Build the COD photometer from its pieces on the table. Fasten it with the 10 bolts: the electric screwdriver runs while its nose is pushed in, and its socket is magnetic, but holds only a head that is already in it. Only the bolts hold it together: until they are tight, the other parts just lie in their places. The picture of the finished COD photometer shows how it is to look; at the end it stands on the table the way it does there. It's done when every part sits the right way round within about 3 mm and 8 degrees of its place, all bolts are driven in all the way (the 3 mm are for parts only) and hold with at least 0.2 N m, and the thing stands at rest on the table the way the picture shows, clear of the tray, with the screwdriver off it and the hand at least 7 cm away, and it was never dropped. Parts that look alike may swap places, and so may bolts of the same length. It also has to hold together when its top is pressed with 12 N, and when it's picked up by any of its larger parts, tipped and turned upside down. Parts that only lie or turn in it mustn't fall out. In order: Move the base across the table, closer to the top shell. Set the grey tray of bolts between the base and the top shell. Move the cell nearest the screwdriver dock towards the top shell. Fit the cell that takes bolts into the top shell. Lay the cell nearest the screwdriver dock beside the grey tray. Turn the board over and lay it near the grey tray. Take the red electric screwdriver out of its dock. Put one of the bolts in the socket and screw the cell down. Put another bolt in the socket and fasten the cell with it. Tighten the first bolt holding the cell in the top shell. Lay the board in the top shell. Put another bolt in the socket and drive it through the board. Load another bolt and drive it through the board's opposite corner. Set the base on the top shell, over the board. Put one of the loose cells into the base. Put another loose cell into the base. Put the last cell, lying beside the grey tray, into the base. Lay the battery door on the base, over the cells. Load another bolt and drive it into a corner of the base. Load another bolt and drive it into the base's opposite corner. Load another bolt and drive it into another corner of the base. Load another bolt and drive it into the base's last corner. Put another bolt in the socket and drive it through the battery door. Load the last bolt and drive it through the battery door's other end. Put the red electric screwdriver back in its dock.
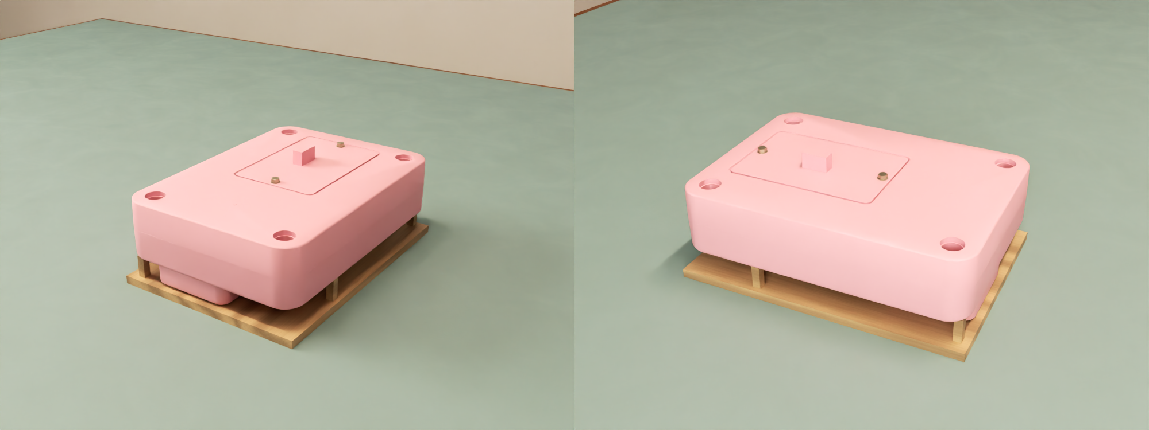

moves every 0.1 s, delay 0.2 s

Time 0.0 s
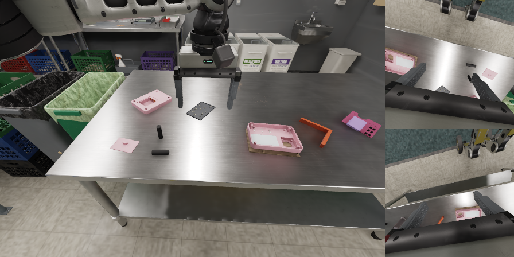C542 R603551286500600500400500503110e632523226 L509556333500600500400500503110e443505304 E503542

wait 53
E502500
E519500
E547500
E574499
E587499
E579499
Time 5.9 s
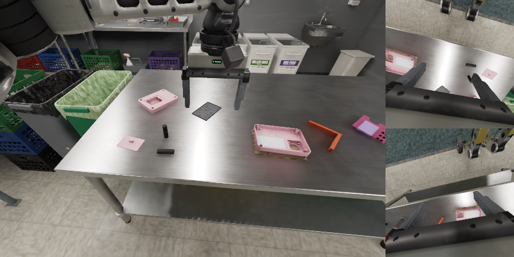C542 R610551269500600500402500519110e629523205 L525556330500600500402500519110e455505313 E512542

E552500
hold
hold
hold
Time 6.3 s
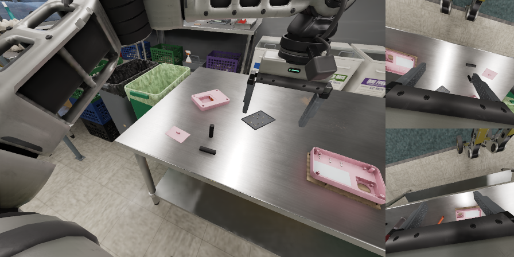C542 R617551240500600501410500544110e618523173 L551556321500600500410500544110e478505322 E527542

hold
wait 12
E494500
E473500
E442500
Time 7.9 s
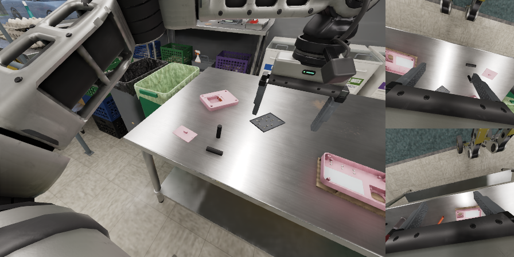C542 R617551239500600501410500544110e618523172 L551556321500600500411500545110e479505322 E527542

E408500
E382500
E367500
E367500
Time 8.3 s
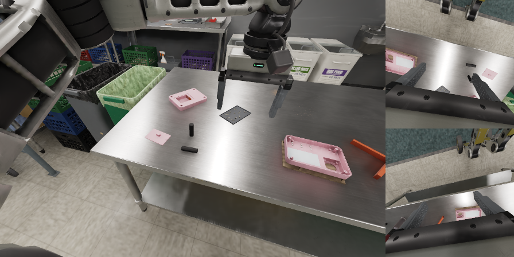C542 R608551275500600500401500513110e631523212 L519556332500600500401500514110e450505310 E508542

E380500
E407500
E443500
hold
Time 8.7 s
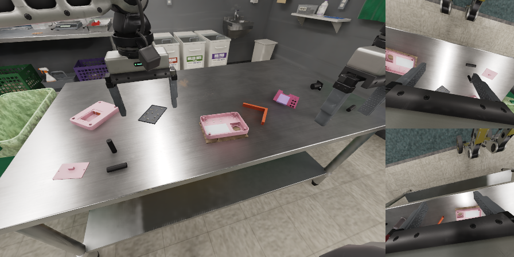C542 R570551323500600500408500460110e622523281 L465556326500600500408500461110e417505272 E477542

hold
hold
hold
hold
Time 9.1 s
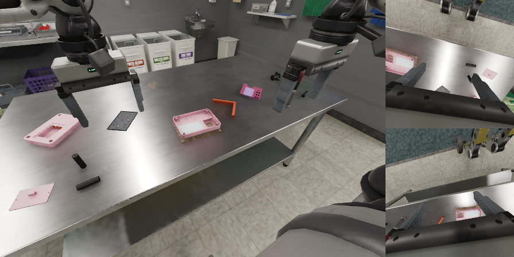C542 R561551329500600500412500452110e617523292 L456556322500600500412500452110e414505264 E472542

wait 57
R499501500500502501500
R497503501499505502500
R495505502499508502500e499507505
R492507503498511503500
R490508503498514504500e498509507
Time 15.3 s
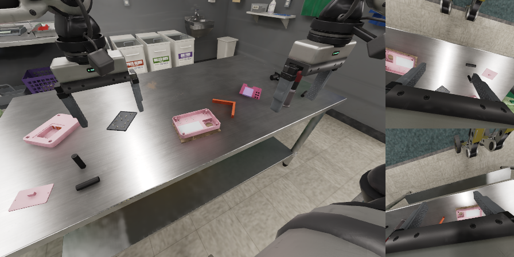C542 R560552330497600499409497458110e617525293 L456556322500600500412500452110e414506264 E472542

R489510503497517504500
R486510504496519504500
R483511504495521504500
R481511504495522503500
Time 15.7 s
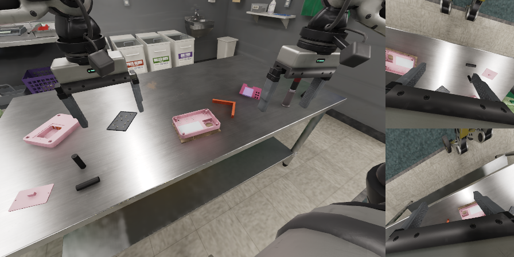C542 R555557331491599496402490483110e615528296 L456557322500600500412500452110e414506264 E472542

R479511504495524502500
R477510504494525502500e490508516
R476509504494525501500e490502515 Le500500500
R475509503494526499500e489498515
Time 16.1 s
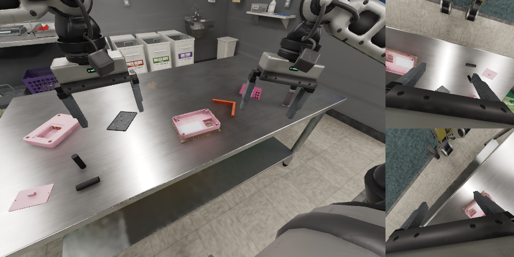C542 R545562333485598491403487520110e611534302 L456557322500600500412500452110e414506264 E472542

R473507504494531498500e486496519
R475506504495529497500e486493517 Le501502500
R479507503496527496500e487492515
R480503504496529494500e485487515
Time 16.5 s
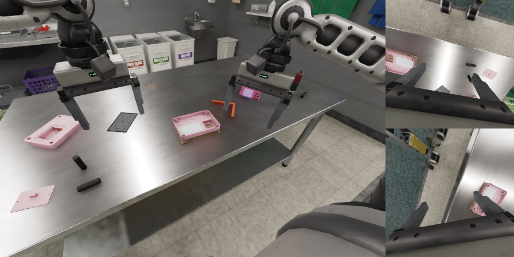C542 R535566334484598489417492556110e606533309 L456558322500600500412500452110e414506264 E472542

R483504504497528494500e487485512 Le501501499
R487505503499526494500e489486509
R490502505500526494500e489485508
R493502505501524494500e490483506
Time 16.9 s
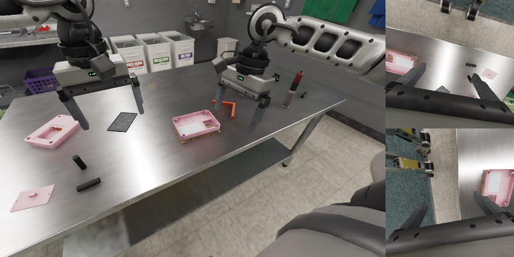C542 R527567335489599491448501585110e600527315 L456557322500600500412500452110e414506264 E472542

R496502505501522494500e492485504
R497501506502520495500e493486503
R499500506502518496500e494487501
R500500505502516497500
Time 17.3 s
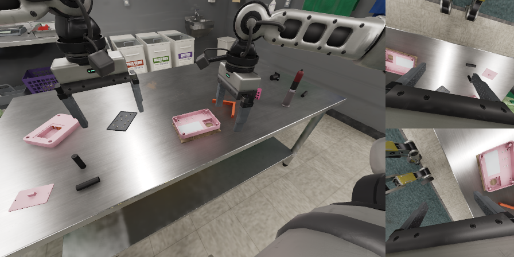C542 R525568338495600496480503598110e596520317 L456557322500600500412500452110e414506264 E472542

R501500504502512497500e496490500
R501500503502509497500
R500499502502506499500
hold
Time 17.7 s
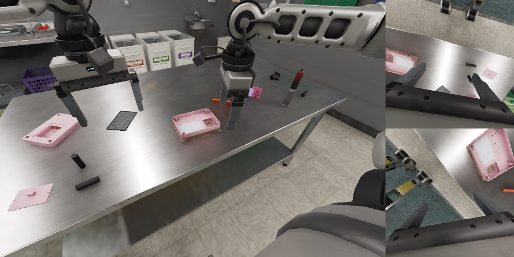C542 R525567340499600500500500600110e594515317 L456556322500600500412500452110e414505264 E472542

R501500500500500500500
hold
R500500500
hold
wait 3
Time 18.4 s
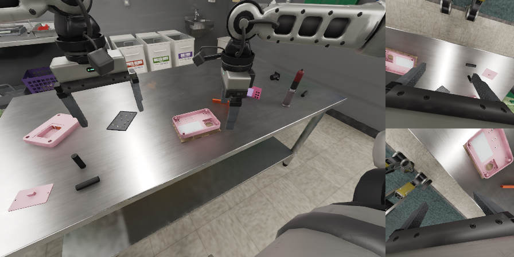C542 R525567340499600500502500600110e594515317 L456556322500600500412500452110e414505264 E472542

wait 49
R498500500 L498500499 B502500508
R491500502500498500500 L492500496500498500500 B507500524
R480500503500495500500 L483500492500495500500 B512500542
R473501504500494500500 L477501490500494500500 B515501554
R475500503500494499500e477489511 L479500489500494500500 B517501561
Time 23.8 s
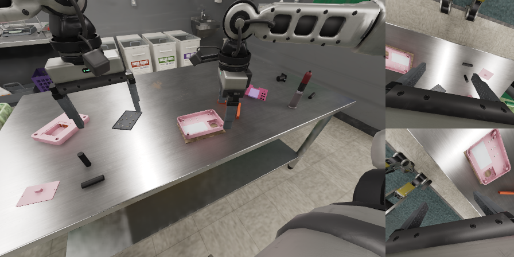C542 R521567341499600500499500600110e590513319 L453556320500600500414500449110e410505261 E472542

R482499501500495500500 L486500490500495500500 B517501563
R491500501 L493500495 B516501558
R501501500500500500500 L501500500 B513501547
R511500499500503500500 L510499505500503500500 B509500533
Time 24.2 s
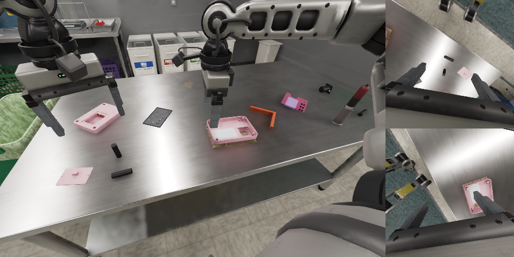C542 R513568341500600500492500600110e583511323 L447557316500600500418500443110e405505257 E472542

R521500497500505501500 L518499510500505500500 B505500515
R529500496500507501500 L524500513500507500500 B507500495
R534500495500508500500 L528500514500508500500 B519500474
R534500495500508500500 L529501515500509500500 B533499458
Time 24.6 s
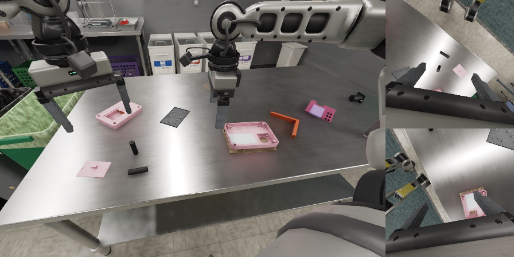C542 R521568341499600500499500600110e590514320 L453556320500600500414501449110e411506262 E472542

R530502496500508500500 L526502515499508500500 B542498449
R522501496500506499500 L519501510500505500500 B542498448
R511499497 L509499503 B536498456
R497499500500499500500 L497499498 B523499471
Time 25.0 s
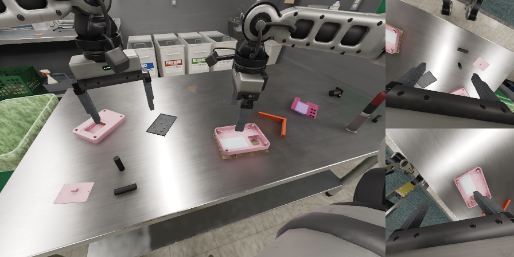C542 R534568338499600500510500599110e601520312 L464557325500600500409500459110e420507268 E472542

R484499504500496500500 L486499494500496500500
R477499504500494500500 L480499490500494500500
R478499502500495500500e482486512 L481499489501495500500e484495488
R487500502500497500500 L489500495500497500500
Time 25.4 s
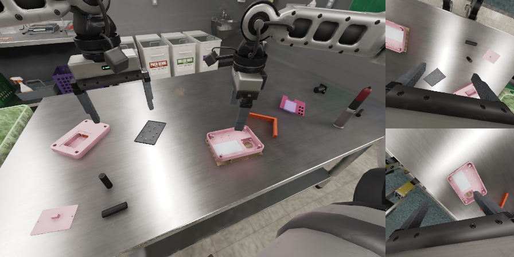C542 R529568340499600500505500600110e597517315 L459556323500600500411500455110e416507266 E472542

R496500502 L496500499
hold
R499500500 L500500499
hold
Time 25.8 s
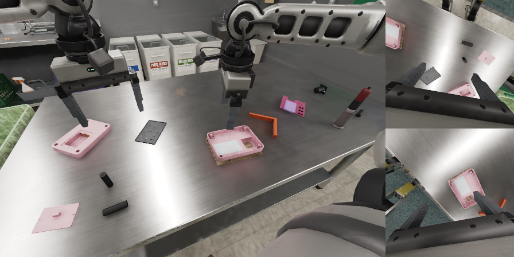C542 R525568340499600500502500600110e594514317 L456556322500600500412500452110e414505264 E472542

hold
hold
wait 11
R501500500 L501500500 B500500495
R505500499500501500500 L504500502500501500500 B499500485
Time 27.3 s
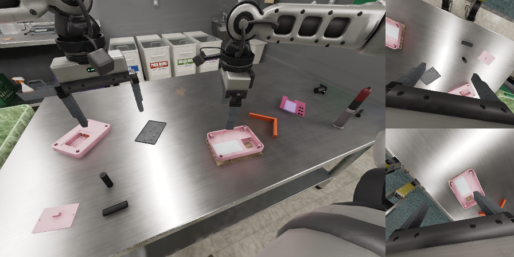C542 R525568340499600500503500600110e594514317 L456556322500600500412500453110e414505264 E472542

R512500498500503500500 L511500505500503500500 B498500473
R518500497500504500500 L516500507500505500500 B498500461
R521500496500505500500 L518500508500505500500 B498500451
R520500496500505500500 L517500508500504500500 B497500442
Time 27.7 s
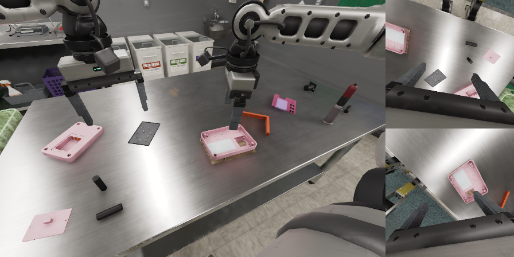C542 R530568339499600500506500600110e598517315 L461556324501600500410500456110e417506266 E472542

R518500495500504500500 L516500506500504500500 B496500435
R515500495500504500500 L514500504501504500500 B496500430
R512500497500503500500 L511500504501503500500 B496501426
R508500498500502500500 L508500503500502500500 B496501424
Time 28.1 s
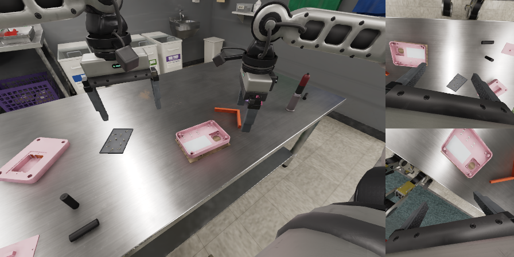C542 R538568337499600500513500599110e604522310 L467556327501600500407500462110e423507270 E472542

R505500498 L505499501 B497500425
B497500428
R497500501 L498500500 B497500433
R493499501500499499500 L494500498500499500500 B497500440
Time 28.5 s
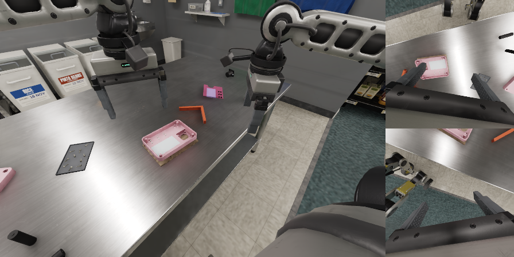C542 R540568337499600500515500599110e606523308 L470556327500600499407500464110e426507271 E472542

R490499502500498499500 L490500497500498500500 B497500448
R487500504500497500500 L487500496500497500500 B497500458
R484500504500496500500 L485500494501496500500 B498500469
R482500504500495500500 L484500493500495500500 B499500480
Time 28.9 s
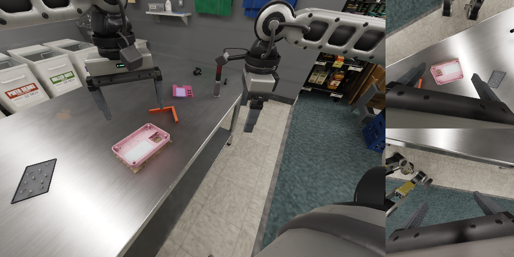C542 R535568338499600500511500599110e602521312 L465556326500600500408500461110e422507268 E472542

R479500505500495500500 L482500493500495500500
R480500505500495500500 L482500493500495500500
R484500503500496500500 L485500494500496500500
R490500501 L492501496500498500500
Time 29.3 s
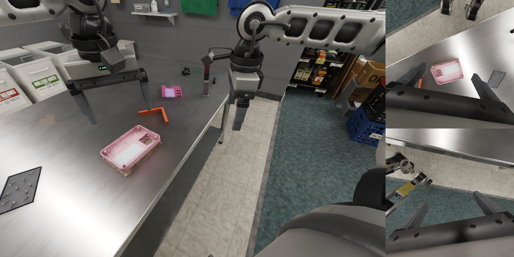C542 R528568340500600500505500600110e596516316 L459556323500600500411500454110e416506265 E472542

R497500500500499500500 L498500498
hold
R500500500 L500500500
L499500500
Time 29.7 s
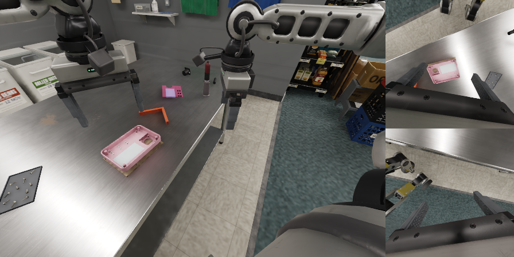C542 R525567340500600500502500600110e594515317 L457556322500600500412500453110e414506264 E472542

hold
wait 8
E502500
E518500
E548500
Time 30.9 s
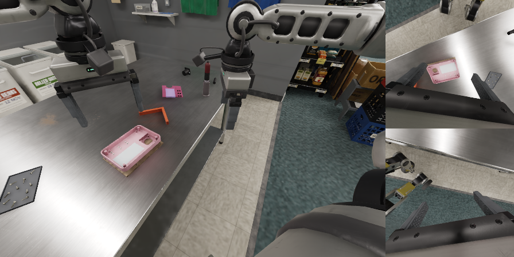C542 R525568340500600500503500600110e594515317 L456556322500600500412500453110e414506264 E472542

E581500
E603500
E608500
E593500
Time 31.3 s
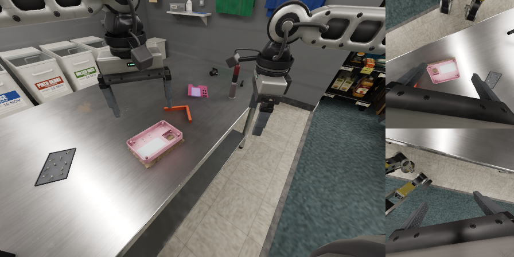C542 R555568329499600500531500595110e615515288 L484556331500600500402500480110e427506288 E489542

E562500
hold
hold
hold
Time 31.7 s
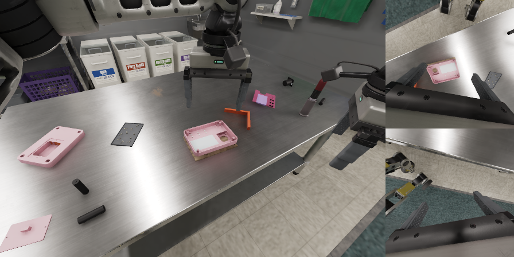C542 R585568306500600500560500580110e627515248 L518556332500600500401500513110e449506309 E508542

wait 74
L499500500
L495502501500497500500
L488504502500493500495
L476509504500486500500
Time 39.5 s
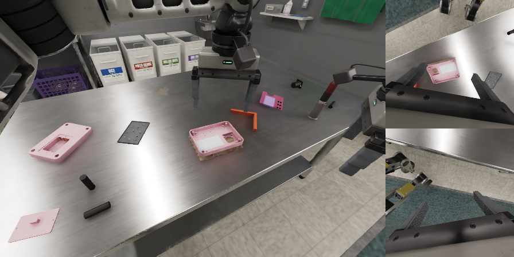C542 R585568306500600500561500580110e627515247 L518557332500600500401500512110e449506310 E508542

L465514505500479500492
L458517507500475501500
L454517508500473501500
L454517508500472501500
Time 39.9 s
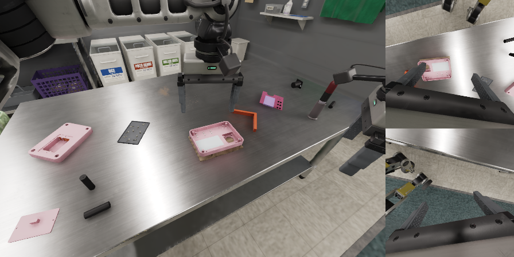C542 R585568306500600500561500580110e627515247 L506561334500600500401500488110e436508309 E508542

L454518508500472500491e463504490
L454518508500472501500
L454518508500472501496
L454518508500472501500
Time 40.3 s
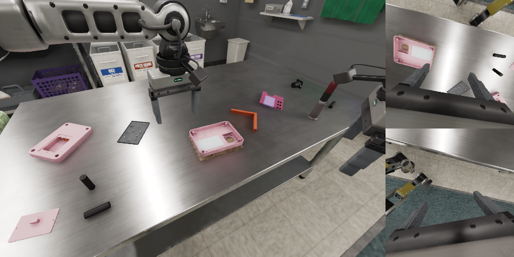C542 R585567306499600500561500580110e627515247 L483570337499600500418499442093e419510305 E508542

L454518508500472501497
L453517508500472501500
L452517509500472501496
L453517508501472501500e476507483
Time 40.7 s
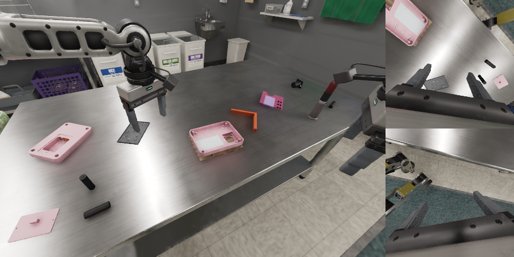C542 R585567306499600500561500580110e627515247 L465577340498600499446499416086e405515299 E508542

L454517507501472501496
L455517508501472501500
L455518509501472501496
L455519509501472501500
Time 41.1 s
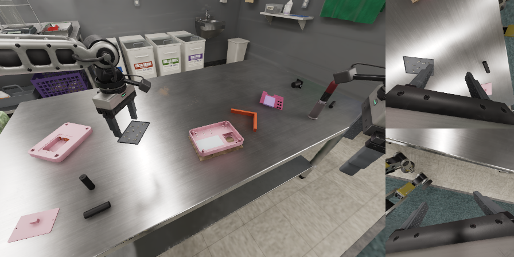C542 R585567306499600500561500580110e627515247 L444584344498600499486499401078e395519291 E508542

L455519508501472501496
L455518508501472501500e490507489
L454518508501472501496
L454517508501472501500
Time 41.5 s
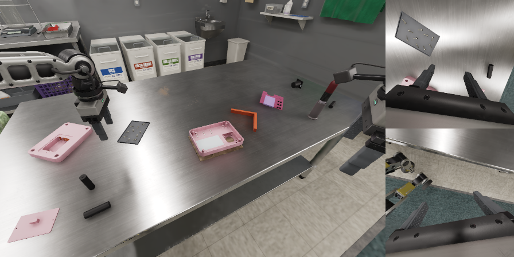C542 R585567306500600500561500580110e627515247 L424593347497600499530500405070e390523286 E508542

L453519507501472501496
L453519507501472501500
L452518507501472501496e499506500
L452518507502473501500
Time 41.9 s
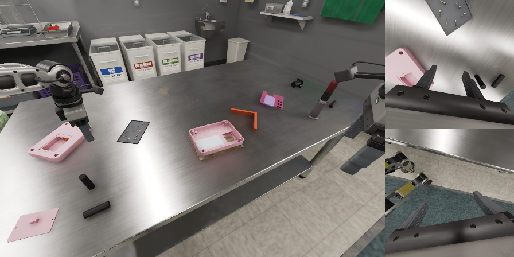C542 R585566306500600500561500580110e627515247 L403600350496600499568501426062e387527284 E508542

L453518508502473501496
L457518508501474501500
L463516508501477501500
L476515505501485501500
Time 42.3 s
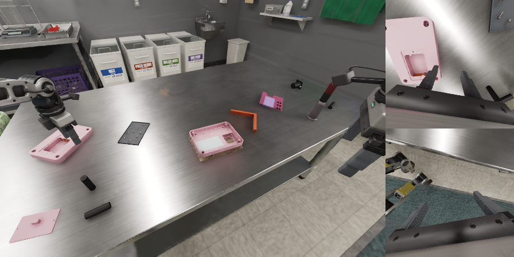C542 R585568306500600500561500579110e627516247 L382610353496600498592503461054e389533287 E508542

L489513503501494501500
L497507501501498501500
hold
L499500500
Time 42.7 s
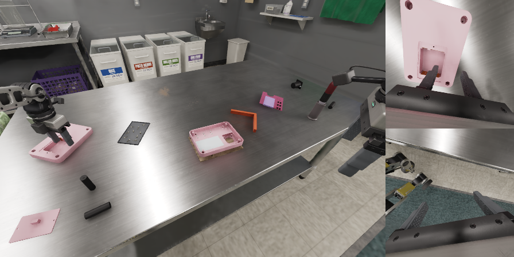C542 R585568306500600500561500579110e627516247 L373616355495600498598504479054e392537290 E508542

hold
hold
hold
hold
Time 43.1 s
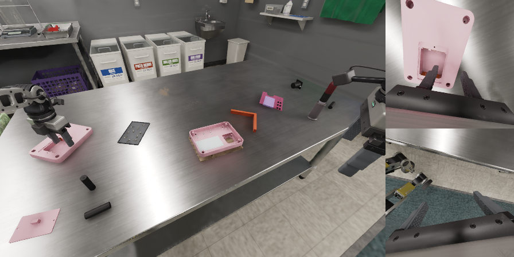C542 R585568306500600500561500580110e627516247 L373617355495600499598505480054e392537290 E508542

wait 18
L501504500
L502509500
L502514499
L500517498499500500500
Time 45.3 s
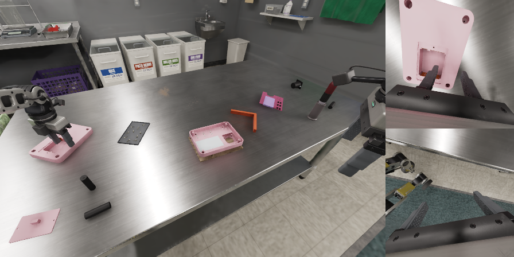C542 R585568306500600500561500580110e627516247 L373618355495600499598505480054e393538290 E508542

L500515499
L500510500
L500505500
hold
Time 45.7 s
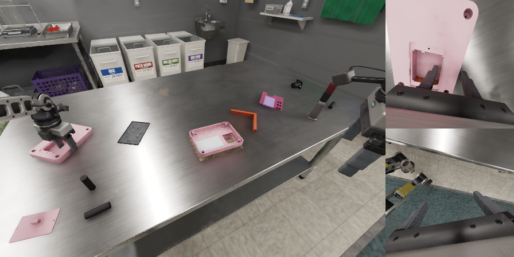C542 R585568306500600500561500580110e627516247 L373625354495600498598504480054e395542292 E508542

hold
L500500500500500500460
L500499500500500500460
L500500500500500500461
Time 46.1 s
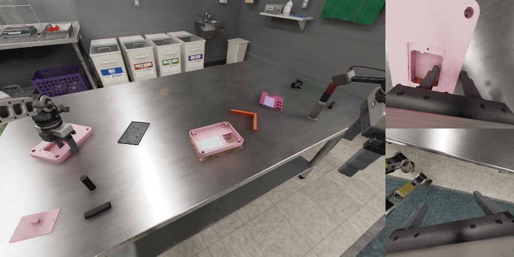C542 R585568306500600500561500580110e627516247 L373625355495600498598504480039e395542292 E508542

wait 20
L500499500
L500494500
L501486500
L503473500
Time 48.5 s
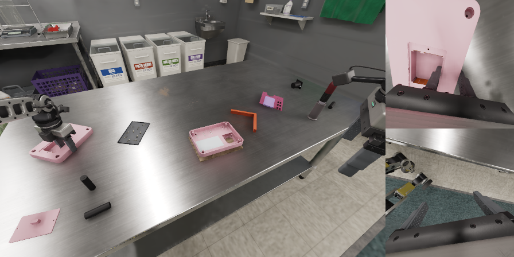C542 R585568306500600500561500580110e627516247 L373625354495600498598504480039e394541292 E508542

L506462498
L518461493
L531466488500499500500e485477481
L539478485500498500500
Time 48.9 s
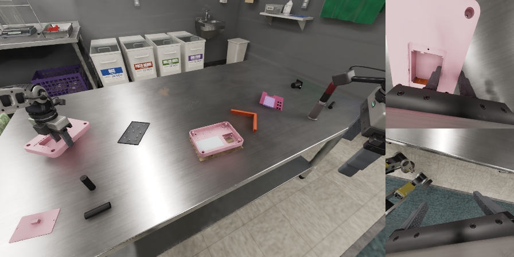C542 R585568306500600500561500579110e627516247 L376612354495600498598505480039e389533286 E508542

L544490482500497500500
L546497481499497500500
L548499481
L549499481500498499500
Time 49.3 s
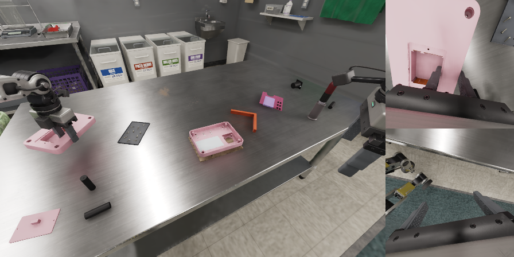C542 R585568306500600500561500580110e627516247 L393604347495600498598505483039e384528279 E508542

L549498480500497500500e502495501
L548498480500497500500
L547498481500498500500
L546498482500498500500
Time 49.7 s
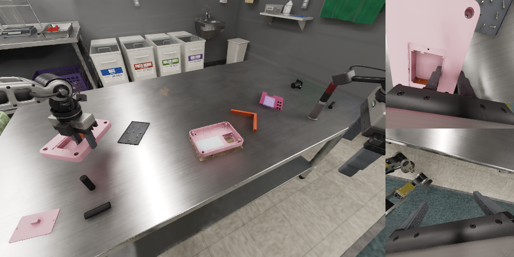C542 R585567306500600500561500579110e627515247 L415602338495600498599505487039e385525280 E508542

L546499482499498500500
L546500482499498499500
L544501482500498500500e516493519
L539507484500498500500
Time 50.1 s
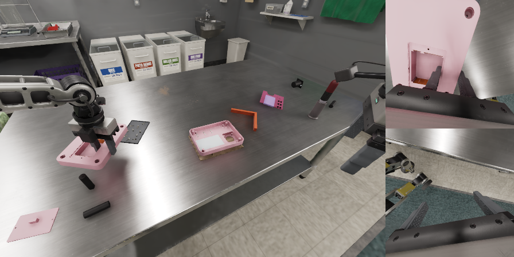C542 R585566306500600500561500580110e627515247 L436601330495600497599505490039e389524286 E508542

L534514486500498500500
L527522489
L519527492500499500500
L510528496
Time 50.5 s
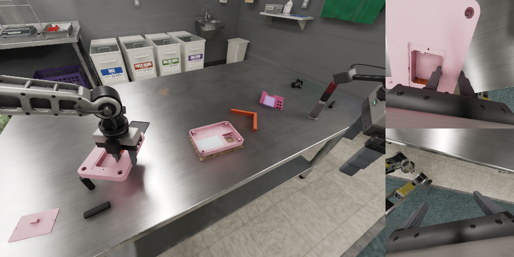C542 R585567306500600500561500579110e627515247 L452607324495600497600505493039e397525295 E508542

L505526498
L503521499e507507506
L501515500
L500506501
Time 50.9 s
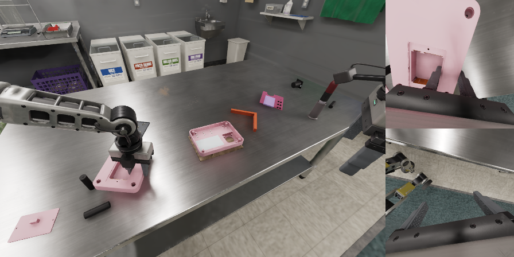C542 R585567306500600500561500580110e627516247 L457619322495600496600505494039e402530299 E508542

hold
hold
L500500500
hold
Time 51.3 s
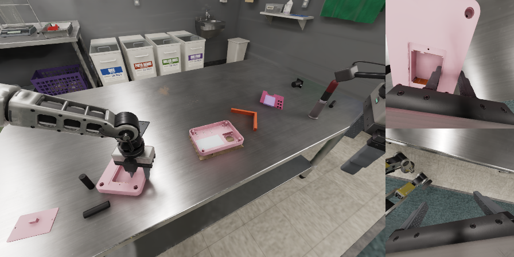C542 R585566306500600500561500580110e627515247 L457621322495600496600505494039e402529299 E508542

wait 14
L499501500
L499503500
L499504501501499501500
L499504501
L500503500
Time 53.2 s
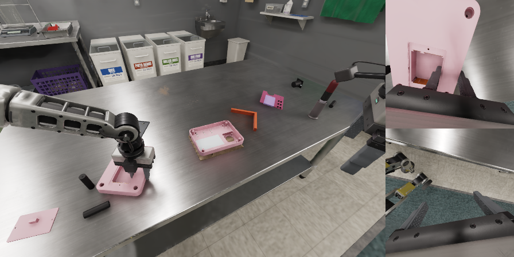C542 R585566306500600500561500580110e627515247 L457622322495600497600505494039e403530299 E508542

L500502500e498506498
Re500500500
L499500500500500500500e498502499
hold
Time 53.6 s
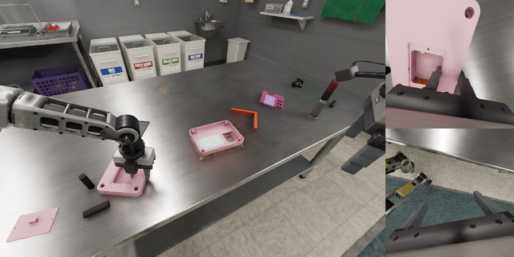C542 R585565306500600500561500580110e627515247 L456622322494600497600506495039e402530299 E508542

hold
hold
hold
L500501500500500500514
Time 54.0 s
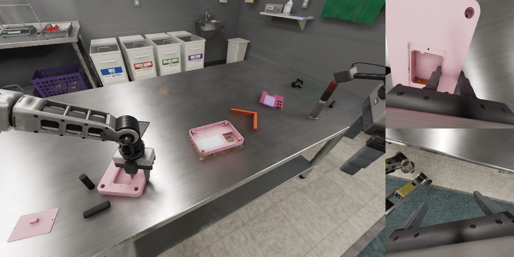C542 R585567306500600500561500580110e627515247 L456623322495600497600505495039e402532299 E508542

L500501500500500500512
hold
hold
hold
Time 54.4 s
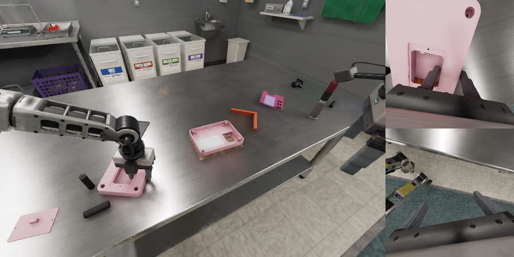C542 R585567306500600500561500580110e627515247 L456624323495600497600505495051e402532299 E508542

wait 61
L500499500
L501493500
L501485500500500500504
L500474502
L498464506501500500507
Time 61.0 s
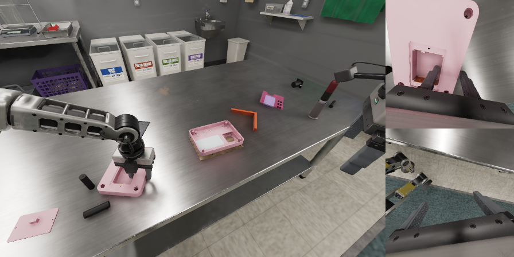C542 R585567306500600500561500580110e627515247 L457621322495600497600505495053e401531299 E508542

L494463517502501499500
L490468530503502499511
L486480539503502499500e499491498
L483491544504502498510
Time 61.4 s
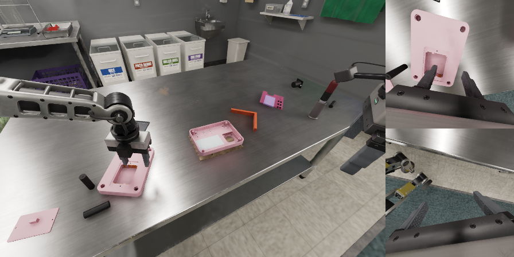C542 R585567306500600500561500580110e627515247 L453604332496600501600504493071e398525295 E508542

L481497547504502498500
L480500548504502499510
L481501548505502499500
L481502548505502499511
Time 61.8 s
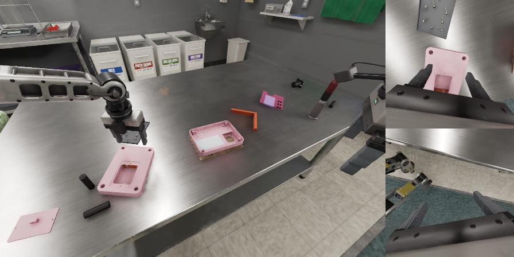C542 R585567306500600500561500580110e627515247 L446603350499600506600502491091e400525297 E508542

L482501548505502498500
L483502547505502498506
L485510541505502499500
L488519533504502500500
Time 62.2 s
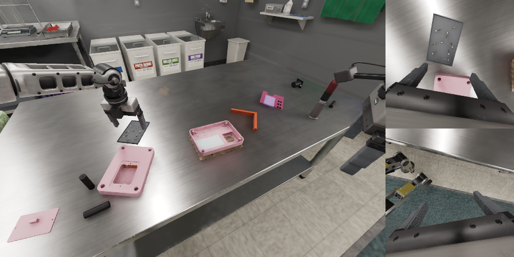C542 R585567306500600500561500580110e627515247 L437603371502599513599500488108e406529302 E508542

L491525523503501500500
L495527513
L498524506
L499517502501500500500
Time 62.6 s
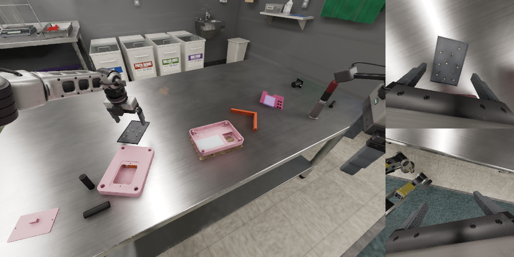C542 R585567306500600500561500580110e627515247 L433615382502599516599500486108e413537306 E508542

L500509501
L500503500
hold
hold
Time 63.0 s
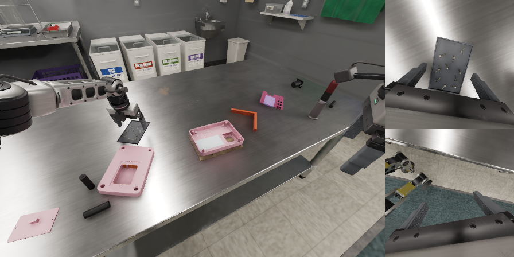C542 R585567306500600500561500579110e627515247 L433618382503598517599500486108e415540307 E508542

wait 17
L500501500
L500505500
L500509501
L499513501
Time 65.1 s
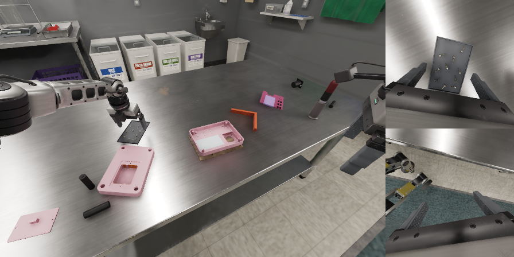C542 R585567306500600500561500580110e627515247 L433619382502598517599500486108e415541307 E508542

L499515500
L500513500
L501508501
L501504500
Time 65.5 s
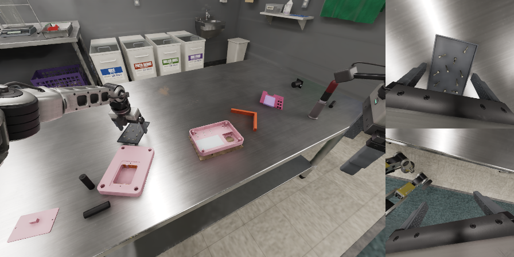C542 R585567306500600500561500580110e627515247 L432625383502598517599500486108e417544307 E508542

hold
L500502500500500500460
L500502500500500500460
L500502499500500500460
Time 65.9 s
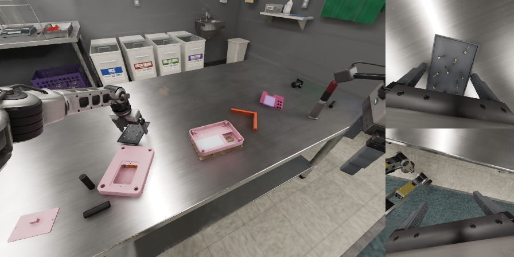C542 R585567306500600500561500580110e627515247 L433625383502598517599500486097e417545308 E508542

L500502499500500500490
L500502499500500500490
L500502500500500500490
hold
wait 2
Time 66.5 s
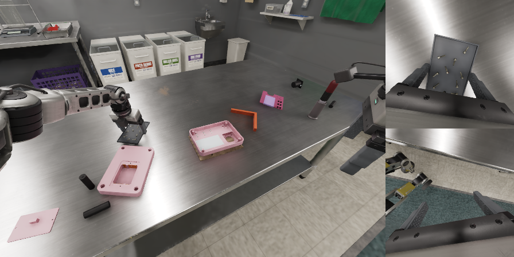C542 R585567306500600500561500580110e627515247 L433625383503598517599500486096e417545308 E508542

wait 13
L500501499
L500496499
L501489498
L506474495e489479498
Re500501500 L512461490
L521462479e481472491
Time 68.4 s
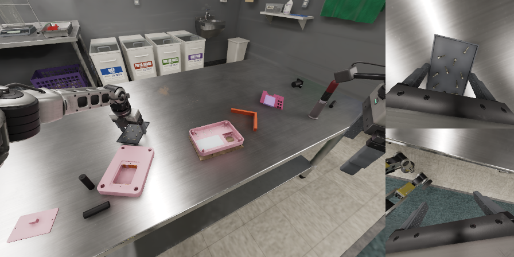C542 R585566306500600500561500579110e627516247 L433623381502599517599500486096e415540306 E508542

Re500497500 L529473471
L533488466e488486493
L535495465
L536494465
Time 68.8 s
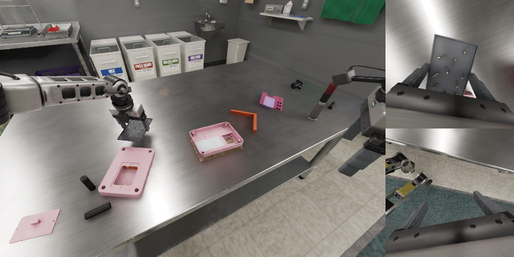C542 R585567306500600500561500579110e627515247 L443611372502598518599500486096e408532303 E508542

L535496463
L535496464e504492502
L536498464
L536499464
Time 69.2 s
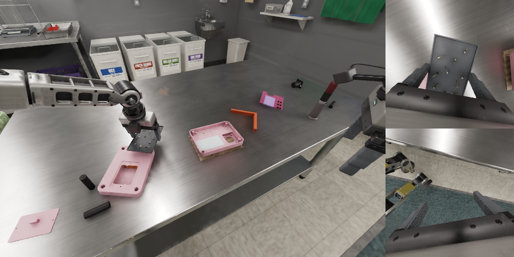C542 R585567306500600500561500580110e627515247 L459611356502598518599500486096e408529303 E508542

L535499466e514496508
Re500502500 L532504468
L528510472e518504509
L520517480
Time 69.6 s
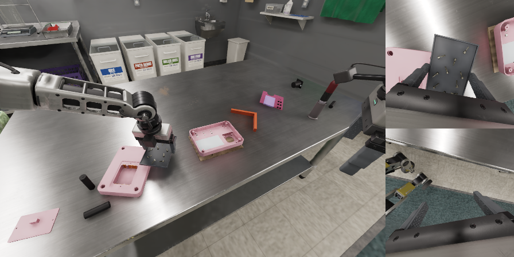C542 R585567306500600500561500580110e627515247 L476613339502598518599500486096e414528306 E508542

L512518488500500499500
L504518493
L501511498
L500504499
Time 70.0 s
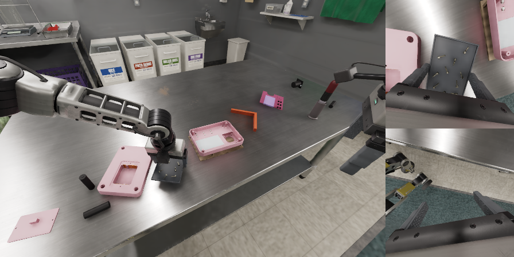C542 R585567306500600500561500580110e627515247 L482620333503598517599500486096e419533309 E508542

hold
hold
L500497500
hold
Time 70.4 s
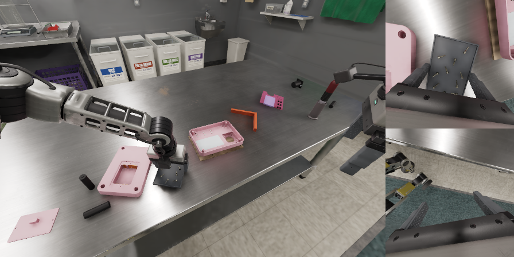C542 R585567306500600500561500580110e627515247 L482623333503598517599499486096e419534309 E508542

hold
hold
hold
hold
hold
hold
hold
L500497500
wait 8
L500498500
L500500500
L500501501
L500502501e503500501
L500502500
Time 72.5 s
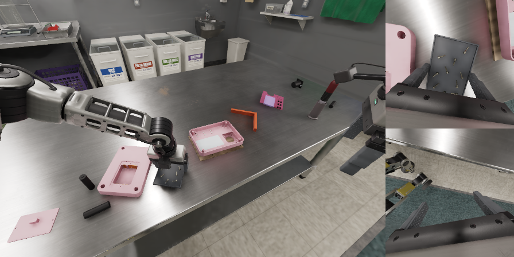C542 R585567306500600500561500580110e627515247 L482624333503598517599499486096e419534309 E508542

L500501500
hold
hold
hold
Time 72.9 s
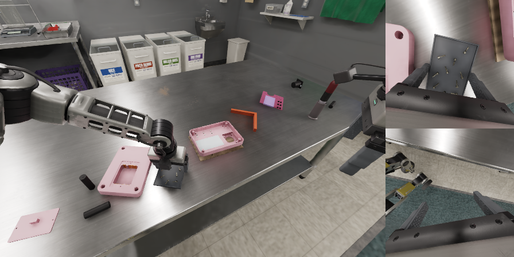C542 R585567306500600500561500580110e627515247 L482626333502598517599500486096e420535310 E508542

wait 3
L501501500500500499514
L501501500500500499512
hold
L499502499
L499500499
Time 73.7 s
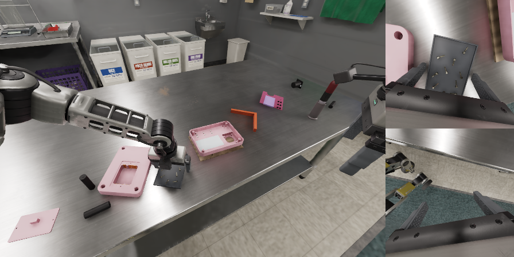C542 R585567306500600500561500580110e627515247 L483626334503598517599499486108e420535310 E508542

L499496499
L500490499
L500483499
L500483500
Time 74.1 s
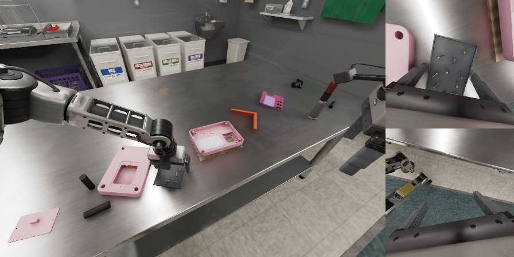C542 R585567306500600500561500580110e627515247 L482624333503598517599499486108e419534309 E508542

L501488500
L501493500
hold
L500499500
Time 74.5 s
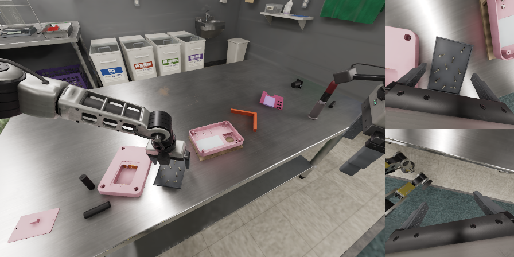C542 R585567306500600500561500579110e627515247 L483618333503598517599499486108e418531309 E508542

hold
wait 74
L500497500
L499491500
L494481500e494486496
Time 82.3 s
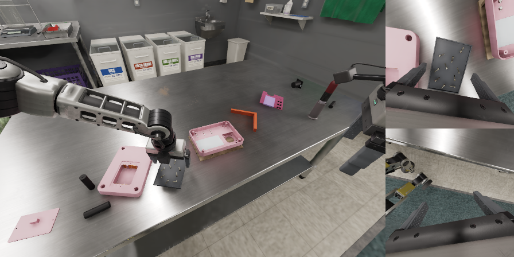C542 R585567306500600500561500580110e627515247 L483617333503598517599499486108e418531309 E508542

L487472499499501501500
L479467496497500501500
L472466494496500501500
L467466493496500501500
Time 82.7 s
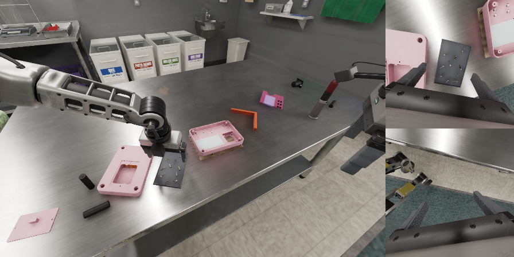C542 R585566306500600500561500580110e627515247 L477605333503599516599500486108e412523305 E508542

L467466492496500501500
L467466492495500501500
L466465494495500501500
L466465495496500501500
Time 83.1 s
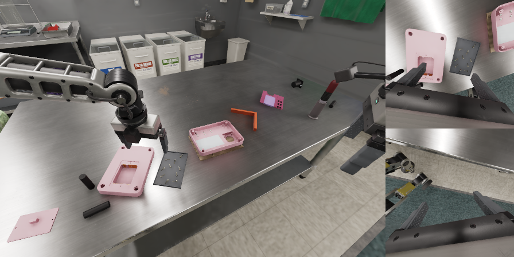C542 R585567306499600500561500580110e627515247 L461588329502600509599499486108e398518294 E508542

L467466494496500501500
L469467494496500501500e484494478
L472469495496500501500
L478476496496500501500
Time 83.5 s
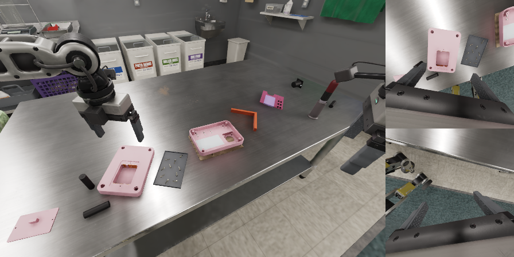C542 R585567306500600500561500580110e627515247 L448575326501600504599499486108e389516282 E508542

L486485497
L493492498
hold
hold
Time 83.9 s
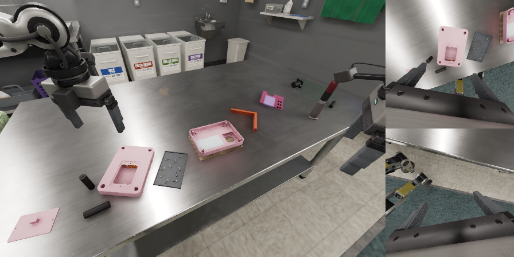C542 R585567306500600500561500580110e627515247 L441567325501600500599499486108e386516278 E508542

hold
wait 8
B497500501
R499500501 L499500500 B489500503
R498499501 L497499498500499500500 B479500505
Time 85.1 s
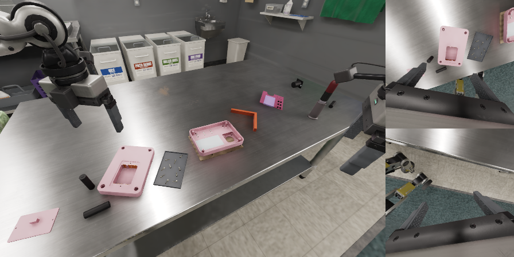C542 R585567306500600500561500580110e627515247 L441567325500600500599500486108e386516278 E508542

R497499501500499500500 L496499497 B469500507
R497499501 L497499497 B460500509
R497500502500499500500 L497500497500499500500 B452499511
R497500502501499500500 L496500497 B446499513
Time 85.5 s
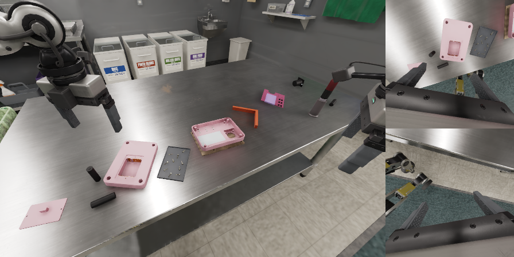C542 R584567307500600500560500580110e626515246 L440567324500600500599500487108e385516274 E508542

R498499502501499500500 L497499498 B441499514
R497499501 L497499498500499500500 B437499515
R498500501 B435499515
R499500501 L498500499 B434499516
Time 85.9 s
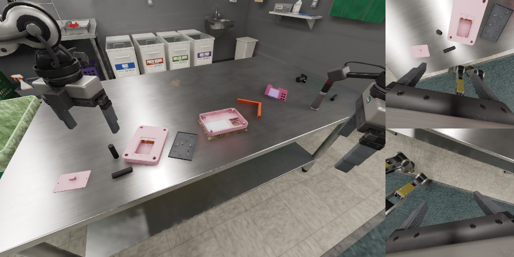C542 R583567308500600500559500581110e626514250 L439567323500600500599500488108e384517276 E508542

R499500501 B434499516
B436499515
L501500500 B440500514
R501500500 B445500513
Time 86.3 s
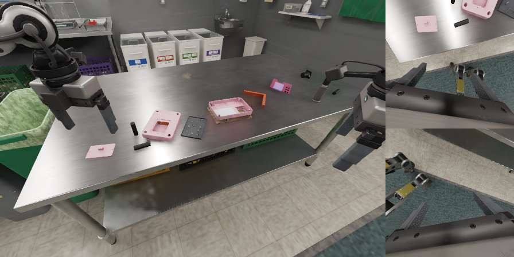C542 R582567308500600500559500581110e626514250 L438567323500600500599500488108e384518276 E508542

R502500500 L502500502 B451499512
R503500499 L503500502500501500500 B458499510
R504501498 L504500502 B467500508
R503501498500501500500 L503501503 B476500505
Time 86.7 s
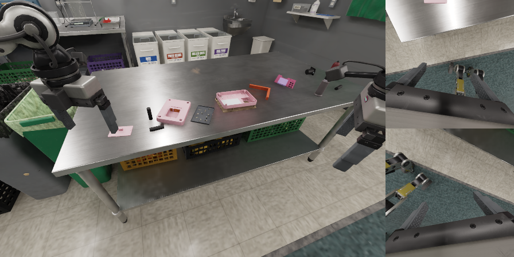C542 R583567308500600501559500581110e626514248 L439567323500600500599500488108e384517274 E508542

R503500499 L503501503500501500500 B485500503
R504500498499501500500 L504500503
R504501497499501500500 L505500503500501500500 B501500494
R506501495500502500500 L508501506499502500500 B503500484
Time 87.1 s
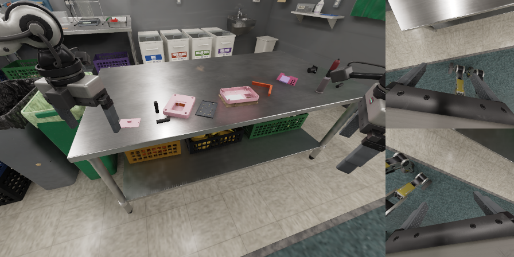C542 R584567307500600501560500580110e627515248 L440567324500600501599500487108e385517278 E508542

R510500490500504500500 L513501507499504501500 B502500473
R513500486500505500500 L516500507500504501500 B502500463
R513500486500504500500 L517499508501504500500 B504500453
R512500487500504500500 L516500509500504499500 B505500445
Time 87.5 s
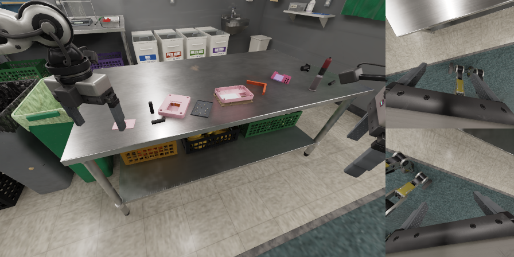C542 R588567303500600500563500577110e629518241 L445567326500600500598500482108e390514284 E508542

R510500488500504500500 L515501507500504500500 B505500438
R509500488500504500500 L514500505500504500500 B506499432
R508500490500503500500 L512499505500503500500 B507499428
R507501493499502500500 L509500505500502500500 B507499425
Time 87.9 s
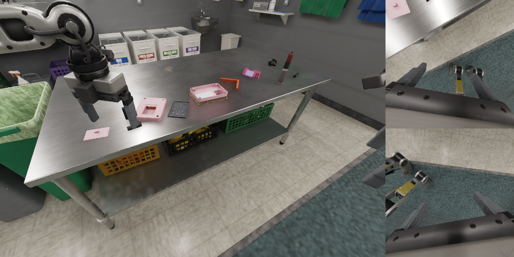C542 R593567297500600501568500573110e632522232 L451567330500600500597500476108e396513291 E508542

R504500494 L506500503501502500500 B507500423
R502500495500501500500 L504500501 B507500423
R501500498 B507500424
R500500501 L500500500 B507499428
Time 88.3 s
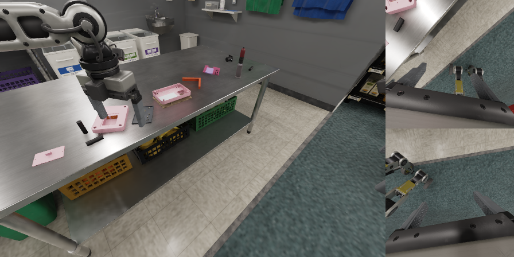C542 R595567294499600500570500571110e632524229 L455567332500600500596500473108e398512293 E508542

R498500503 L497500499 B506499432
R496500505500499500500 L494500497500499500500 B505500438
R494500507500497500500 L491500496500498500500 B505500445
R492499509500497500500 L489500495500497500500e492500490 B505500453
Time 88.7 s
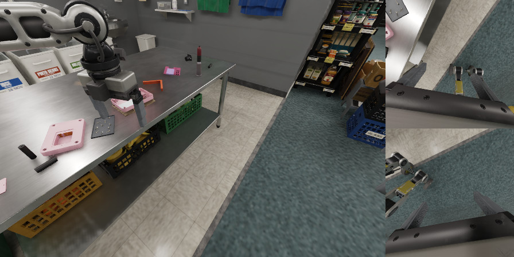C542 R595567295499600500570500571110e632523231 L454567331500600500596500473108e397512292 E508542

R492500511500497500500 L488500495500496500500 B504500462
R491500512500496500500 L486499494500496499500 B502500473
R488500513500496500500 L484500492500496500500 B501500483
R487500514500496500500e494487517 L483500491500496500500
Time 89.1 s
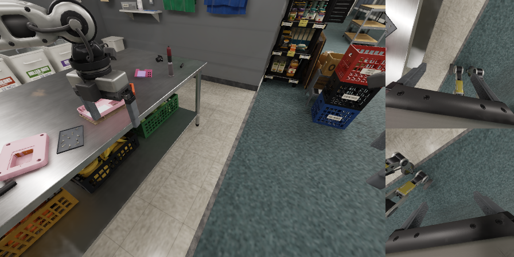C542 R591566299499600500567500575110e630520238 L450566329500600500598500478108e392512285 E508542

R488500513500496499500 L484500492500496500500 B502500499
R490499510500496499500 L487500494500496500500 B506500501
R494500506 L493500496 B510500500
L497500499 B514500500
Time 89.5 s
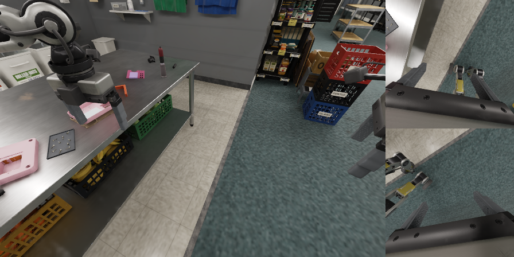C542 R586566305500600500562500579110e628515247 L443567326500600500599500484108e387515280 E508542

R499500501 B518500500
B522500500
R500501501 B526500500
B530500500
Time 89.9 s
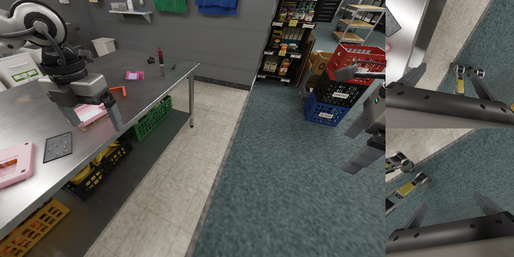C542 R585566306500600500561500579110e627515249 L441566325500600500599500485108e386516280 E508542

B533500500
B537500500
B540500500
B544500500
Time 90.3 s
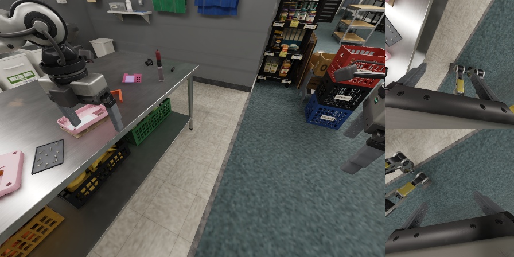C542 R585566306500600500561500579110e627515250 L441566325500600500599500485108e386515281 E508542

B547500500
B550500500
B552500500
B555500500
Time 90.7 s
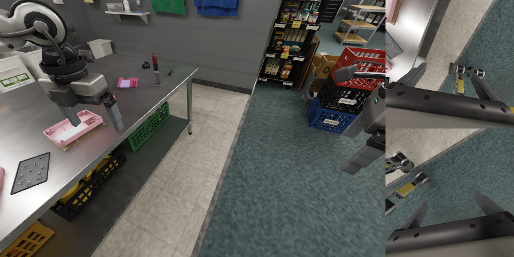C542 R585566306500600500561500579110e628515250 L441566325500600500599500485108e386515281 E508542

B558500500
B561500500
B563500500
B565500500
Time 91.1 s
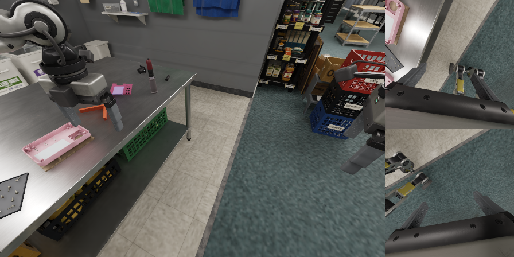C542 R585566306500600500561500579110e628515251 L441566325500600500599500485108e387516282 E508542

B567500500
B569499500
B570499500
B571500500
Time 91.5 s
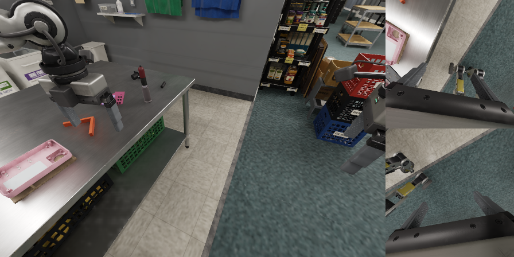C542 R585566306500600500561500579110e628515251 L441566325500600500599500485108e387515282 E508542

B572501500
L499501500 B573500500
B574500500
B574500500
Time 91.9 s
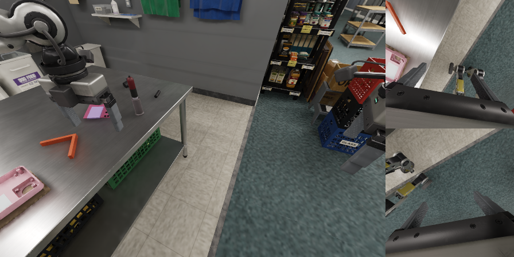C542 R585566306500600500561500579110e627515247 L441567325500600500599500485108e386516278 E508542

L500500500 B574500500
B574500500
B574500500
B574500500
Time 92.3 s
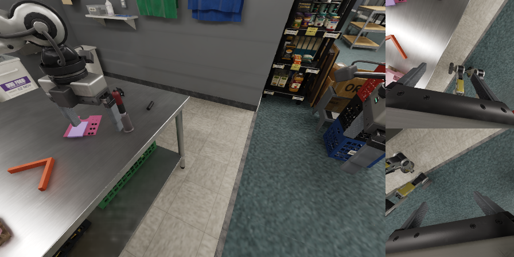C542 R585566306500600500561500579110e627515247 L441567325500600500599500485108e386516278 E508542

B573500500
B571500500
B570500500
B569500500
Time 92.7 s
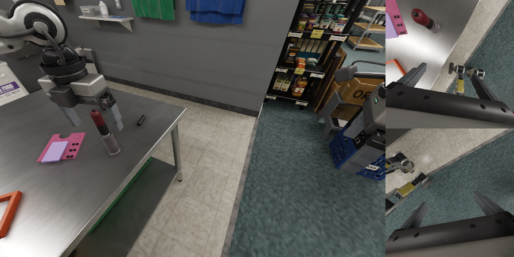C542 R585566306500600500561500579110e628515251 L441567325500600500599500485108e386516282 E508542

B568500500
B566500500
B564500500
B562500500
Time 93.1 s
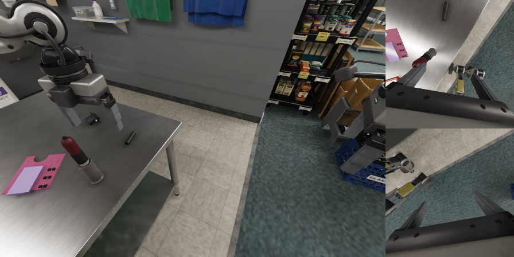C542 R585566306500600500561500579110e628515251 L441567325500600500599500485108e386516282 E508542

B559500500
B556500500
B554500500
B552500500
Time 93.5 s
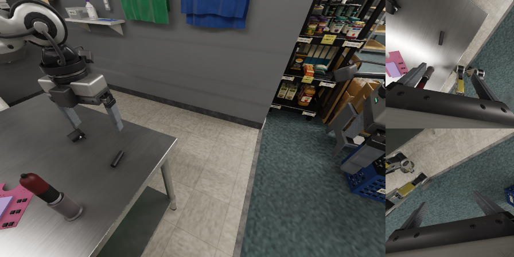C542 R585566306500600500561500579110e628515250 L441567325500600500599500485108e386516281 E508542

B548500500
B545500500
B542500500
B538500500
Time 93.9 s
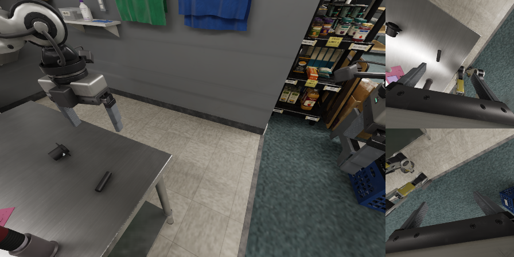C542 R585566306500600500561500579110e627515250 L441567325500600500599500485108e386516280 E508542

B534500500
B531500500
B528500500
B524500500
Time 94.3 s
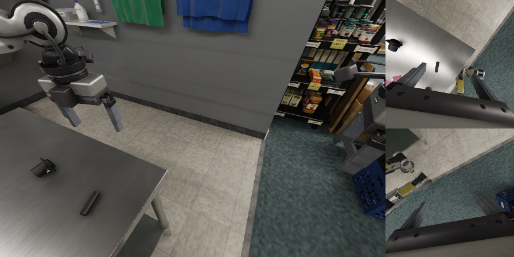C542 R585566306500600500561500579110e627515247 L441567325500600500599500485108e386516278 E508542

B519500500
B515500500
B512500500
B508500500
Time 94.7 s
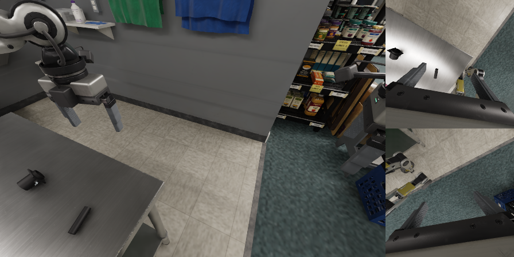C542 R585566306500600500561500579110e627515248 L441567325500600500599500485108e386516279 E508542

hold
hold
hold
hold
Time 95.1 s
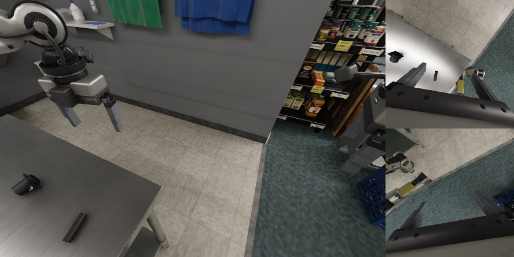C542 R585566306500600500561500579110e627515248 L441567325500600500599500485108e386516278 E508542

hold
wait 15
B499500500
B497500500
B500500500
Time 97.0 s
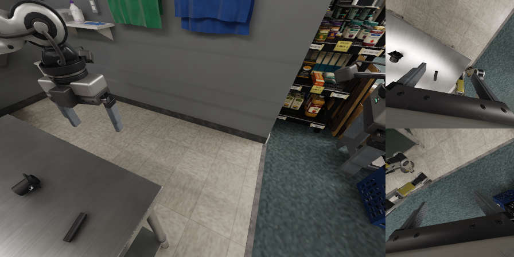C542 R585566306500600500561500579110e627515247 L441567325500600500599500485108e386516278 E508542

hold
hold
B499500500
hold
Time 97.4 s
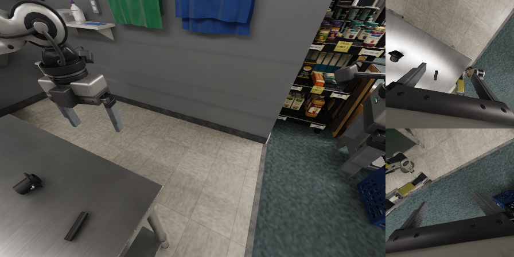C542 R585566306500600500561500579110e627515247 L441567325500600500599500485108e386516278 E508542

hold
hold
hold
hold
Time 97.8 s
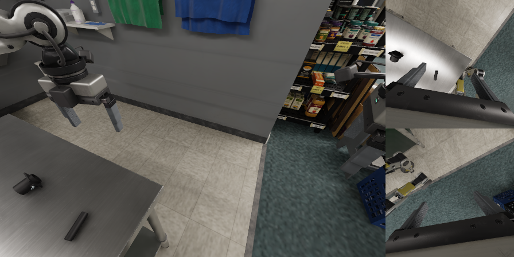C542 R585566306500600500561500579110e627515247 L441567325500600500599500485108e386516278 E508542

hold
hold
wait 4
R499500501 L499500499 B500500504
R497500503500499500500 L497500498500499500500 B500500509
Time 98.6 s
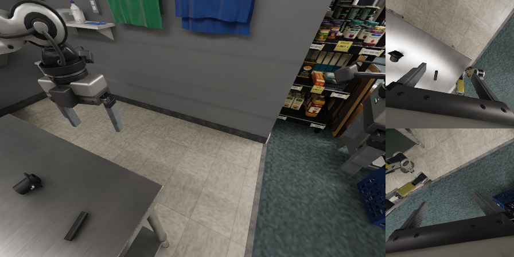C542 R585566306500600500561500579110e627515247 L441567325500600500599500485108e386516278 E508542

R495500505500498500500 L493500497500498500500 B500500515
R493500506500498500500 L491500496500498500500 B500500521
R492500507500498500500 L491500494500498500500 B500500527
R492500508500497500500 L491500494500497500500 B499500533
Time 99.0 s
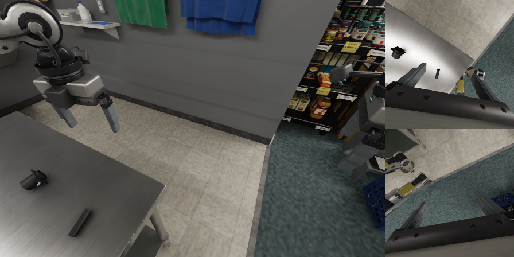C542 R583566308500600500559500581110e626514250 L439567323500600500599500488108e384517276 E508542

R492499507500497500500 L491500494500497500500 B499500538
R492499506500498500500 L491500494500498500500 B499500543
R493500507500498500500 L492500495500498500500 B499500548
R493501507500498500500 L493500495500498500500 B499500552
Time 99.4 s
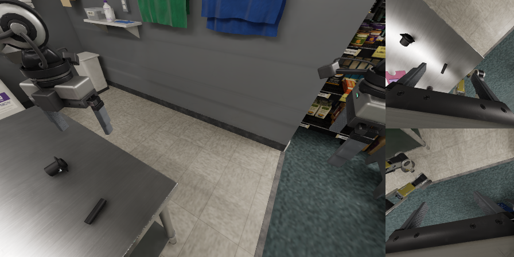C542 R579566311500600500556500583110e625512252 L434567320500600500600500492108e383519274 E508542

R493500506501498500500 L493500495500498500500 B499500557
R494500505501498500500 L493500495500498500500 B499500561
R494500505500498500500 L493500495500498500500 B499500565
R494500505500498500500 L494500496500498500500 B499500568
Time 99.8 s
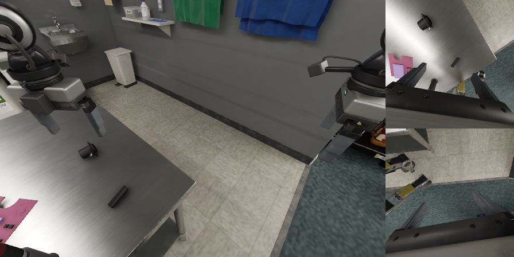C542 R576566314500600500553500585110e622511257 L432567318500600501600500495108e380521269 E508542

R494500504500498500500 L494500496500498500500 B499500572
R495500504500498500500 L494500496 B498500575
R495500504 L495500496499499500500 B498500577
R496499503500499500500 L496500497499498500500 B499500579
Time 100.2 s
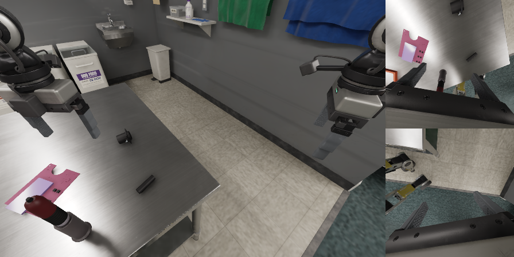C542 R574566315500600500551500586110e620511260 L429567317500600501600500497108e378523266 E508542

R497500502 L497500498 B499500581
R497500502500499500500 L497500498 B498500582
L498500497 B498500583
R498500501501499500500 L498500498500499501500 B499499584
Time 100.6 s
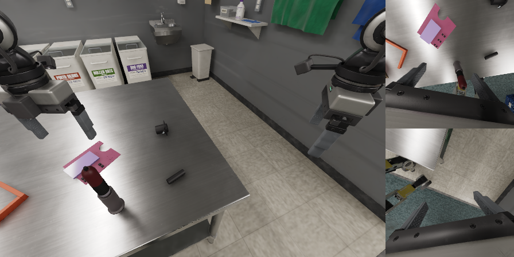C542 R572566317500600499549500587110e621510258 L427567315501600500600499499108e379524268 E508542

L499500499 B499499584
L500500500500500500500 B498500583
B498500582
B499500582
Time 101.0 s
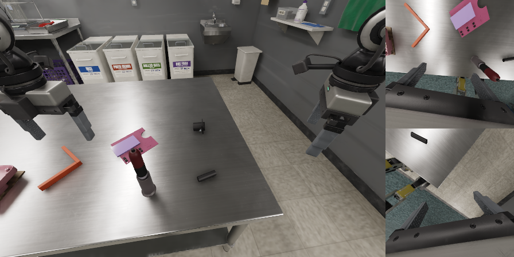C542 R572566317500600500549500587110e619510262 L427567315500600500600500500108e377525264 E508542

R501500499 L501500501 B499500580
R502500499500501500500 L502500501 B499500578
R503499498 L503500501500501500500 B498500576
R503500497500501500500 L503500502 B498500573
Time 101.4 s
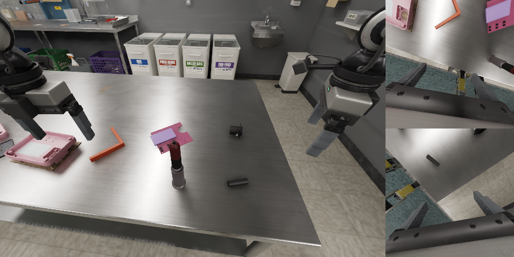C542 R572566317500600500549500587110e619510262 L427567315500600500600500500108e378524264 E508542

R503500497 L503500503500501500500 B499500570
R505500497500501500500 L505500503 B499500567
R505500497500502500500 L506500504500502500500 B499500563
R505500496 L505500504 B499500559
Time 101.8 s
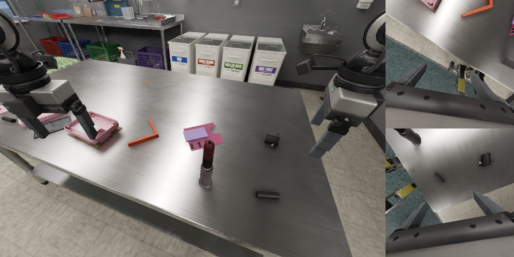C542 R574566316500600500551500586110e620511260 L429567316500600500600500498108e378523266 E508542

R506500495500502500500 L506500504500502500500 B499500554
R507500495500502500500 L507500505 B499500550
R507500495500502500500 L507499505500502501500 B499500545
R507500494500502500500 L507500505500502500500 B499500540
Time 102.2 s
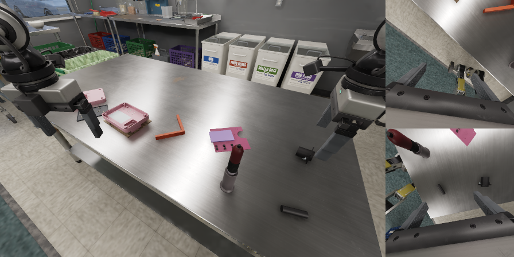C542 R576566314500600500553500585110e622512258 L432567318500600500600500495108e380522269 E508542

R507500494500502500500 L508500505500502500500 B499500535
R507500494500502500500 L508500505500502500500 B500500529
R507500493500502500500 L508500506500503500500 B500500523
R508500493500503500500 L509500506500503500500 B500500518
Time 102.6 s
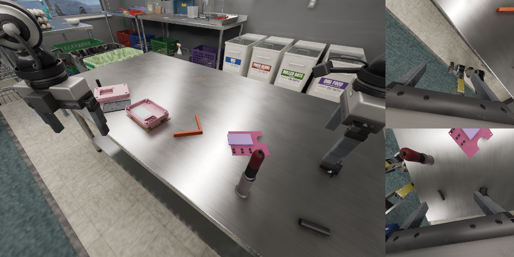C542 R580566311500600500556500583110e624513255 L435567321500600500600500492108e382520272 E508542

R508500493500503500500 L509499505500502500500 B500500513
R508500493500502500500 L509500505500502500500 B500500507
R507500493500502500500e504500489 L509500506500503500500e506492507
R506500493500502500500 L508500505
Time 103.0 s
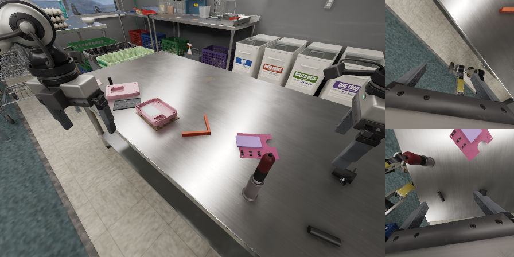C542 R583566308500600500559500581110e626515250 L439567323500600500599500488108e384518276 E508542

R505500495500502500500 L506500503500501500500
L503500502500501500500
hold
hold
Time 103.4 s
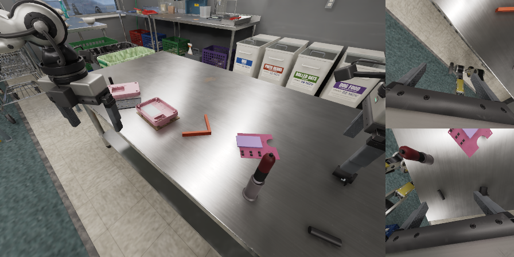C542 R585566306500600500561500579110e627515247 L441566325500600500599500485108e386515278 E508542

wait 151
E495500
E476500
E452500
E438500
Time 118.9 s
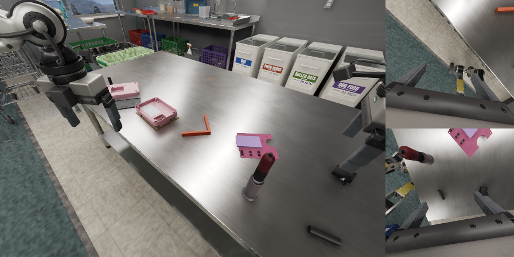C542 R583566308500600500558500581110e627515251 L439566323500600500599500488108e385515275 E506542

E445500
hold
hold
hold
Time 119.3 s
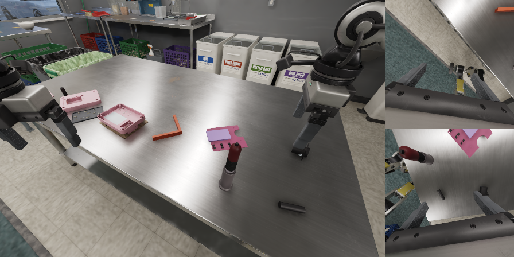C542 R563566325500600500538500592110e619515279 L419566306500600500599500511108e378515247 E493542

hold
hold
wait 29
R501502499500502500500
R502507497499506500500
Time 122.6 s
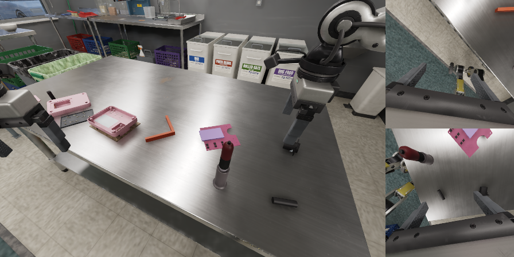C542 R561566326500600500537500593110e618515281 L418566304500600500599500513108e378515245 E492542

R504514492497512500493
R507525486494521500500
R510533482492528500494
R511538479491532499500
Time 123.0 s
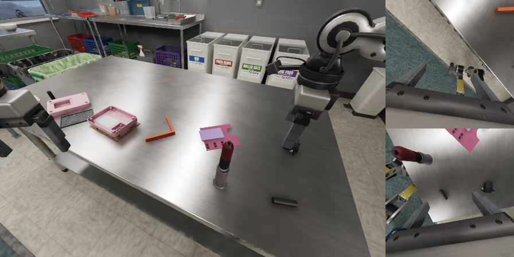C542 R563573322500600495554504584103e619518280 L418566304500600500599500513108e378515245 E492542

R511539478491534497494
R511540479491535496500
R511540479491535495495
R512540480490534494500
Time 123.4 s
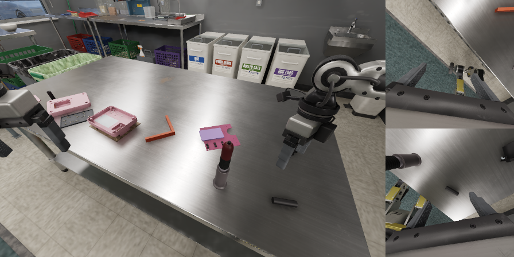C542 R568590313497598482589511545091e623525276 L418566304500600500599500513108e378515245 E492542

R512539481490532493495
R512536482491530492500e502514496
R510531486493524493500 Le500500500
R505522492496513497500e500507501
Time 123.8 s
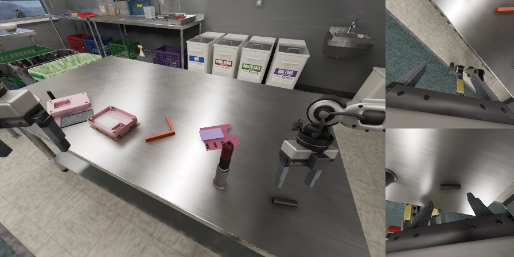C542 R573606304495595469600503496081e624529274 L418565304500600500599500513108e378515245 E492542

R502514497499504499500
hold
R499500500500500500500
hold
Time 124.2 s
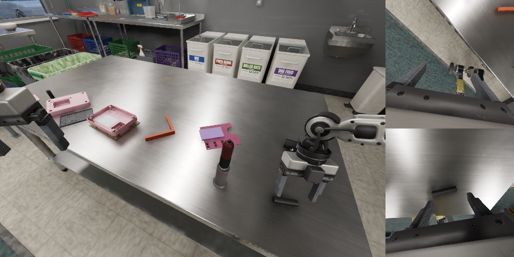C542 R575613302494594466599500484081e624531274 L418565304500600500599500513108e378515244 E492542

hold
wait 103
R499503500
R497507501
R495511501e497506507
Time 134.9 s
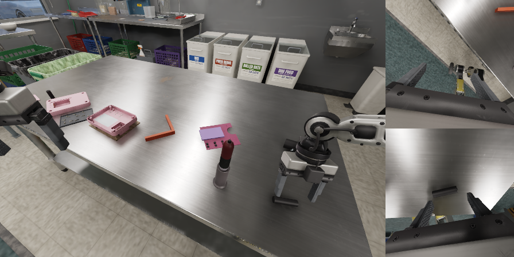C542 R574614302494594466599500484081e624531275 L418565304500600500599500513108e378515245 E492542

R493514501
R495512501
R498509501
R500506500
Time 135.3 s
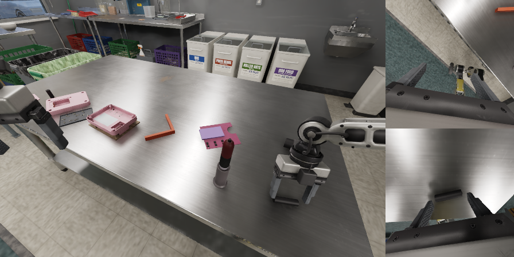C542 R572618302494594466599500484081e622532278 L418564304500600500599500513108e378515244 E492542

R500504500
R500502500
hold
R500500500500500500460
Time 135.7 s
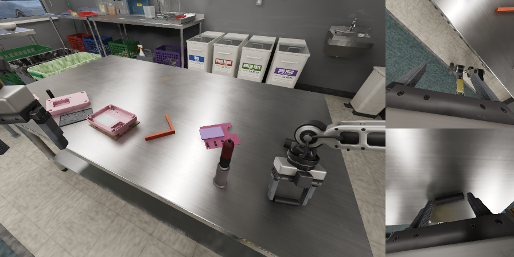C542 R572620302494594466599500484081e622533279 L418564304500600500599500513108e378515245 E492542

R500500500500500500460
R500500500500500500460
R500501500500500500490
R500500500500500500490
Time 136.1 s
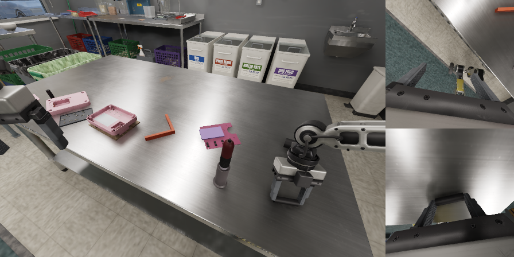C542 R572620303495594466599500484066e622533279 L418564304500600500599500513108e378515245 E492542

R500500500501500500490
hold
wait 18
R500495500
R500488500
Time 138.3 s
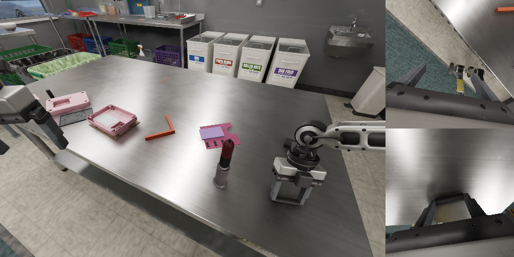C542 R572620303495594466599500484066e622533279 L418564304500600500599500513108e378515245 E492542

R499476499
R499464499499500500500
R500456500
R500452501
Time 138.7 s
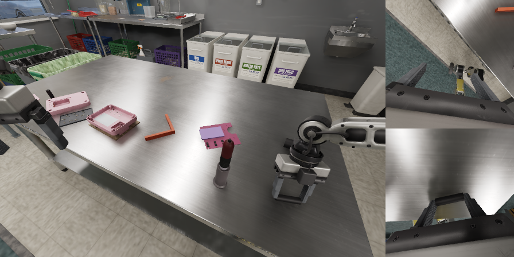C542 R572609302495594467599500484066e624531275 L418564304500600500599500513108e378515245 E492542

R501450500
R501449499
R500449500
R499449500e499487500
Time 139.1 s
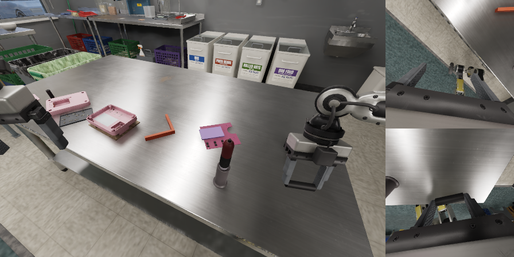C542 R572588302495594467599500484066e626529270 L418564304500600500599500513108e378515245 E492542

R496449500500499500500
R492450501
R481457504501499500500
R467467507503498500500
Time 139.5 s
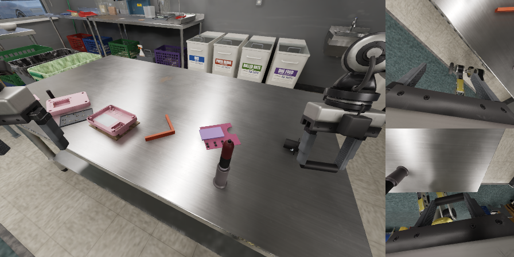C542 R570566302495594467599500485066e625524271 L418565304500600500599500513108e378515245 E492542

R457480509505496500500
R452492510505496501500e475476530
R450498510505496501500
R450500511506496501500
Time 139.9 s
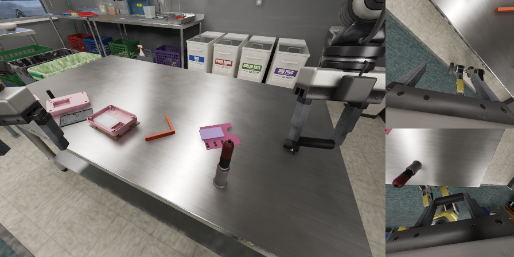C542 R556556305497596472599500489066e616513283 L418565304500600500599500513108e378515245 E492542

R449501510506496501500
R449501510506496501500
R450500510506496500500
R450500510506496500500e457485521
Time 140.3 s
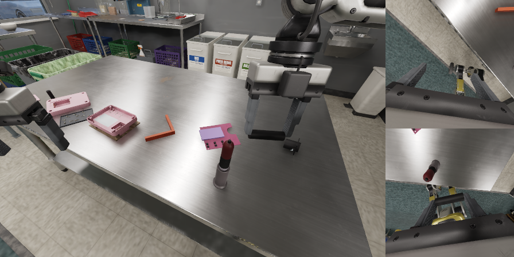C542 R533556309498598480600501495066e600506296 L418565304500600500599500513108e378515245 E492542

R449501510506496501500
R449502511506496501500
R449502511506496500500
R450502510506496500500
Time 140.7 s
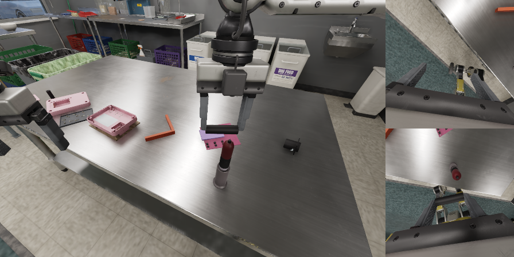C542 R511556313499599488600501502066e580501305 L418565304500600500599500513108e378515245 E492542

R455508508506497500500
R461515507505497500500
R470522507504498500500
R479527506503498500500
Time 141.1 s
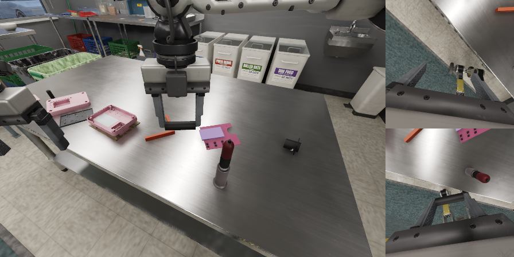C542 R490558317500600496600500507066e560500309 L418565304500600500599500513108e378515245 E492542

R487528504
R493527502
R498525501e496508503
R500524500
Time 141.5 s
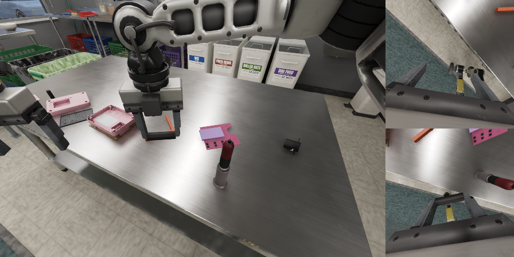C542 R482571318500600499600500510066e552506311 L418565304500600500599500513108e378515245 E492542

R501524500
R501525499
R501524499
R500523500
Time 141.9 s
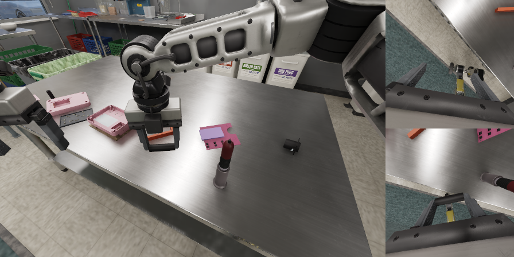C542 R482581318500600499600500510066e551510312 L418565304500600500599500513108e378515245 E492542

R500524501
R501525500
R501524500
R500523501
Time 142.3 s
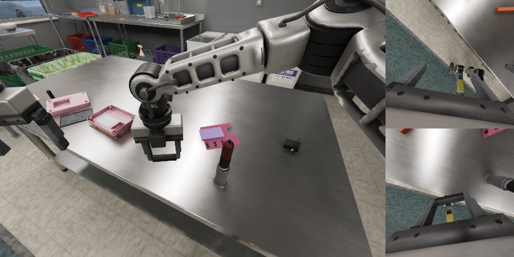C542 R482592318500600499600500510066e550515314 L418565304500600500599500513108e378515245 E492542

R500523501
R500523501
R500522500
R500523499
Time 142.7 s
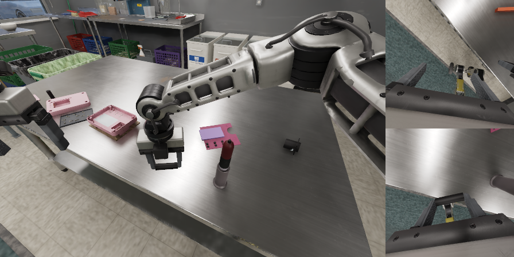C542 R482602319500600499600500510066e549521315 L418565304500600500599500513108e378515245 E492542

R500523499
R501523499
R501519499
R500515499
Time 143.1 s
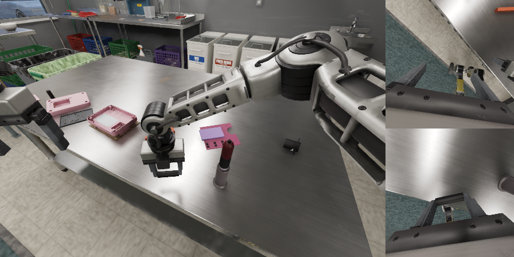C542 R482614318500600499600500510066e547527315 L418565304500600500599500513108e378515245 E492542

R500509499
R500503500
hold
hold
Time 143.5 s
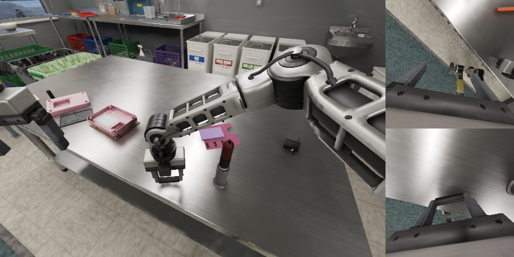C542 R482618318500600499600500510066e546530315 L418565304500600500599500513108e378515245 E492542

R500500500
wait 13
R500501500
R499502500
R499504500501500500500
R500505500
R500504500
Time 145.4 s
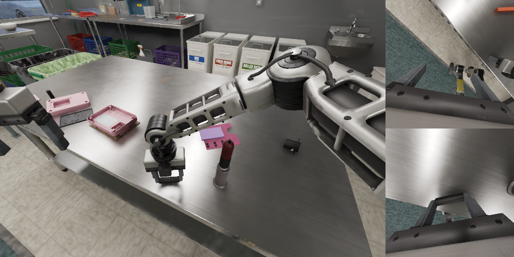C542 R482619318500600499600500510066e545530315 L418565304500600500599500513108e378515245 E492542

R500503500
R500502500
hold
hold
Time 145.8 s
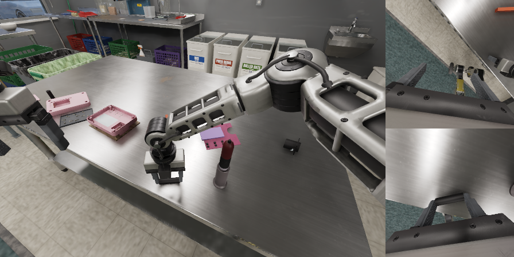C542 R482621318500600500600500510066e545531315 L418565304500600500599500513108e378515245 E492542

hold
hold
R500501500500500500514
R500501500500500500512
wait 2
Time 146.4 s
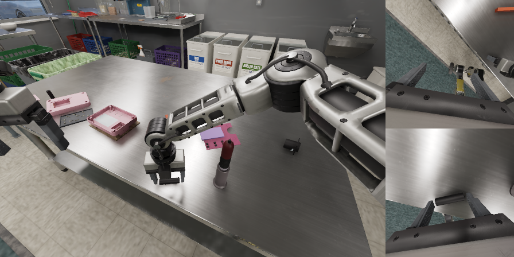C542 R482621318501600500600499510078e545531315 L418565304500600500599500513108e378515245 E492542

hold
hold
hold
hold
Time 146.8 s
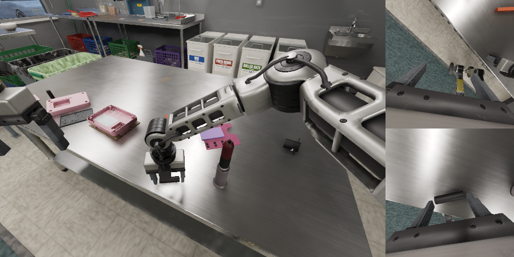C542 R482621318500600500600500510078e545531315 L418565304500600500599500513108e378515245 E492542

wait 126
R500497501
R500490501
R500480500
R501467499
R504457501500499500500e510471498
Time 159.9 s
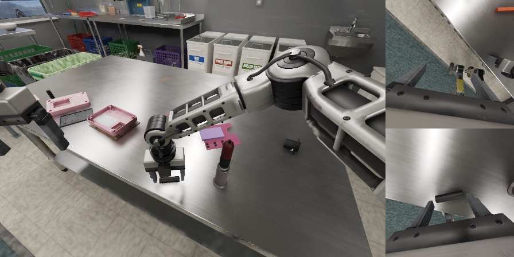C542 R482616318500600500600500510078e546528315 L418565304500600500599500513108e378515245 E492542

R510454504499497499500
R519459509498495497497
R532469515497493496507
R541481520495491495500
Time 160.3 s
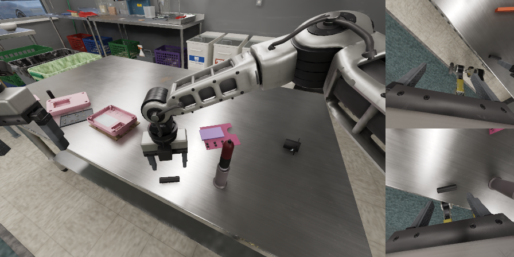C542 R487597320502600499599498514075e553517314 L418565304500600500599500513108e378515245 E492542

R544492523495490495500
R545498524495489495496
R546499523494489495500
R547498523494489495500
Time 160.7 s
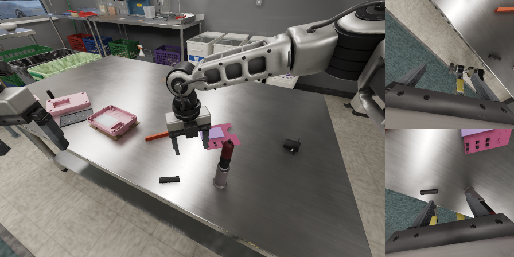C542 R506592330510599493595493529071e566516314 L418565304500600500599500513108e378515245 E492542

R547498522494489495500
R547499522494489495495
R547500523494489496500
R548500523494489496500
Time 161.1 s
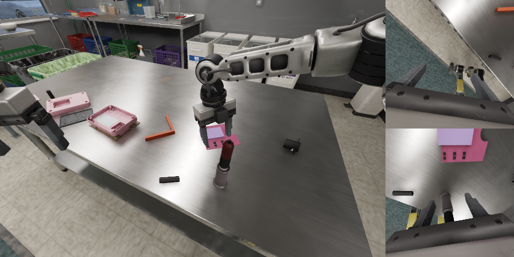C542 R526591340518597487588490546066e576518312 L418565304500600500599500513108e378515245 E492542

R549499523494489496500e510501497
R549499522493489496496
R549499522493490496500
R549500522493490496500
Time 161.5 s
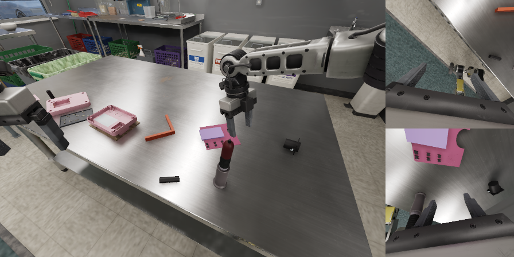C542 R548591351527594481579490561062e581519311 L418565304500600500599500513108e378515245 E492542

R548499523493489497500
R546500522493490497496
R544504520493491497500
R540510515494491497500
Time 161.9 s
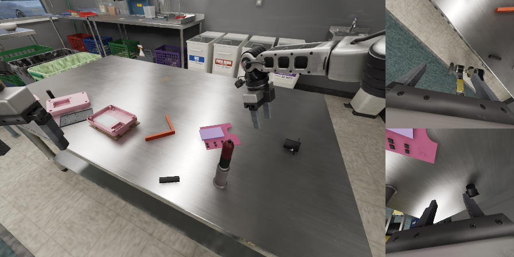C542 R569591361534591475568494573058e581523312 L418565304500600500599500513108e378515245 E492542

R535516508495493498500
R529521501496495499500
R524525497498497499500
R520526495499498499503
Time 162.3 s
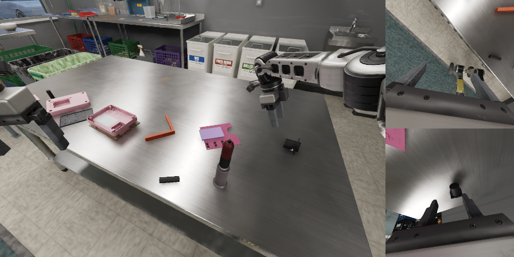C542 R585597365539587471560499580058e579531313 L418565304500600500599500513108e378515245 E492542

R516526494
R512523494501500500495
R508517495
R505511496500500500500
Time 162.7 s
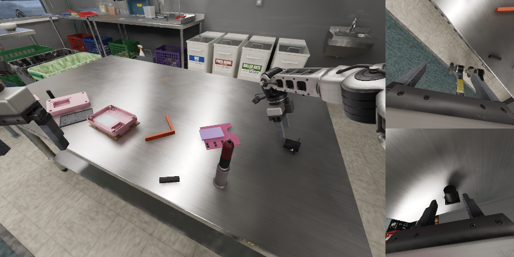C542 R593608363541587471559499581056e582536312 L418565304500600500599500513108e378515244 E492542

R502505498
hold
hold
hold
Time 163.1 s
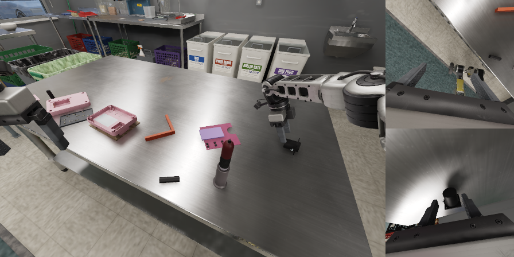C542 R594611362541587471559499581056e583537311 L418565304500600500599500513108e378515245 E492542

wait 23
R500501500
R502505499
R505511497
R507516495
R508520494499501500500
R507517495
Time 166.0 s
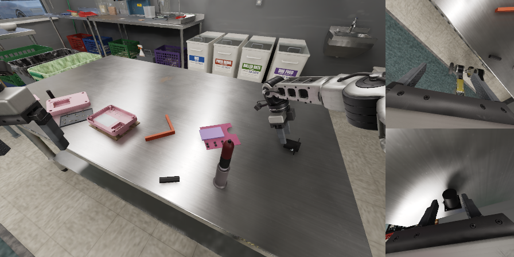C542 R596615361541587471559499581056e584539311 L418565304500600500599500513108e378515245 E492542

R505511496
R503505498
hold
hold
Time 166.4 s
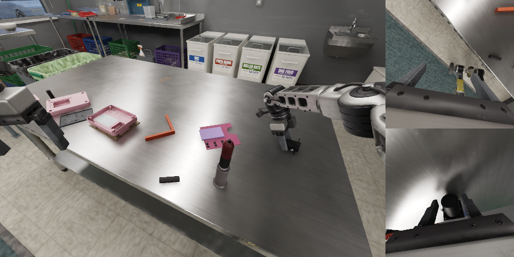C542 R598621359540586470560500580056e584543310 L418565304500600500599500513108e378515245 E492542

R500499500500500500460
R500499500500500500460
R500500500500500500460
R500500500500500500490
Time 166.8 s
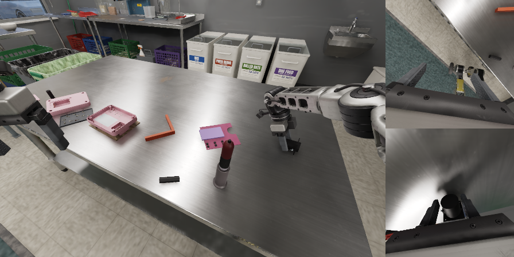C542 R598621359540586470560500580038e584542310 L418565304500600500599500513108e378515245 E492542

R500500500500500500490
R500500500500500500490
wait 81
L501501500
L506504502
L513509503500500500496
L523516506
L532523508500501500496
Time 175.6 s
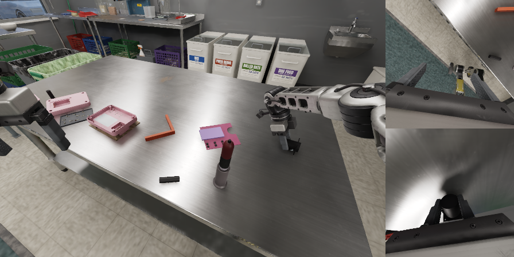C542 R598621359540586470560500580038e584543310 L421567305500600500599500513104e378515247 E492542

L537527509
L538528509500501500496
L539528509e521498534
L541528509500500499496
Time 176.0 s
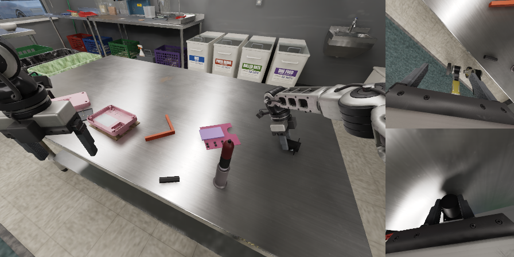C542 R598621359540586470560500580038e584542310 L436578309500600499599501512096e384514260 E492542

L541528509
L540529509501501500496
L539529509
L538529509500501499496
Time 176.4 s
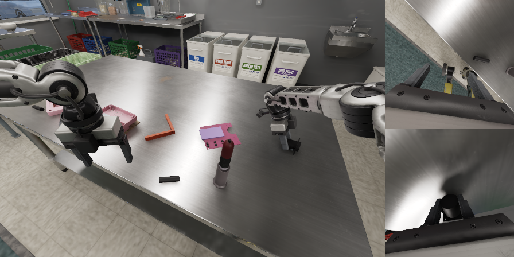C542 R598620359540586470560500580038e585542310 L452589313500600499599500512087e396516276 E492542

L538529510
L537528510501501500497e534514525
L534527509501501500500
L528524506
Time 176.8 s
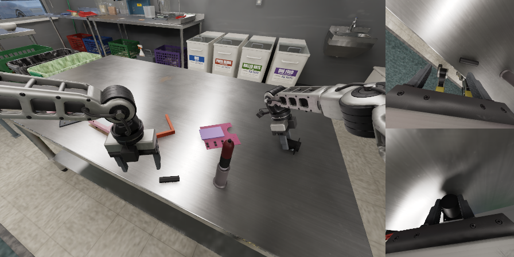C542 R598621359540586470560500580038e584542310 L471604318500600499600500510081e411522289 E492542

L516519503
L506513502
L501506501
hold
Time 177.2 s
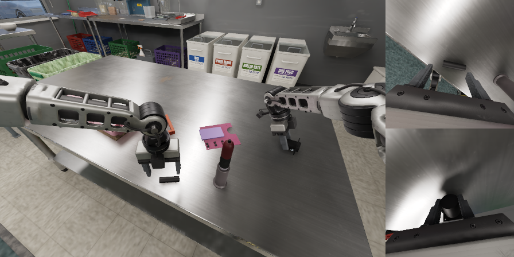C542 R598621359540586470560500580038e584542310 L479613320500600499600500510081e419528294 E492542

hold
hold
hold
hold
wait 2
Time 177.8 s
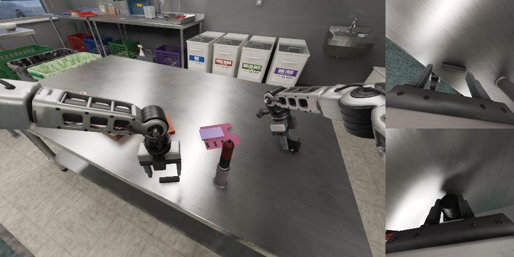C542 R598621359540586470560500580038e584542310 L479613320500600500600500510081e419528294 E492542

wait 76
L501501500
L503505500
L505510500
L506514500
L506514500
L503511500
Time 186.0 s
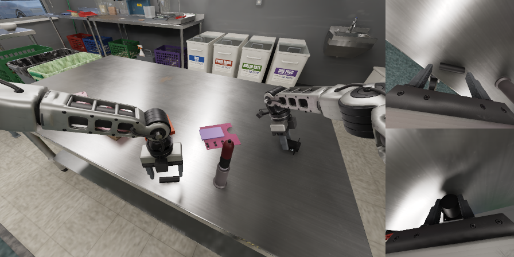C542 R598621359540586470560500580038e584542310 L481617320500600500600500510081e421531295 E492542

L501507500
hold
hold
L500500500500500500460
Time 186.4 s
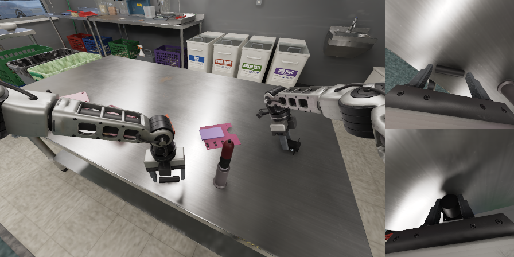C542 R598621359540586470560500580038e584542310 L482620320500600500600500510081e422533295 E492542

L500500500500500500460
L500500500500500500460
L500500500500500500490
L500500500500500500490
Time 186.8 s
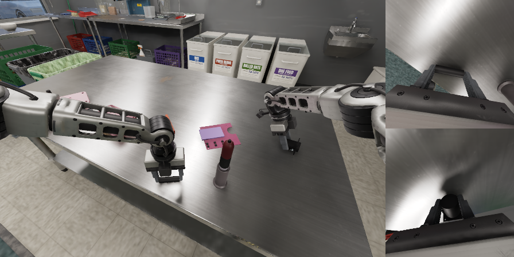C542 R598621359540586470560500580038e584542310 L482620320500600500600500510068e422533295 E492542

L500500500500500500490
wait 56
R500499500 L500499500
R500494500 L499494500
R499487499 L497487499
R493476494 L490477496
R487466489 L480469494e478477489
R482461482 L471465493
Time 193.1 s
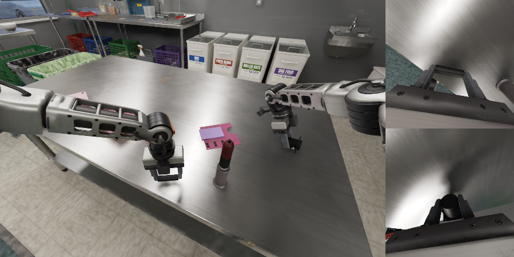C542 R597615357540586470560500580038e588537309 L480615319500600500600500510068e419529294 E492542

R479461477 L465465492
R477460476 L464465491
R476461476 L464465491
R476461477 L464465491
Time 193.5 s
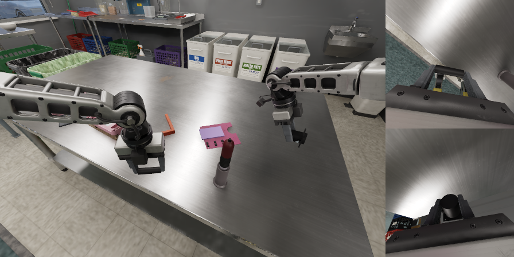C542 R588597349541587471559499580038e597525304 L465598315501600500600499510068e405519284 E492542

R477460477e506477491 L464466491e471484469
R476460477 L463467491
R475460476 L462468491
R476460475 L463468492
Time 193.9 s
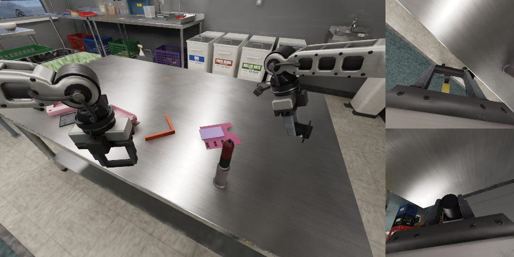C542 R578580338540587471559499580038e600516300 L449584311501600500600499510068e391513270 E492542

R477460476e498476493 L463466492
R478463478e493469492 L463466492
R480468480 L463467492
R486476486 L465469492
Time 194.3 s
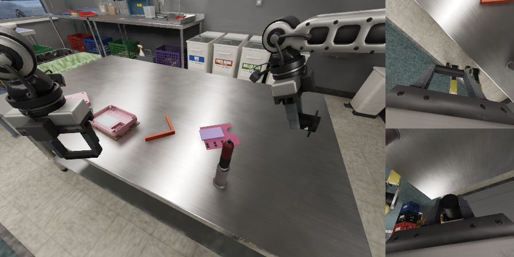C542 R568563328540587471559499580038e599506297 L433569307501600500600499509068e382512255 E492542

R492485492 L469472494
R497493496 L477480496
L486488497
L494494499
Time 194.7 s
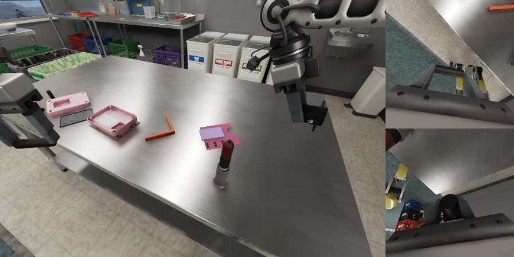C542 R564556323540586470560500580038e598502295 L420557304501600500600499509068e379513245 E492542

hold
L500500500
hold
L500500500
hold
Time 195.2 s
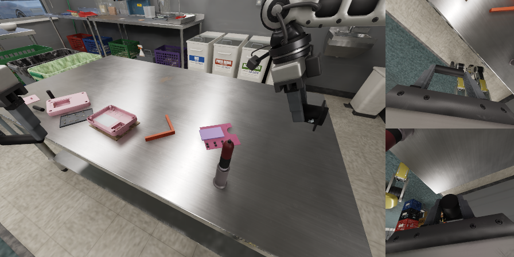C542 R564556323540586470560500580038e598502295 L418556304500600500600500510068e378513244 E492542

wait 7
B497500501
R499500501500499500500 L499500499 B491500504
R497499501 L498500497500499500500 B482500507
R495499501501499500500 L496499495 B472500511
R494499501501498500500 L495499494500498500500 B463499515
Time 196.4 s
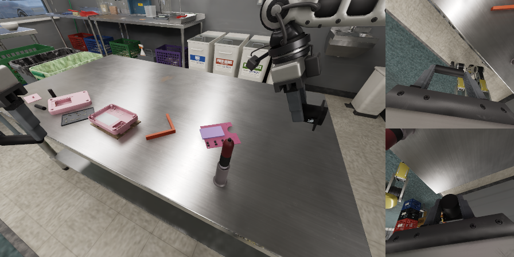C542 R563556323541586470559500581038e598502295 L417556303500600499599500510068e378513244 E492542

R494499502 L495499494 B455499518
R495500503500499500500 L496499495501499500500 B449499520
R496500502500499500500e495496502 L496499496501499500500 B444499522
R496500501500499500500 L496500496500498500500 B439499524
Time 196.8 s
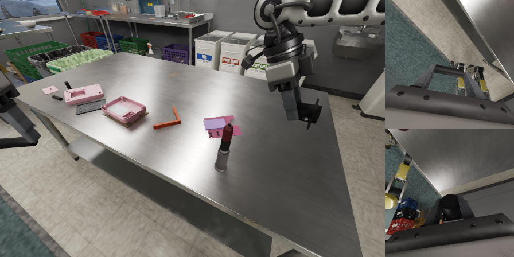C542 R561556325541586471557500582038e595501297 L416556301500600500599500512068e377514241 E492542

R496499501500499500500 L497500496 B435499526
R497500501 L498500497 B433498527
R498500501 L499499498 B432498527
B433498526
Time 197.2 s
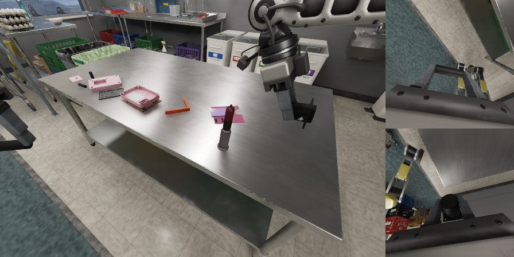C542 R559556326542586472556500583038e594501298 L414556300500600500599500514068e377516240 E492542

B435499526
B438499525
R501500500 L500501501 B441499523
R503500499 L502501502 B447499521
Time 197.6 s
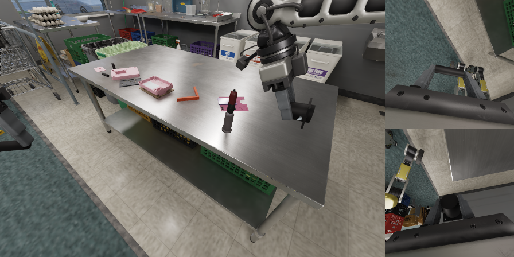C542 R559556326542586472556500583038e593501298 L414556300500600500599500514068e376516240 E492542

R504500499 L503500503 B453499519
R504500500500501500500 L504500505500501500500 B461499516
R505500498 L504500505 B469499513
R506501498500501500500 L504500505500502500500 B477500509
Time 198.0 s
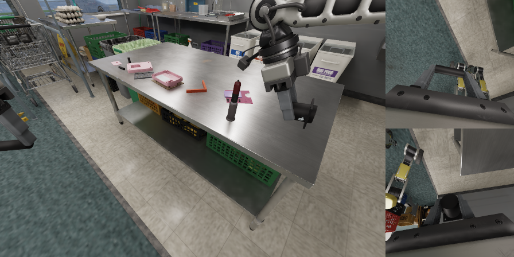C542 R560556325541587472557500582038e595501298 L415556301500600500599500513068e377515241 E492542

R505501498499502500500 L504500505 B486500505
R505500498499502500500 L504501505499501500500 B496500503
B507500510
R496501504500499500500 L497501498500499500500 B519501524
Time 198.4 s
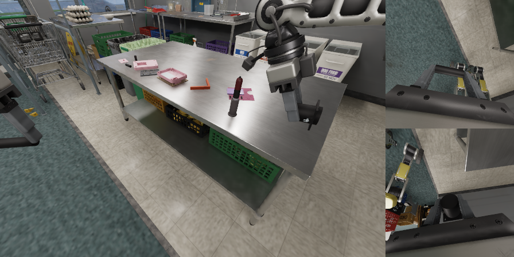C542 R563556324541586471558500581038e597501296 L417556303500600500599500511068e378514244 E492542

R485500509500496500500 L489501490500497500500 B531501540
R479500512500494500500 L484501485500495500500 B541502552
R480501512500494500500 L485500484500494500500 B548503561
R484501509500495500500 L488500485500495500500 B552503567
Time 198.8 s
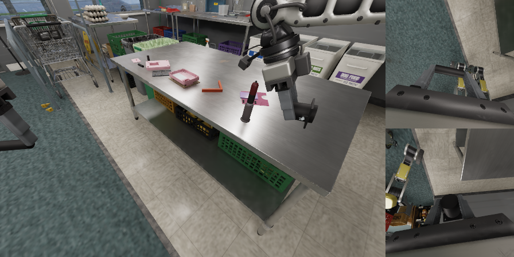C542 R557556327542587473553500585038e594501294 L412556297500600500599500517068e377517239 E492542

R488500506500497500500 L492500489499497500500 B553503569
R493500504500498500500 L496500494499498500500 B551503566
R499500500500500500500 L500500499 B546503559
R505499496500502500500 L503500504500502500500 B538502549
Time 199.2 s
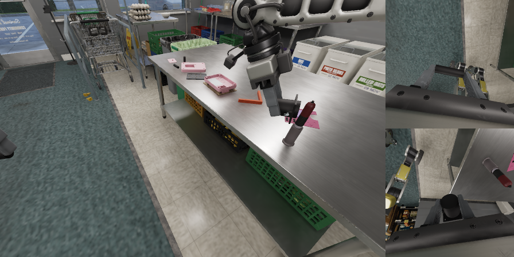C542 R552556330543586475550501587038e589501297 L410556293500600500598500521068e375520233 E492542

R511499493501503500500 L507499509500504500500 B527501536
R517500490501504500500 L512499514500505500500 B515501521
R521499487500506500500 L516499517501505500500e507486519 B505500507
R521499487500506500500 L516499516501505500500 B504500500
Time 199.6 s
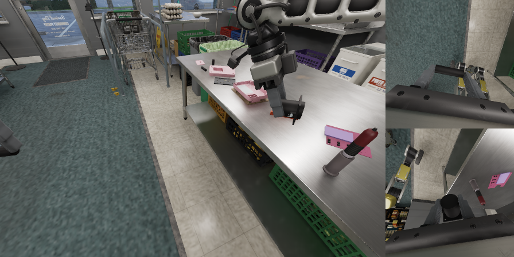C542 R558556326542586473555500584038e592501299 L413556298500600499599500515068e376517238 E492542

R517500490500504500500 L513499512501505500500 B509500499
R508501496499503500500 L506501509500503500500 B516500500
R502500500 L501501505 B523500500
L501500501 B529500500
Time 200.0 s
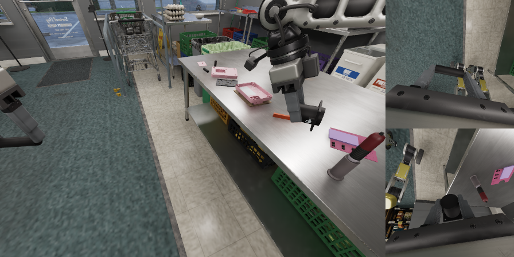C542 R564556323540587470560500580038e598502294 L418556304500600500600500510068e378513243 E492542

R501500500 L501500501 B534500501
R500500501 L500500500 B539500501
R499500501e498497498 B544500500
L500500501 B548500500
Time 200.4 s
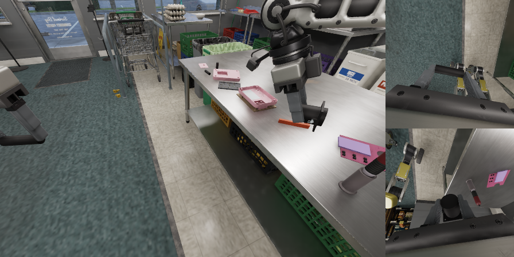C542 R564556323540586470560500580038e599502293 L418556303500600500600500510068e378513242 E492542

R500500500 B552500501
L500500500 B556500501
B560500500
B563500500
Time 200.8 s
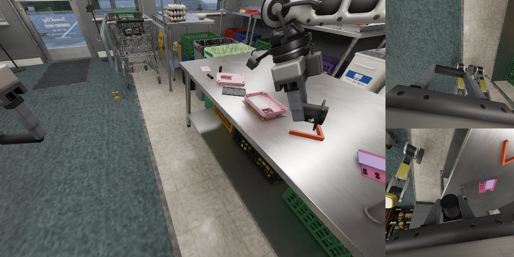C542 R564555323540586470560500580038e598501295 L418555304500600500600500510068e378513245 E492542

B565500501
B568500501
B570500500
L500500501 B571500500
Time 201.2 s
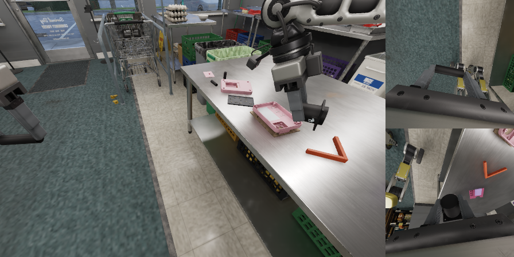C542 R564555323540586470560500580038e598501295 L418555303500600500600500510068e378513245 E492542

B571500501
R500500500 B571500501
B572500500
B571500500
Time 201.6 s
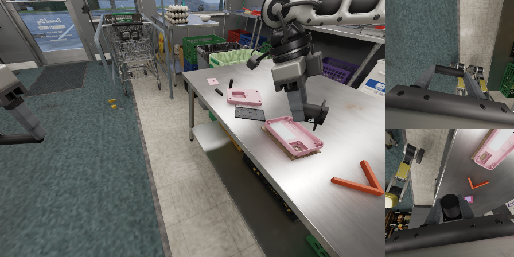C542 R564555323540586470560501580038e598501295 L418555304500600500600500510068e378513244 E492542

B570500501
B568500501
B566500500
B563500500
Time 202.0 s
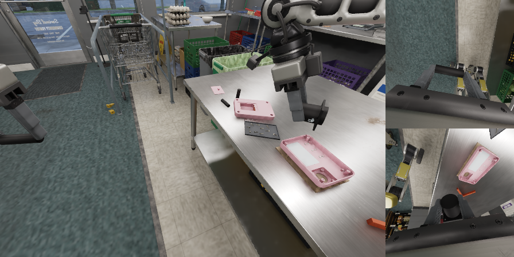C542 R564555323540586470560501580038e598501295 L418555304500600500600500510068e378513244 E492542

B560500501
B557500501
B553500500
B548500500
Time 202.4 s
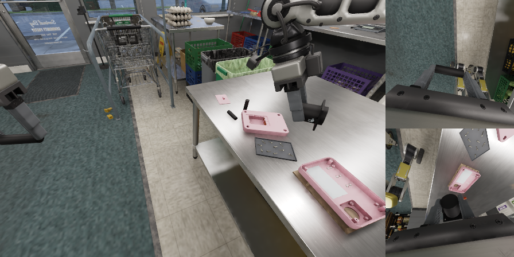C542 R564555323540586470560501580038e598501295 L418555304500600500600500510068e378513244 E492542

B544500500
B539500501
B534500501
B528500500
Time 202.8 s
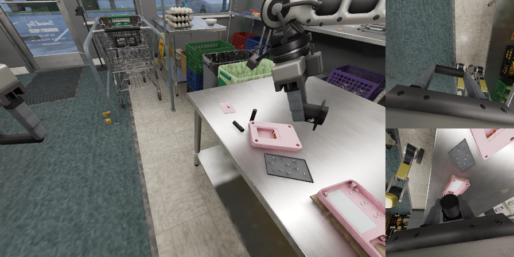C542 R564555323540586470560501580038e598501293 L418555303500600500600500510068e379513242 E492542

B523500500
B517500500
B511500500
R500500499501500500500 B505500500
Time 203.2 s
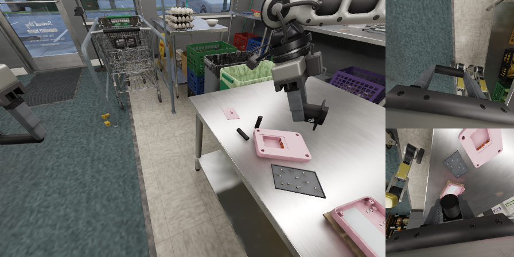C542 R564555323540586470560501580038e598501295 L418555304500600500600500510068e378513244 E492542

hold
hold
hold
hold
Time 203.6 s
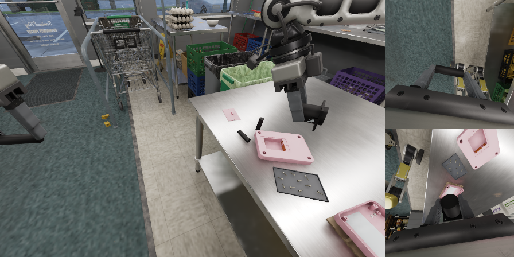C542 R564555323540587470560500580038e598501295 L418555304500600500600500510068e378513245 E492542

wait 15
B500500499
R501500499 L501500501 B500500495
R504500497500501500500 L504500504500501500500 B501500488
R508500495500503500500 L507500507500502500500 B502500480
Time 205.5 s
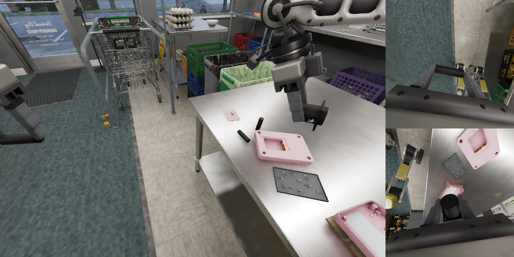C542 R564555323540587470560500580038e598501295 L418555304500600500600500510068e378513244 E492542

R511500494500503500500 L509500509500503500500 B503500472
R512500493500503500500 L510500509500504500500 B504500465
R511500493500503500500 L510500509500503500500 B505500459
R510500493500503500500 L509500509500503500500 B506500452
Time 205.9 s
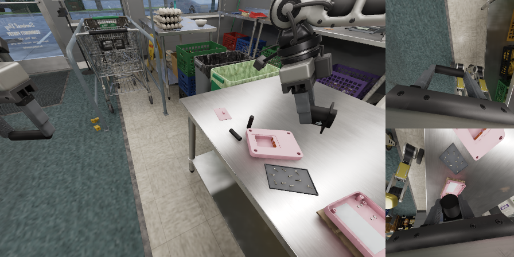C542 R568555320539587469563500578038e603502292 L422555307500600500600500505068e380511249 E492542

R510500493500503500500 L509500508500503500500 B506500446
R510500493499503500500 L510500508501503500500 B506499440
R509500493499503500500 L509499507501503500500 B507499435
R508500494500503500500 L508499507500502500500 B507499431
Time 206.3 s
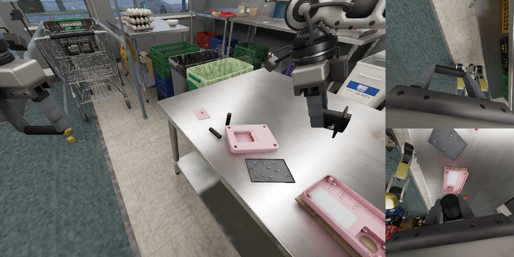C542 R573555317537587467566500575038e607504289 L426555311500600500600500501068e383509254 E492542

R507500495e505498493 L506500506500502500500 B508500428
R506500495500502500500 L505500504500502500500 B508500424
R504499496 L505500504 B508500421
R505500497500501500500 L505500503500501500500 B509499420
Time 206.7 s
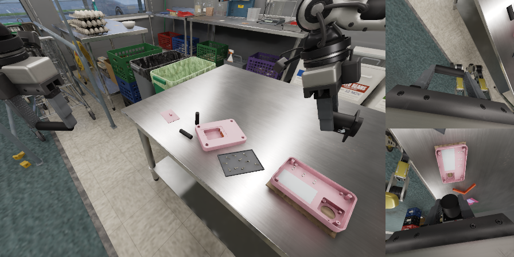C542 R576556315536587465569500572038e608504288 L429555314500600500600500497068e384508253 E492542

R504500497 L504500502 B509499419
R502500498e500497497 L502500502501501500500 B509499419
R501499499500501499500 L501500501 B509499419
R500499500 B508499420
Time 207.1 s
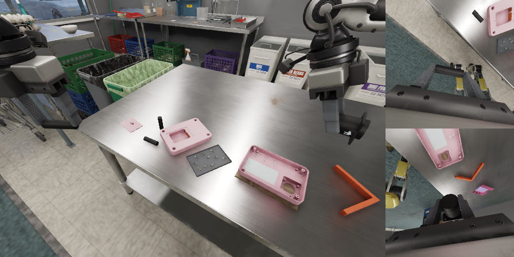C542 R577555314535587465570500572038e611504284 L430555315500600500600500496068e386508258 E492542

R499500501500500500500 L499500499 B508500422
R498500501500499500500 L498500498 B508500425
R496500503 L496500497500499500500 B508500428
R496500504500499500500 L496500497 B507499432
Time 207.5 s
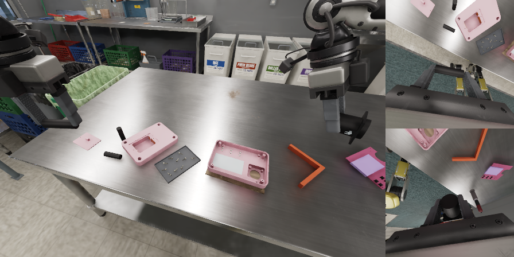C542 R577555314536587465570500572038e609503287 L430555314500600500600500496068e384508254 E492542

R496500504500498500500 L495500496500498500500 B507499437
R494500504500498500500e496502506 L494500494500498500500 B506500442
R492499505500498500500 L493500494500498500500 B506500447
R492499505500497500500 L492500494500498500500 B505500453
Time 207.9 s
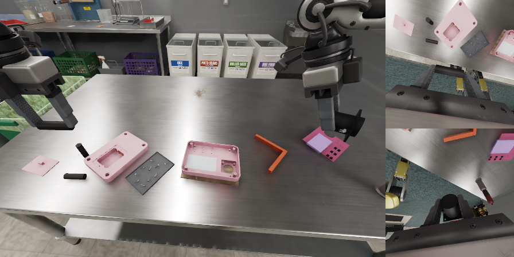C542 R575555316536587466568500573038e608503286 L428555313500600500600500498068e384509256 E492542

R492500506500497500500 L492500493500497500500 B504500460
R491500507500497500500 L491500492500497500500 B503500467
R489500507500497500500 L490499492500497500500 B503500475
R489500508500497500500 L491500491500497500500 B502500482
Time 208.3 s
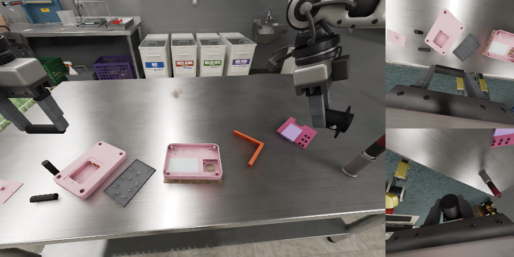C542 R571555318538587468565500576038e605502290 L424555310500600500600500502068e382510252 E492542

R489500508500497500500 L490500490500497500500 B501500489
R489500507500497500500 L490500490499497500500e495501488
R489500506500497500500 L491500491499497500500
R492500505500498500500 L493500494500497500500
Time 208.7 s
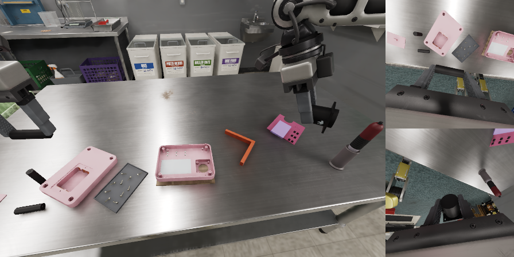C542 R566555322539587469561500579038e600501293 L420555305500600500600500507068e379512247 E492542

R496500503 L496500497
R498500501500499500500 L499499498
hold
L500500500
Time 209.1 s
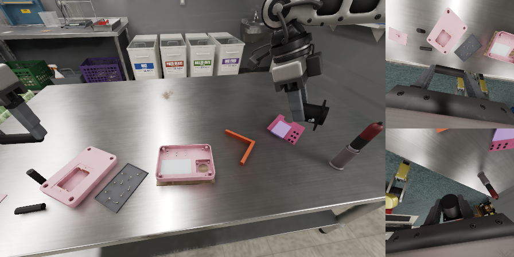C542 R564555323540587470560500580038e598500295 L418555304500600500600500510068e378513244 E492542

hold
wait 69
L502498500
L504495499
L511502498
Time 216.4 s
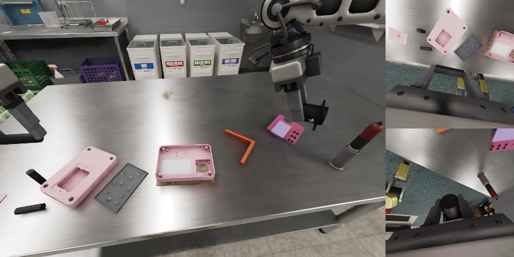C542 R564555323540587470559500580038e598500295 L418555304500600500600500510068e378512245 E492542

L521520496500499500500
L527534494
L530539494500499500500
L531540494
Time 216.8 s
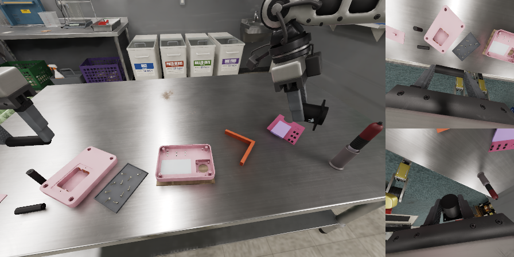C542 R564555323540587470559500580038e598500295 L425560302500600500599500511068e379513248 E492542

L533541495500499499500e509502522
L533541495
L531540494501499500490
L530540494501498500490
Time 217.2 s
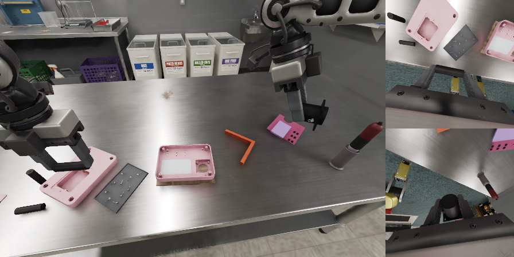C542 R564555323540587470559500580038e598500295 L439578300500600499599500512066e383514258 E492542

L531539495500498499490
L531539495
L531540495e525515532
L530540495501499500500
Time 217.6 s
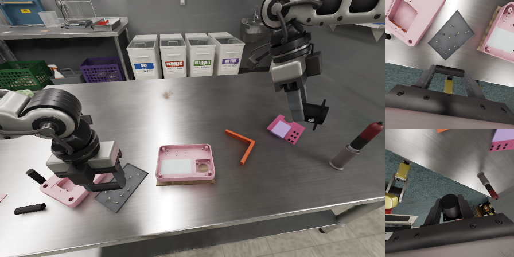C542 R564555323540587470559500580038e598500295 L453596298500600499599500514066e391520272 E492542

L528537495
L520530496500499499500
L509521498
L503512500
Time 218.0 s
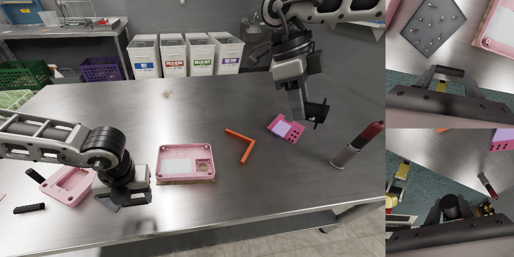C542 R564554323540587470559500580038e598500295 L465612295500600500599500515066e402528284 E492542

L500505500
hold
hold
hold
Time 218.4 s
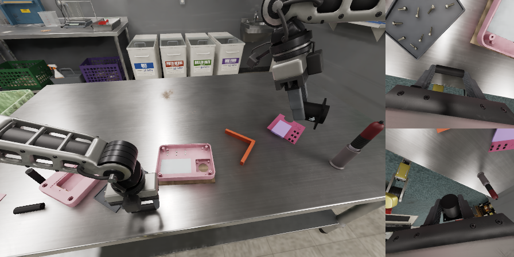C542 R564554323540587470559500580038e598500295 L467617295501600500599500516066e403530285 E492542

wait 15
L500501500
L500502501
L499503501
L499504500501500500500
L499505500
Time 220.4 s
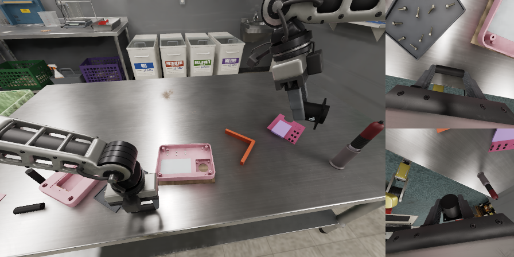C542 R564554323540587470559500580038e598500295 L467618295500600500599500516066e403530285 E492542

L500504500
L500502500
hold
hold
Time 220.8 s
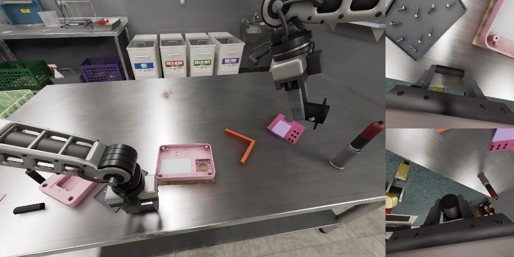C542 R564554323540587470559500580038e598500295 L466619295501600501599499516066e403531285 E492542

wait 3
L500501500500500501514
L500501500500500501512
L500501500500500500500
hold
hold
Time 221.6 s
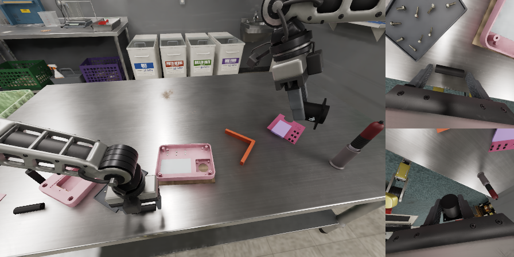C542 R564554323540587470559500580038e598500295 L466619295500600501599500516078e403531285 E492542

hold
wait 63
R497497500500499503500
R492494501499498507500
R481505502498497517500
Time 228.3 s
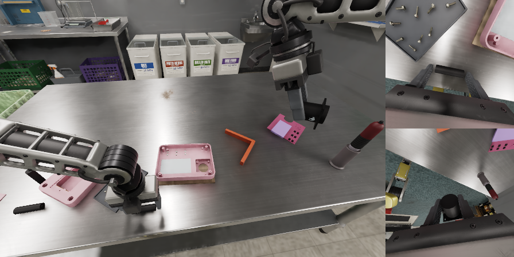C542 R563554323539587470559501581038e598500294 L466619295500600501599500516078e403531285 E492542

R469522504497494528500e512516501
R463531505499492535500
R460533505501491538500
R459534504504491538500
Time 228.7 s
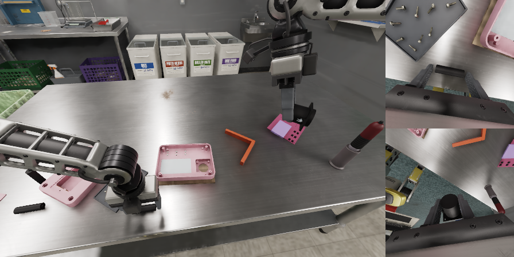C542 R553560324513594469550521584038e602507295 L466620295500600501599500516078e403532285 E492542

R459533504506491538500e519531493
R459531505509492538500
R459530506512493537500
R460529506514494536500
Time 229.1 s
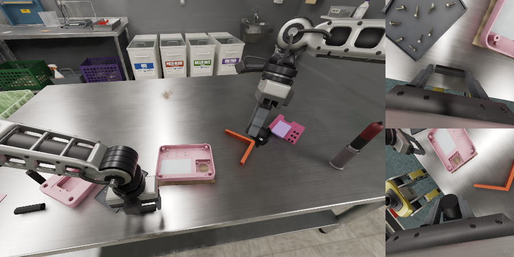C542 R535574326464589473520536591038e610521293 L466620295500600501599500516078e403532285 E492542

R461528507515495536500
R464529507516497534500
R468530507516499531500
R477530505513501523500
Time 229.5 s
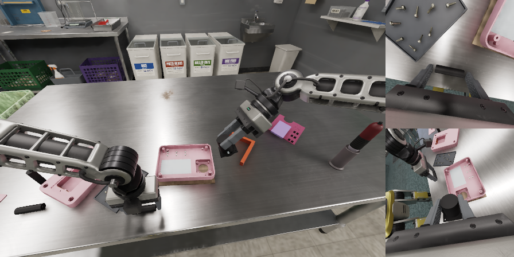C542 R518587329424562483495521598038e612538291 L466620295500600501599500516078e403532285 E492542

R487530503509502514500
R493526501505501507500
R497520500502500503500
R499511500
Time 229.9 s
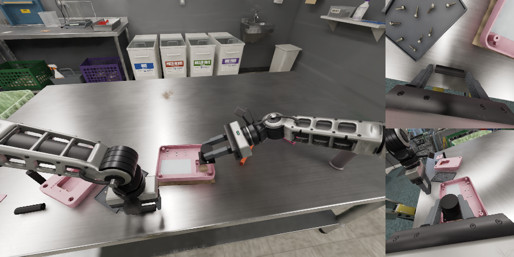C542 R509600331408539493493502600038e610553290 L466620295500600501599500516078e403532285 E492542

hold
hold
hold
hold
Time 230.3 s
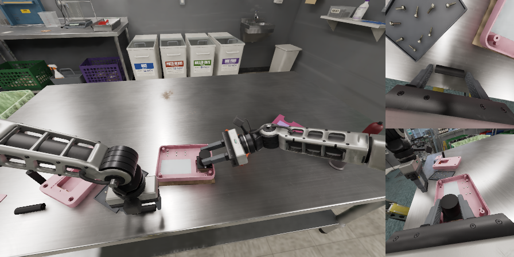C542 R509604331408538493493501600038e609555290 L466620295500600501599500516078e403532285 E492542

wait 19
R500501500499500500500
R499505500496500500500
R499508500495499500500e494501506
R500508501496499500500
R500507500
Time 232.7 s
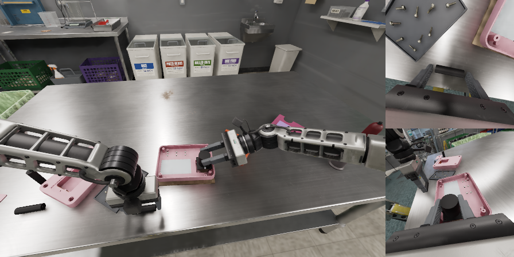C542 R508606331408537491492506600038e608556291 L466620295500600501599500516078e403532285 E492542

R500507499
R500505501
R500502502
R500501502
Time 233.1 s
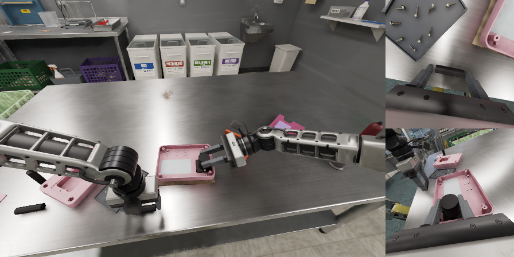C542 R508609331408537489492507599038e607557292 L466620295500600501599500516078e403532285 E492542

R501501501502500500500
R501501499504500500500
R501502498505500500500
R500502498504500500500
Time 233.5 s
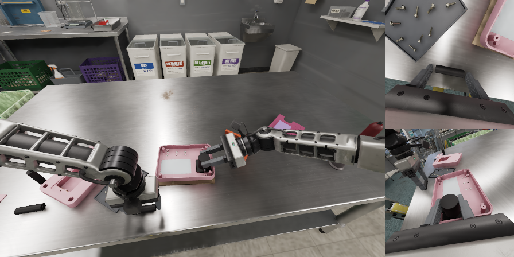C542 R509609331408538491492505600038e607557291 L466620295500600501599500516078e403532285 E492542

hold
R500500499
hold
hold
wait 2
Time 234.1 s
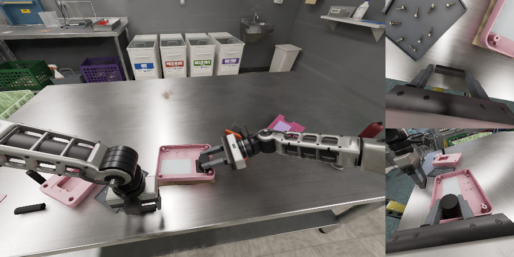C542 R509610330408538492492501600038e607558291 L466620295500600501599500516078e403532285 E492542

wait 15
R500501500
hold
R500502500500500499500
R500502500
hold
hold
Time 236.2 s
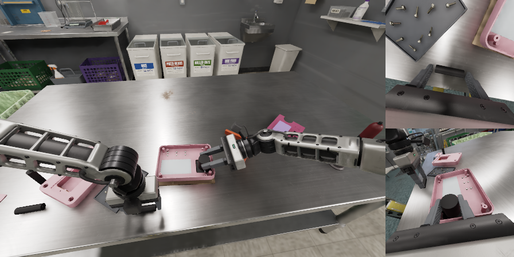C542 R509610330408539492492501600038e607558291 L466620295500600501599500516078e403532285 E492542

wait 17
R500500500500500500514
R500500500500500500509
hold
hold
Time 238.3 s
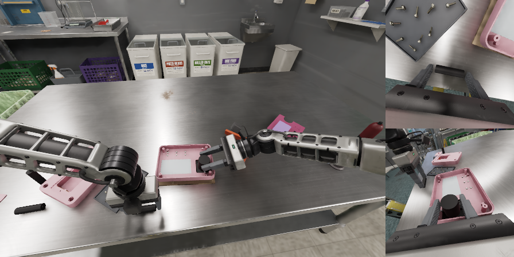C542 R509610330408539492492501600047e607558291 L466620295500600501599500516078e403532285 E492542

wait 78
R500497500
R500491500
R502480501501500499500
R505467502501500498500
R513462506503499496503
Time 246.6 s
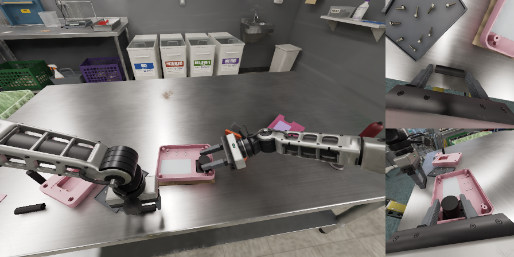C542 R509606330408539492492500600047e609555291 L466620295500600501599500516078e403532285 E492542

R525467512507498492500
R536477518510497488503
R542488522511495485500
R546498525511494484503e504482498
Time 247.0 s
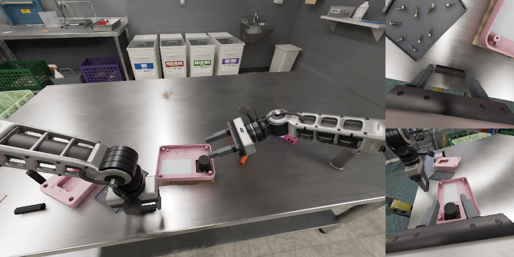C542 R517593334412548494490494599053e614544288 L466620295500600501599500516078e403532285 E492542

R548503525511494484500
R549504525511494484503
R550504525511493483500
R550503525510492483504
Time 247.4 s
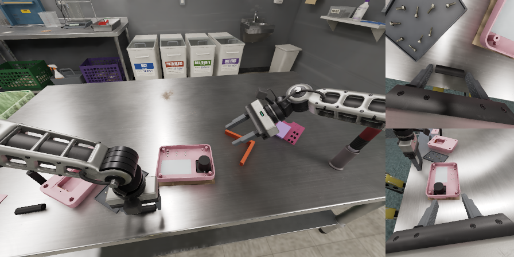C542 R537592345427568497478480595059e616538287 L466621295500600501599500516078e403532285 E492542

R550503524510492483500
R549502525509491483503e494491508
R548501526508491483500
R548501525508490482503
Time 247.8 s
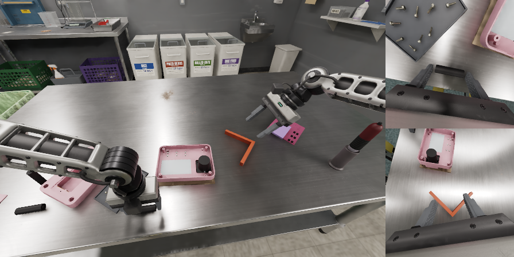C542 R560594356446584502461473588066e614535289 L466621295500600501599500516078e403532285 E492542

R550501523507490482500
R549504523506490483503
R546510522505491483500
R539517521504492485500
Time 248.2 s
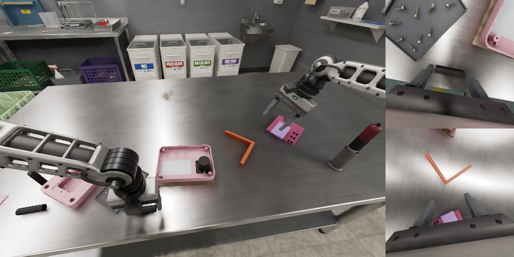C542 R582595367470595506442477578072e610534294 L466622295500600501599500516078e403533285 E492542

R528524519503493489500
R518530515502495492500
R509532511501497495500
R503529507501499497504
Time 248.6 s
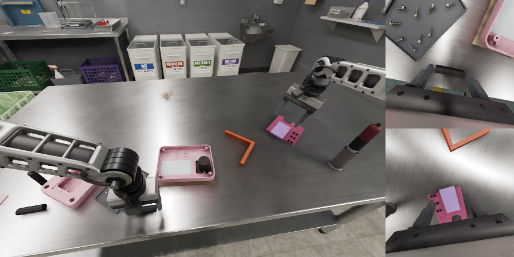C542 R597603376488599508430485570072e602538301 L466622295500600501599500516078e403533285 E492542

R499522504
R499514501500500500497
R499506500500500500500
hold
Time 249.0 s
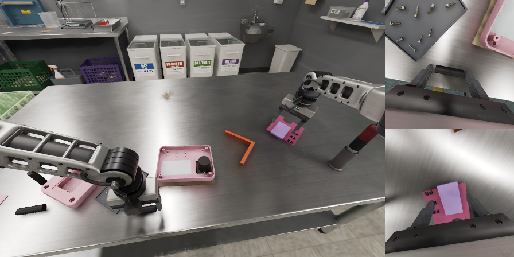C542 R599614379491599509428487568076e597543304 L466621295500600501599500516078e403533285 E492542

hold
hold
hold
hold
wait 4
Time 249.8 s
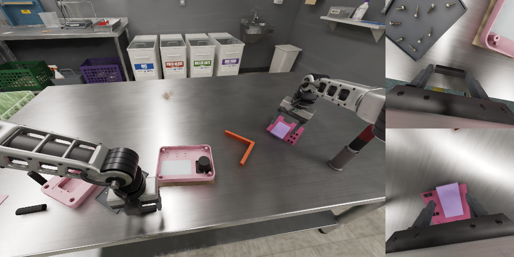C542 R598615379491599509428487568073e597543304 L466622295500600501599500516078e403533285 E492542

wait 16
R500503500
R500507500
R499512501
R499514501
R499512500
R500508500
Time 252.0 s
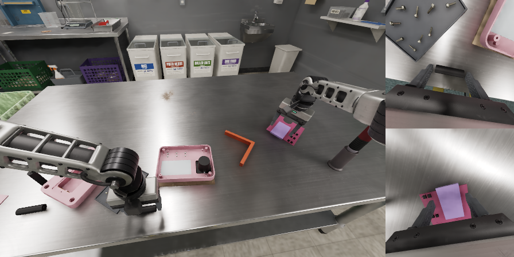C542 R598619379491599509428488568073e595546305 L466622295500600501599500516078e403533285 E492542

hold
R500501501
R499500501500500500460
R499500500500500500460
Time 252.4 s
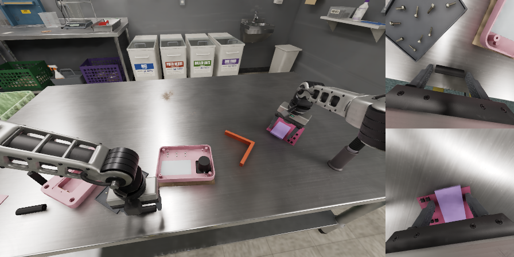C542 R598621379491599509428488568073e594547305 L466622295500600501599500516078e403533285 E492542

R500500500500500500460
R500500500500500500490
R500500500500500500490
R500500500500500500490
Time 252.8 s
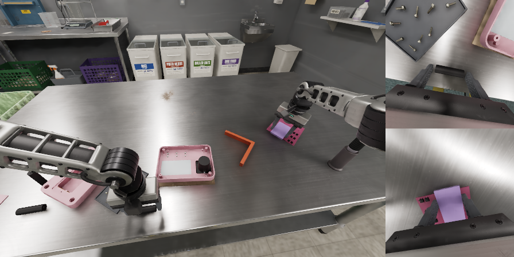C542 R598621379491599509428488568055e593547305 L466622295500600501599500516078e403533285 E492542

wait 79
R500496500 L500497500
R500490500 L500492500
R495480498499504503500 L500482503501500496495
R485470494498509508500 L501472508501500490500
R472466491496514514500 L501465513502500485486
R459471487493521520500 L502459518503500480500
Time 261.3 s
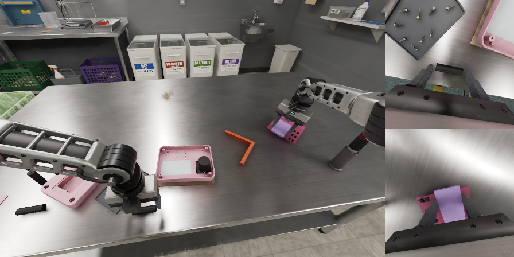C542 R596615378488599508432486572055e598543303 L466616296505600501599495516073e398529281 E492542

R451476484490524524500 L503456521503500478491
R449476483487525525500 L502454522503500477500
R449477482484524525500 L502452521503500477492e480499470
R448479482481522524500e507502493 L500452521502500477500
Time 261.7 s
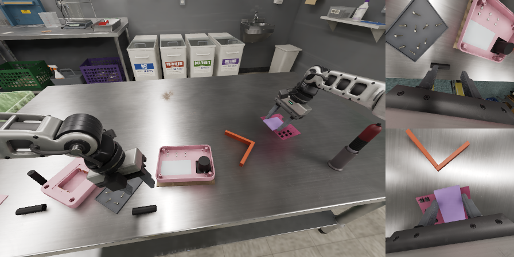C542 R575601371456590504469481593055e605541298 L467594306539592507591461515055e386527266 E492542

R448478481478520524500 L501452522502500476491
R448475481477518523500 L501453522503500476500
R450475481475516522500 L502454521503500477492
R451474482474515523500 L502452521503500477500
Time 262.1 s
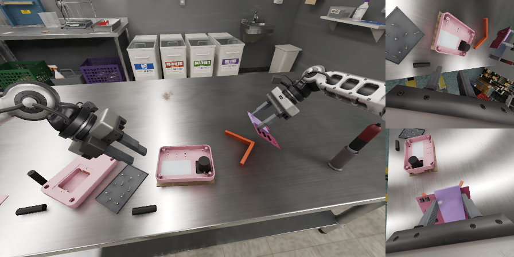C542 R555593363431572497499503600055e608543295 L468576314565575510574434513038e380528257 E492542

R451475482473514522500 L507459519502500479494
R453475482471512522500e500508498 L516472517502500482500
R454474482470510522500 L521485513501500487500
R454475483470508521500 L518497507
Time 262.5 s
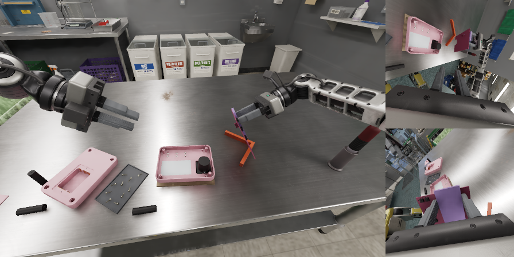C542 R534581355410543491513545588055e609546294 L470556323586550513549413509024e381532258 E492542

R453474483470505521500 L512503503
R454472484469503521500
R456472484469500520500
R456473483469496520500e482518510
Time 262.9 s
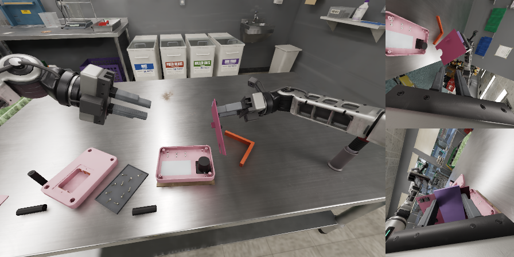C542 R513570347401507489500582557055e606553294 L476555326589543513542410509024e383534262 E492542

R457475484470494520500 L500500499
R460477486473492518500
R469480488479492515500
R480487492486494510500
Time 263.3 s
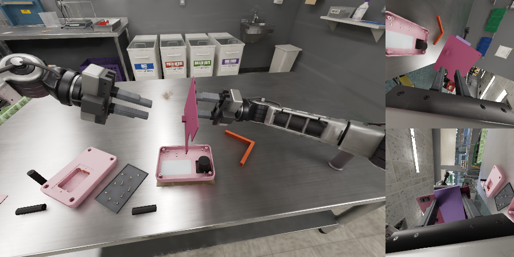C542 R494558340405472487471595512055e596561299 L476554326589543513542410509024e383533262 E492542

R490493496492497505500
R496497498
hold
R500500500500500500500
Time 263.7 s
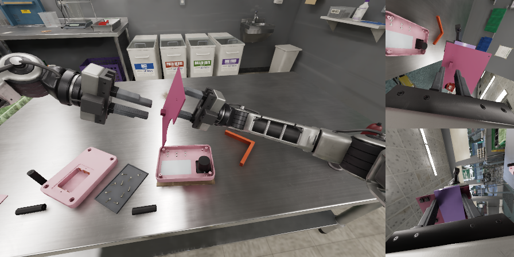C542 R486553337410458487459591491055e591564300 L476554326589543513542410509024e383533262 E492542

hold
hold
R500500500
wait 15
L501500501
L505501502
L509503503500500499500
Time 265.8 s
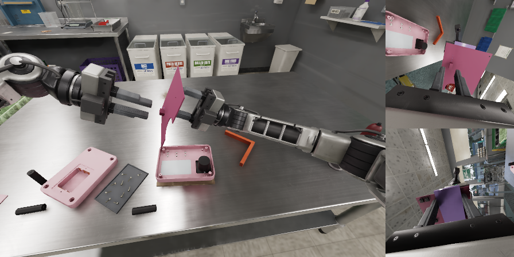C542 R486553337410458487459591491055e591564300 L476554326589543513542410509024e383533262 E492542

L514505503
L515506503
L512506503500501500500
L507504502
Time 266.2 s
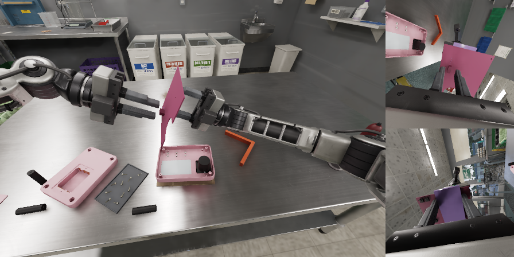C542 R486553337410458487459591491055e591564300 L482557328590542513541409509024e385534266 E492542

L503502500
hold
hold
L500500500500500500476
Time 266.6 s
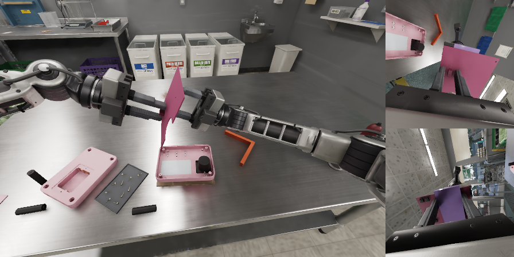C542 R486553337410458487459591491055e591564300 L484557328590542512541409508024e386535267 E492542

hold
hold
hold
hold
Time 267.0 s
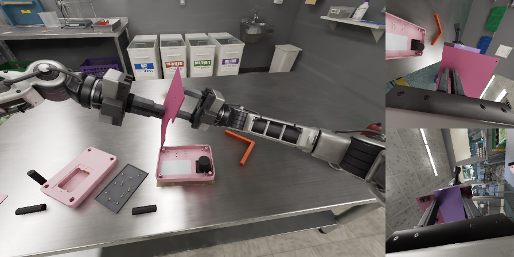C542 R486553337410458487459591491055e591564300 L484557328590542512541409508007e386535267 E492542

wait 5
R500500500500500500516
hold
hold
hold
hold
R504502500
R509504501
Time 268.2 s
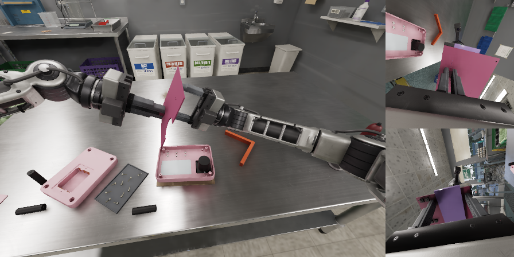C542 R486553337410458487459591491071e591564300 L484558328590542512541409508007e386535267 E492542

R518507503
R525510503
R522510503
R515507502e505497497
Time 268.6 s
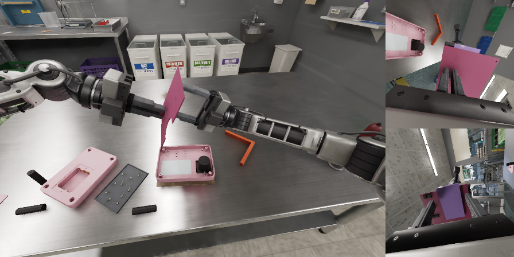C542 R493556338410458487459591491071e595564297 L484557328590542512541409508007e386535267 E492542

R507504501
R502501500
hold
hold
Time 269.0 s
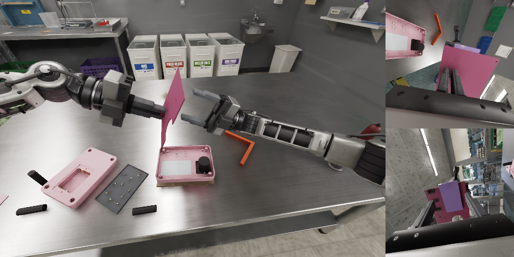C542 R497558338410458487459591491071e597564296 L484558328590542512541409508007e386535267 E492542

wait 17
L497500502498499502500
L491502505495497505500
L482506510489494511500
L471509516482490518500
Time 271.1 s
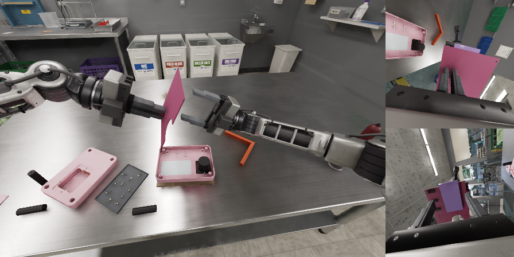C542 R497558338410458487459591491071e597564296 L483558329589544512543411511007e386533268 E492542

L464510519479486522500
L461511521480483524500
L460511522481481525500
L459510522482479525500e521471514
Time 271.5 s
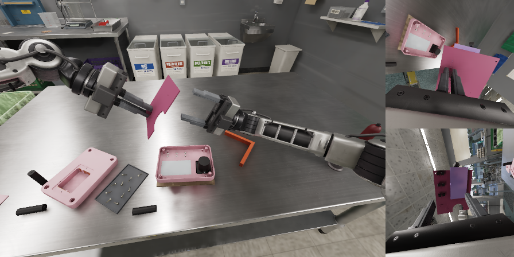C542 R497558338410458487459591491071e597564296 L469563336571570511560432542007e390521271 E492542

L458509521484478525500
L458509520487477526500
L459512519489477525500
L463517517492478523500
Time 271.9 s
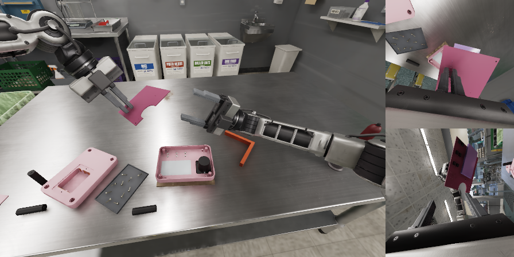C542 R497558338410458487459591491071e597564296 L449567346532595505557477579007e400510278 E492542

L470521514495483519500
L480525509497489513500
L489527505499494507500
L496526502
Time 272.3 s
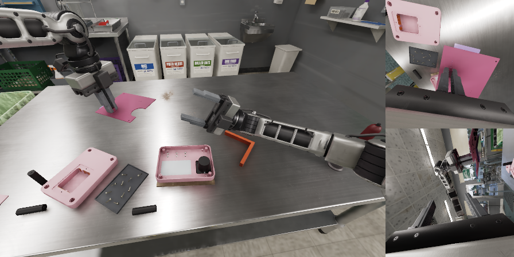C542 R497558338410458487459591491071e597564296 L435576352503600500537499593007e409510285 E492542

R500500500 L500524500
L501523499500500500500
L500523500
L500524500
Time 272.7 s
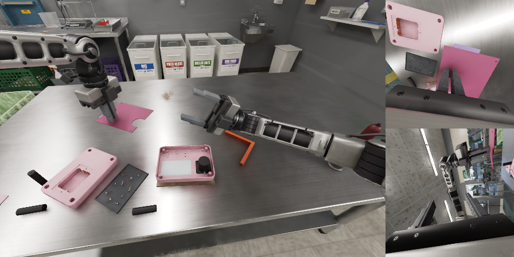C542 R497558338410458487459591491071e597564296 L434586352501600500536500593007e409515286 E492542

L501524500
L501524500
L500524500
L499524500
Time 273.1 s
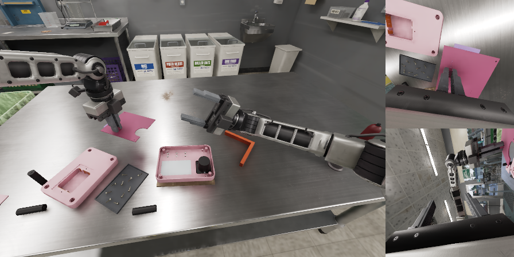C542 R497558338410458487459591491071e597564296 L435598352501600500536500593007e410520288 E492542

L499524500e504509504
L499524500
L500523500
L501523500e500519501
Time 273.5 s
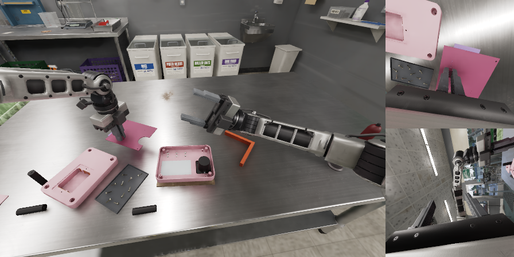C542 R497559338410458487459591491071e597564296 L434608352501600500535500594007e411526290 E492542

L501520500
L500516500
L500510501
L500504500
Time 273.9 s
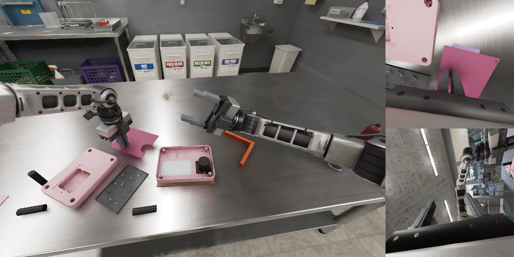C542 R497559338410458487459591491071e597564296 L434618352501600500535500594007e412533291 E492542

hold
hold
hold
hold
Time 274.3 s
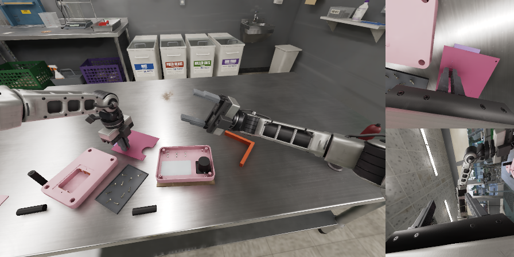C542 R497559338410458487459591491071e597564296 L434620352501600500535500593007e412533291 E492542

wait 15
L500501500
L500502500
L500503500501500501500
L500504500
L500504500
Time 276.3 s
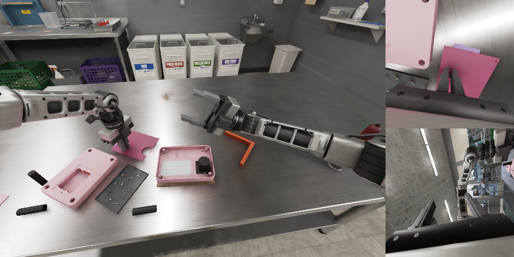C542 R497559338410458487459591491071e597564296 L434621352500600500535500594007e413534291 E492542

L499504500
hold
hold
hold
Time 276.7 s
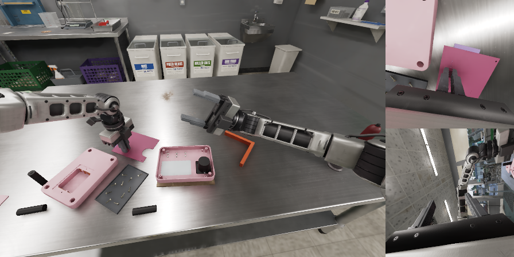C542 R497559338410458487459591491071e597564296 L434622352500600501535499593007e413535291 E492542

hold
hold
L500500500500500501514
L500500500500500501512
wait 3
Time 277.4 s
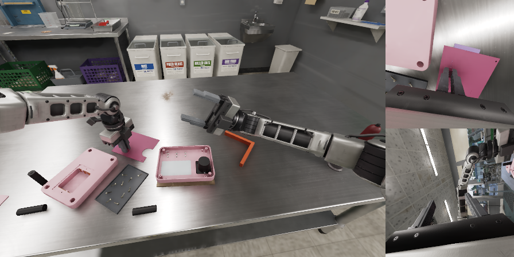C542 R497559338410458487459591491071e597564296 L434622352499600501535500594007e413535291 E492542

hold
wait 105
R501500500500500499500 L500499500
R507501498501500493500 L500494500
R514503496502500485500 L500486499
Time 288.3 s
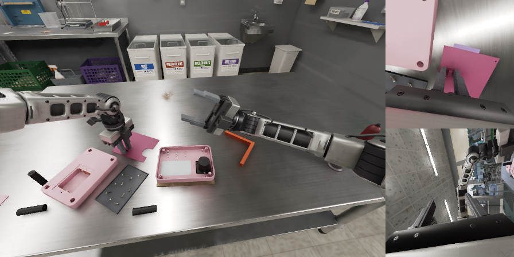C542 R497559338410458487459591491071e597564296 L434622352499600501535500594019e413534291 E492542

R524505493503500475500 L499474495
R532508491505500466500 L496467488
R537509490505500462500 L492464478
R538508490505500462500 L489465471
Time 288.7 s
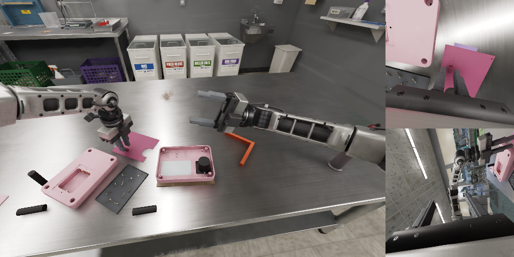C542 R505560336402486486487599495071e610549292 L434614350499600501535499594019e408527288 E492542

R540507491505499462500 L489466468
R542507491505499461500 L489467467
R543507491505499461500 L487467466499500499500e472487467
R544506491505500461500e504476491 L486467465
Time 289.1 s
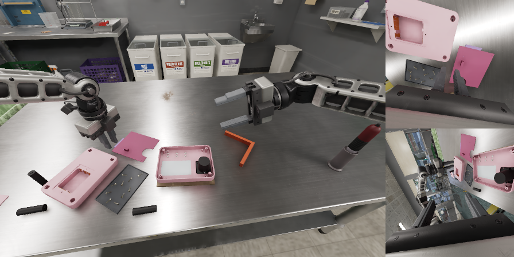C542 R523564332411543487543590504071e619532283 L430598338499600501536499593019e396516277 E492542

R546504492505500461500 L487467465e475493465
R547503491505499461500 L488467465
R547503491504499461500 L488468466
R544501492504499463500 L488468467
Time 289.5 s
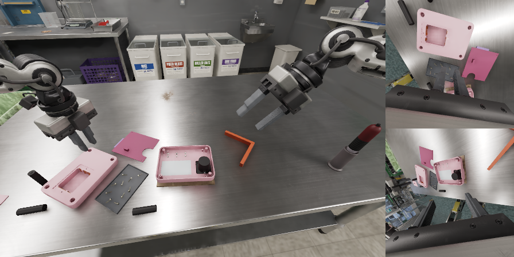C542 R543566329450586494586551510071e620523280 L424584322500600501535499593019e385512260 E492542

R533500494503500472500 L489471469
R521499496502500482500 L491475474
R511500498500499490500 L494482482
L496489489
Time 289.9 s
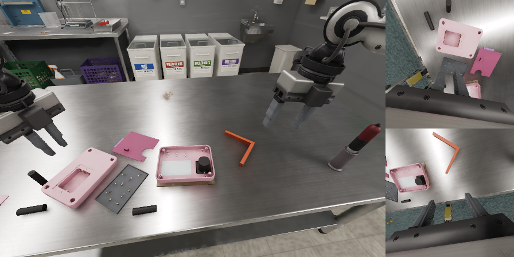C542 R560566326496600501599504511071e619519281 L419569307500600501535499594019e379512246 E492542

hold
R499500500 L500499499
hold
hold
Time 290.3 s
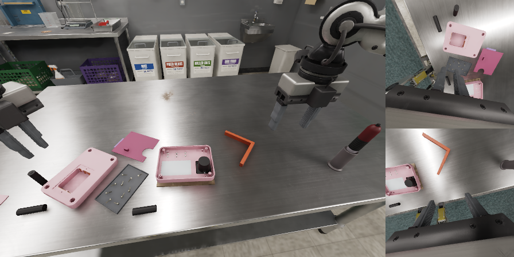C542 R561566326500600500599500512071e618518282 L418566304500600501535499593019e378512243 E492542

hold
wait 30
B500500498
R503500499500501500500 L502500502500501500500 B498500490
R508500496500502500500 L507500506500502500500 B496500480
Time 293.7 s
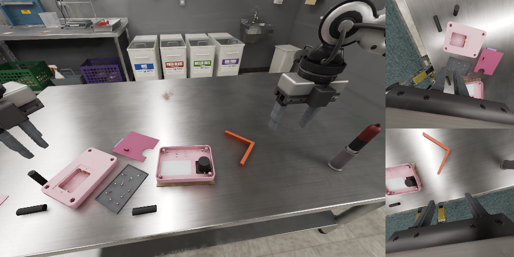C542 R561566326500600500599500512071e618518282 L418566304500600500535500593019e378512244 E492542

R512500493501503500500 L510499509500503500500 B496500477
B497500486
R496500502500499500500 L497501498500499500500
R489499506499497500500 L491501492500497500500
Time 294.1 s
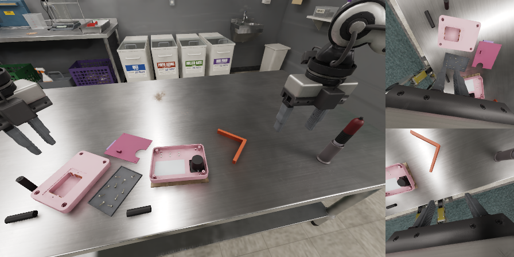C542 R564566324499600501600501509071e620520278 L421566307500600500539500592019e379511247 E492542

R490500505e493493508 L492500492
R495501503500499500500 L496500496500499500500e499500494
R499500501
hold
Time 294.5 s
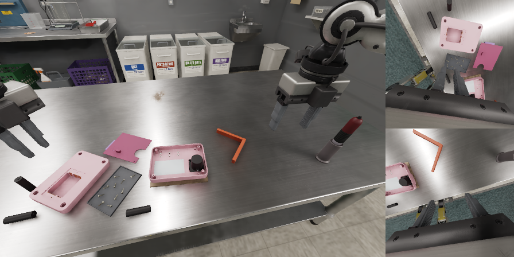C542 R561566325500600500599500512071e618517281 L418566304500600500536500593019e378511244 E492542

hold
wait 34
R500500500500500500503
R505500502500501500500
R512500504500502500494
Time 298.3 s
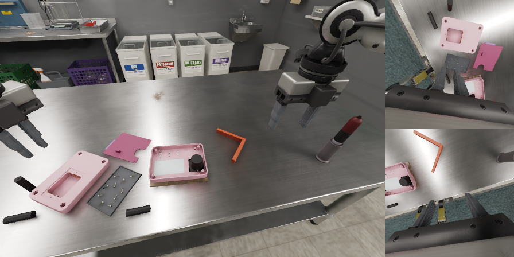C542 R561566326499600500599501512074e618517281 L418566304500600500536500593019e378511243 E492542

R524501507500503500500
R537501510500505500490
R545500513500506500500
R547500514500506500496
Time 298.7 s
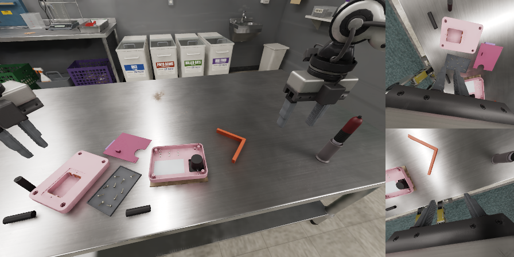C542 R572566329499600500600501507063e621520277 L418566304500600500536500593019e378511243 E492542

R548501513500506499500
R548502512500507499497
R549502513500507499500
R551502513500507499496
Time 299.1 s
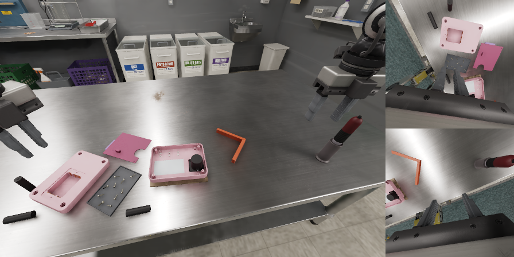C542 R595566336499600500600501495056e625524272 L418566304500600500536500593019e378511243 E492542

R551502513500507499500e501499497
R550501513500506499497
R547500513501506500500
R542501512501506499500
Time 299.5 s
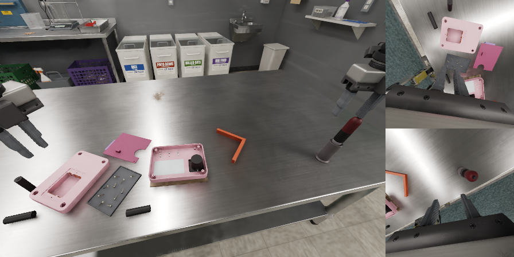C542 R615567341500600500599500487049e625525271 L418566304500600500536500593019e378511244 E492542

R529505509500504499500
R514509506
R504507503
R500503501501500499503
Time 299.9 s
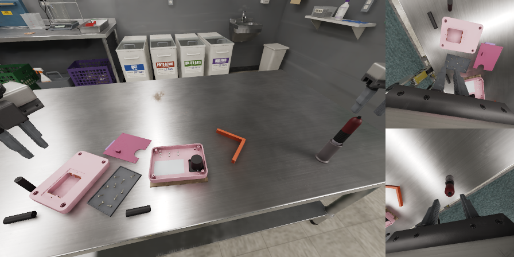C542 R628570345500600500598500481049e624525274 L418566304500600500536500593019e378511243 E492542

hold
R500500500500500500496
hold
hold
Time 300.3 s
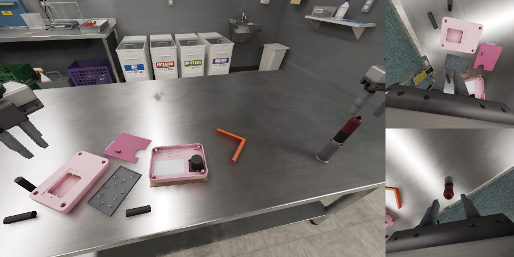C542 R629570345500600500598500481048e624525274 L418566304500600500536500593019e378511243 E492542

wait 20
R499502501
R498507502
R498514502
R499522501
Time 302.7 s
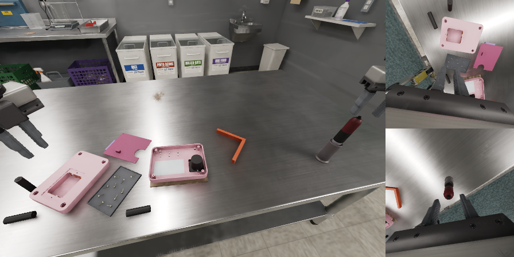C542 R628571345500600500598500481048e624525274 L418566304500600500536500593019e378511244 E492542

R501527501
R501528500
R501528500
R500527500
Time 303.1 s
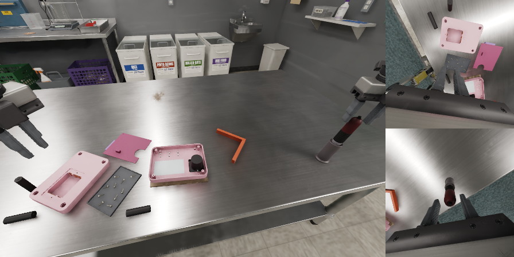C542 R628581346500600500598500481048e624528274 L418566304500600500536500593019e378511243 E492542

R499524500
R499517500
R500510500
hold
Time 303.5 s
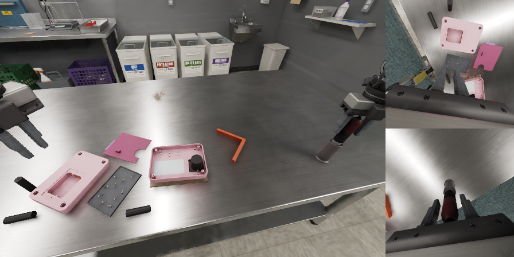C542 R628593346500600500598500481048e624530274 L418566304500600500536500593019e378511243 E492542

R500501500
R500500500500500501460
R500500500500500501460
R500500500500500500460
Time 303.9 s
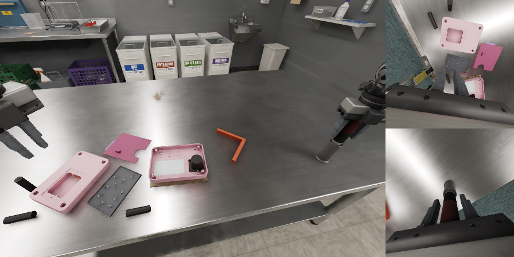C542 R628594346500600500598500481048e624530274 L418566304500600500536500593019e378511244 E492542

hold
hold
R500500500500500500469
hold
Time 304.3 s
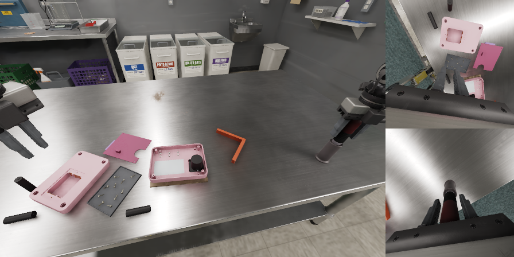C542 R628594346500600500598500481030e624530274 L418566304500600500536500593019e378511244 E492542

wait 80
R500499501 L500501500
R499493500 L502506502500498500500
R499485500 L505514505500496500497
R499472500e500491498 L510526510500493500507
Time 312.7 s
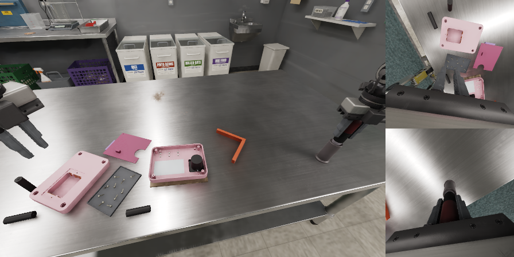C542 R628594346500600500598500481030e624530274 L418566304500600500535500594019e378511244 E492542

R499462500 L515536514500490500505
R499457501 L519541516500488500500
R498458500 L521543517501487499500
R488463497500501500500 L520544517501487500500
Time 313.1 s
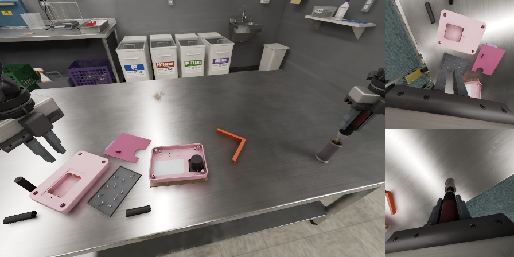C542 R627580346500600500598500481030e624526274 L423579309500600500523501597014e382512254 E492542

R476469495500503499500 L518545516500487500496e514519531
R464479493500504500500e500494497 L519545517500486499500
R455487492499504500500 L519545518501486499500
R451490490499505500500 L518542516501488500500
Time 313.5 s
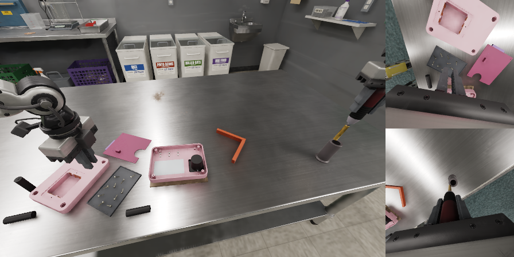C542 R620565344500600501597500478030e624523273 L432598317500600499503501600010e388519268 E492542

R449490490500505501500 L516538513501490500500
R450490490500505501500 L510528508501494500500
R452489490499504500500 L503517503500498500503
R452489490499504500500 L500507501500499500500
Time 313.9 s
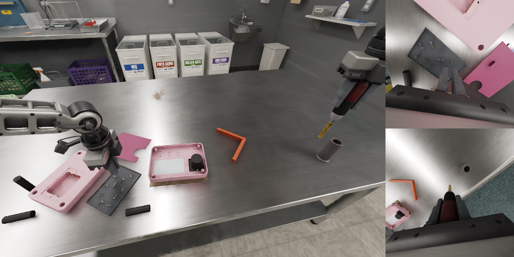C542 R599560340500600500596500471030e623520274 L439616323500600500486500599010e396526278 E492542

R452489491500505501500 L500502501501500500496
R452489492500505501500e489485514
R452489491500505500500
R452489490500505500500
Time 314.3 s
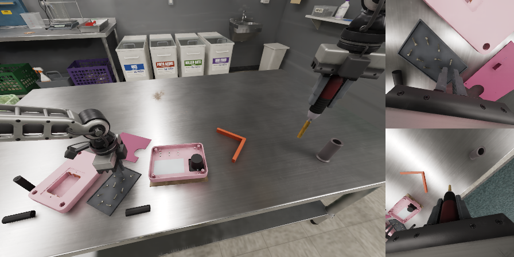C542 R578555335500600500593500464030e619515280 L440619324500600500485500599008e396527279 E492542

R453489489500504501500 L500500499
R452488489500504501500
R451488489500505500500e475480518
R451489489499505500500
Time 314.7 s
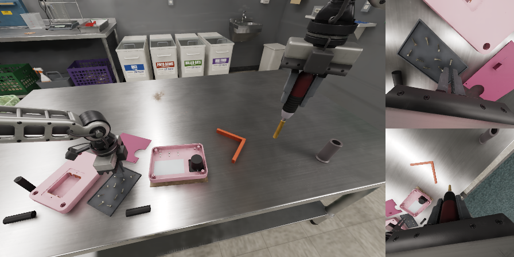C542 R556551330500600500591500458030e611510288 L440620324500600500485500599008e396528279 E492542

R452490489499504500500
R452490491500504500500
R452489491500505501500
R452489490500505501500e464481512
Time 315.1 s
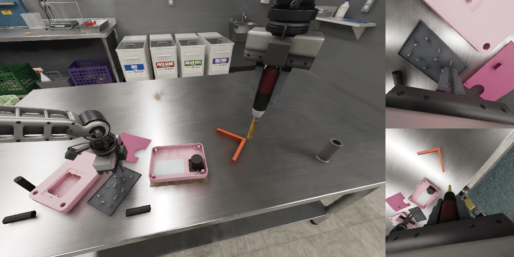C542 R535547325501600499587499451030e597501296 L440619324500600500485500599008e396528279 E492542

R453489489500505500500
R453490490500504500500
R452491491500504500500
R454491492500504500500
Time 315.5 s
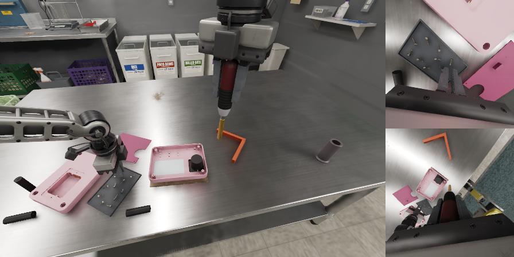C542 R511542320500600498583499444030e580494301 L440620324500600500485500599008e396528279 E492542

R460492493501504501500
R472494495501503501500
R484496498
R493497499
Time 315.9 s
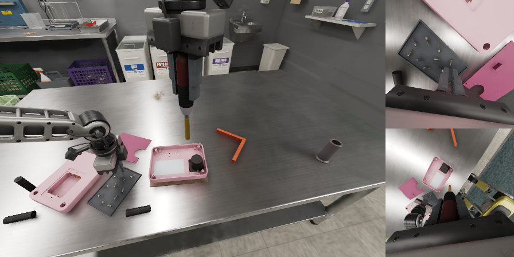C542 R494539317500600499580499440030e564490302 L440620324500600500485500599008e396528279 E492542

hold
hold
hold
hold
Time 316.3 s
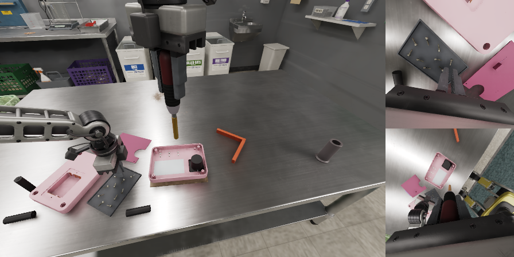C542 R492538317500600499580499440030e562490302 L440620324500600500485500599008e396528279 E492542

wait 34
L498501500
L495504499
L494507498500499500500
L495508498
L496508499
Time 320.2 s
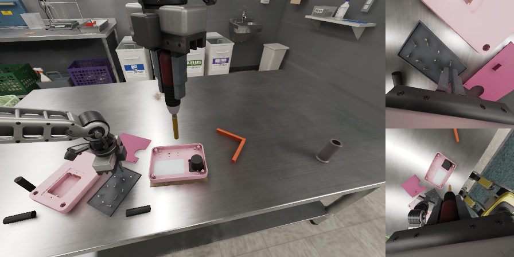C542 R492538317500600499580499440030e562490302 L438621323500600500485500599008e396529278 E492542

L498507500
L499505500
hold
L500501500500500500492
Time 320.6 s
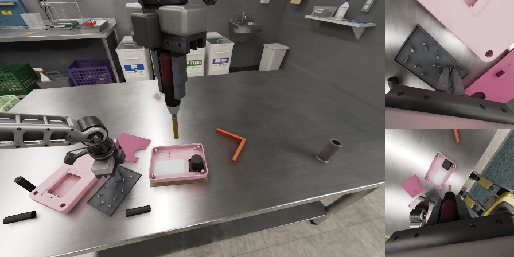C542 R492538317500600499580499439030e562490302 L437624323500600500485500599008e395530278 E492542

hold
hold
hold
hold
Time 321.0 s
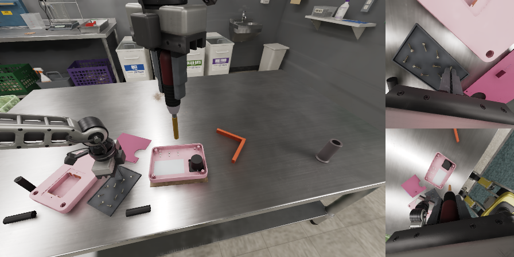C542 R492538317500600499580499440030e562490302 L437624323500600500485500599002e395530278 E492542

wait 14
L500496499500501499500
L501489499500503499500
L506480499501511495500
L512476498503521490500
L515480497505528488500
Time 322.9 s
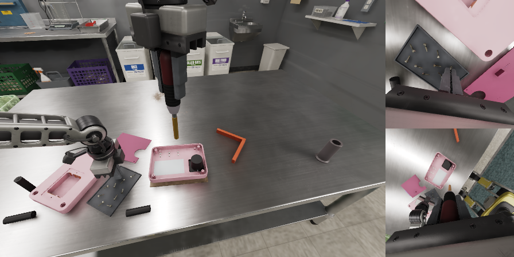C542 R492538317500600499580499440030e562490302 L438619322503600501493500600002e393528276 E492542

L517486497507531487500
L517490496508532486500
L516491496510532486500
L517491497513532487500
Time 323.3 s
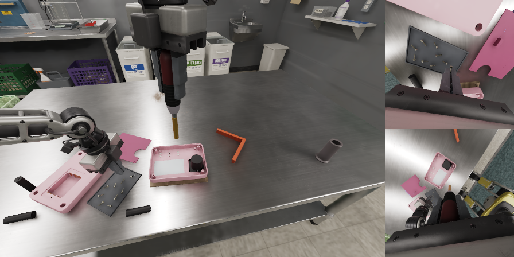C542 R492538317500600499580499440030e562490302 L445613322521598504531489595002e388530270 E492542

L517490496515531487500e491507488
L517490496516530488500
L517490498518529488500
L518490497519529488500
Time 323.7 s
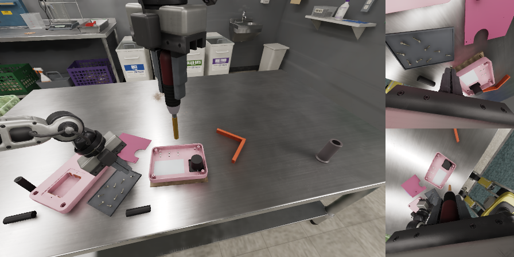C542 R492539317500600499580499440030e562490302 L452609320543590508566463566002e384534264 E492542

L518489497521528488500
L517489497523526489500
L516489497524525489500
L516489497526524489500
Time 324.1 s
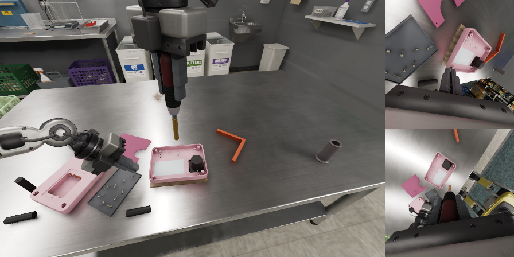C542 R492539317500600499580499439030e562490302 L461604319564576512575435512002e381540259 E492542

L516489497527522489500
L516489496528521489500
L516488496530520490500
L515488496531518490500
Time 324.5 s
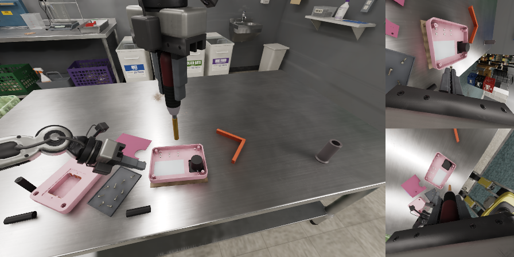C542 R492539317500600499580499439030e562490302 L468599317580559515559430460002e380547255 E492542

R500500500 L515487497531516490500
R495501500 L515487497532514490500
R490503499 L515487496533512490500
R483509498 L515488496533511491500
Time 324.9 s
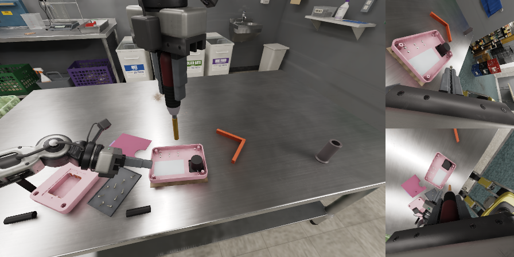C542 R491539317500600499580500439030e561490302 L475593316591538517535453419002e381556251 E492542

R478515497 L514489496533509491500
R481519497 L510491498526506493500e506519495
R488521497 L506494499517503495500
R494518498 L504497499509502497500
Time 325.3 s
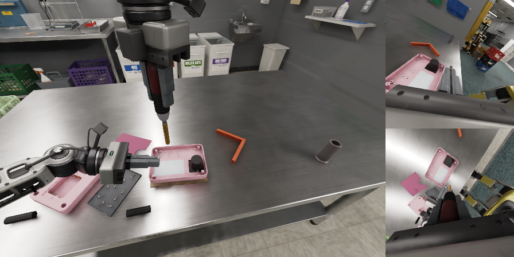C542 R484544316500600499580499440030e554492304 L480589314596520518521488403002e384566248 E492542

R498513500 L502499499
R499507500
R500501500
hold
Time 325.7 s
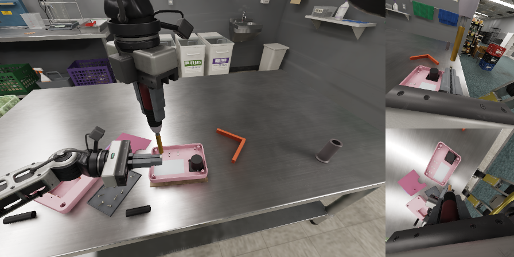C542 R481551315500600499580499439030e553494305 L481587314597515518518499402002e385568247 E492542

hold
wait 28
R499501499
R498504499
R498506499
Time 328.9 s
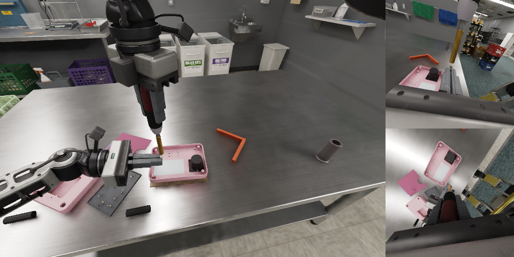C542 R481551315500600499580500439030e553494305 L481587314597515518518499402002e385567247 E492542

R499505499
R500503499501500500500
hold
hold
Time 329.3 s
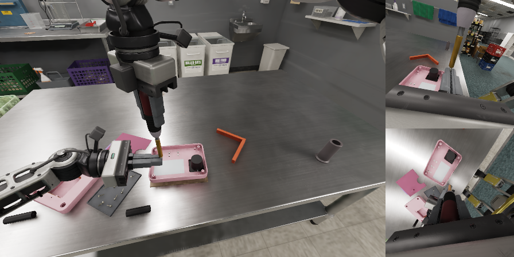C542 R481554314500600499580500439030e552495305 L481587314597515518518499402002e385567247 E492542

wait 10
R500499500
R501498500
R501498500
R500498500
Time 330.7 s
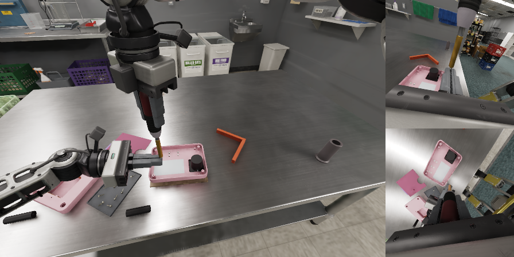C542 R481553315500600500580500439030e552495305 L481587314597515518518499402002e385567247 E492542

R499499500500495500500
R499501500500488500500
R499502500500476500500
R500502500499462500500
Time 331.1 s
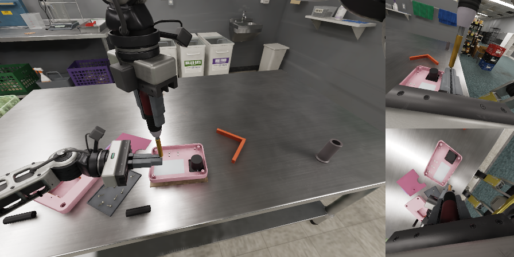C542 R481553315500600500583500444030e552496306 L481587314597515518518499402002e385567247 E492542

R500501500499453500500
R501500500500449500500
R501500500500448500500e500508504
R500501499500448500500
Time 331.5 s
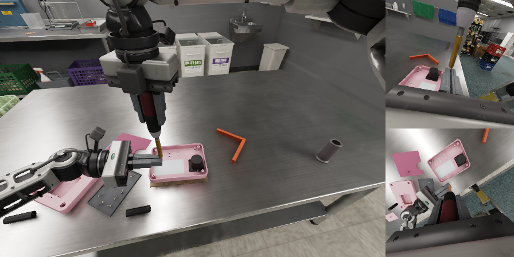C542 R481554315500600499600500501030e552500308 L481587314597515518518499402002e385567247 E492542

R500501499500448500500
R500500499500448500500
R500500500500465500500
R500500500500491500500
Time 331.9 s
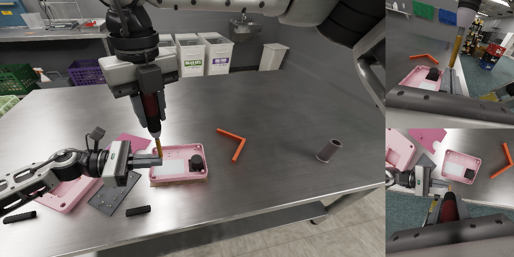C542 R481554314500600500562500579030e552504310 L481587314597515518518499402002e385567247 E492542

R500500500500503500500
R500500500500503500500
hold
hold
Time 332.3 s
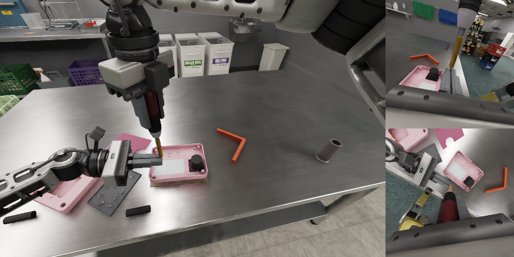C542 R481554314500600500556500583030e552505310 L481587314597515518518499402002e385567247 E492542

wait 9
R500499500
R500498500
hold
hold
R500500501500505500500
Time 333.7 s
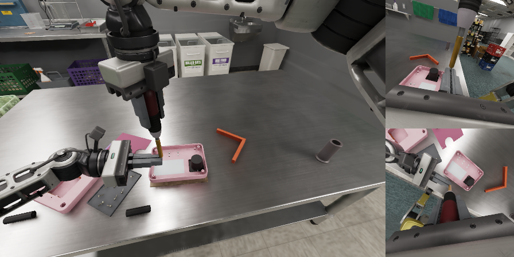C542 R481553314500600500556500583030e552505310 L481587314597515518518499402002e385567247 E492542

R500501501500513500500
R500502500501525500500
R500501501501538500500
R500501501501546500500 L500499500501500500500
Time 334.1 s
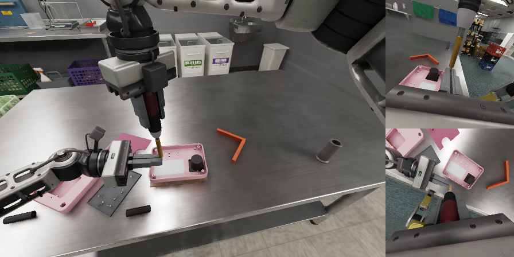C542 R481554315500600499572500569030e552504310 L481587314597515518518499402002e385567247 E492542

R500500501501551500500
R500500501501552500500e500486493
R500500500501552500500 L500499499
R500500500501552499500
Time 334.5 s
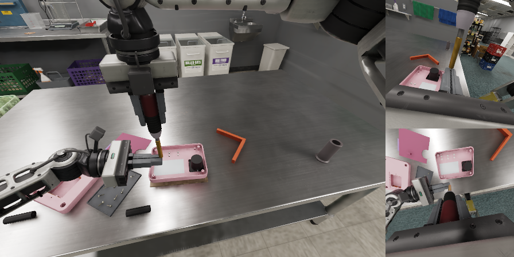C542 R481554315500600499600500501030e553500308 L481587315597515518518500402001e385567247 E492542

R500500500501552499500
R500500500501536500500
R501500500501509500500
R500500500501496500500
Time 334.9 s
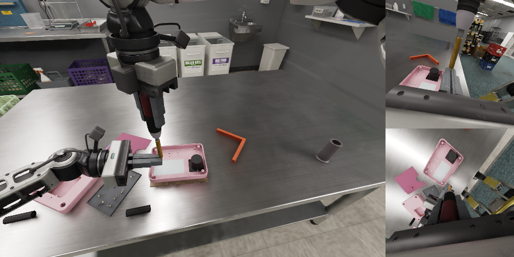C542 R481554315500600499577500436030e552495305 L481587314597515518518500402001e385567247 E492542

hold
hold
hold
hold
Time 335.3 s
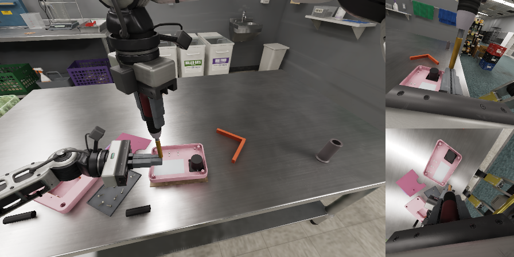C542 R481554315500600499579500439030e552495305 L481587314597515518518500402001e385567247 E492542

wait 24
L500500500500500500514
L500500500500500500511
hold
hold
hold
hold
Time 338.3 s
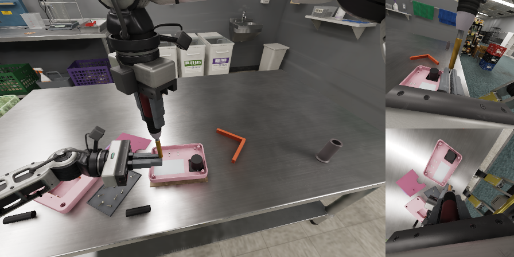C542 R481554315500600500579500439030e552495305 L481587314597515518518500402012e385567247 E492542

R500498500
R500493500 L495500499
R500487501 L490499500500500501500
R504485505 L489505510499502507500
R511487511 L491512523499504513503
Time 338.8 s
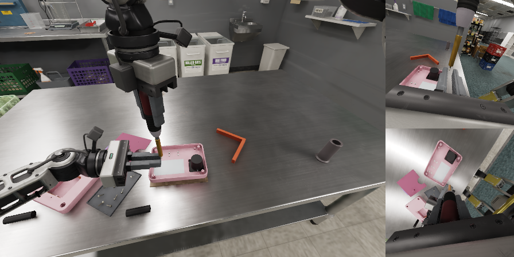C542 R481551315500600500579500439030e552494305 L479586314597516518518500402012e384567246 E492542

R519502523 L499519533499506518500
R525518531 L507524538499507520494
R526527531 L511525540499507521500
R524528527 L511525539499507521487e533485550
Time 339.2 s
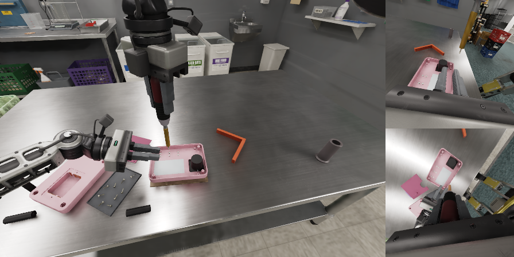C542 R488552324500600500579500439030e558497307 L478594327592539509510502400013e390563262 E492542

R519528521 L509525535499506519500
R514528516 L507526530499505515500
R510527511 L505526520500503510500
R507525508 L503523511500501506500
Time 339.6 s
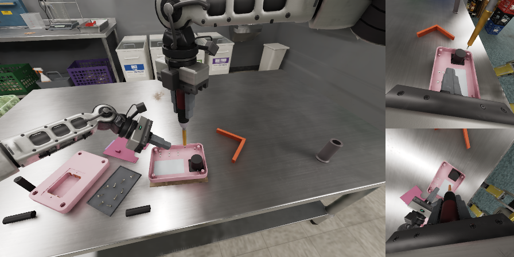C542 R497567335500600500579500439030e564504310 L483607344577564499498500400000e405558281 E492542

R505523504 L501519504
R503521502 L500514501500500501500
R501519501 L499508500
R500517500
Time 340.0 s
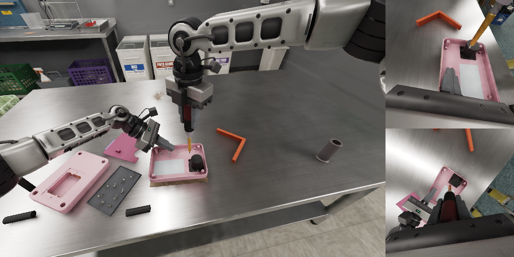C542 R499576337500600500579500439030e566509312 L483614346574567498498500400000e411561284 E492542

R500515499
R501512499 L500500500
R501506500
R500501500
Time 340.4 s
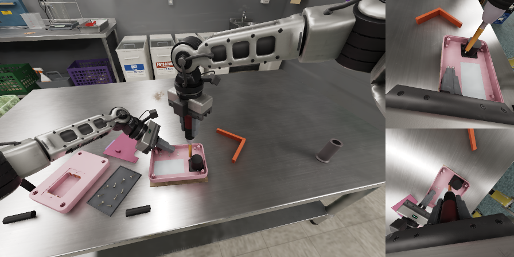C542 R499584337500600500579500439030e566512313 L483615346574567498498500400000e411561284 E492542

hold
hold
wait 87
R500502500
R499505500e497499500
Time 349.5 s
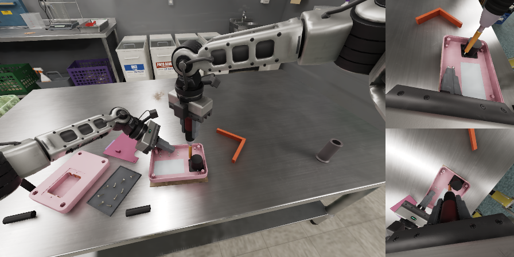C542 R499584337500600500579500439030e566513313 L483615346574567498498500400000e411561284 E492542

R499506500
R500504500
R500503500
R500502500
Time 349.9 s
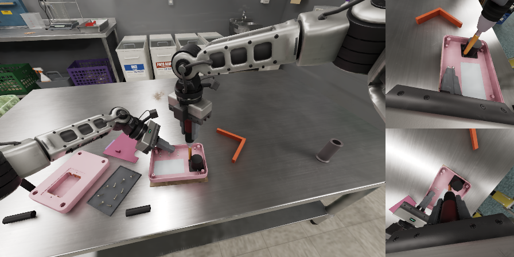C542 R499586337500600500579500439030e565513313 L483615346574567498498500400000e411561284 E492542

R500501500
hold
hold
hold
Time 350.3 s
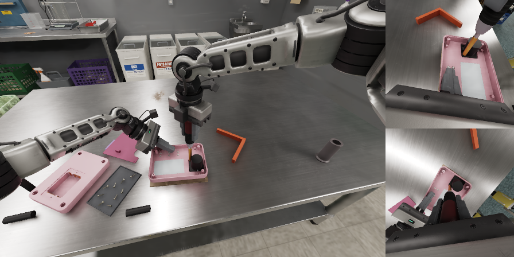C542 R499587337500600500579500439030e565513313 L483615346574567498498500400000e411561284 E492542

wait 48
R500501500
R500502500
R500503500
R499504500 L499501500
R499504500 L499503500
R500505500 L499504500
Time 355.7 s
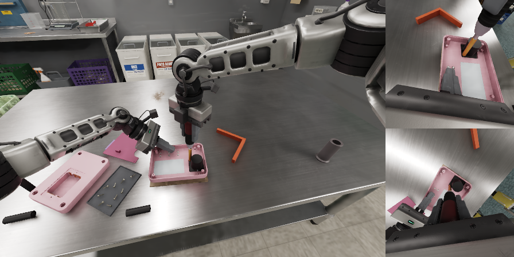C542 R499588337500600500579500439030e564514313 L483615346574567498498500400000e411561284 E492542

R500506500 L500504500
R500507500 L500503500
L499503500
hold
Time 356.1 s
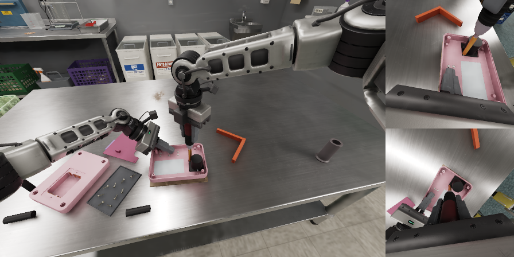C542 R499589337500600500579500439030e564514314 L483616346574567498498500400000e411562284 E492542

L499503500
R500506499
hold
R500505500
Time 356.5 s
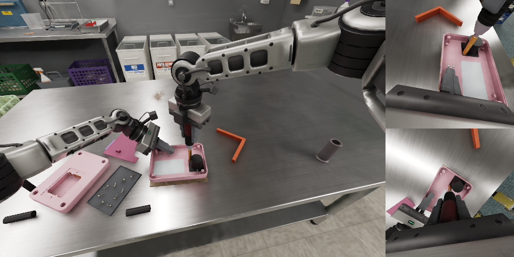C542 R499589337500600500579500439030e564514314 L483616346575567498498500400000e411562284 E492542

hold
R501506500
hold
hold
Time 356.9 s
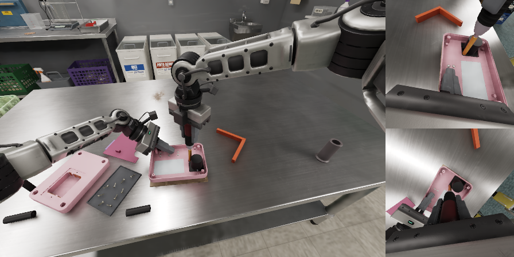C542 R499589337500600500579500439030e564514314 L483616346575567498498500400000e411562284 E492542

R500505500
hold
hold
hold
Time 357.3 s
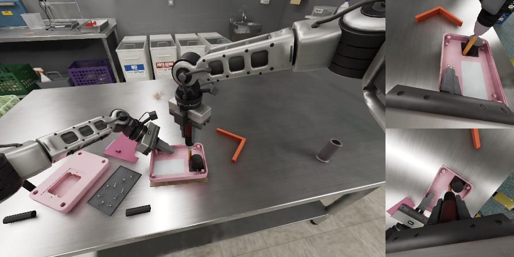C542 R499589337500600500579500439030e564515314 L483616346575567498498500400000e411562284 E492542

hold
R500505500
hold
hold
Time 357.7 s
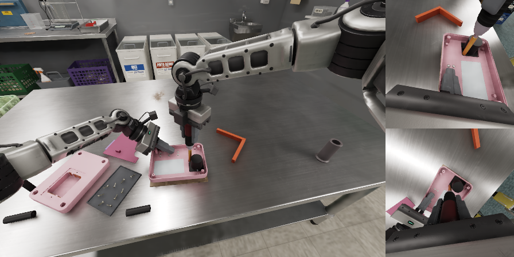C542 R499590337500600500579500439030e564515314 L483616346575567498498500400000e411562284 E492542

R500503500
R500500500
R500499499
hold
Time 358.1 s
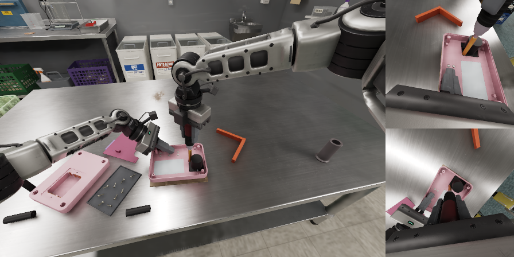C542 R499589337500600500579500439030e564514314 L483616346575567498498500400000e411562284 E492542

hold
R500501500
hold
hold
hold
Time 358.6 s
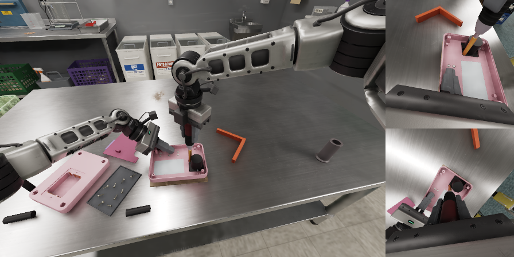C542 R499589337500600500579500439030e564514313 L482616346575567498498500400000e411562284 E492542

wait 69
R500500500
R500497500
R500492500
R499485500
R499477500
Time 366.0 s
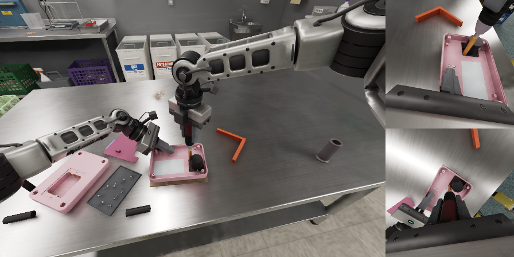C542 R499589337500600500579500439030e565514313 L483616346575566498498500400000e411562284 E492542

R500468501
R500461499 L498501499
R497457494 L494496499
R494457489 L488487500
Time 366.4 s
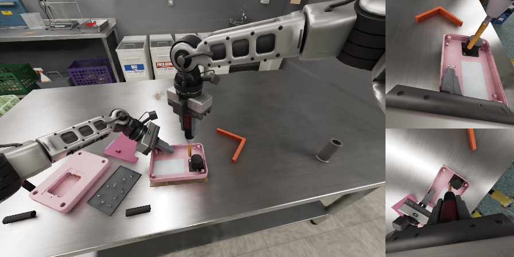C542 R499575336500600500579500439030e566508311 L482616346575567498498500400000e411562283 E492542

R492458482 L479474500501501500500
R491460476 L470467497503503502500
R490462473 L464466492508509507500
R490464473 L462472487514516512514
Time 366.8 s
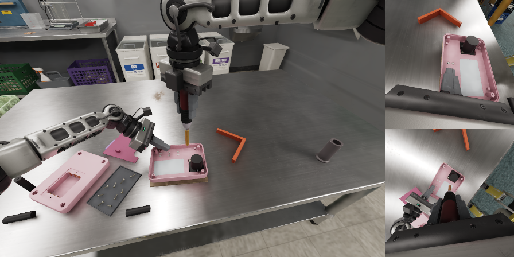C542 R496558330500600500579500439030e565499307 L475608346574567498497501400000e404556281 E492542

R492466476 L464482483517522515506
R494471480 L467490480519525517504
R496480487 L470496479519527519500
R498489493 L473500478517529519505
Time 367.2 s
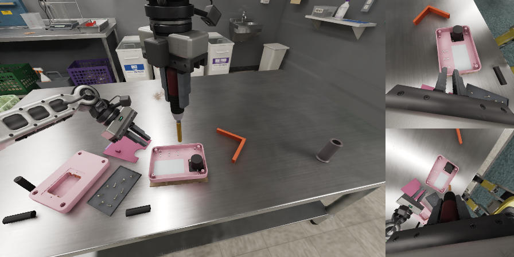C542 R492541318500600500579500439030e563491303 L457597338556583498464522410003e394547275 E492542

R499495497 L475502478513531519500e489485491
Re499496498 L475505477511531519500
L476510478509532519500
L477516480507531518503
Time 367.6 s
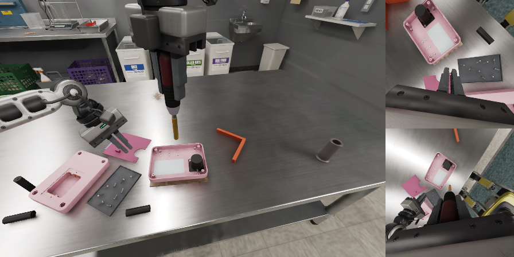C542 R492538316500600500579500439030e562489302 L447597329532595498426524437006e388539270 E492542

L479524482504527516500
L484529487503521512500
L490531492501512508500
L495529496500506504500
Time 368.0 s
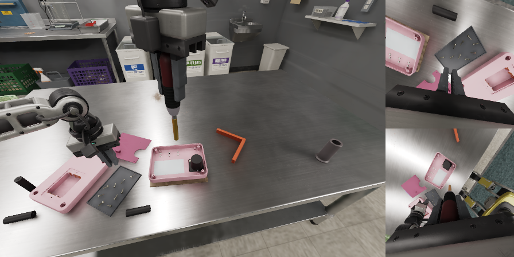C542 R492539316500600500579500439030e562489302 L438606321506600500403506478008e387541268 E492542

L499524499
L500516500
L501507500
hold
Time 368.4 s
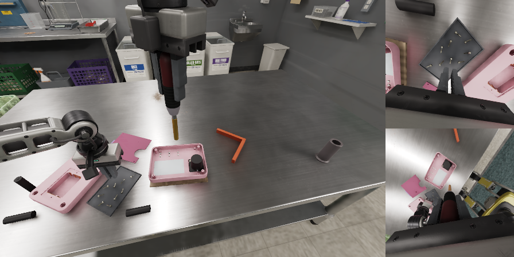C542 R492539316500600500579500439030e562489302 L436618319500600500401500486008e388545268 E492542

hold
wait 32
L500501499
L500504496
L500507494
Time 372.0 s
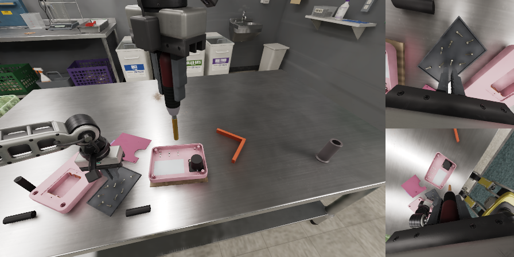C542 R492539316500600500579500439030e562489302 L436619319501600500401501486008e388545268 E492542

L500509494
L501509496
L500508498
L500506499
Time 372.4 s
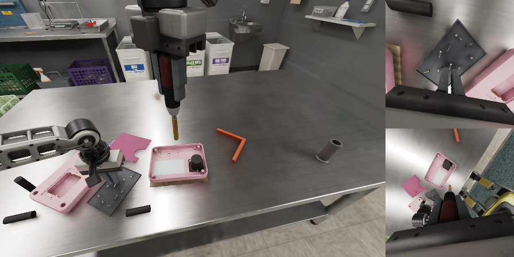C542 R492539316500600500579500439030e562489302 L436622317501600500401501486008e388546267 E492542

hold
hold
L501502500500500500492
hold
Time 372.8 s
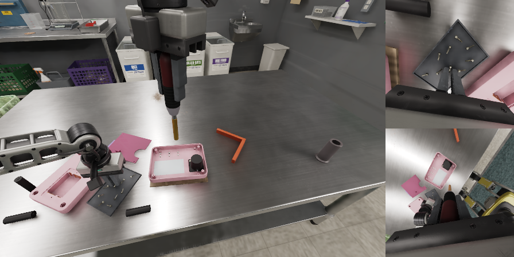C542 R492539316500600500579500439030e562489302 L436624317500600500401500486008e388547268 E492542

L501502499
hold
hold
hold
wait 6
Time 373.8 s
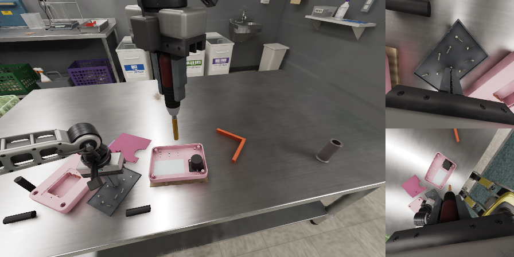C542 R492539316500600500579500439030e562489302 L436624317500600500401500486002e388547268 E492542

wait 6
L501498499
L502492499500499499500
L508482500501493494500
R500499500 L516474500501484486500
L523473499500477480500
L527478498498474476500
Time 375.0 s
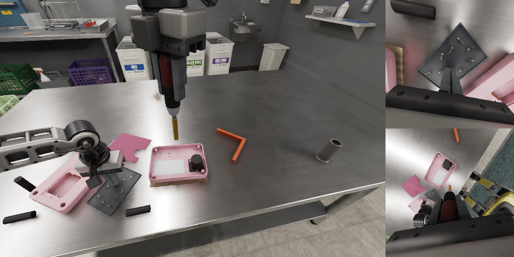C542 R492539316500600500579500439030e562489302 L439618316507600501403507478002e385545265 E492542

L529483498496473474500
L529484498494474473500
L529484498491475473500
L529482498488476472500
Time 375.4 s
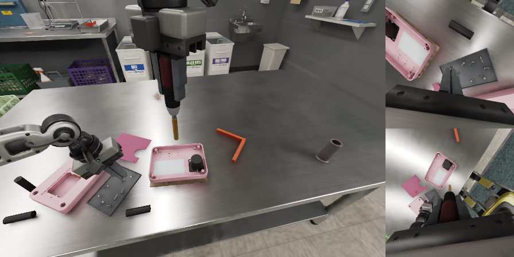C542 R492539316500600500579500439030e562489302 L452608316545589508432540438002e381547257 E492542

L528481498486478472500
L528481498485480472500
R497500499 L527481498483482471500
R492501498 L526480498481484471500
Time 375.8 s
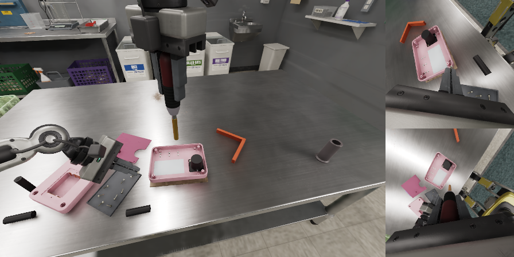C542 R492539316500600500579500439030e562489302 L463601315572568513472545415002e380551252 E492542

R486505498 L526480498480486471500
R479511498 L526479498479489471500
R478517498 L521482498481492475500e506518499
R483520499 L515487499486495482500
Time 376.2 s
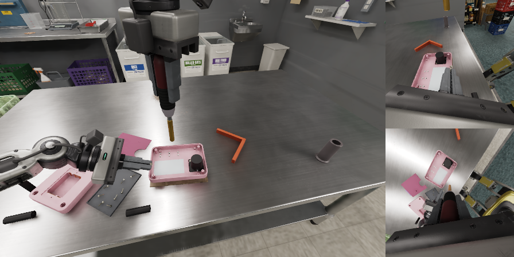C542 R487541316500600500579500439030e557490302 L475592314592536517509521403002e382559249 E492542

R491518499 L509492500492498489500
R497515499 L504496500497499495500
R499510499
hold
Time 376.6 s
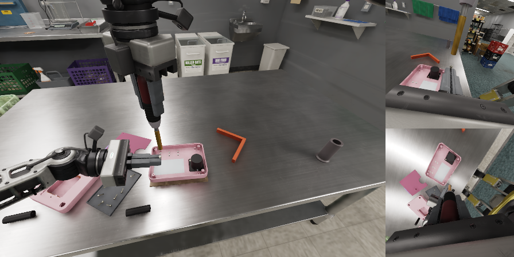C542 R481549315500600500579500439030e552493304 L481586314597515518519500402002e383563249 E492542

hold
hold
hold
hold
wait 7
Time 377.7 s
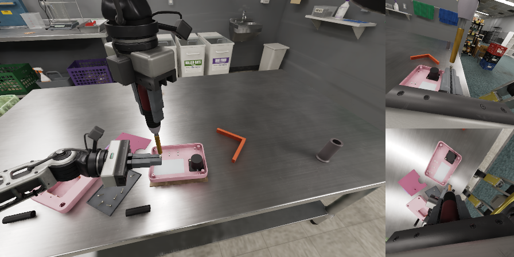C542 R481550315500600500579500439030e552493304 L481586314597515519519500402002e383563249 E492542

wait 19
R500503499
R500506499
R500507500
R500505500
hold
hold
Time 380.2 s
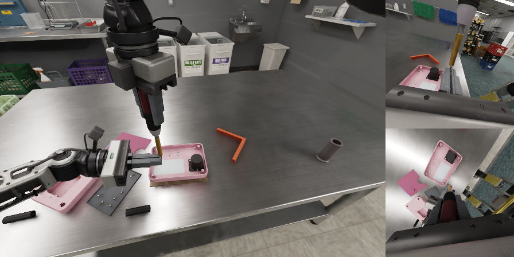C542 R481553315500600500579500439030e552494305 L481586314597516519519500402002e383563249 E492542

hold
hold
hold
hold
R500501500
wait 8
R500500499
R500499499
R500498499
L500499500
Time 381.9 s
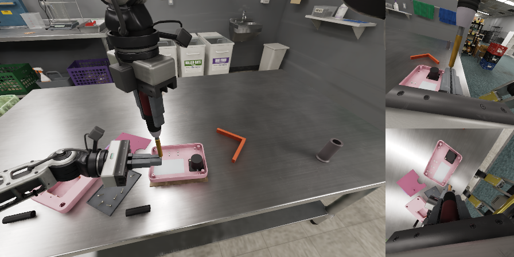C542 R481553314500600500579500439030e552494305 L481587314597516519519500402002e383563249 E492542

R500500500500497500500
R500501500500490500500
R500502500500480500500
R499501500500466500500
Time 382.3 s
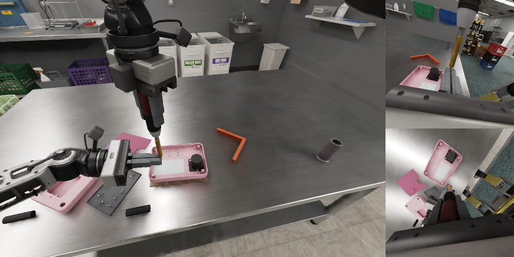C542 R481553314500600500583500445030e552495305 L481586314597515519519500402002e383563249 E492542

R499500500500455500500
R500500500500450500500
R500500500500448500500
R500500500500448500500
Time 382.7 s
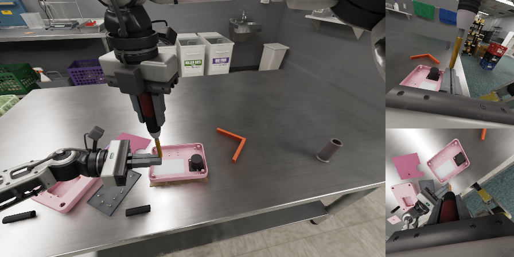C542 R480554314500600500600500495030e552499308 L481586314597516519519500402002e383563249 E492542

R500500500499448500500e500508505
R500500500499448500500
R500500500500458500500
R500501500500482500500
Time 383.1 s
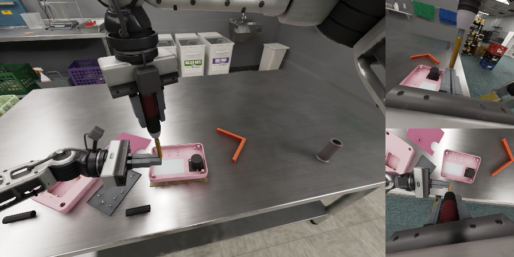C542 R480554314500600500573500568030e552504310 L481587314597516519519500402002e383563249 E492542

R500500500500501500500
R500500500500505500500
hold
hold
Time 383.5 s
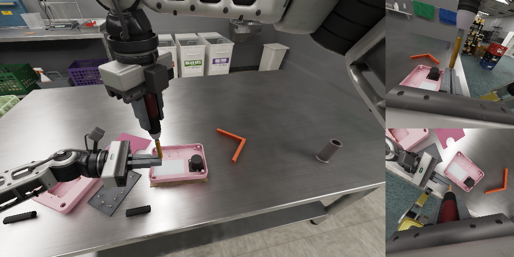C542 R480554314500600500556500583030e552505310 L481587314597516519519500402002e383563249 E492542

hold
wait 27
L500499500500500499514
L500500500500500500510
hold
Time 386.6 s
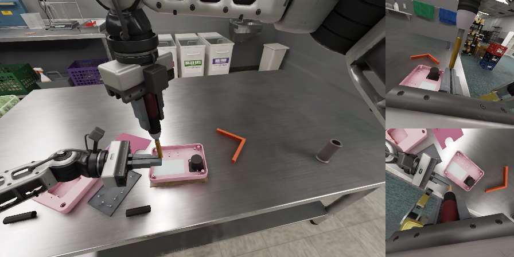C542 R480554314500600500557500582030e552505310 L481587314597516519519500402003e383563249 E492542

R500494499 L496500499
R500487499 L490500499500501501500
R505484502 L490506507499503507500
R514485506 L495515521499505516497
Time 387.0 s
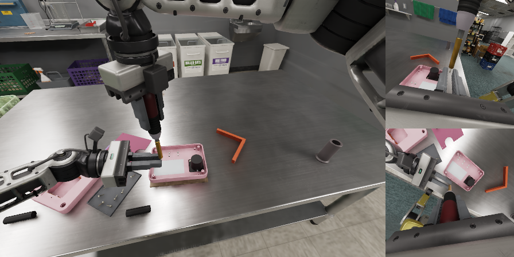C542 R480553314500600500557500582030e552504310 L480587314597516518519500402012e383562248 E492542

R526496512 L504524532499508523506
R537512518 L511529538498509527493
R541522520 L513531538498508526500
R540525518 L512531535499507522500
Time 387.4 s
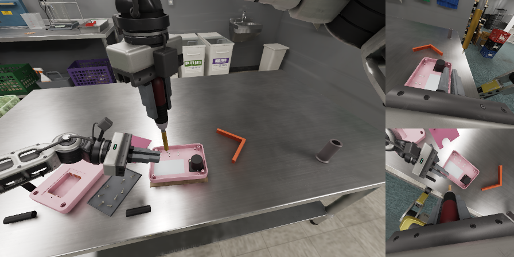C542 R489550318500600500557500582030e562505311 L479595324591541509509502400008e390557266 E492542

R533527513 L508529525499505516500
R526528510 L505527513500503509500
R519528507 L502523505500501504500
R513527505 L500518501
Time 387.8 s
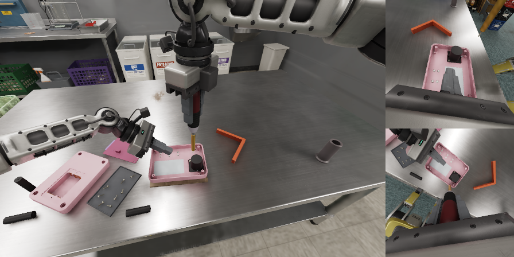C542 R505562325500600500557500582030e576513311 L483608338576565499498500400000e403555281 E492542

R509525504 L499511500
R506523502
R504520500e504507500
R501518500
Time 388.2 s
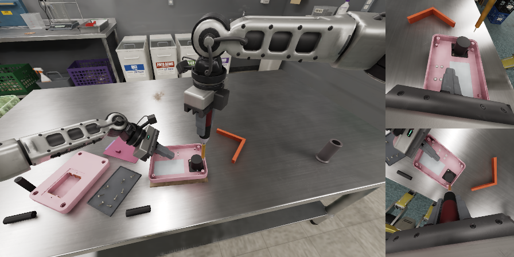C542 R511575328500600500557500582030e581519311 L484615338574567498498500400000e405558281 E492542

R500516500
R499515500 L500500500
R499510500
hold
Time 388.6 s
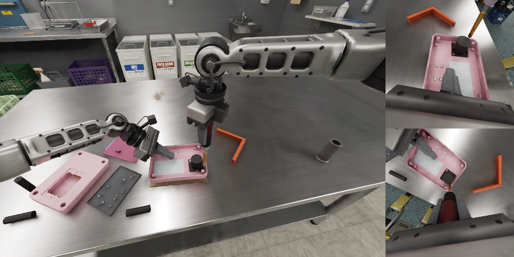C542 R511582328500600500557500582030e581522311 L484614338574567499498500400000e405557281 E492542

hold
hold
hold
hold
hold
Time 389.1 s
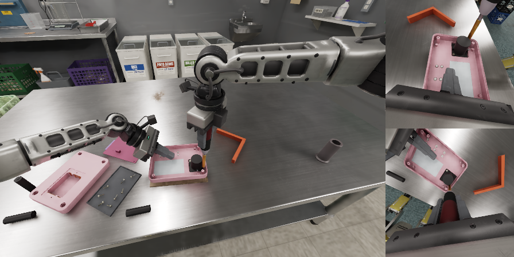C542 R511584328500600500557500582030e580522311 L484615338574567499498500400000e405557281 E492542

hold
hold
hold
hold
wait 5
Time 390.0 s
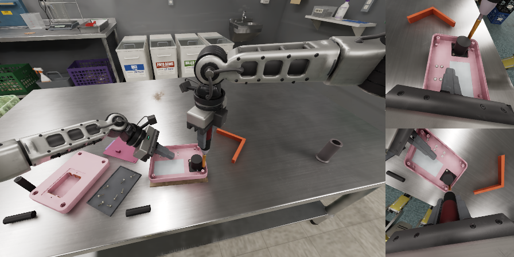C542 R511584328500600500557500582030e580522311 L484615338574567499498500400000e405557281 E492542

hold
hold
hold
hold
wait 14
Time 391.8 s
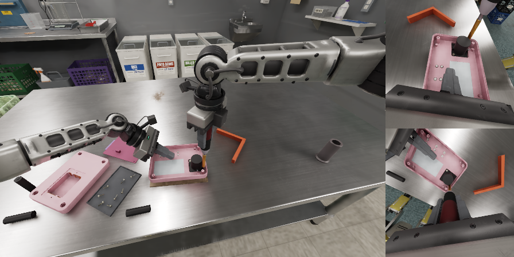C542 R511584328500600500557500582030e580522311 L484615338574567499498500400000e405557281 E492542

hold
hold
hold
hold
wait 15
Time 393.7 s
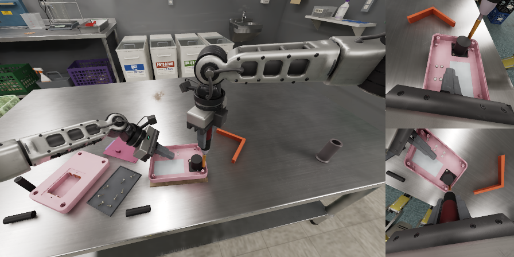C542 R511584328500600500557500582030e580522311 L484615338574567499498500400000e405557281 E492542

hold
hold
hold
hold
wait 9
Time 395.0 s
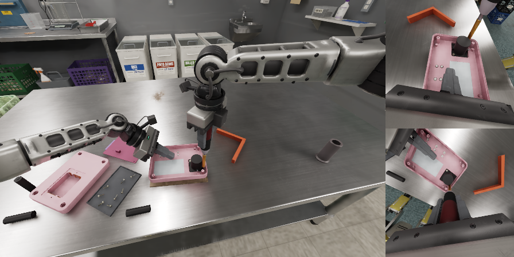C542 R511584328500600500557500582030e580522311 L484615338574567499498500400000e405557281 E492542

hold
hold
hold
hold
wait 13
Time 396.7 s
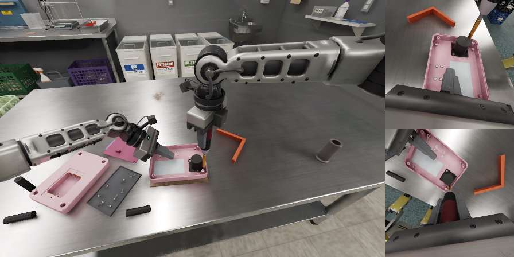C542 R511584328500600500557500582030e580522311 L484615338574567499498500400000e405557281 E492542

hold
hold
hold
hold
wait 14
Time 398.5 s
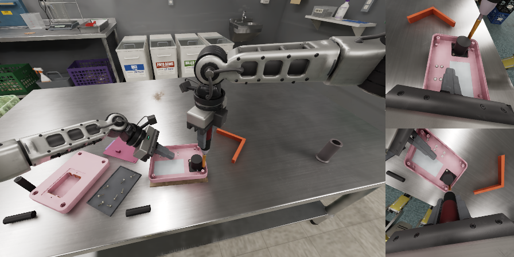C542 R511584328500600500557500582030e580522311 L484615338574567499498500400000e405557281 E492542

hold
hold
hold
hold
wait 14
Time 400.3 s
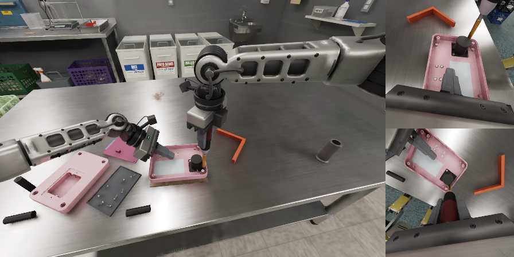C542 R511584328500600500557500582030e580522311 L484615338574567499498500400000e405557281 E492542

hold
hold
hold
hold
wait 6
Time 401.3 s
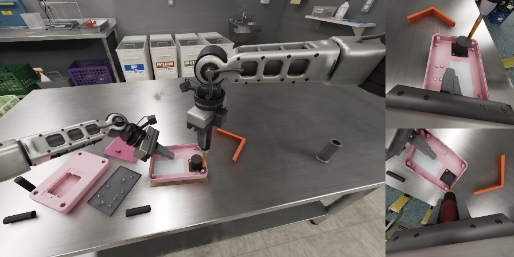C542 R511584328500600500557500582030e580522311 L484615338574567499498500400000e405557281 E492542

hold
hold
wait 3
R500502499
R500505499
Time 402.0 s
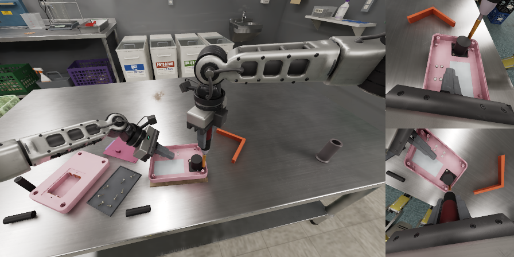C542 R511584328500600500557500582030e580522311 L484615338574567499498500400000e405557281 E492542

R500505500
R500504500
R499503500
R499503500
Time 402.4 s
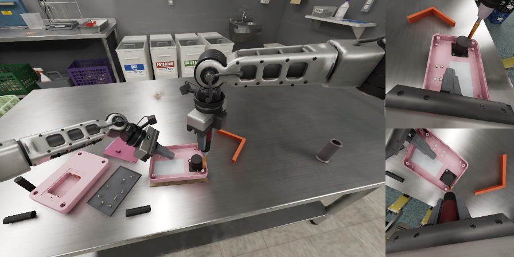C542 R511586328500600500557500582030e580523312 L484615338574567499498500400000e405557281 E492542

hold
hold
hold
hold
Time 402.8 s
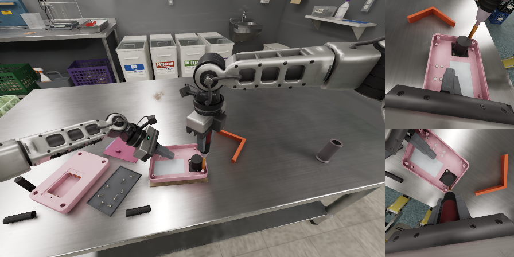C542 R510587328500600500557500582030e580524312 L484615338574567499498500400000e405558281 E492542

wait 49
R500500500
R500501499
R500503499
R500503500 L500501500
R500503500 L500502500
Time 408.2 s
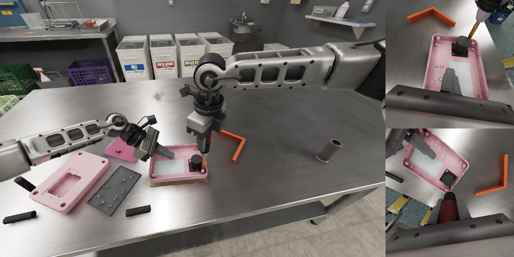C542 R510588328500600500557500582030e580524312 L484615338574567499498500400000e405557281 E492542

R499504500 L500502499
R499505500 L500502499
R500507500 L500504499
R500507500 L500504500
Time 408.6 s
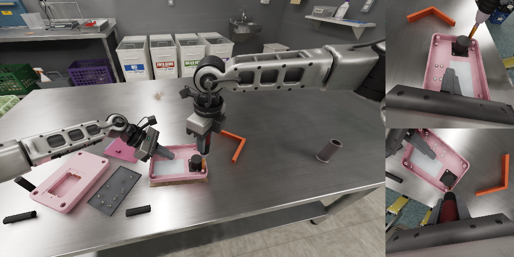C542 R510589328500600500557500582030e580525312 L484615338574567499498500400000e405558281 E492542

L500503500
L499503500
hold
L499503500
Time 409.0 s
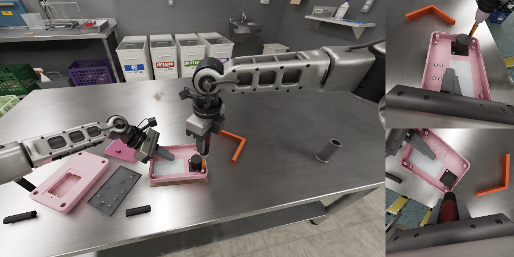C542 R510590328501600500557500582030e579525312 L484617338575567499498500400000e405559281 E492542

L500503500
hold
R500506500 L500503500500501501500
hold
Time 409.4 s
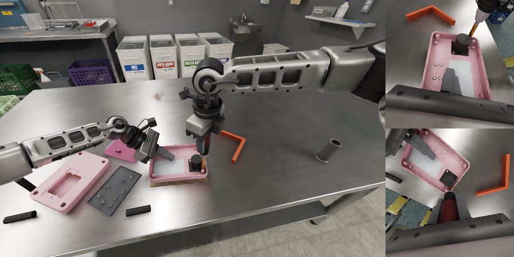C542 R510590328501600500557499582030e579525312 L484616338575566499498501400000e405559281 E492542

hold
R501505500
hold
hold
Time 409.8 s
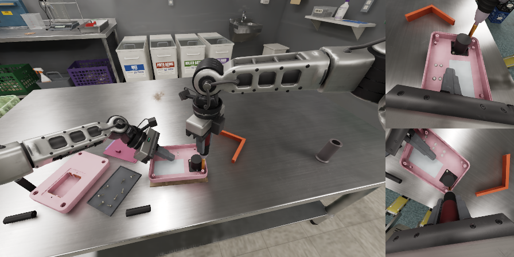C542 R510590328501600500557499582030e580525312 L484616338574567498497501400000e405559281 E492542

hold
hold
hold
hold
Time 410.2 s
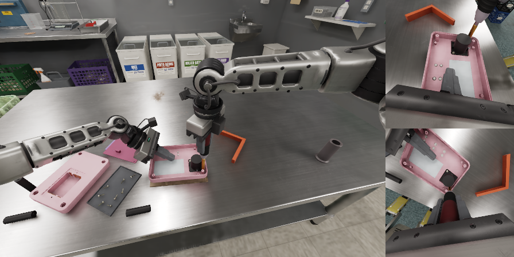C542 R510590328500600500557500582030e580525312 L484616338575567498497501400000e405559281 E492542

hold
R500505500
hold
hold
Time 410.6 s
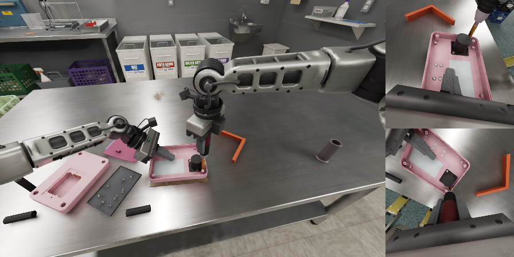C542 R510590328500600500557500582030e580525312 L484616338574567498497501400000e405559281 E492542

R501506500
hold
hold
hold
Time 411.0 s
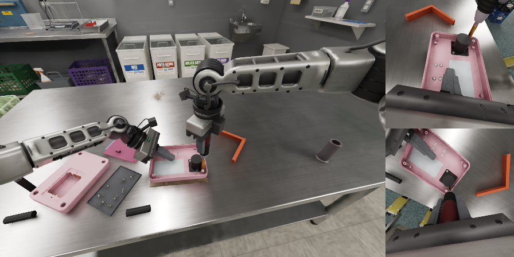C542 R510590328500600500557500582030e580525312 L484616338574567498497501400000e405559281 E492542

R500505500
hold
hold
hold
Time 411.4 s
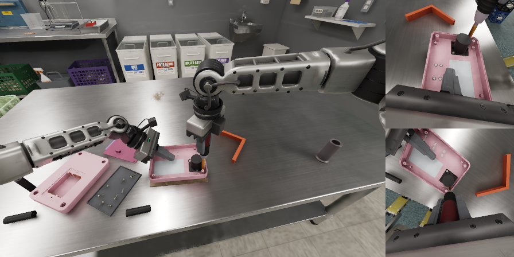C542 R510590328500600500557500582030e580525312 L484616338574567498497501400000e405559281 E492542

R500505500
hold
R500506500
hold
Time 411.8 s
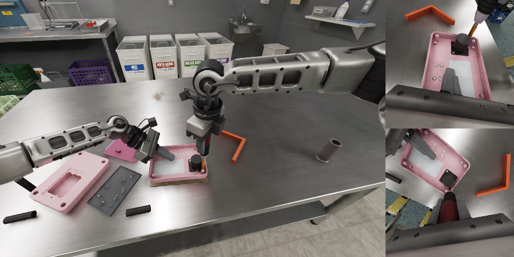C542 R510590328501600500557499582030e580525312 L484616338574567498497501400000e405559281 E492542

hold
hold
hold
hold
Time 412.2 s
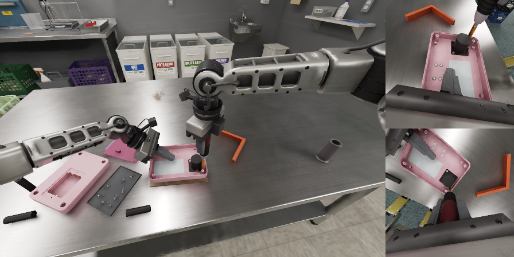C542 R510591328501600500557499582030e579526313 L484616338574567498497501400000e405559281 E492542

hold
hold
hold
hold
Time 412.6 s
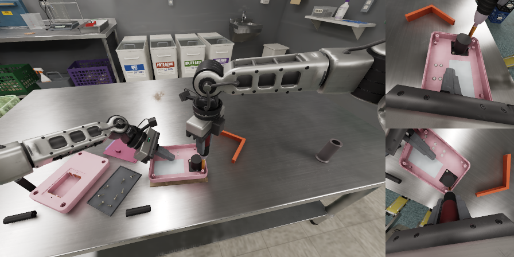C542 R510591328501600500557499582030e579526312 L484616338574567498497501400000e405559281 E492542

hold
hold
hold
hold
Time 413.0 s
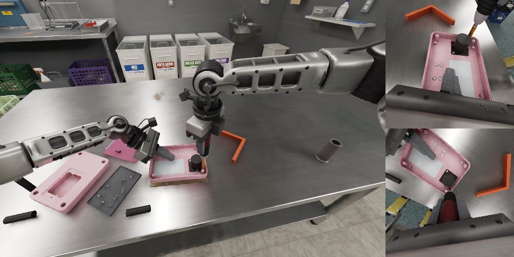C542 R510591328501600500556499583030e580526312 L484616338574567498497501400000e405559281 E492542

hold
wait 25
R500504500
R500502500
R500499500
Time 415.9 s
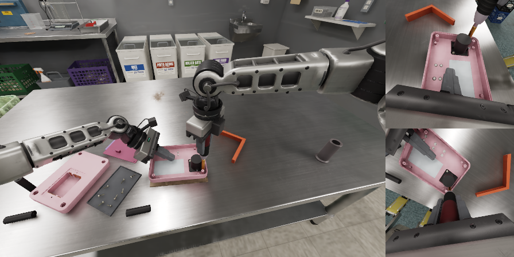C542 R510591328501600500557499582030e580526312 L484616338574567498497501400000e405559281 E492542

R500495500
R500490500
R500479500
R500471501
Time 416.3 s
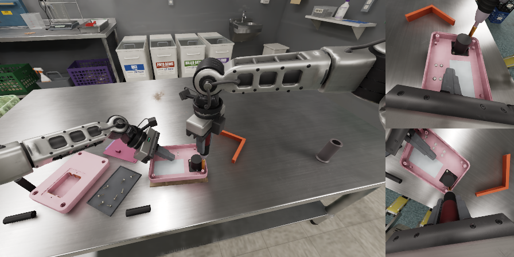C542 R510588328500600500557500582030e580524312 L484616338575567498497501400000e405559281 E492542

R498467503e499482497
R492469507
R479482517500500500500
R471497525
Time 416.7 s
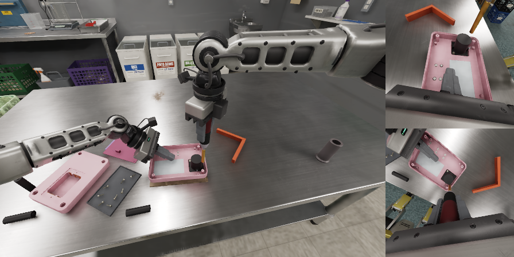C542 R507574330500600500557500582030e578517311 L484616338574567498497501400000e405558281 E492542

R475509521
R485517513
R495523506
R500524501
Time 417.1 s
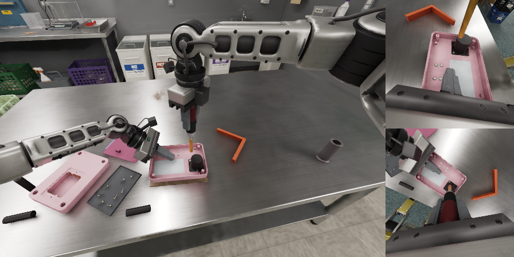C542 R499577337500600500557500582030e567520314 L484616338575567498497501400000e405558281 E492542

R501520499
R501512499
R501505500
hold
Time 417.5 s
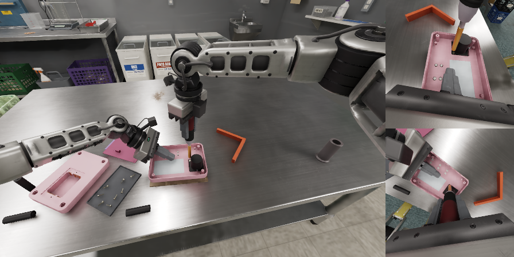C542 R499586338500600500557500582030e567524315 L484616338575567498497501400000e405558281 E492542

R500500500
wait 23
R500501499
R500504498
R501505498
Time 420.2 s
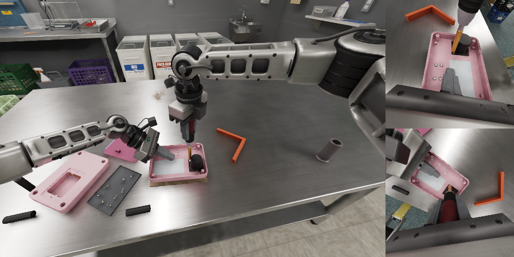C542 R499586337500600500557500582030e567524315 L484616338575567498497501400000e405558281 E492542

R501504499
R500502499
hold
R500500500
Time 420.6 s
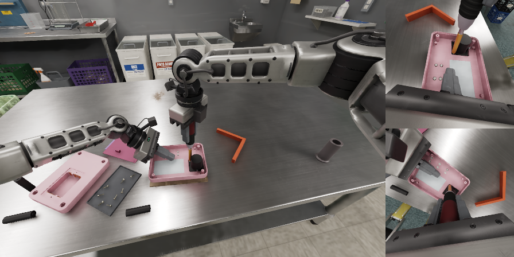C542 R499588337500600500557500582030e567525315 L484616338575567498497501400000e405558281 E492542

hold
hold
hold
hold
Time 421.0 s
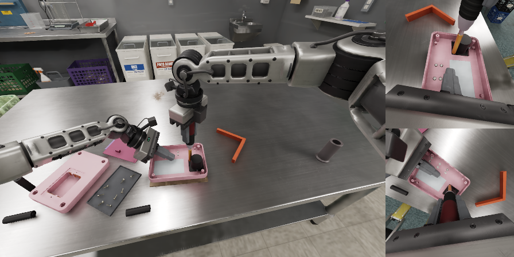C542 R499588337500600500557500582030e567525315 L484616338575567498497501400000e405558281 E492542

hold
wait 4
R500501500
R500503500
R500505500
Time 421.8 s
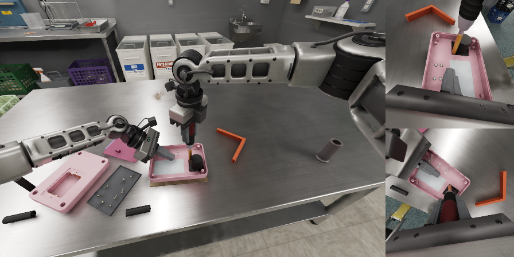C542 R499588337500600500557500582030e568525315 L484616338575567498497501400000e405558281 E492542

R500506500
R500507500
R500508500
hold
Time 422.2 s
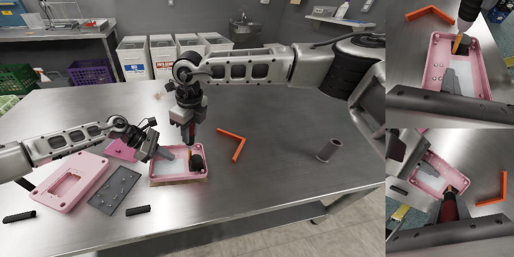C542 R499589337500600500557500582030e567525315 L484616338574567498497501400000e405558281 E492542

hold
hold
R500506500
hold
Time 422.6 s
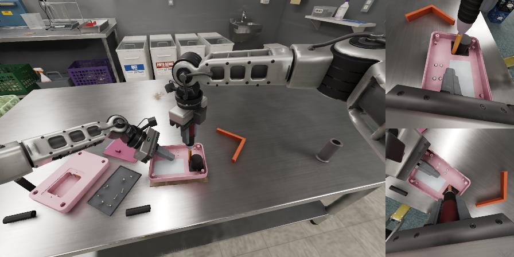C542 R499589337500600500557500582030e567526315 L484616338574567498497501400000e405559281 E492542

hold
R500506500
hold
hold
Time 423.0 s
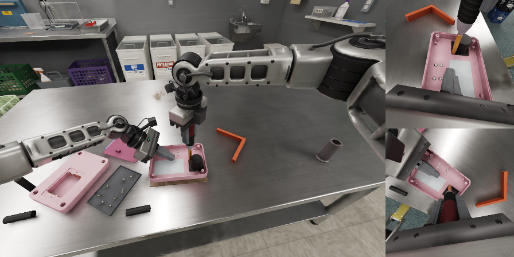C542 R499590337500600500557500582030e567526315 L484616338574567498497501400000e405559281 E492542

R500506500
hold
hold
R500506500
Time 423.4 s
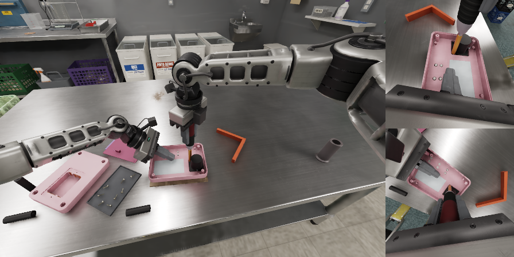C542 R499590337500600500557500582030e567526315 L484616338574567498497501400000e405558281 E492542

hold
hold
R501506500
hold
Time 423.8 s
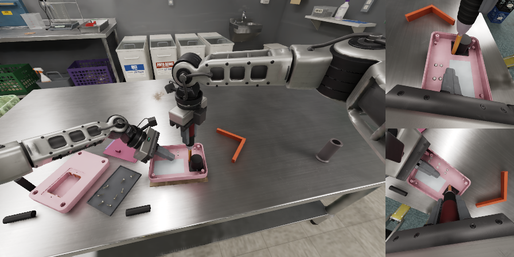C542 R499590337500600500557500582030e567526315 L484616338574567498497501400000e405558281 E492542

R500506500
hold
hold
hold
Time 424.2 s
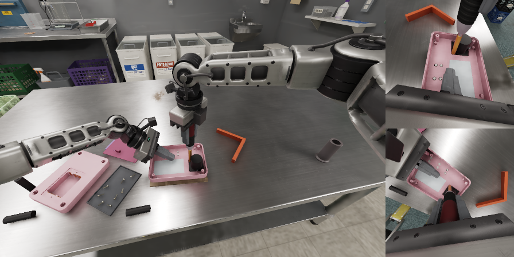C542 R499590337500600500557500582030e567526315 L484616338574567498497501400000e405558281 E492542

hold
hold
hold
hold
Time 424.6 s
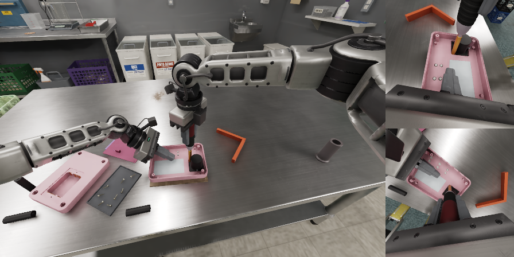C542 R499590337500600500557500582029e567526315 L484616338574567498497501400000e405558281 E492542

hold
hold
hold
hold
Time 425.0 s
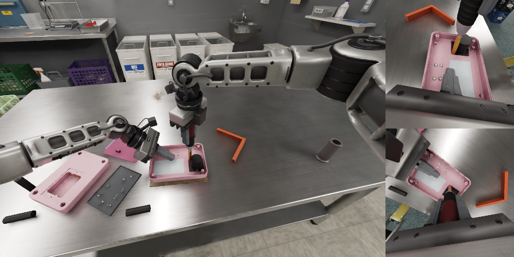C542 R499590337500600500557500582030e567526315 L484616338574567498497501400000e405558281 E492542

hold
hold
hold
hold
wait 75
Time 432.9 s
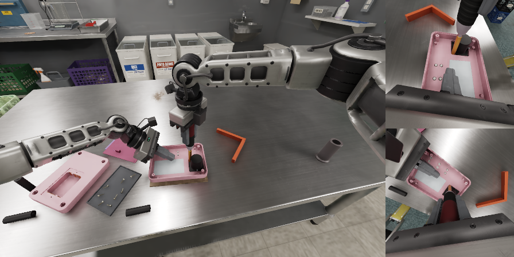C542 R499590337500600500557500582030e567526315 L484616338574567498497501400000e405558281 E492542

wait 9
R501504500
R501502500
R500499500
R500496500
R500492500
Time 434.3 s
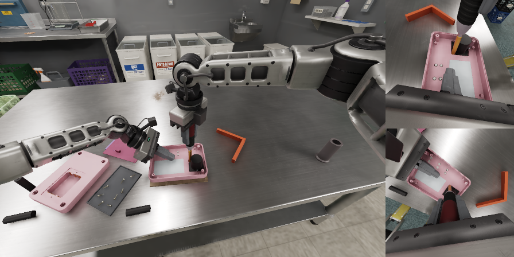C542 R499589337500600500557500582030e567526315 L484616338575567498497501400000e405558281 E492542

R500479500
R499468499 L499503499
R499460497 L496499499e498495500
R498453495 L493494500
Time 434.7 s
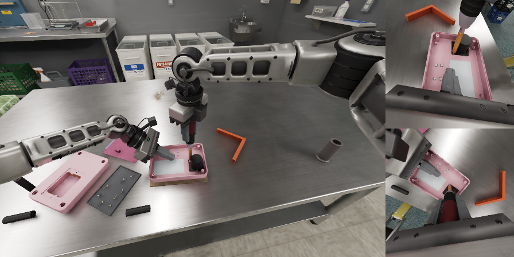C542 R499583337500600500557500582030e568522315 L484616338574567498497501400000e405558281 E492542

R495451487 L487483501
R491454478 L480474501
R490456473e494474493 L471470503500500503500
R491457473 L465470504501501506514
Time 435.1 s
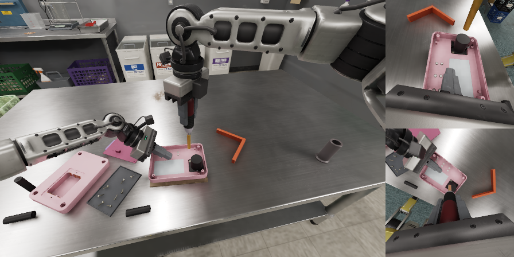C542 R498564332500600500557500582030e566512312 L479611338574567498497501400000e401554279 E492542

R491459474 L460475506503503511508
R491462477 L456482508504505516510
R493471483 L452491511505507522500
R496482489 L449497513506508527505
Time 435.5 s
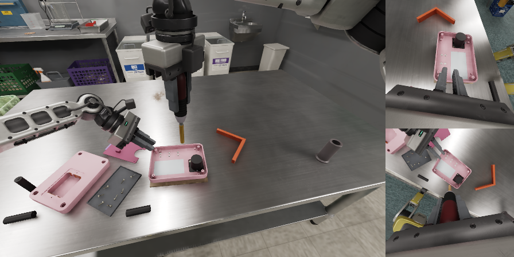C542 R493545320500600500557500582030e563502309 L463600340565576499494503400014e395544277 E492542

R499492494 L450503514505509530500
R500497498 L452507514504509530509e512480512
L459515512503508526500
R500500501 L467522510502507521500
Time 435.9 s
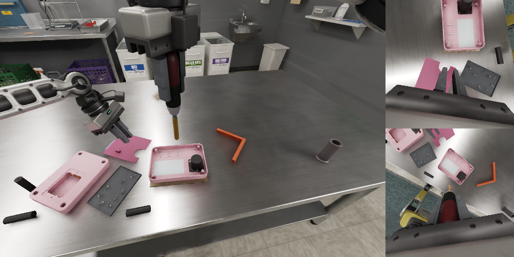C542 R492539316500600500557500582030e562499308 L441599345529596499480505402023e398535281 E492542

L478528506501505514500
L488528504501503508500
L494524502501502504500
L499517501501501502504
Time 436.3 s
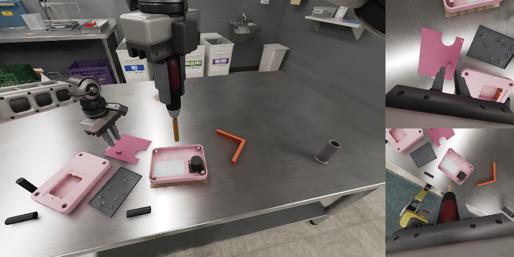C542 R492540316500600500557500582030e562500308 L428610349503600500470500404023e402538284 E492542

L500510500500500501500
L500504500500500500497
hold
hold
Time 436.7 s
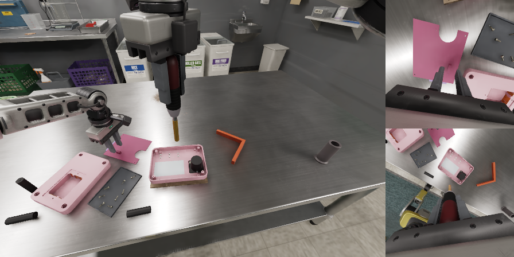C542 R492540316500600500557500582030e562500308 L427617349500600500469500405027e403540285 E492542

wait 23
L500501500
L500504500
L500509500
L500513500
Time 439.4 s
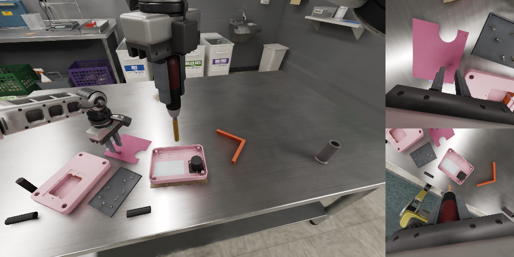C542 R492540316500600500557500582030e562500308 L427617349500600500469500405024e403541285 E492542

L499513500
L499510500
L499507500
hold
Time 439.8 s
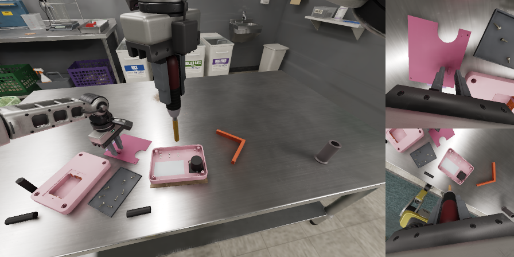C542 R492540316500600500557500582030e562500308 L427623349500600500469500405024e404543285 E492542

hold
L501500500500499500476
hold
L500500500
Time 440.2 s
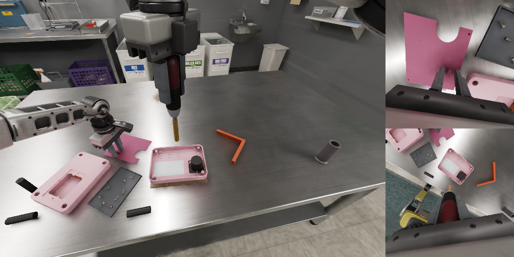C542 R492540316500600500557500582030e562500308 L427624349500600500469500405024e404544285 E492542

hold
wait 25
R503500500 L500497500
R508501501 L500490500
R519504502 L500479501
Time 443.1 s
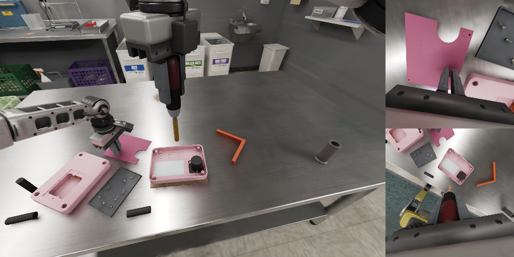C542 R493540316500600500557500582030e563500308 L427623349500600500470500405007e405544285 E492542

R532507502 L500465500
R542510503 L503456498
R547512504 L509451495500498500500
R549513505 L519456490500495500500
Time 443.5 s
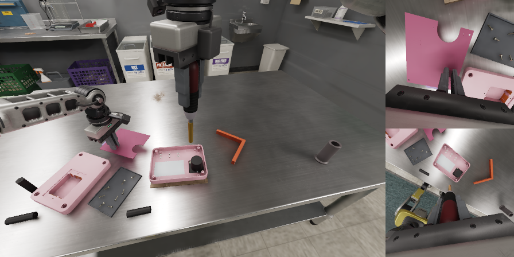C542 R505544318500600500557500582030e575503307 L427610349500600500470500405007e401537284 E492542

R551513505 L531467485500492500500
R552513506 L540480480500491500500
R551512507e541514478 L545492477500490500500
R550512507 L547499475500489499500
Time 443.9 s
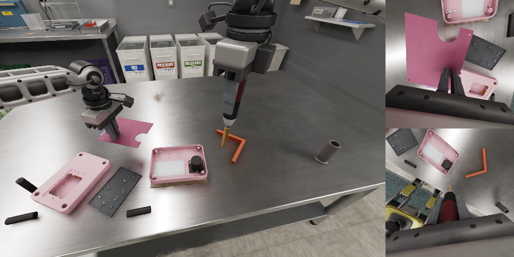C542 R528550320500600500557500582030e596511301 L440595343499600501480501402007e400529283 E492542

R549512507 L546501475500489499500e512494509
R547512506 L546501475500489500500
R545510506 L545503475500489500500
R538509505 L541509477500490499500
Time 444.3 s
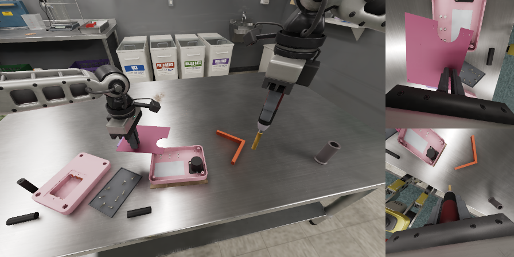C542 R550557324500600500557500582030e612519290 L460597332499600501497501400007e406529287 E492542

R525505503 L533516482500492499500
R513502501 L524523487500494500500
L515526493500497500500
L507525497500498500500
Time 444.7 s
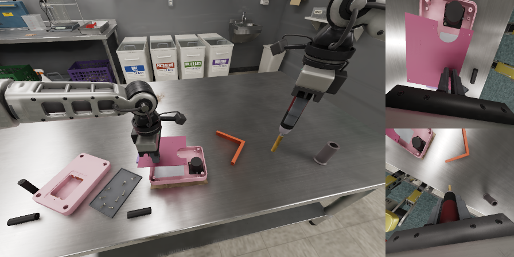C542 R562560325500600500557500582030e618523283 L476603324499600501509501400007e413532291 E492542

R499499500 L503519499
L500512499
R500499500 L500505499
hold
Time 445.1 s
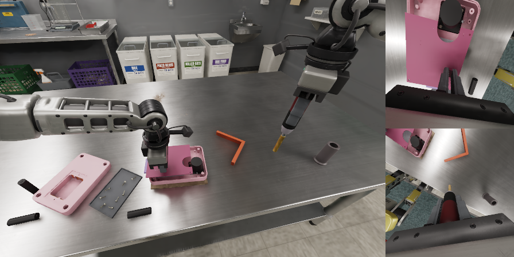C542 R562560325500600500557500582030e618523283 L478612323499600500511500401007e416537292 E492542

hold
hold
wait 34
L504500501
L508500502
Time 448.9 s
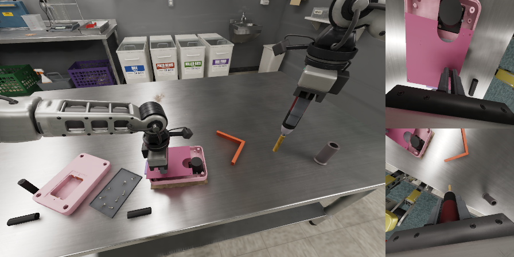C542 R562560326500600500557500582030e618523283 L478613323499600500511500401007e416537292 E492542

L511501502
L512501502
L511502502
L509504502
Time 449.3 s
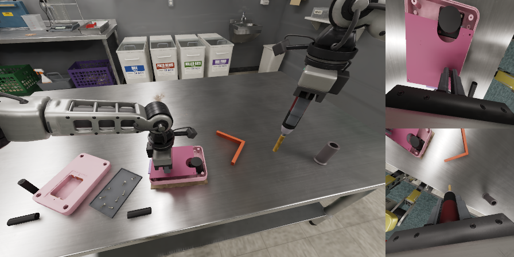C542 R562560326500600500557500582030e618523283 L482613324499600500511500401007e420538294 E492542

L506505501
L502506500
L500505500
L500504500
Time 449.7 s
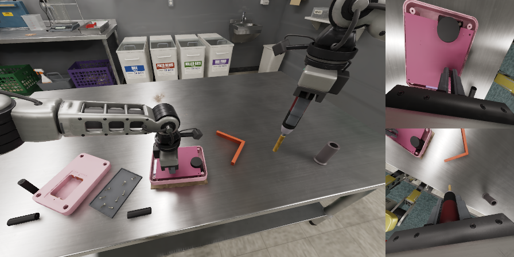C542 R562560326500600500557500582030e618523283 L485615324499600500511500401007e422540295 E492542

L500502500
L500501500
hold
hold
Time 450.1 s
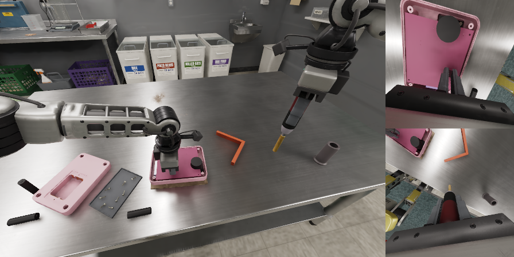C542 R562560326500600500557500582030e618523283 L485617325499600500511500401007e422540295 E492542

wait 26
L500501499
L500503499
L500504500
L500503500
L500502500
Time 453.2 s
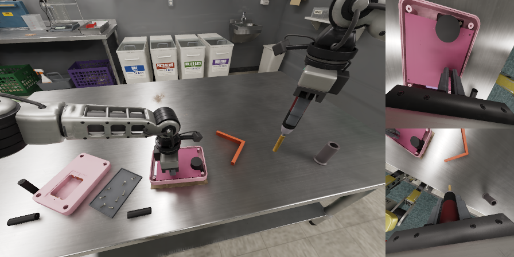C542 R562560326500600500557500582030e618523283 L485618324499600500511500401007e423541295 E492542

hold
hold
hold
hold
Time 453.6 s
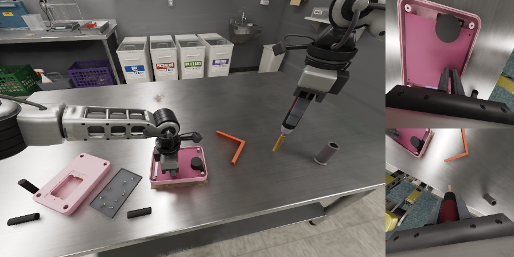C542 R562560326500600500557500582030e618523283 L485618324500600500511500401007e422541295 E492542

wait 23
L498501499
hold
hold
L498501500
hold
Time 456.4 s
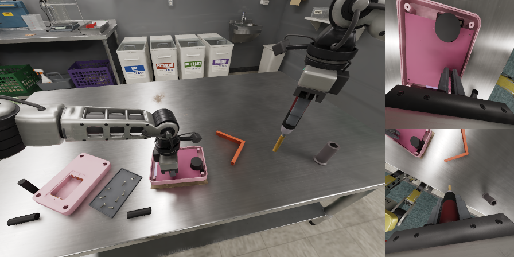C542 R562560326500600500557500582030e618523283 L484618324501600500511500401007e422541295 E492542

L499501500
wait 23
L500501500
L502501501
L503501501
hold
hold
hold
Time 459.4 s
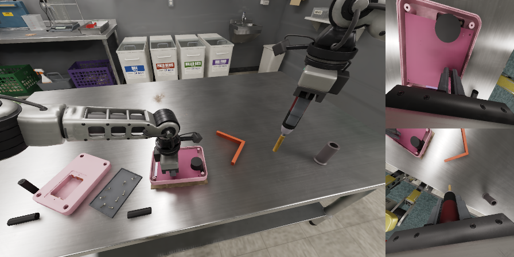C542 R562560326500600500557500582030e618523283 L485619324499600500511500401007e423542295 E492542

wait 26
L501500500
L500501500
L500502500
hold
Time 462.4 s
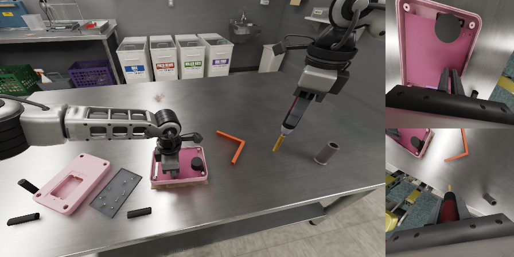C542 R562560326500600500557500582030e618523283 L485619324499600500511500401007e423542295 E492542

hold
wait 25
L500501500500500500514
L500501500500500500509
hold
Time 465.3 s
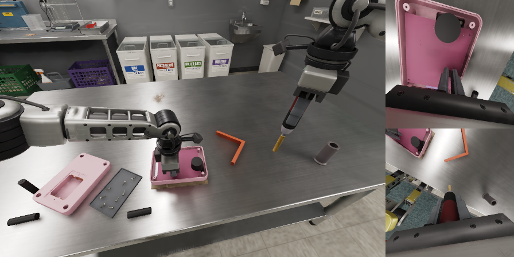C542 R562560326500600500557500582030e618523283 L485619324500600500511500401022e423542295 E492542

L500500500
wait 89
L500495500
L500488499
L495476499500497500500
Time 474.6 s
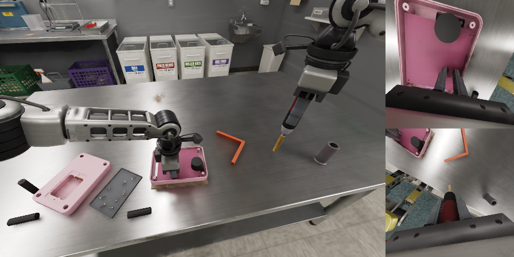C542 R562560326500600500557500582030e618523283 L485619324500600500511500401016e423542295 E492542

L489466498500493500503
L478466496500486500500
L466473493500478500493
L458483491500472500500
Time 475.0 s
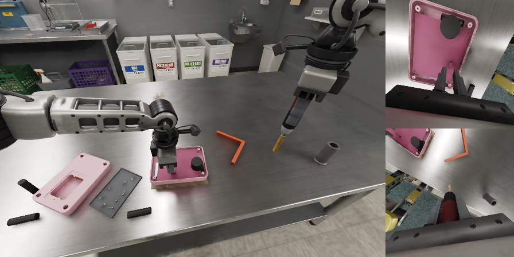C542 R562560326500600500557500582030e618523283 L480606323500600501523501403019e416535293 E492542

L454492489499469500500
L452498489499469500500
L452502490500469500497e465497471
L456509490500472500500
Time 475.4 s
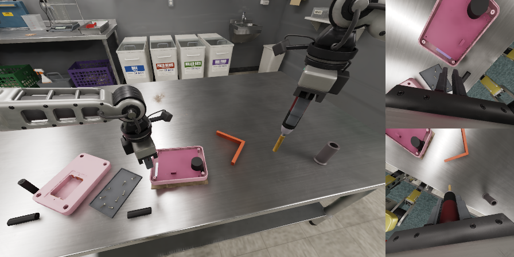C542 R562560326500600500557500582030e618523283 L463601319500600500559500419012e399532282 E492542

L462516491500476500500
L471523493499482500500
L480528496500488500500
L489530499500493500500
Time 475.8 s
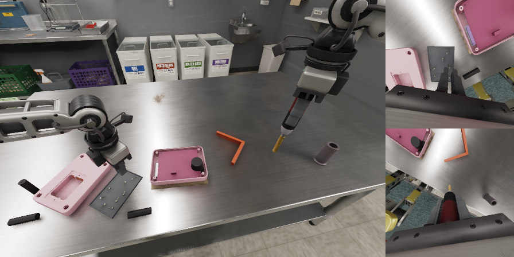C542 R562561326500600500557500582030e618523283 L444607315500600500586500449009e389534271 E492542

L495529500500496500500
L498523501
L499516501
L499509500
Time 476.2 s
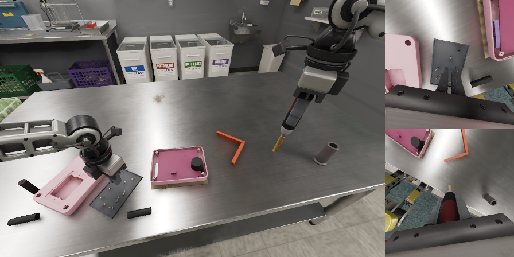C542 R562561326500600500557500582030e618523283 L440619314500600500591500458009e388540270 E492542

hold
hold
hold
hold
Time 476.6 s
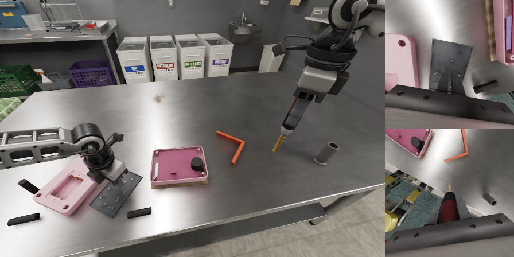C542 R562561326500600500557500582030e618523283 L440622315500600500591500458009e389541270 E492542

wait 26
L501502501
L503506503
L503508505
L502509505e506501507
L502509503
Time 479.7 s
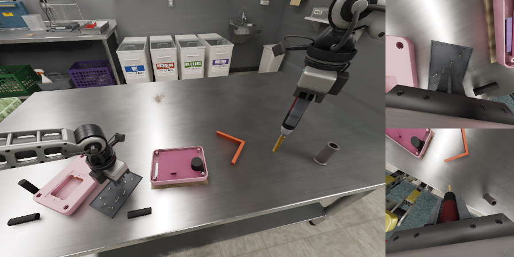C542 R562561326500600500557500582030e618523283 L441625316500600500591500458009e390542272 E492542

L501507501
L499506500500499500500
hold
L500501500
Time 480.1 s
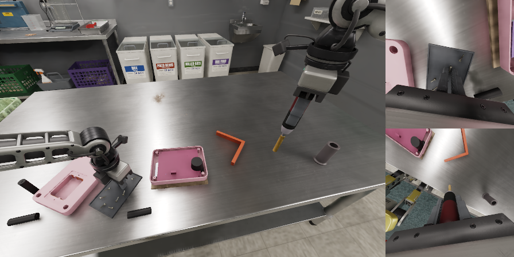C542 R562560326500600500557500582030e618523283 L441628317500600500591500458009e391543273 E492542

L500501500500500500491
hold
hold
hold
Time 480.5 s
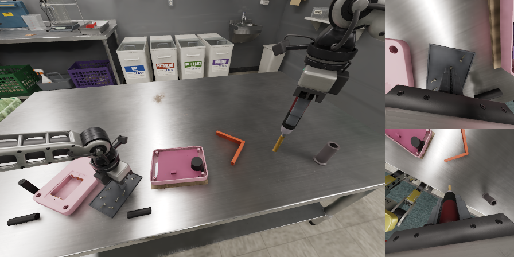C542 R562560326500600500557500582030e618523283 L441628317500600500591500458001e391543273 E492542

hold
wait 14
R495499500 L501496500
R489498499 L502490500500501499500
R477495497 L509481499502506492500
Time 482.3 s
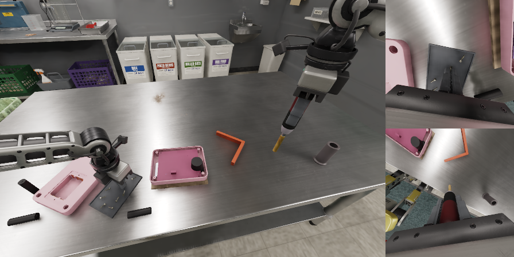C542 R562560326500600500557500582030e618523284 L441628317500600500591500458002e391542273 E492542

R466493496 L518473497504511484500
R458492495 L525473498507516477500
R454491494 L530477499509519473500
R452490493 L532479498512519472500
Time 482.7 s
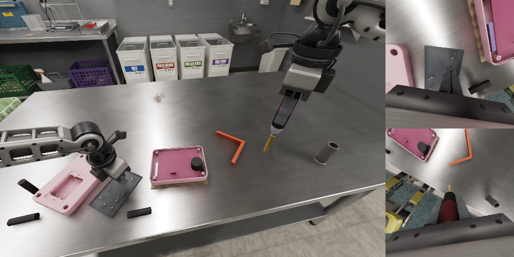C542 R550559324500600500557500582030e610519292 L447618316517598504584488447002e386540267 E492542

R452491493e466484523 L532478498514518471500
R452492494 L531478498516517471500
R453491495 L530478499518515472500
R453491494 L529477499520513473500
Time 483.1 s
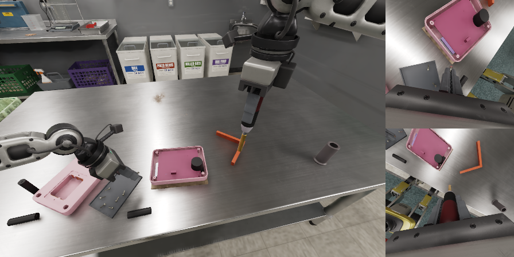C542 R529555321500600500557500582030e594513303 L461608316558581511556470422002e381545257 E492542

R452492493 L529475498522512473500
R451491494 L529475498523511473500
R450490495 L527476498523509474500
R451491495 L520482499519505479500
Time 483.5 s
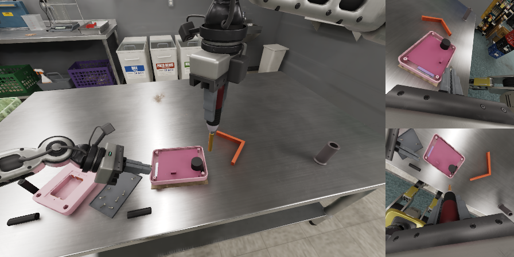C542 R507551318500600500557500582030e575508310 L473598315587546517528481406002e382557251 E492542

R453493493e456490501 L513488499513502485500
R463502495 L507493499507501492500
R474513497
R486516499
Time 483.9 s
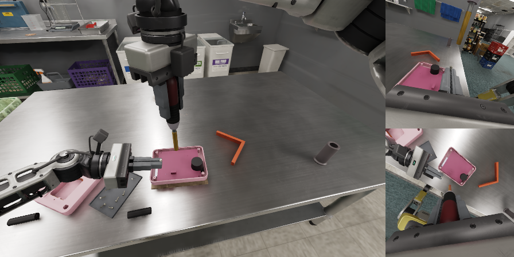C542 R486548315500600500557500582030e556505311 L481591315597516519519499402002e385568248 E492542

R495514500
R499507500
R500502500
hold
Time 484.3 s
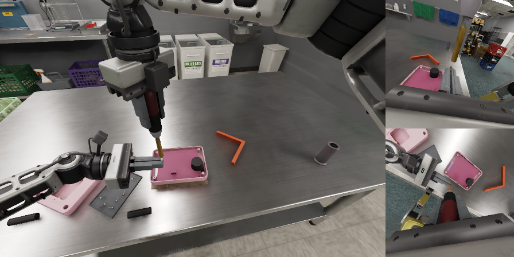C542 R481555314500600500557500582030e552507311 L481590315597515519519500402002e385568248 E492542

hold
R501499500
hold
hold
hold
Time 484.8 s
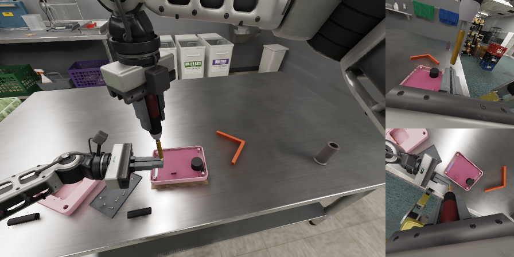C542 R481555315500600500557500582030e553508311 L481590315597515518519500402002e385568248 E492542

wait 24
R500501500
R500504500
R500506500
R500505500
R500503500
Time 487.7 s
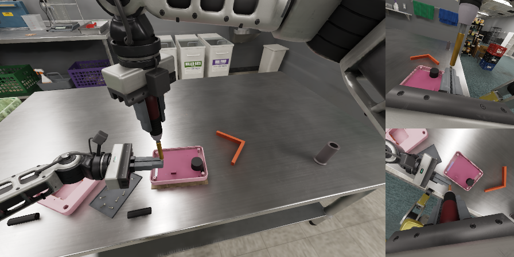C542 R481557315500600500557500582030e553508312 L481590315597515518519500402002e385568248 E492542

hold
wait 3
R499501500
hold
R500501500
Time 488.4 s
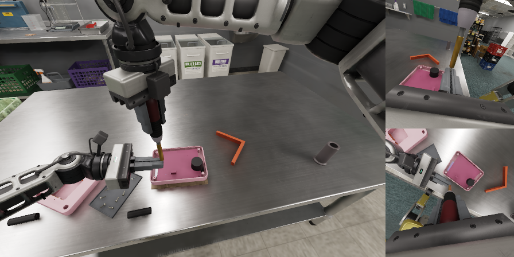C542 R481557315500600500557500582030e553509312 L481591315597516518519500402002e385568248 E492542

hold
hold
hold
hold
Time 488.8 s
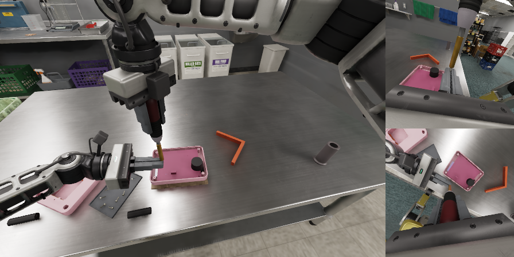C542 R481557315500600500557500582030e553509312 L481591315597516518519500402002e385568248 E492542

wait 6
R500500500
R500499501
R500498501
R500499500
R500500500500503500500
R500501500500510500500
R500502500500521500500
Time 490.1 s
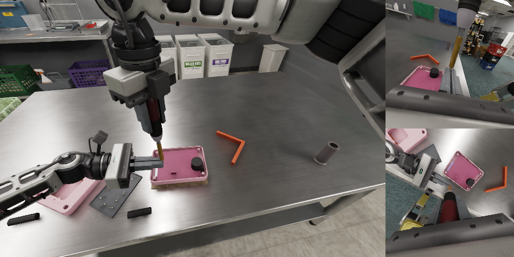C542 R481557315500600500558500581030e553509312 L481590315597515518519500402002e385568248 E492542

R500502500500534500500
R500501500501544500500
R501501499501550500500
R501501499501552500500e502488495
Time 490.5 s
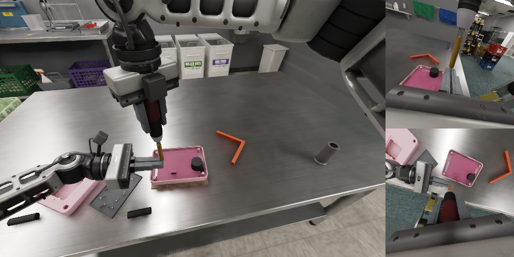C542 R481558315500600499585500553030e553507311 L481591315597516518519500402002e385568248 E492542

R501500500500552500500
R500500500500552500500 L500499500
R500500500500553500500
R500500500501543500500
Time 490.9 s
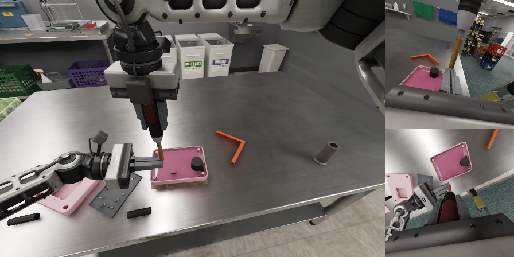C542 R481558315499600500595500467030e553502309 L481590315597515518519500402001e385568248 E492542

R500500500501517500500
R500500500500498500500
hold
hold
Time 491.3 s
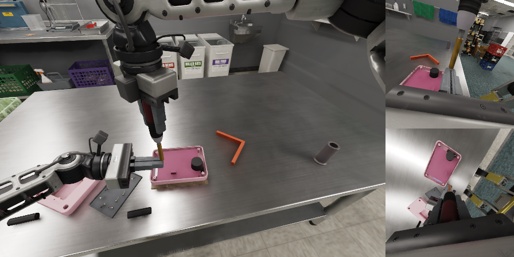C542 R481558315499600500578501438029e553500308 L481590315597515518519500402001e385568248 E492542

hold
hold
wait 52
L500500500500500500514
L500500500500500500510
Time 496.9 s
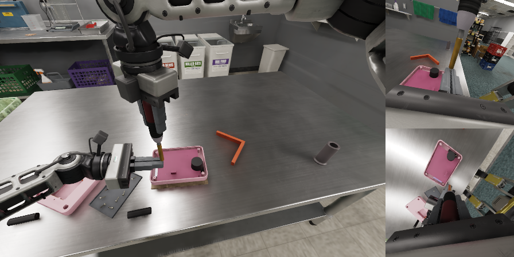C542 R481558315499600500579501439029e553500308 L481590315597515518519500402003e385568248 E492542

hold
hold
R500496500 L498500499
R500489500 L492499498
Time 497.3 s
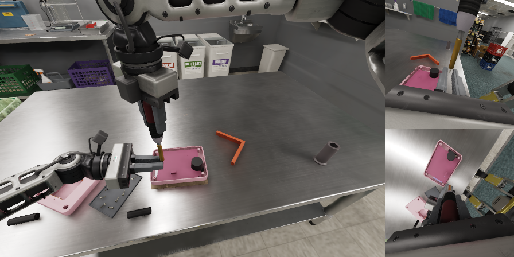C542 R481558315499600500579500439029e553500308 L481590315597515518519500402012e385568248 E492542

R499486504 L485503494499499504500
R496488511 L478514486497498512500
R493499520 L479526488495496519503
R491517529 L489534502494495524500
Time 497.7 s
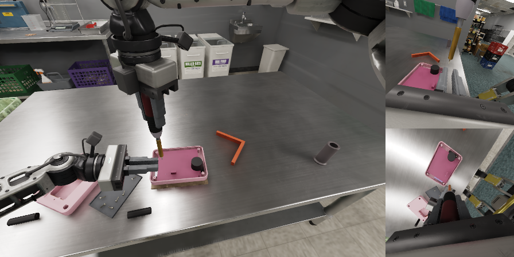C542 R480553318499600500579501439029e552499308 L474594311594528520521499402012e382563244 E492542

R490531535 L499533520494495524492
R489535538 L504527536496495519500e513489543
R488535537 L506523543497496515487
R488534537 L505520542497496513500
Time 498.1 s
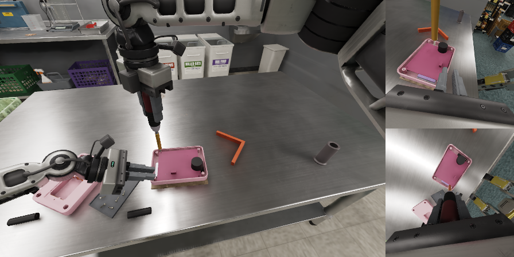C542 R475566333500600500579500439029e545507310 L474607321579557523529499404000e383556255 E492542

R489532533501500500500 L504518532498497510500
R492529523 L502516517499499506500
R494524513 L501511505
R497518506 L500505500
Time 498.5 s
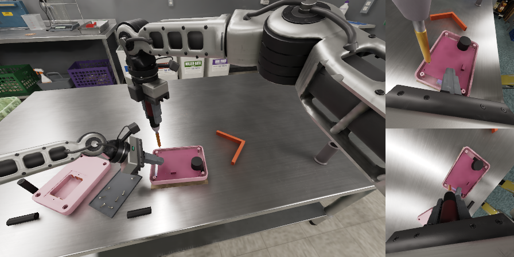C542 R471580346500600500579500439029e535518311 L475615333571567523531500405000e391556268 E492542

R499511502 L500501500
hold
R500500500
hold
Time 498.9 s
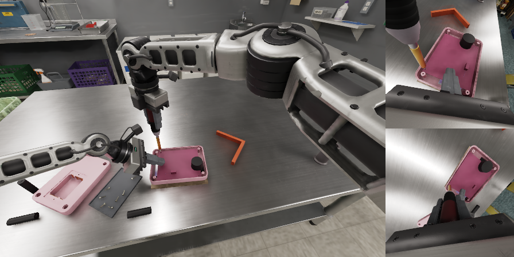C542 R470584347500600500579501439029e533522311 L475616333571567524531500405000e391556268 E492542

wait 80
R501502500
R501504499
R501505499
R501504500
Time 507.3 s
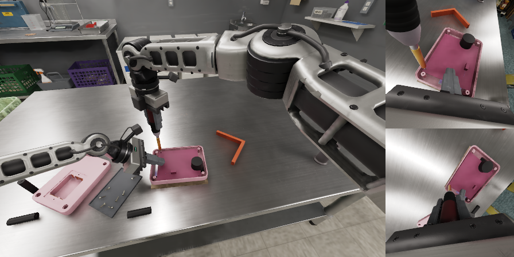C542 R470585347500600500579501439029e533522311 L475616333571567524531500405000e391556268 E492542

R500503500
R500502500
R500501500500500499500
hold
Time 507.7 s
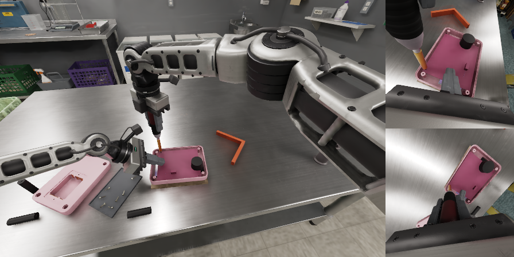C542 R471587347500600500579501439029e533523311 L475616333571567524531500405000e391556268 E492542

hold
hold
hold
hold
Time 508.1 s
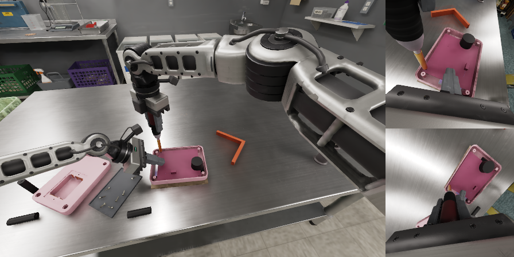C542 R471587347500600500579500439029e533523311 L475616333571567524531500405000e391556268 E492542

hold
hold
hold
hold
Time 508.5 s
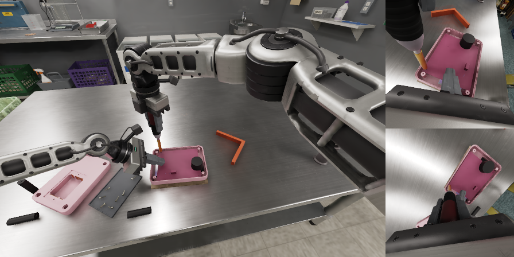C542 R471587347500600500579500439029e533523311 L475616333571567524531500405000e391556268 E492542

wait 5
R499499499
R499500499
R499502500
R500503500
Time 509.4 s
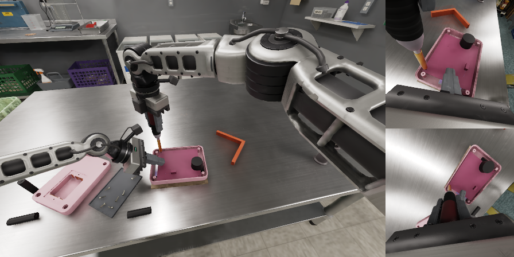C542 R470587346500600500579500439029e533523311 L475616333571567524531500405000e391556268 E492542

R500503500 L500501500
R500503500 L500502500
R500504500 L500503500
R500506500 L500504500
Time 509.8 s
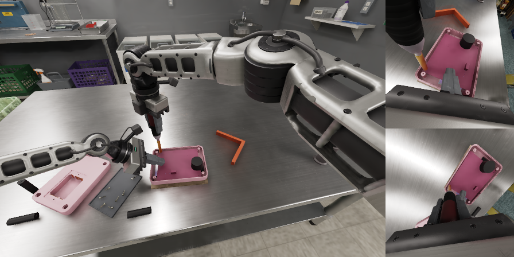C542 R470589347500600500579500438029e532524311 L475616333571567524531500405000e391556268 E492542

R500507500 L500504500
R500507500 L500504500
L500503500
L500503500
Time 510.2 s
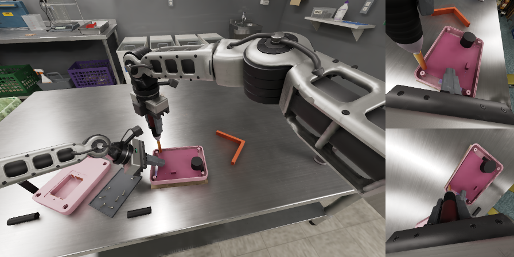C542 R470589347500600500579500438029e532525311 L475617333571567524531500405000e392557268 E492542

hold
hold
hold
hold
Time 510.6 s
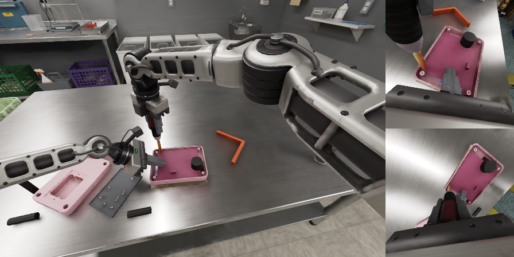C542 R470590347500600500579500438029e532525312 L475617333571566524532501405000e392558269 E492542

hold
hold
R500506500
hold
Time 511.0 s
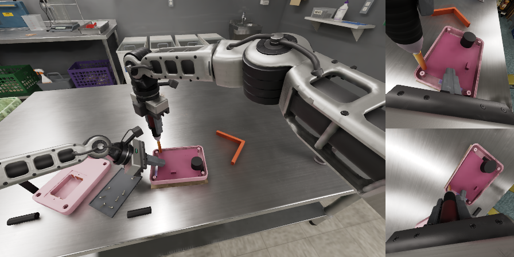C542 R470590347500600500579500438029e532525312 L475617333571566524532501405000e392558269 E492542

hold
hold
R501506500
hold
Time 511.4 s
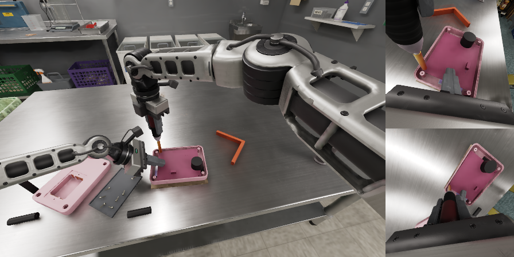C542 R470590347500600500579500438029e532525312 L475617333571566524532501405000e392558269 E492542

hold
hold
hold
hold
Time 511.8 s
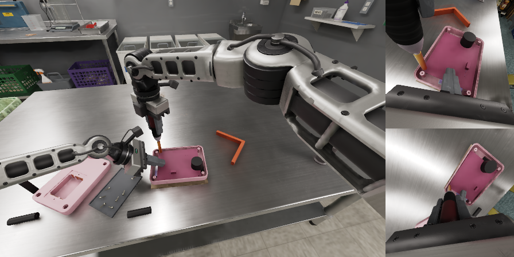C542 R470590347500600501579500438029e532525312 L475617333571566524532501405000e392558269 E492542

hold
R500505500
hold
hold
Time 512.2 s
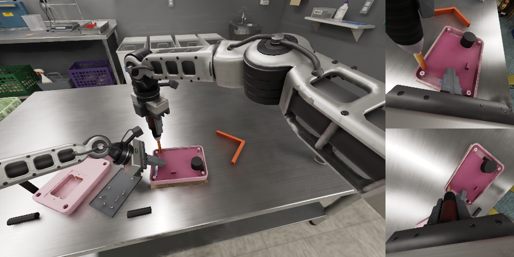C542 R470590347500600500579500438029e532525312 L475617333571566524532501405000e392558269 E492542

R500506500
hold
hold
hold
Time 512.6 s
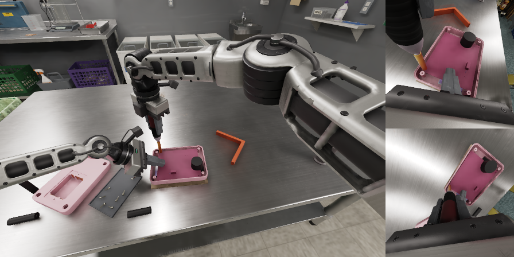C542 R470590347500600500579500438029e532525312 L475617333571566524532501405000e392558269 E492542

R500506500
hold
hold
hold
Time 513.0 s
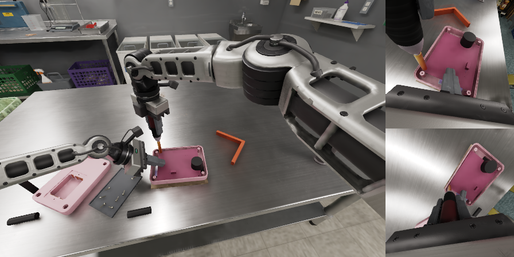C542 R470590347500600500579500438029e532525312 L475617333571566524532501405000e392557269 E492542

R501505500
hold
hold
hold
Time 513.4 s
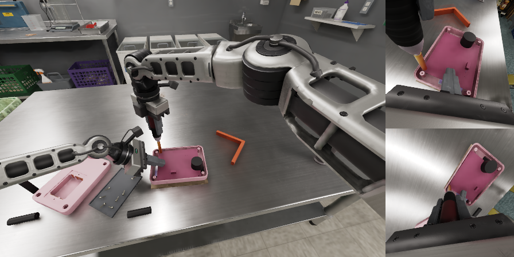C542 R470590347500600501579500438029e532525312 L475617333571566524532501405000e392558269 E492542

R500505501
hold
hold
hold
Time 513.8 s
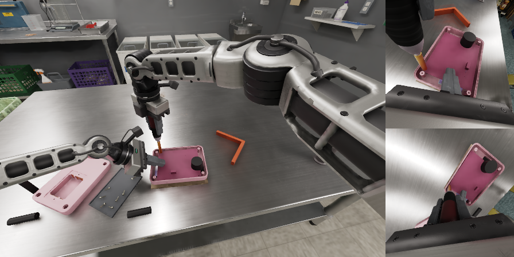C542 R470590347500600500579500439029e532525312 L475617333571566524532501405000e392558269 E492542

hold
hold
hold
hold
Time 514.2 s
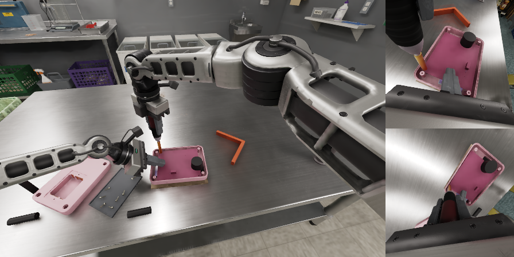C542 R470591347500600500579500439029e532525312 L475617333571566524532501405000e392557269 E492542

hold
hold
hold
hold
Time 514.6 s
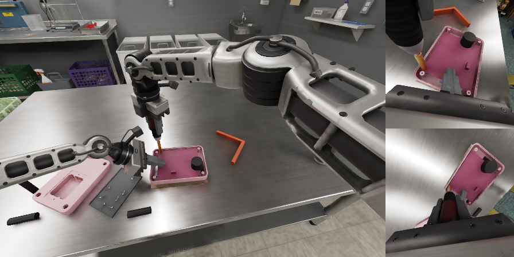C542 R470591347500600500579500439029e532525312 L475617333571566524532501405000e392557269 E492542

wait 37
R500502500
R501500500
R501497500
R500492500
R500481500
R501471498 L499502498
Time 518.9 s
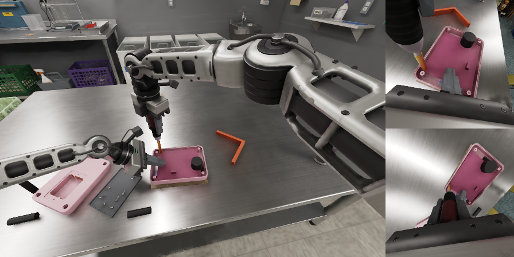C542 R470589347500600500579500439029e533524311 L475617333571566524532500405000e392557268 E492542

R505465492 L496498498
R509461485e519471500 L491493497
R515461477 L484484493500501503500
R518463471 L476479487501503507500
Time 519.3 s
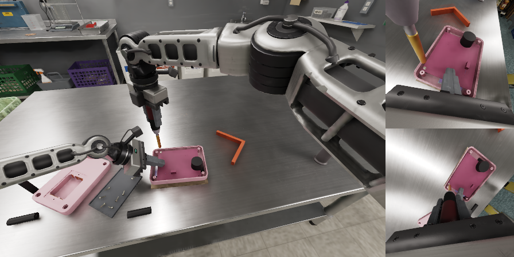C542 R472577344500600501579500439029e537515311 L474617332571567524532500405000e390556267 E492542

R520465470 L468480480502506513500
R520465469 L462483474502509519514
R520465470 L461490469501513525507
R521466472 L461496466501516529500
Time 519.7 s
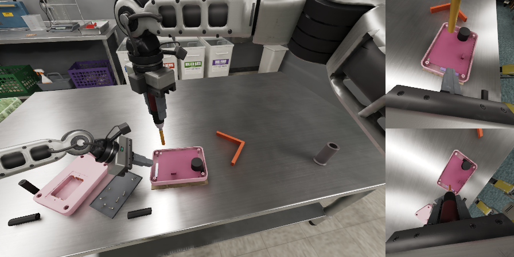C542 R480562332500600501579500439029e550504310 L462609325561576521525506403000e383546260 E492542

R520469475 L461501465499519530500
R517472477 L463506465497519529505
R512480483 L467513469496517526500
R507488490e507492493 L472520475495515521500
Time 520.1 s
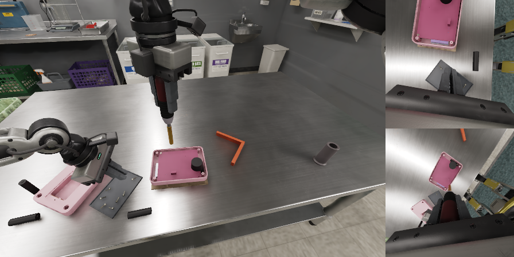C542 R489547320500600501579500439029e560496306 L445608310528595510496511401004e379539255 E492542

R503495495 L481526483496511514500e503504507
Re501499498 L489528490498506508500
R500498500 L495522496499503504500e504507505
L499516498499501502500
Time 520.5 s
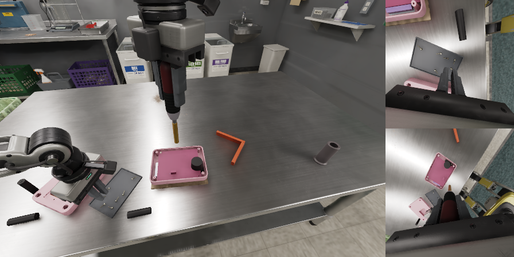C542 R492541316501600500579500439029e562493304 L435617300502600501474501403008e380538257 E492542

L499509498
R500500501 L500502500
hold
hold
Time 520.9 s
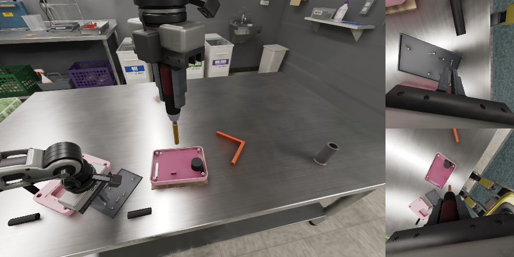C542 R492543316500600500579500439029e562493304 L434623300500600500473500404008e381542258 E492542

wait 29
L501502499
L504506498500499500500
L506508497
L505509497
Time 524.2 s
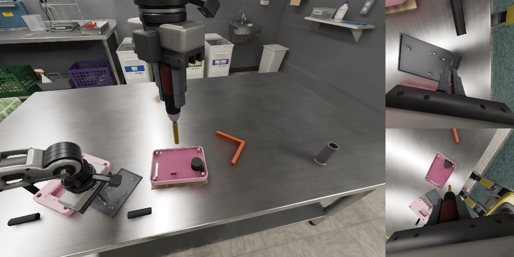C542 R492543316500600500579500439029e562493304 L435624300500600500474500404008e382542259 E492542

L503509498500499500500
L501507500
L501505501
hold
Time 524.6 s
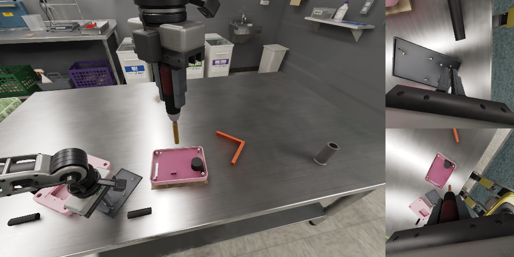C542 R492543316500600500579500439029e562493304 L436628299500600500475500403008e383544260 E492542

hold
L500501500500500499492
hold
hold
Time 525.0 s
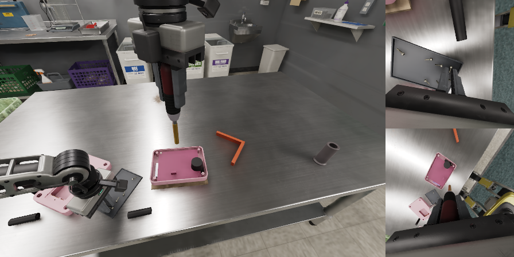C542 R492543316500600500579500439029e562493304 L437628299500600500475500403002e383545260 E492542

hold
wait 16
L500499500
L500494500
L505485502501499496500
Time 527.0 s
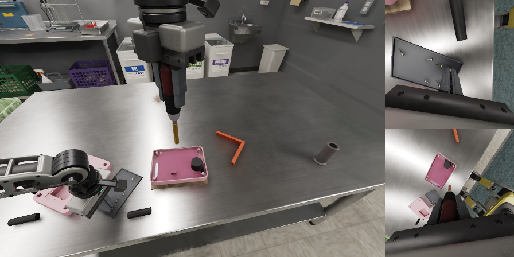C542 R492543316500600500579500439029e562493304 L436628299500600500475500403002e382545260 E492542

L516474505502496487500
L527468508503493477500
L537471512503491469500
L541475514502490465500
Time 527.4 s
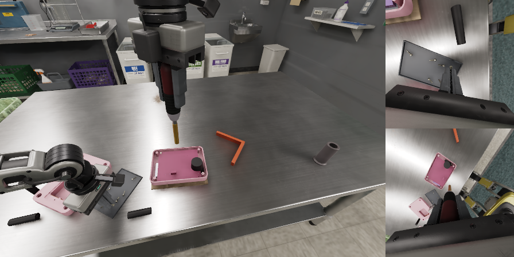C542 R492543316500600500579500439029e562493304 L441620300514599503480506402002e380542255 E492542

L542475514501490463500
R499500500 L542474514500491462500
R494502499 L542473514499492462500
R488505498 L541472514498492462500
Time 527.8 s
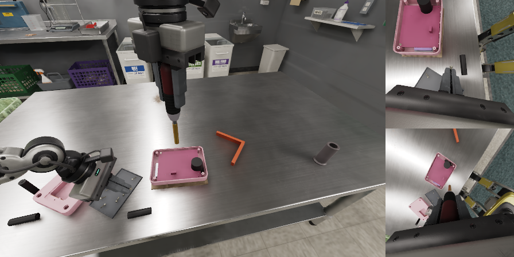C542 R492543316500600500579500439029e562493304 L459608306561578511500514401002e378546250 E492542

R481511498 L539471513497494462500
R478516497 L534473512497496465500
R482520498 L524481509497497474500
R489520499 L514489505498498484500
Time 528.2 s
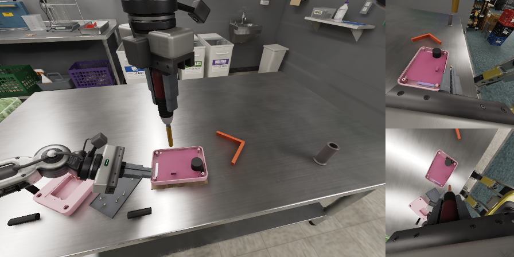C542 R484548315501600500579500439029e555495306 L478594313594529517516504401002e382559250 E492542

R495517499 L506495502499499492500e503508501
R498511499
L500500500
hold
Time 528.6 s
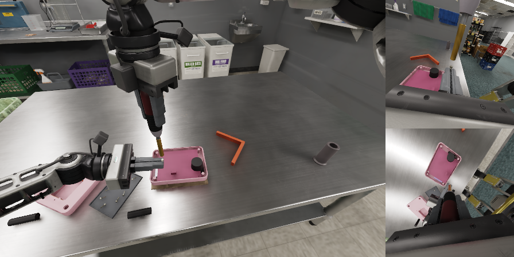C542 R481554315500600500579500439029e552498307 L482590315597514519519500402002e384564250 E492542

hold
hold
L500499500
hold
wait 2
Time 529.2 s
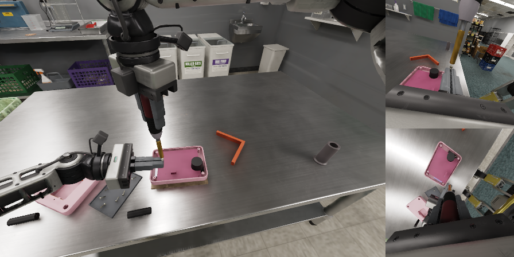C542 R481555315500600500579500439029e552498307 L482590315597514518519500402002e384564250 E492542

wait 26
R500501500
R500504500
R500506500
R500505500
R500503500
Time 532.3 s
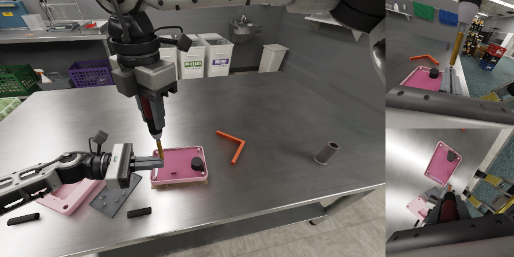C542 R481556315500600500579500439029e552498307 L482590315597514518519500402002e384564250 E492542

hold
hold
hold
hold
hold
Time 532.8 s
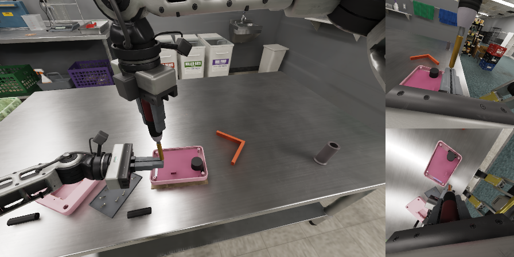C542 R481557315500600500579500439029e552499307 L482590315597515518519500402002e384564250 E492542

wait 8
R501500500
R501499500
R501498500
R500499500
R500501499500496500500
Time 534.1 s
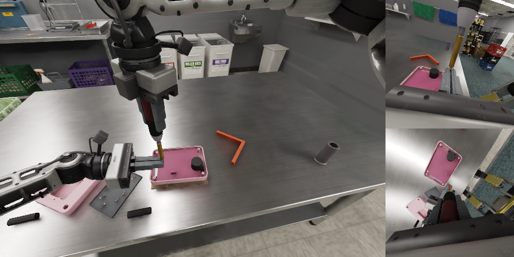C542 R481556315500600500579500439029e553498307 L482590315597514518519500402002e384564250 E492542

R499502499500489500500
R500502500500477500500
R500502500500463500500
R500501500499454501500
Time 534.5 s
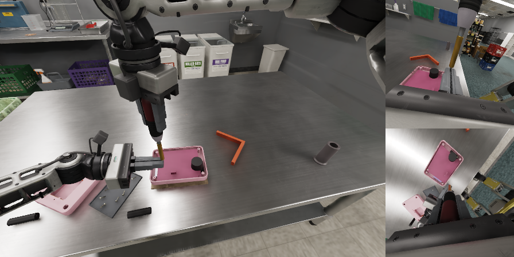C542 R481557315501600500592500461029e553500308 L482590315597515518519500402002e384564250 E492542

R500501500499450500500
R500500500500448500500
R500500500500447500500
R501500500499447500500
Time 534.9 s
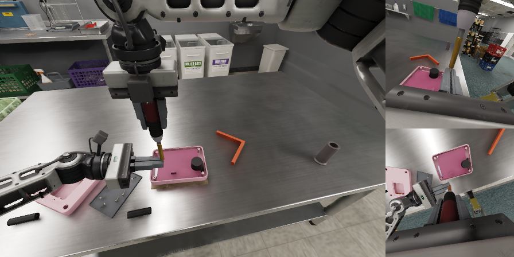C542 R481557315500600500596500527029e553505310 L482590315597515518519500402001e384564250 E492542

R501500500499448500500
R500500500500463500500
R500500499500488500500
R500500500500503500500
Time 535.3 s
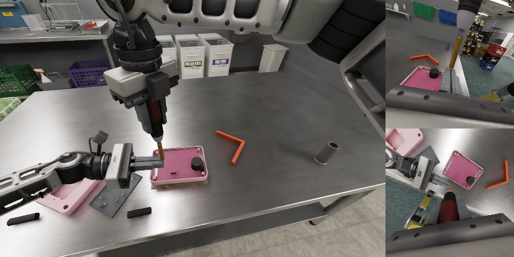C542 R481557315500600500555500583029e553509312 L482590315597515518519500402001e384564250 E492542

L500500500
hold
hold
hold
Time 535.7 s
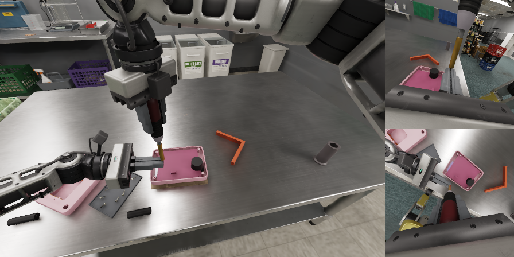C542 R481557315500600500557500582029e553509312 L482590315597515518519500402001e384564250 E492542

hold
hold
hold
hold
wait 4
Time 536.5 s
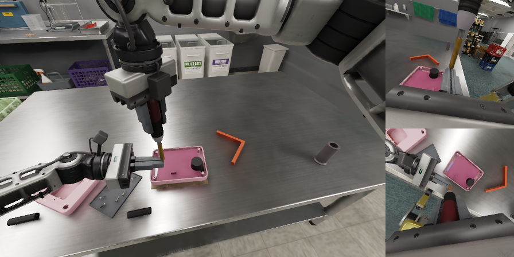C542 R481557315500600500557500582029e553509312 L482590315597515518519500402001e384564250 E492542

hold
hold
hold
hold
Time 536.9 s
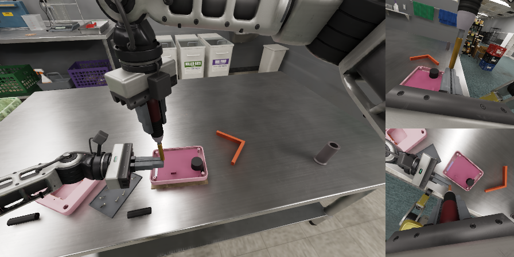C542 R481557315500600500557500582029e553509312 L482590315597515518519500402001e384564250 E492542

hold
hold
hold
hold
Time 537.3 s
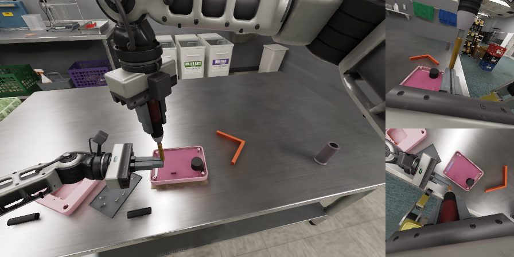C542 R481557315500600500557500582029e553509312 L482590315597514518519500402002e384564250 E492542

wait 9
L500500500500500500514
L500500500500500500510
hold
hold
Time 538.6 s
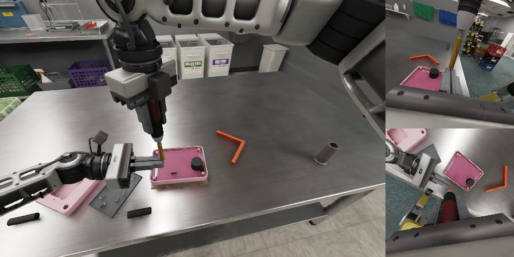C542 R481558315500600500557500582029e553509312 L482590315597515518519500402012e384564250 E492542

R500496499 L497500499500500501500
R500490499 L490500498
R503486500 L492507504500502507497
R508486501 L502521515499506516500
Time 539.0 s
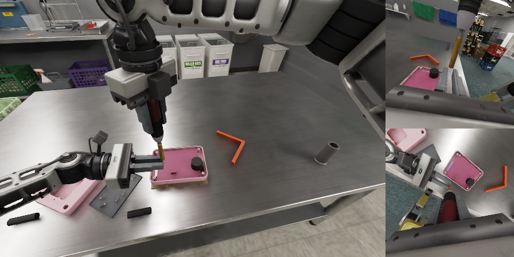C542 R481556315500600500557500582029e553508312 L481590314597515518519500402012e383563249 E492542

R516499504 L515530523498508523500
R526519507e526508502 L523534526498509526500
R532533508 L525535526499509526493
R533536509 L523534524499508524500
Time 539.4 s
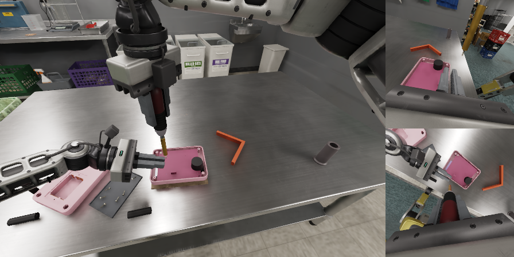C542 R486555316500600500557500582029e560509312 L484600322591540509509501400007e391558267 E492542

R532535509 L516529518499506518500
R531535509 L508522510500503509500
R525533507 L503513504500500503500
R516528504
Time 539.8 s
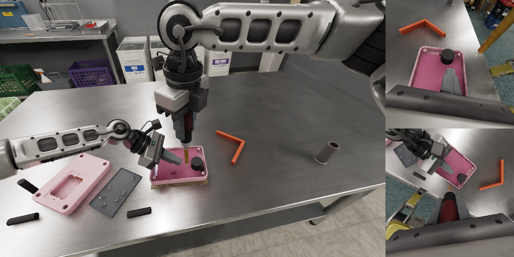C542 R501571320500600500557500582029e574517312 L492613331575566498497500400000e404554282 E492542

R508522502 L500501500
R503516501
R501509500
hold
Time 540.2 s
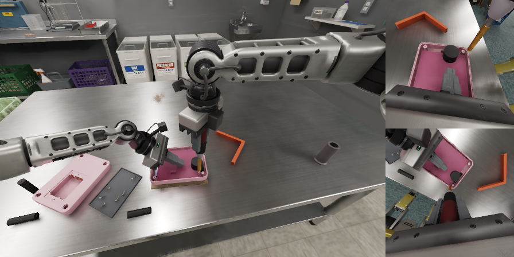C542 R507583322500600500557500582029e578523312 L492616331575567498498500400000e405555282 E492542

hold
hold
hold
hold
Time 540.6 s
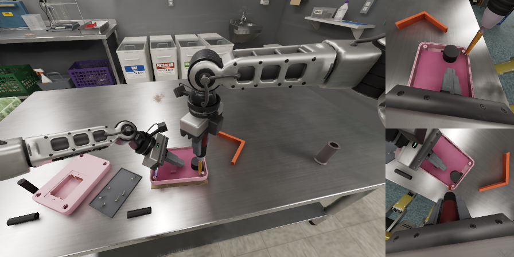C542 R507584322500600500557500582029e579523312 L492616331575567498498500400000e405555282 E492542

hold
hold
hold
hold
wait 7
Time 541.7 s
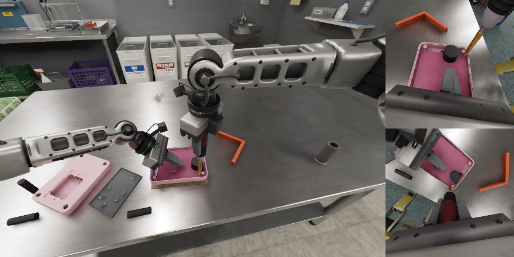C542 R507584322500600500557500582029e579523312 L492616331575567498498500400000e405555282 E492542

hold
hold
hold
hold
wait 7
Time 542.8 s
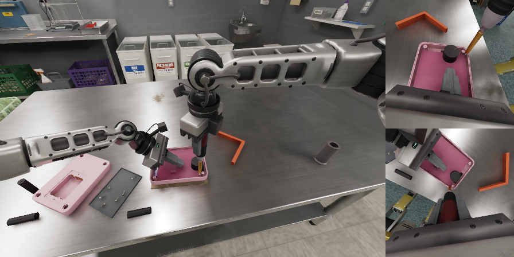C542 R507584322500600500557500582029e579523312 L492616331575567498498500400000e405555282 E492542

hold
R500502500
R499505501
R499506500
R500505500
R500504499
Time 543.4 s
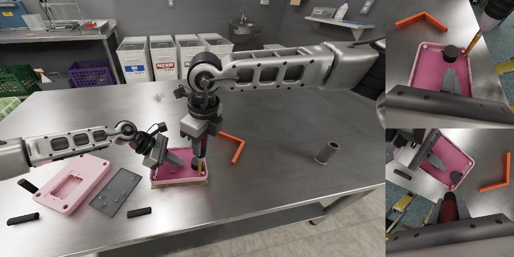C542 R507586322500600500557500582029e578524312 L492616331575567498498500400000e405555282 E492542

R500503500
R500501500
hold
hold
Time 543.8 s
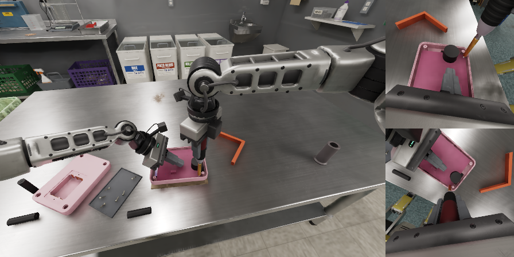C542 R507588322500600500557500582029e578525313 L492616331575567498498500400000e405555282 E492542

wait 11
R500500500
R500502500
R500503500 L500501500
R500503500 L500502500
R500503500 L500502500
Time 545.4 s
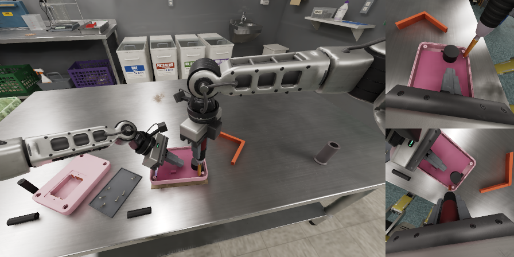C542 R507588322500600500557500582029e578526313 L492616331575567499498500400000e405555282 E492542

R500505500 L500503500
R500507500 L500504500
R500507500 L500504501
L500503501
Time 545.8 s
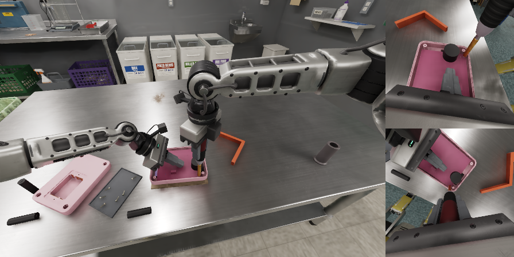C542 R507590322500600500557500582029e578526313 L492617331575567499498500400000e405556282 E492542

hold
R501505500 L499503500500501501500
hold
R501505500
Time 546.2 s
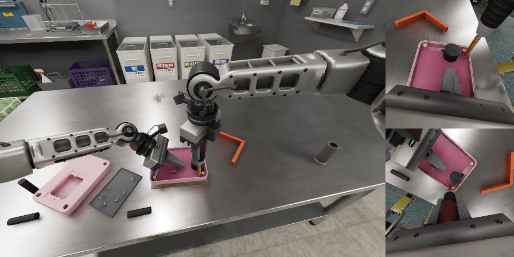C542 R507590322500600500557500582029e578526313 L492617332575567498498500400000e406556283 E492542

hold
R501505500
hold
hold
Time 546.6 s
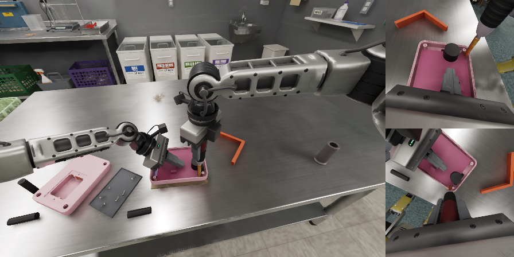C542 R507590322500600500557500582029e578526313 L492617332575567498497501400000e406556283 E492542

R500506499
hold
hold
hold
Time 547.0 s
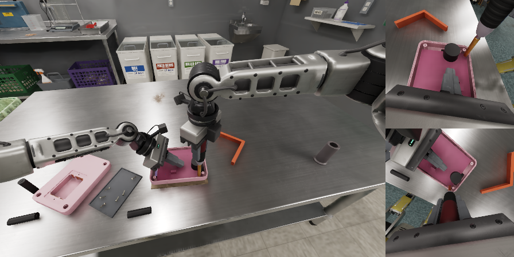C542 R507590322500600501557499582029e578526313 L492617332575567498497501400000e406556283 E492542

hold
hold
R500506500
hold
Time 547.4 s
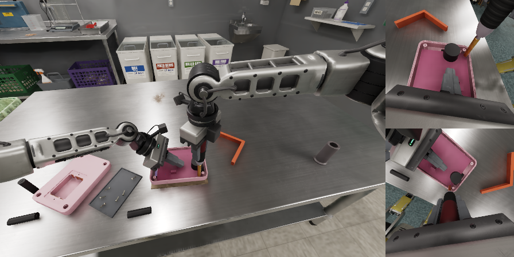C542 R507590322500600501557499582029e578526313 L492617332575567498497501400000e406556283 E492542

hold
R501505500
hold
hold
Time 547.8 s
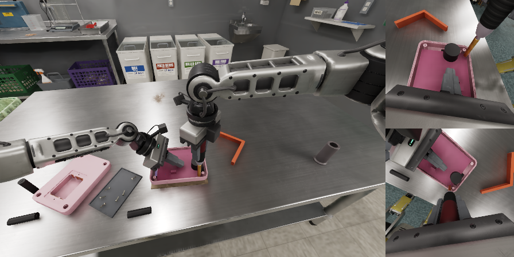C542 R507590322500600501557500582029e578527313 L492617332575567498497501400000e406556283 E492542

R500505500
hold
hold
hold
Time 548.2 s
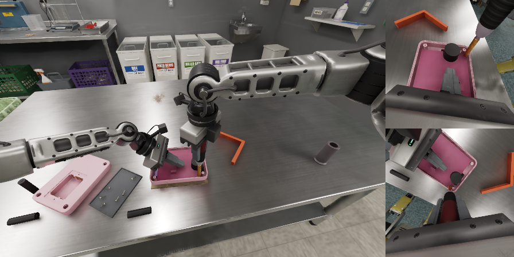C542 R507590322500600500557500582029e578527313 L492617332575567498497501400000e406556283 E492542

hold
R500505500
hold
R501505500
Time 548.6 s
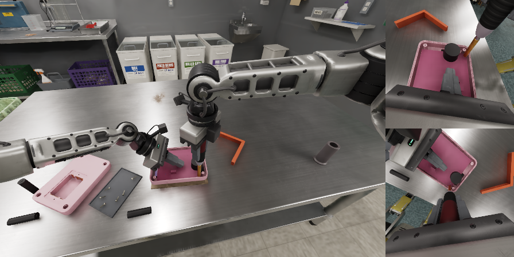C542 R507590322500600500557500582029e578527313 L492617332575567498497501400000e406556283 E492542

hold
R501505500
hold
hold
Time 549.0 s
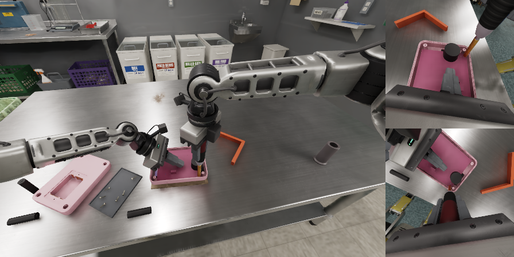C542 R507591322500600500557500582029e578527313 L492617332575567498497501400000e406556283 E492542

hold
R501505500
hold
hold
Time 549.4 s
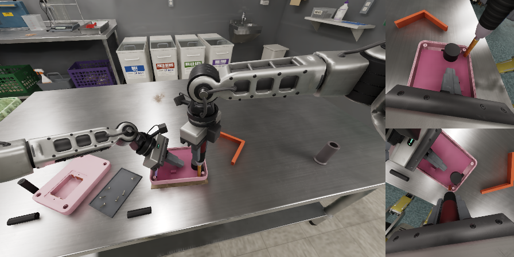C542 R507591322500600500557500582029e578527313 L492617332575567498497501400000e406556283 E492542

hold
hold
hold
hold
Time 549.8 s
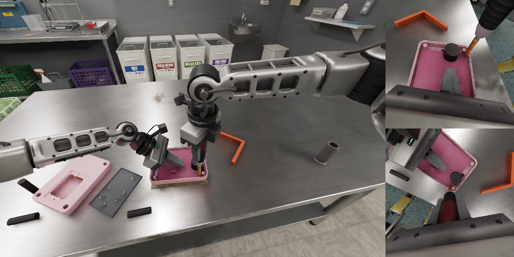C542 R507591322500600500557500582029e578527313 L492617332575567498497501400000e406556283 E492542

hold
hold
hold
hold
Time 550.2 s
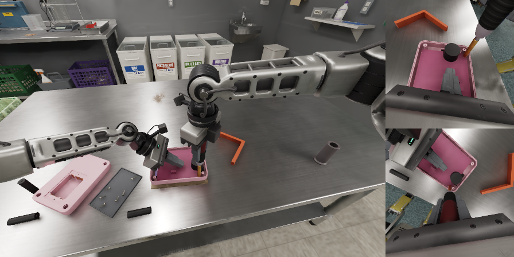C542 R507591322500600500557500582029e578527313 L492617332575567498497501400000e406556283 E492542

hold
hold
hold
hold
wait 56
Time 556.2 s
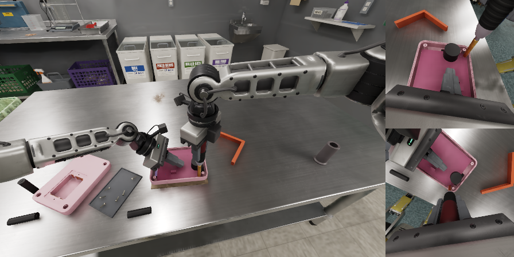C542 R507591322500600500557500582029e578527313 L492617332575567498497501400000e406556283 E492542

hold
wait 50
R501503500
R501500500e500496500
R501497500
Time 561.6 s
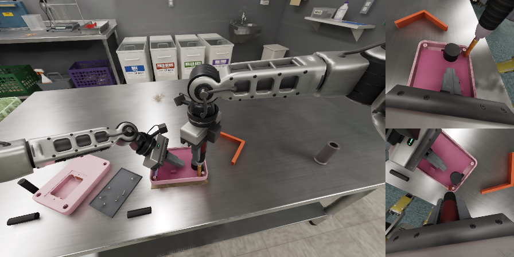C542 R507591322500600500557500582029e578527313 L492617332575567498497501400000e406556283 E492542

R501495500
R501486500
R500476499
R495468498 L497500499
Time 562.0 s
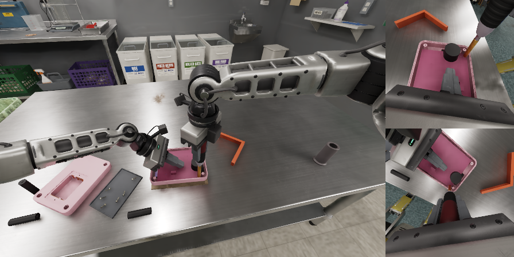C542 R507590322500600500557500582029e578525313 L492618332575567498497500400000e406557282 E492542

R490461496 L493495499
R486456494 L485485500499499501500
R484455493 L476476499498497502514
R482455494 L466475496495494505508
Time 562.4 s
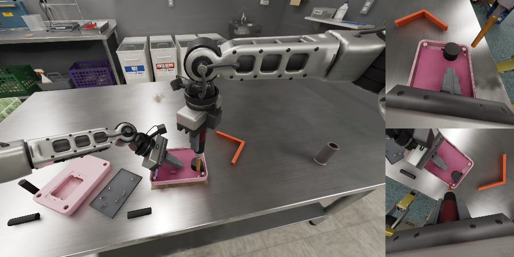C542 R504574321500600500557500582029e575517312 L490617331574567498497500400000e403554281 E492542

R481455495 L458479493491491509515
R483457496 L453485491488487513500e478467486
R486461495e484478493 L450492489486483516509
R489470495 L448498488485479519500
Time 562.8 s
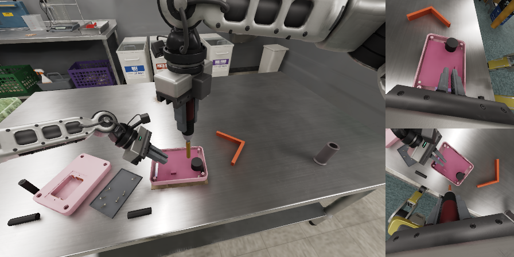C542 R497555318500600500557500582029e567508311 L474607329567574499509490401015e393542275 E492542

R492480497 L446502487485477520510
R496490499 L446502487487475520500
R499496499 L446502486489473521509e490477485
L447501486491472521500
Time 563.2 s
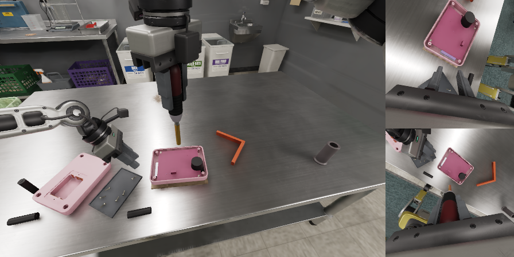C542 R492542316500600500557500582029e562502309 L448605323541591499551477417034e386531267 E492542

L448501487493472521508
L450505486495473520500
L452509487497475518503e492501485
L461516489499480514500
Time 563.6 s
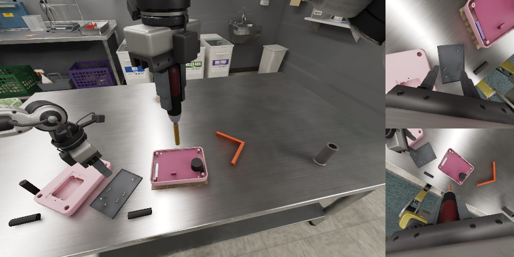C542 R492543316500600500557500582029e563502309 L427607317515599500582488444051e382525260 E492542

L474524494500487510500
L486524497500493506500e500514502
L494520499
L498512500500499501500
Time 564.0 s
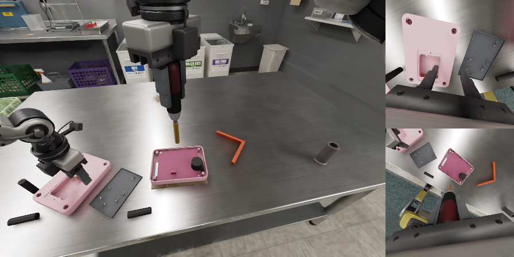C542 R492542316500600500557500582029e562502309 L413614313496600499595504468054e381528258 E492542

hold
R500500500
hold
hold
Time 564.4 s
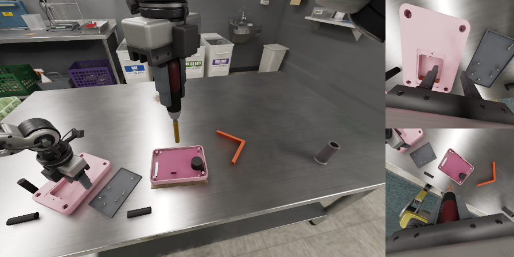C542 R492541316500600500557500582029e562501309 L412618313495600499595505470054e381530259 E492542

hold
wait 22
L500504500
L499508500
L499513500
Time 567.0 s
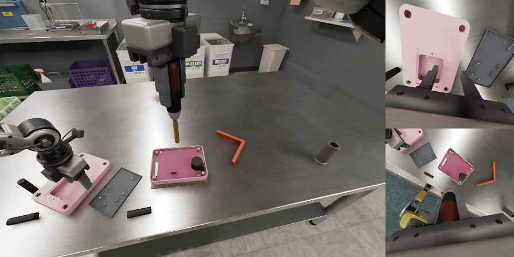C542 R492542316500600500557500582029e562501309 L412618313495600499595505470054e381530259 E492542

L499517501
L499514501
L500509500
L500505500
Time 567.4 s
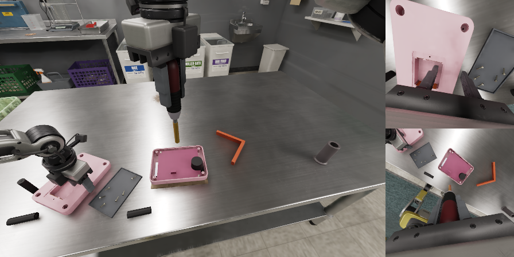C542 R492542316500600500557500582029e562501309 L411624313495600499595505470054e382532261 E492542

L500502500
hold
L500499500500500500460
L500500500500500500460
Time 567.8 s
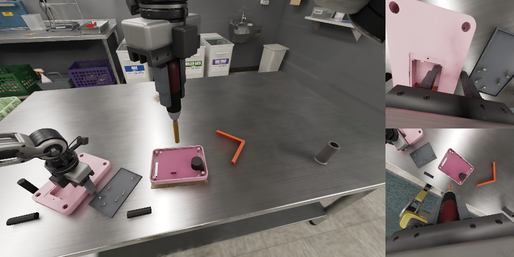C542 R492542316500600500557500582029e562501309 L411626313495600499595505470054e382533261 E492542

L500500500500500500460
hold
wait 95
R503500501 L500497500
R509502502 L500491500
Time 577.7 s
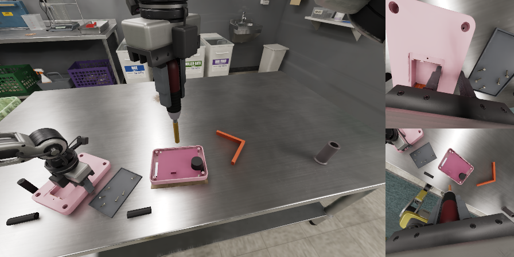C542 R492542316500600500557500582029e562501309 L411626313495600499595505470039e382533261 E492542

R518504502 L501481500500501500500
R530507503 L504468500500502500500
R541509504 L512461500500505500500
R547510505 L524462502499510500500
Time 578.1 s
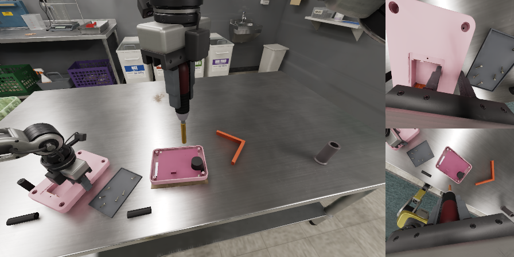C542 R500544317500600500557500582029e570504309 L412617313495600499595504468039e381530259 E492542

R550511506 L536470504499515500500
R551512507e545512485 L545483506499519499500
R551512507 L549493505499521499500
R550513506 L551497504500522499500
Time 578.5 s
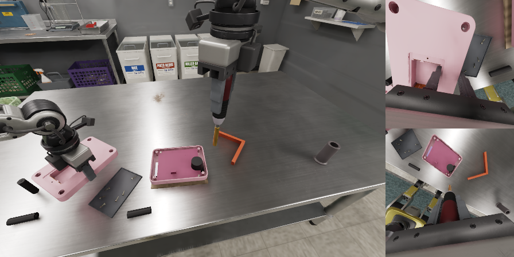C542 R522549320500600501557500582029e590510304 L427605315496600499586503449039e384525264 E492542

R550513506 L552499504500522499500
R550513505 L552500505500522499500e530498531
R549513505 L552500505500522499500
R545511505e527511473 L551499505500522499500
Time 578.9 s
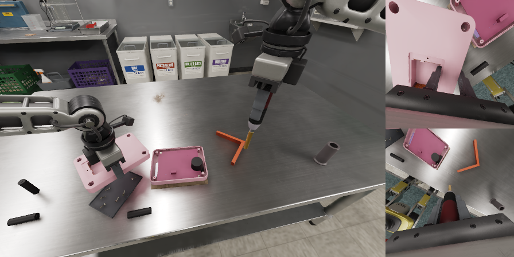C542 R544556323500600501557500582029e608518294 L450605317497600499564502423039e396525278 E492542

R537509504 L550499506500522498500
R525506503 L550500507500522498500
R515503501 L548502507500521499500
R507500501 L544506506501519499500
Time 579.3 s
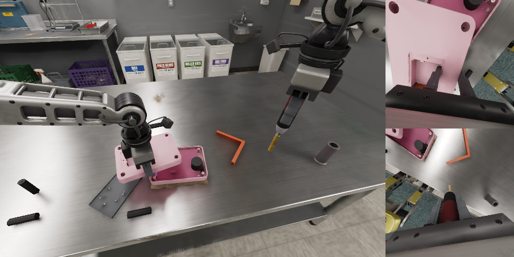C542 R560560325500600500557500582029e617522284 L472605320499600499534500406039e412526290 E492542

L535509504501515499500
L518511502501508499500
L506510501
L501506499500500500500
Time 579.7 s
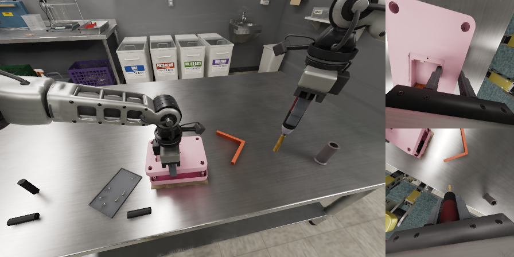C542 R562561326500600500557500582029e618523283 L487609322499600500512500401039e424530296 E492542

hold
hold
hold
hold
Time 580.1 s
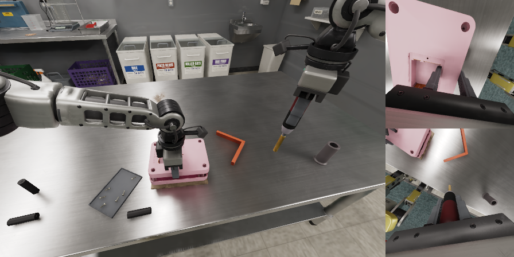C542 R562561326500600501557500582029e618523283 L488610322499600500512500401039e425531296 E492542

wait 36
L499502501502500499500
L499505501502500498500
L499507500
L500507500501500499500
L500506501
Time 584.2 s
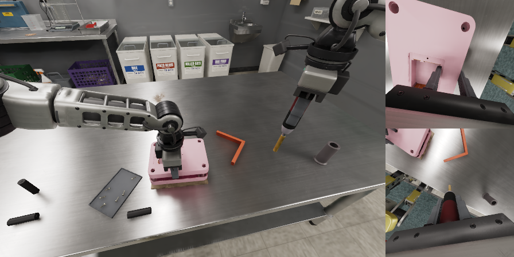C542 R562561326500600501557500582029e618523283 L487612322501600501512501401039e424532296 E492542

L500505500
L500504500
L500503500
L499502499
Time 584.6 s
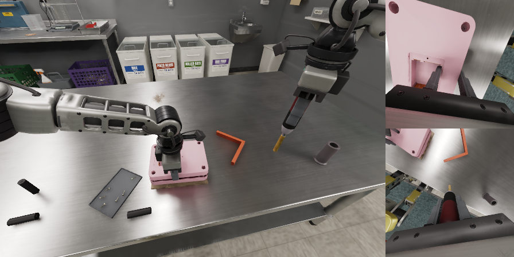C542 R562561326500600501557500582029e618523283 L487615322502600502512501401039e424534296 E492542

L498501498
hold
L499501499499500501500
hold
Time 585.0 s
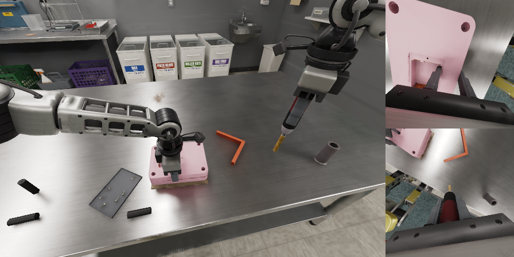C542 R562561326500600501557500582029e618523283 L487616322502600502512502401039e424534296 E492542

hold
hold
hold
hold
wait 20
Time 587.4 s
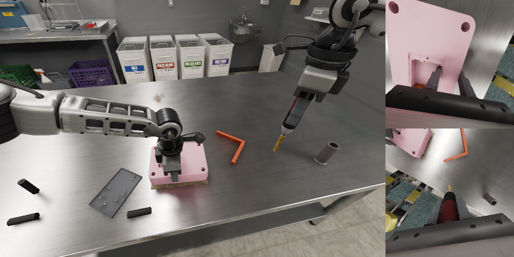C542 R562561326500600501557500582029e618523283 L487616322501600501511501401039e424534296 E492542

hold
hold
hold
hold
hold
L499501499499500501500
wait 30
L499501499500500500514
L499501499500500500509
hold
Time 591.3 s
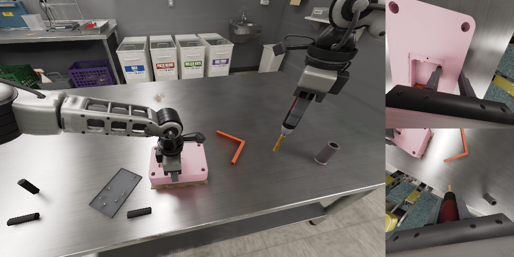C542 R562561326500600501557500582029e618523283 L487616321500600500511500401050e425534296 E492542

hold
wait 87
E504500
E517500
E531500
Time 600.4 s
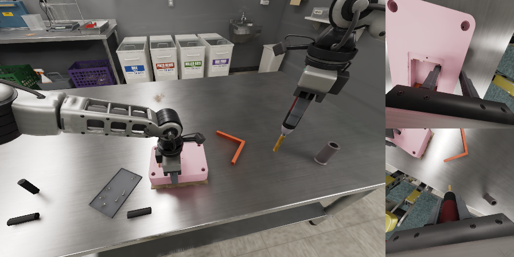C542 R562561326500600501558500582029e618523283 L487616321500600500511500401048e425534296 E492542

E534500
hold
hold
hold
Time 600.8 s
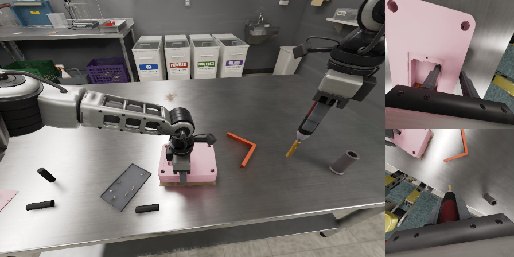C542 R573561318500600501566500575029e623523270 L497616323500600500500500400048e433534305 E499542

hold
hold
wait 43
L500496500e502494500
Re500499500 L500490500
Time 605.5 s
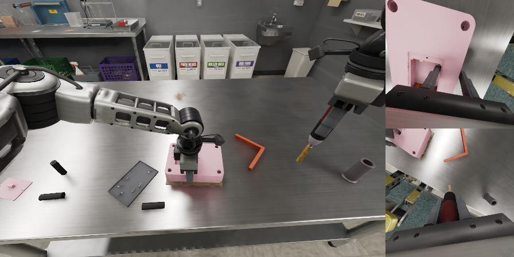C542 R575561317500600501568500573029e624523267 L499616323500600500497500400048e434534306 E500542

L497482500500500501500
L490472500500501503500e493480498
L478467501502502505503
L461476500503503509500
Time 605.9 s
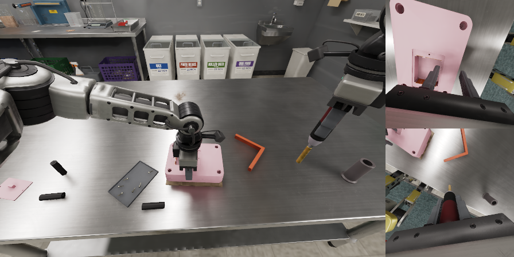C542 R575561316500600500568500573029e624523266 L498608323498600501497500400048e433529306 E500542

L450487500503504511495
L446495500503504512500
L445498501502504512500
L445499502502504512500
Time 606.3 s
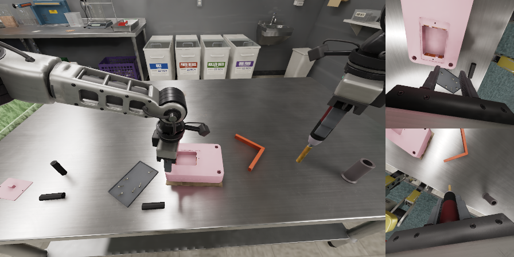C542 R575561317500600501568500573029e624523267 L478601323483598506491504401046e422521302 E500542

L445499502503504512500
L446499500502504513500e478491487
L447498500502504513497
L448498501502504512507
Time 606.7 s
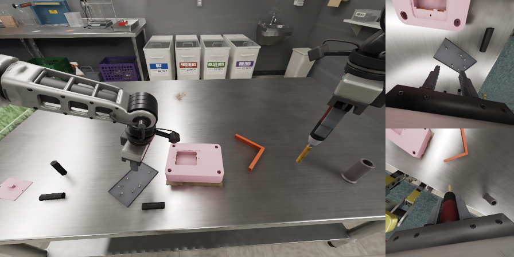C542 R575561317500600501568500573029e624523267 L453601323466593511483505402046e411518296 E500542

L447498501502504512500e473506483
L446497501502504513500e470513480
L446498500501503513500e471514478
L447499501501503512500e473515477
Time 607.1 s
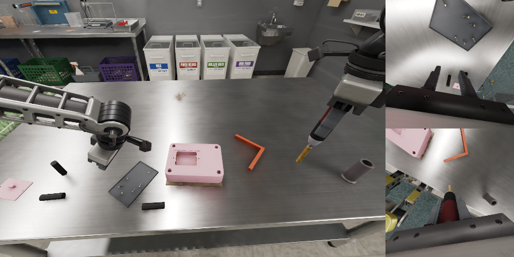C542 R575561317500600501568500573029e624523267 L429600323450585516476505403043e399520288 E500542

L451501502501503511497
L455506503501503510507e480516480
L460511504501502508500
L464515504501501505500e487516484
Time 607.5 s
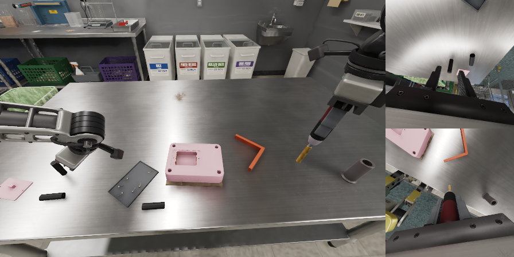C542 R575561317500600501568500573029e624523267 L407601324438576520471501404040e388526278 E500542

L469517505501501503500
L473519505500501503500
L479518505
L486513505
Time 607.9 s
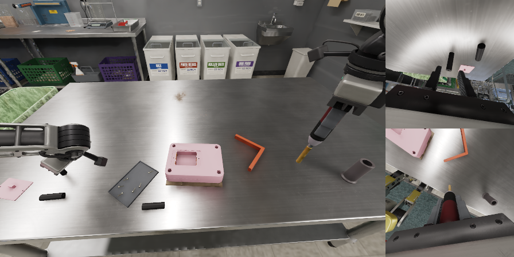C542 R575561317500600501568500573029e624523267 L393609326433571521470500405040e384532273 E500542

L492508503
L497503501
hold
hold
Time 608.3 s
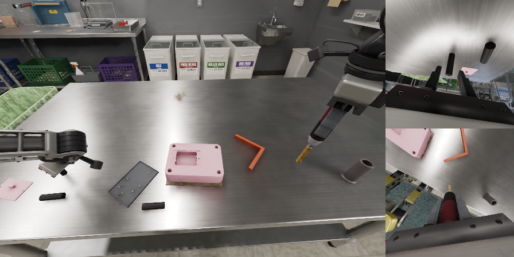C542 R575561317500600501568500573029e624523267 L389613327433571521470500405040e384533273 E500542

hold
L500500500
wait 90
L498502500
L495506501e498507497
L491511502500499500500
L487514503e499511497
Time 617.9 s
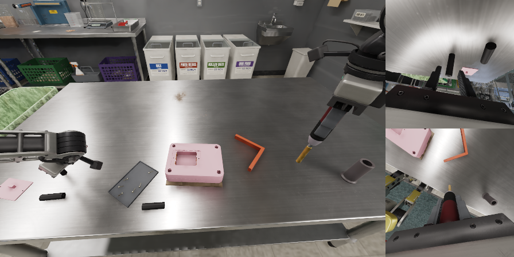C542 R575560317500600501568500573029e624523267 L388613327433571521470500405040e384533272 E500542

L487514503500499500500
L490512502
L495507502
L498502501
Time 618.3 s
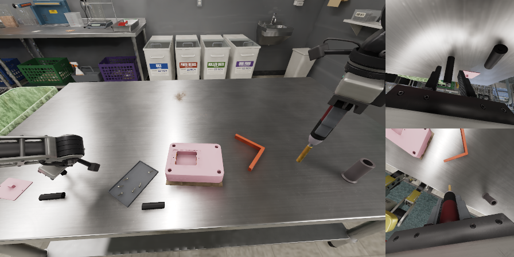C542 R575561317500600501568500573029e624523267 L383619328433571520471499404040e384537272 E500542

L499500500
L499500500501500500460
hold
L500500500
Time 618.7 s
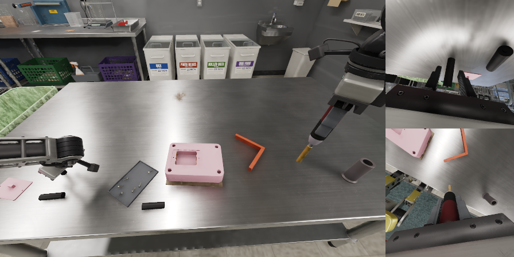C542 R575561317500600500568500573029e624523267 L382620329433571520471500404023e384538272 E500542

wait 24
L500499500
L500493500
L501485500
L503473501499500498500
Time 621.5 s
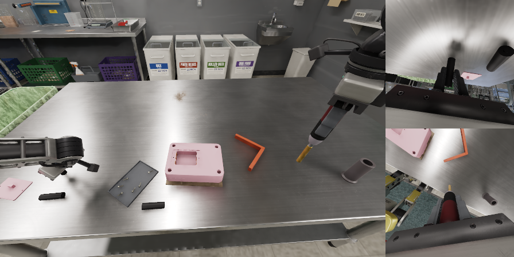C542 R575561317500600500568500573029e624523267 L382619329433571520471500404018e383537271 E500542

L508464502499500496500
L522464502500499491500
L536471502500499486500
L547483503499499482500
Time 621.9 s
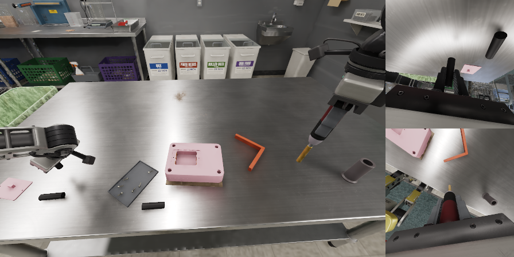C542 R575561317500600501568500573029e624523267 L385607329436575520471501404018e381532267 E500542

L553494503498498479500
L556500504498498478500e508495514
L558503505498498477500
L557503504498498477500
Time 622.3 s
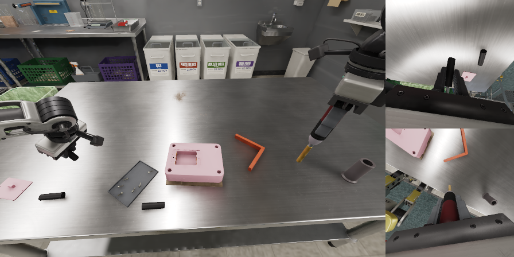C542 R575561317500600501568500573029e624522267 L406600331460590518475508404018e383530270 E500542

L556503503497498478500
L556501502497498478500
L556500502496497477500
L556498502496497477500e510504512
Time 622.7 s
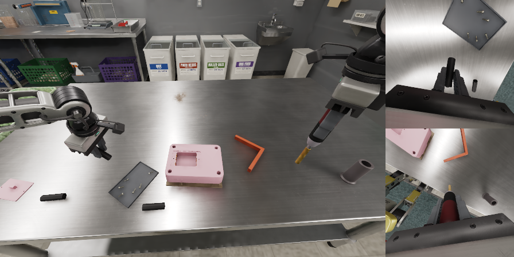C542 R575562317500600501568500573029e624523267 L432603333491599514481512403018e387533276 E500542

Re499503501 L557498502496498478500
L557499502496498478500e512510514
L557500502494498478500
L557496503494498478500
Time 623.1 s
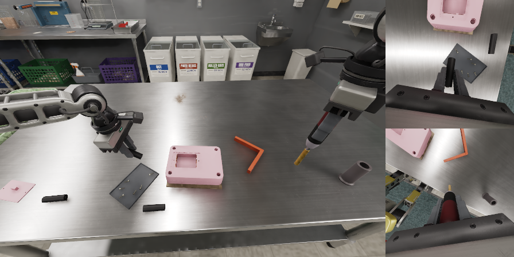C542 R575562316500600500568500573029e624524267 L460601334529596507490510401018e392536282 E500542

L556498501494498478500
L553499502495498479500
L548503502495498481500
L536513501496499485500
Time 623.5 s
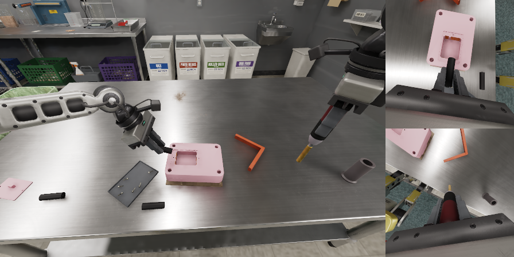C542 R575561317500600501568499573029e624524267 L485599335558582500495504400018e399543289 E500542

L523521501497499491500
L511520501499499496500e508513502
L503515500500500498500
L500508499
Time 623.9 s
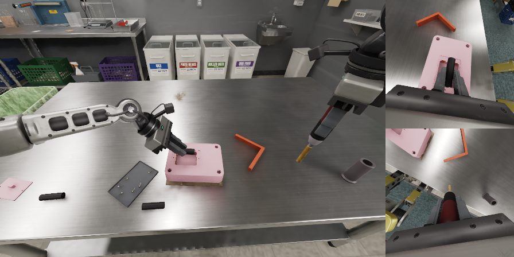C542 R575561317500600501568500573029e624524267 L496605336570572497497499400018e405552291 E500542

hold
hold
L499500500
hold
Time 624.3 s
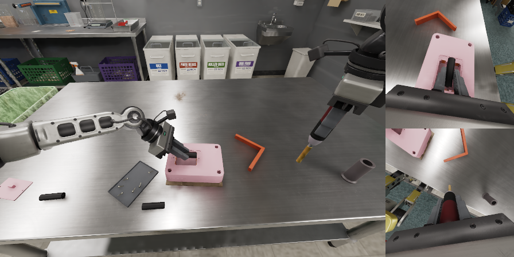C542 R575561317500600501568500573029e624524267 L496608335570571497496500400018e405553291 E500542

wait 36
L499504500500500501500
L498508501501500501500
L498509501
L499508500
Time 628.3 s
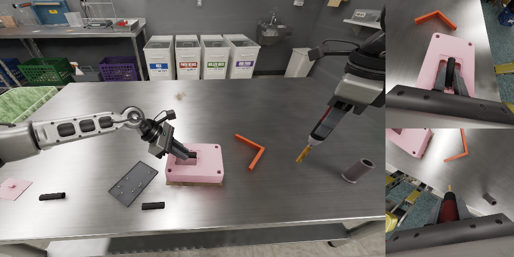C542 R575561317500600501568500573029e624524267 L496610336570572498496500400018e405553291 E500542

L500508499
L501509500
L500508500
L500506500
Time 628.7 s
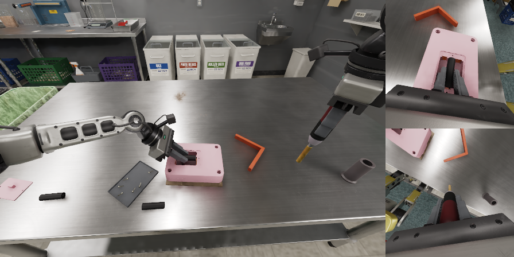C542 R575561317500600501568500573029e624524267 L496614336570572498496501400018e406555291 E500542

hold
hold
hold
hold
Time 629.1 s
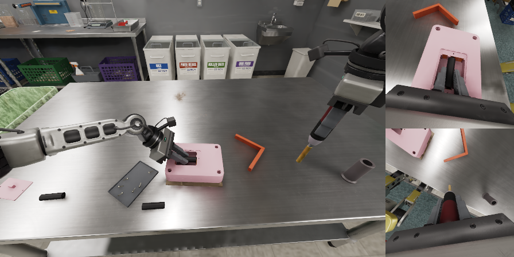C542 R575561317500600501568500573029e624524267 L496615336570571498496501400018e406556290 E500542

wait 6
L500502499500500501514
L500502499500500501506
hold
hold
hold
hold
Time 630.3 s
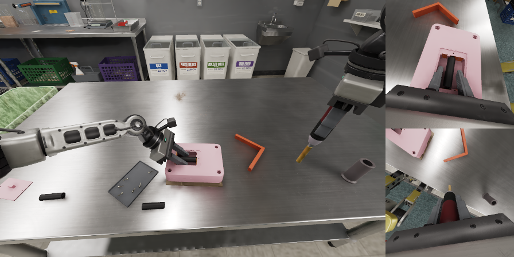C542 R575561317500600501568500573029e624524267 L496616336570572498496501400032e406556290 E500542

hold
hold
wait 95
L496496500
L492491500
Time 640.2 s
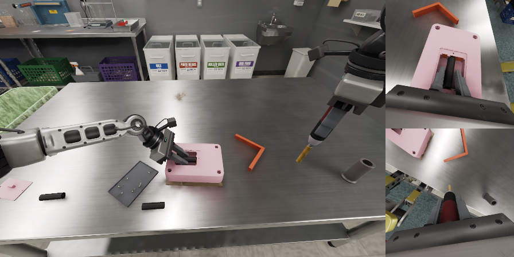C542 R575561317500600501568500573029e624524267 L496616336569572498496501400024e406556290 E500542

L483483501
L475475501500500500505
L467470500498499501500
L461471497495497502500
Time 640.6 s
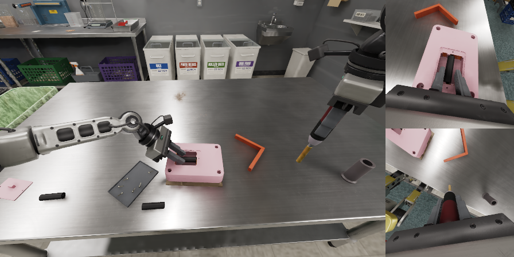C542 R575561317500600501568500573029e624524267 L489608336569572498497501400029e400552287 E500542

L456475495491493505500e477478484
Re500496499 L454482493487490507508
L451488490483487509500
L448494486480483512507
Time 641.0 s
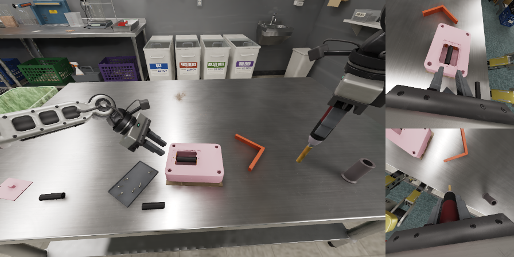C542 R575561317500600500568500573029e624523267 L470597334565576496507488401037e390543280 E500542

L448498484479481514500
L448500484479480515507
L448502484481479516500
L448503483482478517507
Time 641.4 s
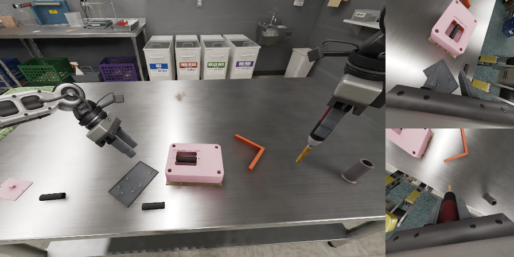C542 R575561317500600501568500573029e624523267 L450596328554584488534466412052e384538272 E500542

L449502483483477517500
L448501484484477518507
L447501484485477519500
L447502484487476519507
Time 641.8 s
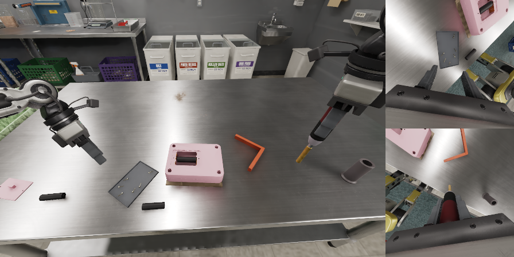C542 R575561317500600501568500573029e624523267 L427597320538591480569458441066e379535264 E500542

L447503484489476520500
L448502485490477520505
L452506487491478519500
L458514487493481517500
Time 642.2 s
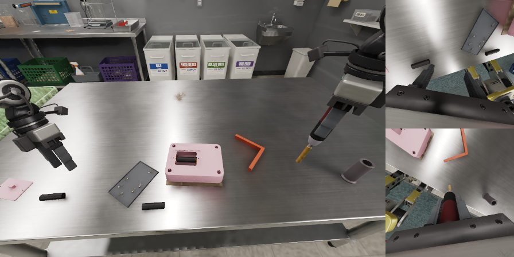C542 R575561317500600501568500573029e624523267 L401597312517594472596477483077e377534258 E500542

L468522489496485513500
L478528493497490510500
L487530496498494506500e502503506
L493529499500497503505
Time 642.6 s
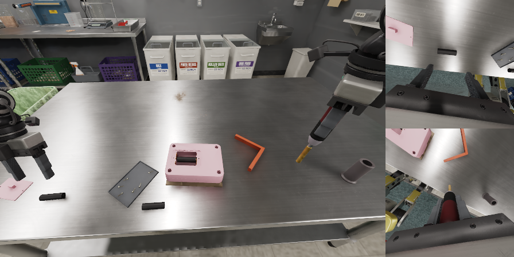C542 R575561317500600501568500573029e624523267 L387604307506594467600496507077e376535256 E500542

L497524500
L500519499
L500511500
L500504500
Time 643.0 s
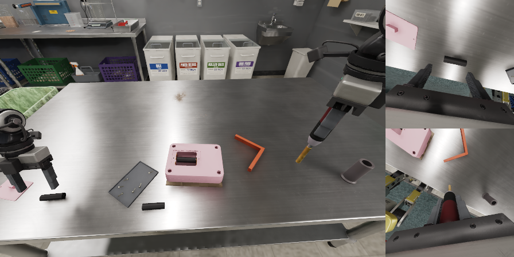C542 R575561317500600501568500573029e624523267 L385617307504594466599500511082e377538259 E500542

hold
L500500500500500500503
hold
L500500500500500500494
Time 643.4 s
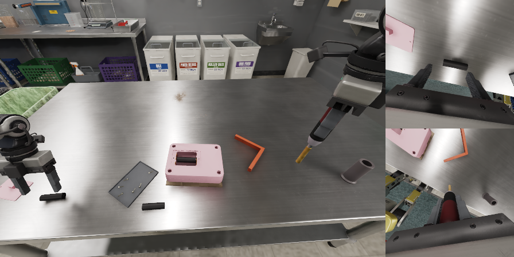C542 R575561317500600501568500573029e624523267 L385619307504594466599500511085e377538259 E500542

hold
hold
hold
hold
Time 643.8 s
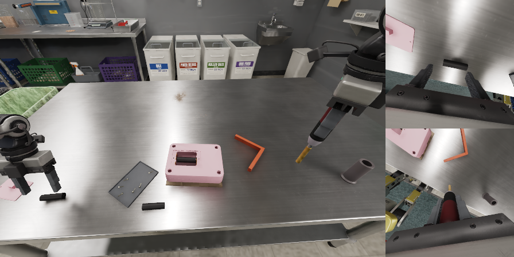C542 R575561317500600501568500573029e624523267 L385619307504594466599500511079e377538259 E500542

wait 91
L502502500
L505507500
L508511500
L508513499
L506512499
L502509500
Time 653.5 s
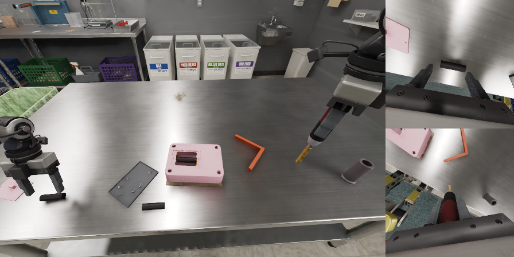C542 R575561317500600501568500573029e624523267 L387622307504594466599500511079e378539261 E500542

L500505500
hold
hold
L499500500500500500460
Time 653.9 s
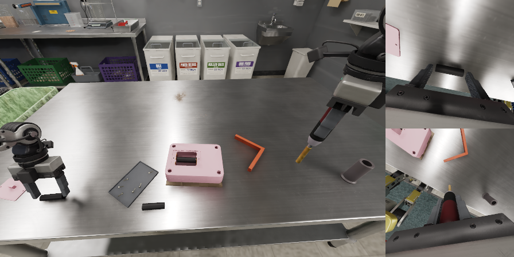C542 R575561317500600501568500573029e624523267 L388625306504594466599500511079e379540261 E500542

L499500500500500500460
L500500500500500500460
L500500500500500500490
L500500500500500500490
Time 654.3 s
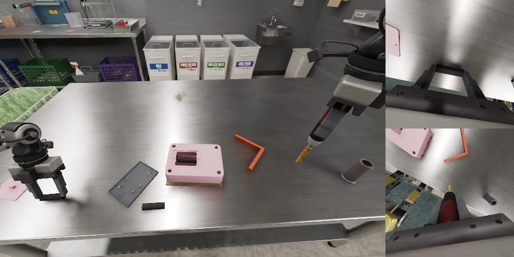C542 R575561317500600501568500573029e624523267 L388625307504594466599500511066e379540261 E500542

L500500500500500500490
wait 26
L500497500
L500491500
L501482500
L505470501
L512463503
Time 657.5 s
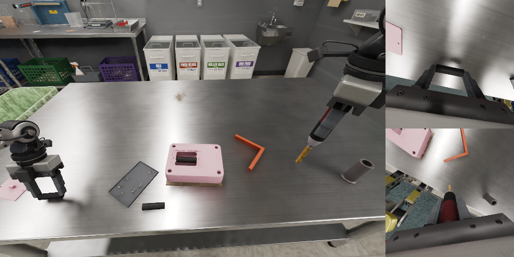C542 R575561317500600501568500573029e624523267 L388621306504594466599500511066e378539260 E500542

L523463504502501500500
L535471506503502499500
L544483508503502499500e504493511
L549493510504501500500
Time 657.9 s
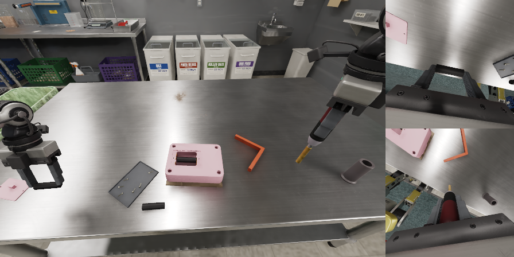C542 R575561317500600501568500573029e624523267 L398606309503595470600500509066e377535258 E500542

L551498511505501500500
L551501511504502499500
L550501512505502499500e514499526
L550501511505502499500
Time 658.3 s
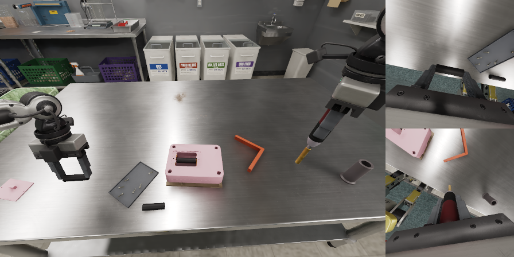C542 R575562317500600501568500573029e624523267 L423605314503597476600499506066e381535268 E500542

L549500510505502500500
L549500510505502500500
L548500511505501499500e524498528
Re499503501 L548500511504501499500
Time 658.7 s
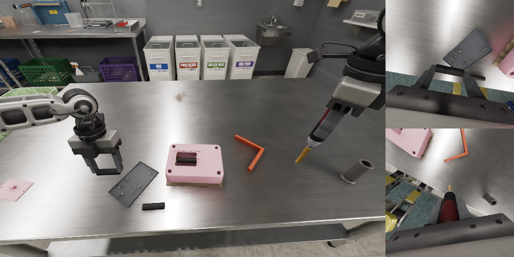C542 R575562317500600501568500573029e624523267 L442605318502598483600499504066e389535280 E500542

L549499510505502500500e530499528
L549499509505502500500
L549499510505502500500
L548502509504502500500
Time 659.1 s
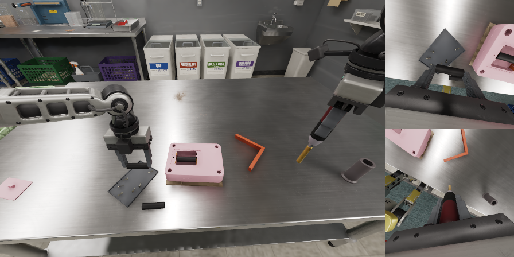C542 R575561317500600501568500573029e624523267 L466604324501600490600499501066e402534293 E500542

L548501510505502500500
L546500509505502500500
L543501509505501500500
L535505508504501500500
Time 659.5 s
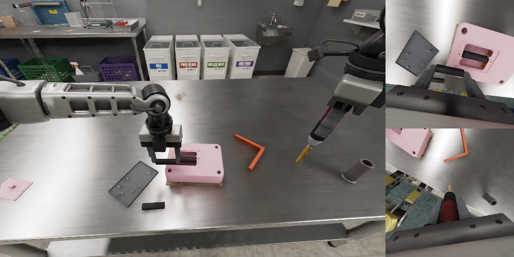C542 R575561317500600501568499573029e624523267 L485604328500600496600499498066e420535302 E500542

L519509504
L507509501
hold
L500501500
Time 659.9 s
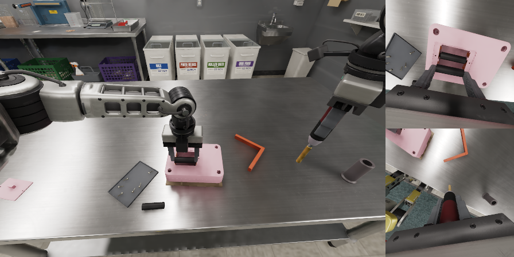C542 R575561317500600501568500573029e624523267 L495608330500600499600500497066e429537305 E500542

hold
hold
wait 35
L500503502
L500506503501500500500
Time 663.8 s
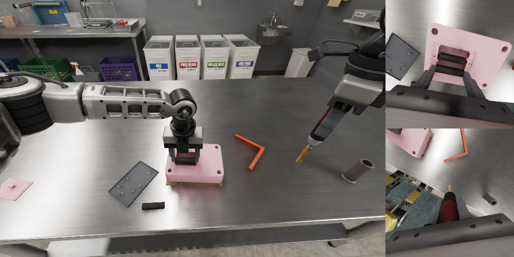C542 R575561317500600501568500573029e624523267 L495608330500600500600500497066e429537305 E500542

L500508502
L500509501
L501508500
L501506499
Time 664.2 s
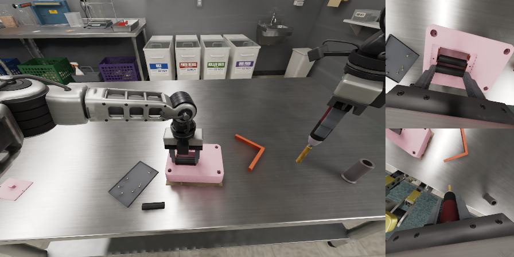C542 R575561317500600501568500573029e624523267 L495612331500600500600500497066e429539305 E500542

L500504499
hold
hold
hold
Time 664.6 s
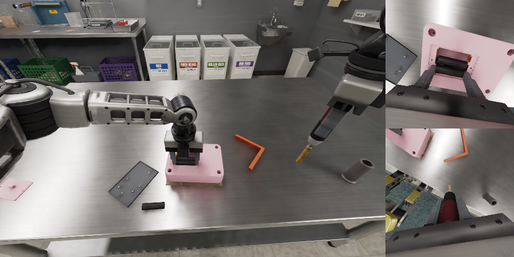C542 R575561317500600501568500573029e624523267 L495613331500600501600500497066e430540305 E500542

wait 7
L500500500500500499514
L500500500500500499507
L499501500500500500500
L500501500
hold
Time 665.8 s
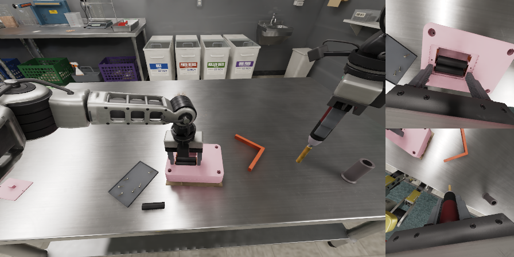C542 R575561317500600501568500573029e624523267 L495613331501600501600499497073e430540305 E500542

hold
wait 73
L500499500
L499495499
L497490497500500500504
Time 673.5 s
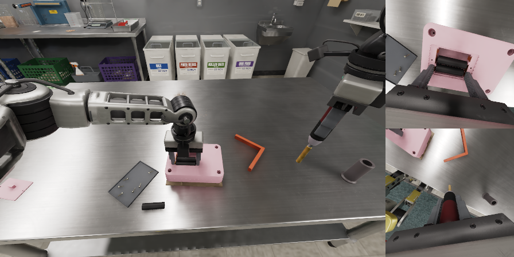C542 R575561317500600501568500573029e624523267 L495613330500600500600500497073e430540305 E500542

L490488489500499500500e486489497
L481490479500497500500
L474494472500497500500
L471498468500497500500
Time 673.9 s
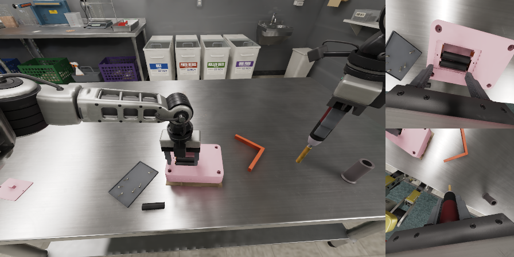C542 R575562317500600501568500573029e624523267 L491609325500600501600500499077e424537303 E500542

L470499466499496500500
L470501465499496500505
L470504466499497500500
L473507470499498501500
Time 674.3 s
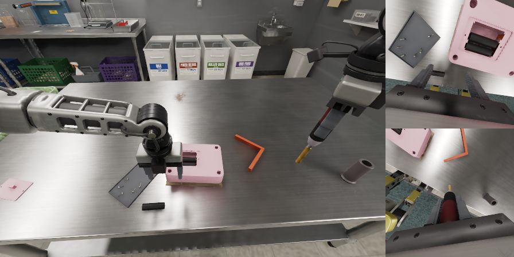C542 R575562317500600500568500573029e624523267 L478608311501600501600499504083e409536296 E500542

L481515478500498501500
L488522486e492508494
L494520493
L498513498499500500503
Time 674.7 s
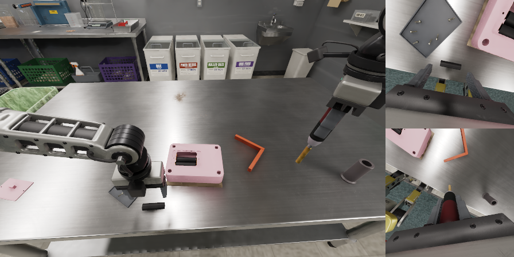C542 R575561317500600501568500573029e624523267 L469614300500600501600500507082e400537291 E500542

hold
L500502500500500500495
hold
hold
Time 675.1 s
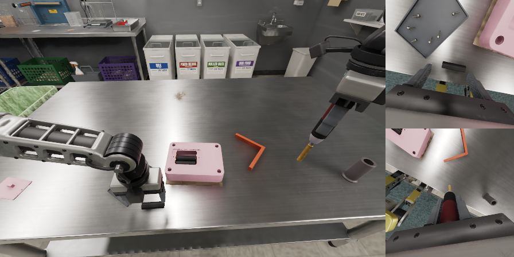C542 R575560317500600501568500573029e624522267 L468616300500600500600500507080e400538291 E500542

hold
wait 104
L502504500
L505509500
L507513500
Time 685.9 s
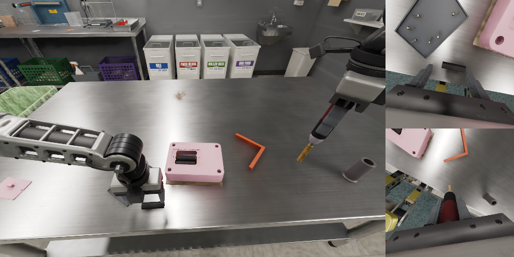C542 R575560317500600501568500573029e624522267 L469617300500600500600500507080e401539291 E500542

L507514500
L504512500
L501508500
L500505500
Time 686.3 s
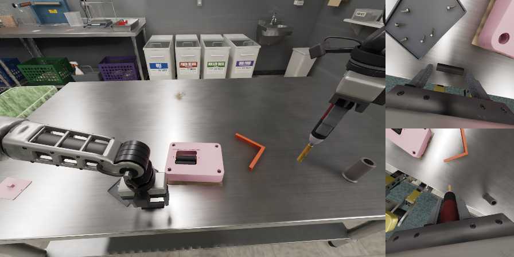C542 R575560317500600501568500573029e624522267 L471623300500600500600500507080e404542293 E500542

hold
hold
L500499500500500500460
L500500500500500500460
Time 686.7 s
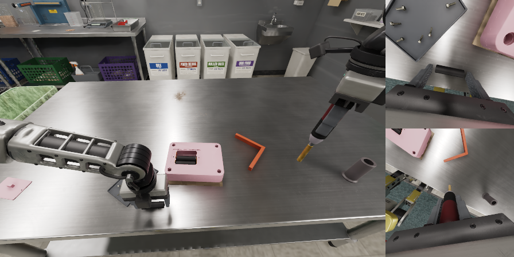C542 R575560317500600501568500573029e624522267 L471624300500600500600500507080e404543293 E500542

L500500500500500500460
L500500500500500500490
L500500500500500500490
L500500500500500500490
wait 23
L500498500
L500493500
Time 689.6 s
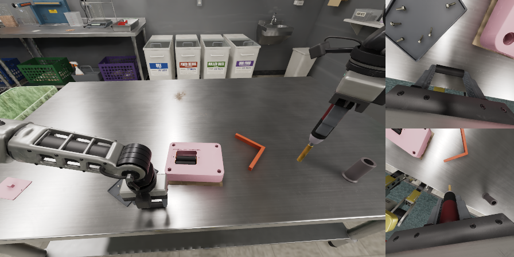C542 R575560317500600501568500573029e624522267 L471624300500600500600500507066e404543293 E500542

L500484501
L501473502
L503466506e500479502
Re500497500 L509465515500501500500
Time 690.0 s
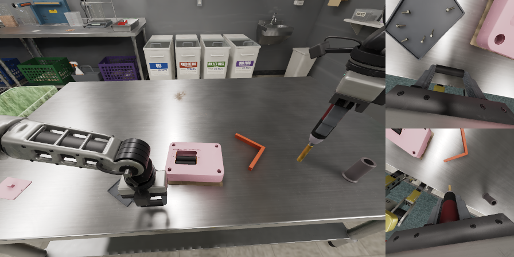C542 R575560317500600501568500573029e624523267 L472617300500600500600500507066e403540293 E500542

L515469524500502500500
L521479533500503500500
L523489537500503500500
L524494539500503500500
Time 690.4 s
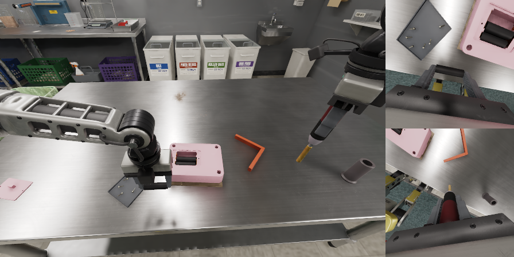C542 R575561317500600500568500573029e624523267 L479604313500600500600500504066e409532297 E500542

L524498539500503500500
L524501540501503500500
L523502540501503499500
L521505536
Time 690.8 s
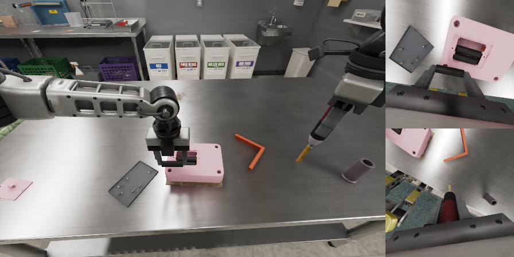C542 R575561317500600501568499573029e624523267 L488603328500600499600500500066e422533303 E500542

L517508527501502500500
L509510515
L503509506
L500505502
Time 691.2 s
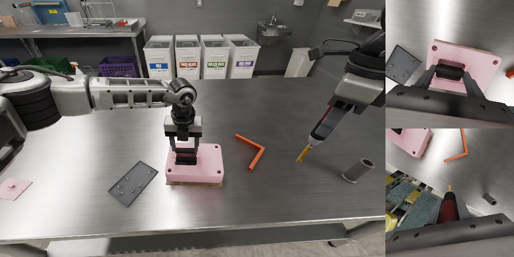C542 R575561317500600501568500573029e624523267 L495606340500600500600500497066e433536306 E500542

hold
hold
hold
L500500500
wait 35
L500501500
L500504500
L500506500500500501500
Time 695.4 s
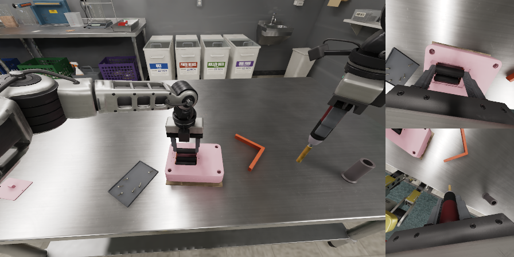C542 R575561317500600501568500573029e624523267 L495608341500600500600500497066e434537306 E500542

L500508500
L500508500
L500507500
L500506500
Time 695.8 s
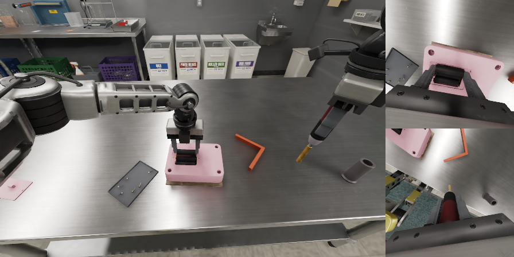C542 R575561317500600501568500573029e624523267 L495611341499600500600501497066e435539306 E500542

hold
hold
hold
hold
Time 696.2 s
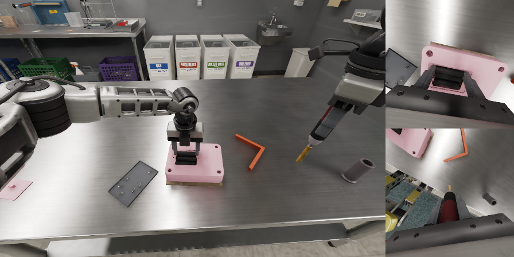C542 R575561317500600501568500573029e624523267 L495612341500600500600500497066e435539306 E500542

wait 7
L500501500500500500514
L500501500500500500507
hold
hold
hold
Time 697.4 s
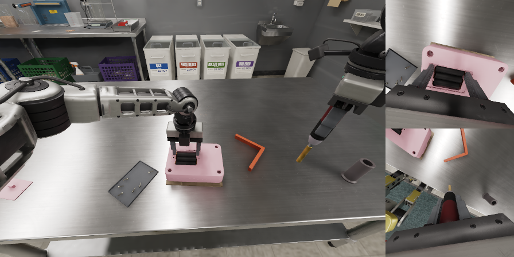C542 R575561317500600501568500573029e624523267 L495612341500600500600500497073e435539306 E500542

hold
hold
hold
hold
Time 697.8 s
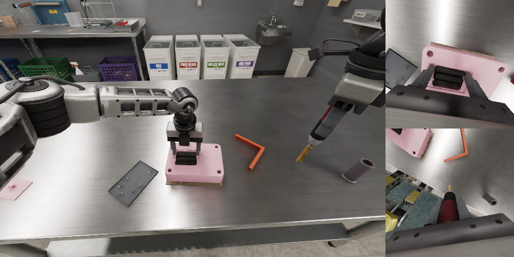C542 R575561317500600501568500573029e624523267 L495612341500600500600500497073e435539306 E500542

hold
hold
hold
hold
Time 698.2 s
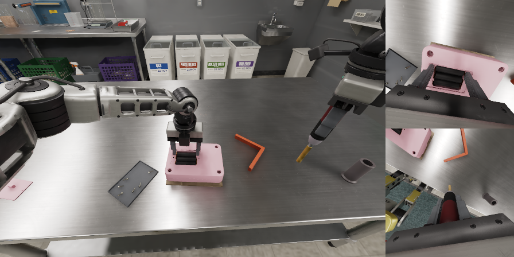C542 R575561317500600501568500573029e624523267 L495612341500600500600500497073e435539306 E500542

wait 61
E508500
E528500
E546500
E548500
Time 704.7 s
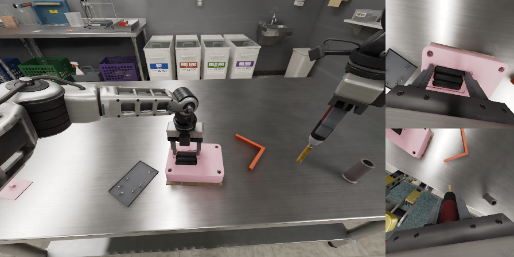C542 R578561314500600501571500571029e625523262 L499612341500600500600500493073e438539308 E502542

E533500
hold
hold
hold
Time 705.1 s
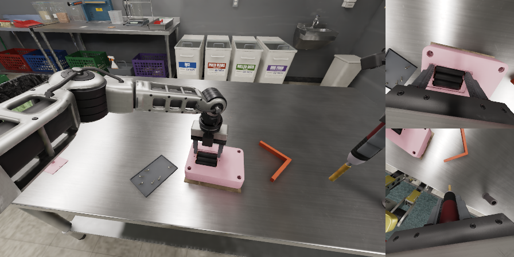C542 R591561300500600501581500558029e629523242 L518612340500600500597500477073e451539318 E512542

hold
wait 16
L500496499
L499490499500500500503
L490484501500504500503
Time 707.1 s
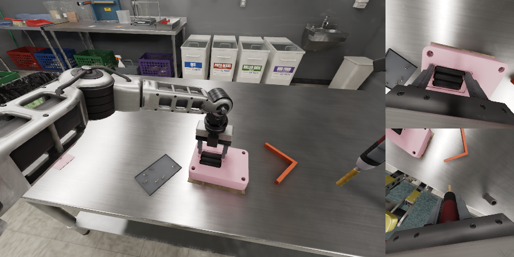C542 R591561300500600500582500557029e629523241 L518612340500600500597500476073e452539318 E512542

L477481502500508500491
L463486503500512500500
L454494502499515500497
L450499503499516500500
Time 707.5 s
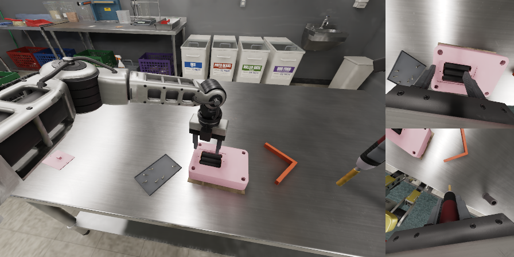C542 R591561300500600501582500557029e629523241 L509605340500600501594500465067e441535318 E512542

L450500503500516500497
L450500502500516501500
L450499501500516501496
L451500501500516500500
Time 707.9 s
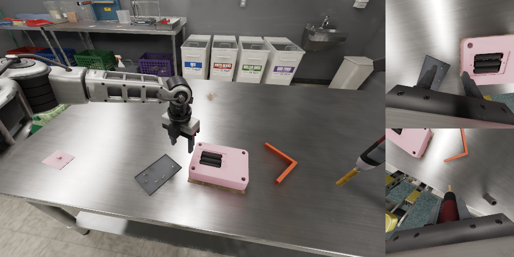C542 R591561300500600500582500557029e629523241 L487605341500600500582500443060e422534314 E512542

L451500502499516500496
L451500503499516500500e467496479
L450500503500516500497
L449500502500516501500
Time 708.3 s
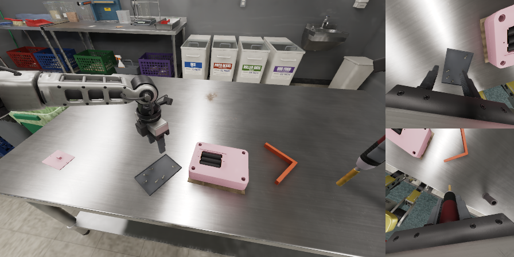C542 R591562300500600501582499557029e629524241 L462606342500600500564500423049e405534304 E512542

L449501501500516501496
L450500502500516500500
L450500502500516500496
L450500503500516500500
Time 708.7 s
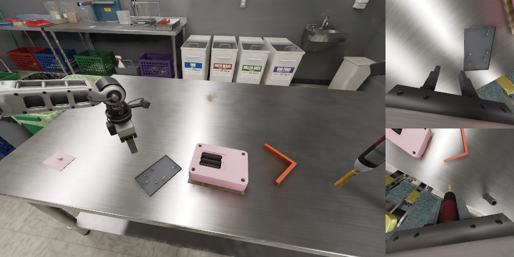C542 R591562300500600500582500557029e629523240 L442606342500600500546500411045e392534293 E512542

L450500503500517500497
L450500503500517501500
L450500502500516501496
L449500502500516500500
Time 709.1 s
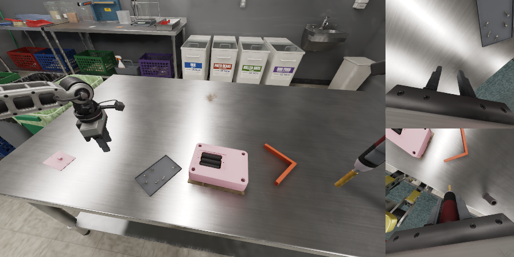C542 R591562300500600501582500557029e629523240 L417606344500600500519500402034e385534282 E512542

L448500503500516500497
L449500504500516500500
L450501504500517500496
L451501503500517501500
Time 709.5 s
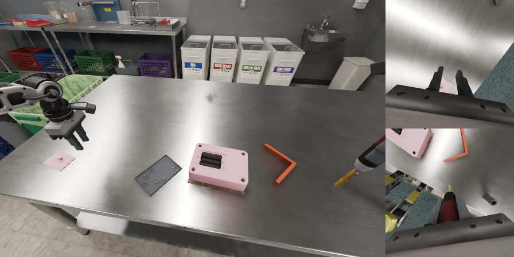C542 R591562300500600501582500557029e629523240 L394606345501600500495500400027e381535276 E512542

L452501502500516501500
L457507502500514500500
L463516502500512500497
L473524501500509501500
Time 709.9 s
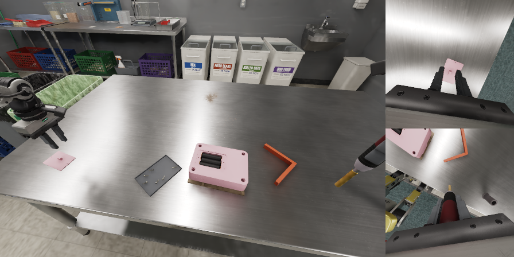C542 R591562300500600501582500557029e629523241 L374608345501600500472500404024e381535275 E512542

L484528500500506501500
L493524500
L498518501
L499511501
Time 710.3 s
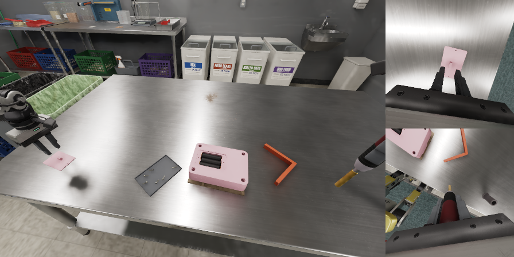C542 R591562300500600501582500557029e629523240 L368618345500600500465500406024e383539279 E512542

hold
hold
hold
hold
hold
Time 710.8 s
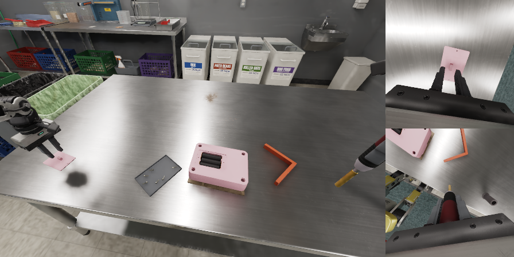C542 R591562300500600500582500557029e629523240 L368621346500600500465500406024e384540281 E512542

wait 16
L500503499
L500507498500501500500
L500512498
L500515499
L500514499
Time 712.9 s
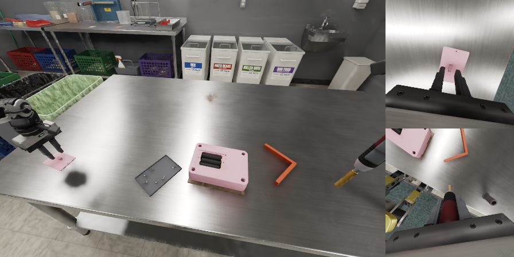C542 R591562300500600501582500557029e629523240 L368625345500600500465500406024e384541281 E512542

L500510500
L499505500
hold
hold
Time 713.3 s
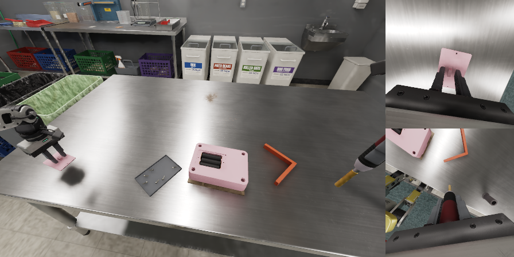C542 R591562300500600500582500557029e629523240 L367629345500600500465500406024e385543282 E512542

L500500500500500500476
hold
hold
hold
hold
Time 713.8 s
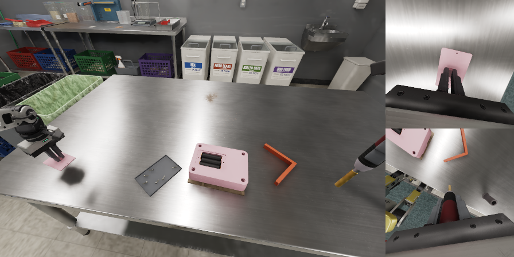C542 R591562300500600500582500557029e629523240 L367629345500600500465500406007e385543282 E512542

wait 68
L501497500
L501491500
L503482500500498500500
L509472500500493500500
L519468499500487500500
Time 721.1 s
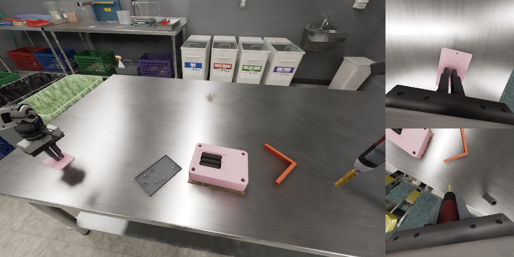C542 R591562300500600500582500557029e629523240 L368624345500600500466500406007e384541281 E512542

L534473497500479500500
L546483495500473500500
L550492495500470499500
L549497496500468499500
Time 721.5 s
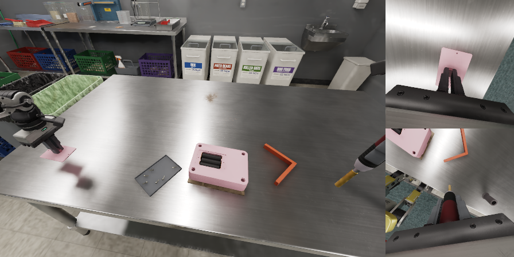C542 R591562300500600500582500557029e629523241 L382613344499600500495500400007e381537275 E512542

L550498496500467499500
L552498494499467500500
L551497494499467500500
L551497496500468500500e508498515
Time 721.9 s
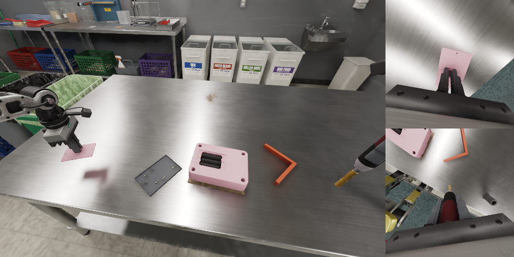C542 R591562300500600500582500557029e629523241 L402612342500600500537500407007e382537277 E512542

L551498496500468500500
L551498495500467500500
L550498495500467499500
L549497496500467499500
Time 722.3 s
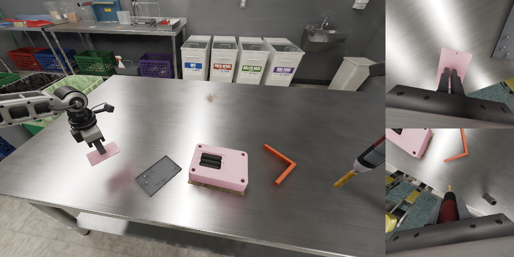C542 R591563300500600500582500558029e629524240 L425612341499600500576500435007e386538284 E512542

L551497496500468500500e520501526
L552498495500468500500
L551497495500467500500
L551497494500467500500
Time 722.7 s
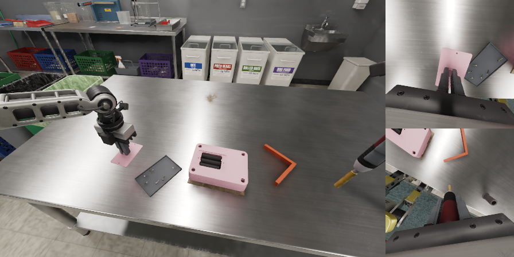C542 R591561300500600500582500557029e629523241 L447609339500600500598500479007e395537295 E512542

L550498494500468500500
L549498495500468500500
L549497496500467500500
L550496496500467500500
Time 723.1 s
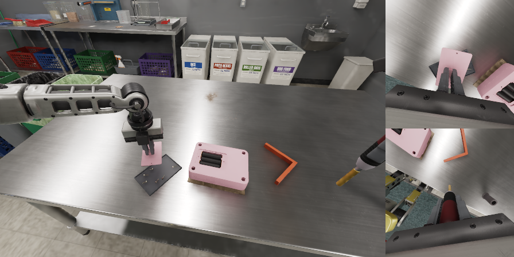C542 R591561300500600500582500557029e629523241 L472607336500600500594500534007e408539306 E512542

L551496496500468500500
L552497496500468499500e544501515
L551498494500468499500
L550499494500468500500
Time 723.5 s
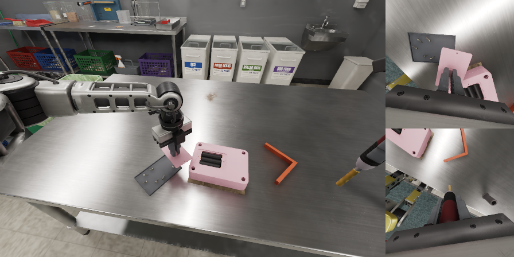C542 R591561300500600500582499557029e629522241 L492606335500600499571501570007e427541315 E512542

L547500495500470500500
L538501497500476500500
L521507498500487500500
L508509499501495499500
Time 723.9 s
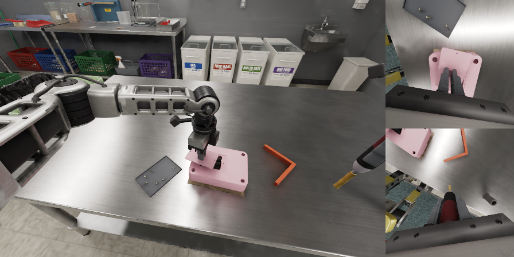C542 R591563300500600500582500558029e629524240 L514608333500600499532501595007e445545318 E512542

L502506500
L500501500500500500500
hold
hold
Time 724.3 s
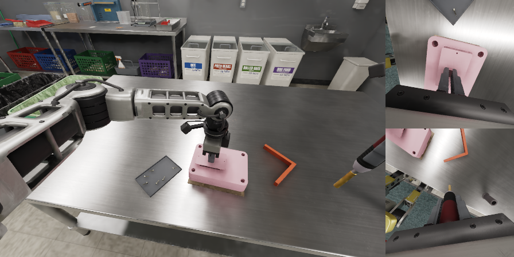C542 R591563300500600500582500557029e629524240 L518611333501600499524500597007e447546318 E512542

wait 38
L500501500
L500503501498499499500
L500505501496499498500
L500505501497499499500
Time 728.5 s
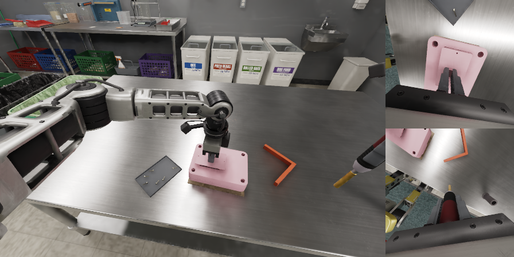C542 R591563300500600501582500557029e629524240 L517611333501600498524502597007e447547318 E512542

L500505501
L500503502499500500500
L498502503500500500500
L498503502503500500500
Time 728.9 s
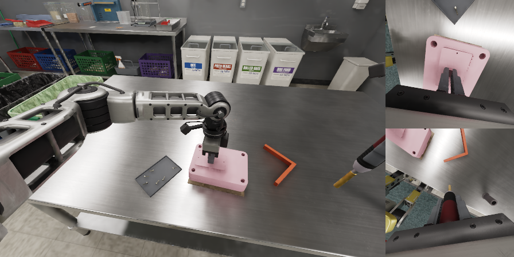C542 R591563300500600501582500557029e629524240 L517613333502600495523505597007e447548317 E512542

L499504501505500501500
L499503501504500501500
hold
hold
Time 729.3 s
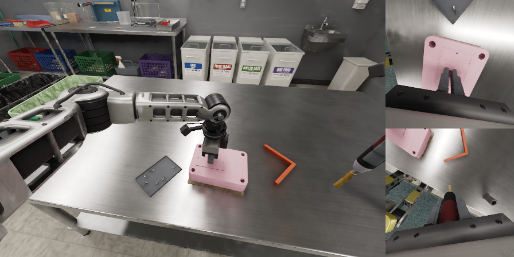C542 R591563300500600501582500557029e629524240 L517614334501600499523500597007e447548317 E512542

hold
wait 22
L499502501500500500514
L499502501500500500509
hold
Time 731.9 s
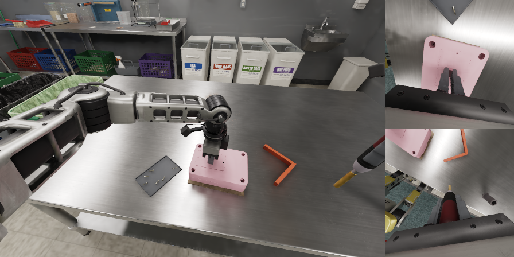C542 R591563300500600501582500557029e629524240 L517614334501600500523500597007e447548317 E512542

hold
hold
hold
L500500500
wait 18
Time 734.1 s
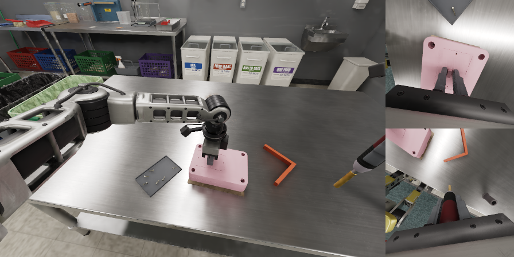C542 R591563300500600500582500557029e629524240 L517614334501600500523500597016e447548317 E512542

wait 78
L500497500
L500492500
L498484501500506500500
L494477501500518500500
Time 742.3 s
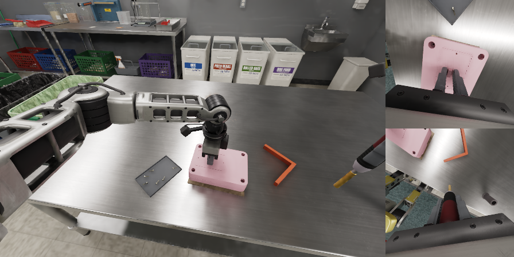C542 R591563300500600500582500557029e629524240 L517613334501600500523500597016e447547317 E512542

L491478499500527501500
L490487499500533500500
L489495499500536500500
L489499499500537500500
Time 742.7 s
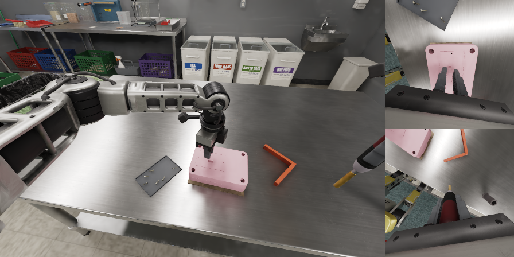C542 R591563300500600501582500557029e629524240 L514605334500600500557500582016e443542318 E512542

L489501499500537500503
L489501499500537500500
L489500499500537500495
L489500498500537501500
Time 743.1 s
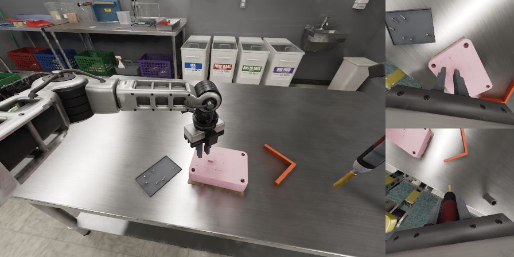C542 R591563300500600500582500557029e629524240 L509604333501600500592500538019e438541318 E512542

L489500498500537501500
L488500499500537500500
L488500499500537499500
L489500499500537500500
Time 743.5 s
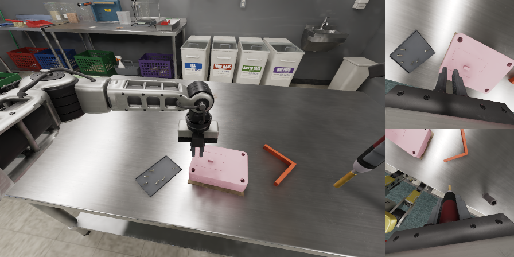C542 R591563300500600500582500557029e629524240 L504604333500600500598500482014e434541317 E512542

L489500499500537500503
L489500499500537500500e490494498
L489499499500537500495
L489499499500537500500
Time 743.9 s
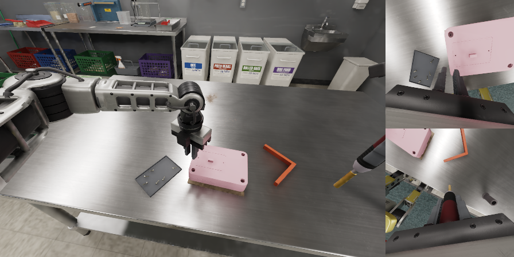C542 R591563300500600500582500557029e629524240 L499605332500600500573500432017e429539316 E512542

L489499499500537500500
L489499499500537500500
L489500498500537500500
L489500499500537501500
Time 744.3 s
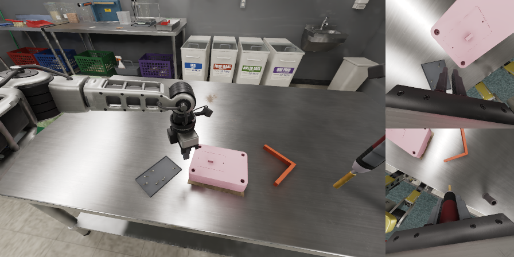C542 R591564300500600500582500557029e629524240 L494604331501600500525500403012e424538314 E512542

L489500499500537501503
L488500499500537500500
L488500499500537500496
L489500499500537500500
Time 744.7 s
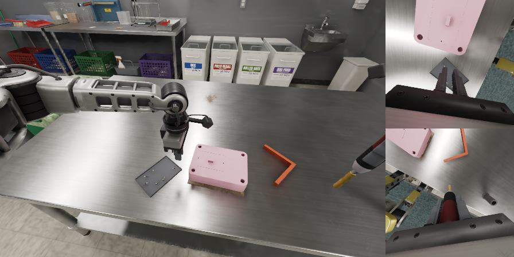C542 R591564300500600500582500557029e629524240 L489604331500600500469500405015e420538313 E512542

L489501499500537500500
L488501498500537500500
L488501498499537500500e491495496
L489502499500537501500
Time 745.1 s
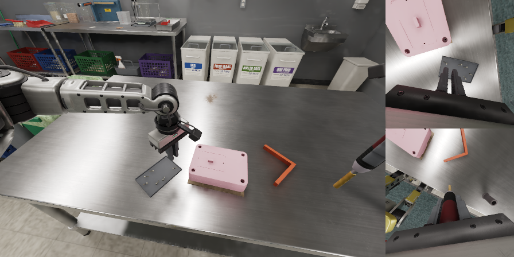C542 R591564300500600500582500557029e629524240 L483605330500600500418501443009e415537311 E512542

L489505499500537501500
L488510498499537500500
L489517498499534500500
L492526500500529500500
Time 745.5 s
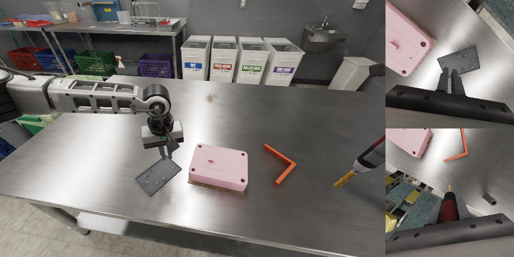C542 R591563300500600501582500557029e629524240 L479606330500600500401500489009e411536309 E512542

L495531500500521500500
L497531500500512500500
L499526500501505500500
L499520500
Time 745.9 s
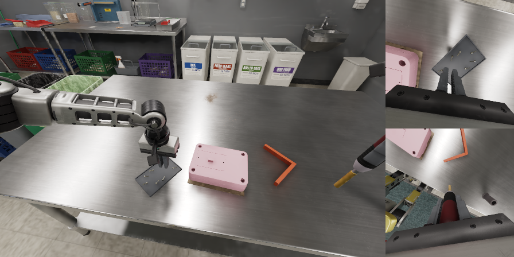C542 R591563300500600501582500557029e629524240 L476620329500600499403500522009e411542308 E512542

L500512500500500500500
L500505501
hold
hold
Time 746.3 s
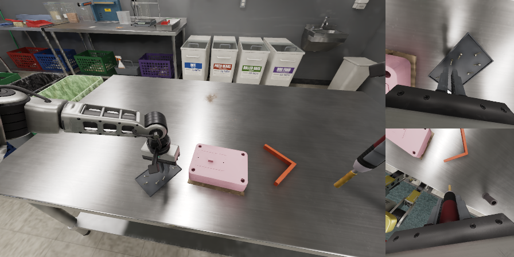C542 R591563300500600500582500557029e629524240 L476625330500600500403500523009e412544308 E512542

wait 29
L500501499
L499504496
L498507494
L498509494
L499509495
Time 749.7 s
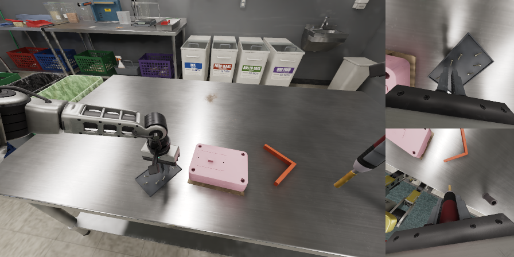C542 R591563300500600500582500557029e629524240 L476626329500600500403500523009e412545308 E512542

L500508497
L500506499
L500504500
hold
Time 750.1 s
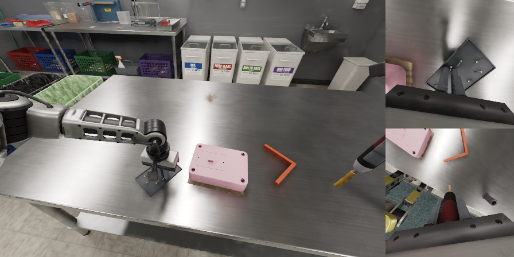C542 R591563300500600501582500557029e629524240 L476630327500600500403500523009e412547308 E512542

L499502500500501500491
hold
L499503500500500500500
hold
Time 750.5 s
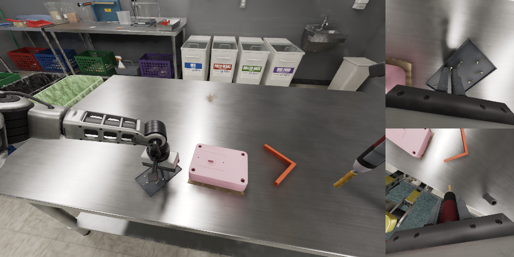C542 R591563300500600501582500557029e629524240 L476630327500600500403500523002e412547308 E512542

hold
hold
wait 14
R498499501 L500501500
R493498502 L500495500500499499500e499494501
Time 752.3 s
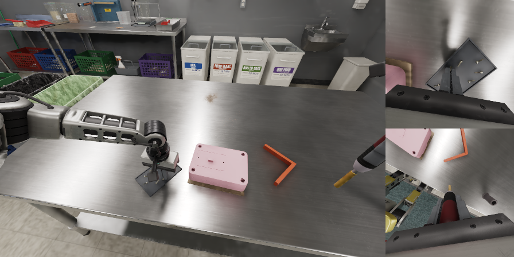C542 R591563300500600501582500557029e629524240 L476630327500600500403500523002e412547308 E512542

R486497503 L503486499499496497500
R475494505 L510476497497488490500
R465492508 L517473495494480483500
R456491510e485486533 L522477494491474479500
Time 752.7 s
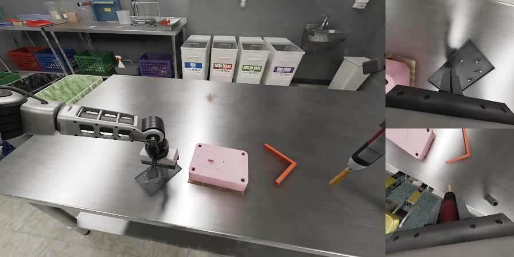C542 R584561301500600500582500557029e627522245 L478623326507600498401507514002e409543307 E512542

R452491511 L524481494488472477500
R451491511 L524482493486473477500
R451491511 L523482494483474477500
R452491511500500501500e472486534 L523482494481475477500
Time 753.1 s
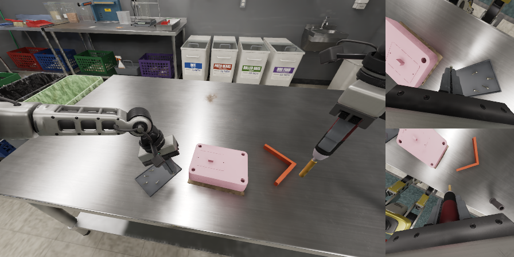C542 R564558305500600500582500557029e619517261 L488614323542591492412538471002e401545300 E512542

R453492511 L522482494479477478500
R454492510 L521482493476479479500
R455491510 L521481493474480479500
R454490511 L522480493473483479500
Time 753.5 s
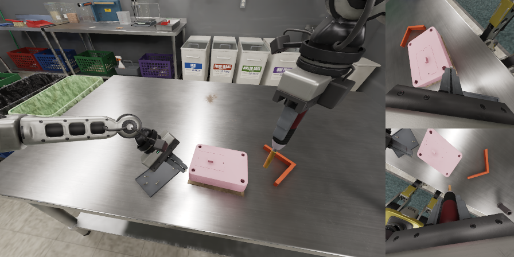C542 R540555310500600500582500557029e605512275 L499606320576564486450544426002e397550295 E512542

R453491511 L522480493471485480500
R453492511 L521479494470488480500
R457495510e460491515 L518480494471491481500
R466505508 L513484495477494485500
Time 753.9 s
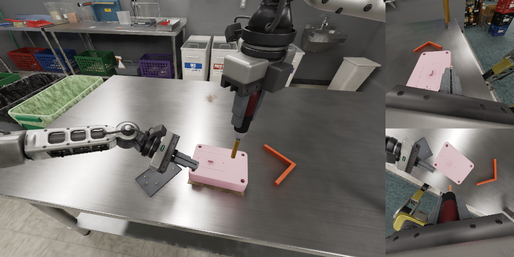C542 R522551314500600499582500557029e587508286 L507598318592535484476521405002e397559291 E512542

R477514505 L509489497485496490500
R489516503 L505495499493499495500
R496513501 L501499500498500499500
L500500499
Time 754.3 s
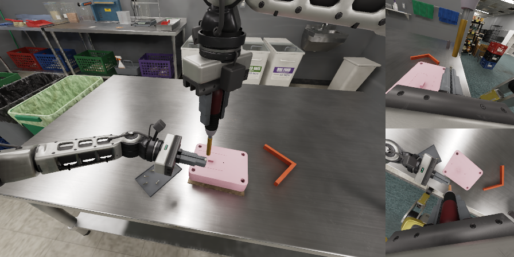C542 R511555317500600500582500557029e578508289 L511593317598515484484500401002e399565289 E512542

R500501500
hold
hold
hold
hold
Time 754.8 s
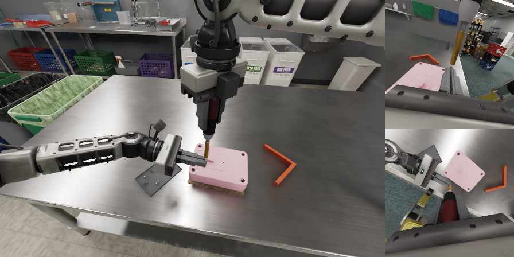C542 R511557317499600500582501557029e578509290 L511593317597515484484500401002e398565289 E512542

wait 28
R500500500
R500503500
R501505499
R501505500
R501504500
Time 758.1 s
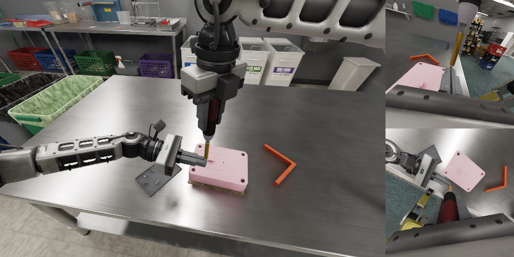C542 R511559317499600500582500558029e578509290 L511593317597515484484500401002e398565289 E512542

hold
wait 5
L500499500500500499500
hold
hold
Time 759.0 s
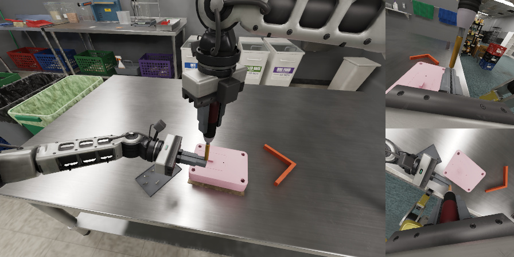C542 R511560317499600500582501557029e578510290 L511593317597515484484500401002e399565289 E512542

hold
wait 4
R500500500500505500500
R500500500500513500500
R500500500500526500500
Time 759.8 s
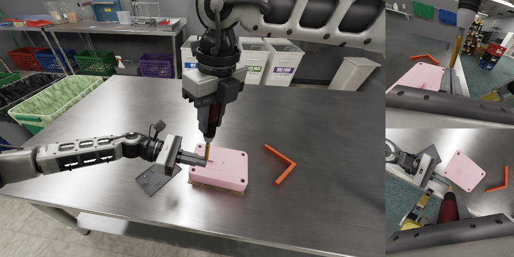C542 R511560317499600500584501555029e578510290 L511593317598515484484500401002e399565289 E512542

R500501500500540500500
R500501500500548500500
R500500500500551499500
R499500499500552499500
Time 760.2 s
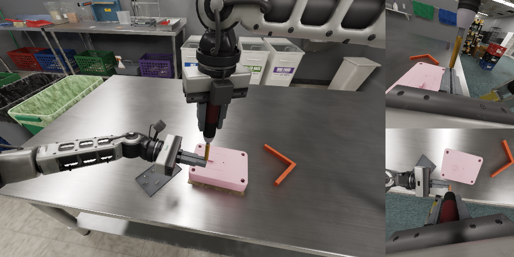C542 R511560317499600500600501503029e578507289 L511593317598515484484500401002e399565289 E512542

R500500499501552500500
R500500499501552500500
R500499499500551500500e496486495
R500499500500533500500
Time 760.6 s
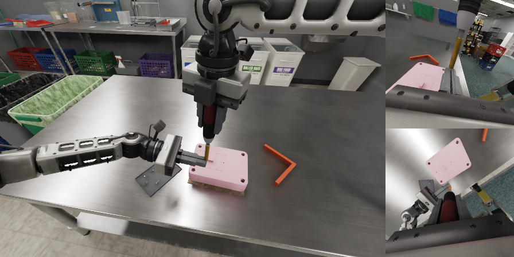C542 R511560317500600501565501424029e578503287 L511593317598515484484500401001e398565289 E512542

R500499500500507500500
R500500500500496500500
hold
R500499500
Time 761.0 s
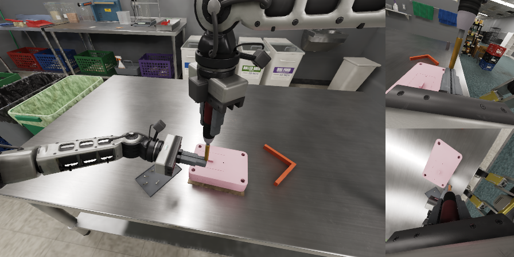C542 R511560317500600501553501415029e577501287 L511593317598515484484500401001e399565289 E512542

hold
hold
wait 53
L500500500500500500514
L500500500500500500511
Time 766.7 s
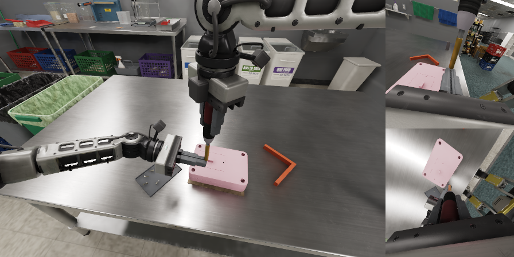C542 R511560317500600501553501415029e577501287 L511593317598515484484500401001e399565289 E512542

hold
hold
R500498500 L498500500
R500492499 L494500501500500501500
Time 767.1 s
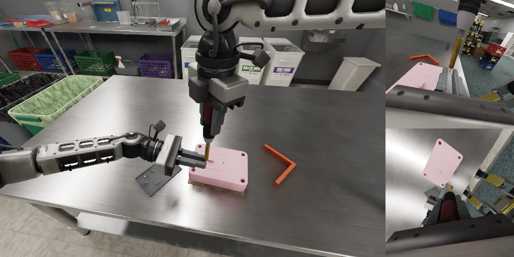C542 R511560317500600501553501415029e577501287 L511593317598515484484500401012e399565289 E512542

R499486501 L490502503501501504500
R499483508 L486507508503504510500
R500489518 L485515514505506518495
R498506530 L491522517507508524500
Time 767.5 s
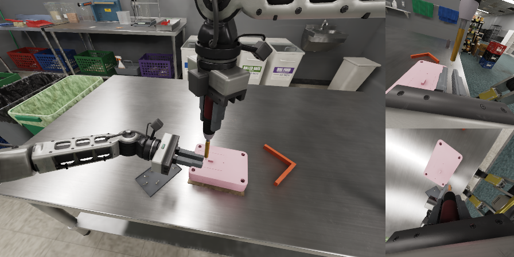C542 R511555318500600501553501415029e576499286 L507594319596522482481500402012e397562290 E512542

R497522539 L498526517508510527493
R497527542 L500528516508510525500e526480530
R497526542500500500500 L499525514506508521500
R498526541 L499518508503504512500
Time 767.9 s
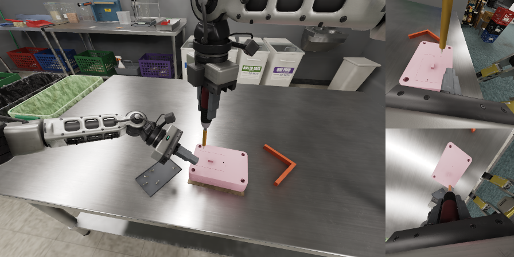C542 R509563336500600500553500415029e568506291 L505606326575561473466501406000e405552301 E512542

R499526536 L500511503502501505500
R499525526 L500506500
R499523515 L501501500500500500500
R499519507
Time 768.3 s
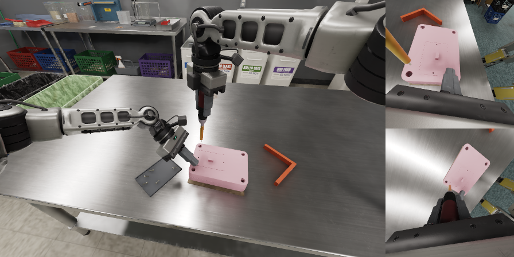C542 R509575350500600500553500415029e557516295 L505611328569567473463500407000e409551305 E512542

R499512503
R499505500
hold
hold
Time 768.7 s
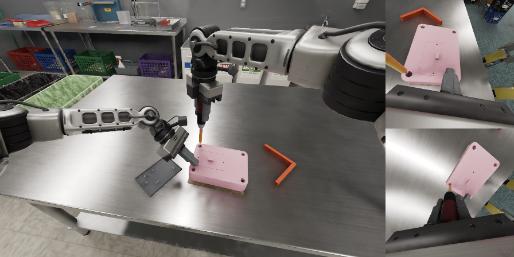C542 R508579351500600500553500415029e555520296 L505611328569567473463500407000e410551305 E512542

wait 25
R500500500
R500504500
R501508500
R501510499
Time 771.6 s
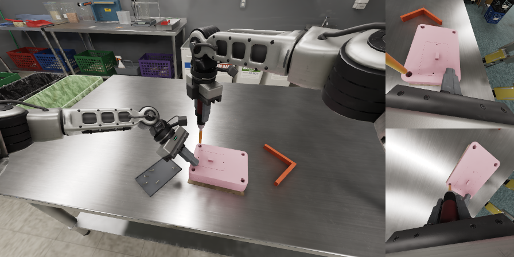C542 R508580351500600500553500415029e555520296 L505611328569567473463500407000e410551305 E512542

R501509499
R500506499
R500504500
R499503500
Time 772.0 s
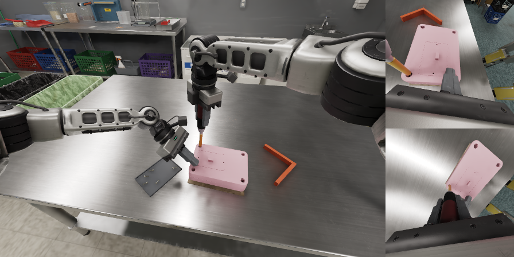C542 R509584350500600500553500415029e556522296 L505611328569567473463500407000e410551305 E512542

R499503500
hold
R499503500500500500500
hold
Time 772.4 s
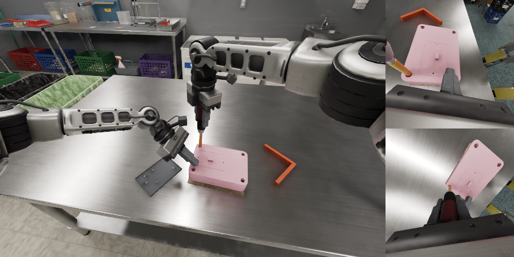C542 R509585351500600500553500415029e555523296 L505611328569567473463500407000e410551305 E512542

hold
R500502500
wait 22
R499501500
R500499500
R499498500
R499497501
R499498501
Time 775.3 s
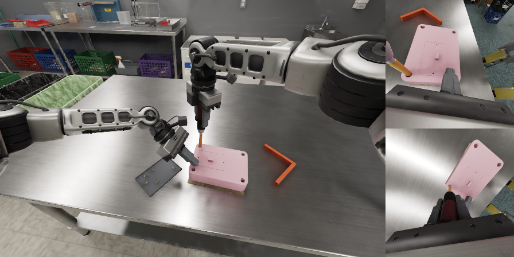C542 R509584351500600500553500415029e555522296 L505611328569567473463500407000e410551305 E512542

R499501500
R500502499
R500502499
R501502500
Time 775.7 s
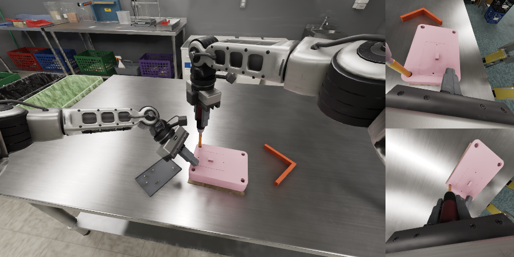C542 R508585351500600500553500415029e555523296 L505610328569567473463500407000e410551305 E512542

hold
R500503500
L500500500
hold
hold
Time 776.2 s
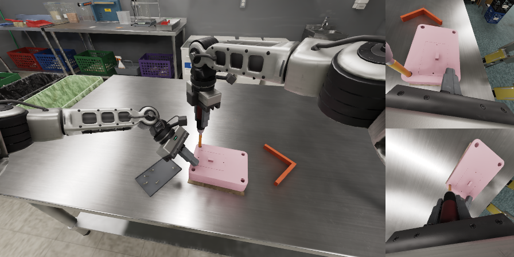C542 R508585351500600500553500415029e555523296 L505610328569567473463500407000e410551305 E512542

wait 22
R500502500
R500500500
R500498500
R501498500
hold
hold
R500501500
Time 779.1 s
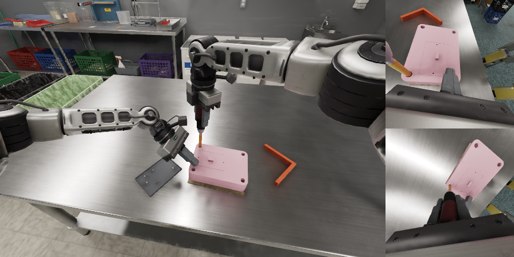C542 R508584351500600500553500415029e555522296 L505610328569567473463500407000e410551305 E512542

R500502500
R500502500
R500501500
hold
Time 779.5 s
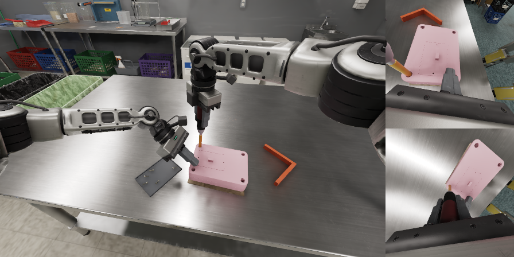C542 R508585351500600500553500415029e555523296 L505610328569567473463500407000e410551305 E512542

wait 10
R499499500
R499501499
R499503499
R500504500 L500501500
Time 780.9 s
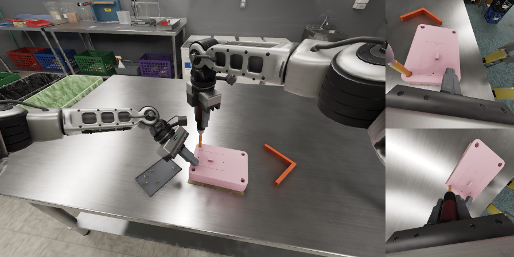C542 R508585351500600500553500415029e555523296 L505610328569567473463500407000e409551305 E512542

R500503500 L500502500
R500503499 L501503500
R500505499 L501503500
R500506500 L500504501
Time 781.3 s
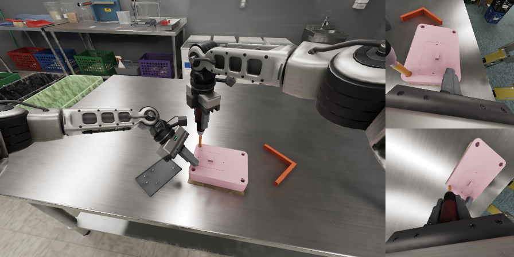C542 R508587351500600500553500415029e555524296 L505611328569567473463500407000e410552305 E512542

R500507500 L500504501
L500503500
R500506500 L500504500
hold
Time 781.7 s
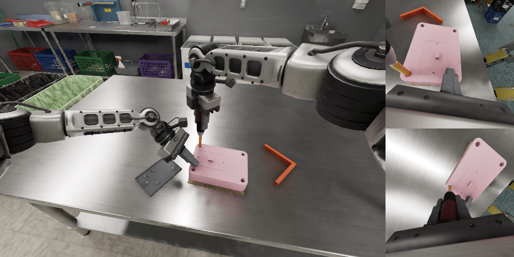C542 R508588351500600501553501415029e555524297 L505612328569567473463500407000e410552305 E512542

hold
hold
hold
hold
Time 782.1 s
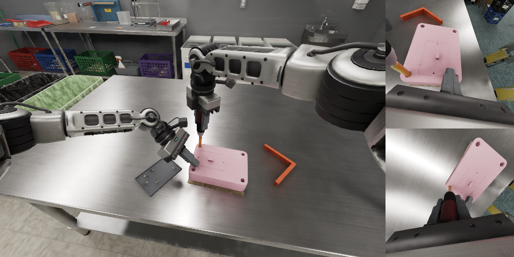C542 R508588351500600501553501415029e555524297 L505612328570566473463500407000e410552305 E512542

hold
hold
hold
R500506500
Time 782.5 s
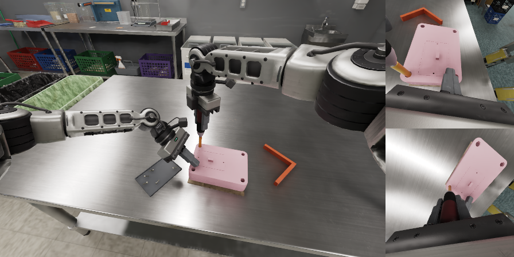C542 R508588351500600501553501415029e555524297 L505612328570566473464500407000e410552305 E512542

hold
hold
hold
hold
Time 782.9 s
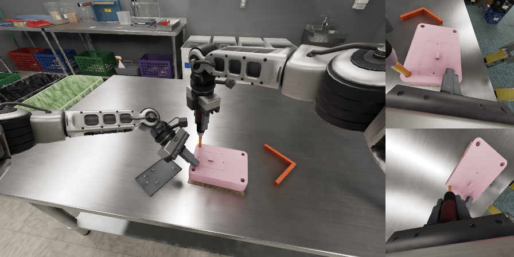C542 R508588351500600501553500415029e555525297 L505612328570566473464500407000e410552305 E512542

hold
hold
R500506500
hold
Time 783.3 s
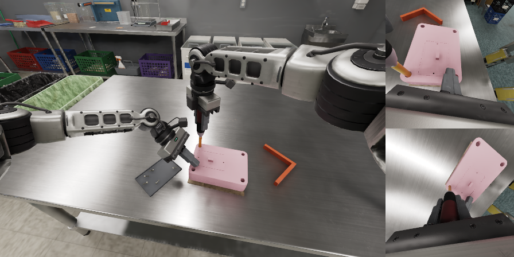C542 R508588351500600501553500415029e555525297 L505612328570566473464500407000e410552305 E512542

hold
hold
hold
hold
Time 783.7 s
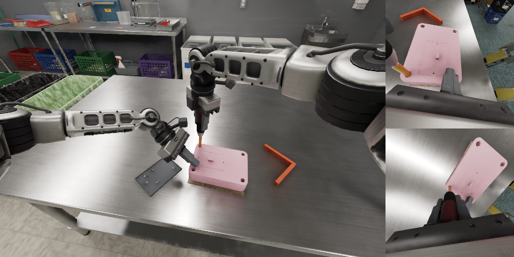C542 R508588351500600501553500415029e555525297 L505612328570566473464500407000e410552305 E512542

hold
hold
R500506501
hold
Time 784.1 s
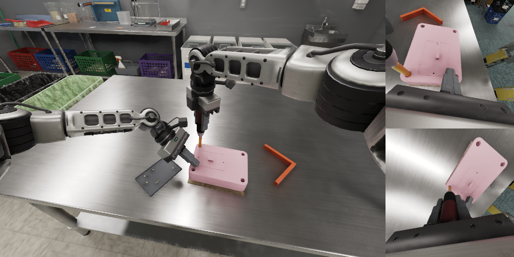C542 R508588351500600501553501415029e555525297 L505612328570566473464500407000e410552305 E512542

hold
hold
hold
hold
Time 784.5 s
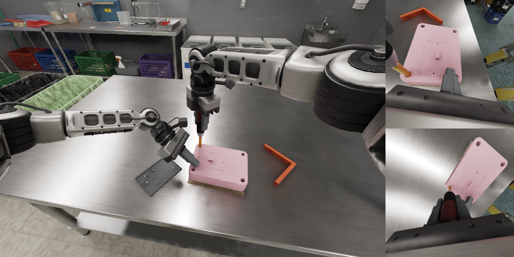C542 R508589351500600500553500415029e555525297 L505612328570566473464500407000e410552305 E512542

hold
hold
hold
hold
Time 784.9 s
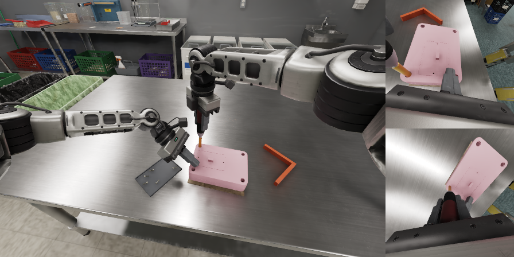C542 R508589351500600500553500415029e555525297 L505612328570566473464500407000e410552305 E512542

hold
R501505500
hold
hold
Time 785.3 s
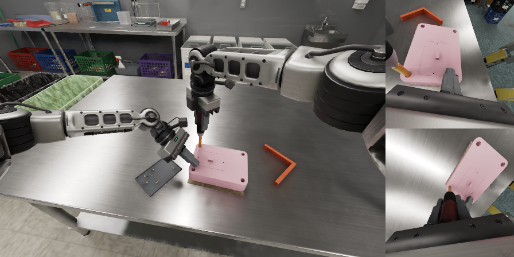C542 R508589351500600500553500415029e555525297 L505612328570566473464500407000e410552305 E512542

hold
hold
R500505500
hold
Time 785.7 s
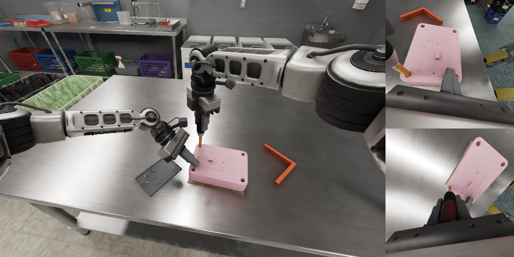C542 R508589351500600501553501415029e555525297 L505612328570566473464500407000e410552305 E512542

hold
hold
hold
hold
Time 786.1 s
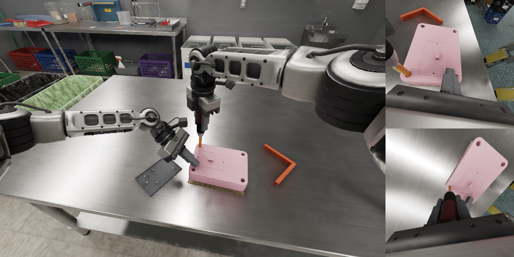C542 R508589351500600501553501415029e555525297 L505612328570566473464500407000e410552305 E512542

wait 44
R500504500
R500501500
R500498500
R500495500
R501488500
R501477500
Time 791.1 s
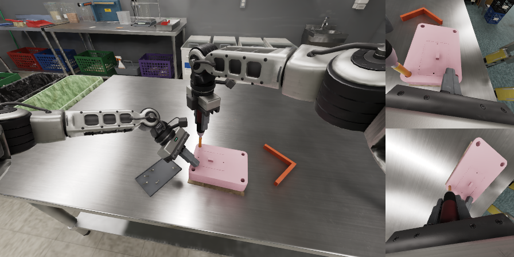C542 R508588351500600501553500415029e555524296 L505612328570566473463500407000e410552305 E512542

R502470497 L497502499
R504466490 L494497501501501501500
R508464480 L488492502506505502500
R511465470 L480488502515513504500
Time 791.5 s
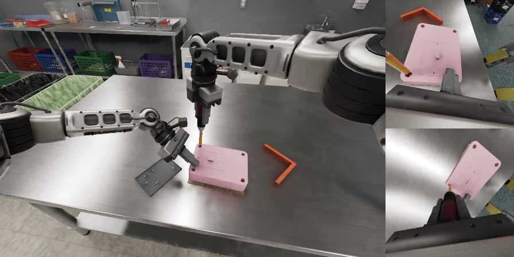C542 R509578349500600500553500415029e558517295 L505612328569567473463500407000e409552305 E512542

R512468465 L476492501522520506514
R512470465 L477498499525524507506
R512470465e526475485 L479502498524526508500
R513469465 L480503498523528509504
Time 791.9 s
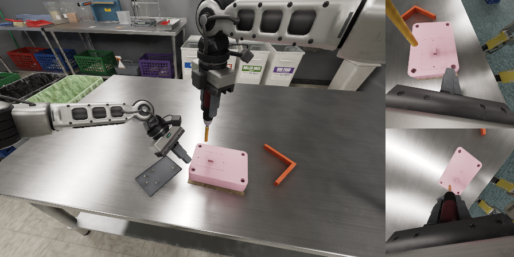C542 R514561334500600501553501415029e572506290 L495608329556580478439522424003e405546303 E512542

R513469467 L479503497521529510500
R512472470 L478503497519530511500
R510478475 L479503497517531511504
R506485483 L480503497515532512500e503489503
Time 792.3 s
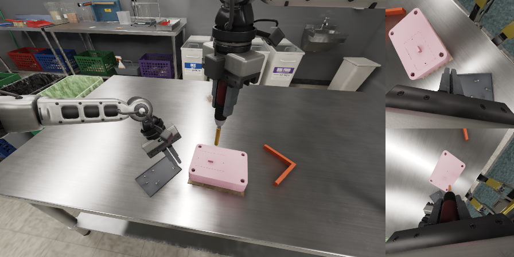C542 R520549320500600501553501415029e582497283 L485610327535593486410529468004e404542303 E512542

R503491491 L480507497513532513503
R501497497 L480513497511532514500
L481520497509529513500
R500499500 L487526499506521509500
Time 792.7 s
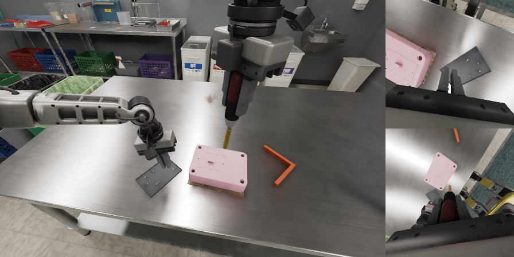C542 R522546315500600500553500415029e585496281 L477614326514599494402515514007e405540305 E512542

L491528499503512506500
L495522500502506503500
L498513500
hold
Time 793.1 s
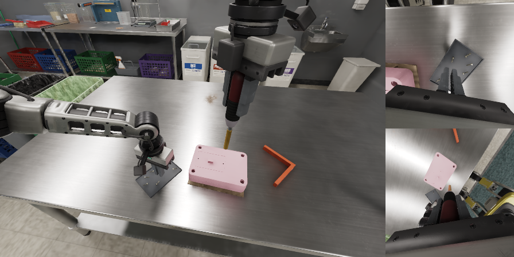C542 R522546315500600500553500415029e585496280 L472625325500600500409500541007e408543306 E512542

L500501500
hold
hold
hold
hold
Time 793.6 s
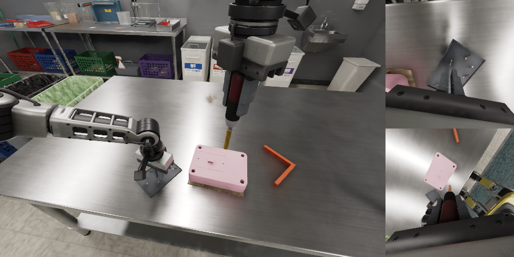C542 R522546315500600500553500415029e585496280 L472627326500600500409500542007e408544306 E512542

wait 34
L499503497500501500500
L498506494
L498508494500501500500
L499509496500501500500
L500508498
L500506500
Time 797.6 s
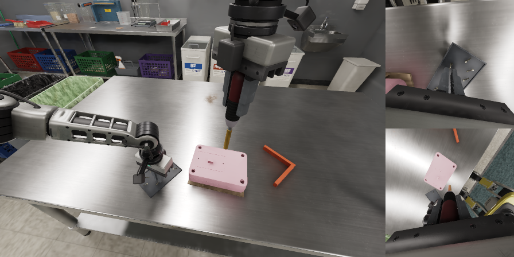C542 R522546315500600500553500415029e585496280 L471630323500600500410500543007e408545305 E512542

hold
L500502500
L500502500500501500493
hold
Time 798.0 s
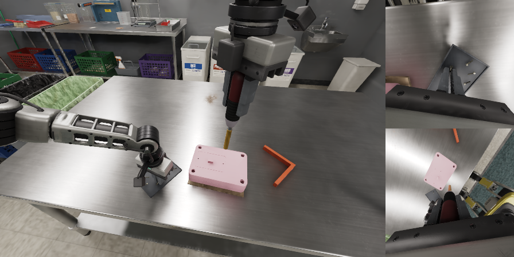C542 R522546315500600500553500415029e585496281 L471632323500600500410500543007e408546306 E512542

hold
hold
hold
hold
hold
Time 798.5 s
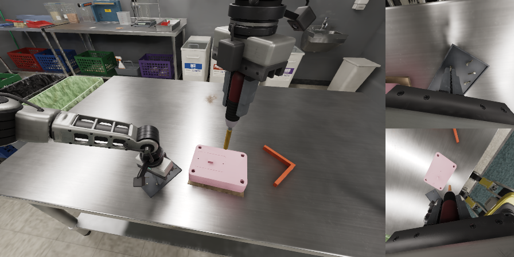C542 R522546315500600500553500415029e585496281 L471631323500600500410500544002e408546306 E512542

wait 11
L500500500
L500495500500499499500
L502487499499496497500
L510478498497488492500
L518474498495480486500
L522477497493475481500
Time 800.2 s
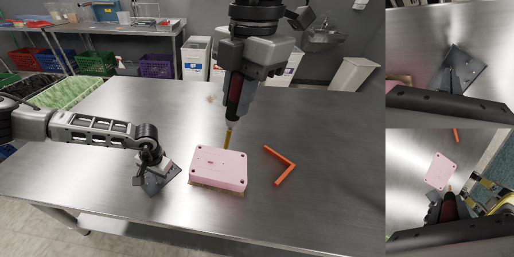C542 R522546315500600500553500415029e585496280 L472628323504600499408504539002e406544304 E512542

L523482496490472479500
L523485496487472480500
L523485496485473480500
L523485496483474480500
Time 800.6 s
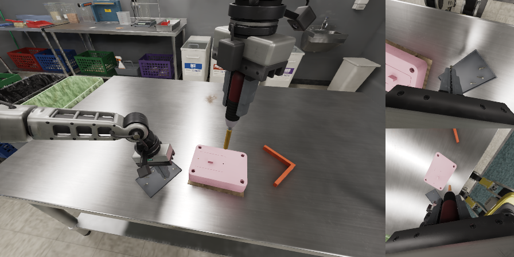C542 R522546315500600500553500415029e585496280 L483617321537593493407536493002e399545299 E512542

L522485496481475481500
L522484496479477481500
L522483496477479481500e496507493
L522483496475481482500
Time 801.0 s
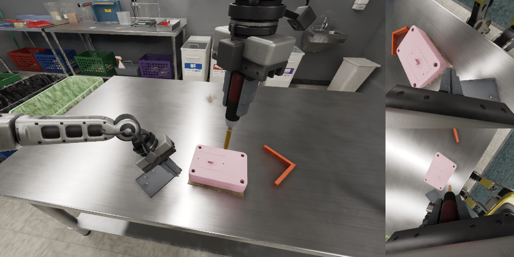C542 R522546315500600500553500415029e585496280 L493610320566575489432552448002e396549294 E512542

R499500500 L522483496473482482500
R495502501 L521482495472484482500
R489504502 L521481496471486483500
R481510503 L521482496470489483500
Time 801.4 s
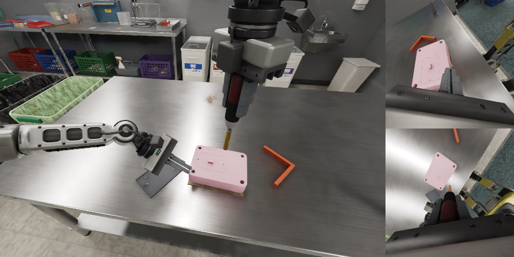C542 R521547315500600500553500415029e584496281 L503603318587547485465538414002e395555292 E512542

R477515503 L519484496472491484500
R481520503 L513487496478494487500
R488522502 L508491498485497492500
R495519501 L505495499493499496500
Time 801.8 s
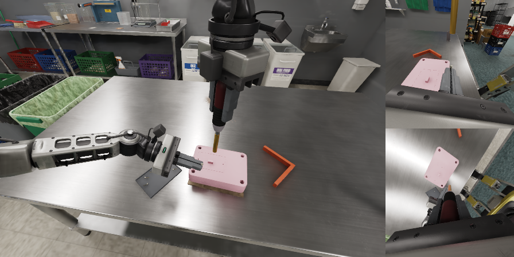C542 R514552316500600500553500415029e578498285 L510597317596522484482508402002e398564290 E512542

R499513500
R500506499
hold
hold
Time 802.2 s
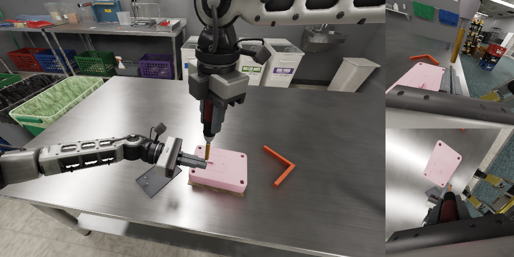C542 R511560317500600500553500415029e577501287 L512595317598515484484500401002e399566289 E512542

hold
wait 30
R500502501
R499504501
R499504500
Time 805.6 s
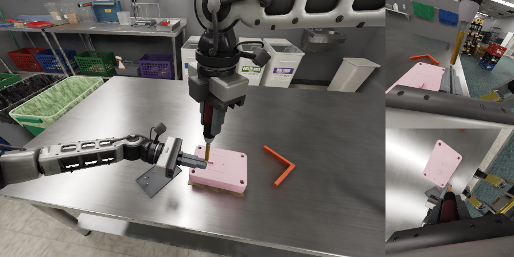C542 R511560317500600500553500415029e577501287 L512595317598515484484500401002e399566289 E512542

R500503499
R500502499
hold
hold
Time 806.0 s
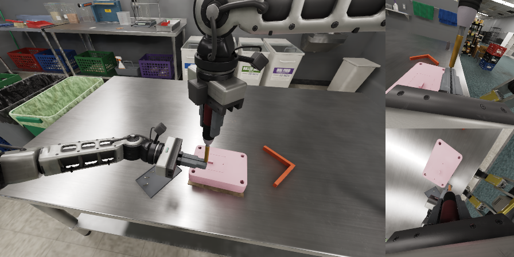C542 R511562317500600500553500415029e577502287 L512595317598515484484500401002e399566289 E512542

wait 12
R501499500
hold
hold
R500500500500495500500
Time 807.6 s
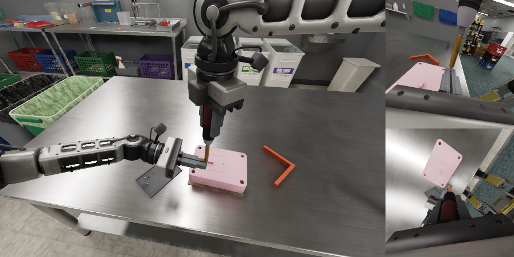C542 R511561317500600500553500415029e577501287 L512595317598515484484500401002e399566289 E512542

R500501500500487500500
R500502500500475500500
R500502500500462500500
R500501500500454500500
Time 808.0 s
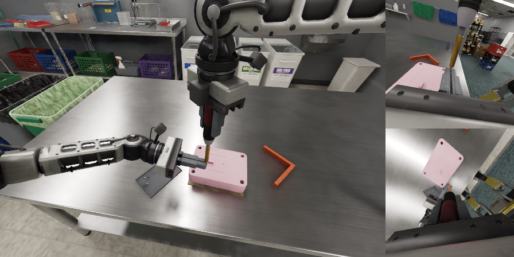C542 R511562317500600500565500424029e577503288 L512595317598515484484500401002e399566289 E512542

R500501500500450500500
R500501500500448500500
R499501500500447500500
R499500500500447500500
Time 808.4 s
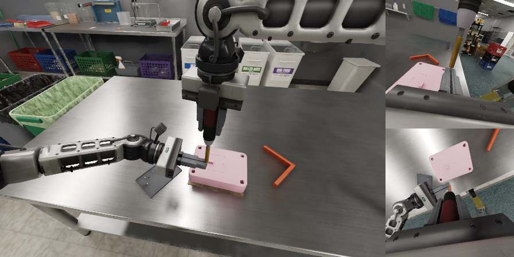C542 R511562317500600500599500485029e578508289 L512595317598515484484500401001e399566289 E512542

R500500500500448500500
R500500500500465500500
R500500500500491500500
R500500500500504500500
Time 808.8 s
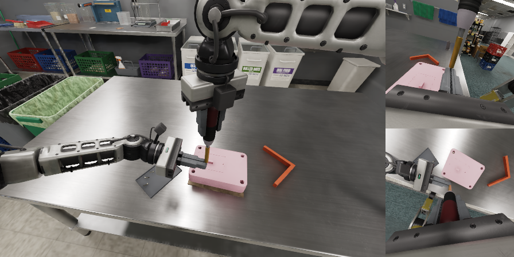C542 R511562317500600500580500560029e578512290 L512595317598515484484500401001e399566289 E512542

hold
hold
hold
hold
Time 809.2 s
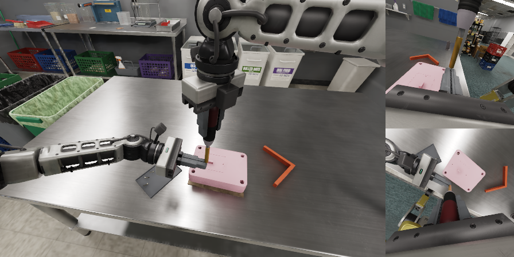C542 R511562317500600500582500557029e578511290 L512595317598515484484500401001e399566289 E512542

hold
hold
hold
hold
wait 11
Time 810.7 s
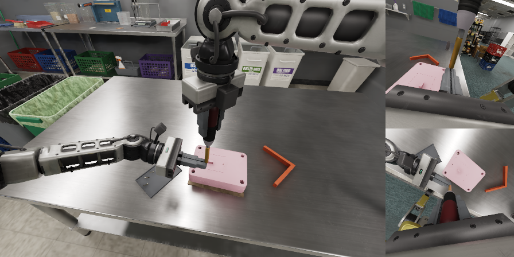C542 R511562317500600500582500557029e578511290 L512595317598515484484500401001e399566289 E512542

hold
hold
hold
hold
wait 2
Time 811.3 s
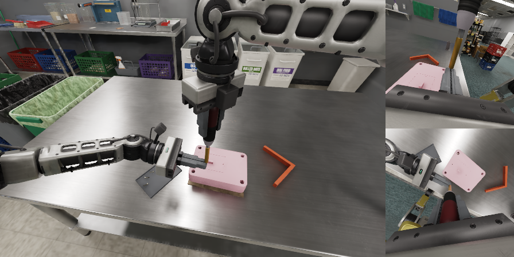C542 R511562317500600500582500557029e578511290 L512595317598515484484500401001e399566289 E512542

L500500500500500500514
L500500500500500500511
hold
R500496500 L496500501
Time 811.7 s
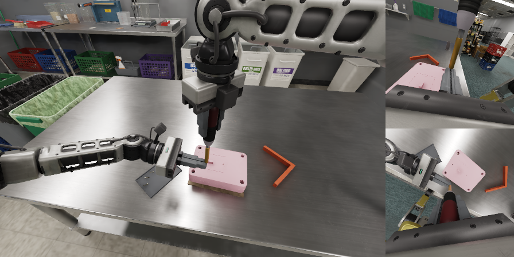C542 R511562317500600500582500557029e578511290 L512595317598515484484500401012e399566289 E512542

R500490499 L491500502500500501497
R503485499 L496505506502503507500
R507482500 L509513511505506517500
R519494500 L523520515507508523500e530475541
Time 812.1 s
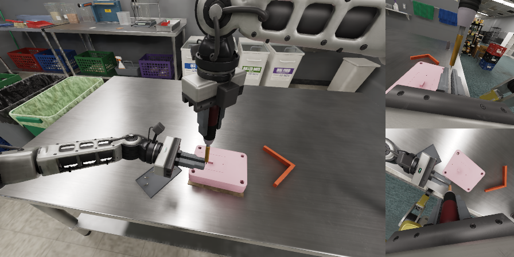C542 R511560316500600500582500557029e579510290 L509595317597517483483500401008e399564290 E512542

R532514499 L532524516508509526492
R538526498 L534524515507509525500
R538527496e534513487 L531523514506508522500
R536526496 L521520510505505516500
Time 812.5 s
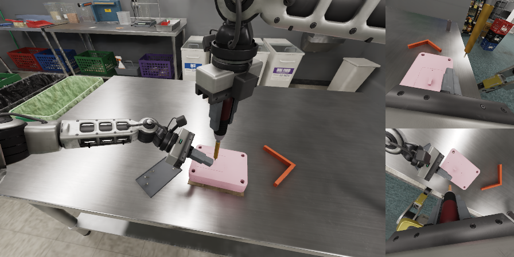C542 R522560316500600501582500557029e589512286 L520604324583550475470502405000e417552309 E512542

R535526497 L510516505503502508500
R528525498 L502511501
R519524499
R510520499
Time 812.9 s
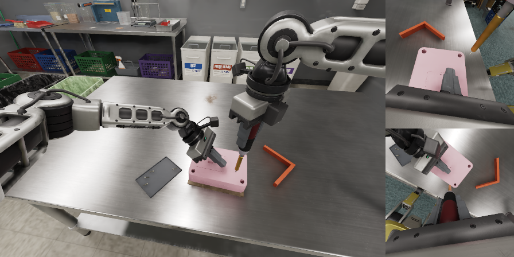C542 R537573315500600501582500557029e602519280 L528612327569567473464500407000e428550314 E512542

R504515499 L500500500
R501508500
hold
R500500500
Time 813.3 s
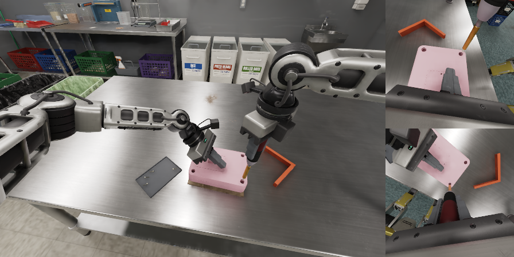C542 R541581315500600500582500557029e604523279 L528613328570567473464500407000e428550314 E512542

hold
hold
hold
hold
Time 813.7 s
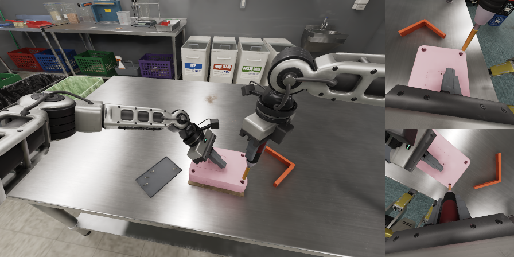C542 R541581315500600501582500557029e604523279 L528613327570567473464500407000e428550314 E512542

hold
hold
hold
hold
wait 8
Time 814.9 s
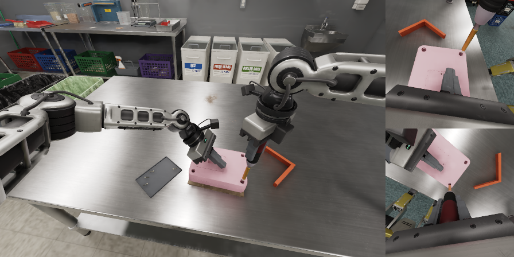C542 R541581315500600500582500557029e604523279 L528613327570567473464500407000e428550314 E512542

hold
hold
hold
hold
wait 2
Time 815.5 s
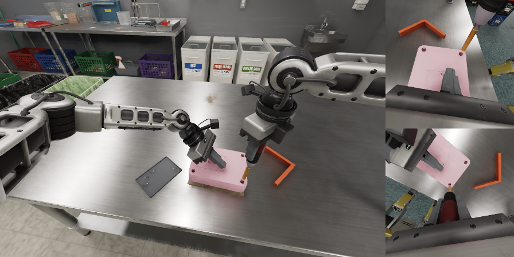C542 R541581315500600500582500557029e604523279 L528613327570567473464500407000e428550314 E512542

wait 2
R500502500
R499506500
R499509500
R500509500
R500507500
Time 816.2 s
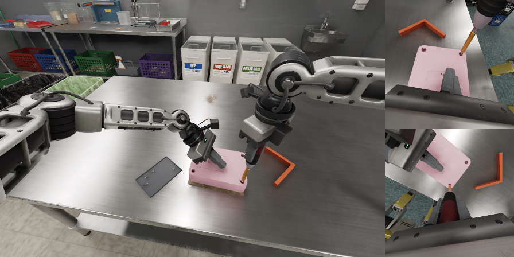C542 R541584315500600500582500557029e604524280 L528613327570567473464500407000e428550314 E512542

R500505499
R500503499
R500502500
R500503500
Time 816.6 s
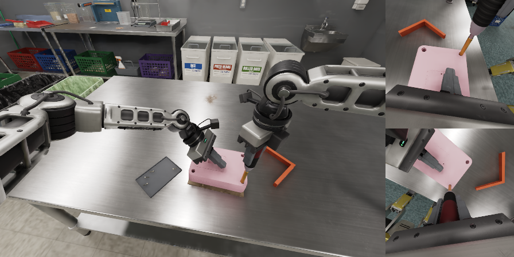C542 R541586315500600501582500557029e604525280 L528613327570567473464500407000e429550314 E512542

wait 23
R500501500
R500499500
R500498500
R500497500
R501498501
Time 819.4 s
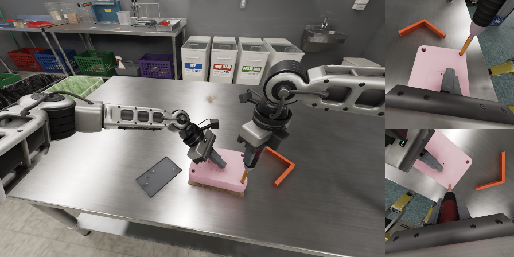C542 R541586315500600500582500557029e604525280 L528613327570567473464500407000e428550314 E512542

R501500501
R500502500
R500502500
R500502500
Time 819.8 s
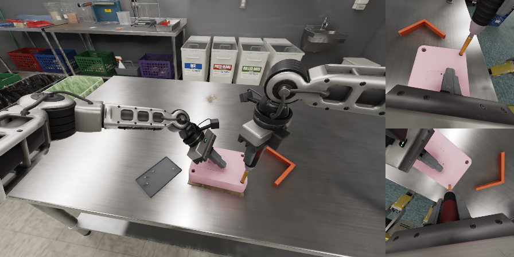C542 R541587315500600500582500557029e604525280 L528613327570567473464500407000e428550314 E512542

hold
hold
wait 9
R500501500
R500502500
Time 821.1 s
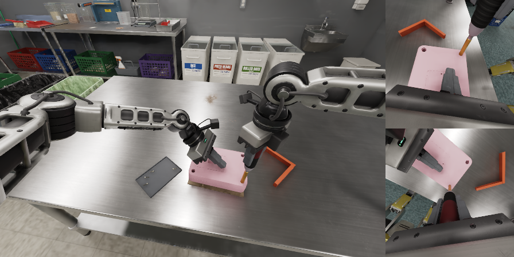C542 R541587315500600500582500557029e604526280 L528613327570567473464500407000e428550314 E512542

R500504500
R500504500 L500501500
R500503500 L500502500
R500505500 L500503500
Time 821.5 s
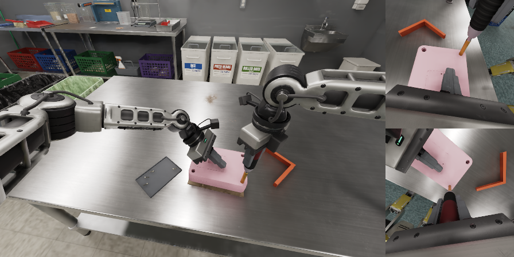C542 R541589315500600500582500557029e604526280 L528613327570567473464500407000e429550314 E512542

R500506500 L501503500
R500507500 L501503500
R500507500 L500503500
hold
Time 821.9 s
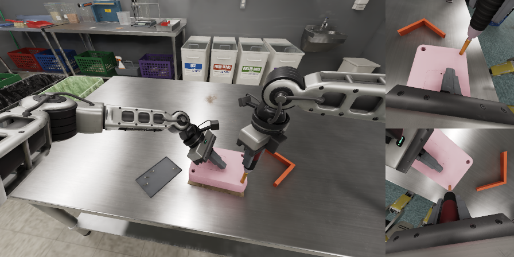C542 R541590315500600500582500557029e604527280 L528614327570566473464500407000e429551314 E512542

L499503501500500501500
hold
R500506500
hold
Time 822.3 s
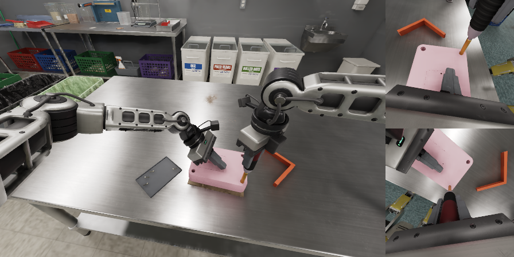C542 R541590315500600500582500557029e604527281 L528614328570567473464500407000e429551314 E512542

L500503500
R500505500
hold
hold
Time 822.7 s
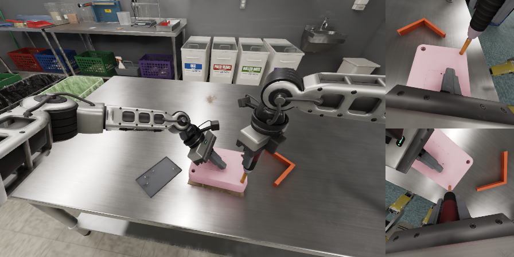C542 R541590315500600501582500557029e604527281 L528614328570567473464500407000e429551314 E512542

R501505500
hold
hold
R500506500
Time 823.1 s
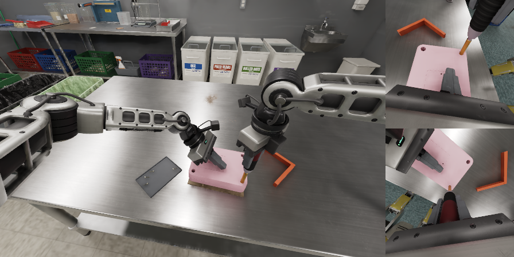C542 R541590315500600501582500557029e604527280 L528614328570567473464500407000e429551314 E512542

hold
hold
hold
hold
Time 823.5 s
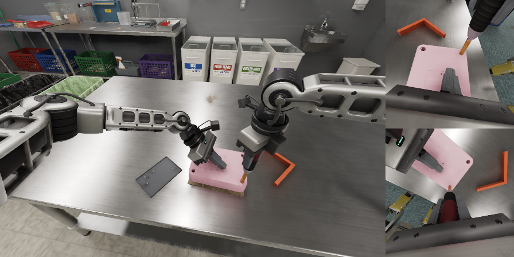C542 R541590315500600501582500557029e604527280 L528614328570567473464500407000e429551314 E512542

hold
hold
hold
hold
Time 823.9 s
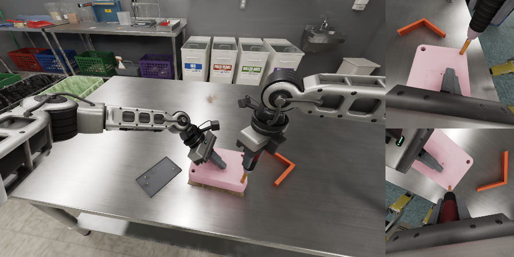C542 R541590315500600501582500557029e604527280 L528614327570567473464500407000e429551314 E512542

hold
hold
hold
hold
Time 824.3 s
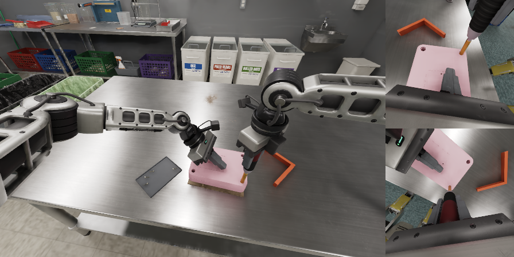C542 R541590315500600501582500557029e604527280 L528614327570567473464500407000e429551314 E512542

hold
hold
R500505500
hold
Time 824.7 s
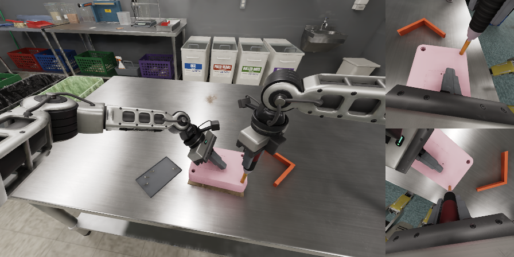C542 R541590315500600501582500557029e604527280 L528614327570567473464500407000e429551314 E512542

R501505500
hold
R500505500
R500506500
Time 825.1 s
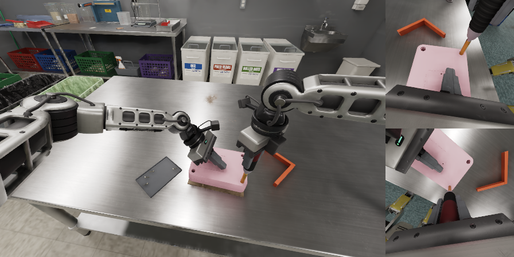C542 R541590315500600501582500557029e604527280 L528614327570567473464500407000e429551314 E512542

hold
R501505500
hold
hold
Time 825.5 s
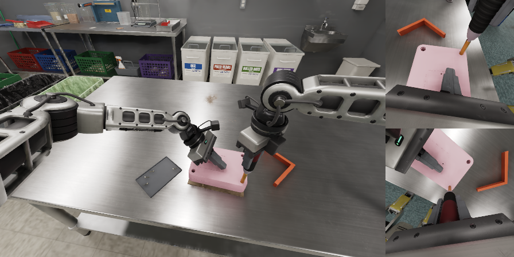C542 R541591315500600501582500557029e604528280 L528614327570567473464500407000e429551314 E512542

hold
hold
hold
hold
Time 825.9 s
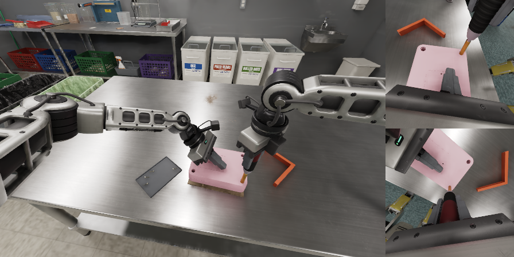C542 R541591315500600501582500557029e604528280 L528614327570567473464500407000e429551314 E512542

hold
hold
hold
hold
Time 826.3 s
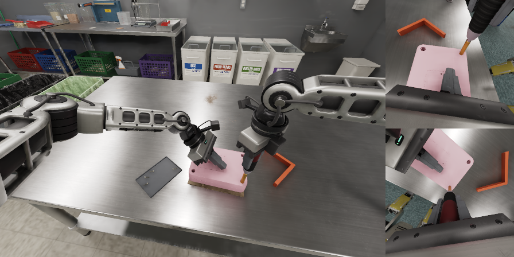C542 R541591315500600501582500558029e604528280 L528614327570567473464500407000e429551314 E512542

hold
hold
hold
hold
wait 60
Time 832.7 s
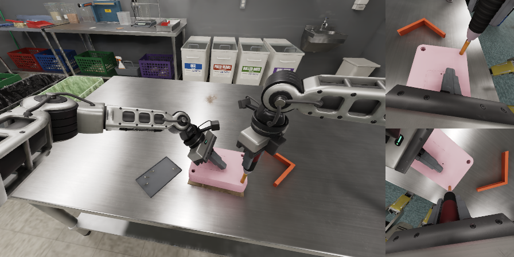C542 R541591315500600501582500557029e604528280 L528614327570567473464500407000e429551314 E512542

hold
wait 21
R501503500
R501500500
R500497500e500495500
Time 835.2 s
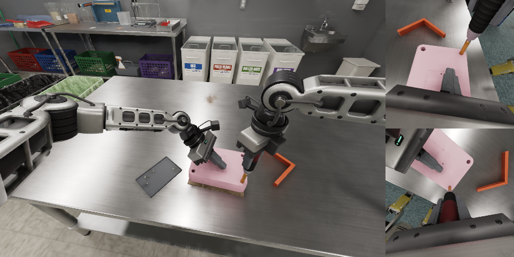C542 R541590315500600501582500557029e604528280 L528614327570567473464500407000e429551314 E512542

R500494500
R500485499
R499474499
R496467500 L496499501
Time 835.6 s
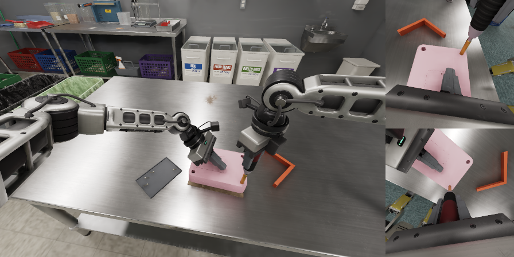C542 R541587315500600501582500557029e604526280 L528615327570567473464500407000e429552314 E512542

R491462500 L491494503
R484459500 L482484505496495503500
R479459500 L473477505491489507500
R476460500 L469480504486483512500
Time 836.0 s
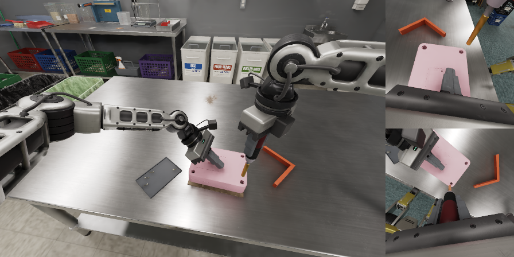C542 R536570315500600500582500557029e601519281 L522610329568568474469495405000e425549313 E512542

R476461500e477477506 L471486502482478516514
R477465500 L475493501481474517506
R479469500 L478497500481473517500e495473499
R484476500e484487503 L479500499482472517500
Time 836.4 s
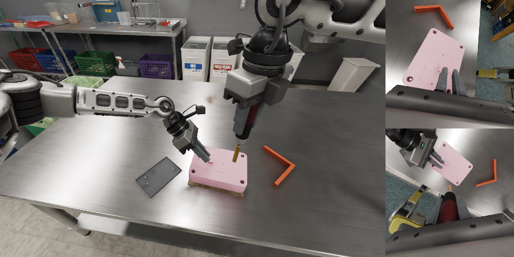C542 R526553315500600500582500557029e592508284 L510604330560576477508466406002e418536312 E512542

R490484500 L480502499483471517505e500475499
R495493500 L480502499483470516500
R498496501 L481499500485469516500
L480502499485469516500e495489496
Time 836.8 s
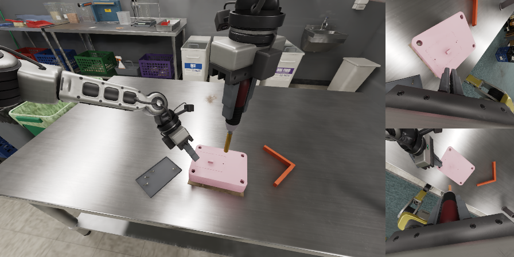C542 R522547315500600500582500557029e587504285 L502605329551583480550452428004e417525311 E512542

L480502499486468515504e490499494
L479502498488467514500e489501494
L479501499489467514500e489500495
R500499499 L480501499490467514500e491501495
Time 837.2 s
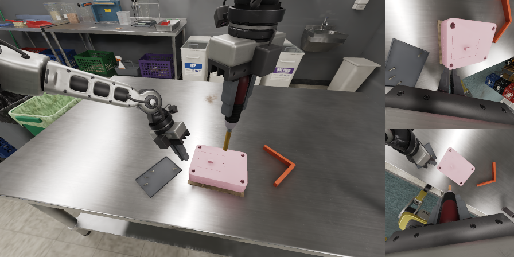C542 R522546315500600500582500557029e586504284 L493604328540590485586457472006e413521309 E512542

L480502499491466514503e493499495
L480500500492465513500e492498495
L480499499493465512500e492498496
L480501499494464512500e491502495
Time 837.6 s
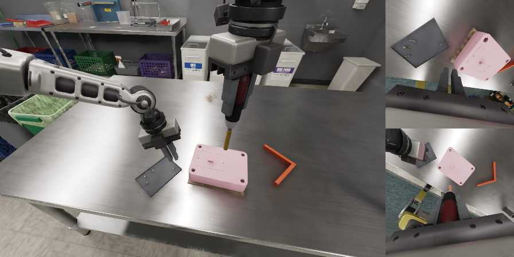C542 R522546315500600500582500557029e586504284 L484605328528595489594475525008e409521306 E512542

L480501499495464511500
L479502498497464510500e491501494
L479503499498464510505e491503495
L479508499499463510500
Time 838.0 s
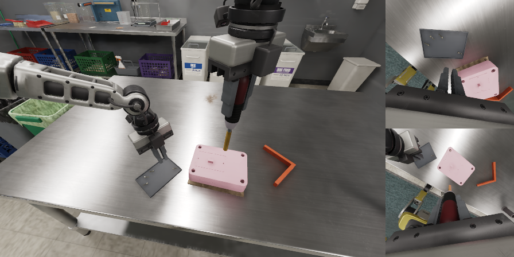C542 R522547315500600500582500557029e586504284 L475605328517598494569492572008e405522304 E512542

L479514499500464510500e495509498
L482521498500468508500
L485528498500473506500e500518501
L491531500501482504500e501523502
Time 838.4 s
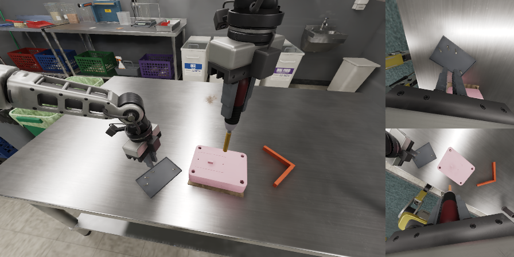C542 R522548315500600500582500557029e587505285 L466612327504600499523500597013e403526303 E512542

L496530501501491502500
L499524501500497501503
L500518500
L500510500500500500495
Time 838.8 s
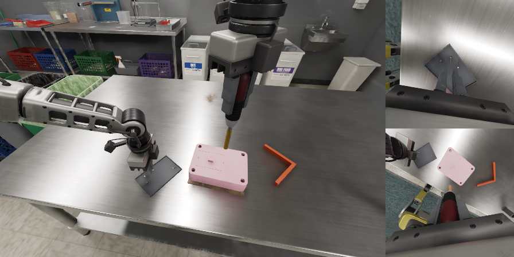C542 R522545315500600501582500557029e586503284 L464624327500600500506500600016e405532305 E512542

hold
hold
L500500500
hold
hold
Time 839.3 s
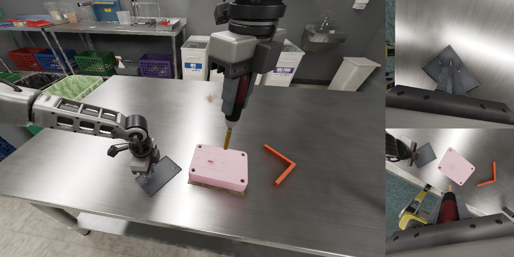C542 R522545315500600500582500557029e586504284 L464626327500600500506500600011e406533305 E512542

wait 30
L497502500
L494506500500501500500e495506496
L494508500
L496509500e497509497
L498508499
L498506499
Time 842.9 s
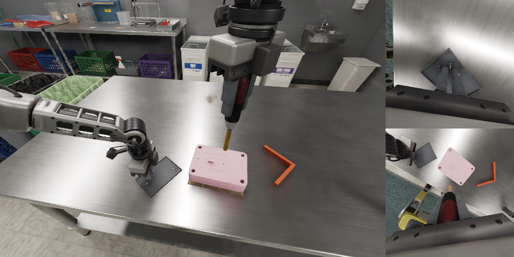C542 R522547315500600500582500557029e587504285 L462629327500600500506500600011e404538304 E512542

L499504500
hold
L500501500500500500489
hold
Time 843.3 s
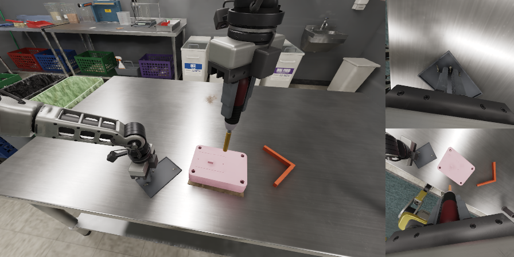C542 R522547315500600500582500557029e586504285 L461632327500600500507500600011e404539304 E512542

hold
hold
hold
hold
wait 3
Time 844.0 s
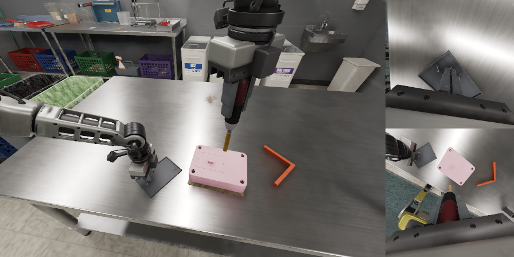C542 R522547315500600500582500557029e587504285 L461632327500600500507500600002e404539304 E512542

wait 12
L501496500
L502489500500503499500
L508480499500513494500
L515476496499523490500
L518481495500529487500
L519487496502533485500
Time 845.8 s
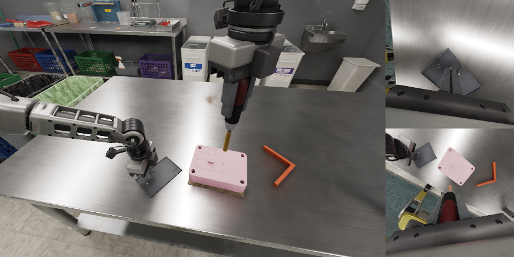C542 R522547315500600500582500557029e587504285 L463626327506600499520499598002e401537301 E512542

L518490496504534484500
L519490496506533483500e493500493
Re500500500 L519490496508532483500
L518490496510532483500e494504494
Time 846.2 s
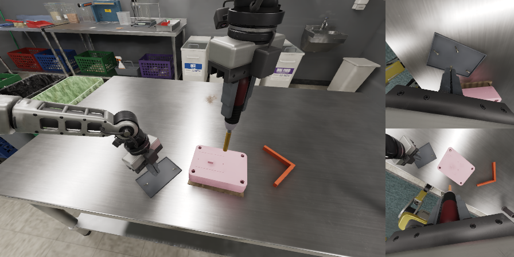C542 R522547315500600500582500557029e587504285 L472620325527596495563486576002e397537298 E512542

L519489496512532483500
L520488497513531482500
L519490495515529482500
L518489496517528482500
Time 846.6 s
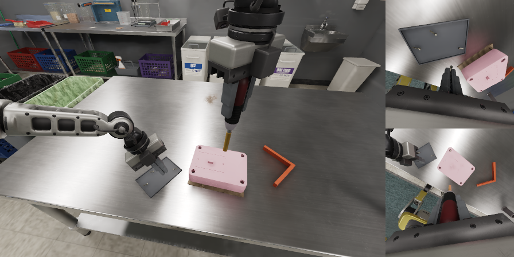C542 R522547315500600500582500557029e587504285 L480615323548587492583457535002e395539296 E512542

L518489495519528482500
L519490496520526481500
L518490496521524481500
L517489496522523481500
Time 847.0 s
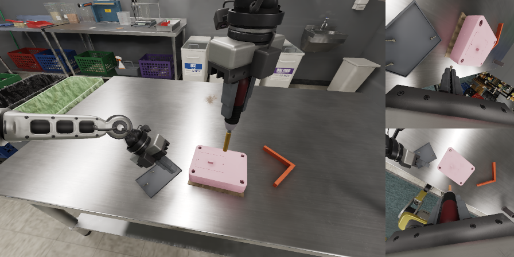C542 R522547315500600500582500557029e587504285 L489610321567574489572433485002e394544293 E512542

L517488496524522480500
L518488496526521480500
L518488497527518480500
L518488496527517480500
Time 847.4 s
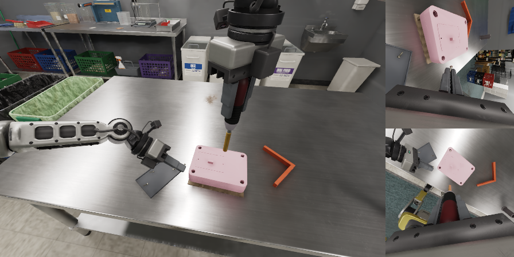C542 R522547315500600500582500557029e587504285 L497605320582556486539429441002e394552291 E512542

R496500501 L517488496528515480500
R490502502 L517487496529513479500
R482507503 L517488496530511479500
R477512505 L516489496529509481500
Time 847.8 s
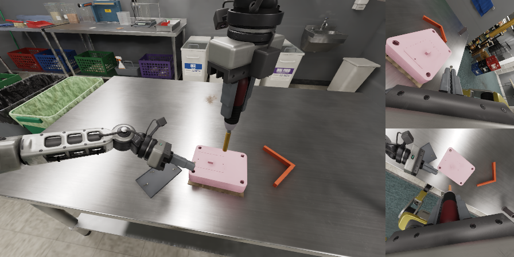C542 R521548315500600500582500557029e585505286 L504600318592536485503456410002e396562288 E512542

R480518505 L513491497523506485500
R487521503 L508493498516504489500e506512497
R494518502 L504496498508502494500
R498513500 L502499499
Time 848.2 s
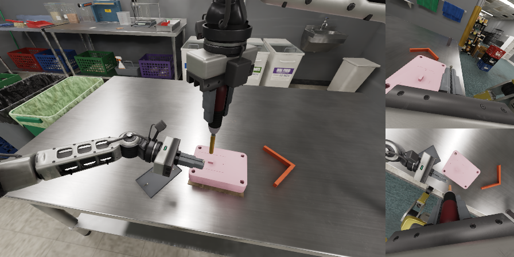C542 R512554317500600500582500557029e578507289 L511595317597517484485495401002e399571285 E512542

R500506500
R500501500
hold
hold
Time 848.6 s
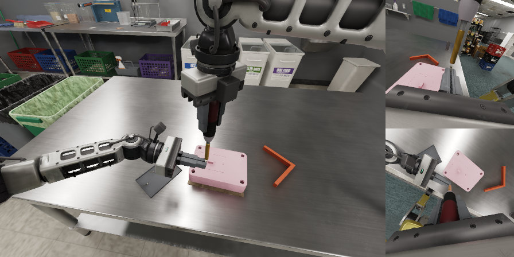C542 R511559317500600500582500557029e578509290 L511595317597515484484499401002e400571285 E512542

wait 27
R500502499
R499505499
R499506499
R499505499
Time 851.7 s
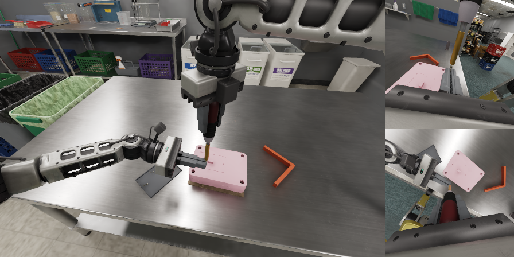C542 R511560317500600500582500557029e578510290 L511595317597515484484499401002e400571285 E512542

R500503500
R500502500
hold
hold
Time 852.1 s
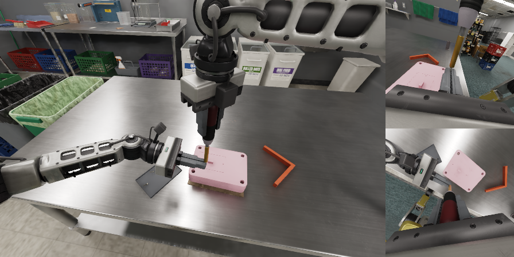C542 R511561317500600500582500557029e578510290 L511595317597516484484499401002e400571285 E512542

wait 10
R500500500
R500498500
R500498500
hold
R500500500500504500500
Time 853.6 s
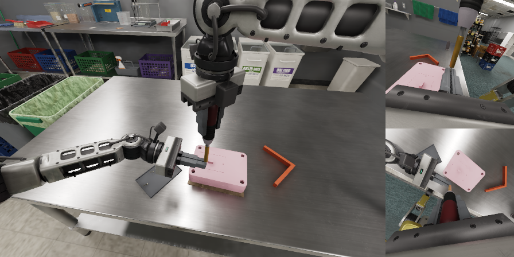C542 R511561317500600500582500557029e578510290 L511594317597515484484499401002e400571285 E512542

R500502500500511500500
R500502500500523500500
R500502500500537500500
R501501500500546500500
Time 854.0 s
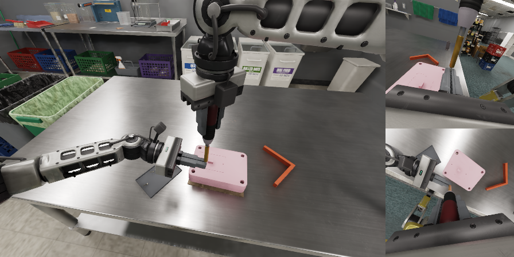C542 R511561317500600500588500547029e578509290 L511595317597515484484499401002e400571285 E512542

R501501500500550500500 L500498500501500499500
R501501500500552499500
R500501500500553499500e496487496
R500501500500552500500
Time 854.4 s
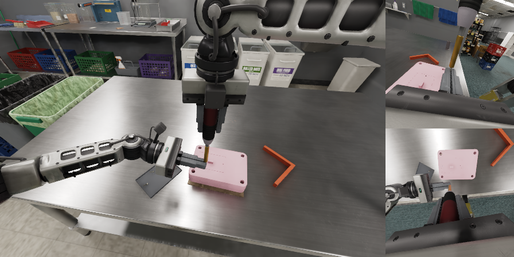C542 R511561317499600500597501478029e578506289 L511595317597515484483500401002e400571285 E512542

R500501499501552500500
R501502499500538500500 L500499500
R500502500500512500500
R500501500500497500500
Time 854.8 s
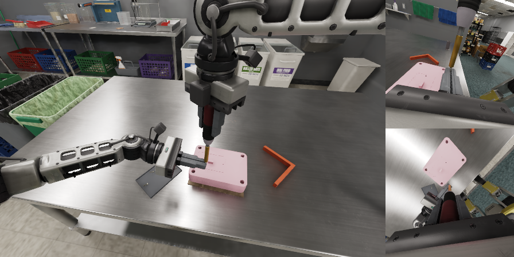C542 R511562317500600500554500416029e577501287 L511595317598515484484500401002e400571285 E512542

R500500500
hold
hold
hold
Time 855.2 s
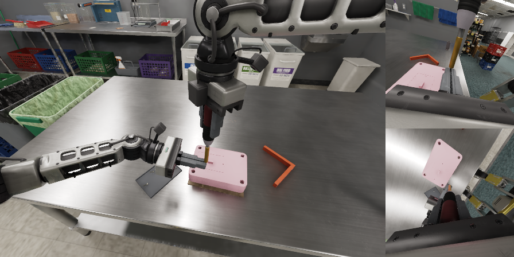C542 R511562317500600500553500415029e577502287 L511595317598515484484500401002e400571285 E512542

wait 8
R500499500
R501497500
hold
R500498500
R500498500
hold
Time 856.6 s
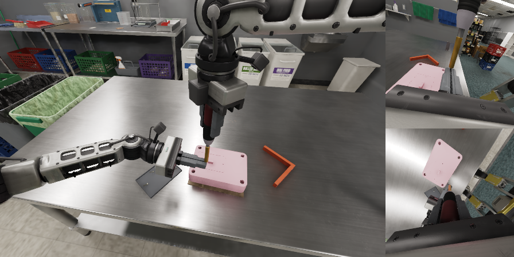C542 R511562317500600500553500415029e577501287 L511594317598515484483500401002e400572285 E512542

hold
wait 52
L499501500500500501515
L499502500500500501510
L500501500
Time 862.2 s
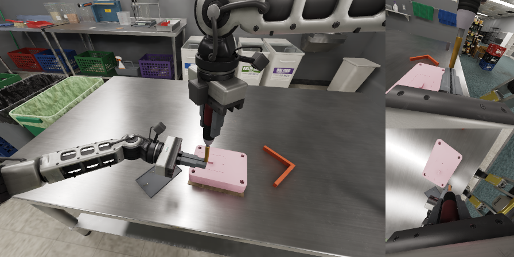C542 R511561317500600500553500415029e577501287 L511595317598515484483500401016e400571285 E512542

R499496500 L497500501
R499490500 L490499502500501501500
R498487501 L489503511503506506500
R496486504 L492511524508513515495
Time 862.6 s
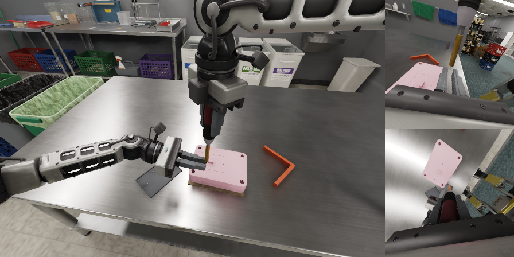C542 R511560317500600500553500415029e576500287 L510595317597515483483500401012e399571285 E512542

R492502508 L501519533511519521500
R487525511 L510524536512523524495
R485539512 L513525535511524524500
R486539512 L512524532510522522500
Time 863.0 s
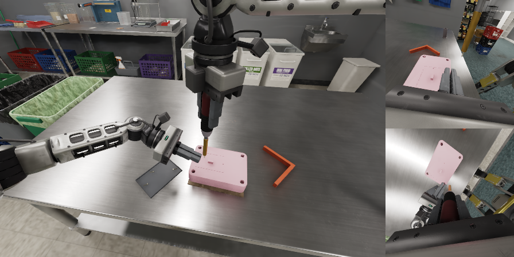C542 R508559319500600500553500415029e572502289 L508601328585540466461505408000e413565301 E512542

R488534510 L508521523507517516500
R493529507 L504517512504509509500
R497523504 L501513505502503503500
R499515502 L500506502501501501500
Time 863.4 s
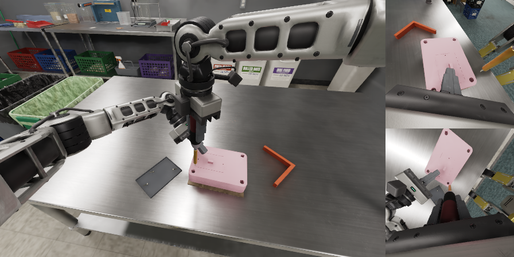C542 R502577324500600500553500415029e566511293 L513611340557566451434500424000e436560312 E512542

R500508501
hold
hold
hold
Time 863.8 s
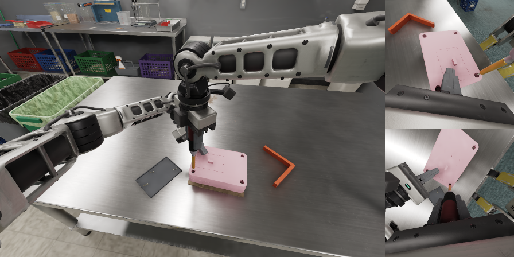C542 R502582325500600500553500415029e566513294 L513613341555567451434500425000e438560313 E512542

hold
hold
hold
hold
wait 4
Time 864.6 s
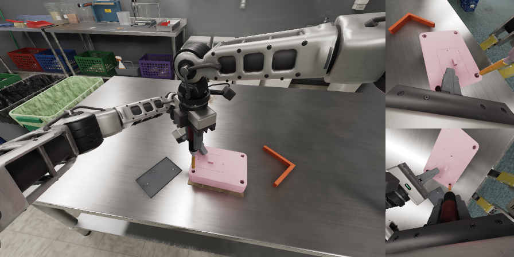C542 R502582325500600500553500415029e566513294 L513613341556567451434500425000e438560313 E512542

hold
hold
hold
hold
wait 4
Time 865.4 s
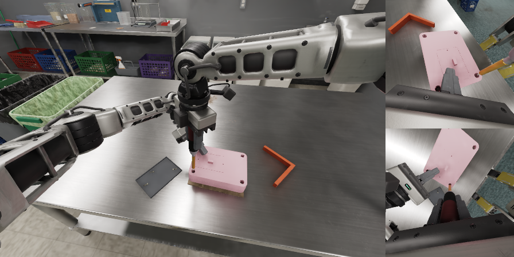C542 R502582325500600500553500415029e566513294 L513613341556567451434500425000e438560313 E512542

hold
hold
hold
hold
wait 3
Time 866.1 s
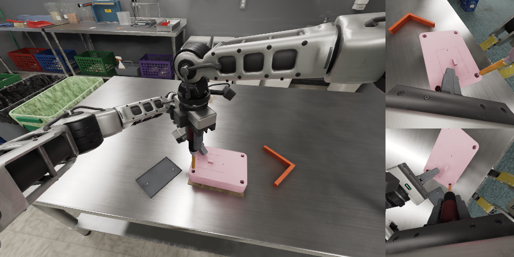C542 R502582325500600500553500415029e566513294 L513613341556567451434500425000e438560313 E512542

hold
R500501500
R500505500
R500508499
R500509499
R500508499
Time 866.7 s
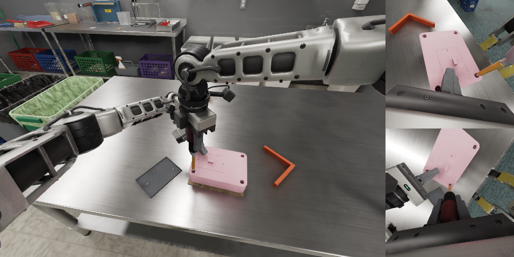C542 R502584325500600500553500415029e566514294 L513613341556567451434500425000e438560313 E512542

R500506499
R500504500
R500503500
hold
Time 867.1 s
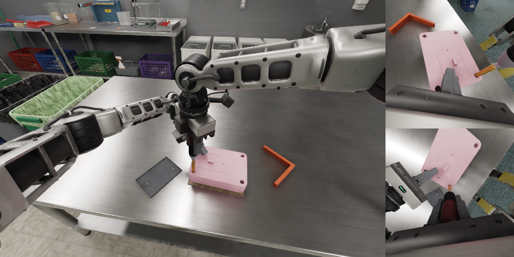C542 R502587325500600500553500415029e566515294 L513613341556567451434500425000e438560313 E512542

hold
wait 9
R500501500
R500503500
R500504500
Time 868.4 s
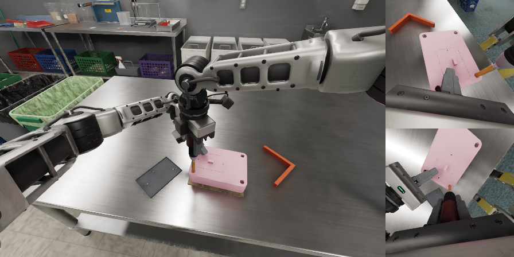C542 R502588325500600500553500415029e565516294 L513613341556567451434500425000e438560313 E512542

R500503499 L500501499
R500503499 L500503499
R500505500 L500504500
R500506500 L500503501
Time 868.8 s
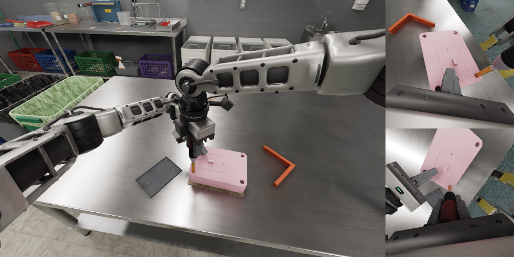C542 R502589325500600500553500415029e565516295 L513613340556567451434500425000e438561313 E512542

R501506500 L500503501
R501506500 L500503500
L500503500
R500505501 L500503500
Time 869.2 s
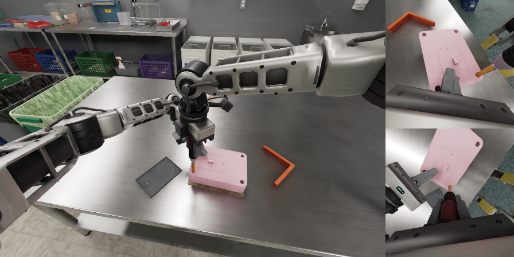C542 R502590325500600500553500415029e565517295 L513615341556567451434500425000e439561313 E512542

R500506501
hold
hold
hold
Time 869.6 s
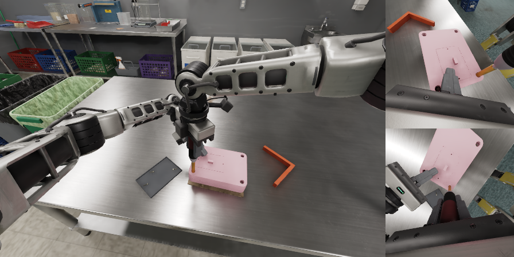C542 R502590325500600500553500415029e565517295 L513615341556567451434500425000e439561313 E512542

R500505500
hold
R501505500
hold
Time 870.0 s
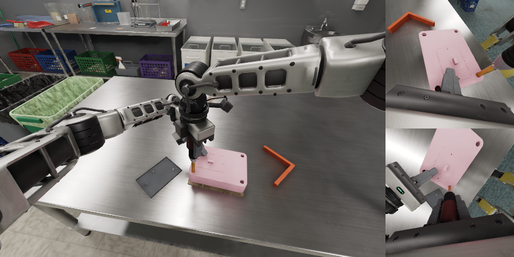C542 R502590325500600500553500415029e565517295 L513615341556567451434500425000e439561313 E512542

hold
hold
R500505500
hold
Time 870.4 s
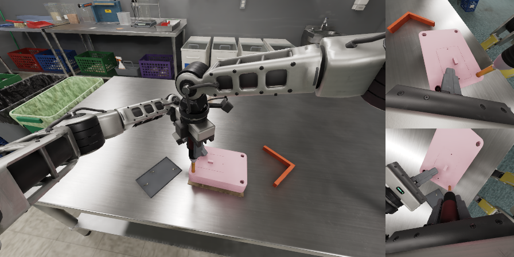C542 R502590325500600500553500415029e565517295 L513615341556567451434500425000e439561313 E512542

R500506501
hold
R500505500
hold
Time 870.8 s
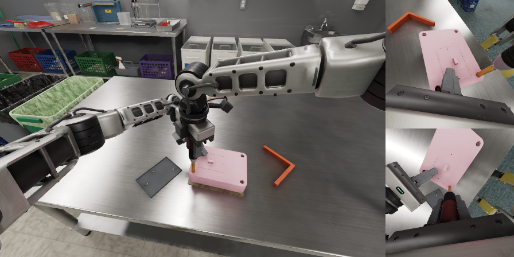C542 R502591325500600500553500415029e565518295 L513615341556567451434500425000e439561313 E512542

hold
hold
hold
hold
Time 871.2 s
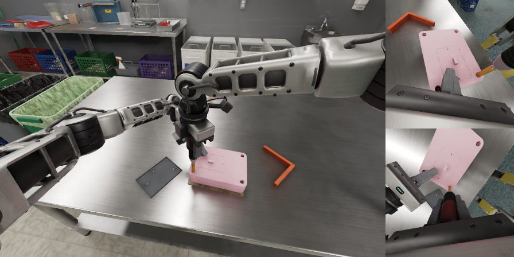C542 R502591325500600500553500415029e565517295 L513615341556567451434500425000e439561313 E512542

hold
hold
R500506500
hold
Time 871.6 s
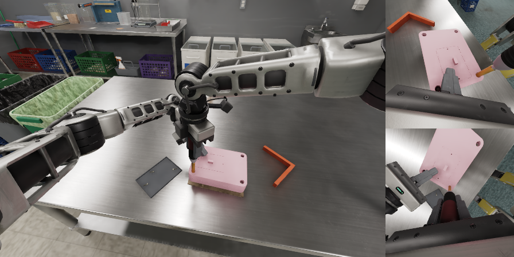C542 R502591325500600500553500415029e565518295 L513615341556567451434500425000e439561313 E512542

hold
hold
hold
hold
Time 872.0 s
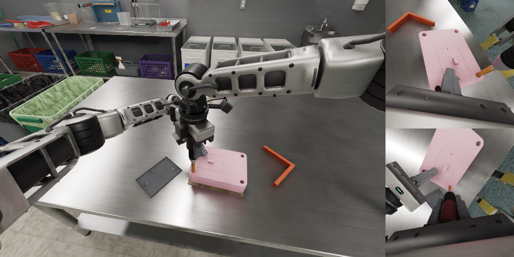C542 R502591325500600500553500415029e565518295 L513615341556567451434500425000e439561313 E512542

hold
hold
R500505500
hold
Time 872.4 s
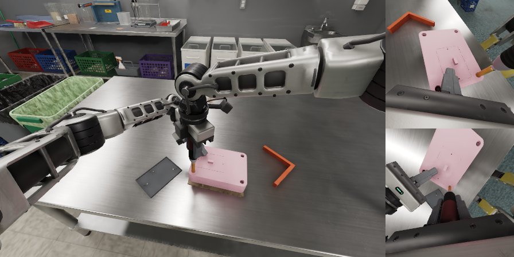C542 R502591325500600500553500415029e565518295 L513615341556567451434500425000e439561313 E512542

hold
R501505500
hold
hold
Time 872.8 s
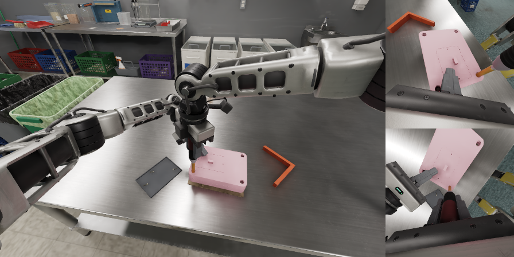C542 R502591325500600500553500415029e565518295 L513615341556567451434500425000e439561313 E512542

R500505500
hold
hold
hold
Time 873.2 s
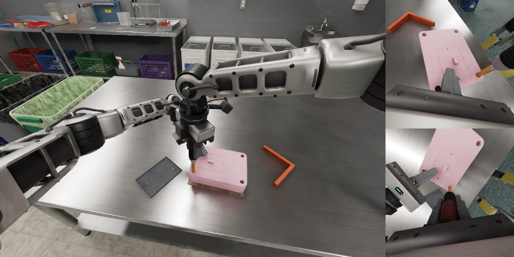C542 R502591325500600500553500415029e565518295 L513615341556567451434500425000e439561313 E512542

hold
hold
hold
hold
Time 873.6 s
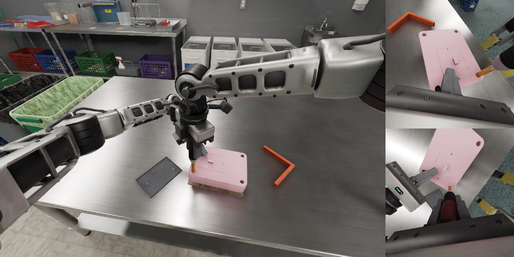C542 R502591325500600500553500415029e565518295 L513615341556567451434500425000e439561313 E512542

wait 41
R500503500
R500500500
R500497501
R500494501
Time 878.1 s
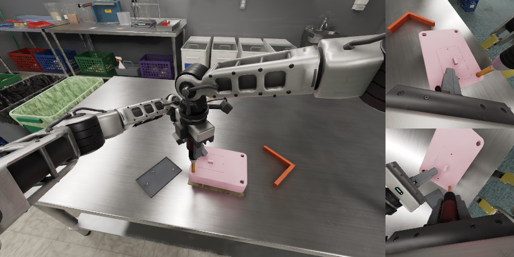C542 R502591325500600500553500415029e565517295 L513615341556567451434500425000e439561313 E512542

R500484501
R501472500
R505465497 L497499502
R510459494 L493492505
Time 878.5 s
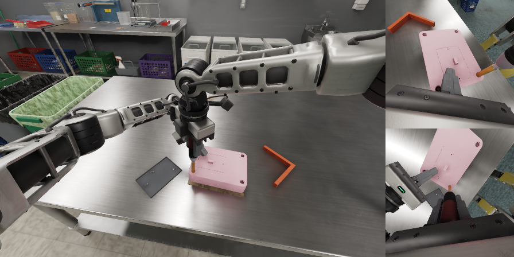C542 R502586325500600500553500415029e566514294 L513614341556567451434500425000e439561312 E512542

R516457491 L487480510
R521459487 L481470513500499502500
R523461486 L472467510500494508500
R523462487 L463469503500489515514
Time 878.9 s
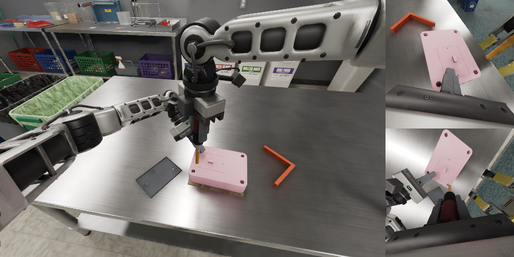C542 R508568322500600501553501415029e574504289 L508609344556567451434500425000e435557314 E512542

R522465487 L457480492500484521507
R521469489 L456491482501479526500
R517477492 L458498475502475527504e454474483
R510485495e506491491 L460500472504473526505
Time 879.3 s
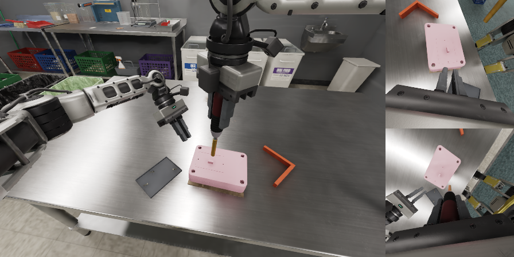C542 R519551315500600500553500415029e583498283 L489597342542583464457483411004e416547310 E512542

R504492497 L461502471506472525500
R501497499500500499500 L462503472507471523500
L465511475508472520500
L468519477509475517503
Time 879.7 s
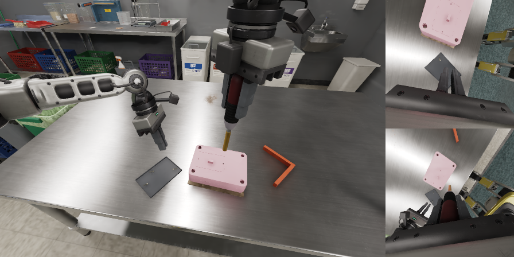C542 R522546314500600500553500415029e585495280 L472598329519597485506484401008e400537301 E512542

L476525482507481512500
L484530488505488507500
L491532493502493504500
L496531496501497502500
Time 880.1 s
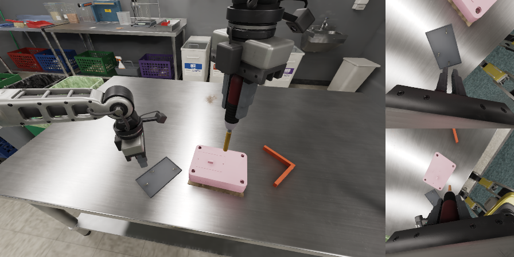C542 R522546314501600500553500415029e585495280 L462607322503600499534498406011e394539295 E512542

L499530498
R500499500 L500529500
L501525500500500500500
L501518499
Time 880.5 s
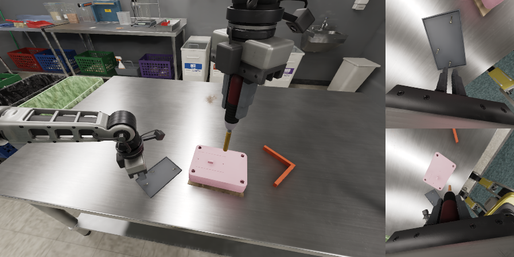C542 R522546314501600500553500415029e585495280 L460620320500600500539500408011e396544296 E512542

L501510499
hold
hold
hold
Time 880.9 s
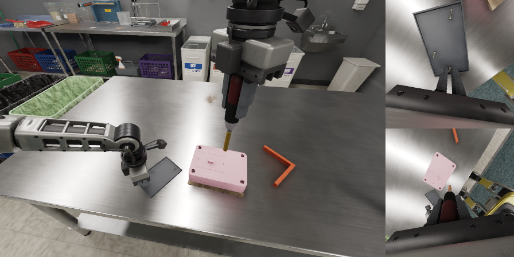C542 R522546314501600500553500415029e585495280 L460627320500600500539500408011e397546296 E512542

L499500500
hold
L500500500
hold
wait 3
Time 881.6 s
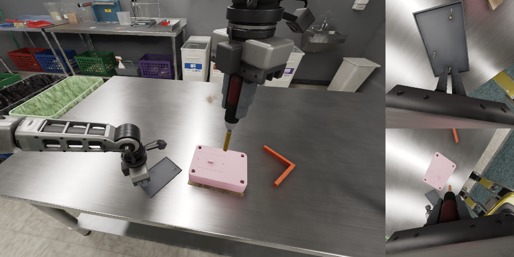C542 R522546314501600500553500415029e585495280 L460627320500600500539500408011e397546296 E512542

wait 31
L502502501500498500500
L504505501500496500500
L504508501500496500500
L504509502500496500500
L502508501
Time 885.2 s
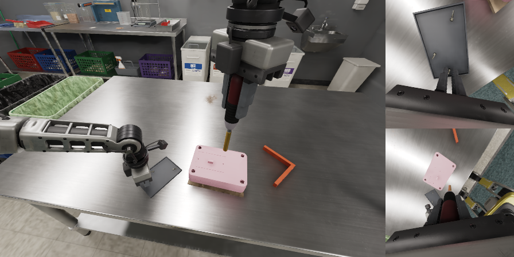C542 R522546314501600500553500415029e585495280 L461629320500600500543500410011e398547297 E512542

L501506501
hold
L500501500
L500501500500500500489
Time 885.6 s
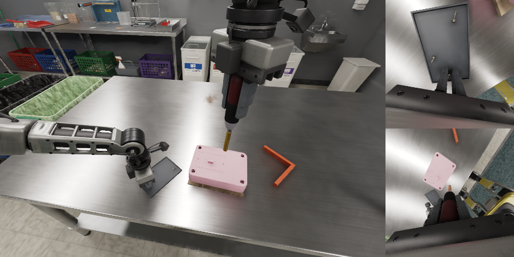C542 R522546314501600500553500415029e585495280 L462632321500600500545500411011e400549298 E512542

hold
hold
hold
hold
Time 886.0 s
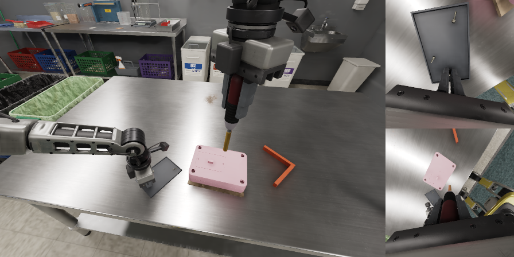C542 R522546314501600500553500415029e585495280 L462632321500600500545500411006e400549298 E512542

L501500502
L503500505
L505500506
L505500506
L503500504
L501500502500500500514
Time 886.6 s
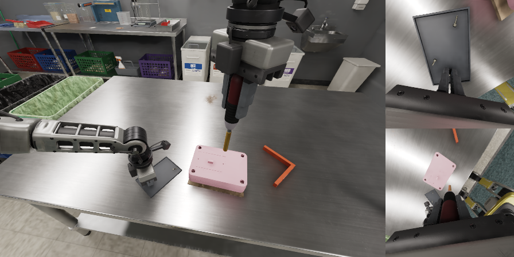C542 R522546314501600500553500415029e585495280 L464632323500600500545500411006e401549300 E512542

L500500500500500500505
L500500500
hold
hold
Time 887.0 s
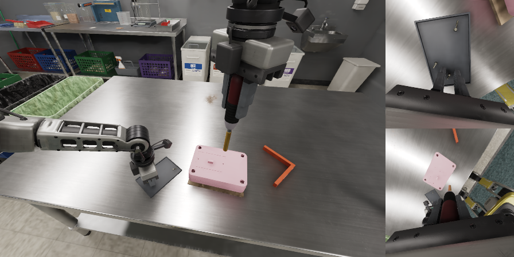C542 R522546314501600500553500415029e585495280 L464632324500600500545500411011e402549300 E512542

L499496500
L498491499
L493490496
L486492493500500500503
L485494493
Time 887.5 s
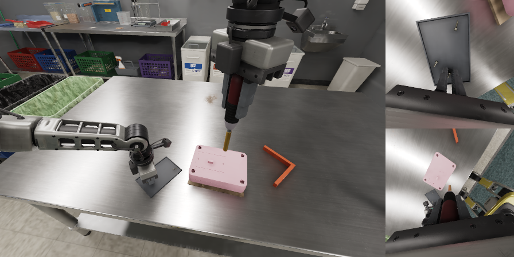C542 R522546314501600500553500415029e585495280 L463629323500600500545500411011e400548299 E512542

L488496494500500500495
L493498497
hold
hold
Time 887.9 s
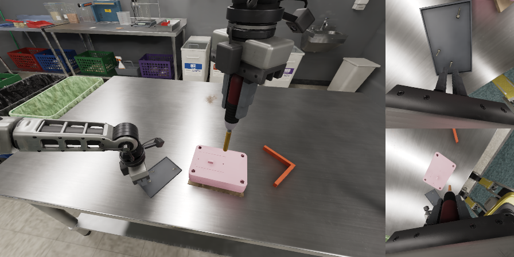C542 R522546314501600500553500415029e585495280 L458627320500600500545500411008e395546295 E512542

hold
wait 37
L500501500500501500500
L503504501500503500500
L505507503500504500500
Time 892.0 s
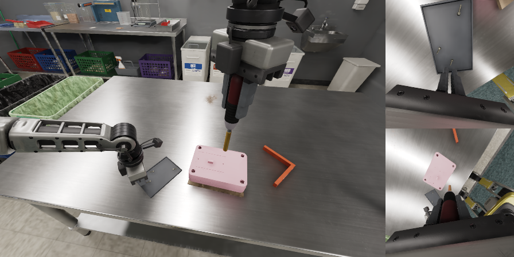C542 R522546314501600500553500415029e585495280 L457627321500600500544500410008e395546295 E512542

L505508503500504500500
L503509502500503500500
L502508501
L501506500e503499503
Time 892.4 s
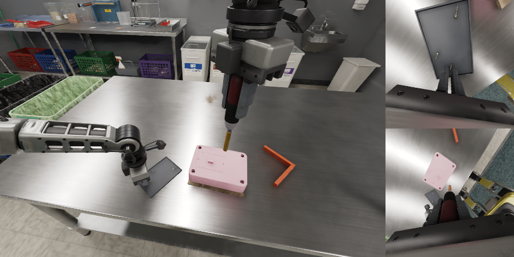C542 R522546314501600500553500415029e585495280 L459631322500600500539500408008e398548296 E512542

hold
hold
L500502500500500500492
hold
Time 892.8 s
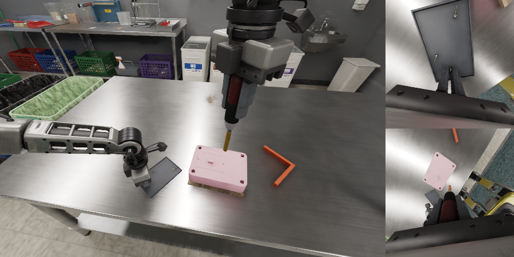C542 R522547314501600500553500415029e585495280 L460632322500600500539500408008e398548297 E512542

L499502500
hold
hold
hold
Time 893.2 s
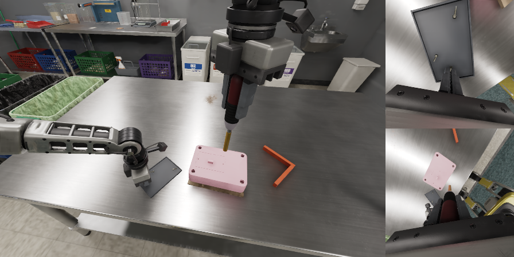C542 R522546314501600500553500415029e585495280 L460632322500600500539500408002e398548297 E512542

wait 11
L499499500
L499494500
L505485499499502496500
L514476498498504489500
L525473497498507482500
L535476495497510474500
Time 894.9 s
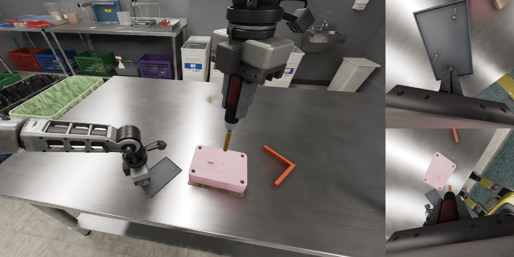C542 R522546314501600500553500415029e585495280 L461627321505600499537497407002e396545295 E512542

L541478494498512469500
L542479496499512467500
L542478496500511467500
L542477496502510467500
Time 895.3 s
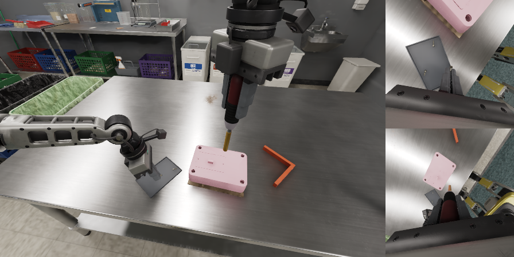C542 R522546314501600500553500415029e585495280 L477617320543590493518484403002e392546291 E512542

R498500501 L541475496503509466500
R493502502 L540474496504507466500
R487506503 L538475497505506467500
R480512506 L535476497506505468500
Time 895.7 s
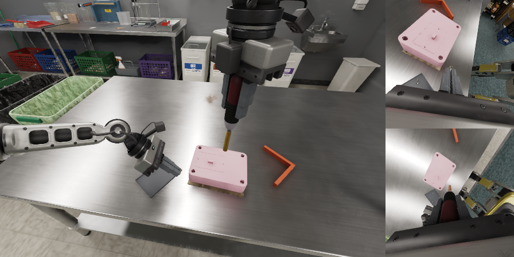C542 R520547315501600500553500415029e584495281 L497604318583554486492486401002e393554289 E512542

R479517506 L529479498505503473500
R484521504 L520485499503501481500
R491520502500500501500 L512491499502501489500
R496516500 L505497499501500495500
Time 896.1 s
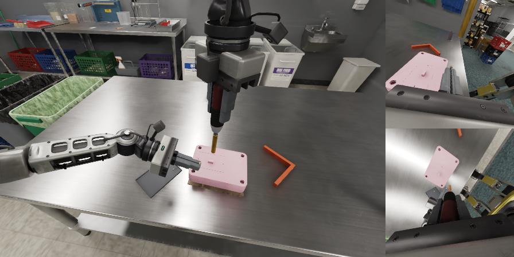C542 R513553316501600500553500415029e577498285 L509596317596522484484497401002e399568287 E512542

R498510500 L501500499
hold
hold
hold
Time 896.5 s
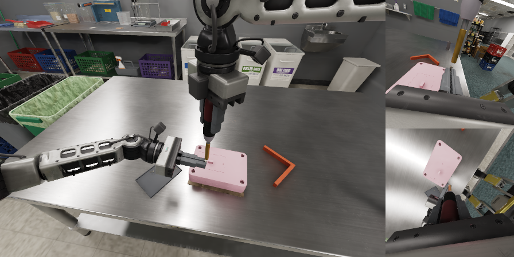C542 R511559317500600500553500415029e576500286 L511595317598515484484499401002e399570286 E512542

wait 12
L500499500
hold
hold
hold
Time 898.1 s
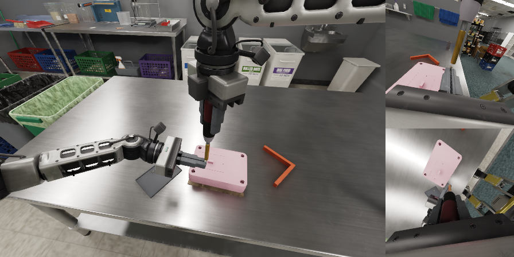C542 R511559317500600500553500415029e576500286 L511595317598515484484499401002e399570286 E512542

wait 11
R500502500
R500506500
R499506501
R499504501
R500502501
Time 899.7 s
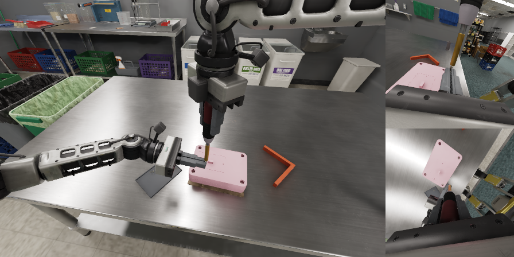C542 R511561317500600500553500415029e576501287 L511595317598515484484499401002e399570286 E512542

L500499500
hold
hold
hold
hold
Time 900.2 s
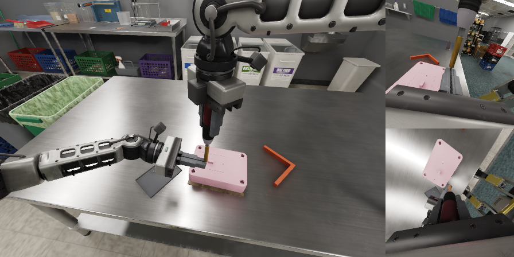C542 R511562317500600500553500415029e576501287 L511595317598515484484499401002e399570286 E512542

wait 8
R500501500500496500500
R500501500500489500500
R500501500500478500500
R500501500500464500500
R500502500500455500500
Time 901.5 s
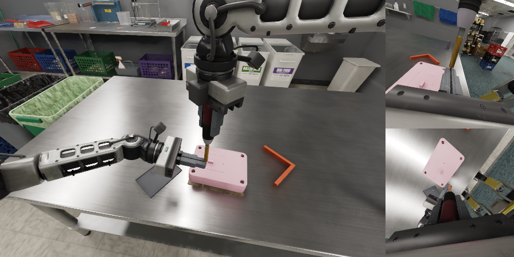C542 R511562317500600500572500431029e576502287 L511595317598516484484499401002e399570286 E512542

R500502500500450500500
R500502500500448500500
R500501500500447500500
R500500500500447500500
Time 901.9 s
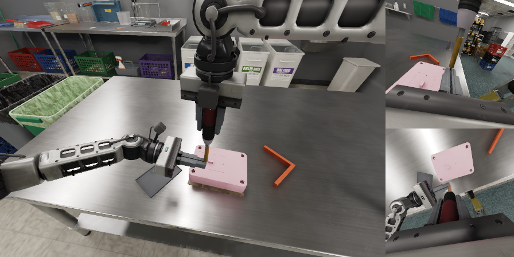C542 R511562317500600500600500490029e577507289 L511595317598515484484499401002e399570286 E512542

R500501500500448500500
R500501500500460500500
R500500500500485500500
R500500500500502500500
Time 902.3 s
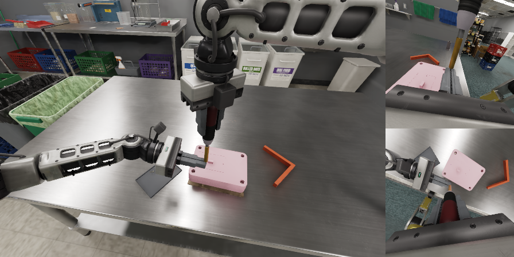C542 R511562317500600500580500559029e578511290 L511595317598515484484499401002e399570286 E512542

hold
R500500500500502500500
hold
hold
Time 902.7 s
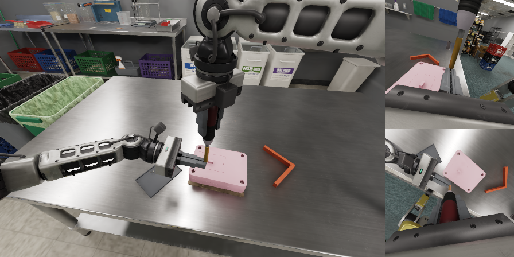C542 R511562317500600500582500558029e578511290 L511595317598515484484499401002e399570286 E512542

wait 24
L500500500500500500514
L500500500500500500510
hold
hold
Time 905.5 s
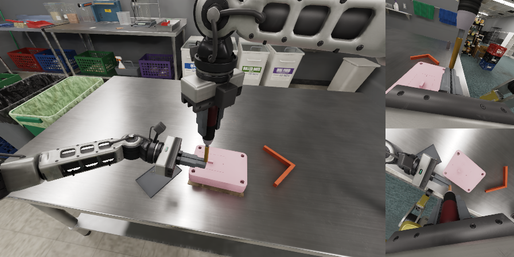C542 R511562317500600500582500557029e578511290 L511595317598515484484499401012e399570286 E512542

hold
R500495500 L496499501
R500489500 L491499503501501501500
R503483502 L495504511502502506503
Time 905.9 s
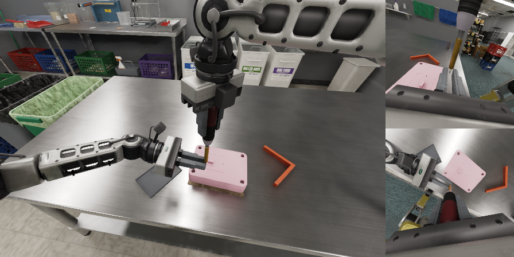C542 R511562317500600500582500557029e578511290 L511594317598515484484499401012e399569286 E512542

R507480505 L505510521504504513496
R519493513 L519514525505506517500e527485536
R530511520 L529516527506507519500
R536521523 L534517528506507520500
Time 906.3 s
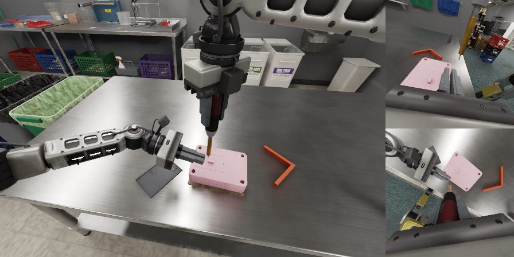C542 R515556320500600500582500558029e580509289 L513598325593532480478501402005e405565295 E512542

R537522523 L534517528506507520495
R536521523 L530518525505506518500
R536519523 L526519522505505516500
R536519522 L517517515504504511500
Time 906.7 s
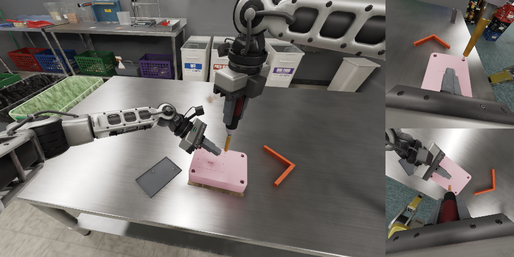C542 R531566331500600500582500557029e588515288 L527606337577558474467501406000e427559311 E512542

R534519521 L507513506
R526521517 L501508501500500501500
R517522511e505508499 L499503500
R510518505
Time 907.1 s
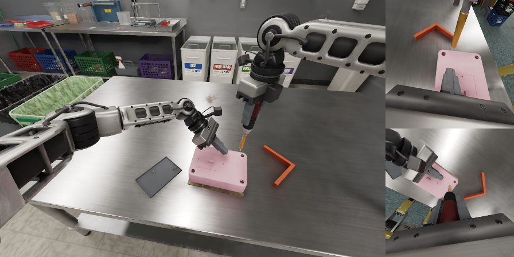C542 R545575340500600500582500557029e594521286 L532612341569567473463500407000e438558314 E512542

R504513501
R501507500
L500500500
R500499500
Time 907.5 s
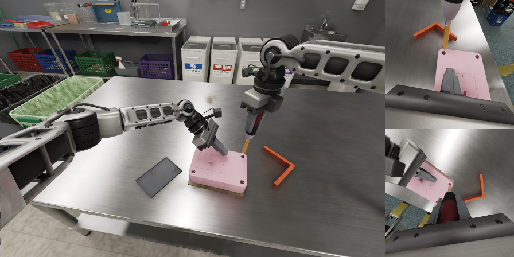C542 R548582341500600500582500557029e595524286 L532613341569567473463500407000e438559313 E512542

hold
hold
hold
hold
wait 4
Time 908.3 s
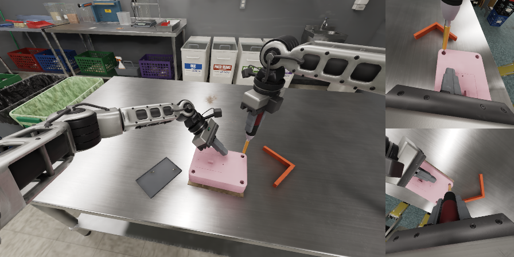C542 R548582341500600500582500557029e594524286 L532613341569567473463500407000e438559313 E512542

hold
hold
hold
hold
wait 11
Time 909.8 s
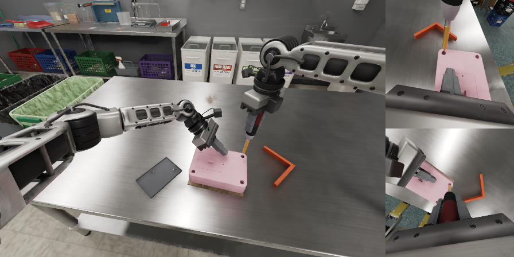C542 R548582341500600500582500557029e594524286 L532613341569567473463500407000e438559313 E512542

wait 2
R500500500
R499503500
R499507499
R500509499
R500509500
R500507500
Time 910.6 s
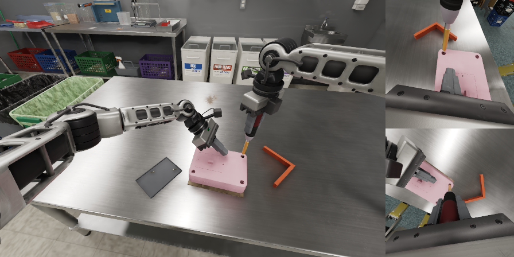C542 R547584341500600500582500557029e595526286 L532613341569567473463500407000e438559313 E512542

R500505500
R500503500
R500502500
R500501500
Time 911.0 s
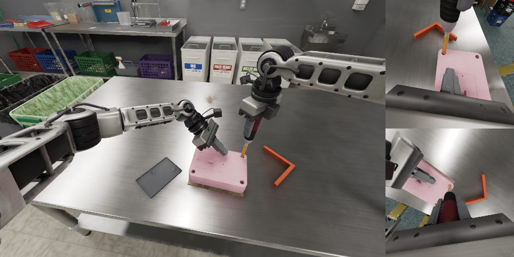C542 R548588341500600500582500557029e595527287 L532613341569567473463500407000e438559313 E512542

hold
hold
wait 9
R500501500
R500503500
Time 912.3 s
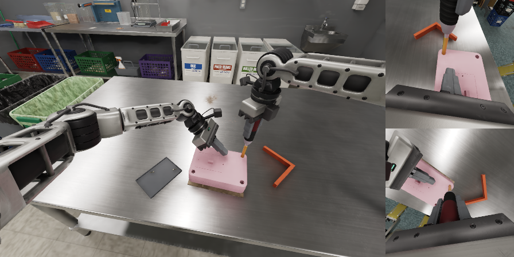C542 R548588341500600500582500557029e595527287 L532613341569567473463500407000e438559313 E512542

R500504500 L500501500
R500504500
R500504499 L500502499
R500505499 L500503500
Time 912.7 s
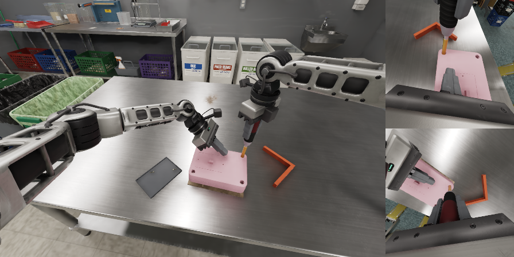C542 R548590341500600500582500557029e594528287 L532613341569567473463500407000e438559313 E512542

R500506500 L500505500
R500507500 L500505500
L500504500
R501506500 L499502501
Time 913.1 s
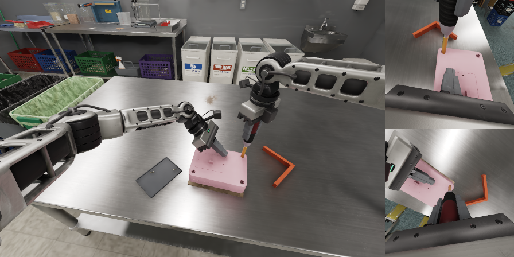C542 R548590342500600500582500557029e594529287 L532615341569567473463500407000e438560313 E512542

L499503501
hold
L500504500
hold
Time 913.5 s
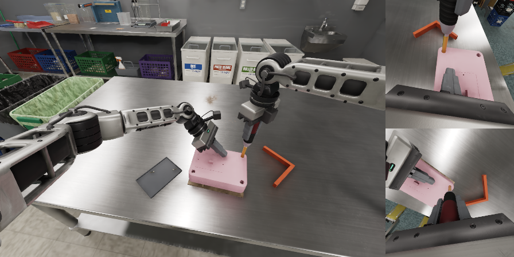C542 R548591342500600500582500557029e595529287 L531615341570566473464500407000e438560313 E512542

hold
hold
hold
hold
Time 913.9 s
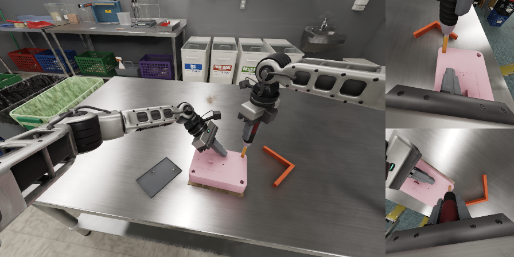C542 R548591342500600500582500557029e595529287 L532615341570566473464500407000e438560313 E512542

R500506500
hold
hold
hold
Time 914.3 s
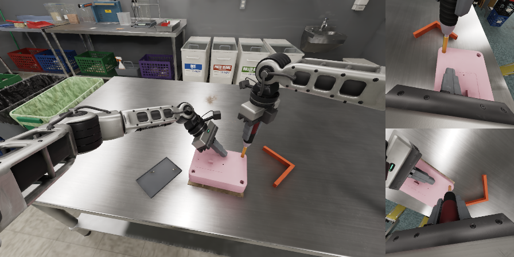C542 R548591342500600500582500557029e594529287 L532615341570566473464500407000e438560313 E512542

hold
R501506500
hold
hold
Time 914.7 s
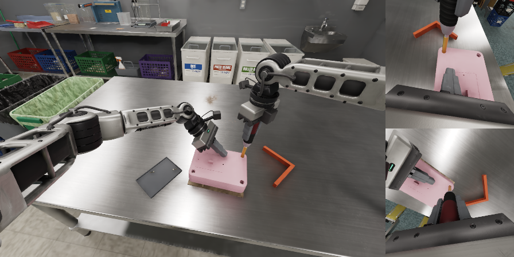C542 R548591342500600500582500557029e594529287 L532615341570566473464500407000e438560313 E512542

hold
hold
hold
hold
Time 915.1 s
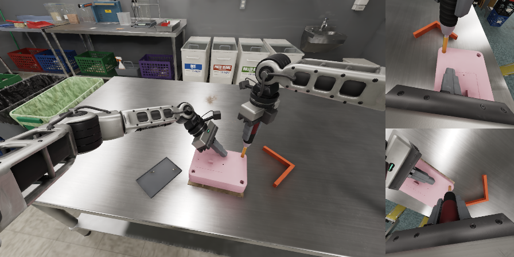C542 R548591342500600500582500557029e595529287 L532615341570566473464500407000e438560313 E512542

R500506500
hold
hold
hold
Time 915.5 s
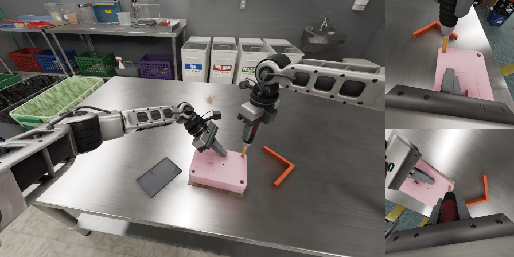C542 R548591342500600500582500557029e594529287 L532615341570566473464500407000e438560313 E512542

hold
R500506499
hold
R500506500
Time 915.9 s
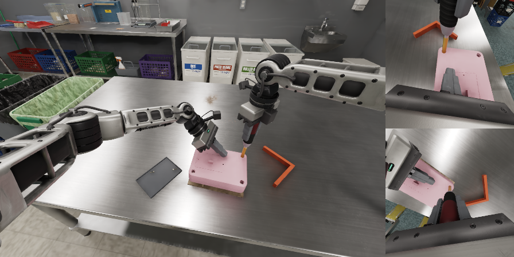C542 R548591342500600501582500557029e595529287 L532615341570566473464500407000e438560313 E512542

hold
hold
hold
hold
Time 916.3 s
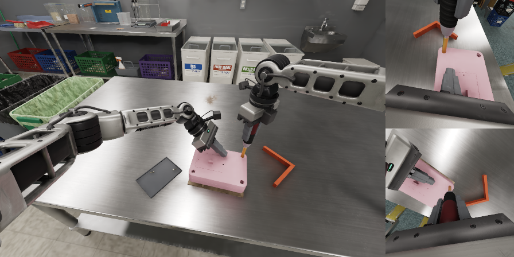C542 R548591342500600500582500557029e594529287 L532615341570566473464500407000e438560313 E512542

hold
hold
hold
hold
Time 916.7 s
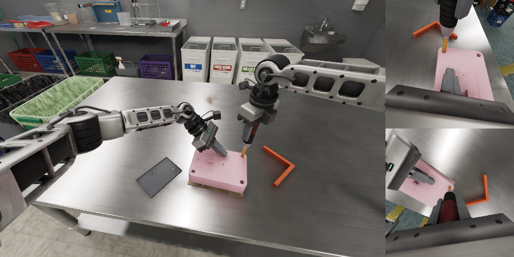C542 R548592342500600500582500557029e594529287 L532615341570566473464500407000e438560313 E512542

hold
hold
hold
hold
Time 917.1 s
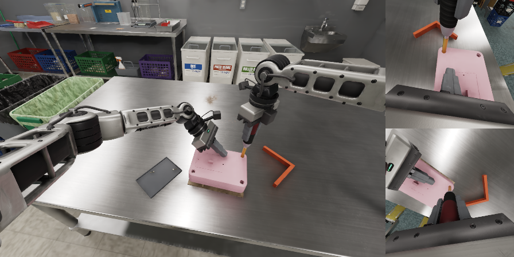C542 R548592342500600500582500557029e594529287 L532615341570566473464500407000e438560313 E512542

hold
hold
hold
hold
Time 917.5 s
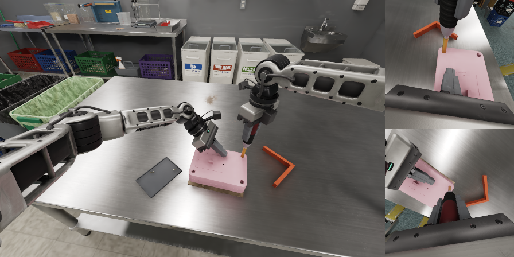C542 R548592342500600500582500557029e594529287 L532615341570566473464500407000e438560313 E512542

hold
hold
hold
hold
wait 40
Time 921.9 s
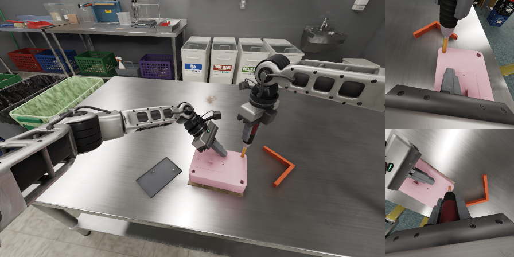C542 R548592342500600500582500557029e594529287 L532615341570566473464500407000e438560313 E512542

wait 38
R500504500
R500502500
R500499500
R500496500
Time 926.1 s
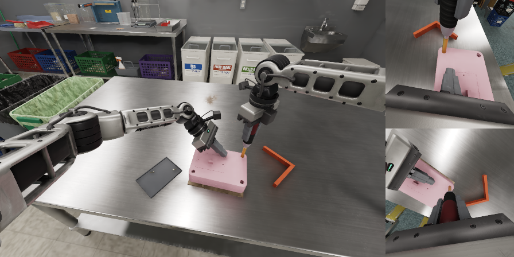C542 R548591342500600500582500557029e594529287 L532615341570566473464500407000e438560313 E512542

R501491500
R500481500
R498473498 L498502499
R493466494 L495498501
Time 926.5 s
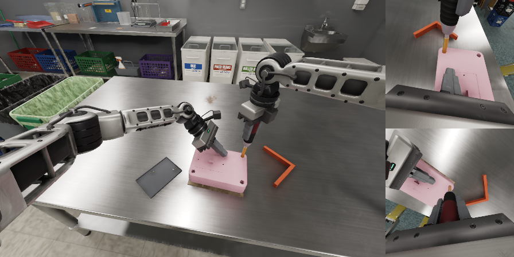C542 R548587341500600500582500557029e595527287 L532615341570566473464500407000e438560313 E512542

R487461489 L489490503
R480463481 L480476507501500501500
R475467476 L471469508501499503500
R474469474 L462470506500497507500
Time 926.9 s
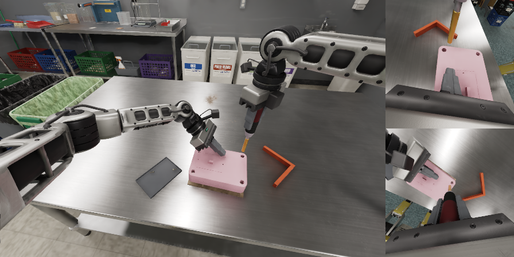C542 R543573338500600500582500557029e594519286 L528612342569567473463500407000e433557313 E512542

R474470474 L456475502499495512514
R474470473e491480498 L450482497499493517507
R474470473 L446491493500491521496e468467492
R476473475 L446498491502488524500
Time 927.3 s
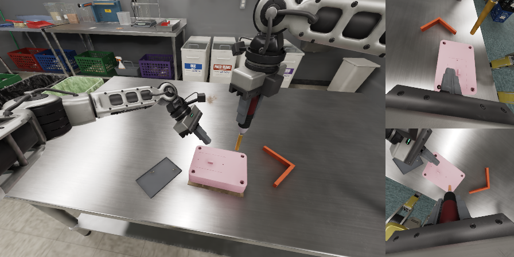C542 R531558324500600500582500557029e591511285 L507598343558578478471494404010e419545312 E512542

R480477480 L446503489503487526503
R487484486 L447504487503486525500
R493491492 L448506487504486524500
R497496497 L452513488505487522500
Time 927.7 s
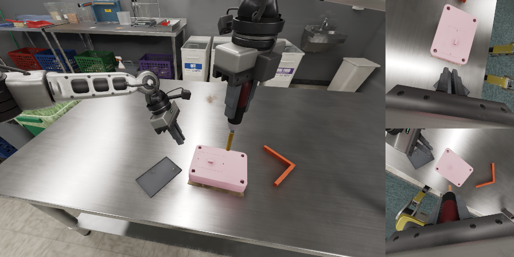C542 R523548316500600500582500557029e587504285 L486598339533594488490491401009e407532306 E512542

L459521489505489518500
L471527492504493512500
L482531495502496508505
L491532498501497505500
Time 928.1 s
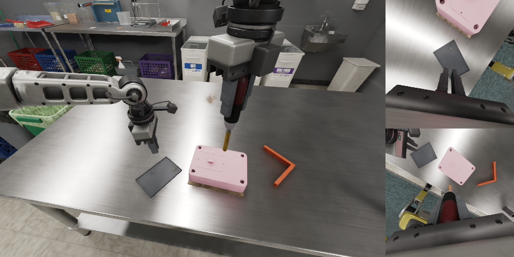C542 R521546314500600500582500557029e586504285 L467605334506600499511498401009e402531302 E512542

L497531500e506509505
Re501498499 L499529500500500500497
L500526500
L500522500
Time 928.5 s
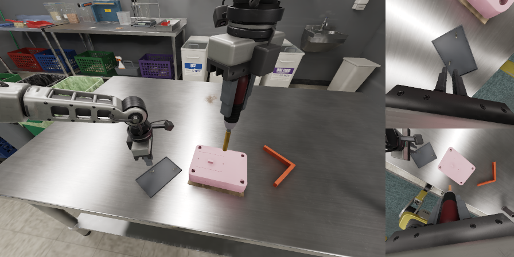C542 R521546314500600500582500557029e586503284 L463618333500600500514500401014e404535304 E512542

L500516500
L500507501
hold
L500500500
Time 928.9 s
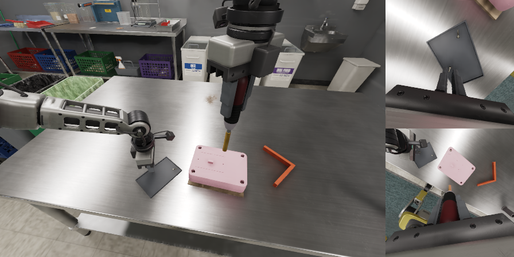C542 R521547314500600500582500557029e586503284 L463627333500600500514500401011e406539305 E512542

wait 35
L500501500
L503503500500499500500
L505506500
L506507500500499500500
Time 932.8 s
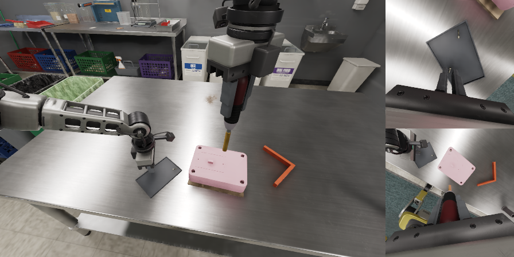C542 R521547314500600500582500557029e586503284 L464628333500600500515500401011e406539305 E512542

L505508499500499500500
L502507500
L500505500
L500503500
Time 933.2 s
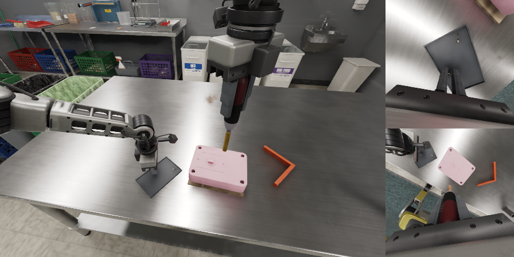C542 R521547314500600500582500557029e586503284 L466631333500600500516500401011e408541306 E512542

L500501500
hold
L500500500500500500489
hold
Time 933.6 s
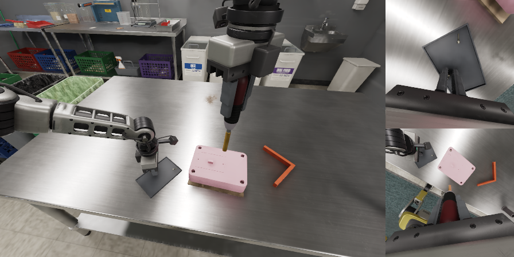C542 R521547314500600500582500557029e586503284 L466632333500600500516500401011e409541307 E512542

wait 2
L501499499
L504499497
L506499496
L506500495
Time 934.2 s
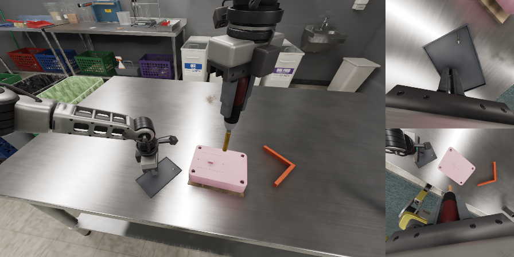C542 R521547314500600500582500557029e586503284 L466632333500600500516500401006e409541307 E512542

L505500496
L503500498
L501500499500500500515
L500500499500500500505
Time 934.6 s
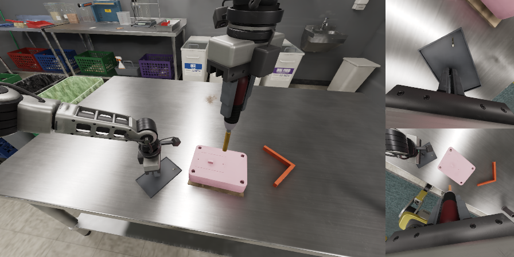C542 R521547314500600500582500557029e586503284 L468632331500600500516500401006e410542307 E512542

hold
hold
hold
L500496501
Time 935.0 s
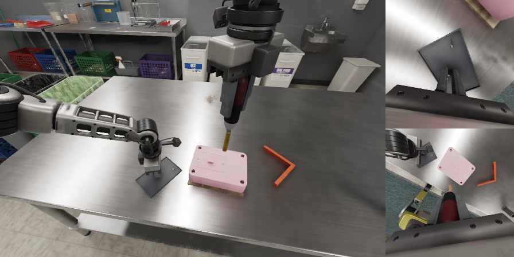C542 R521547314500600500582500557029e586503284 L469632331500600500516500401011e410542307 E512542

L498493501
L494492499
L489493498500500500503
L487495499
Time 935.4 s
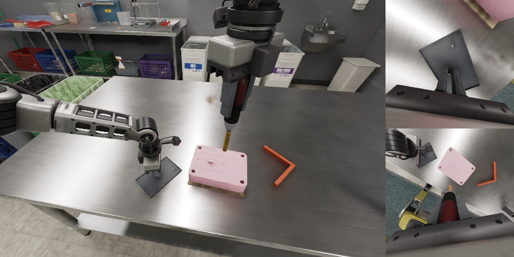C542 R521547314500600500582500557029e586503284 L468630331500600500516500401011e408540306 E512542

L486497498500500500495
L488497498
L492497499
hold
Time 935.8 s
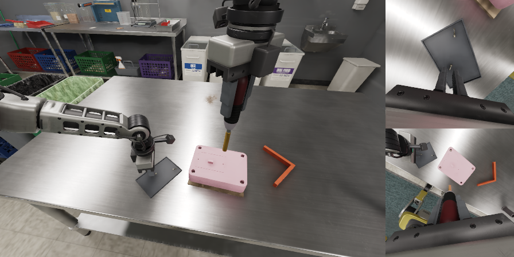C542 R521547314500600500582500557029e586504284 L462628330500600500516500401008e403539303 E512542

L499500500
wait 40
L501501500
L504503500500502500500
L506506500500504500500
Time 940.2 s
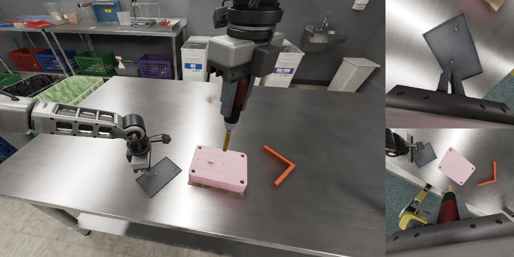C542 R521547314500600500582500557029e586503284 L461627330500600500516500401008e403539303 E512542

L505509500500504500500
L503510500500503500500
L502508501
L501506500
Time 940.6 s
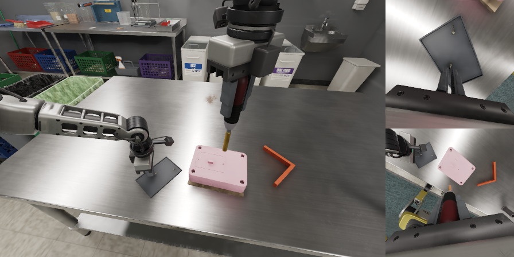C542 R521547314500600500582500557029e586503284 L463630330500600500511500401008e405541304 E512542

hold
L499502500
L499502500500500500492
hold
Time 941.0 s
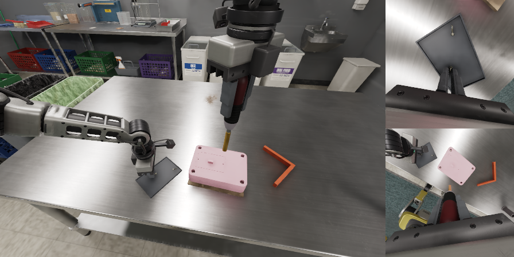C542 R521547314500600500582500557029e586504285 L463632331500600500510500401008e406541305 E512542

hold
R500499500
hold
hold
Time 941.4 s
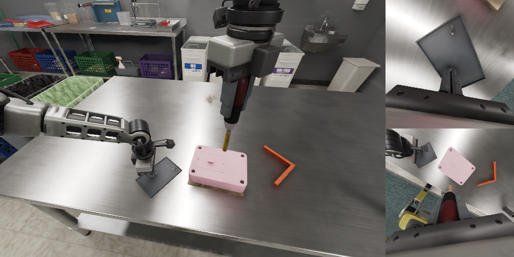C542 R522547314500600500582500557029e586504285 L463632331500600500510500401002e406541305 E512542

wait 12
L500501500
L501495500
L504487499499500498500
L514476496498502489500
L526470492497504479500
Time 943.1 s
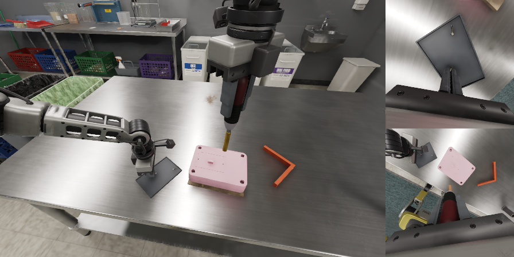C542 R522547314500600500582500557029e586503284 L464630330500600500510500401002e405540304 E512542

L536471489496505471500
L543474488495506465500
L546474487496507463500
R499500500 L546473486497506462500
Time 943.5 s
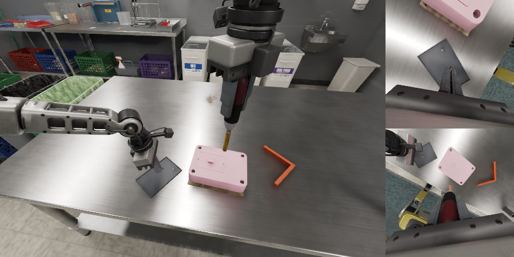C542 R522547314500600500582500557029e586503284 L479617326541591493501492400002e397541298 E512542

R496501501 L545473486498505461500
R490503503 L543472488499504461500
R482509505 L541472489499503463500
R477515506 L538474489500502465500
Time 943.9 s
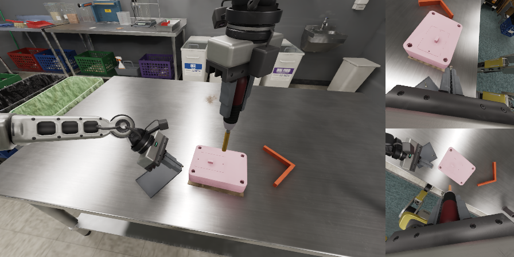C542 R520547315500600500582500557029e584504285 L496606321579560487489493401002e395551293 E512542

R482519504 L527480492500501473500
R489520503 L516486495500500483500
R495517501 L508493497500500491500
R498512501
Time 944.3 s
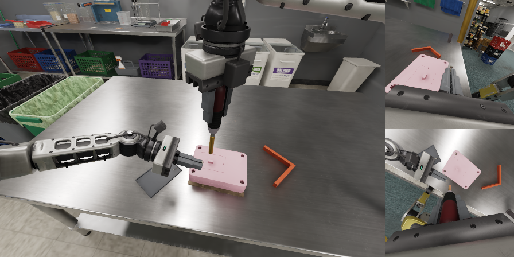C542 R512554317500600500582500557029e578507289 L510596317597520484484499401002e399566289 E512542

hold
R500501500
hold
hold
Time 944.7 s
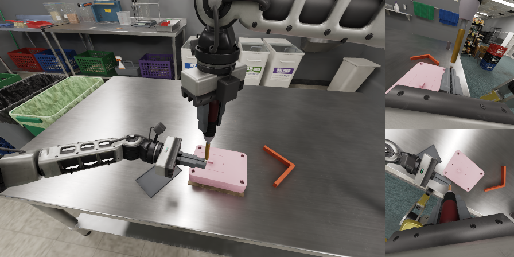C542 R511559317500600500582500557029e578509290 L511595317598515484484500401002e399567288 E512542

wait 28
R500501500
R500505500
R500507500
R500506500
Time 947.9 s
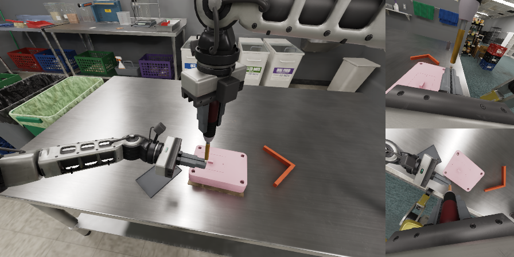C542 R511561317500600500582500557029e578509290 L511595317598515484484500401002e399567288 E512542

R500504500
L501499500
R500501500
hold
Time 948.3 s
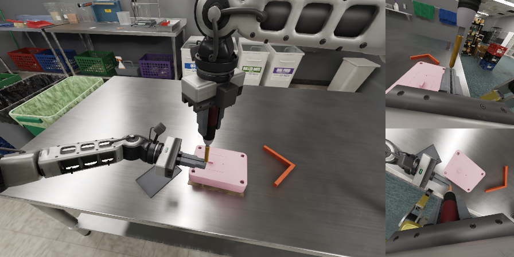C542 R511562317500600500582500557029e578510290 L511595317598515484484500401002e399567288 E512542

hold
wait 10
R500500499
R500499499
R500499500
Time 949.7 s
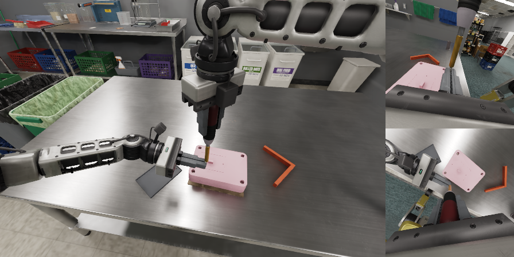C542 R511562317500600500582500557029e578510290 L511595317598515484484500401002e399567288 E512542

R499500500500502500500
R499501500500508500500
R500502500500518500500
R500502500500532500500
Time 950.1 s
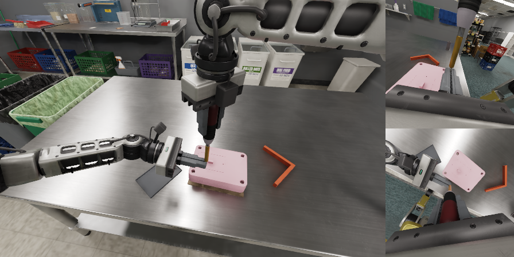C542 R511562317500600500585500553029e578510290 L512595317598515484484500401002e399567288 E512542

R500502500501543500500
R500501500501549500500 L499500500
R501500500500551500500
R501500500500552500500e498487495
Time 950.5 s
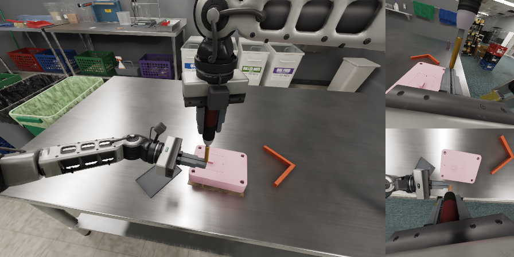C542 R511562317500600500599500485029e578507289 L511595317598515484484500401002e399567288 E512542

R501499500501552499500
R500499499501552499500
R500500500500547499500
R500500500500523499500
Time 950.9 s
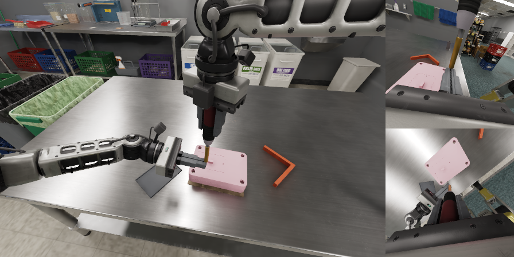C542 R511562317500600500566500425029e577502287 L511595317598515484484500401002e399567288 E512542

R500500500500501500500
R501500500500495500500
hold
hold
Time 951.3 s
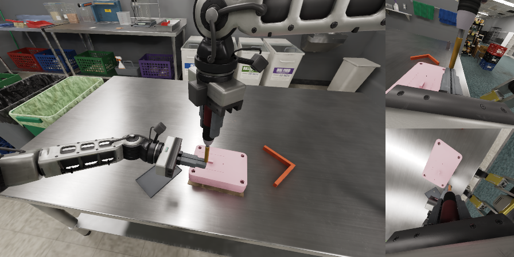C542 R511562317500600500553500415029e576501287 L511595317598515484484500401001e399567288 E512542

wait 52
L500500500500500500514
L500500500500500500511
hold
hold
hold
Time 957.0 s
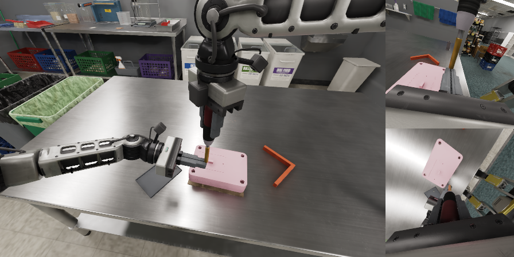C542 R511562317500600500553500415029e577501287 L511595317598515484484500401006e399567288 E512542

hold
R500498500 L499500500
R499493500 L494499502e497494501
R499488500 L489499506501501502500
R499486505 L487503518503503508503
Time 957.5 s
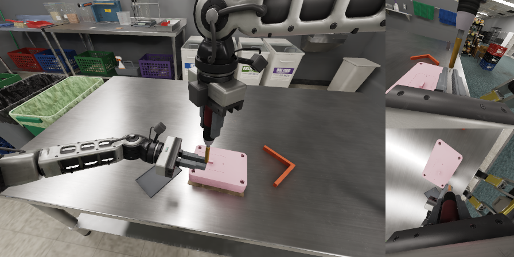C542 R511562317500600500553500415029e576500287 L511595317598515484484500401012e398566288 E512542

R498490513 L489509532504505515496
R496509523 L497514542505507520500
R494528531 L504517546506508522485
R493536534 L508519547507508523500
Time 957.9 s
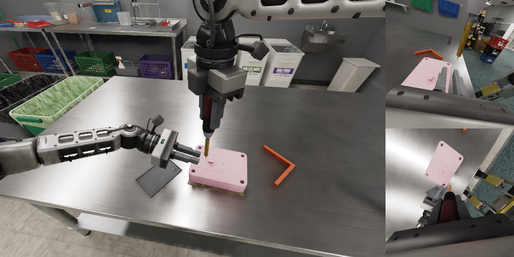C542 R510559323500600500553500415029e573501288 L506598330591535479477501403006e403559297 E512542

R493535532 L509520544507508522500
R495531523 L512520531505506517500
R497527513 L516520517503503511500
R499520506 L515517506502501506500
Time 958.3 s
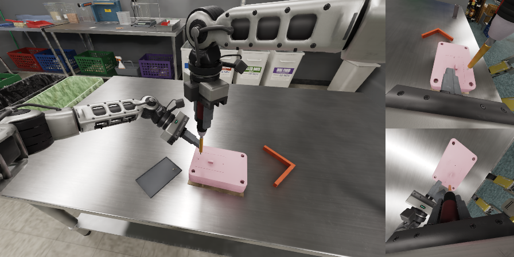C542 R507575336500600499553499415029e565512293 L510607348573563473465500406000e423554311 E512542

R499513502 L511512500
R500506500 L505507499
hold
hold
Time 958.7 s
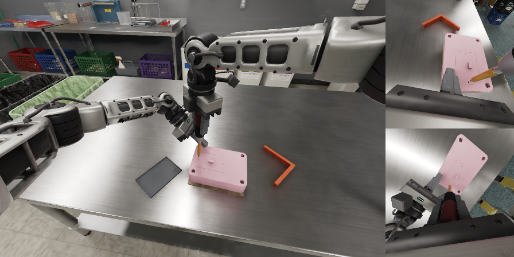C542 R507581337500600500553500415029e563515294 L515612349569567473464500407000e430555313 E512542

hold
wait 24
R499501500
R499503500
R499504499
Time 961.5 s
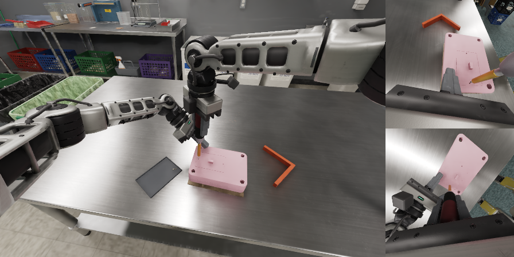C542 R507582337500600500553500415029e564516294 L515613349569567473464500407000e430555313 E512542

R499504499
R500503500
R500502500
hold
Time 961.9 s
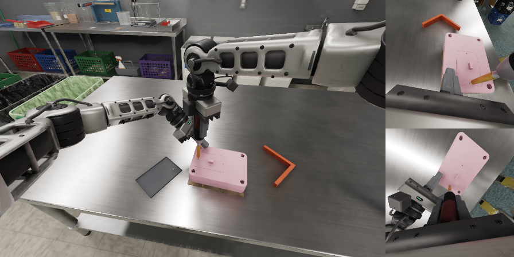C542 R506583337500600500553500415029e563516295 L515613349569567473464500407000e430555313 E512542

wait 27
R500499500
R500497500
R501497501
hold
R501500500
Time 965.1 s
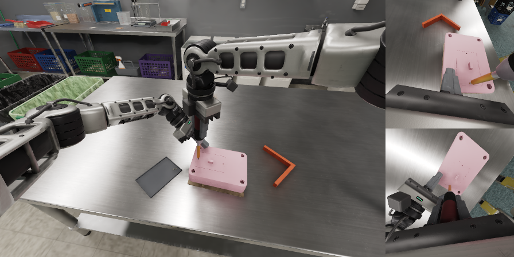C542 R506583337500600500553500415029e563516295 L515613349569567473464500407000e430555313 E512542

R500502500
R500503500
R500502500
R500503500
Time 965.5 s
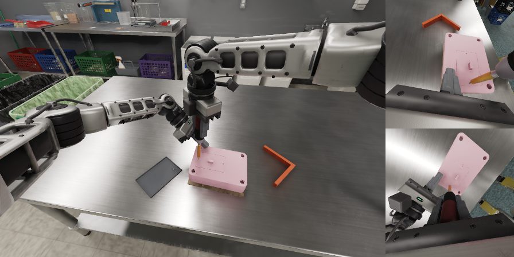C542 R507583337500600500553500415029e563516295 L515613349569567473464500407000e430555313 E512542

hold
hold
L500500500500501500500
hold
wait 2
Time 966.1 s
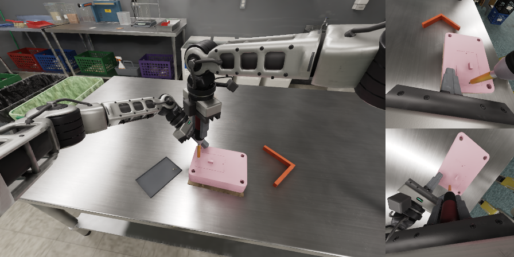C542 R507584337500600500553500415029e563517295 L515613349569567473463500407000e430556313 E512542

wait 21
R500502500
R500500500
R500498500
R500498500
R499498500
R499499500
R500501500
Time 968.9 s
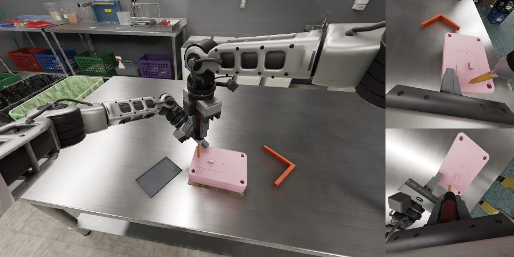C542 R507583337500600500553500415029e563516295 L515612349569567473463500407000e430555313 E512542

R500503500
R500503500
hold
R500500500
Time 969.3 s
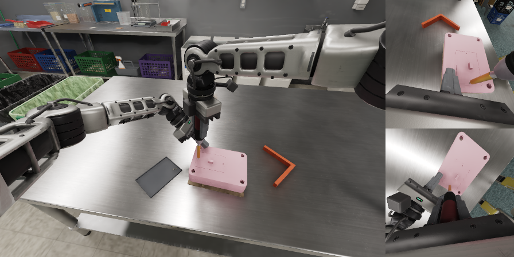C542 R506584337500600500553500415029e563517295 L515612349569567473463500407000e430555313 E512542

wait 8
R500500500
R500501500
R500503499
R500503499 L500501500
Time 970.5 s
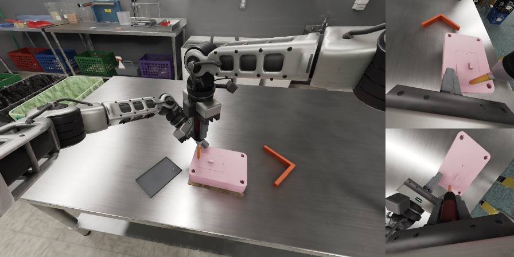C542 R506585337500600500553500415029e563517295 L515612349569567473463500407000e430555313 E512542

R500503500 L500503500
R500504500 L500504500
R500505500 L500504500
R500506500 L500503501
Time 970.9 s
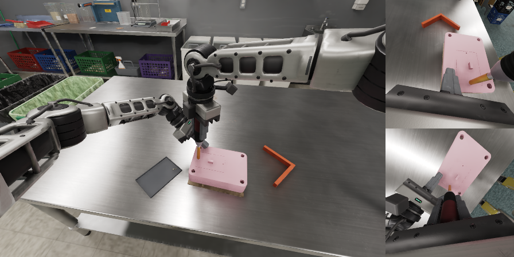C542 R506586337500600500553500415029e563518295 L515613349569567473463500407000e431556313 E512542

R500506500 L500503501
R500506500 L500503501
hold
hold
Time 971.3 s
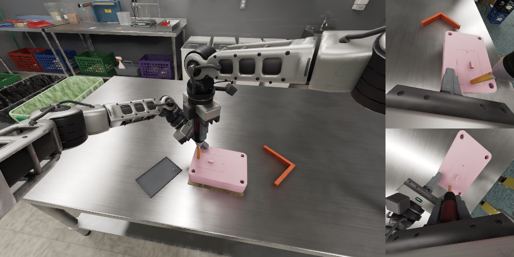C542 R506586338500600500553500415029e563518295 L515614350569567473463500407000e431557313 E512542

hold
hold
R500505500
R500506500
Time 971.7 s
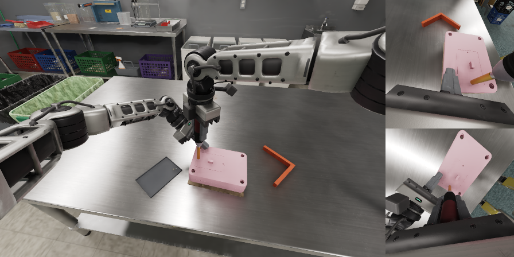C542 R507586338500600500553500415029e563518295 L515614350569567473463501407000e431557313 E512542

hold
hold
hold
hold
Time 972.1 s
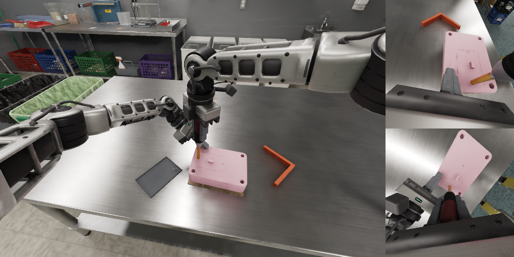C542 R507587338500600500553500415029e563518295 L515614350569567473463501407000e431557313 E512542

hold
R500506500
hold
hold
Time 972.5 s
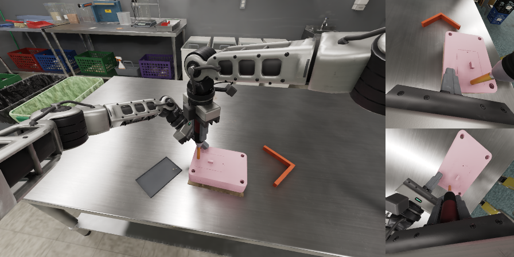C542 R507587338500600500553500415029e563518295 L515614350569567473463501407000e431557313 E512542

hold
hold
hold
hold
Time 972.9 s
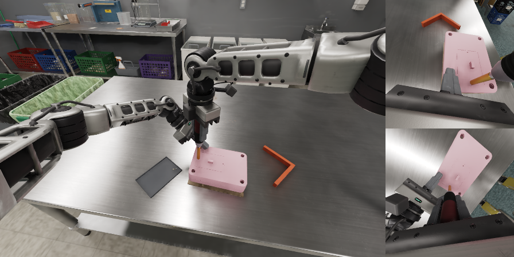C542 R507587338500600500553500415029e563518295 L515614350569567473463501407000e431557313 E512542

hold
hold
R500506499
hold
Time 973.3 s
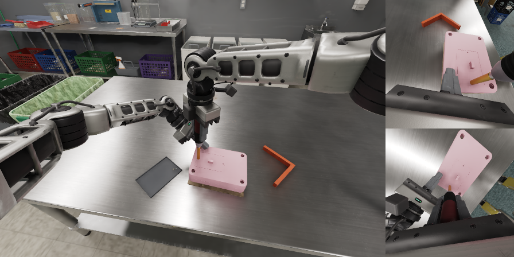C542 R507587338500600500553500415029e563518295 L515614350569567473463501407000e431557313 E512542

hold
hold
hold
hold
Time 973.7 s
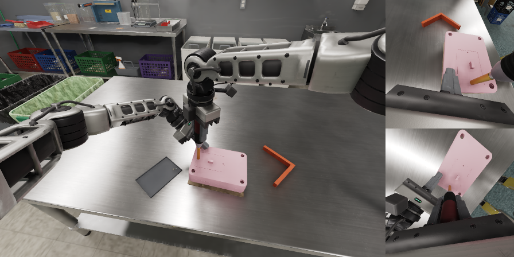C542 R506587338500600501553500415029e563518295 L515614350569567473463500407000e431557313 E512542

hold
R500505500
hold
hold
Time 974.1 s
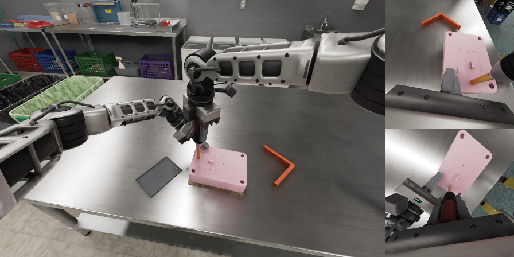C542 R506587338500600501553500415029e563518295 L515614350569567473463500407000e431557313 E512542

R500506500
hold
hold
hold
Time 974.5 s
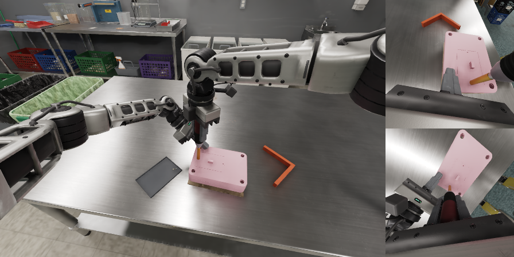C542 R507588338500600500553500415029e563519295 L515614350569567473463500407000e431557313 E512542

hold
hold
hold
hold
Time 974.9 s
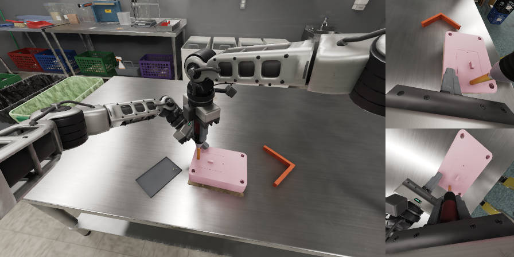C542 R507588338500600500553500415029e563519295 L515614350569567473463500407000e431557313 E512542

hold
hold
hold
hold
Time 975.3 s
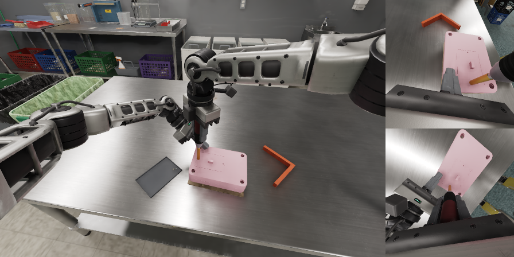C542 R506588338500600500554500416029e563519295 L515614350569567473463500407000e431557313 E512542

hold
hold
hold
hold
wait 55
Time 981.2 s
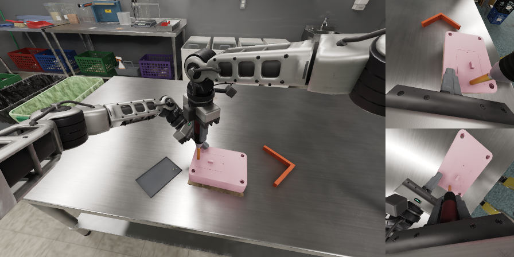C542 R507588338500600500553500415029e563519295 L515614350569567473463500407000e431557313 E512542

hold
hold
hold
hold
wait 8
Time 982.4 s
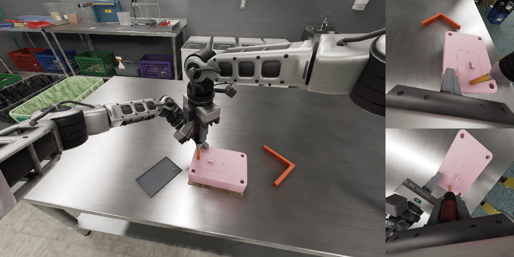C542 R507588338500600500553500415029e563519295 L515614350569567473463500407000e431557313 E512542

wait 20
R500503499
R500501499
R500498499
R500495500
R500487500
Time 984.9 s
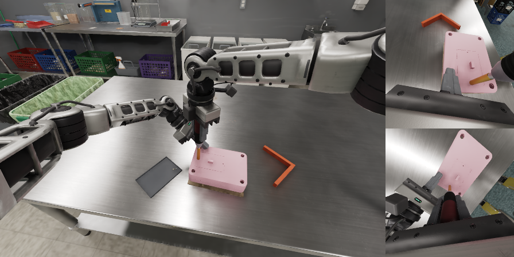C542 R507587337500600501553500415029e563518295 L515614350570566473463500407000e431557313 E512542

R500476499
R503469496 L497501500
R507463491 L494497502501500501500
R511461483 L489492502506505501500
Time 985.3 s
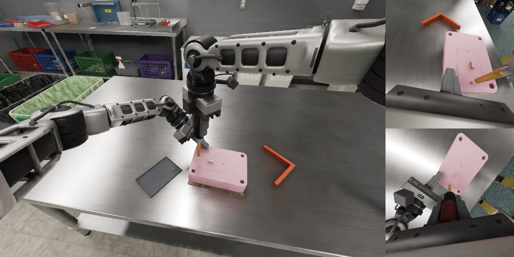C542 R507576336500600500553500415029e564514294 L514614350569567473463500407000e431557313 E512542

R515464476 L482488500515513502500
R517466472 L480491497521520503514e483482500
R518466471 L482497494524524503506
R518467472e523478482 L485501492524526504500
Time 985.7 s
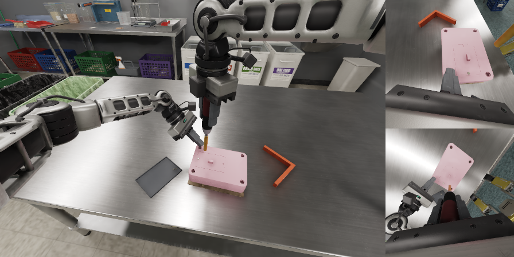C542 R514559325500600501553501415029e574503288 L507610349561576476443520420014e425551313 E512542

R517469474 L485501492523527505500
R514475479 L484501492521528505506
R509484487 L484502493520528506500
R504491493 L483502493519529507500
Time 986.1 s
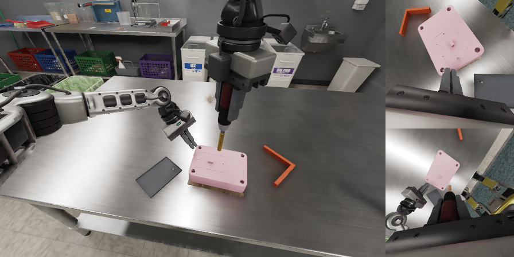C542 R521549316500600501553500415029e584495281 L501611346548586481418536455006e420546312 E512542

L484502492517530507500
R500499499 L485502491515531507503
L485501492514531508500
L484502492513532509500
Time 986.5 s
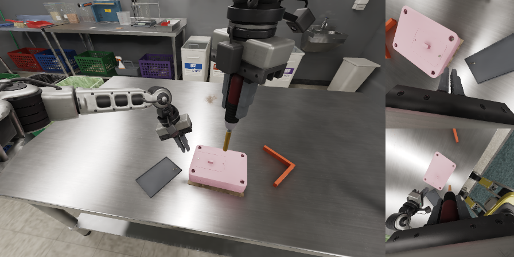C542 R522546314500600500553500415029e585494280 L494611342531594488405532507008e418543311 E512542

L484503492511533509500
L485508492509532510500e503492502
L485514492509532511500
L487521494507528509503
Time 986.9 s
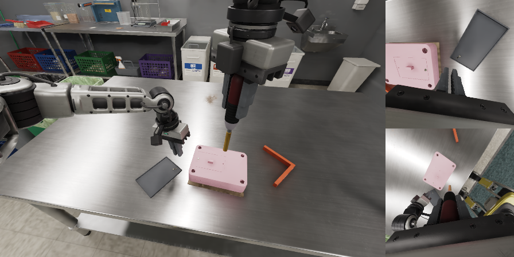C542 R522547314500600500553500415029e585495280 L487614339512599494418513556008e418540312 E512542

L491527496504519506500
L496527499502511504500
L498520500
L499512499
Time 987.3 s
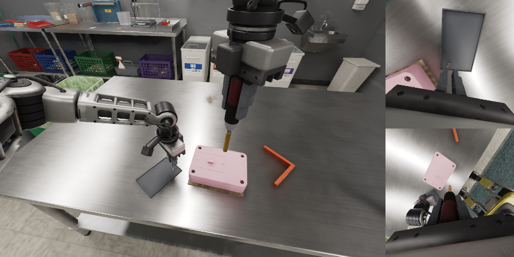C542 R522547314500600500553500415029e585495280 L483624337501600500439501579011e420543312 E512542

L499505499500500500500
L500501500
hold
hold
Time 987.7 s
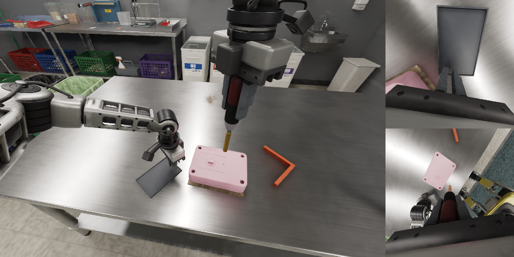C542 R522547314500600500553500415029e585495280 L483628337500600500440500580011e421544312 E512542

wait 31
L499502498500502500500
L497505496500504500500
L496507495500504500500
L496508495500504500500
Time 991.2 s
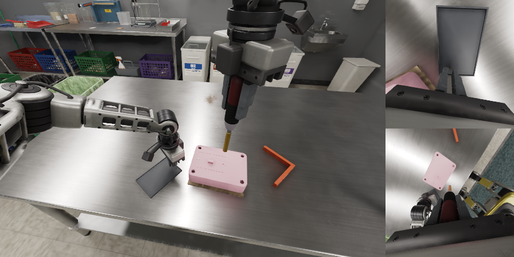C542 R522547314500600500553500415029e585495280 L482629336500600500443500582011e420544312 E512542

L498508497
L500507499
L500504500
hold
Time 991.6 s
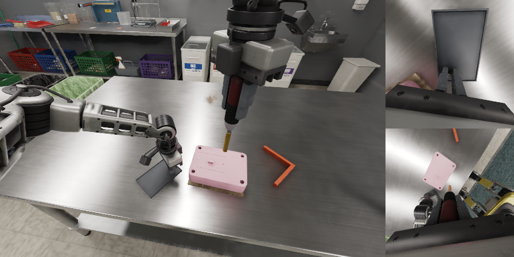C542 R522547314500600500553500415029e585495280 L481632335500600500445500584011e420546312 E512542

L500501500500500500489
hold
hold
hold
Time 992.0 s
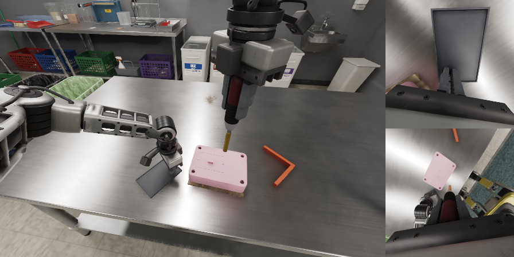C542 R522547314500600500553500415029e585495280 L481632335500600500445500584006e420546312 E512542

hold
L497500499
L494500497
L493500497
L493500497
L495500498
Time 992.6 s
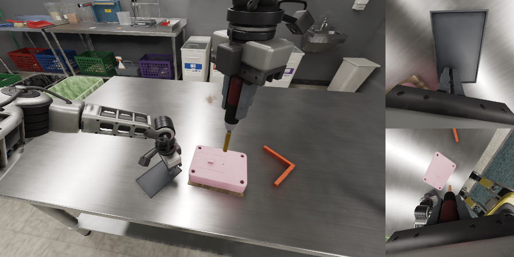C542 R522547314500600500553500415029e585495280 L479632334500600500445500584006e418546311 E512542

L498500499500500500515
L500500500500500500505
L500500500
L500497500
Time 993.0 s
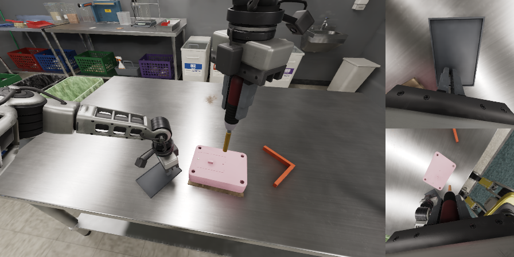C542 R522547314500600500553500415029e585495280 L478632333500600500445500584019e417546310 E512542

L501494500
L504492502
L508492505
L511493508500500500503
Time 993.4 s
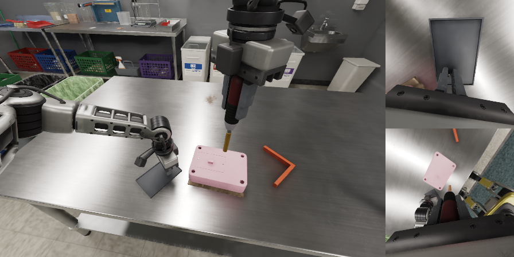C542 R522547314500600500553500415029e585495280 L478630334500600500445500584011e417545311 E512542

L512495508
L511496507500500500497
L509497505
L505498503
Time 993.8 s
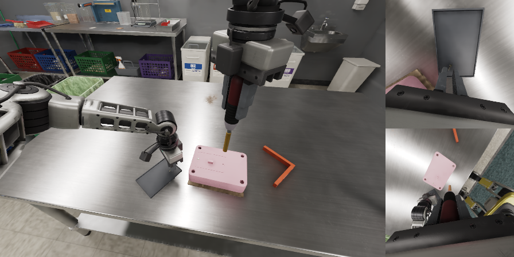C542 R522547314500600500553500415029e585495280 L483628337500600499445501584014e421544313 E512542

hold
hold
hold
hold
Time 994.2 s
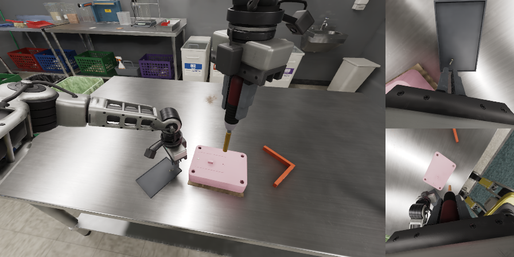C542 R522547314500600500553500415029e585495280 L485627338500600500445500584009e423544313 E512542

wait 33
L500501500500501500500
L498504498500505500500
L495507496500509500500
L495508496500509500500
L496509496501508500500
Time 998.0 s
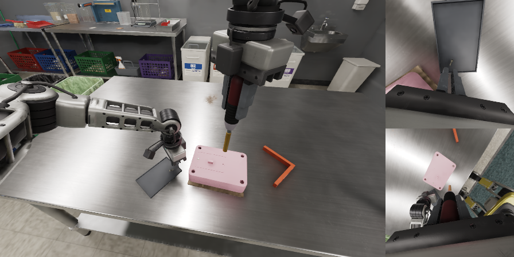C542 R522547314500600500553500415029e585495280 L484629337500600499452501587009e422545313 E512542

L498508497501505500500
L499506499
L500504500
hold
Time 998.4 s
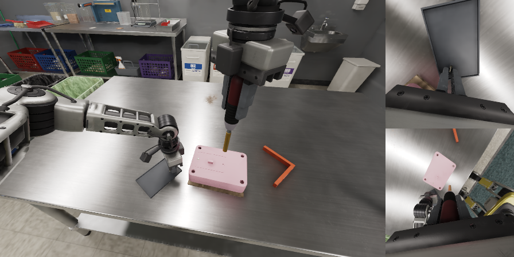C542 R522547314500600500553500415029e585495280 L482632336500600500458500591009e421546312 E512542

L500502500500500500491
hold
hold
L500502500500500500500
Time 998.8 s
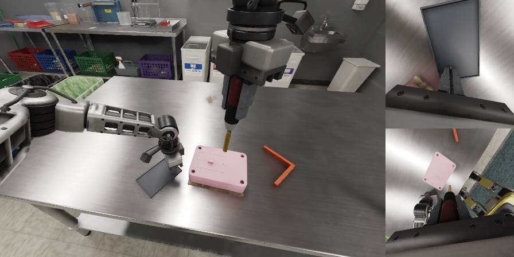C542 R522547314500600500553500415029e585495280 L482632336500600500458500591002e421546312 E512542

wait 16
L500501500
L501496500500499500500
L502489500499497498500
L506480497498488493500
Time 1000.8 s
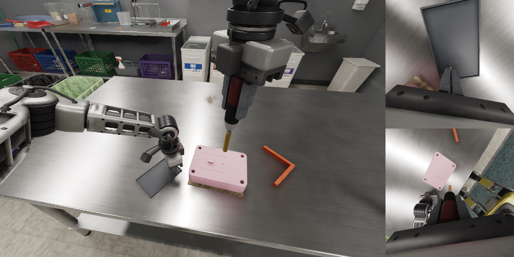C542 R522547314500600500553500415029e585495280 L482632336500600500458500591002e421546312 E512542

L510475494496478488500
L512479492494472485500e480495492
L514485491491469484500
L515488491489469484500
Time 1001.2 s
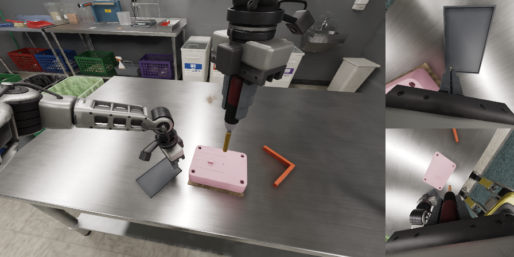C542 R522546314500600500553500415029e585494280 L486622334517599497434513574002e414543310 E512542

R500499500 L515488491487469484500
L513488490485470485500
L513488490483472485500
L513487491481472485500
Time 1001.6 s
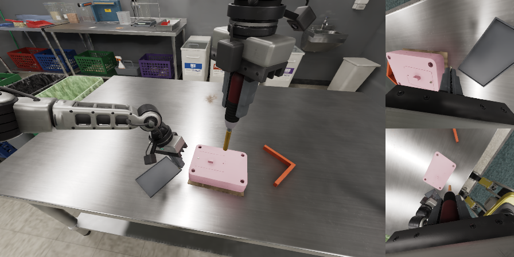C542 R522546314500600500553500415029e585494280 L493615329545589492415545526002e407545305 E512542

L513487491479473485500
L512487492478475486500
L512486492476476486500
L513486491474478486500e493506491
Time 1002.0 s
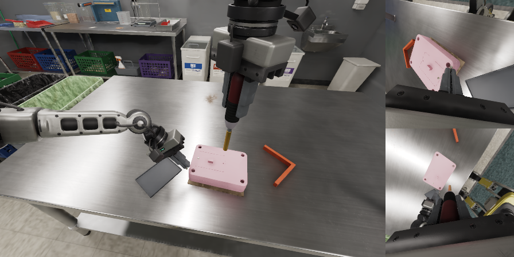C542 R522546314500600500553500415029e585494280 L498610326565575489424562480002e401548300 E512542

L513487491473480487500
L512486492472481487500
R499500500 L511486491471483487500
R495501501 L511485491469485488500
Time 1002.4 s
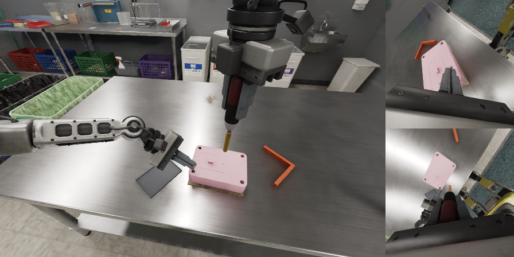C542 R522547314500600500553500415029e585495280 L504605322583554486451557434002e399553296 E512542

R490503503 L511485492468487488500
R483508505 L510485492468489488500
R478513505 L509486493469491488500
R481519504 L508489494476494491500
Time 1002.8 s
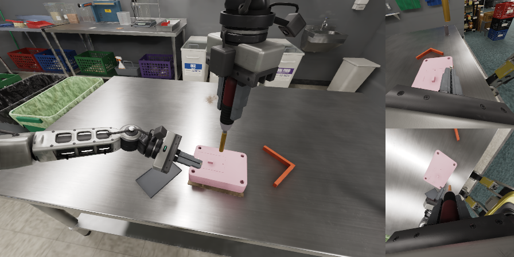C542 R517549315500600500553500415029e581495282 L509598319594530484476524406002e398560292 E512542

R488522504 L506493495484497494500
R495519503 L503497498492499497500
R498513501
R499506500
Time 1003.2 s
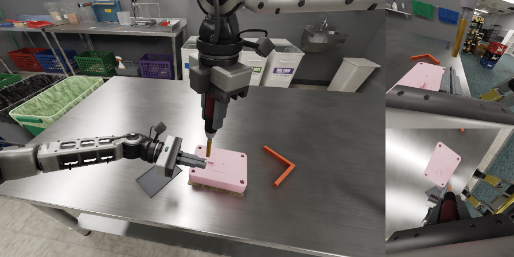C542 R511559317500600500553500415029e576499286 L511595317597515484483499401002e399564290 E512542

L500499499
hold
hold
hold
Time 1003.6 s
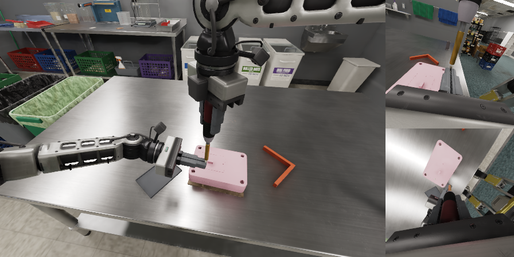C542 R511560317500600500553500415029e576500286 L511595317597516483483500401002e399564290 E512542

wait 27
R500501500
R500504499
R500505499
R500504500
R500503500
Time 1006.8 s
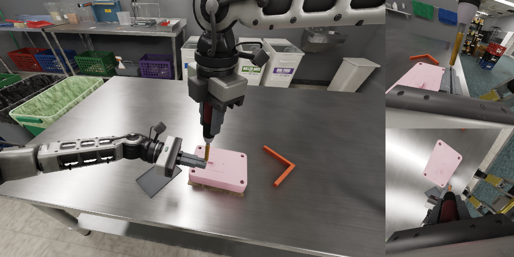C542 R511561317500600500553500415029e576500286 L511595317597516483483500401002e399564290 E512542

hold
L500499500500500499500
hold
hold
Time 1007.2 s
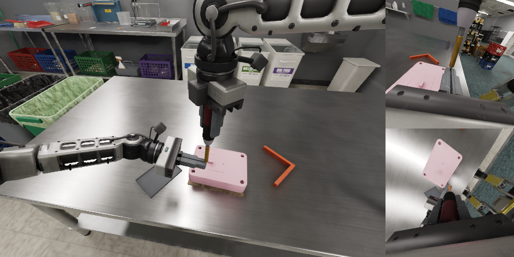C542 R511562317500600500553500415029e576500287 L511595317597516484483500401002e399564290 E512542

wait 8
R500500500
R499498500
R499497500
hold
R500499500500497500500
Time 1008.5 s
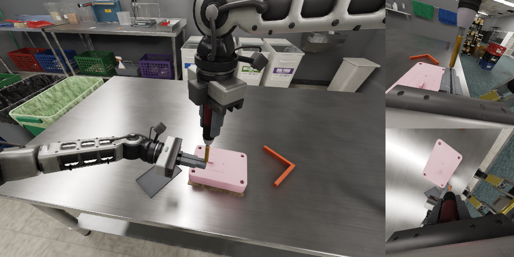C542 R511561317500600500553500415029e576500287 L511595317597515483483500401002e399564290 E512542

R500501500500490500500
R500502500500479500500
R500501500500466500500
R500501500500456500500
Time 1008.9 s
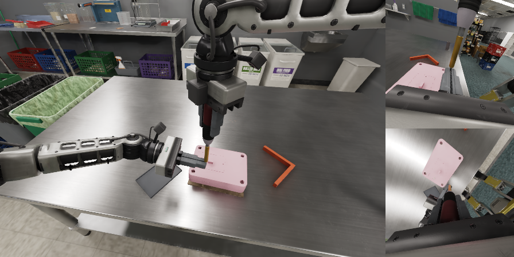C542 R511562317500600500563500422029e576501287 L511595317597515484483500401002e399564290 E512542

R500500500500450500500
R500500500500448500500
R500499500500448500500
R500499500500448500500
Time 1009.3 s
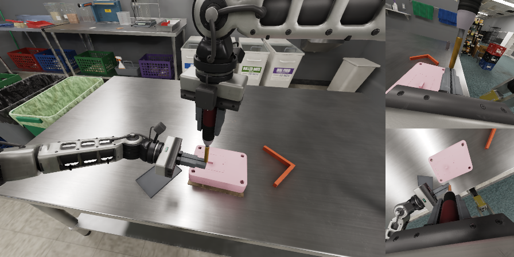C542 R511562317500600501598500479029e577506289 L511595317597515484483500401001e399564290 E512542

R500499500499448500500
R499499500500458500500
R499499500500482500500
R499499500500501501500
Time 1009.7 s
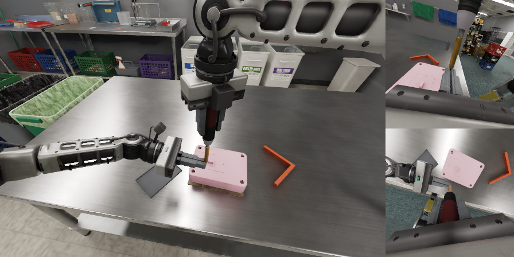C542 R511562317500600500584500554029e578510290 L511595317597515484483500401001e399564290 E512542

hold
hold
hold
hold
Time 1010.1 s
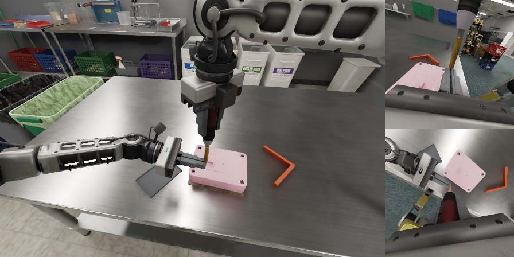C542 R511562317500600500581500558029e578511290 L511595317597515483483500401002e399564290 E512542

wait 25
L500500500500500500515
L500500500500500500510
hold
hold
R501497500 L498500501500500501500
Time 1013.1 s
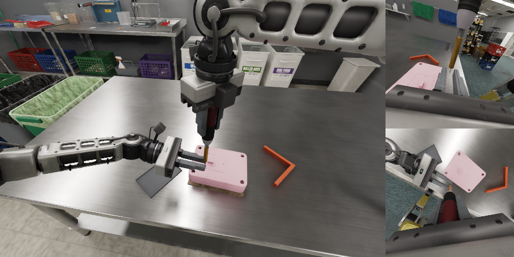C542 R511562317499600500581501558029e578511290 L511595317597515483483500401012e399564290 E512542

R501491500 L492500502501500502500
R502487502 L488504503502502507496
R506487506 L490516506505507519500
R514496512 L496527509509511529495e516466532
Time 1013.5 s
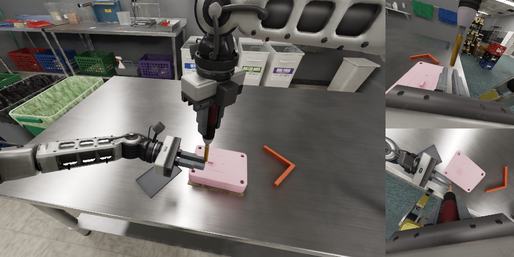C542 R511560317499600500581500558029e578509290 L509595317597518483483500401005e397561290 E512542

R523516519 L502532511510512533500
R527531523e515515500 L504532510508510529500
R528536524 L503525507505506518500
R524534521 L501516502502503508500
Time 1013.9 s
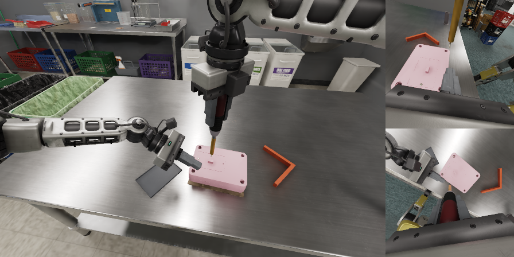C542 R520565325499600500581501558029e583513289 L508608322574561473466501406000e408548305 E512542

R517530515 L500508500
R510524509
R505518503
R502511500
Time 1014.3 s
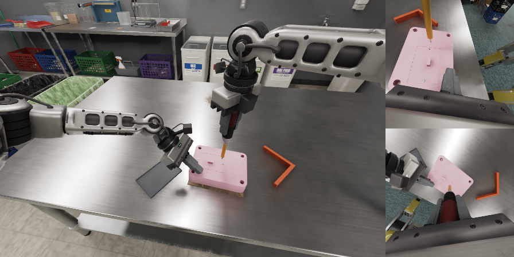C542 R527577332499600500581501558029e587521290 L508613322569567472463500407000e411548307 E512542

R501505499
hold
hold
hold
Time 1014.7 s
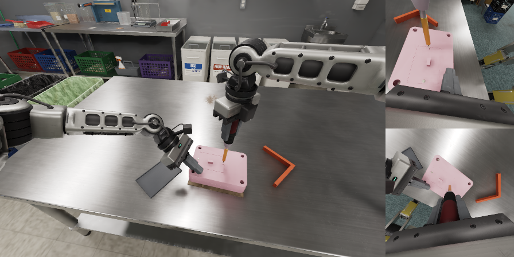C542 R528582332499600500581500558029e587522290 L508613322569567473463500407000e411548307 E512542

hold
hold
hold
hold
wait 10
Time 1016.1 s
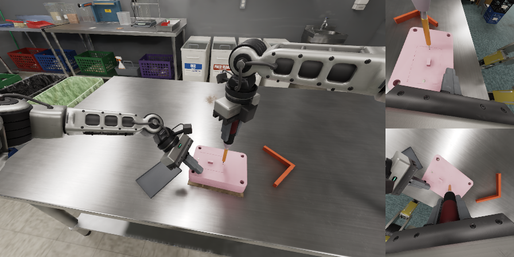C542 R528582332499600500581500558029e587522290 L508613322569567473463500407000e411548307 E512542

hold
hold
hold
hold
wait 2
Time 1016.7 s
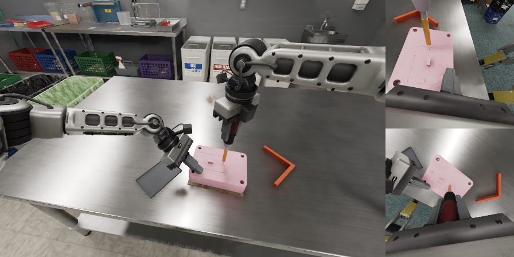C542 R528582332499600500581500558029e587522290 L508613322569567473463500407000e411548307 E512542

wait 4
R500501500
R501504500
R501505500
R501503500
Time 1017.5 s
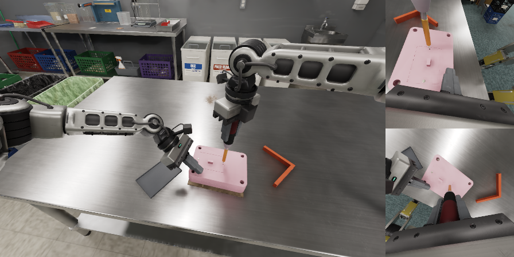C542 R528583332499600500581500558029e587523290 L508613322569567473463500407000e411548307 E512542

R500502500
R500502500
R500501500500500499500
hold
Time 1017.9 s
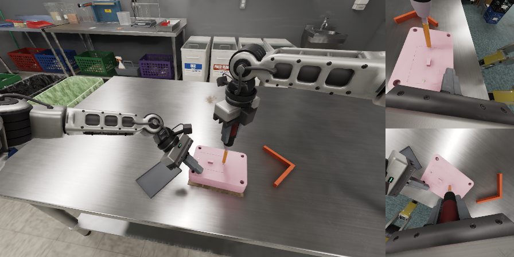C542 R529585332499600500581500558029e587524290 L508613322569567473463500407000e411548307 E512542

hold
hold
hold
hold
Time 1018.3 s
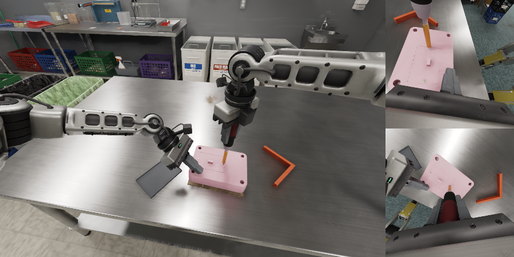C542 R529585332500600500581500558029e587524290 L508613322569567473463500407000e411548307 E512542

hold
hold
hold
hold
hold
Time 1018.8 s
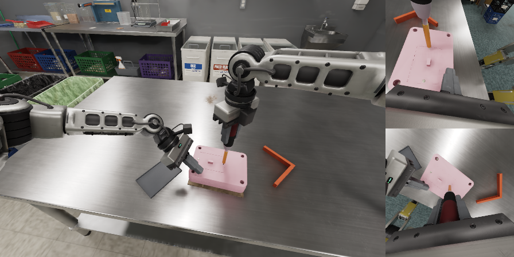C542 R529585332500600500581500558029e587524290 L508613322569567473463500407000e411548307 E512542

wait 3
R500500501
R500502501
R500504500
R500504500 L500501500
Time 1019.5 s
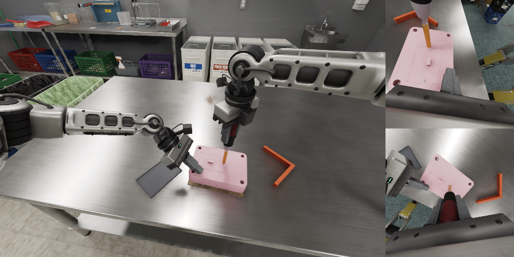C542 R529585332500600500581500558029e587524290 L508613322569567473463500407000e411548307 E512542

R500503500 L500502500
R500504500 L500504500
R500506500 L500504500
R500507500 L500503500
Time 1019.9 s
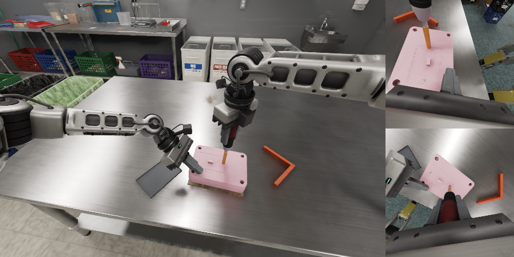C542 R528586332500600500581500558029e587524290 L508614322569567473463500407000e411549307 E512542

R501506500 L500503501
L500503501
hold
R500505500
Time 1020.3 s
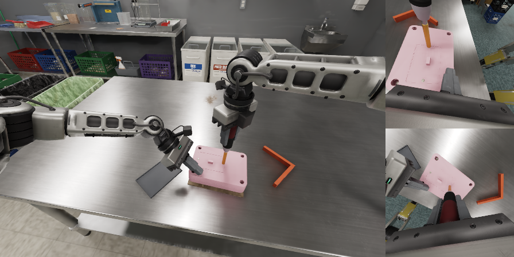C542 R528587332500600500581500558029e587525291 L509615323569567473463500407000e412549307 E512542

hold
hold
hold
R500505501
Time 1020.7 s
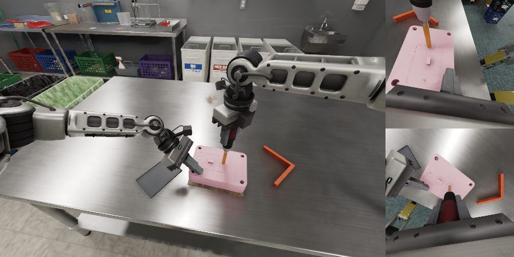C542 R528587332500600500581500558029e587525291 L509615323569567473463500407000e412549307 E512542

hold
R500505500
hold
R501505500
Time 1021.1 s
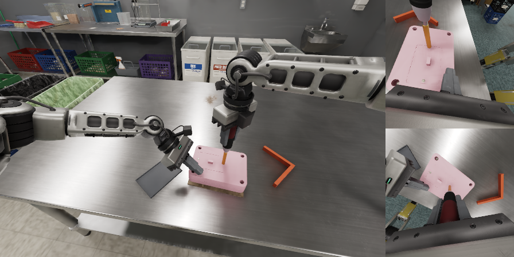C542 R528587333500600500581500558029e587525291 L509615323569567473463500407000e412549307 E512542

hold
hold
R500505500
hold
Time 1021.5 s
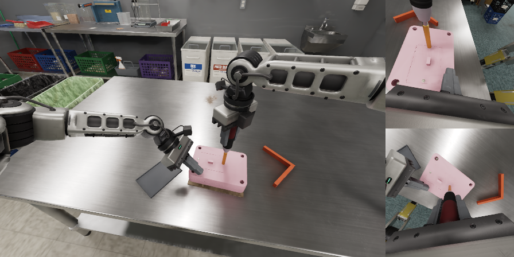C542 R528587332500600500581500558029e587525291 L509615323569567473463500407000e412549307 E512542

hold
hold
R501506500
hold
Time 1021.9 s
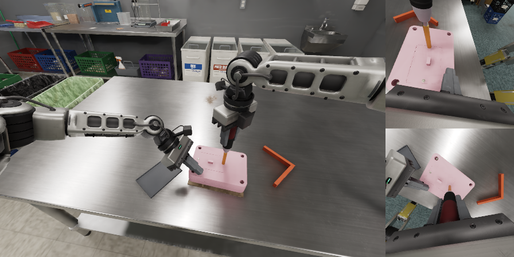C542 R528587332500600500581500558029e587525291 L509615323569567473463500407000e412549307 E512542

hold
hold
hold
hold
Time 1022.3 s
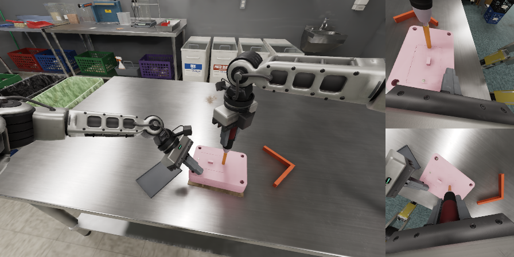C542 R528588332500600500581500558029e587525291 L509615323569567473463500407000e412549307 E512542

hold
hold
hold
hold
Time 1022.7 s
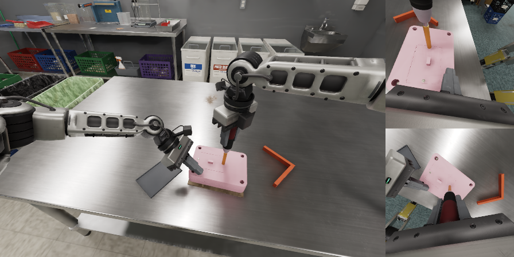C542 R528588332500600500581500558029e587525291 L509615323569567473463500407000e412549307 E512542

hold
hold
R500505500
hold
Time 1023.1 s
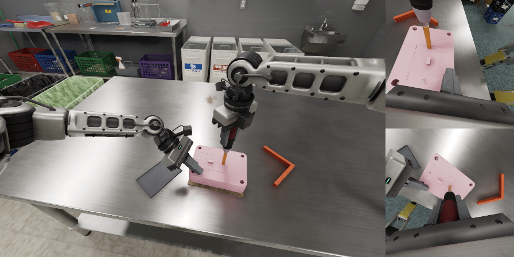C542 R528588332500600500581500558029e587525291 L509615323569567473463500407000e412549307 E512542

hold
R501505500
hold
R500505500
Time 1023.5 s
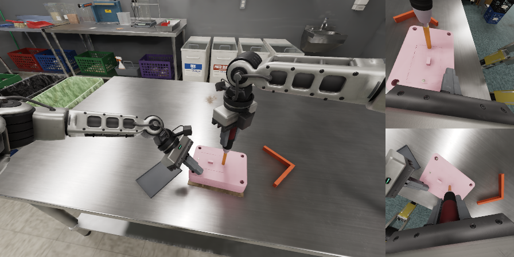C542 R528588332500600501581500558029e587525291 L509615323569567473463500407000e412549307 E512542

hold
hold
hold
hold
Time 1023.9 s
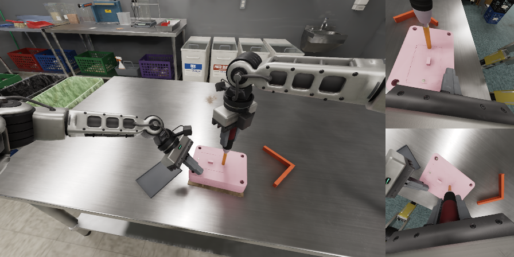C542 R528588332500600501582500558029e587525291 L509615323569567473463500407000e412549307 E512542

hold
hold
hold
hold
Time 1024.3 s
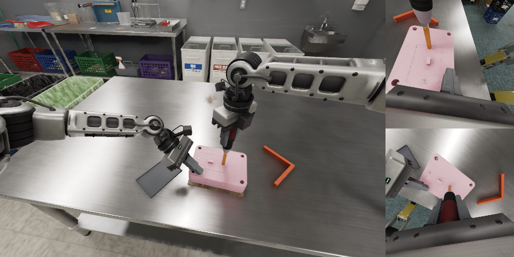C542 R528588332500600501581500558029e587525291 L509615323569567473463500407000e412549307 E512542

hold
hold
hold
hold
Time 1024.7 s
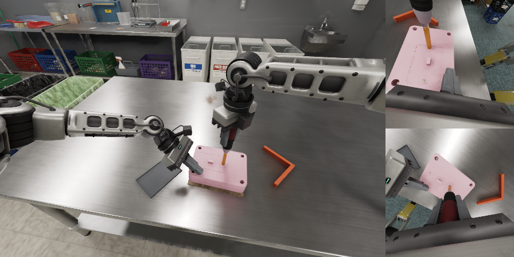C542 R528588332500600501582500558029e587525291 L509615323569567473463500407000e412549307 E512542

hold
hold
hold
hold
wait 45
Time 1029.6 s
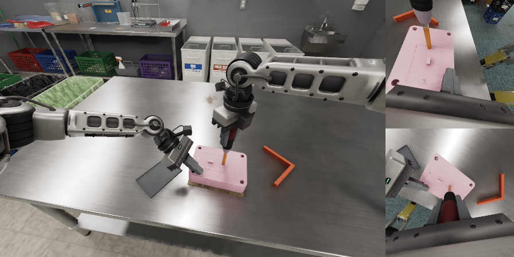C542 R528588332500600501582500558029e587525291 L509615323569567473463500407000e412549307 E512542

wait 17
E490500
E465500
E436500
E417500
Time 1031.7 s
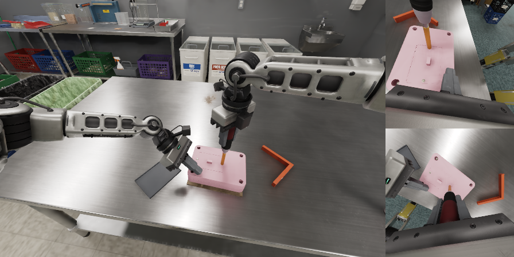C542 R524588333500600501579500562029e584525295 L504615323571567476468500405000e408549303 E509542

E419500
E443500
hold
hold
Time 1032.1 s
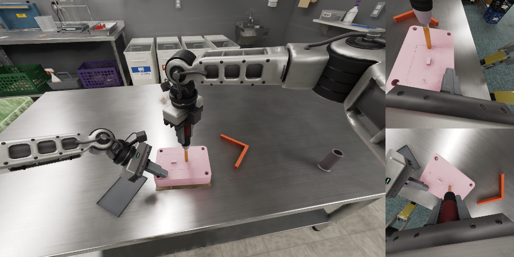C542 R487588334500600501553500585029e557525318 L473615318575567502502500400000e389549266 E489542

hold
hold
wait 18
R500501500
R500498500
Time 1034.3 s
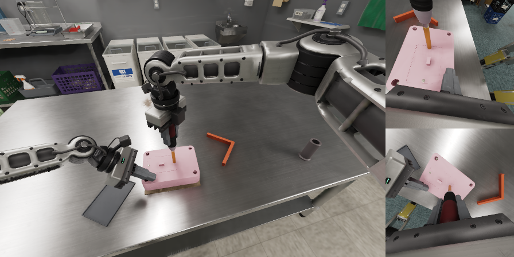C542 R485588334500600501551500586029e555525320 L471615317575567503504500400000e389549264 E488542

R500494501
R500488501
R500475501
R506470501 L499502499
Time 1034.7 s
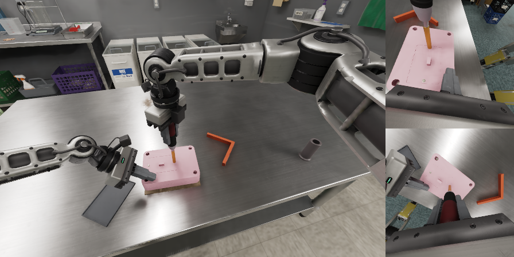C542 R485585334500600500551500586029e555524319 L471615317575567503504500400000e389549263 E488542

R521475504 L495498499500500501500
R537483505 L488492497500500504500
R547491506500501500500 L478483494500500508500
R551497507 L469477490499500513500
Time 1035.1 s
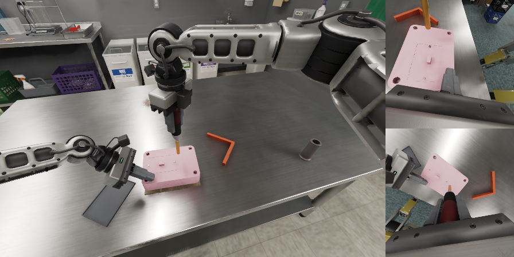C542 R494575336500600501551500586029e564519318 L468613316573568503504500400000e387547262 E488542

R553500507 L463474487499500516500
R553500507e544501484 L460472486499500518500
R552499507 L459472486499500519500
R551499506500501500500 L459472486499500519500e492473480
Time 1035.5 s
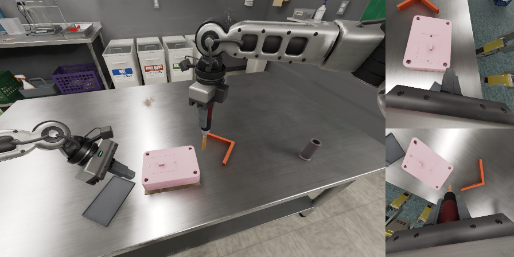C542 R517574339499600501552500586029e585519313 L453601311556583503505500400000e381534254 E488542

R551499507 L458472486499500518500
R551499507500501499500 L458471486499500518500
R551500507e529503478 L457470485499501519500
R551501507 L457470485499501519500
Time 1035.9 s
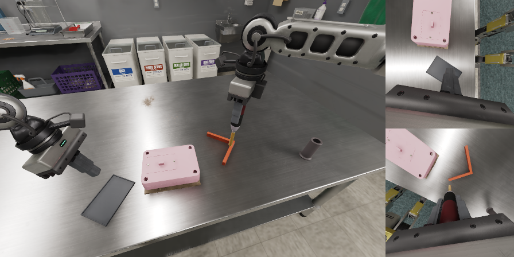C542 R543573343500600501553499585029e601521304 L432586304527596502505501400000e378523244 E488542

R551499507500501500500 L460472487499500517500
R551498507 L466476490499500515500
R551498507 L475483492499500511500
R551499508500501500500 L486490495499500506500
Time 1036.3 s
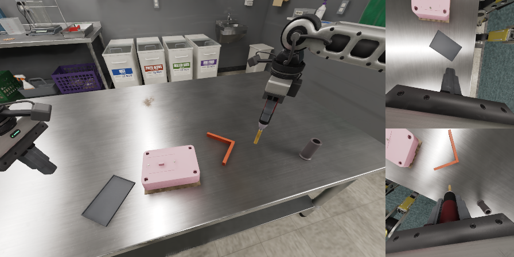C542 R563573346500600501554499584029e613524293 L417576299506600502504501400000e376520237 E488542

R550499508 L494496498499500503500
R549499507 L498499499
R549498507500501499500e508500488
R550498507
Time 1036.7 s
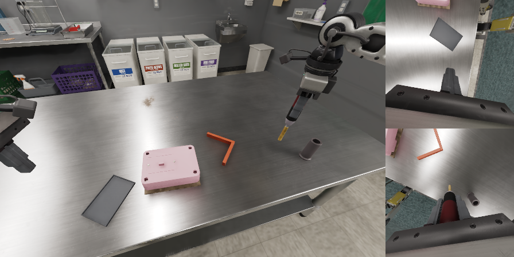C542 R588573350499600501554500584029e619527286 L413574297500600500505500400000e376519235 E488542

R550498507
R550498506
R547498506500501500500
R540501505
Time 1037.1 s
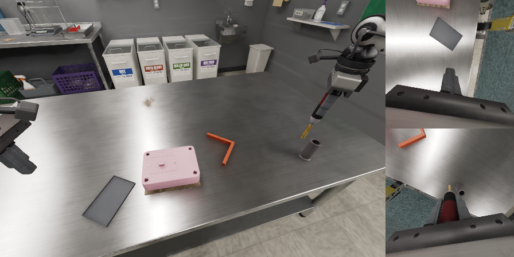C542 R607573353500600501555499584029e621528282 L413575297500600500505500400000e376519235 E488542

R526505503
R512507501
R504504500
hold
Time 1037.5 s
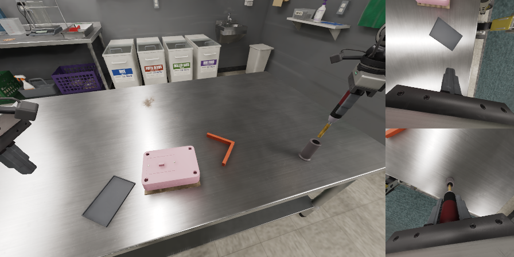C542 R620575354500600501556499583029e621529282 L413575297500600500504500400000e376519235 E488542

hold
hold
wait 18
R500502500
R500507500
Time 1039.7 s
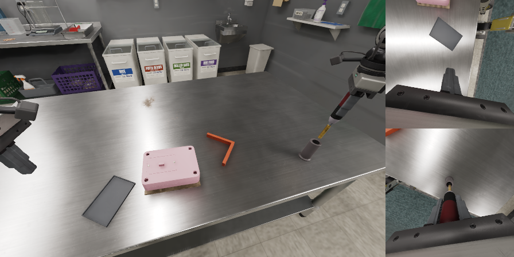C542 R620576354500600501556499583029e621529282 L414575297500600500504500400000e376519235 E488542

R500513499500500501500
R500518499
R500522499
R500524499
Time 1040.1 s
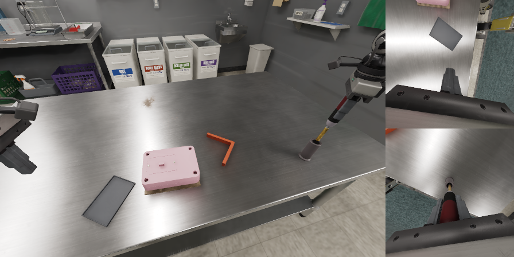C542 R620581354499600501556500583029e621530282 L414575297500600500504500400000e376519236 E488542

R500525499
R500525500
R500523500
R499520500
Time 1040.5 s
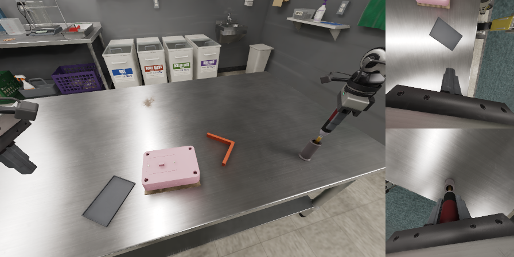C542 R620593354499600501556500583029e621533282 L413575297500600500504500400000e376519235 E488542

R499515500
R499509500
R500504500
R500501500
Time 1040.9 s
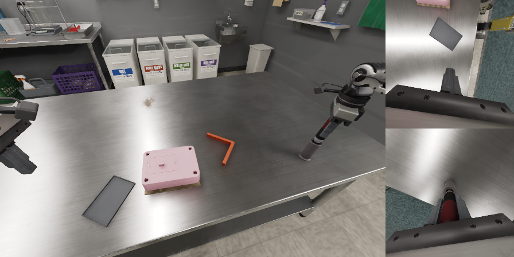C542 R620600354499600501556500583029e621534282 L413575297500600500504500400000e376519235 E488542

hold
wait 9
R500500500
R500502500
R500504500
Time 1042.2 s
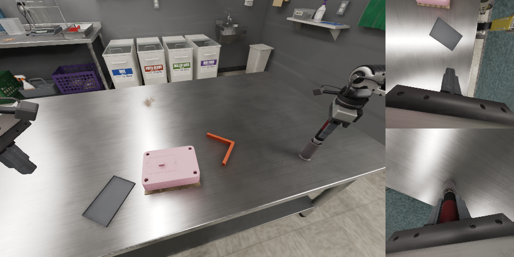C542 R620601354499600501556500583029e621534282 L414575297500600500504500400000e376519236 E488542

R500504500
hold
hold
hold
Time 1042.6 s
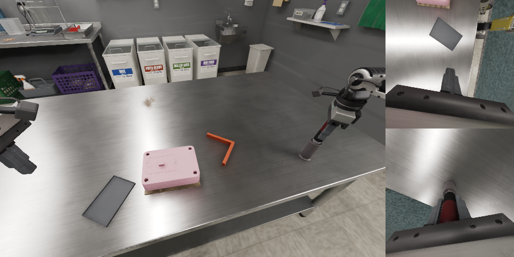C542 R620602354499600501556500583029e621535283 L414575297500600500504500400000e376519235 E488542

hold
hold
hold
R500500500500500500520
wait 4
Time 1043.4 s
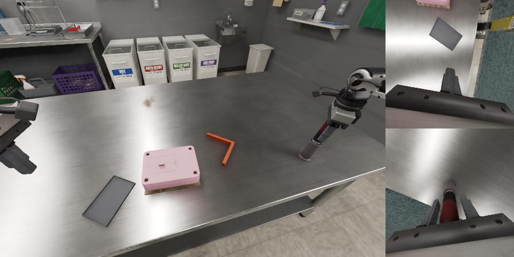C542 R620602354499600501556500583049e621535283 L414575297500600500504500400000e376519236 E488542

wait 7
L500500500500500500515
R500495500
R501488500 L500500500500500500533
R500477500 L499500501
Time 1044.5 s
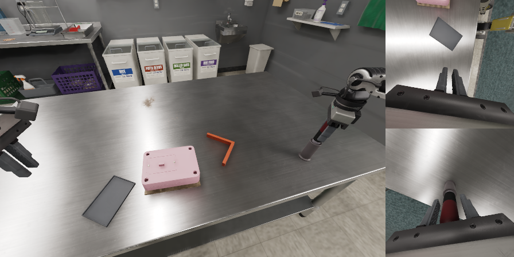C542 R620601354499600501556500583049e621534283 L414575297500600500504500400015e376519236 E488542

R499466500e501490499 L499500501500500500516
R499459501
R500456501 L500500500
R499454500
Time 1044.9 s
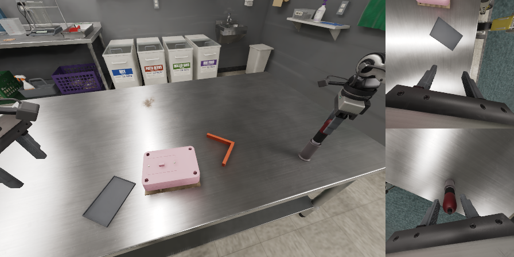C542 R620589355499600501556500583049e621532282 L413576298500600500504500400061e376520236 E488542

R496451500
R483461495
R466476488
R456489484
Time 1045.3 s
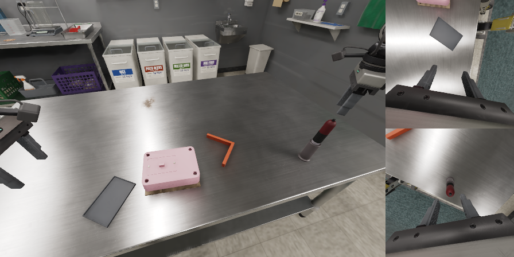C542 R616569354499600501556500583049e621528282 L413576298500600500504500400061e376520236 E488542

R452496482499500500504
R450502482
R450505482e499497500
R451507482
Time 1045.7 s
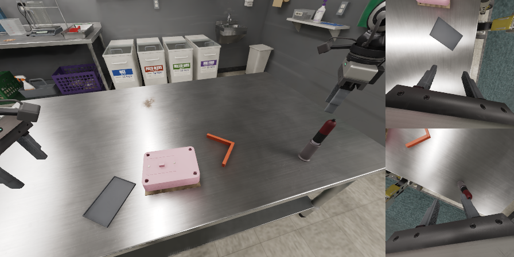C542 R596566346500600501556500583053e622529280 L413576298500600500504500400061e376520236 E488542

R451508483500500500503
R451511483
R452512483
R455512483499500501500e490495514
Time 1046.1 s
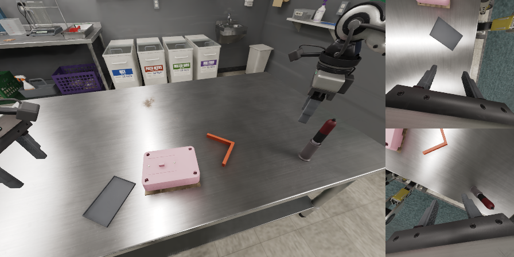C542 R572570337500600501556499583056e620527283 L413575298500600500504500400061e376519236 E488542

R458512484499500501504
R468509487
R480506492
R490503496
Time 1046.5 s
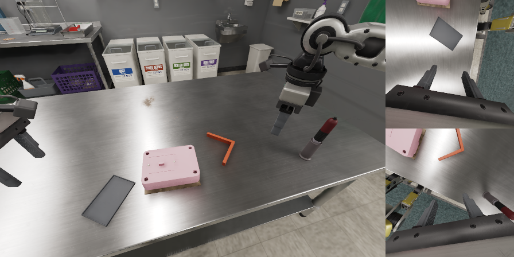C542 R557573331500600500556500583060e616524289 L413574298500600500504500400061e376519236 E488542

hold
hold
hold
hold
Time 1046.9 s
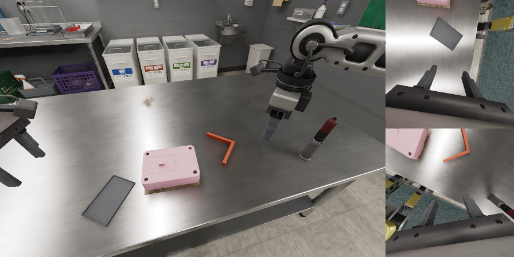C542 R554573330500600500556500583060e615524291 L413574298500600500504500400061e376519236 E488542

hold
hold
hold
hold
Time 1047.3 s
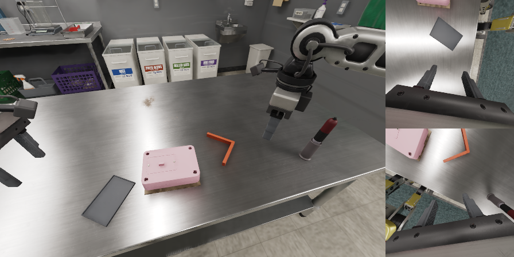C542 R554573330499600500556501583060e615524290 L413574298500600500504500400061e376519236 E488542

hold
hold
hold
hold
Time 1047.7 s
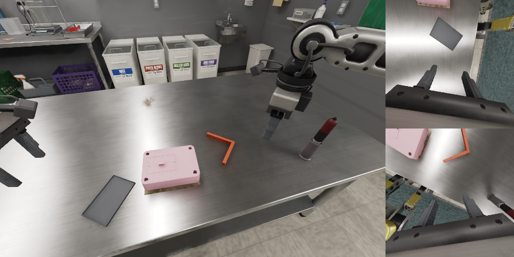C542 R554573330499600500556501583060e615524290 L413574298500600500504500400061e376519236 E488542

done
